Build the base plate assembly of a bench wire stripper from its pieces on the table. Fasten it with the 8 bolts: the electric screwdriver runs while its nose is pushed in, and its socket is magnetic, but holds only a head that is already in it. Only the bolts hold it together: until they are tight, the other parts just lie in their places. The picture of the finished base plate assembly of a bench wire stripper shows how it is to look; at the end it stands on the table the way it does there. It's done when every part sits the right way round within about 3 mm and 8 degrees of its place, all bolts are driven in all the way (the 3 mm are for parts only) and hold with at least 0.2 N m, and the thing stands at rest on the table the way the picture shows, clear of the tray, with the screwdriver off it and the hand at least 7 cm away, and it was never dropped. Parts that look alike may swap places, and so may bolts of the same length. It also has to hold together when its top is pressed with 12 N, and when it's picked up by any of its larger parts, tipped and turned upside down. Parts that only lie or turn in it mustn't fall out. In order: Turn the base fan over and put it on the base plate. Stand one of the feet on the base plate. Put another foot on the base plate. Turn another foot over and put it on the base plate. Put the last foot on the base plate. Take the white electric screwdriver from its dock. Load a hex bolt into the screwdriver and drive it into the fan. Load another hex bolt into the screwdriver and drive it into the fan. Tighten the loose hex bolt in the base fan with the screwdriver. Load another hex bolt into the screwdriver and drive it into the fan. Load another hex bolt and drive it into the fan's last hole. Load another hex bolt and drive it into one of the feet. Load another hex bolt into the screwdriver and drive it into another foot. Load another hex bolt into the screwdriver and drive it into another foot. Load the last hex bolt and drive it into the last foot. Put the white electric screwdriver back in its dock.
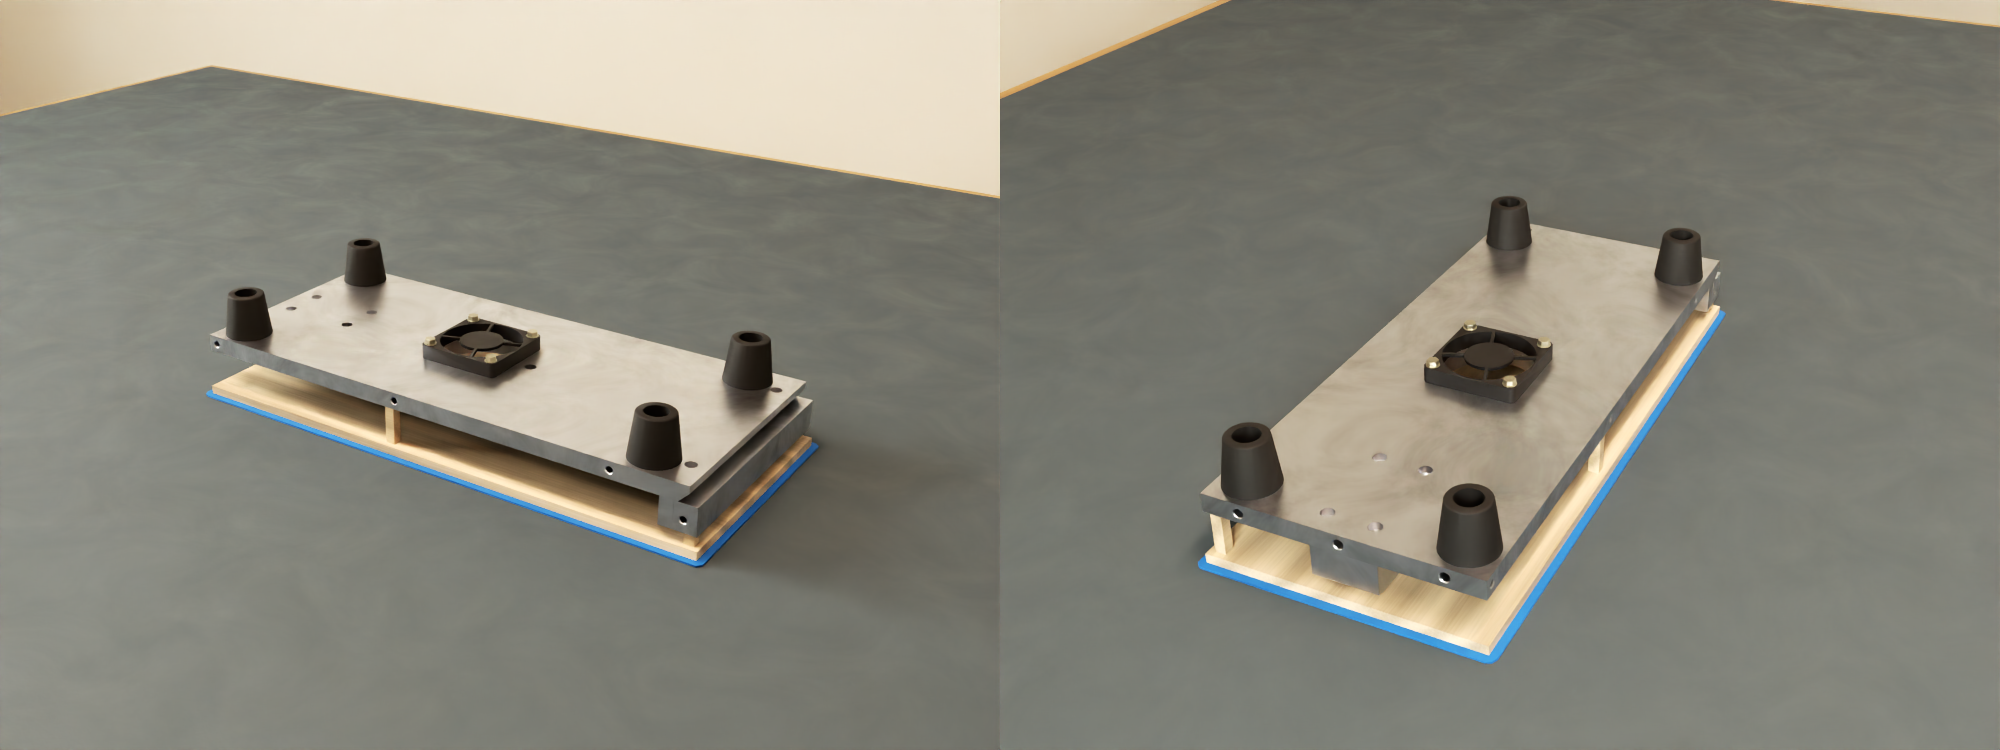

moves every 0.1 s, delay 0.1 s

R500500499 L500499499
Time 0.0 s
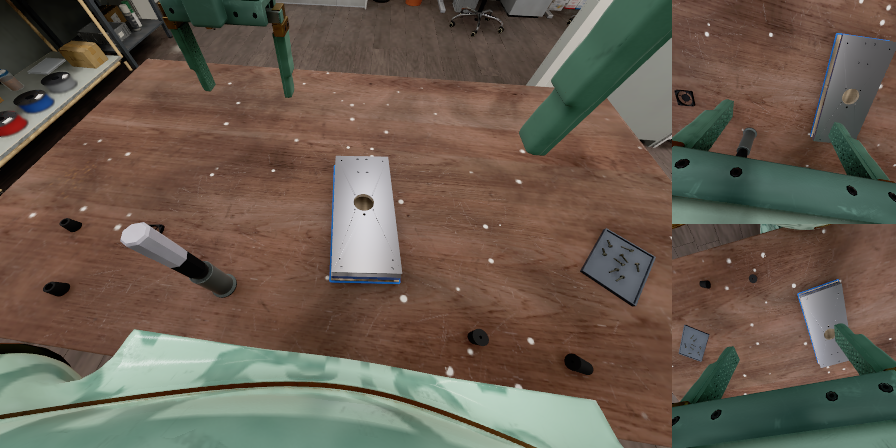C561 R540526276499600500401499515110e606499266 L464552334500600501599500486110e401510302

hold
hold
L500500500
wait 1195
L498500499500501500500
L492505497500505500500
L483511494500510500494
L473518490500516500500
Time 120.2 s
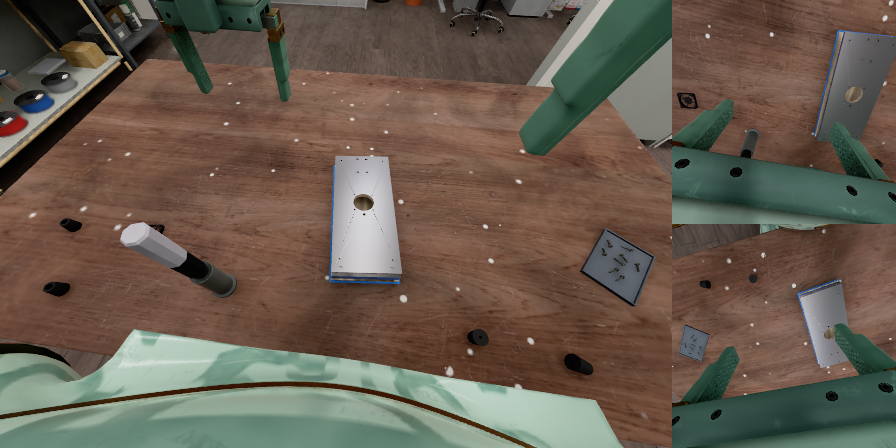C561 R540526276499600500401499515110e606499266 L460554333500600502598500479110e397512301

L466524487500520500490
L462526486500523500500
L459528485500524500486
L459528485500524500500
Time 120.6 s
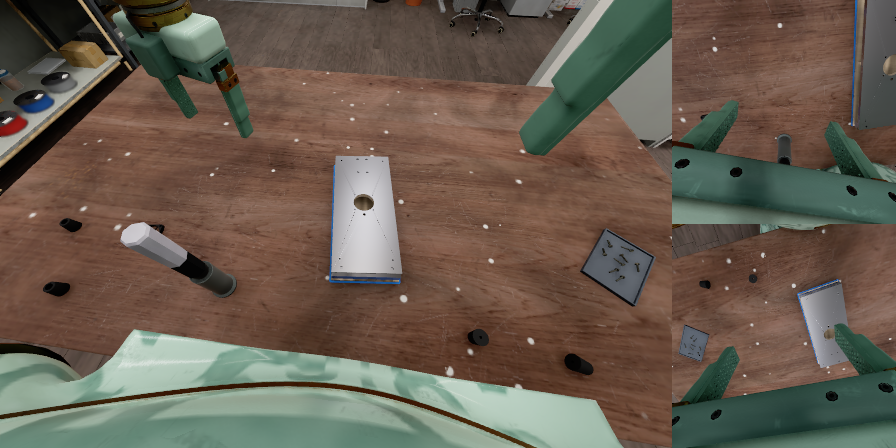C561 R540525276499600500401499515110e606499266 L445565328501600502586500449096e383524294

L459528485500525501495
L460527485499525501500
L460527485499524501496
L459527485500524500500
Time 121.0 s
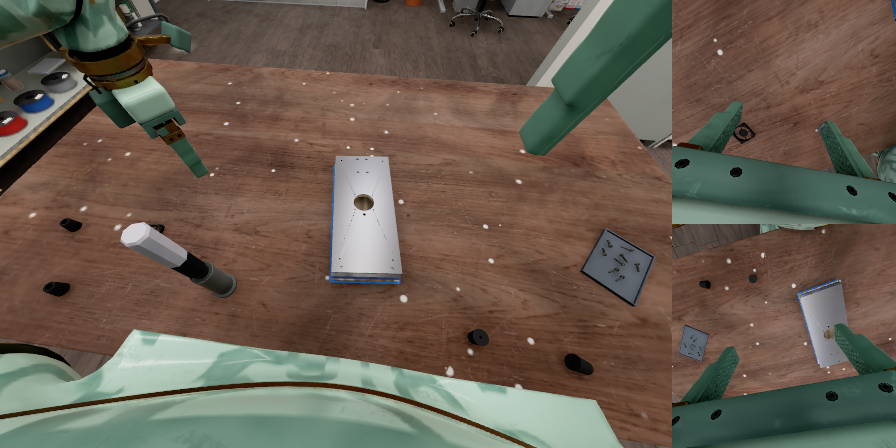C561 R540526276499600500401499515110e606499266 L429577322502600501562500422087e370534280

L459527485500525500496
L459527485500525500500
L460528486500525501495
L460528487500524501500
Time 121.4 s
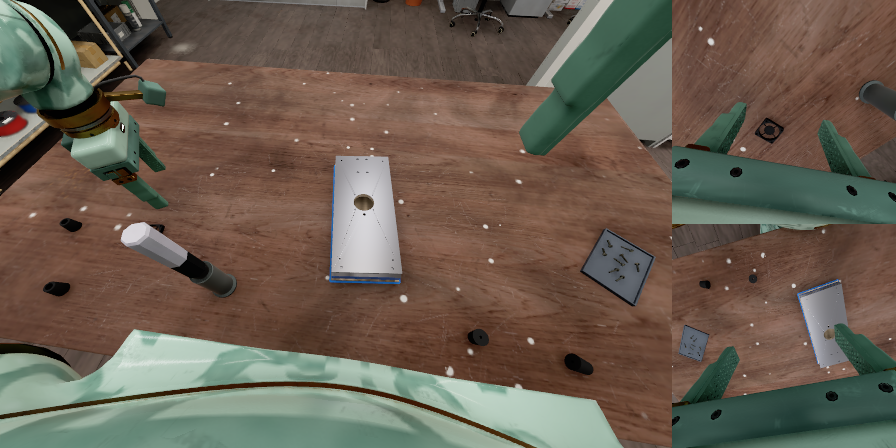C561 R540525276499600500401499515110e606499266 L412589316502600500531499405078e361538263

R500499500 L461528487500522500500
L465529487500518500500
L470529489500513500500
L477528491501508500500
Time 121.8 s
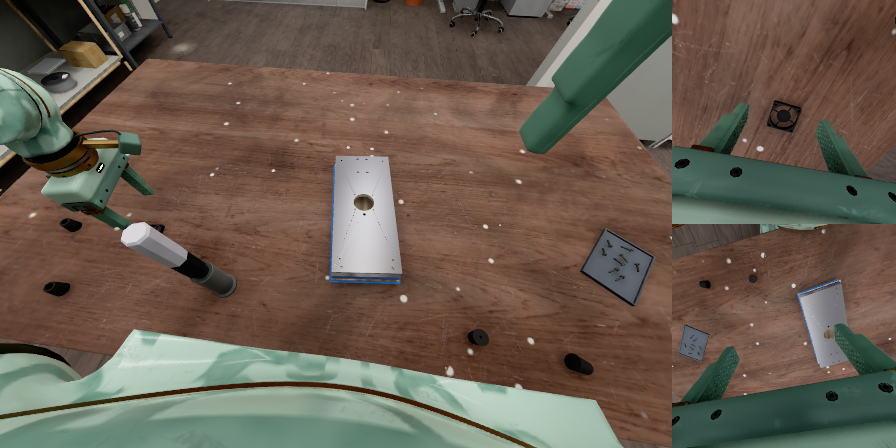C561 R540525276499600500401499515110e606498266 L399600312502600499507499400078e359537252

L483526493501505500503
L488520495
L493513497500501501495
L497506498
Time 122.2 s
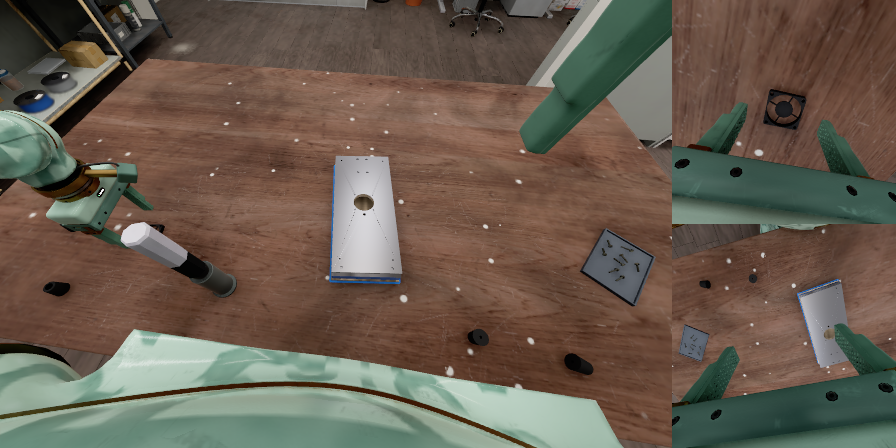C561 R540525276499600500401499515110e606498266 L392610309502600499500499400076e358536246

hold
L500499500
hold
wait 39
L500503500
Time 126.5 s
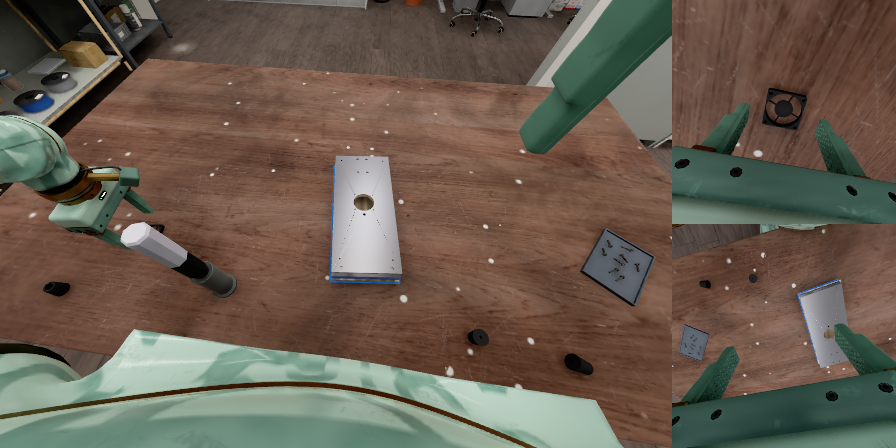C561 R540525276499600500401499515110e606498266 L392611309502600500500500400076e358536246

L499510500
L499514500500500499500
L499515499
L500512499
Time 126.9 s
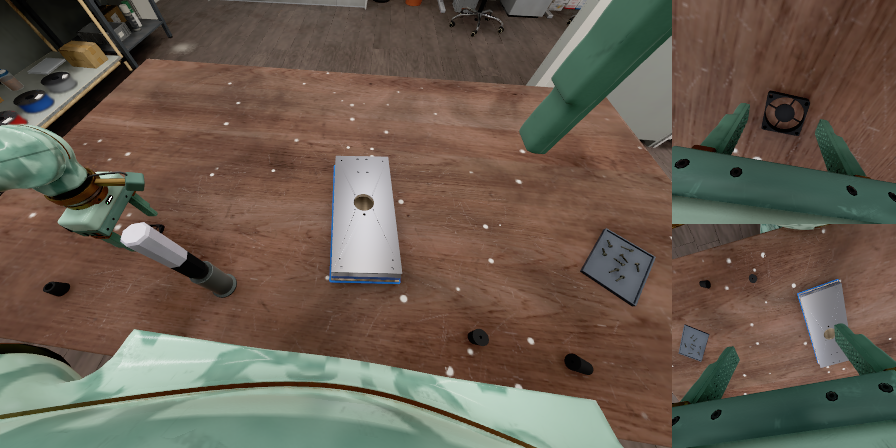C561 R540525276499600500401499515110e606498266 L391615309503600499500499400076e358536247

L500508500
L500504500
hold
L500500499
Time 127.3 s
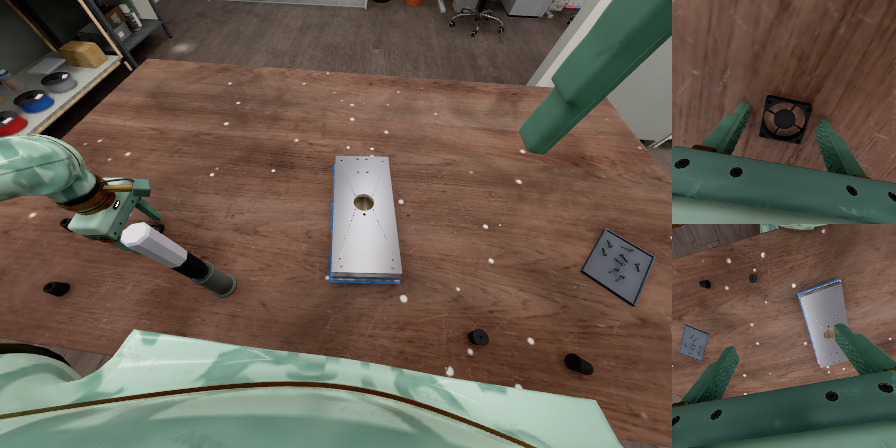C561 R540525276499600500401499515110e606498266 L391618309503600499500499400076e358537248

L500500499500500500460
L500500499500500500460
L500499500500500500460
L500499500500500500490
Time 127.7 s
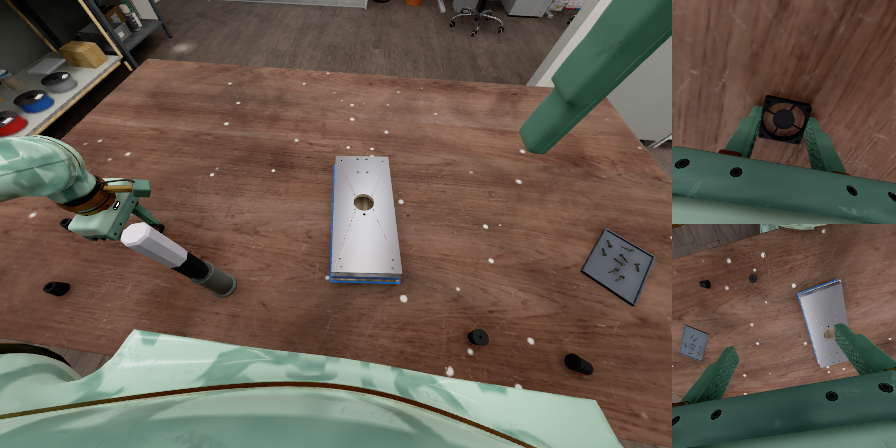C561 R540525276499600500401499515110e606498266 L391618309503600499500499400048e358537248

L500499500500500500490
L500500499500500500490
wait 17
R500500499500500500497 L500499500
R498505503500504504500 L500493500
R495512508501511511495 L501484500
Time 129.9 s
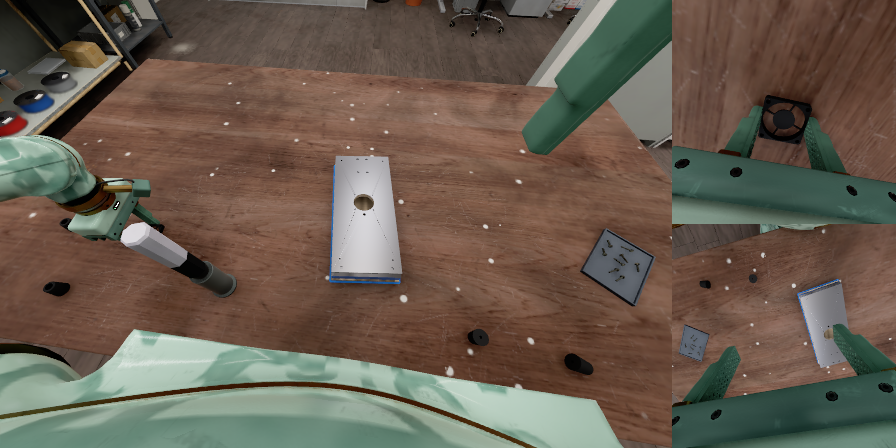C561 R540526276497600500401497517107e607500266 L391617309503600499500499400048e358537248

R493519514500518518500 L506472500
R490524519499523524495 L513463501
R488527522497526528500 L523460502500503497500
R487528522494526529495 L535464501499509492500
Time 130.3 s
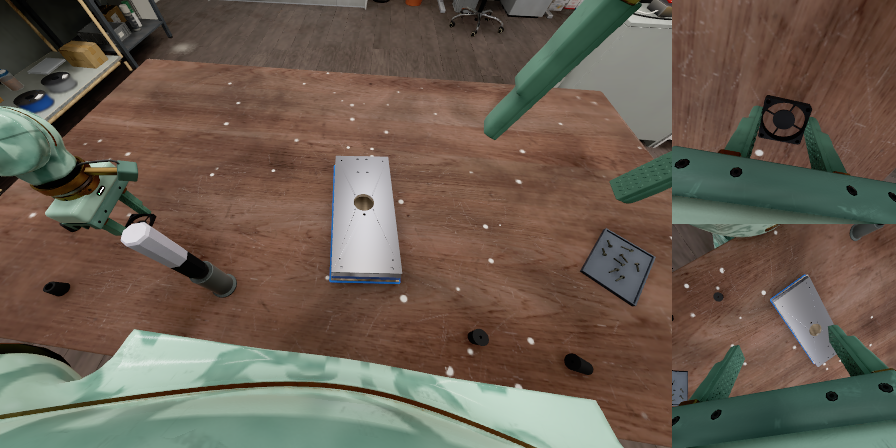C561 R536536284466594504417468546097e616519267 L396604309504600500498500400048e358535247

R488528523491526530500 L546472502499516485500
R489527523489524530495 L553481503500522479500
R489526522487522530500 L557485503502525476500
R489526522485520530495 L558485503504525474500
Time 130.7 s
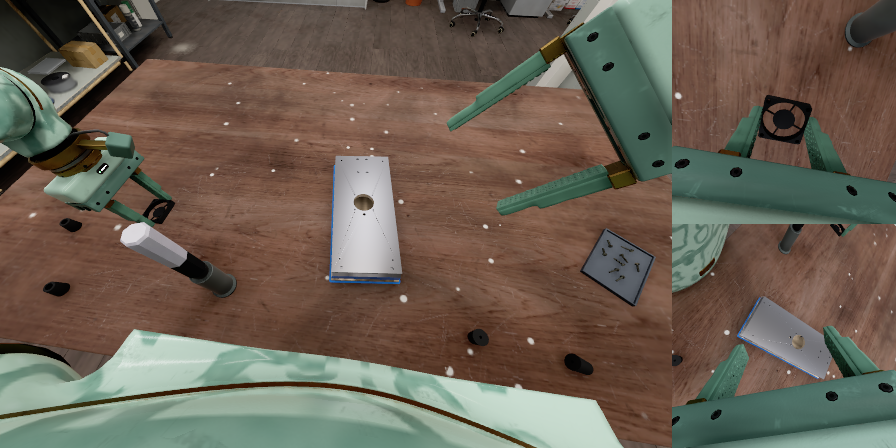C561 R531548293432573509457451575087e624541258 L418594310529596495471504405048e359537253

R490526522482519531500 L559485503507525473500
R491524522481517531495 L558486504509524473500
R491524522479514531500 L558485504511523473500
R492524522479511531495 L557484505513521473500e507506520
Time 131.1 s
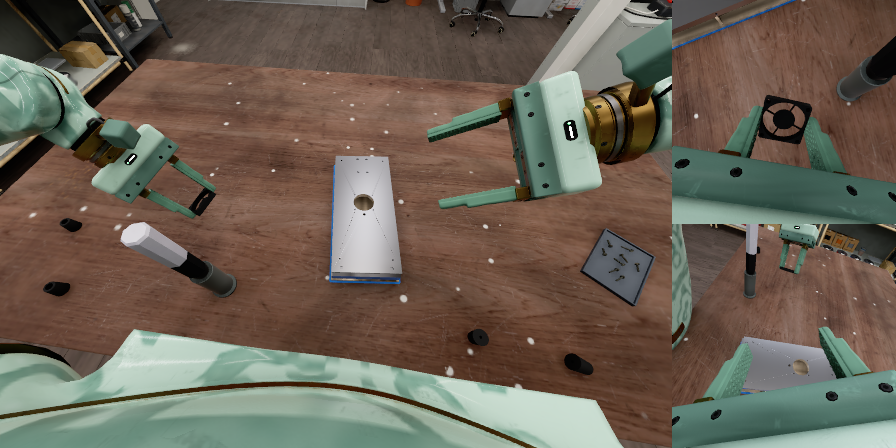C561 R527560301409540512497465594077e626559247 L442587311559580490446530422048e361540261

R489524523478508531500 L557483504515519472500
R486522522479506529500 L557483503517517471500
R480518518483503522500e477543507 L556484503519515471500e510515523
R475510513490502513500 L555482504520514472500
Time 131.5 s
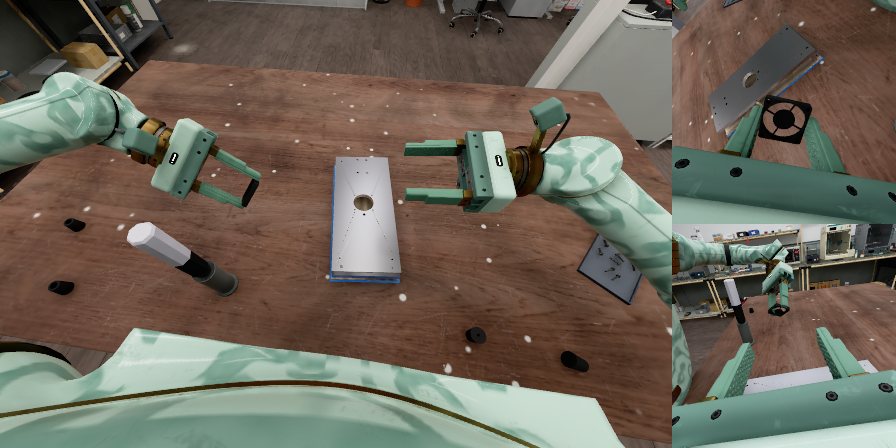C561 R521570310401505514514496599072e617577246 L466581312583553486448568448048e365545271

R476504507496501506500 L554482504521512472500
R481500503499501502500 L554482503522510471500
R489500501 L553483503522506472500e526548520
R495499500 L553483503521504473500e534562515
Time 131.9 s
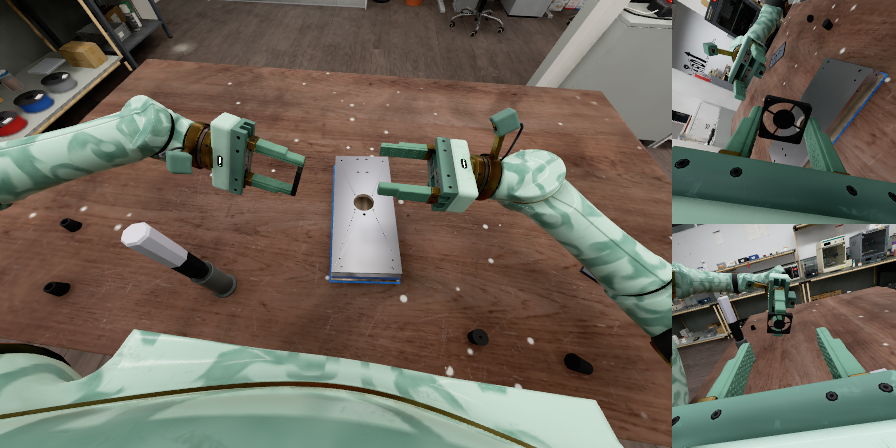C561 R513570312401500515515501599072e612582250 L488572313596522483475595480048e374558281

L548486502518502477500e539563509
L541490501512500484500e538551506
L531494499507499491500
L523497498e521520504
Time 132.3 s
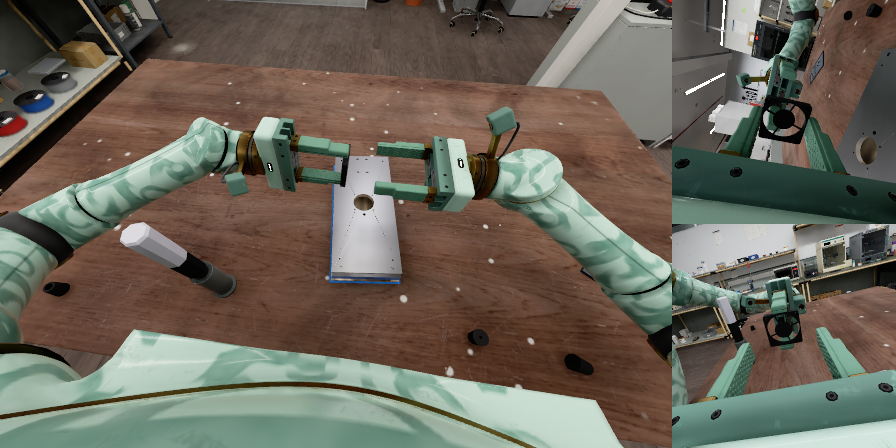C561 R512570312401500515515501599072e612581250 L504567313599502483498600498048e386576284

L513499499
hold
hold
hold
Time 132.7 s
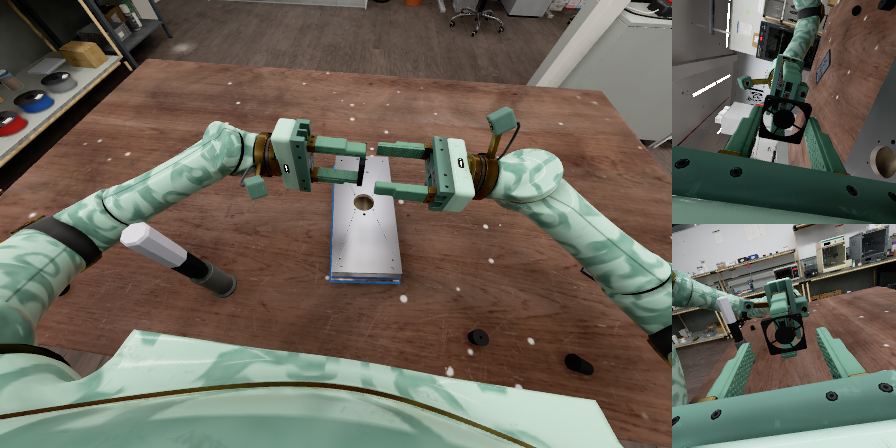C561 R512570312401500515515501599072e612581250 L509567312599500484499600499048e391581285

L500500499
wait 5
R499500500
R494500501500499501500
R489500501499499501500
R487500501
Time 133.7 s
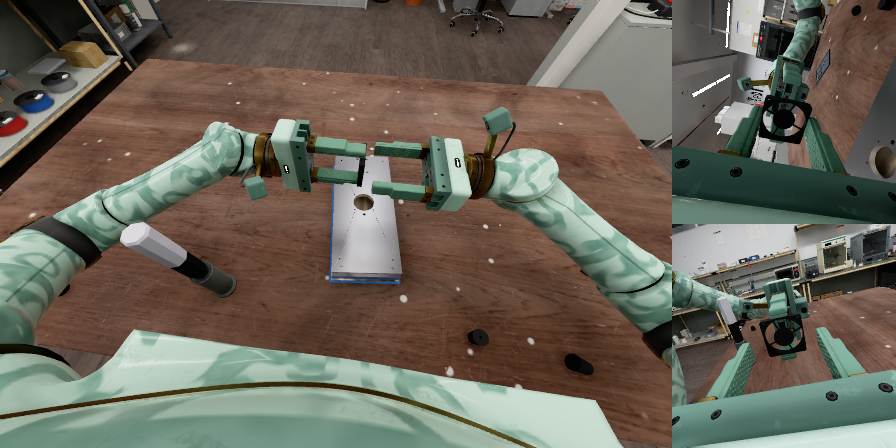C561 R511570313401499514514501599072e612582251 L509567312599500484499600499048e391581285

R489500501
R492500501
R495499501
R497499500
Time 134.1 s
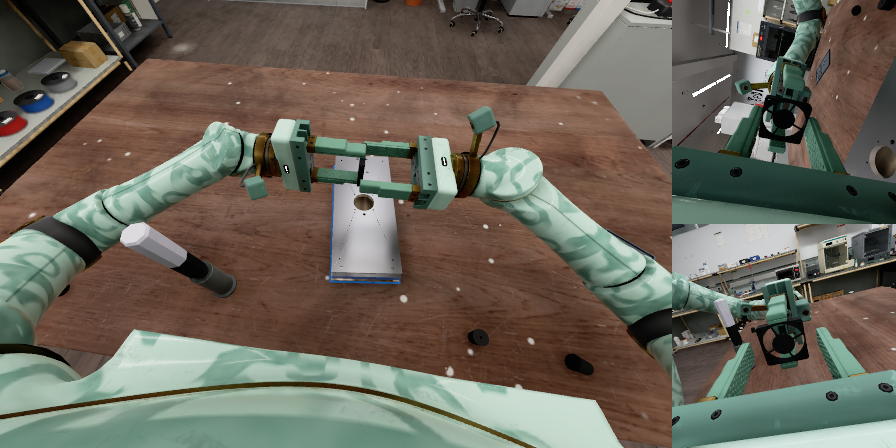C561 R506570313401499514514502599072e609583254 L509567312599500484499600499048e391581285

hold
hold
R500500499500500500460
R500500499500500500460
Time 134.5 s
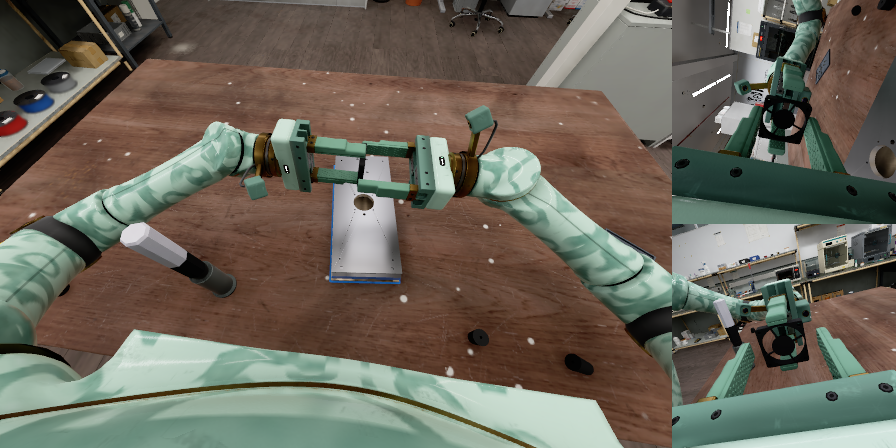C561 R506570313401499514514502599051e609583254 L509567312599500484499600499048e391581285

R500500500500500500460
R500500500500500500490
R500499500500500500490
R500499499500500500490
hold
hold
R500500500
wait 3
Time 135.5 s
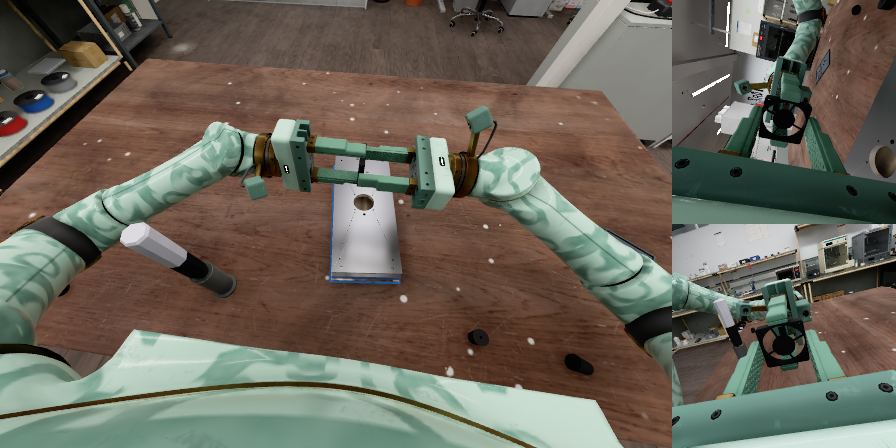C561 R506570313401499514514502599048e609583254 L509567312599500484499600499048e391581285

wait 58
L500499499500500499524
hold
hold
hold
R500499499 L496500500
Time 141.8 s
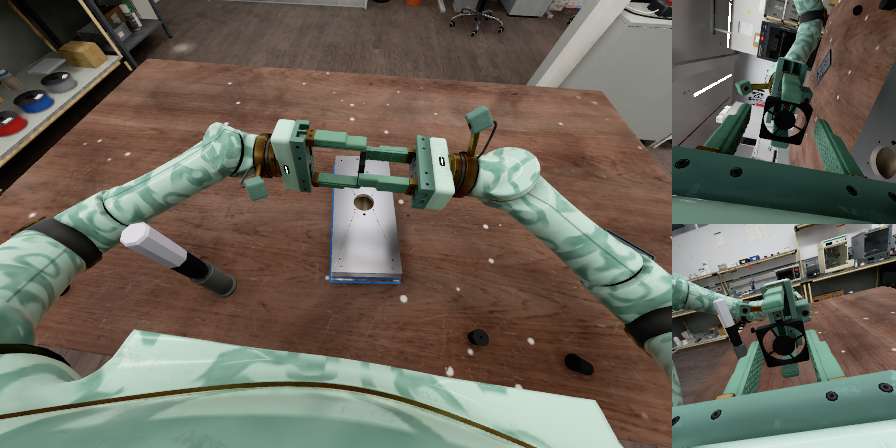C561 R506570313401499514514502599048e609583254 L509567312599500484500600499072e391581285

L487500502e495503492
R503500499500500499500 L476501503499500503500e489502487
R509501498500500497500 L465502504496500509500e479491486
R512505499500500492500 L459504503493499515500
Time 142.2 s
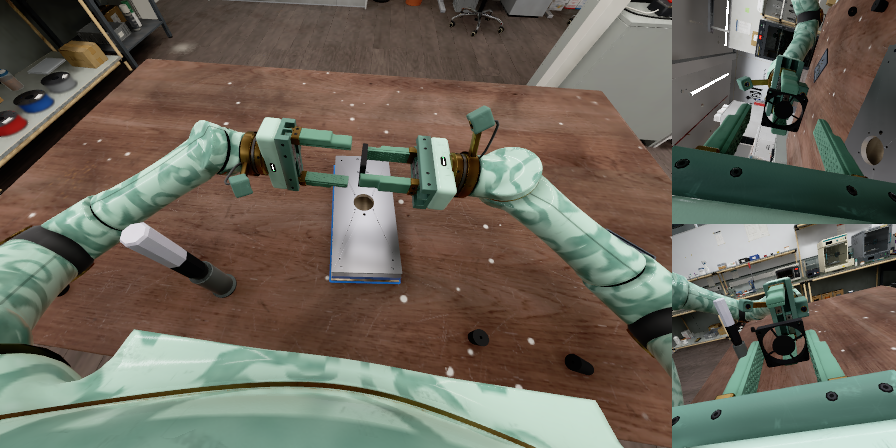C561 R507571313401500514514502599048e609583254 L501568313599503484497600498072e389582281

R508511500499500483500 L459505502489498522500
R503517502498499476500 L459507501487497528500
R501519504498499472500 L460507501486495530500
R501520504499499471500 L460507502486493530500
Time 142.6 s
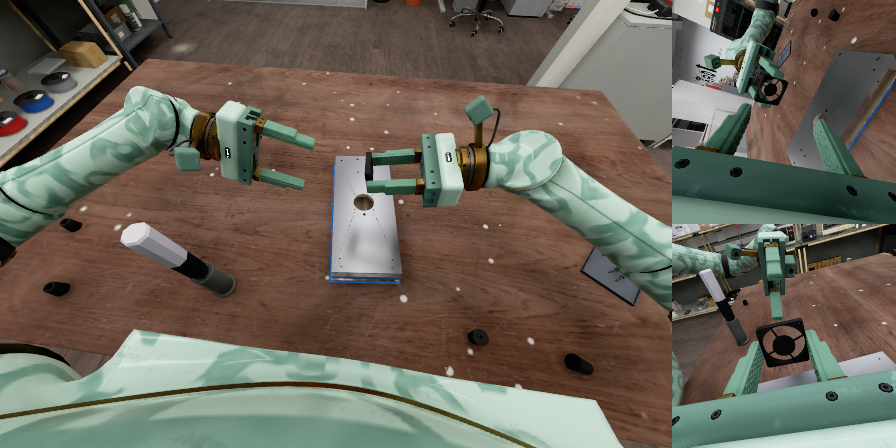C561 R510577314406531513513500599048e615570260 L483571315592537485460589479072e374562279

R502519504499499471500 L459507502487491530500
R502519504498499471500 L459507502489489530500
R502518504498499471500 L459506501490488530500
R503517503498499471500 L458506502491487530500
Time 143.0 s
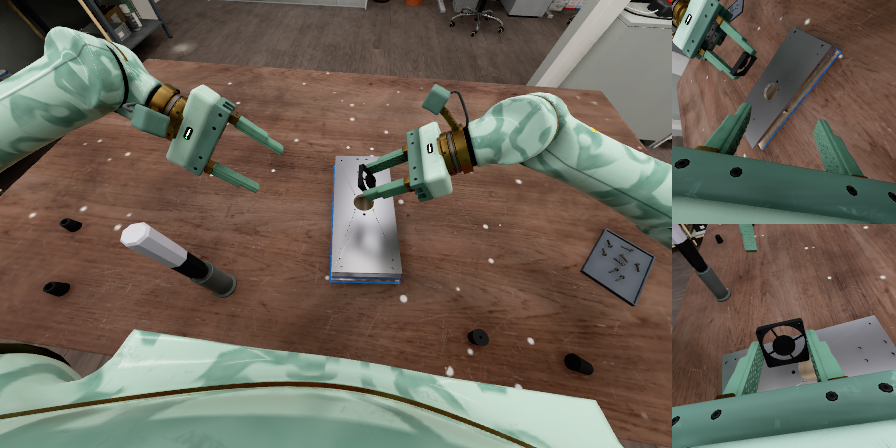C561 R511584316423563510512498599048e613559269 L468574316574567488435565460072e370552278

R504516503498499471500 L458505502493486530500
R504516503498499471500 L458504501494485530500
R504516503497498471500 L457504501496483530500
R504515503497498472500 L458503501498483528500
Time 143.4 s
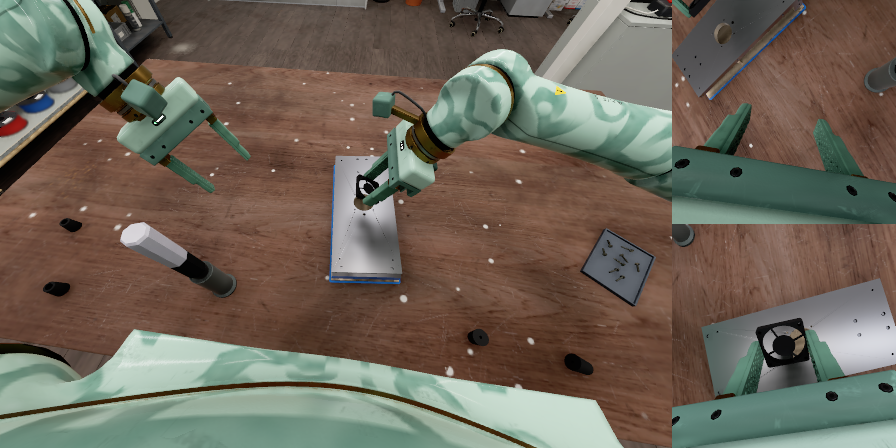C561 R513591317455589506509497600048e604547282 L450577317542591493426529440072e369544278

R504515503497498472500 L459502502499484527500e501483504
R503516504498498474500 L464501502500486524500
R501518506498498480500 L474500501501489518500
R499518507499499487500 L484499500501493511500
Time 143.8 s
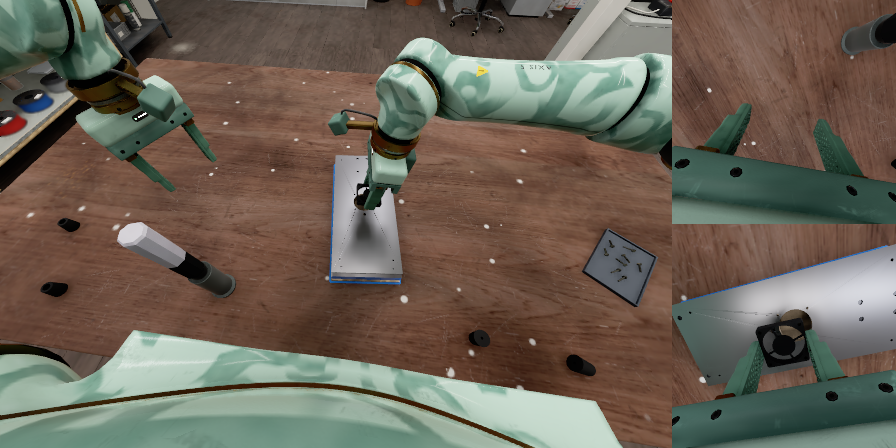C561 R515598319494600501505500600048e584534293 L433578318506600498436503423072e369536279

R498516506
R497511504500500498500
L500500500500500501500
L500500499
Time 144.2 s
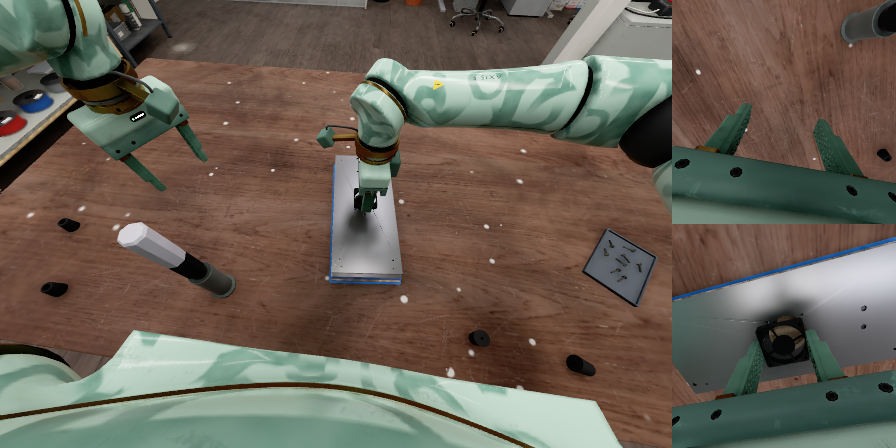C561 R514603321500600500505500600048e579535295 L431578318502600499439500421072e369535279

hold
hold
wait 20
R500500500
R501505502
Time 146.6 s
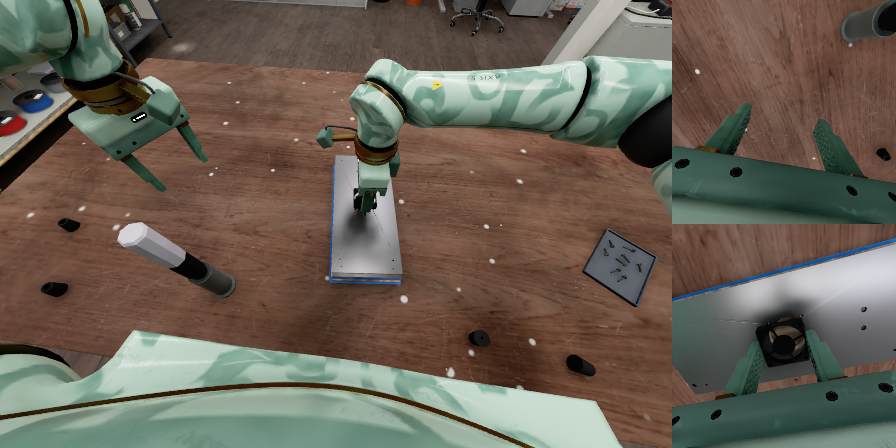C561 R514602321500600500505500600048e579535295 L431578318502600499439500421072e370535279

R501511504500499500500
R501512504
R500508501
R500503499
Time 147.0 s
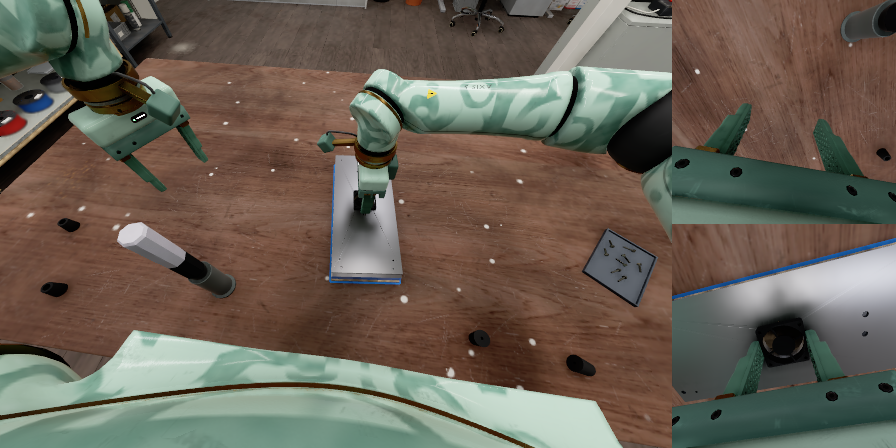C561 R515607323500600500504500600048e578537295 L431578318502600499439500421072e370535279

R500501499
hold
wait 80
R500501500500500500516
hold
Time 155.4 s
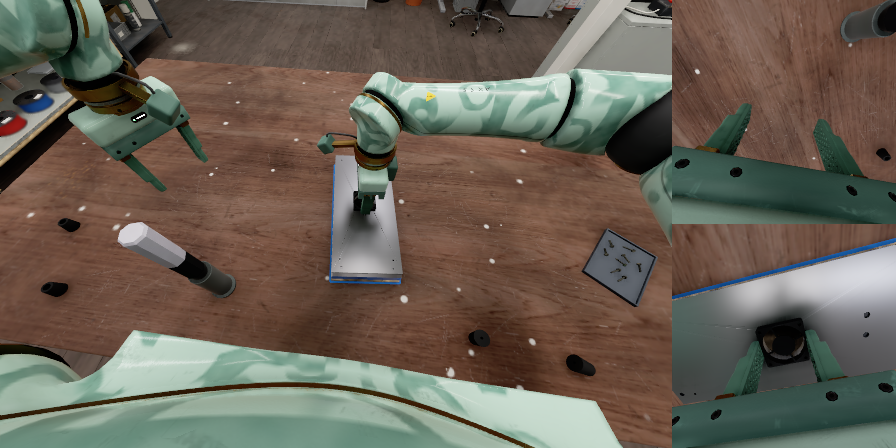C561 R514607323500600500504500600049e578538296 L431578318502600499439500421072e370535279

hold
R500500499
R500498499
R500490499
R503481498500502501500
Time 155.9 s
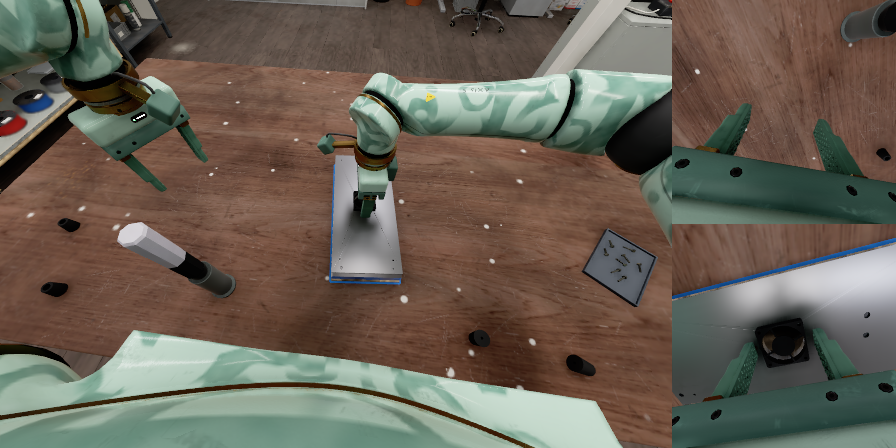C561 R515606322500600500504500600064e578537295 L431578318502600499439500421072e370535279

R513476495500509502500
R525478493501518503503
R537487491501530505500
R546497489500539506494
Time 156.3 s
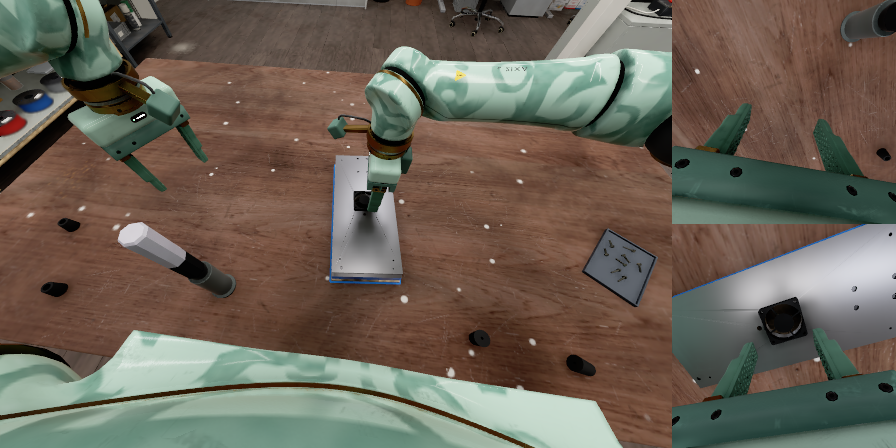C561 R520598321497600502517499598067e586533293 L431578318502600499439500421072e370535279

R549500487499544507500
R548499484498546508493
R547499481497546509500
R545500478496545509500
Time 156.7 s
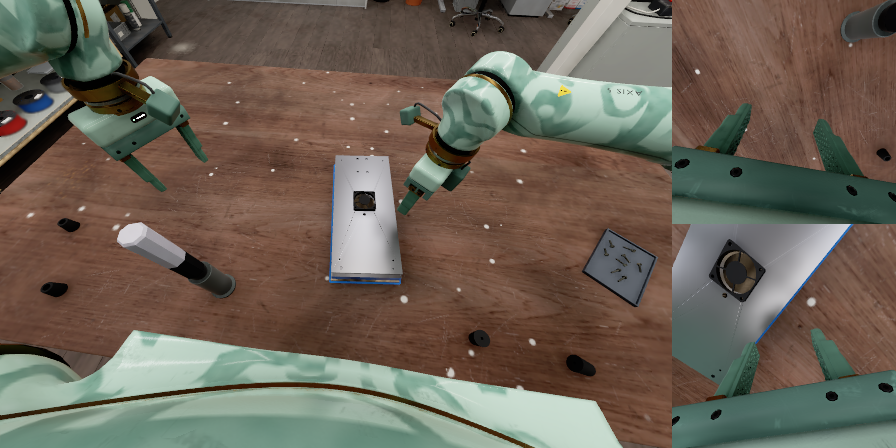C561 R541597313487599506577506564060e613540274 L431578318502600499439500421072e369535279

R544500475495545509500
R543500473494545510500
R541499470492544511503
R539499468491543511496e524495435
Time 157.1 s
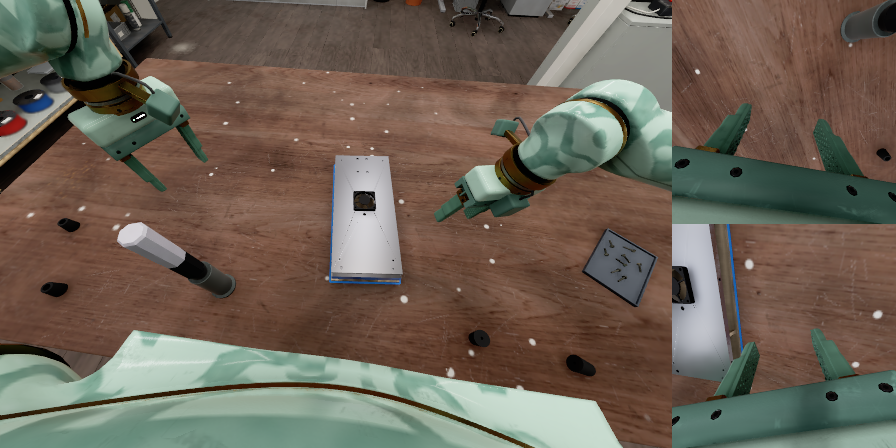C561 R558597302478597511598522503060e628544249 L431578318502600499439500421072e369535279

R537499466491542511500
R534499465490541511500
R533500463489540512500
R531500462489538512500
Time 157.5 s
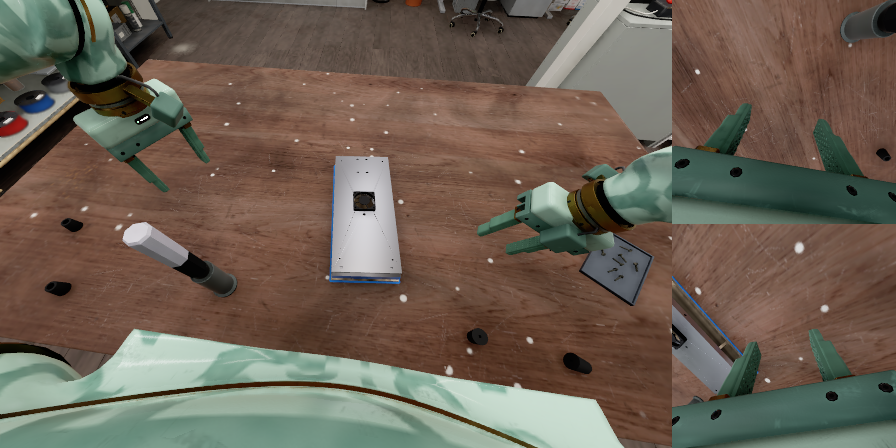C561 R573598289469594514576533443056e633539220 L431580319502600499439500421072e370536280

R529500459488537512500e493481434
R528499458487536512497
R527498458487535512500
R525498456486534512500e477484443
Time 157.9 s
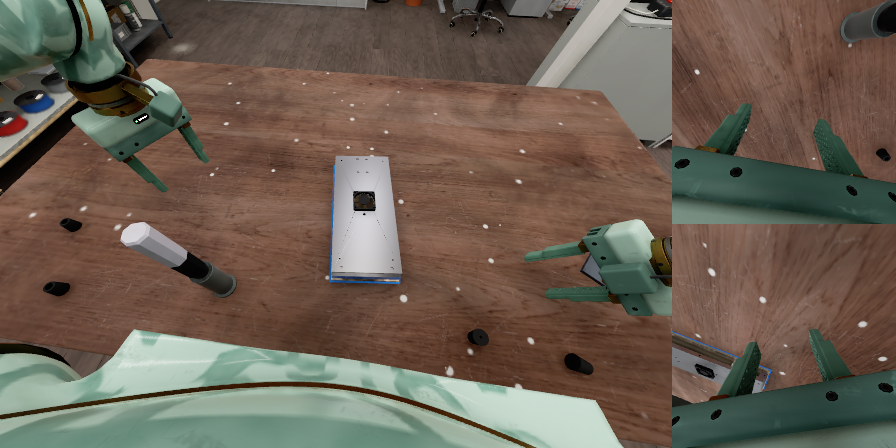C561 R584597272461590518528530409053e628530192 L431579319502600499439500421072e370536280

R523499454486532512500
R523500454486530512500
R522505456487526511500 L500500500
R520511462489521510503e479493475
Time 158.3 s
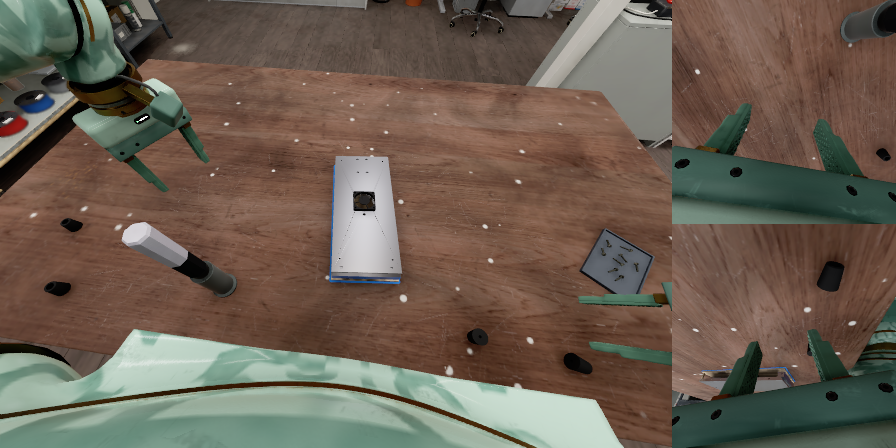C561 R593596257455587520484514402053e619526177 L431579319502600499439500421072e370536280

R517517470492515507500
R514519480495508503496
R510517487497503501500
R505513493
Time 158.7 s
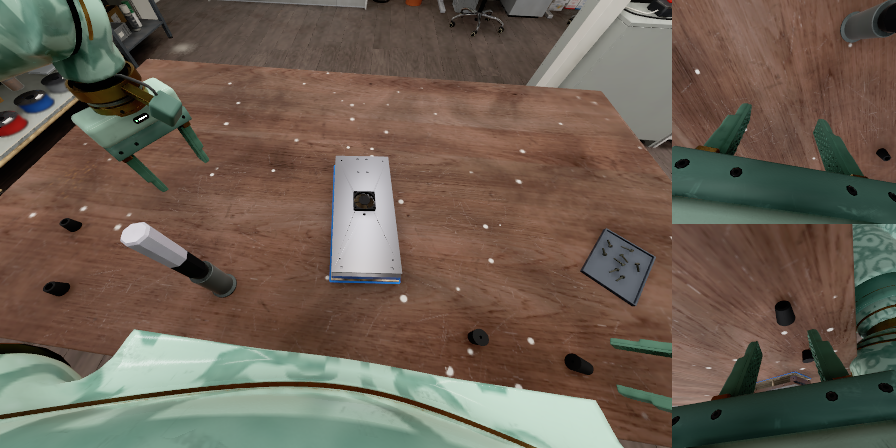C561 R601603243450584521460499409052e613524169 L431579319502600499439500421072e370536280

R502507497
R501502499
hold
hold
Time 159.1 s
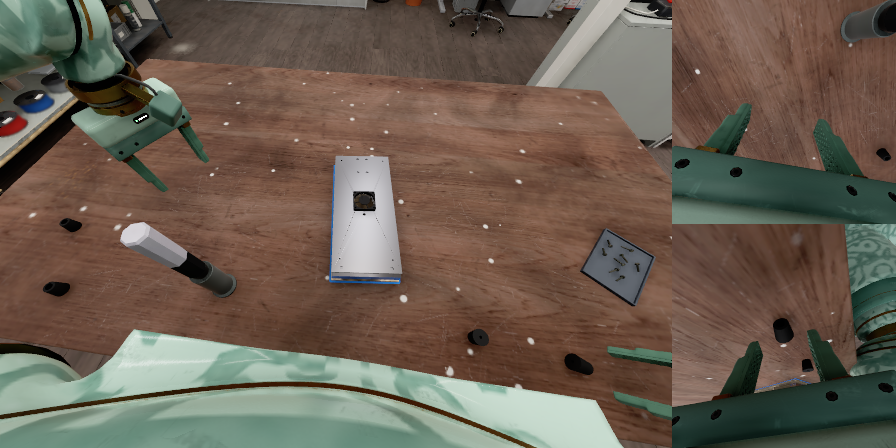C561 R602606242450584521460499408052e613524170 L431579319502600499439500421072e370536280

hold
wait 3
R498505501500501500500
R495512503
R492516505
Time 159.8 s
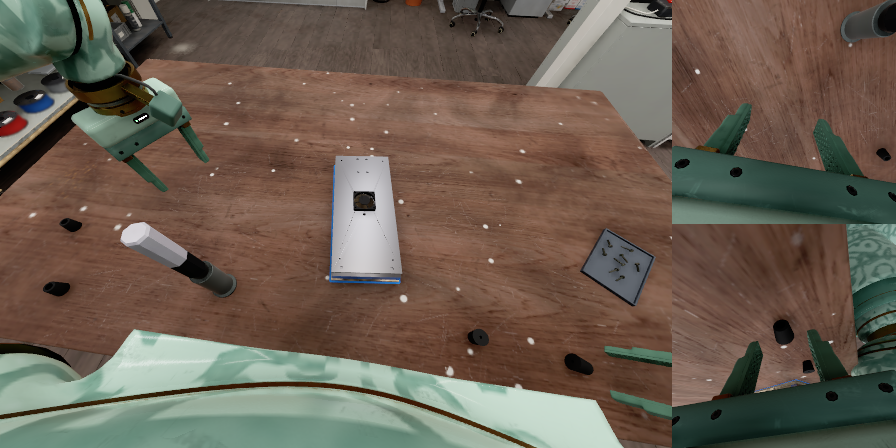C561 R601608243451584521459499409052e614525171 L431579319502600499439500421072e370536280

R491517505e507510506
R492514503
R494509501
R497505501
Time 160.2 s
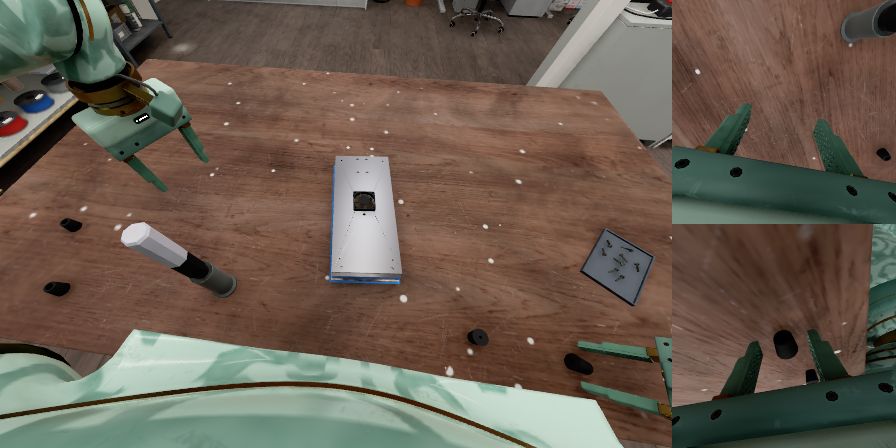C561 R598614244450584521459499409052e616528173 L431579319502600499439500421072e370536280

hold
R500500500
R500499499500500501460
R500499499500500501460
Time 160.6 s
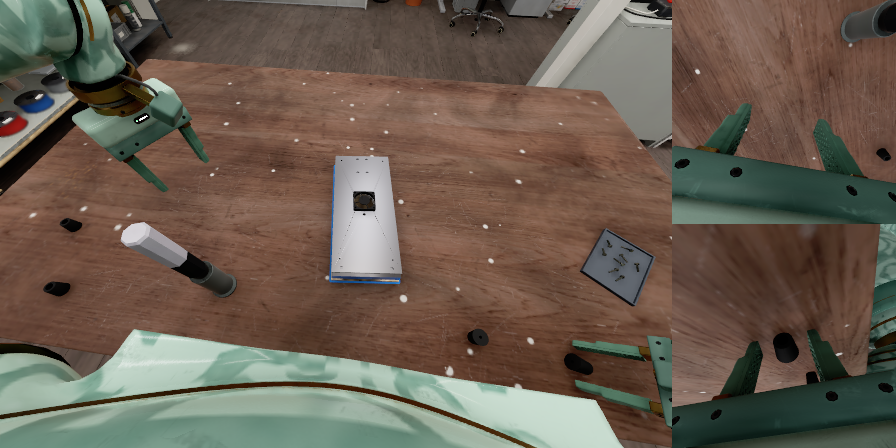C561 R598615245450584521459499409052e617528173 L431579319502600499439500421072e370536280

R500500500500500500460
R500500500
hold
hold
hold
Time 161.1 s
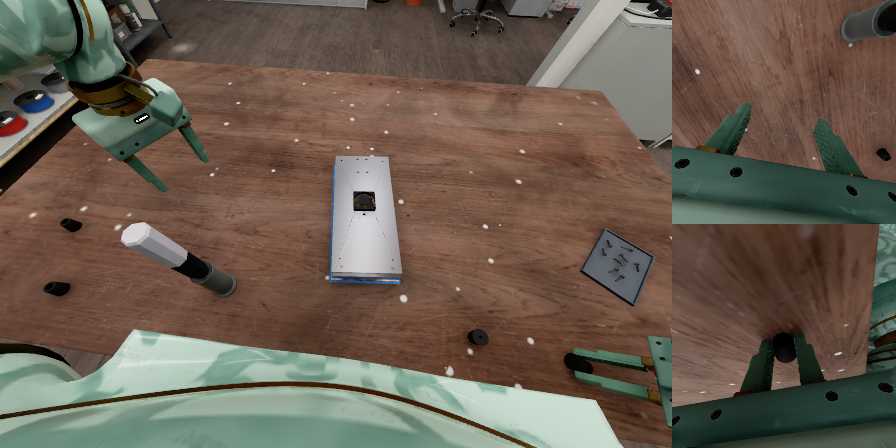C561 R598615245450584521459498409024e617528173 L431579319502600499439500421072e370536280

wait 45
R500497500
R499489500
R498478502
R494467507
R490461515501498500500e496495496
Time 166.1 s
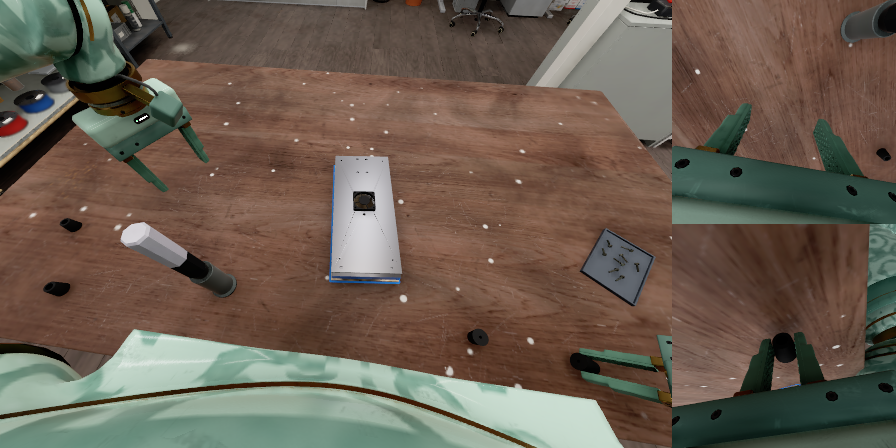C561 R597608245451584521459499409024e615525171 L431579319502600499439500421072e370536280

R484462525505491500500
R478468533510482500500
R473481540516472500500
R469492544521465500500
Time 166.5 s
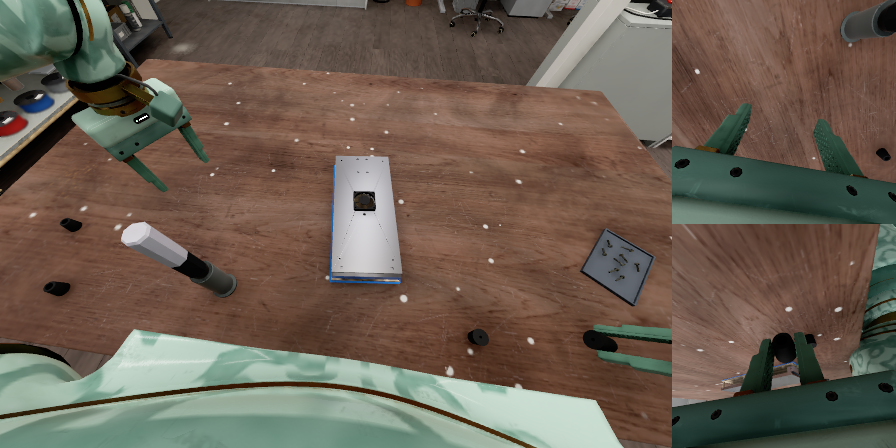C561 R591595254449583520471505404024e617526174 L431579319502600499439500421072e370536280

R469498545524462500500
R469498545525463500500
R470498545527464501500
R469499546528463501500
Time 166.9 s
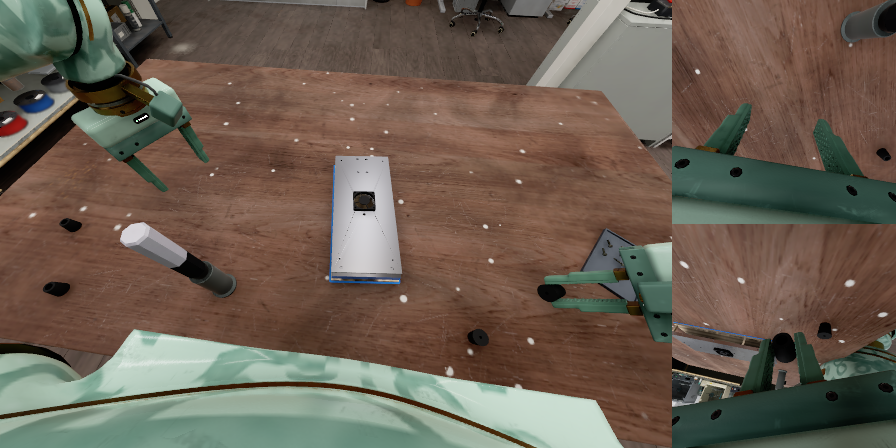C561 R577593274438577515528540413024e631535201 L431579319502600499439500421072e370536280

R469499546529464501500
R470497546529466502500
R470497546531466503500
R469498546532467503500e494510558
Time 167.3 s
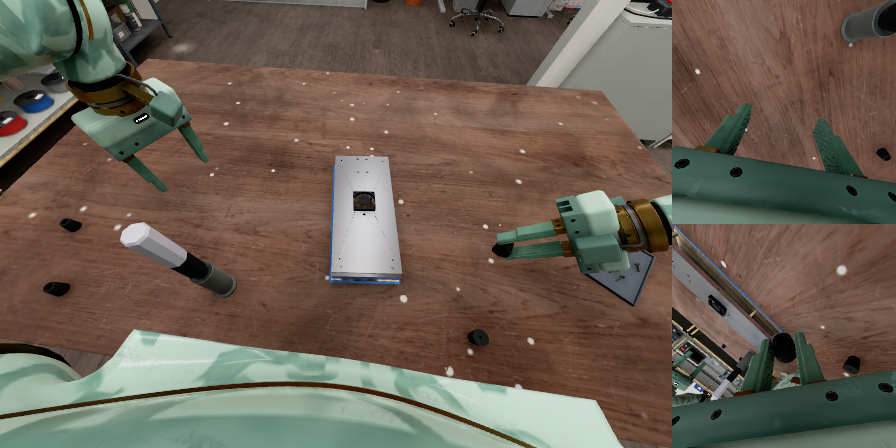C561 R565592292429570511561568460024e633541226 L431579319502600499439500421072e370536280

R469499546533468504500
R470498546533469504500
R470498545534470505500
R470498545535471505500
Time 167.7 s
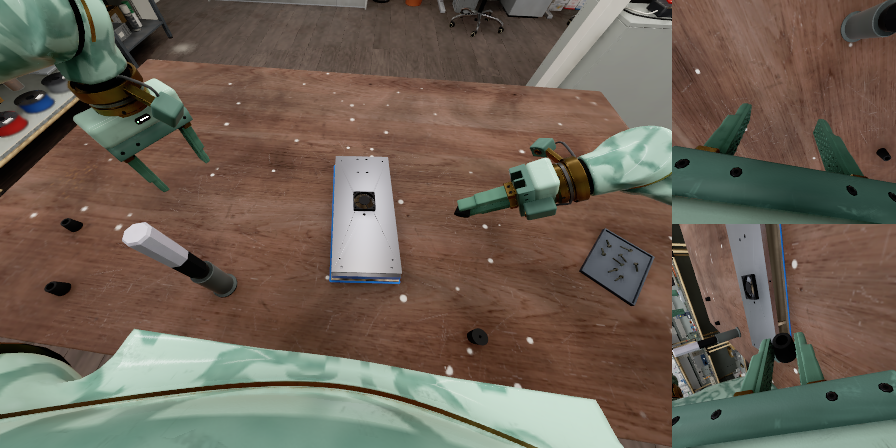C561 R553593311422562506561575525024e628546249 L431580319502600499439500421072e370536280

R469499546536472506500
R469499546536473506500
R469499546537474507500
R469499545537476507500
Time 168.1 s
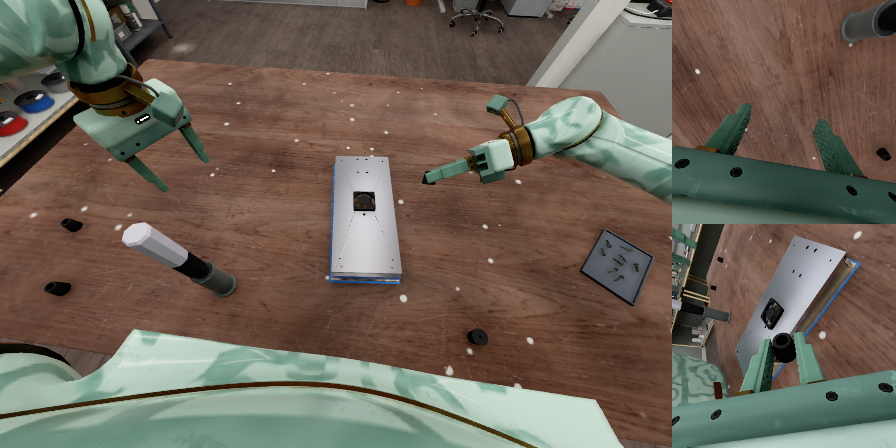C561 R542593331415553502533551579024e615554269 L431579319501600499439500421072e370536280

R470502543535478507500
R473506540531481507500
R478513532523487505500
R484519523514493503500
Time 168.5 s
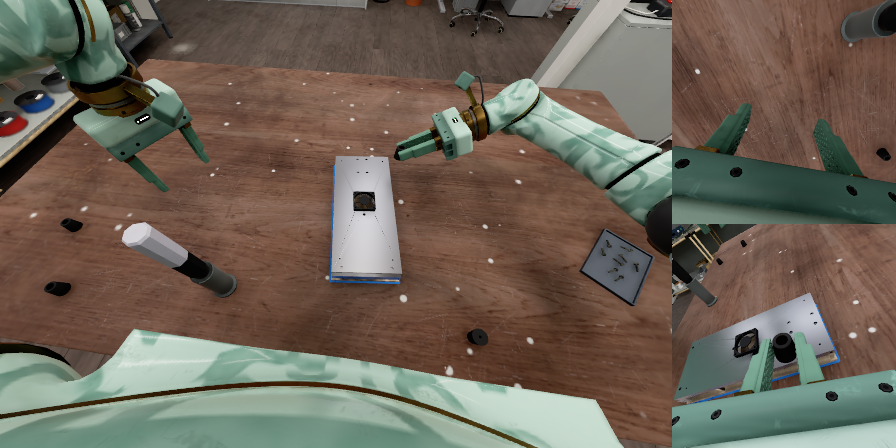C561 R530595349410543497502510599024e596559284 L431580319501600499439500421072e370536280

R491518514507498501500
R495514508
R498508503
hold
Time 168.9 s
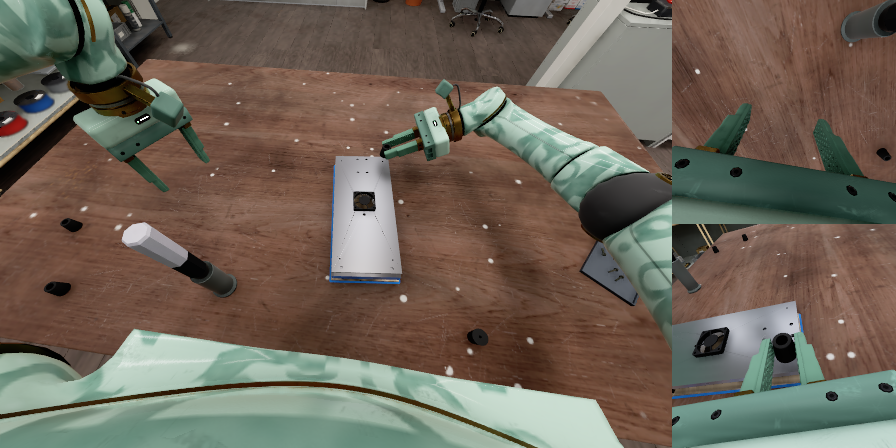C561 R526602355409542498498501600024e588562287 L431580319502600499439500421072e370536280

hold
R501499500
hold
hold
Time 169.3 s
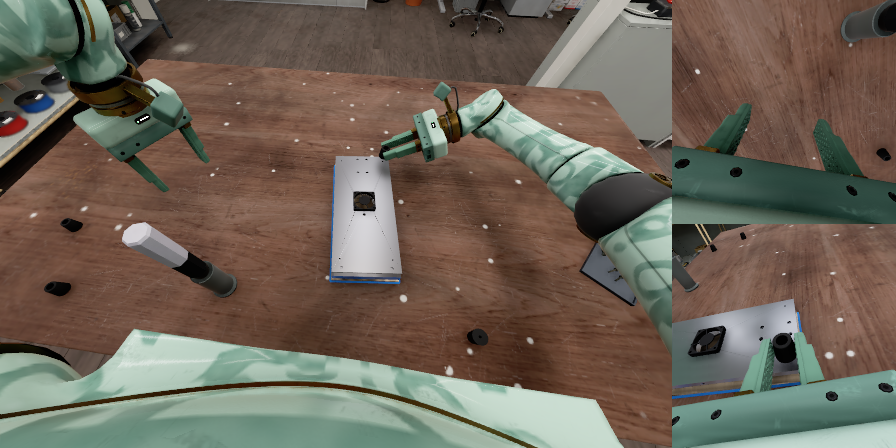C561 R526602355410542498498501600024e588562287 L431580319502600499439500421072e370536280

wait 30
R500500499
R499504499
R499508498
R499510498
R500509499
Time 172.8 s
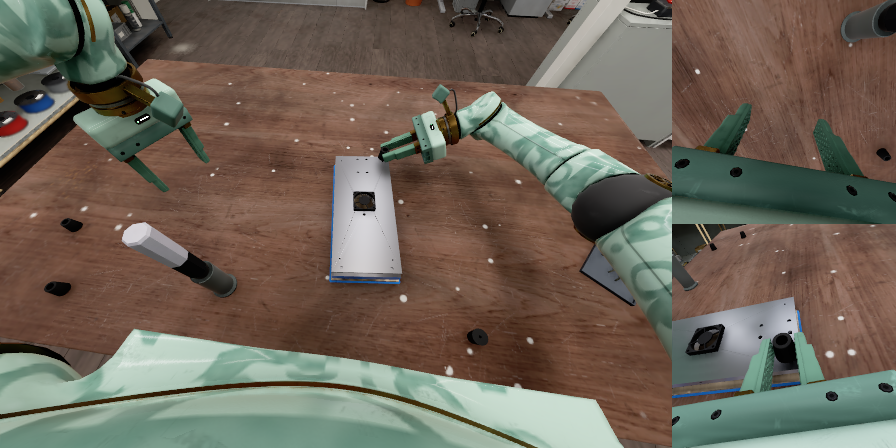C561 R526604355409542498498501600024e587563287 L431580319502600499439500421072e370536280

R500507500
R500504500
R500502500
hold
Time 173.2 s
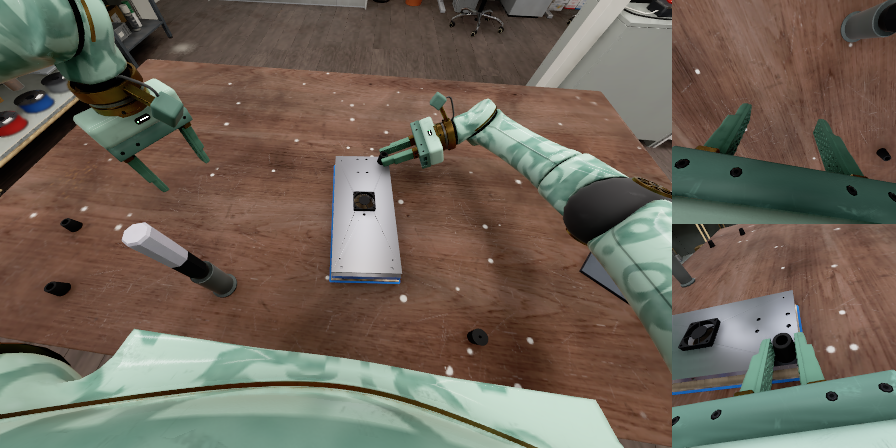C561 R526607355409542498498501600024e586564287 L431580319502600499439500421072e370536280

hold
hold
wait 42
R500501499500500499516
hold
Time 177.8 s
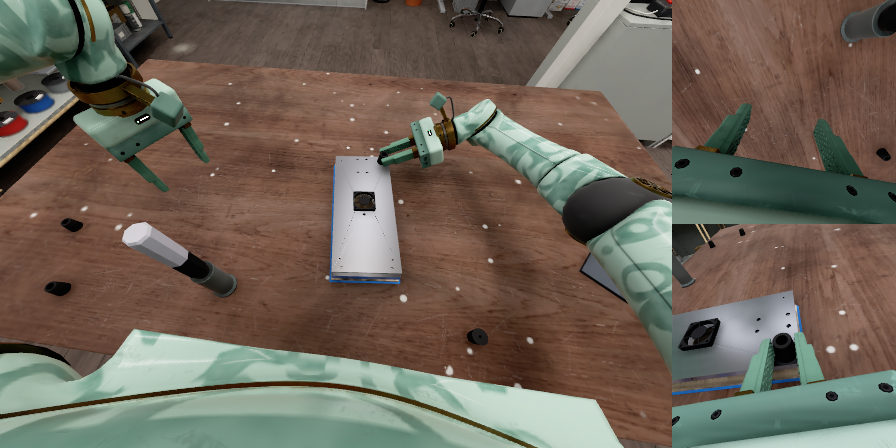C561 R526607355409542498498501600025e586564288 L431579319502600499439500421072e370536280

hold
hold
R502495500
R506487500
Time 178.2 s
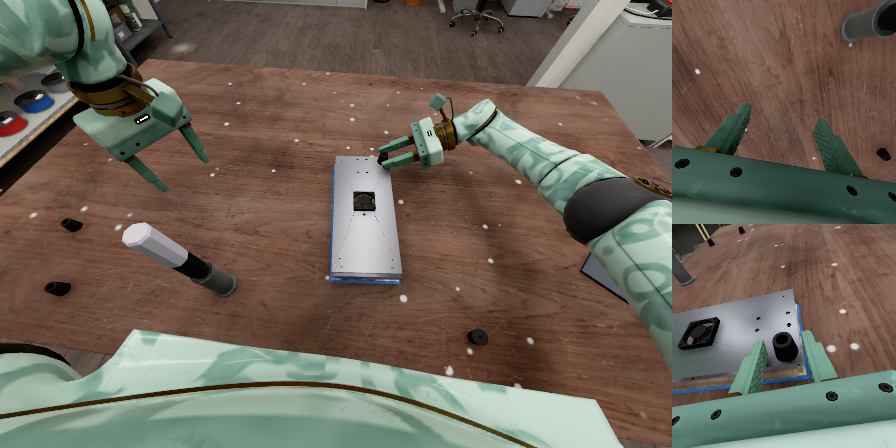C561 R526607355410543498498501600040e586564287 L431579319502600499439500421072e370536280

R508477501500500499500
R508470500501500497500
R507473500501500490500
R505485500501499481500
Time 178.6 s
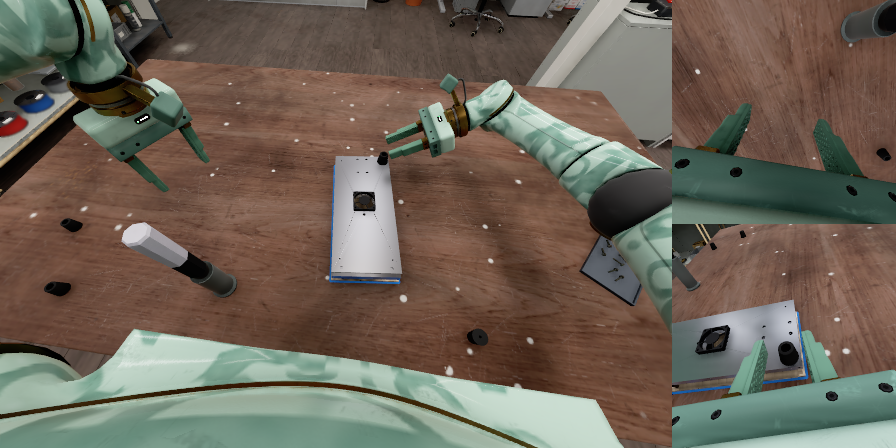C561 R530596355413549498499501600040e592557287 L431579319502600499439500421072e370536280

R504494499501499475500
R504496499501500472500e499464508
R505496499501500472500
R506495499501500472500
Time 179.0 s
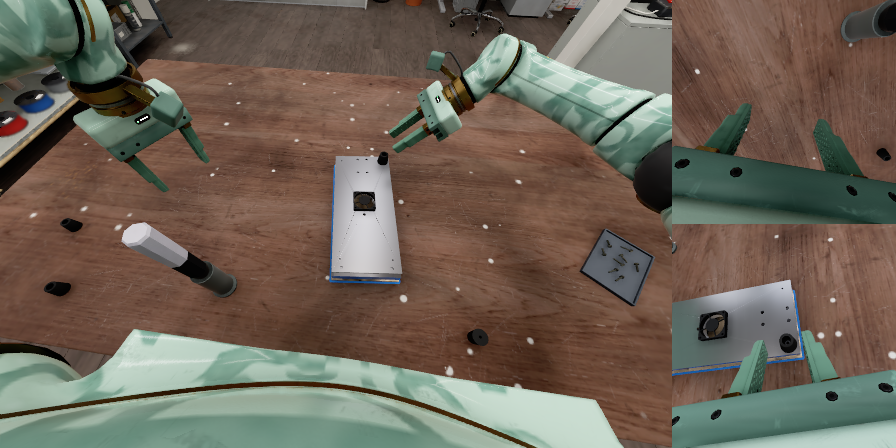C561 R532594355437578499498500600040e592543290 L431579319502600499439500421072e370536280

R506494499501500472500
R506493500501500471500
R506493500501500472500
R507493500501500473500
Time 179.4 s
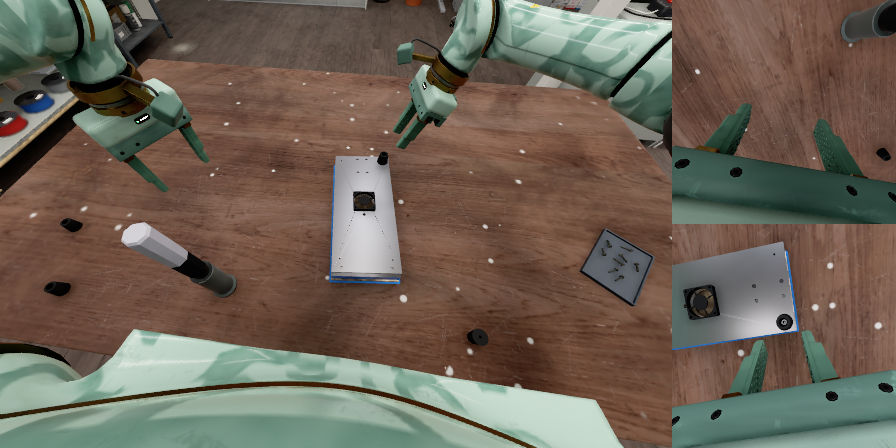C561 R535591355473596500499500600040e584530293 L431579319502600499439500421072e370536280

R506493500501500477500
R505494500501499483500
R503496499501499490500
R501498499500500495500
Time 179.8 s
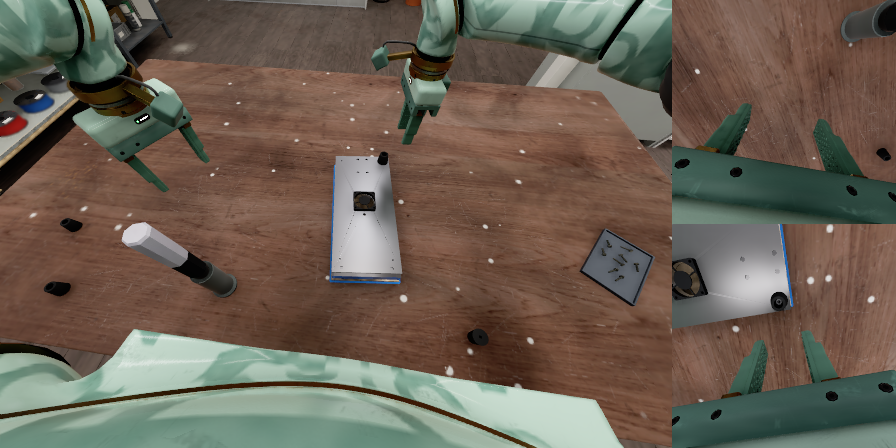C561 R537588355498600501498499600040e576524295 L431579319502600499439500421072e370536280

hold
hold
hold
L500499499
R500496499 L500495499
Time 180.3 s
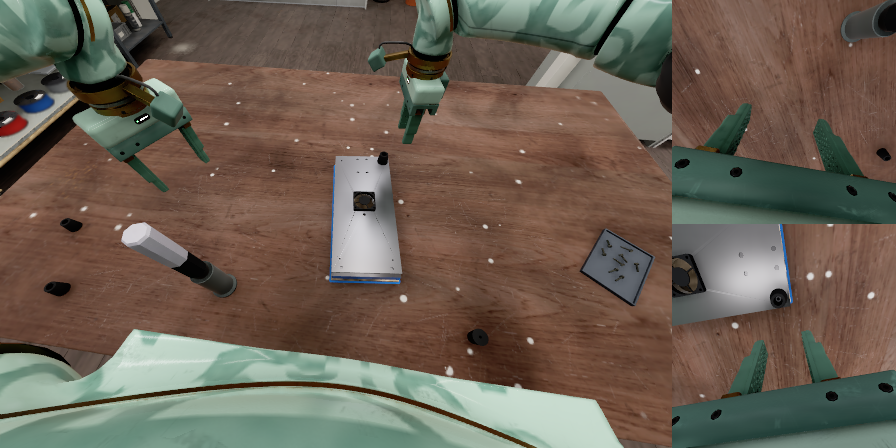C561 R537588355500600500498500600040e574523295 L431579319502600499439500421072e370536280

R500489499e498489497 L499489499
R500481499501500500500e495482494 L500483499e501486497
R500475499e492478492 L500477498e502479495
R500472498e489476491 L500473498501500500500e503474494
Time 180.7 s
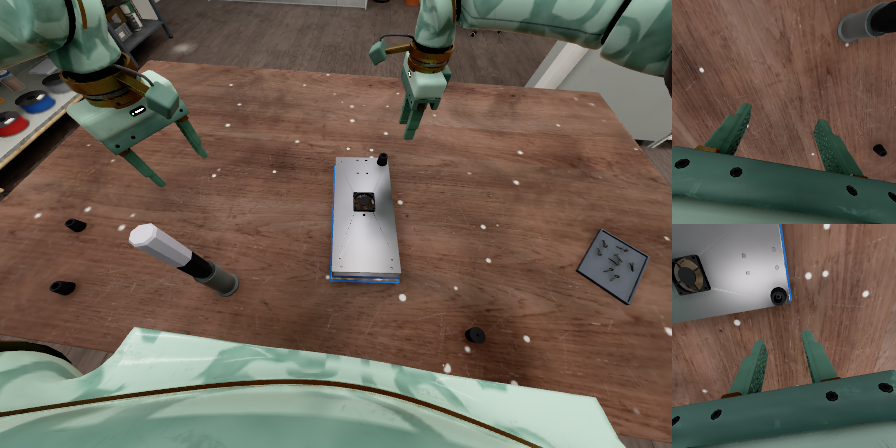C561 R537586357500600501498499600040e573521296 L431577321502600499438500421072e370535281

R500471498e488475491 L500470499e503471494
R500468500e486472490 L500467500e504467494
R500464500e483470490 L500464500e504464494
R500463499e482470489 L500463499e505464493
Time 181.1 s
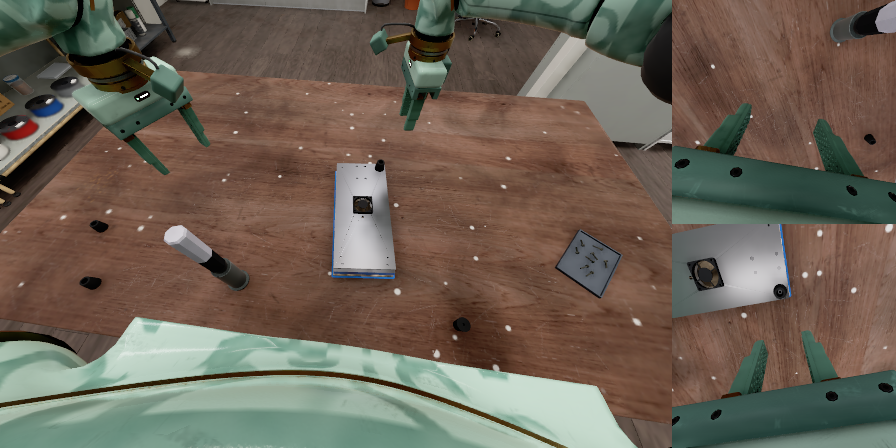C561 R538583362500600501498499600040e568519298 L432574326502600500439501421072e372532284

R500464499e481472489 L500464499e505464493
R500465500e480473489 L501465500e505464493
R501467500e479476490 L501467500e505466494
R501471499e479481491 L500471500e505471494
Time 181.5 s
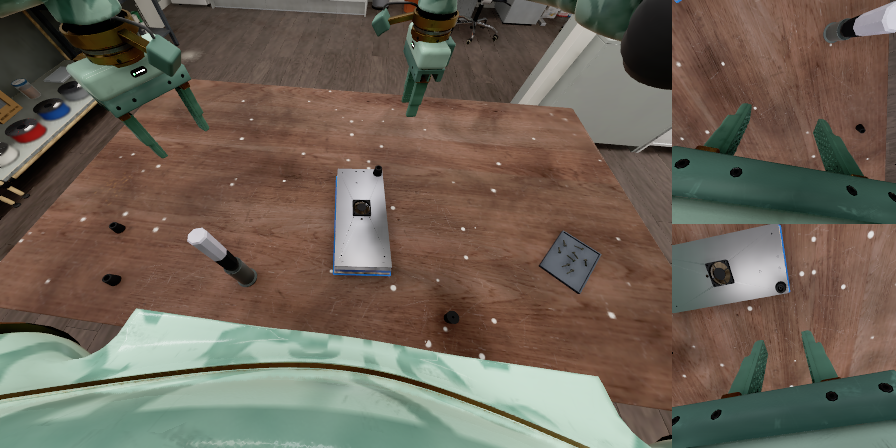C561 R539578367500600501498499600040e561517299 L433570331502600500439501421072e374527287

R500475499e480486492 L500475500e504475495
R500480499e480491492 L500480500499500500500e504480496
R500486499e482496493 L500485500e504485497
R500492499e486501495 L500491500
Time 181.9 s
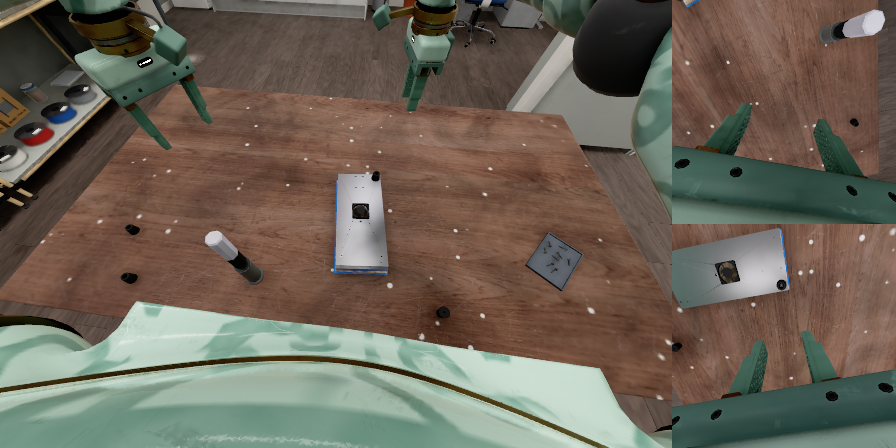C561 R539580371500600500498500600040e554522301 L433571334502600499439500421072e376528290

R501498499501500501500e491505496 Le502497498
R501501499e495505497
R501501499501500500500 Le501503499
L500500500
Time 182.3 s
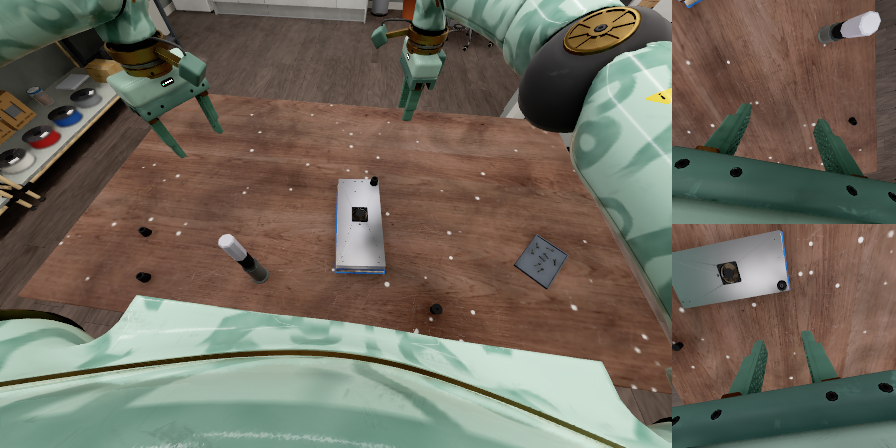C561 R540589374499600500498500600040e553532303 L434580338502600499439500421072e377536292

hold
hold
L500498499
hold
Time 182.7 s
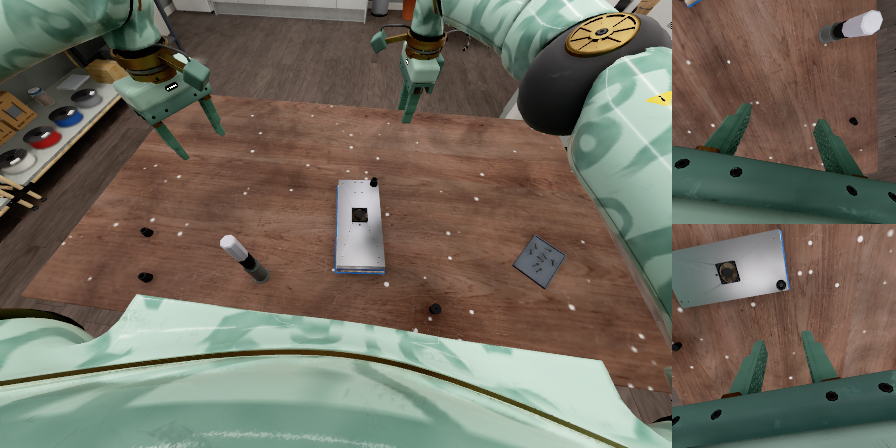C561 R540589374500600501498499600040e553531303 L433580338502600499439500421072e377537292

hold
hold
R500499500
hold
hold
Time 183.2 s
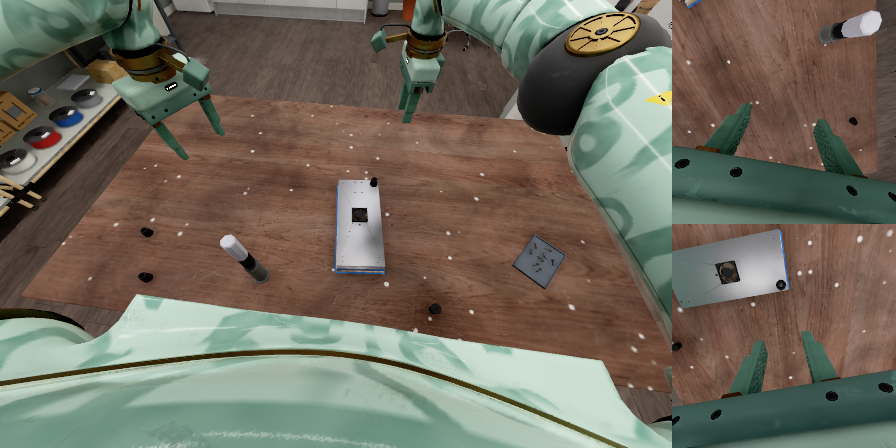C561 R540589374500600501498499600040e553531303 L433580338502600499439500421072e377537292

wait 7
L500499499500500500503
L495503499500496500500
L488509499500490500497
L478518498500481500500
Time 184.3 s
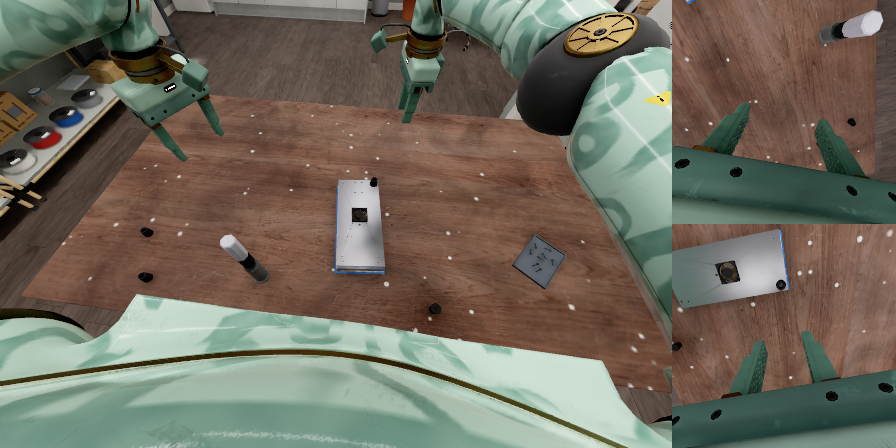C561 R540589374500600501498499600040e553531303 L431582338502600499444500417073e375537291

L469525498500473500494
L463529497500468500500
L459531497500466500497
L459531497500465500500
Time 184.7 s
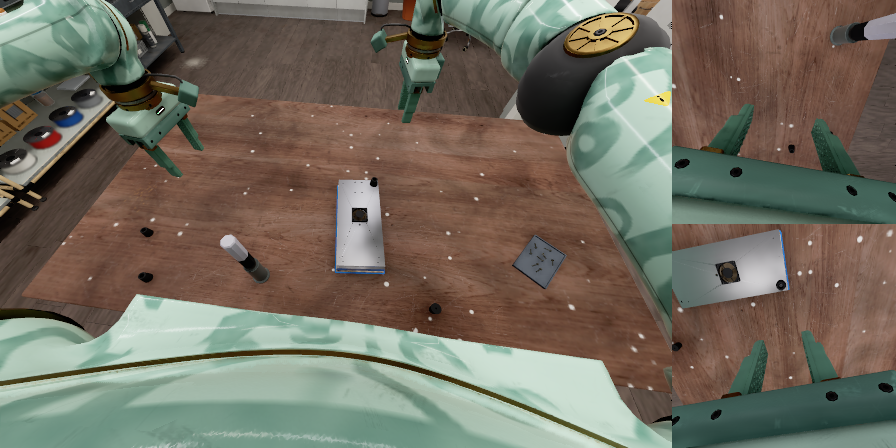C561 R540589374500600501498499600040e553531303 L418592337502600499479500402064e370540284

L459532497500465500500
L460531497500466501500
L459530497500465501496
L459531497500464500500
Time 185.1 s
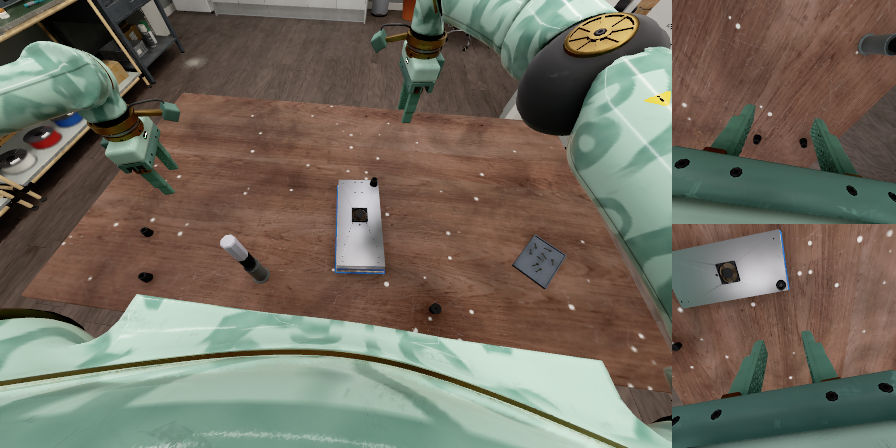C561 R540589374500600501498499600040e553531303 L401605337502600500529499404060e365542274

L458531497501465500500
L459530496501466500500
L459531496500465500496
L460531497500465501500
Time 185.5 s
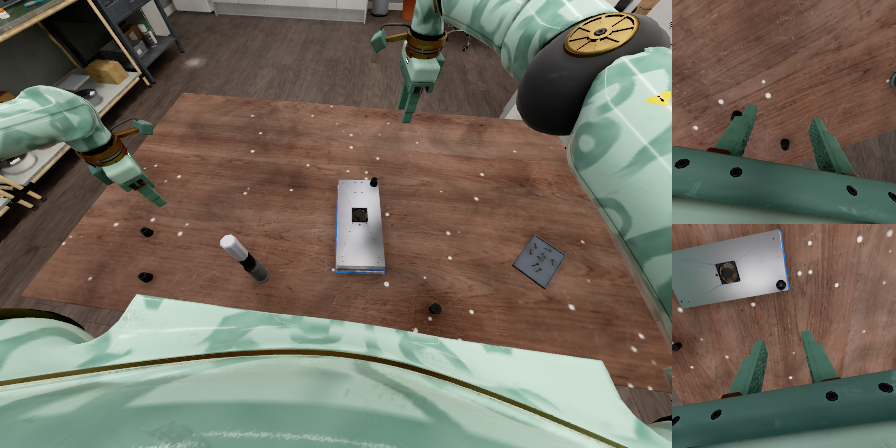C561 R540589374500600501498499600040e553531303 L380621336502600501577499437056e362543268

L459532498500465501500
L459531498500466500500
L459531497501465500496
L461531498501466501500
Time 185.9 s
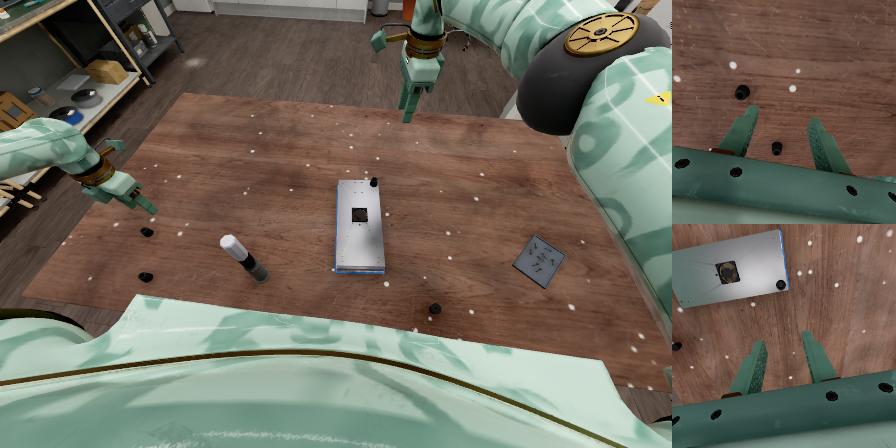C561 R540589374500600501498499600040e553531303 L362634334501600501599499483052e363546269

L463531498500469501500e508512514
L469530499500477500500
L475528500501485500500
L483524499501493501500
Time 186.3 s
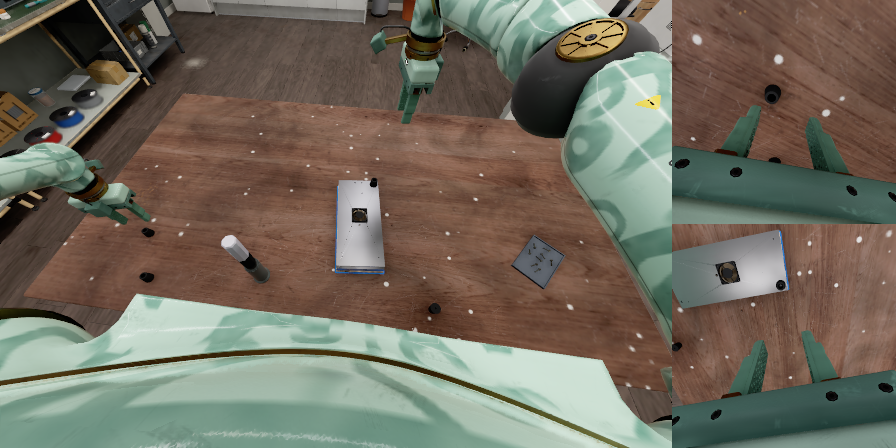C561 R540590374500600501498499600040e552532303 L348648334500600501598500519052e367554275

L490517500
L496510500
L499504500500500500500
hold
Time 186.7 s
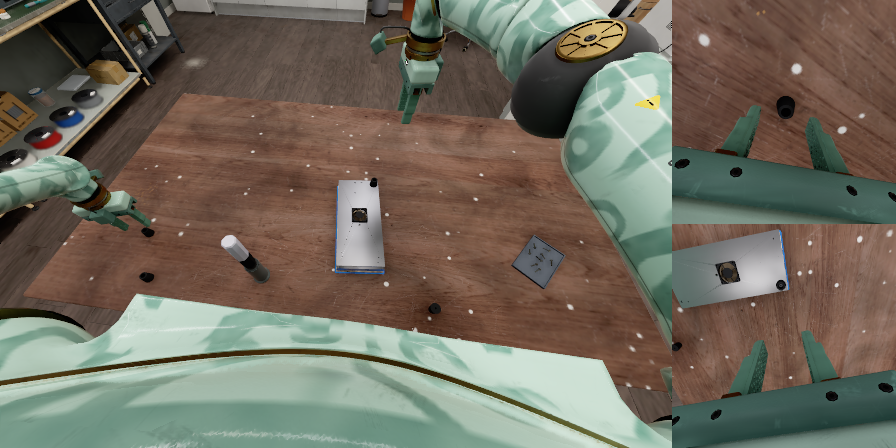C561 R540589374500600501498499600040e552532303 L345653333500600501598500521052e369557277

L501499500
hold
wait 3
L501500500
L502507499
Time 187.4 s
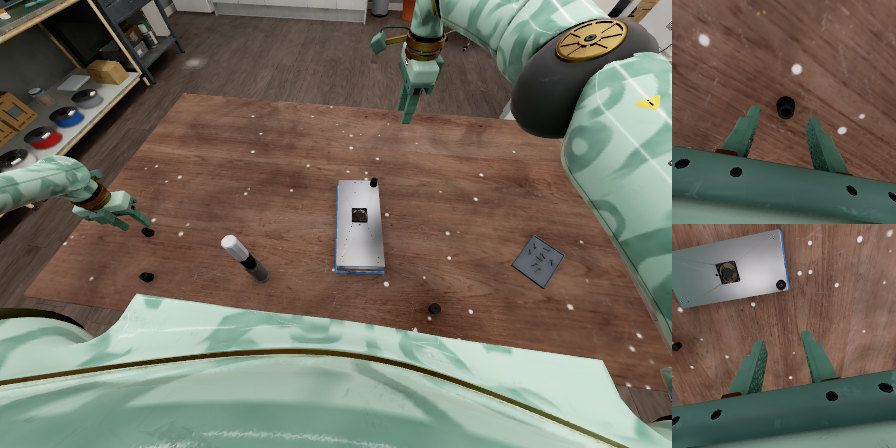C561 R540589374500600501498499600040e552532303 L345653333500600501598500521052e369557277

L503515498501500500500
L503519498
L501518499
L501513499
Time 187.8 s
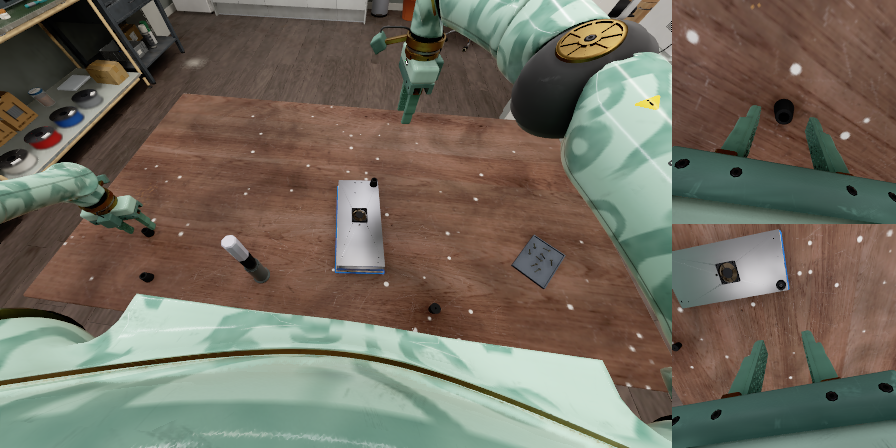C561 R540589374500600501498499600040e552532303 L346658333500600502598500521052e371561278

L501508499
hold
hold
hold
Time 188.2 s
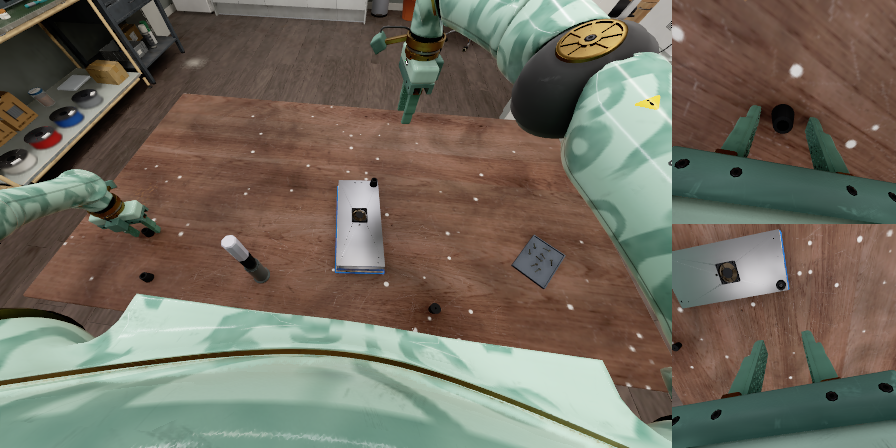C561 R540589374500600501498499600040e552532303 L346663333500600502598500521052e373564280

L500499500500500500460
L500499500500500500460
L500500500500500500460
hold
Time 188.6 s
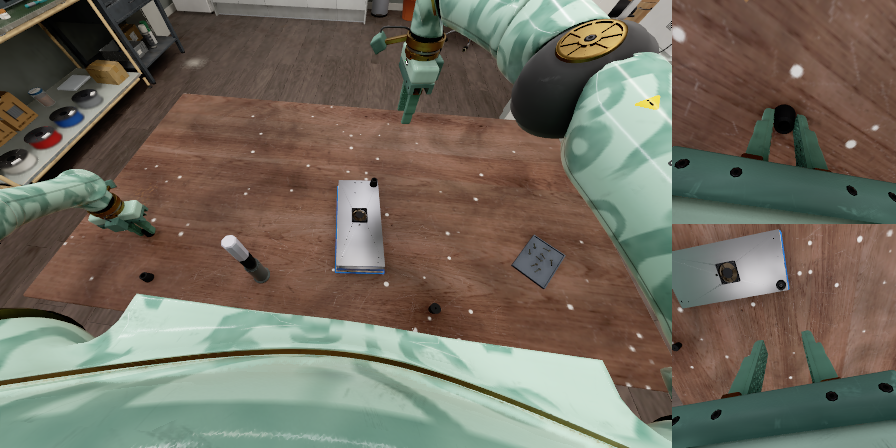C561 R540589374500600501498499600040e552532303 L346662333499600502598500521023e373564280

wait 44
L500499500
L501492500
L502482500
L506470498
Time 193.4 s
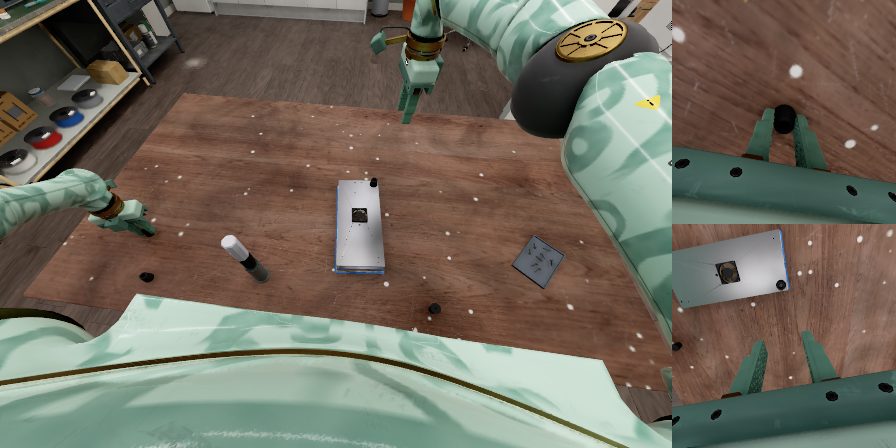C561 R540589374500600501498499600040e552532303 L346662333500600502598500521023e372563279

L513461498
L524461502500503499500
L535467508499507499500
L542480515499511499500
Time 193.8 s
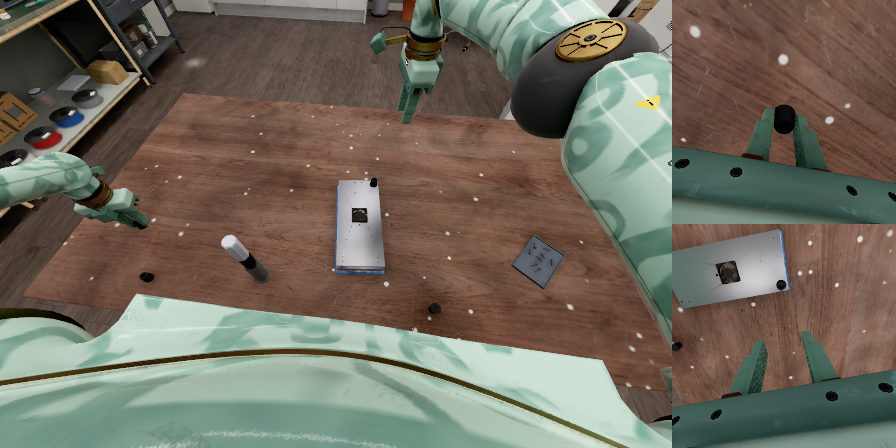C561 R540589374500600501498499600040e552532303 L353646334500600502598500518023e365551272

L546491519499513500500e506499514
L549498521500515500500
L548499521500516500500
L549500519500516500500
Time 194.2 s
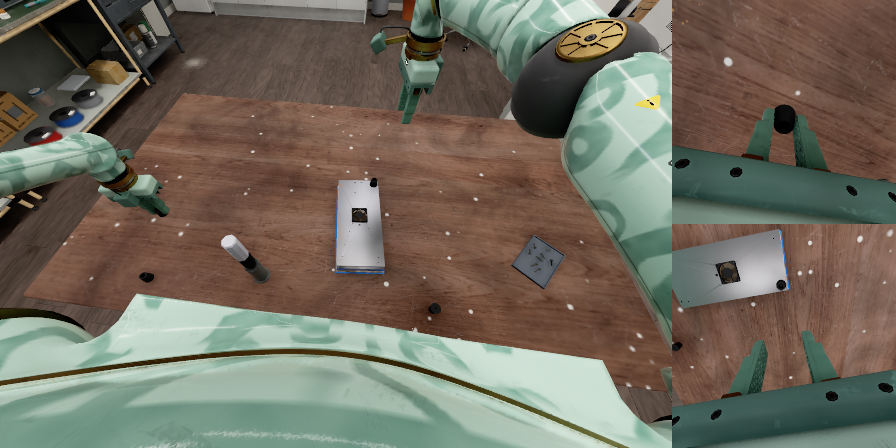C561 R540589374500600501498499600040e552532303 L370642340500600502600500502023e367551277

L549499517500516500500
L550499516500516499500
L550499515500517499500
L552500512500517500500e517505522
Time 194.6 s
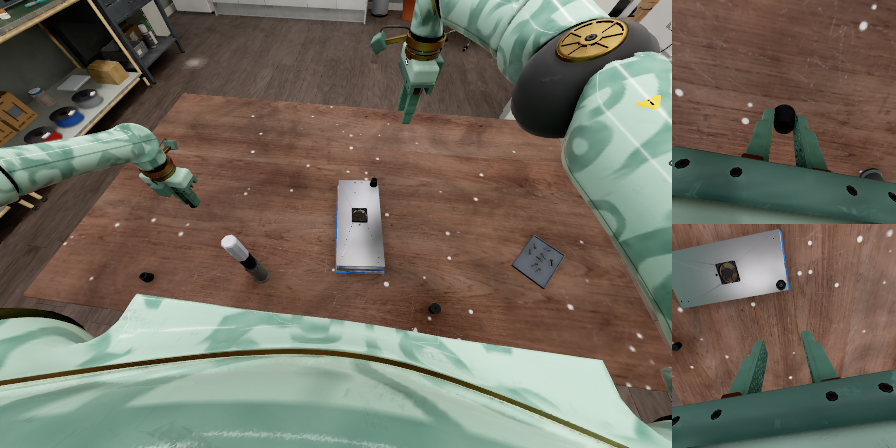C561 R540589374500600501498499600040e552532303 L394642349501600501597499475023e375555287

L551500509501517500500
L550500507500517500500
L551499505500518500500
L553499502500518500500
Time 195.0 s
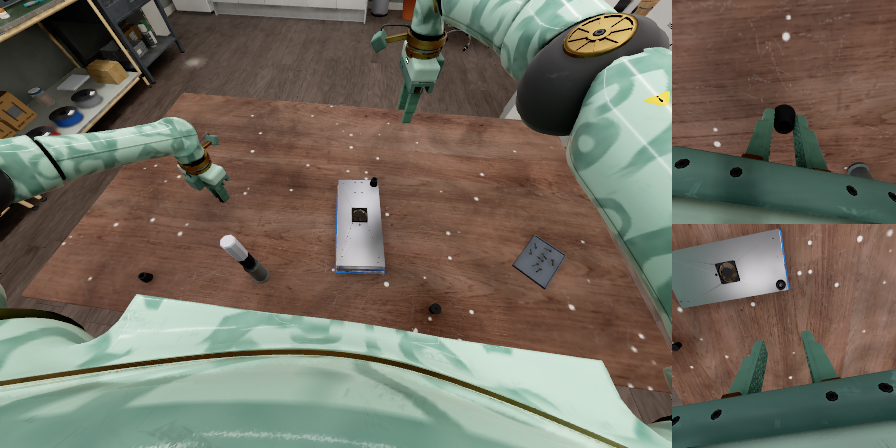C561 R540589374500600501498499600040e553531303 L416642353501600501587500451023e383557296

L553499500500518500500
L553499498500518500500
L552499496500518500500
L552499494500518499500e527503517
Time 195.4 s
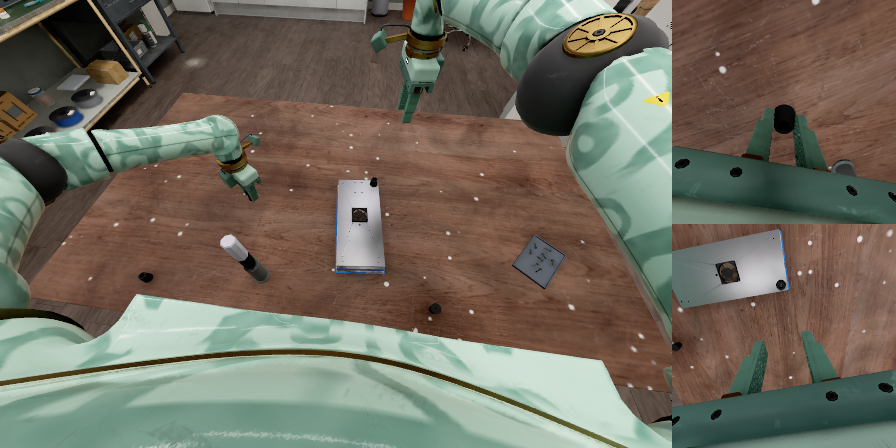C561 R540589374500600501498499600040e553531303 L438641353501600501571500430023e394560303

L552499491500518499500
L551499488500518500500
L551500485500519500500
L549500483500518500500
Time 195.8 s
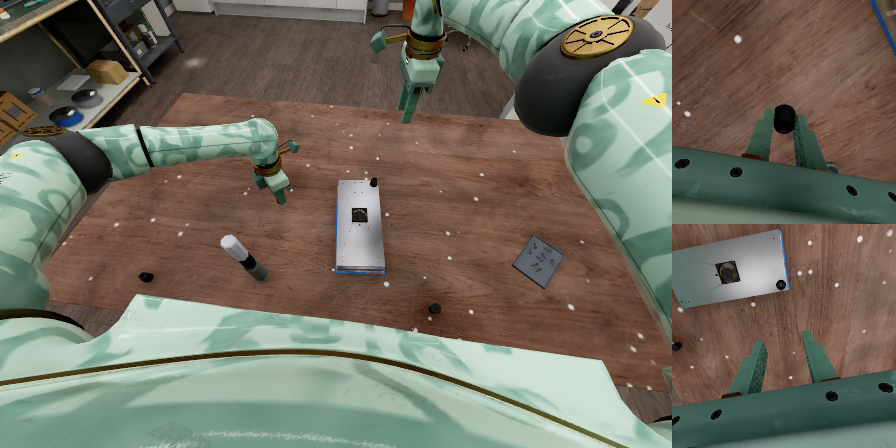C561 R540589374500600501498499600040e552532303 L460642349501600500550500413023e406562310

L549500480500518499500
L548500478500517500500
L547500477500517500500
L546500475500517500500
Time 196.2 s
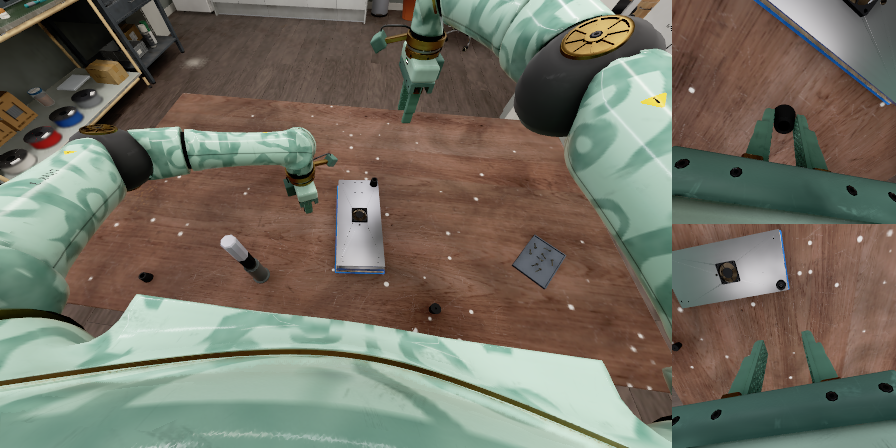C561 R540589374500600501498499600040e552532303 L481642340501600500526499403023e419564313

L544500473500517499500
L544500471500516499500
L544500470500516500500
L543500468500516500500
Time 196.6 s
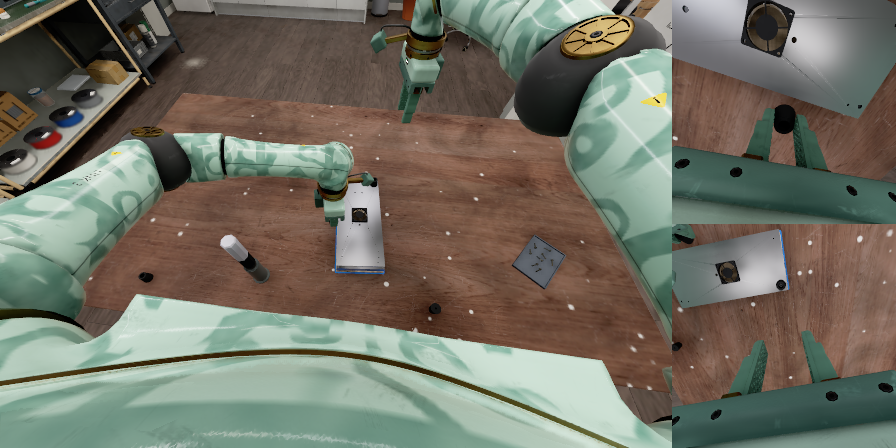C561 R540589374500600501498499600040e552532303 L500642329502600499502499400023e433567314

L541500467500516500500
L540500466500516499500
L538501467500514499500
L533507472500511500500
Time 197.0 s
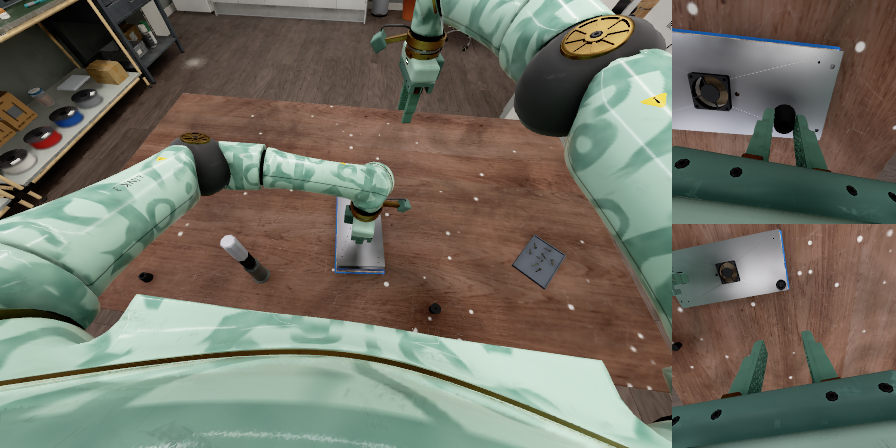C561 R540589374500600501498499600040e552532303 L518643315502600499478499402023e449569312

L525512481500507500500
L516514489500504499500
L509512495
L504507498
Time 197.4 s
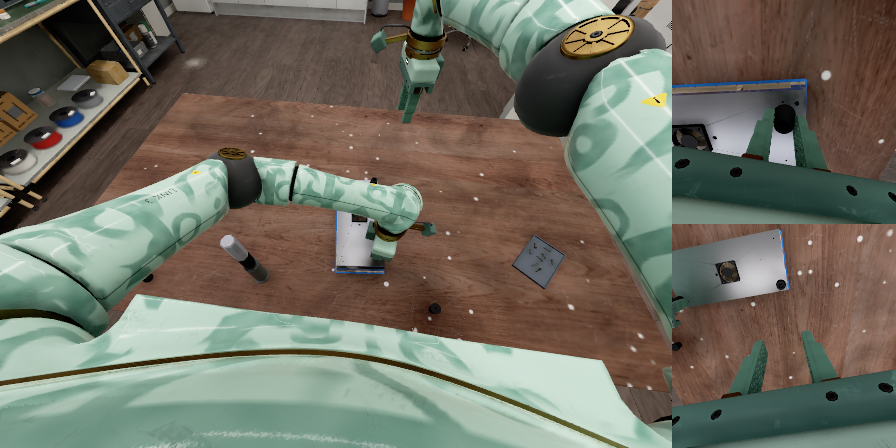C561 R540589374500600501498499600040e552532303 L527648308502600498469499405023e457573308

hold
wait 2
L500500500
hold
hold
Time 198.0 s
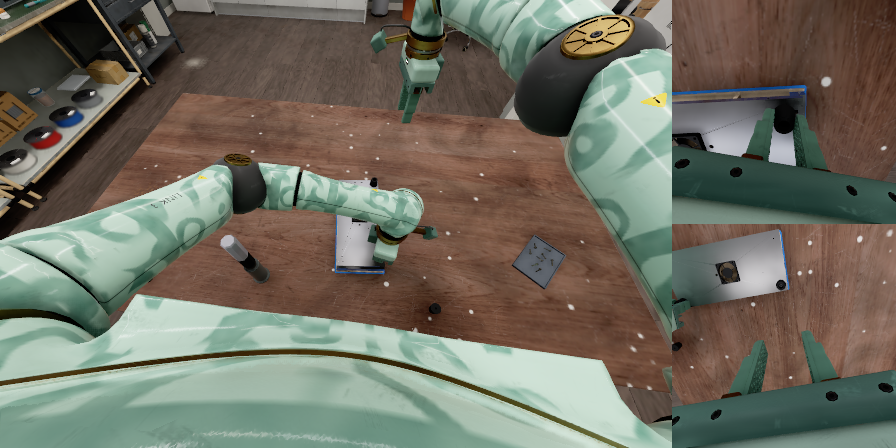C561 R540589374500600501498499600040e552532303 L528649307502600499469499405023e457574308

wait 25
L500502500
L500507502
L500509502
L500508501
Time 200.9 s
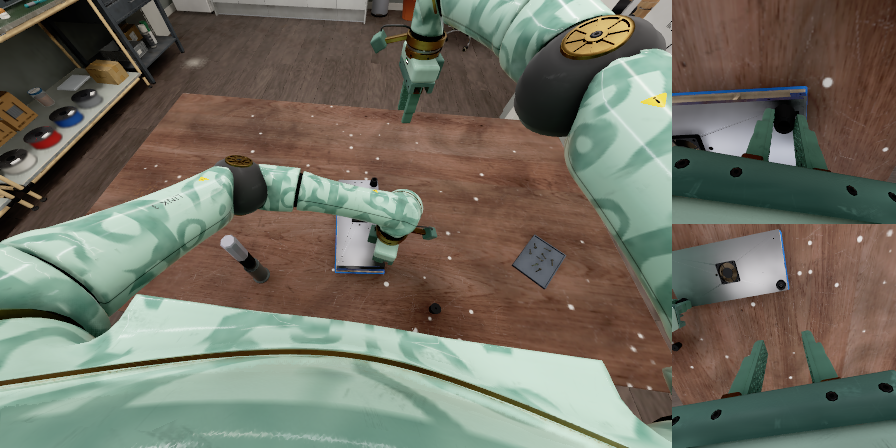C561 R540589374500600501498499600040e552532303 L528651308502600498469499405023e457575307

L500504500
hold
hold
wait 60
L500501500500500501517
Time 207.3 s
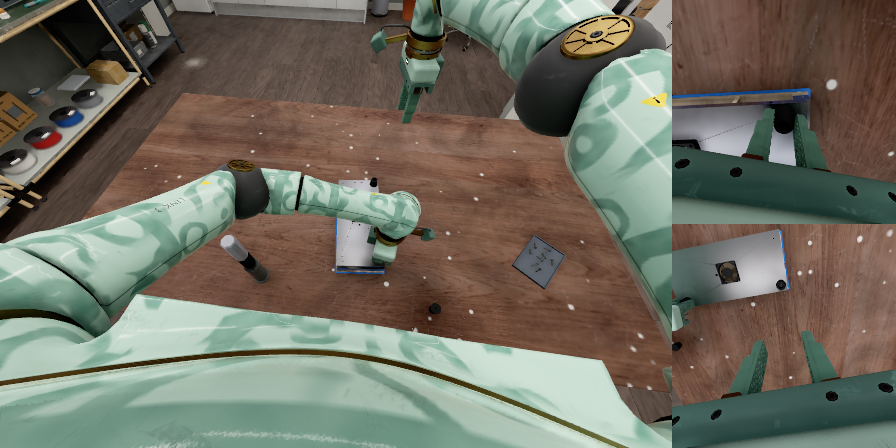C561 R540589374500600501498499600040e552532303 L528652308502600499469499405023e458575307

hold
hold
hold
L499499499
L500493499
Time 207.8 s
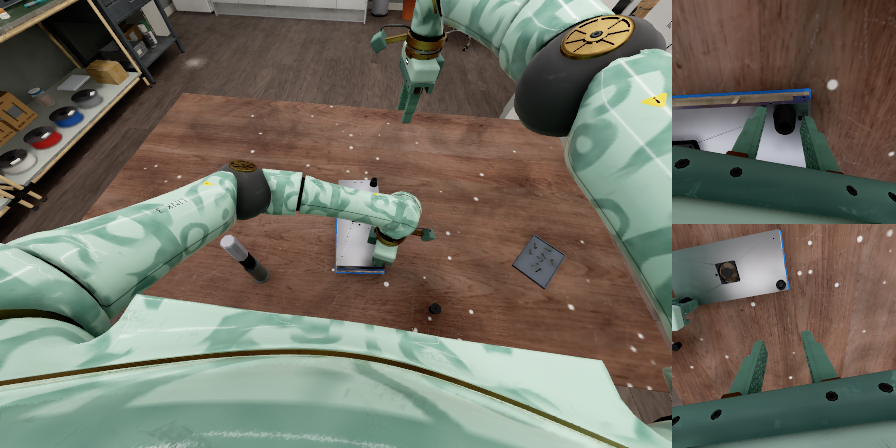C561 R540589374500600501498499600040e552532303 L528653308501600499469499405040e458575306

L500486500
L500477500
L500471500
L500469500
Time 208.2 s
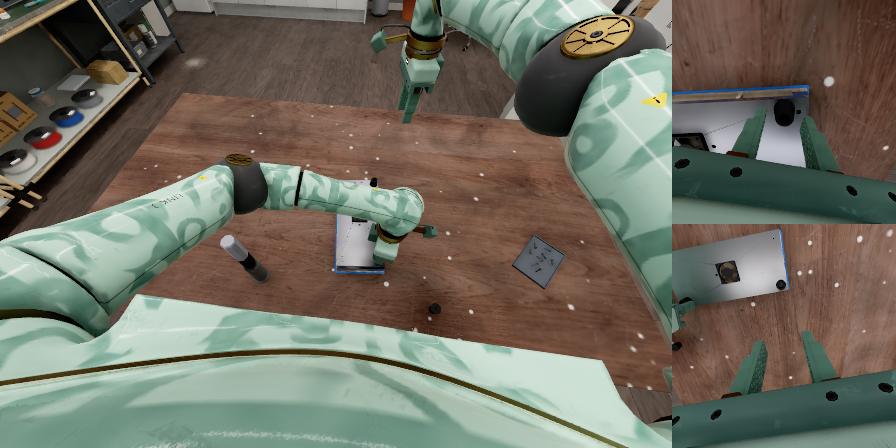C561 R540589374500600501498499600040e552532303 L528647308501600499469499405040e457573308

L500473500
L500480500500500500500
L499487499
L500493499
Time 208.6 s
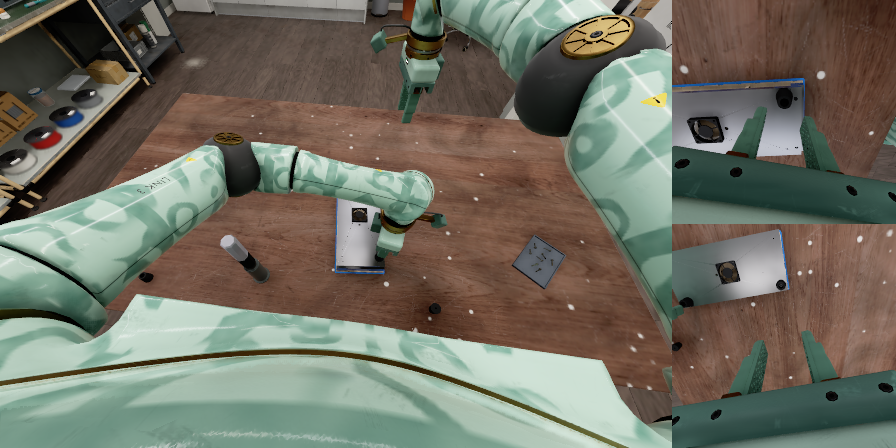C561 R540589374500600501498499600040e552532303 L528636309502600499469500405040e456566312

L500497499
hold
hold
hold
B500499500
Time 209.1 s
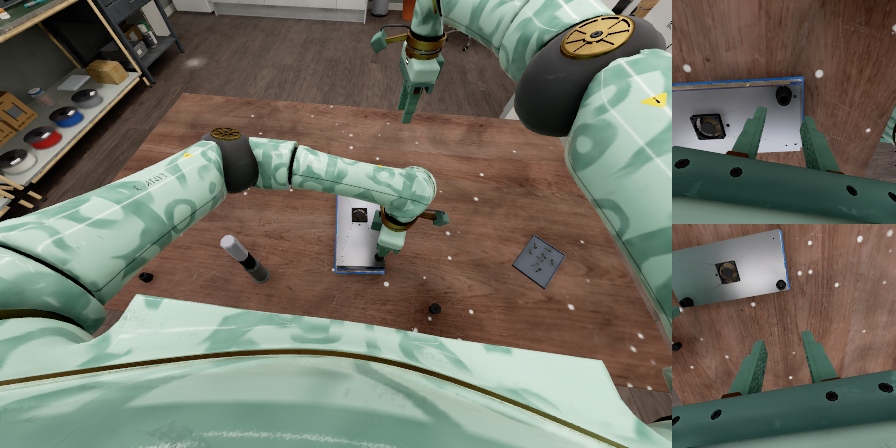C561 R540589374500600501498499600040e552532303 L528635308501600499469499405040e456565312

B500492500
B500481500
B500469500
B500459500
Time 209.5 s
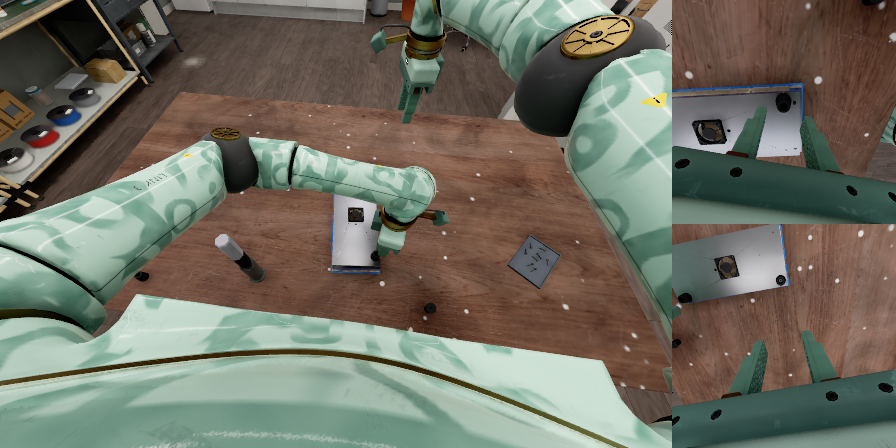C561 R540589374500600501498499600040e552532303 L528634308502600499469499405040e455565312

B500453500
B500449500
B500448500
B500450500
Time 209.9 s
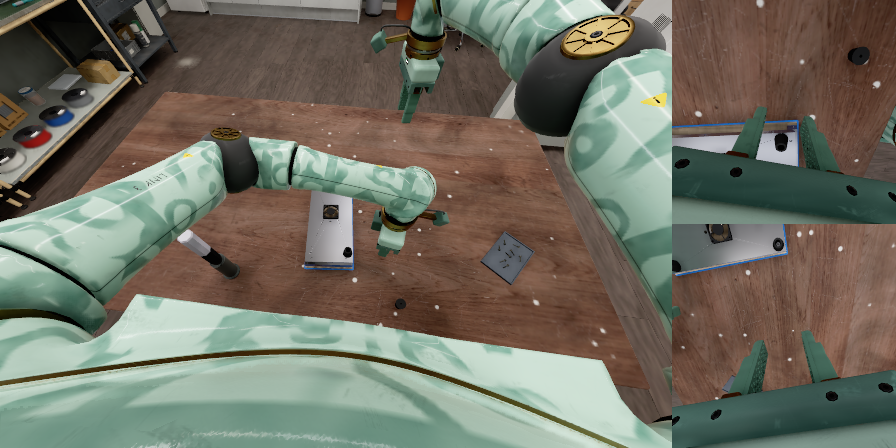C561 R540589374500600501498499600040e553532303 L528635308501600499469499405040e456565312

B500456500
B500463500
B500474500
B500487500
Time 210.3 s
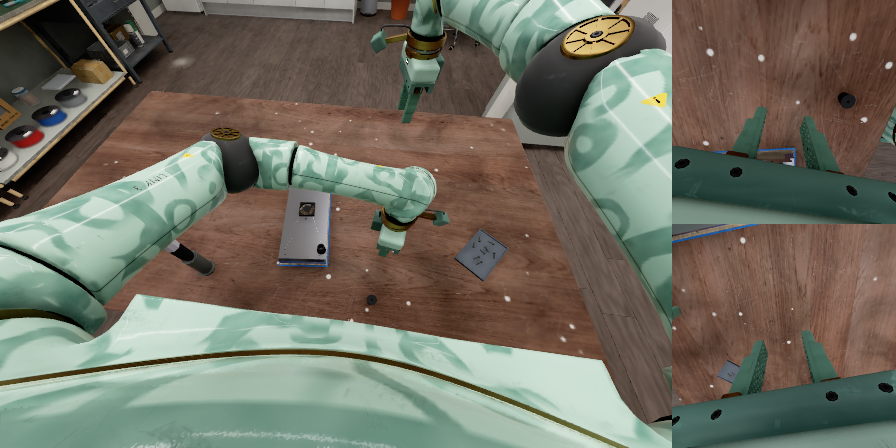C561 R540589374500600501498499600040e552532303 L528635308501600499469499405040e455565312

hold
hold
hold
hold
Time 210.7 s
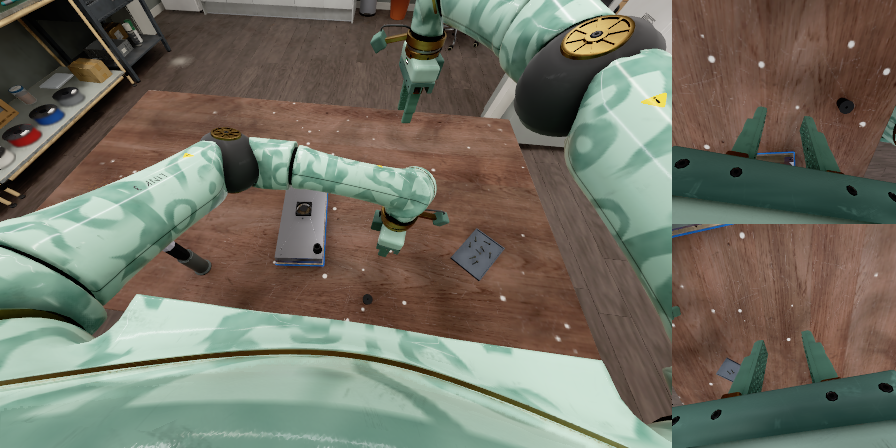C561 R540589374500600501498499600040e553532303 L528635308501600499469499405040e456565312

hold
hold
hold
hold
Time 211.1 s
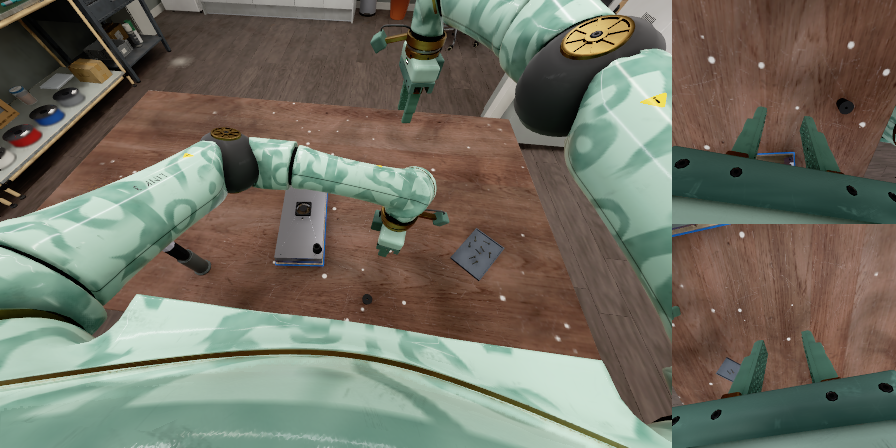C561 R540589374500600501498499600040e553532303 L528635308501600499469499405040e456565312

hold
hold
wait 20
R500500499 L499499500
R499504492 L492499502
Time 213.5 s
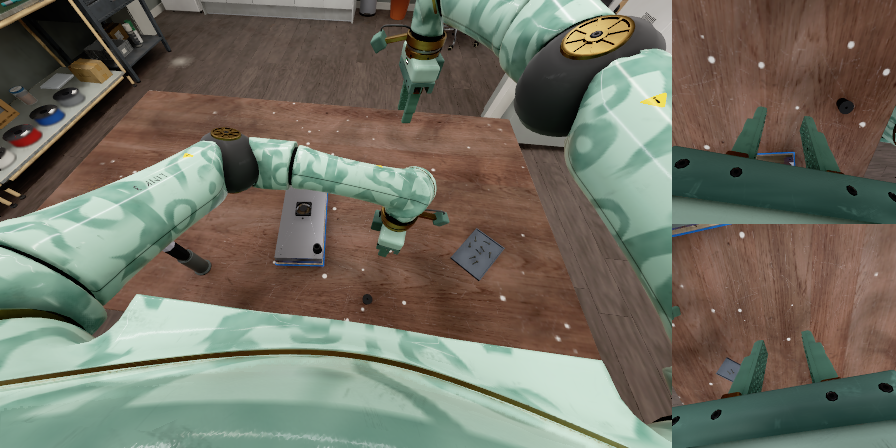C561 R540589374500600501498499600040e553532303 L528635308501600499469499405040e456565312

R496509483500500500504 L483498505
R494516471 L471497509
R492521463 L461496512
R490524457 L455495514
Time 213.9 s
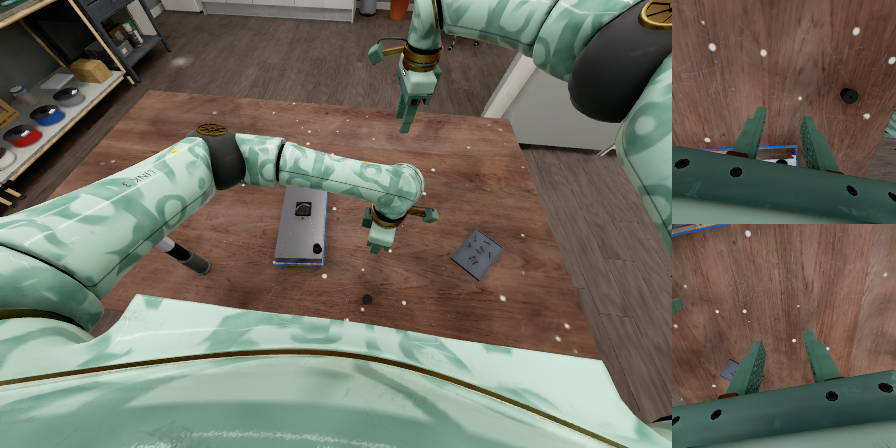C561 R538594365500600501498499600044e569525301 L519634311502600499469500405040e445564315

R489526454 L452494515
R490526453 L451494515
R491527453499500501504 L451494515
R490527453 L451495514
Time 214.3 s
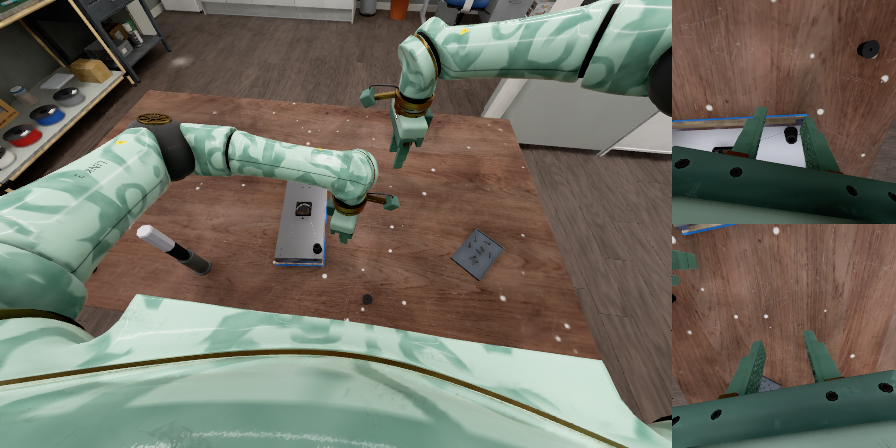C561 R534604349500600501498499600044e579525299 L502632317502600499469500405040e429562316

R489527453 L450495514
R489527454 L450495515
R490527455 L451495515
R491527454 L451495515
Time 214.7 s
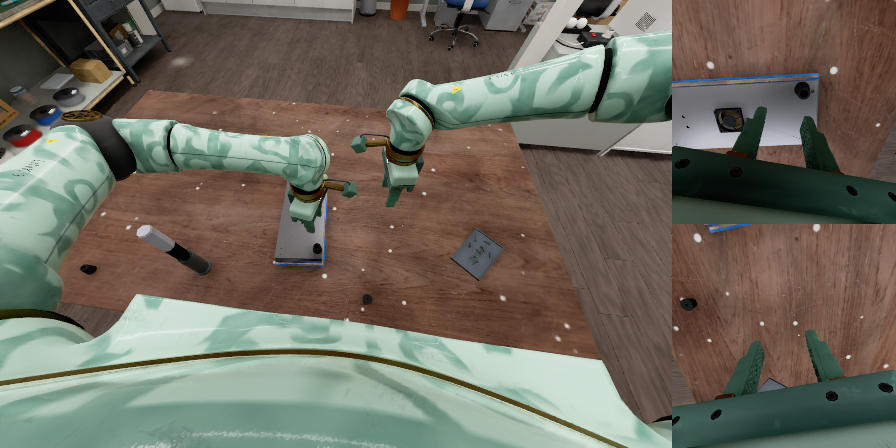C561 R529617328500600501498499600048e585529297 L479629324502600499469499405040e405558311

R491526454500500500504 L451495515
R491527454 L451495514
R491526455 L452495514
R491526454 L452494515
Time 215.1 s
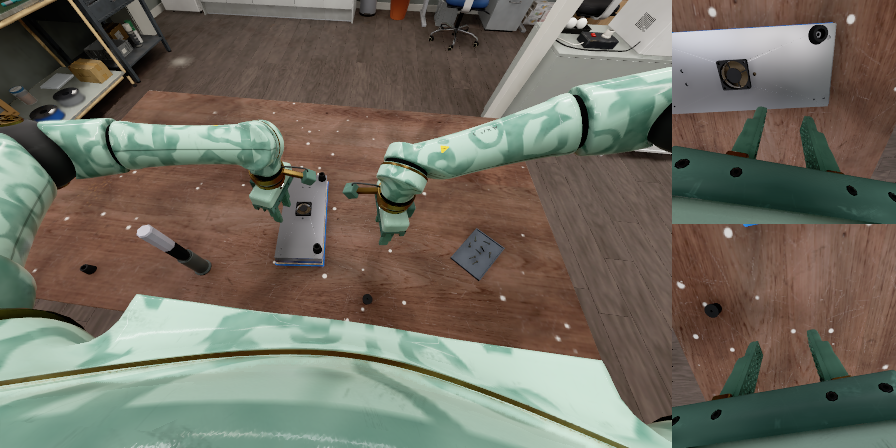C561 R526627311500600501498499600052e584534298 L461627330502600499469499405040e393555305

R490526455 L453495514
R491527456 L459495512
R491528457 L465496510
R493528465 L474497508
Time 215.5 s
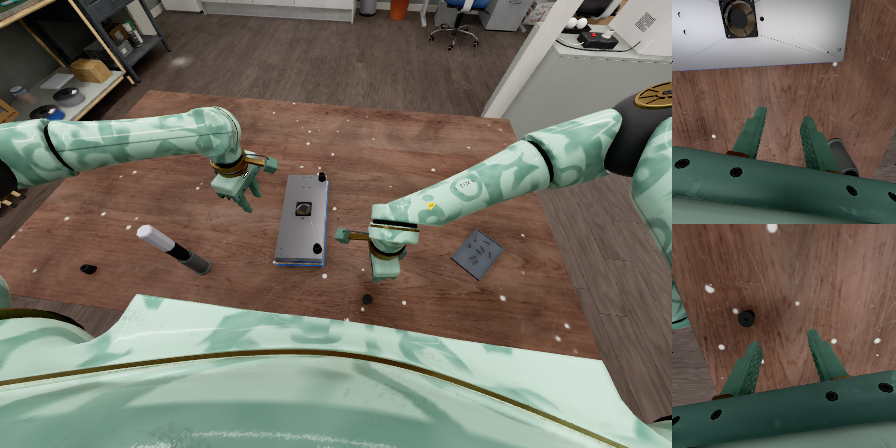C561 R521640290500600501498499600052e578547299 L440625336502600498469499405040e380551295

R495527475 L483498505
R497522484 L492499502
R498516490
R499507495 L500500500501500500500
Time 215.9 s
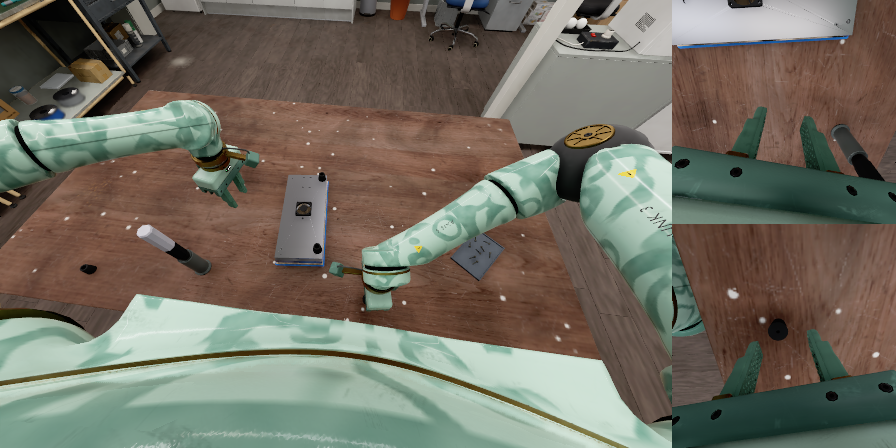C561 R519650280500600501498499600052e574556299 L433625338502600498469499405040e378551293

R500502498
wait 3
L500499499
hold
R500500499
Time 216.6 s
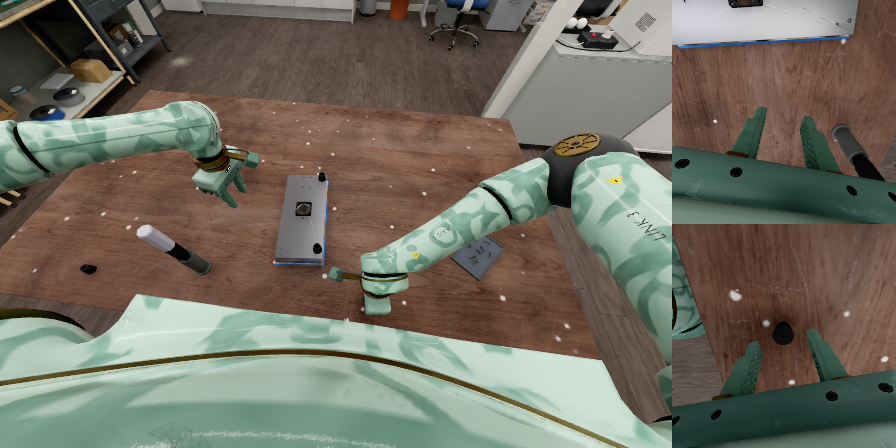C561 R519652279500600501498499600052e574557299 L433625338502600499469500405040e378551292

R500505499
R501512499
R501516499
R501515499
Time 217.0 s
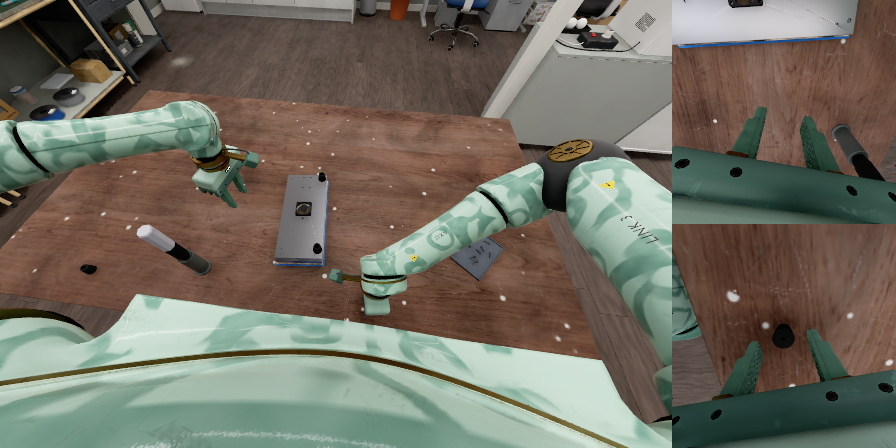C561 R519655279500600501498499600052e574558298 L433625338502600499469500405040e378551292

R500511500
R500507499
R500504500
hold
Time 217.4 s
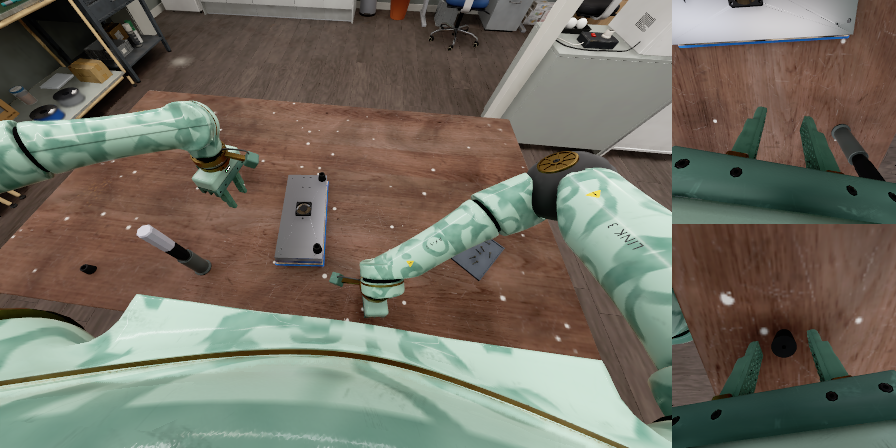C561 R519659279500600501498499600052e574562297 L433625338502600499469500405040e378551292

hold
R500499499500499500460
R500499499500500500460
R500500500500500500462
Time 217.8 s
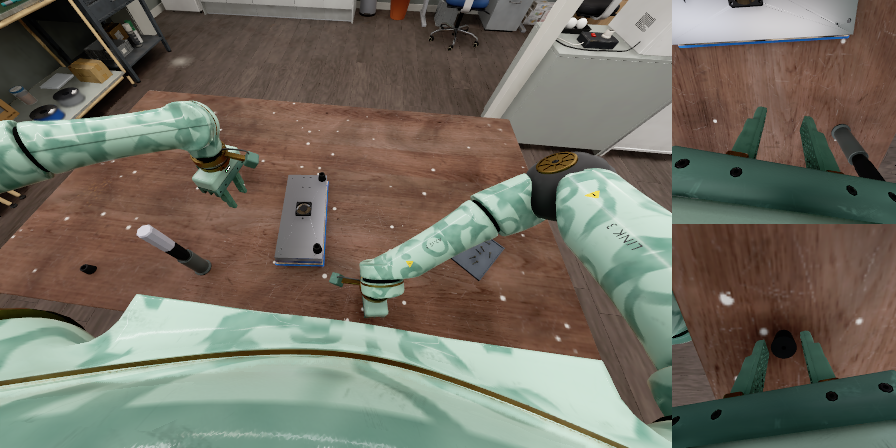C561 R519659279500600501498499600025e573562297 L433625338502600499469500405040e378551292

R500500500
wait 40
R500499500 L501499502
R500491500 L504498513499497496500
R500481501 L509497527498494490504
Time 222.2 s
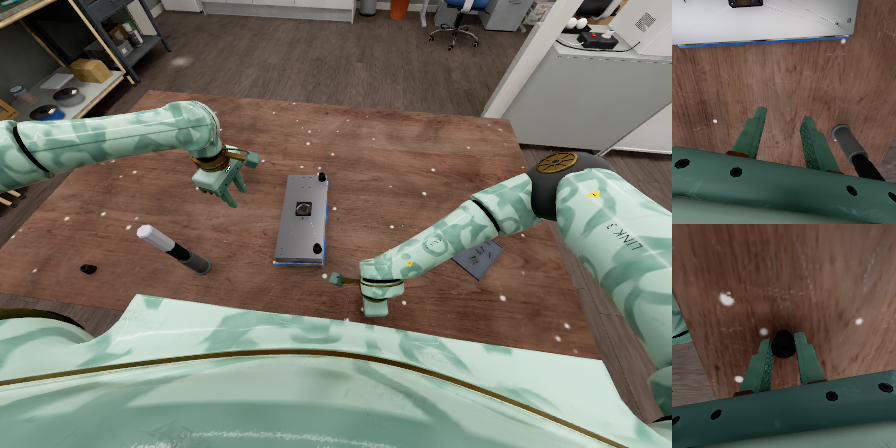C561 R519659279500600501497499600025e574562297 L434624339503600499470500405040e379551293

R501470507 L514496539497491485500
R502461513499501501500e510467506 L519494546496489482500
R502460521499509506500 L524493548495487479500
R501463529499520512500 L529492547493485476500
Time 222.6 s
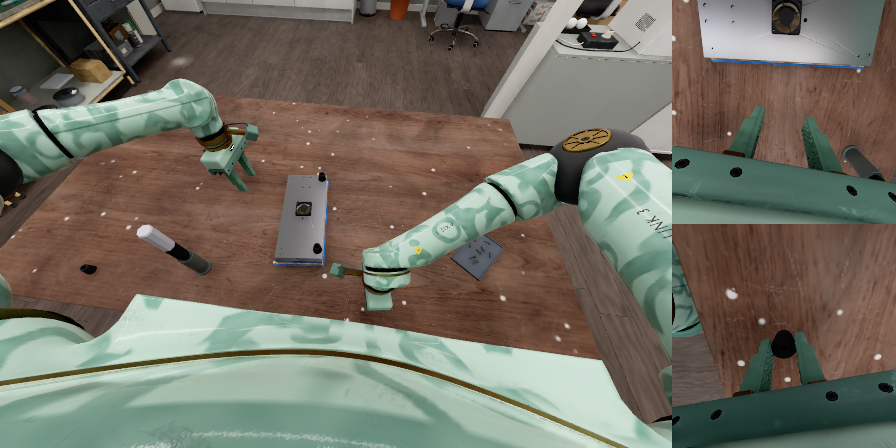C561 R520647282499600501498499600025e576553299 L439623354521598496481500402044e384553298

R500470533498531519500 L533490542491484473500
R499477535496538525500 L536489535489484472500
R498481534493541528500 L538489524487485473500
R498482535489541528500e544520461 L540488514485486473505
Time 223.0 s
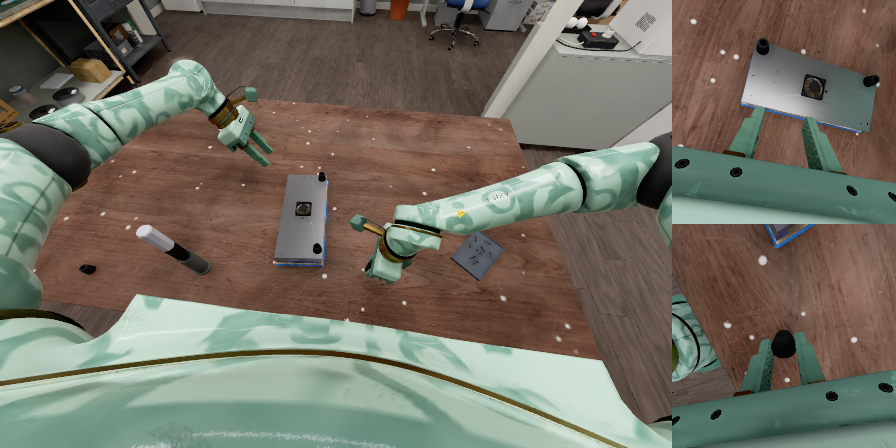C561 R519635294475597503537507593025e597550290 L452618371556582491501489401044e399559307

R499482535484539529500 L542487502484487472500e528525502
R499481535481537530500 L543488491483489472503e517533493
R500480535477536531500 L543489479481491473500e506540483
R500479535474533531500 L543487470481492474500e501543475
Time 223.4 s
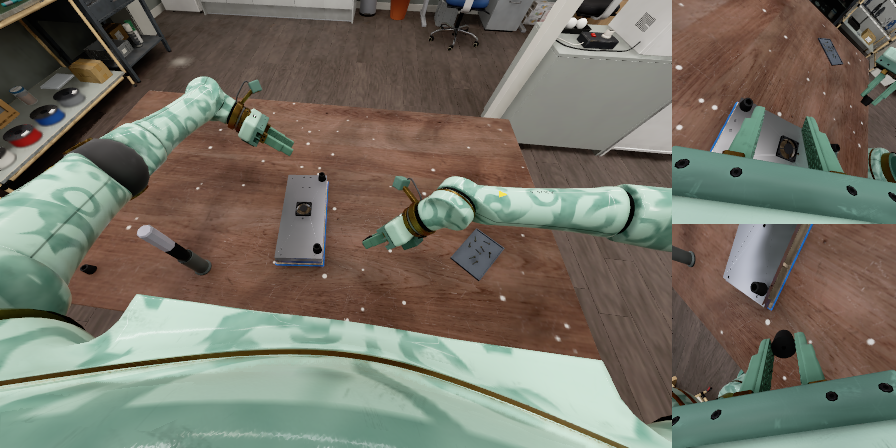C561 R517626310437577508570552548025e613561274 L472613372588547488509459409044e411573307

R501479535471529530500 L539487464483494477500e499546468
R502478535469526531500 L537488459484496479500e504547465
R502479535466523532500 L536490460486498482500e510544465
R502478535464519532500 L535491465489499485500
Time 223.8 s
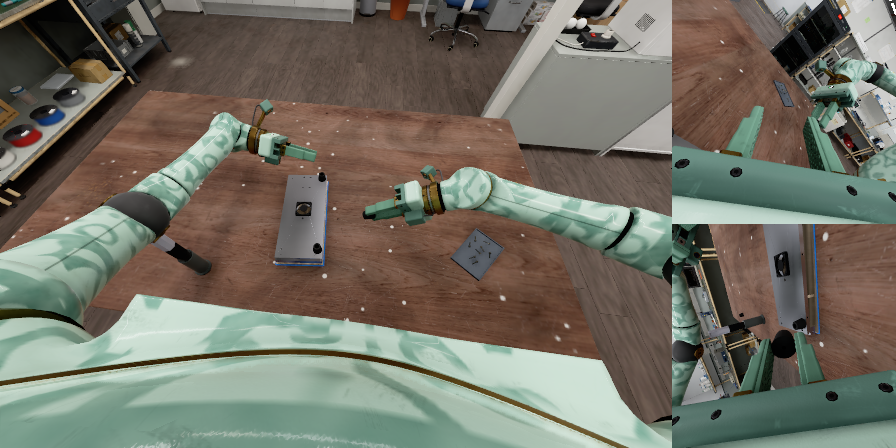C561 R517617324413548511547588491025e611572268 L489608357598514488499436423047e413591293

R501478534463514532500 L535494472492500489500
R500478533463510531500 L533496481495500493504
R494483528470506525500 L527498489
R487488521479504518500 L518499494
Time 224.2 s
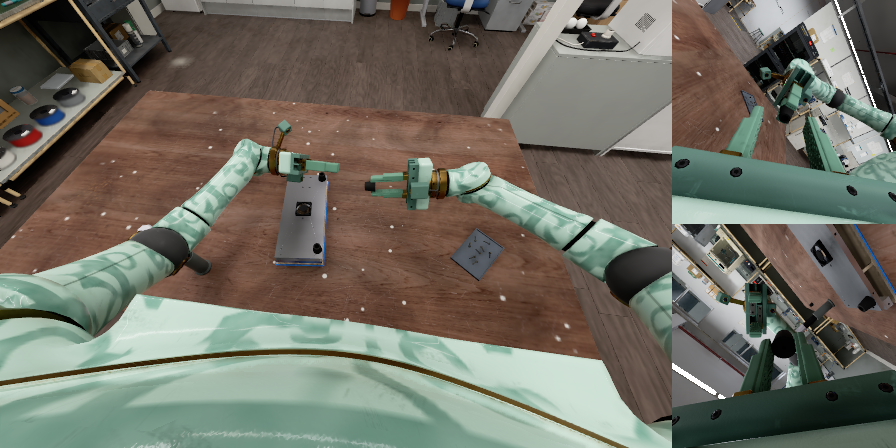C561 R517606339401511512502580440025e601581272 L503606347599499488491429430051e418598287

R484493512488502510500 L509499497500501499497
R486497505
R491499501 L501499500500500500500
R497500500
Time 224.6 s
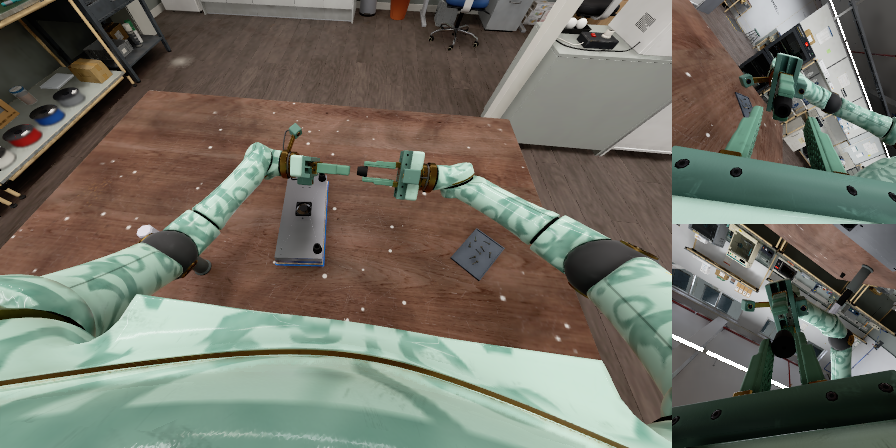C561 R512604343401501514491570429025e596583275 L507606346599498487490429430048e420599287

hold
hold
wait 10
L502500499
L506500499
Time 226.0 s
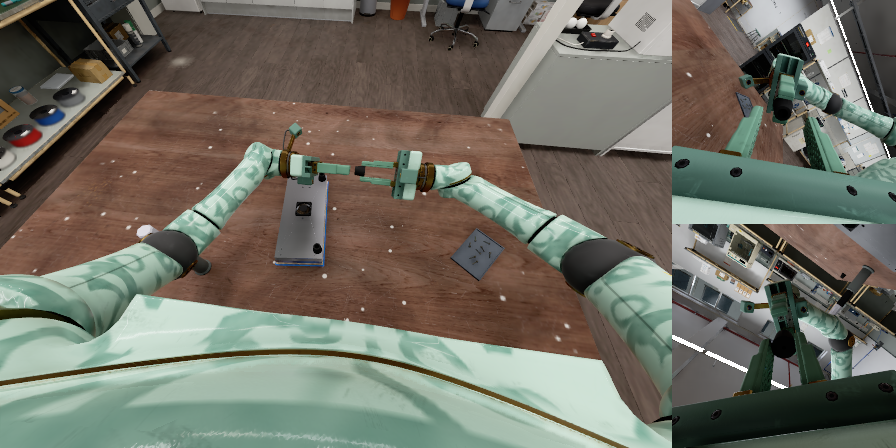C561 R512604343401501514491570429025e596583275 L507606346599499487490429430048e420599288

L510500499
L512500499
L510500499
L507500499
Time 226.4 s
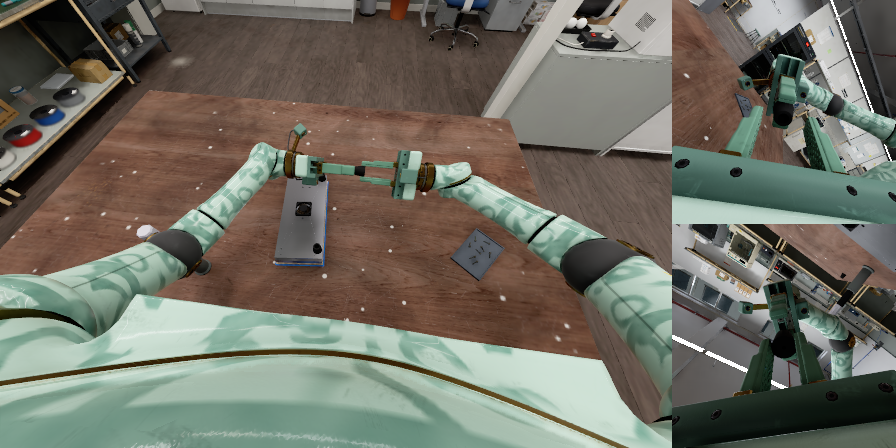C561 R512604343401501514491570429025e596583275 L511606346599499487490429430048e423599288

L504500499
hold
hold
L499499499500500500460
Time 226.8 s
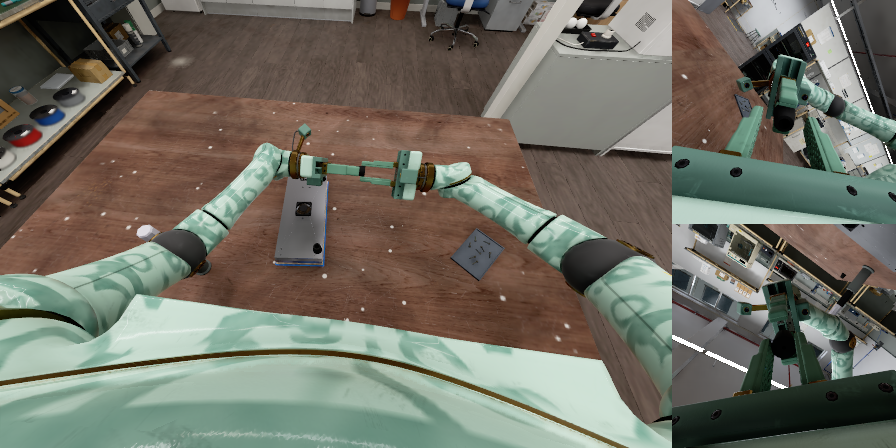C561 R512604343401501514491570429025e596583275 L512606346599499487490429430048e423599288

L499499499500500500460
L500499500500500500464
hold
hold
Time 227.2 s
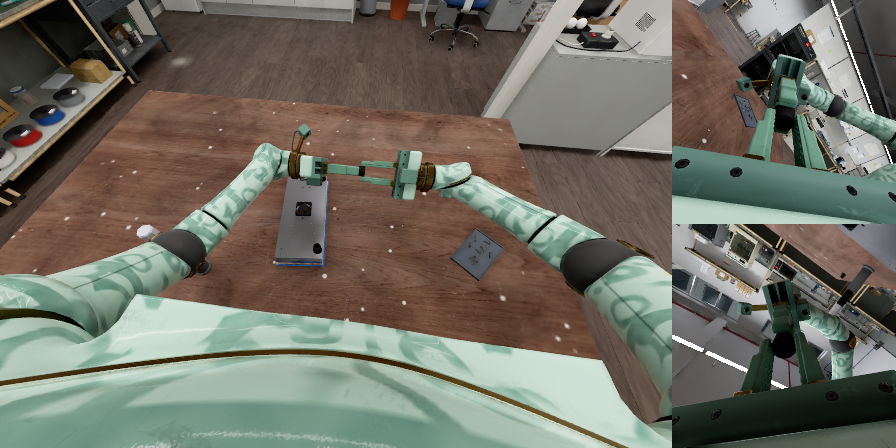C561 R512604343401501514491570429025e596583275 L512606346599499487490429430021e423599288

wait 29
R499500499500500500523
hold
L500500499
hold
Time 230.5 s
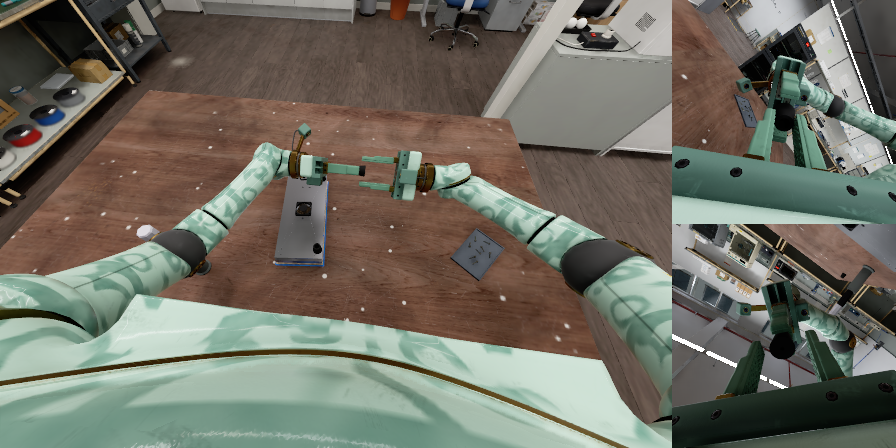C561 R511604343401501514491570429048e596583275 L512606346599499487490429430021e423599288

R505499499
R513499498
R524501495501500497500 L496500500501500501500
R535503491504499492500 L488502499502500502500
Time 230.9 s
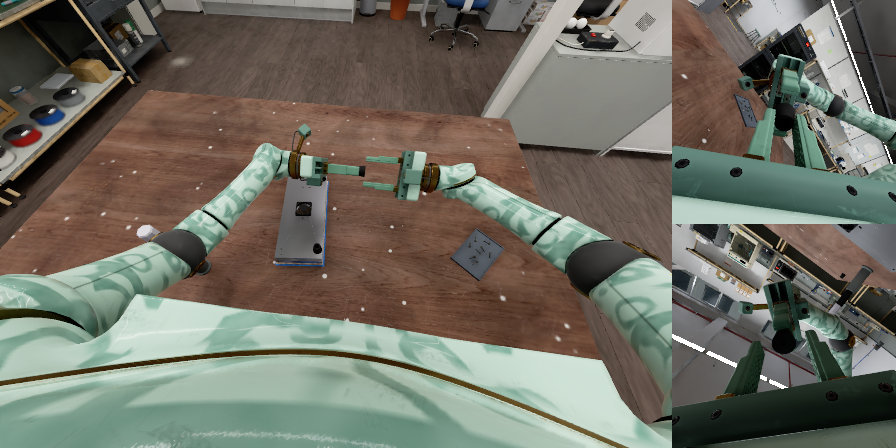C561 R517604342401502514492570429048e599582273 L512606346599499487490429430021e423599288

R541506488508499485500 L480507495506501507500
R540509486511498478500 L475514488513502515500
R538512485513496473500 L473520484518503522500
R537512484514494470500 L473522481519504525500
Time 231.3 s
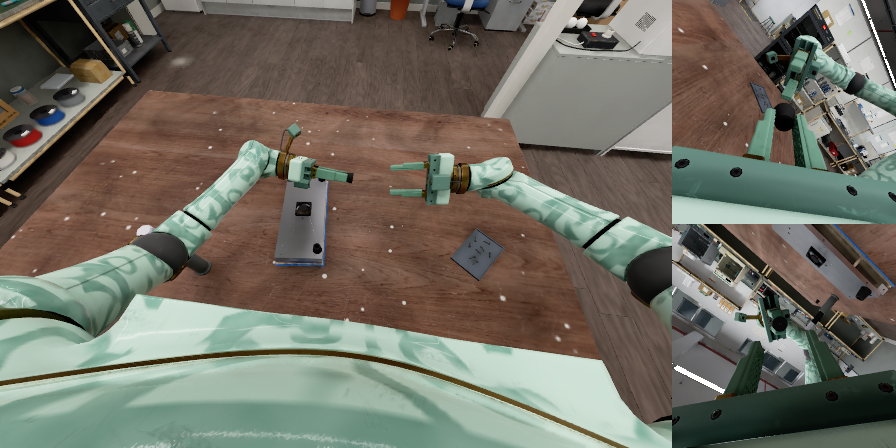C561 R533608337405529513516579440048e612572267 L502612342597521487502441419021e412598285

R537512483513492470500 L473522481520506526500
R538512483512490470500 L472523481519508526500
R539512484511489470500 L471523482518510526500
R539511484510487470500 L470522482517511526500
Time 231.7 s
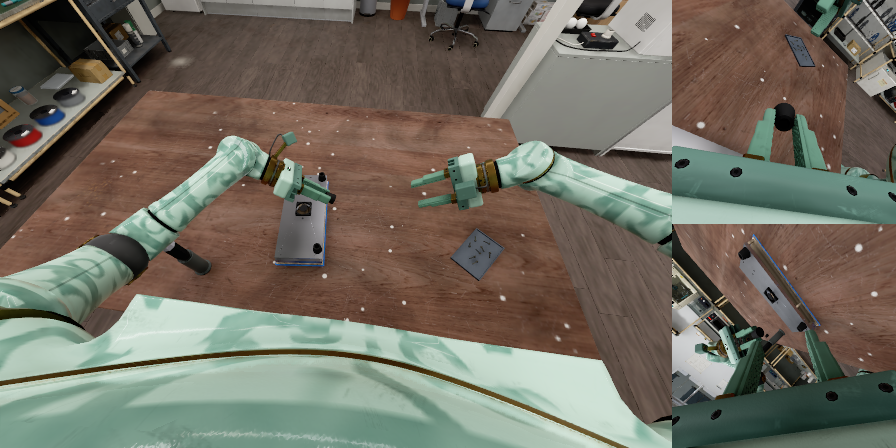C561 R549614329425565511556572459048e621558263 L490622334581558489509469405021e399592283

R539511484509486470500 L470521482516512527500
R540510484507485471500 L470520482514513527500
R541509484505483470500 L469520482513515527500
R542509483503482470500 L469519482511516527500e495492504
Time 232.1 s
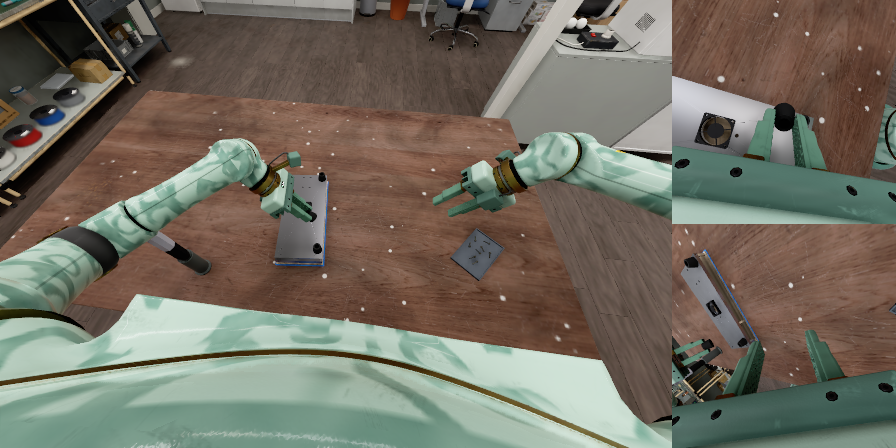C561 R566619322456589507588545482048e625549260 L477631327551586493498493400021e392586284

R540508484502483471500 L468519482510516528500
R538507485501483473500 L468520481508517528500
R532505487499485477500 L470521482506515525500
R524504491498489483500 L474523484504512519500
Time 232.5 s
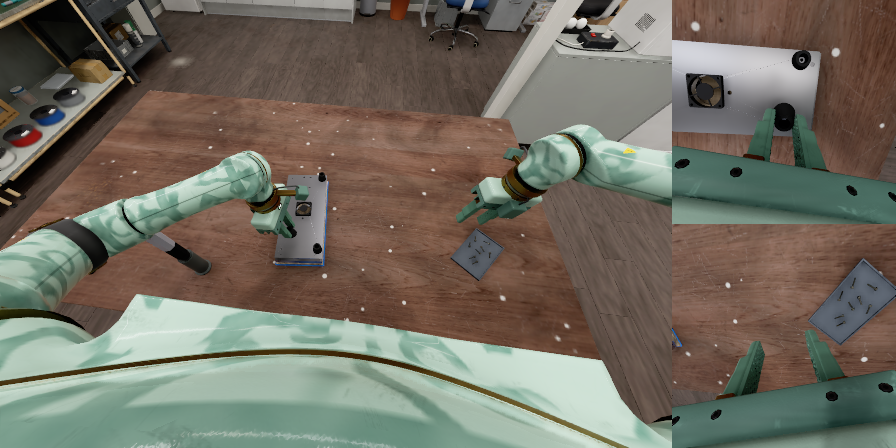C561 R581622316490600502599510505048e625543261 L464640319514599498476501403021e391584286

R515502494499493489500 L480523487502508513500
L488518491500504507500
R501500499 L495510495
R500500500499500499500 L499504498
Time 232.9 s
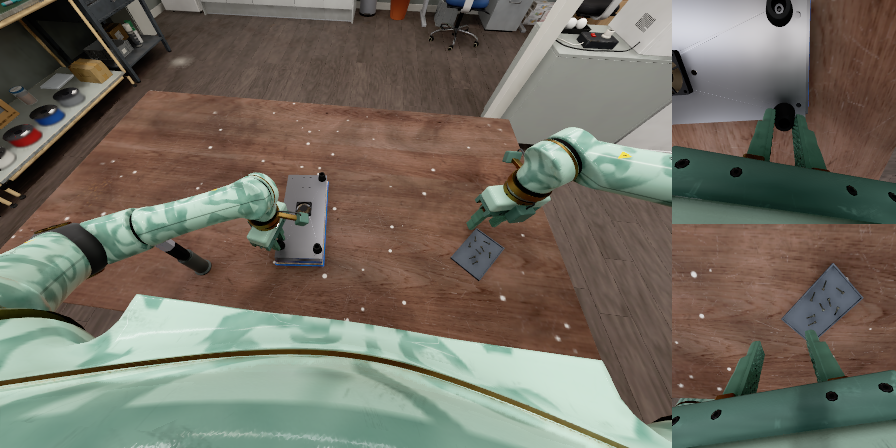C561 R585623314500600501599500511048e625542261 L458647315502600499469499405021e391586284

R500500500 L499501499
hold
hold
hold
hold
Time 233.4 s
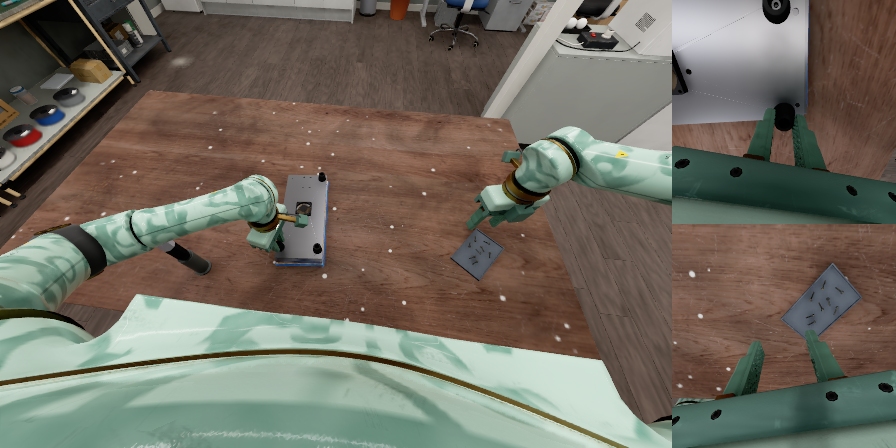C561 R585623314500600500599500511048e625542262 L457648315502600499469499405021e391586284

hold
hold
hold
hold
hold
hold
hold
hold
hold
L500500500
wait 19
L501504500
L501509500
L501510500
L500506500
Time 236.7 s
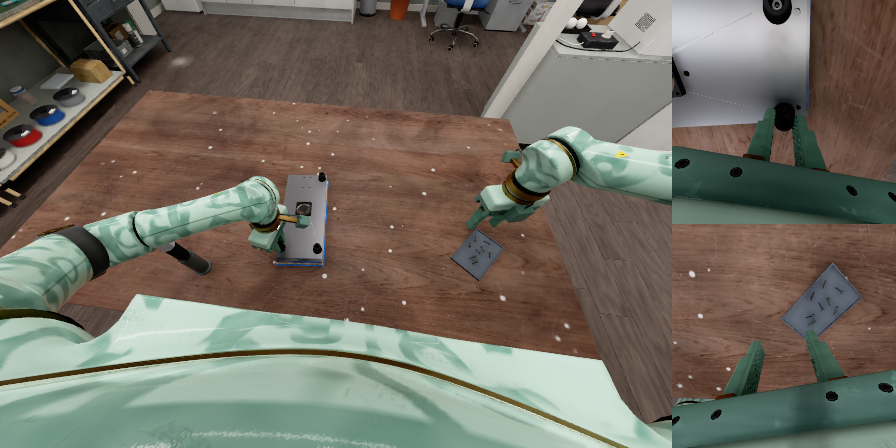C561 R585623314500600500599500511048e625542262 L458650315502600498469499405021e392587283

L500503500
hold
hold
hold
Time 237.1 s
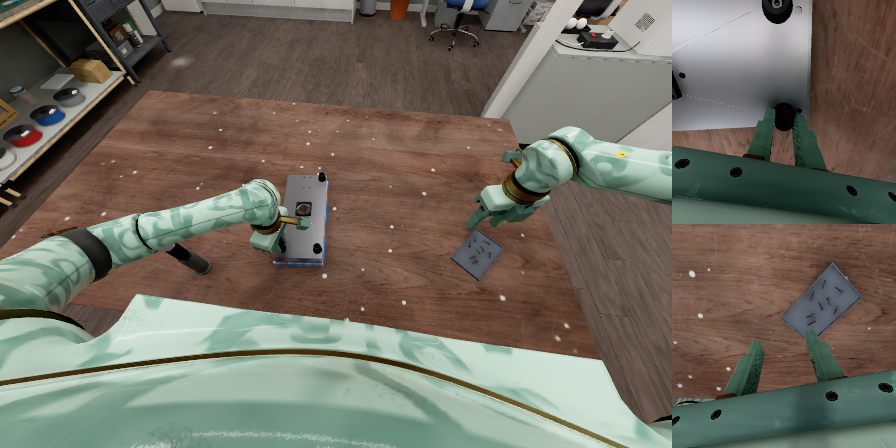C561 R585623314500600500599500511048e625542262 L458651315502600498469499405021e392587283

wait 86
L500501500500500500519
hold
hold
L500492499
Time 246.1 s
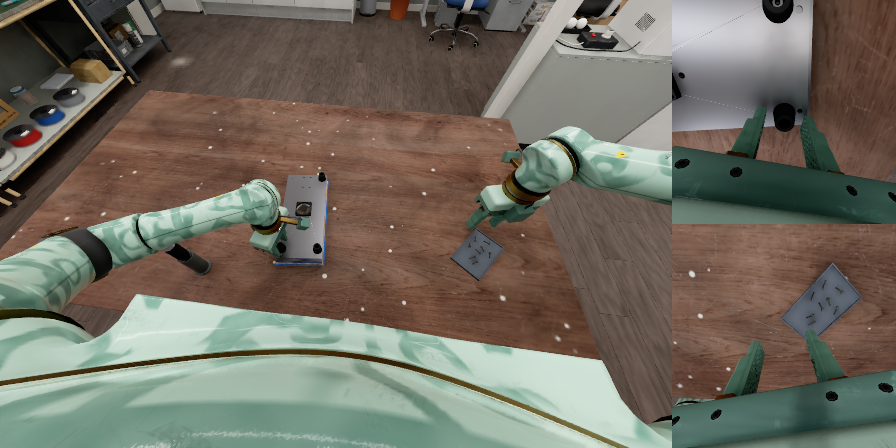C561 R585623314500600500599500511048e625542262 L458652315501600498469499405040e392587283

L500483500
L495472505
L490465509
L485460514
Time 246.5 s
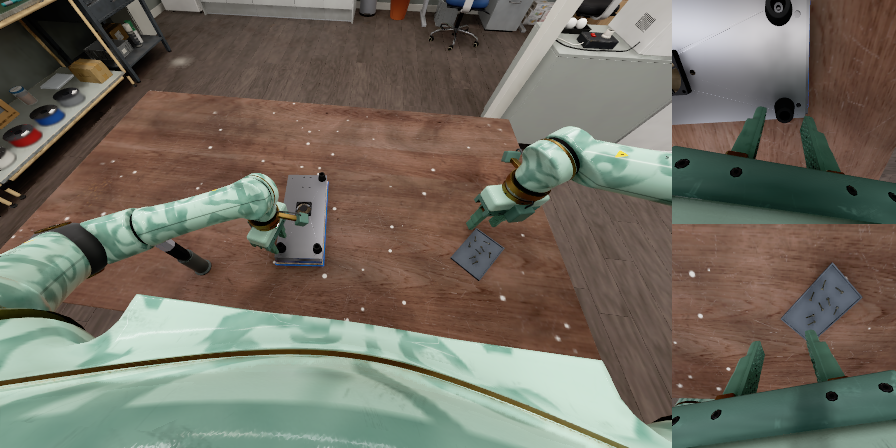C561 R585623314500600500599500511048e625542262 L457645316502600499469499405040e391584285

L481459518500500500500
L479459519
L478458520e487476505
L478459520
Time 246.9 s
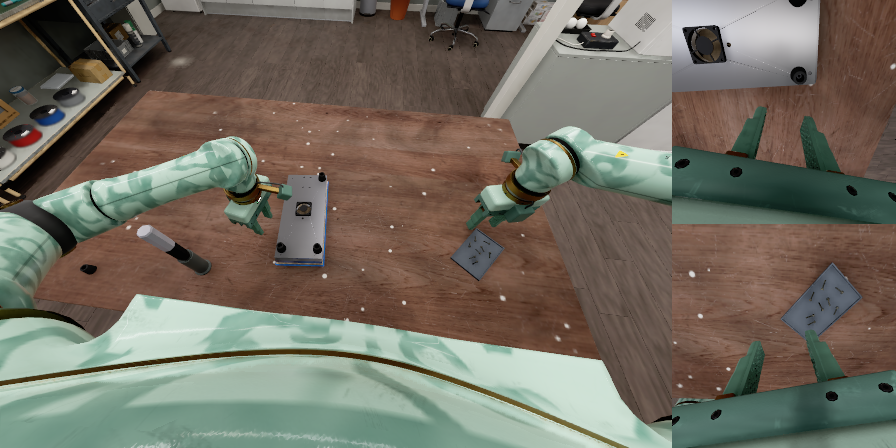C561 R585623314500600500599500511048e625542262 L449626324502600499469500405040e384571289

L478459520500500500500
L478460519
L479461518
L481464516
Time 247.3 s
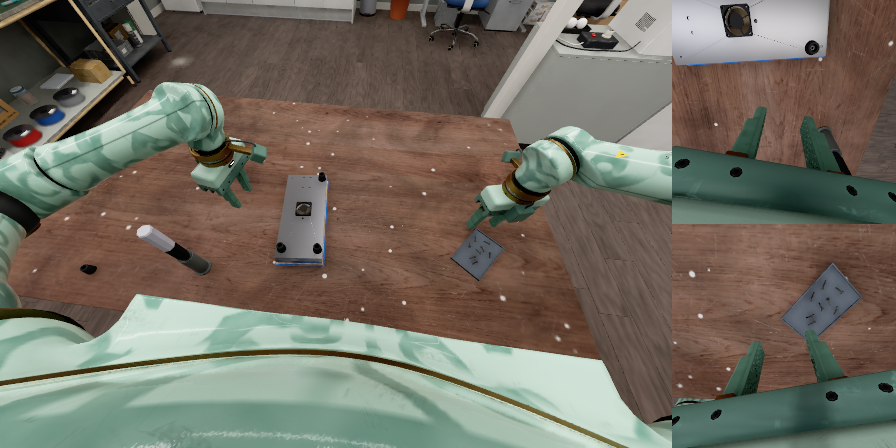C561 R585623314500600500599500511048e625542262 L440609332502600499469500405040e379561290

L485469514
L489478510
L493485506
L496492503
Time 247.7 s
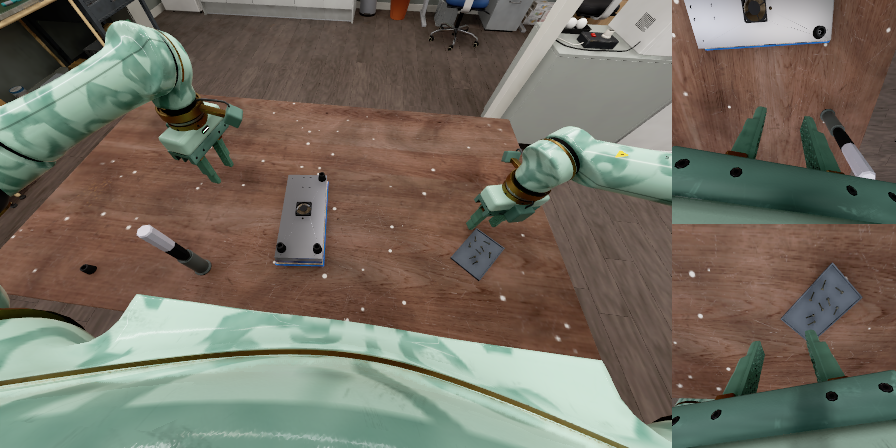C561 R585623314500600500599500511048e625542262 L434597338502600499469500405040e378555291

hold
hold
hold
hold
R500502499 L500502499
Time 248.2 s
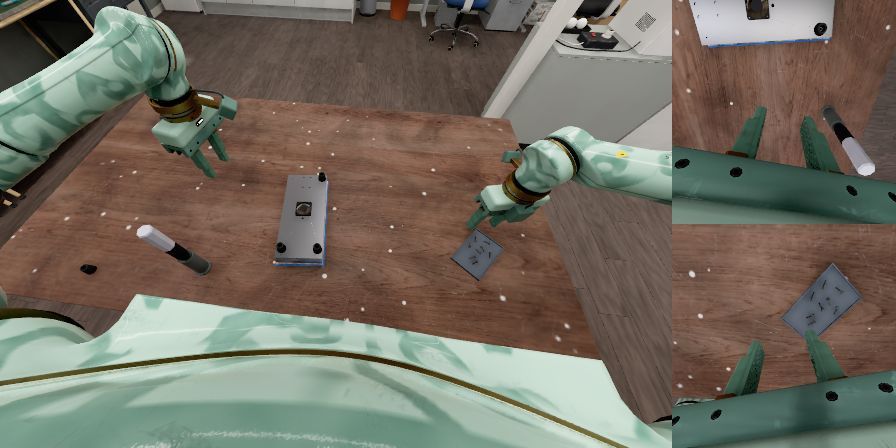C561 R585623314500600500599500511048e625542262 L433596338502600499469500405040e378554292

R500508499e502515497 L500508500e498501501
R500517500e503530497 L500517500
R500525500e504539497 L500524500e495513503
R500527500e505540498 L500527500e495516504
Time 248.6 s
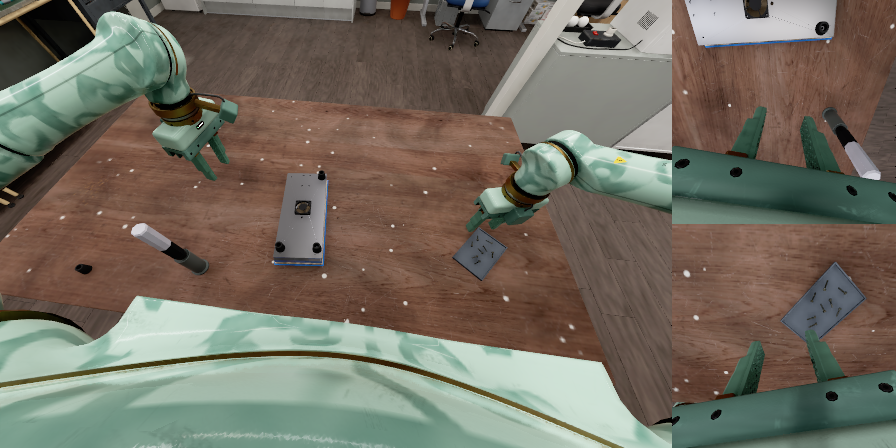C561 R585624313500600500599500511048e626546259 L433597337502600499469500405040e377552290

R500526499e505539498 L500526500e495518504
R500523499e504536498 L500523499e496518504
R500517500e504529498 L499516499
Re503519498
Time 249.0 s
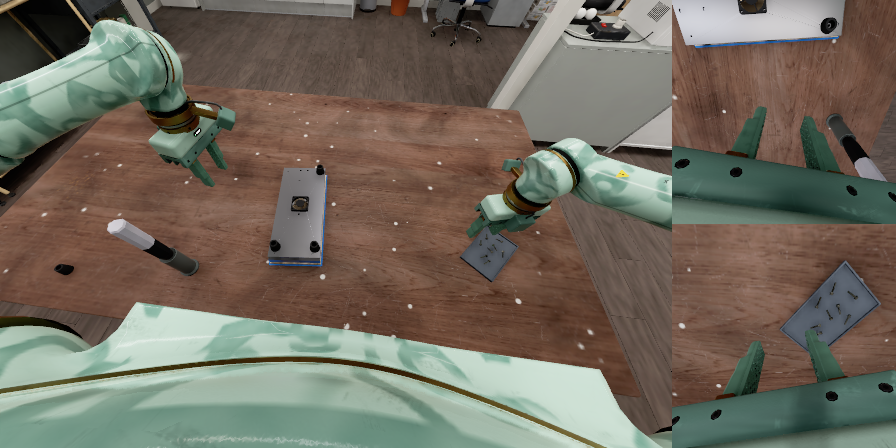C561 R585624309501600500599499511048e626549255 L432597334502600499469500405040e375549288

Le498499501
hold
R500500499
hold
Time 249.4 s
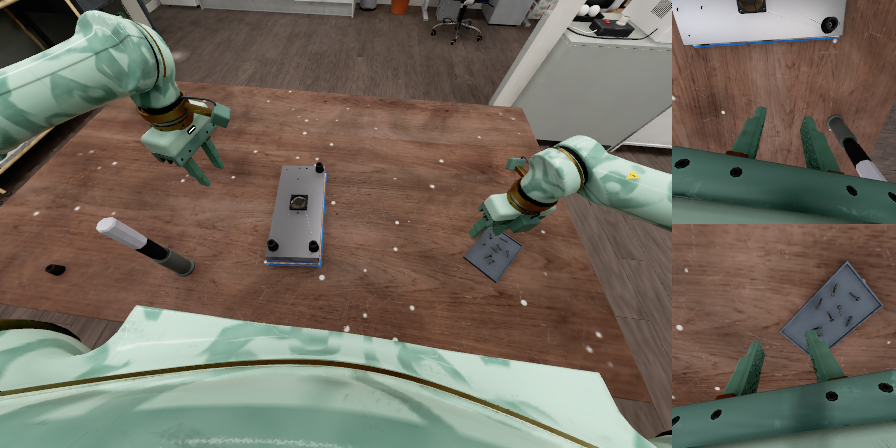C561 R585622308501600500599499511048e627551254 L432595332502600499469500405040e374547288

hold
hold
hold
hold
R500500500
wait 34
L498500501500499500500
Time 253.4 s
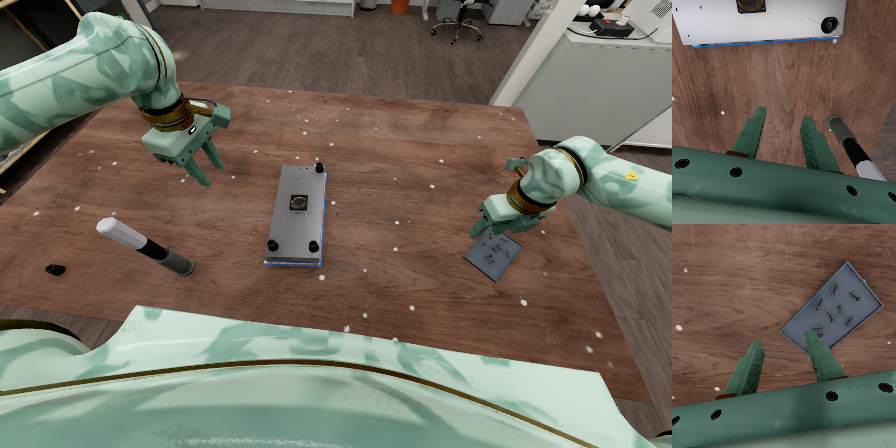C561 R585622308501600500599499511048e627551253 L432595332502600499469500405040e374547287

L489502506500495500500
L478504512500489500504
L466507517500484500500
L457509520500480500500
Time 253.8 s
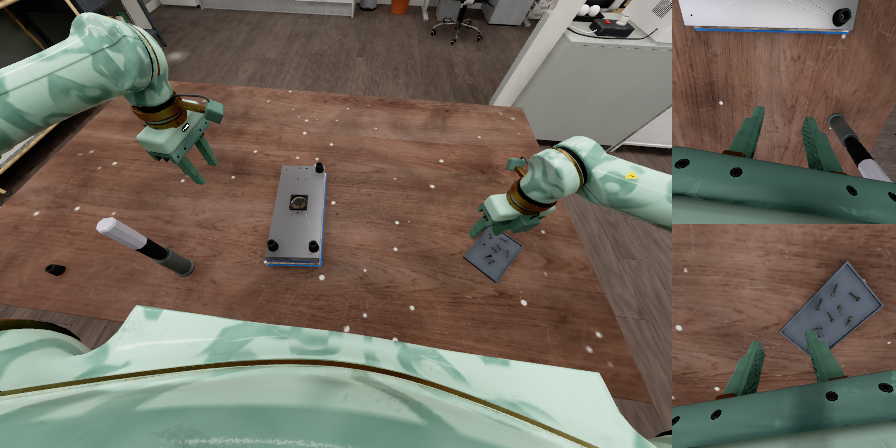C561 R585622308500600500599500511048e627551253 L424597337502600499483499401044e372547285

L454510520501477500500
L452510518501476500500
L451510516501475500500
L450511513500474500500
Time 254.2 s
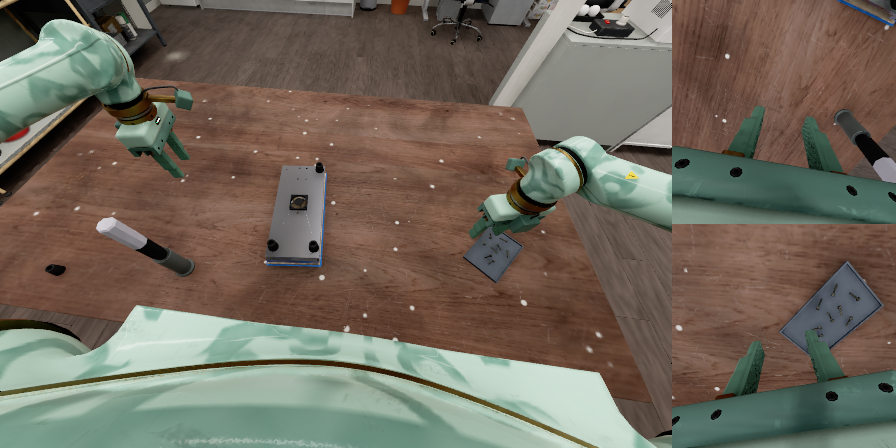C561 R585622308500600500599500511048e627551253 L406601345503600500513499401044e370547281

L449511510500473501500
L449512507500472501500
L449512502501471501500
L450512498501471501505
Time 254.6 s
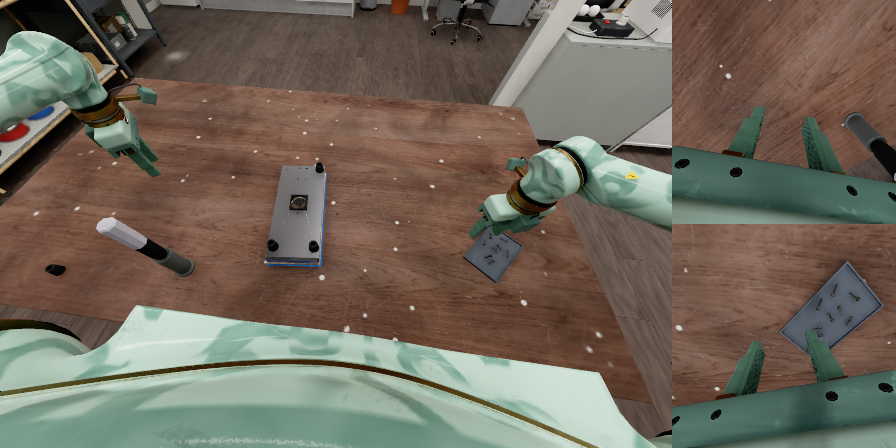C561 R585622308500600500599500511048e627551253 L384606349502600500550499414044e368547278

L451513493500470500500
L451514489500469500500
L452514484500470501500
L454513479501470501500
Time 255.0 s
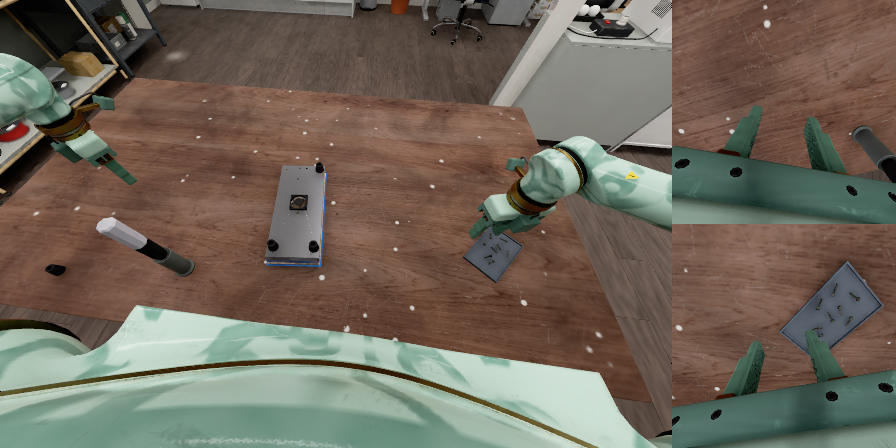C561 R585622308500600500599500511048e627551253 L363612346502600501583499444049e366547273

L456512474501471501500
L458512471500471500500
L461512467500472500500
L463512464500473500504
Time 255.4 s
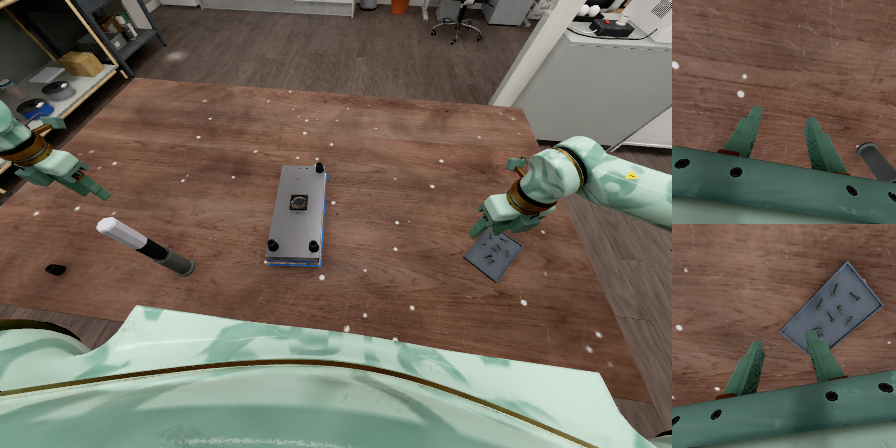C561 R585622308500600500599500511048e627551253 L344618334501600501599499483049e362545266

L465511460500474500500
L467510459500475500500
L470509458500476501500
L473510458500477501500
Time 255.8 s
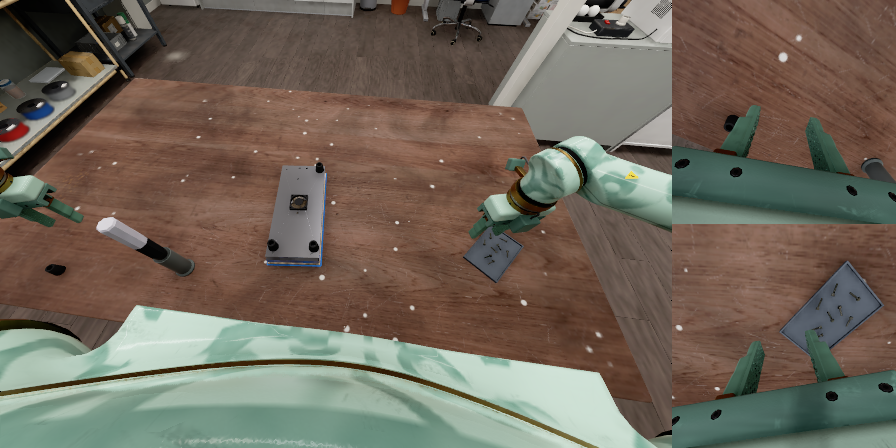C561 R585622308500600500599500511048e627551253 L328623315500600502597500526053e359539255

L476512458500479500500
L477514460500481500503
L479517469500487500500
L483520480500493500497
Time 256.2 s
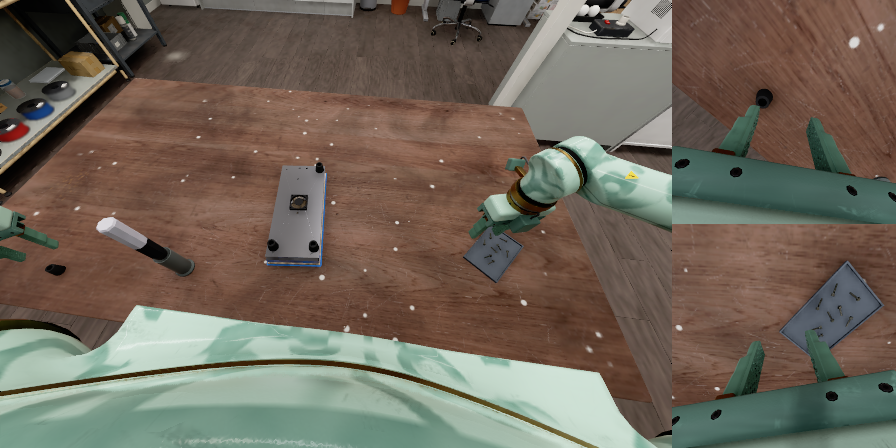C561 R585622308500600500599500511048e627551253 L319628300499600501587500549056e358535251

L488518489500497500500
L493513495
L497506498
hold
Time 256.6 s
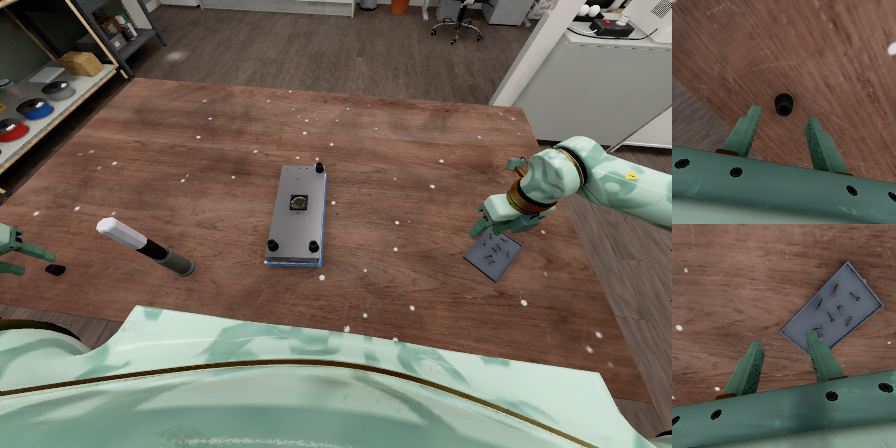C561 R585622308501600500599499511048e627551253 L314635296499600502585500553052e359539253

L500500500
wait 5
L500501500
L500508500
L501515500499499500500
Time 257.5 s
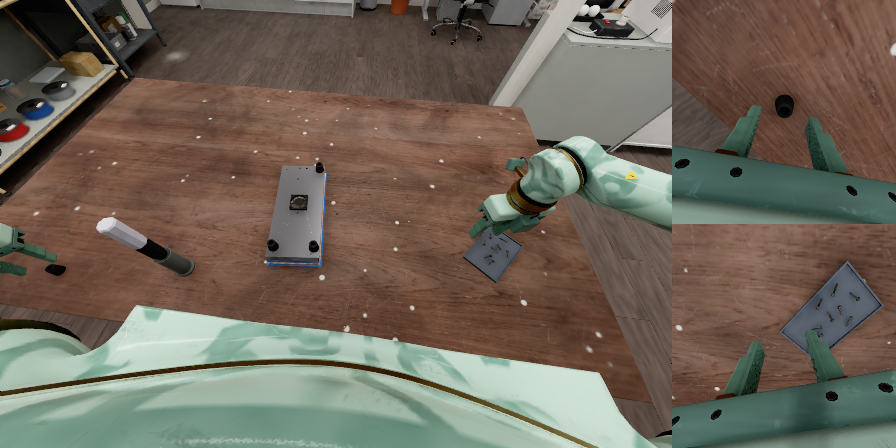C561 R585622308501600500599499511048e627551253 L314637296499600502585500553052e359541254

L501518501
L500517501
L500512500
L500507500
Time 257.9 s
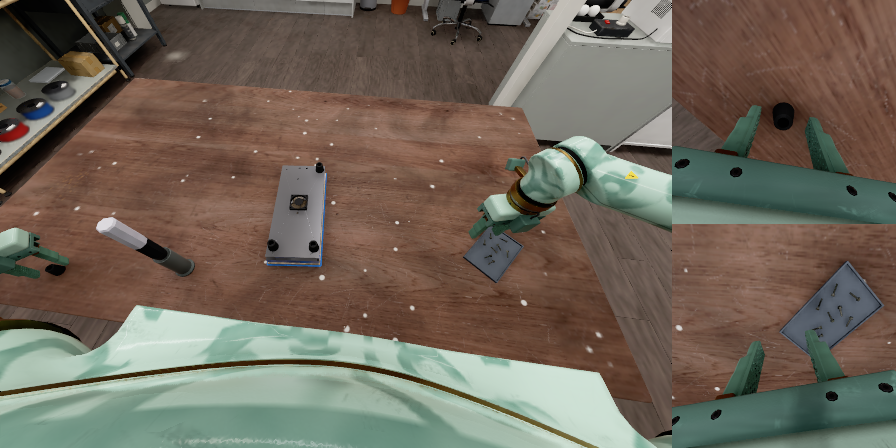C561 R585622308501600500599499511048e627551253 L314644296499600501584500554052e360546257

L499503500
L500501500
hold
hold
hold
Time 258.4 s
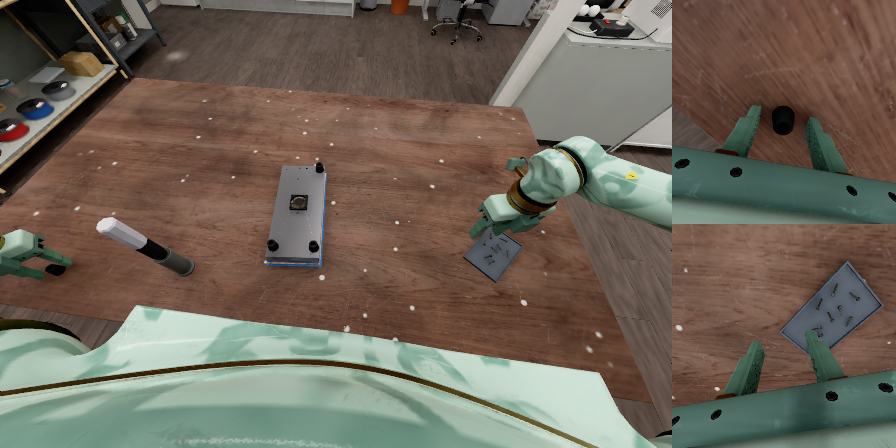C561 R585622308501600500599499511048e627551253 L314644296499600501584501554052e360547258

L500500499500500500460
L500500499500500500460
L500499500500500500460
L501499500500500499490
L500500500500500500490
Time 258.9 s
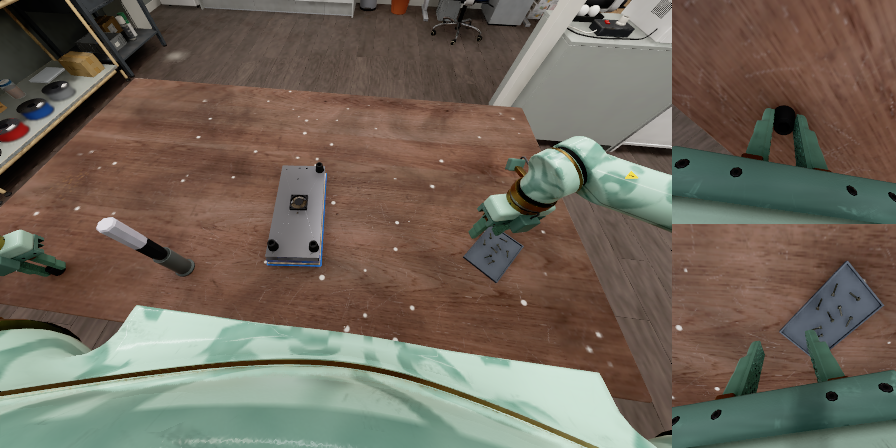C561 R585622308501600500599499511048e627551253 L314644296499600501584500554023e360547258

L500500500500500500490
hold
hold
hold
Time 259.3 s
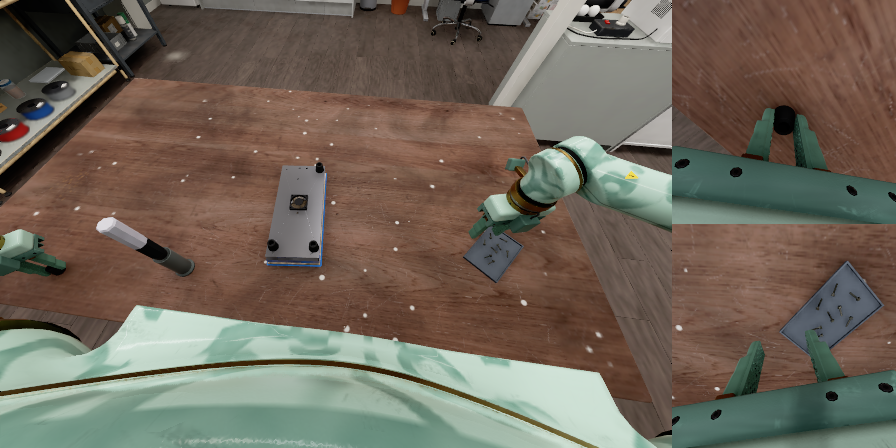C561 R585622308501600500599499511048e627551253 L314644297499600501584500554023e360547258

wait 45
R502500500500505500496 L500496499
R506501501500516500500 L501487500
R511502502500529500494 L504475502
R516503503500541500500 L509464505
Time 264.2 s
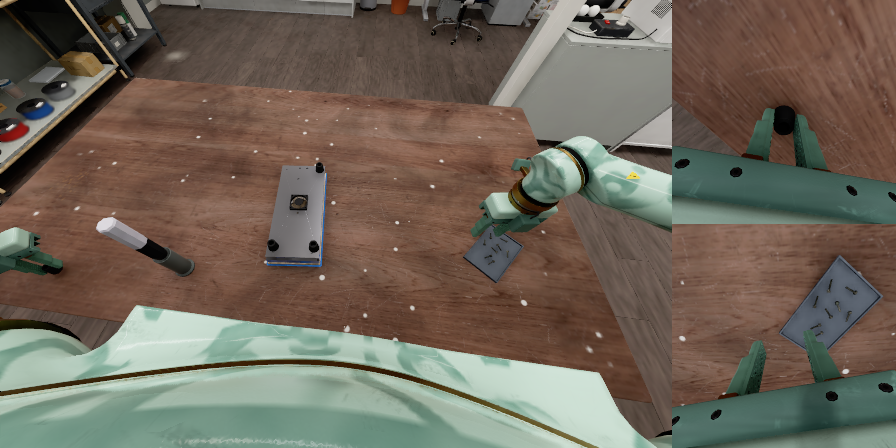C561 R587623309501600500599499488038e627552252 L315639297499600501584500554023e359543255

R519504504501548500493 L515460512500502500500
R520504504500550499500 L520465524500506499500
R519504504500550499494 L523475535500509499500
R518504505500550500500 L523488543500513500500
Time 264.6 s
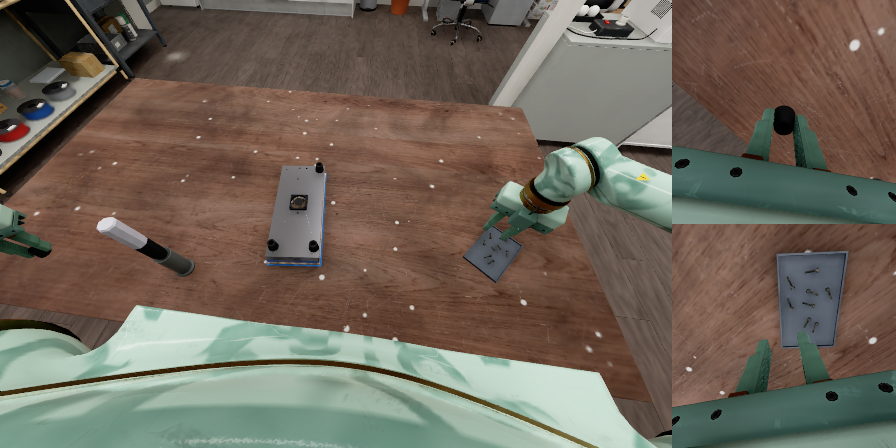C561 R594624311501600499567499426025e627554250 L322625306499600501588500547023e358536252

R519504505500551500494 L523497547500516500500
R519504504500551499500 L524500548500518500500
R518504504500550499493 L525501546500518500500e510519531
R519504504500551500500 L528501546501518500500
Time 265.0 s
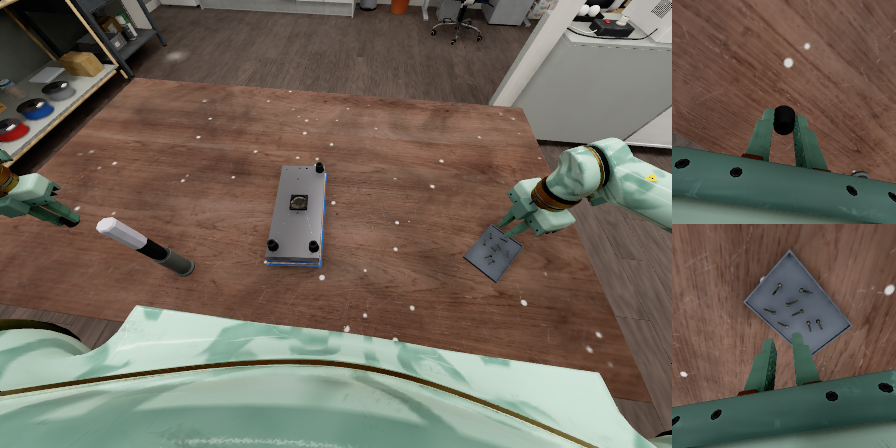C561 R601626314501600499499499400012e627557248 L333625326500600501597500524023e362545264

R519504504501549500496 L530499546501518500500
R518506504501544499500 L532500543500519500500
R515507504500534499500 L533500542500520500500
R510509503500519500500 L535500539501520500500
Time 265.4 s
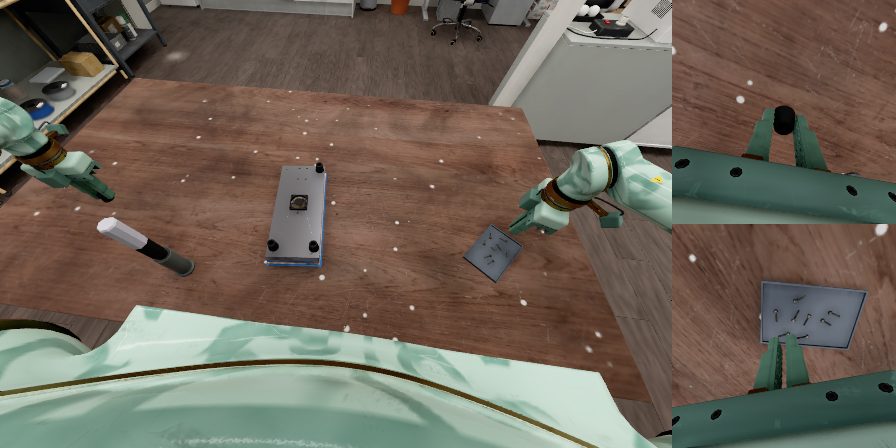C561 R609629317500600499440499420006e627559247 L346625345501600501600499496023e369551278

R506508501500508500500 L537499537501520500500
R503504499 L539499535500520501500
R501501499 L543500534500520501500
L544500530501521500500
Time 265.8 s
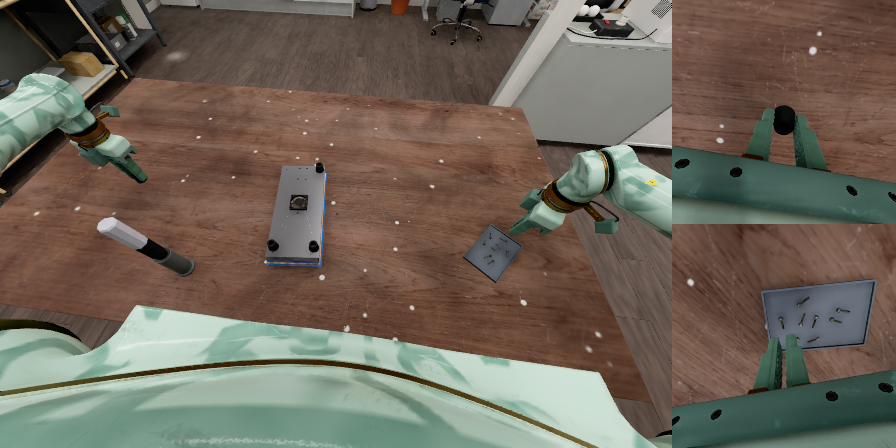C561 R611631318500600499435499424006e627560248 L363625360501600501594500467023e378554290

L546499527501521500500
L547499524500521500500
L549499522500521500500
L549500518500520500500
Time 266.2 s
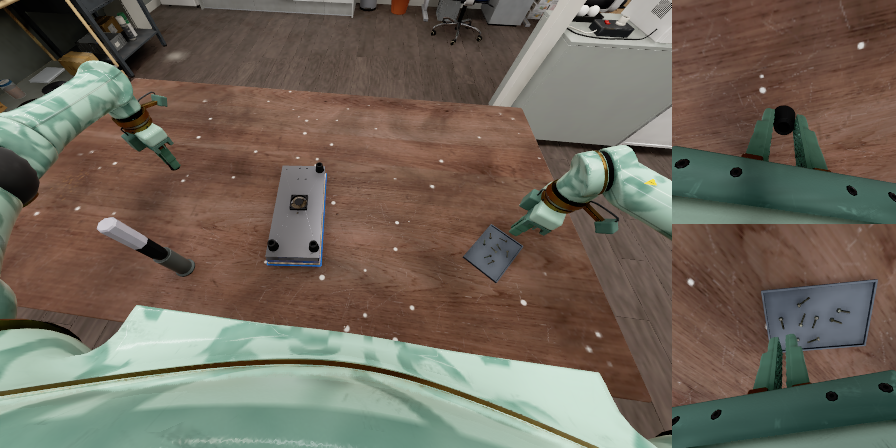C561 R611631318500600499435499424006e627560248 L381625370501600501582499443023e385556297

L550500515501520499500e520500515
L551499513501520499500
L552499511500520500500
R500500500 L553500507500520500500
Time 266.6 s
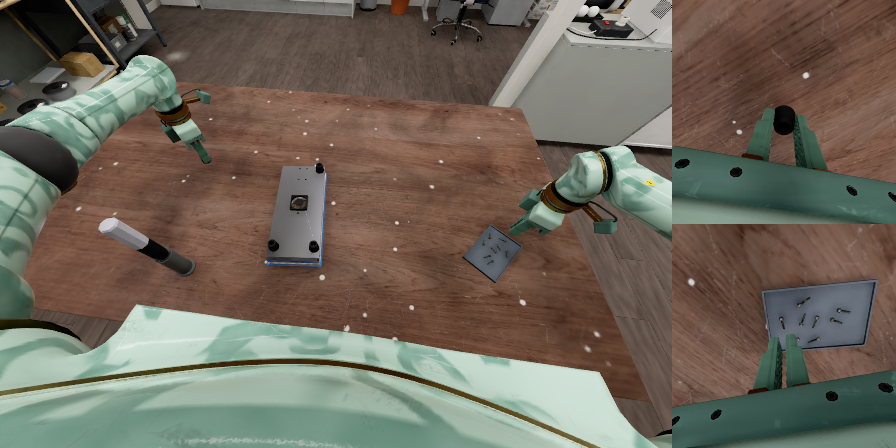C561 R611632318500600499435499424006e626561248 L406625377502600501558500419023e397558305

L553499505500519500500
L554499502500519500500
L554499500500518500500
L553500497500518499500
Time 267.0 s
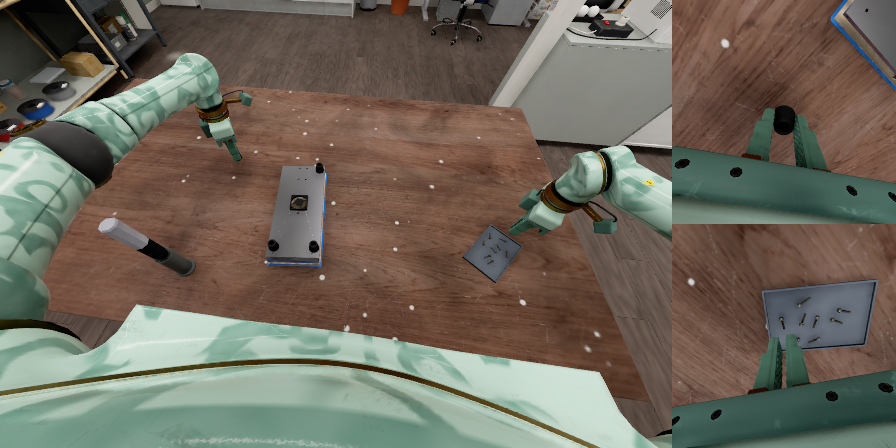C561 R611632318500600499435499424006e626561248 L428625378502600500534500406023e406559309

L553500495500517499500
L553500493500517500500e521501508
L548503494500515500500
L540509497500511499500
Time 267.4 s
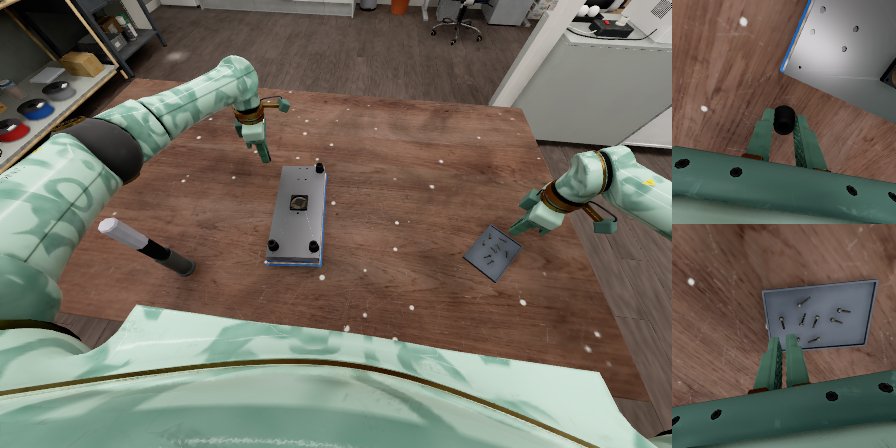C561 R611632318500600499435499424006e626561248 L450625376502600500510500401023e415560312

L528514499500506499500
L516514501500503500500
L508511501
hold
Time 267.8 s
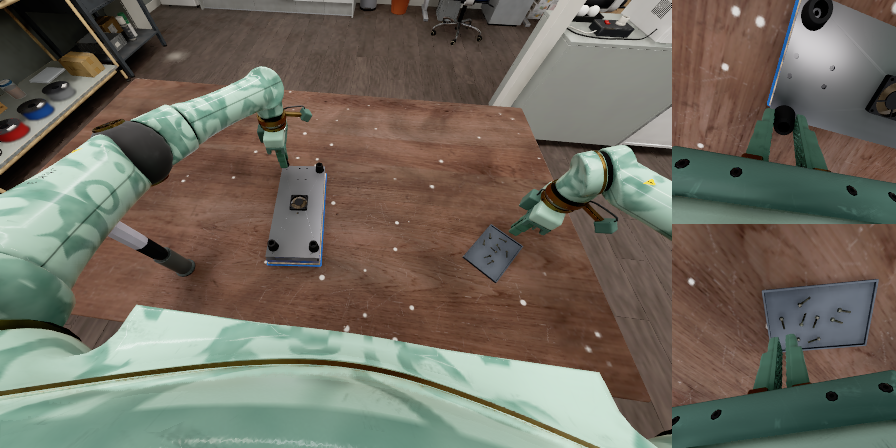C561 R611632318500600499435499424006e626560248 L459631376502600499504499400023e423563313

L500501500501500500500
hold
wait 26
L500501500
L499506500
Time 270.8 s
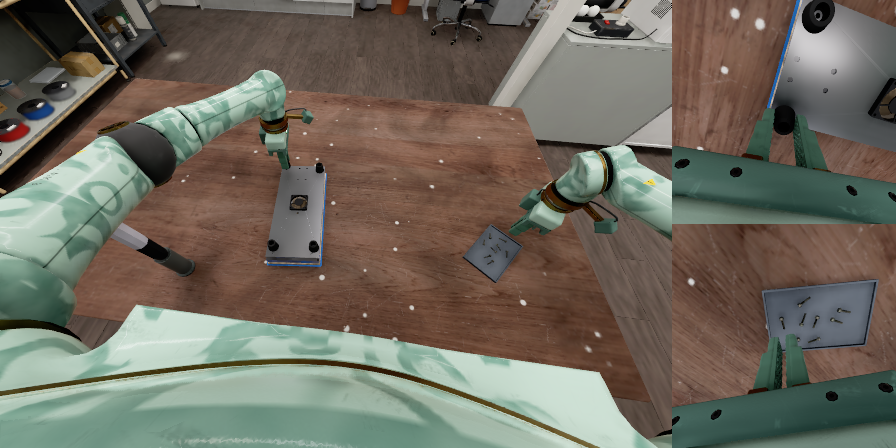C561 R611632318500600499435499424006e626560248 L459632376502600500504500400023e423563313

L499510499
L499509499
L500506500
L500502500
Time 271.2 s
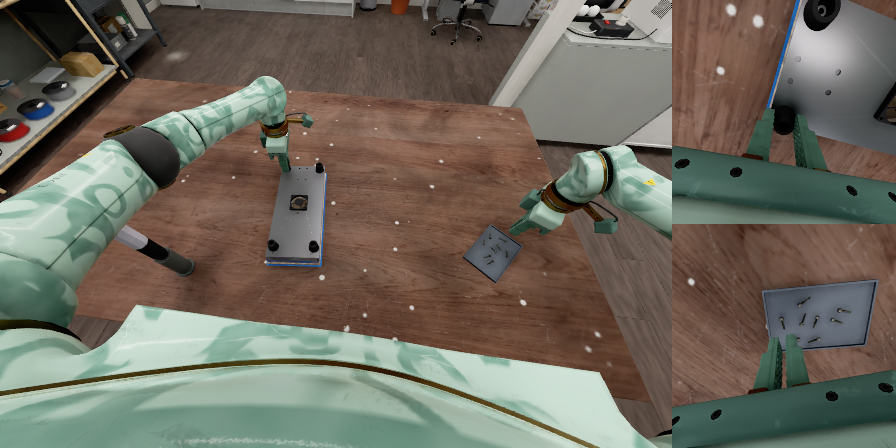C561 R611632318500600499435499424006e626560248 L459635376502600500504499400023e424564313

hold
hold
hold
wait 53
L500500499500500500517
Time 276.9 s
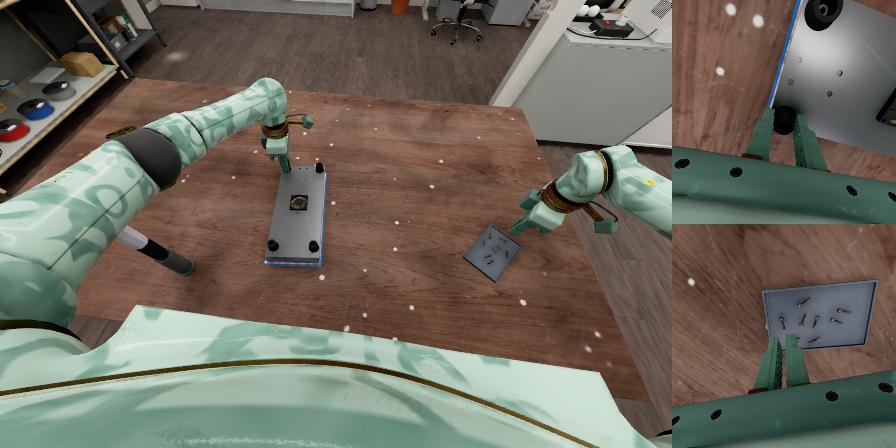C561 R611632318500600499435499424006e626560248 L459635376502600500504500400023e424565313

hold
L500500500
hold
L500494500
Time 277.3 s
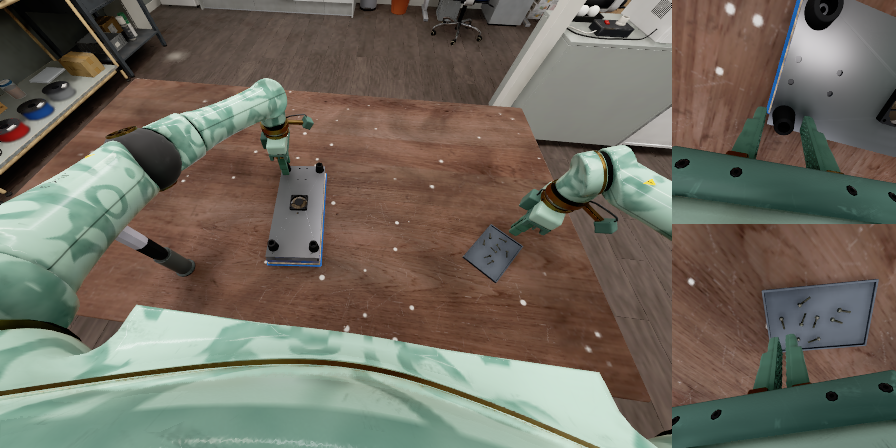C561 R611632318500600499435499424006e626560248 L459636376502600500504500400040e424565313

L500485500
L496476495500500500505
L489470485
L480469475
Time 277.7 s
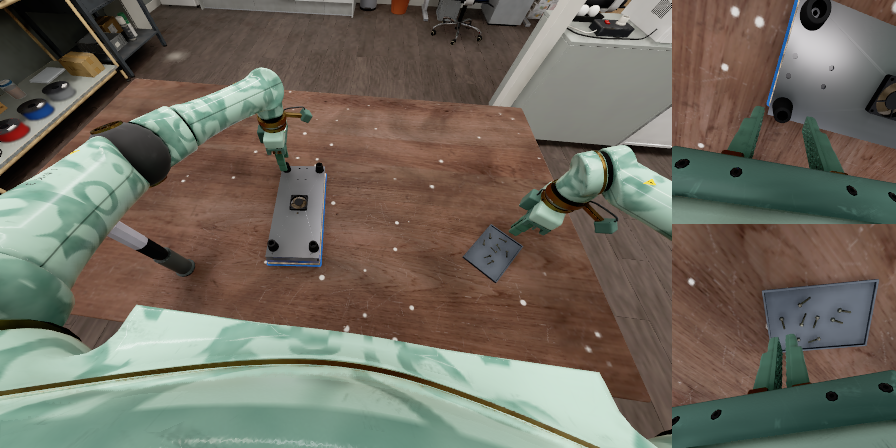C561 R611632318500600499435499424006e626560248 L458629375502600500504500400045e421563313

L475470468
L473471464499500500503
L472472463e454481481
L472472463499500500503
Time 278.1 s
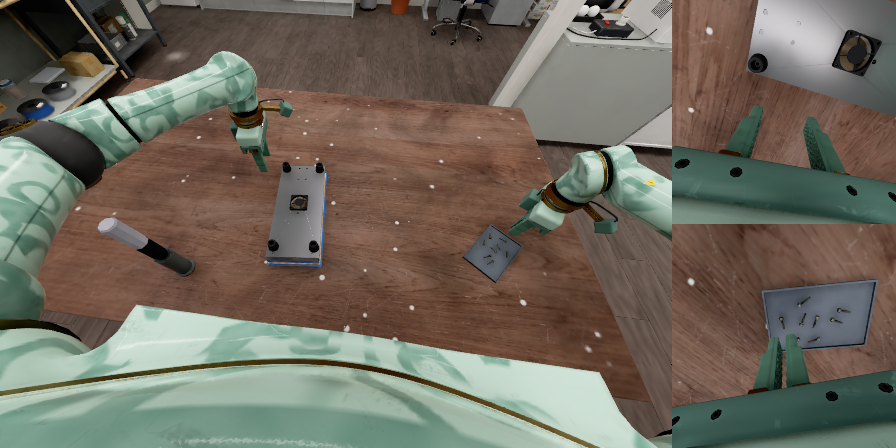C561 R611632318500600499435499424006e626560248 L446615360502600501504501400048e396556305

L471472463
L471472464
L472473465
L472473464498500500505
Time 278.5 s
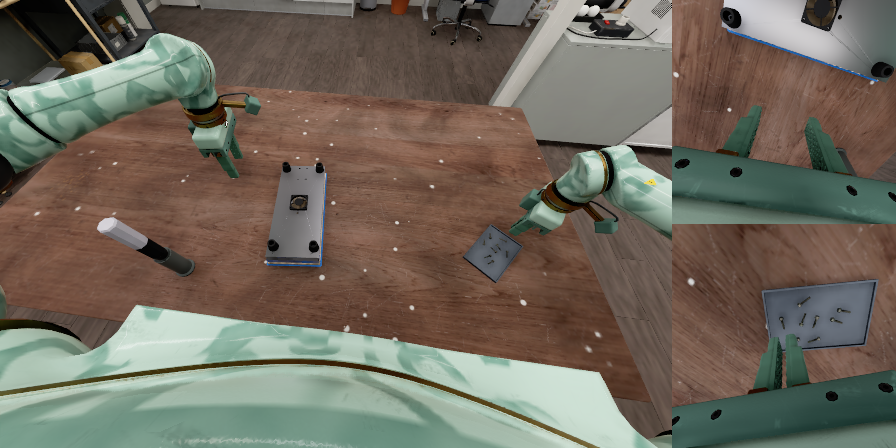C561 R611631318500600499435499424006e626560248 L436604347502600501504501400051e384550297

L472472465
L472471464499500500503
L473471464
L473474464499500500503
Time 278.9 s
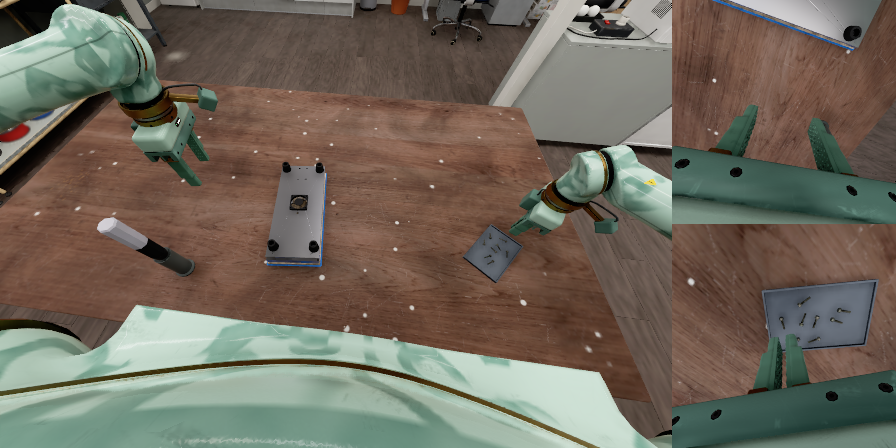C561 R611631318500600499435499424006e626560248 L424592332502600501504501400059e371543284

L472476465
L473480466
L475487468
L476494469
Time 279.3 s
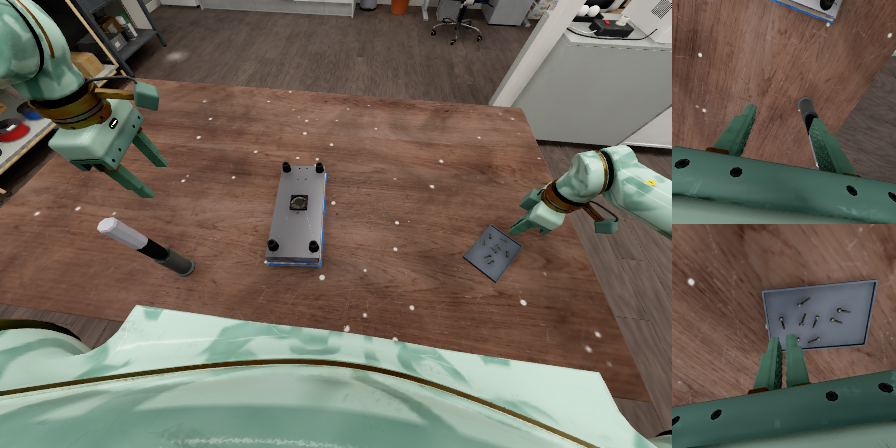C561 R611631318500600499435499424006e626560248 L412583317502600501504501400062e361537263

L475499469
L475501469
L477502470
L482501475
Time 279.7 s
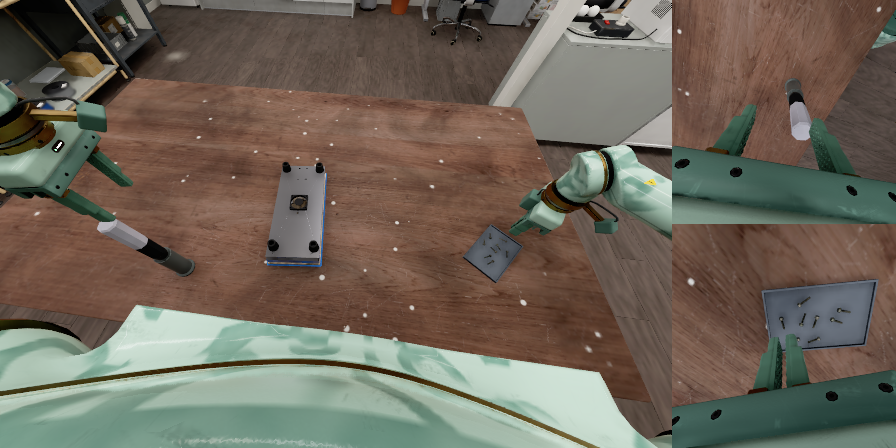C561 R611631318500600499435499424006e626560248 L403583306502600500504500400062e358535249

L487501482
L492500490
hold
L499500499
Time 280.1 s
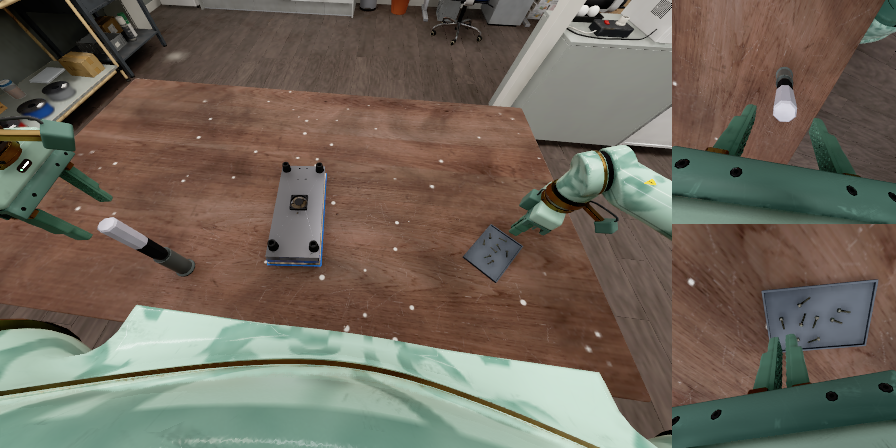C561 R611631318500600499435499424006e626560248 L398583299503600500504500400062e358533237

hold
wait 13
L500503499500498500500
L501510499499492501500
L501519499499489501500e500504502
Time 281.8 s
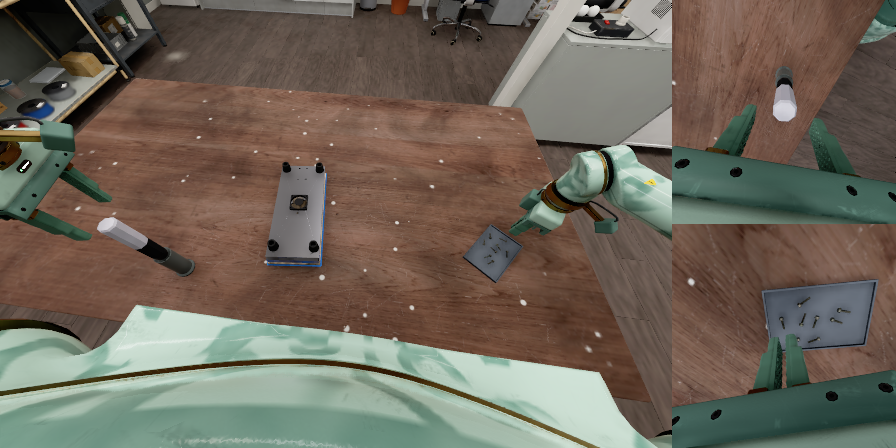C561 R611631318500600499435499424006e626560248 L398584299502600500506500400062e358533238

Re501498500 L501527500500490500500
L501531499500493500500
L500531499
L500530499
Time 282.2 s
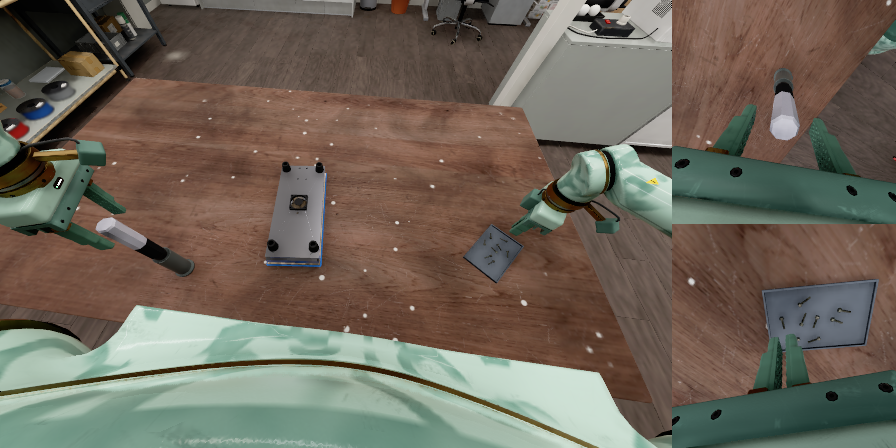C561 R611631318500600499435499424006e627560248 L398594299502600499519499402062e358534238

L500522500e500505501
L500514499
L500508499
L500504500
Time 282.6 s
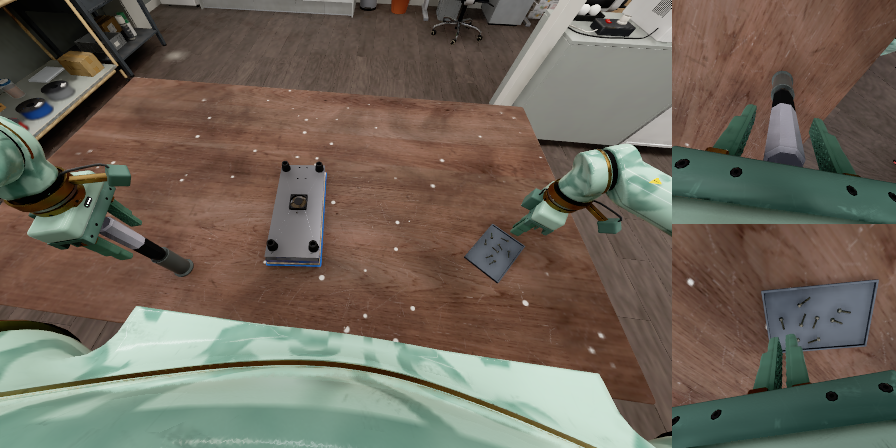C561 R611630317500600499435499424006e627559247 L398603298502600499519499402062e358534239

hold
hold
L500500500500500500460
L500500499500500500460
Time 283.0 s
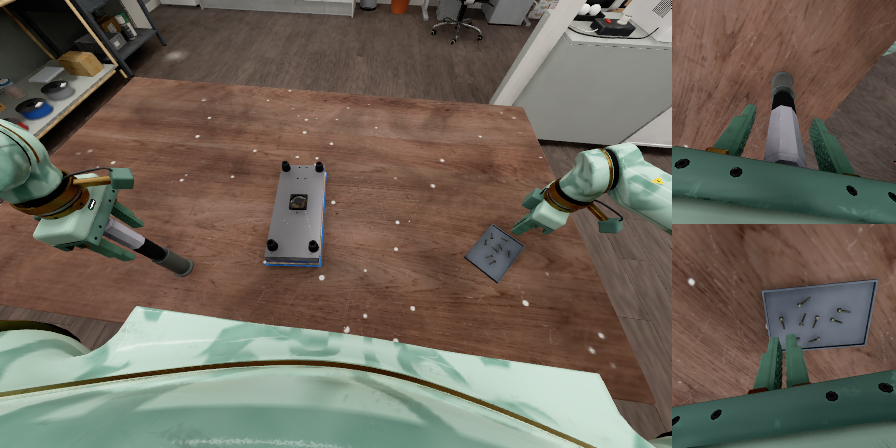C561 R611630317500600499435499424006e627559247 L398604298502600499519499402062e358534239

L500500499500500500460
L500500499500500500470
hold
hold
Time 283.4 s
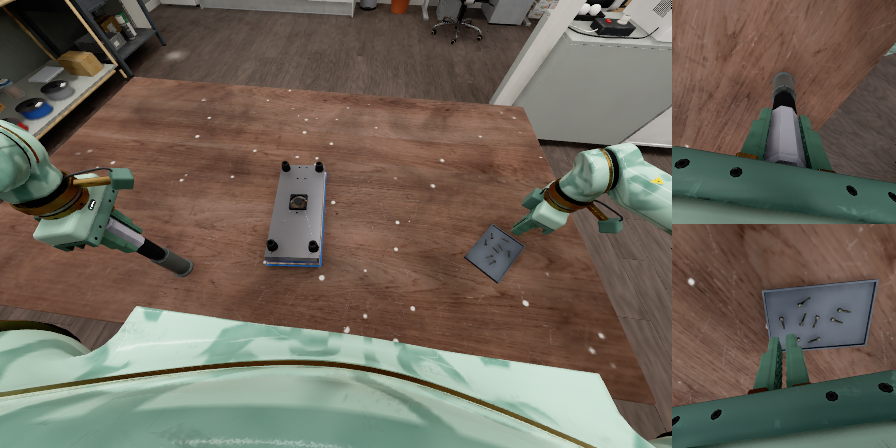C561 R611630317500600499435499424006e627559247 L398604298501600500519500402029e358534239

hold
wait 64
R500502499
R500509500
R500516501
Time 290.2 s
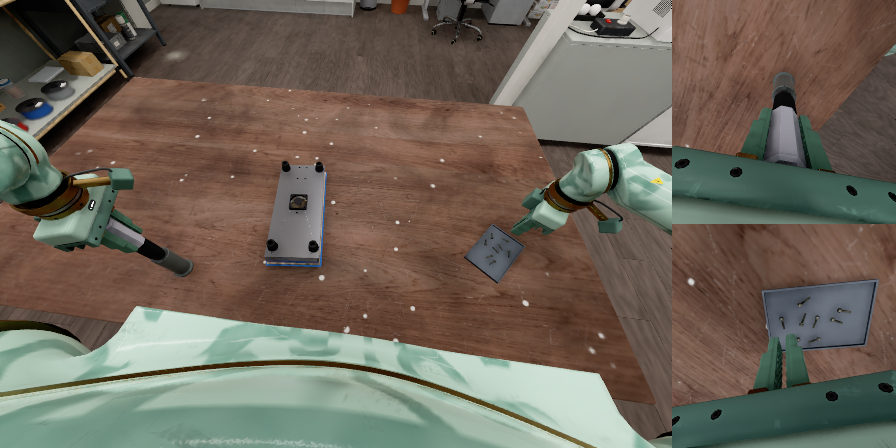C561 R611630317500600499435499424006e627559247 L398604298501600500519500402029e358534238

R500520501
R499520500501500501500
R499516500
R500510499
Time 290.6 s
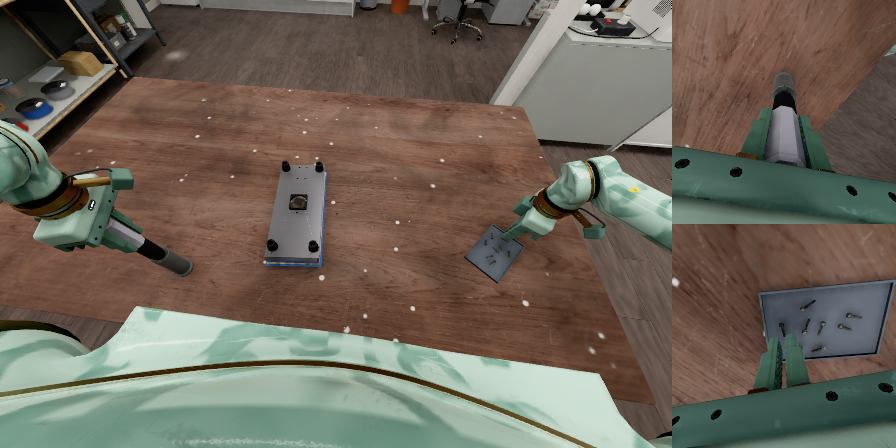C561 R610639318499600499435499424006e625564248 L398604298501600500519500402029e358534238

hold
R500501500
hold
hold
hold
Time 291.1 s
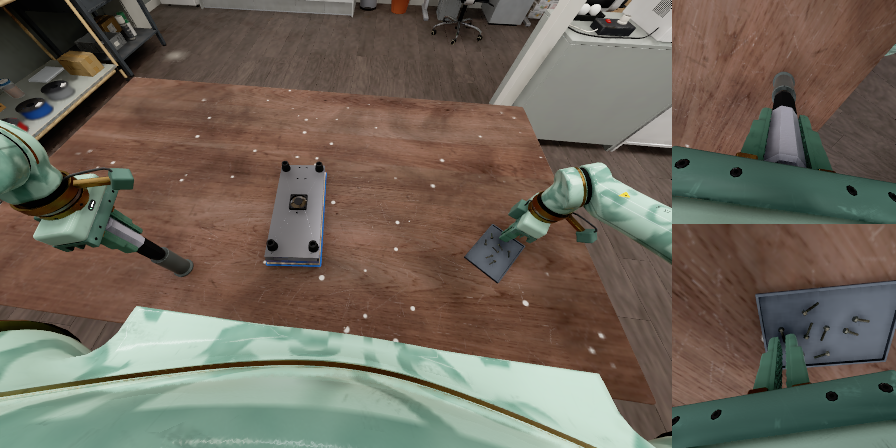C561 R611641318499600500435499424006e625564248 L398604298501600500519500402029e358534238

R500501499
R500503499
R500504499
R500504500
R500504500
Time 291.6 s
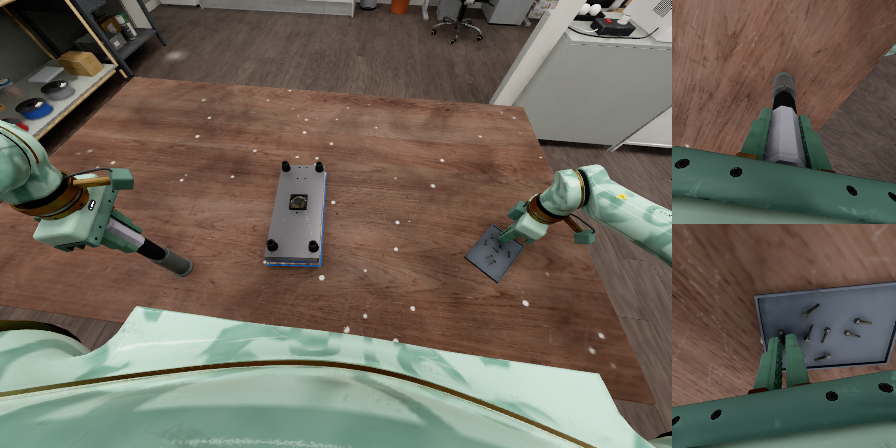C561 R611643318499600499435499424006e624565249 L398604298501600500519500402029e358534238

R500505499
R500503499
R500499499 L500500499500500500500
hold
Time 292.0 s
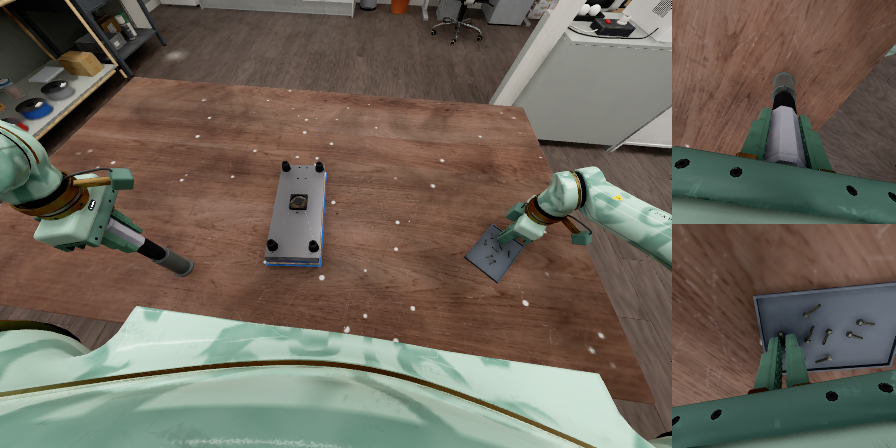C561 R610643318499600499435499424006e624565249 L398604299501600500519500402029e358534238

hold
R500500500
hold
hold
R500500500500500500494
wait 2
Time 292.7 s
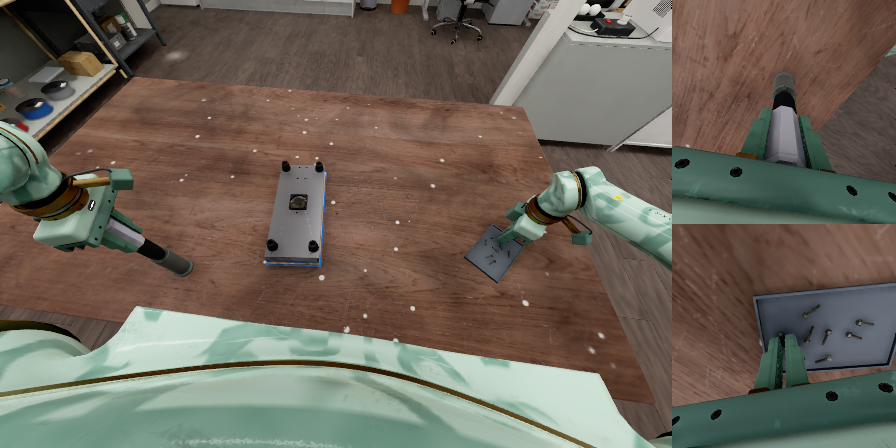C561 R610643318499600499435499424002e624565249 L398604299501600500519500402029e358534238

hold
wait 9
R500495500 L500496500
R500486500 L500488500
R496474500500499500500 L500479500
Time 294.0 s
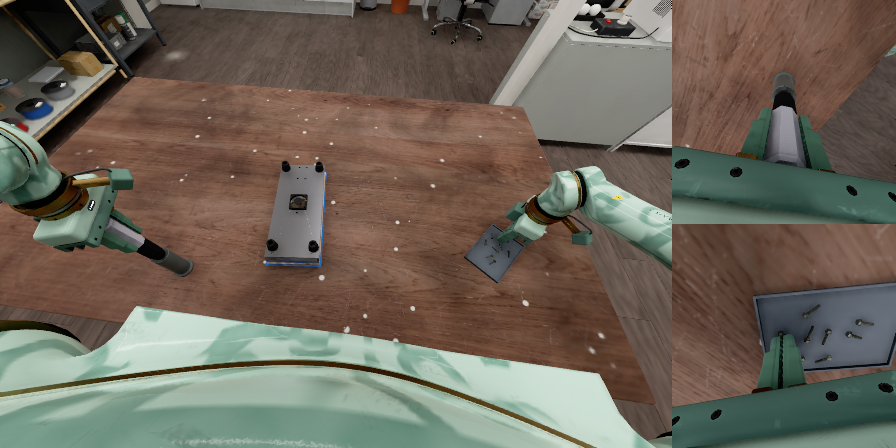C561 R610643318499600499435499424001e624565249 L398604298501600500519500402029e358534238

R487464501500498500500 L500472499
R476464503501490503500 L500466500
R464475506502474508500 L500458500
R456486507504461511500 L505456502
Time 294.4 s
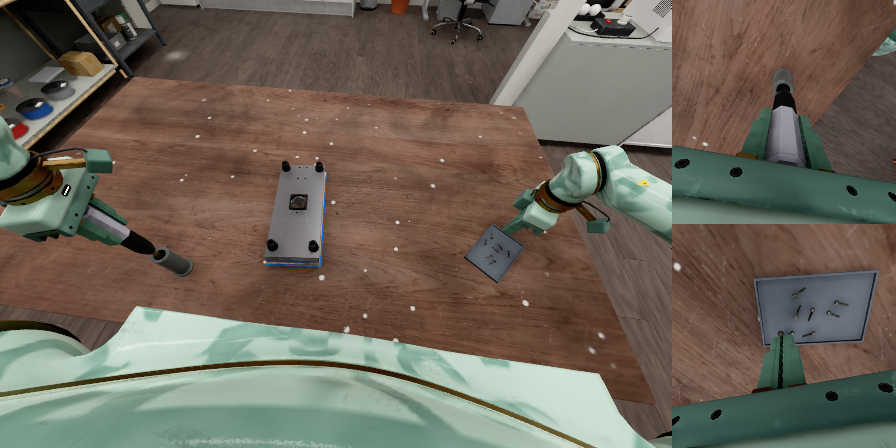C561 R605630319498600501440500420001e626560248 L398593298502600500519500402029e358532237

R452494507507454513500 L515461507500500499500
R451498507510451514500 L527473513500500497500
R452499507513451514500 L538485518499500495500
R452499507516452513500 L546493521499500495500
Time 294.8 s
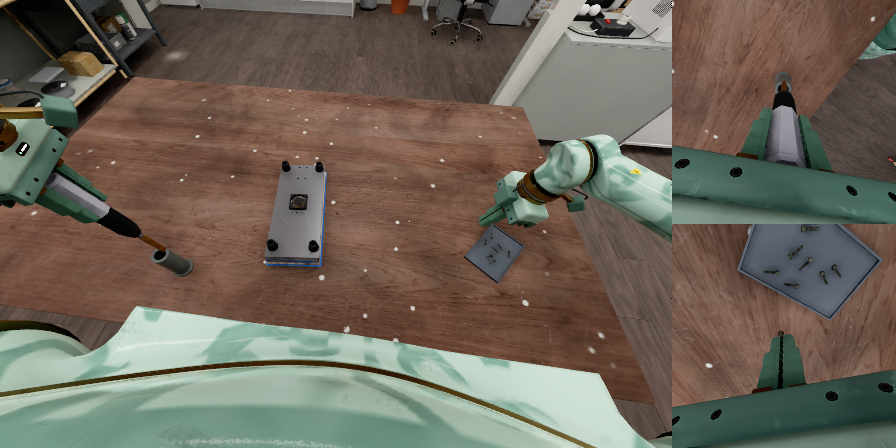C561 R583626321478597503508505400001e624562253 L406577302504600500519499402029e358533249

R452499508519453513500 L549495521500500494500
R452498507521454513500 L549495520500500494500e515512552
R451497507524454512500 L548495520500500494500
R452496506526456512500 L548495520500500494500
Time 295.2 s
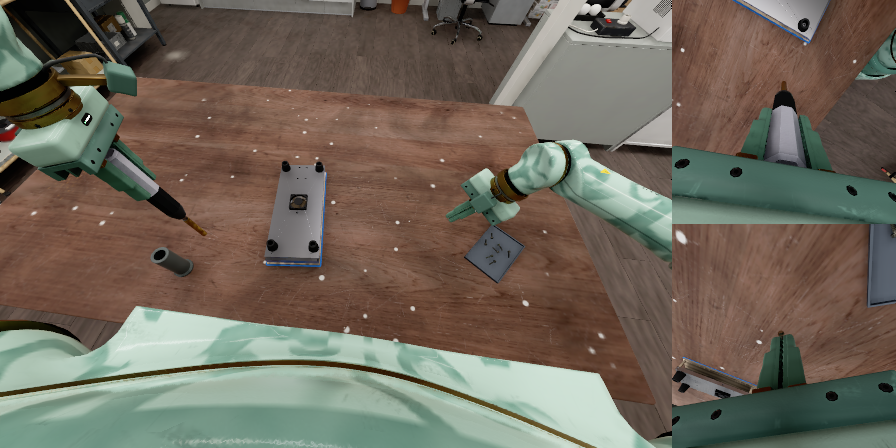C561 R566626323459591506559531426001e621566256 L423576310511599498519496402029e362538267

R452498506528457512500 L549495520499500494500e525506547
R453497508531459512500 L549494521499500494500
R453496508533461511500 L549494521500500495500
R453495507535463511500 L549494520500500494500
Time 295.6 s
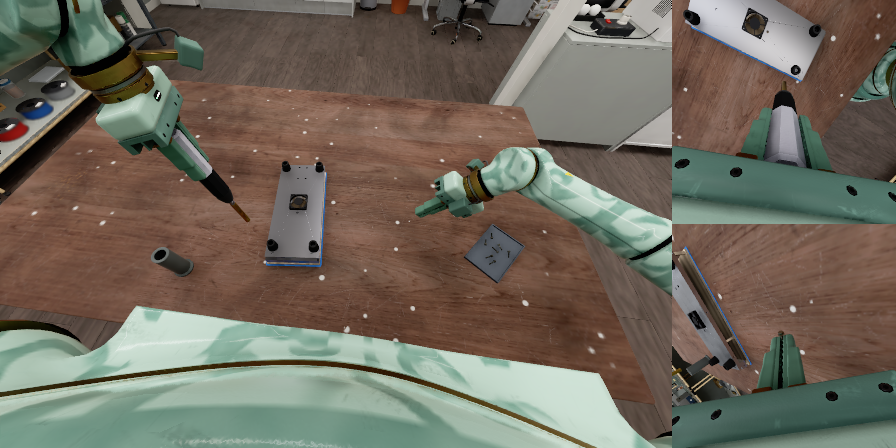C561 R544624325438578509578562502001e614573261 L446574319519598497518493402029e376541291

R453496506537465510500 L548495520500500494500
R453496507539467510500 L548495521500500494500
R453496507541469510500 L548494521500500494500
R455496506541471510500 L548494520500500494500
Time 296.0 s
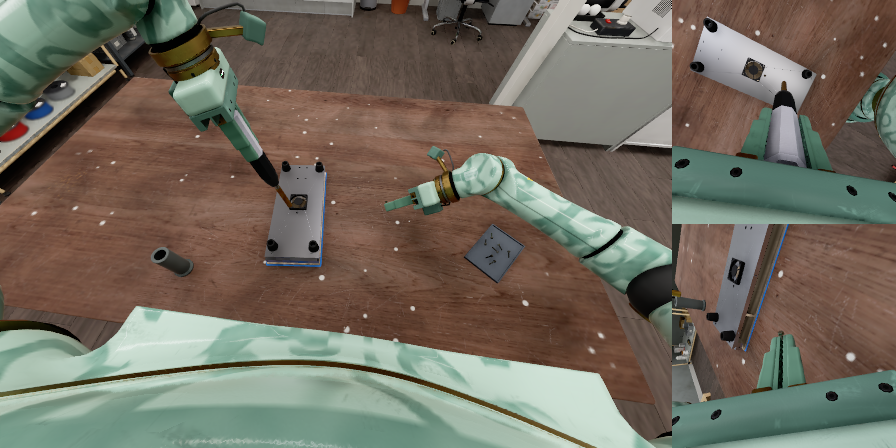C561 R525624329423562512551551569001e606581265 L467572328526596495518491402029e392542304

R458497506539475509500 L547494520500499494500
R465498505534481507500 L542497518500499495500
R475498504525488505500 L532503513501500496500e527511512
R485498501515493503500 L522508507
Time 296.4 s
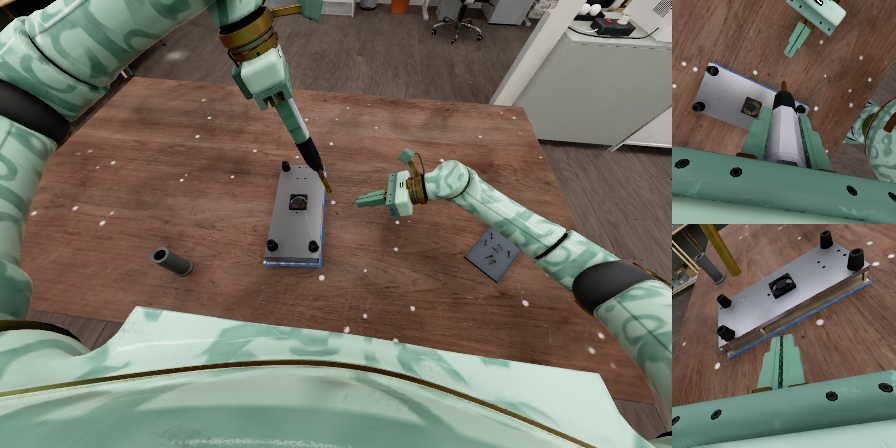C561 R509623333412546513519509598001e596588267 L486571336533594495517488402029e406545312

R494499500507497502500 L512510503
L505508501500500499500
R500499499500500500500
L500499500
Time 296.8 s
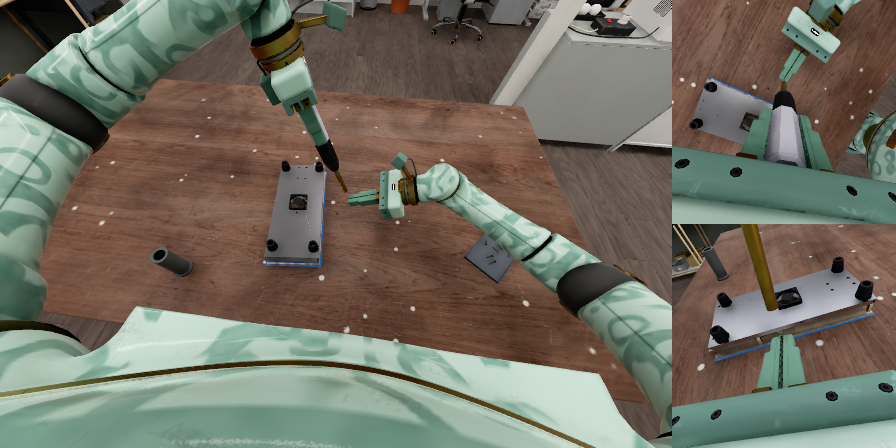C561 R506623333411543513515500599001e595589267 L491575337534594495517489402029e409547313

hold
hold
L500499499
hold
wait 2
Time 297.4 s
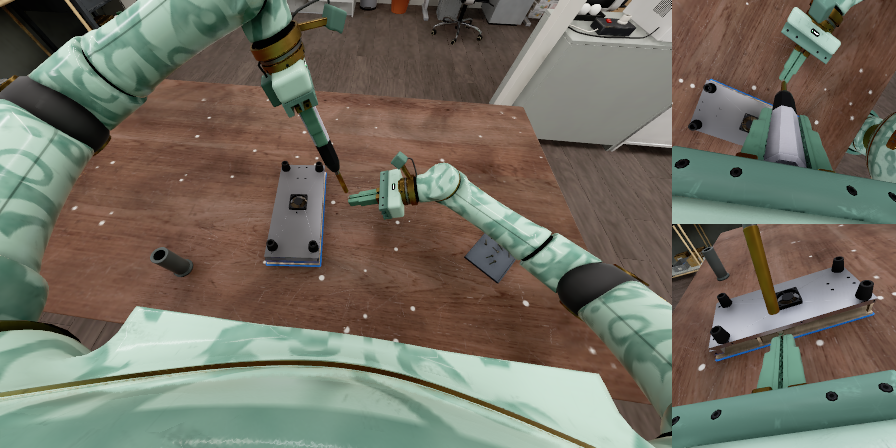C561 R506623333411543513515501599001e595588267 L491575337535594495517489402029e409548313

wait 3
L500499499
L500501499
L501504500
L502506500
L503507499
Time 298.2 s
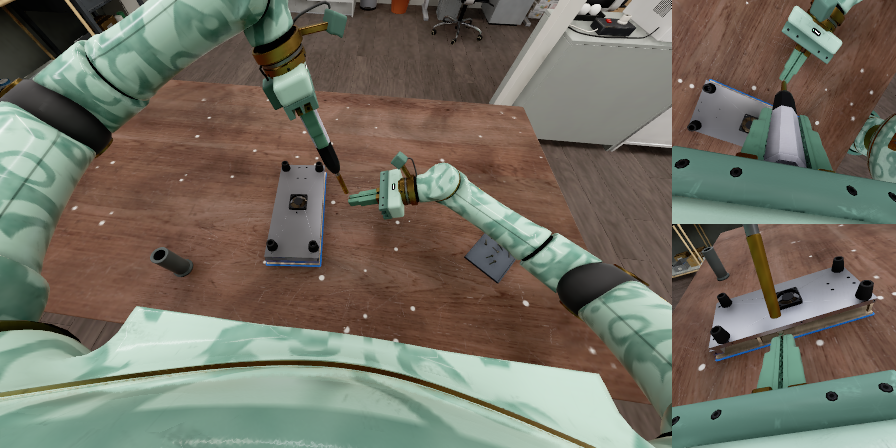C561 R506623333411543513515501599001e595588267 L491577337535594495517488402029e409549313

L503507499
L503507499
L502505499
L501504499
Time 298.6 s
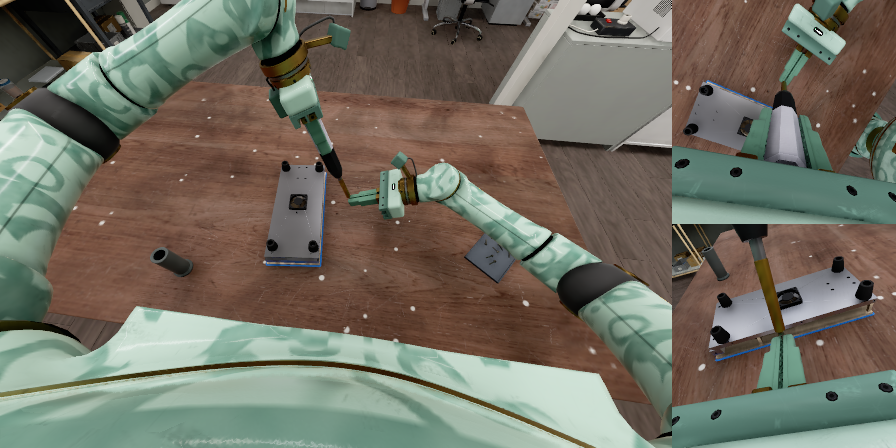C561 R506623333411543513515501599001e595588267 L492581337535594495517488402029e410551313

L501503499
L502503499
L502503499
hold
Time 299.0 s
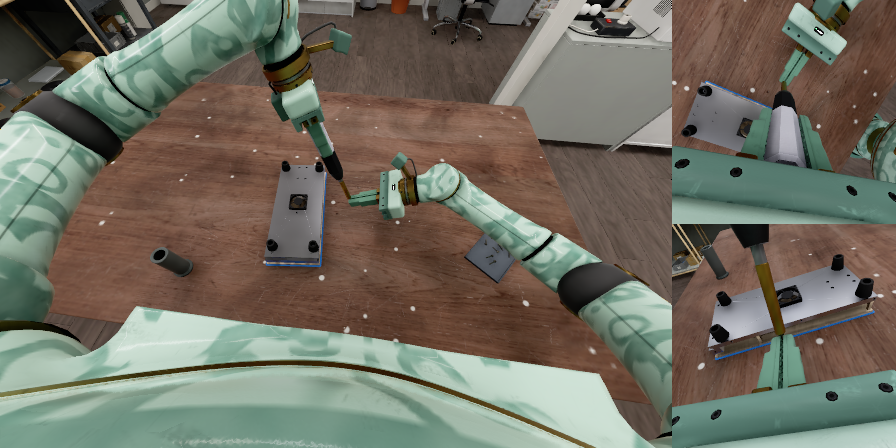C561 R507623333411544513515501599001e595588267 L493581337534594495517488402029e410552313

hold
L501502499
hold
L501502499
L501502499
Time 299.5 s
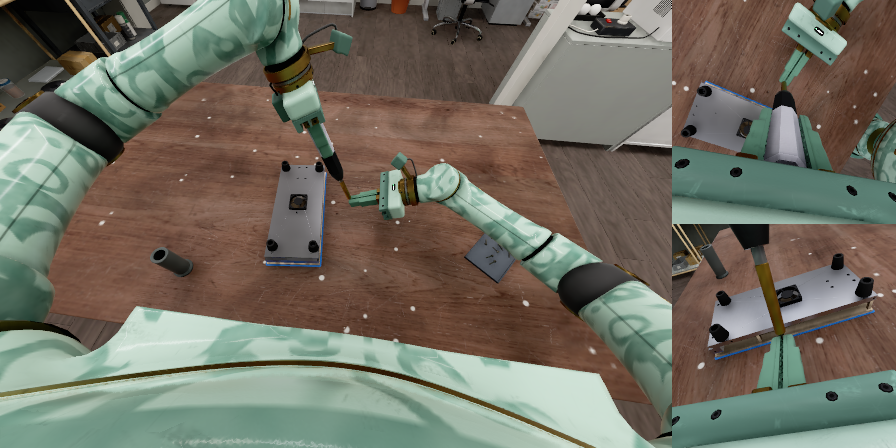C561 R507623333411544513515501599001e595588267 L493582337535594495517488402029e411552313

L501502499
L501502499
hold
L502503498
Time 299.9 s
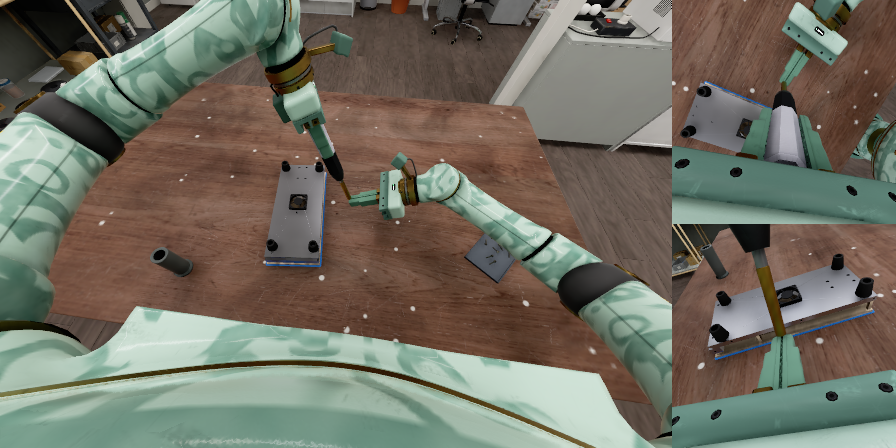C561 R507623333411544513515501599001e595588267 L493582337535594495517488402029e411552313

hold
hold
L501501499
hold
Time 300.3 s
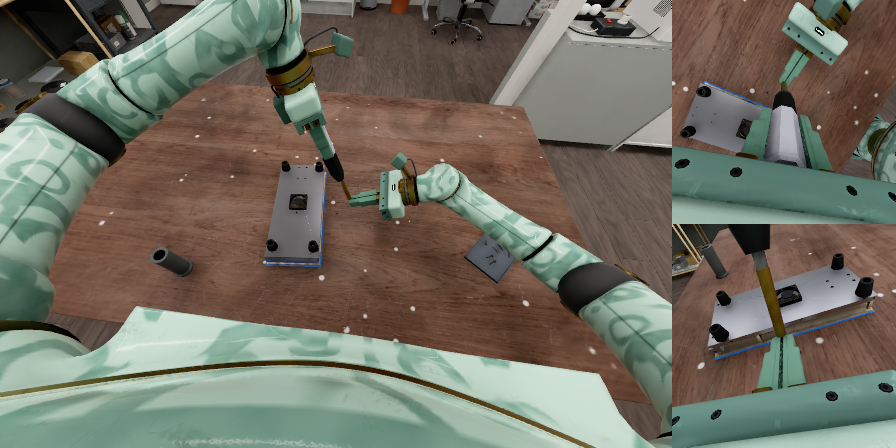C561 R507623333411544513515501599001e595588267 L493582337534594495517489402029e411552313

hold
hold
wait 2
R503495499 L499497499
R510494499 L497490499
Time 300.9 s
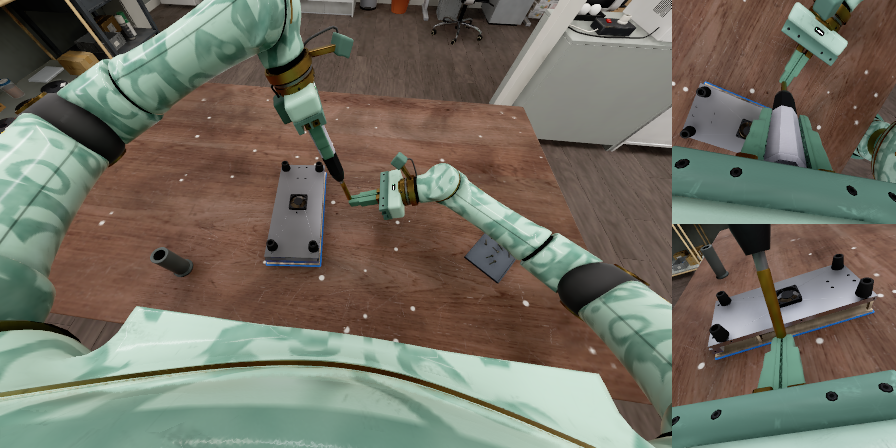C561 R507623333411544513515501599001e595588267 L493582337535594495517488402029e411552313

R513494498 L495487500
R514497498 L493488500
R508499498 L497490500
hold
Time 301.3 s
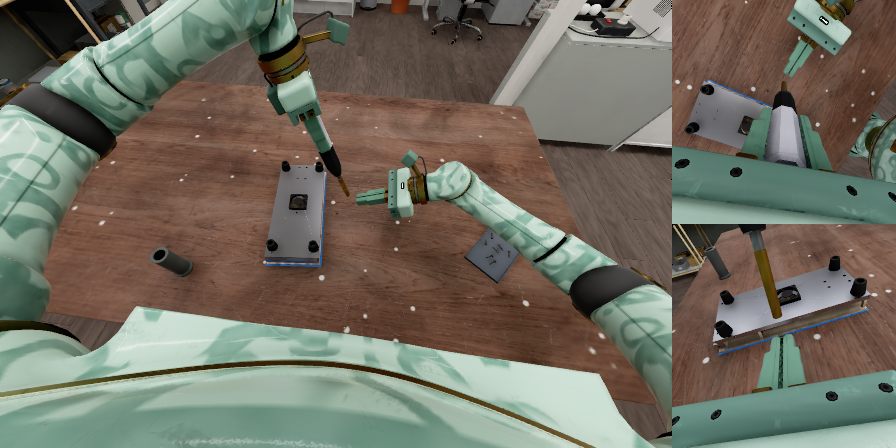C561 R511621333411543513515501599001e599587266 L492578337535594495517489402029e409549313

R500500499
hold
hold
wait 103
R495500500 L500495500
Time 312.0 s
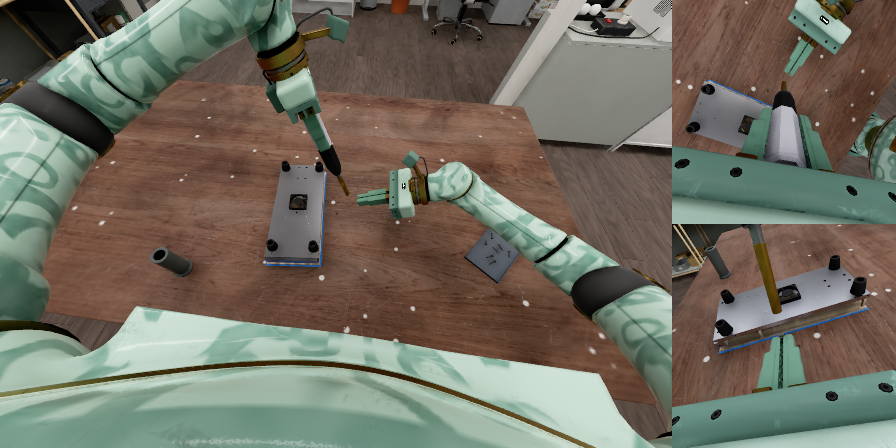C561 R512621332411543513515501599001e599587265 L492578337535594495517489402029e410549313

R489501501 L500492500
R486502501 L500491500
R487501501 L500493500
R492500500 L500495500
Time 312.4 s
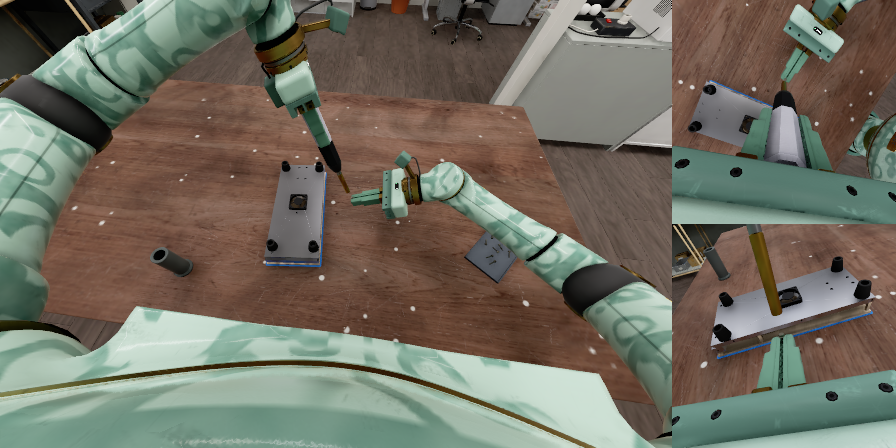C561 R507622333411543513515501599001e596588267 L492575337535594495517488402029e410547313

hold
hold
L499498499
hold
hold
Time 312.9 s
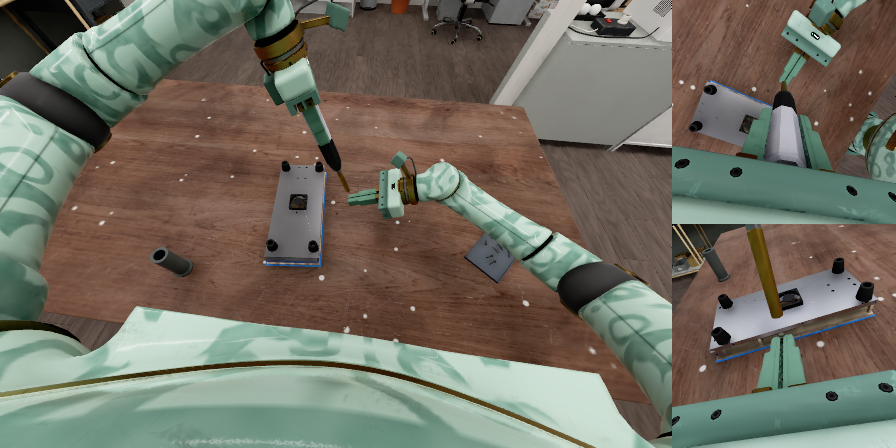C561 R506622333411543513515501599001e595588268 L492575337535594495517489402029e410547313

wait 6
L500501499
L499504498
L499506498
L500507498
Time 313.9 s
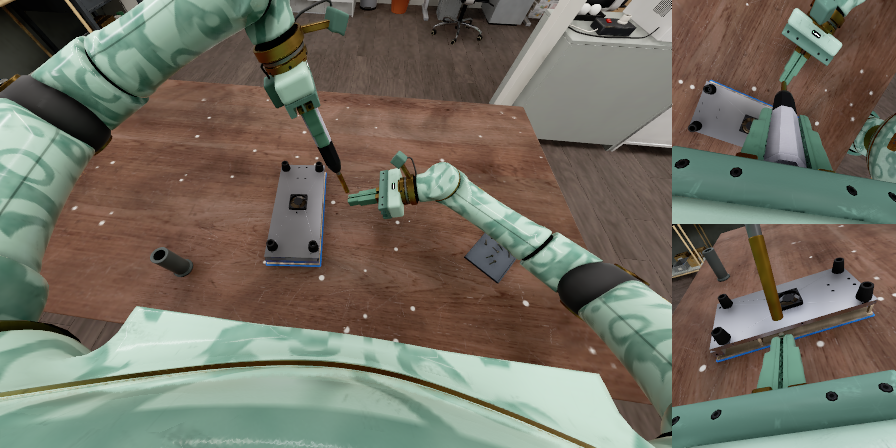C561 R506622333411543513515501599001e595588268 L491576337535594495517489402029e409548313

L502507498
L503507499
L503505499
L502504499
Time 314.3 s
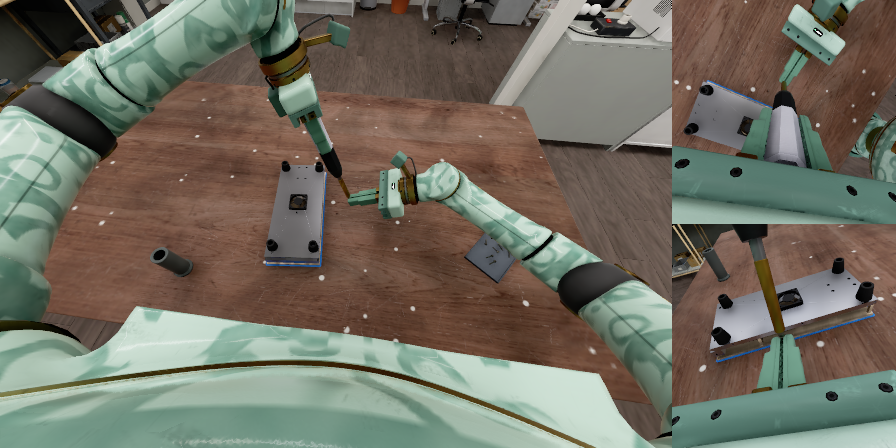C561 R506622333411543513515501599001e595588268 L492580337535594495517489402029e410550313

L501504499
L501504499
L501504499
L501502499
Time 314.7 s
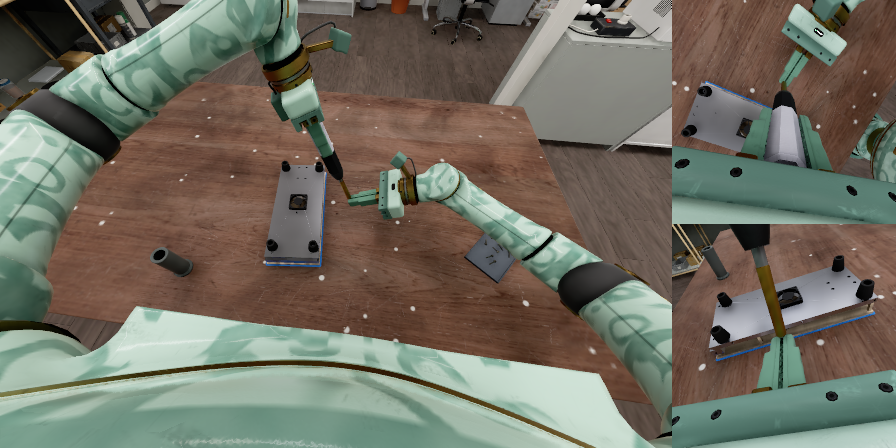C561 R506623333411544513515501599001e595588268 L493581337535594495517488402029e410551313

hold
L501502499
hold
L501502499
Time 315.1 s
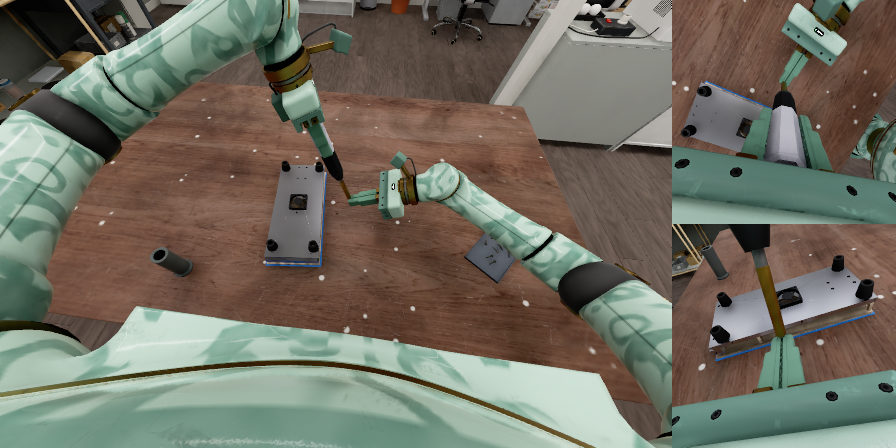C561 R506623333411544513515501599001e595588268 L493582337535594495517488402029e410551313

L501502499
hold
L502502499
L502502499500499499500
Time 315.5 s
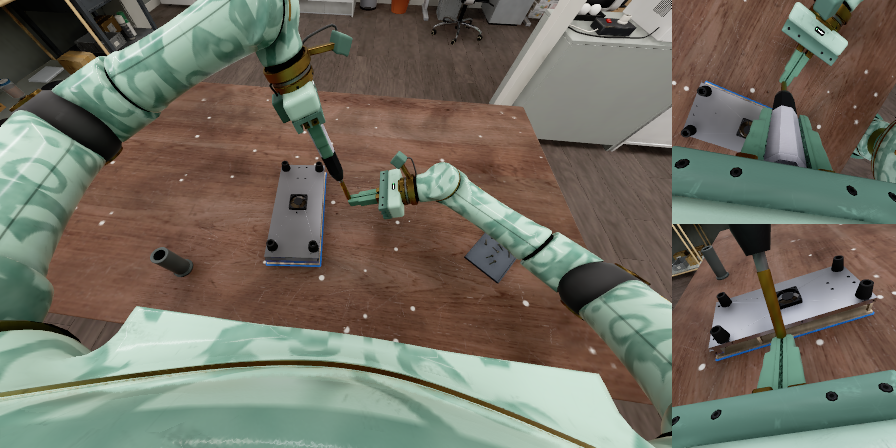C561 R506623333411544513515501599001e595588268 L493582337534594495517489402029e410551313

hold
hold
L502502499
hold
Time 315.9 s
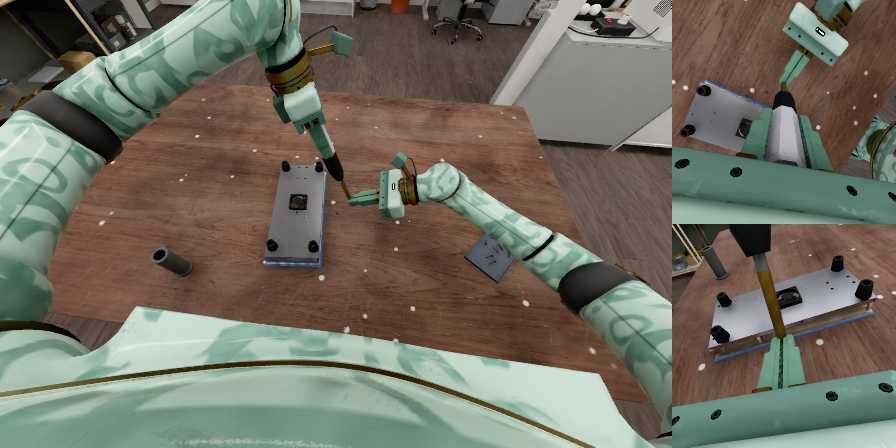C561 R506623333411544513515501599002e595588267 L493582337535594495518488402029e410552313

hold
hold
hold
hold
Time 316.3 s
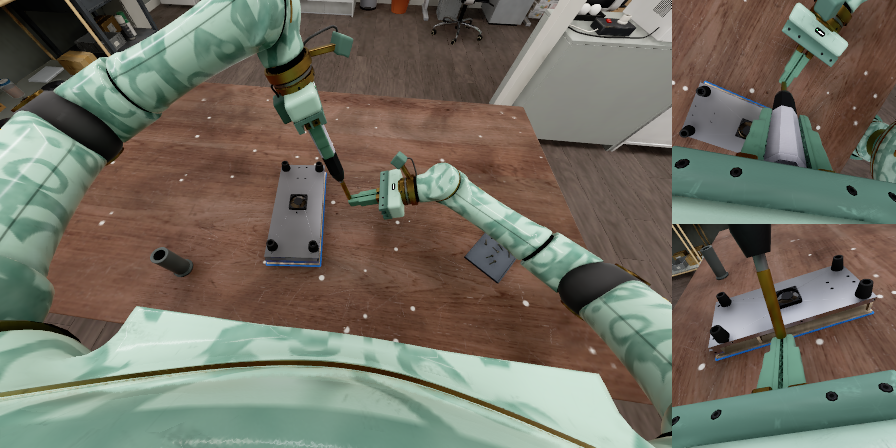C561 R506623333411544513515501599002e595588267 L493582337535594495518488402029e411552313

hold
hold
hold
hold
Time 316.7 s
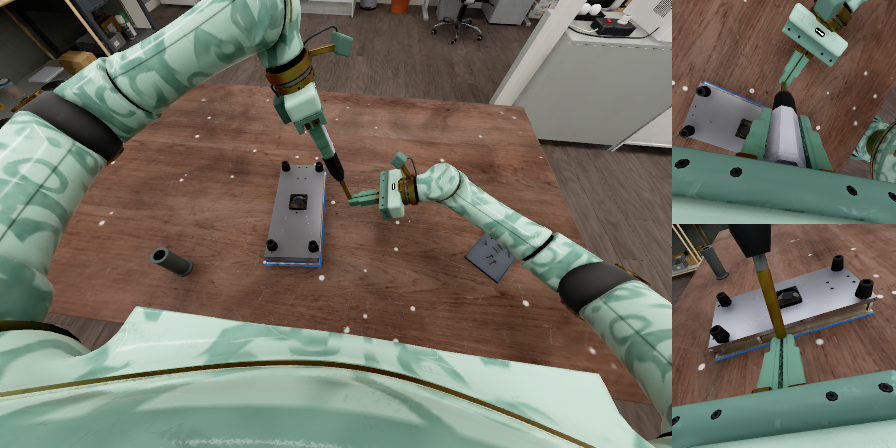C561 R506623333411544513515501599001e595588267 L493582337535594495518488402029e411552313

hold
hold
hold
hold
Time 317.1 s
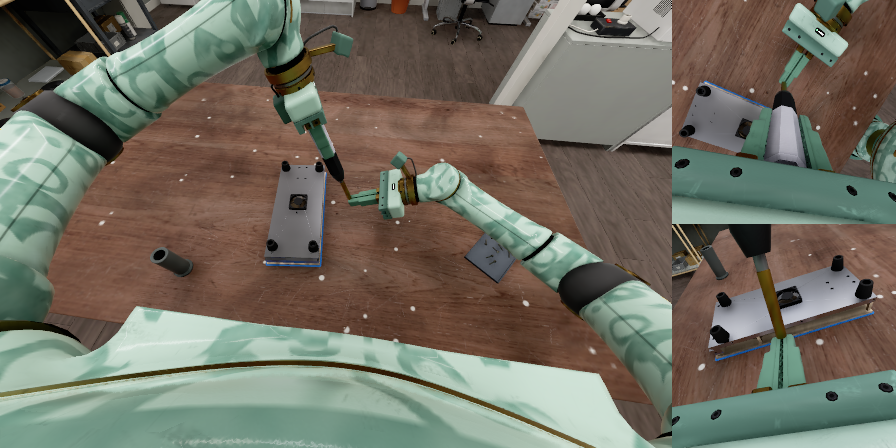C561 R506623333411544513515501599001e595588267 L493582337535594495518488402029e411552313

hold
hold
hold
hold
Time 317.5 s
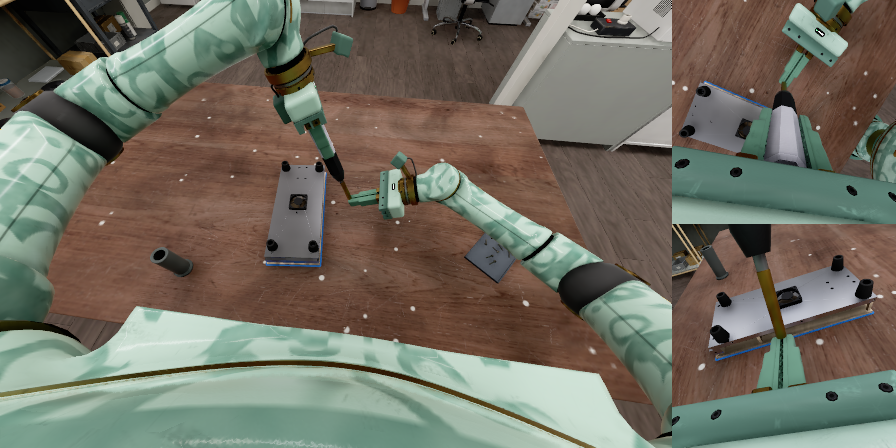C561 R506623333411544513515501599001e595588267 L493582337535594495518488402029e410552313

hold
R498497499500500501514
R498497499500500501508
hold
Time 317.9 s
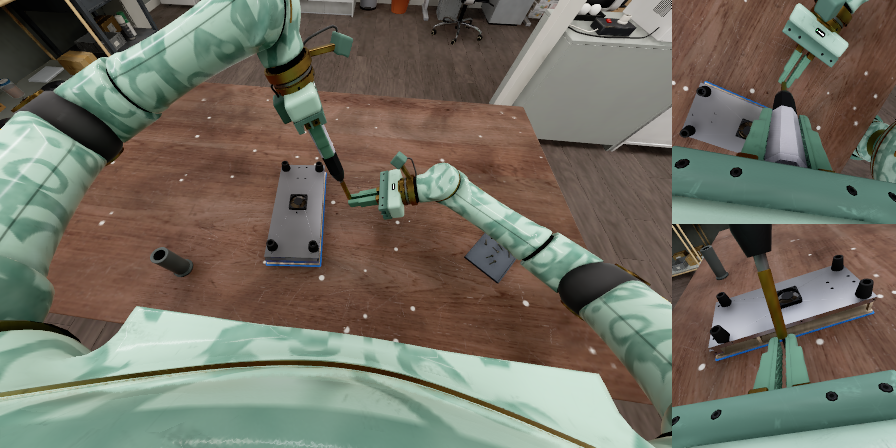C561 R506623333411544513515501599016e595588267 L493582337535594496518489402029e410552313

hold
L500500499
hold
R504498499499500500500 L498496499
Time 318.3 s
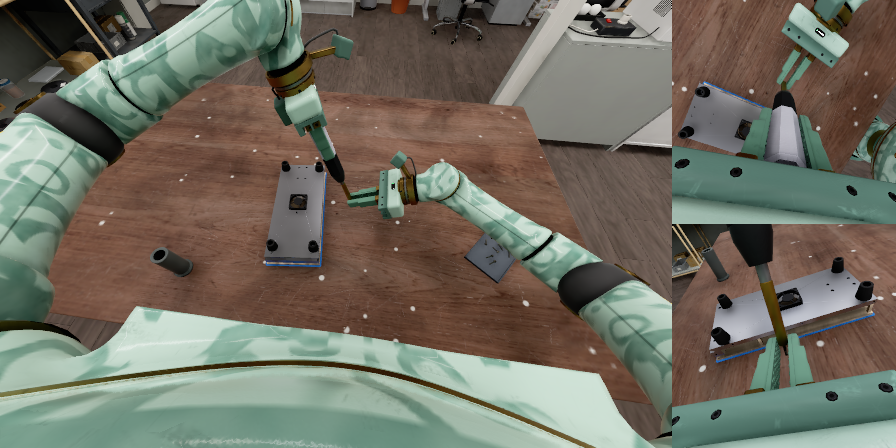C561 R506622333411544513515501599011e595588268 L494583337535594495518488402029e410552313

R513496498498501499500 L496489500
R525497496489506498500 L488488501501500505500
R534500493474514495497 L475496501502501514500
R537502491463522494500 L469505500503501518500
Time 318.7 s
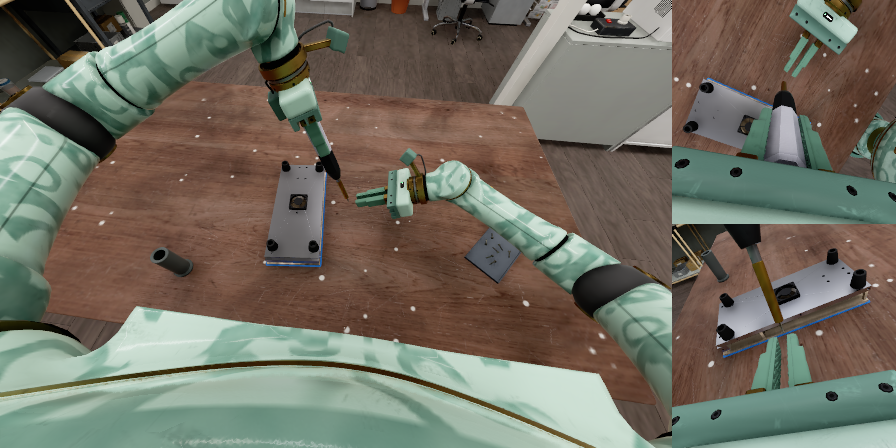C561 R515621331414549513525518595006e602585265 L488581337528596496518491402029e409548313

R537504490458526493503 L468512500503500518500
R536503490457529492500 L472512500503500516500
R536503490458532491500 L479509500502500513500
R536503490460534492500 L488505499501500508500
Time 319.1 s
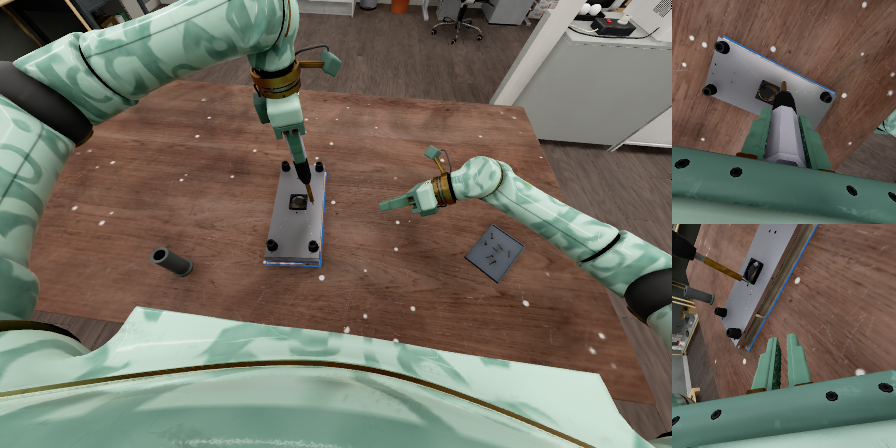C561 R530622326425565513561560551009e611577262 L477586337505600500519499402029e407543313

R536504490461536492500 L495501499
R536504490463537491500
R536504490465539491500
R537503490467541490500
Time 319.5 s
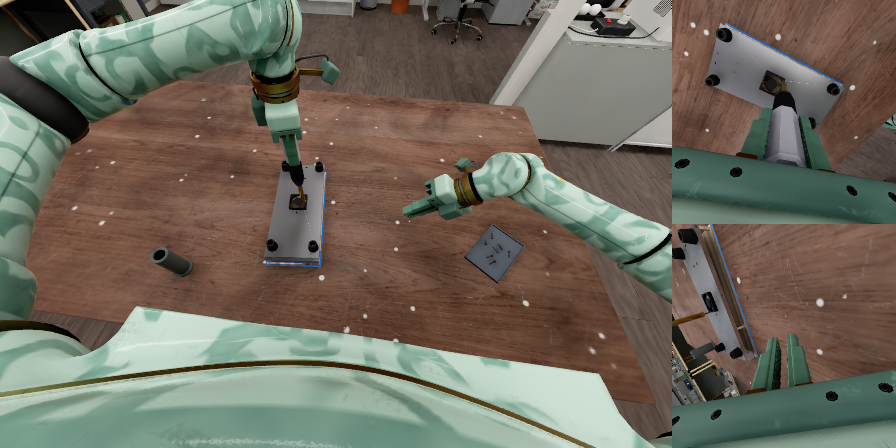C561 R544623322440580510576560476009e618570258 L475587337502600501519500402029e407543313

R537503490469542490500
R537502490471544490500
R537502491474545490500
R538502491477546490500
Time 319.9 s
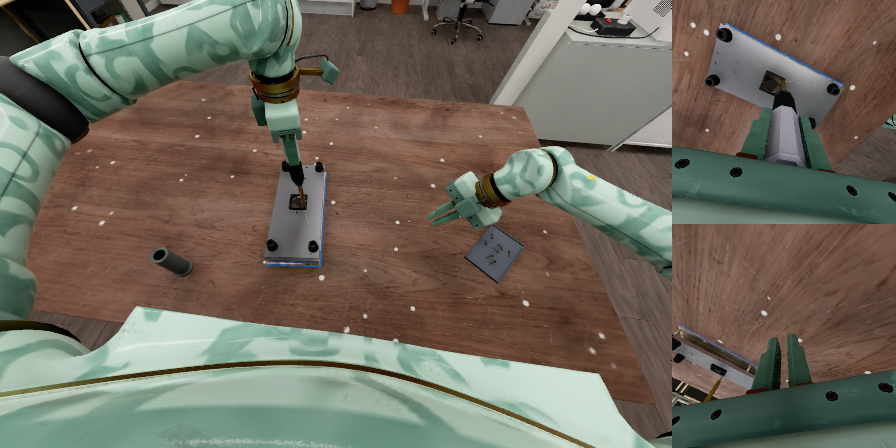C561 R559623319458590507546528416009e622566254 L475587337502600501519500402029e407543313

R538502490478547489500
R538502489480548489500
R538502490483549488500
R537503491486549488500
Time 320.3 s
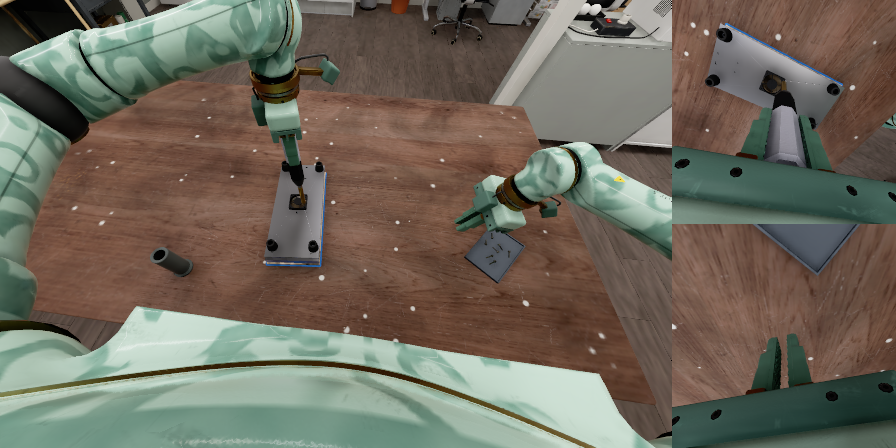C561 R575625316476597503480498402009e625562250 L475587337502600501519500402029e407543313

R538503491489550488500
R538506490492548488500
R538512490494545489500
R534519491496536491500
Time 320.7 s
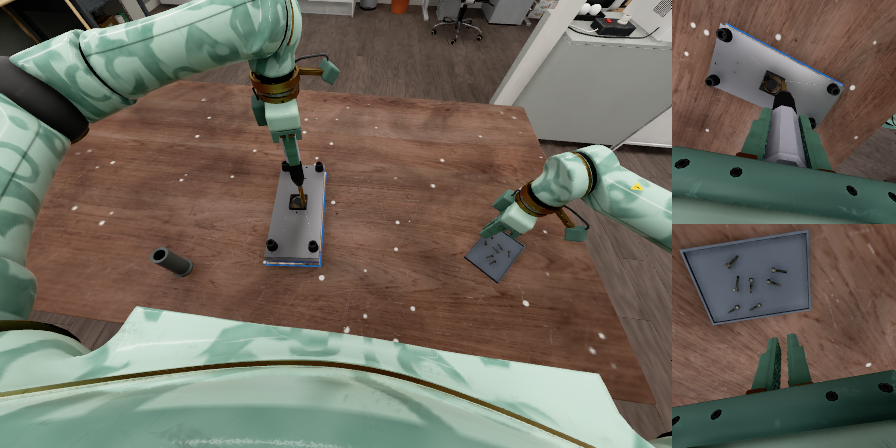C561 R592628313494600501421495439009e627562246 L475587337502600501519500402029e407543313

R528524492497523494500
R520523494499512496500
R512519496
R506511498
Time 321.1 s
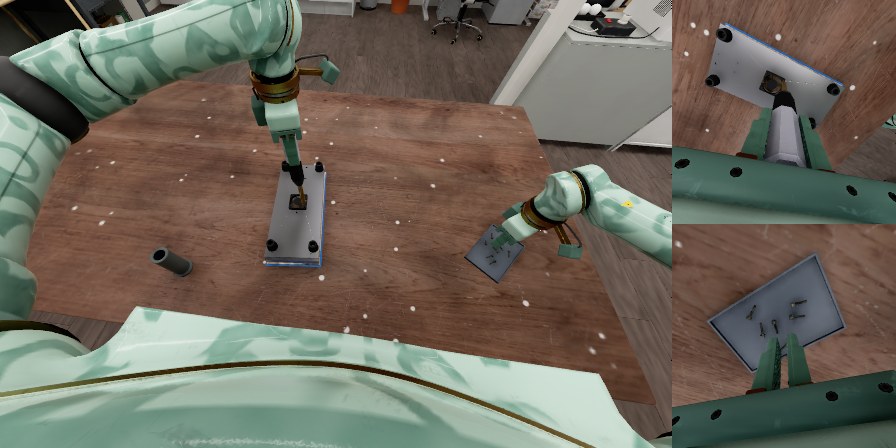C561 R601637311500600499409499459009e626564244 L475587337502600501519500402029e407543313

R503505499500500500500
hold
hold
hold
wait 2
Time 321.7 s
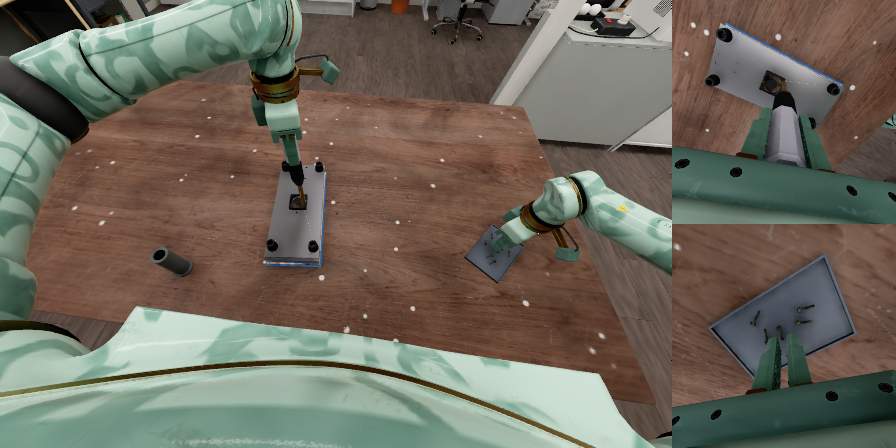C561 R602639311500600499409499459009e626565243 L475587337502600501519500402029e407543313

hold
hold
hold
hold
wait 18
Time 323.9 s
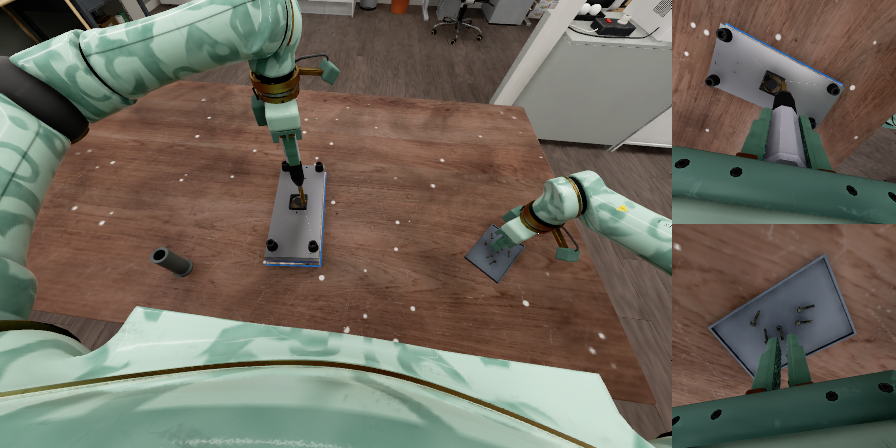C561 R602639311500600499409499459009e626564243 L475587337502600501519500402029e407543313

L500499500
L500501500
L500503500
L499504500
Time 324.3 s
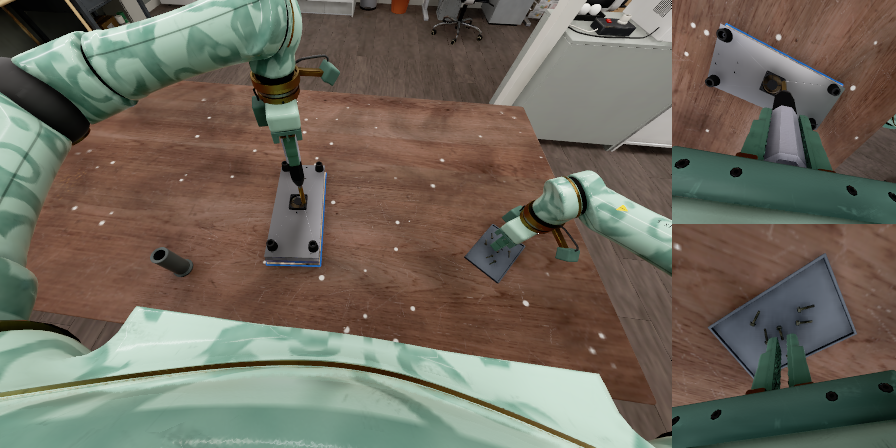C561 R602639311500600499409499459009e626564243 L475588338502600501519500402029e407543313

L499503500
L500501499
L500500499
hold
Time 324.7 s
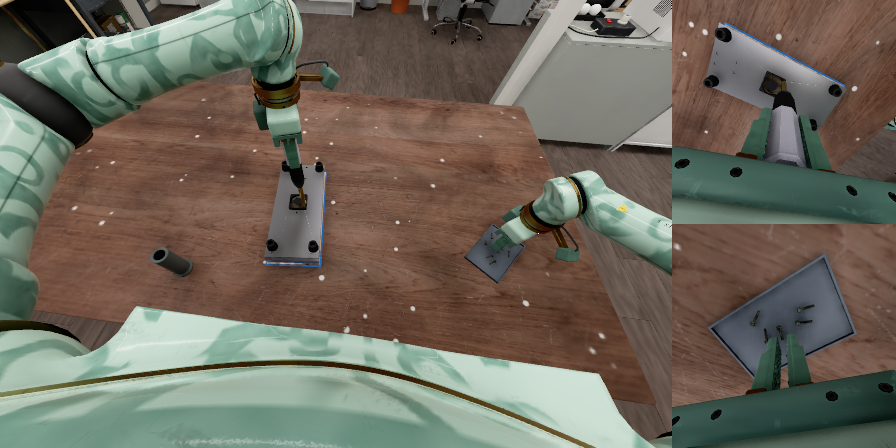C561 R602639311500600499409499459009e626564243 L475589338502600501519500402029e407544312

hold
L500500499
hold
L500500499
L500500500
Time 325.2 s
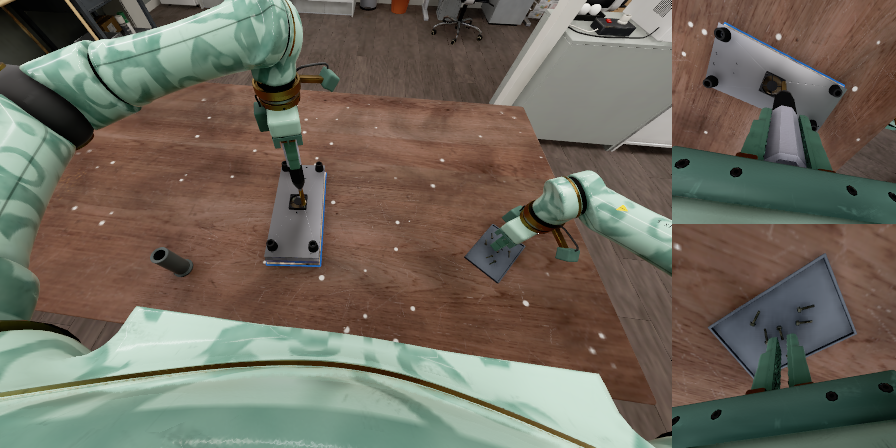C561 R602639311500600499409499459009e626564243 L475590338502600501519500402029e407545312

L500500500
L500501499
hold
L499501499
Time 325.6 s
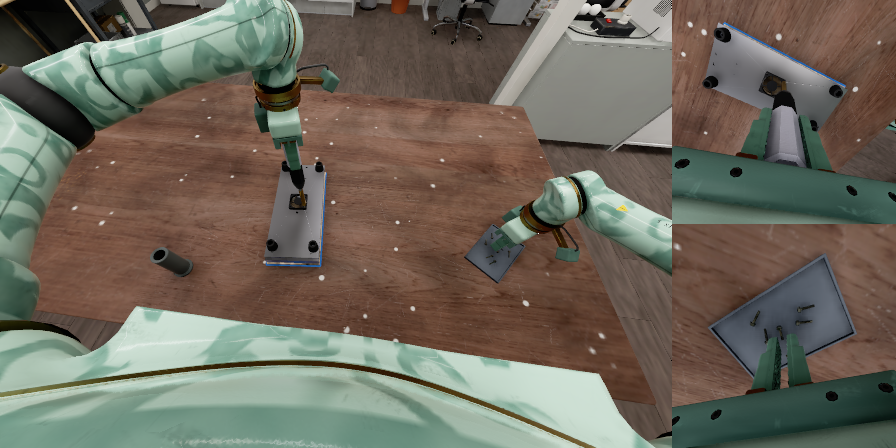C561 R602639311500600499409499459009e626564243 L475591338502600501519500402029e407545312

hold
L500500499
hold
L500500499
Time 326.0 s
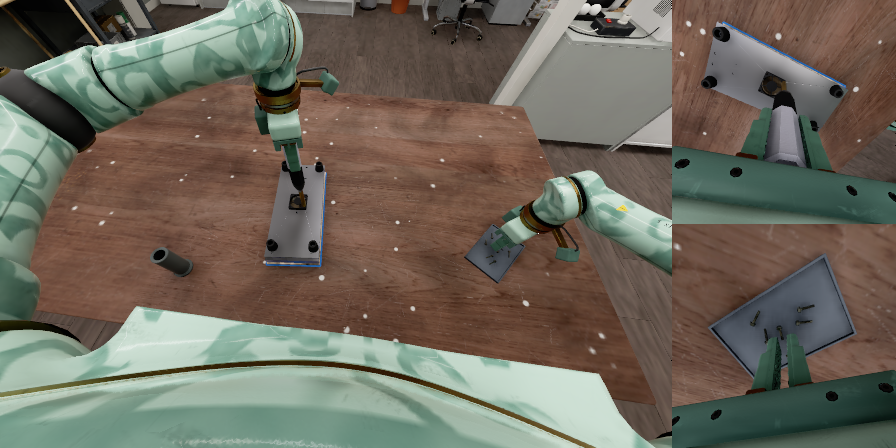C561 R602639311500600499409499459009e626564243 L475592337502600501519500402029e407546312

hold
L499500500
L500500500
hold
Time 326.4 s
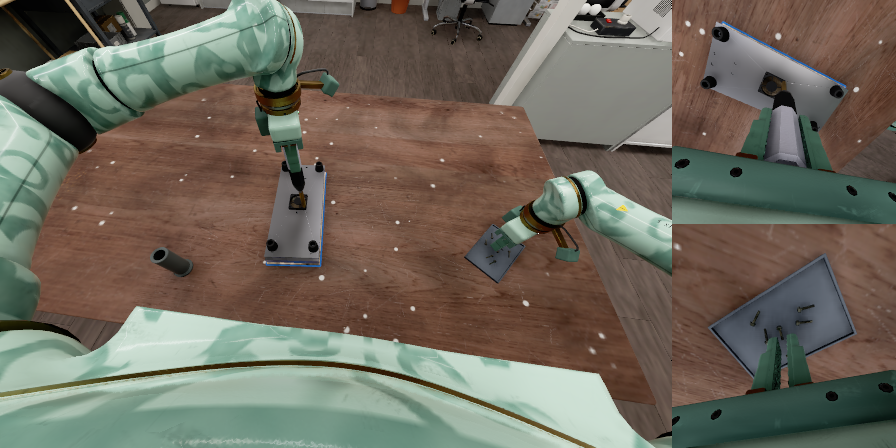C561 R602639311500600499409499459009e626564244 L475592338502600500519500402029e407546312

hold
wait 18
L500501500
L499502500
L500504499
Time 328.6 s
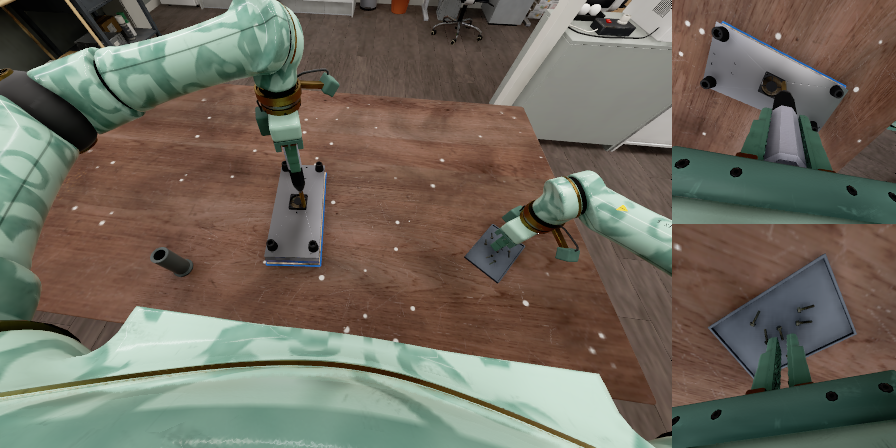C561 R602639311500600499409499459009e626565244 L475592338502600500519500402029e407546312

hold
hold
hold
hold
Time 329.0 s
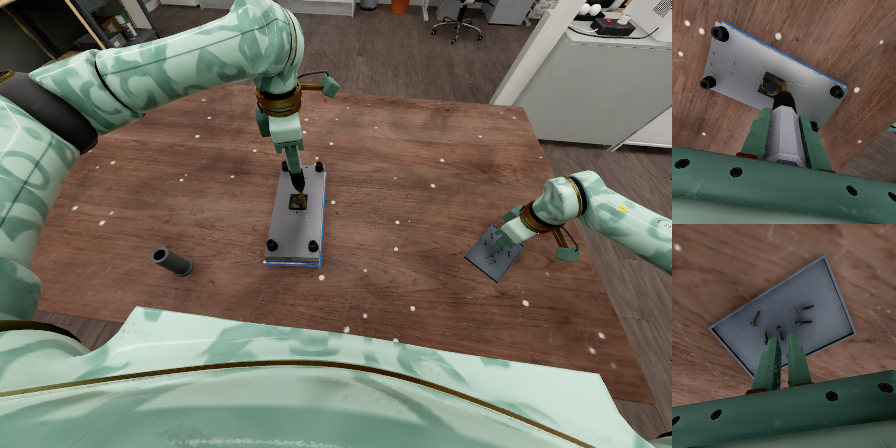C561 R602639311500600499409499459009e626565244 L475593338502600501519500402029e407546312

L500503500
hold
hold
hold
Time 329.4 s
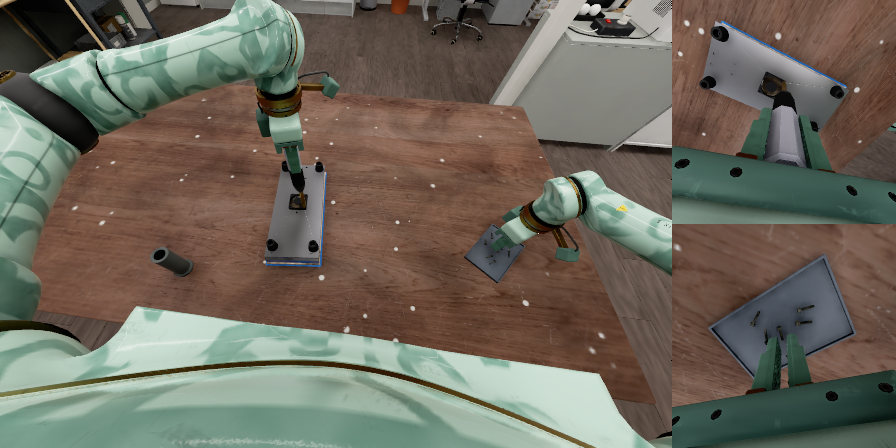C561 R602639311500600499409499459009e626565244 L475593338502600501519500402029e407546312

hold
hold
hold
hold
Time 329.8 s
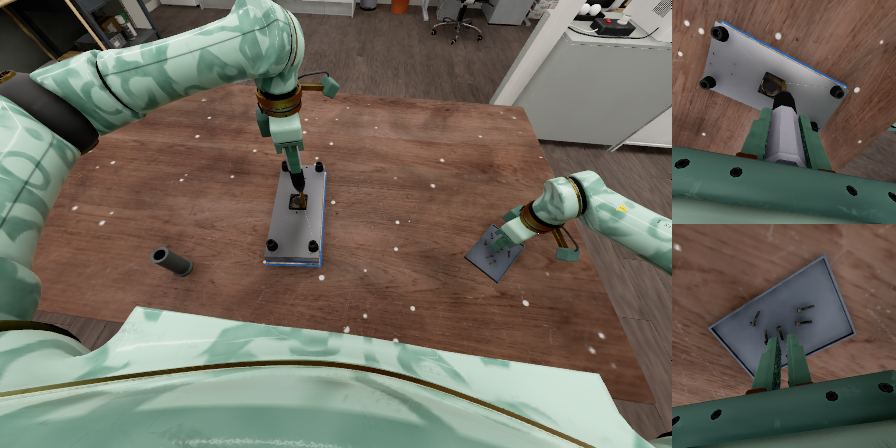C561 R602639311500600499409499459009e626565244 L475593338502600501519500402029e407546312

hold
L499503499
hold
hold
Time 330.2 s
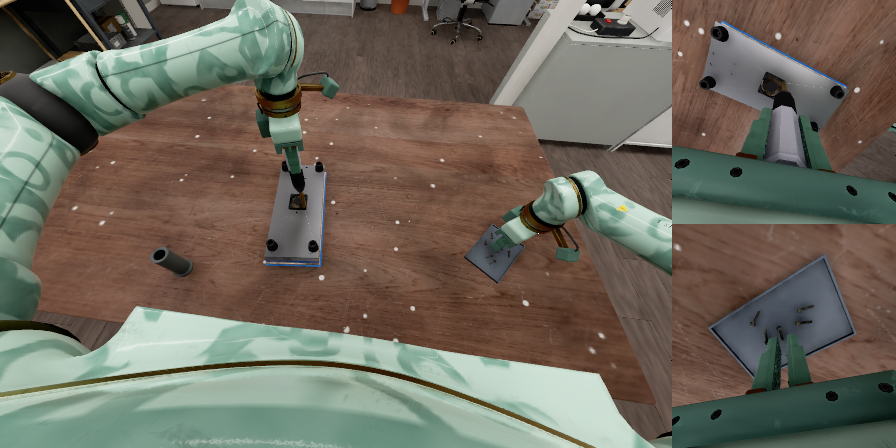C561 R602639311500600499409499459009e626565244 L475593338502600501519500402029e407547312

hold
hold
L500503500
hold
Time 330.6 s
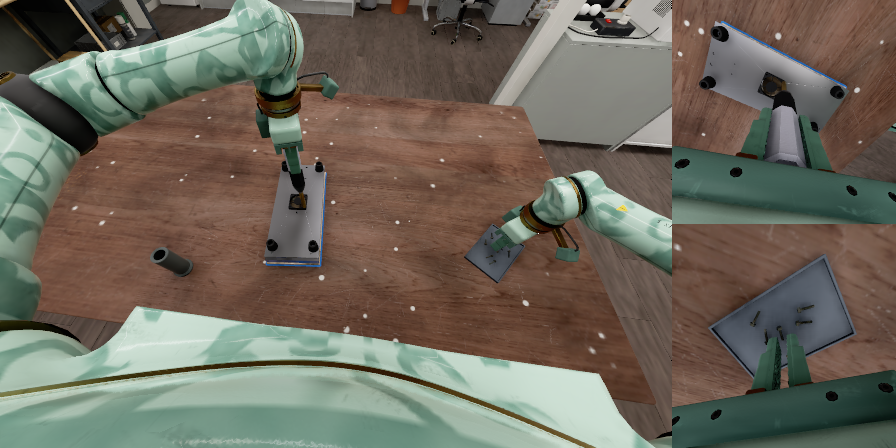C561 R602639311500600499409499459009e626565244 L475593338502600501519500402029e407547312

hold
hold
hold
hold
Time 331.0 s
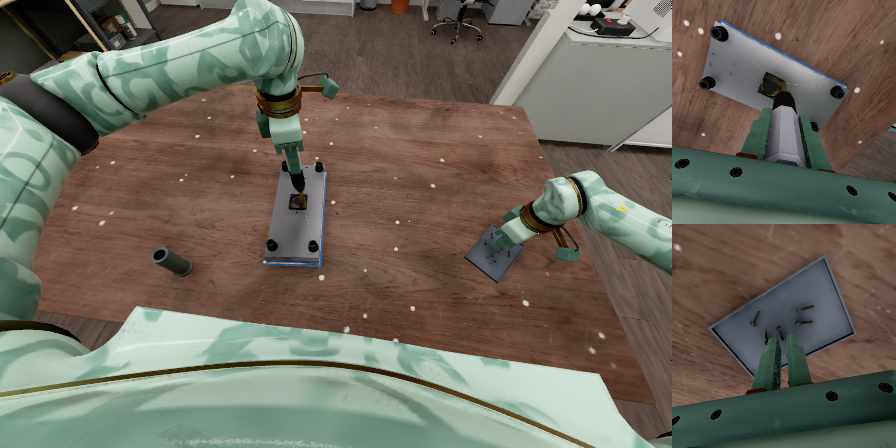C561 R602639311500600499409499459009e626565244 L475593338502600501519500402029e407547312

hold
hold
hold
hold
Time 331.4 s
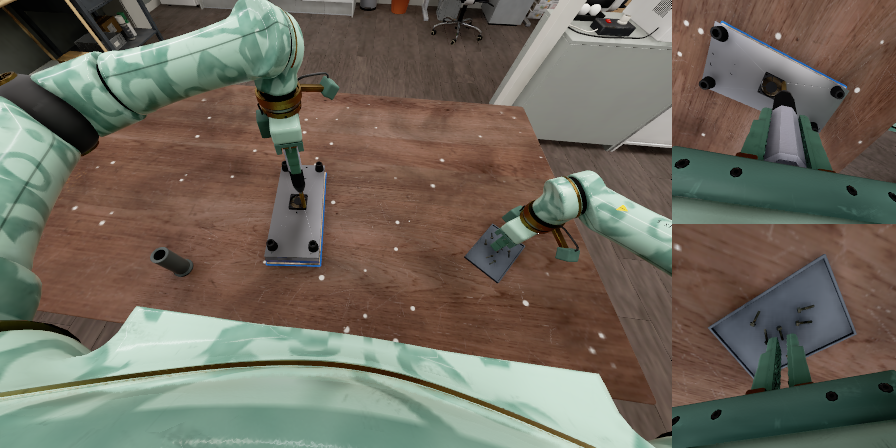C561 R602639311500600499409499459009e626565244 L475593338502600501519500402029e407547312

hold
hold
hold
hold
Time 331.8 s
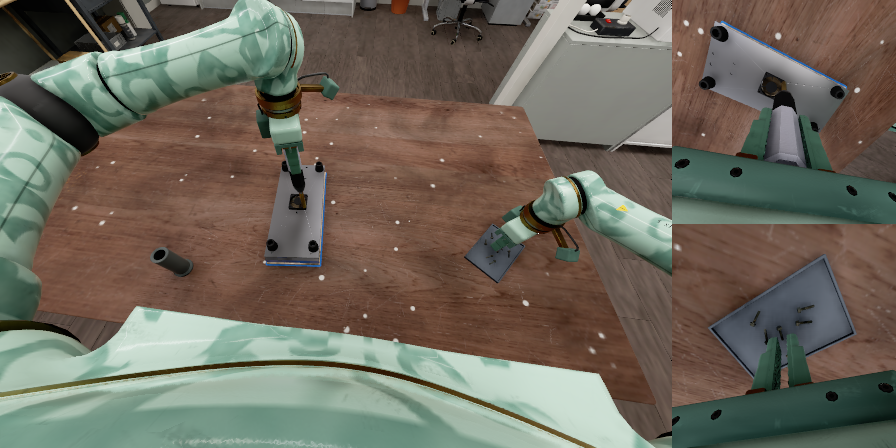C561 R602639311500600499409499459009e626565244 L475593338502600501519500402029e407547312

hold
hold
hold
hold
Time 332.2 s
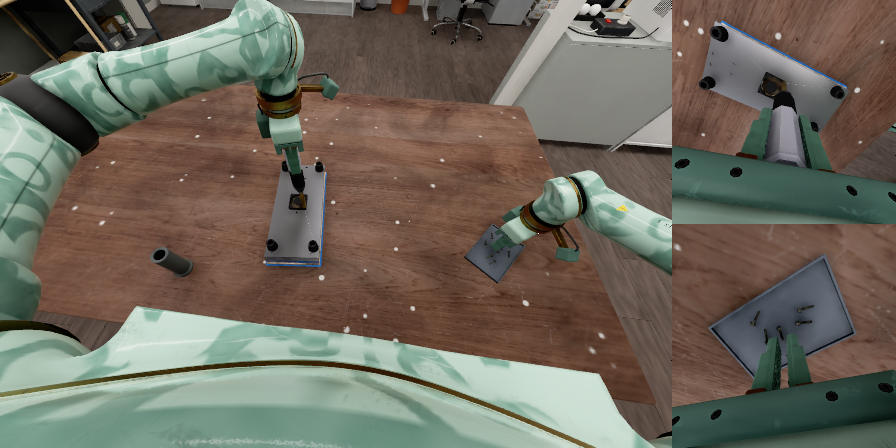C561 R602639311500600499409499459009e626565244 L475593338502600501519500402029e407547312

R500500500
R500502500
R501505500500499500500
R501505500
R500505500
R499505500
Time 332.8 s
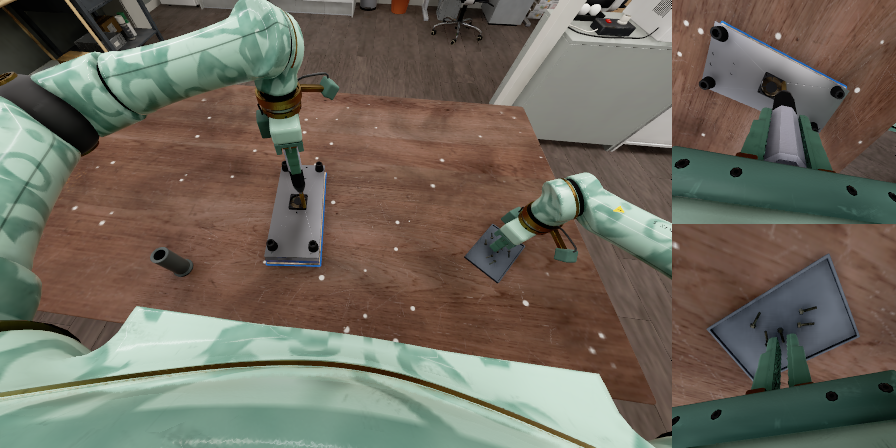C561 R602641311500600499409499458009e626565244 L475593338502600501519500402029e407547312

R499504500
R500504500
R500504500
R500504500
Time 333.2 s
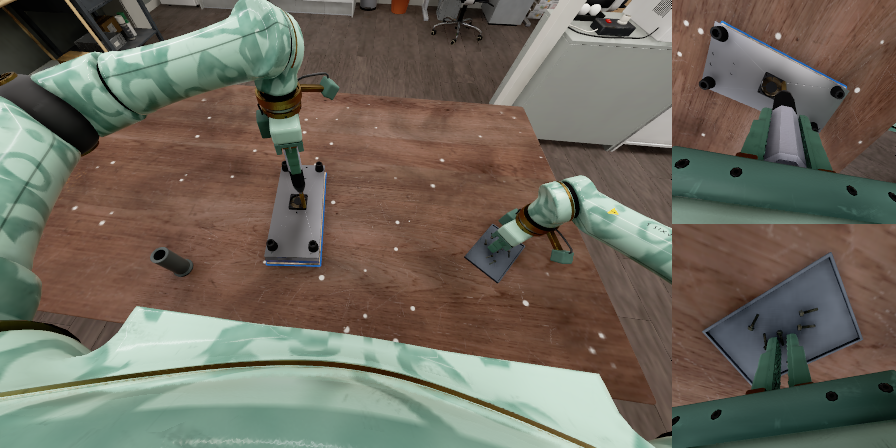C561 R602643311500600499409499458009e625566244 L475593338502600501519500402029e407547312

R500504500
R500500500 L500499500
hold
hold
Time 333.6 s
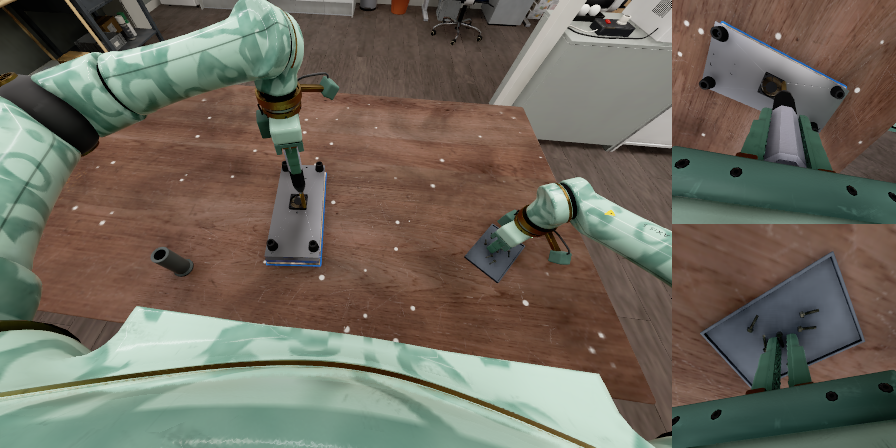C561 R602643311500600499409499458009e625567244 L475593338502600501519500402029e407547312

hold
hold
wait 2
R500500500500500500491
hold
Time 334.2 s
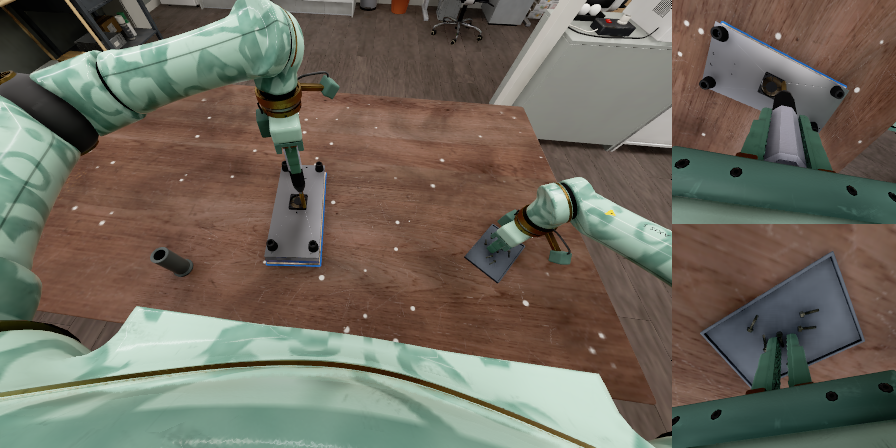C561 R602643311500600499409499458009e625567244 L475593338502600500519500402029e407547312

hold
hold
hold
hold
hold
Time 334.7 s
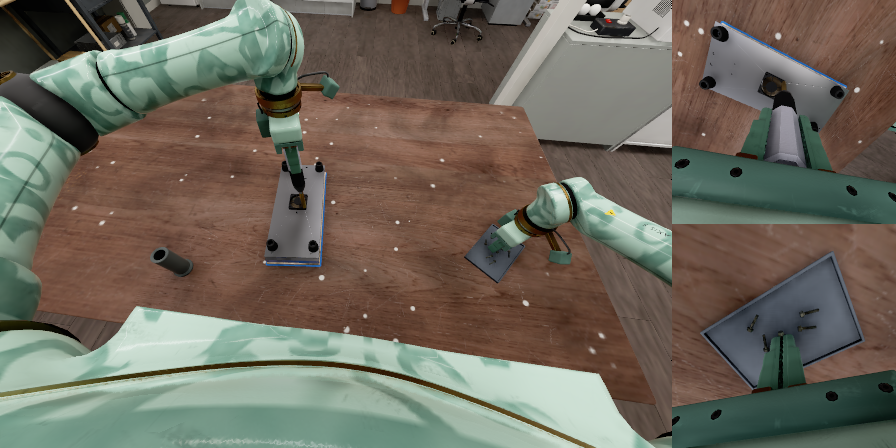C561 R602643311500600499409499458001e625567244 L475593338502600500519500402029e407547312

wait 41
R500493500 L500495500
R499483500 L500489500
R493471501500499500500 L504479500500500497500
R484463502500497501500 L509472499499500494500
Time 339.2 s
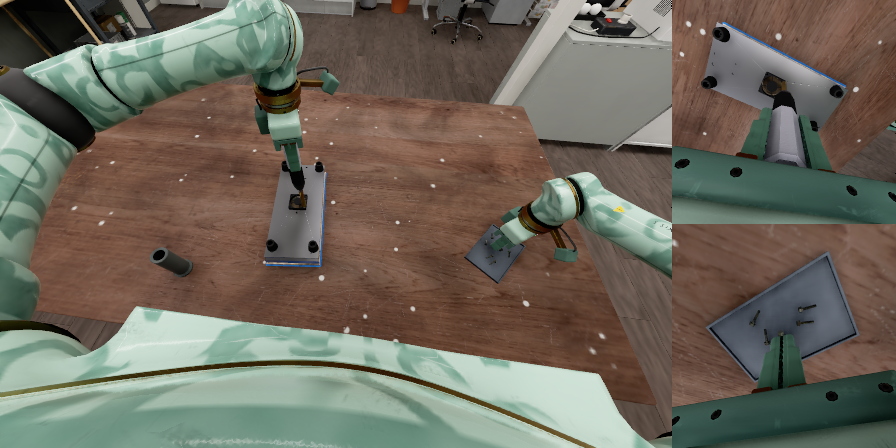C561 R601637311500600499410499457001e626564244 L476589338504600500519500402029e407544312

R474467505501486504500 L519465500498500487500
R466478508502470508500 L530459501497500480500
R461489509504458511500 L531466500497500480500
R460495509507453513500 L526479500498500485500
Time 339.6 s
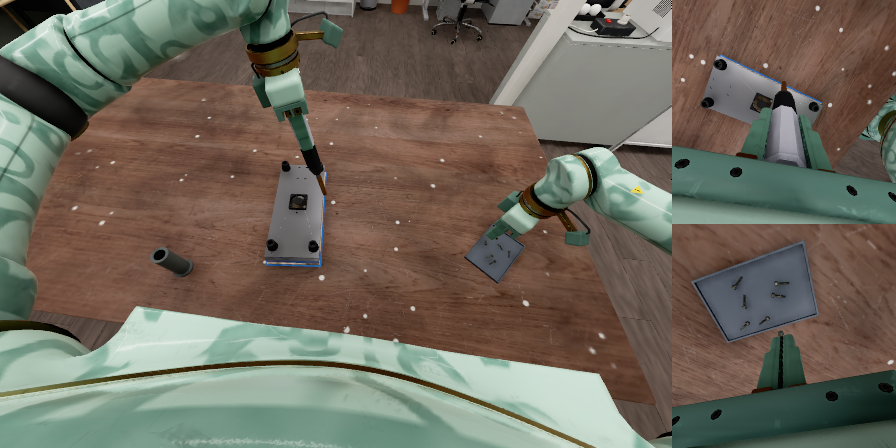C561 R590627313492600500426495433001e626562246 L485576338524597497518492402029e407542313

R460497509510451513500 L517494499499500491500
R460498510513451512500 L510504499
R460498510515452512500 L505505498500500498500
R461497509517453512500
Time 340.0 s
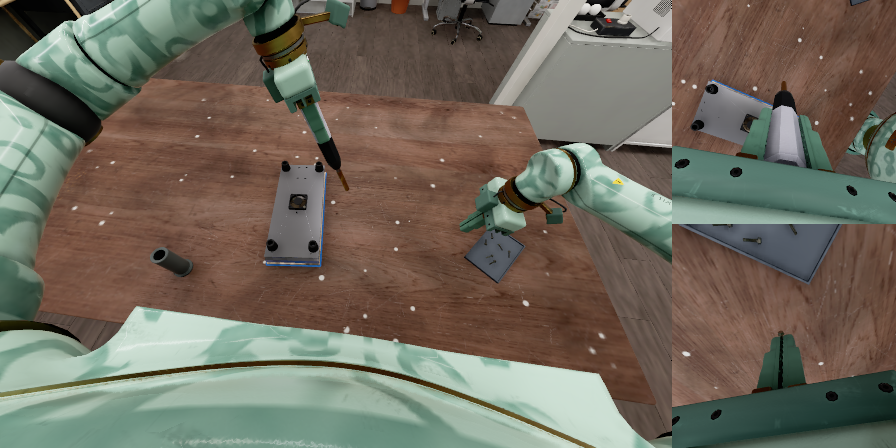C561 R570625317471596503497503400001e623565252 L492575338534594495517489402029e409545313

R460497509520453512500 L500499499
R460498509522454511500
R461499509525455510500
R461498509527456510500
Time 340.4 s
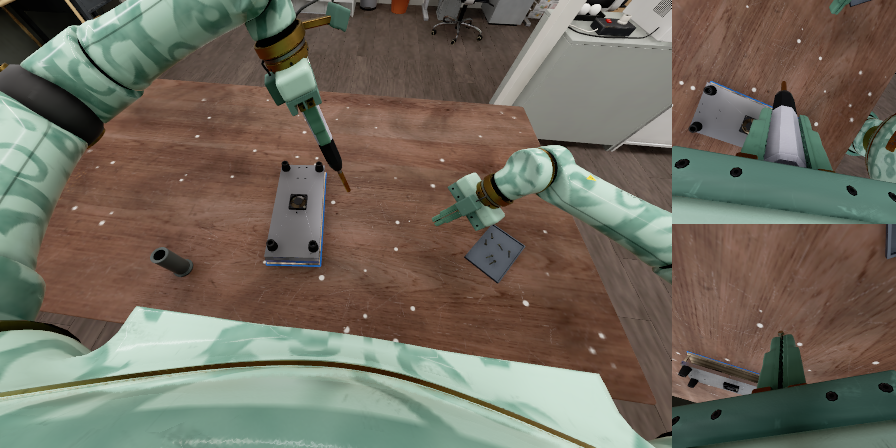C561 R554624320453588506557535426001e619569256 L492575338535594495517489402029e409545313

R461498509528457510500
R461497509530459510500
R461497509533461510500
R462496509535462510500
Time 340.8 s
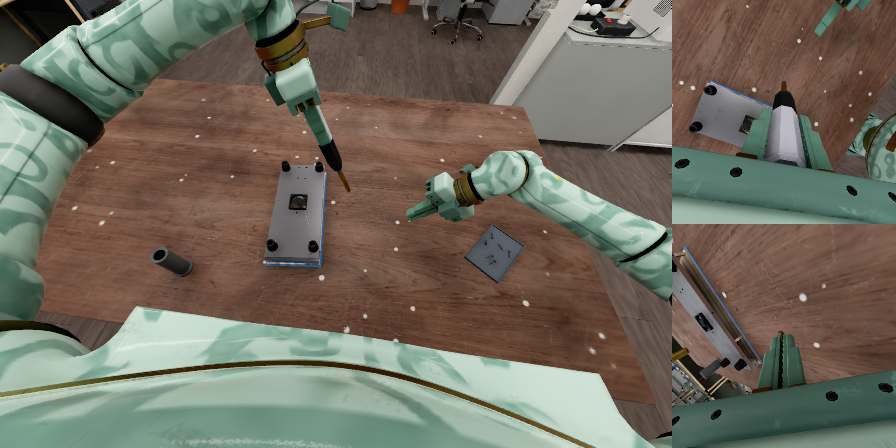C561 R539624323437577509577564491001e614574261 L492575338535594495517489402029e409545313

R462496508537464509500
R462496509538466509500
R461496509540467509500
R461496508542469508500
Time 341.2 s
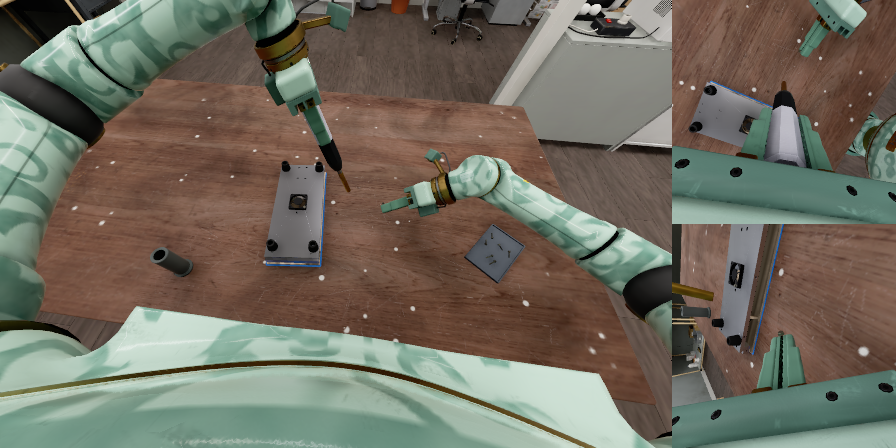C561 R523623328423562511555557561001e606580265 L492575338535594495517489402029e409545313

R462497508542472508500
R464497508542475508500
R471497506535481506500
R480498504525488504500
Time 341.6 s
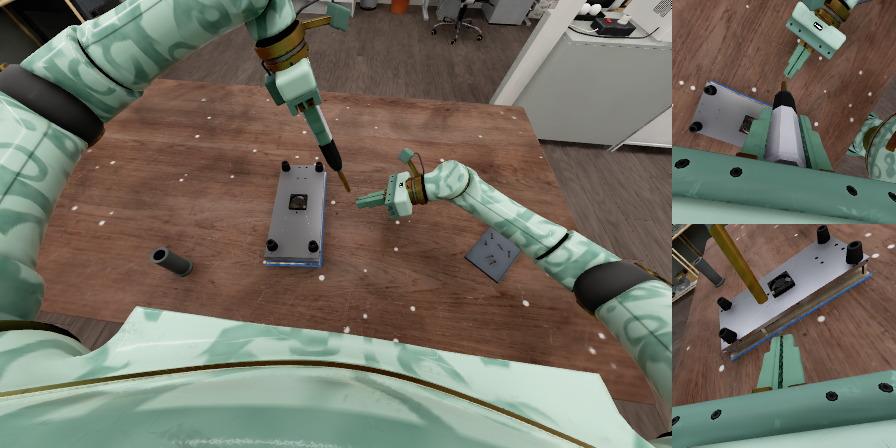C561 R509623332413547513521514597001e597587267 L492575338535594495517489402029e409545313

R489498502515493502500
R496499500506497501500
hold
hold
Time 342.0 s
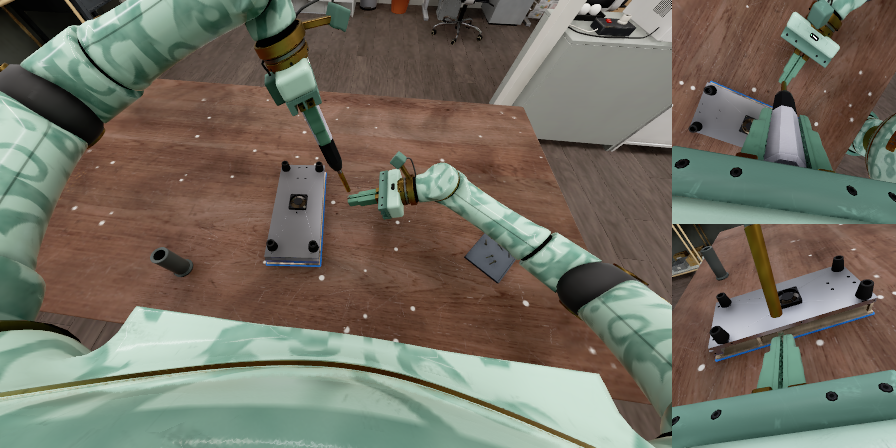C561 R506623333411544513515501599001e595588268 L492575338535594495517489402029e409545313

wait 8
L499500499
L497503499
L497505498
L498507498
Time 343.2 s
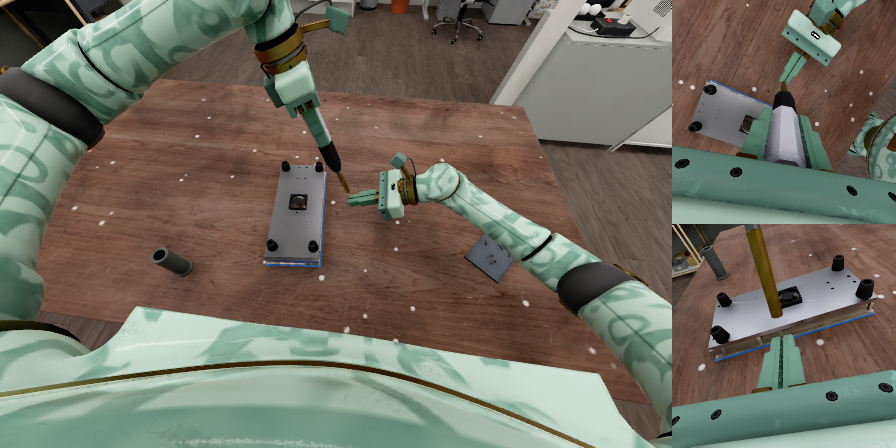C561 R506623333411544513515501599001e595588268 L491576337535594495517489402029e408546313

L500508498
L502508499
L503506499
L502505499
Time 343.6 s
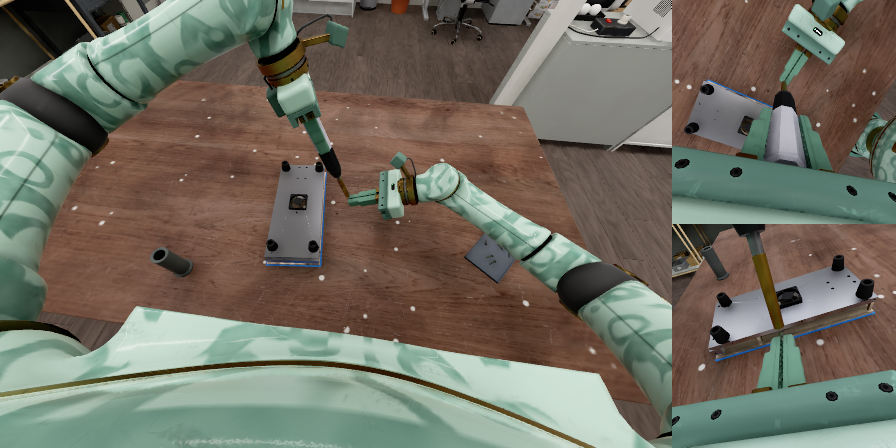C561 R506623333411544513515501599001e595588268 L492580337535594495517489402029e409548313

L502504499
L502503499
L502503499
hold
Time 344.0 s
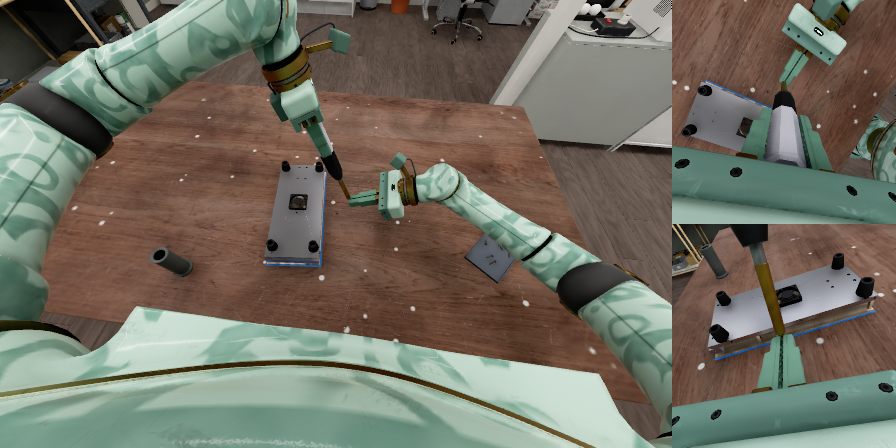C561 R506623333411545513515501599001e595588268 L493582337535594495517488402029e409549313

L501502499
hold
L501502499
L501502499
L501503499
hold
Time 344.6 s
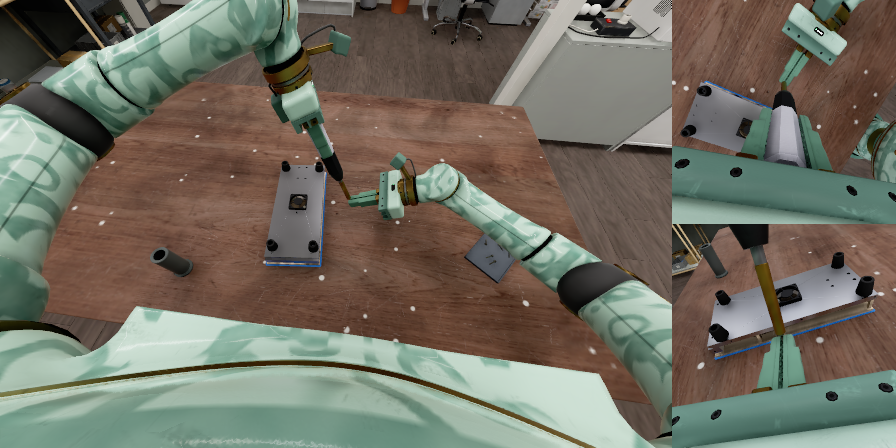C561 R506624333412545513515501599001e595588268 L493582337535594495517488402029e409550313

hold
L501502499
hold
L502502499
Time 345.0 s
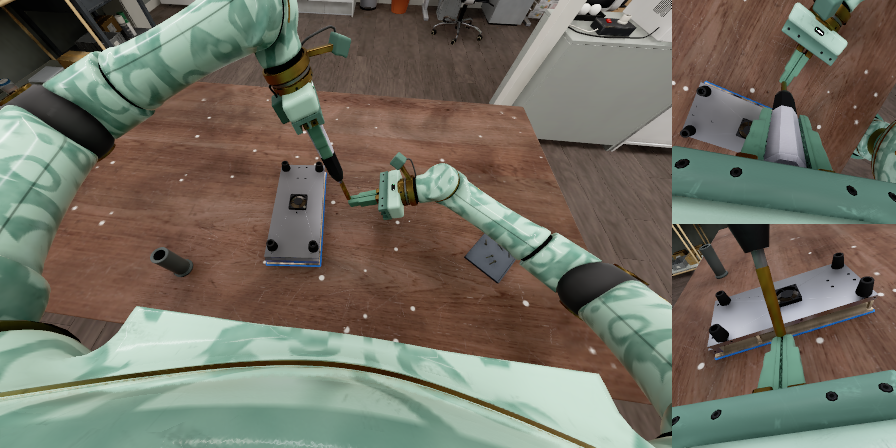C561 R506623333411545513515501599001e595588268 L493582337535594495517488402029e409550313

hold
L502502499
hold
hold
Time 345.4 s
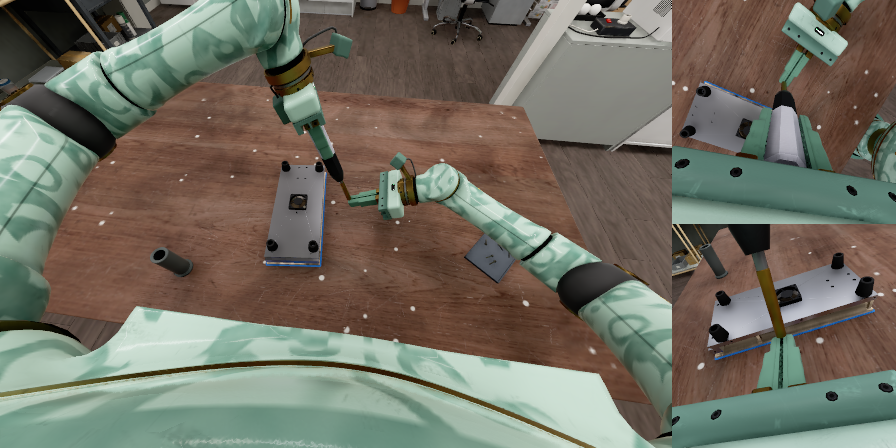C561 R506623333411545513515501599001e595588268 L493583337535594495517488402029e410550313

hold
hold
hold
hold
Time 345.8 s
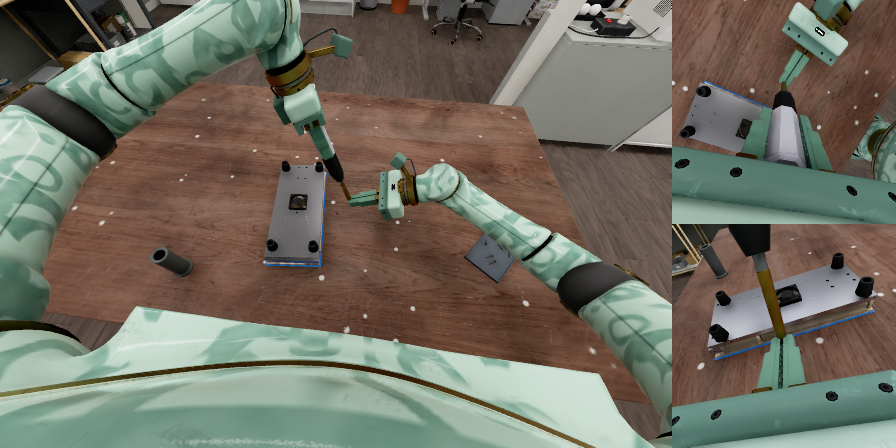C561 R506623333411545513515501599001e595588268 L493583337535594495517488402029e410550313

hold
hold
hold
hold
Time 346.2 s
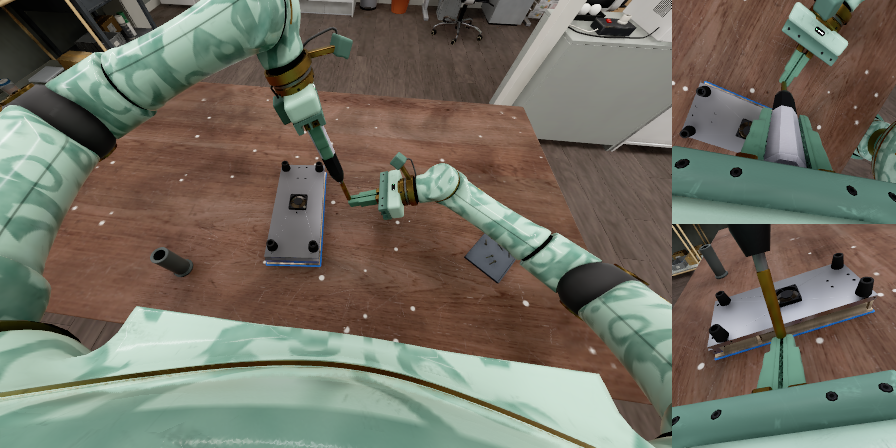C561 R506623333411545513515501599001e595588268 L493583337534594495517488402029e410550313

hold
hold
hold
hold
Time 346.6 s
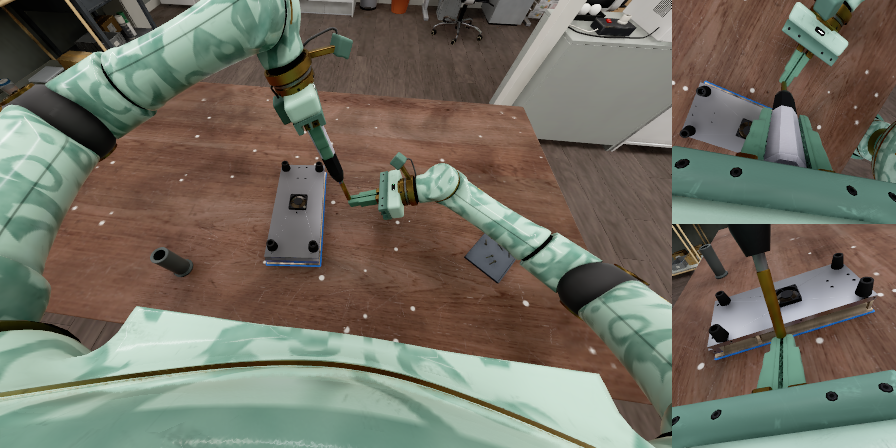C561 R506623333411545513515501599002e595588268 L493583337534594495517488402029e410550313

hold
R499497499500500501515
R499497499500500501508
R499498500 L501501498
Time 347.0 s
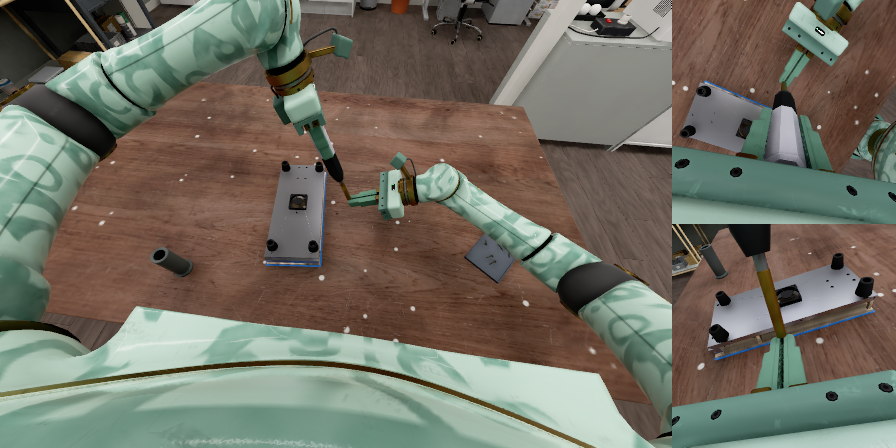C561 R506623333411544513515501599016e595588268 L493583337534594495517489402029e410550313

L500500499
L500499499
R500500499
R501499499 L500497499
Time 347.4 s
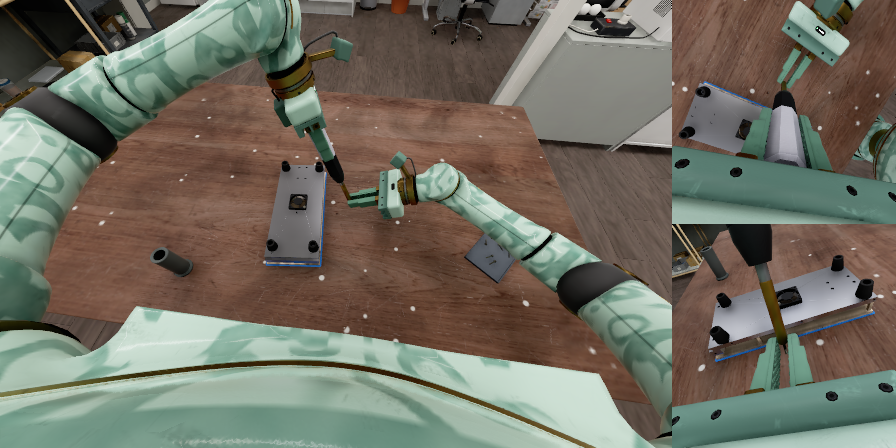C561 R506623333411544513515501599011e595588268 L493584337535594495517489402029e410551313

R509498498 L497491500
R519497497499500499500 L492485502500500501500
R532500493495502494497 L478488507501500507500
R542500491492504489500 L467494513502500513500
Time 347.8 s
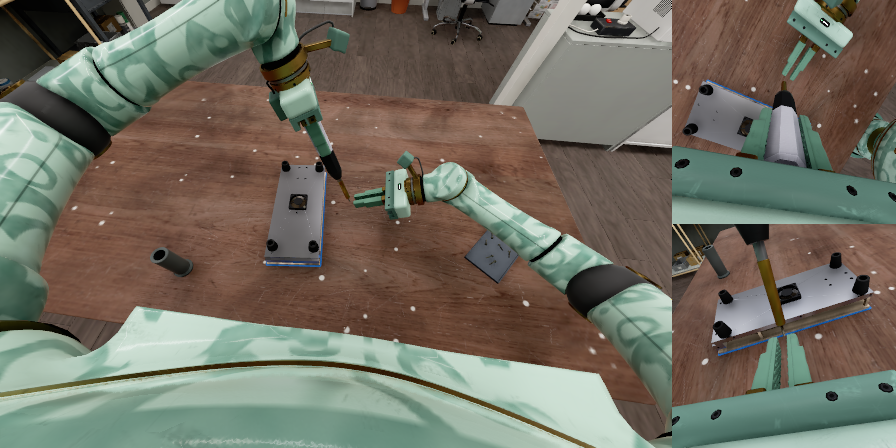C561 R511622332412545513516502599009e598588266 L491580337533594495517489402029e409549313

R548503489489506486503 L457502517503500517500
R550505487487507484500 L455507517503500518500
R551505487487508483500 L460510515502500515500
R552504487488508483500 L469510512502500511500
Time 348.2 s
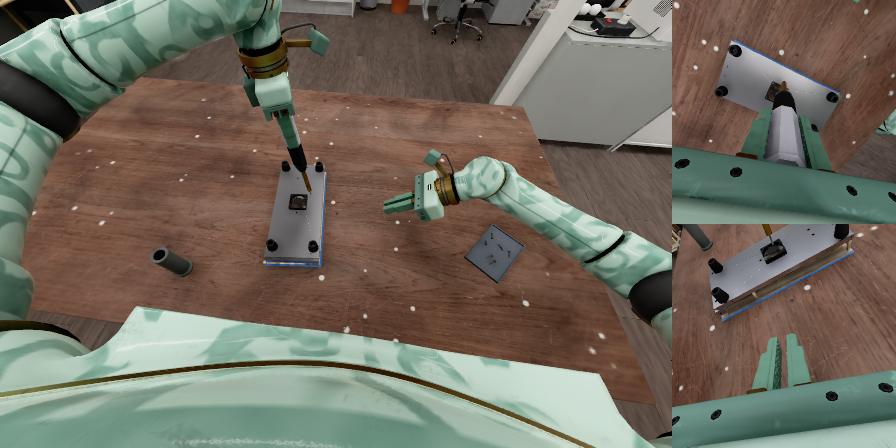C561 R534623327426567512528515595008e613576261 L472583345509600499519497402029e405541312

R553504487488509482500 L479510508502500507500
R553504487489510482500 L489509504
R553504487490511482500 L495505501
R553505487491511483505
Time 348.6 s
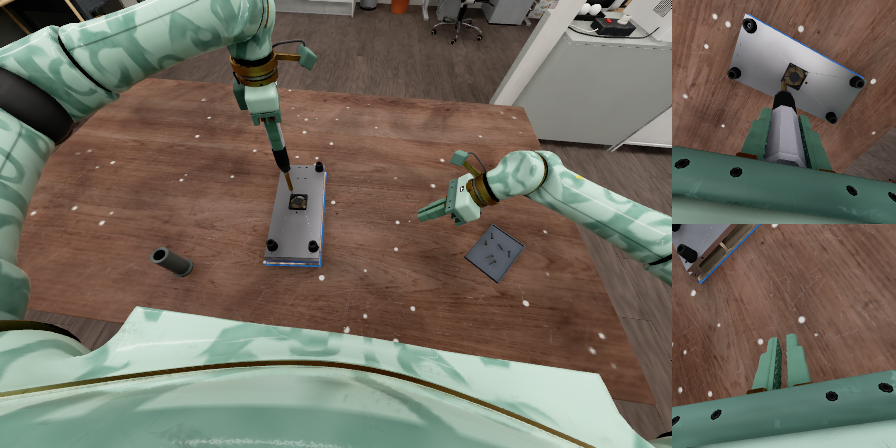C561 R556625321447584509546520586008e621566256 L466587348502600501519500402029e403542311

R553504487491511483500
R554504486491511482500
R554503486493512482497
R554502487494513482500
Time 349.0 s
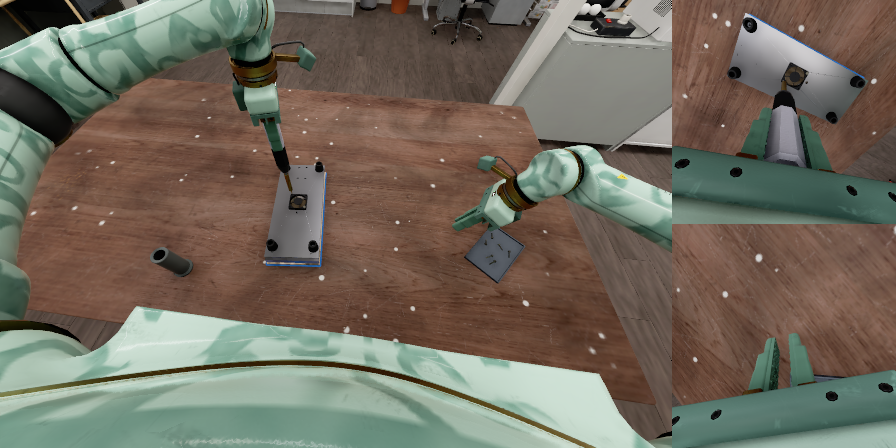C561 R576626316467594506562517576013e625560252 L466587348502600501519500402029e403542311

R554504486494513482500
R552506487495512482500
R546511488497509485500
R538516491498507489500
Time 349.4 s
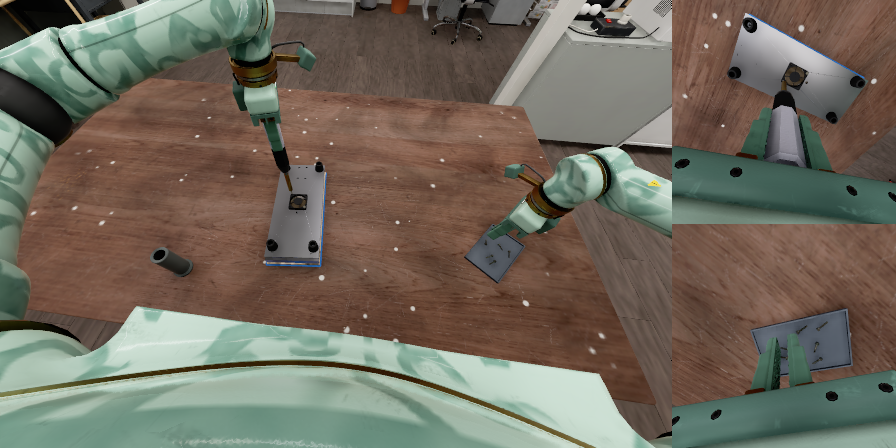C561 R600629309494600502578504562010e629554245 L466587348502600501519500402029e403542311

R528521493499504494500
R520523495499502496500
R513519496
R507513497
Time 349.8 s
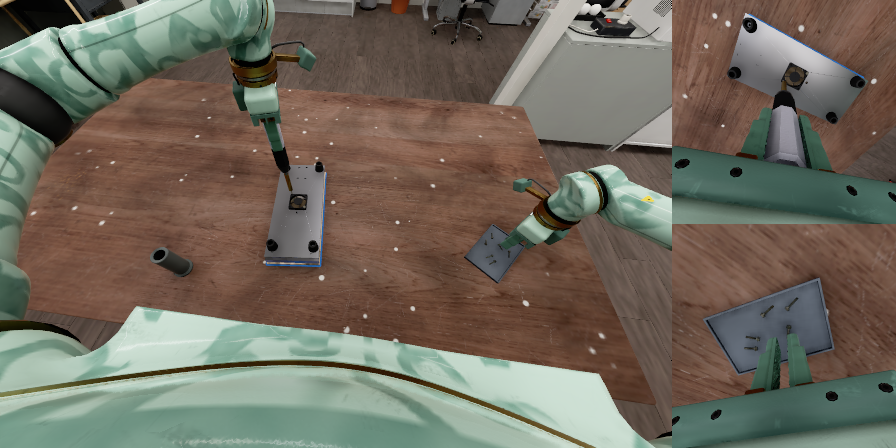C561 R608636307500600500581500559010e629556244 L466587348502600501519500402029e403542311

R503506498
hold
hold
hold
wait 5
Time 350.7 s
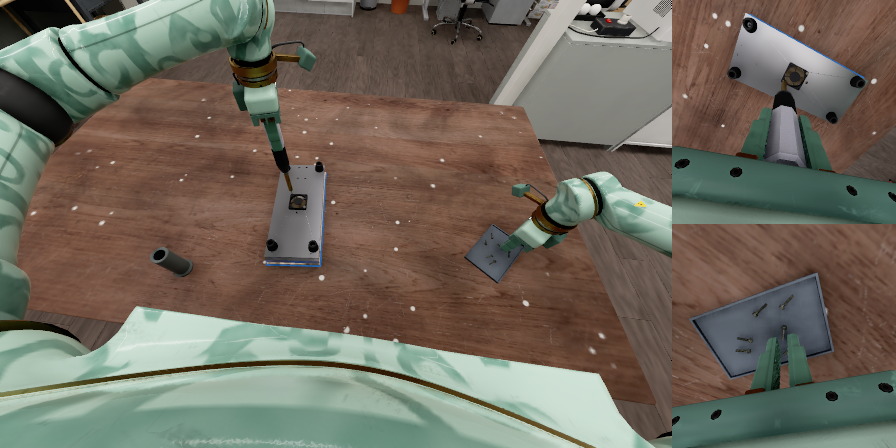C561 R610639307500600501581499559010e628557244 L466587348502600501519500402029e403542311

hold
hold
hold
hold
hold
hold
hold
R500500500
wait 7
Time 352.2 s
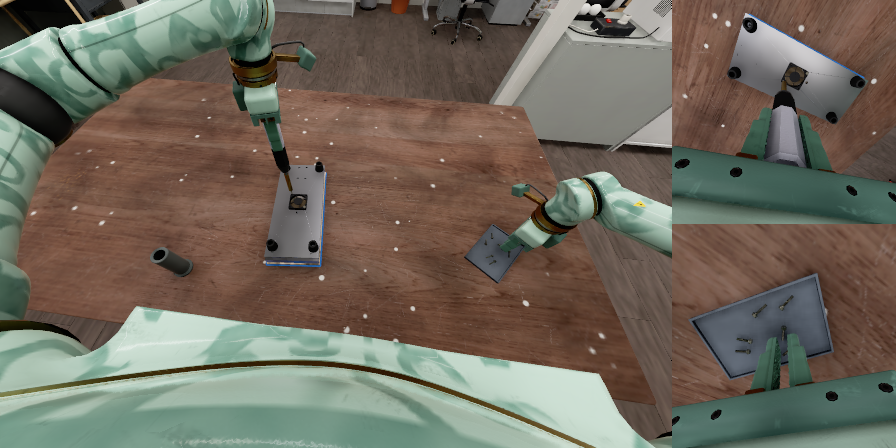C561 R610639307500600501581499559010e628557244 L466587348502600501519500402029e403542311

hold
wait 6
L499500500
L498502501
L498503501
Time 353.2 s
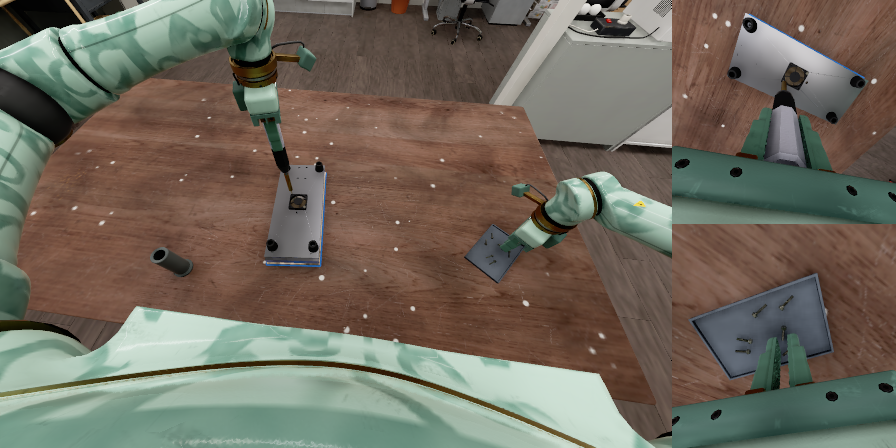C561 R610639307500600501581499559010e628557244 L466588348502600501519500402029e403543311

L499503500
hold
L500500499
L500500499
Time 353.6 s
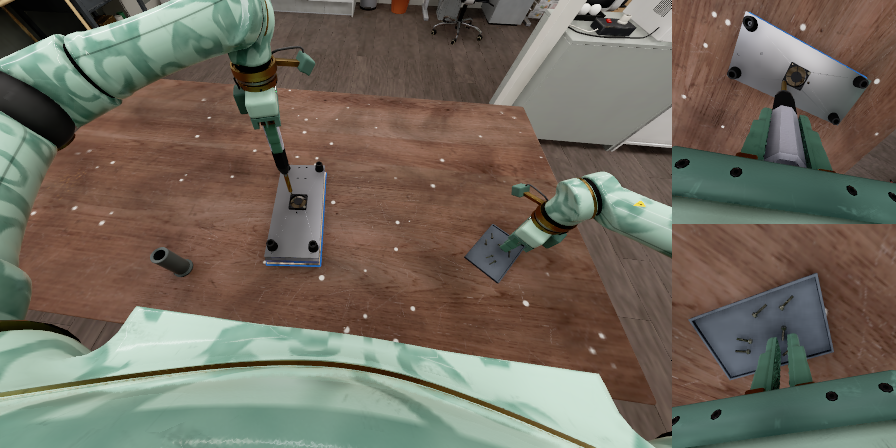C561 R610639307500600501581499559010e628557244 L465589348502600501519500402029e403544311

hold
L500499500
L500500500
L500500499
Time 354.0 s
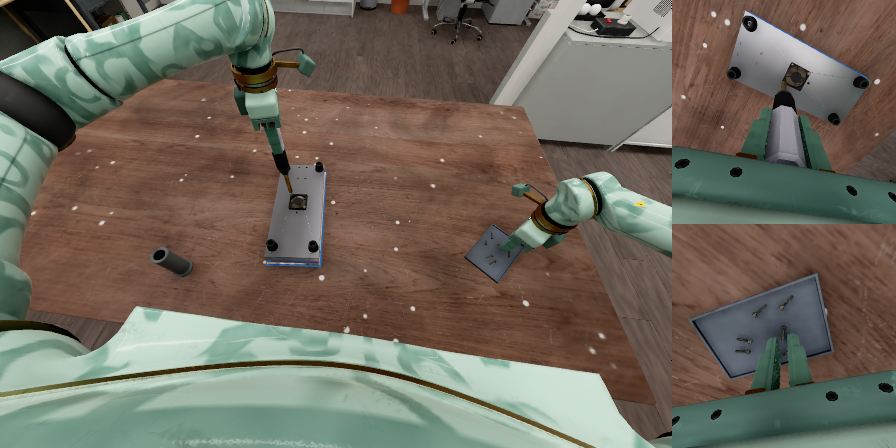C561 R610639307500600501581499559010e628557244 L465590348502600501519500402029e403544311

L500500499
L500500499
L500501499
L499501499
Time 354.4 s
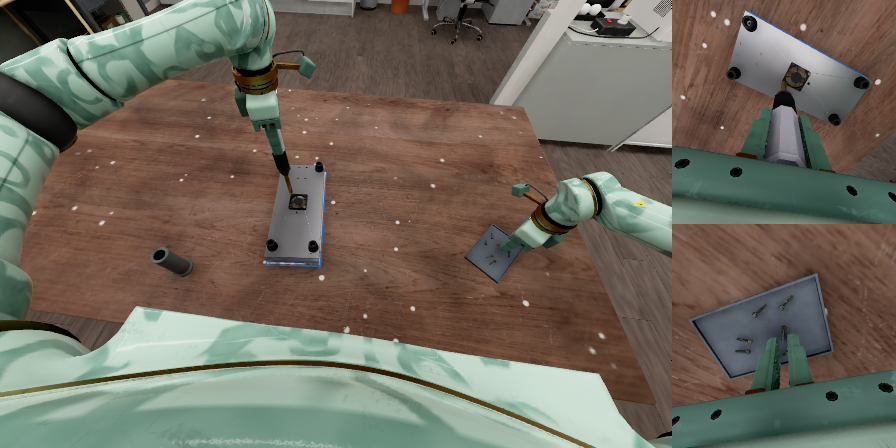C561 R610639307500600501581499559010e628557244 L465590348502600501519500402029e403544311

L499501499
hold
L500500499
hold
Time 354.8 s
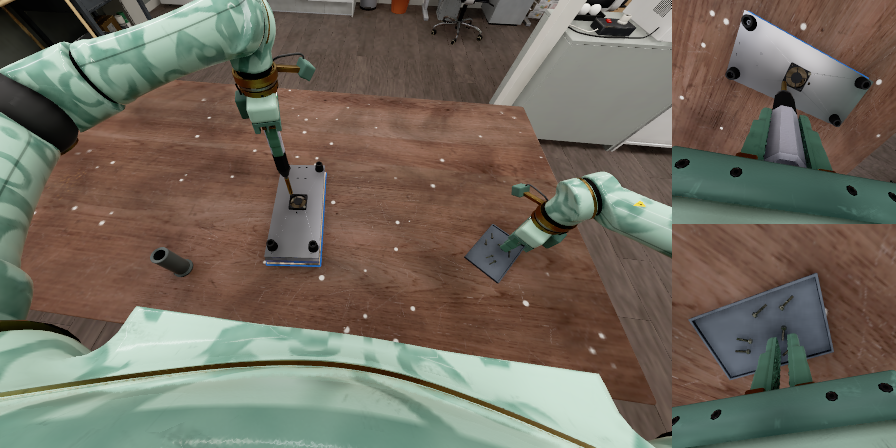C561 R610639307500600501581499559010e628557244 L465591348503600501519500402029e402545310

L500500499
hold
L500500499
hold
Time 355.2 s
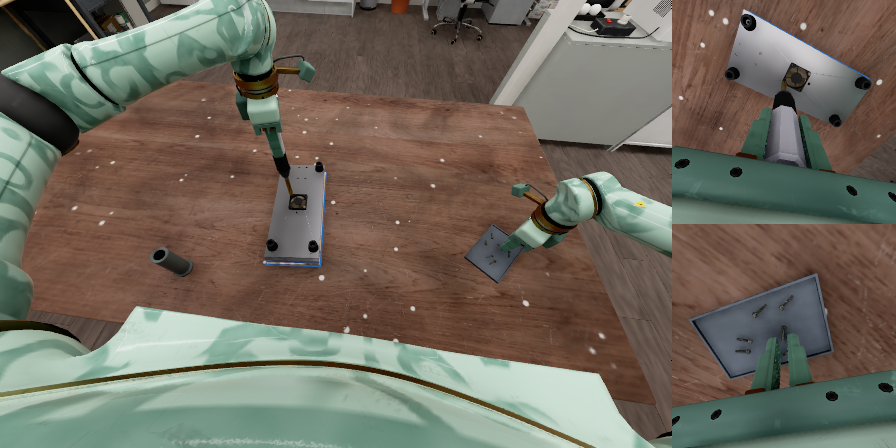C561 R610639307500600501581499559010e628557244 L465592348502600501519500402029e402545310

L500500500
hold
hold
hold
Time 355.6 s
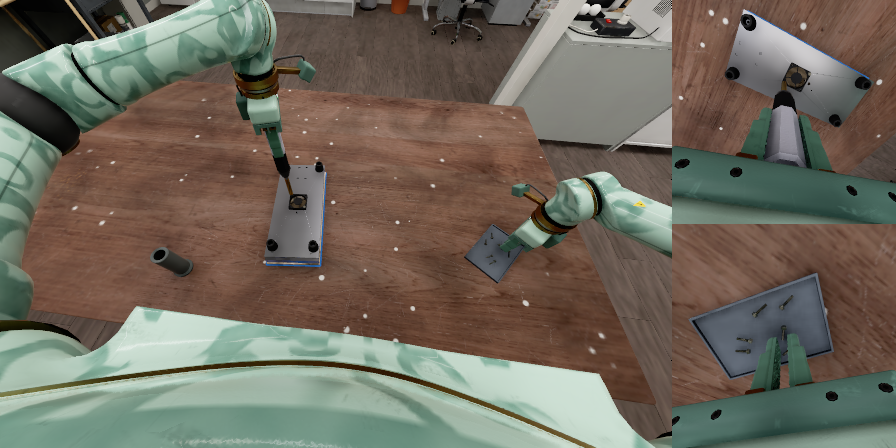C561 R610639307500600501581499559010e628557244 L465592348502600500519500402029e402545310

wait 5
Le497474500
hold
hold
hold
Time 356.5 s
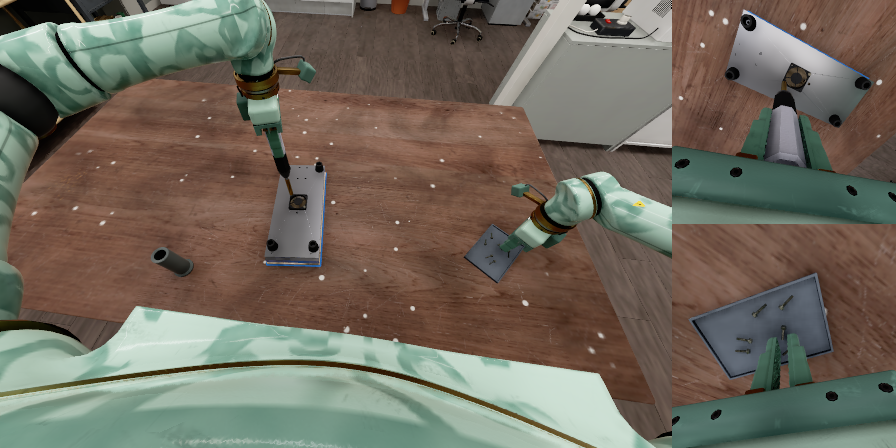C561 R610639307500600501581499559010e628557245 L465592348502600501519500402029e402539311

hold
hold
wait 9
L500502499
L500503499
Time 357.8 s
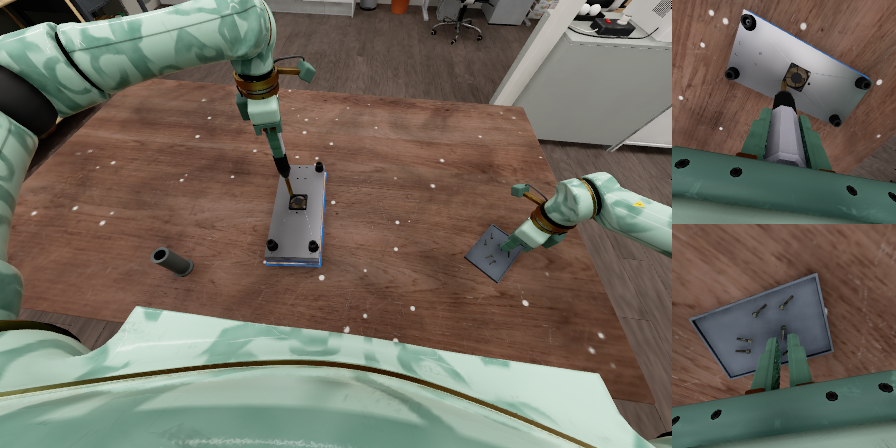C561 R610639307500600501581499559010e628557245 L465592348502600501519500402029e402539311

hold
L500502500
hold
hold
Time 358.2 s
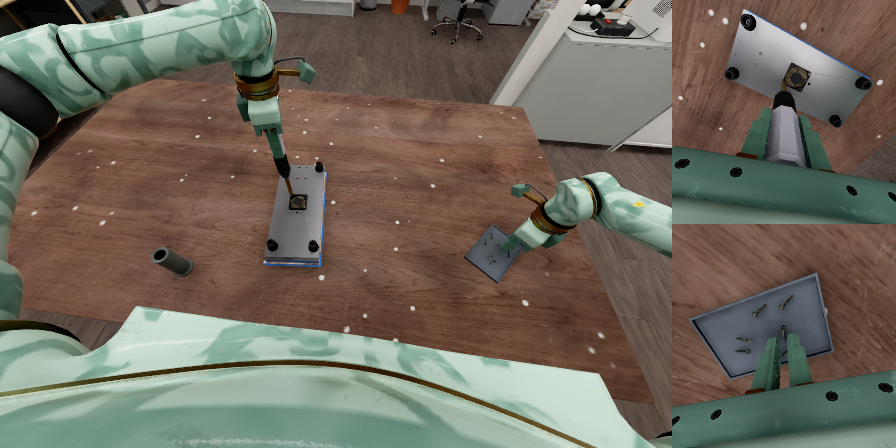C561 R610639307500600501581499559010e628557245 L465593348502600501519500402029e402539311

hold
L500503499
hold
hold
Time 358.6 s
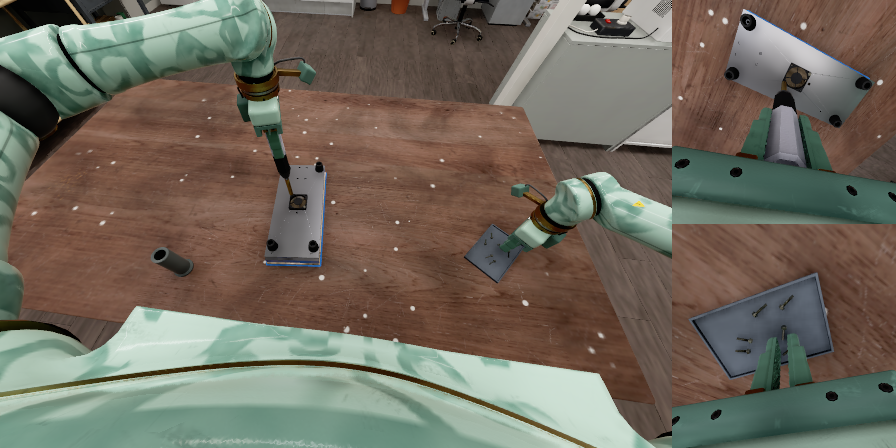C561 R610639307500600501581499559010e628557245 L465593348502600501519500402029e402539311

hold
L499503500
hold
hold
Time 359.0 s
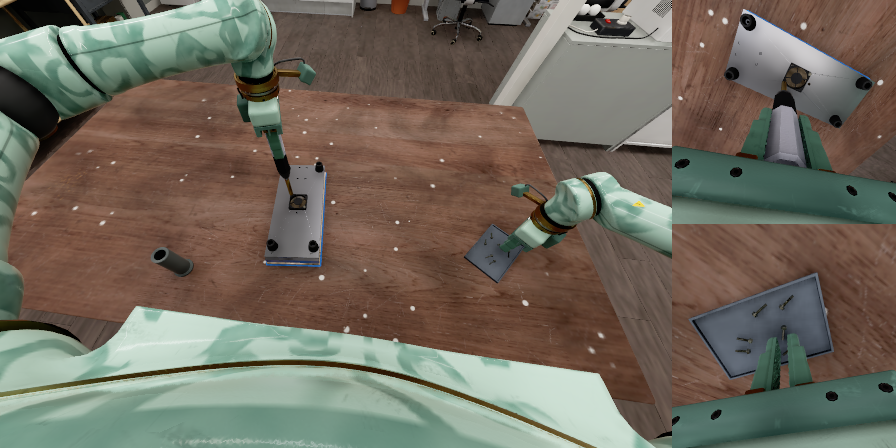C561 R610639307500600501581499559010e628557245 L465593348503600501519500402029e401540311

hold
hold
hold
hold
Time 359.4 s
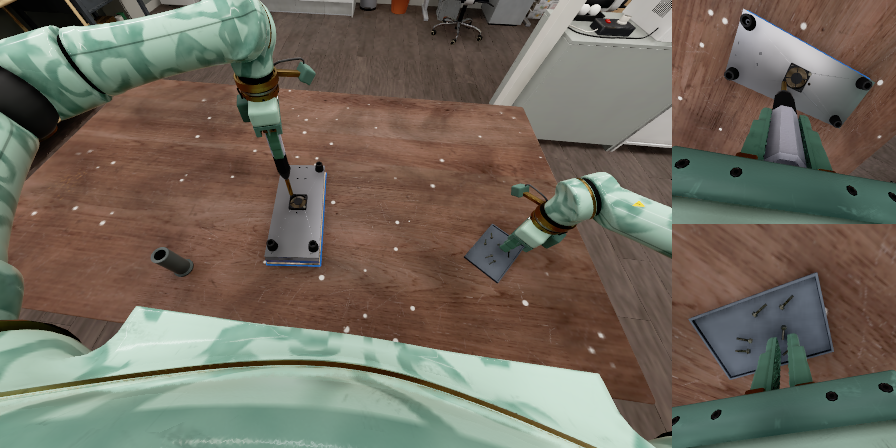C561 R610639307500600501581499559010e628557245 L465593348503600501519500402029e401540311

hold
hold
L500503500
hold
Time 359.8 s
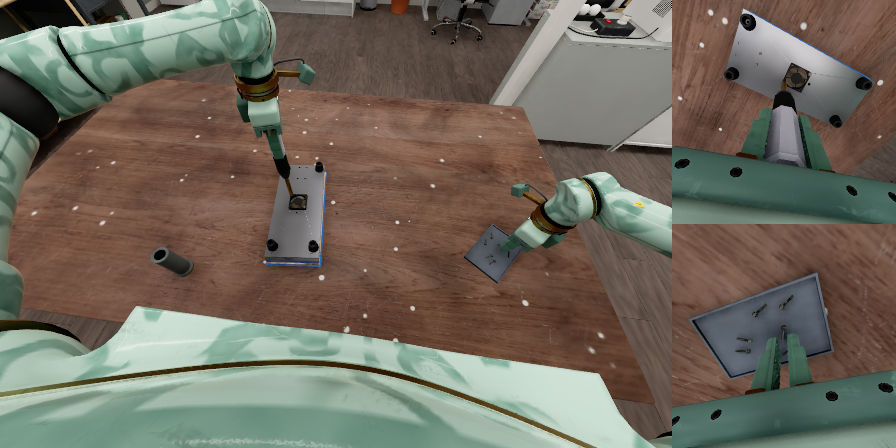C561 R610639307500600501581499559010e628557245 L465593348503600501519500402029e402540311

hold
hold
hold
hold
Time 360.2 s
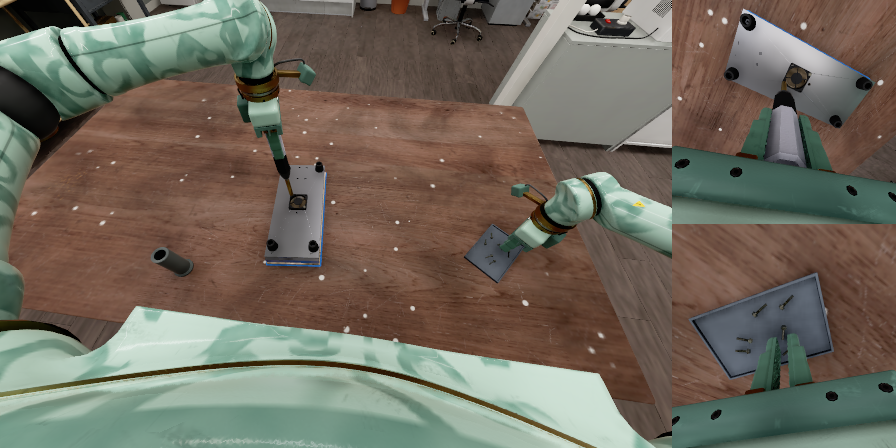C561 R610639307500600501581499559010e628557245 L465593348502600501519500402029e402540311

hold
hold
hold
hold
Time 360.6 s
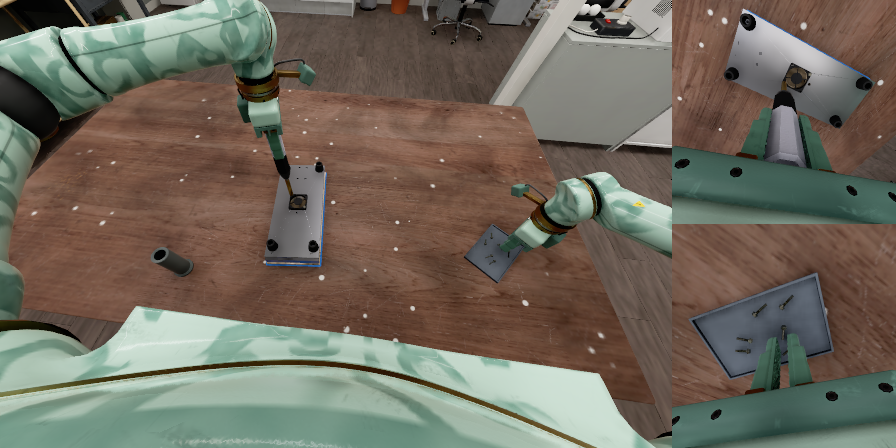C561 R610639307500600501581499559010e628557245 L465593348502600501519500402029e402540311

hold
hold
hold
hold
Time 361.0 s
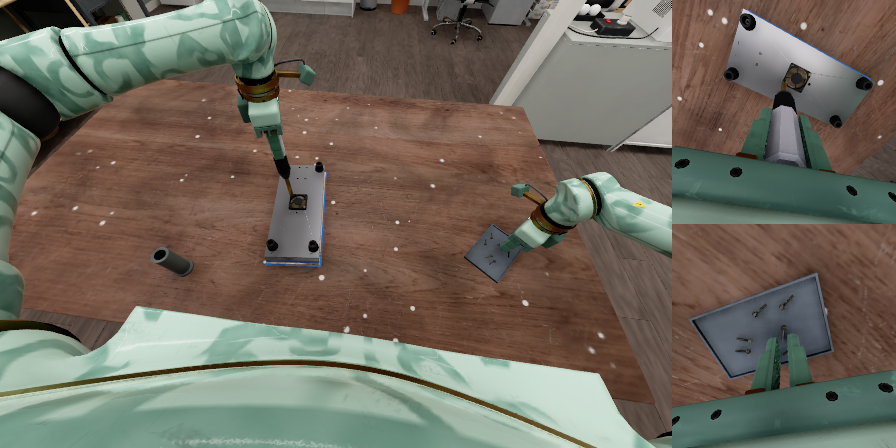C561 R610639307500600501581499559010e628557245 L465593348502600501519500402029e402540311

hold
hold
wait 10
L500504499
hold
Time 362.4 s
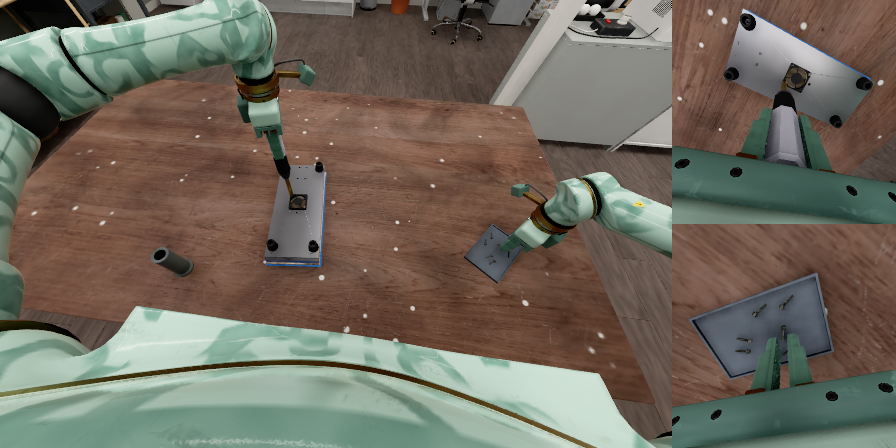C561 R610639307500600501581499559010e628557245 L465593348502600501519500402029e402540311

hold
L499503500
hold
hold
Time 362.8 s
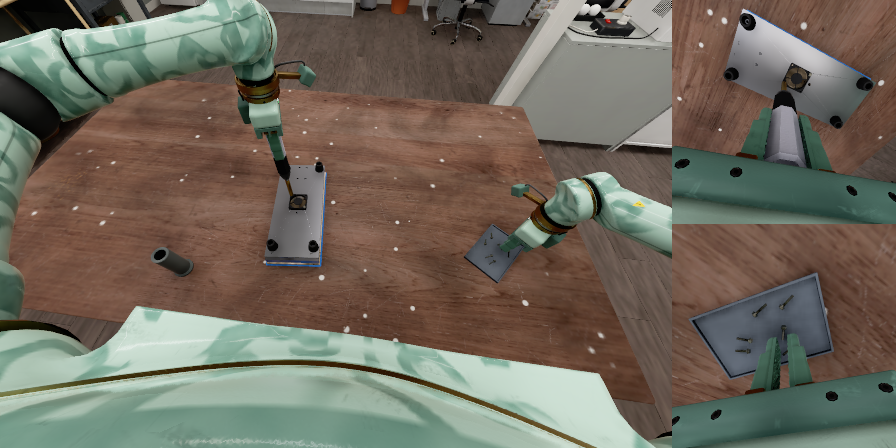C561 R610639307500600501581499559010e628557245 L465594348503600501519500402029e401540311

hold
R500502500501501500500 L500503500
R500504500501502500500 L500504500
R500505501
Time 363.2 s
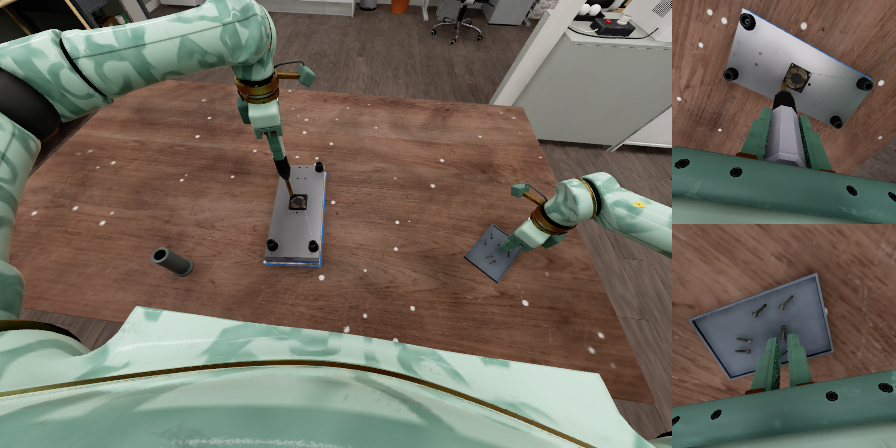C561 R610640307500600501581499558010e628557245 L465594348503600501519500402029e401540311

R499505501
R499505500
R499505500 L500504500
R500506501
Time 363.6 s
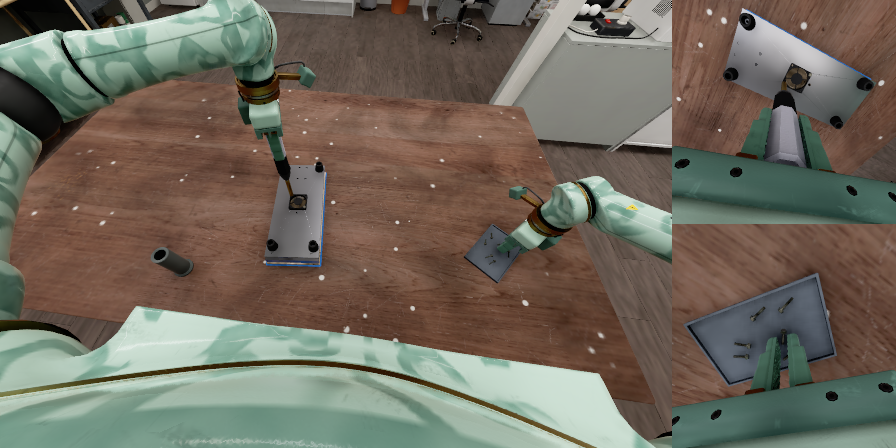C561 R610642307500600501582499557010e628559245 L465594348503600501519500402029e402540311

R500506500
R500504500
R500500500 L500504500
L500504500
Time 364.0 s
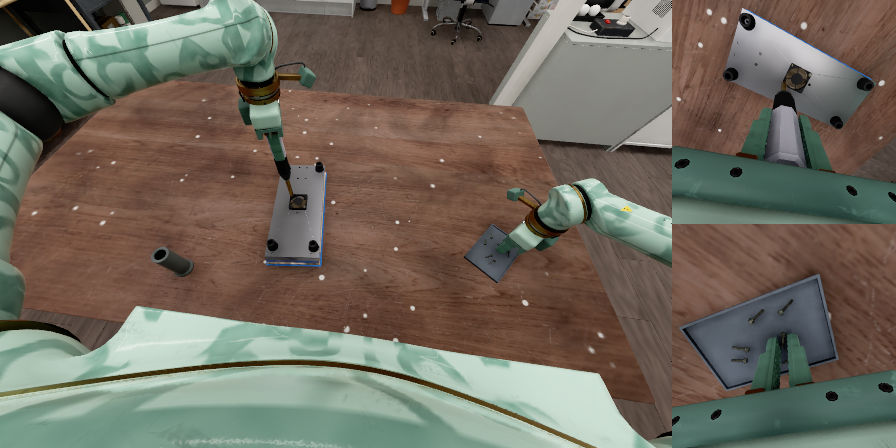C561 R610644308500600502582499557010e628559246 L465595349503600501519500402029e402541311

hold
hold
hold
hold
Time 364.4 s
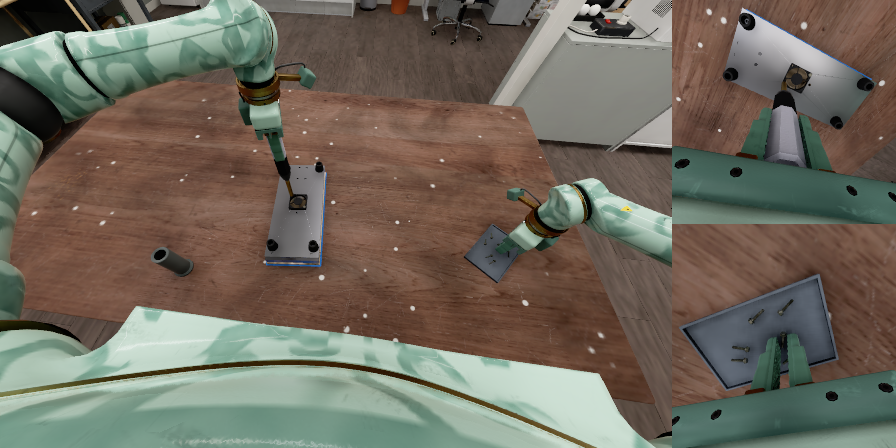C561 R610643308500600501582499557010e628559246 L465595348502600501519500402029e402541311

R500500500500500500490
hold
L499504500
hold
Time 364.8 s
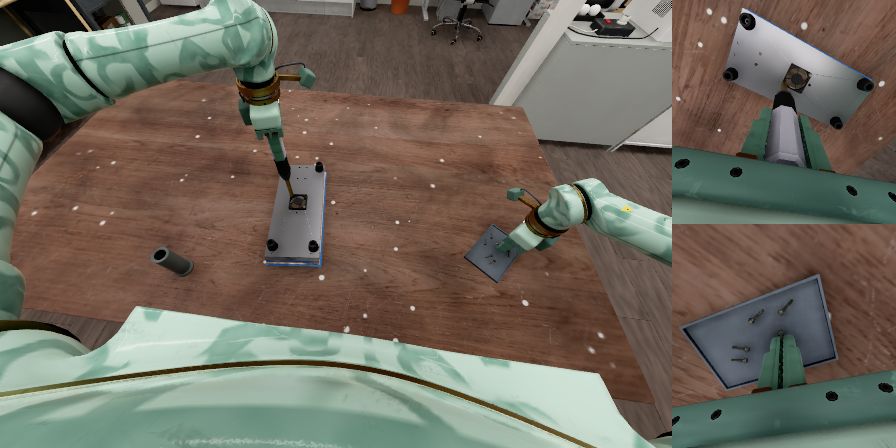C561 R610643308500600501582499557002e628559245 L465595348503600501519500402029e402541311

hold
hold
hold
hold
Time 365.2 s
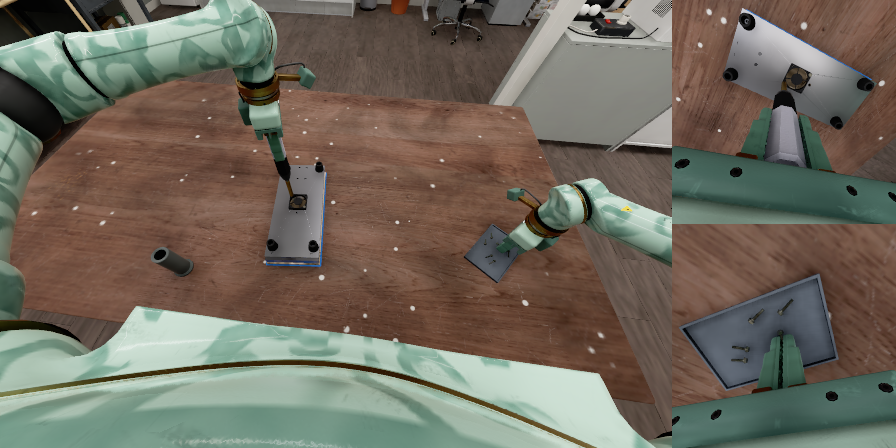C561 R610643308500600501582499557001e627559246 L465595348503600501519500402029e402541311

hold
hold
hold
hold
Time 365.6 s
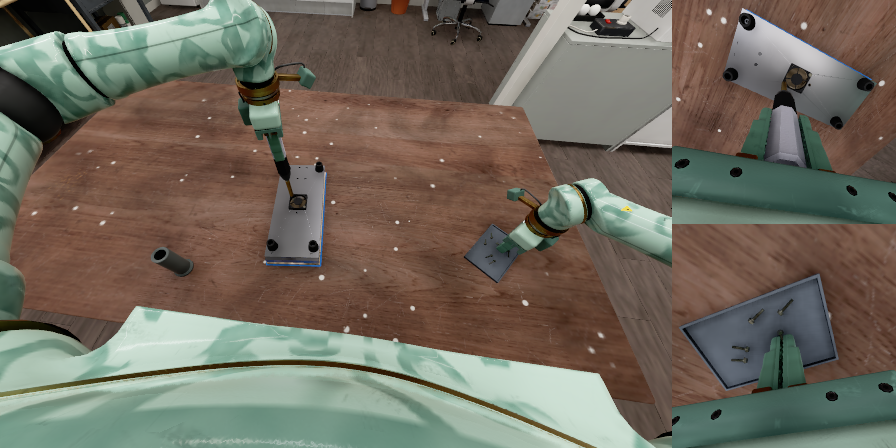C561 R610643308500600501582499557001e627559246 L465595348503600501519500402029e402541311

hold
hold
hold
hold
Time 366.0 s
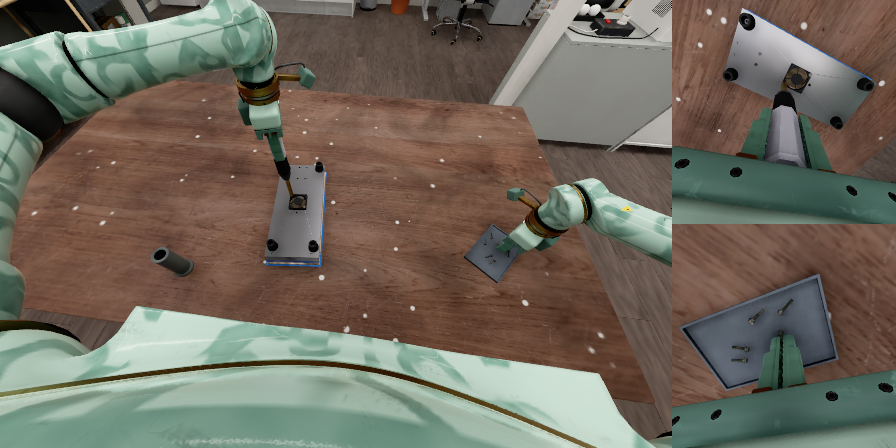C561 R610643308500600501582499557001e627559245 L465595348503600501519500402029e402541311

hold
hold
hold
hold
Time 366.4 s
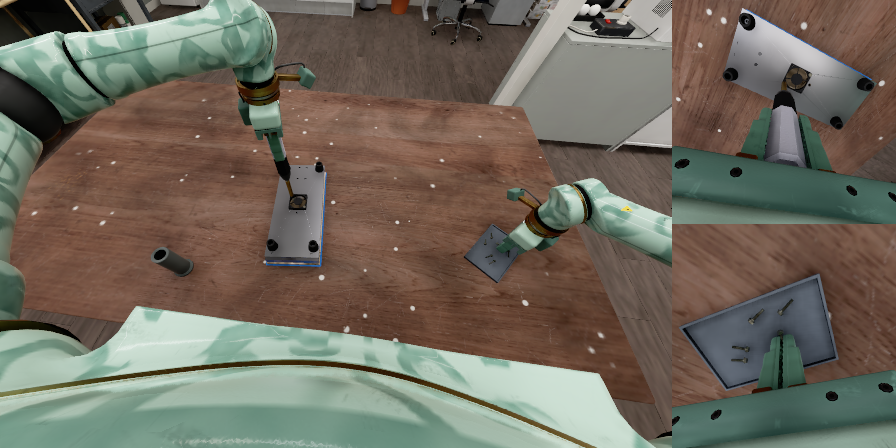C561 R610643308500600501582499557001e627559245 L465595348503600501519500402029e402541311

hold
hold
hold
hold
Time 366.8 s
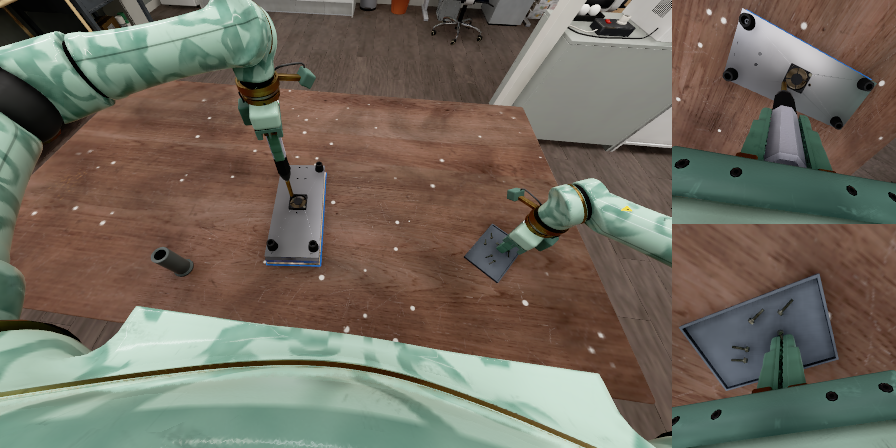C561 R610643308500600501582499557001e627559246 L465595348503600501519500402029e402541311

hold
hold
hold
hold
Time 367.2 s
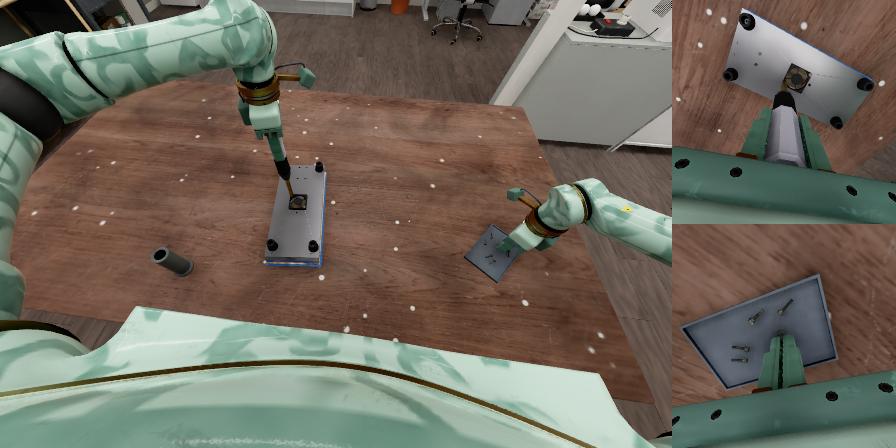C561 R610643308500600501582499557001e627559245 L465595348503600501519500402029e401541311

hold
hold
hold
hold
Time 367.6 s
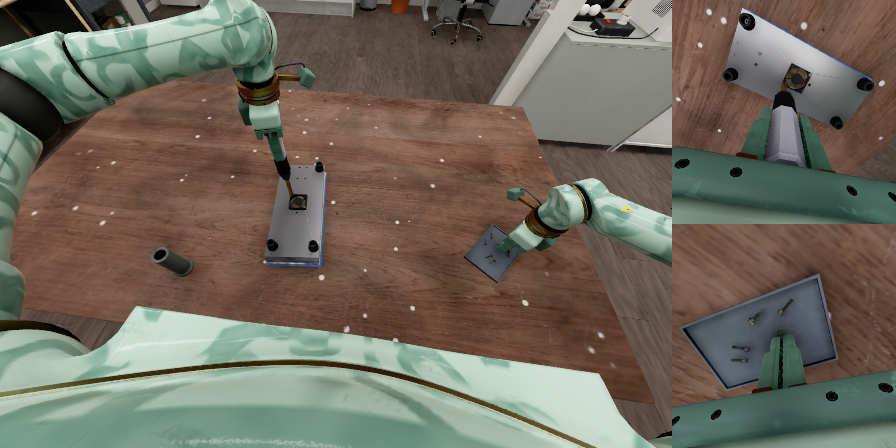C561 R610643308500600501582499557001e627559245 L465595348503600501519500402029e401541311

hold
hold
hold
hold
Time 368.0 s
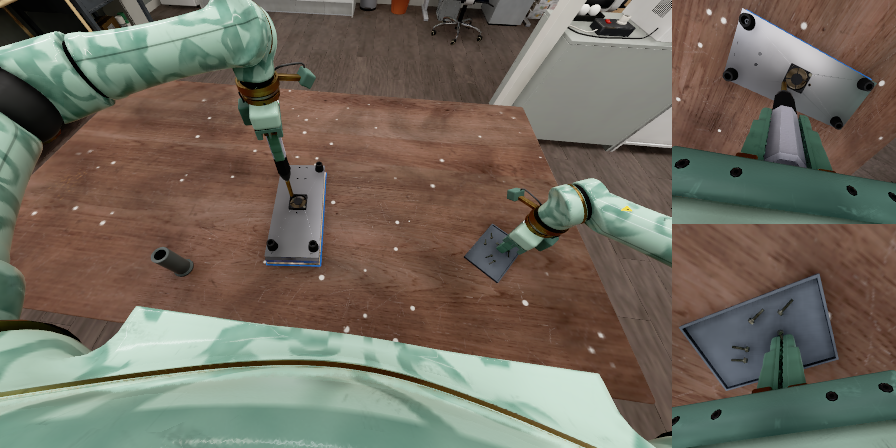C561 R610643308500600501582499557001e627559245 L465595348503600501519500402029e401541311

hold
hold
hold
hold
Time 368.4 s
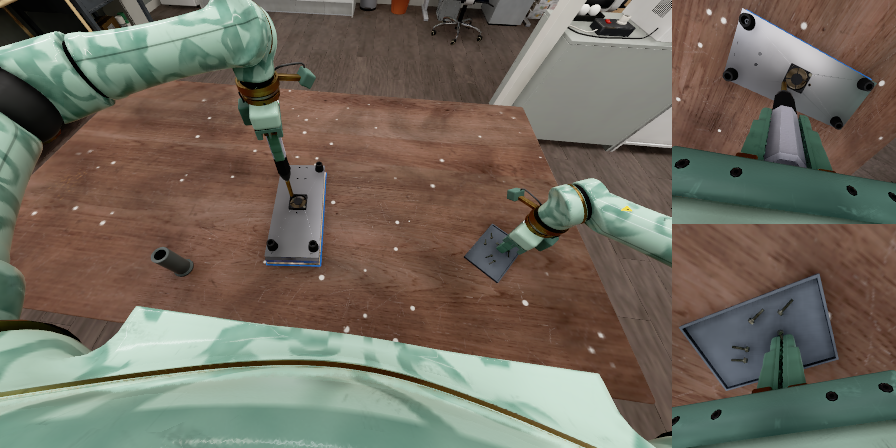C561 R610643308500600501582499557001e627559245 L465595348503600501519500402029e401541311

hold
hold
hold
hold
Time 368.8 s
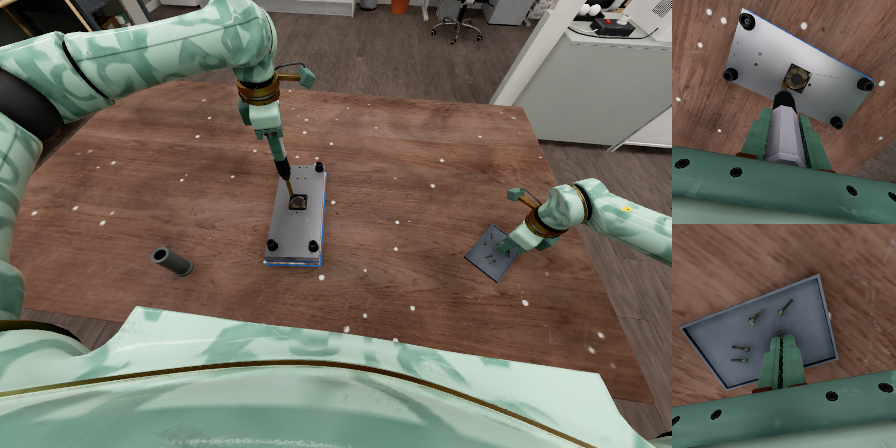C561 R610643308500600501582499557001e627559245 L465595348503600501519500402029e401541311

hold
hold
hold
hold
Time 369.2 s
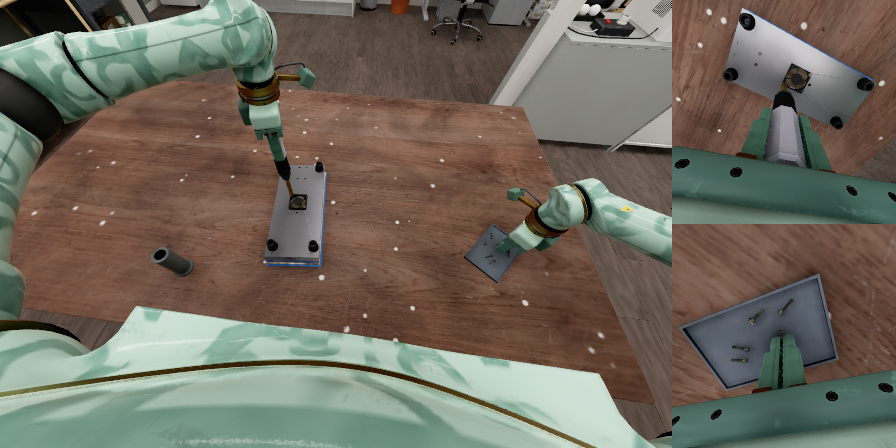C561 R610643308500600501582499557001e627559245 L465595348503600501519500402029e401541311

hold
R500496500 L500502500
R499487500 L500497499
R496476501 L500491499
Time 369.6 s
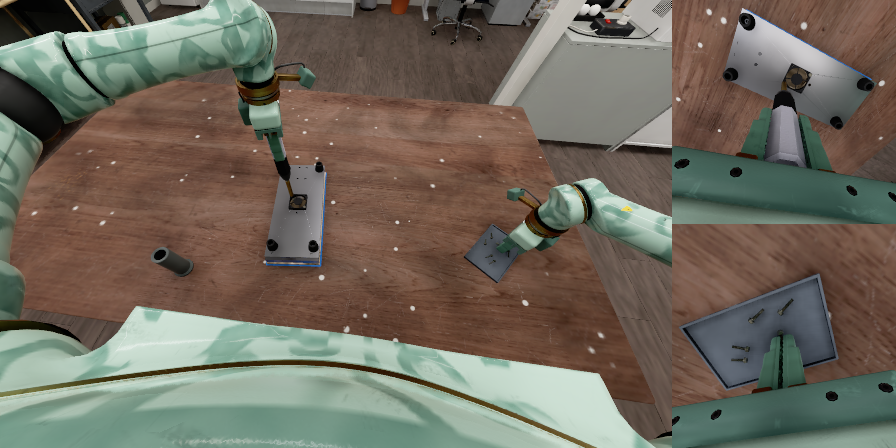C561 R610643307500600501582499557001e628559245 L465595348503600501519500402029e402541311

R489466502 L500487499
R478464504500498503500 L504484495
R464472507501494508500 L513489487500500501500
R453484510502491512500 L520496481
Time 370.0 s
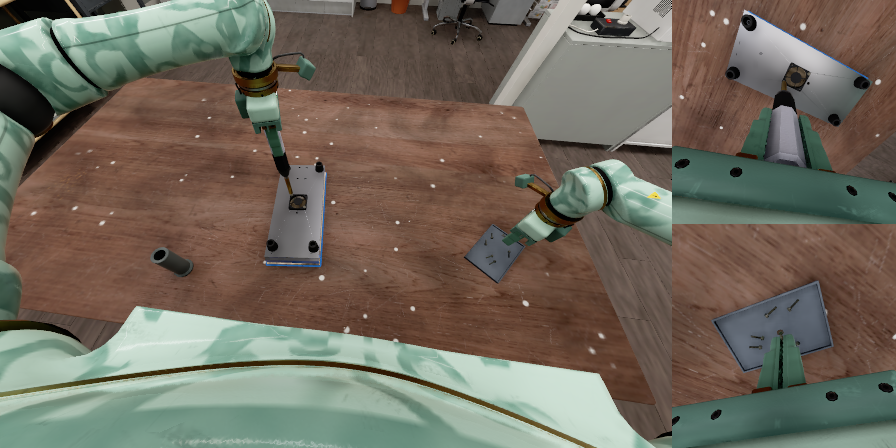C561 R605631308499600502581500558001e629555244 L466590347503600501519500402029e402538311

R448493511503489515500 L521499480
R446497511504488517500 L517499482499499500500
R445498511505487518500 L512498486
R444498512506487518500 L508498491
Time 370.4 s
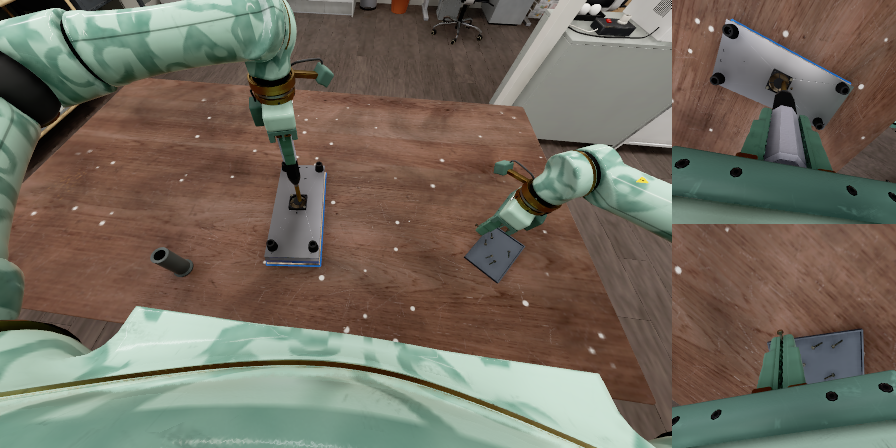C561 R585627313479598504571512570001e627557249 L473590340501600500519500402029e406536312

R445498513507488518500
R446497513508489517500
R446497512509489517500
R445496512510489517500
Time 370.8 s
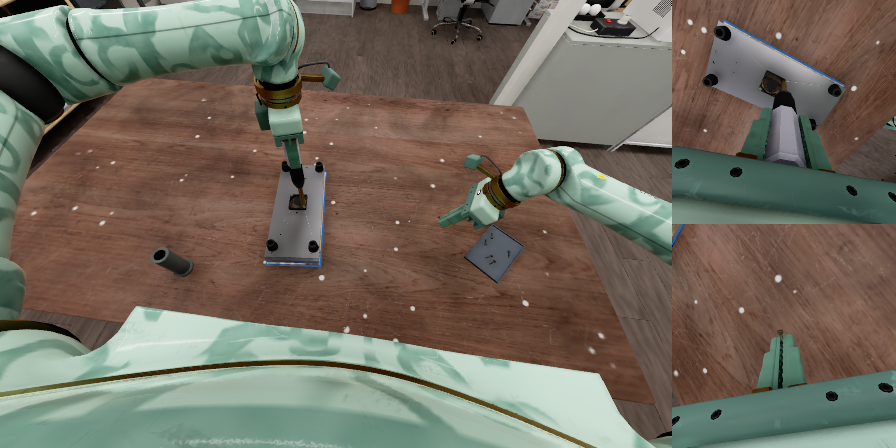C561 R559626320452587507550520584001e620566257 L475590338501600500520499402029e407535313

R447496511510490517500
R447496511510491517500
R447496512511491517500
R447496513512492517500
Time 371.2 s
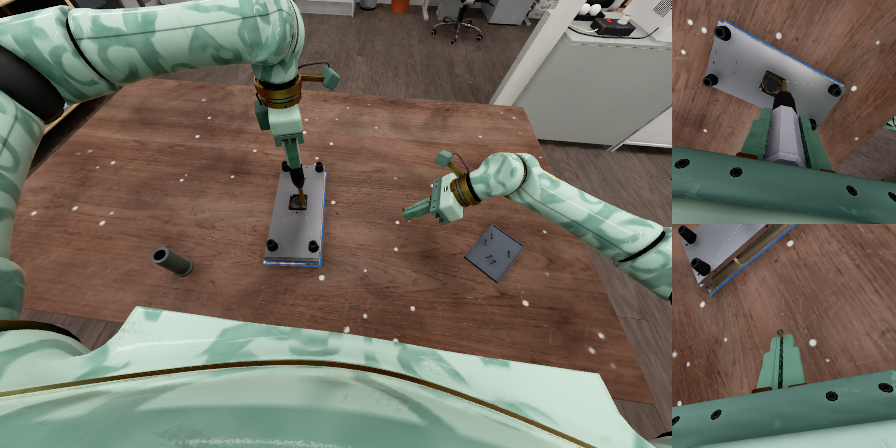C561 R536625325431572510532518593001e612576262 L475590338501600500520499402029e407535313

R448496512513493516500
R452496510512494515500
R458496509511495514500
R467498507508496511500
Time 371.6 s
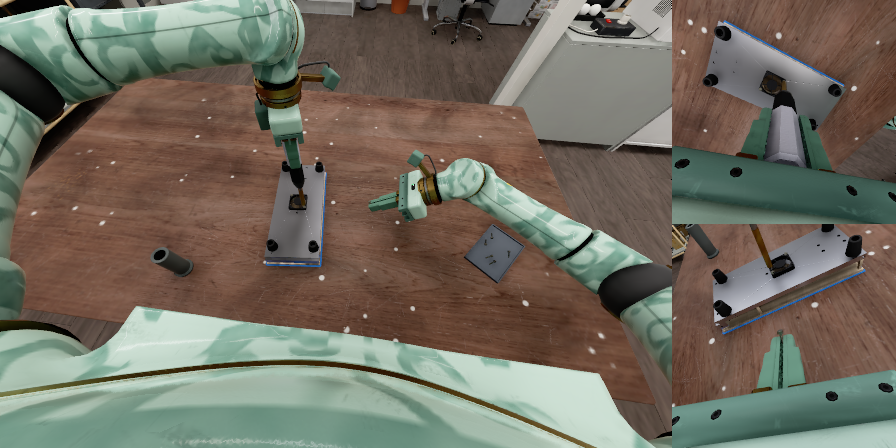C561 R515623330416553512518507598001e600586266 L475590338501600500520499402029e407535313

R477499505506498507500
R485499503504499504500
hold
hold
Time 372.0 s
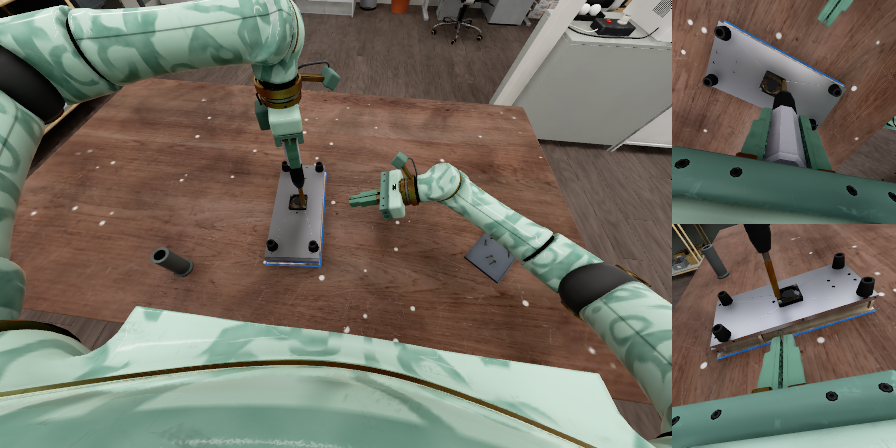C561 R506623333411544513515501599001e595589267 L475590338501600500520499402029e407535313

hold
hold
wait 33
L500500499
L500502500
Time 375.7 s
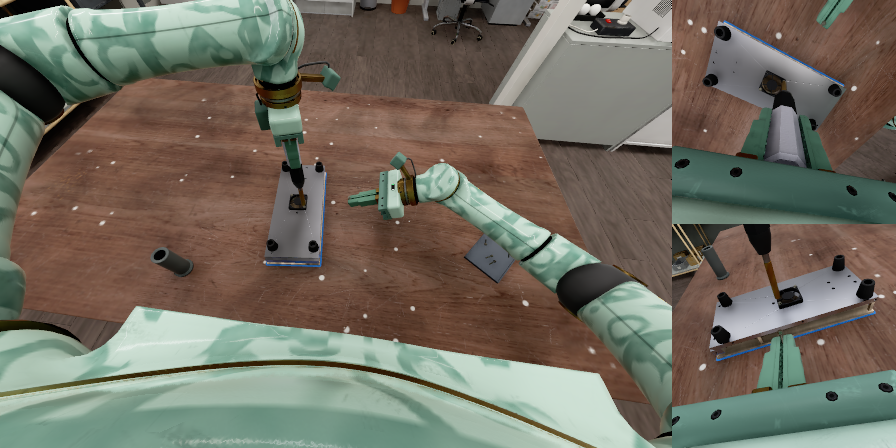C561 R506623333411544513515501599001e595589267 L475590338501600500520499402029e407535313

L501503500
L501503499
L500502499
hold
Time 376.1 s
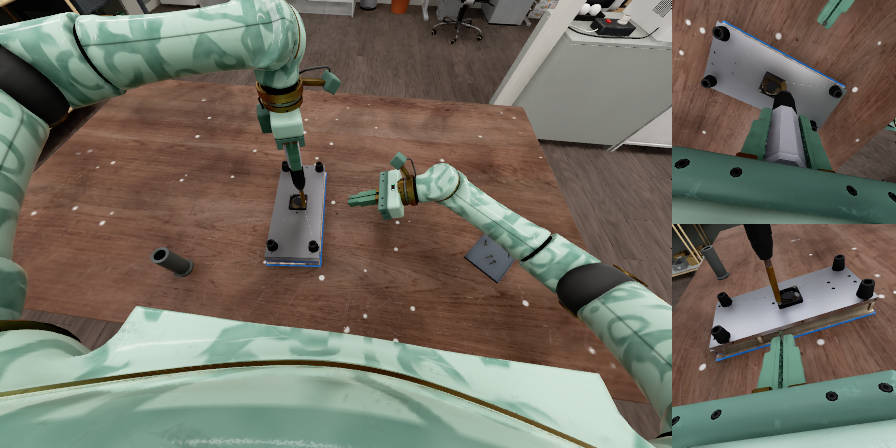C561 R506623333411544513515501599001e595589267 L476592338501600500520499402029e407537313

L500500500
hold
L500500499
hold
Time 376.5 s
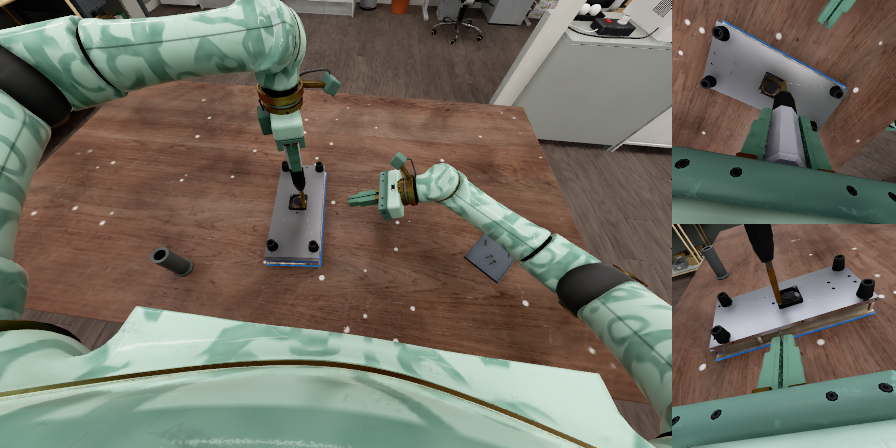C561 R506623333411544513515501599001e595589267 L476592338501600500520499402029e407537313

L500500499
hold
L500500499
hold
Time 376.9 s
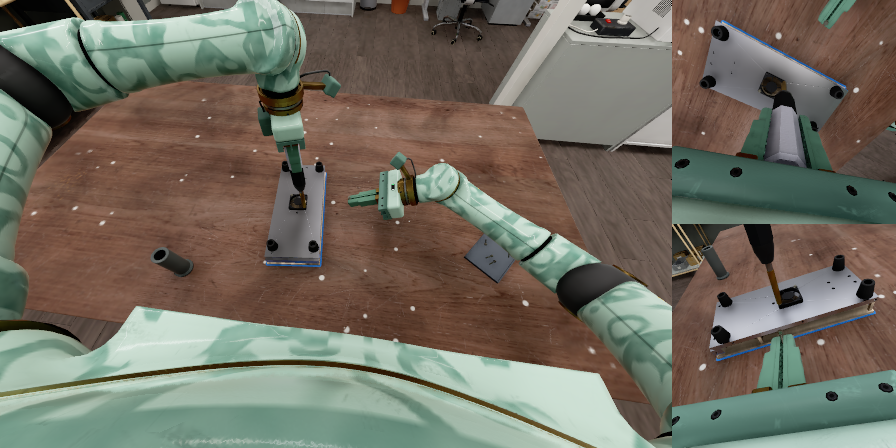C561 R506623333411544513515501599001e595589267 L476593338501600500520499402029e407537313

L500500499
hold
L500499500
hold
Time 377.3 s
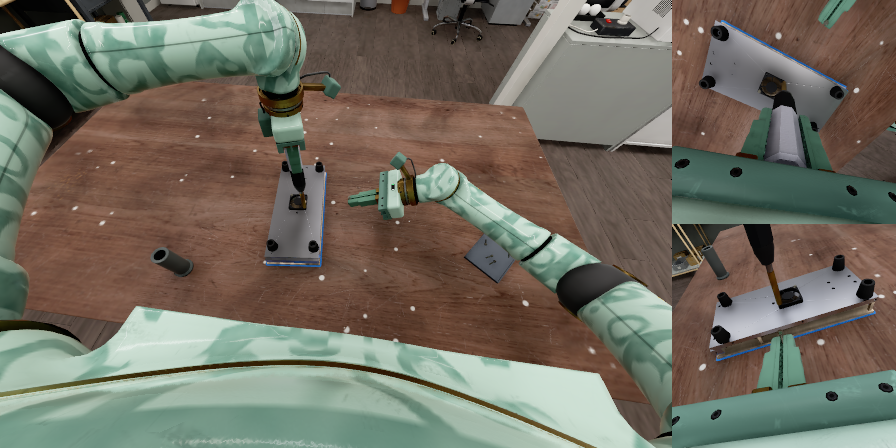C561 R506623333411544513515501599001e595589267 L476593338501600500520499402029e407537313

hold
hold
hold
hold
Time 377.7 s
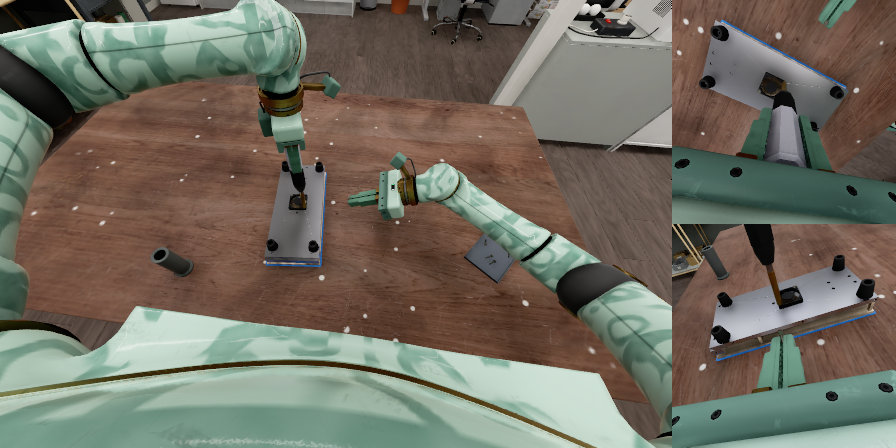C561 R506623333411544513515501599001e595589267 L476593338501600499520499402029e407537313

hold
Le500486500
hold
L500500499
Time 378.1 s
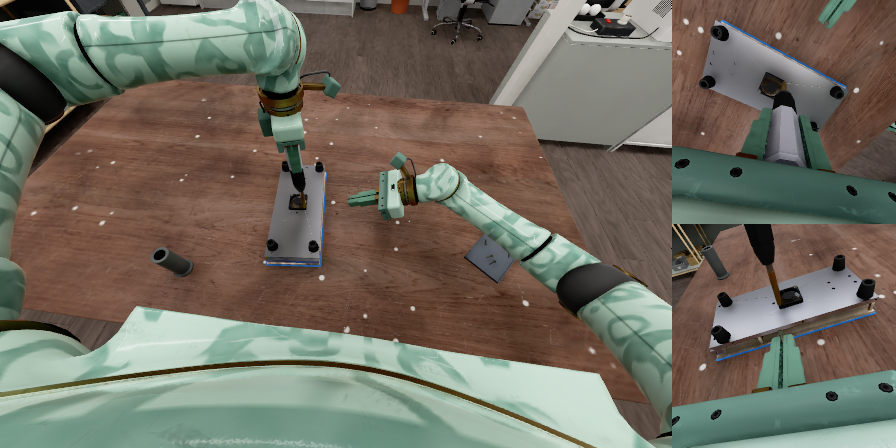C561 R506623333411544513515501599001e595589267 L476593338501600500520499402029e407534313

hold
hold
hold
hold
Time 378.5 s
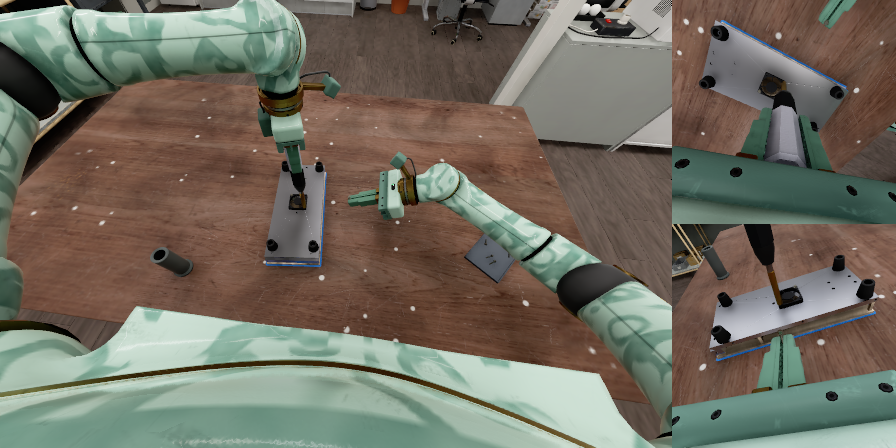C561 R506623333411544513515501599001e595589267 L476593338501600500520499402029e407534313

hold
hold
hold
hold
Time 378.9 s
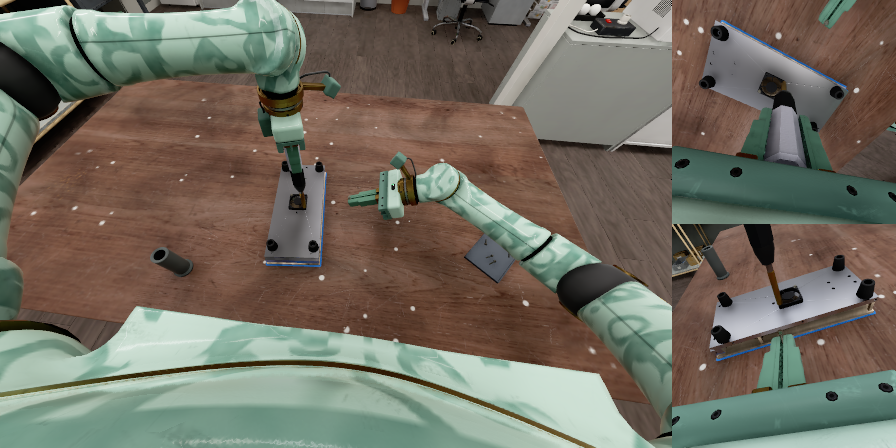C561 R506623333411544513515501599001e595589267 L476593338501600500520500402029e407534313

hold
hold
L500502500
L500504500
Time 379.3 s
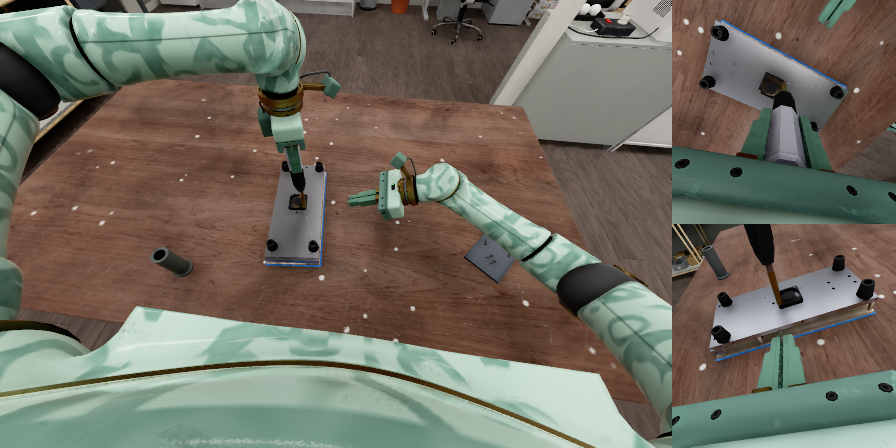C561 R506623333411544513515501599001e595589267 L476593338501600500520499402029e407534313

L500505499
L500505499
hold
hold
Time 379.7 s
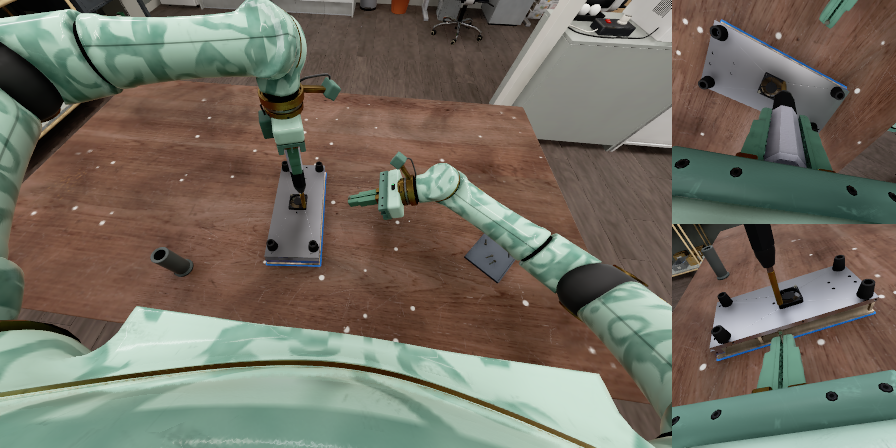C561 R506623333411544513515501599001e595589268 L476594338501600500520500402029e407534313

hold
L500504500
hold
hold
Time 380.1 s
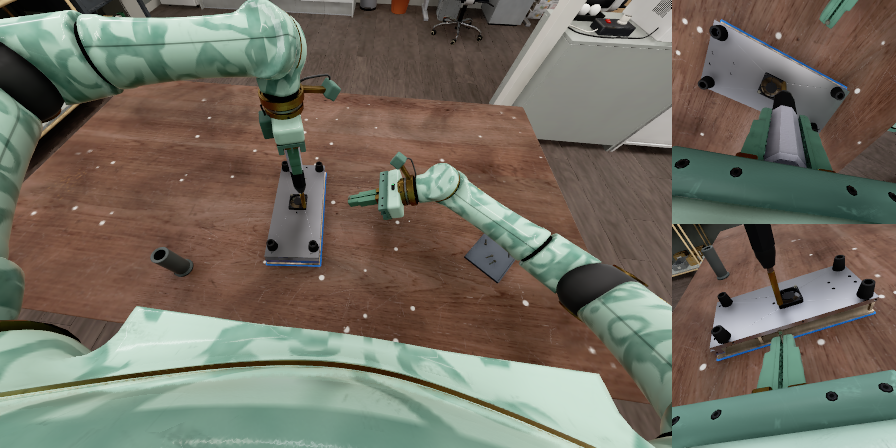C561 R506623333411544513515501599001e595589268 L476594338501600500520500402029e407535313

hold
hold
hold
L500504500
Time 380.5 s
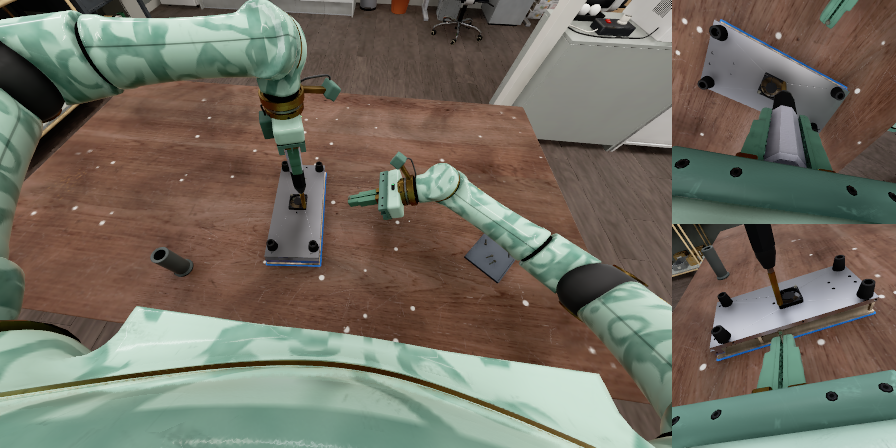C561 R506623333411544513515501599001e595589267 L476594338501600500520500402029e407535313

hold
hold
hold
L499504499
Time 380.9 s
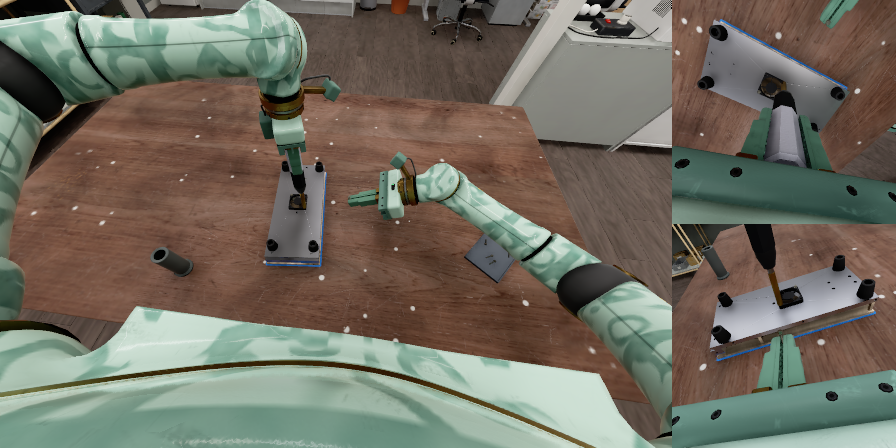C561 R506623333411544513515501599001e595589268 L476594338501600500520499402029e407535313

hold
hold
L500504500
hold
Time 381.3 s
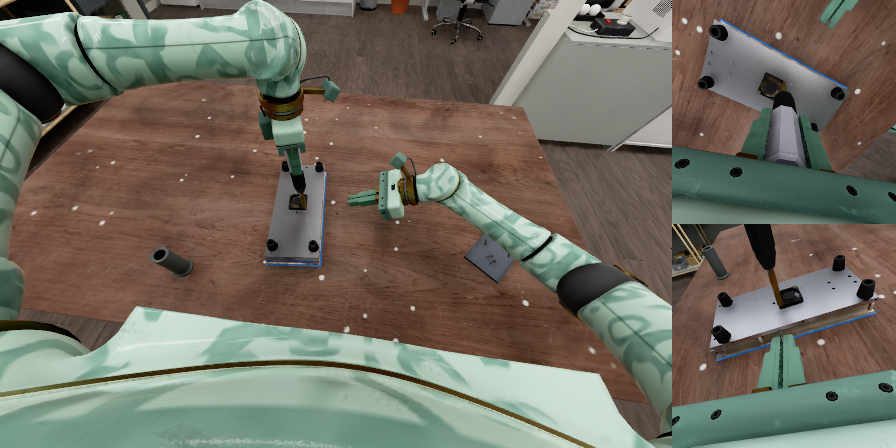C561 R506623333411544513515501599001e595589268 L476595338501600500521500402029e407535313

hold
hold
hold
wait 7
Le501492500
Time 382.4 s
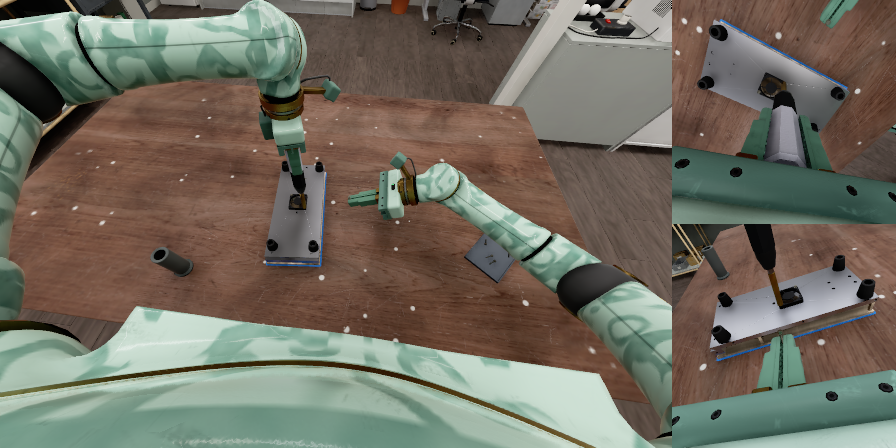C561 R506623333411544513515501599001e595589268 L476595338501600500520500402029e407535313

hold
hold
hold
L500503500
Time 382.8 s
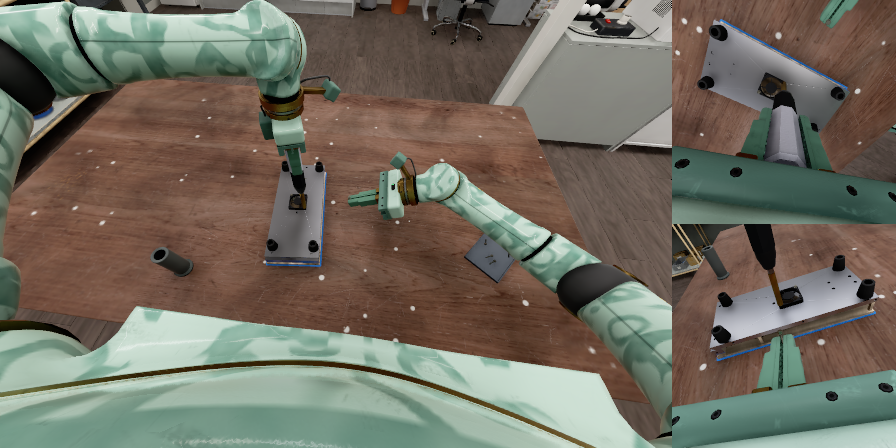C561 R506623333411544513515501599001e595589268 L476595338501600500520500402029e407532313

L500498500
L500492500
L501486500
L504477500500501497500
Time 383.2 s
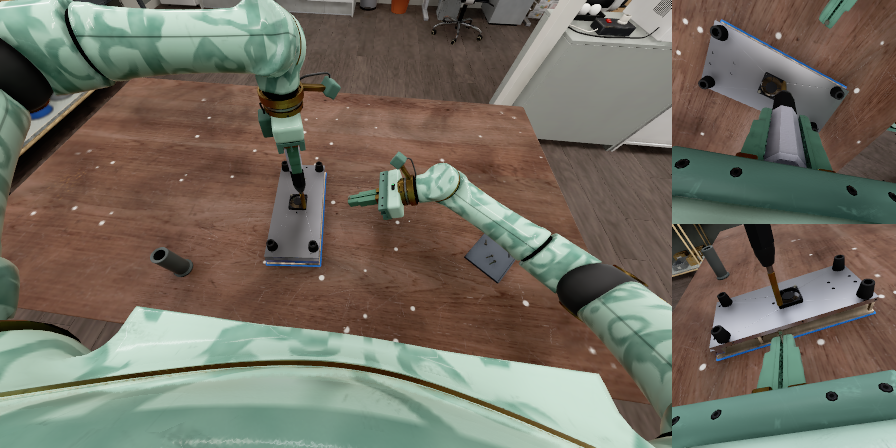C561 R506623333411544513515501599001e595589267 L476592338501600499520499402029e407530312

L513469499500501491500
L521465498499500485500
L525462499498500481500
L525466499497500481500
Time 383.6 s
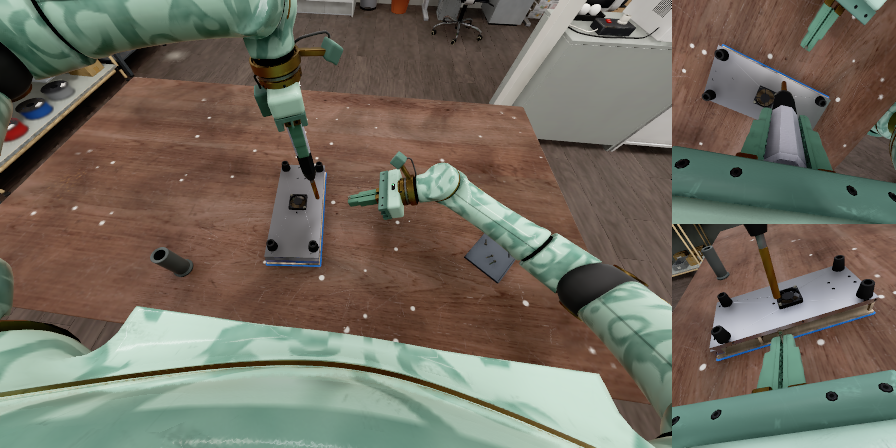C561 R506623333411544513515501599001e595589267 L484578338520598498519494402029e405528311

L521478499498500486500
L516493499499500492500
L510503499500500496500
L506507498500500498500
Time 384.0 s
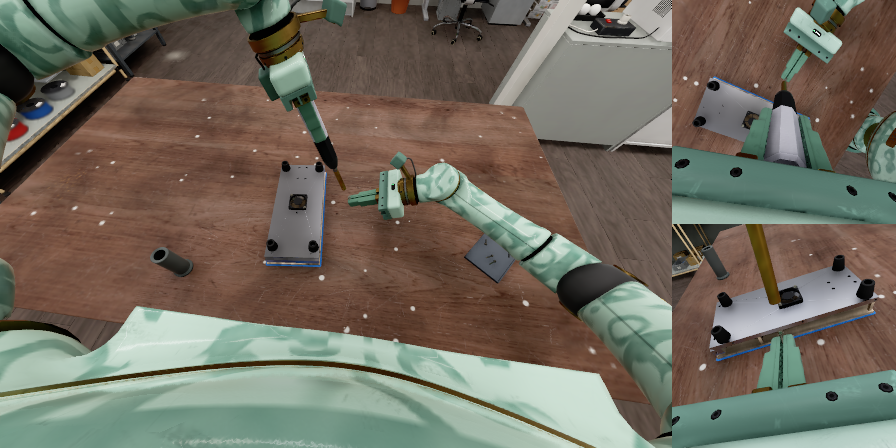C561 R506623333411544513515501599001e595589267 L491574337534594496517489402029e405530312

hold
hold
hold
L500499500
hold
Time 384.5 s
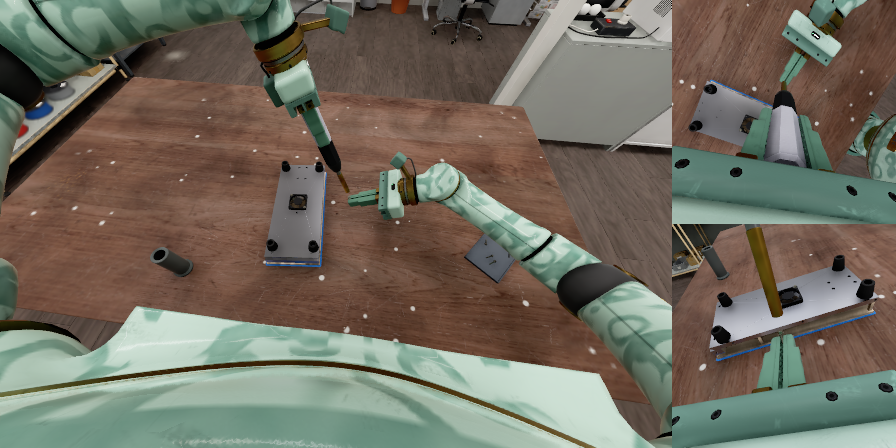C561 R506623333411544513515501599001e595589267 L491575337535594496517489402029e406531312

hold
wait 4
L499500499
L499502498
L499504497
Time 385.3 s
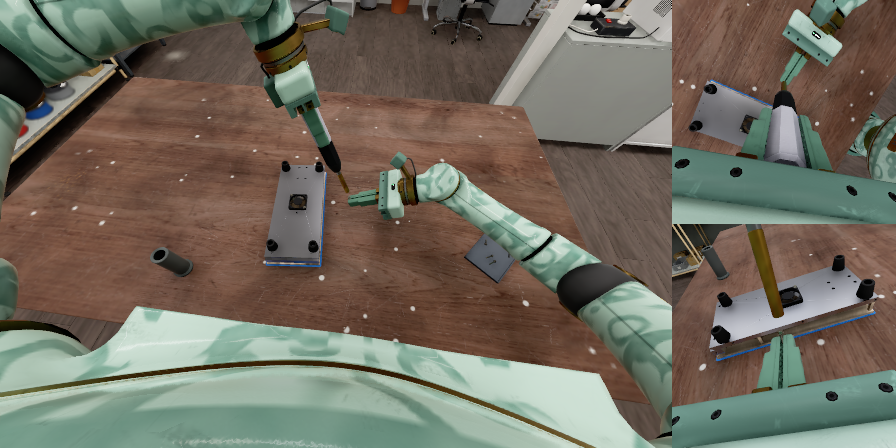C561 R506623333411544513515501599001e595589267 L491576337535594496517489402029e406531312

L500506497
L501507498
R500499499 L502507498
L503506499
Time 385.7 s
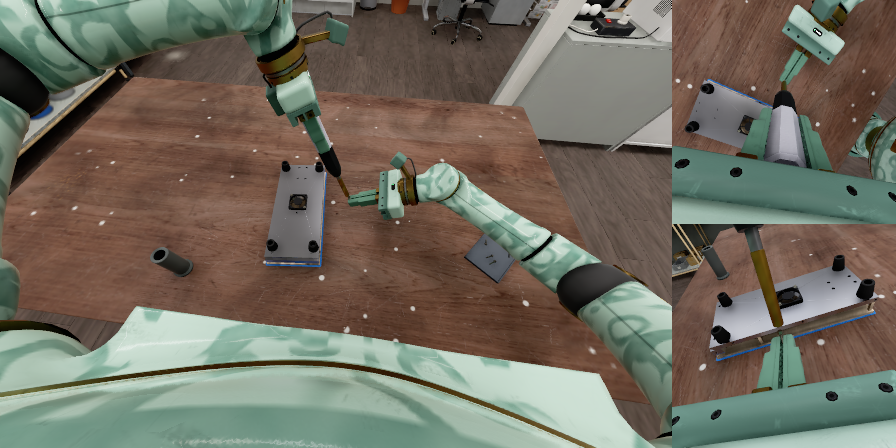C561 R506623333411544513515501599001e595589267 L492579337535594496517489402029e405533312

L503504499
L502504499
R499497500
hold
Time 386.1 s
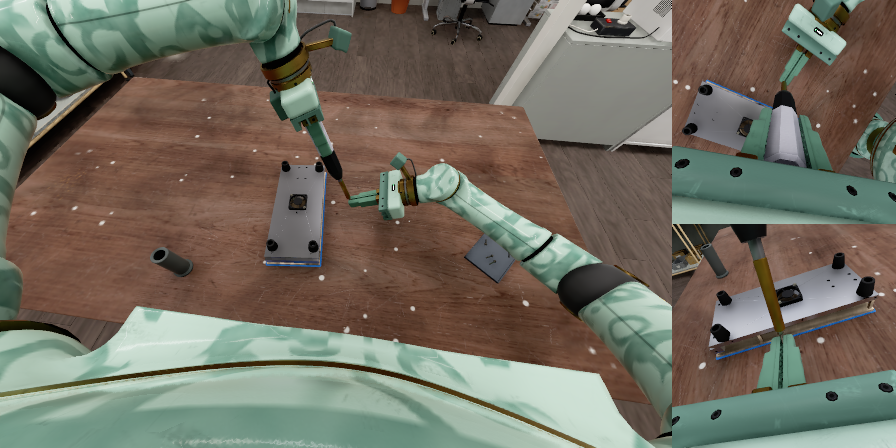C561 R506623333412545513515501599001e595589267 L492581336534594496517489402029e406534312

L501502499
hold
L501503498
hold
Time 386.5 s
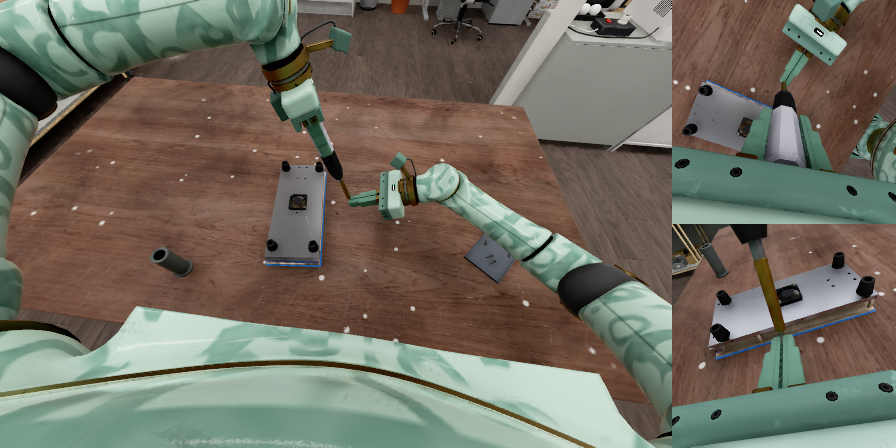C561 R506623333412545513515501599001e595589267 L493581336535594496517489402029e406534312

hold
hold
L500503499
L501503499
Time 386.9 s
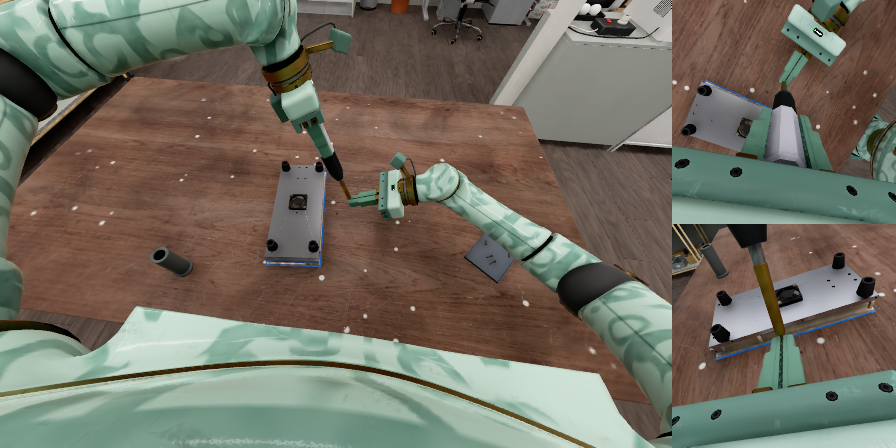C561 R506623333412545513515501599001e595589267 L493581336535594496517489402029e406534312

hold
L501502499
hold
L501503499
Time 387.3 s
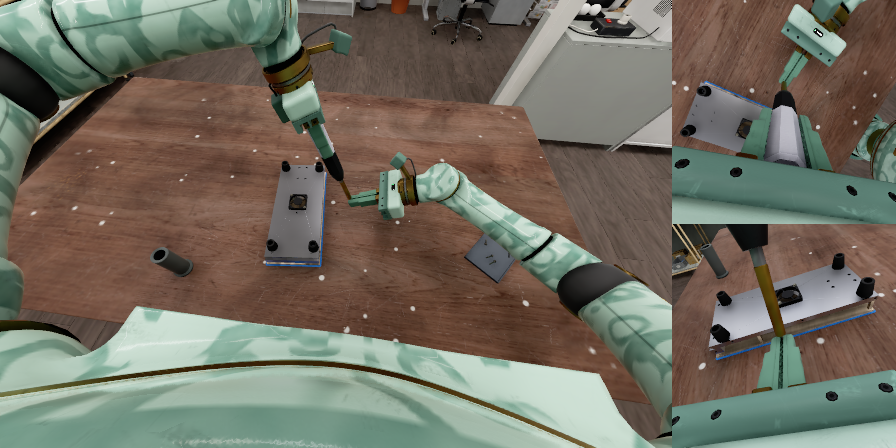C561 R506623333412545513515501599001e595589267 L493581336535594496517489402029e406534312

hold
hold
hold
hold
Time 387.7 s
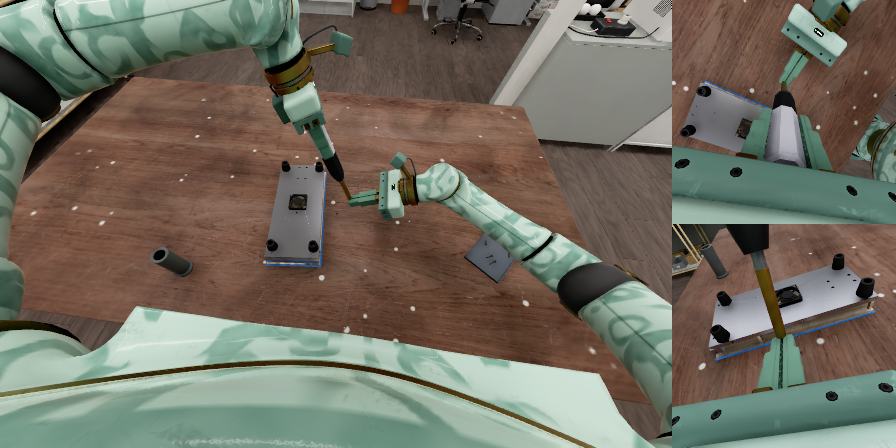C561 R506623333412545513515501599001e595589267 L493582336535594496517489402029e406534313

hold
hold
R499498499500500501514 Le501508500
R499498499501500501509
hold
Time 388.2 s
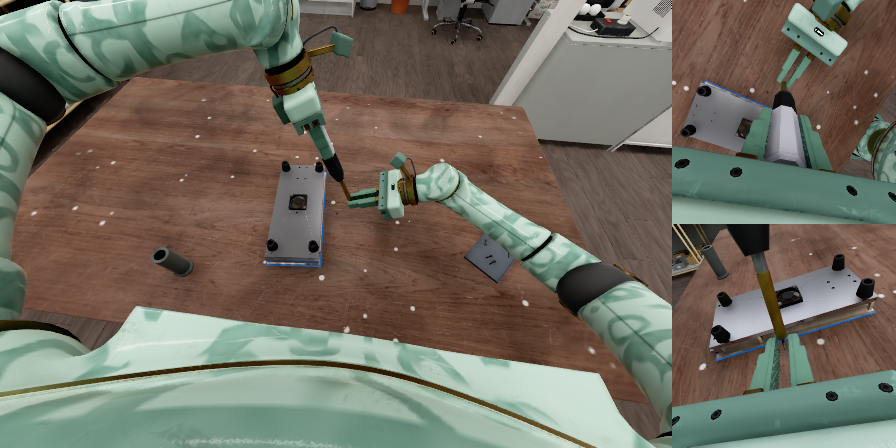C561 R506623333411544513515501599011e595589267 L493583336534594496517489402029e407537313

hold
hold
R505499499 L498493500
R511497498 L496487500
R515497497500500500497 L494484500
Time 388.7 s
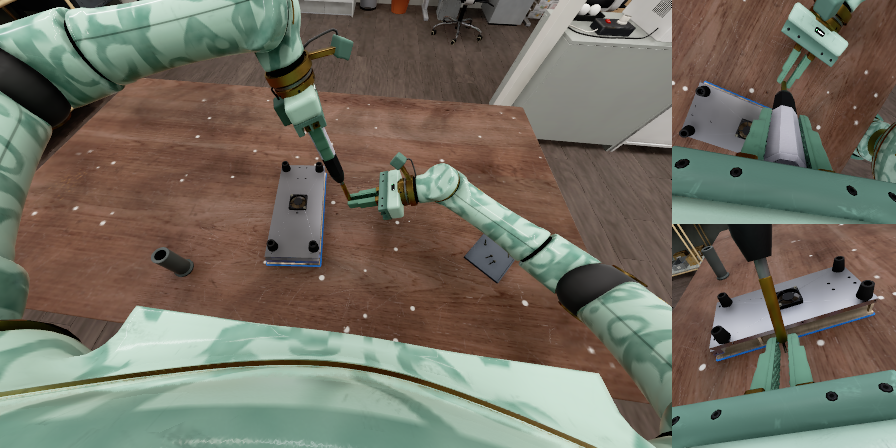C561 R506623333411544513515500599011e595589267 L493582336535594496517489402029e407537313

R512496498 L495485500501500500500
R507498499500500500503 L498490499
R502499499 L499495500
hold
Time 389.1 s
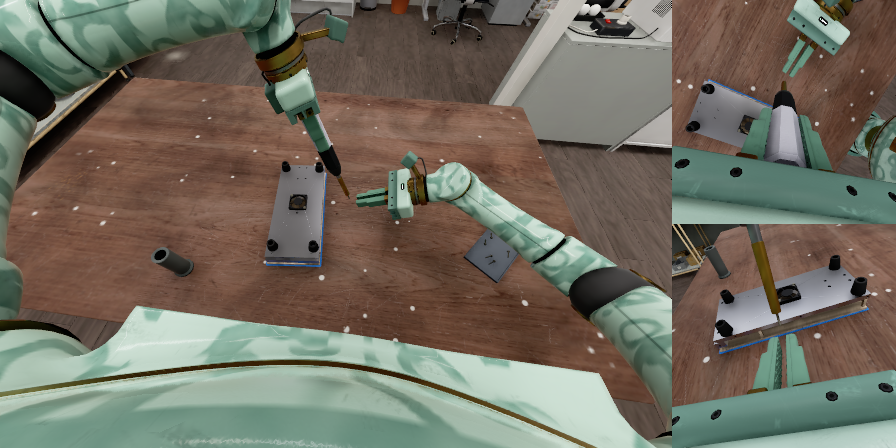C561 R511622332411544513515500599008e599588265 L491577337535594496517489402029e405534312

R500499499
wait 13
R500499499499500500500
R506500497494502498500 L496502502500500503500
R514501494487506496500 L490506506501500506500
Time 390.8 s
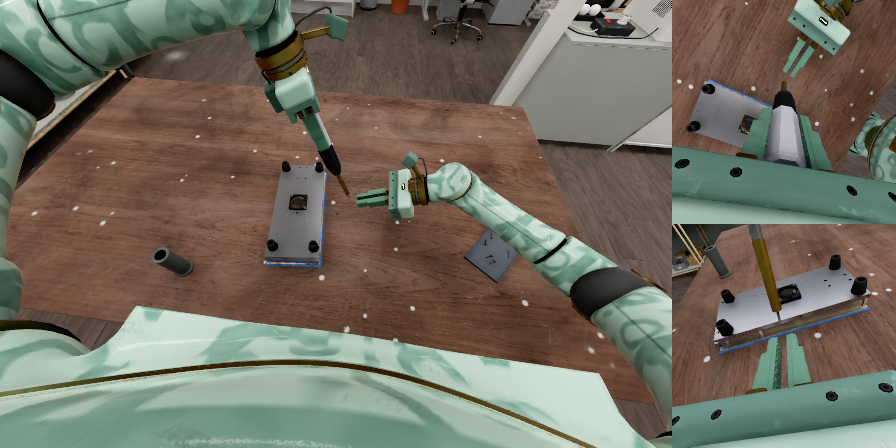C561 R511622332411544513515501599008e599588265 L491577337535594495517489402029e405534312

R527503490478512492500 L483511512502500511500
R537504486470519489500 L477515518502500515500
R544504483466524487500 L476515519502500516500
R547504481464527486500 L477514517502500515500
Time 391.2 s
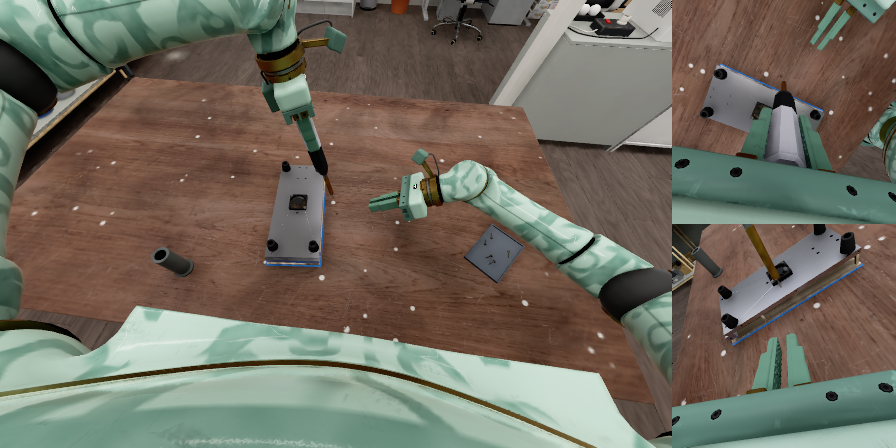C561 R524623327420559513537532587008e610579261 L483583343517598497518494402029e409532313

R548504481465530485500 L481510512502500511500
R548505481467532485500 L487507508502500507500
R549505481470534485500 L493503504501500504500
R550505482472536484500
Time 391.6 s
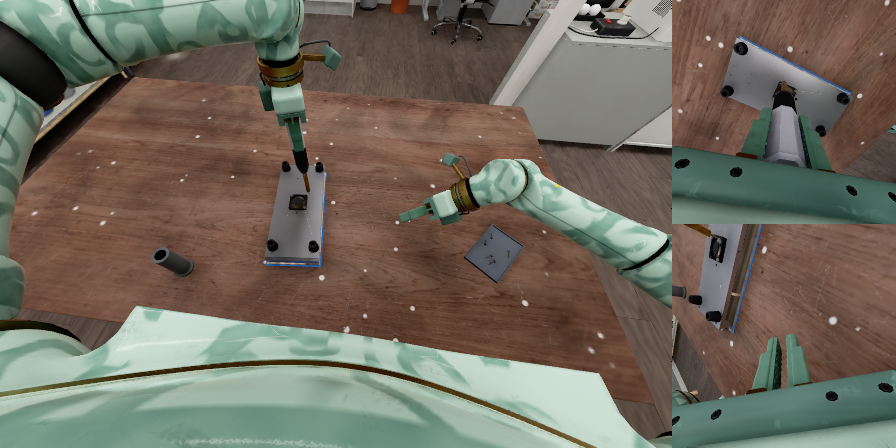C561 R544624318440579510576553539008e619570255 L476588348503600500519499402029e411531314

R551504481474539484500
R550503481477540484500
R549504480480541483500
R549504480483542482500
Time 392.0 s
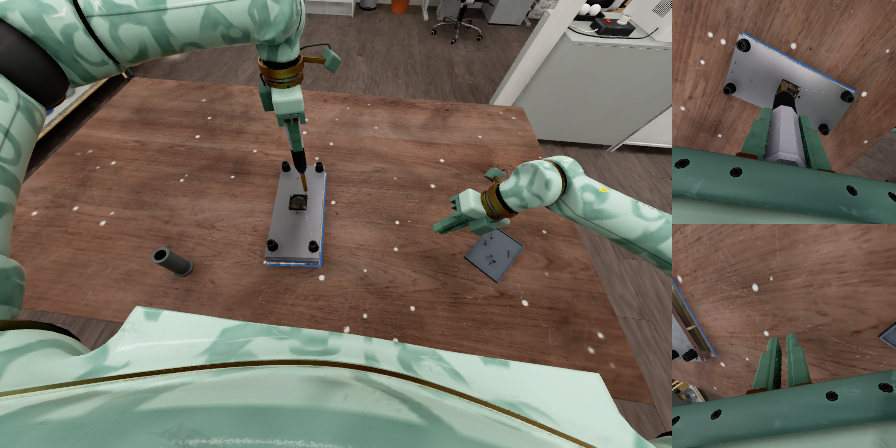C561 R564625310464593506589536473008e625562249 L476588348502600500519499402029e411531314

R550505480486543482500
R548506481490541483500
R544511482493535485500
R538516485495527488500
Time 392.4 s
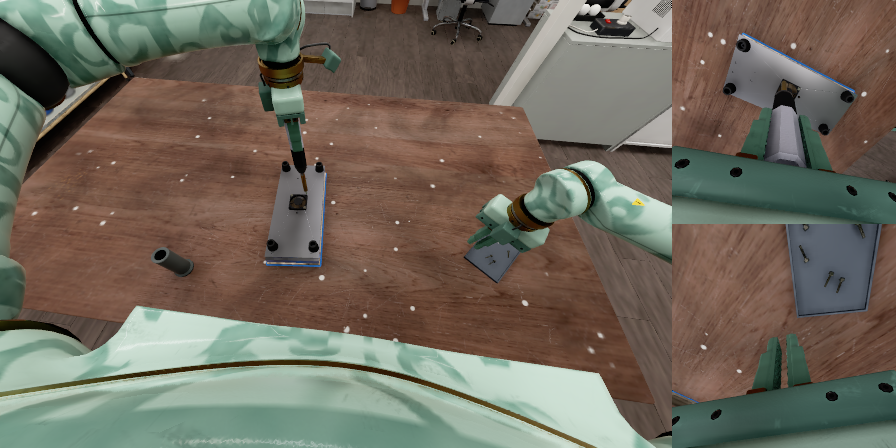C561 R583628303490600503561508421008e629558242 L476588348502600500519499402029e411531314

R530521488497518492500
R522522491499510496500
R514519493500504498500
R508514496
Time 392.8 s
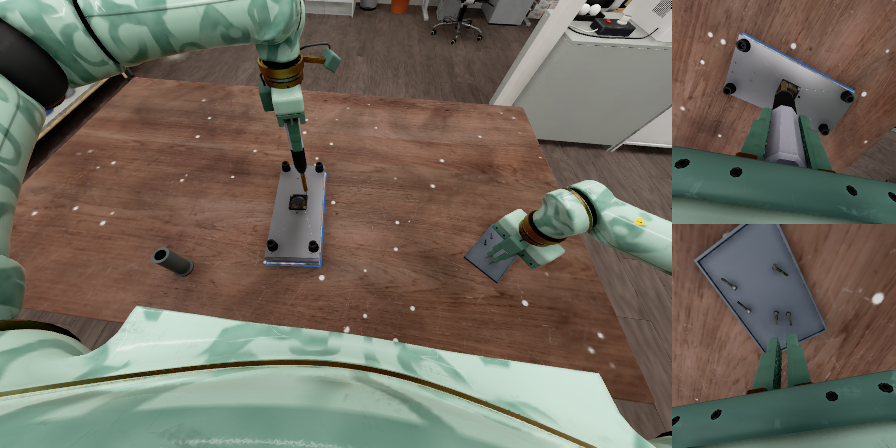C561 R595637299500600500541500409008e629559238 L476588348502600500519499402029e411531314

R504508498
hold
hold
hold
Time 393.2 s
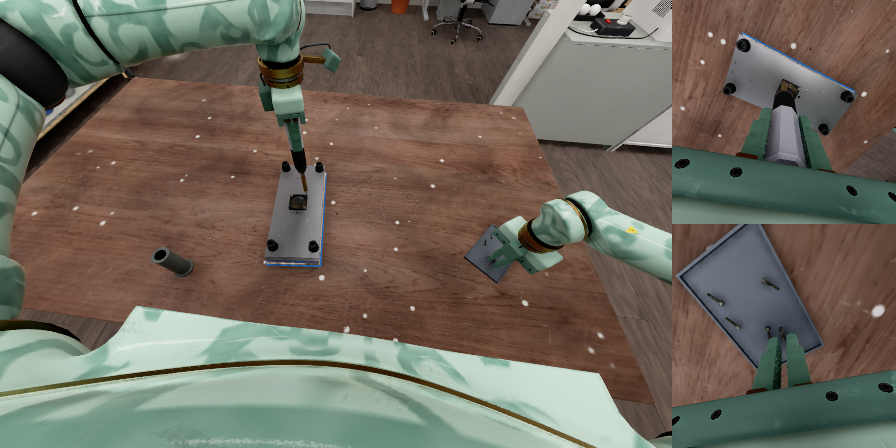C561 R596639298501600500541500409008e629560238 L476588348502600500519499402029e411531314

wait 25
L499500500
L498501500
L498502500
L499502499
hold
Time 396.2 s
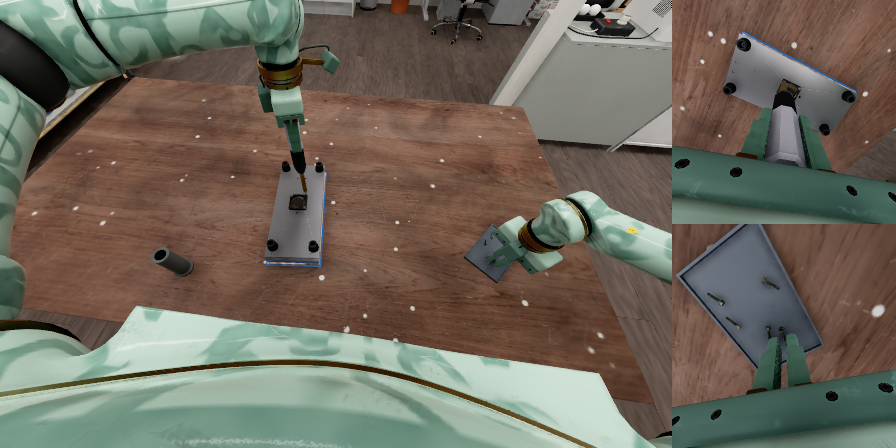C561 R596639298501600500541500409008e629560238 L476589348502600500519499402029e410532314

L500500499
hold
L500500499
hold
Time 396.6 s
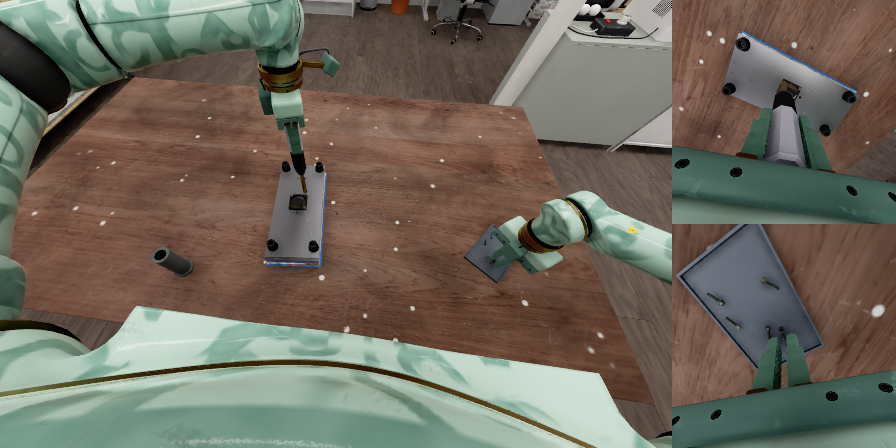C561 R596639298501600500541500409008e629560238 L475590348502600500519499402029e410533314

L500500499
hold
L500500500
L500500500
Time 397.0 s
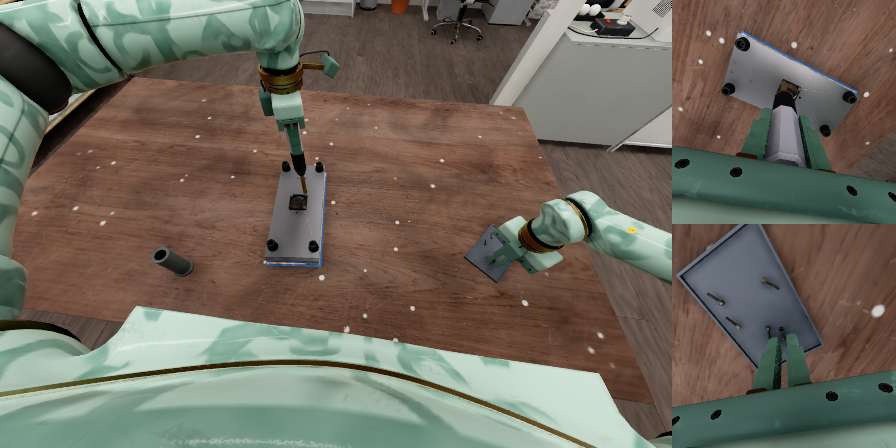C561 R596639298501600500541500409008e629560238 L476590348502600500519499402029e410533314

L500501499
L500501499
hold
L500500500
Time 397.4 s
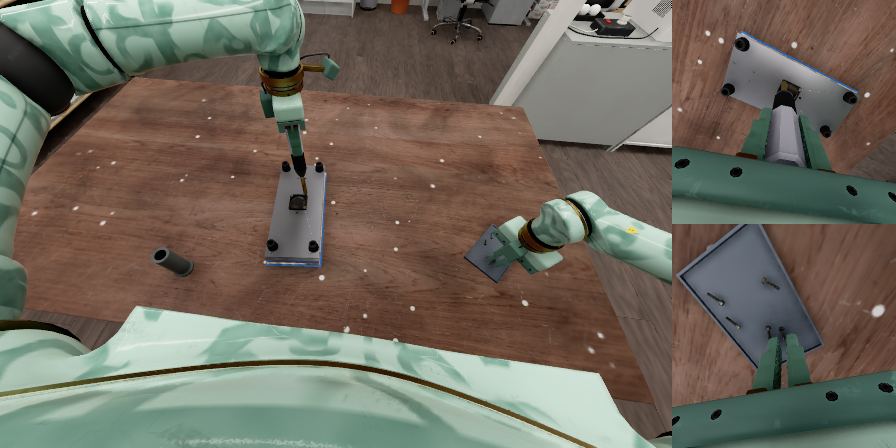C561 R596639298501600500541500409008e629560238 L476591348502600500519499402029e410533314

L500500500
L500500499
L500500499
hold
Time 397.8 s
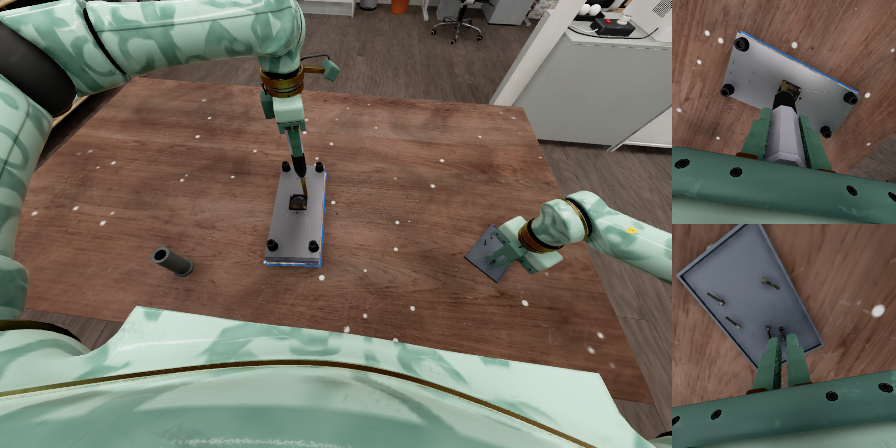C561 R596639298501600500541500409008e629560238 L476592348502600500519499402029e410534314

L500500499
hold
L500500500
L500500500
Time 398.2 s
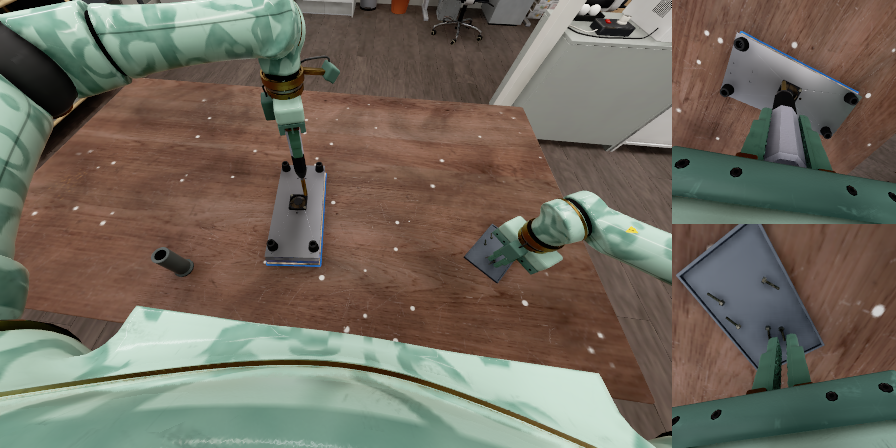C561 R596639298501600500541500409008e629560238 L476592348502600500519499402029e411534314

hold
hold
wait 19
L500502500
L500503500
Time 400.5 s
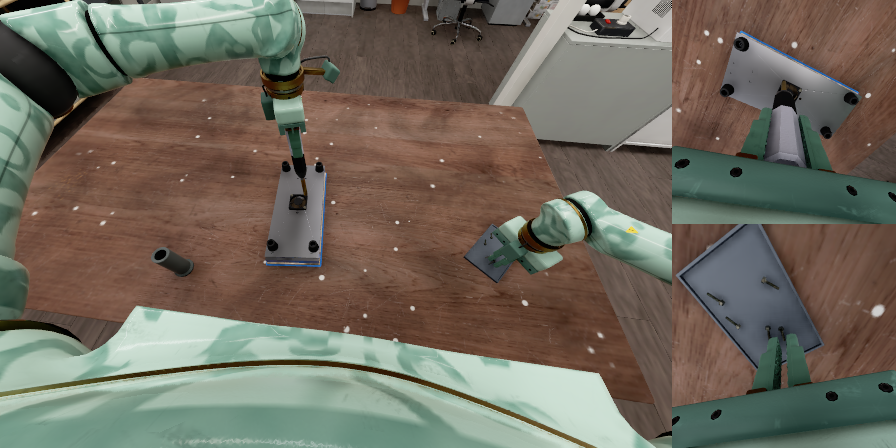C561 R596639298501600500541500409008e629560238 L476592348502600500519499402029e411534314

L500503500
hold
hold
hold
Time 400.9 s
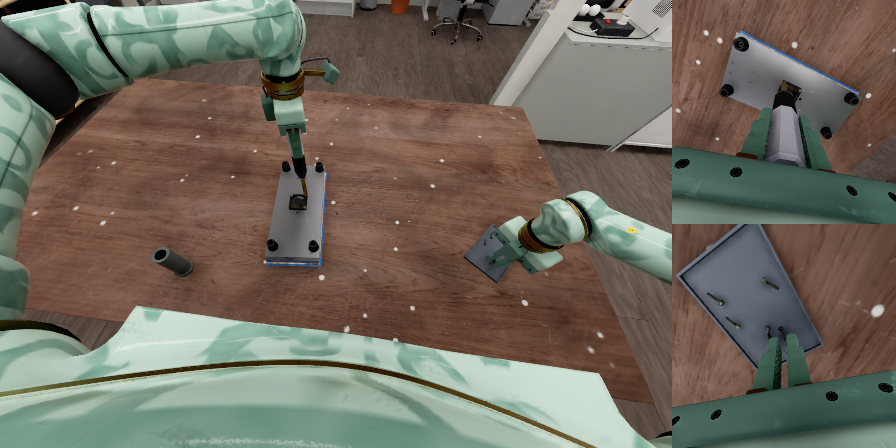C561 R596639298501600500541500409008e629560238 L476593349502600500519499402029e411535314

L500502499
hold
hold
L499502500
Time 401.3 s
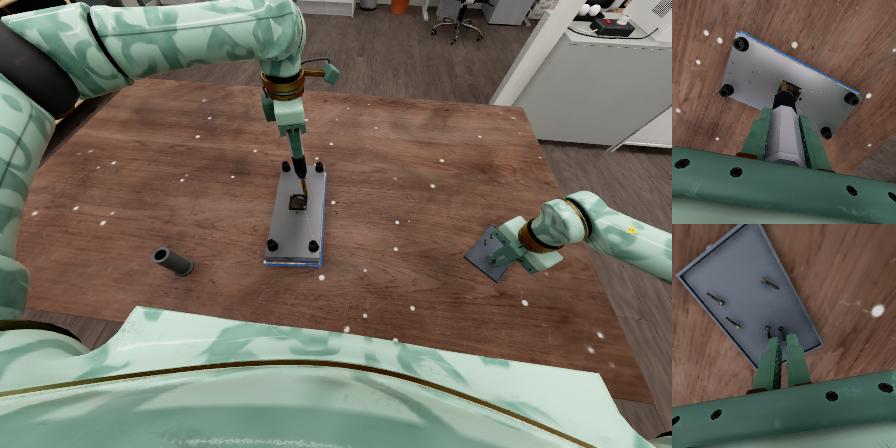C561 R596639298501600500541500409008e629560238 L476593348502600500519500402029e411535314

hold
L500502500
hold
L500502500
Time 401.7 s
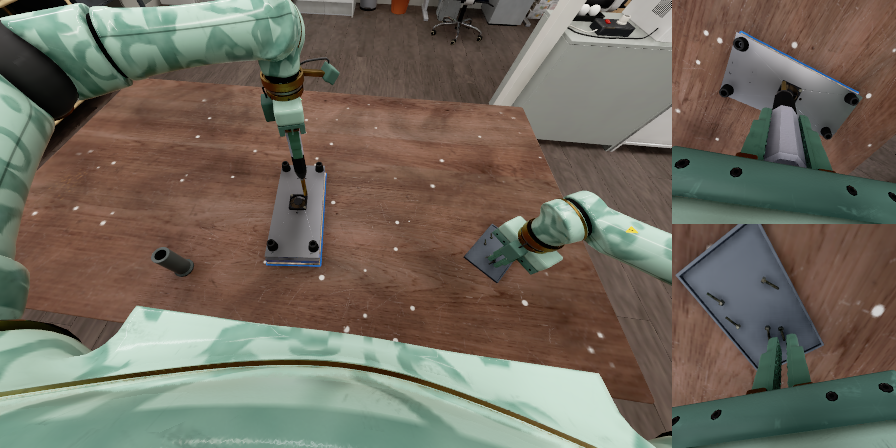C561 R596639298501600500541500409008e629560238 L476593348502600500519499402029e411535314

hold
L500503500
hold
hold
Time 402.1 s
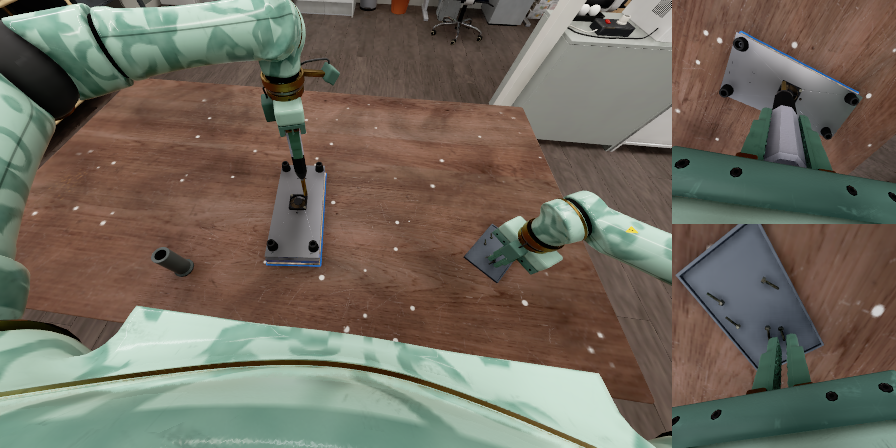C561 R596639298501600500541500409008e629560238 L476593348502600500519499402029e411535314

hold
hold
hold
hold
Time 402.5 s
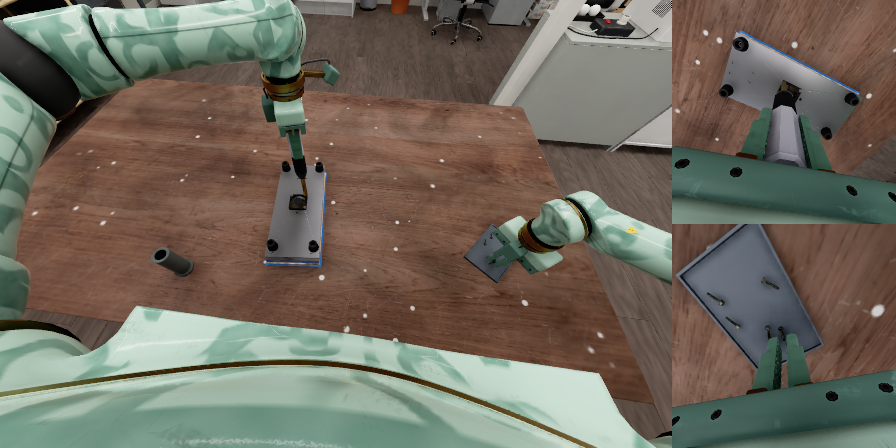C561 R596639298501600500541500409008e629560238 L476593349502600500519499402029e411535314

hold
hold
hold
hold
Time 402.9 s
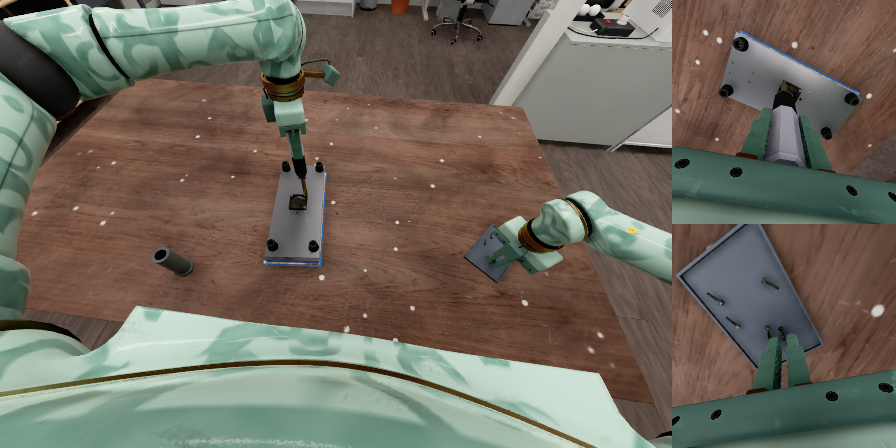C561 R596639298501600500541500409008e629560238 L476594348502600500519499402029e411535314

hold
L500502500
hold
hold
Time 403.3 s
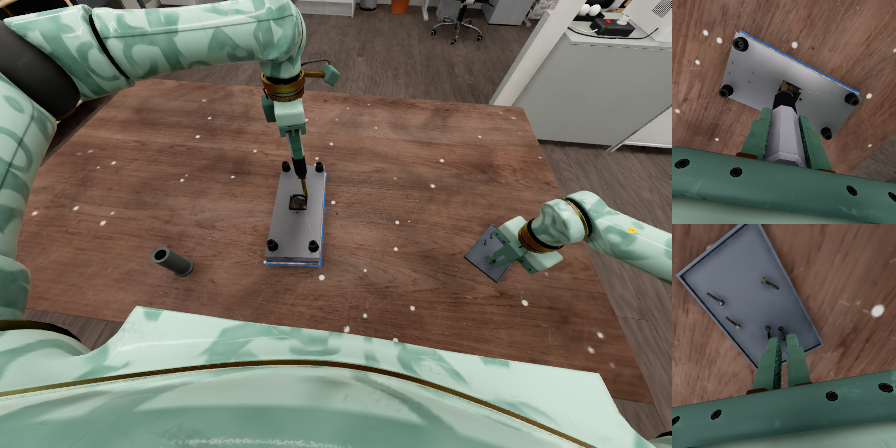C561 R596639298501600500541500409008e629560238 L476594348502600500519499402029e411535314

hold
hold
hold
hold
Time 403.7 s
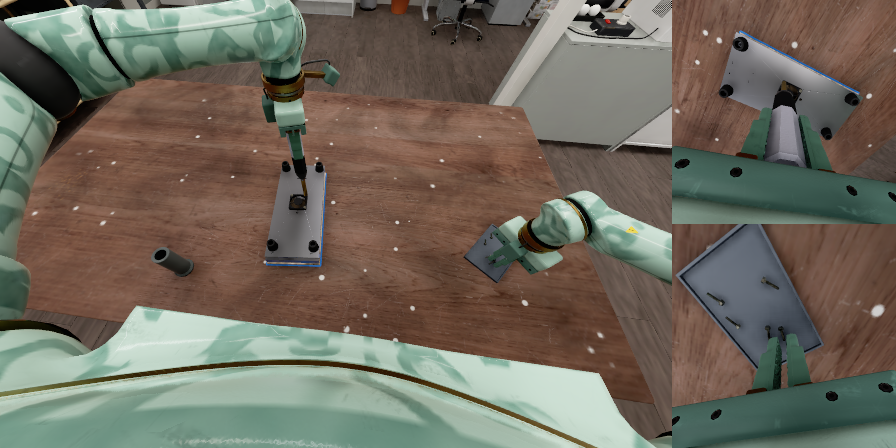C561 R596639298501600500541500409008e629560238 L476594348502600500519499402029e411535314

hold
hold
hold
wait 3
L500502499
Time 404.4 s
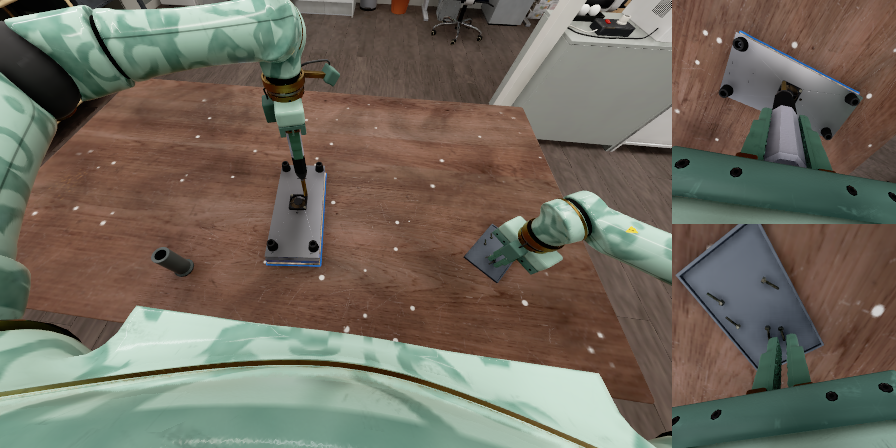C561 R596639298501600500541500409008e629560238 L476594348502600500519499402029e411535314

L500504499
L500505500
L500504500500500500500
hold
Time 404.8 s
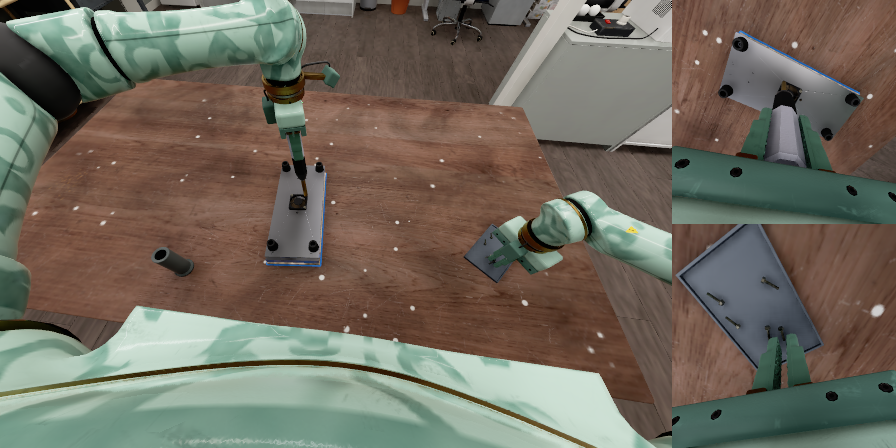C561 R596639298501600500541500409008e629560238 L476594348502600500519500402029e411535314

hold
hold
L499503500
R499501499
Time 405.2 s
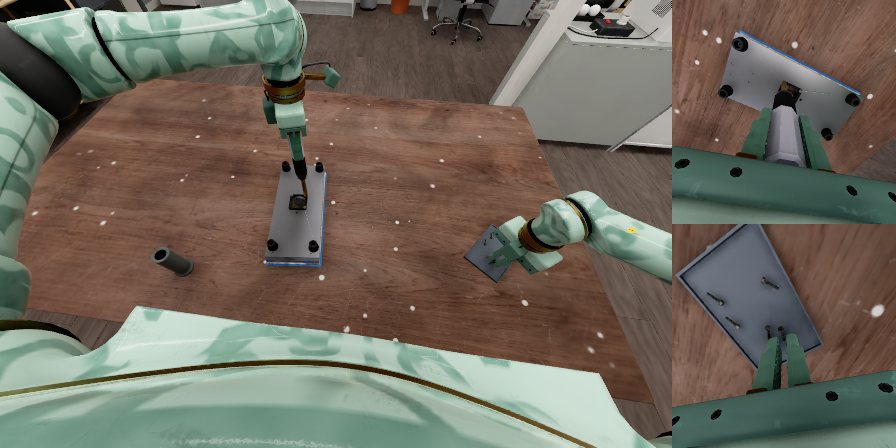C561 R596639298501600500541500409008e629560238 L476594348502600500519500402029e411535314

R499504499499499500500 L499504500
R499505499
R499505500
R500504500
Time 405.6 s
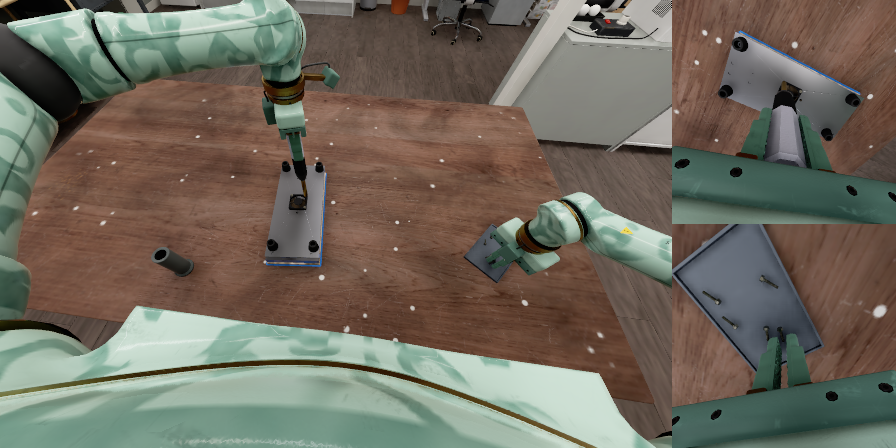C561 R596641298501600499542499409008e629561239 L476595348502600500519500402029e410536314

R500504500 L500504500
R500504500
R500504500
R500504500
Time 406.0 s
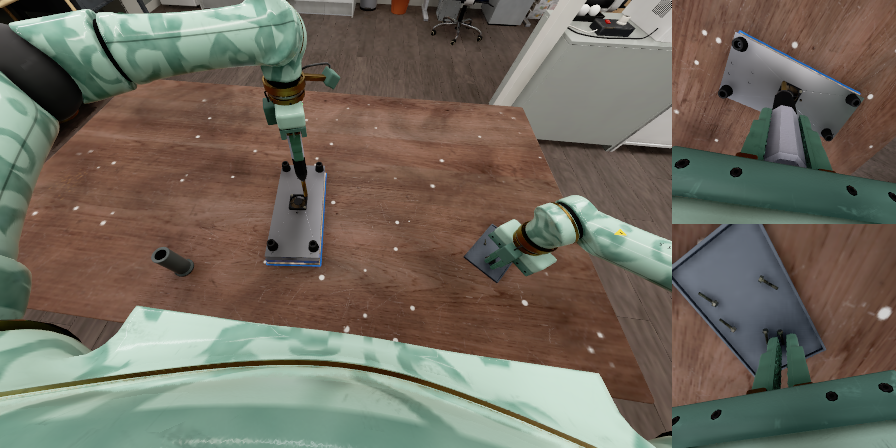C561 R596643298501600499542499409008e628561239 L476595348502600500519500402029e411536315

R500504500 L499504500
R500504500
R500500500
hold
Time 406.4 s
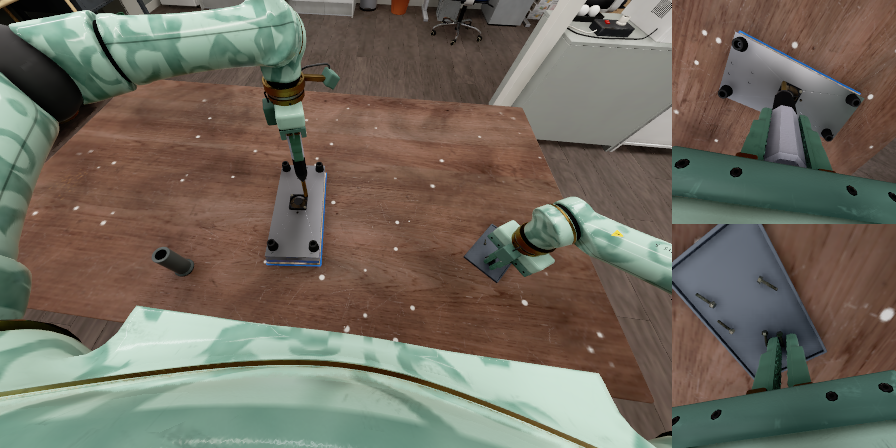C561 R596644298501600499542499409008e628562239 L476595349502600500519500402029e411536315

hold
hold
hold
hold
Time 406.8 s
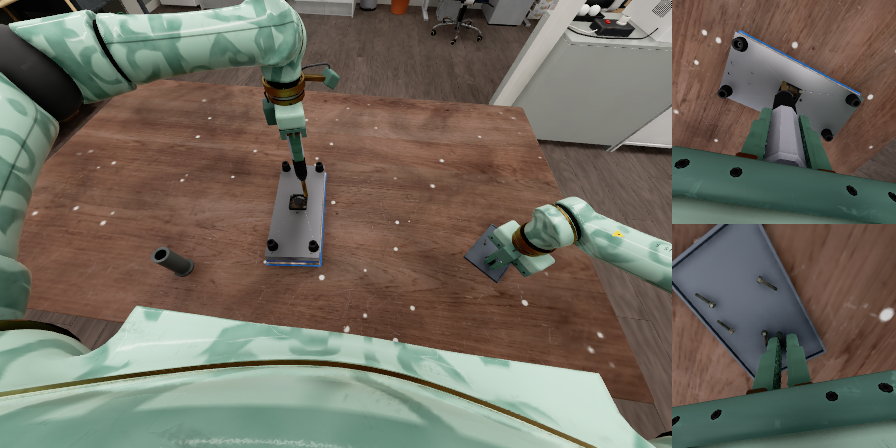C561 R596644298501600499542499409008e628562239 L476595348502600500519500402029e411536314

R500500500500500500492 L500504500
hold
hold
hold
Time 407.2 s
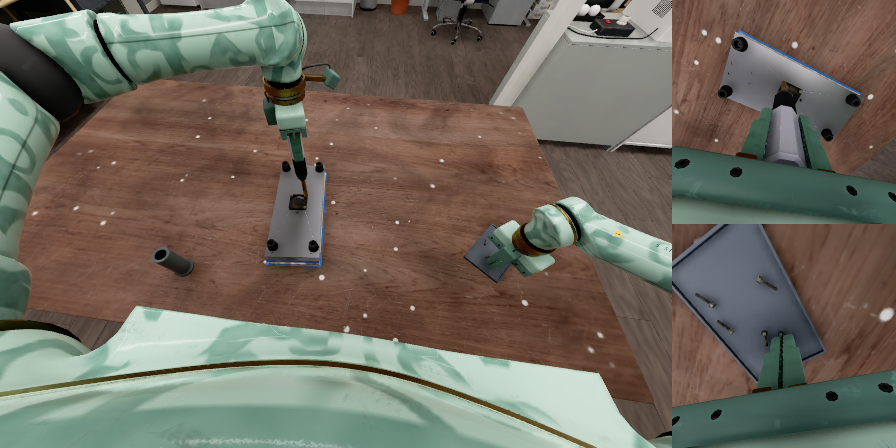C561 R596644298501600499542499409001e628562239 L476595348502600500519500402029e411536315

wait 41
R500499500
R499492500 L499500500
R498482501 L499494500
R493471503500499500500 L500487499
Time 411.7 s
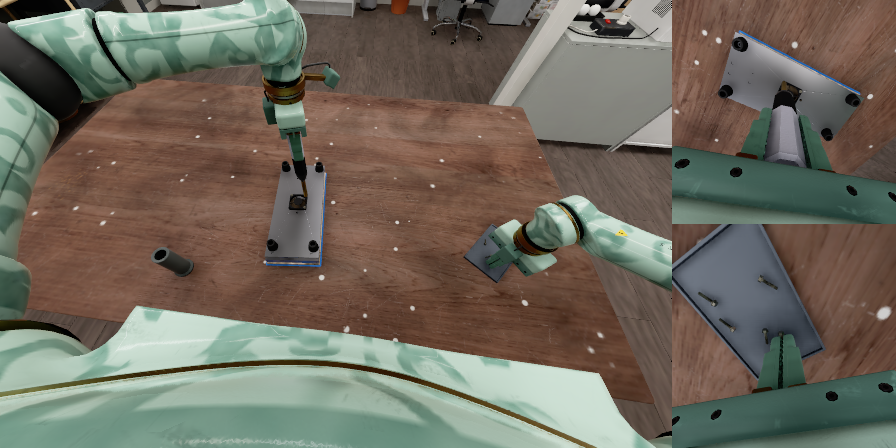C561 R595642298501600499542499409001e628561239 L476594348502600500519500402029e411535314

R485463506500498501500 L502480498500500498500
R471467511501487505500 L510470492499500493500
R458477515503473511500 L518466485498499487500
R450489518506463516500 L525463481498499483500
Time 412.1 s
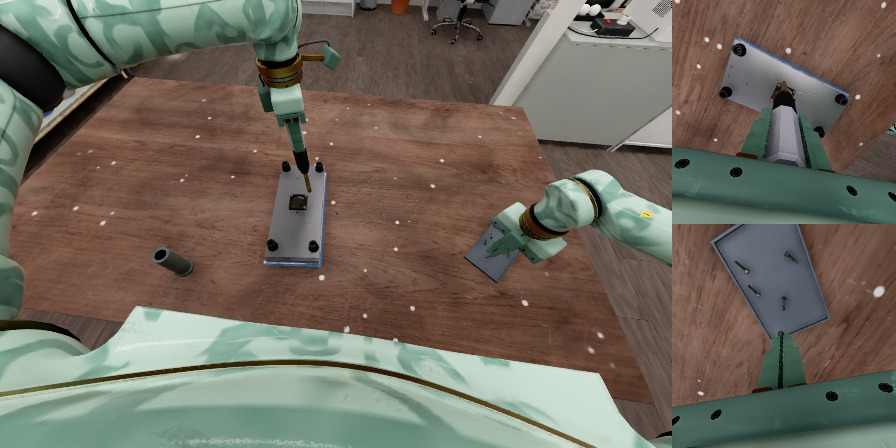C561 R585628302493600501559504419001e629559242 L480584345512599498519496402029e409531313

R447495519509458518500 L526463481498500481500
R446498519513457518500 L523474484498500484500
R446498520516457518500 L517489489498500490500
R446498520519458518500 L512501493499500495500
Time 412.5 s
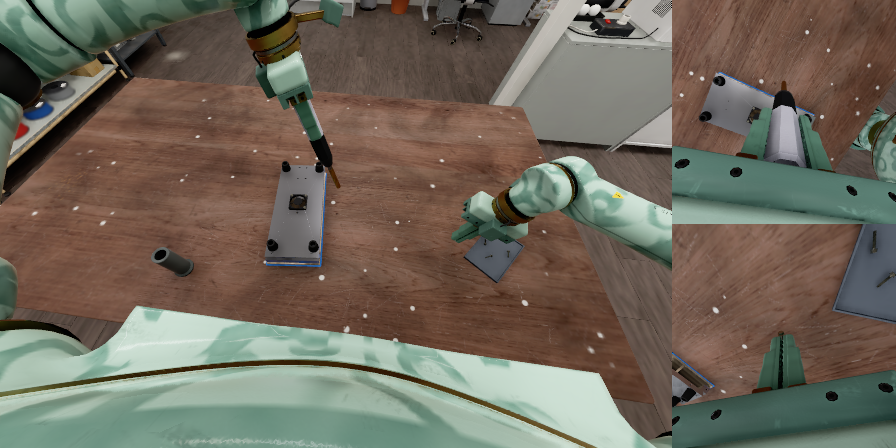C561 R563626310467594505590533471001e624564250 L489573339533594496518489402029e406531312

R446497520522460518500 L508506497
R446496520526462517500 L503505498500500499500
R446496519528463517500
R447496519530465516500
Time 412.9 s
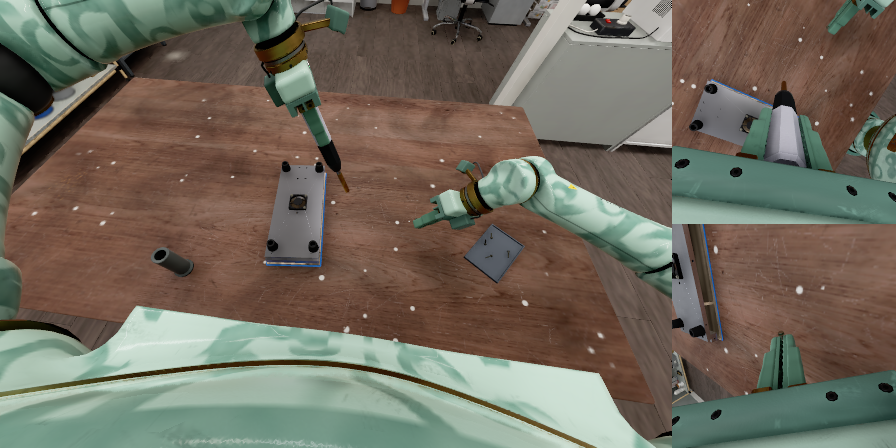C561 R544625317444583509581551529001e619570256 L491575338534594496518489402029e406532312

R448496520533467516500 L500499500
R449496520535470516500
R450496519536473515500
R454496517535477513500 L500499499500500499500
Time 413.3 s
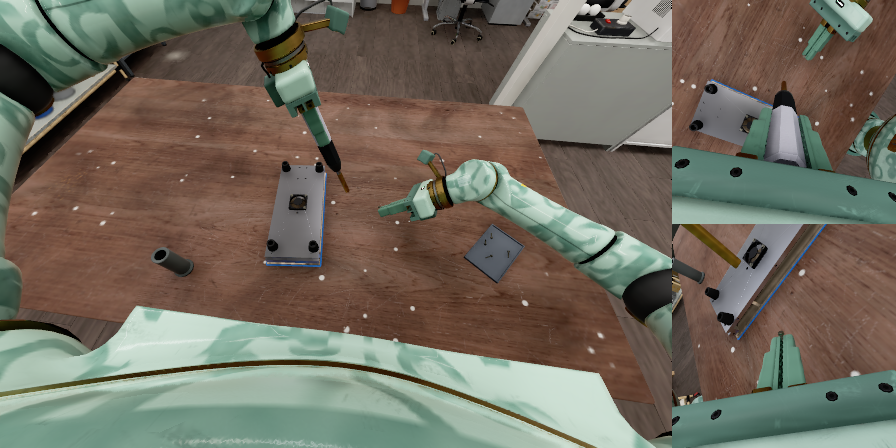C561 R520624327421560511538534586001e606582264 L491576338534594496518489402029e406533312

R461496515531482511500
R471498512524488509500
R480499508517493506500 L500498499
R490499504509497503500
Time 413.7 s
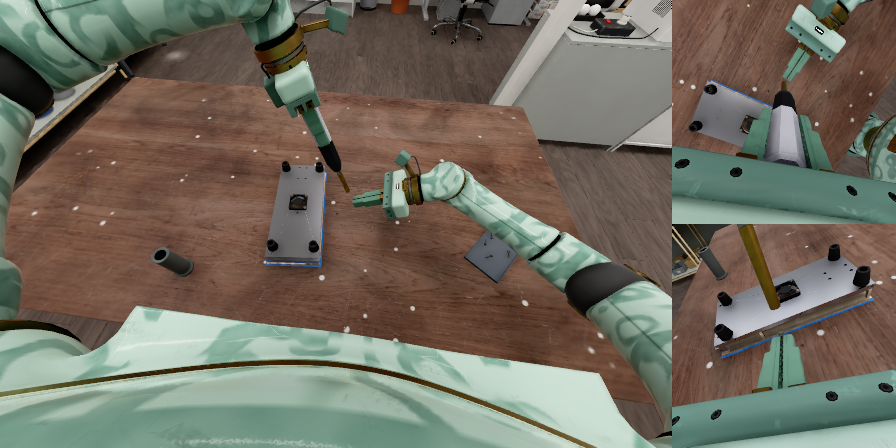C561 R508623333412546513517505598001e597587267 L492576338535594495518489402029e406533312

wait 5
R500500499
hold
hold
hold
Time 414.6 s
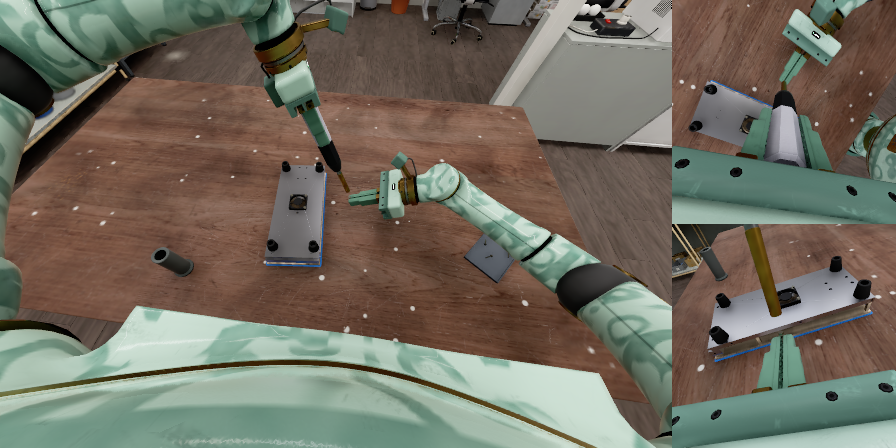C561 R506623334411544514516501599001e595589267 L491576338535594495518489402029e406533312

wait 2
L499500499
L499503499
L500506499
L501507498
L502506498
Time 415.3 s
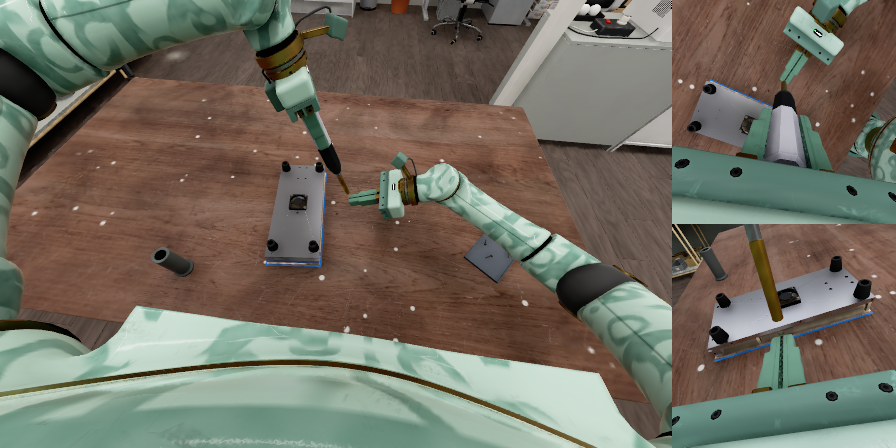C561 R507623334411544514516501599001e595589267 L492578338535594495518489402029e406534312

L502507499
L502506499
L502504499
L502503499
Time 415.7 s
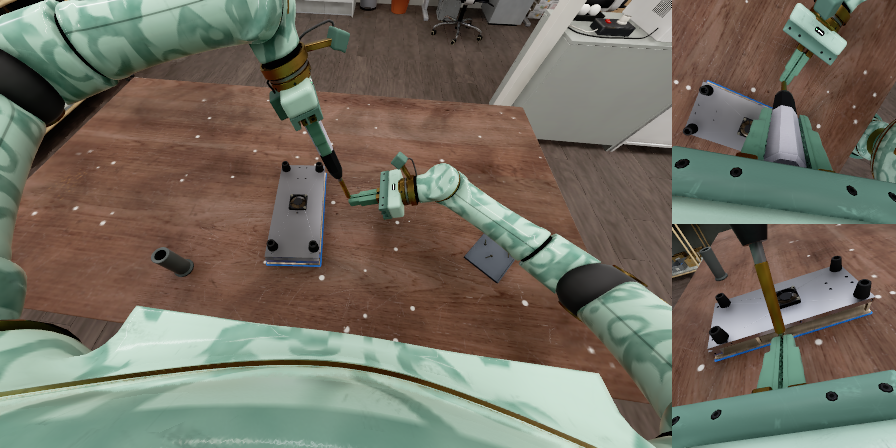C561 R507623334411544514516501599001e595589267 L492581337535594495517489402029e406536312

R500498499 L502504499
hold
hold
L501502499
hold
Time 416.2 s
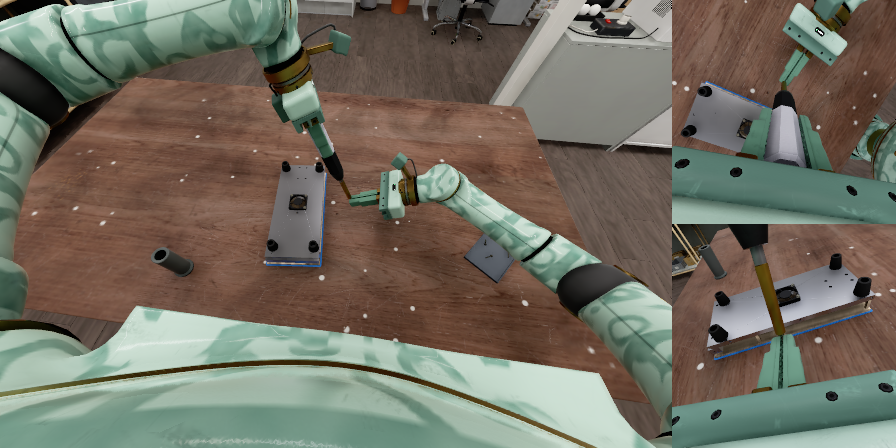C561 R507624334412544514516501599001e595589267 L493582337535593495517488402029e407537313

hold
L501504499
L500502499
hold
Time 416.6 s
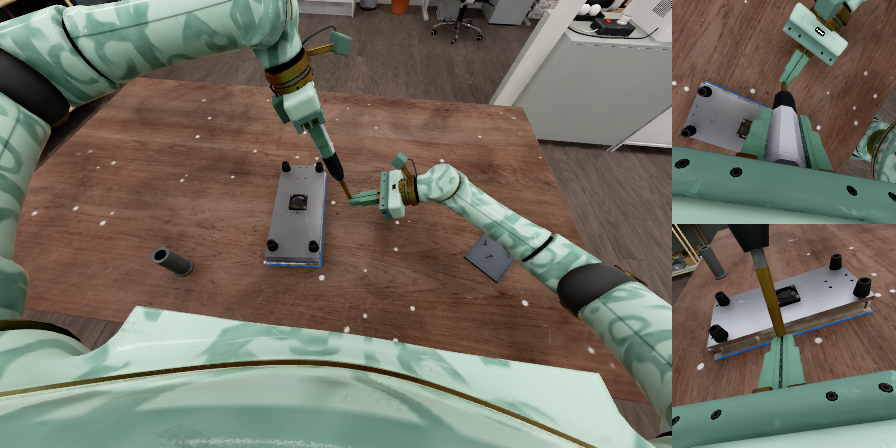C561 R507624334411544514516501599001e595589267 L493582337535593495518488402029e407537313

L501502499
hold
hold
L501502499
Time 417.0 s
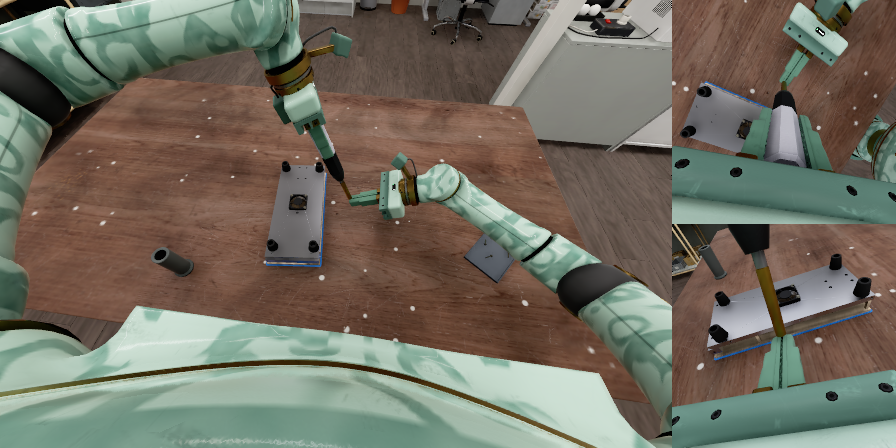C561 R507624334412544514516501599001e595589267 L493583337535594495518488402029e407537313

L501503499
hold
L501502499
hold
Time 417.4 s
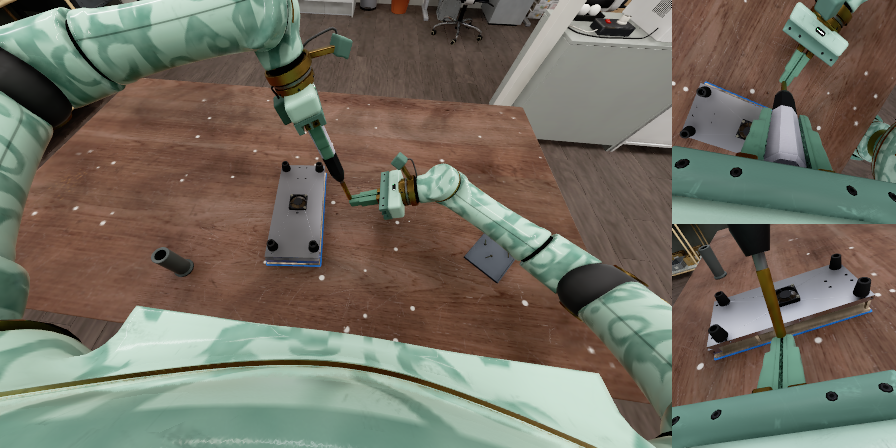C561 R507624334412544514516501599001e595589267 L493583337535594495518488402029e407537313

hold
hold
L501502499500500500500
hold
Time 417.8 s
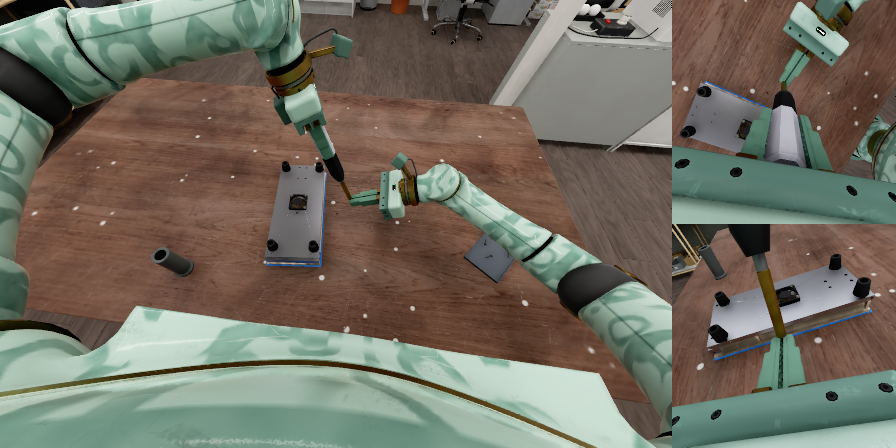C561 R507624334412544514516501599002e595589267 L493583337535594495518488402029e407537313

hold
hold
hold
hold
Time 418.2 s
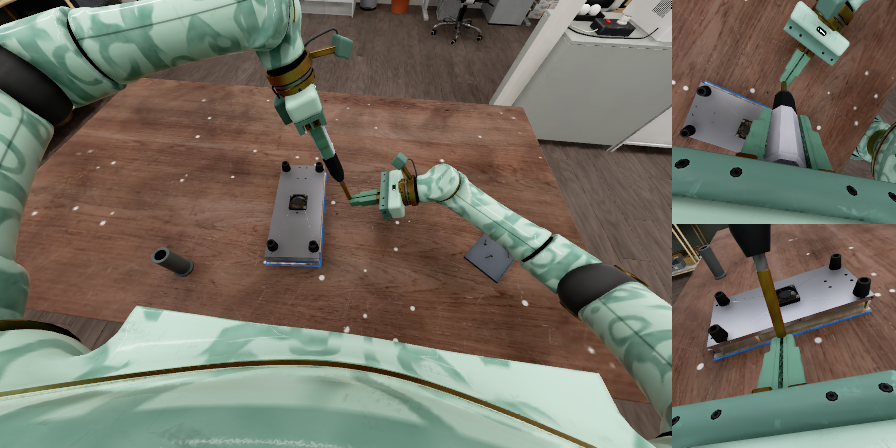C561 R507624334412544514516501599002e595589267 L493583337534594495518488402029e407537313

hold
hold
hold
R498498500
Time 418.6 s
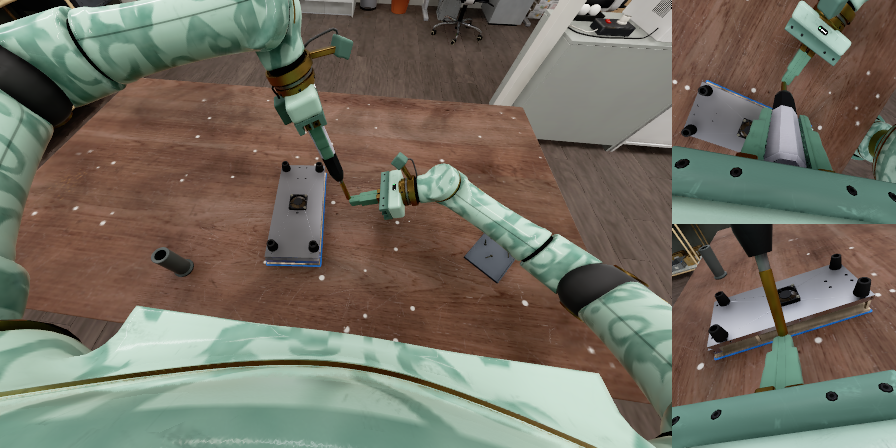C561 R507624334412544514516501599000e595589267 L493583338534594496518489402029e407537313

hold
R498498500500499501514
R499497500500499501509
R499497500
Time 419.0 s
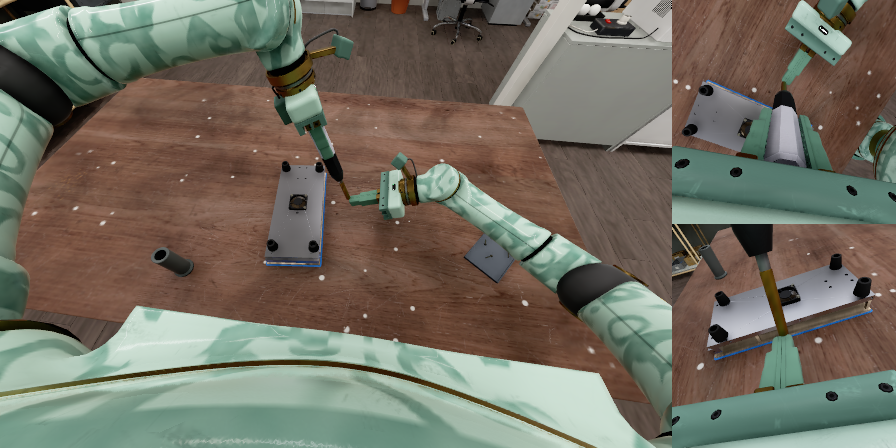C561 R507624334411544514516501599012e595589267 L493583338533594496518490402029e407537313

hold
hold
hold
R502497498 L500498498
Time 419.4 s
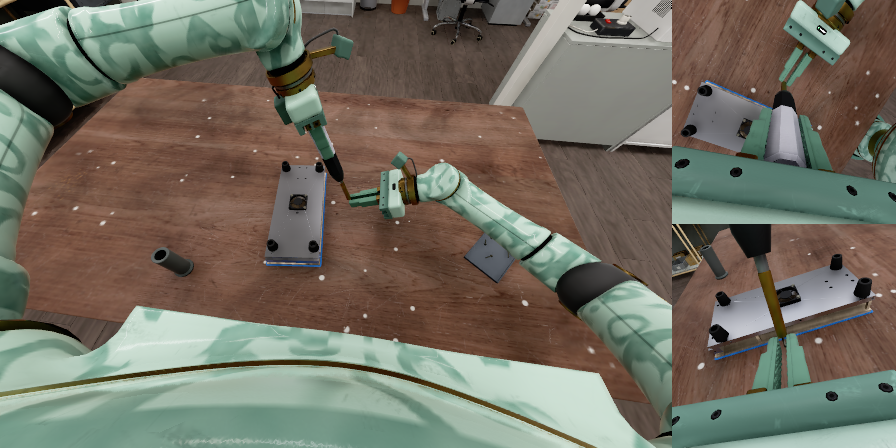C561 R507624334411544513515501599008e595589268 L493583338534594496518489402029e407537313

R511495497499501500500 L497491498
R523495495492505498500 L489488499501500502500
R536500490479512494500 L476490500502500508500
R544503486467519490500 L463497500502500514500
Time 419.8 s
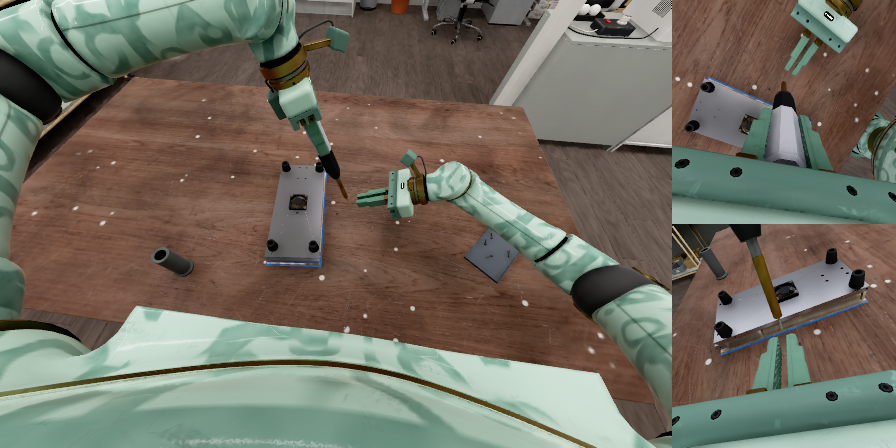C561 R513622332413547514521509597008e599587266 L490580337532595496518490402029e406535312

R546504483461525488500 L455504501502500518500
R547506482460529486500 L454508501502501518500
R548506482462532486500 L461511500502501514500
R549506483464535485500 L472511499502500510500
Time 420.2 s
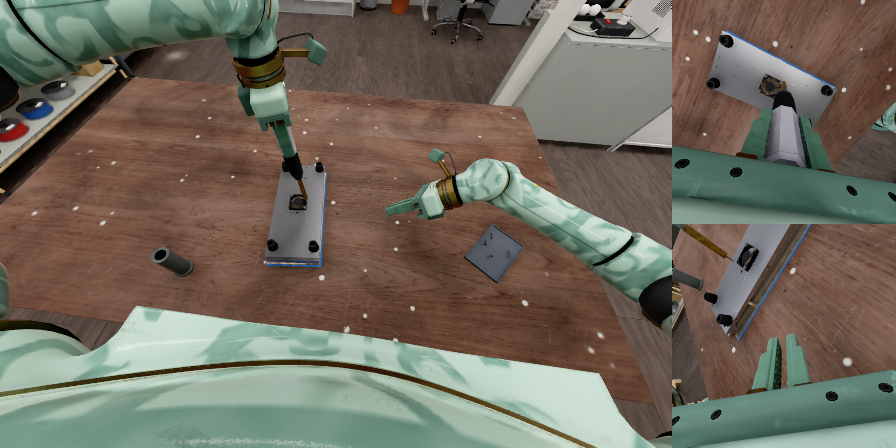C561 R533623324428569512558549565008e611577261 L472583338508600499519498402029e401530310

R548506482466537485500 L483510499
R550506482469540484500 L491507499500500502500
R550506482472541484500 L497504499
R551505482475543483500
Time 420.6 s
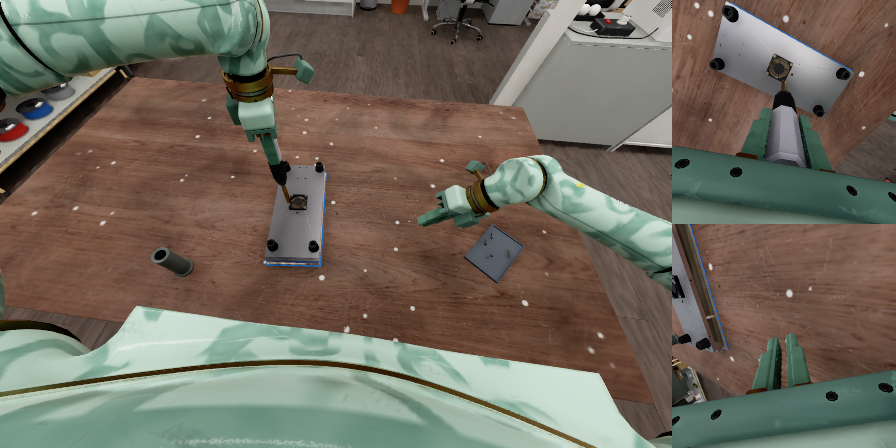C561 R555625316454588509588547489008e622566254 L465587338502600500519500402029e398531308

R551504482478545483500
R551504482481546482500
R552505482485547482500
R551507482489544483500
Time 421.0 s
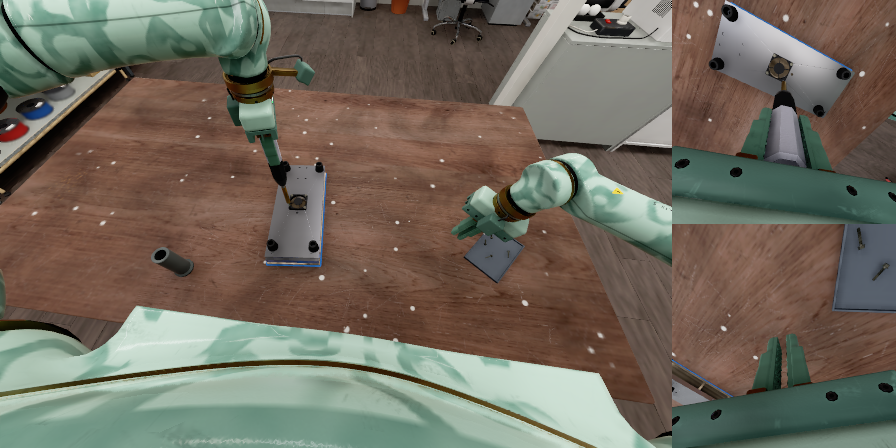C561 R575627309481598505566516426008e626561248 L465588338502600500519500402029e398531308

R547513483492538485500
R539519486495529488500
R530524490497518492500
R520524492498509496500
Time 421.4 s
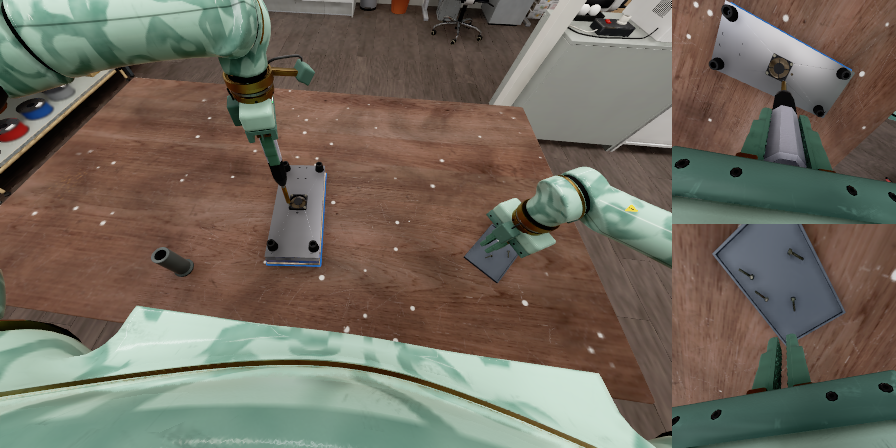C561 R591634304499600501530501404008e628560243 L465588338502600500519500402029e398531308

R513519494499504498500
R508513496
hold
hold
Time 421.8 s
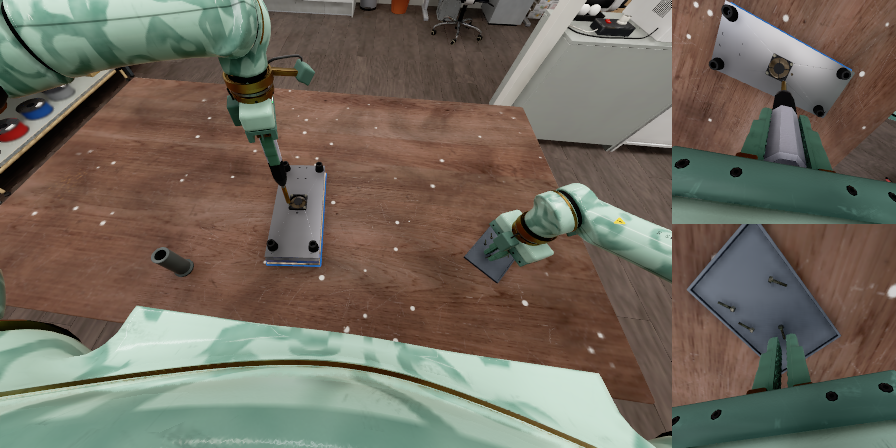C561 R595640302501600500526499403008e628562241 L465587338502600500519500402029e398531308

hold
hold
hold
hold
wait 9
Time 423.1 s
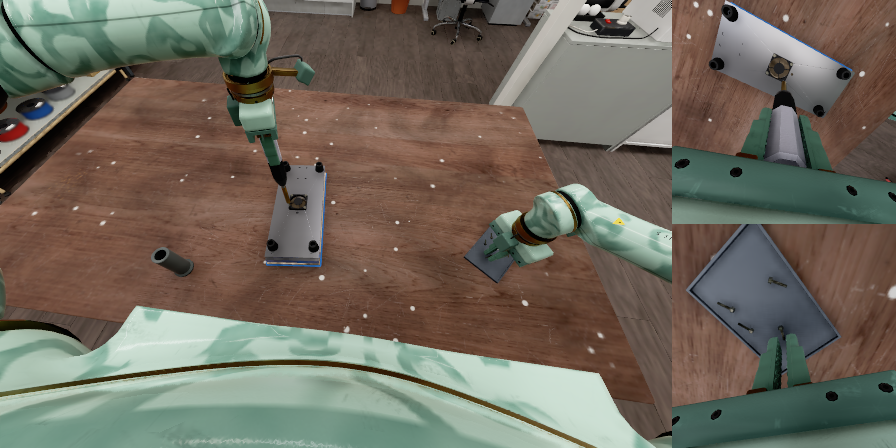C561 R595640302501600500526499404008e628562241 L465588338502600500519500402029e398531308

hold
hold
hold
hold
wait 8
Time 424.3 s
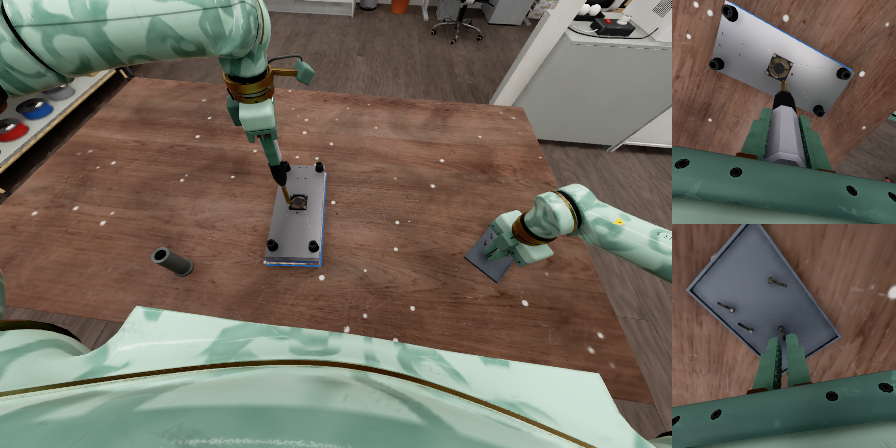C561 R595640302501600500526499404008e628562241 L465588338502600500519500402029e398531308

hold
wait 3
L499499499
L499501500
L500503500
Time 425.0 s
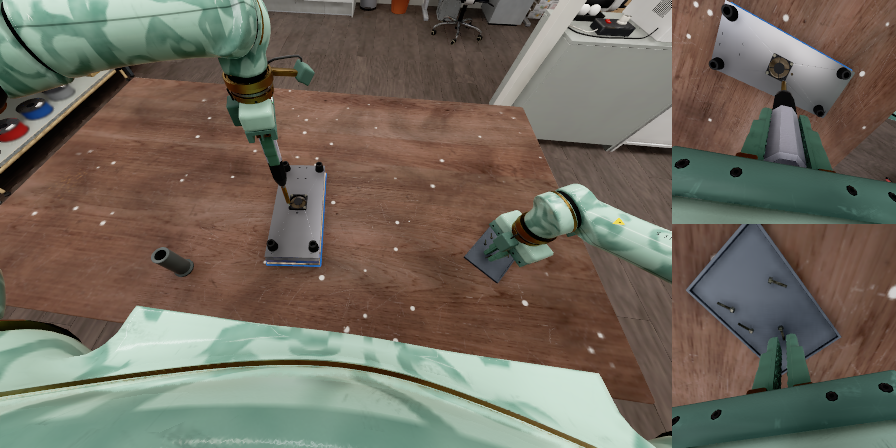C561 R595640302501600500526499404008e628562241 L465588338502600500519500402029e398531308

L500503500
L500502500
L500501499
L500500499
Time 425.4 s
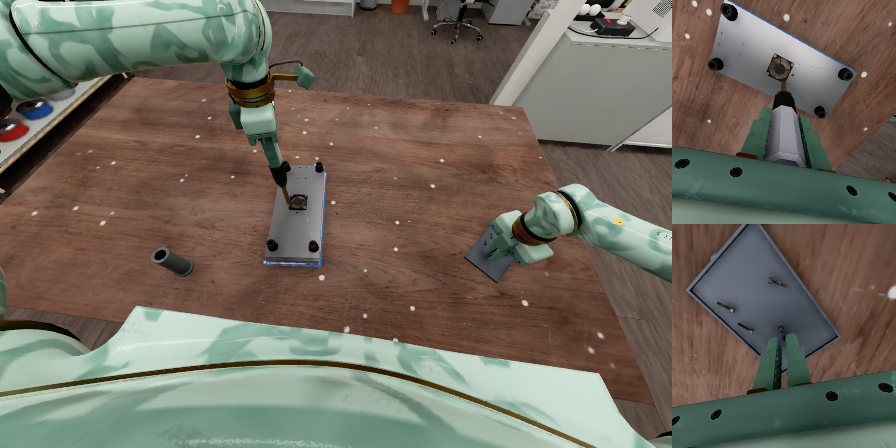C561 R595640302501600500526499404008e628562241 L465590338502600500519500402029e398532308

hold
L499500499
hold
L500500499
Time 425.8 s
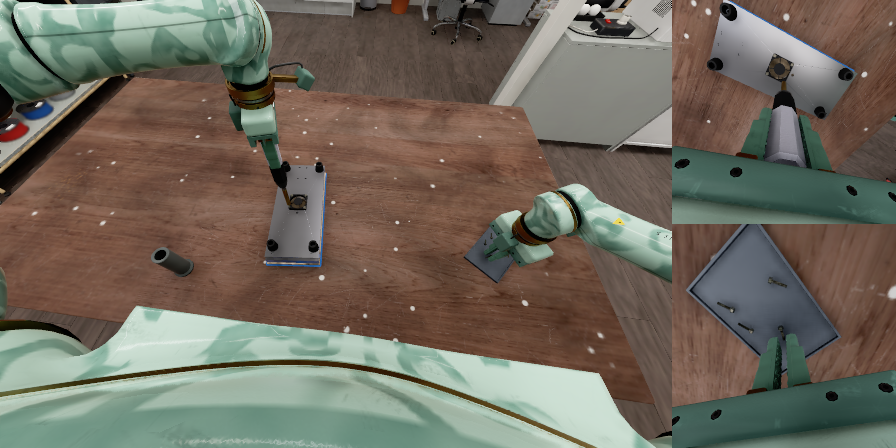C561 R595640302501600500526499404008e628562241 L465590338502600500519500402029e398532308

L500500500
L500500500
L500500499
L500501499
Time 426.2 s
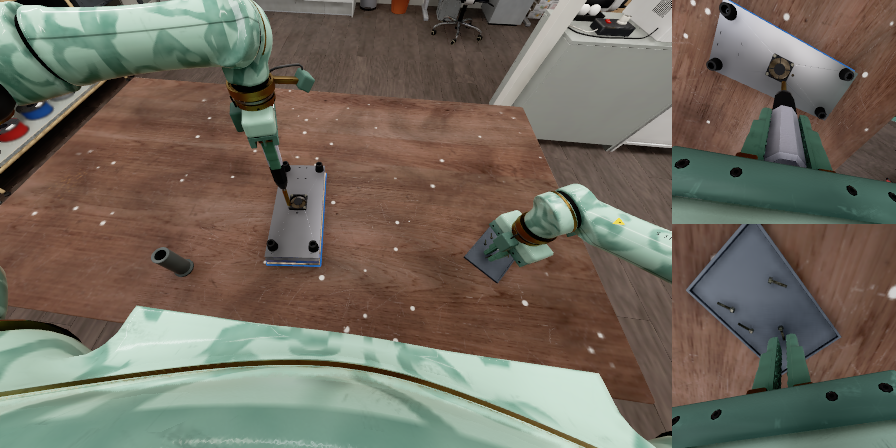C561 R595640302501600500526499404008e628562241 L465591338502600500519500402029e398533308

L500501499
L500500500
L500500500
L500500499
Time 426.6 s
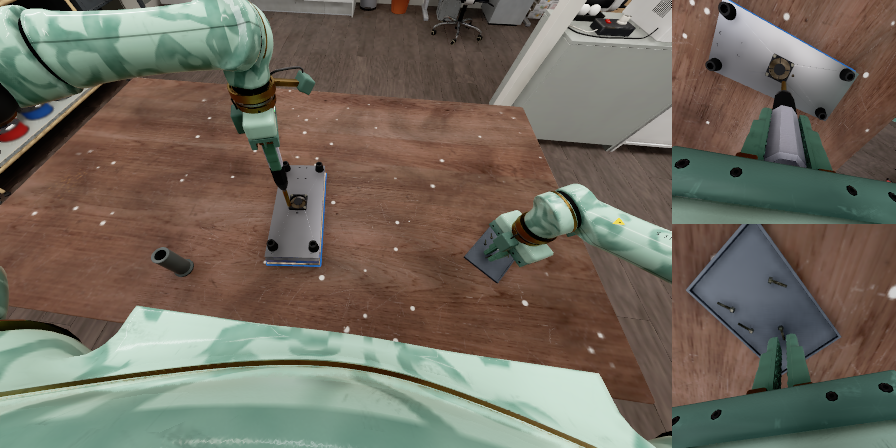C561 R595640302501600500526499404008e628562241 L465592338502600500519500402029e398533309

hold
L500499499
L500500499
hold
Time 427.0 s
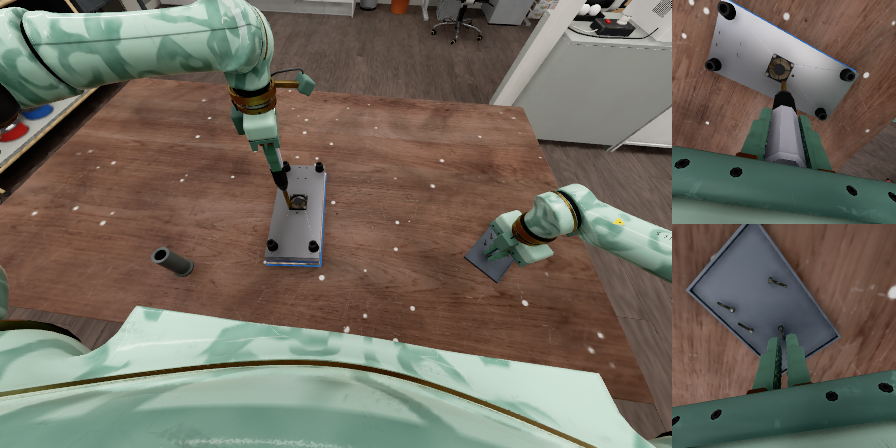C561 R595640302501600500526500404008e628562241 L465592338502600500519500402029e398533309

L500500500
hold
L500500499
hold
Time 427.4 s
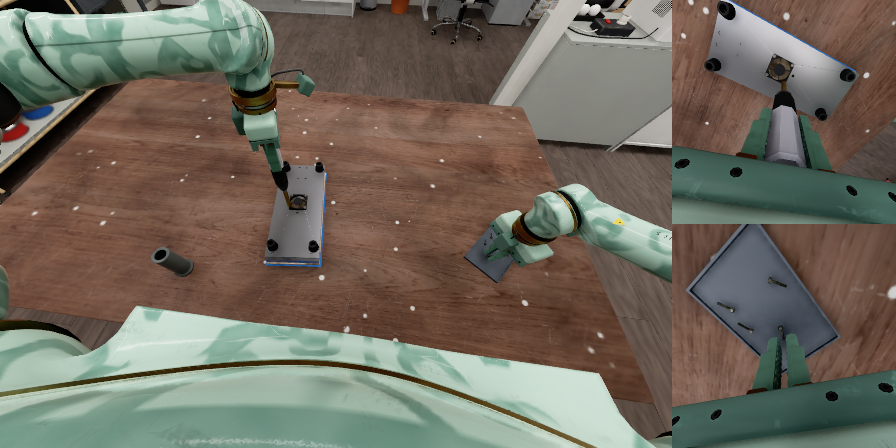C561 R595640302501600500526500404008e628562241 L465592338502600500519500402029e398534309

hold
hold
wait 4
Le500496500
hold
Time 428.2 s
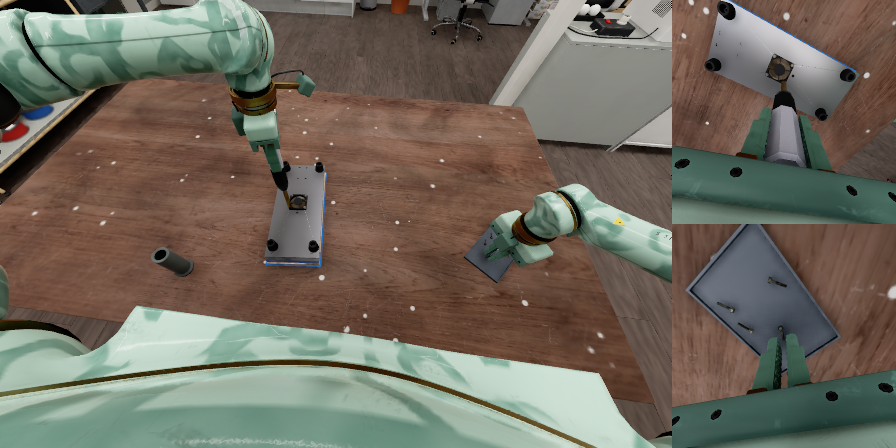C561 R595640302501600500526500404008e628562241 L465592338502600500519500402029e398534309

hold
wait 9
L500501500
hold
L500503500
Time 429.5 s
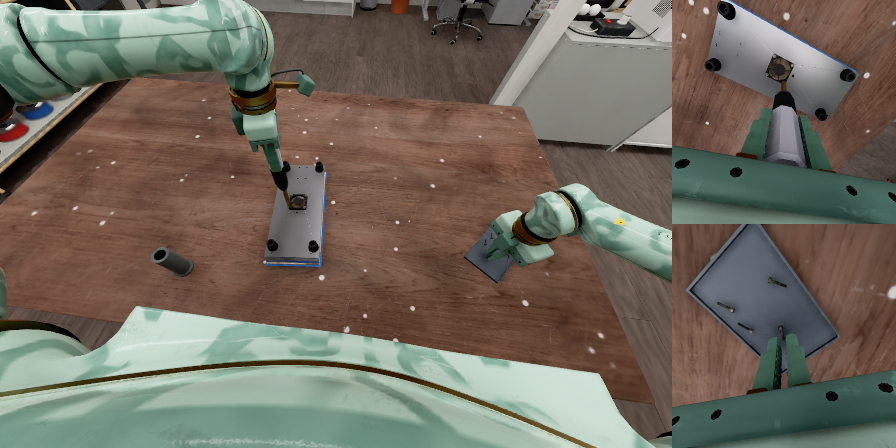C561 R595640302501600500526500404008e628562241 L465592338502600500519500402029e398532309

L500504499
hold
L500503500
hold
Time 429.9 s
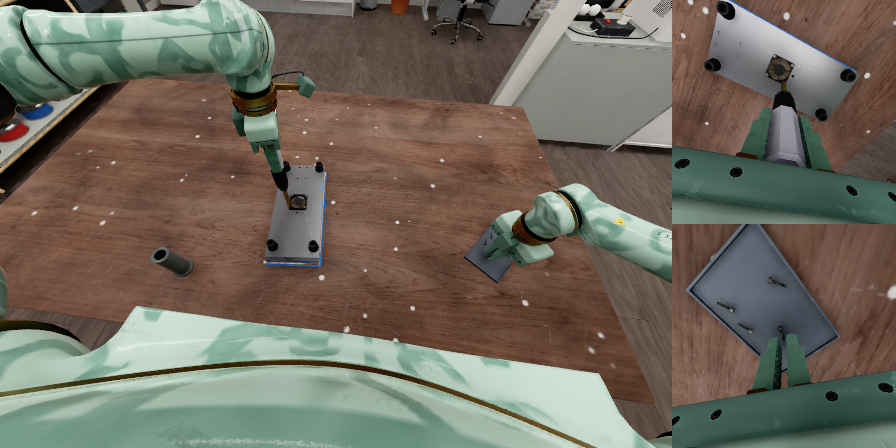C561 R595640302501600500526500404008e628562241 L465593338502600500519500402029e398533309

hold
hold
L500503499
hold
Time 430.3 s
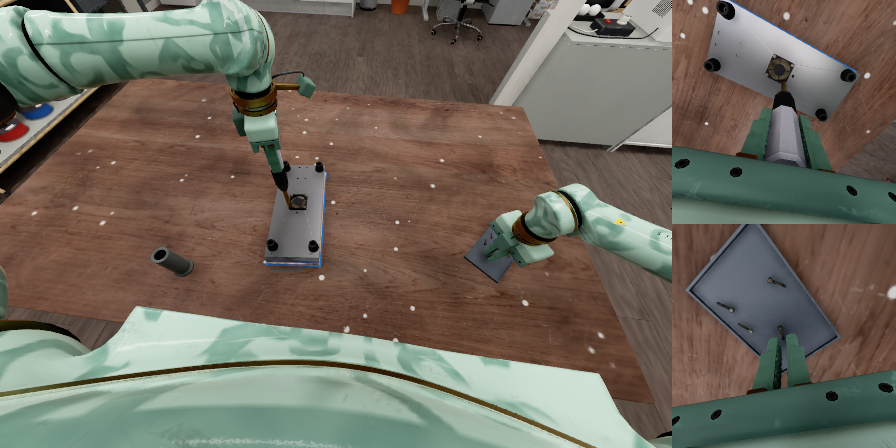C561 R595640302501600500526500404008e628562242 L465593338502600500519500402029e398533309

hold
hold
hold
hold
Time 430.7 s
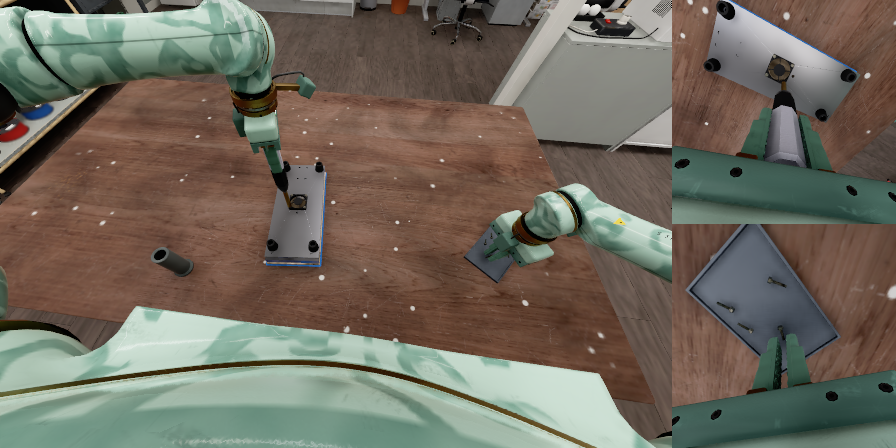C561 R595640302501600500526500404008e628562241 L465593338502600500519500402029e398533309

hold
L499503500
hold
hold
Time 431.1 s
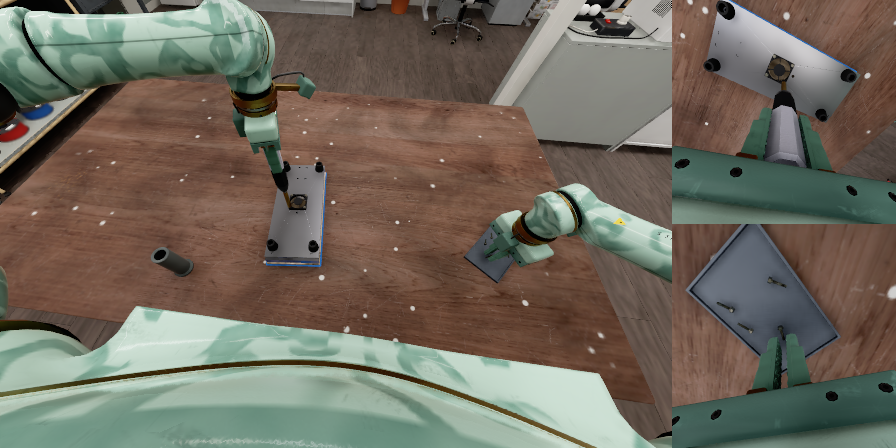C561 R595640302501600500526500404008e628562241 L465593338502600500519500402029e398533309

hold
L500503499
hold
hold
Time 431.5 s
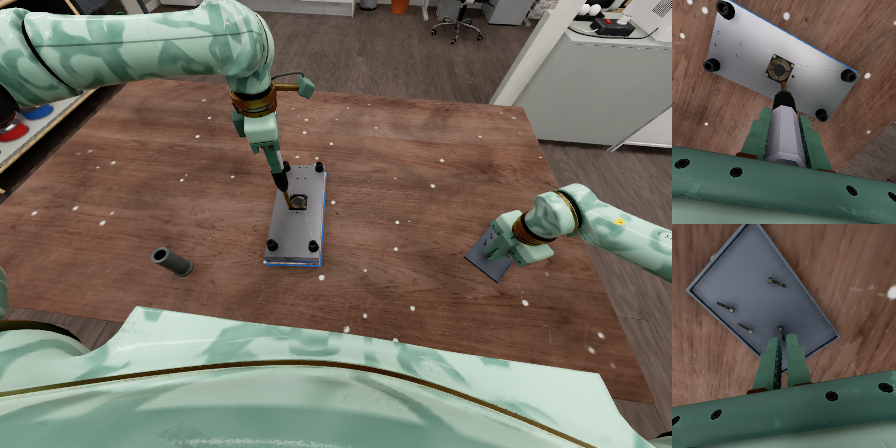C561 R595640302501600500526500404008e628562241 L465593338502600500519500402029e398533309

hold
hold
hold
hold
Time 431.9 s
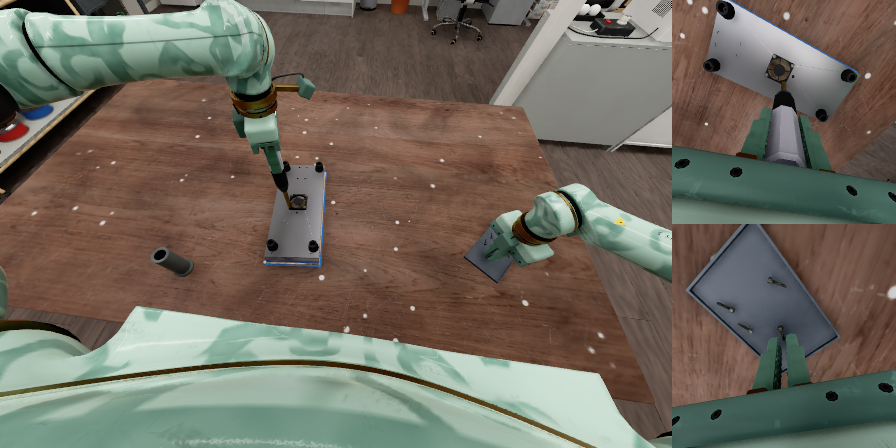C561 R595640302501600500526500404008e628562241 L465593338502600501519500402029e398533309

hold
hold
hold
hold
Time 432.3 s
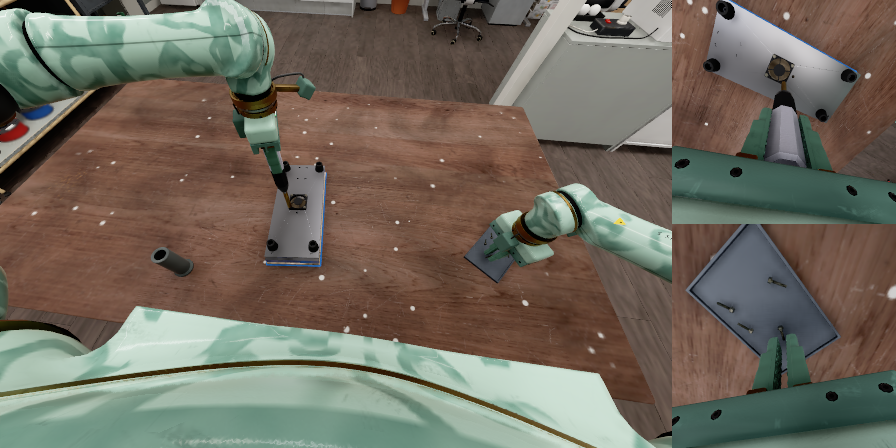C561 R595640302501600500526500404008e628562241 L465593338502600501519500402029e398533309

hold
hold
L500502500
hold
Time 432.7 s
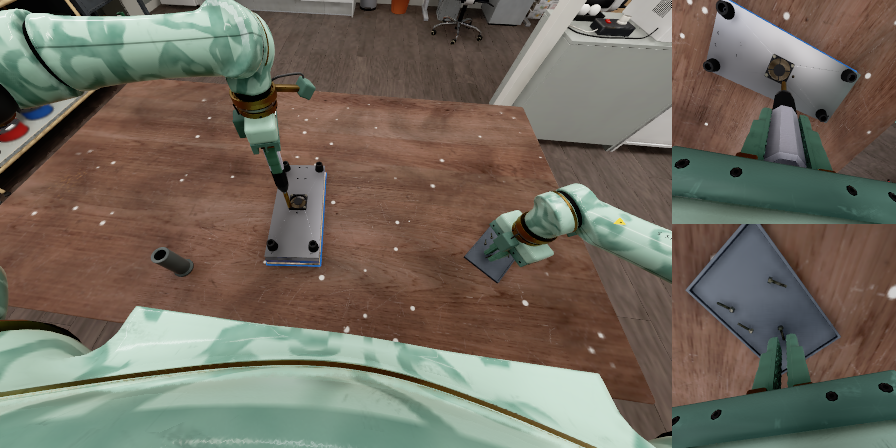C561 R595640302501600500526500404008e628562241 L465594338502600500519500402029e398533309

hold
hold
hold
hold
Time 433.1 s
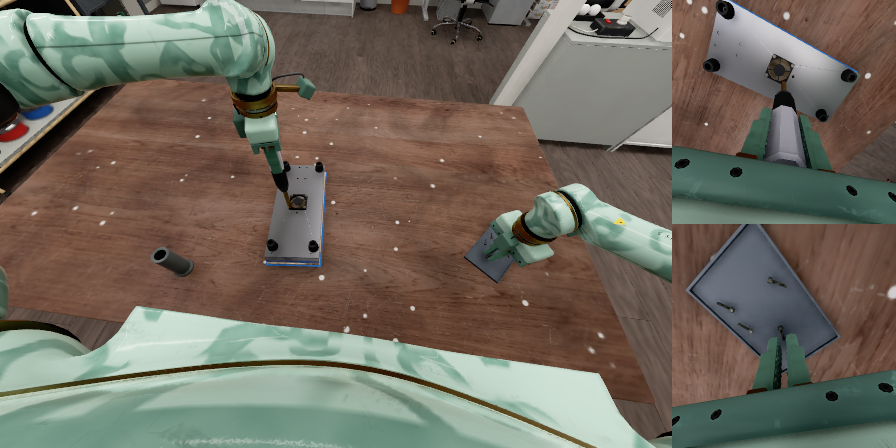C561 R595640302501600500526500404008e628562241 L465594338502600500519500402029e398533309

hold
hold
hold
hold
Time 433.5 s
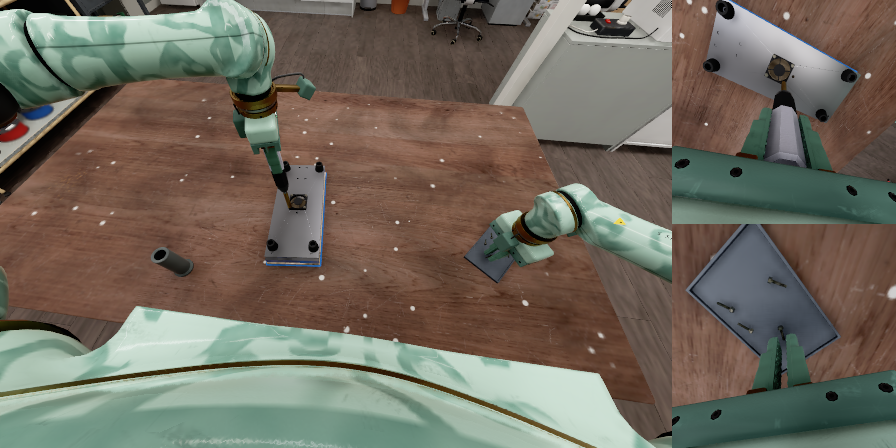C561 R595640302501600500526500404008e628562241 L465594338502600500519500402029e398533309

L500503500
L500504500
hold
L500503499
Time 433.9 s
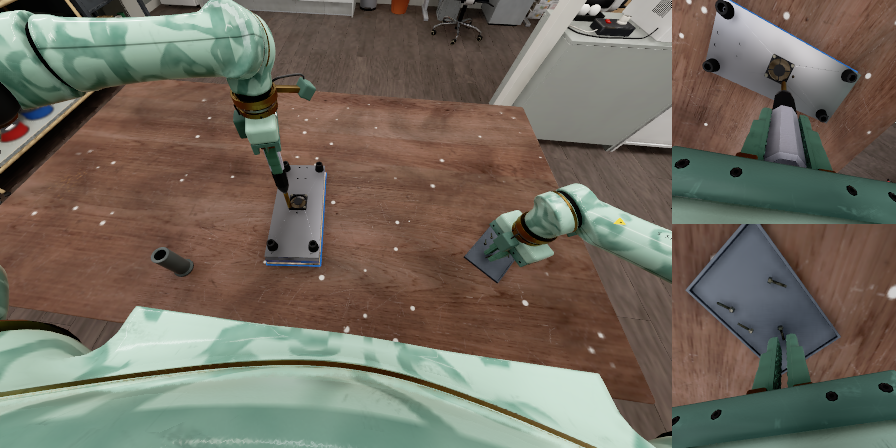C561 R595640302501600500526500404008e628562242 L465594338502600500519500402029e398533309

hold
hold
hold
R500500500
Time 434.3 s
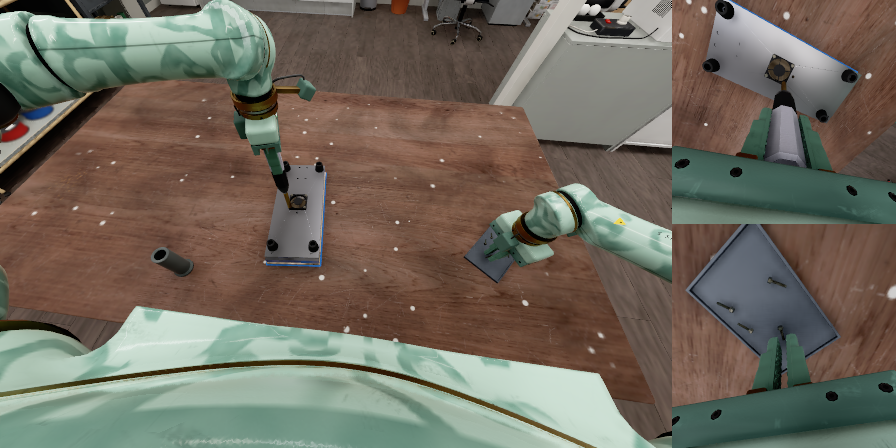C561 R595640302501600500526500404008e628562241 L465594338502600500519500402029e398534309

R500502500 L499503500
R500505501500499500500 L499504500
R500505501
R500505500
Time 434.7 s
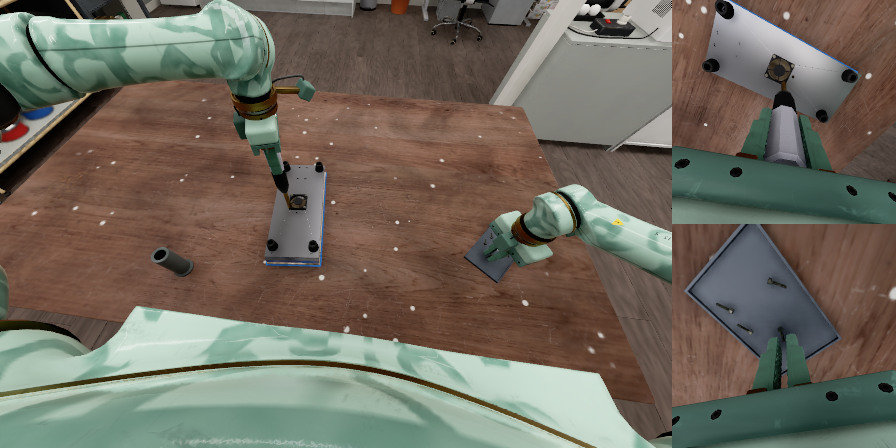C561 R595641303501600500527500404008e628562242 L465594338502600500519500402029e398534309

R500505500
R500505500 L500504499
R500505500
R500504500
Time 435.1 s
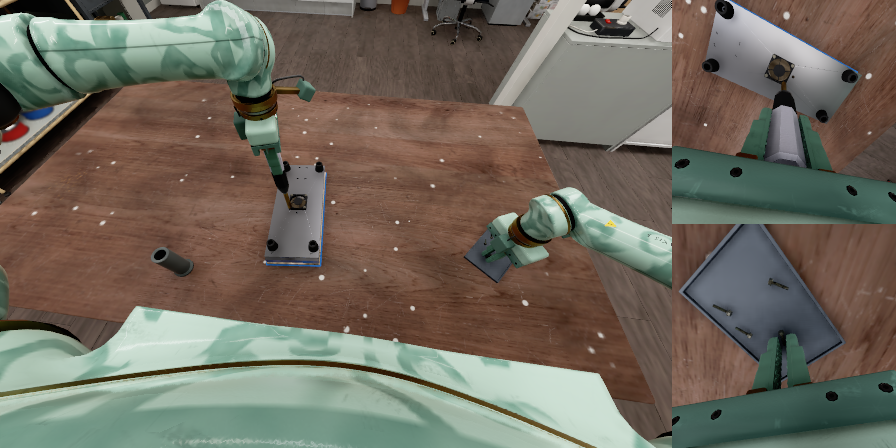C561 R595643303501600500527499404008e627564242 L465595338502600500519500402029e398534309

R500500500
hold
hold
hold
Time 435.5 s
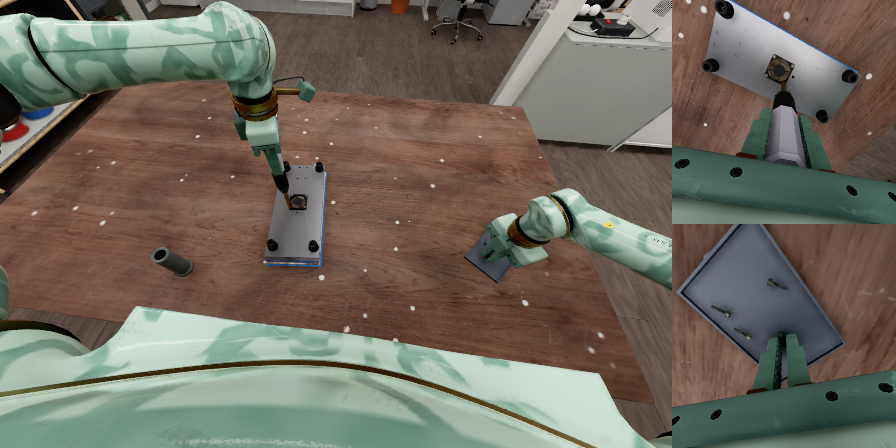C561 R595644303501600500527499404008e627564242 L465595338502600500519500402029e398534309

hold
hold
hold
R500500500500500500492 L500504500
hold
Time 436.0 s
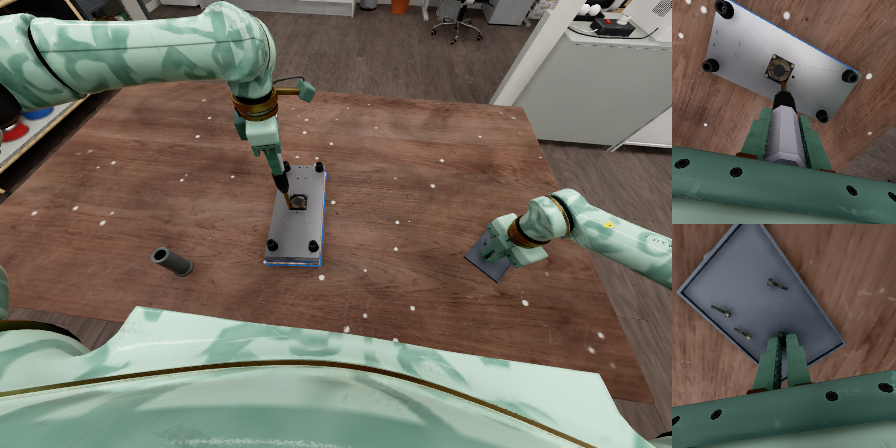C561 R595644303501600500527500404008e627564242 L465595338502600501519500402029e398534309

hold
hold
hold
hold
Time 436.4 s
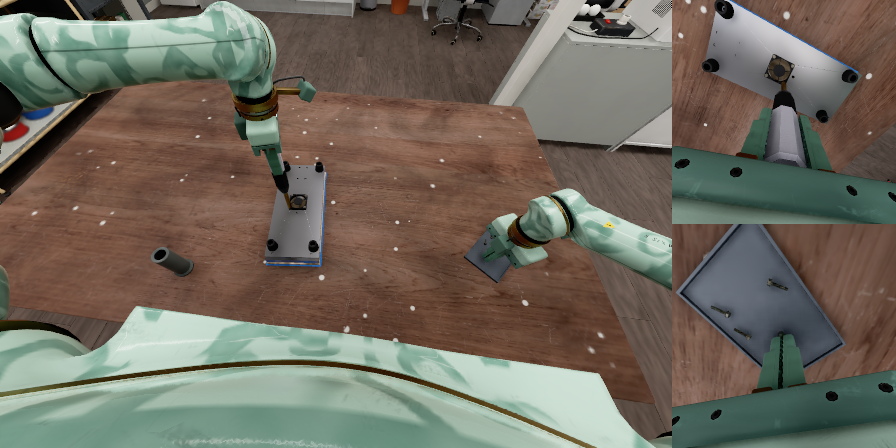C561 R595644303501600500527499404001e627564242 L465595338502600500519500402029e398534309

hold
hold
hold
hold
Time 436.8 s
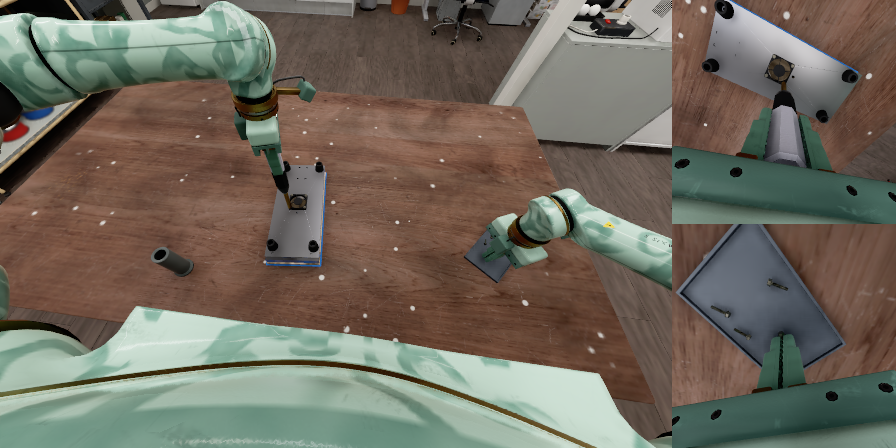C561 R595644303501600500527499404001e627564242 L465595338502600500519500402029e398534309

hold
hold
hold
hold
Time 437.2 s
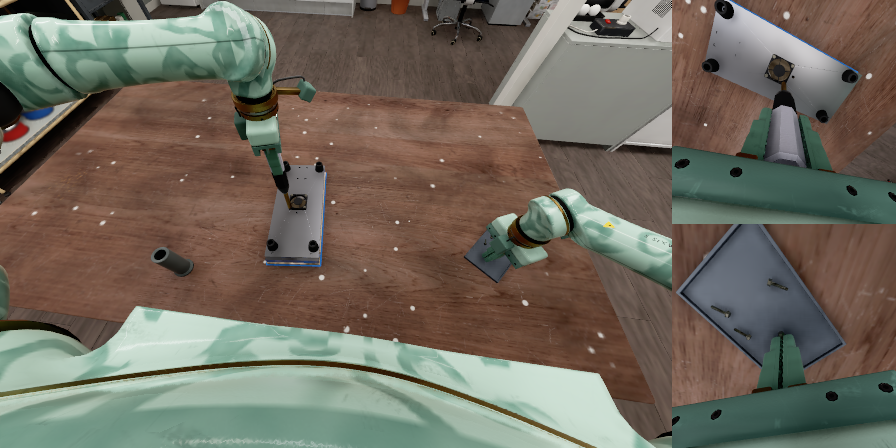C561 R595644303501600500527500404001e627564242 L465595338502600500519500402029e398534309

hold
hold
R499493501 L500500500
R498484501 L500494499
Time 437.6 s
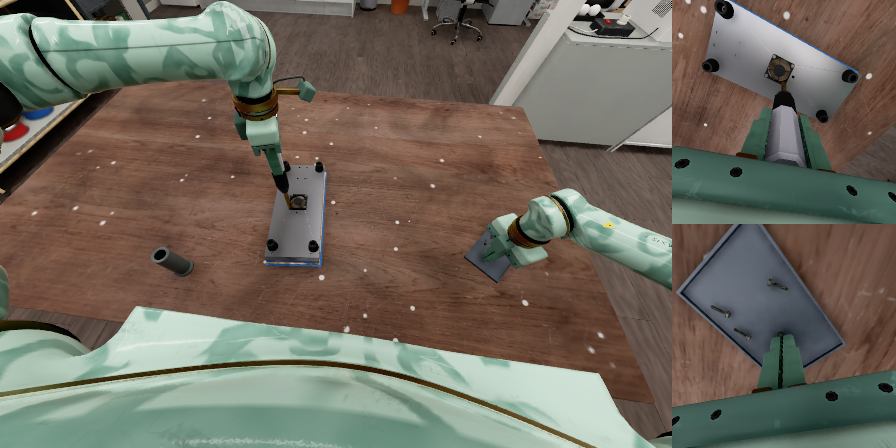C561 R595644303501600500527500404001e627564242 L465595338502600500519500402029e398534309

R493472502 L502486499500500499500
R485463504500498501500 L506479499500500497500
R473465509501488505500 L518470500499500492500
R460476513503474510500 L531469500498500487500
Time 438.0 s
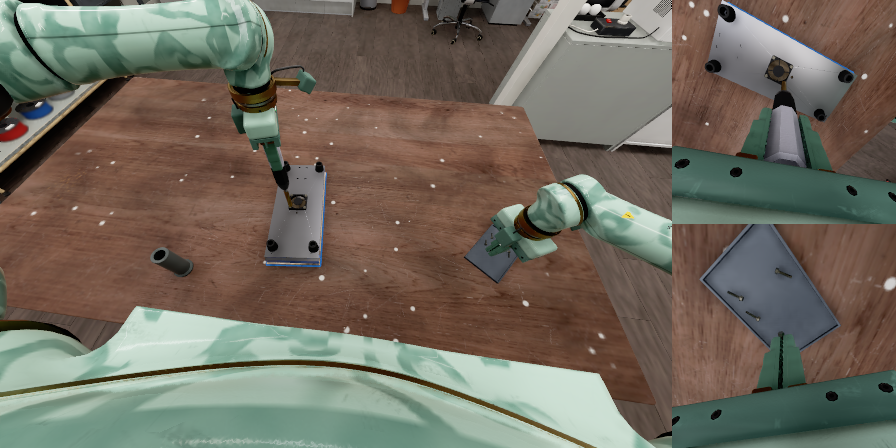C561 R591631304500600501530501405001e628559244 L467588338505600500519499402029e399530309

R450487516506462514500 L540466500498500484500
R447494517509456517500 L542465500498500483500
R446498516513454518500 L537473499498500485500
R446499516516455518500 L529486498499500489500
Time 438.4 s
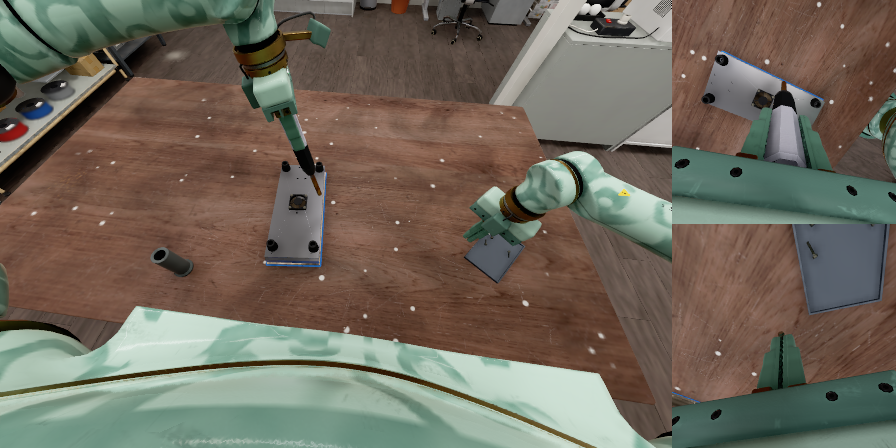C561 R570626310478597504574519436001e624563251 L484575338527596496518491402029e403529311

R446498516520456517500 L519498499499500493500
R446497517523457517500 L511506499
R448496517526459517500 L504506499
R448496517529460516500 L501502499
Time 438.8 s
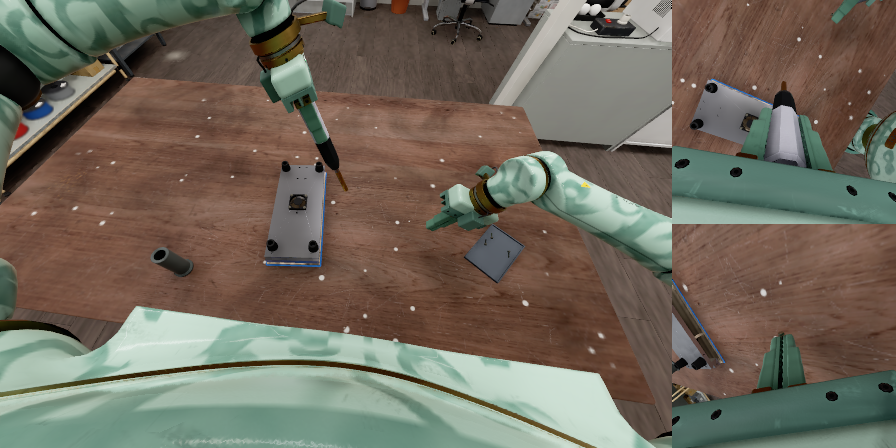C561 R549625317451587508587549501001e618570257 L491575337535594495517488402029e406531312

R448496517532462516500
R448496516534464516500 L500499499
R449496516536467515500
R449495517539470515500
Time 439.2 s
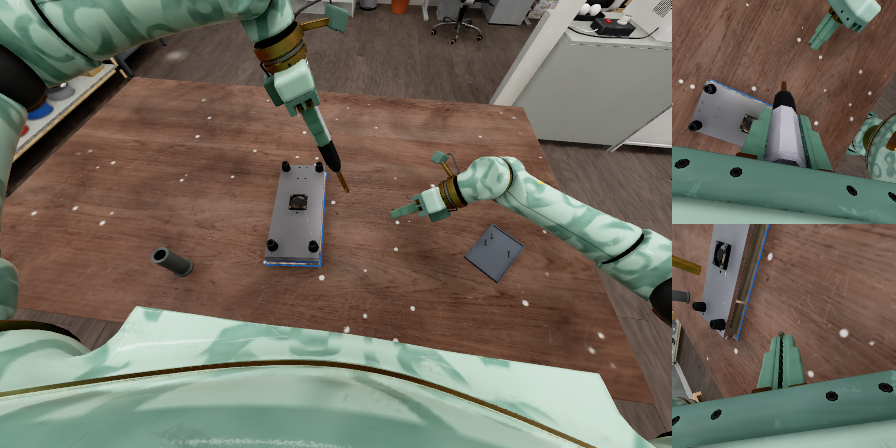C561 R528624324428569511556549567001e609579263 L491575338535594495517488402029e406531312

R454496516537475513500
R460497513533480512500
R470498509526487509500
R480499506518492506500
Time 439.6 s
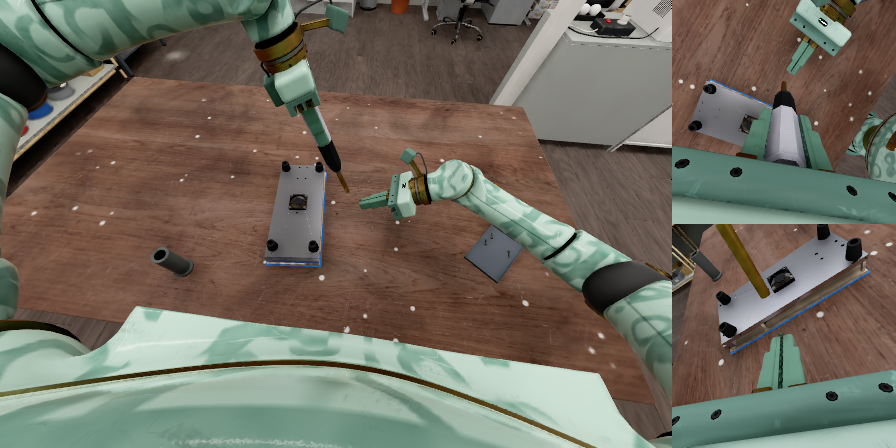C561 R510623332413548512521513597001e597587267 L491575337535594495517488402029e406531312

R489499503510496503500
R496500501504498501500
hold
hold
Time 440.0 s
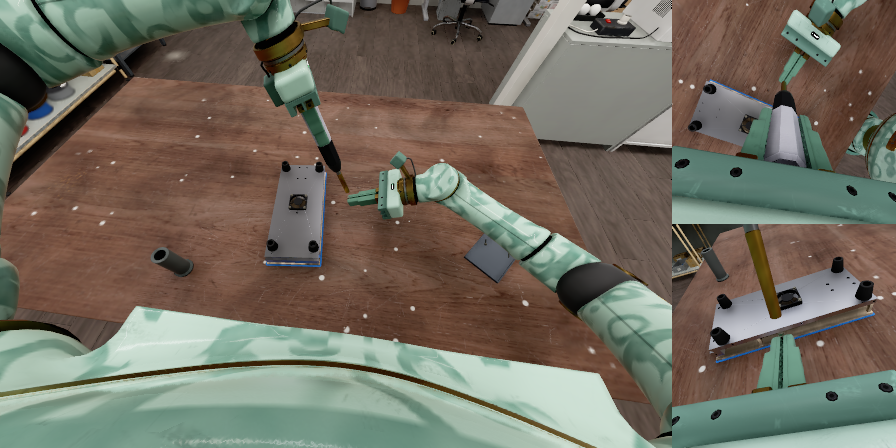C561 R506623333411543513515501599001e595589268 L491575337535594495517488402029e406531312

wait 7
L499500499
L499503499
L499505499
L500506499
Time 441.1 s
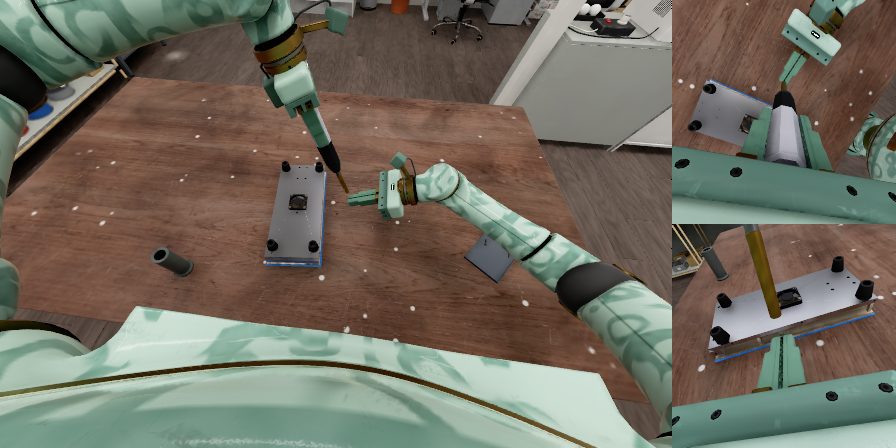C561 R506623333411544513515501599001e595589268 L491576337535594495517488402029e406532312

L501507499
L503507499
R500498499 L503506499
L502505499
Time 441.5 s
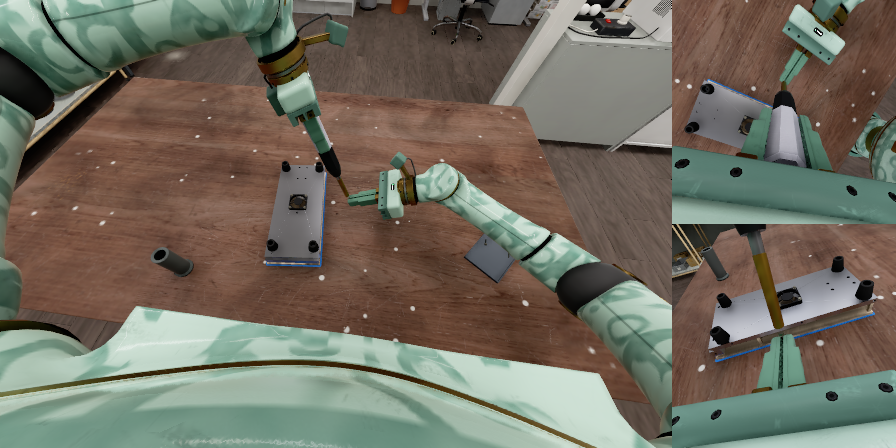C561 R506623333411544513515501599001e595589268 L492580337535594495517488402029e406534312

L501504499
L501504499
hold
hold
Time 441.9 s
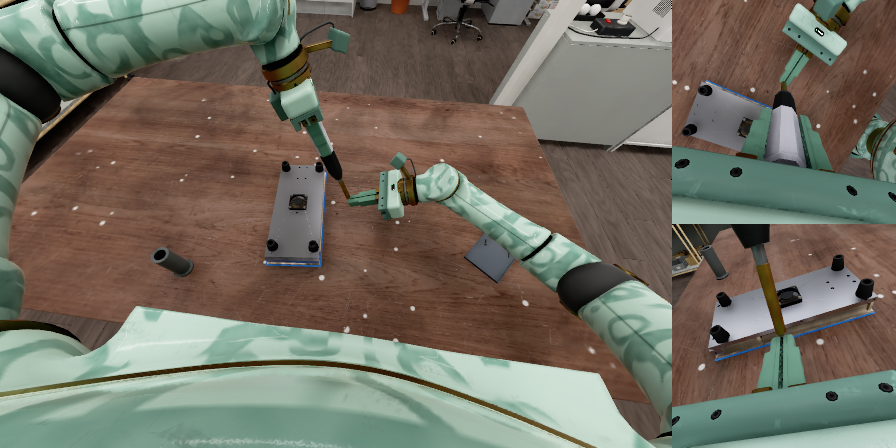C561 R506623333411544513515501599001e595588268 L492581337535594495517488402029e406535312

R499497500 L501502499
hold
hold
L501503498
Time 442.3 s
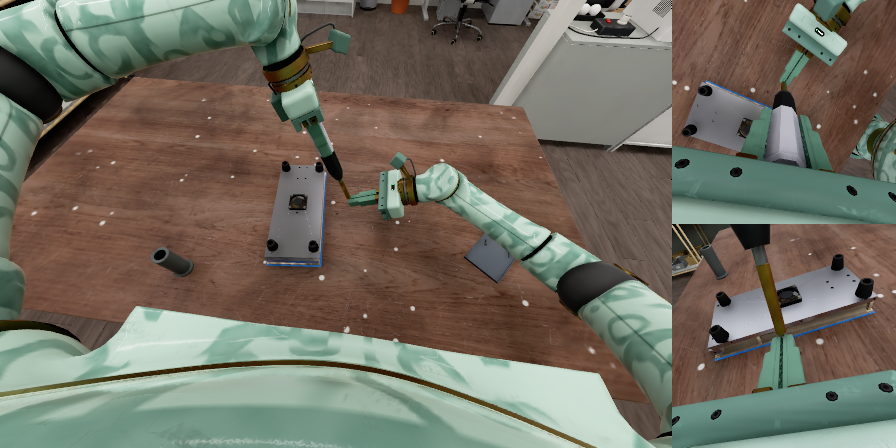C561 R506623333411544513515501599001e595588268 L493582337535594495517488402029e406535313

hold
hold
hold
L501502499
L502503499
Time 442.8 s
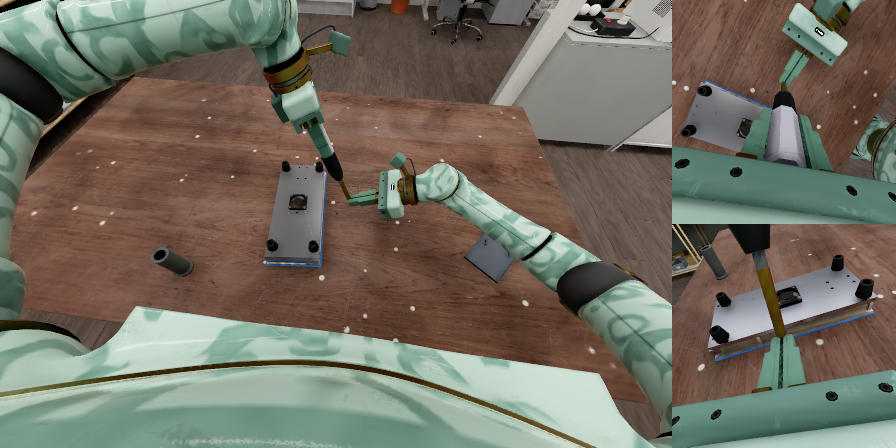C561 R506623333411544513515501599001e595588268 L493582337535594495517488402029e406535313

hold
hold
hold
hold
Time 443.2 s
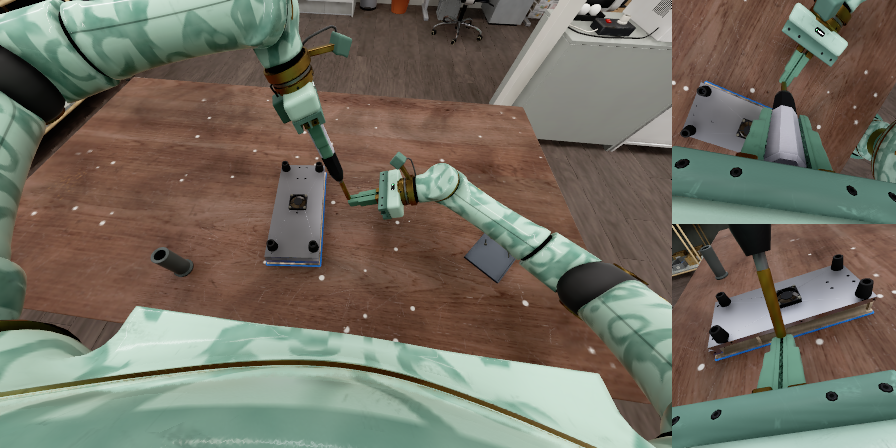C561 R506623333411544513515501599001e595588268 L493582337535594495517488402029e407535313

hold
hold
hold
hold
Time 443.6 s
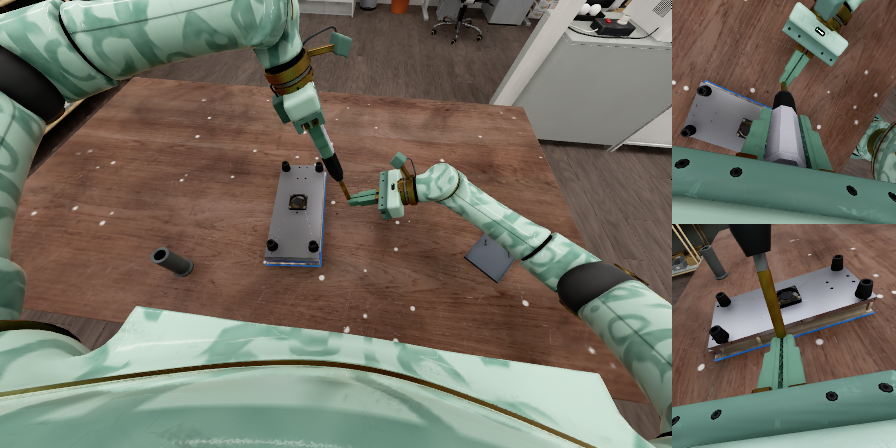C561 R506623333411544513515501599002e595588268 L493582337534594495517488402029e407535313

Le500509500
hold
hold
L502502499500500499500
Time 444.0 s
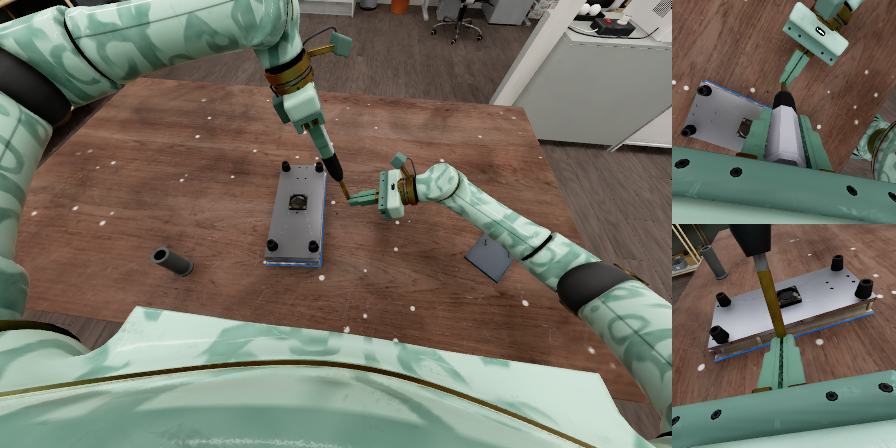C561 R506623333411544514515501599001e595588268 L493583337534594495517488402029e407537313

hold
hold
L501501498
hold
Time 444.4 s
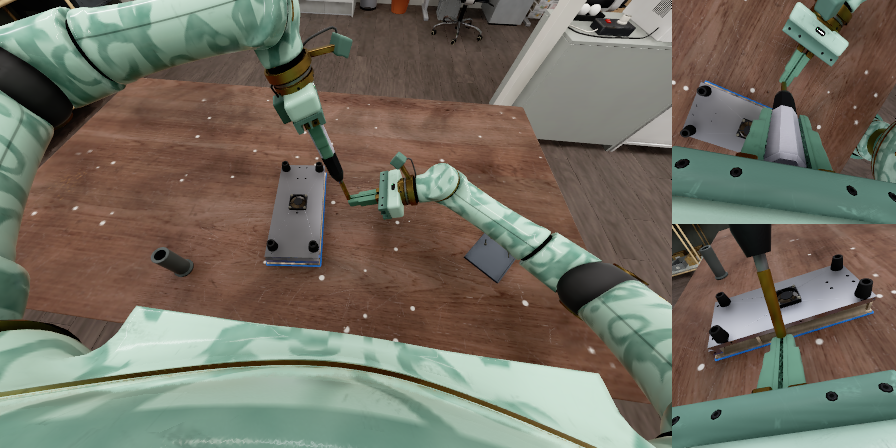C561 R506623333411544514515501599002e595588268 L493583337534594495517488402029e407537313

hold
hold
R498498499500500501514
R498498499500500501508
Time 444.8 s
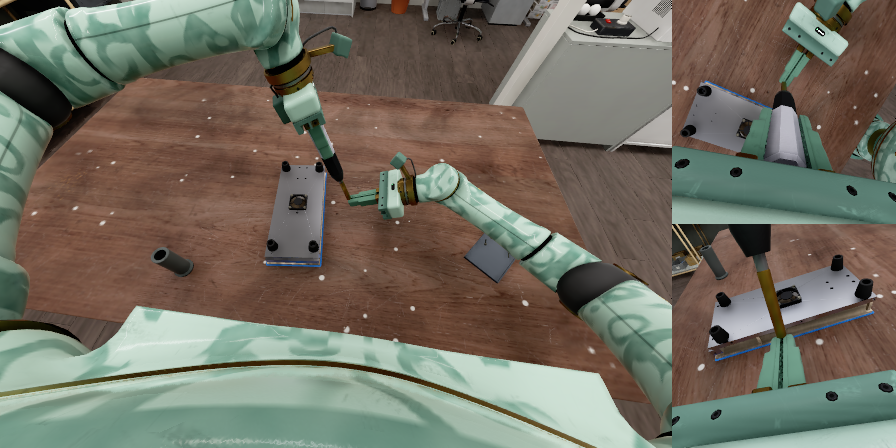C561 R506623333411544513515501599002e595588268 L493583337535594495517488402029e407537313

hold
hold
R501500499500500500497
hold
R505499499 L498494499
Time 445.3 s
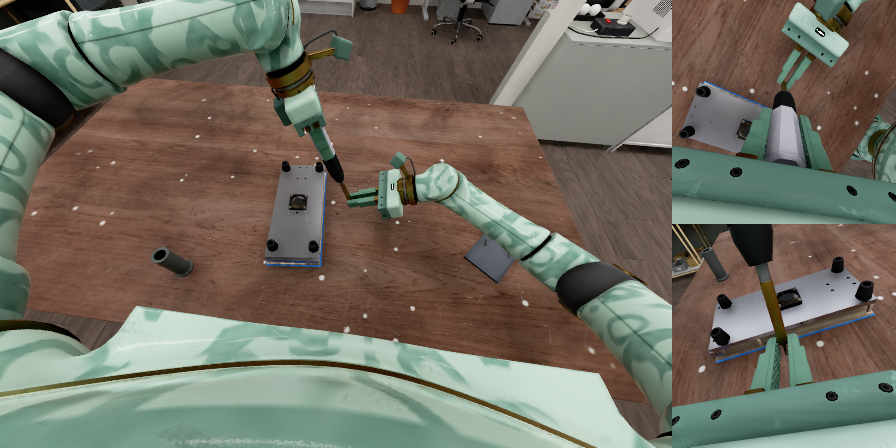C561 R506623333411544513515501599011e595588268 L493583337535594495517488402029e407538313

R514497497 L495487499
R528498495495503497500 L491486490501500504500
R541501491486507492500 L486491476501500511500
R548502488479511489504 L488499461502500513500
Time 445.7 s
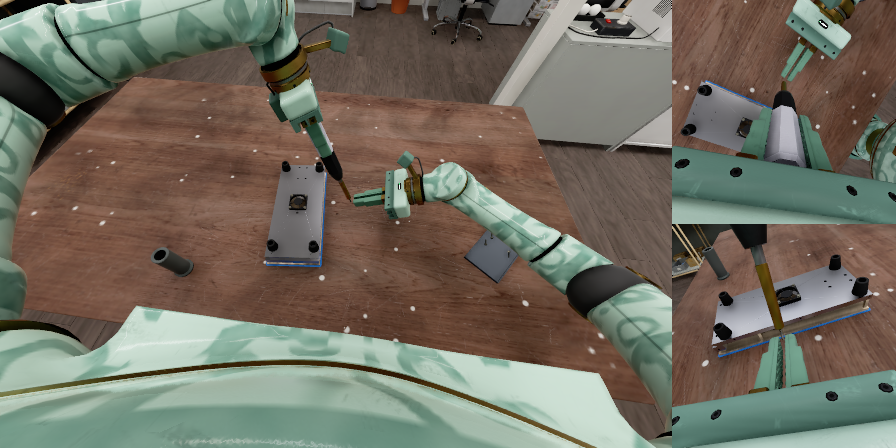C561 R512622332412545514517503599006e599587265 L492580336534594496518489402029e406535312

R551504486476515486500 L487506453502500514500
R553505486476517485500 L487508453502500514500
R553505487476518485500 L489507459502501513500
R554505488477520485500 L491504467501501511500
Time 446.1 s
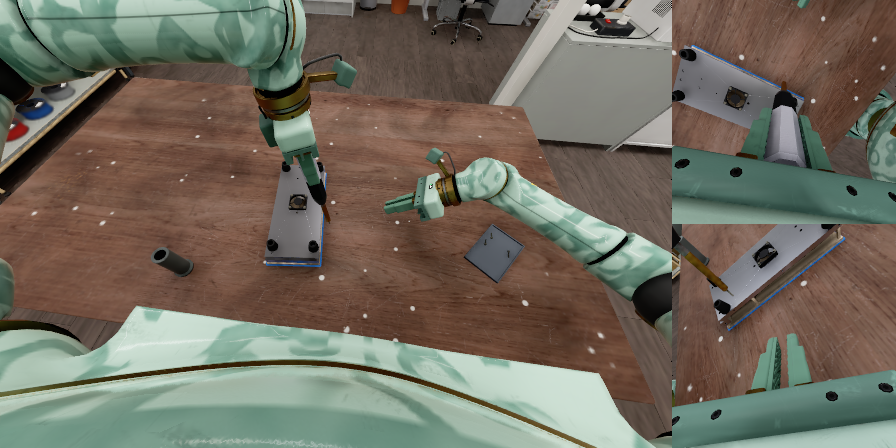C561 R532623326424564513539528588009e612577261 L486582319515599499519496402029e406528312

R554506488479521484500 L494502477501500508500
R554505488480522484500 L496501486
R555505487481523484500 L498500494500500502500
R556504486483524483500
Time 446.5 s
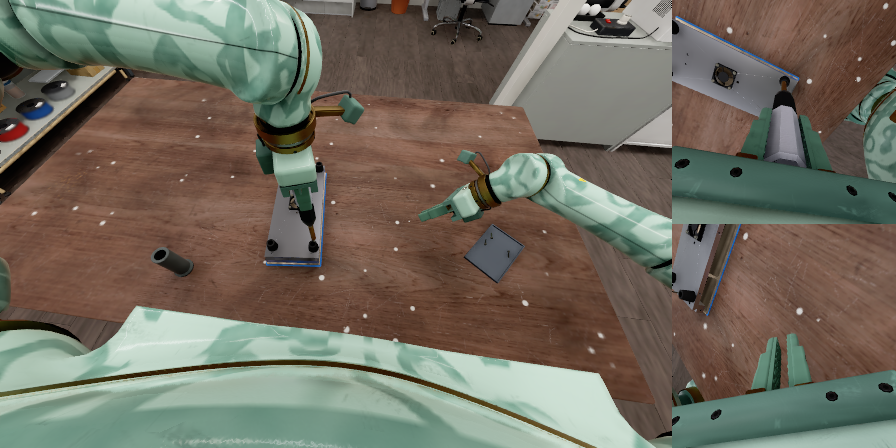C561 R554625321444582510569540560009e620567255 L483584309503600501519500402029e410523312

R556503486485525483500
R557502487486527483500
R555503487488527483500
R556503487490527482505
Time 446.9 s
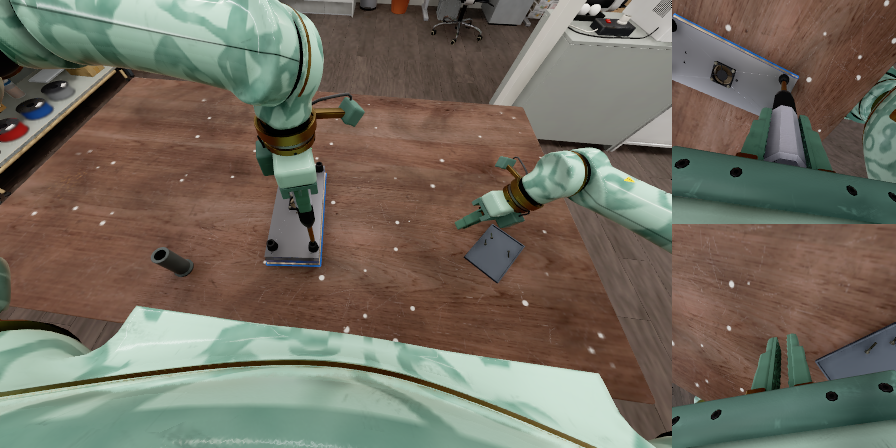C561 R580626314470595506595529516009e627558248 L483584308503600501519500402029e410522313

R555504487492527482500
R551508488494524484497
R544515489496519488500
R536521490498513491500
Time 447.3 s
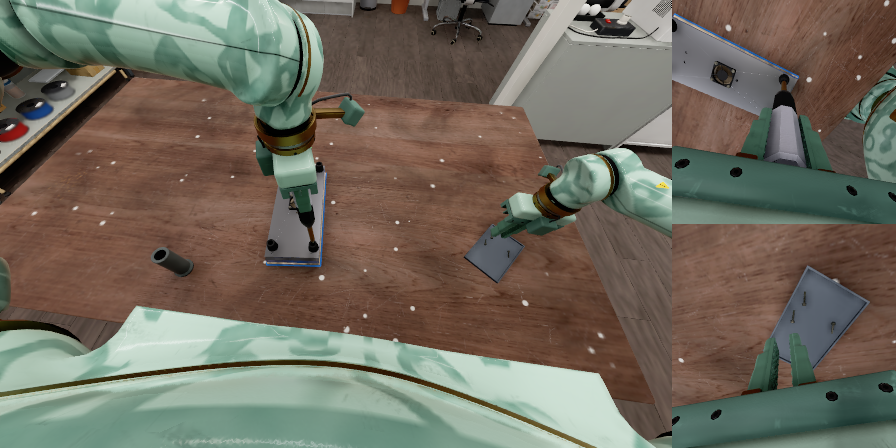C561 R601629309494600502597506479011e629555244 L483584308503600501519500402029e410522313

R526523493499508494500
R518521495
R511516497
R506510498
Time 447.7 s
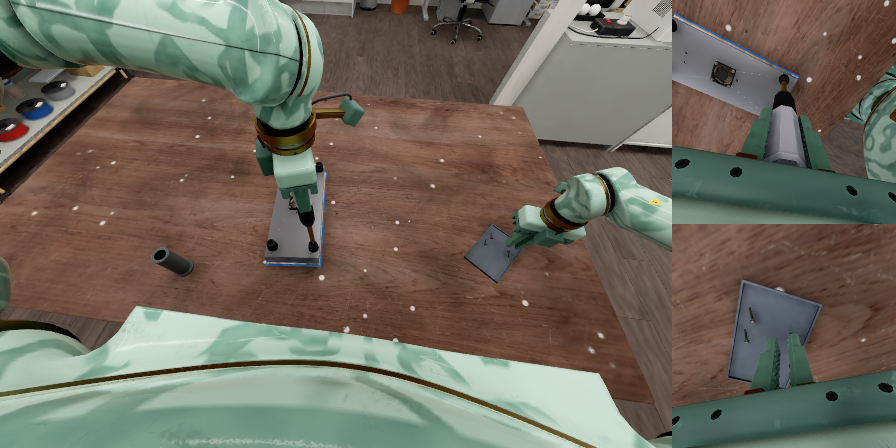C561 R611638306501600500595499468011e629558242 L483584308503600501519500402029e410522312

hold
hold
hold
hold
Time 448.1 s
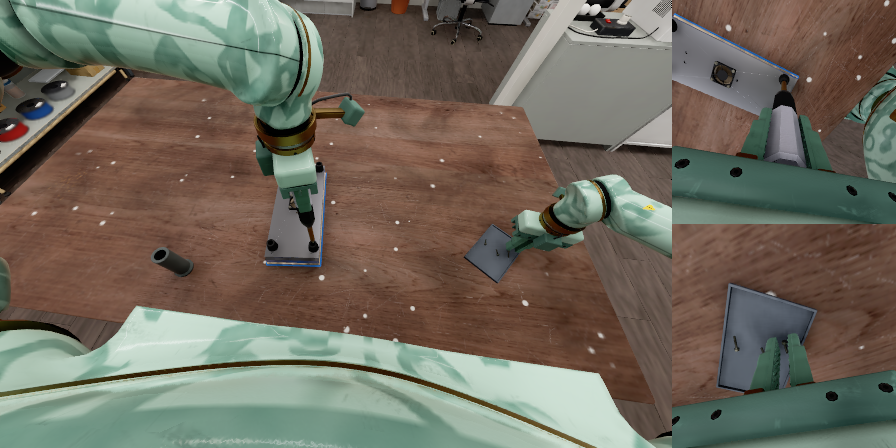C561 R612640306501600501595499469011e629558242 L483584308503600501519500402029e410522312

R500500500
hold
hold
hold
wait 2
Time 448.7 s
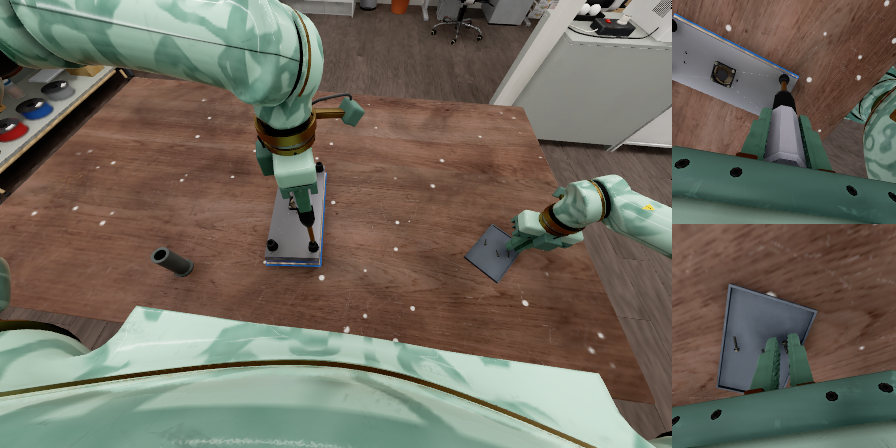C561 R612640306501600501595499469011e629558242 L483584308503600501519500402029e410522312

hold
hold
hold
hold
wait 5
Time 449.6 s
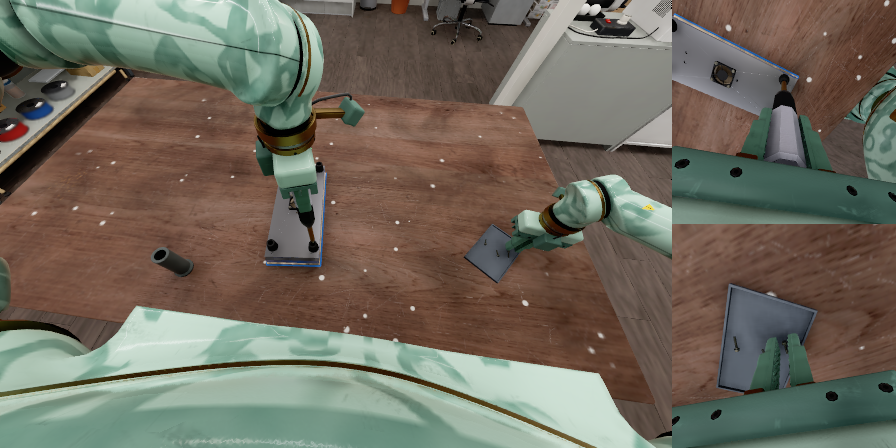C561 R612640306501600501595499469011e629558242 L483584308503600501519500402029e410522312

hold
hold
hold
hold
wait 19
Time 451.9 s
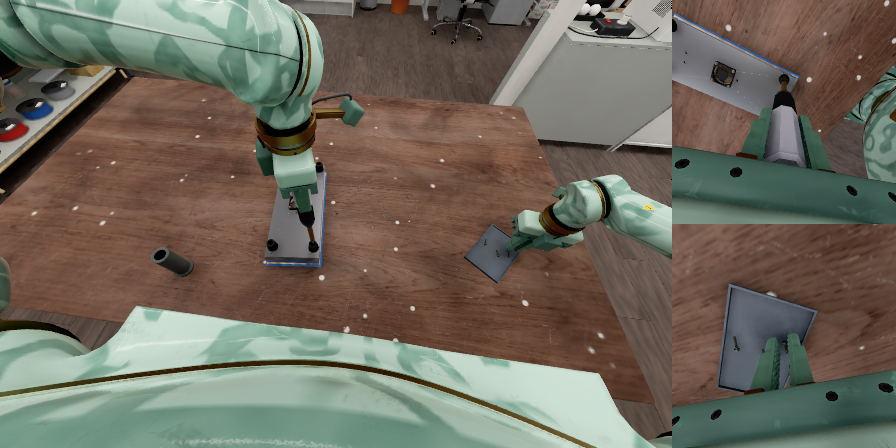C561 R612640306501600501595499469011e629558242 L483584308503600501519500402029e410522312

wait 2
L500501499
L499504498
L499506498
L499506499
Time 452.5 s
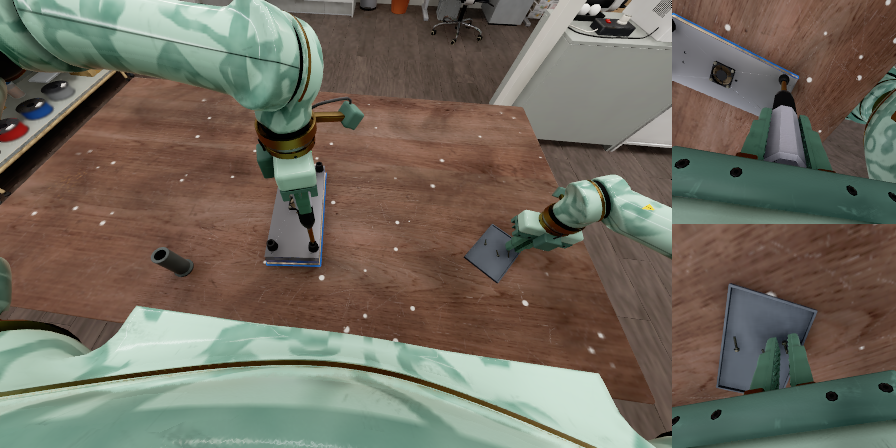C561 R612640306501600501595499469011e629558242 L483586308503600501519500402029e410524313

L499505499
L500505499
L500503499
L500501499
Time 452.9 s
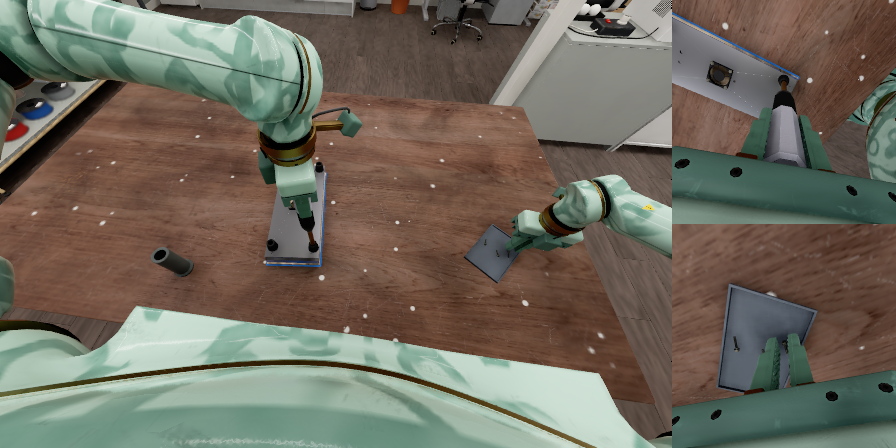C561 R612640306501600501595499469011e629558242 L483589308503600501519500402029e410525313

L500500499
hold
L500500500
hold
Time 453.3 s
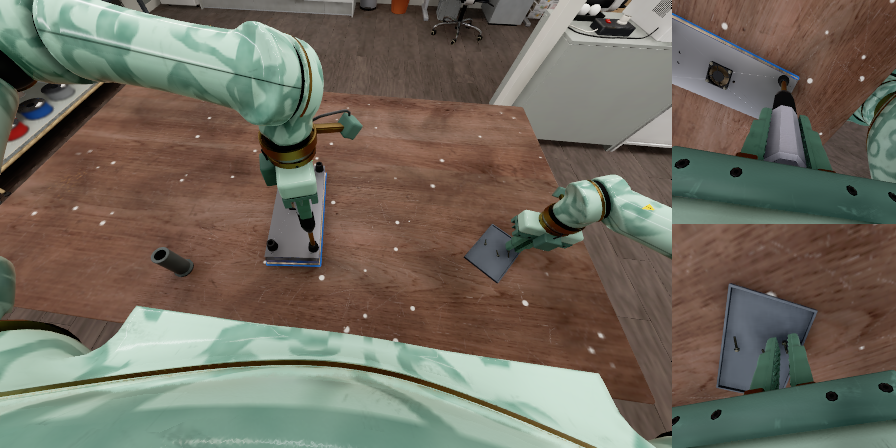C561 R612640306501600501595499469011e629558242 L483589308503600501519500402029e410526313

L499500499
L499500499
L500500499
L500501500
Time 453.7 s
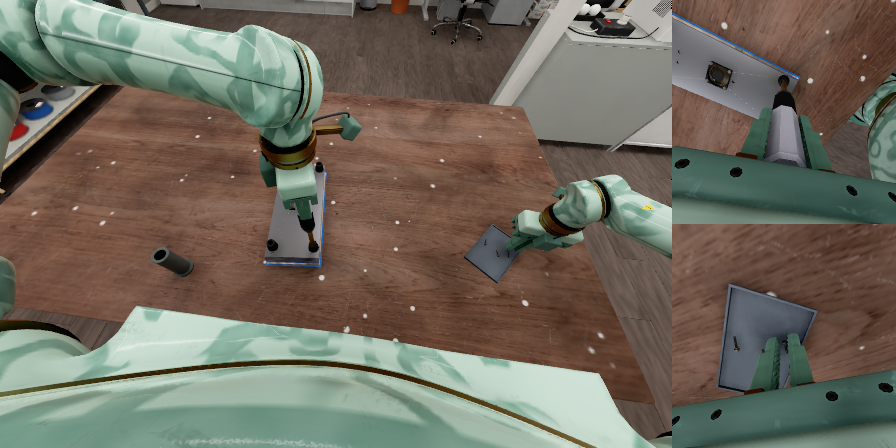C561 R612640306501600501595499469011e629558242 L483590308503600501519500402029e410526313

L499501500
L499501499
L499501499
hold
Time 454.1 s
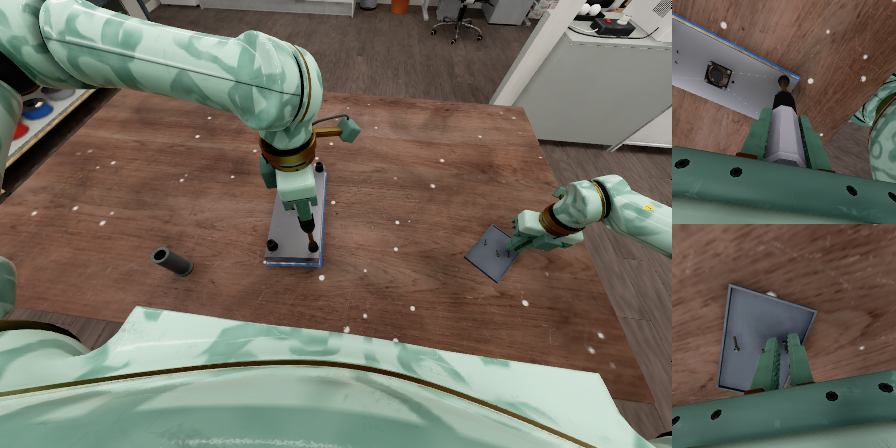C561 R612640306501600501595499469011e629558242 L482591308503600501519500402029e410527313

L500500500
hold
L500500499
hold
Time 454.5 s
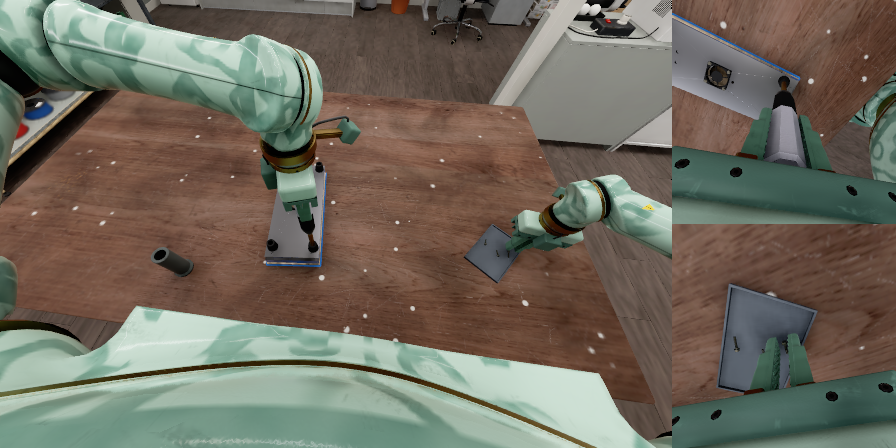C561 R612640306501600501595499469011e629558242 L482592308503600501519500402029e410527313

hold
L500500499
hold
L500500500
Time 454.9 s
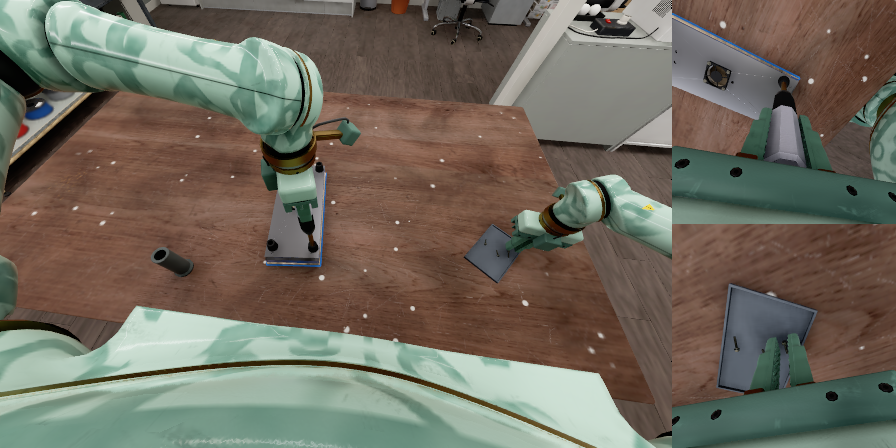C561 R612640306501600501595499469011e629558242 L482592308502600501519500402029e410528313

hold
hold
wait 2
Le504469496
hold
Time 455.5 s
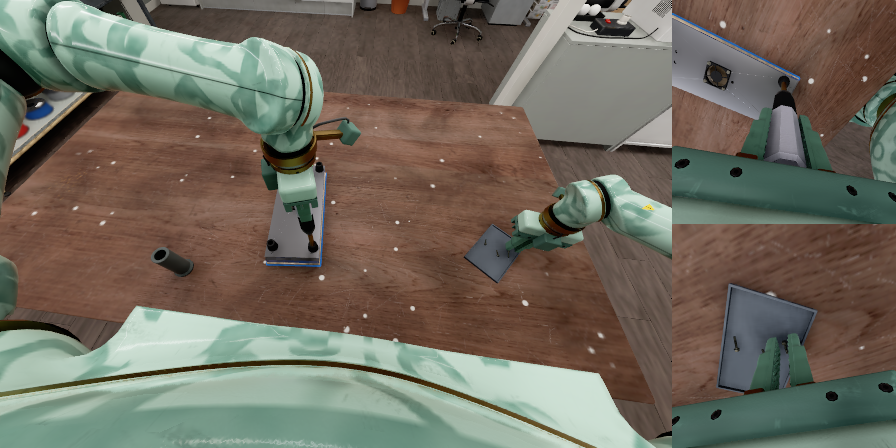C561 R612640306501600501595499469011e629558242 L482592308502600501519500402029e411523313

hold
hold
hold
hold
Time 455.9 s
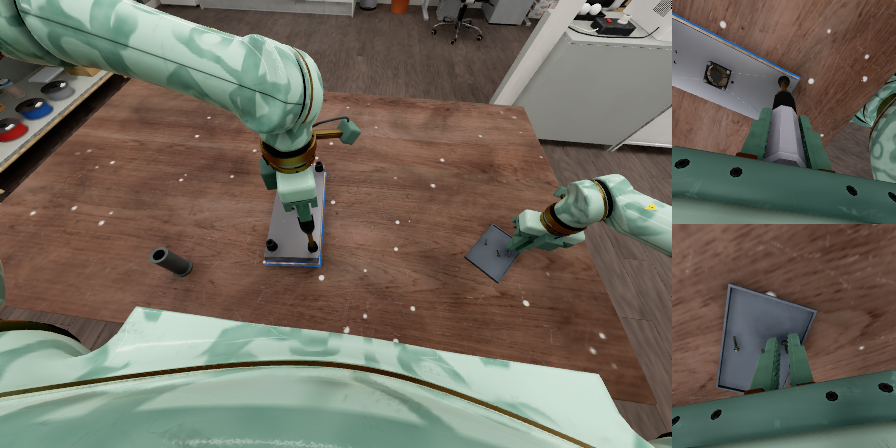C561 R612639306501600501595499469011e629558242 L482591308502600501519500402029e411519312

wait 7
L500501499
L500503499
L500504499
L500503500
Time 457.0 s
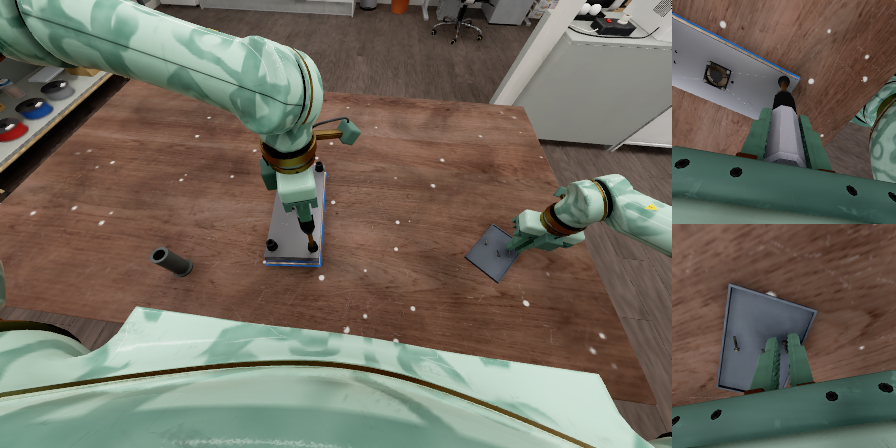C561 R612639306501600501595499469011e629558242 L482592308502600501519501402029e411519312

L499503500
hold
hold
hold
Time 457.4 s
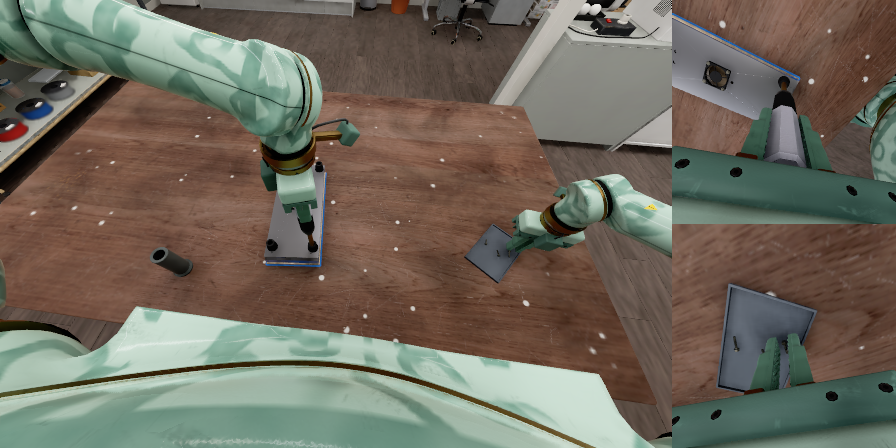C561 R612639306501600501595499469011e629558242 L482592308503600501519500402029e411520312

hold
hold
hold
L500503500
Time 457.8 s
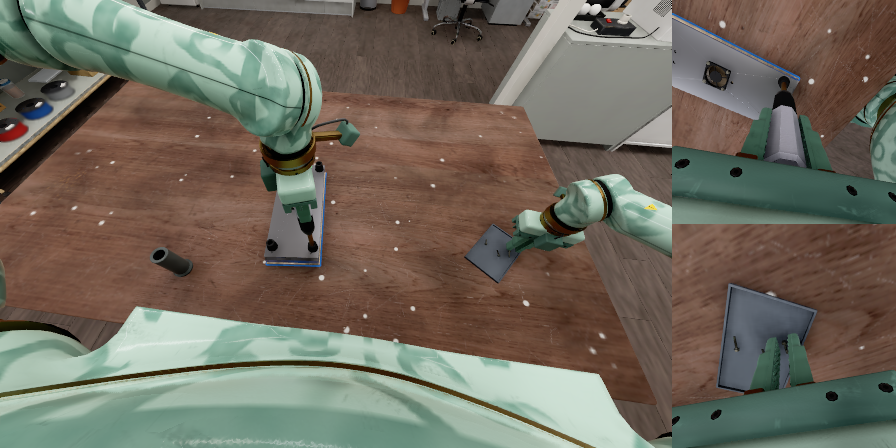C561 R612639306501600501595499469011e629558242 L482592308503600501519500402029e411520312

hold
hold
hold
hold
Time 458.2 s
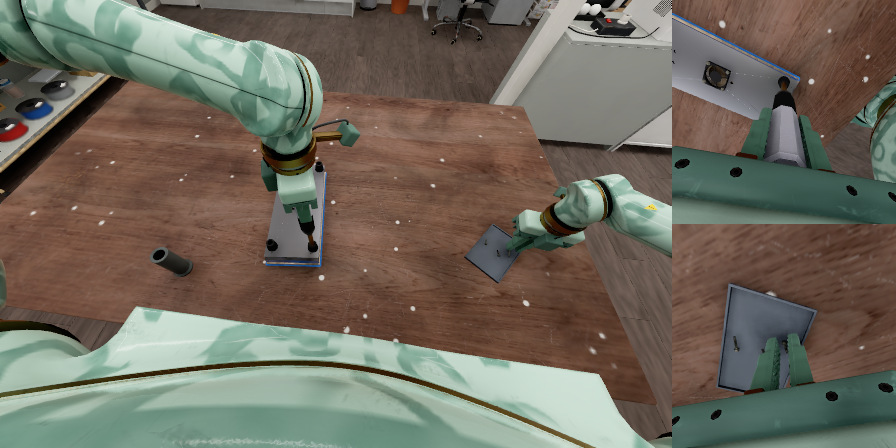C561 R612639306501600501595499469011e629558242 L482592308502600501519500402029e411520312

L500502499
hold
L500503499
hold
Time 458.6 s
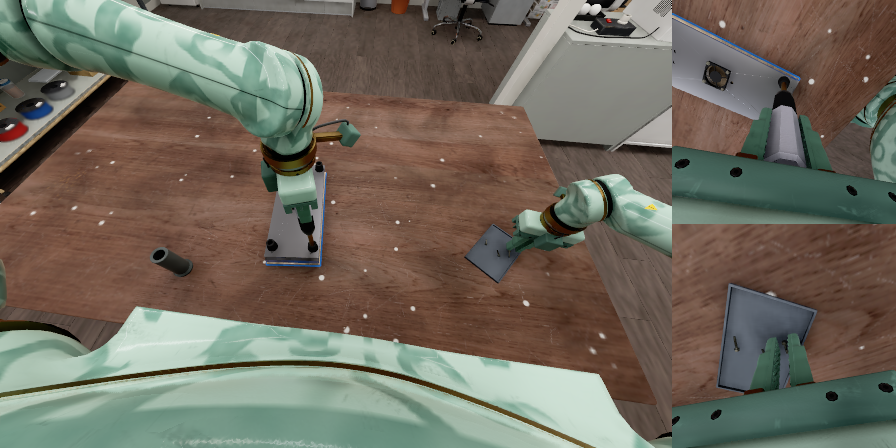C561 R612639306501600501595499469011e629558242 L482592308502600501519501402029e411520312

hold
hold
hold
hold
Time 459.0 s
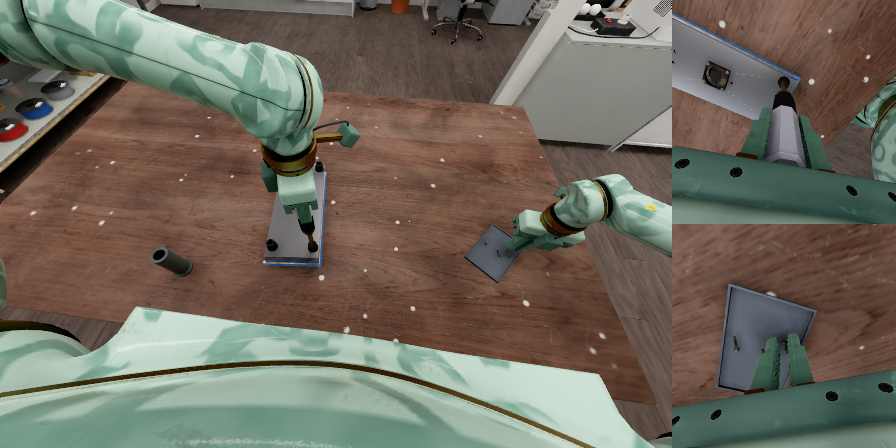C561 R612639306501600501595499469011e629558242 L482593308502600501519501402029e411520312

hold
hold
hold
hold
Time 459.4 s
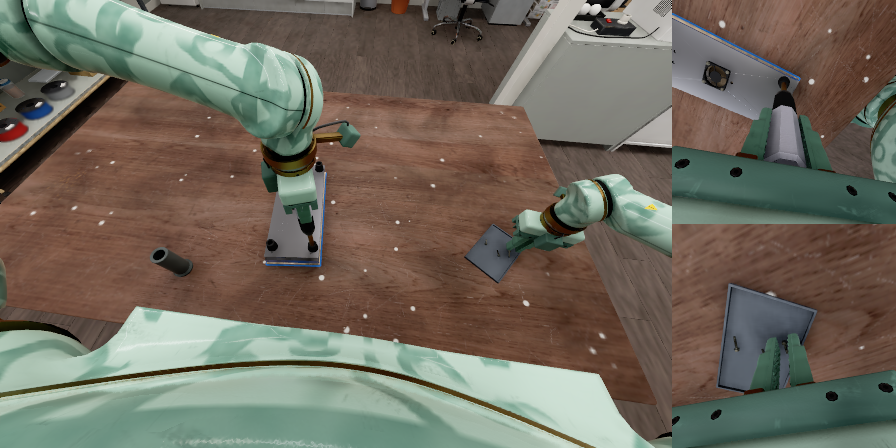C561 R612639306501600501595499469011e629558242 L482593308502600501519501402029e411520312

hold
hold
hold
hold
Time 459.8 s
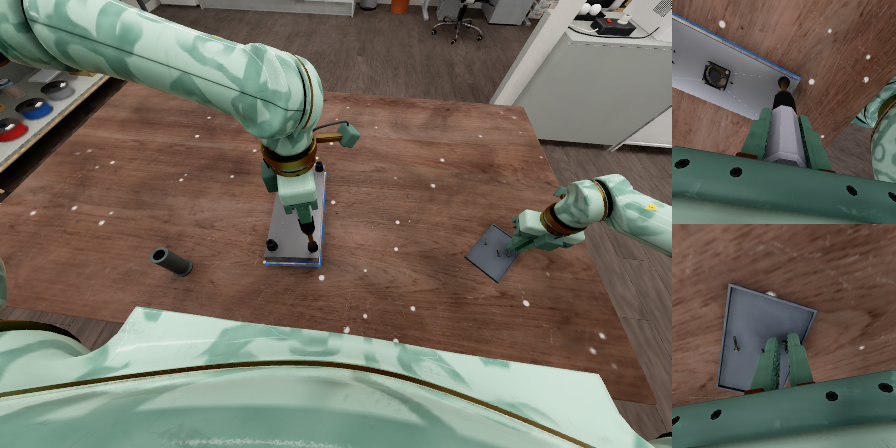C561 R612639306501600501595499469011e629558242 L482593308502600501519501402029e411520312

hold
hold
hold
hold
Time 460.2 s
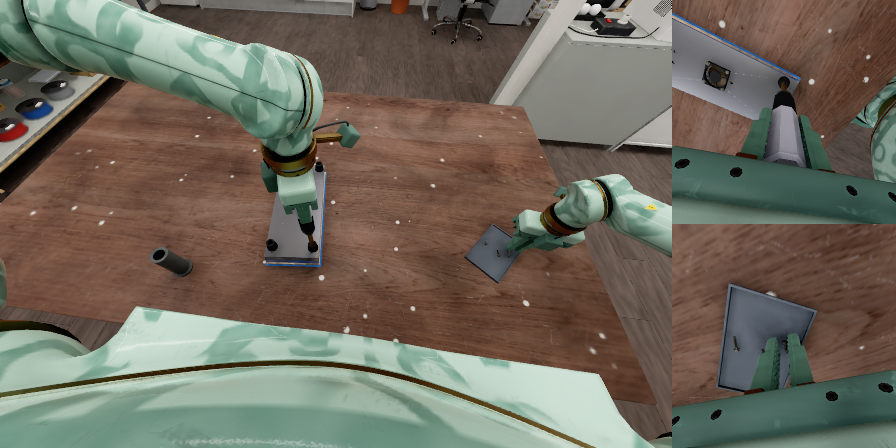C561 R612639306501600501595499469011e629558242 L482593308502600501519501402029e411520312

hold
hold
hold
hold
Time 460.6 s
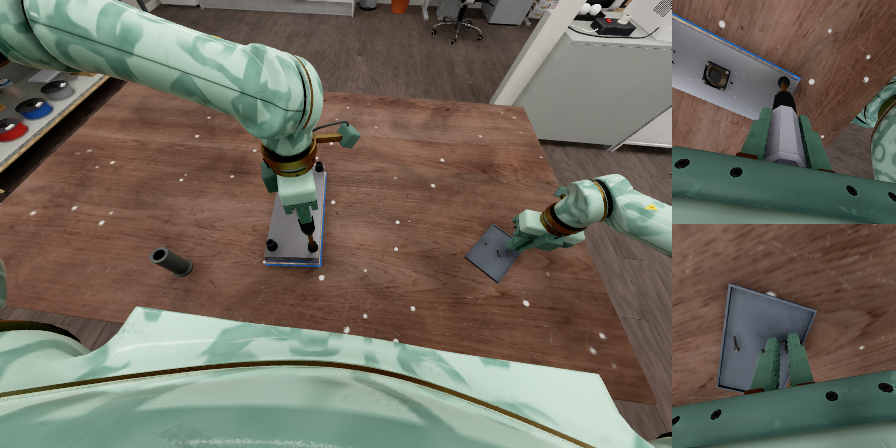C561 R612639306501600501595499469011e629558242 L482593308502600501519501402029e411520312

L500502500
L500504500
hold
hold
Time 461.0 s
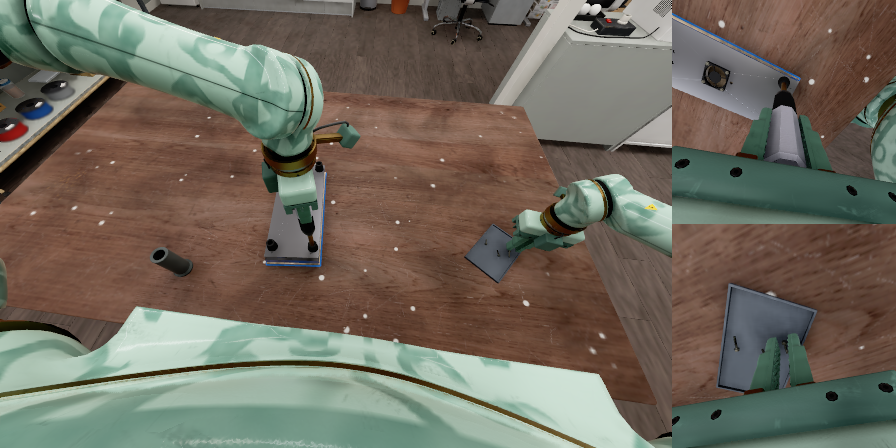C561 R612639306501600501595499469011e629558242 L482593308502600501519500402029e411520313

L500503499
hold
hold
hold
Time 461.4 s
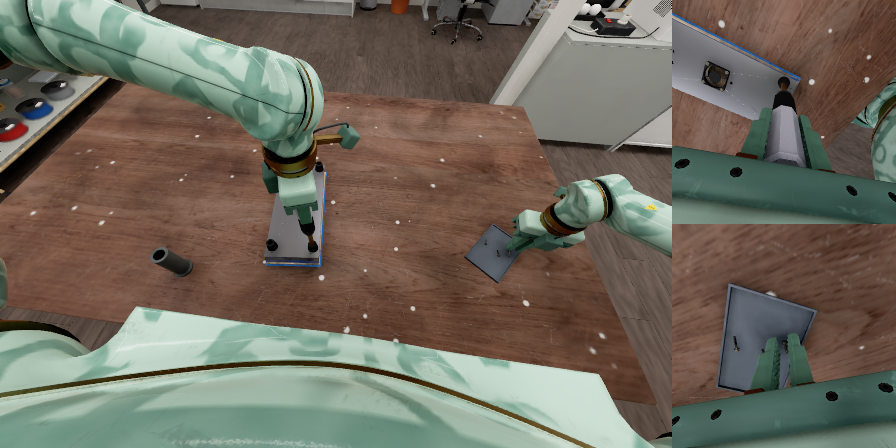C561 R612639306501600501595499469011e629558242 L482593308502600501519501402029e411520313

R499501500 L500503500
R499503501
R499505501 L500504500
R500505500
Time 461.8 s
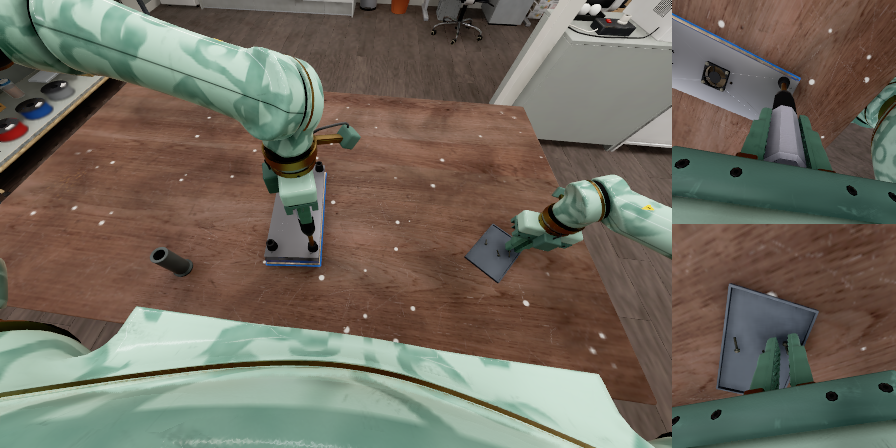C561 R612640306501600501595499469011e629558242 L482594308502600501519500402029e411521313

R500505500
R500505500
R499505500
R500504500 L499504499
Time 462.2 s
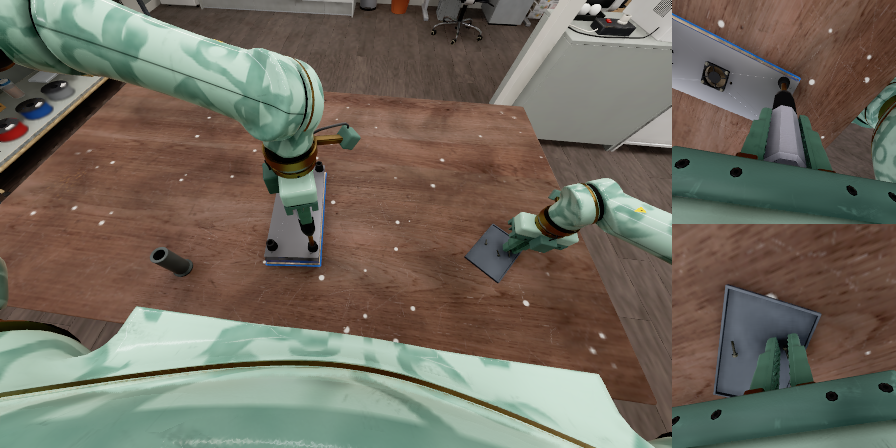C561 R612643306501600501595499469011e628559243 L482594308502600501519500402029e411521313

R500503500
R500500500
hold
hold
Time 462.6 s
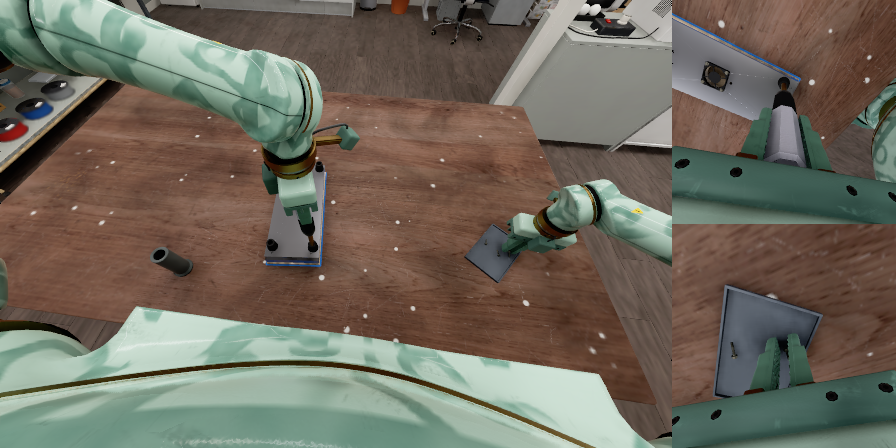C561 R612643306501600501595499469011e628560243 L482594308502600501519501402029e411521313

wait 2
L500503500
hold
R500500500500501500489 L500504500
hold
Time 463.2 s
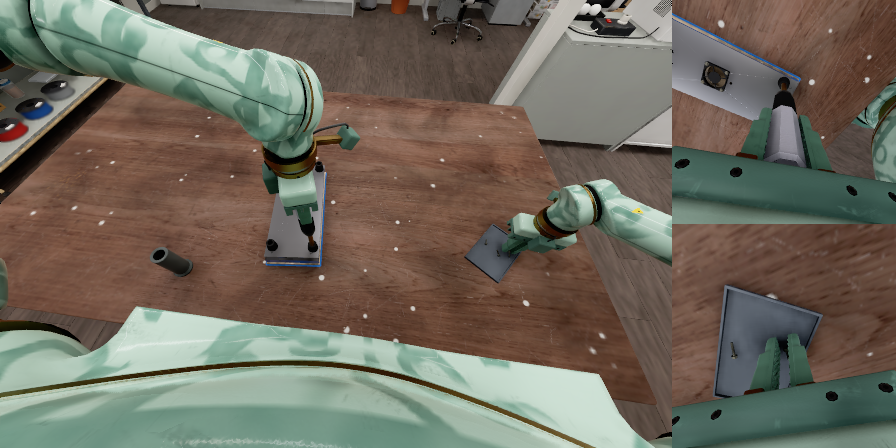C561 R612643306501600501595499468006e628560243 L482594308502600501519500402029e411521313

hold
hold
R499499501
R497497503
R496497504
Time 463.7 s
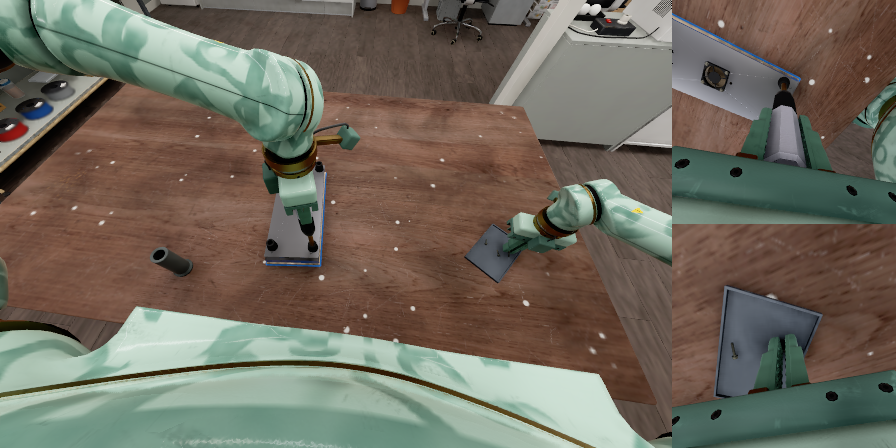C561 R611643307501600500595499468006e628560244 L482594308502600501519500402029e411521313

R496500504
R498502503
R499501502
R500500500500500500515
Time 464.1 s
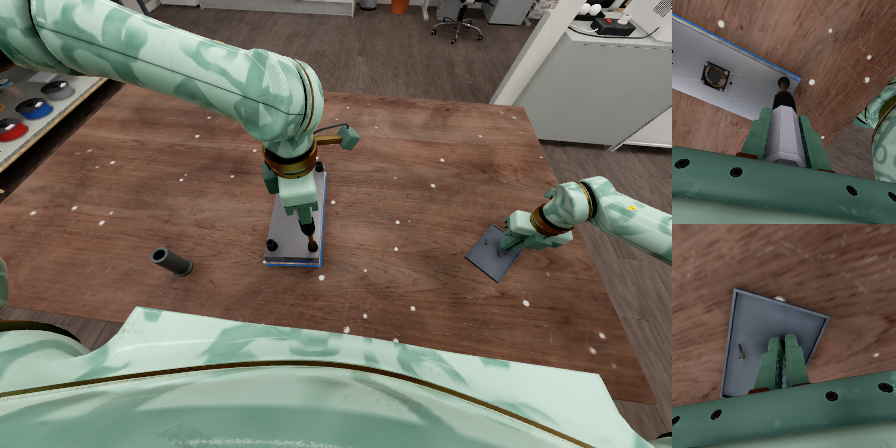C561 R610643308501600500595499468006e627560245 L482594308502600501519500402029e411521313

R500499500500500500505
hold
hold
R499500499
R498499496
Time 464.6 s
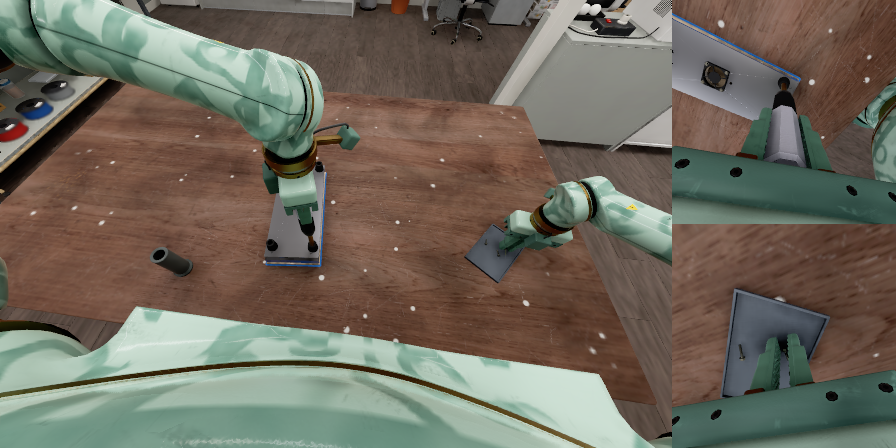C561 R610643308501600500595499468011e627560245 L482594308502600501519500402029e411521313

R498499493
R497499490
R497500490
R498500492
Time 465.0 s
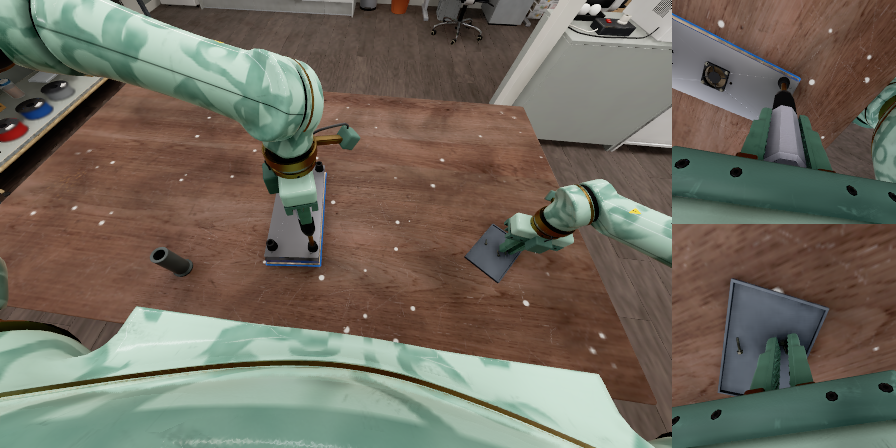C561 R609642305501600501595499468011e628559242 L482594308502600501519500402029e411521313

R498501496
hold
R499501500
hold
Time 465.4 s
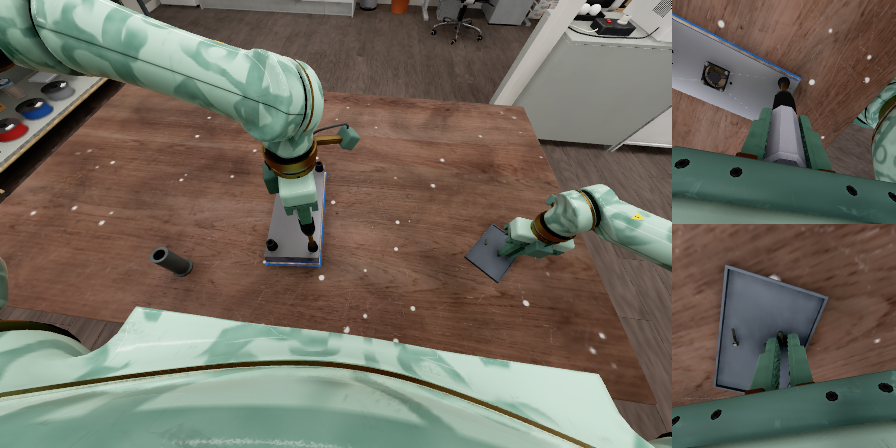C561 R609643303501600501595499468011e629559241 L482594308502600501519500402029e411521313

R500500500500500500489
hold
R500500500
hold
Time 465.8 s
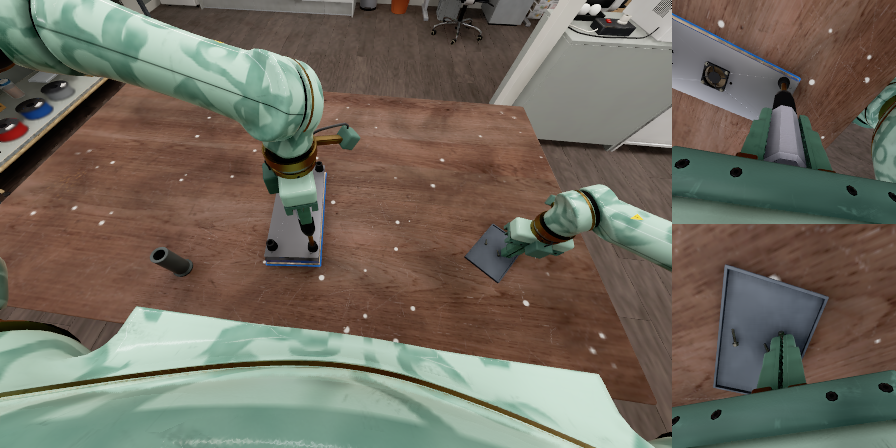C561 R609643303501600501595499468002e629559241 L482594308502600501519500402029e411521313

hold
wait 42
R500497500 L500502499
R499489500 L500497499
R496478501 L500490499
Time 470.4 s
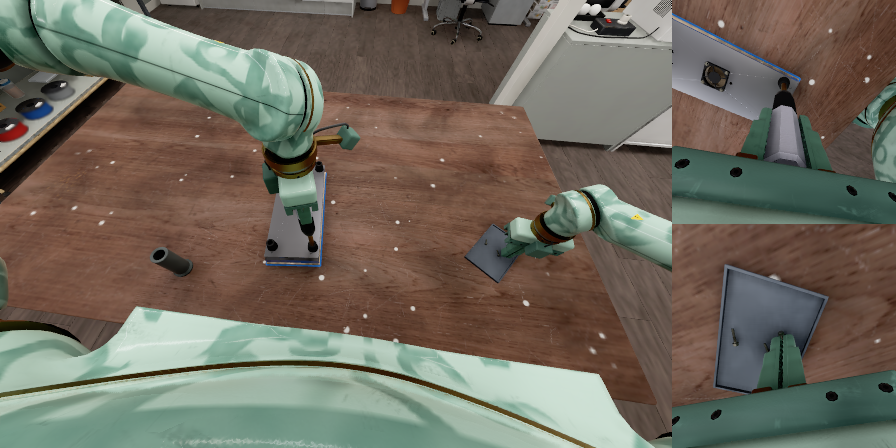C561 R609642303501600500595499468001e629558241 L482593308502600501519500402029e411520313

R490467503500499500500 L499483500
R480463506500496502500 L501476505500500498500
R466471509501489507500 L504474518499500494500
R455483511502482511500 L507475531498500490500
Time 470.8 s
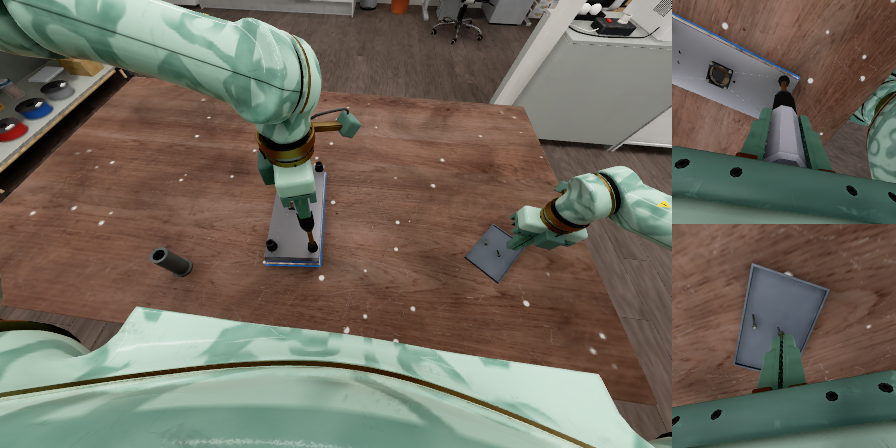C561 R604630305500600501595500470001e630555241 L482587309503600501519500402029e410517311

R449492513504477514500 L508476540498500488500
R446496514506474516500 L509476543498500486500
R445498514508474517500 L510476542498500486500
R445498513510474517500 L510479539499500487500
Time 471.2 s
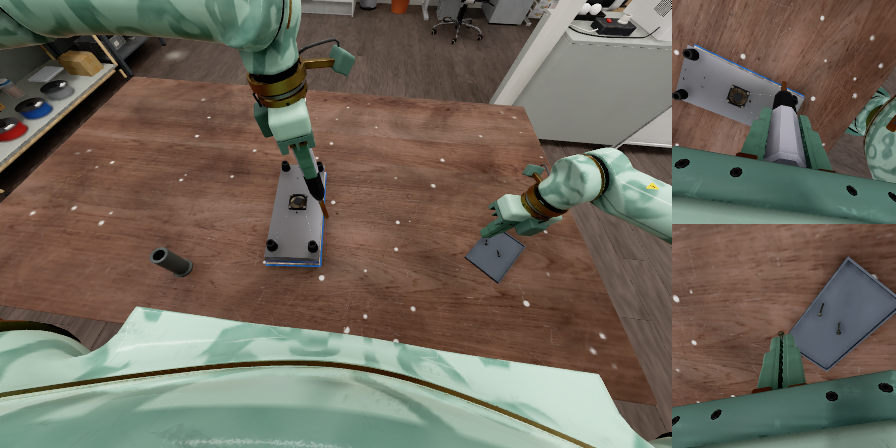C561 R585626310481598503598519501001e628558247 L486577324520598497518493402029e405520310

R446498514512475517500 L509489529500499491500
R446498514514475517500 L508499518500499494500
R446497513515476517500 L507505508
R447496513517477516500 L505507502500500498500
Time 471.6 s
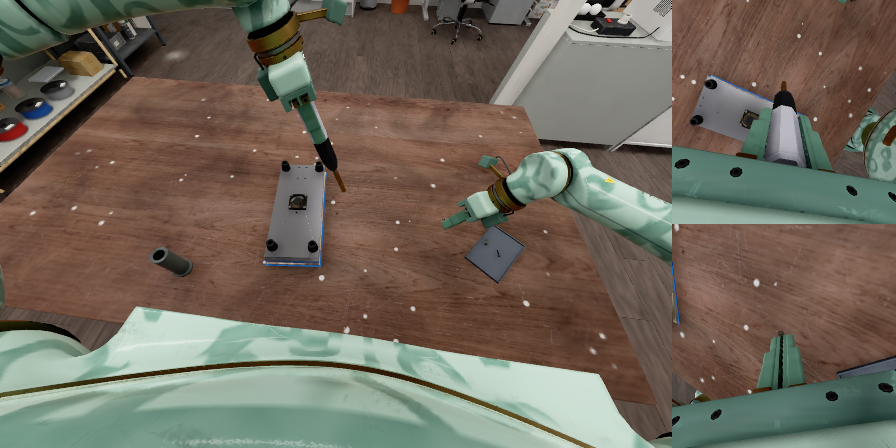C561 R560625317454588507580538546001e621566255 L491573337534594495518488402029e405524311

R446497513518478516500
R446497514520479515500
R446498514521480515500
R447497514522482515500 L500499499
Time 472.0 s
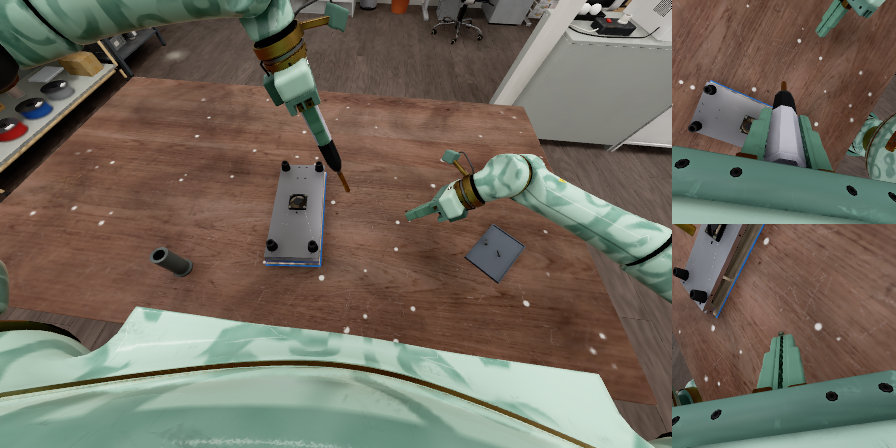C561 R537624323433573510551536578001e613575261 L492575337535594495517488402029e406525311

R447496514523483515500
R450496513523485514500
R456497512521488513500
R464498510518491510500
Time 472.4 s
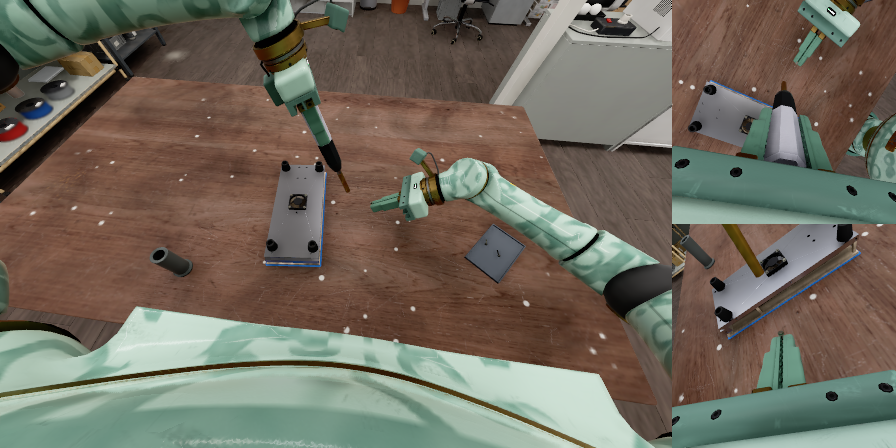C561 R516623330417554512524516596001e601585266 L492575337535594495517488402029e406525311

R475498507513494507500
R485499503508497505500
R494499501504499502500
hold
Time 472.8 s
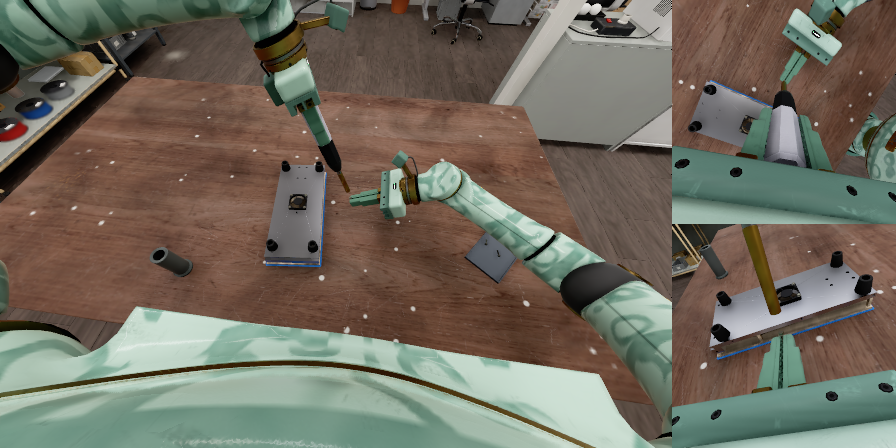C561 R506623333411544513516501599001e595589267 L492575337535594495517488402029e406525311

R500500500
hold
hold
hold
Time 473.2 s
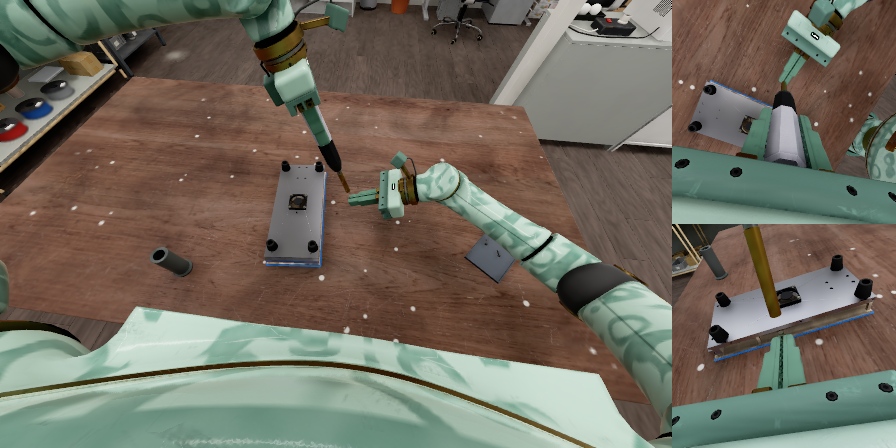C561 R506623333411544514516501599001e595589267 L492575337535594495517488402029e406525311

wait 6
L499500499
L498502499
L499505499
L500507499
L501507499
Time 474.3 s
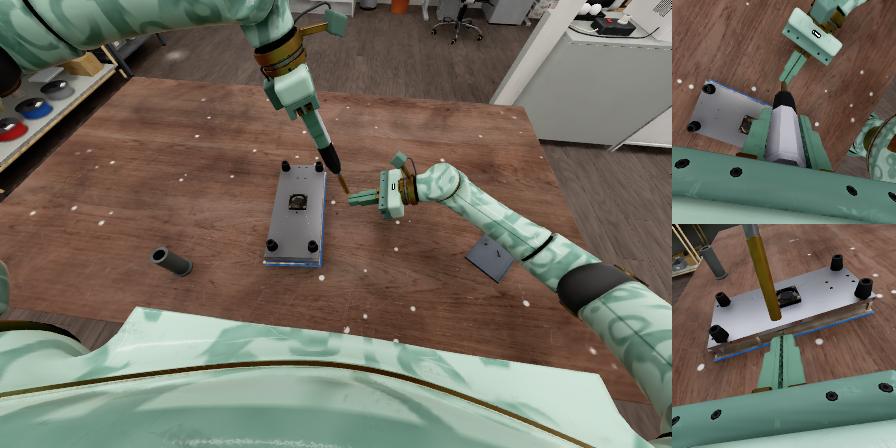C561 R506623333411544514516501599001e595589267 L491577337535593495518488402029e405527311

L502507499
R500498499 L502506499
L502505499
L502503499
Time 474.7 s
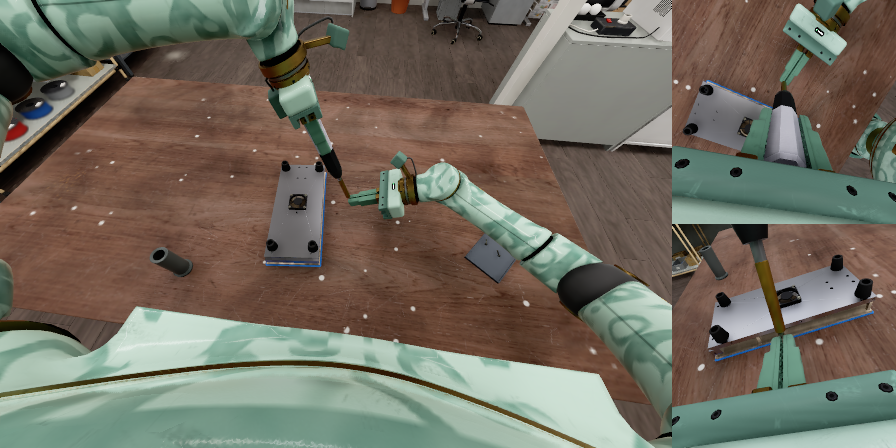C561 R506623333411544514516501599001e595588267 L492580337535594495517488402029e406529312

L502504498
hold
hold
hold
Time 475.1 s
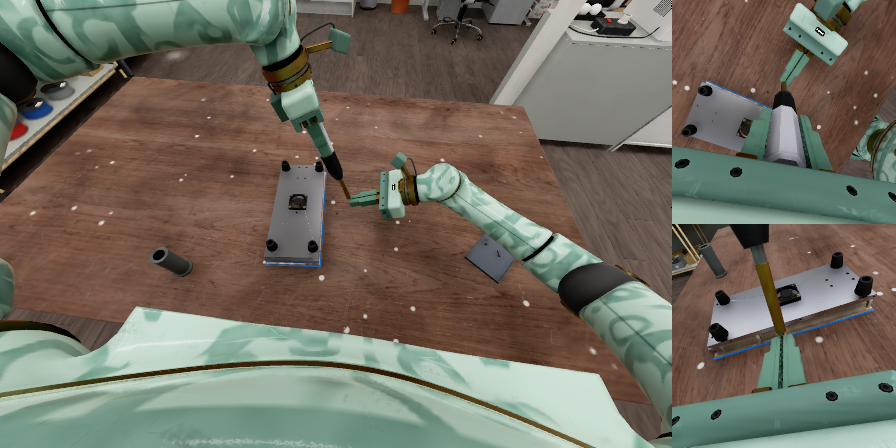C561 R507623333412545513516501599001e595588267 L493581337535594495518489402029e406529312

L501502499
hold
L501502499
L501502499
L501503499
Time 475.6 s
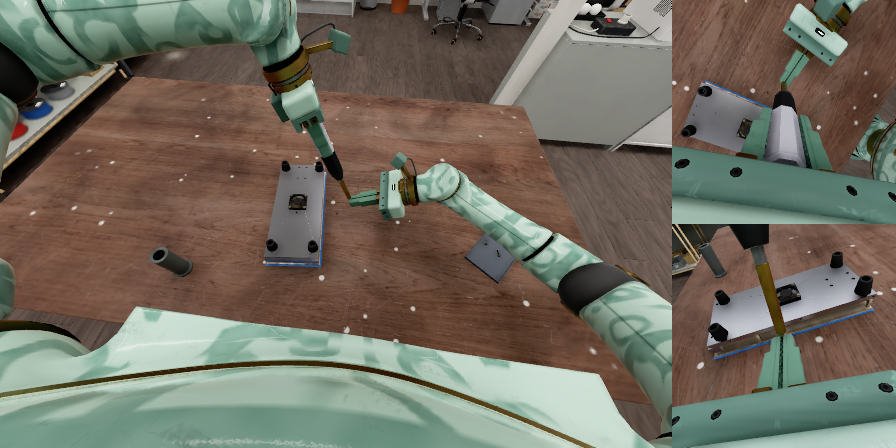C561 R507623333412545514516501599001e595588267 L493581337535593495518488402029e406529312

hold
hold
L501502499
hold
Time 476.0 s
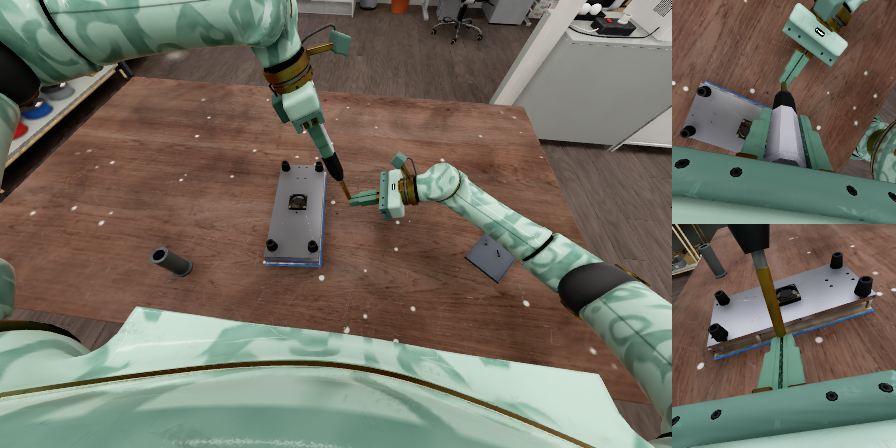C561 R507623333412545514516501599001e595588267 L493582337535593495518488402029e406529312

L501502499
L501502499
L501502499
hold
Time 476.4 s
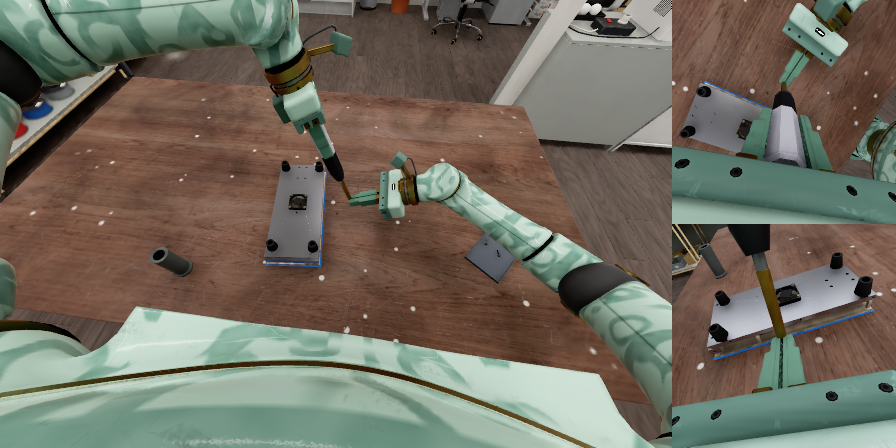C561 R507623333412545514516501599001e595588267 L493582337535594495517488402029e407530312

hold
hold
hold
Le501520502
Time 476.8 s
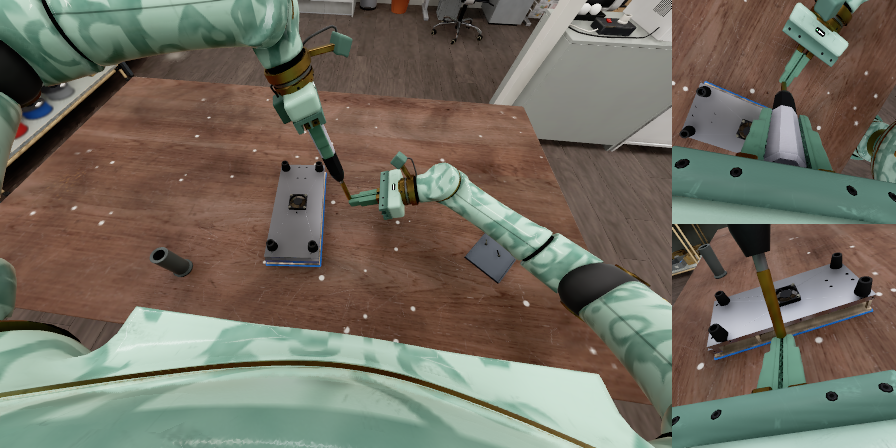C561 R507623333412545514516501599001e595588267 L493582337535594495518488402029e407530312

hold
hold
hold
hold
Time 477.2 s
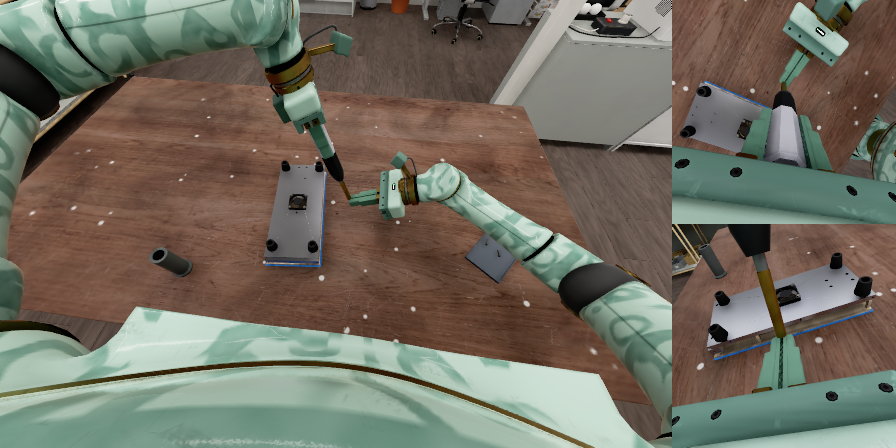C561 R507623333412545514516501599001e596588267 L493582337535594495518488402029e407534313

hold
hold
hold
hold
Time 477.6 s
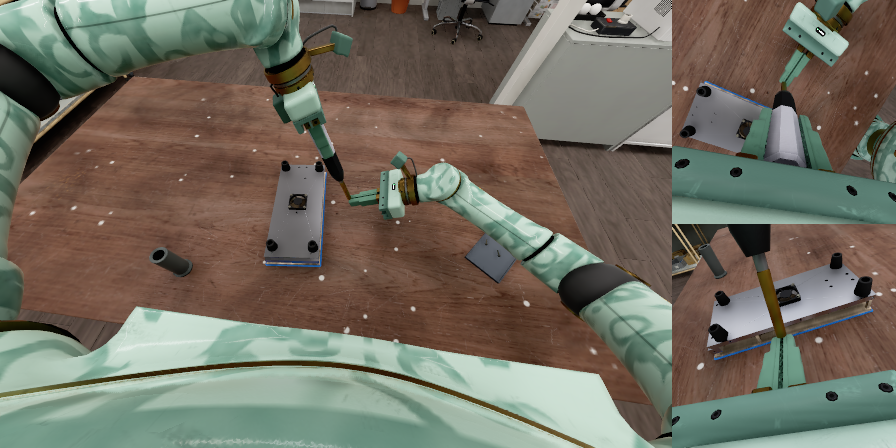C561 R507623333412545514516501599001e596588267 L493582337535594495518488402029e407534313

hold
hold
hold
hold
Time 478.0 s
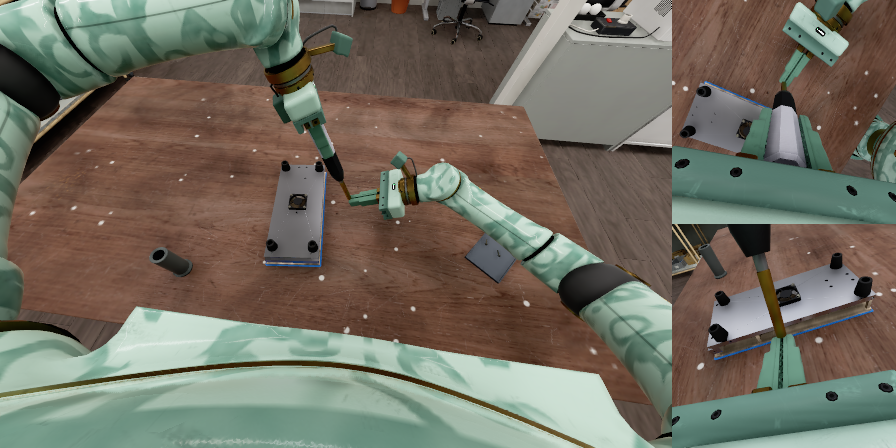C561 R507623333412545514516501599001e595588267 L493582337535594495518488402029e407534313

hold
hold
hold
hold
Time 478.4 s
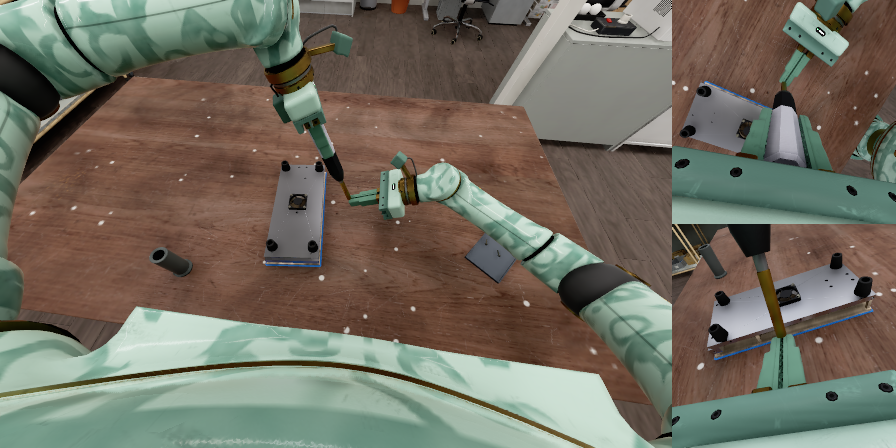C561 R507623333412545514516501599001e596588267 L493582337535594495518488402029e407534313

hold
hold
hold
hold
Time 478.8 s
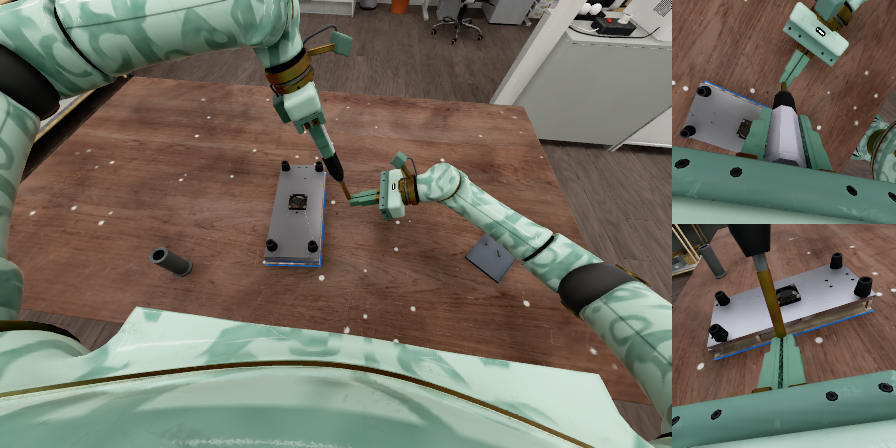C561 R507623333412545514516501599001e596588267 L493582337534594495518488402029e407534313

hold
hold
R498499499
hold
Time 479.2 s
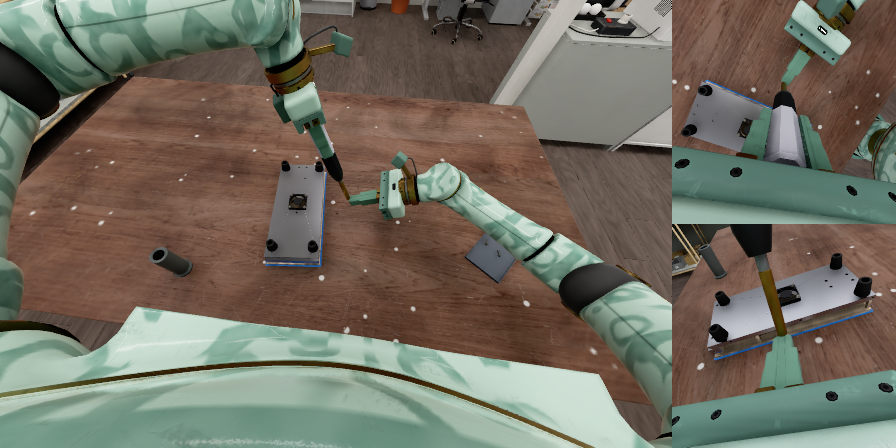C561 R507623333412545514516501599000e596588267 L493582337534594496518489402029e407534313

hold
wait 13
R499497500500500501514
R499497500500500501509
R498498500
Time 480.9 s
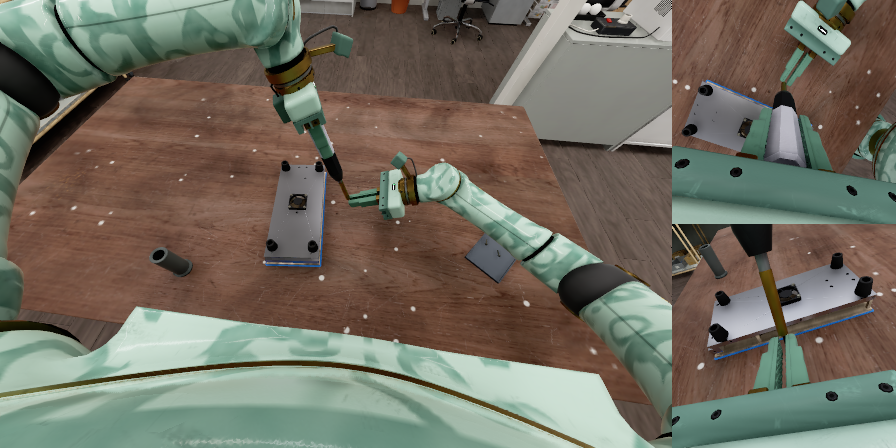C561 R507623333412545514516501599009e595588267 L493582337534594496518489402029e407534313

R498498499
hold
R505497498 L500496499
R514495497501499500500 L497489500
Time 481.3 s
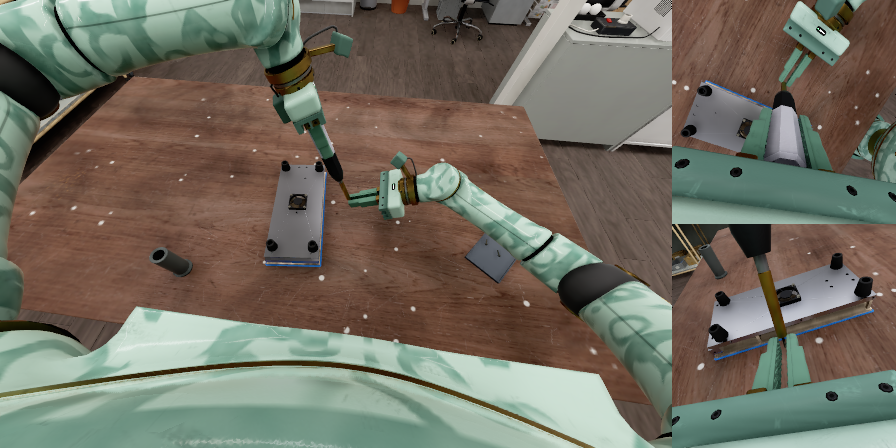C561 R507622333411544514516501599008e596588267 L493582337535594495517489402029e407534312

R528496494506496494500 L494487510500500502500
R541500490512492487500 L492490524501500506500
R550504487516488482500 L493497536502500509500
R554506485517485479500 L492503545503500512500
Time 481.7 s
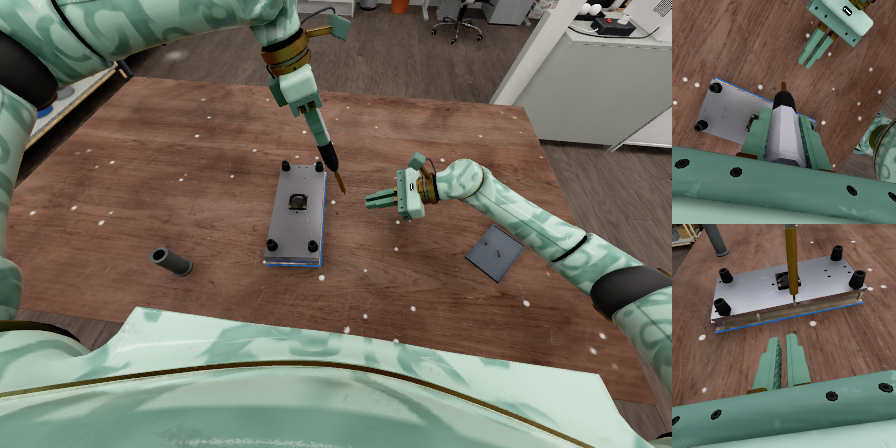C561 R523622330418556512504485599008e607581263 L490579346528596495518490402029e411531314

R555505485517483478500 L492506547503500512500
R556504485516481477500 L492506546503500512500
R556505484514480477500 L492505541503500511500
R556506484513479477500 L493503536503500510500
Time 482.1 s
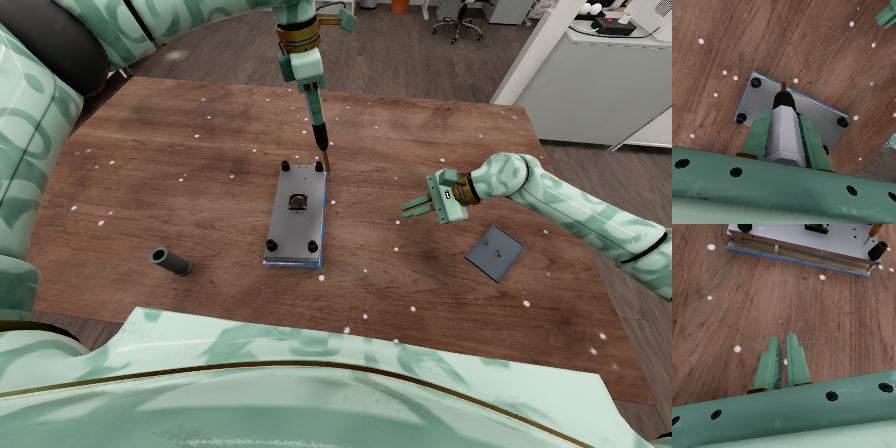C561 R546623324437577509471466589008e618569258 L487582365511599498519496402029e427530317

R556506484512477478500 L495502528503500507500
R557505484510476478500 L497501519502500505500
R558504483508475477500 L497500511501500503500
R557504483506475477500 L499499504
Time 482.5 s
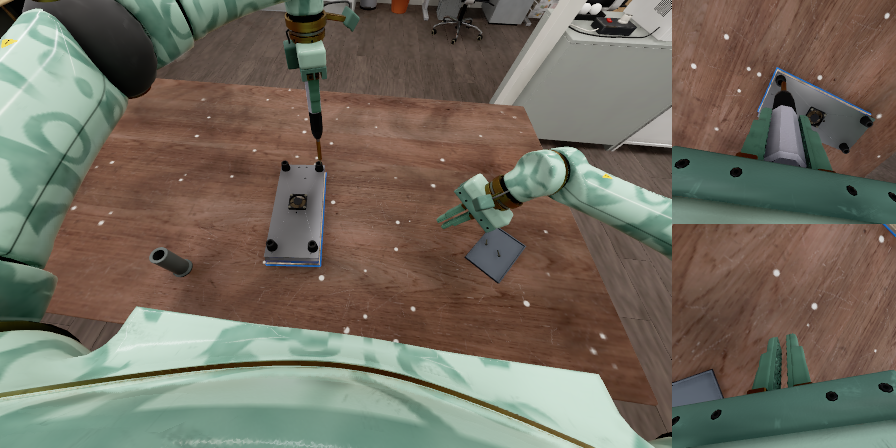C561 R566625319458591506438467571008e623561254 L485583374503600500519499402029e436530318

R557505484504474478500
R558505484502474479500
R554509485501477482500
R547515487500482485500
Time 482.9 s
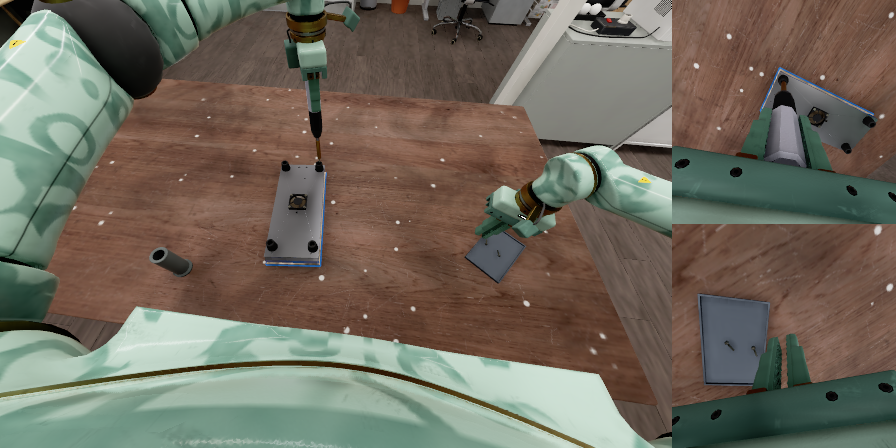C561 R592627312488599501408489538008e628552247 L485583375503600500519500402029e437530318

R537521490499488489500
R528524492499492493500
R519522494
R511516495
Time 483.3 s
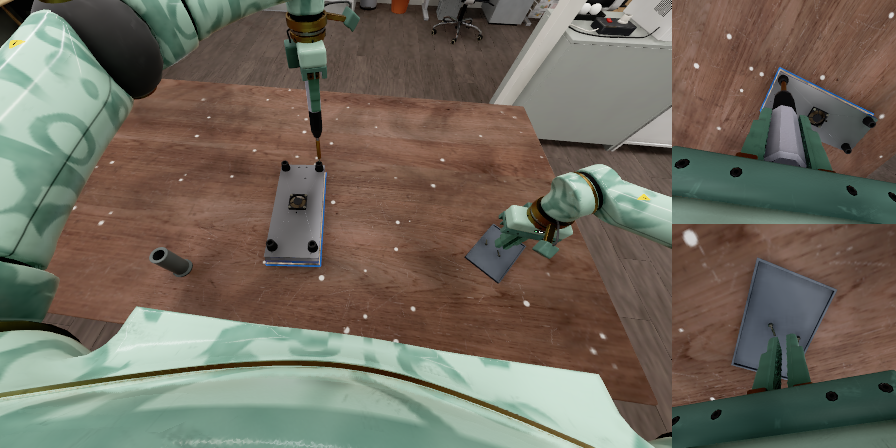C561 R604636309498600499403499526008e629553245 L485583374503600500519500402029e437530318

R506509497500500499500
hold
hold
hold
R500500499
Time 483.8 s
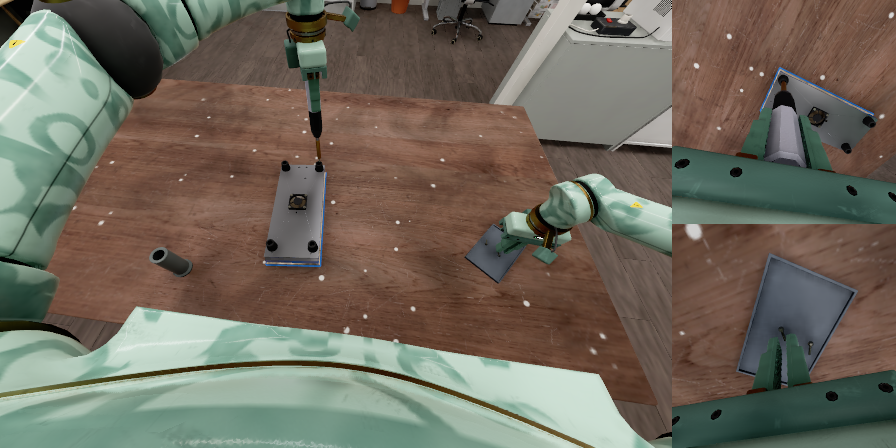C561 R605639308499600499403499526008e629554245 L485583375503600500519500402029e437530318

hold
hold
R500499500
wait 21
L499500499
L499503499
L498506499
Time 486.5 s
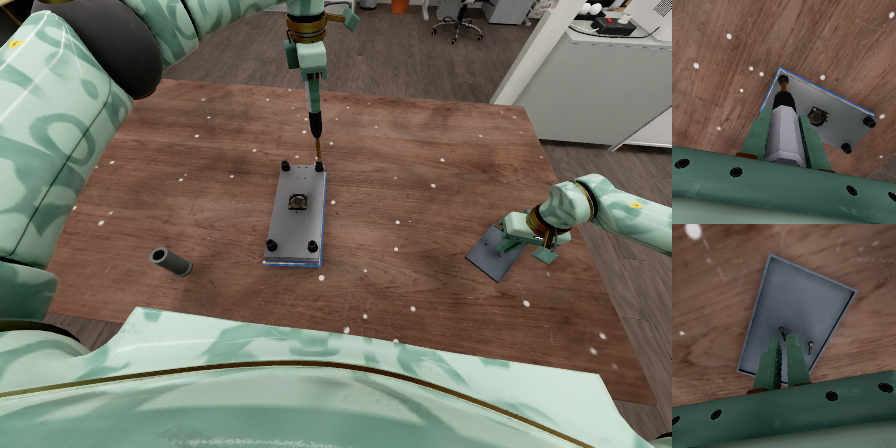C561 R606639308499600499403499526008e629554245 L485584375503600500519500402029e437531318

L498506499
L498506499
L499506499
L500504499
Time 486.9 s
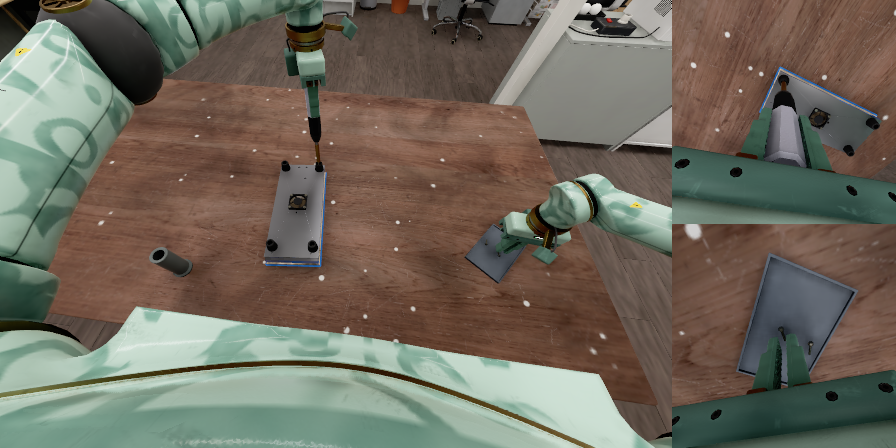C561 R606639308499600499403499526008e629554245 L484587374503600500519500402029e436532318

L500501500
L500500499
L500500499
hold
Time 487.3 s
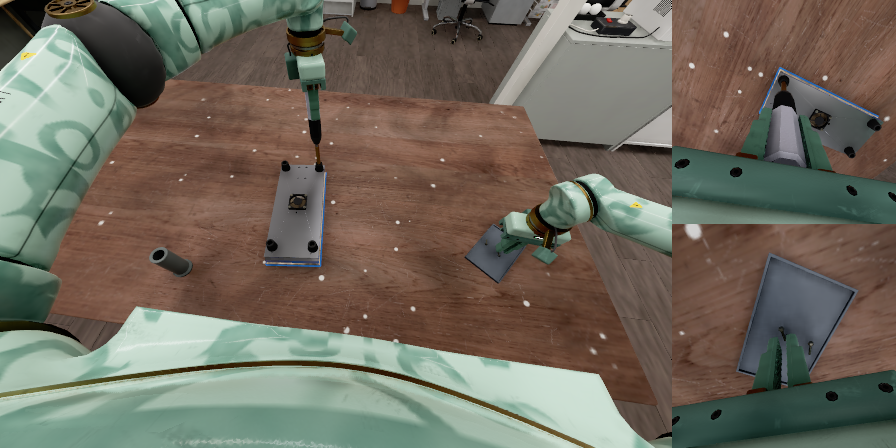C561 R606639308499600499403499526008e629554245 L484589374503600500519500402029e436533318

L500500500
L500500499
L500500499
L500500499
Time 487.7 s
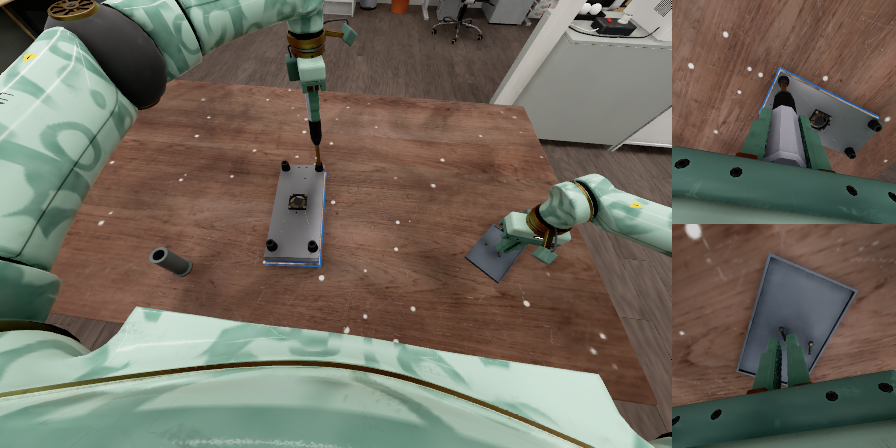C561 R606639308499600499403499526008e629554245 L484589374503600500519500402029e436534318

L500501499
L500501499
L500501499
hold
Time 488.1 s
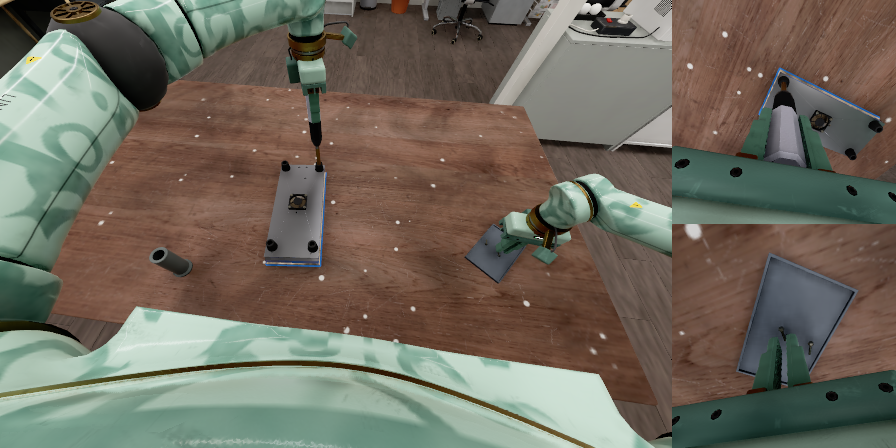C561 R606639308499600499403499526008e629554245 L484590374503600500519500402029e436534318

L500500499
hold
L499500499
hold
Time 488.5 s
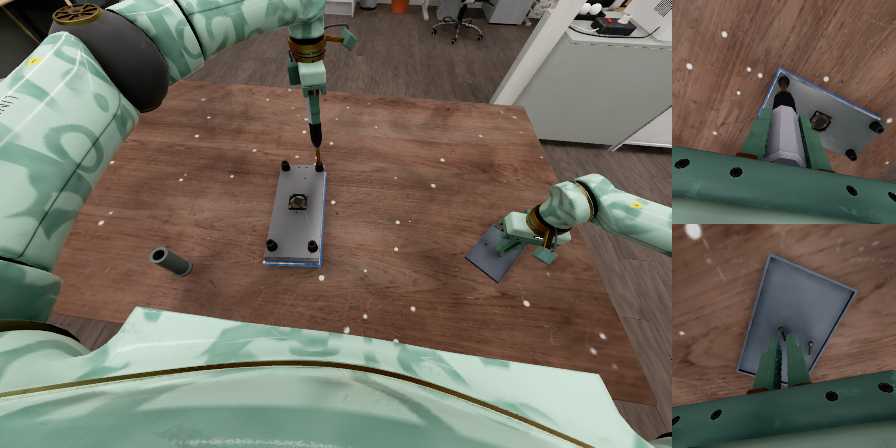C561 R605639308499600499403499526008e629554245 L484591374503600500519500402029e436535318

L500500499
hold
hold
hold
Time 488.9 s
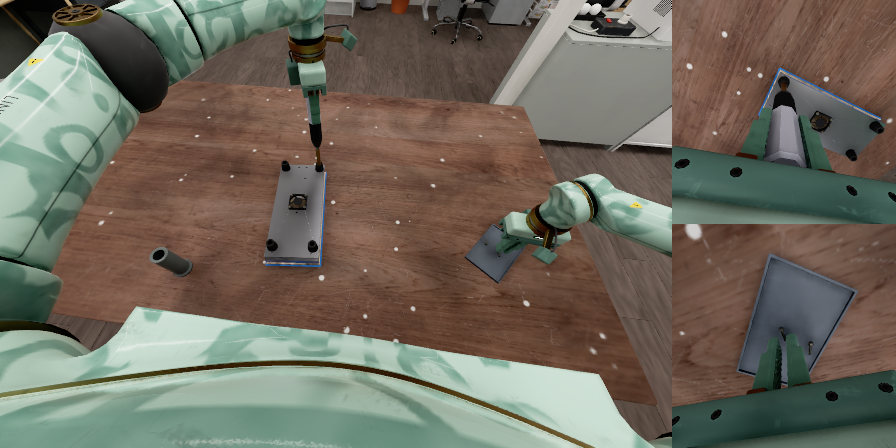C561 R606639308499600499403499526008e629554245 L485591374503600501519500402029e436535318

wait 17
L499501500
L499502500
L500503499
L500503499
hold
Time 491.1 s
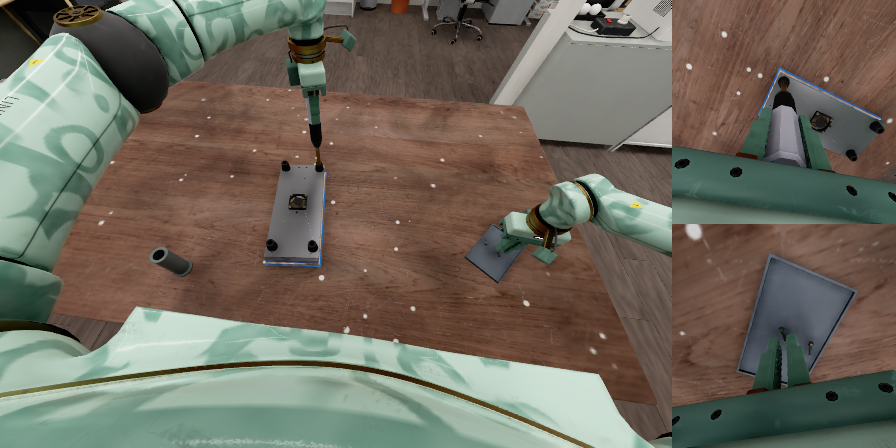C561 R606639308499600499403499526008e629554246 L485592375503600501519500402029e436535318

hold
hold
hold
hold
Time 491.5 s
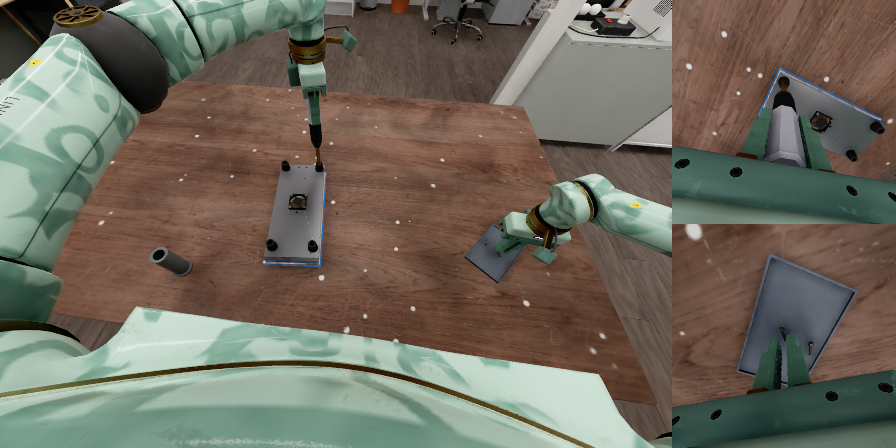C561 R606639308499600499403499526008e629554246 L484592375503600501519500402029e436535318

hold
L499503500
hold
hold
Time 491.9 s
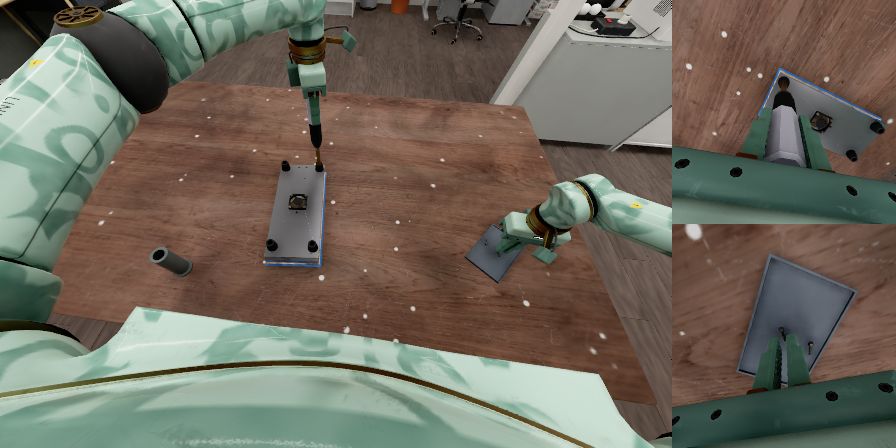C561 R605639308499600499403499526008e629554246 L484592375503600501519500402029e436535318

hold
L500502499
hold
hold
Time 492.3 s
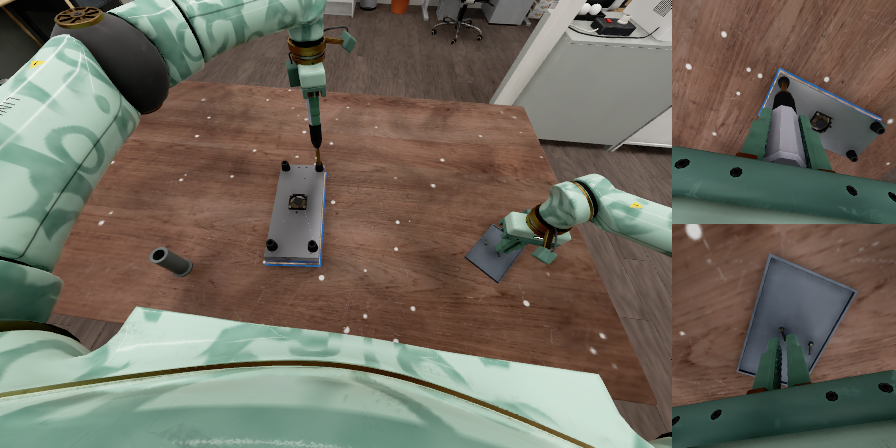C561 R605639308499600499403499526008e629554246 L484592375503600501519500402029e436535318

hold
hold
L500503500
hold
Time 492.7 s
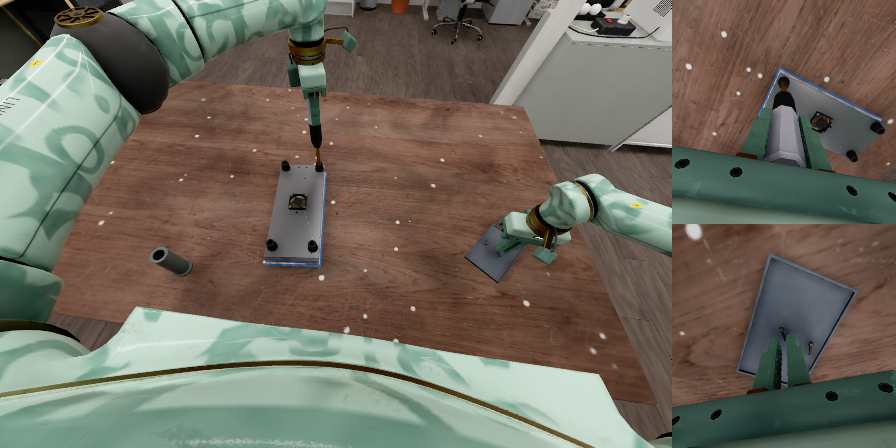C561 R605639308499600499403499526008e629554246 L484592374503600501519500402029e436535318

hold
hold
hold
hold
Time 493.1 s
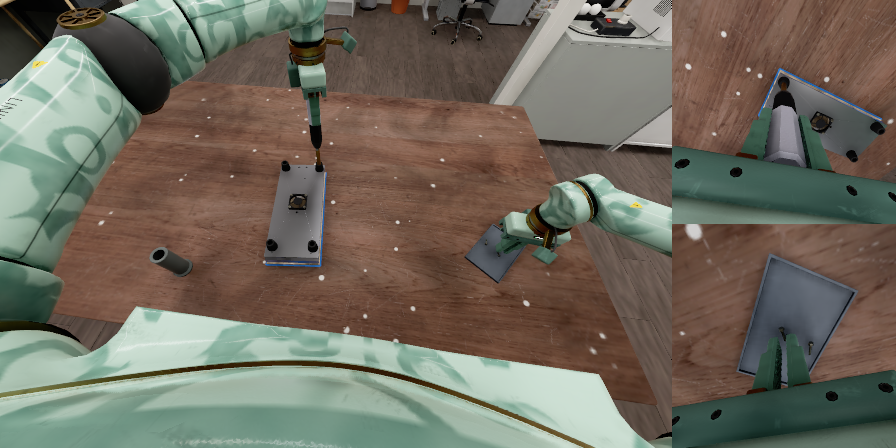C561 R606639308499600499403499526008e629554246 L485592375503600500519500402029e436536318

hold
hold
hold
hold
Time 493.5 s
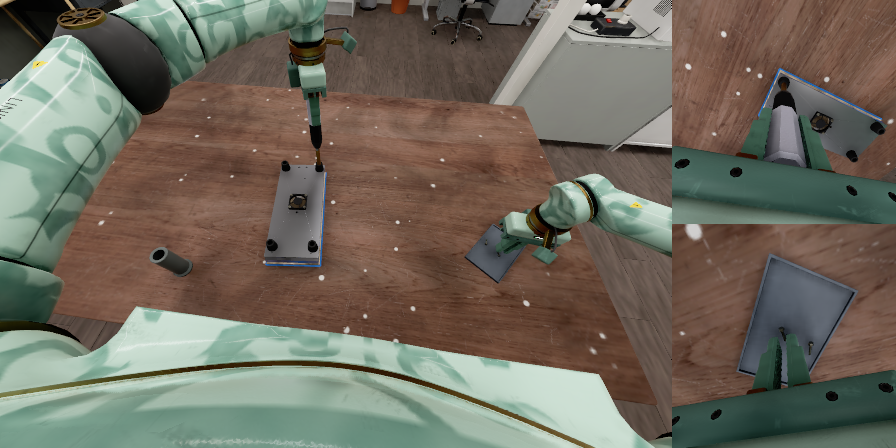C561 R606639308499600499403499526008e629554246 L485592375503600500519500402029e436536318

hold
hold
hold
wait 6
L500504499
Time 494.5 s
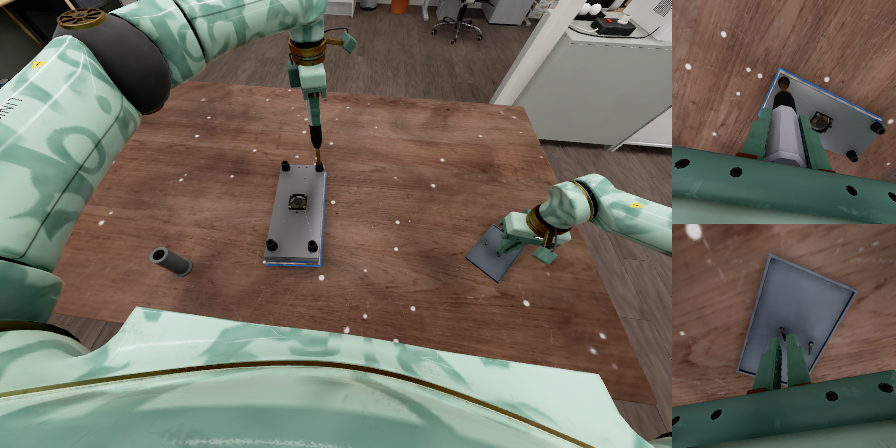C561 R606639308499600499403499526008e629554246 L485592375503600500519500402029e436536318

L500505499
L500505500
hold
hold
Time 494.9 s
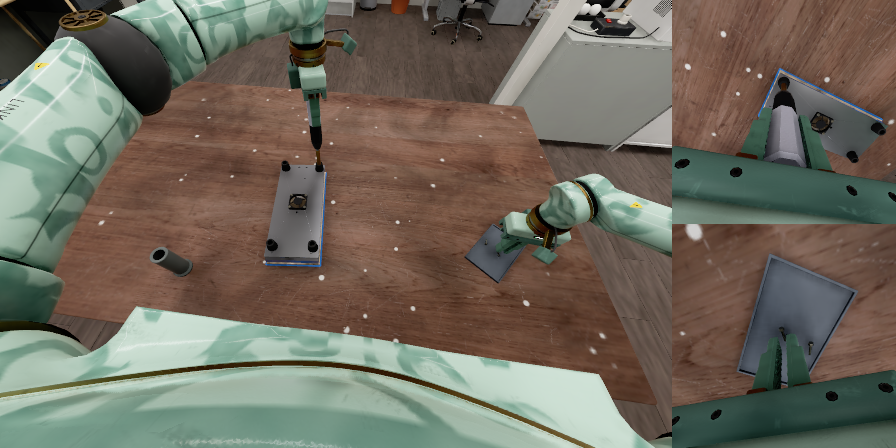C561 R606639308499600499403499526008e629554246 L485593375503600500519500402029e436536319

hold
hold
R500500500501499500500 L500504499
R500503501501496500500
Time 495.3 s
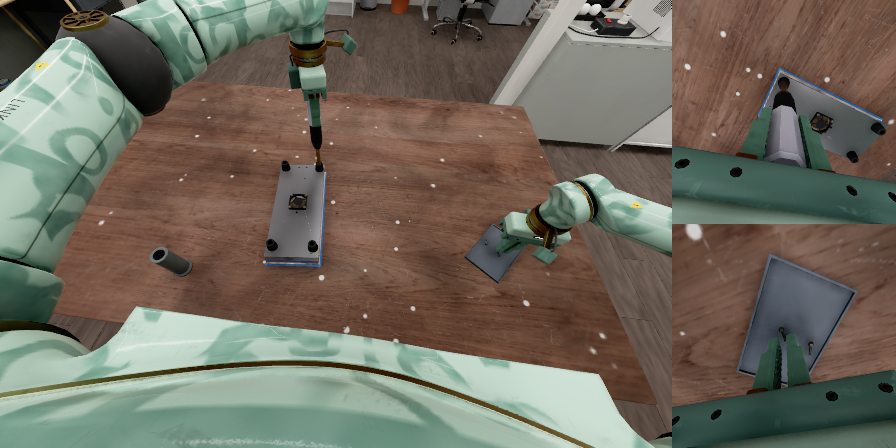C561 R605639308499600499403499525008e629554245 L485593375502600500519500402029e436536318

R499505502501495500500 L499505499
R499505501
R500505500500499500500 L500504500
R500505500 L500504500
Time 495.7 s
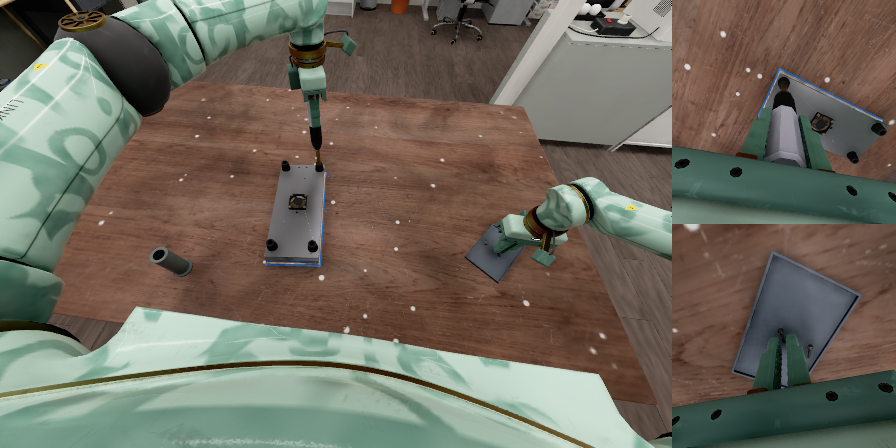C561 R605641309499600500402499521008e629555246 L484593375503600501519500402029e436536319

R500505500
R500505500 L500505499
R500505500
hold
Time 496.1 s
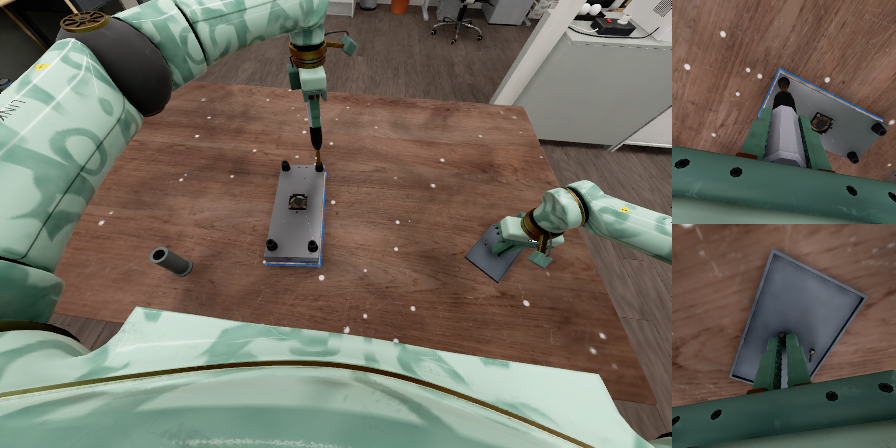C561 R606643309499600500402499521008e628556247 L485593375503600501519500402029e436536319

R500500500
hold
hold
hold
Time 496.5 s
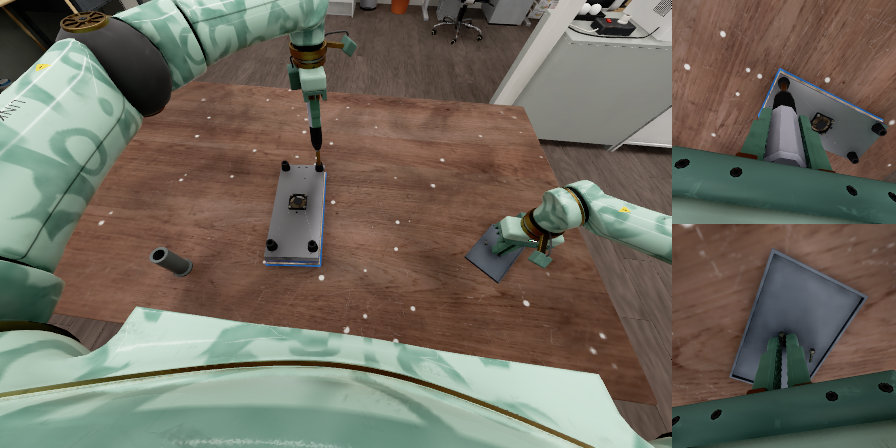C561 R605643309499600500402499520008e628556246 L485593375502600501519500402029e436536319

hold
hold
R499500500500500500492
L500505500
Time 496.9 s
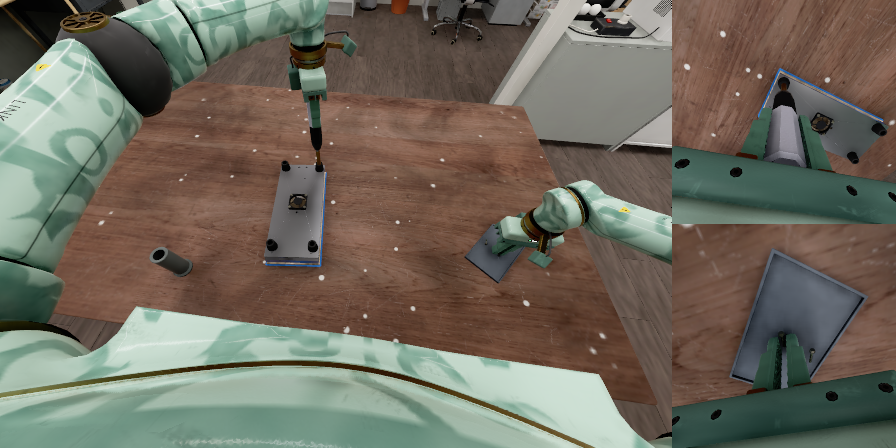C561 R605643309499600500402499521005e628556246 L485594375503600501519500402029e436536319

hold
hold
hold
L499505499500500500500
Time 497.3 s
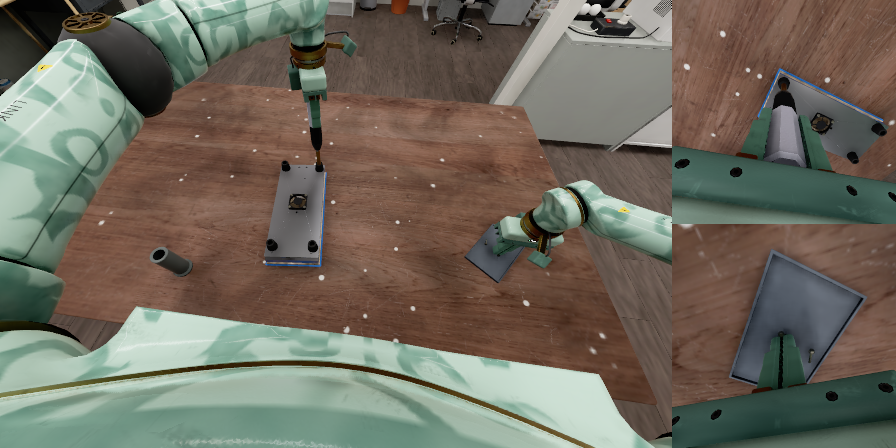C561 R605643309499600500402499520001e628556246 L485594375502600500519500402029e436536319

hold
hold
hold
hold
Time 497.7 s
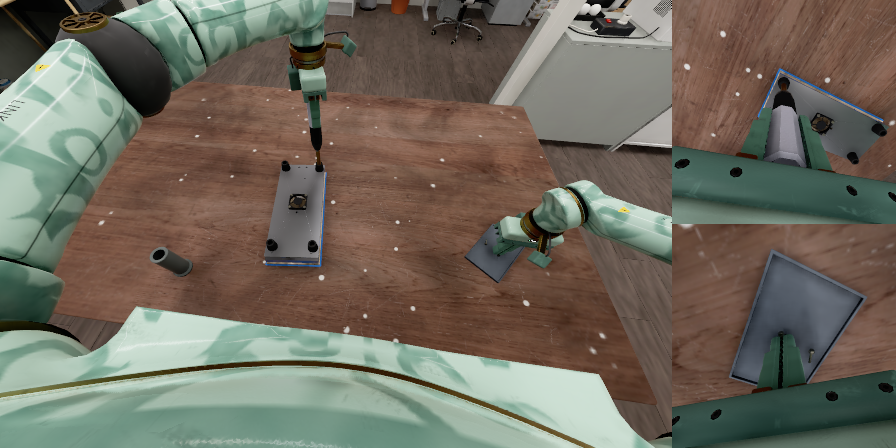C561 R605643309499600500402499520001e628556246 L485594375503600501519500402029e436536319

hold
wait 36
R500497500 L500503500
R499488501 L500497500
R496477502 L500490499
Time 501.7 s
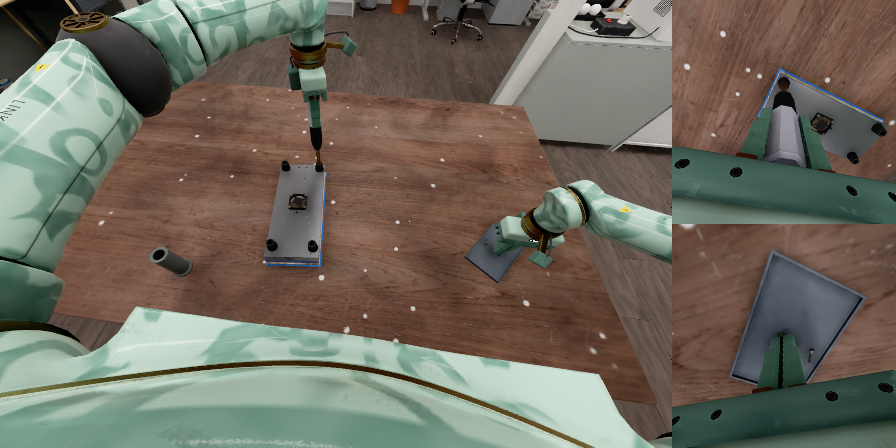C561 R605641309499600500402499521001e628555246 L485593375502600500519500402029e436536318

R488466503 L500482498
R477462505500504503500 L501472491499500498500
R462472508500512509500 L503471475499500493500
R450484511500519515500 L505475460498500489500
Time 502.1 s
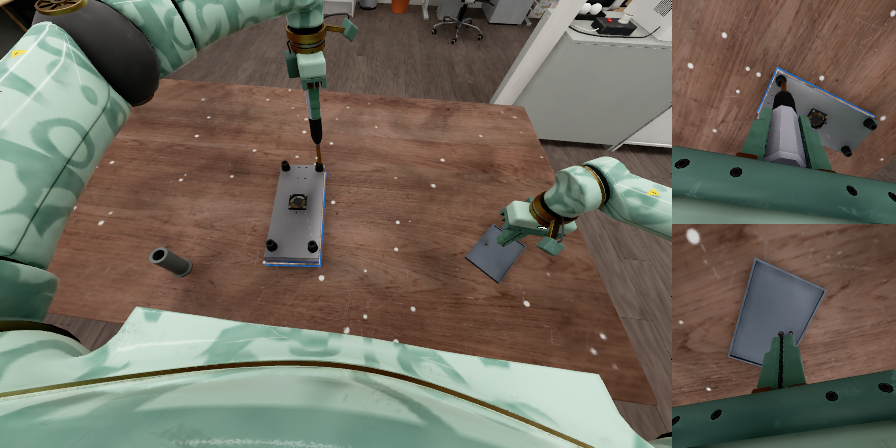C561 R598628310496600501403496525001e629552246 L485586372504600500519499402028e435533318

R442492513499523518500 L505476452498500487500
R441496514498525520500 L506477449497500487500
R441498514496525521500 L508476449497500487500
R442498514494525521500 L508478452497500488500
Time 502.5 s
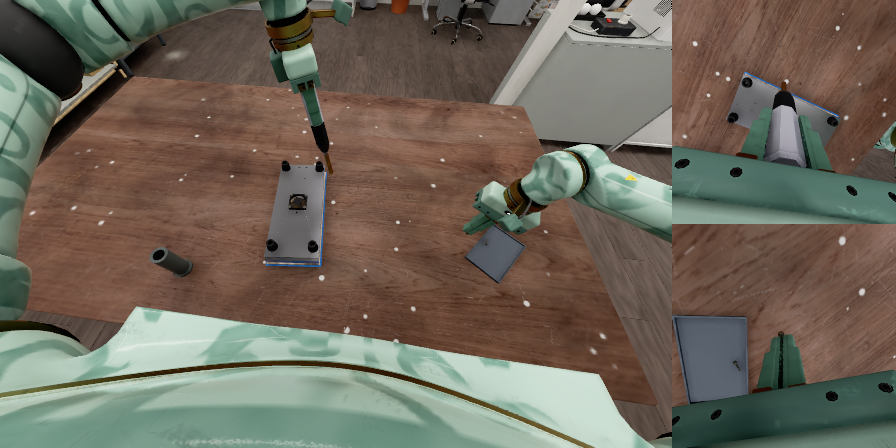C561 R573625317468595504424472559001e625558253 L488575350525597498518493402029e412529314

R442498514492525521500 L508487462497500491500
R443497515491524521500 L507497474498500493500
R443497515490523522500 L506505485
R444496515488522522500 L504507494
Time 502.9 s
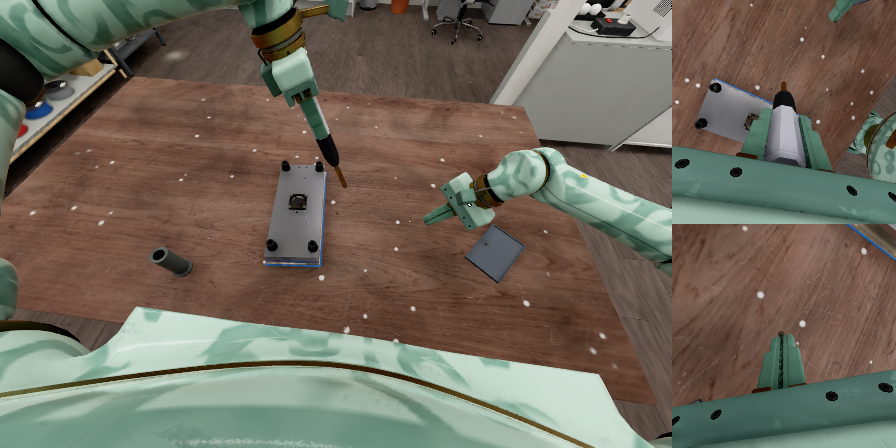C561 R549625323444582507459464584001e618568259 L491573338534594495517489402029e406531312

R443496514486521522500 L503504497
R444495514485520522500 L501501499
R444495514484519522500 L500499499500500499500
R446495513484517521500
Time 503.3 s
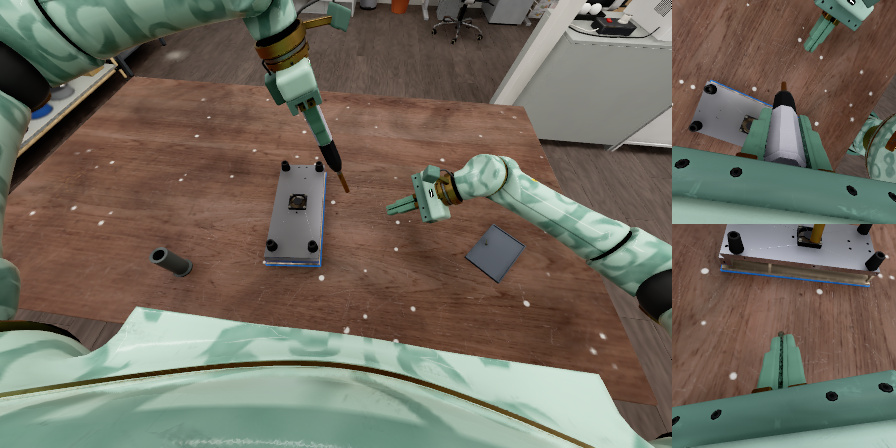C561 R525623328423563510494477597001e608579264 L492575337534594495517488402029e406531312

R451496512484514519500
R461497510487510516500
R472498507491507511500
R482499504494505507500
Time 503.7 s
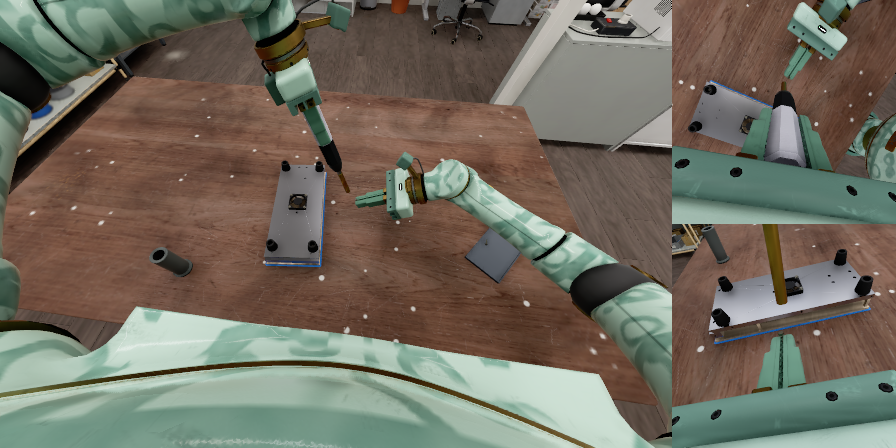C561 R508622332412546512513497599001e596588267 L492575337535594495517488402029e406532312

R492499502
R498500500499501501500
hold
hold
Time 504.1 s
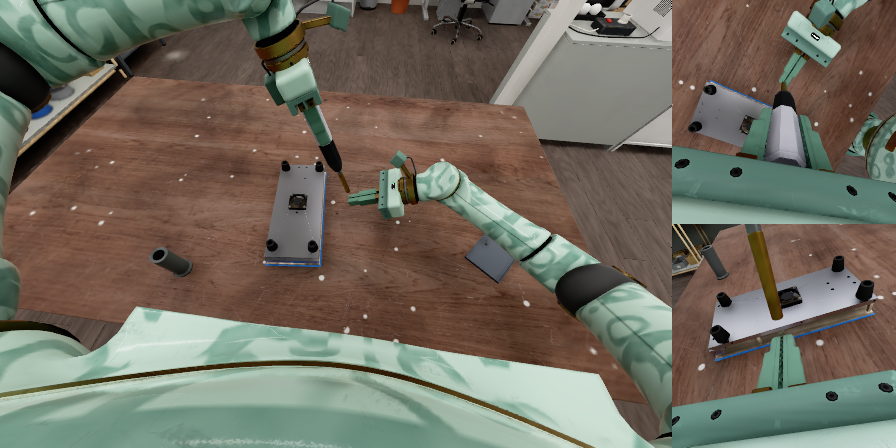C561 R506622333411544513515501599001e595589267 L492575337535594495517488402029e406532312

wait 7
L499500499
L498503499
L499505498
L500506498
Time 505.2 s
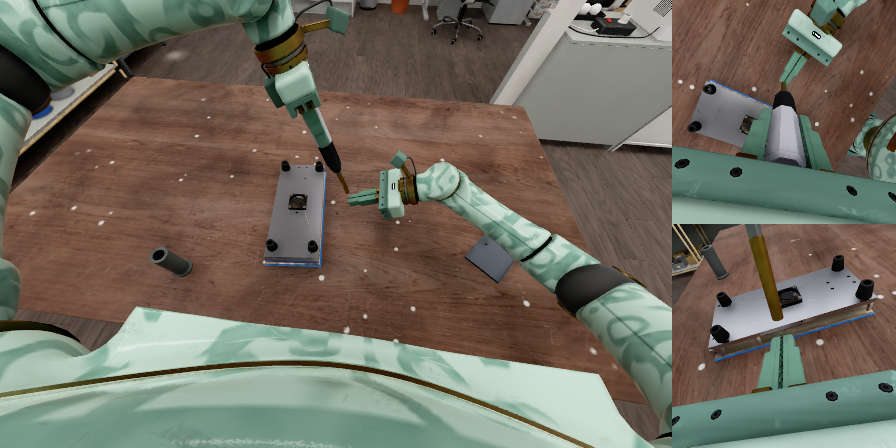C561 R506622333411544513515501599001e595589267 L492576337535594495517488402029e406533312

L501507498
L502507499
R500499499 L503506499
L502505499
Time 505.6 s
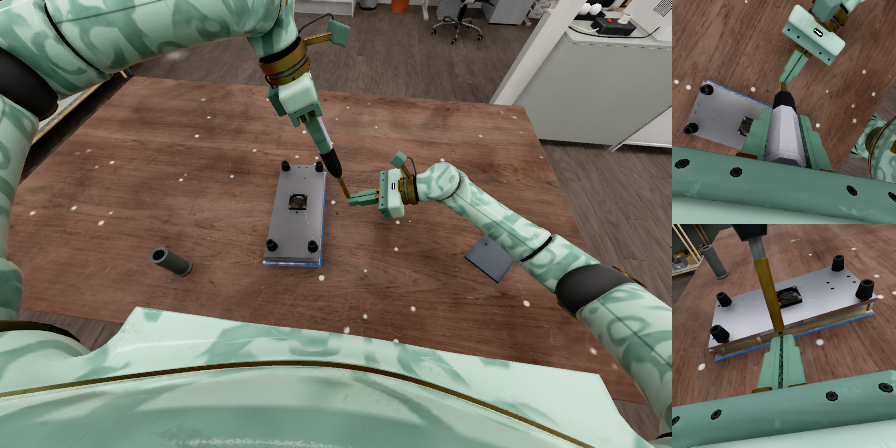C561 R506622333411544513515501599001e595589267 L492580337535594495517488402029e406535312

L501504499
L501504499500500500500
R499497500
L501502499
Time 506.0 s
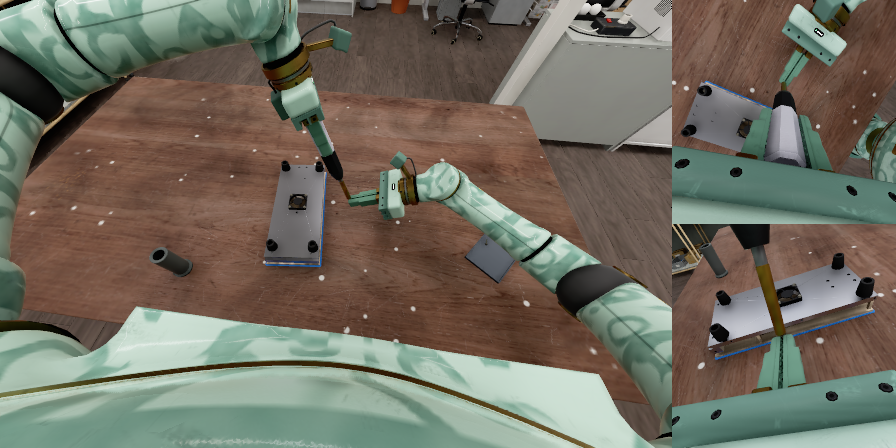C561 R506623333412545513515501599001e595589267 L493581337535594495517488402029e407535313

L501502499
L501503499
hold
L501504498
L501502498
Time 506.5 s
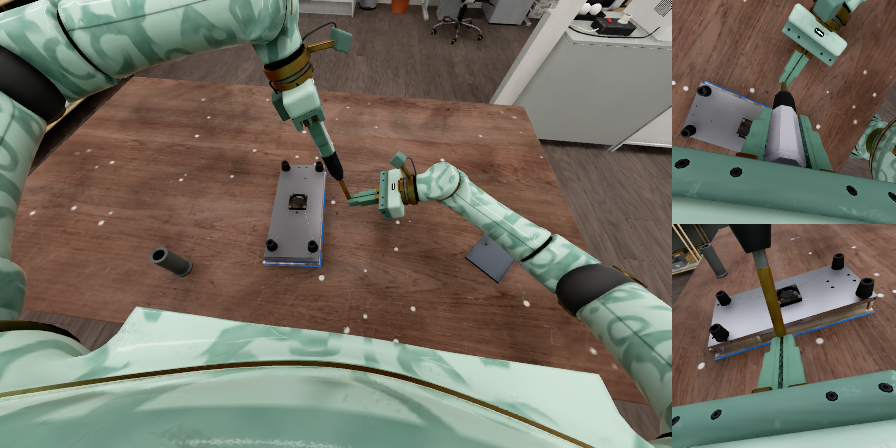C561 R506623333412545513515501599002e595589267 L493581337535594495517488402029e407535313

hold
L501502499
hold
L501503499
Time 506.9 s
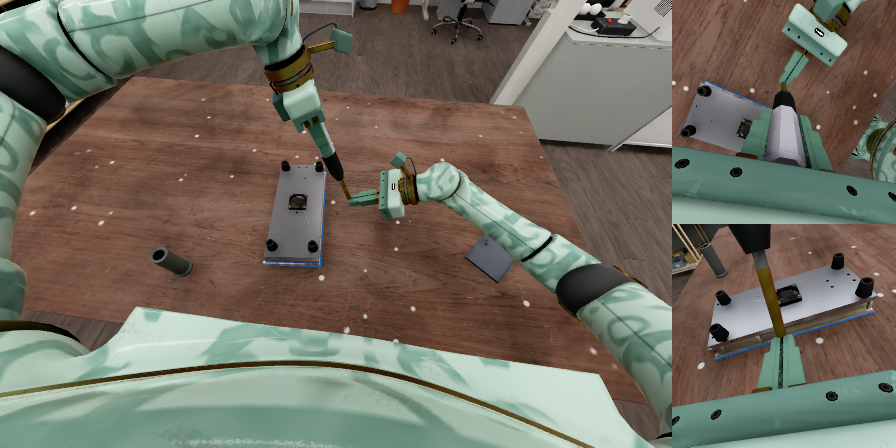C561 R506623333412545513515501599001e595589267 L493581337535594495517488402029e407535313

hold
hold
L502502498
hold
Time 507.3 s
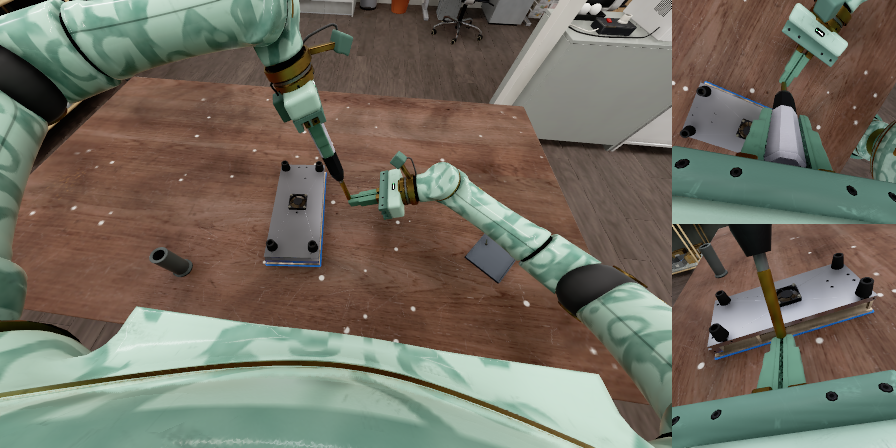C561 R506623333412545513515501599002e595589267 L493582337534594495517488402029e407536313

hold
L501502499
hold
hold
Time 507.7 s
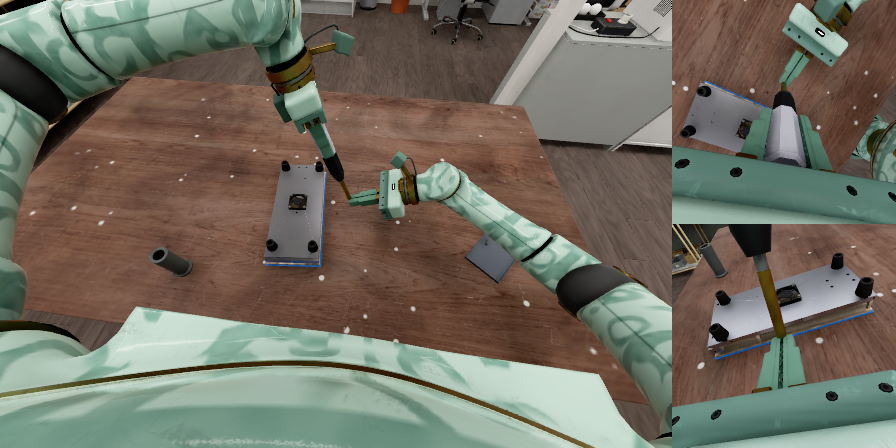C561 R506623333412545513515501599002e595589267 L493582337534594495517488402029e407536313

L501502498
hold
hold
hold
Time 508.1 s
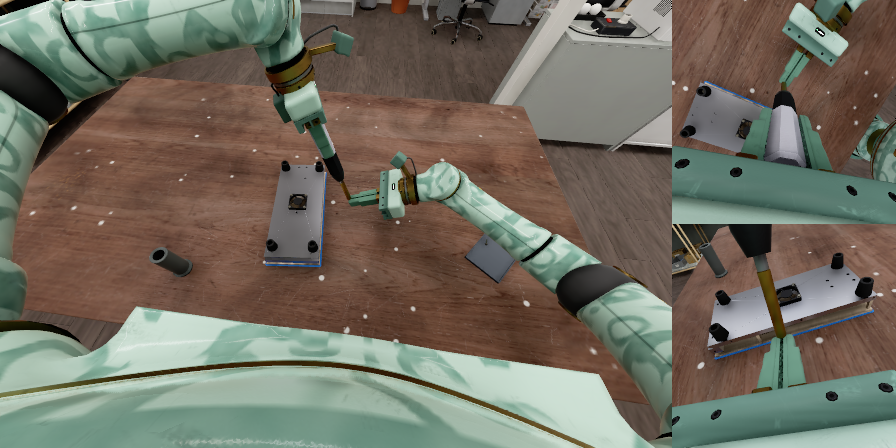C561 R506623333412545513515501599002e595589267 L493582337534594495517488402029e407536313

hold
hold
hold
R498497499501500501514
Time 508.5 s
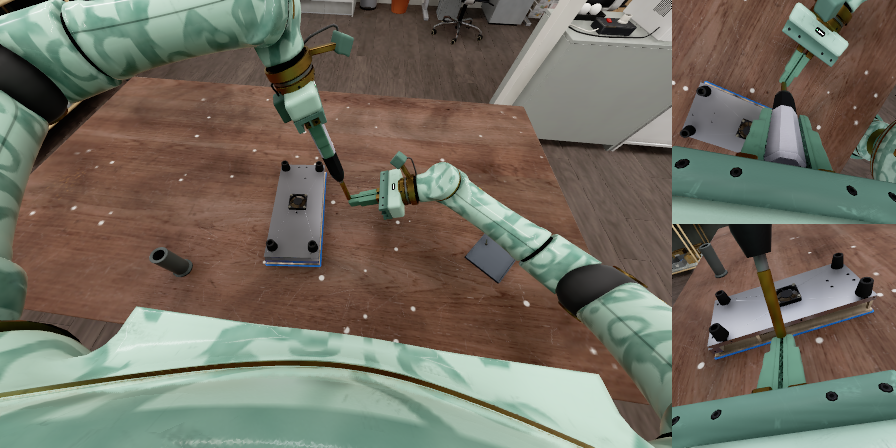C561 R506623333412545513515501599001e595589267 L493582337534594495517488402029e407536313

R498497499501500501508
hold
hold
hold
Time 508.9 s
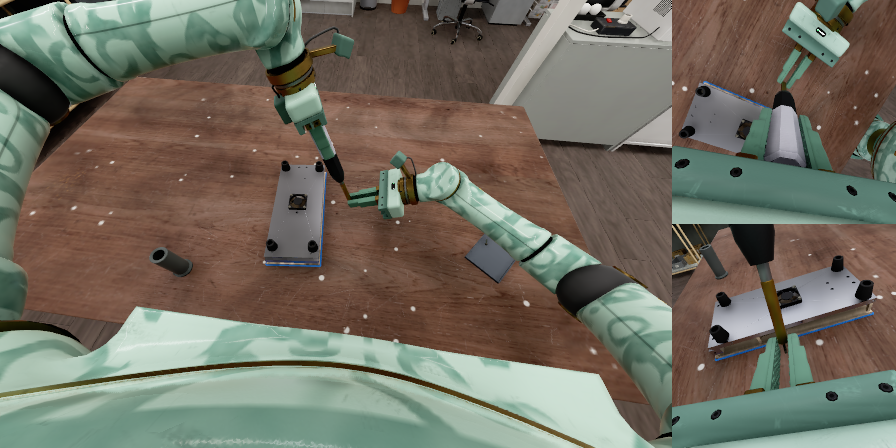C561 R506622333412545514515500599011e595589267 L494583337534594495517488402029e407536313

hold
R504499499 L499495499
R512497498500499500500 L495488499
R524498495503498496500 L486485494500500502500
R537501492508495489500 L472488483500500507500
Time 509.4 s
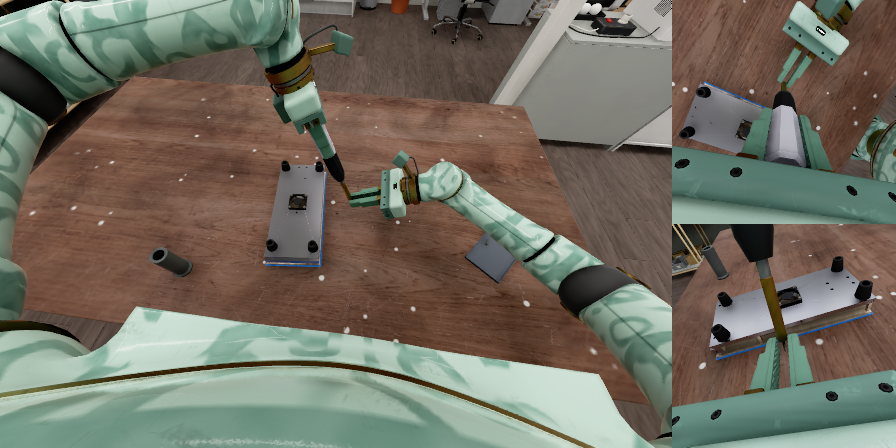C561 R509621332411545513514500599009e598588265 L492580336535593496518489402029e405534312

R544502489512491483500 L465496471501501510500
R549504487514488479500 L459503466502500511500
R551506487514486478500 L457506464502500511500
R553506487513484477500 L456506463501500511500
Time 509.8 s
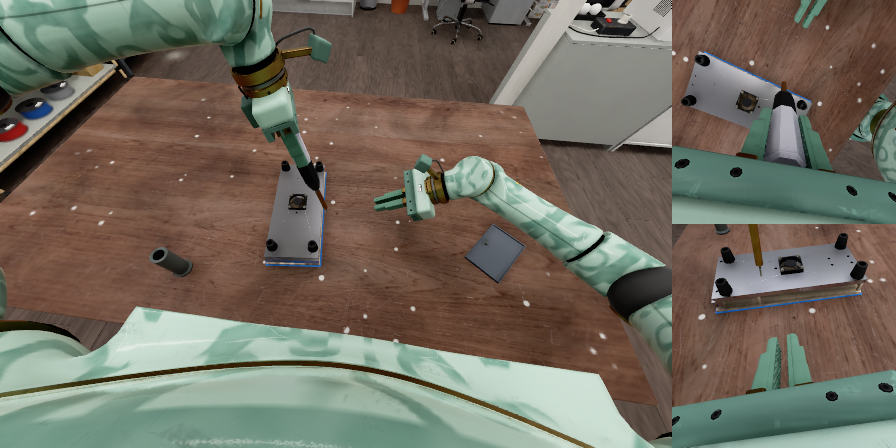C561 R528622328423563511498480598009e611577262 L477580325522598498519494402029e394529306

R553506487512483477500 L459505465501500511500
R553505487511482477500 L464505469501500510500
R554505487510481477500 L471504475501500508500
R555504487508480477500 L479502482500500506500
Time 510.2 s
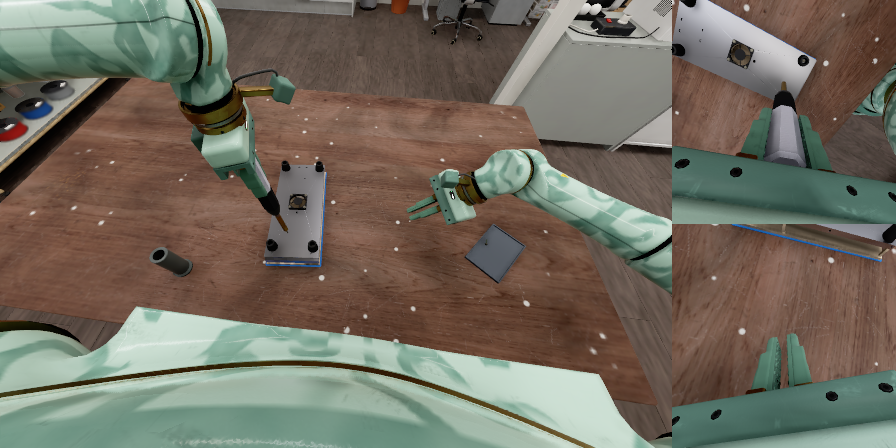C561 R550624323445583508467470589009e620566259 L461583312507600500519499402029e385527299

R555504487507479478500 L487500489500500504500
R554504486505478478500
R554504486503478478500
R554505487501478479500 L499499499
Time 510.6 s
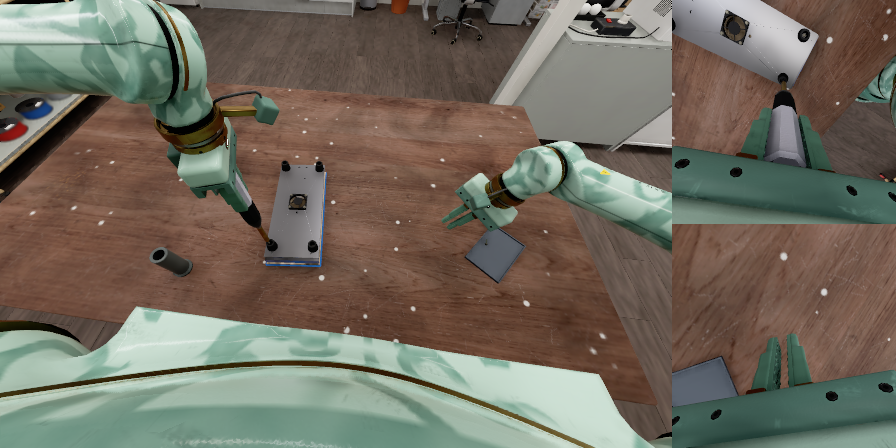C561 R573626318472596504433478571009e625557255 L456583308503600501519500402029e383526297

R550510488500481481500 L499499499
R542516489500486485500
R534520491499490490500
R525522493499493494500
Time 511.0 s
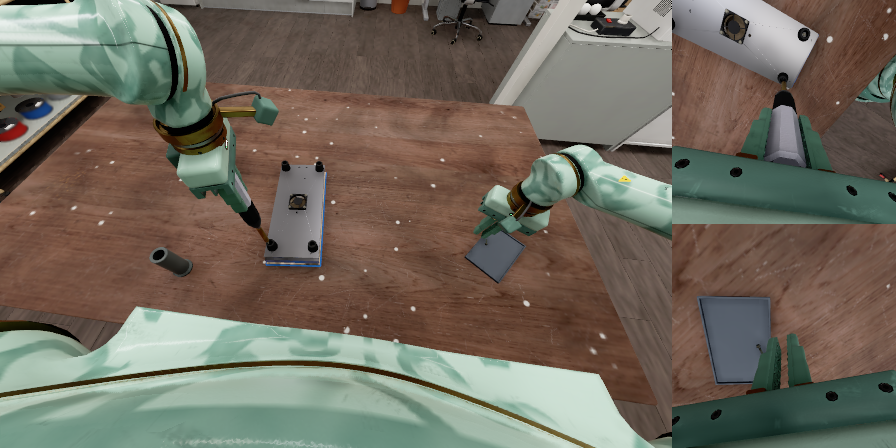C561 R592631314495600500415495552009e627554252 L456584308503600501519500402029e383527297

R518521496500497496500
R511517497
R506510498
R502504498
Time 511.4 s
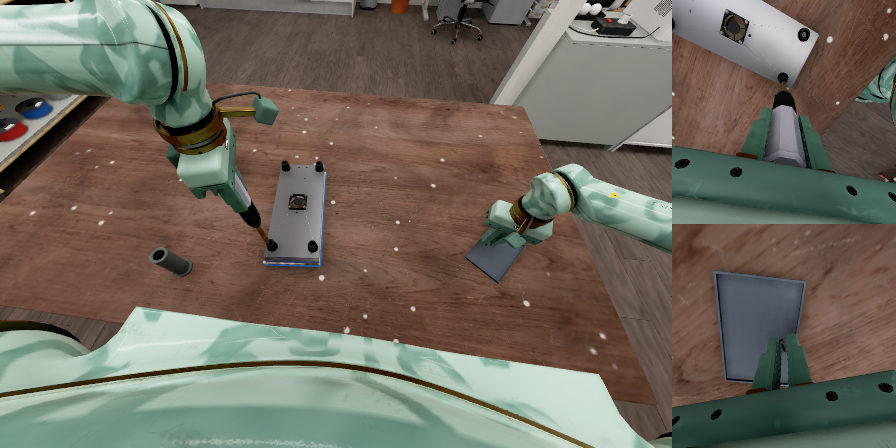C561 R598638312499600500413499549009e627556251 L456584308503600501519500402029e383526297

hold
hold
hold
hold
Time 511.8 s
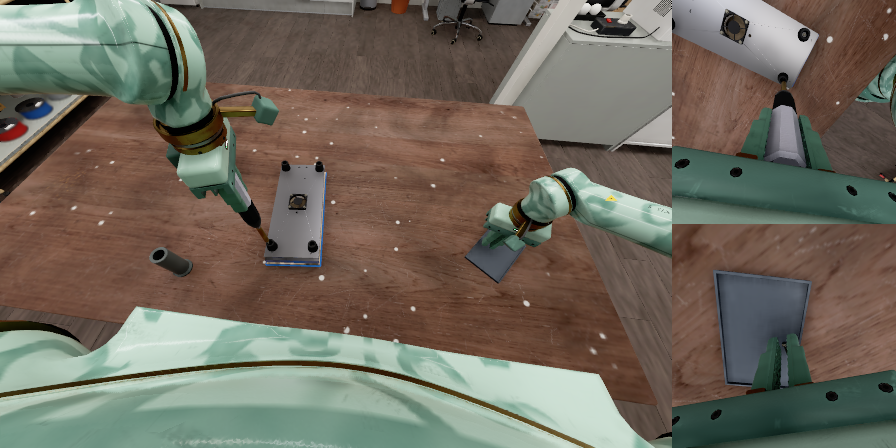C561 R598639312499600500413499549009e627556251 L456584308503600501519500402029e383527297

hold
hold
hold
hold
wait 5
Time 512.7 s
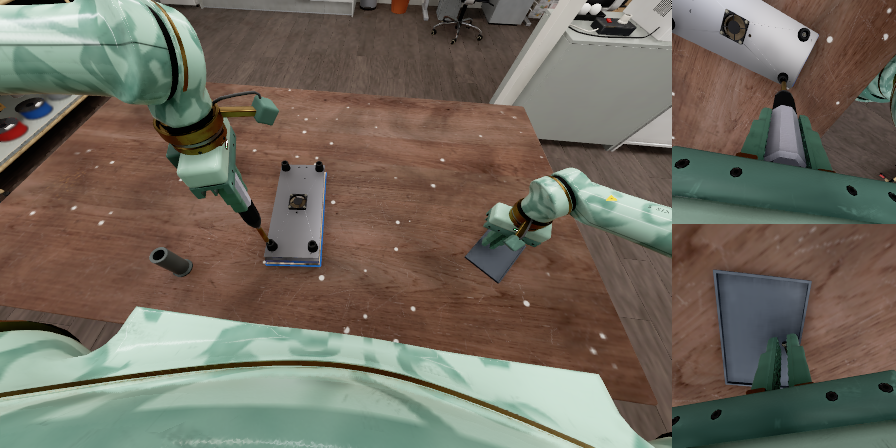C561 R598639312499600500413499549009e627556251 L456584308503600501519500402029e383527297

hold
hold
hold
hold
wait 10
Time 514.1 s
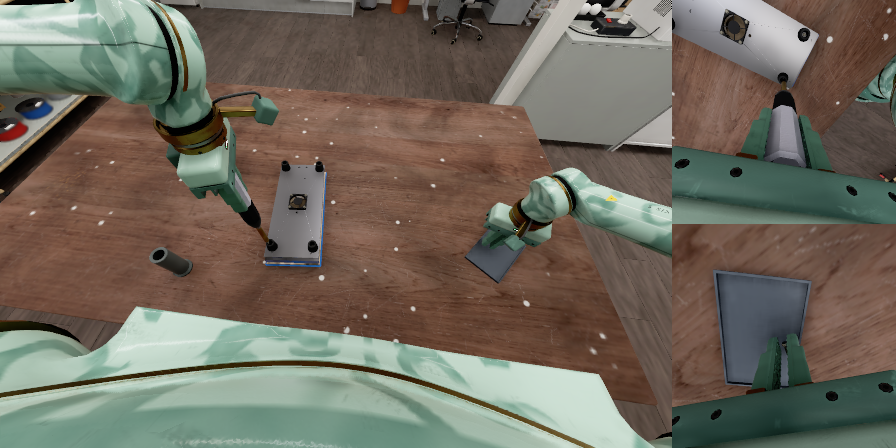C561 R598639312499600500413499549009e627556251 L456584308503600501519500402029e383527297

hold
hold
hold
hold
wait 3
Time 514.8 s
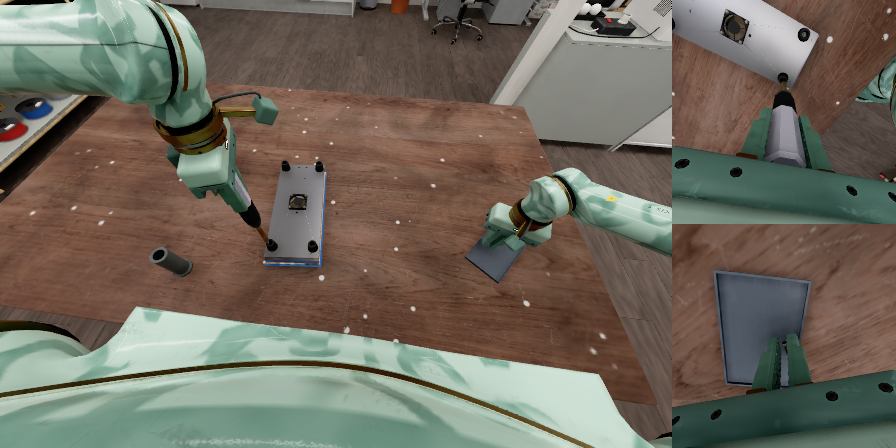C561 R598639312499600500413499549009e627556251 L456584308503600501519500402029e383527297

hold
hold
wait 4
L500499500
L501501500
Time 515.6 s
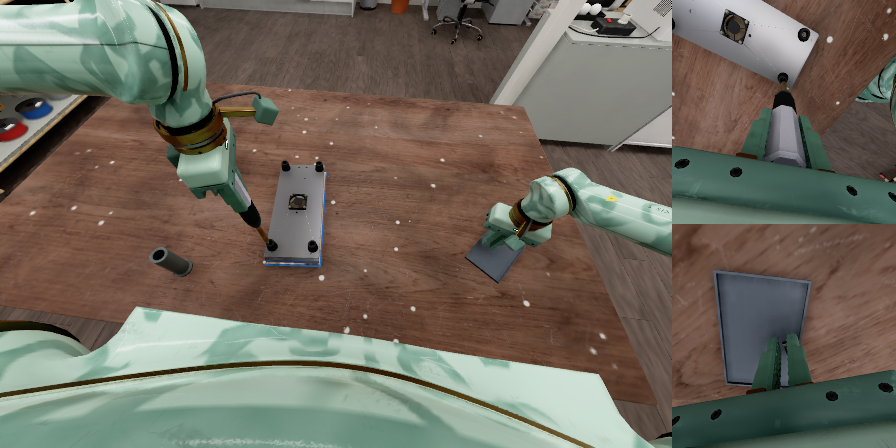C561 R598639312499600500413499549009e627556251 L456584308503600501519500402029e383527297

L501504501
L501505502
L501505501
L501505500
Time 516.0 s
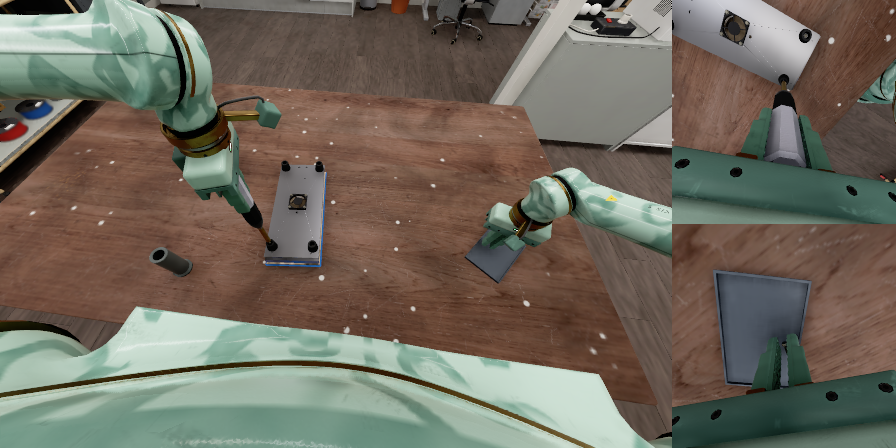C561 R598639312499600500413499549009e627556250 L457586309503600501519500402029e384528298

L500505499
L500503499
hold
L500500500
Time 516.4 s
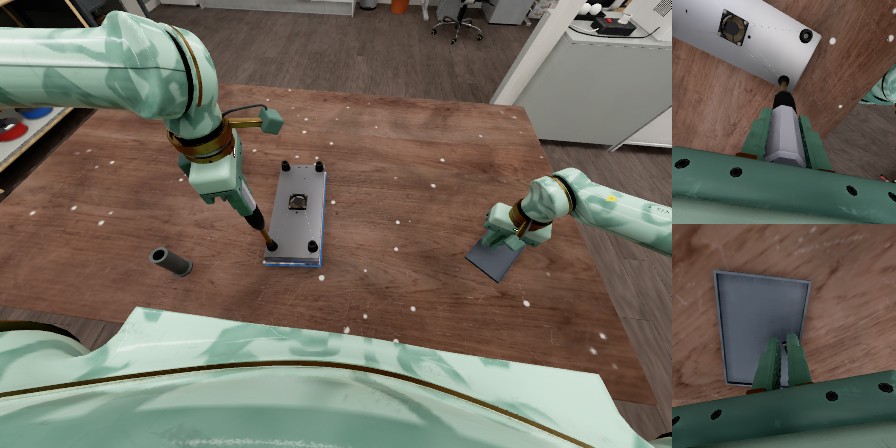C561 R598639312499600500413499549009e627556251 L457588309503600501519500402029e384529298

hold
L500500499
hold
L500500499
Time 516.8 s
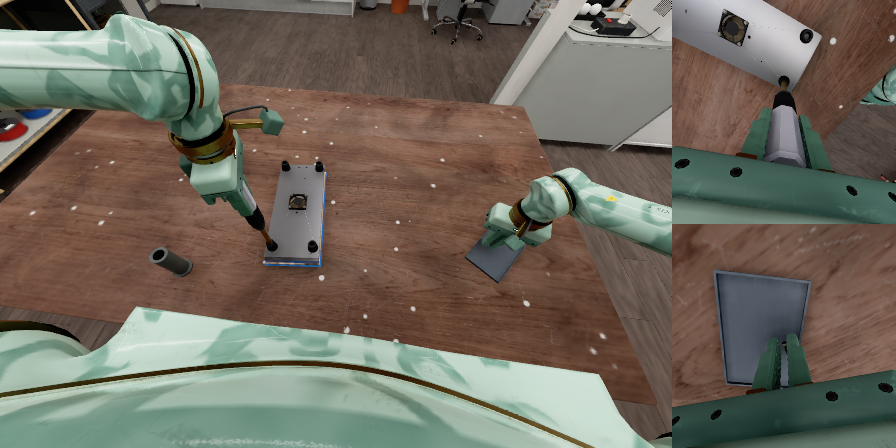C561 R598639312499600500413499549009e627556250 L457588309503600501519500402029e384529298

hold
L500501500
L500501500
L499501499
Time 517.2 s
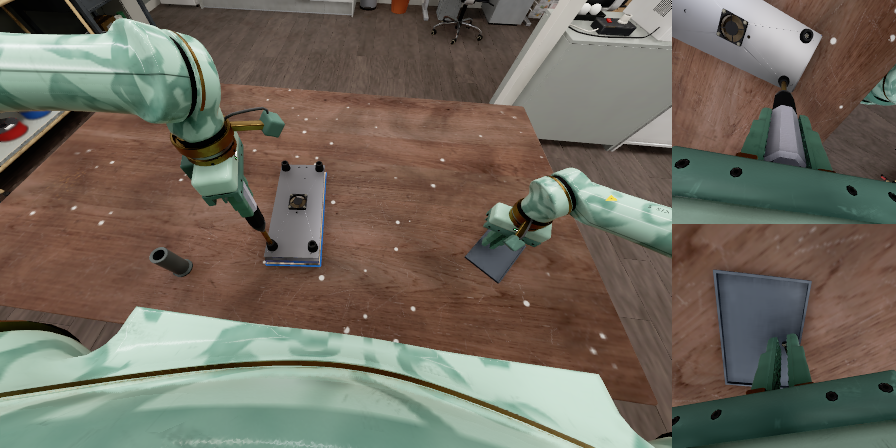C561 R598639312499600500413499549009e627556250 L457589309503600500519500402029e384530298

L498501499
hold
hold
L500500499
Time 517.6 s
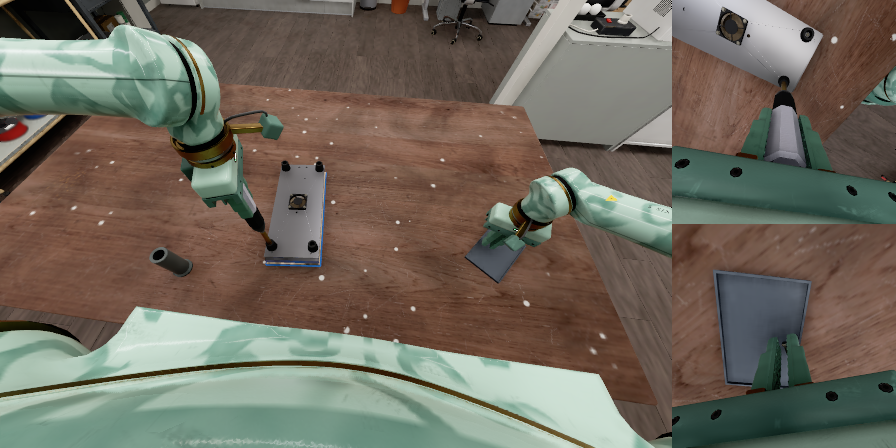C561 R598639312499600500413499549009e627556251 L456590309503600501519500402029e383530298

hold
L500500499
hold
L500500499
hold
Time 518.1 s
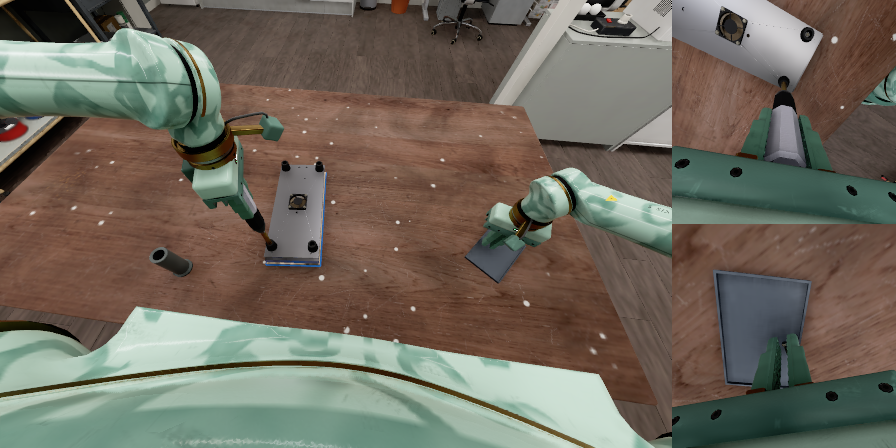C561 R598639312499600500413499549009e627556251 L456591309503600501519500402029e383531298

hold
L500499500
hold
hold
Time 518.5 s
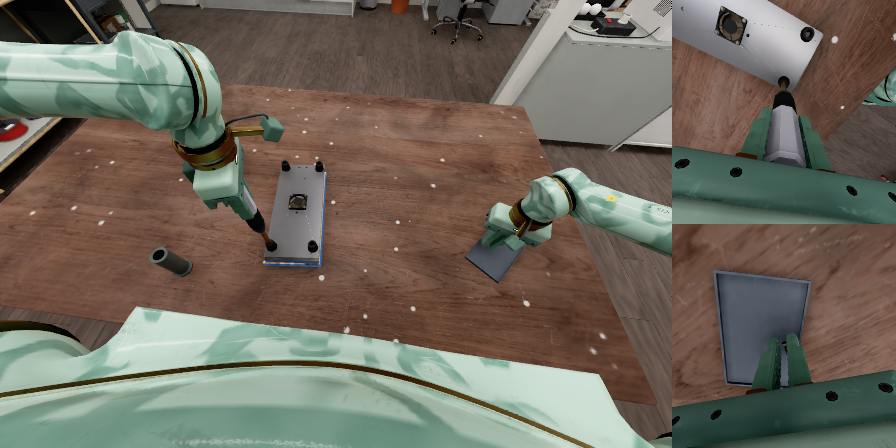C561 R598639312499600500413499549009e627556251 L456591309503600500519500402029e383531298

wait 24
L500500499
L500501499
L500503500
L500504500
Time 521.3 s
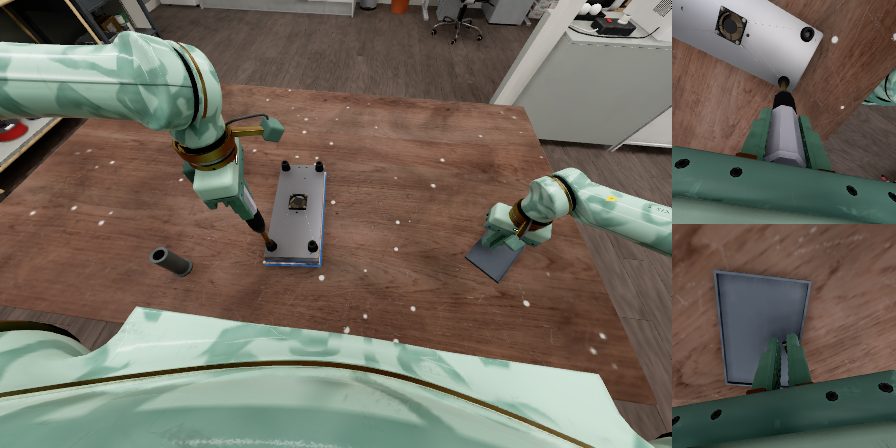C561 R598639312499600500413499549009e627556251 L456591309503600501519500402029e383531298

L500504500
hold
hold
hold
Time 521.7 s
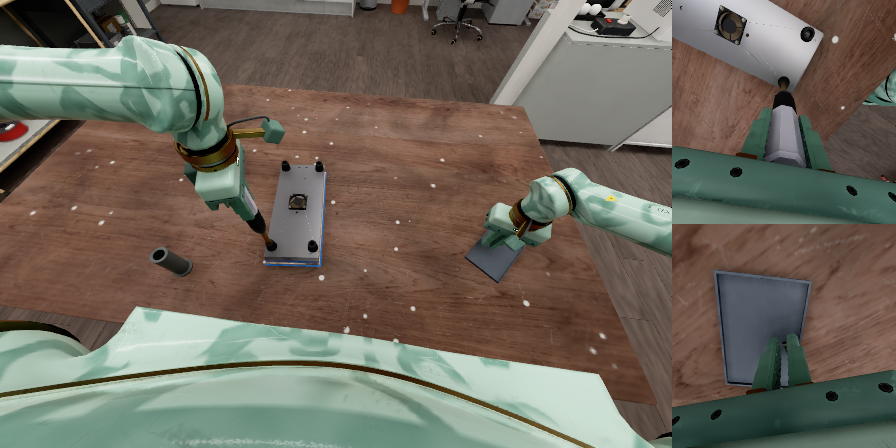C561 R598639312499600500413499549009e627556251 L456592309502600501519500402029e384532298

hold
hold
L500503500
hold
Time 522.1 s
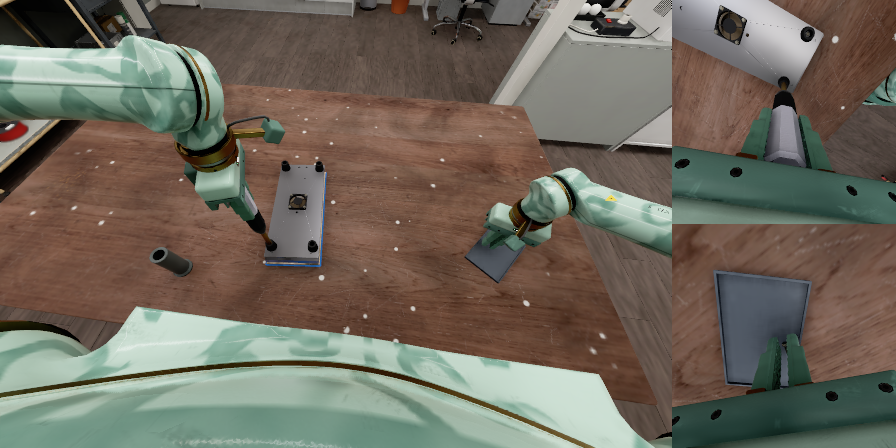C561 R598639312499600500413499549009e627556251 L456592309502600501519500402029e384532298

hold
hold
hold
hold
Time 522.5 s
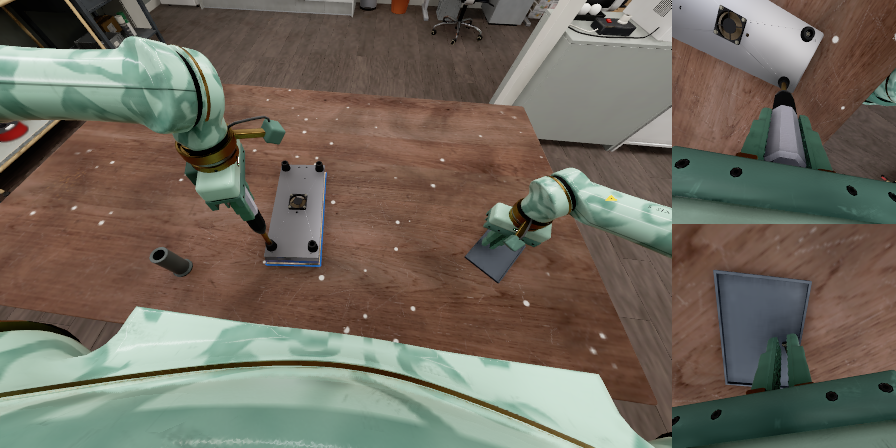C561 R598639312499600500413499549009e627556251 L456592309502600500519500402029e384532298

hold
hold
hold
hold
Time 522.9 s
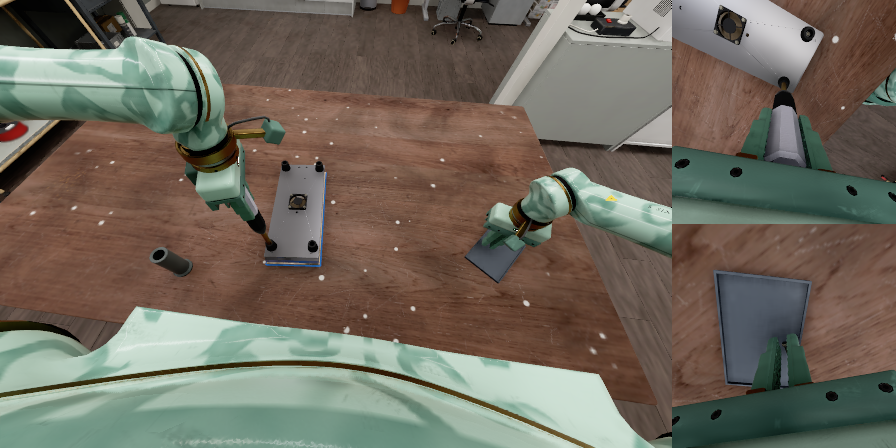C561 R598639312499600500413499549009e627556251 L456592309502600500519500402029e384532298

L500503500
hold
hold
hold
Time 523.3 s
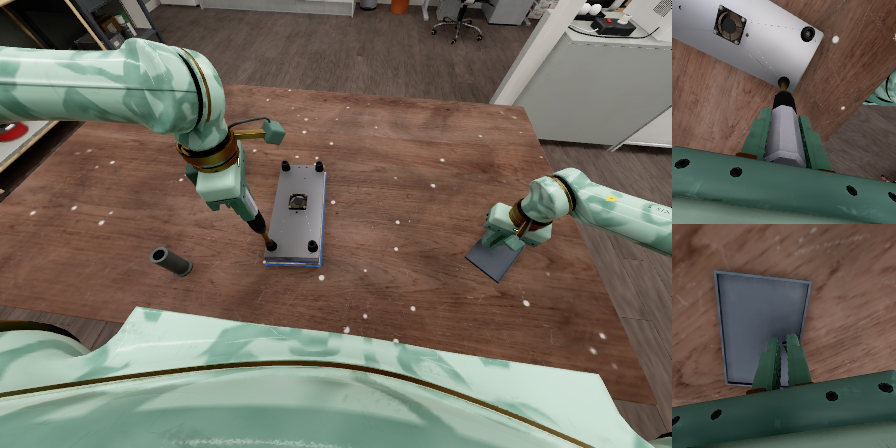C561 R598639312499600500413499549009e627556251 L456592309502600500519500402029e384532298

hold
hold
hold
hold
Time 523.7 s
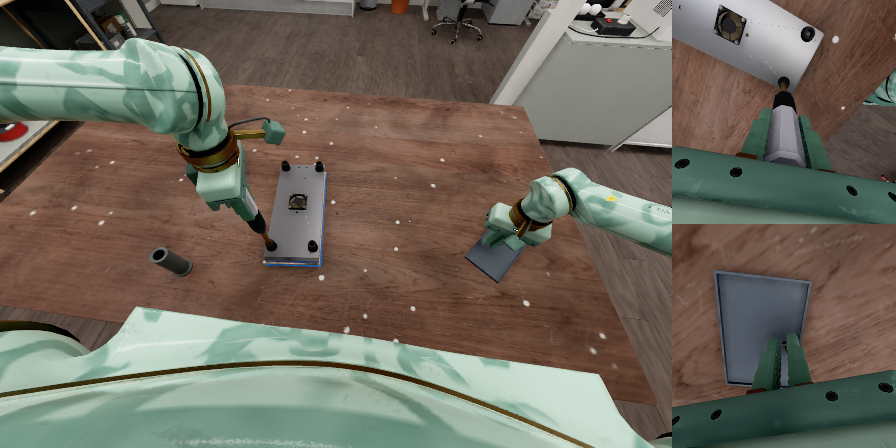C561 R598639312499600500413499549009e627556251 L456592309502600500519500402029e384532298

hold
hold
hold
hold
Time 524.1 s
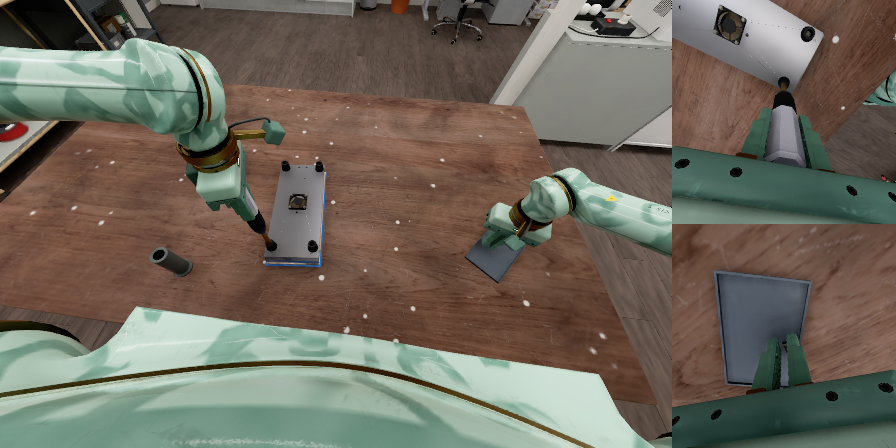C561 R598639312499600500413499549009e627556251 L456592309502600500519500402029e384532298

hold
hold
hold
hold
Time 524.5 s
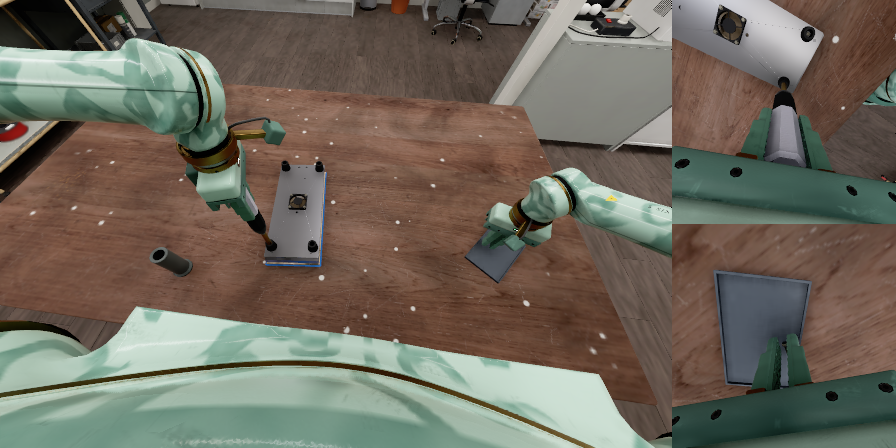C561 R598639312499600500413499549009e627556251 L456592309502600500519500402029e384532298

hold
hold
L500502499
L500503499
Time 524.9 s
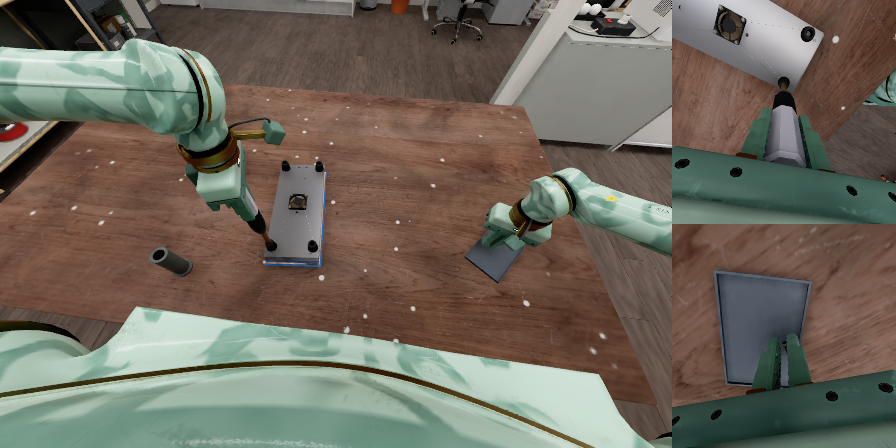C561 R598639312499600500413499549009e627556251 L456592309502600500519500402029e384532298

L500504500
hold
hold
hold
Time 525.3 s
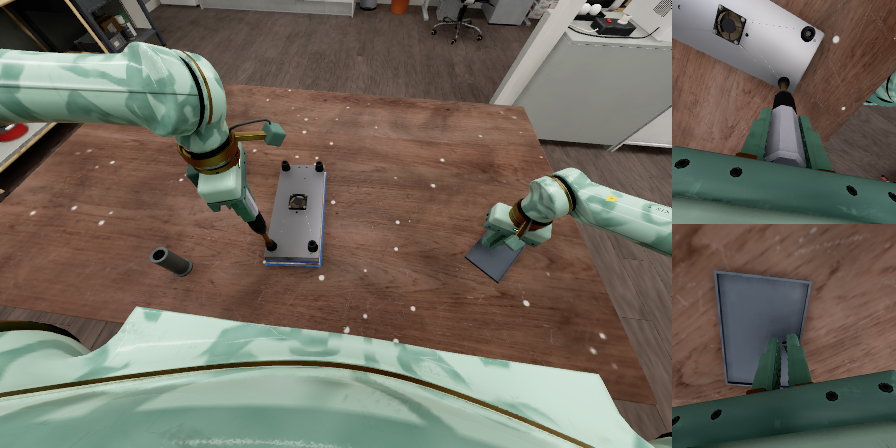C561 R598639312499600500413499549009e627556251 L456593309502600500519500402029e384532298

hold
R500500500500500500505
R501501500500499500500 L500503499
R501503501500497500500
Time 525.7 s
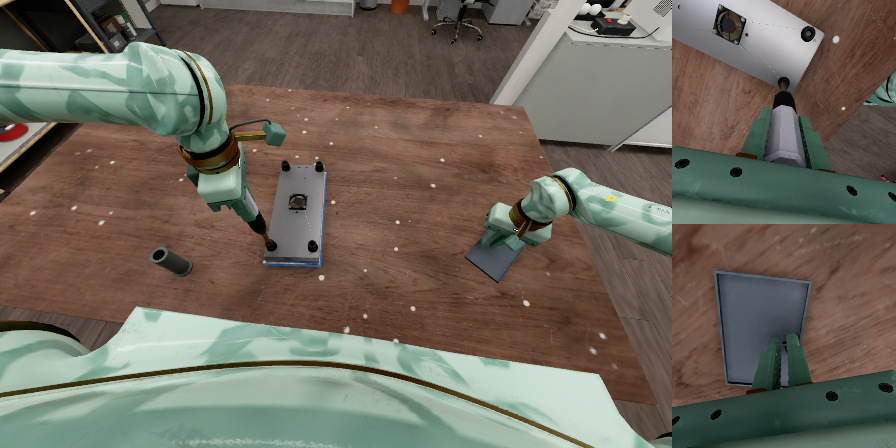C561 R599639312499600500413499549014e627556251 L456593309502600500519500402029e384532298

R501505501500497500497 L500503500
R500505500500498500500 L500503500
R499505499 L500504500
R500505499
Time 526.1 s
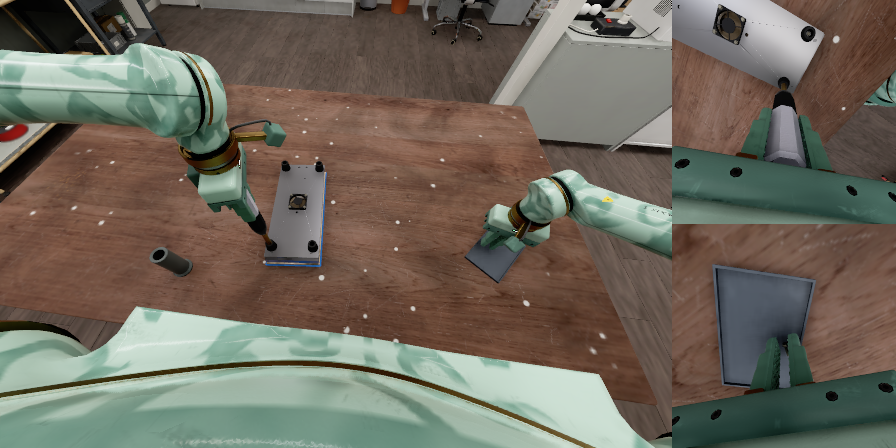C561 R599641312499600500411499545011e626557251 L456593309502600500519500402029e384532298

R500505500
R500505500
R500504500
R500500500 L500504500
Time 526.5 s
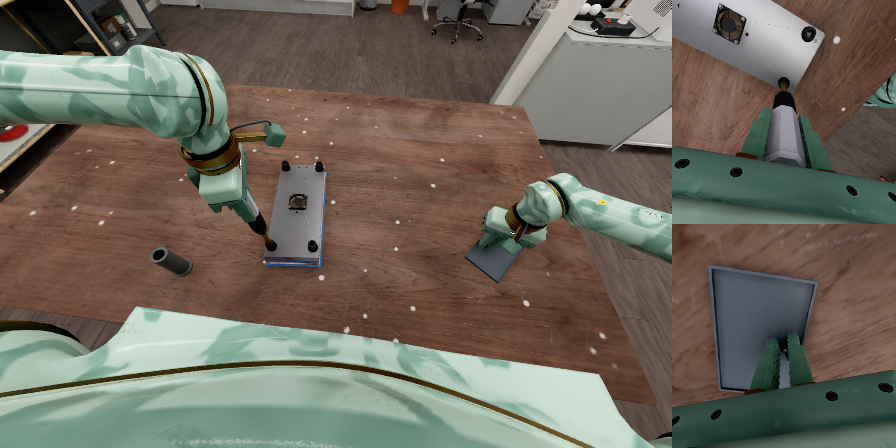C561 R599643312499600500411499545011e626558252 L456593309502600501519500402029e384533299

hold
hold
hold
hold
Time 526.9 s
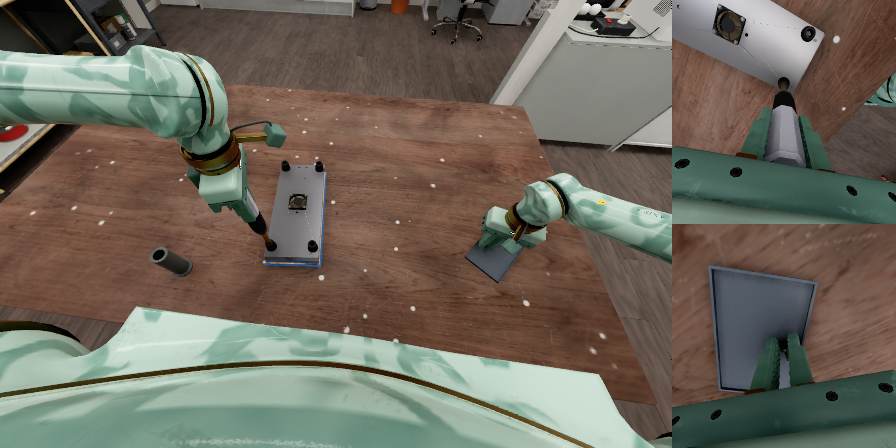C561 R599643312499600500411499545011e626558252 L456593309502600500519500402029e384532299

hold
R500500500500500500489
hold
hold
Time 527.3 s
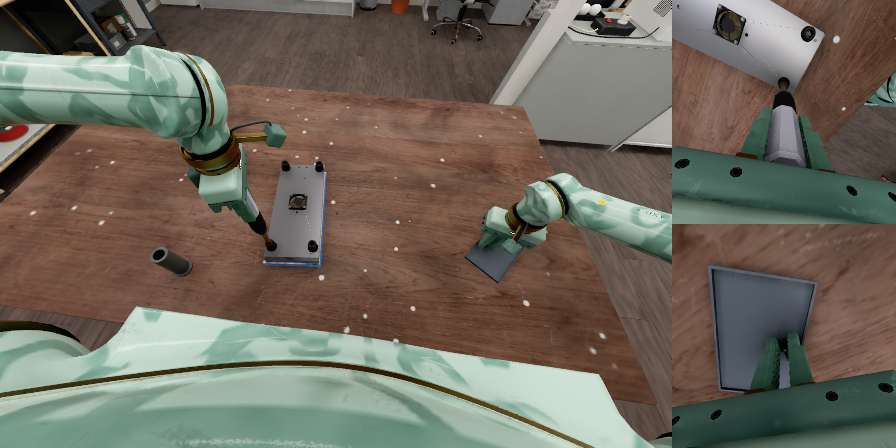C561 R599643312499600500411499545006e626558252 L456593309502600500519500402029e384533299

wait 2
R501499498
R503497496
R504498495
R503500497
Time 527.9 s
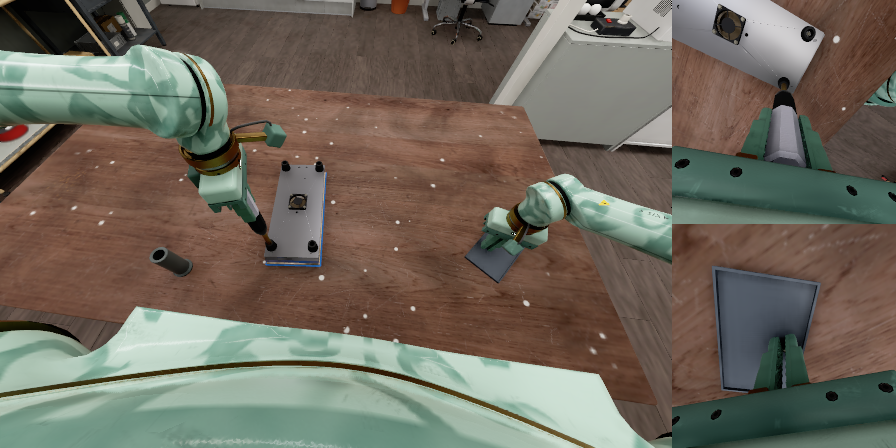C561 R599642311499600500411499545006e626557251 L456593309502600500519500402029e384533299

R502501498
R501501499500500500514
R500500499500500500505
R500500500
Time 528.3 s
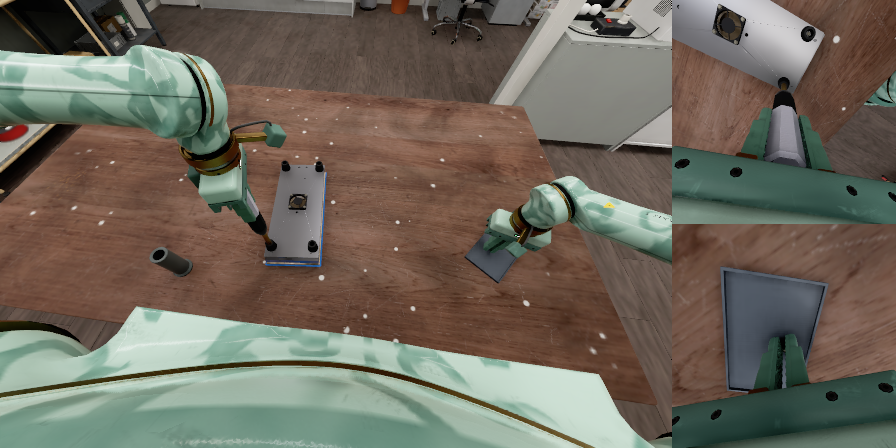C561 R600643310499600500411499545017e627557249 L456593309502600500519500402029e384533299

hold
hold
R500499502
R502499504
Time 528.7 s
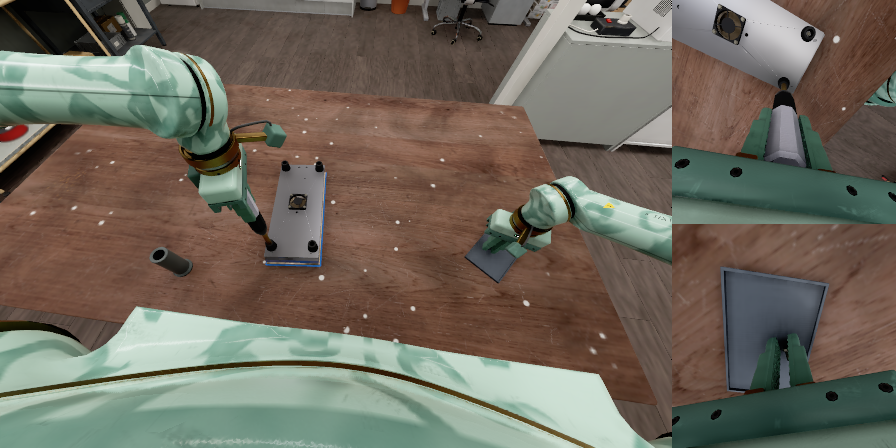C561 R600643311499600500411499545011e627557250 L456593309502600500519500402029e384533299

R503499507
R504499509
R504499509
R503500507
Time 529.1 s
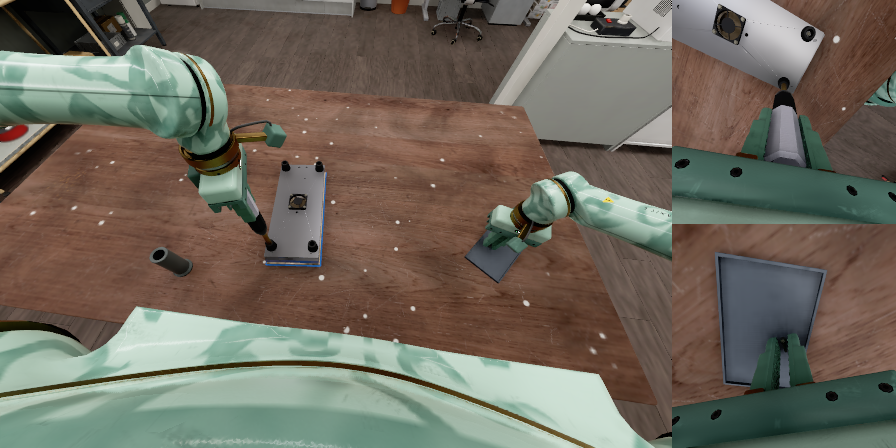C561 R602642314499600500411499545011e626557252 L456593309502600500519500402029e384532299

R502501504
R501502501
hold
hold
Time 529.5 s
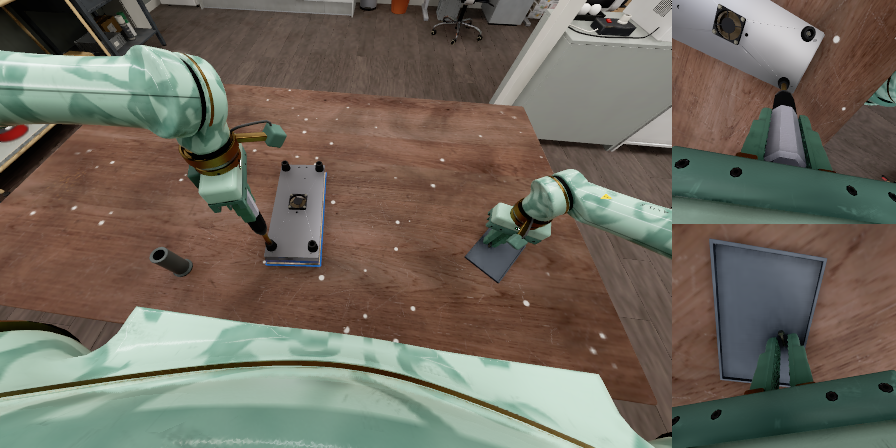C561 R603643315499600500411499545011e626558252 L456594309502600500519500402029e384533299

R500500500500500500489
hold
hold
hold
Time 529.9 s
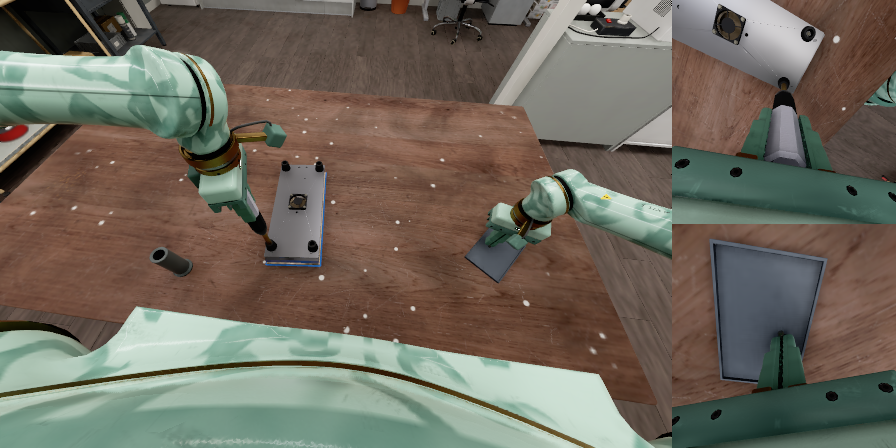C561 R603643315499600500411499545002e626558252 L456593309502600500519500402029e384533299

hold
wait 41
R500494500 L500500500
R499485501 L500494499
R494473502 L500487499
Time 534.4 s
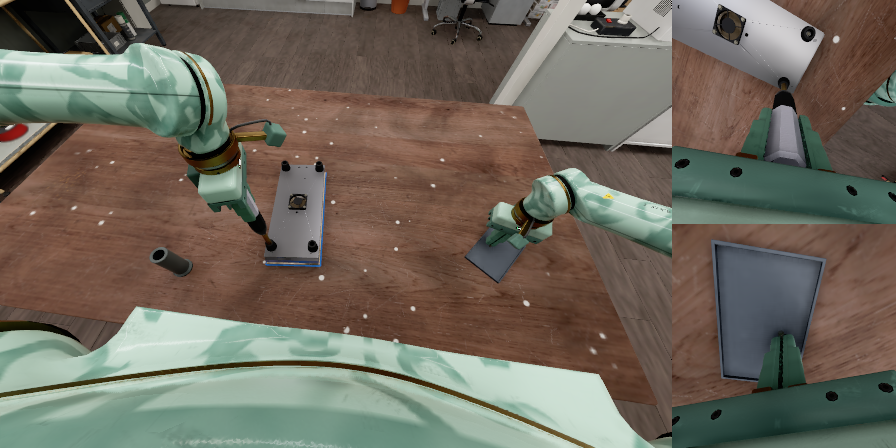C561 R603640315499600500411499545001e626556252 L456592309502600500519500402029e384532298

R486463503500501501500 L501480500500500499500
R473465505500505505500 L509476507499500497500
R460475507500511510500 L520477517499500494500
R450487510500517515500 L530480527499500491500
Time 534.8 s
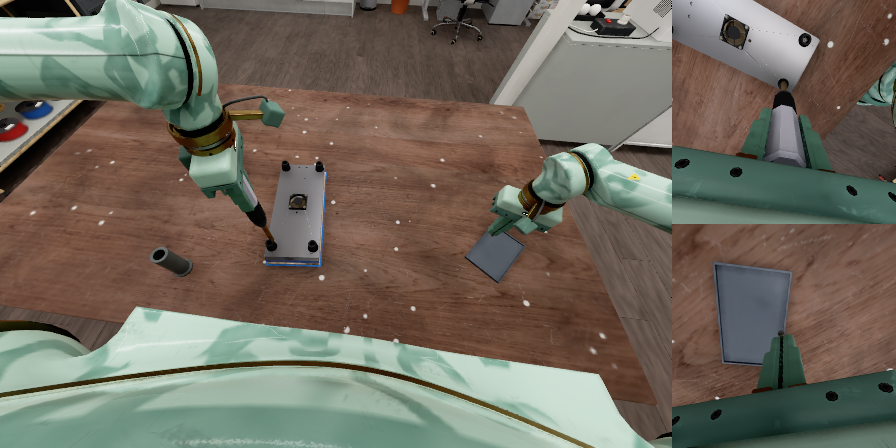C561 R595628317494600501414495550001e627553252 L459585311505600499519498402029e384528299

R446495511499520518500 L534480531499500490500
R443497510498521521500 L536480532499500489500
R442497510497521522500 L537480532499500489500
R442497510495521522500 L537481532499500489500
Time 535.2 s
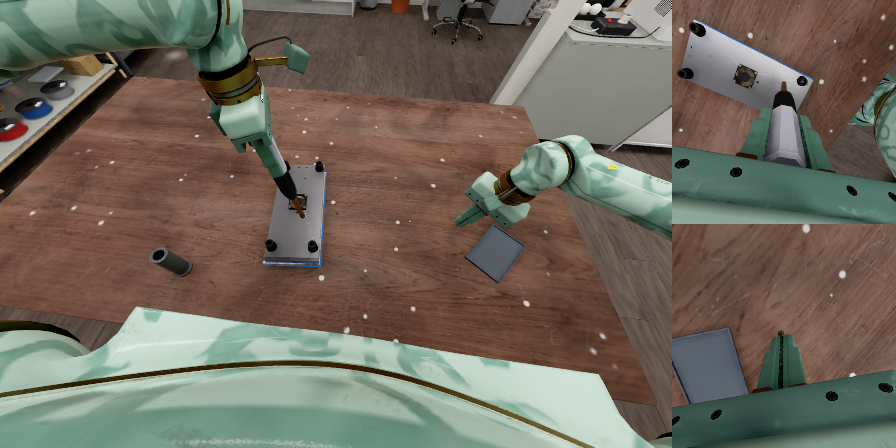C561 R569625321466594504439474575001e623559257 L475576325521598496518492402029e395527306

R444498510494520521500 L537481532499500489500
R444497510493520521500 L532487526499500490500
R444496510492519522500 L524496518500499493500
R444496510490518522500 L515504510501499496500
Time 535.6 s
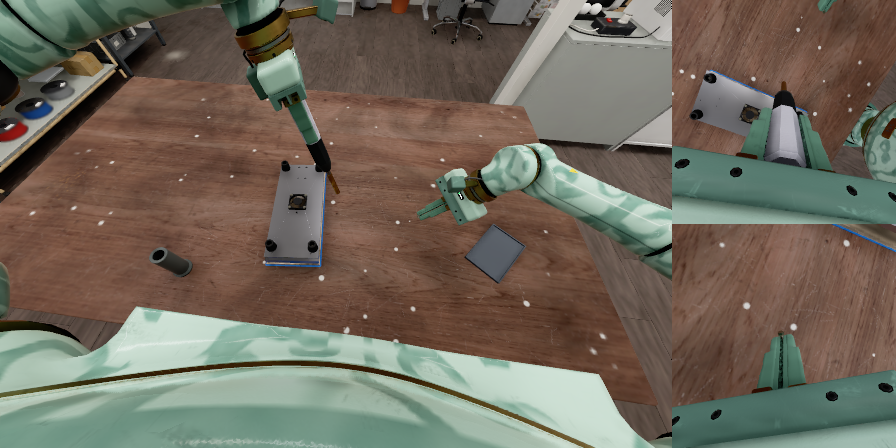C561 R546624325441581508471470591001e616569261 L489571336534594495517488402029e404529311

R444497510489517522500 L509508503
R445497510488516522500 L504507500
R445496510486515522500
R451495510487513520500
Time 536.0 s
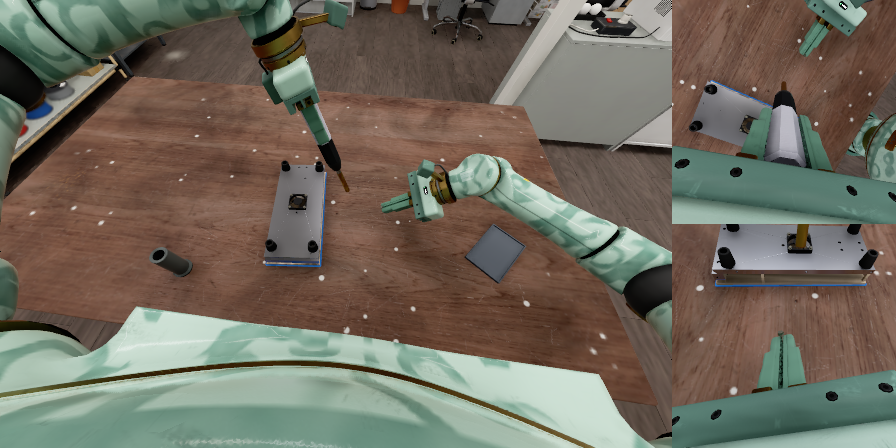C561 R522623329421560511501484599001e606581265 L491574337535594495517489402029e406531312

R458496509489511517500
R468497506491508514500
R478498504493505510500
R487499502496503505500
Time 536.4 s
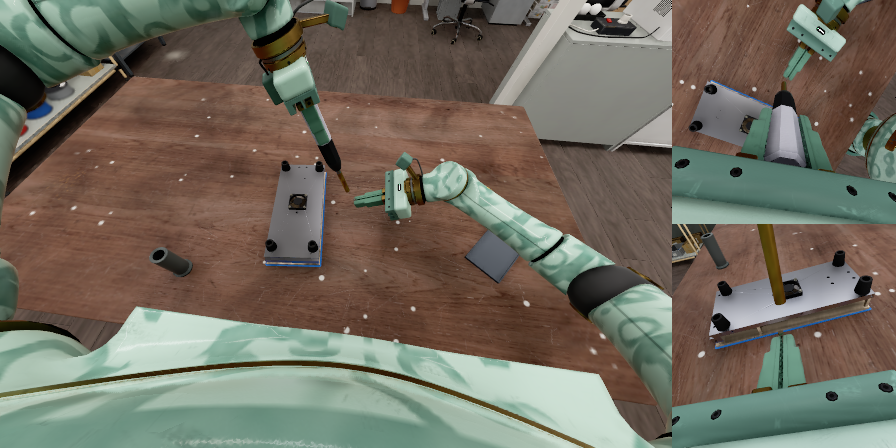C561 R509622332412546513513498599001e598587266 L491574337535594495517489402029e406531312

hold
hold
hold
hold
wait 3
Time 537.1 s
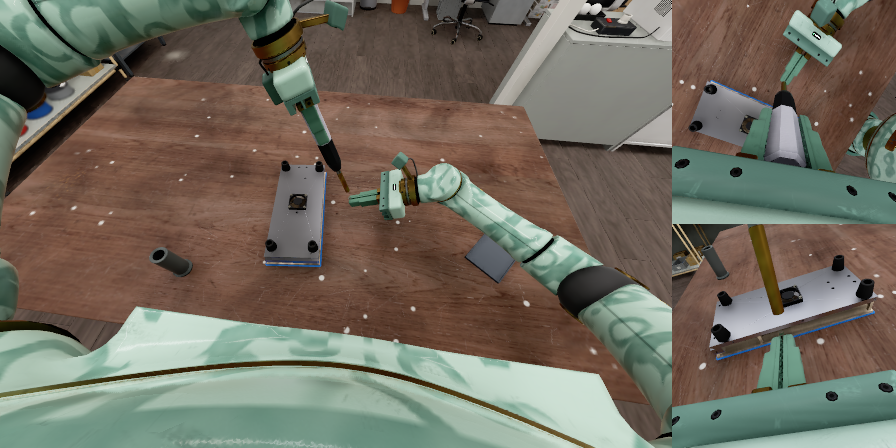C561 R507622332411544513515501599001e595589266 L491574337535594495517489402029e406531312

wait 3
L500499499
L500501498
L500504497
L500506497
L501507498
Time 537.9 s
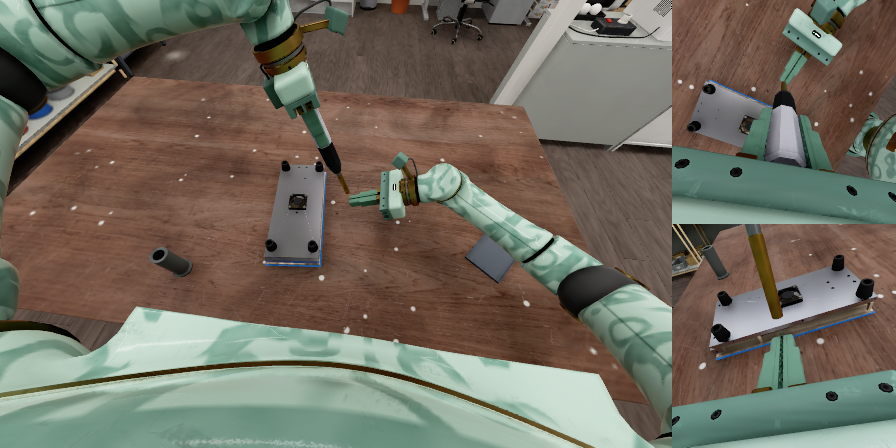C561 R507622332411544513515501599001e595589266 L492576337535594495517489402029e405532312

L503507499
L503507498
R500499500 L502505498
L502504499
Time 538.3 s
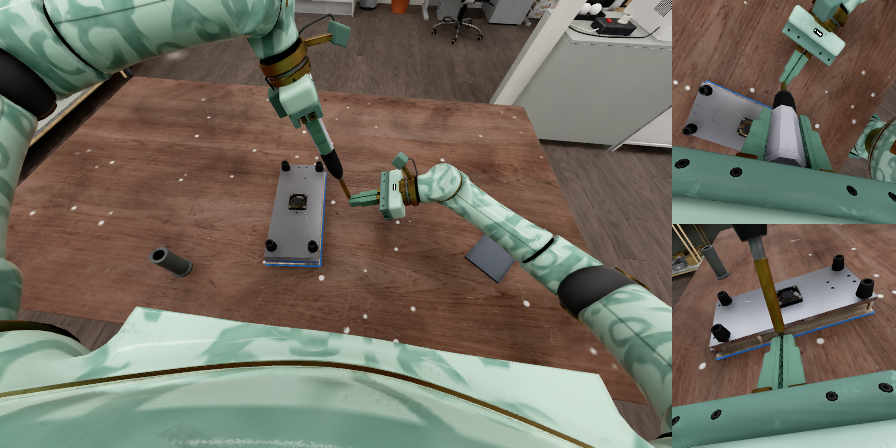C561 R507622332411544513515501599001e595589266 L492579336535594495517489402029e406534312

L502503499
L502504499
hold
hold
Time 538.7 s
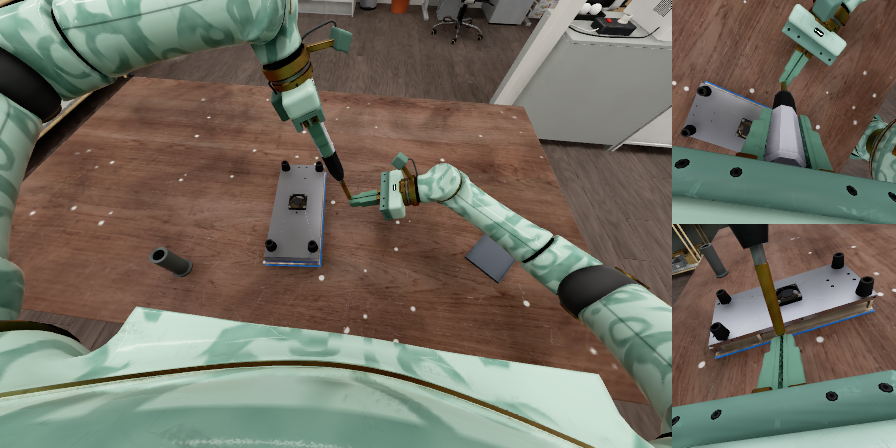C561 R507623332412545513515501599001e595589267 L493581336535594495517489402029e406535312

hold
L501502499
L501503499
hold
hold
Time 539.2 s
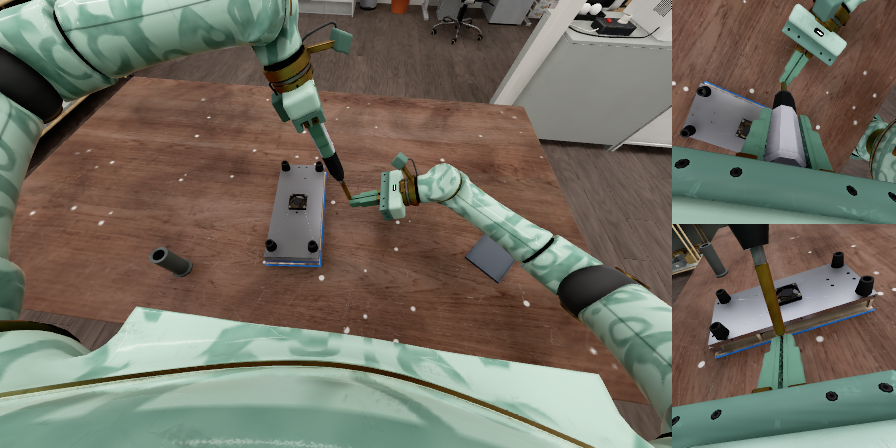C561 R507623332412545513515501599001e595589267 L493581336535593496517489402029e406535312

L501502499
hold
L502502499
hold
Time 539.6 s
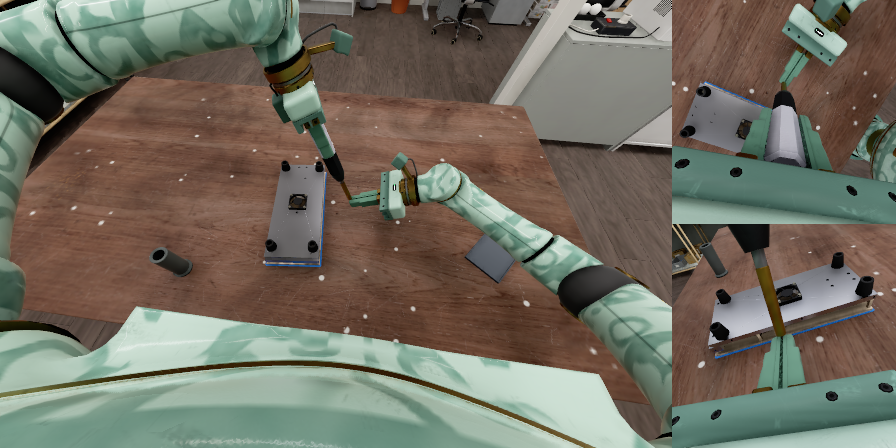C561 R507623333412545513515501599001e595589267 L493581336535594495517489402029e406535313

L501502499
L501503499
hold
hold
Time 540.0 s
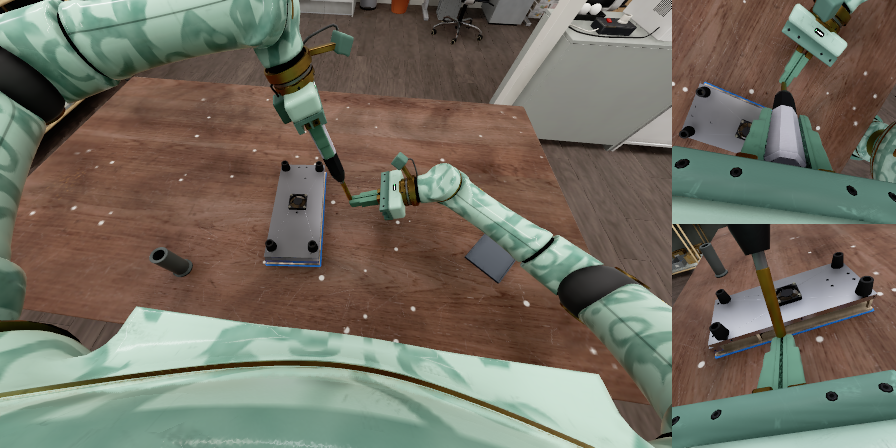C561 R507623333412545513515501599001e595589267 L494582336535594495517489402029e407535313

hold
hold
hold
Le501507500
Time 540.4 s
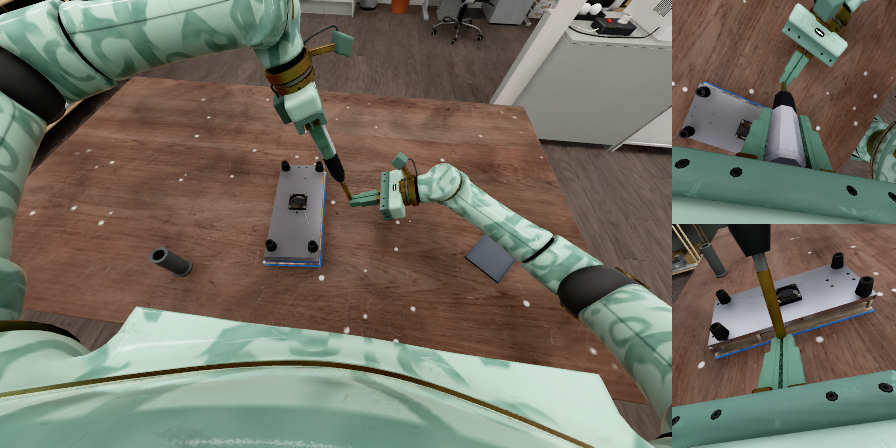C561 R507623333412545514515501599001e595589266 L494582336535594495517489402029e407535313

hold
hold
hold
hold
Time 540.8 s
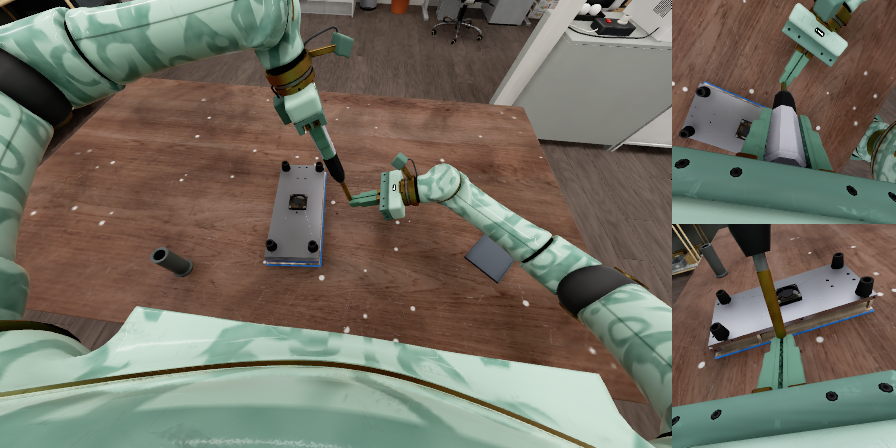C561 R507623333412545513515501599001e595589267 L494582336535594495517489402029e407537313

hold
L501501498
hold
hold
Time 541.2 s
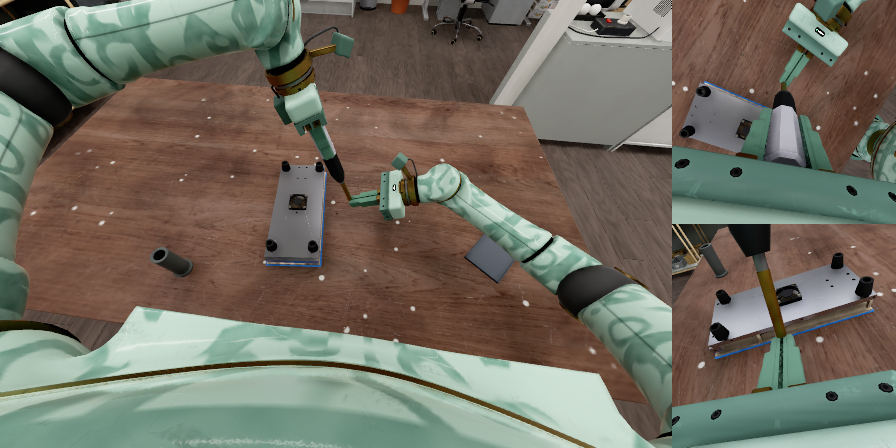C561 R507623333412545514515501599002e595589267 L494582336535594496518489402029e407537313

hold
R499497499500500501514
R499497499500500501508
hold
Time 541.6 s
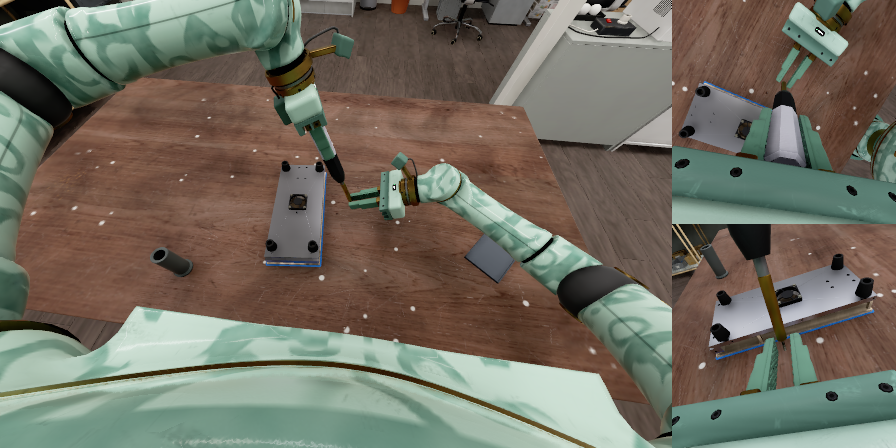C561 R507622333411544513515501599011e595589267 L494583336535594495517489402029e407538313

R500500500501500501497 L501499499
hold
L500499499499500499500
R503498499500500500500 L499495500
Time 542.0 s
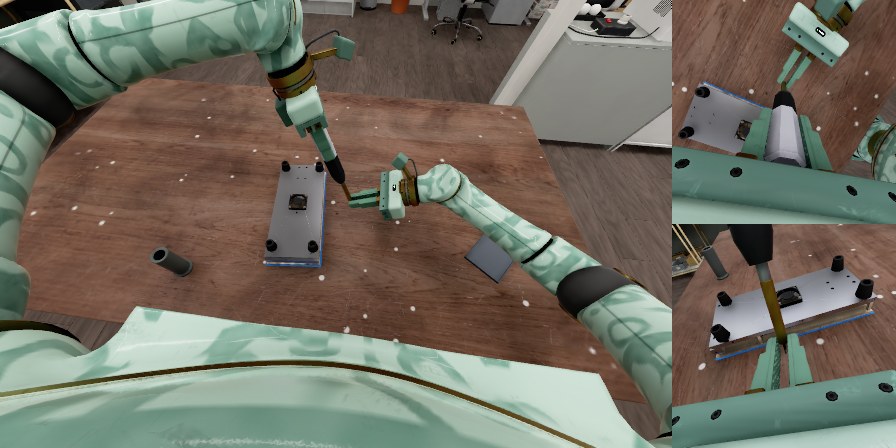C561 R507623333411544514515500599010e595589266 L494583336535594496517489402029e407538313

R511496498500500499500 L496488500
R516495497499500493500 L489484506500501501500
R516497497498500484507 L479487518501501505500
R512498497497499476500 L470493529502500510500
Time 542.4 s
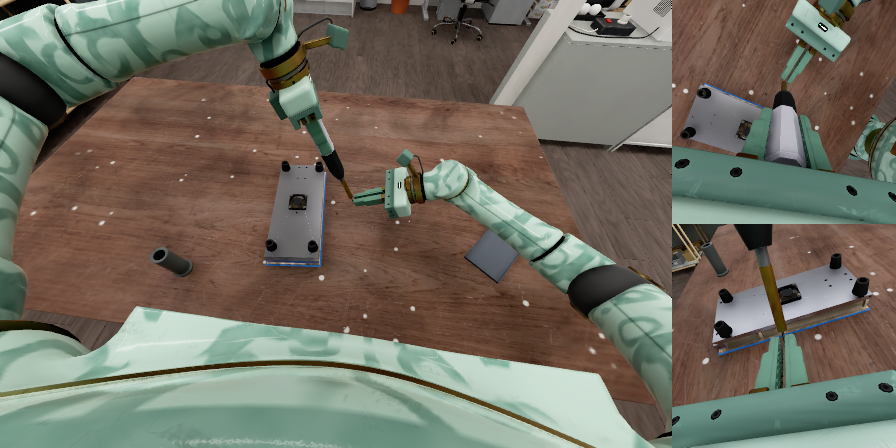C561 R511621332416553513515500599008e600585268 L490579340534594495517489402029e406535312

R507497498496499473500 L468499535501500509500
R505496499496500472500 L466503538501499509500
R506495499496500471500 L465504539502500510500
R507495499496500471500 L465504538503500510500
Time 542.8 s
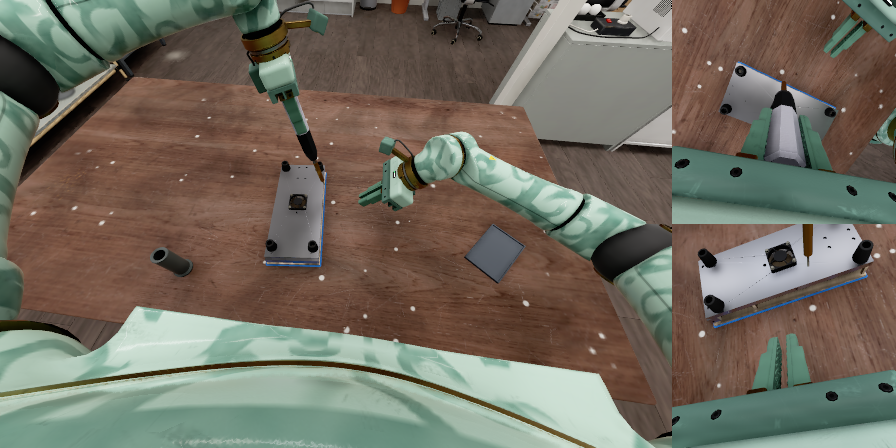C561 R515619331443582509515500599008e599571279 L476580355520598496518492402029e408533313

R507494499496500471500 L466504538502500510500
R506493499496500472500 L469503536502500509500
R506493498496500472500 L473503531502500508500
R506493498497499475500 L478502524502500506500
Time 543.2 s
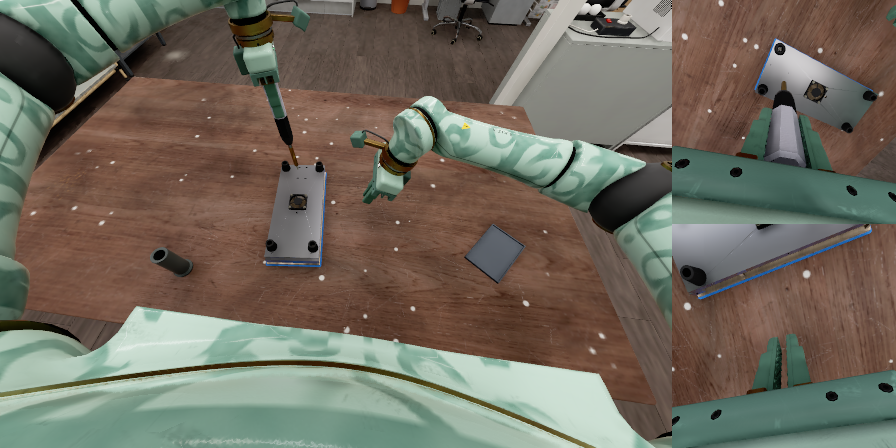C561 R518616331480598504515500599008e588556292 L463583370508600498519497402029e413533315

R505494498498499482500 L485501515501500504500
R503495498498500488500 L491499509501500503500
L497499504
L499498501
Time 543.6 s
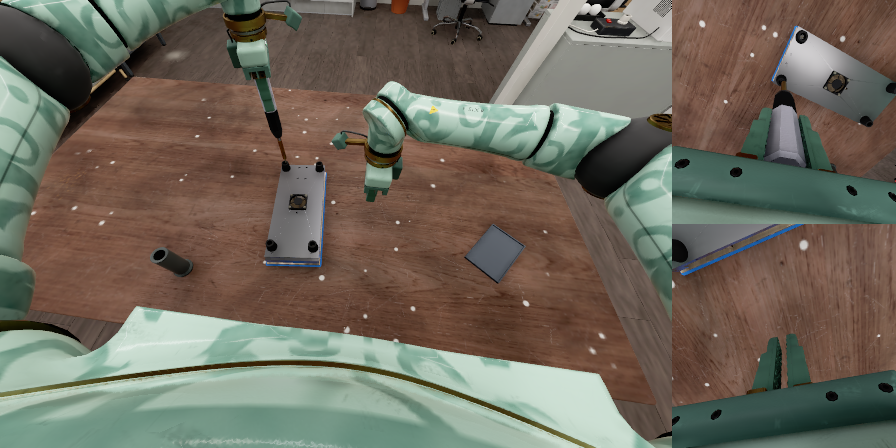C561 R519614331499600501515499599008e582549296 L459583375503600499519499402029e415533315

hold
hold
hold
hold
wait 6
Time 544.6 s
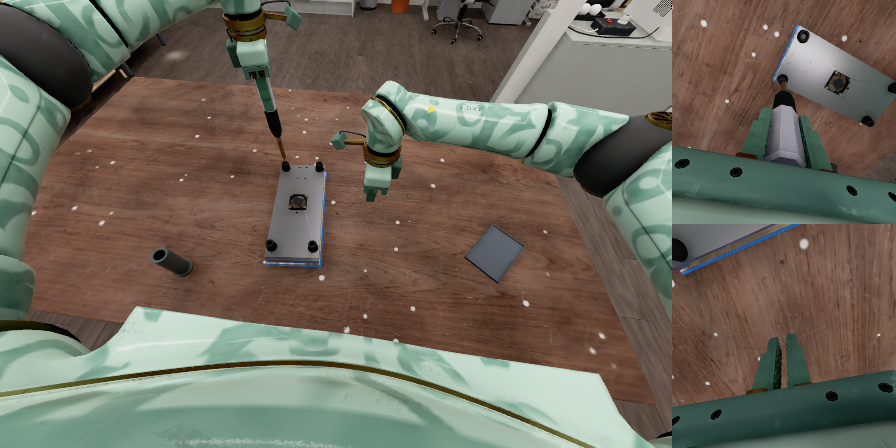C561 R519614331499600501515499599008e581549297 L459583375503600500519499402029e416533315

hold
hold
hold
hold
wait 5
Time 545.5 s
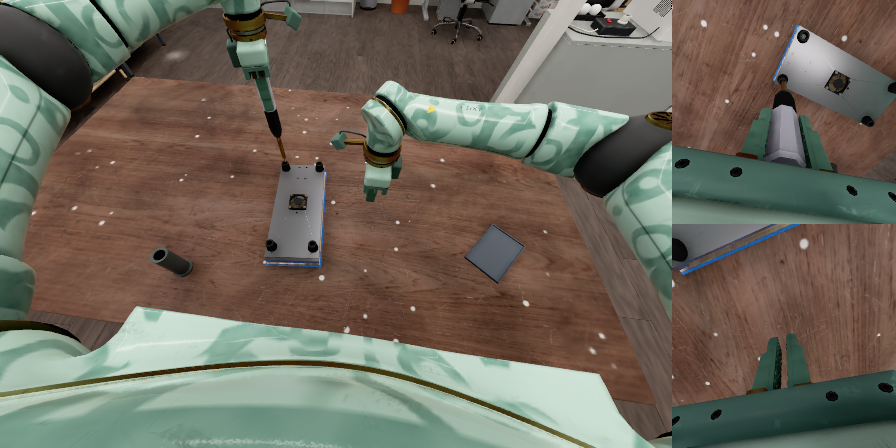C561 R519614331499600501515499599008e581549297 L459583375503600500519499402029e416533315

hold
hold
hold
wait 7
L500500499
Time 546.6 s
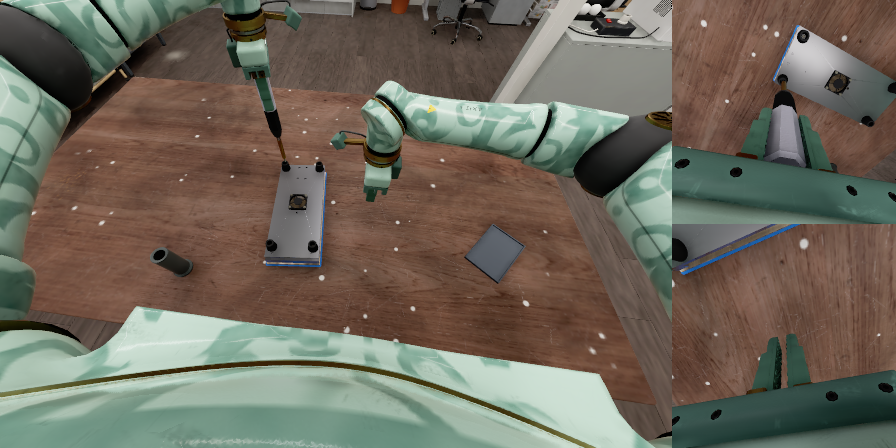C561 R519614331499600501515499599008e581549297 L459583375503600500519499402029e416533315

L499503499
L498505500
L498506500
L499506500
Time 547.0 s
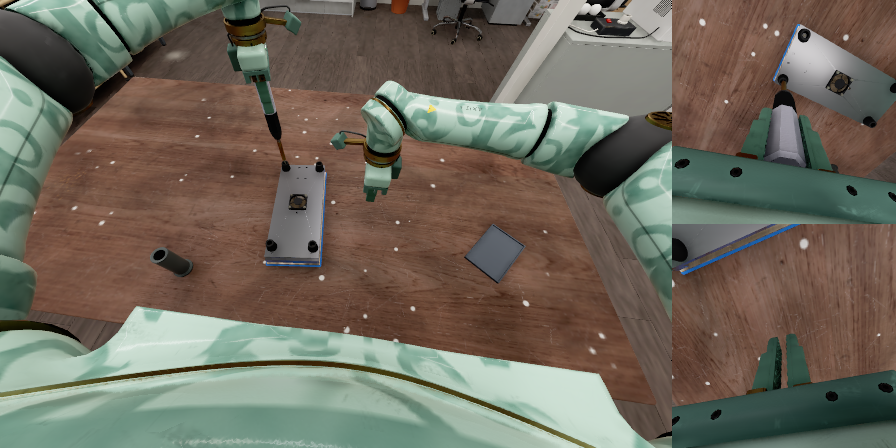C561 R519614331499600501515499599008e581549297 L458585376503600500518499402029e415534315

L499506499
L500504499
L500502499
hold
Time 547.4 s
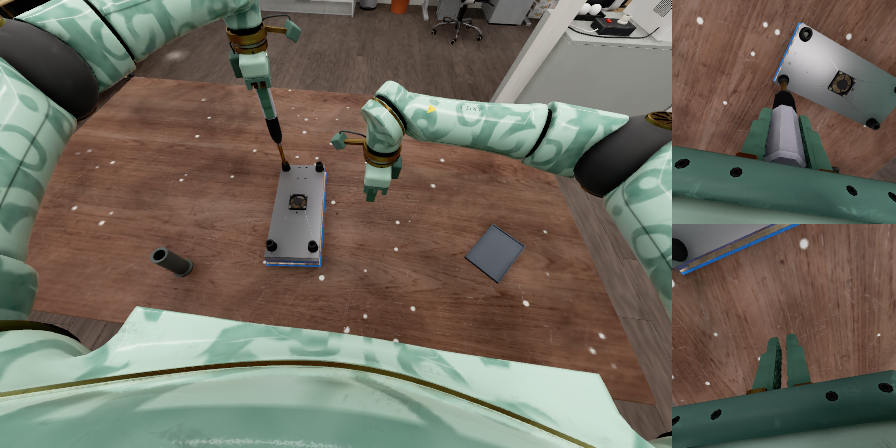C561 R519614331499600501515499599008e581549297 L458588376503600500519499402029e415536315

L500500499
hold
L500500499
hold
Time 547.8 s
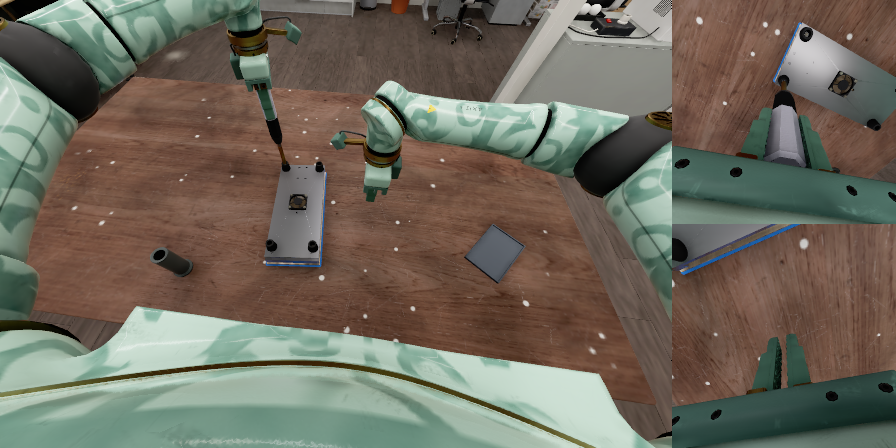C561 R519614331499600501515499599008e581549297 L458589376503600500519499402029e415536315

L500500499
hold
L500500499
L500501499
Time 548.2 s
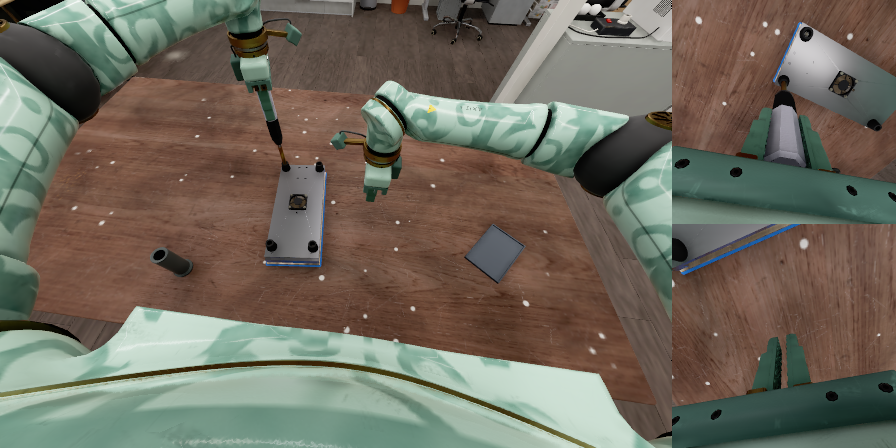C561 R519614331499600501515499599008e581549297 L458590376503600500519499402029e415537315

L500502499
hold
L500501499
L500500499
L500499499
hold
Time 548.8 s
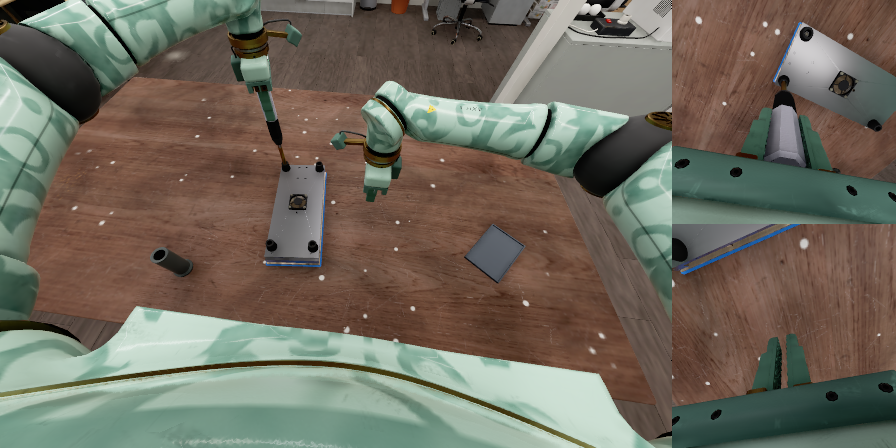C561 R519614331499600501515499599008e581549297 L458590376503600500519499402029e415537315

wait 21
L500497500
L500496500
hold
hold
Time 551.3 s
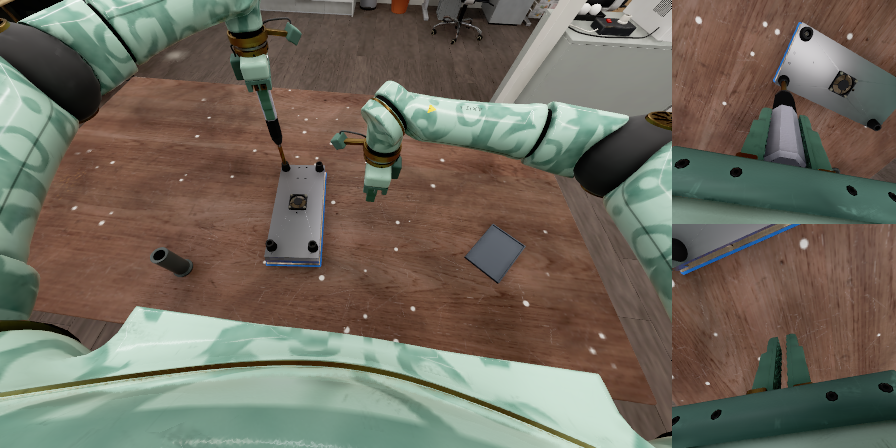C561 R519614331499600501515499599008e581549296 L458589376503600499519499402029e415536315

L500499499
L500500499
L500501499
L500500499
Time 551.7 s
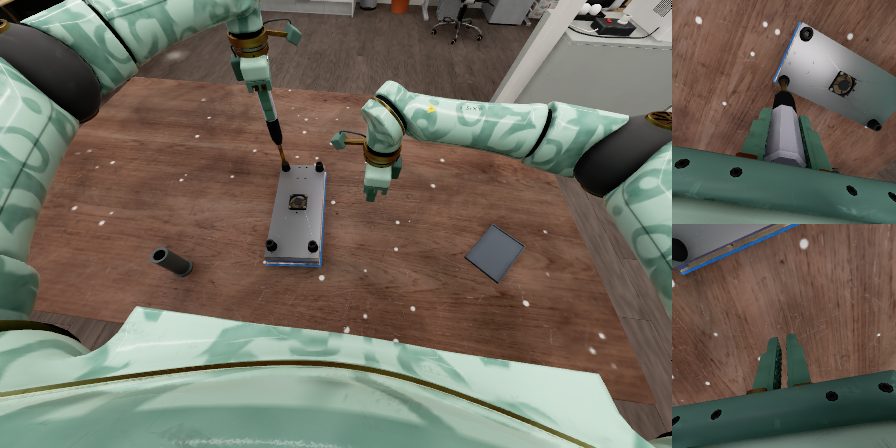C561 R519614331499600501515499599008e581549297 L458590376503600500519499402029e415537315

L500501499
hold
L499499499
hold
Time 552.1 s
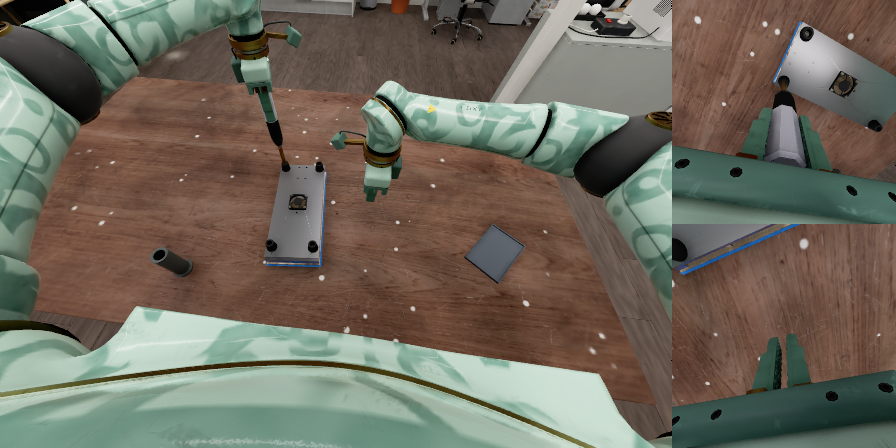C561 R519614331499600501515499599008e581549296 L458590376503600500519499402029e415537315

L500498499
hold
L500500499
L500500499
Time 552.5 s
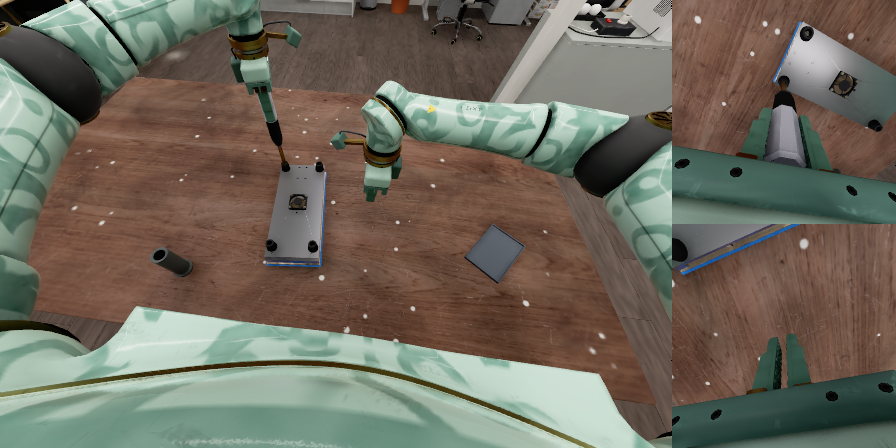C561 R519614331499600501515499599008e581549297 L458590376503600500519499402029e415537315

L500500499
hold
L500500499
hold
L500500499
hold
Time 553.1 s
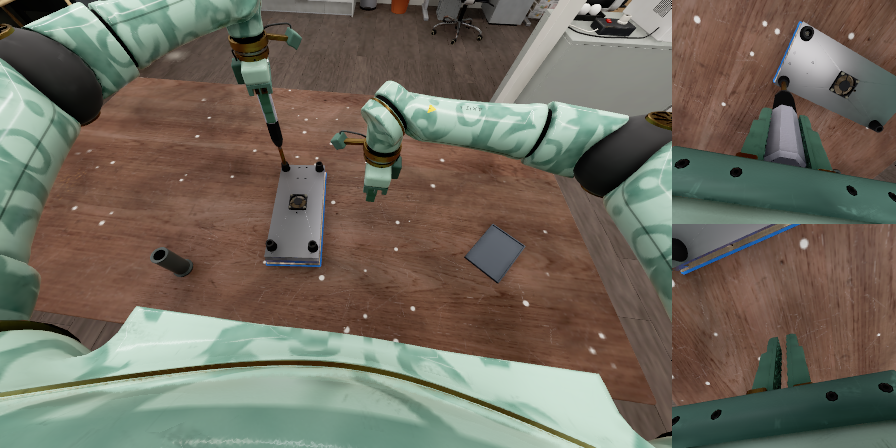C561 R519614331499600501515499599008e581549297 L458591376503600500519499402029e415538315

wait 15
L500501500
L500502500
L500502499500500501500
L500503499
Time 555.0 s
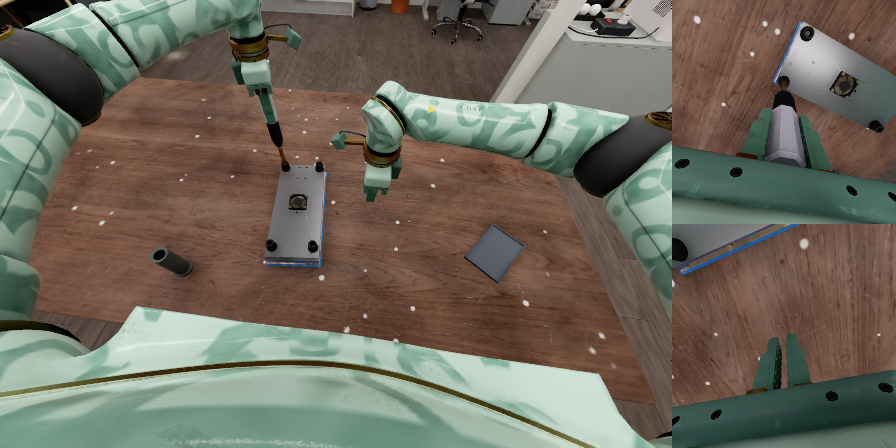C561 R519614331499600501515499599008e581549297 L458591376504600500519499402029e415538315

L500504499
hold
hold
hold
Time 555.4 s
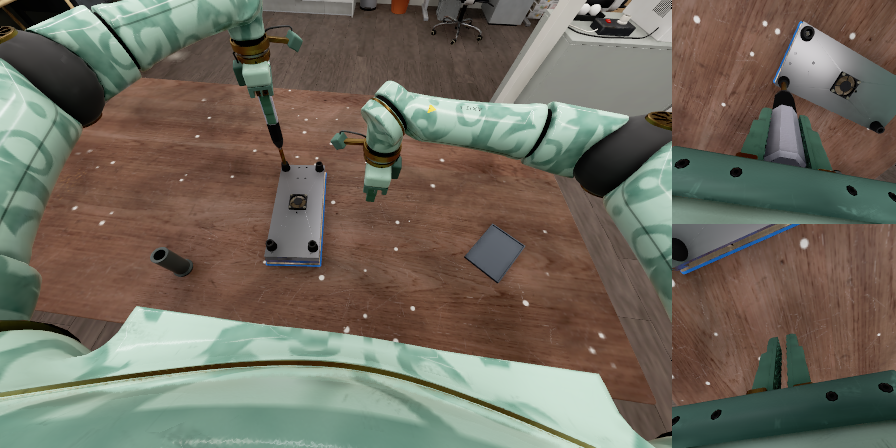C561 R519614331499600501515499599008e581549297 L458592376503600500519500402029e415538316

hold
hold
hold
hold
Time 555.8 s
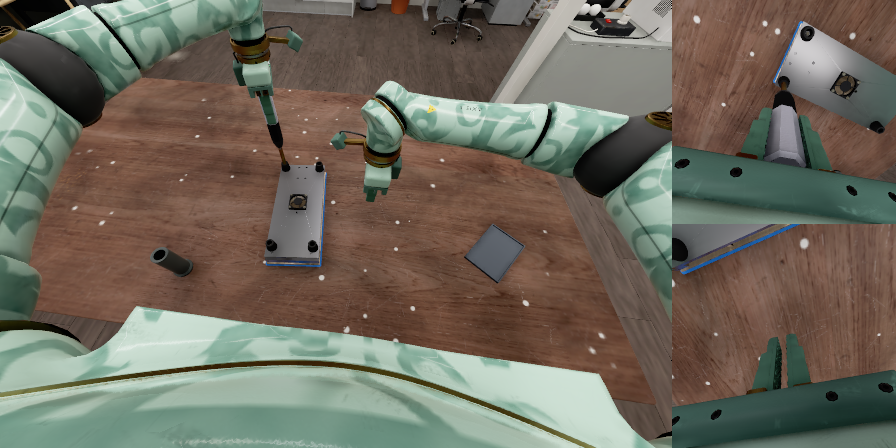C561 R519614331499600501515499599008e581549297 L458592376503600500519500402029e415538316

hold
hold
L499503500
hold
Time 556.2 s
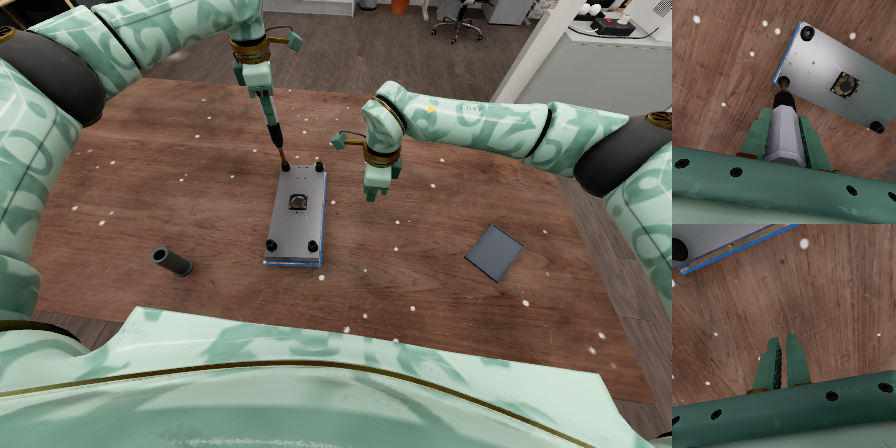C561 R519614331499600501515499599008e581549297 L458592376503600500519500402029e415538316

hold
hold
hold
L499503499
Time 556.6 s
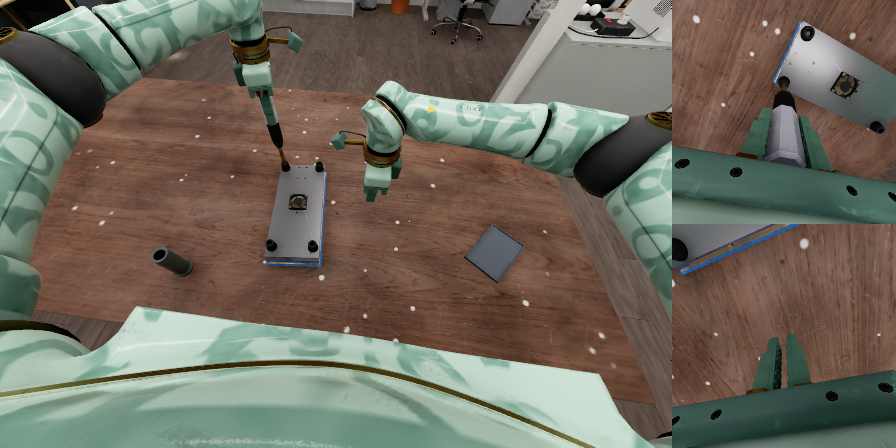C561 R519614331499600501515499599008e581549297 L458592376503600500519499402029e415538316

hold
hold
hold
hold
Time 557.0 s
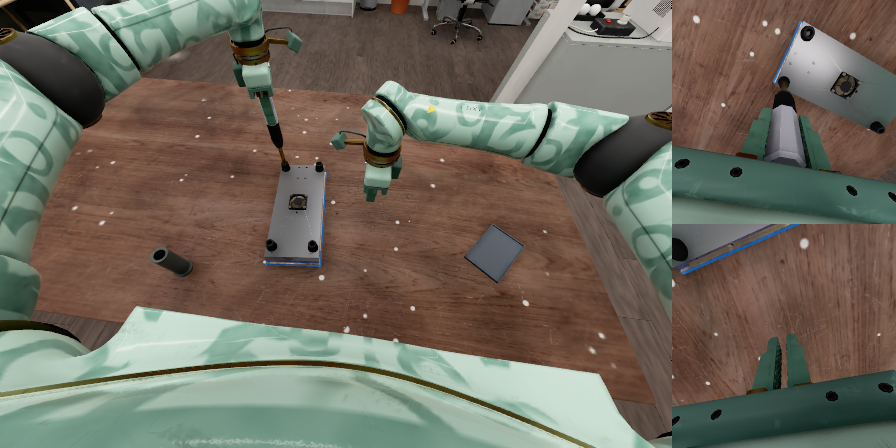C561 R519614331499600501515499599008e581549297 L458592376503600500519500402029e414538316

hold
hold
hold
hold
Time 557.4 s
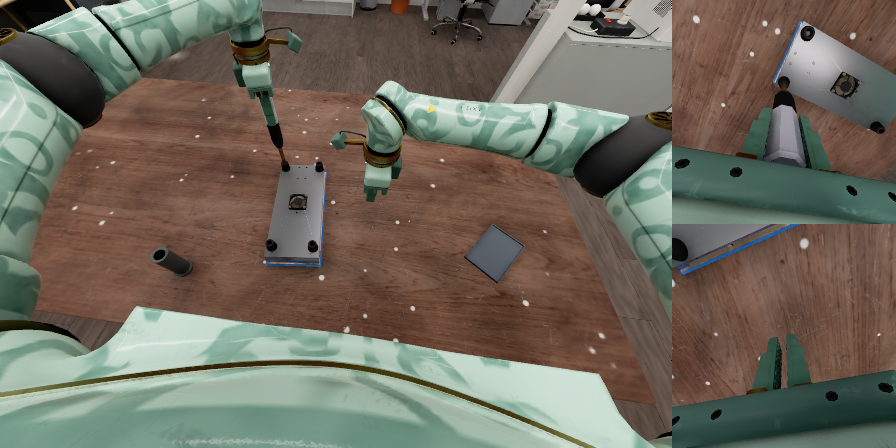C561 R519614331499600501515499599008e581549297 L458592376503600500519500402029e414538316

hold
L499503499
L499504499
L499505500
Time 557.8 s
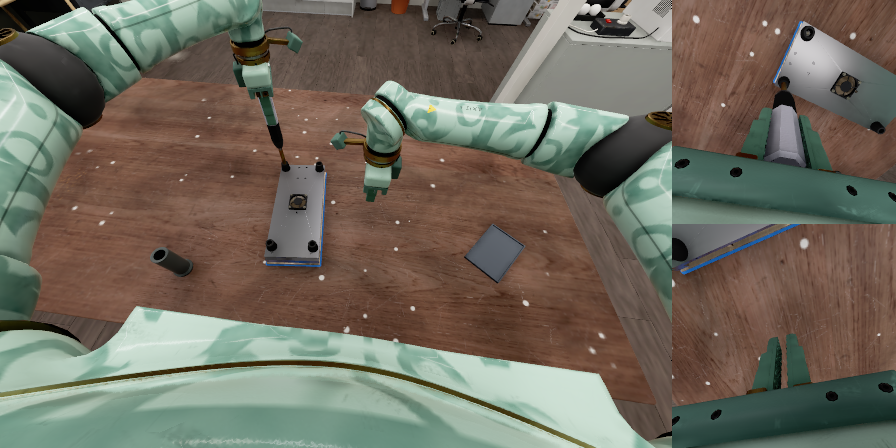C561 R519614331499600501515499599008e581549297 L458593376503600500519500402029e414539315

hold
hold
hold
L499504499
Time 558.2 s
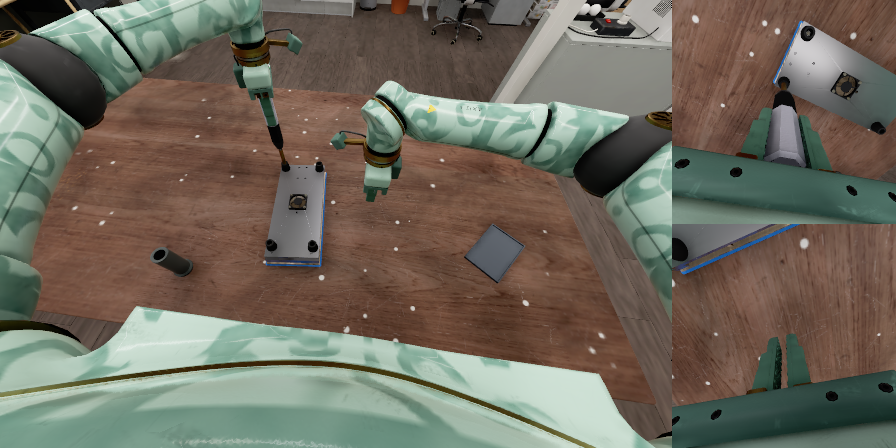C561 R519614331499600501515499599008e581549297 L458593376503600500519499402029e415539316

hold
hold
L499504500
hold
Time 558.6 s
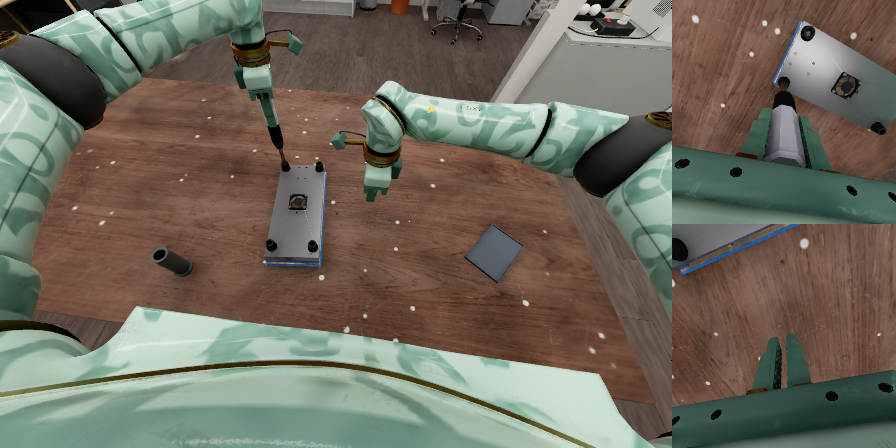C561 R519614331499600501515499599008e581549297 L458593376503600500519500402029e415539316

hold
L499504499
hold
hold
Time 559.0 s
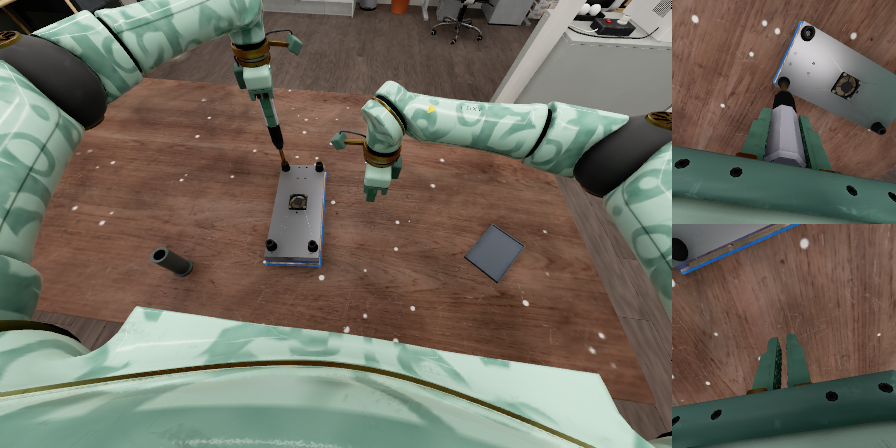C561 R519614331499600501515499599008e581549297 L458593376503600500519500402029e415539316

L499505500
hold
hold
L499504499
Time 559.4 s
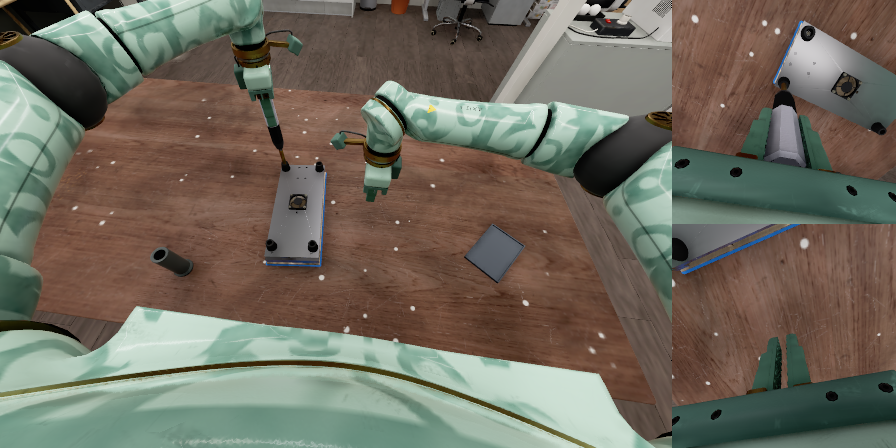C561 R519614331499600501515499599008e581549297 L458594376503600500519500402029e415539316

hold
hold
L499504500
hold
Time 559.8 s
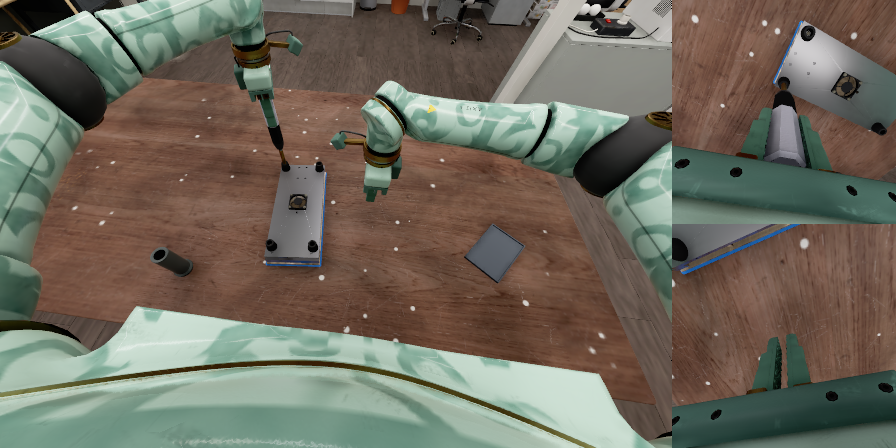C561 R519614331499600501515499599008e581549297 L458594376503600500519500402029e415539316

hold
L499505499
hold
hold
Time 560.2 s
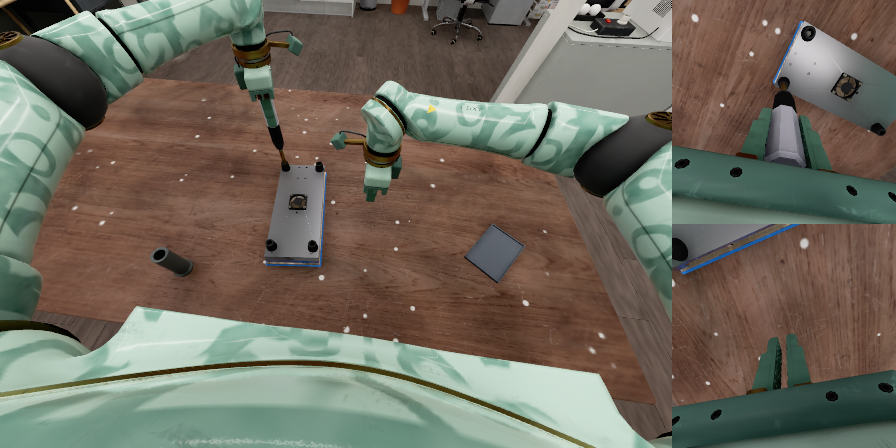C561 R519614331499600501515499599008e581549297 L458594376503600500519500402029e414539316

hold
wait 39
L499504500
L499499500
L499493500
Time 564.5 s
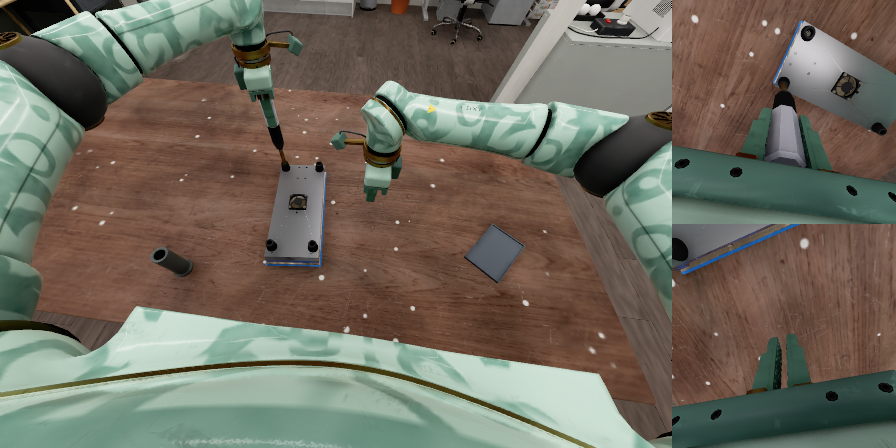C561 R519614331499600501515499599008e581549297 L458594376503600500519500402029e415539316

L499484499
L498474497
L492463490500501500500
L485460481500504500500
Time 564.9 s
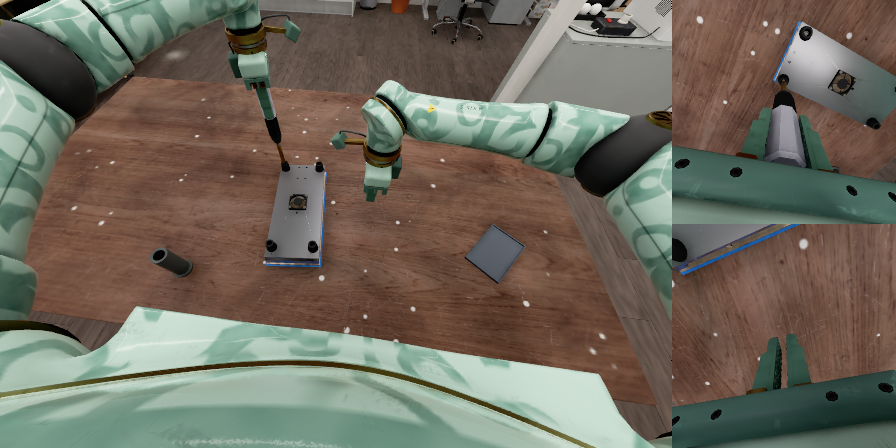C561 R519614331499600501515499599008e581549297 L456584374503600500518499402029e412534315

L477471470500512500500
L470486462500520500500
L467496457500525500500
L467498456499526500500
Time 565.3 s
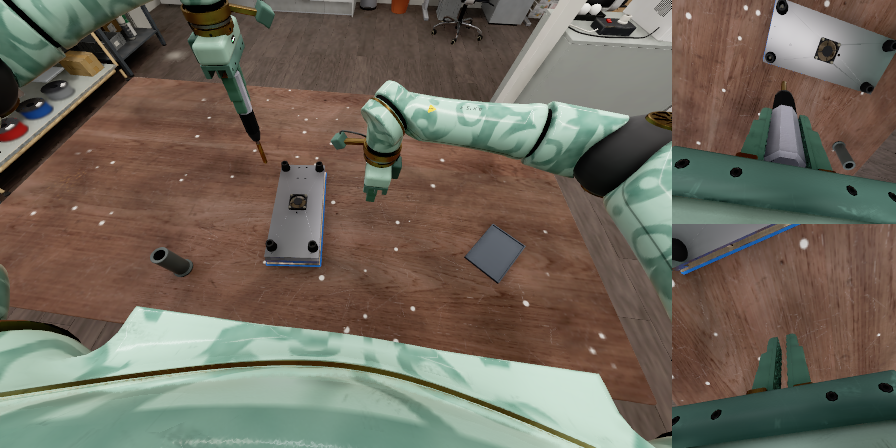C561 R519614331499600501515499599008e581549297 L445577360503600500493501400029e395532306

L467499456499526501500
L467499456499527501500
L467499456500527500500
L467499456499527500500
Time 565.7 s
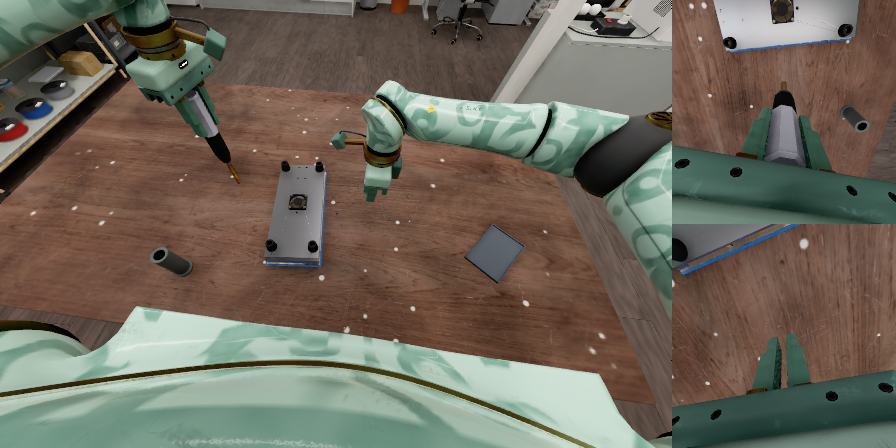C561 R519614331499600501515499599008e581549297 L434577344502600499460500408029e382534296

L467499456499526500500
L467499456499526500500
L466499455500527500500
L466499455500527500500
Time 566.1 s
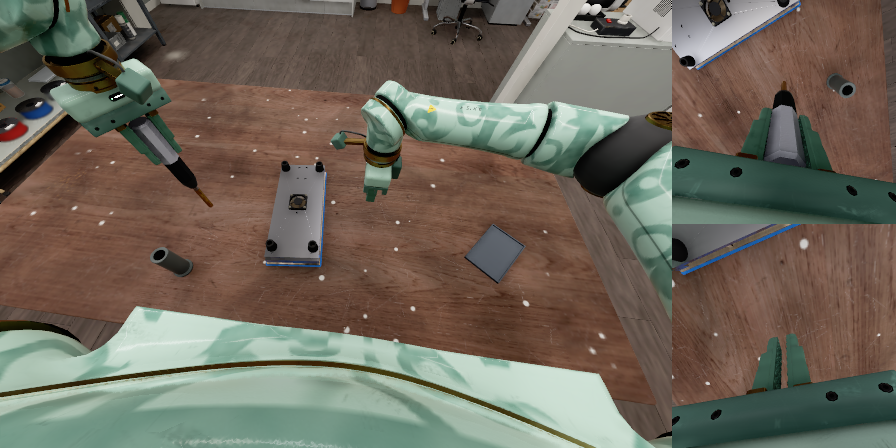C561 R519614331499600501515499599008e581549297 L420577325502600498429500430029e368536279

L467499455499526501500
L469499457499526501500
L472499461500524500500
L475499467500520500500
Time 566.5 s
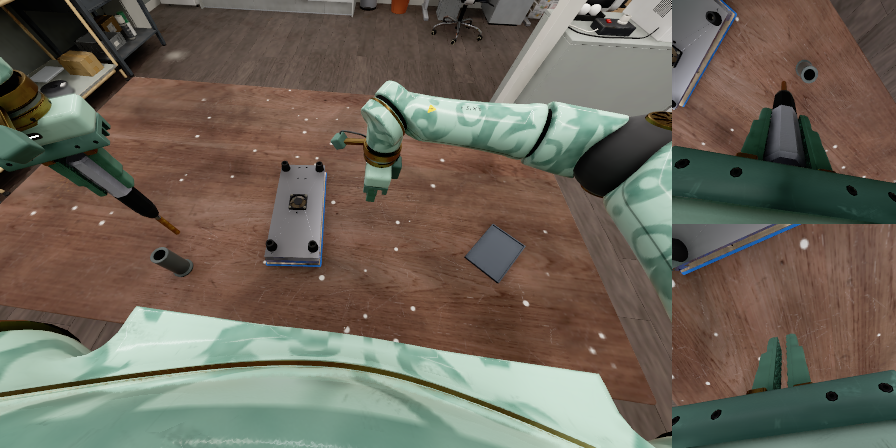C561 R519614331499600501515499599008e581549297 L405577305501600498406500465029e358535250

L481499475499515500500
L487499484499511500500
L493499492500506500500e500504488
L498499496
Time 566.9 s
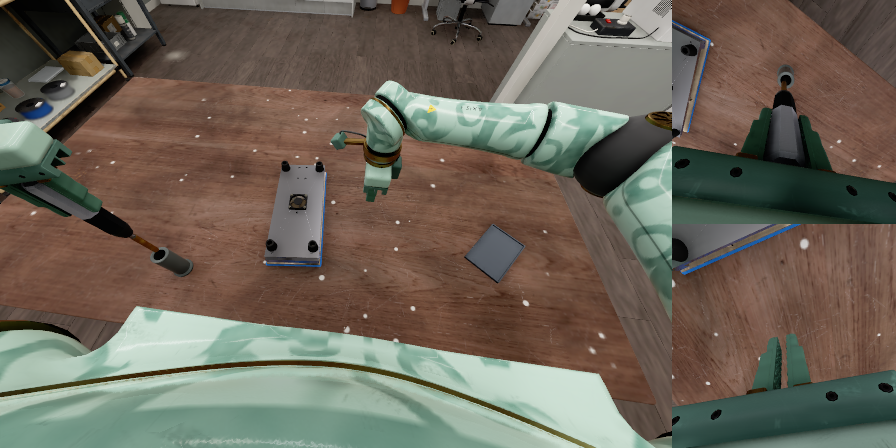C561 R519614331499600501515499599008e581549297 L399577298501600497402500481029e358535240

hold
hold
hold
hold
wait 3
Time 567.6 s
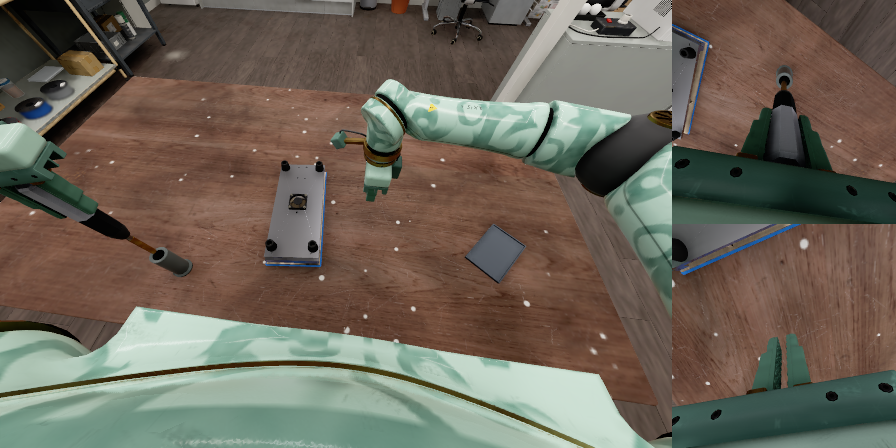C561 R519613331499600501515499599008e581549297 L399577297501600497402500481029e358535238

L500504499
L500513498
L500523498
L500530498
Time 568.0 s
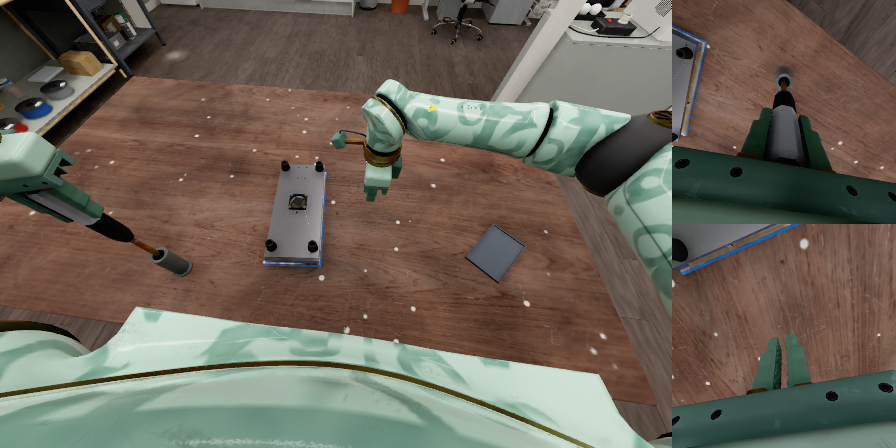C561 R519613331499600501515499599008e581549297 L398583297501600497402500481029e358536237

L500533498
L500532498
L500527499
L500520499
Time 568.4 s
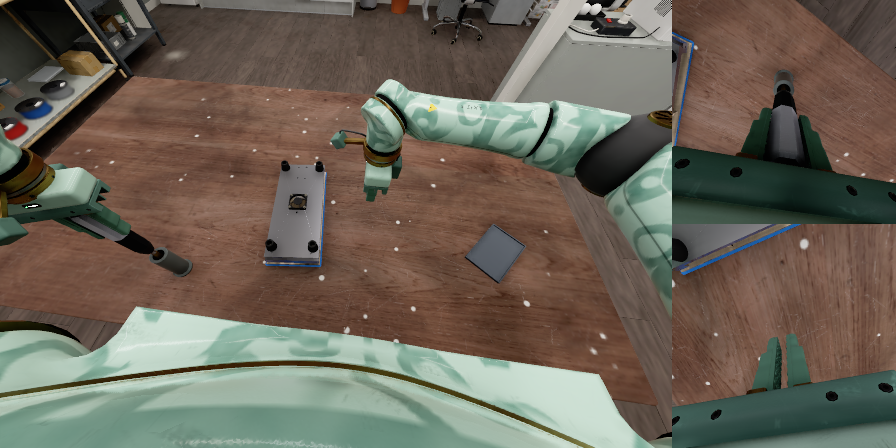C561 R519613331499600501515499599008e581549297 L398595296501600497402500481029e358536236

L500514499
L500511499e500504501
L500508500
L500505500
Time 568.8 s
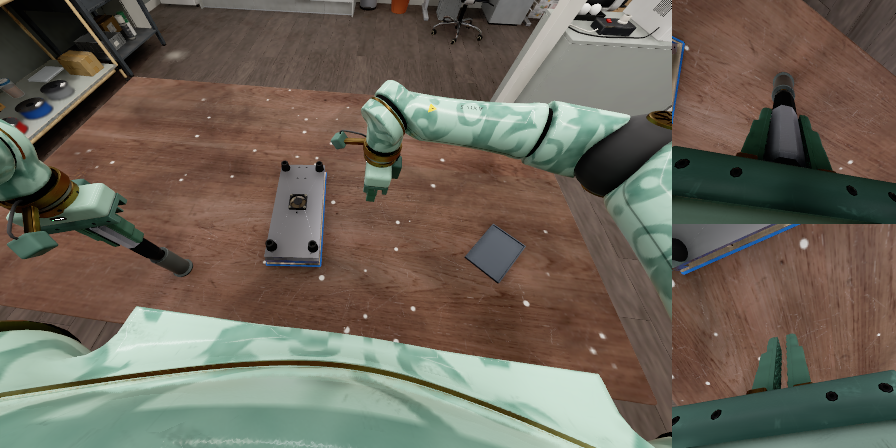C561 R519614331499600501515499599008e581549297 L398603296501600497402500481029e358538236

L500503499
hold
hold
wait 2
L500502499500500500531
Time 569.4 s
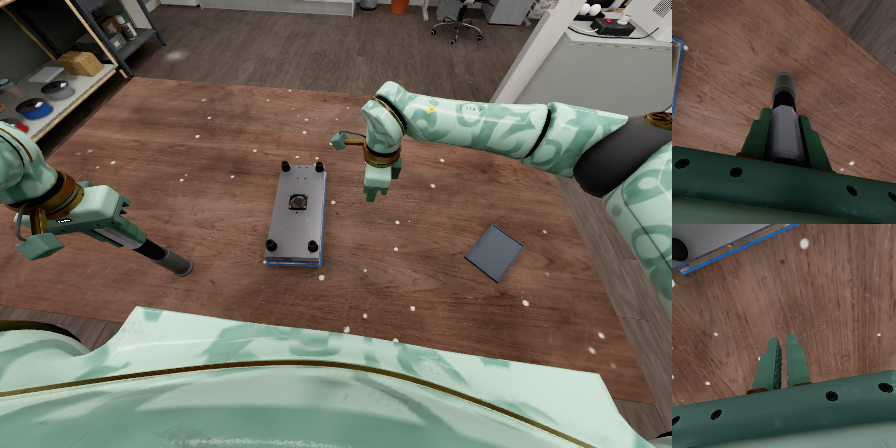C561 R519614331499600501515499599008e581549297 L398603297501600498402501481029e358538237

hold
hold
hold
L500498500
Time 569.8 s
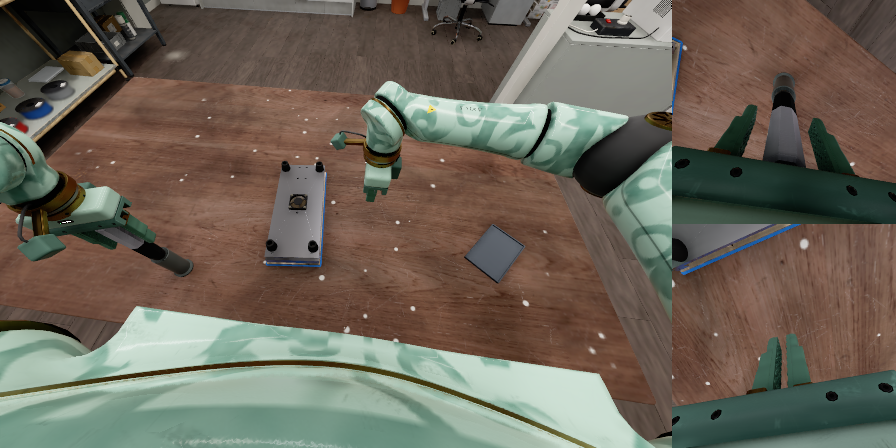C561 R519614331499600501515499599008e581549297 L398604296501600498402501481060e358538237

L500491500
L500482500
L501470499
L500462500
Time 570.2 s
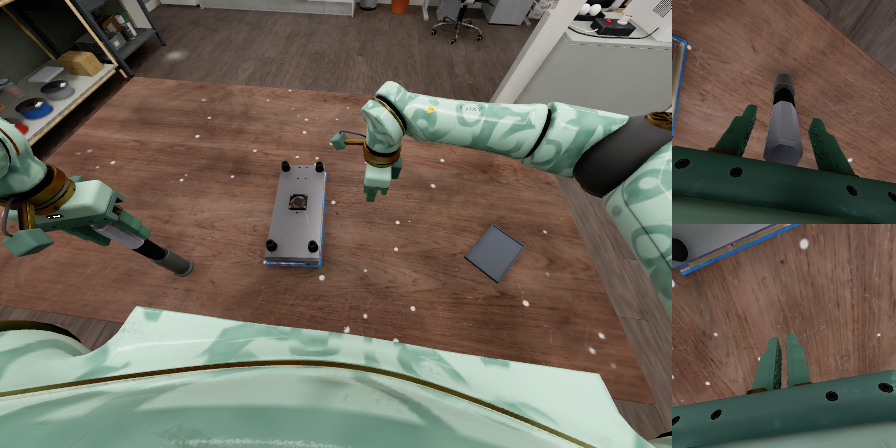C561 R519614331499600501515499599008e581549297 L398597296501600498402501481060e358537236

L500462500
L500468500e500499505
L500477500
L500485500
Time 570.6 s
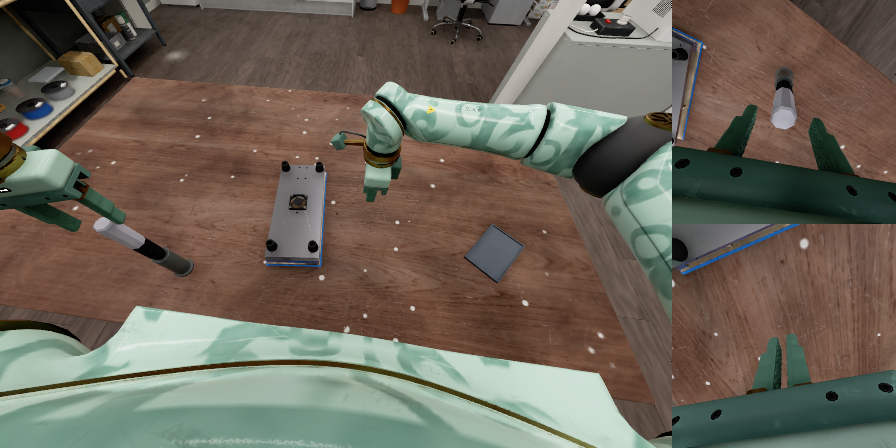C561 R519615331499600501515499599008e581550297 L398585297501600498402501481060e358537236

L501493499
L501497500
hold
hold
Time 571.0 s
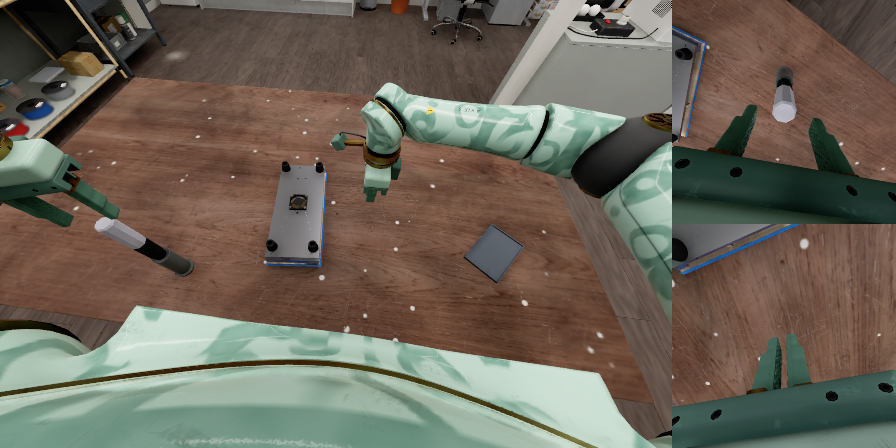C561 R519615331499600501515499599008e581549297 L398582297501600498402501481060e358537238

hold
hold
hold
hold
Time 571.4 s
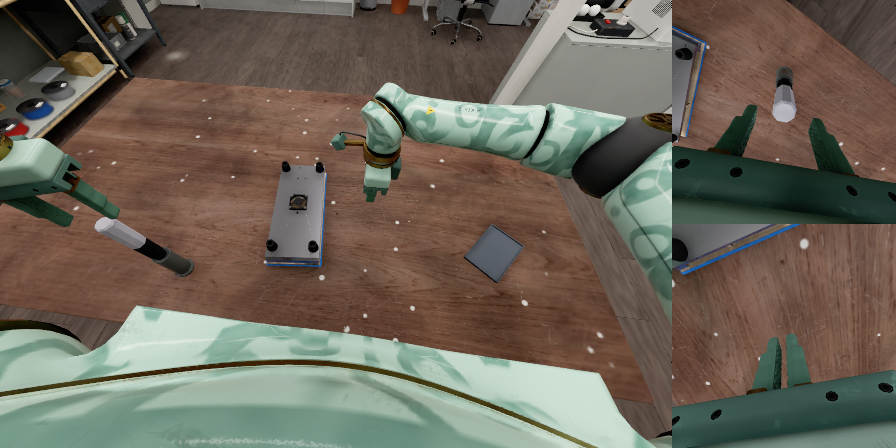C561 R519615331499600501515499599008e581549297 L398582297501600498402500481060e358537238

hold
hold
hold
hold
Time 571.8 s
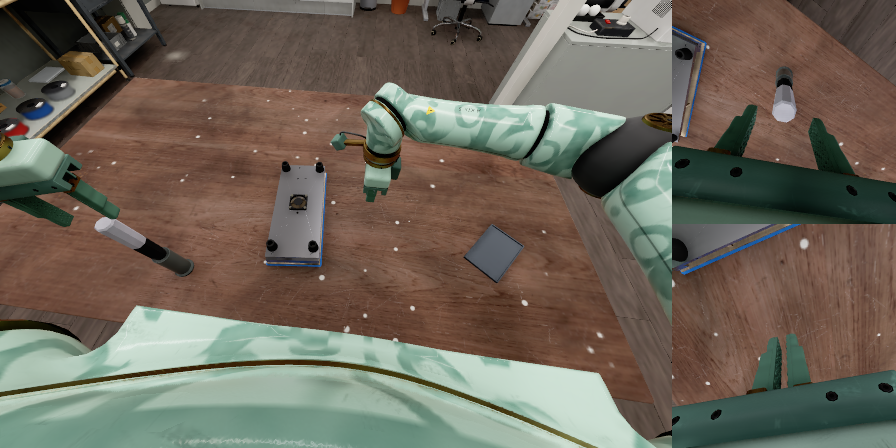C561 R519615331499600501515499599008e581549297 L398582297501600498402500481060e358537238

done
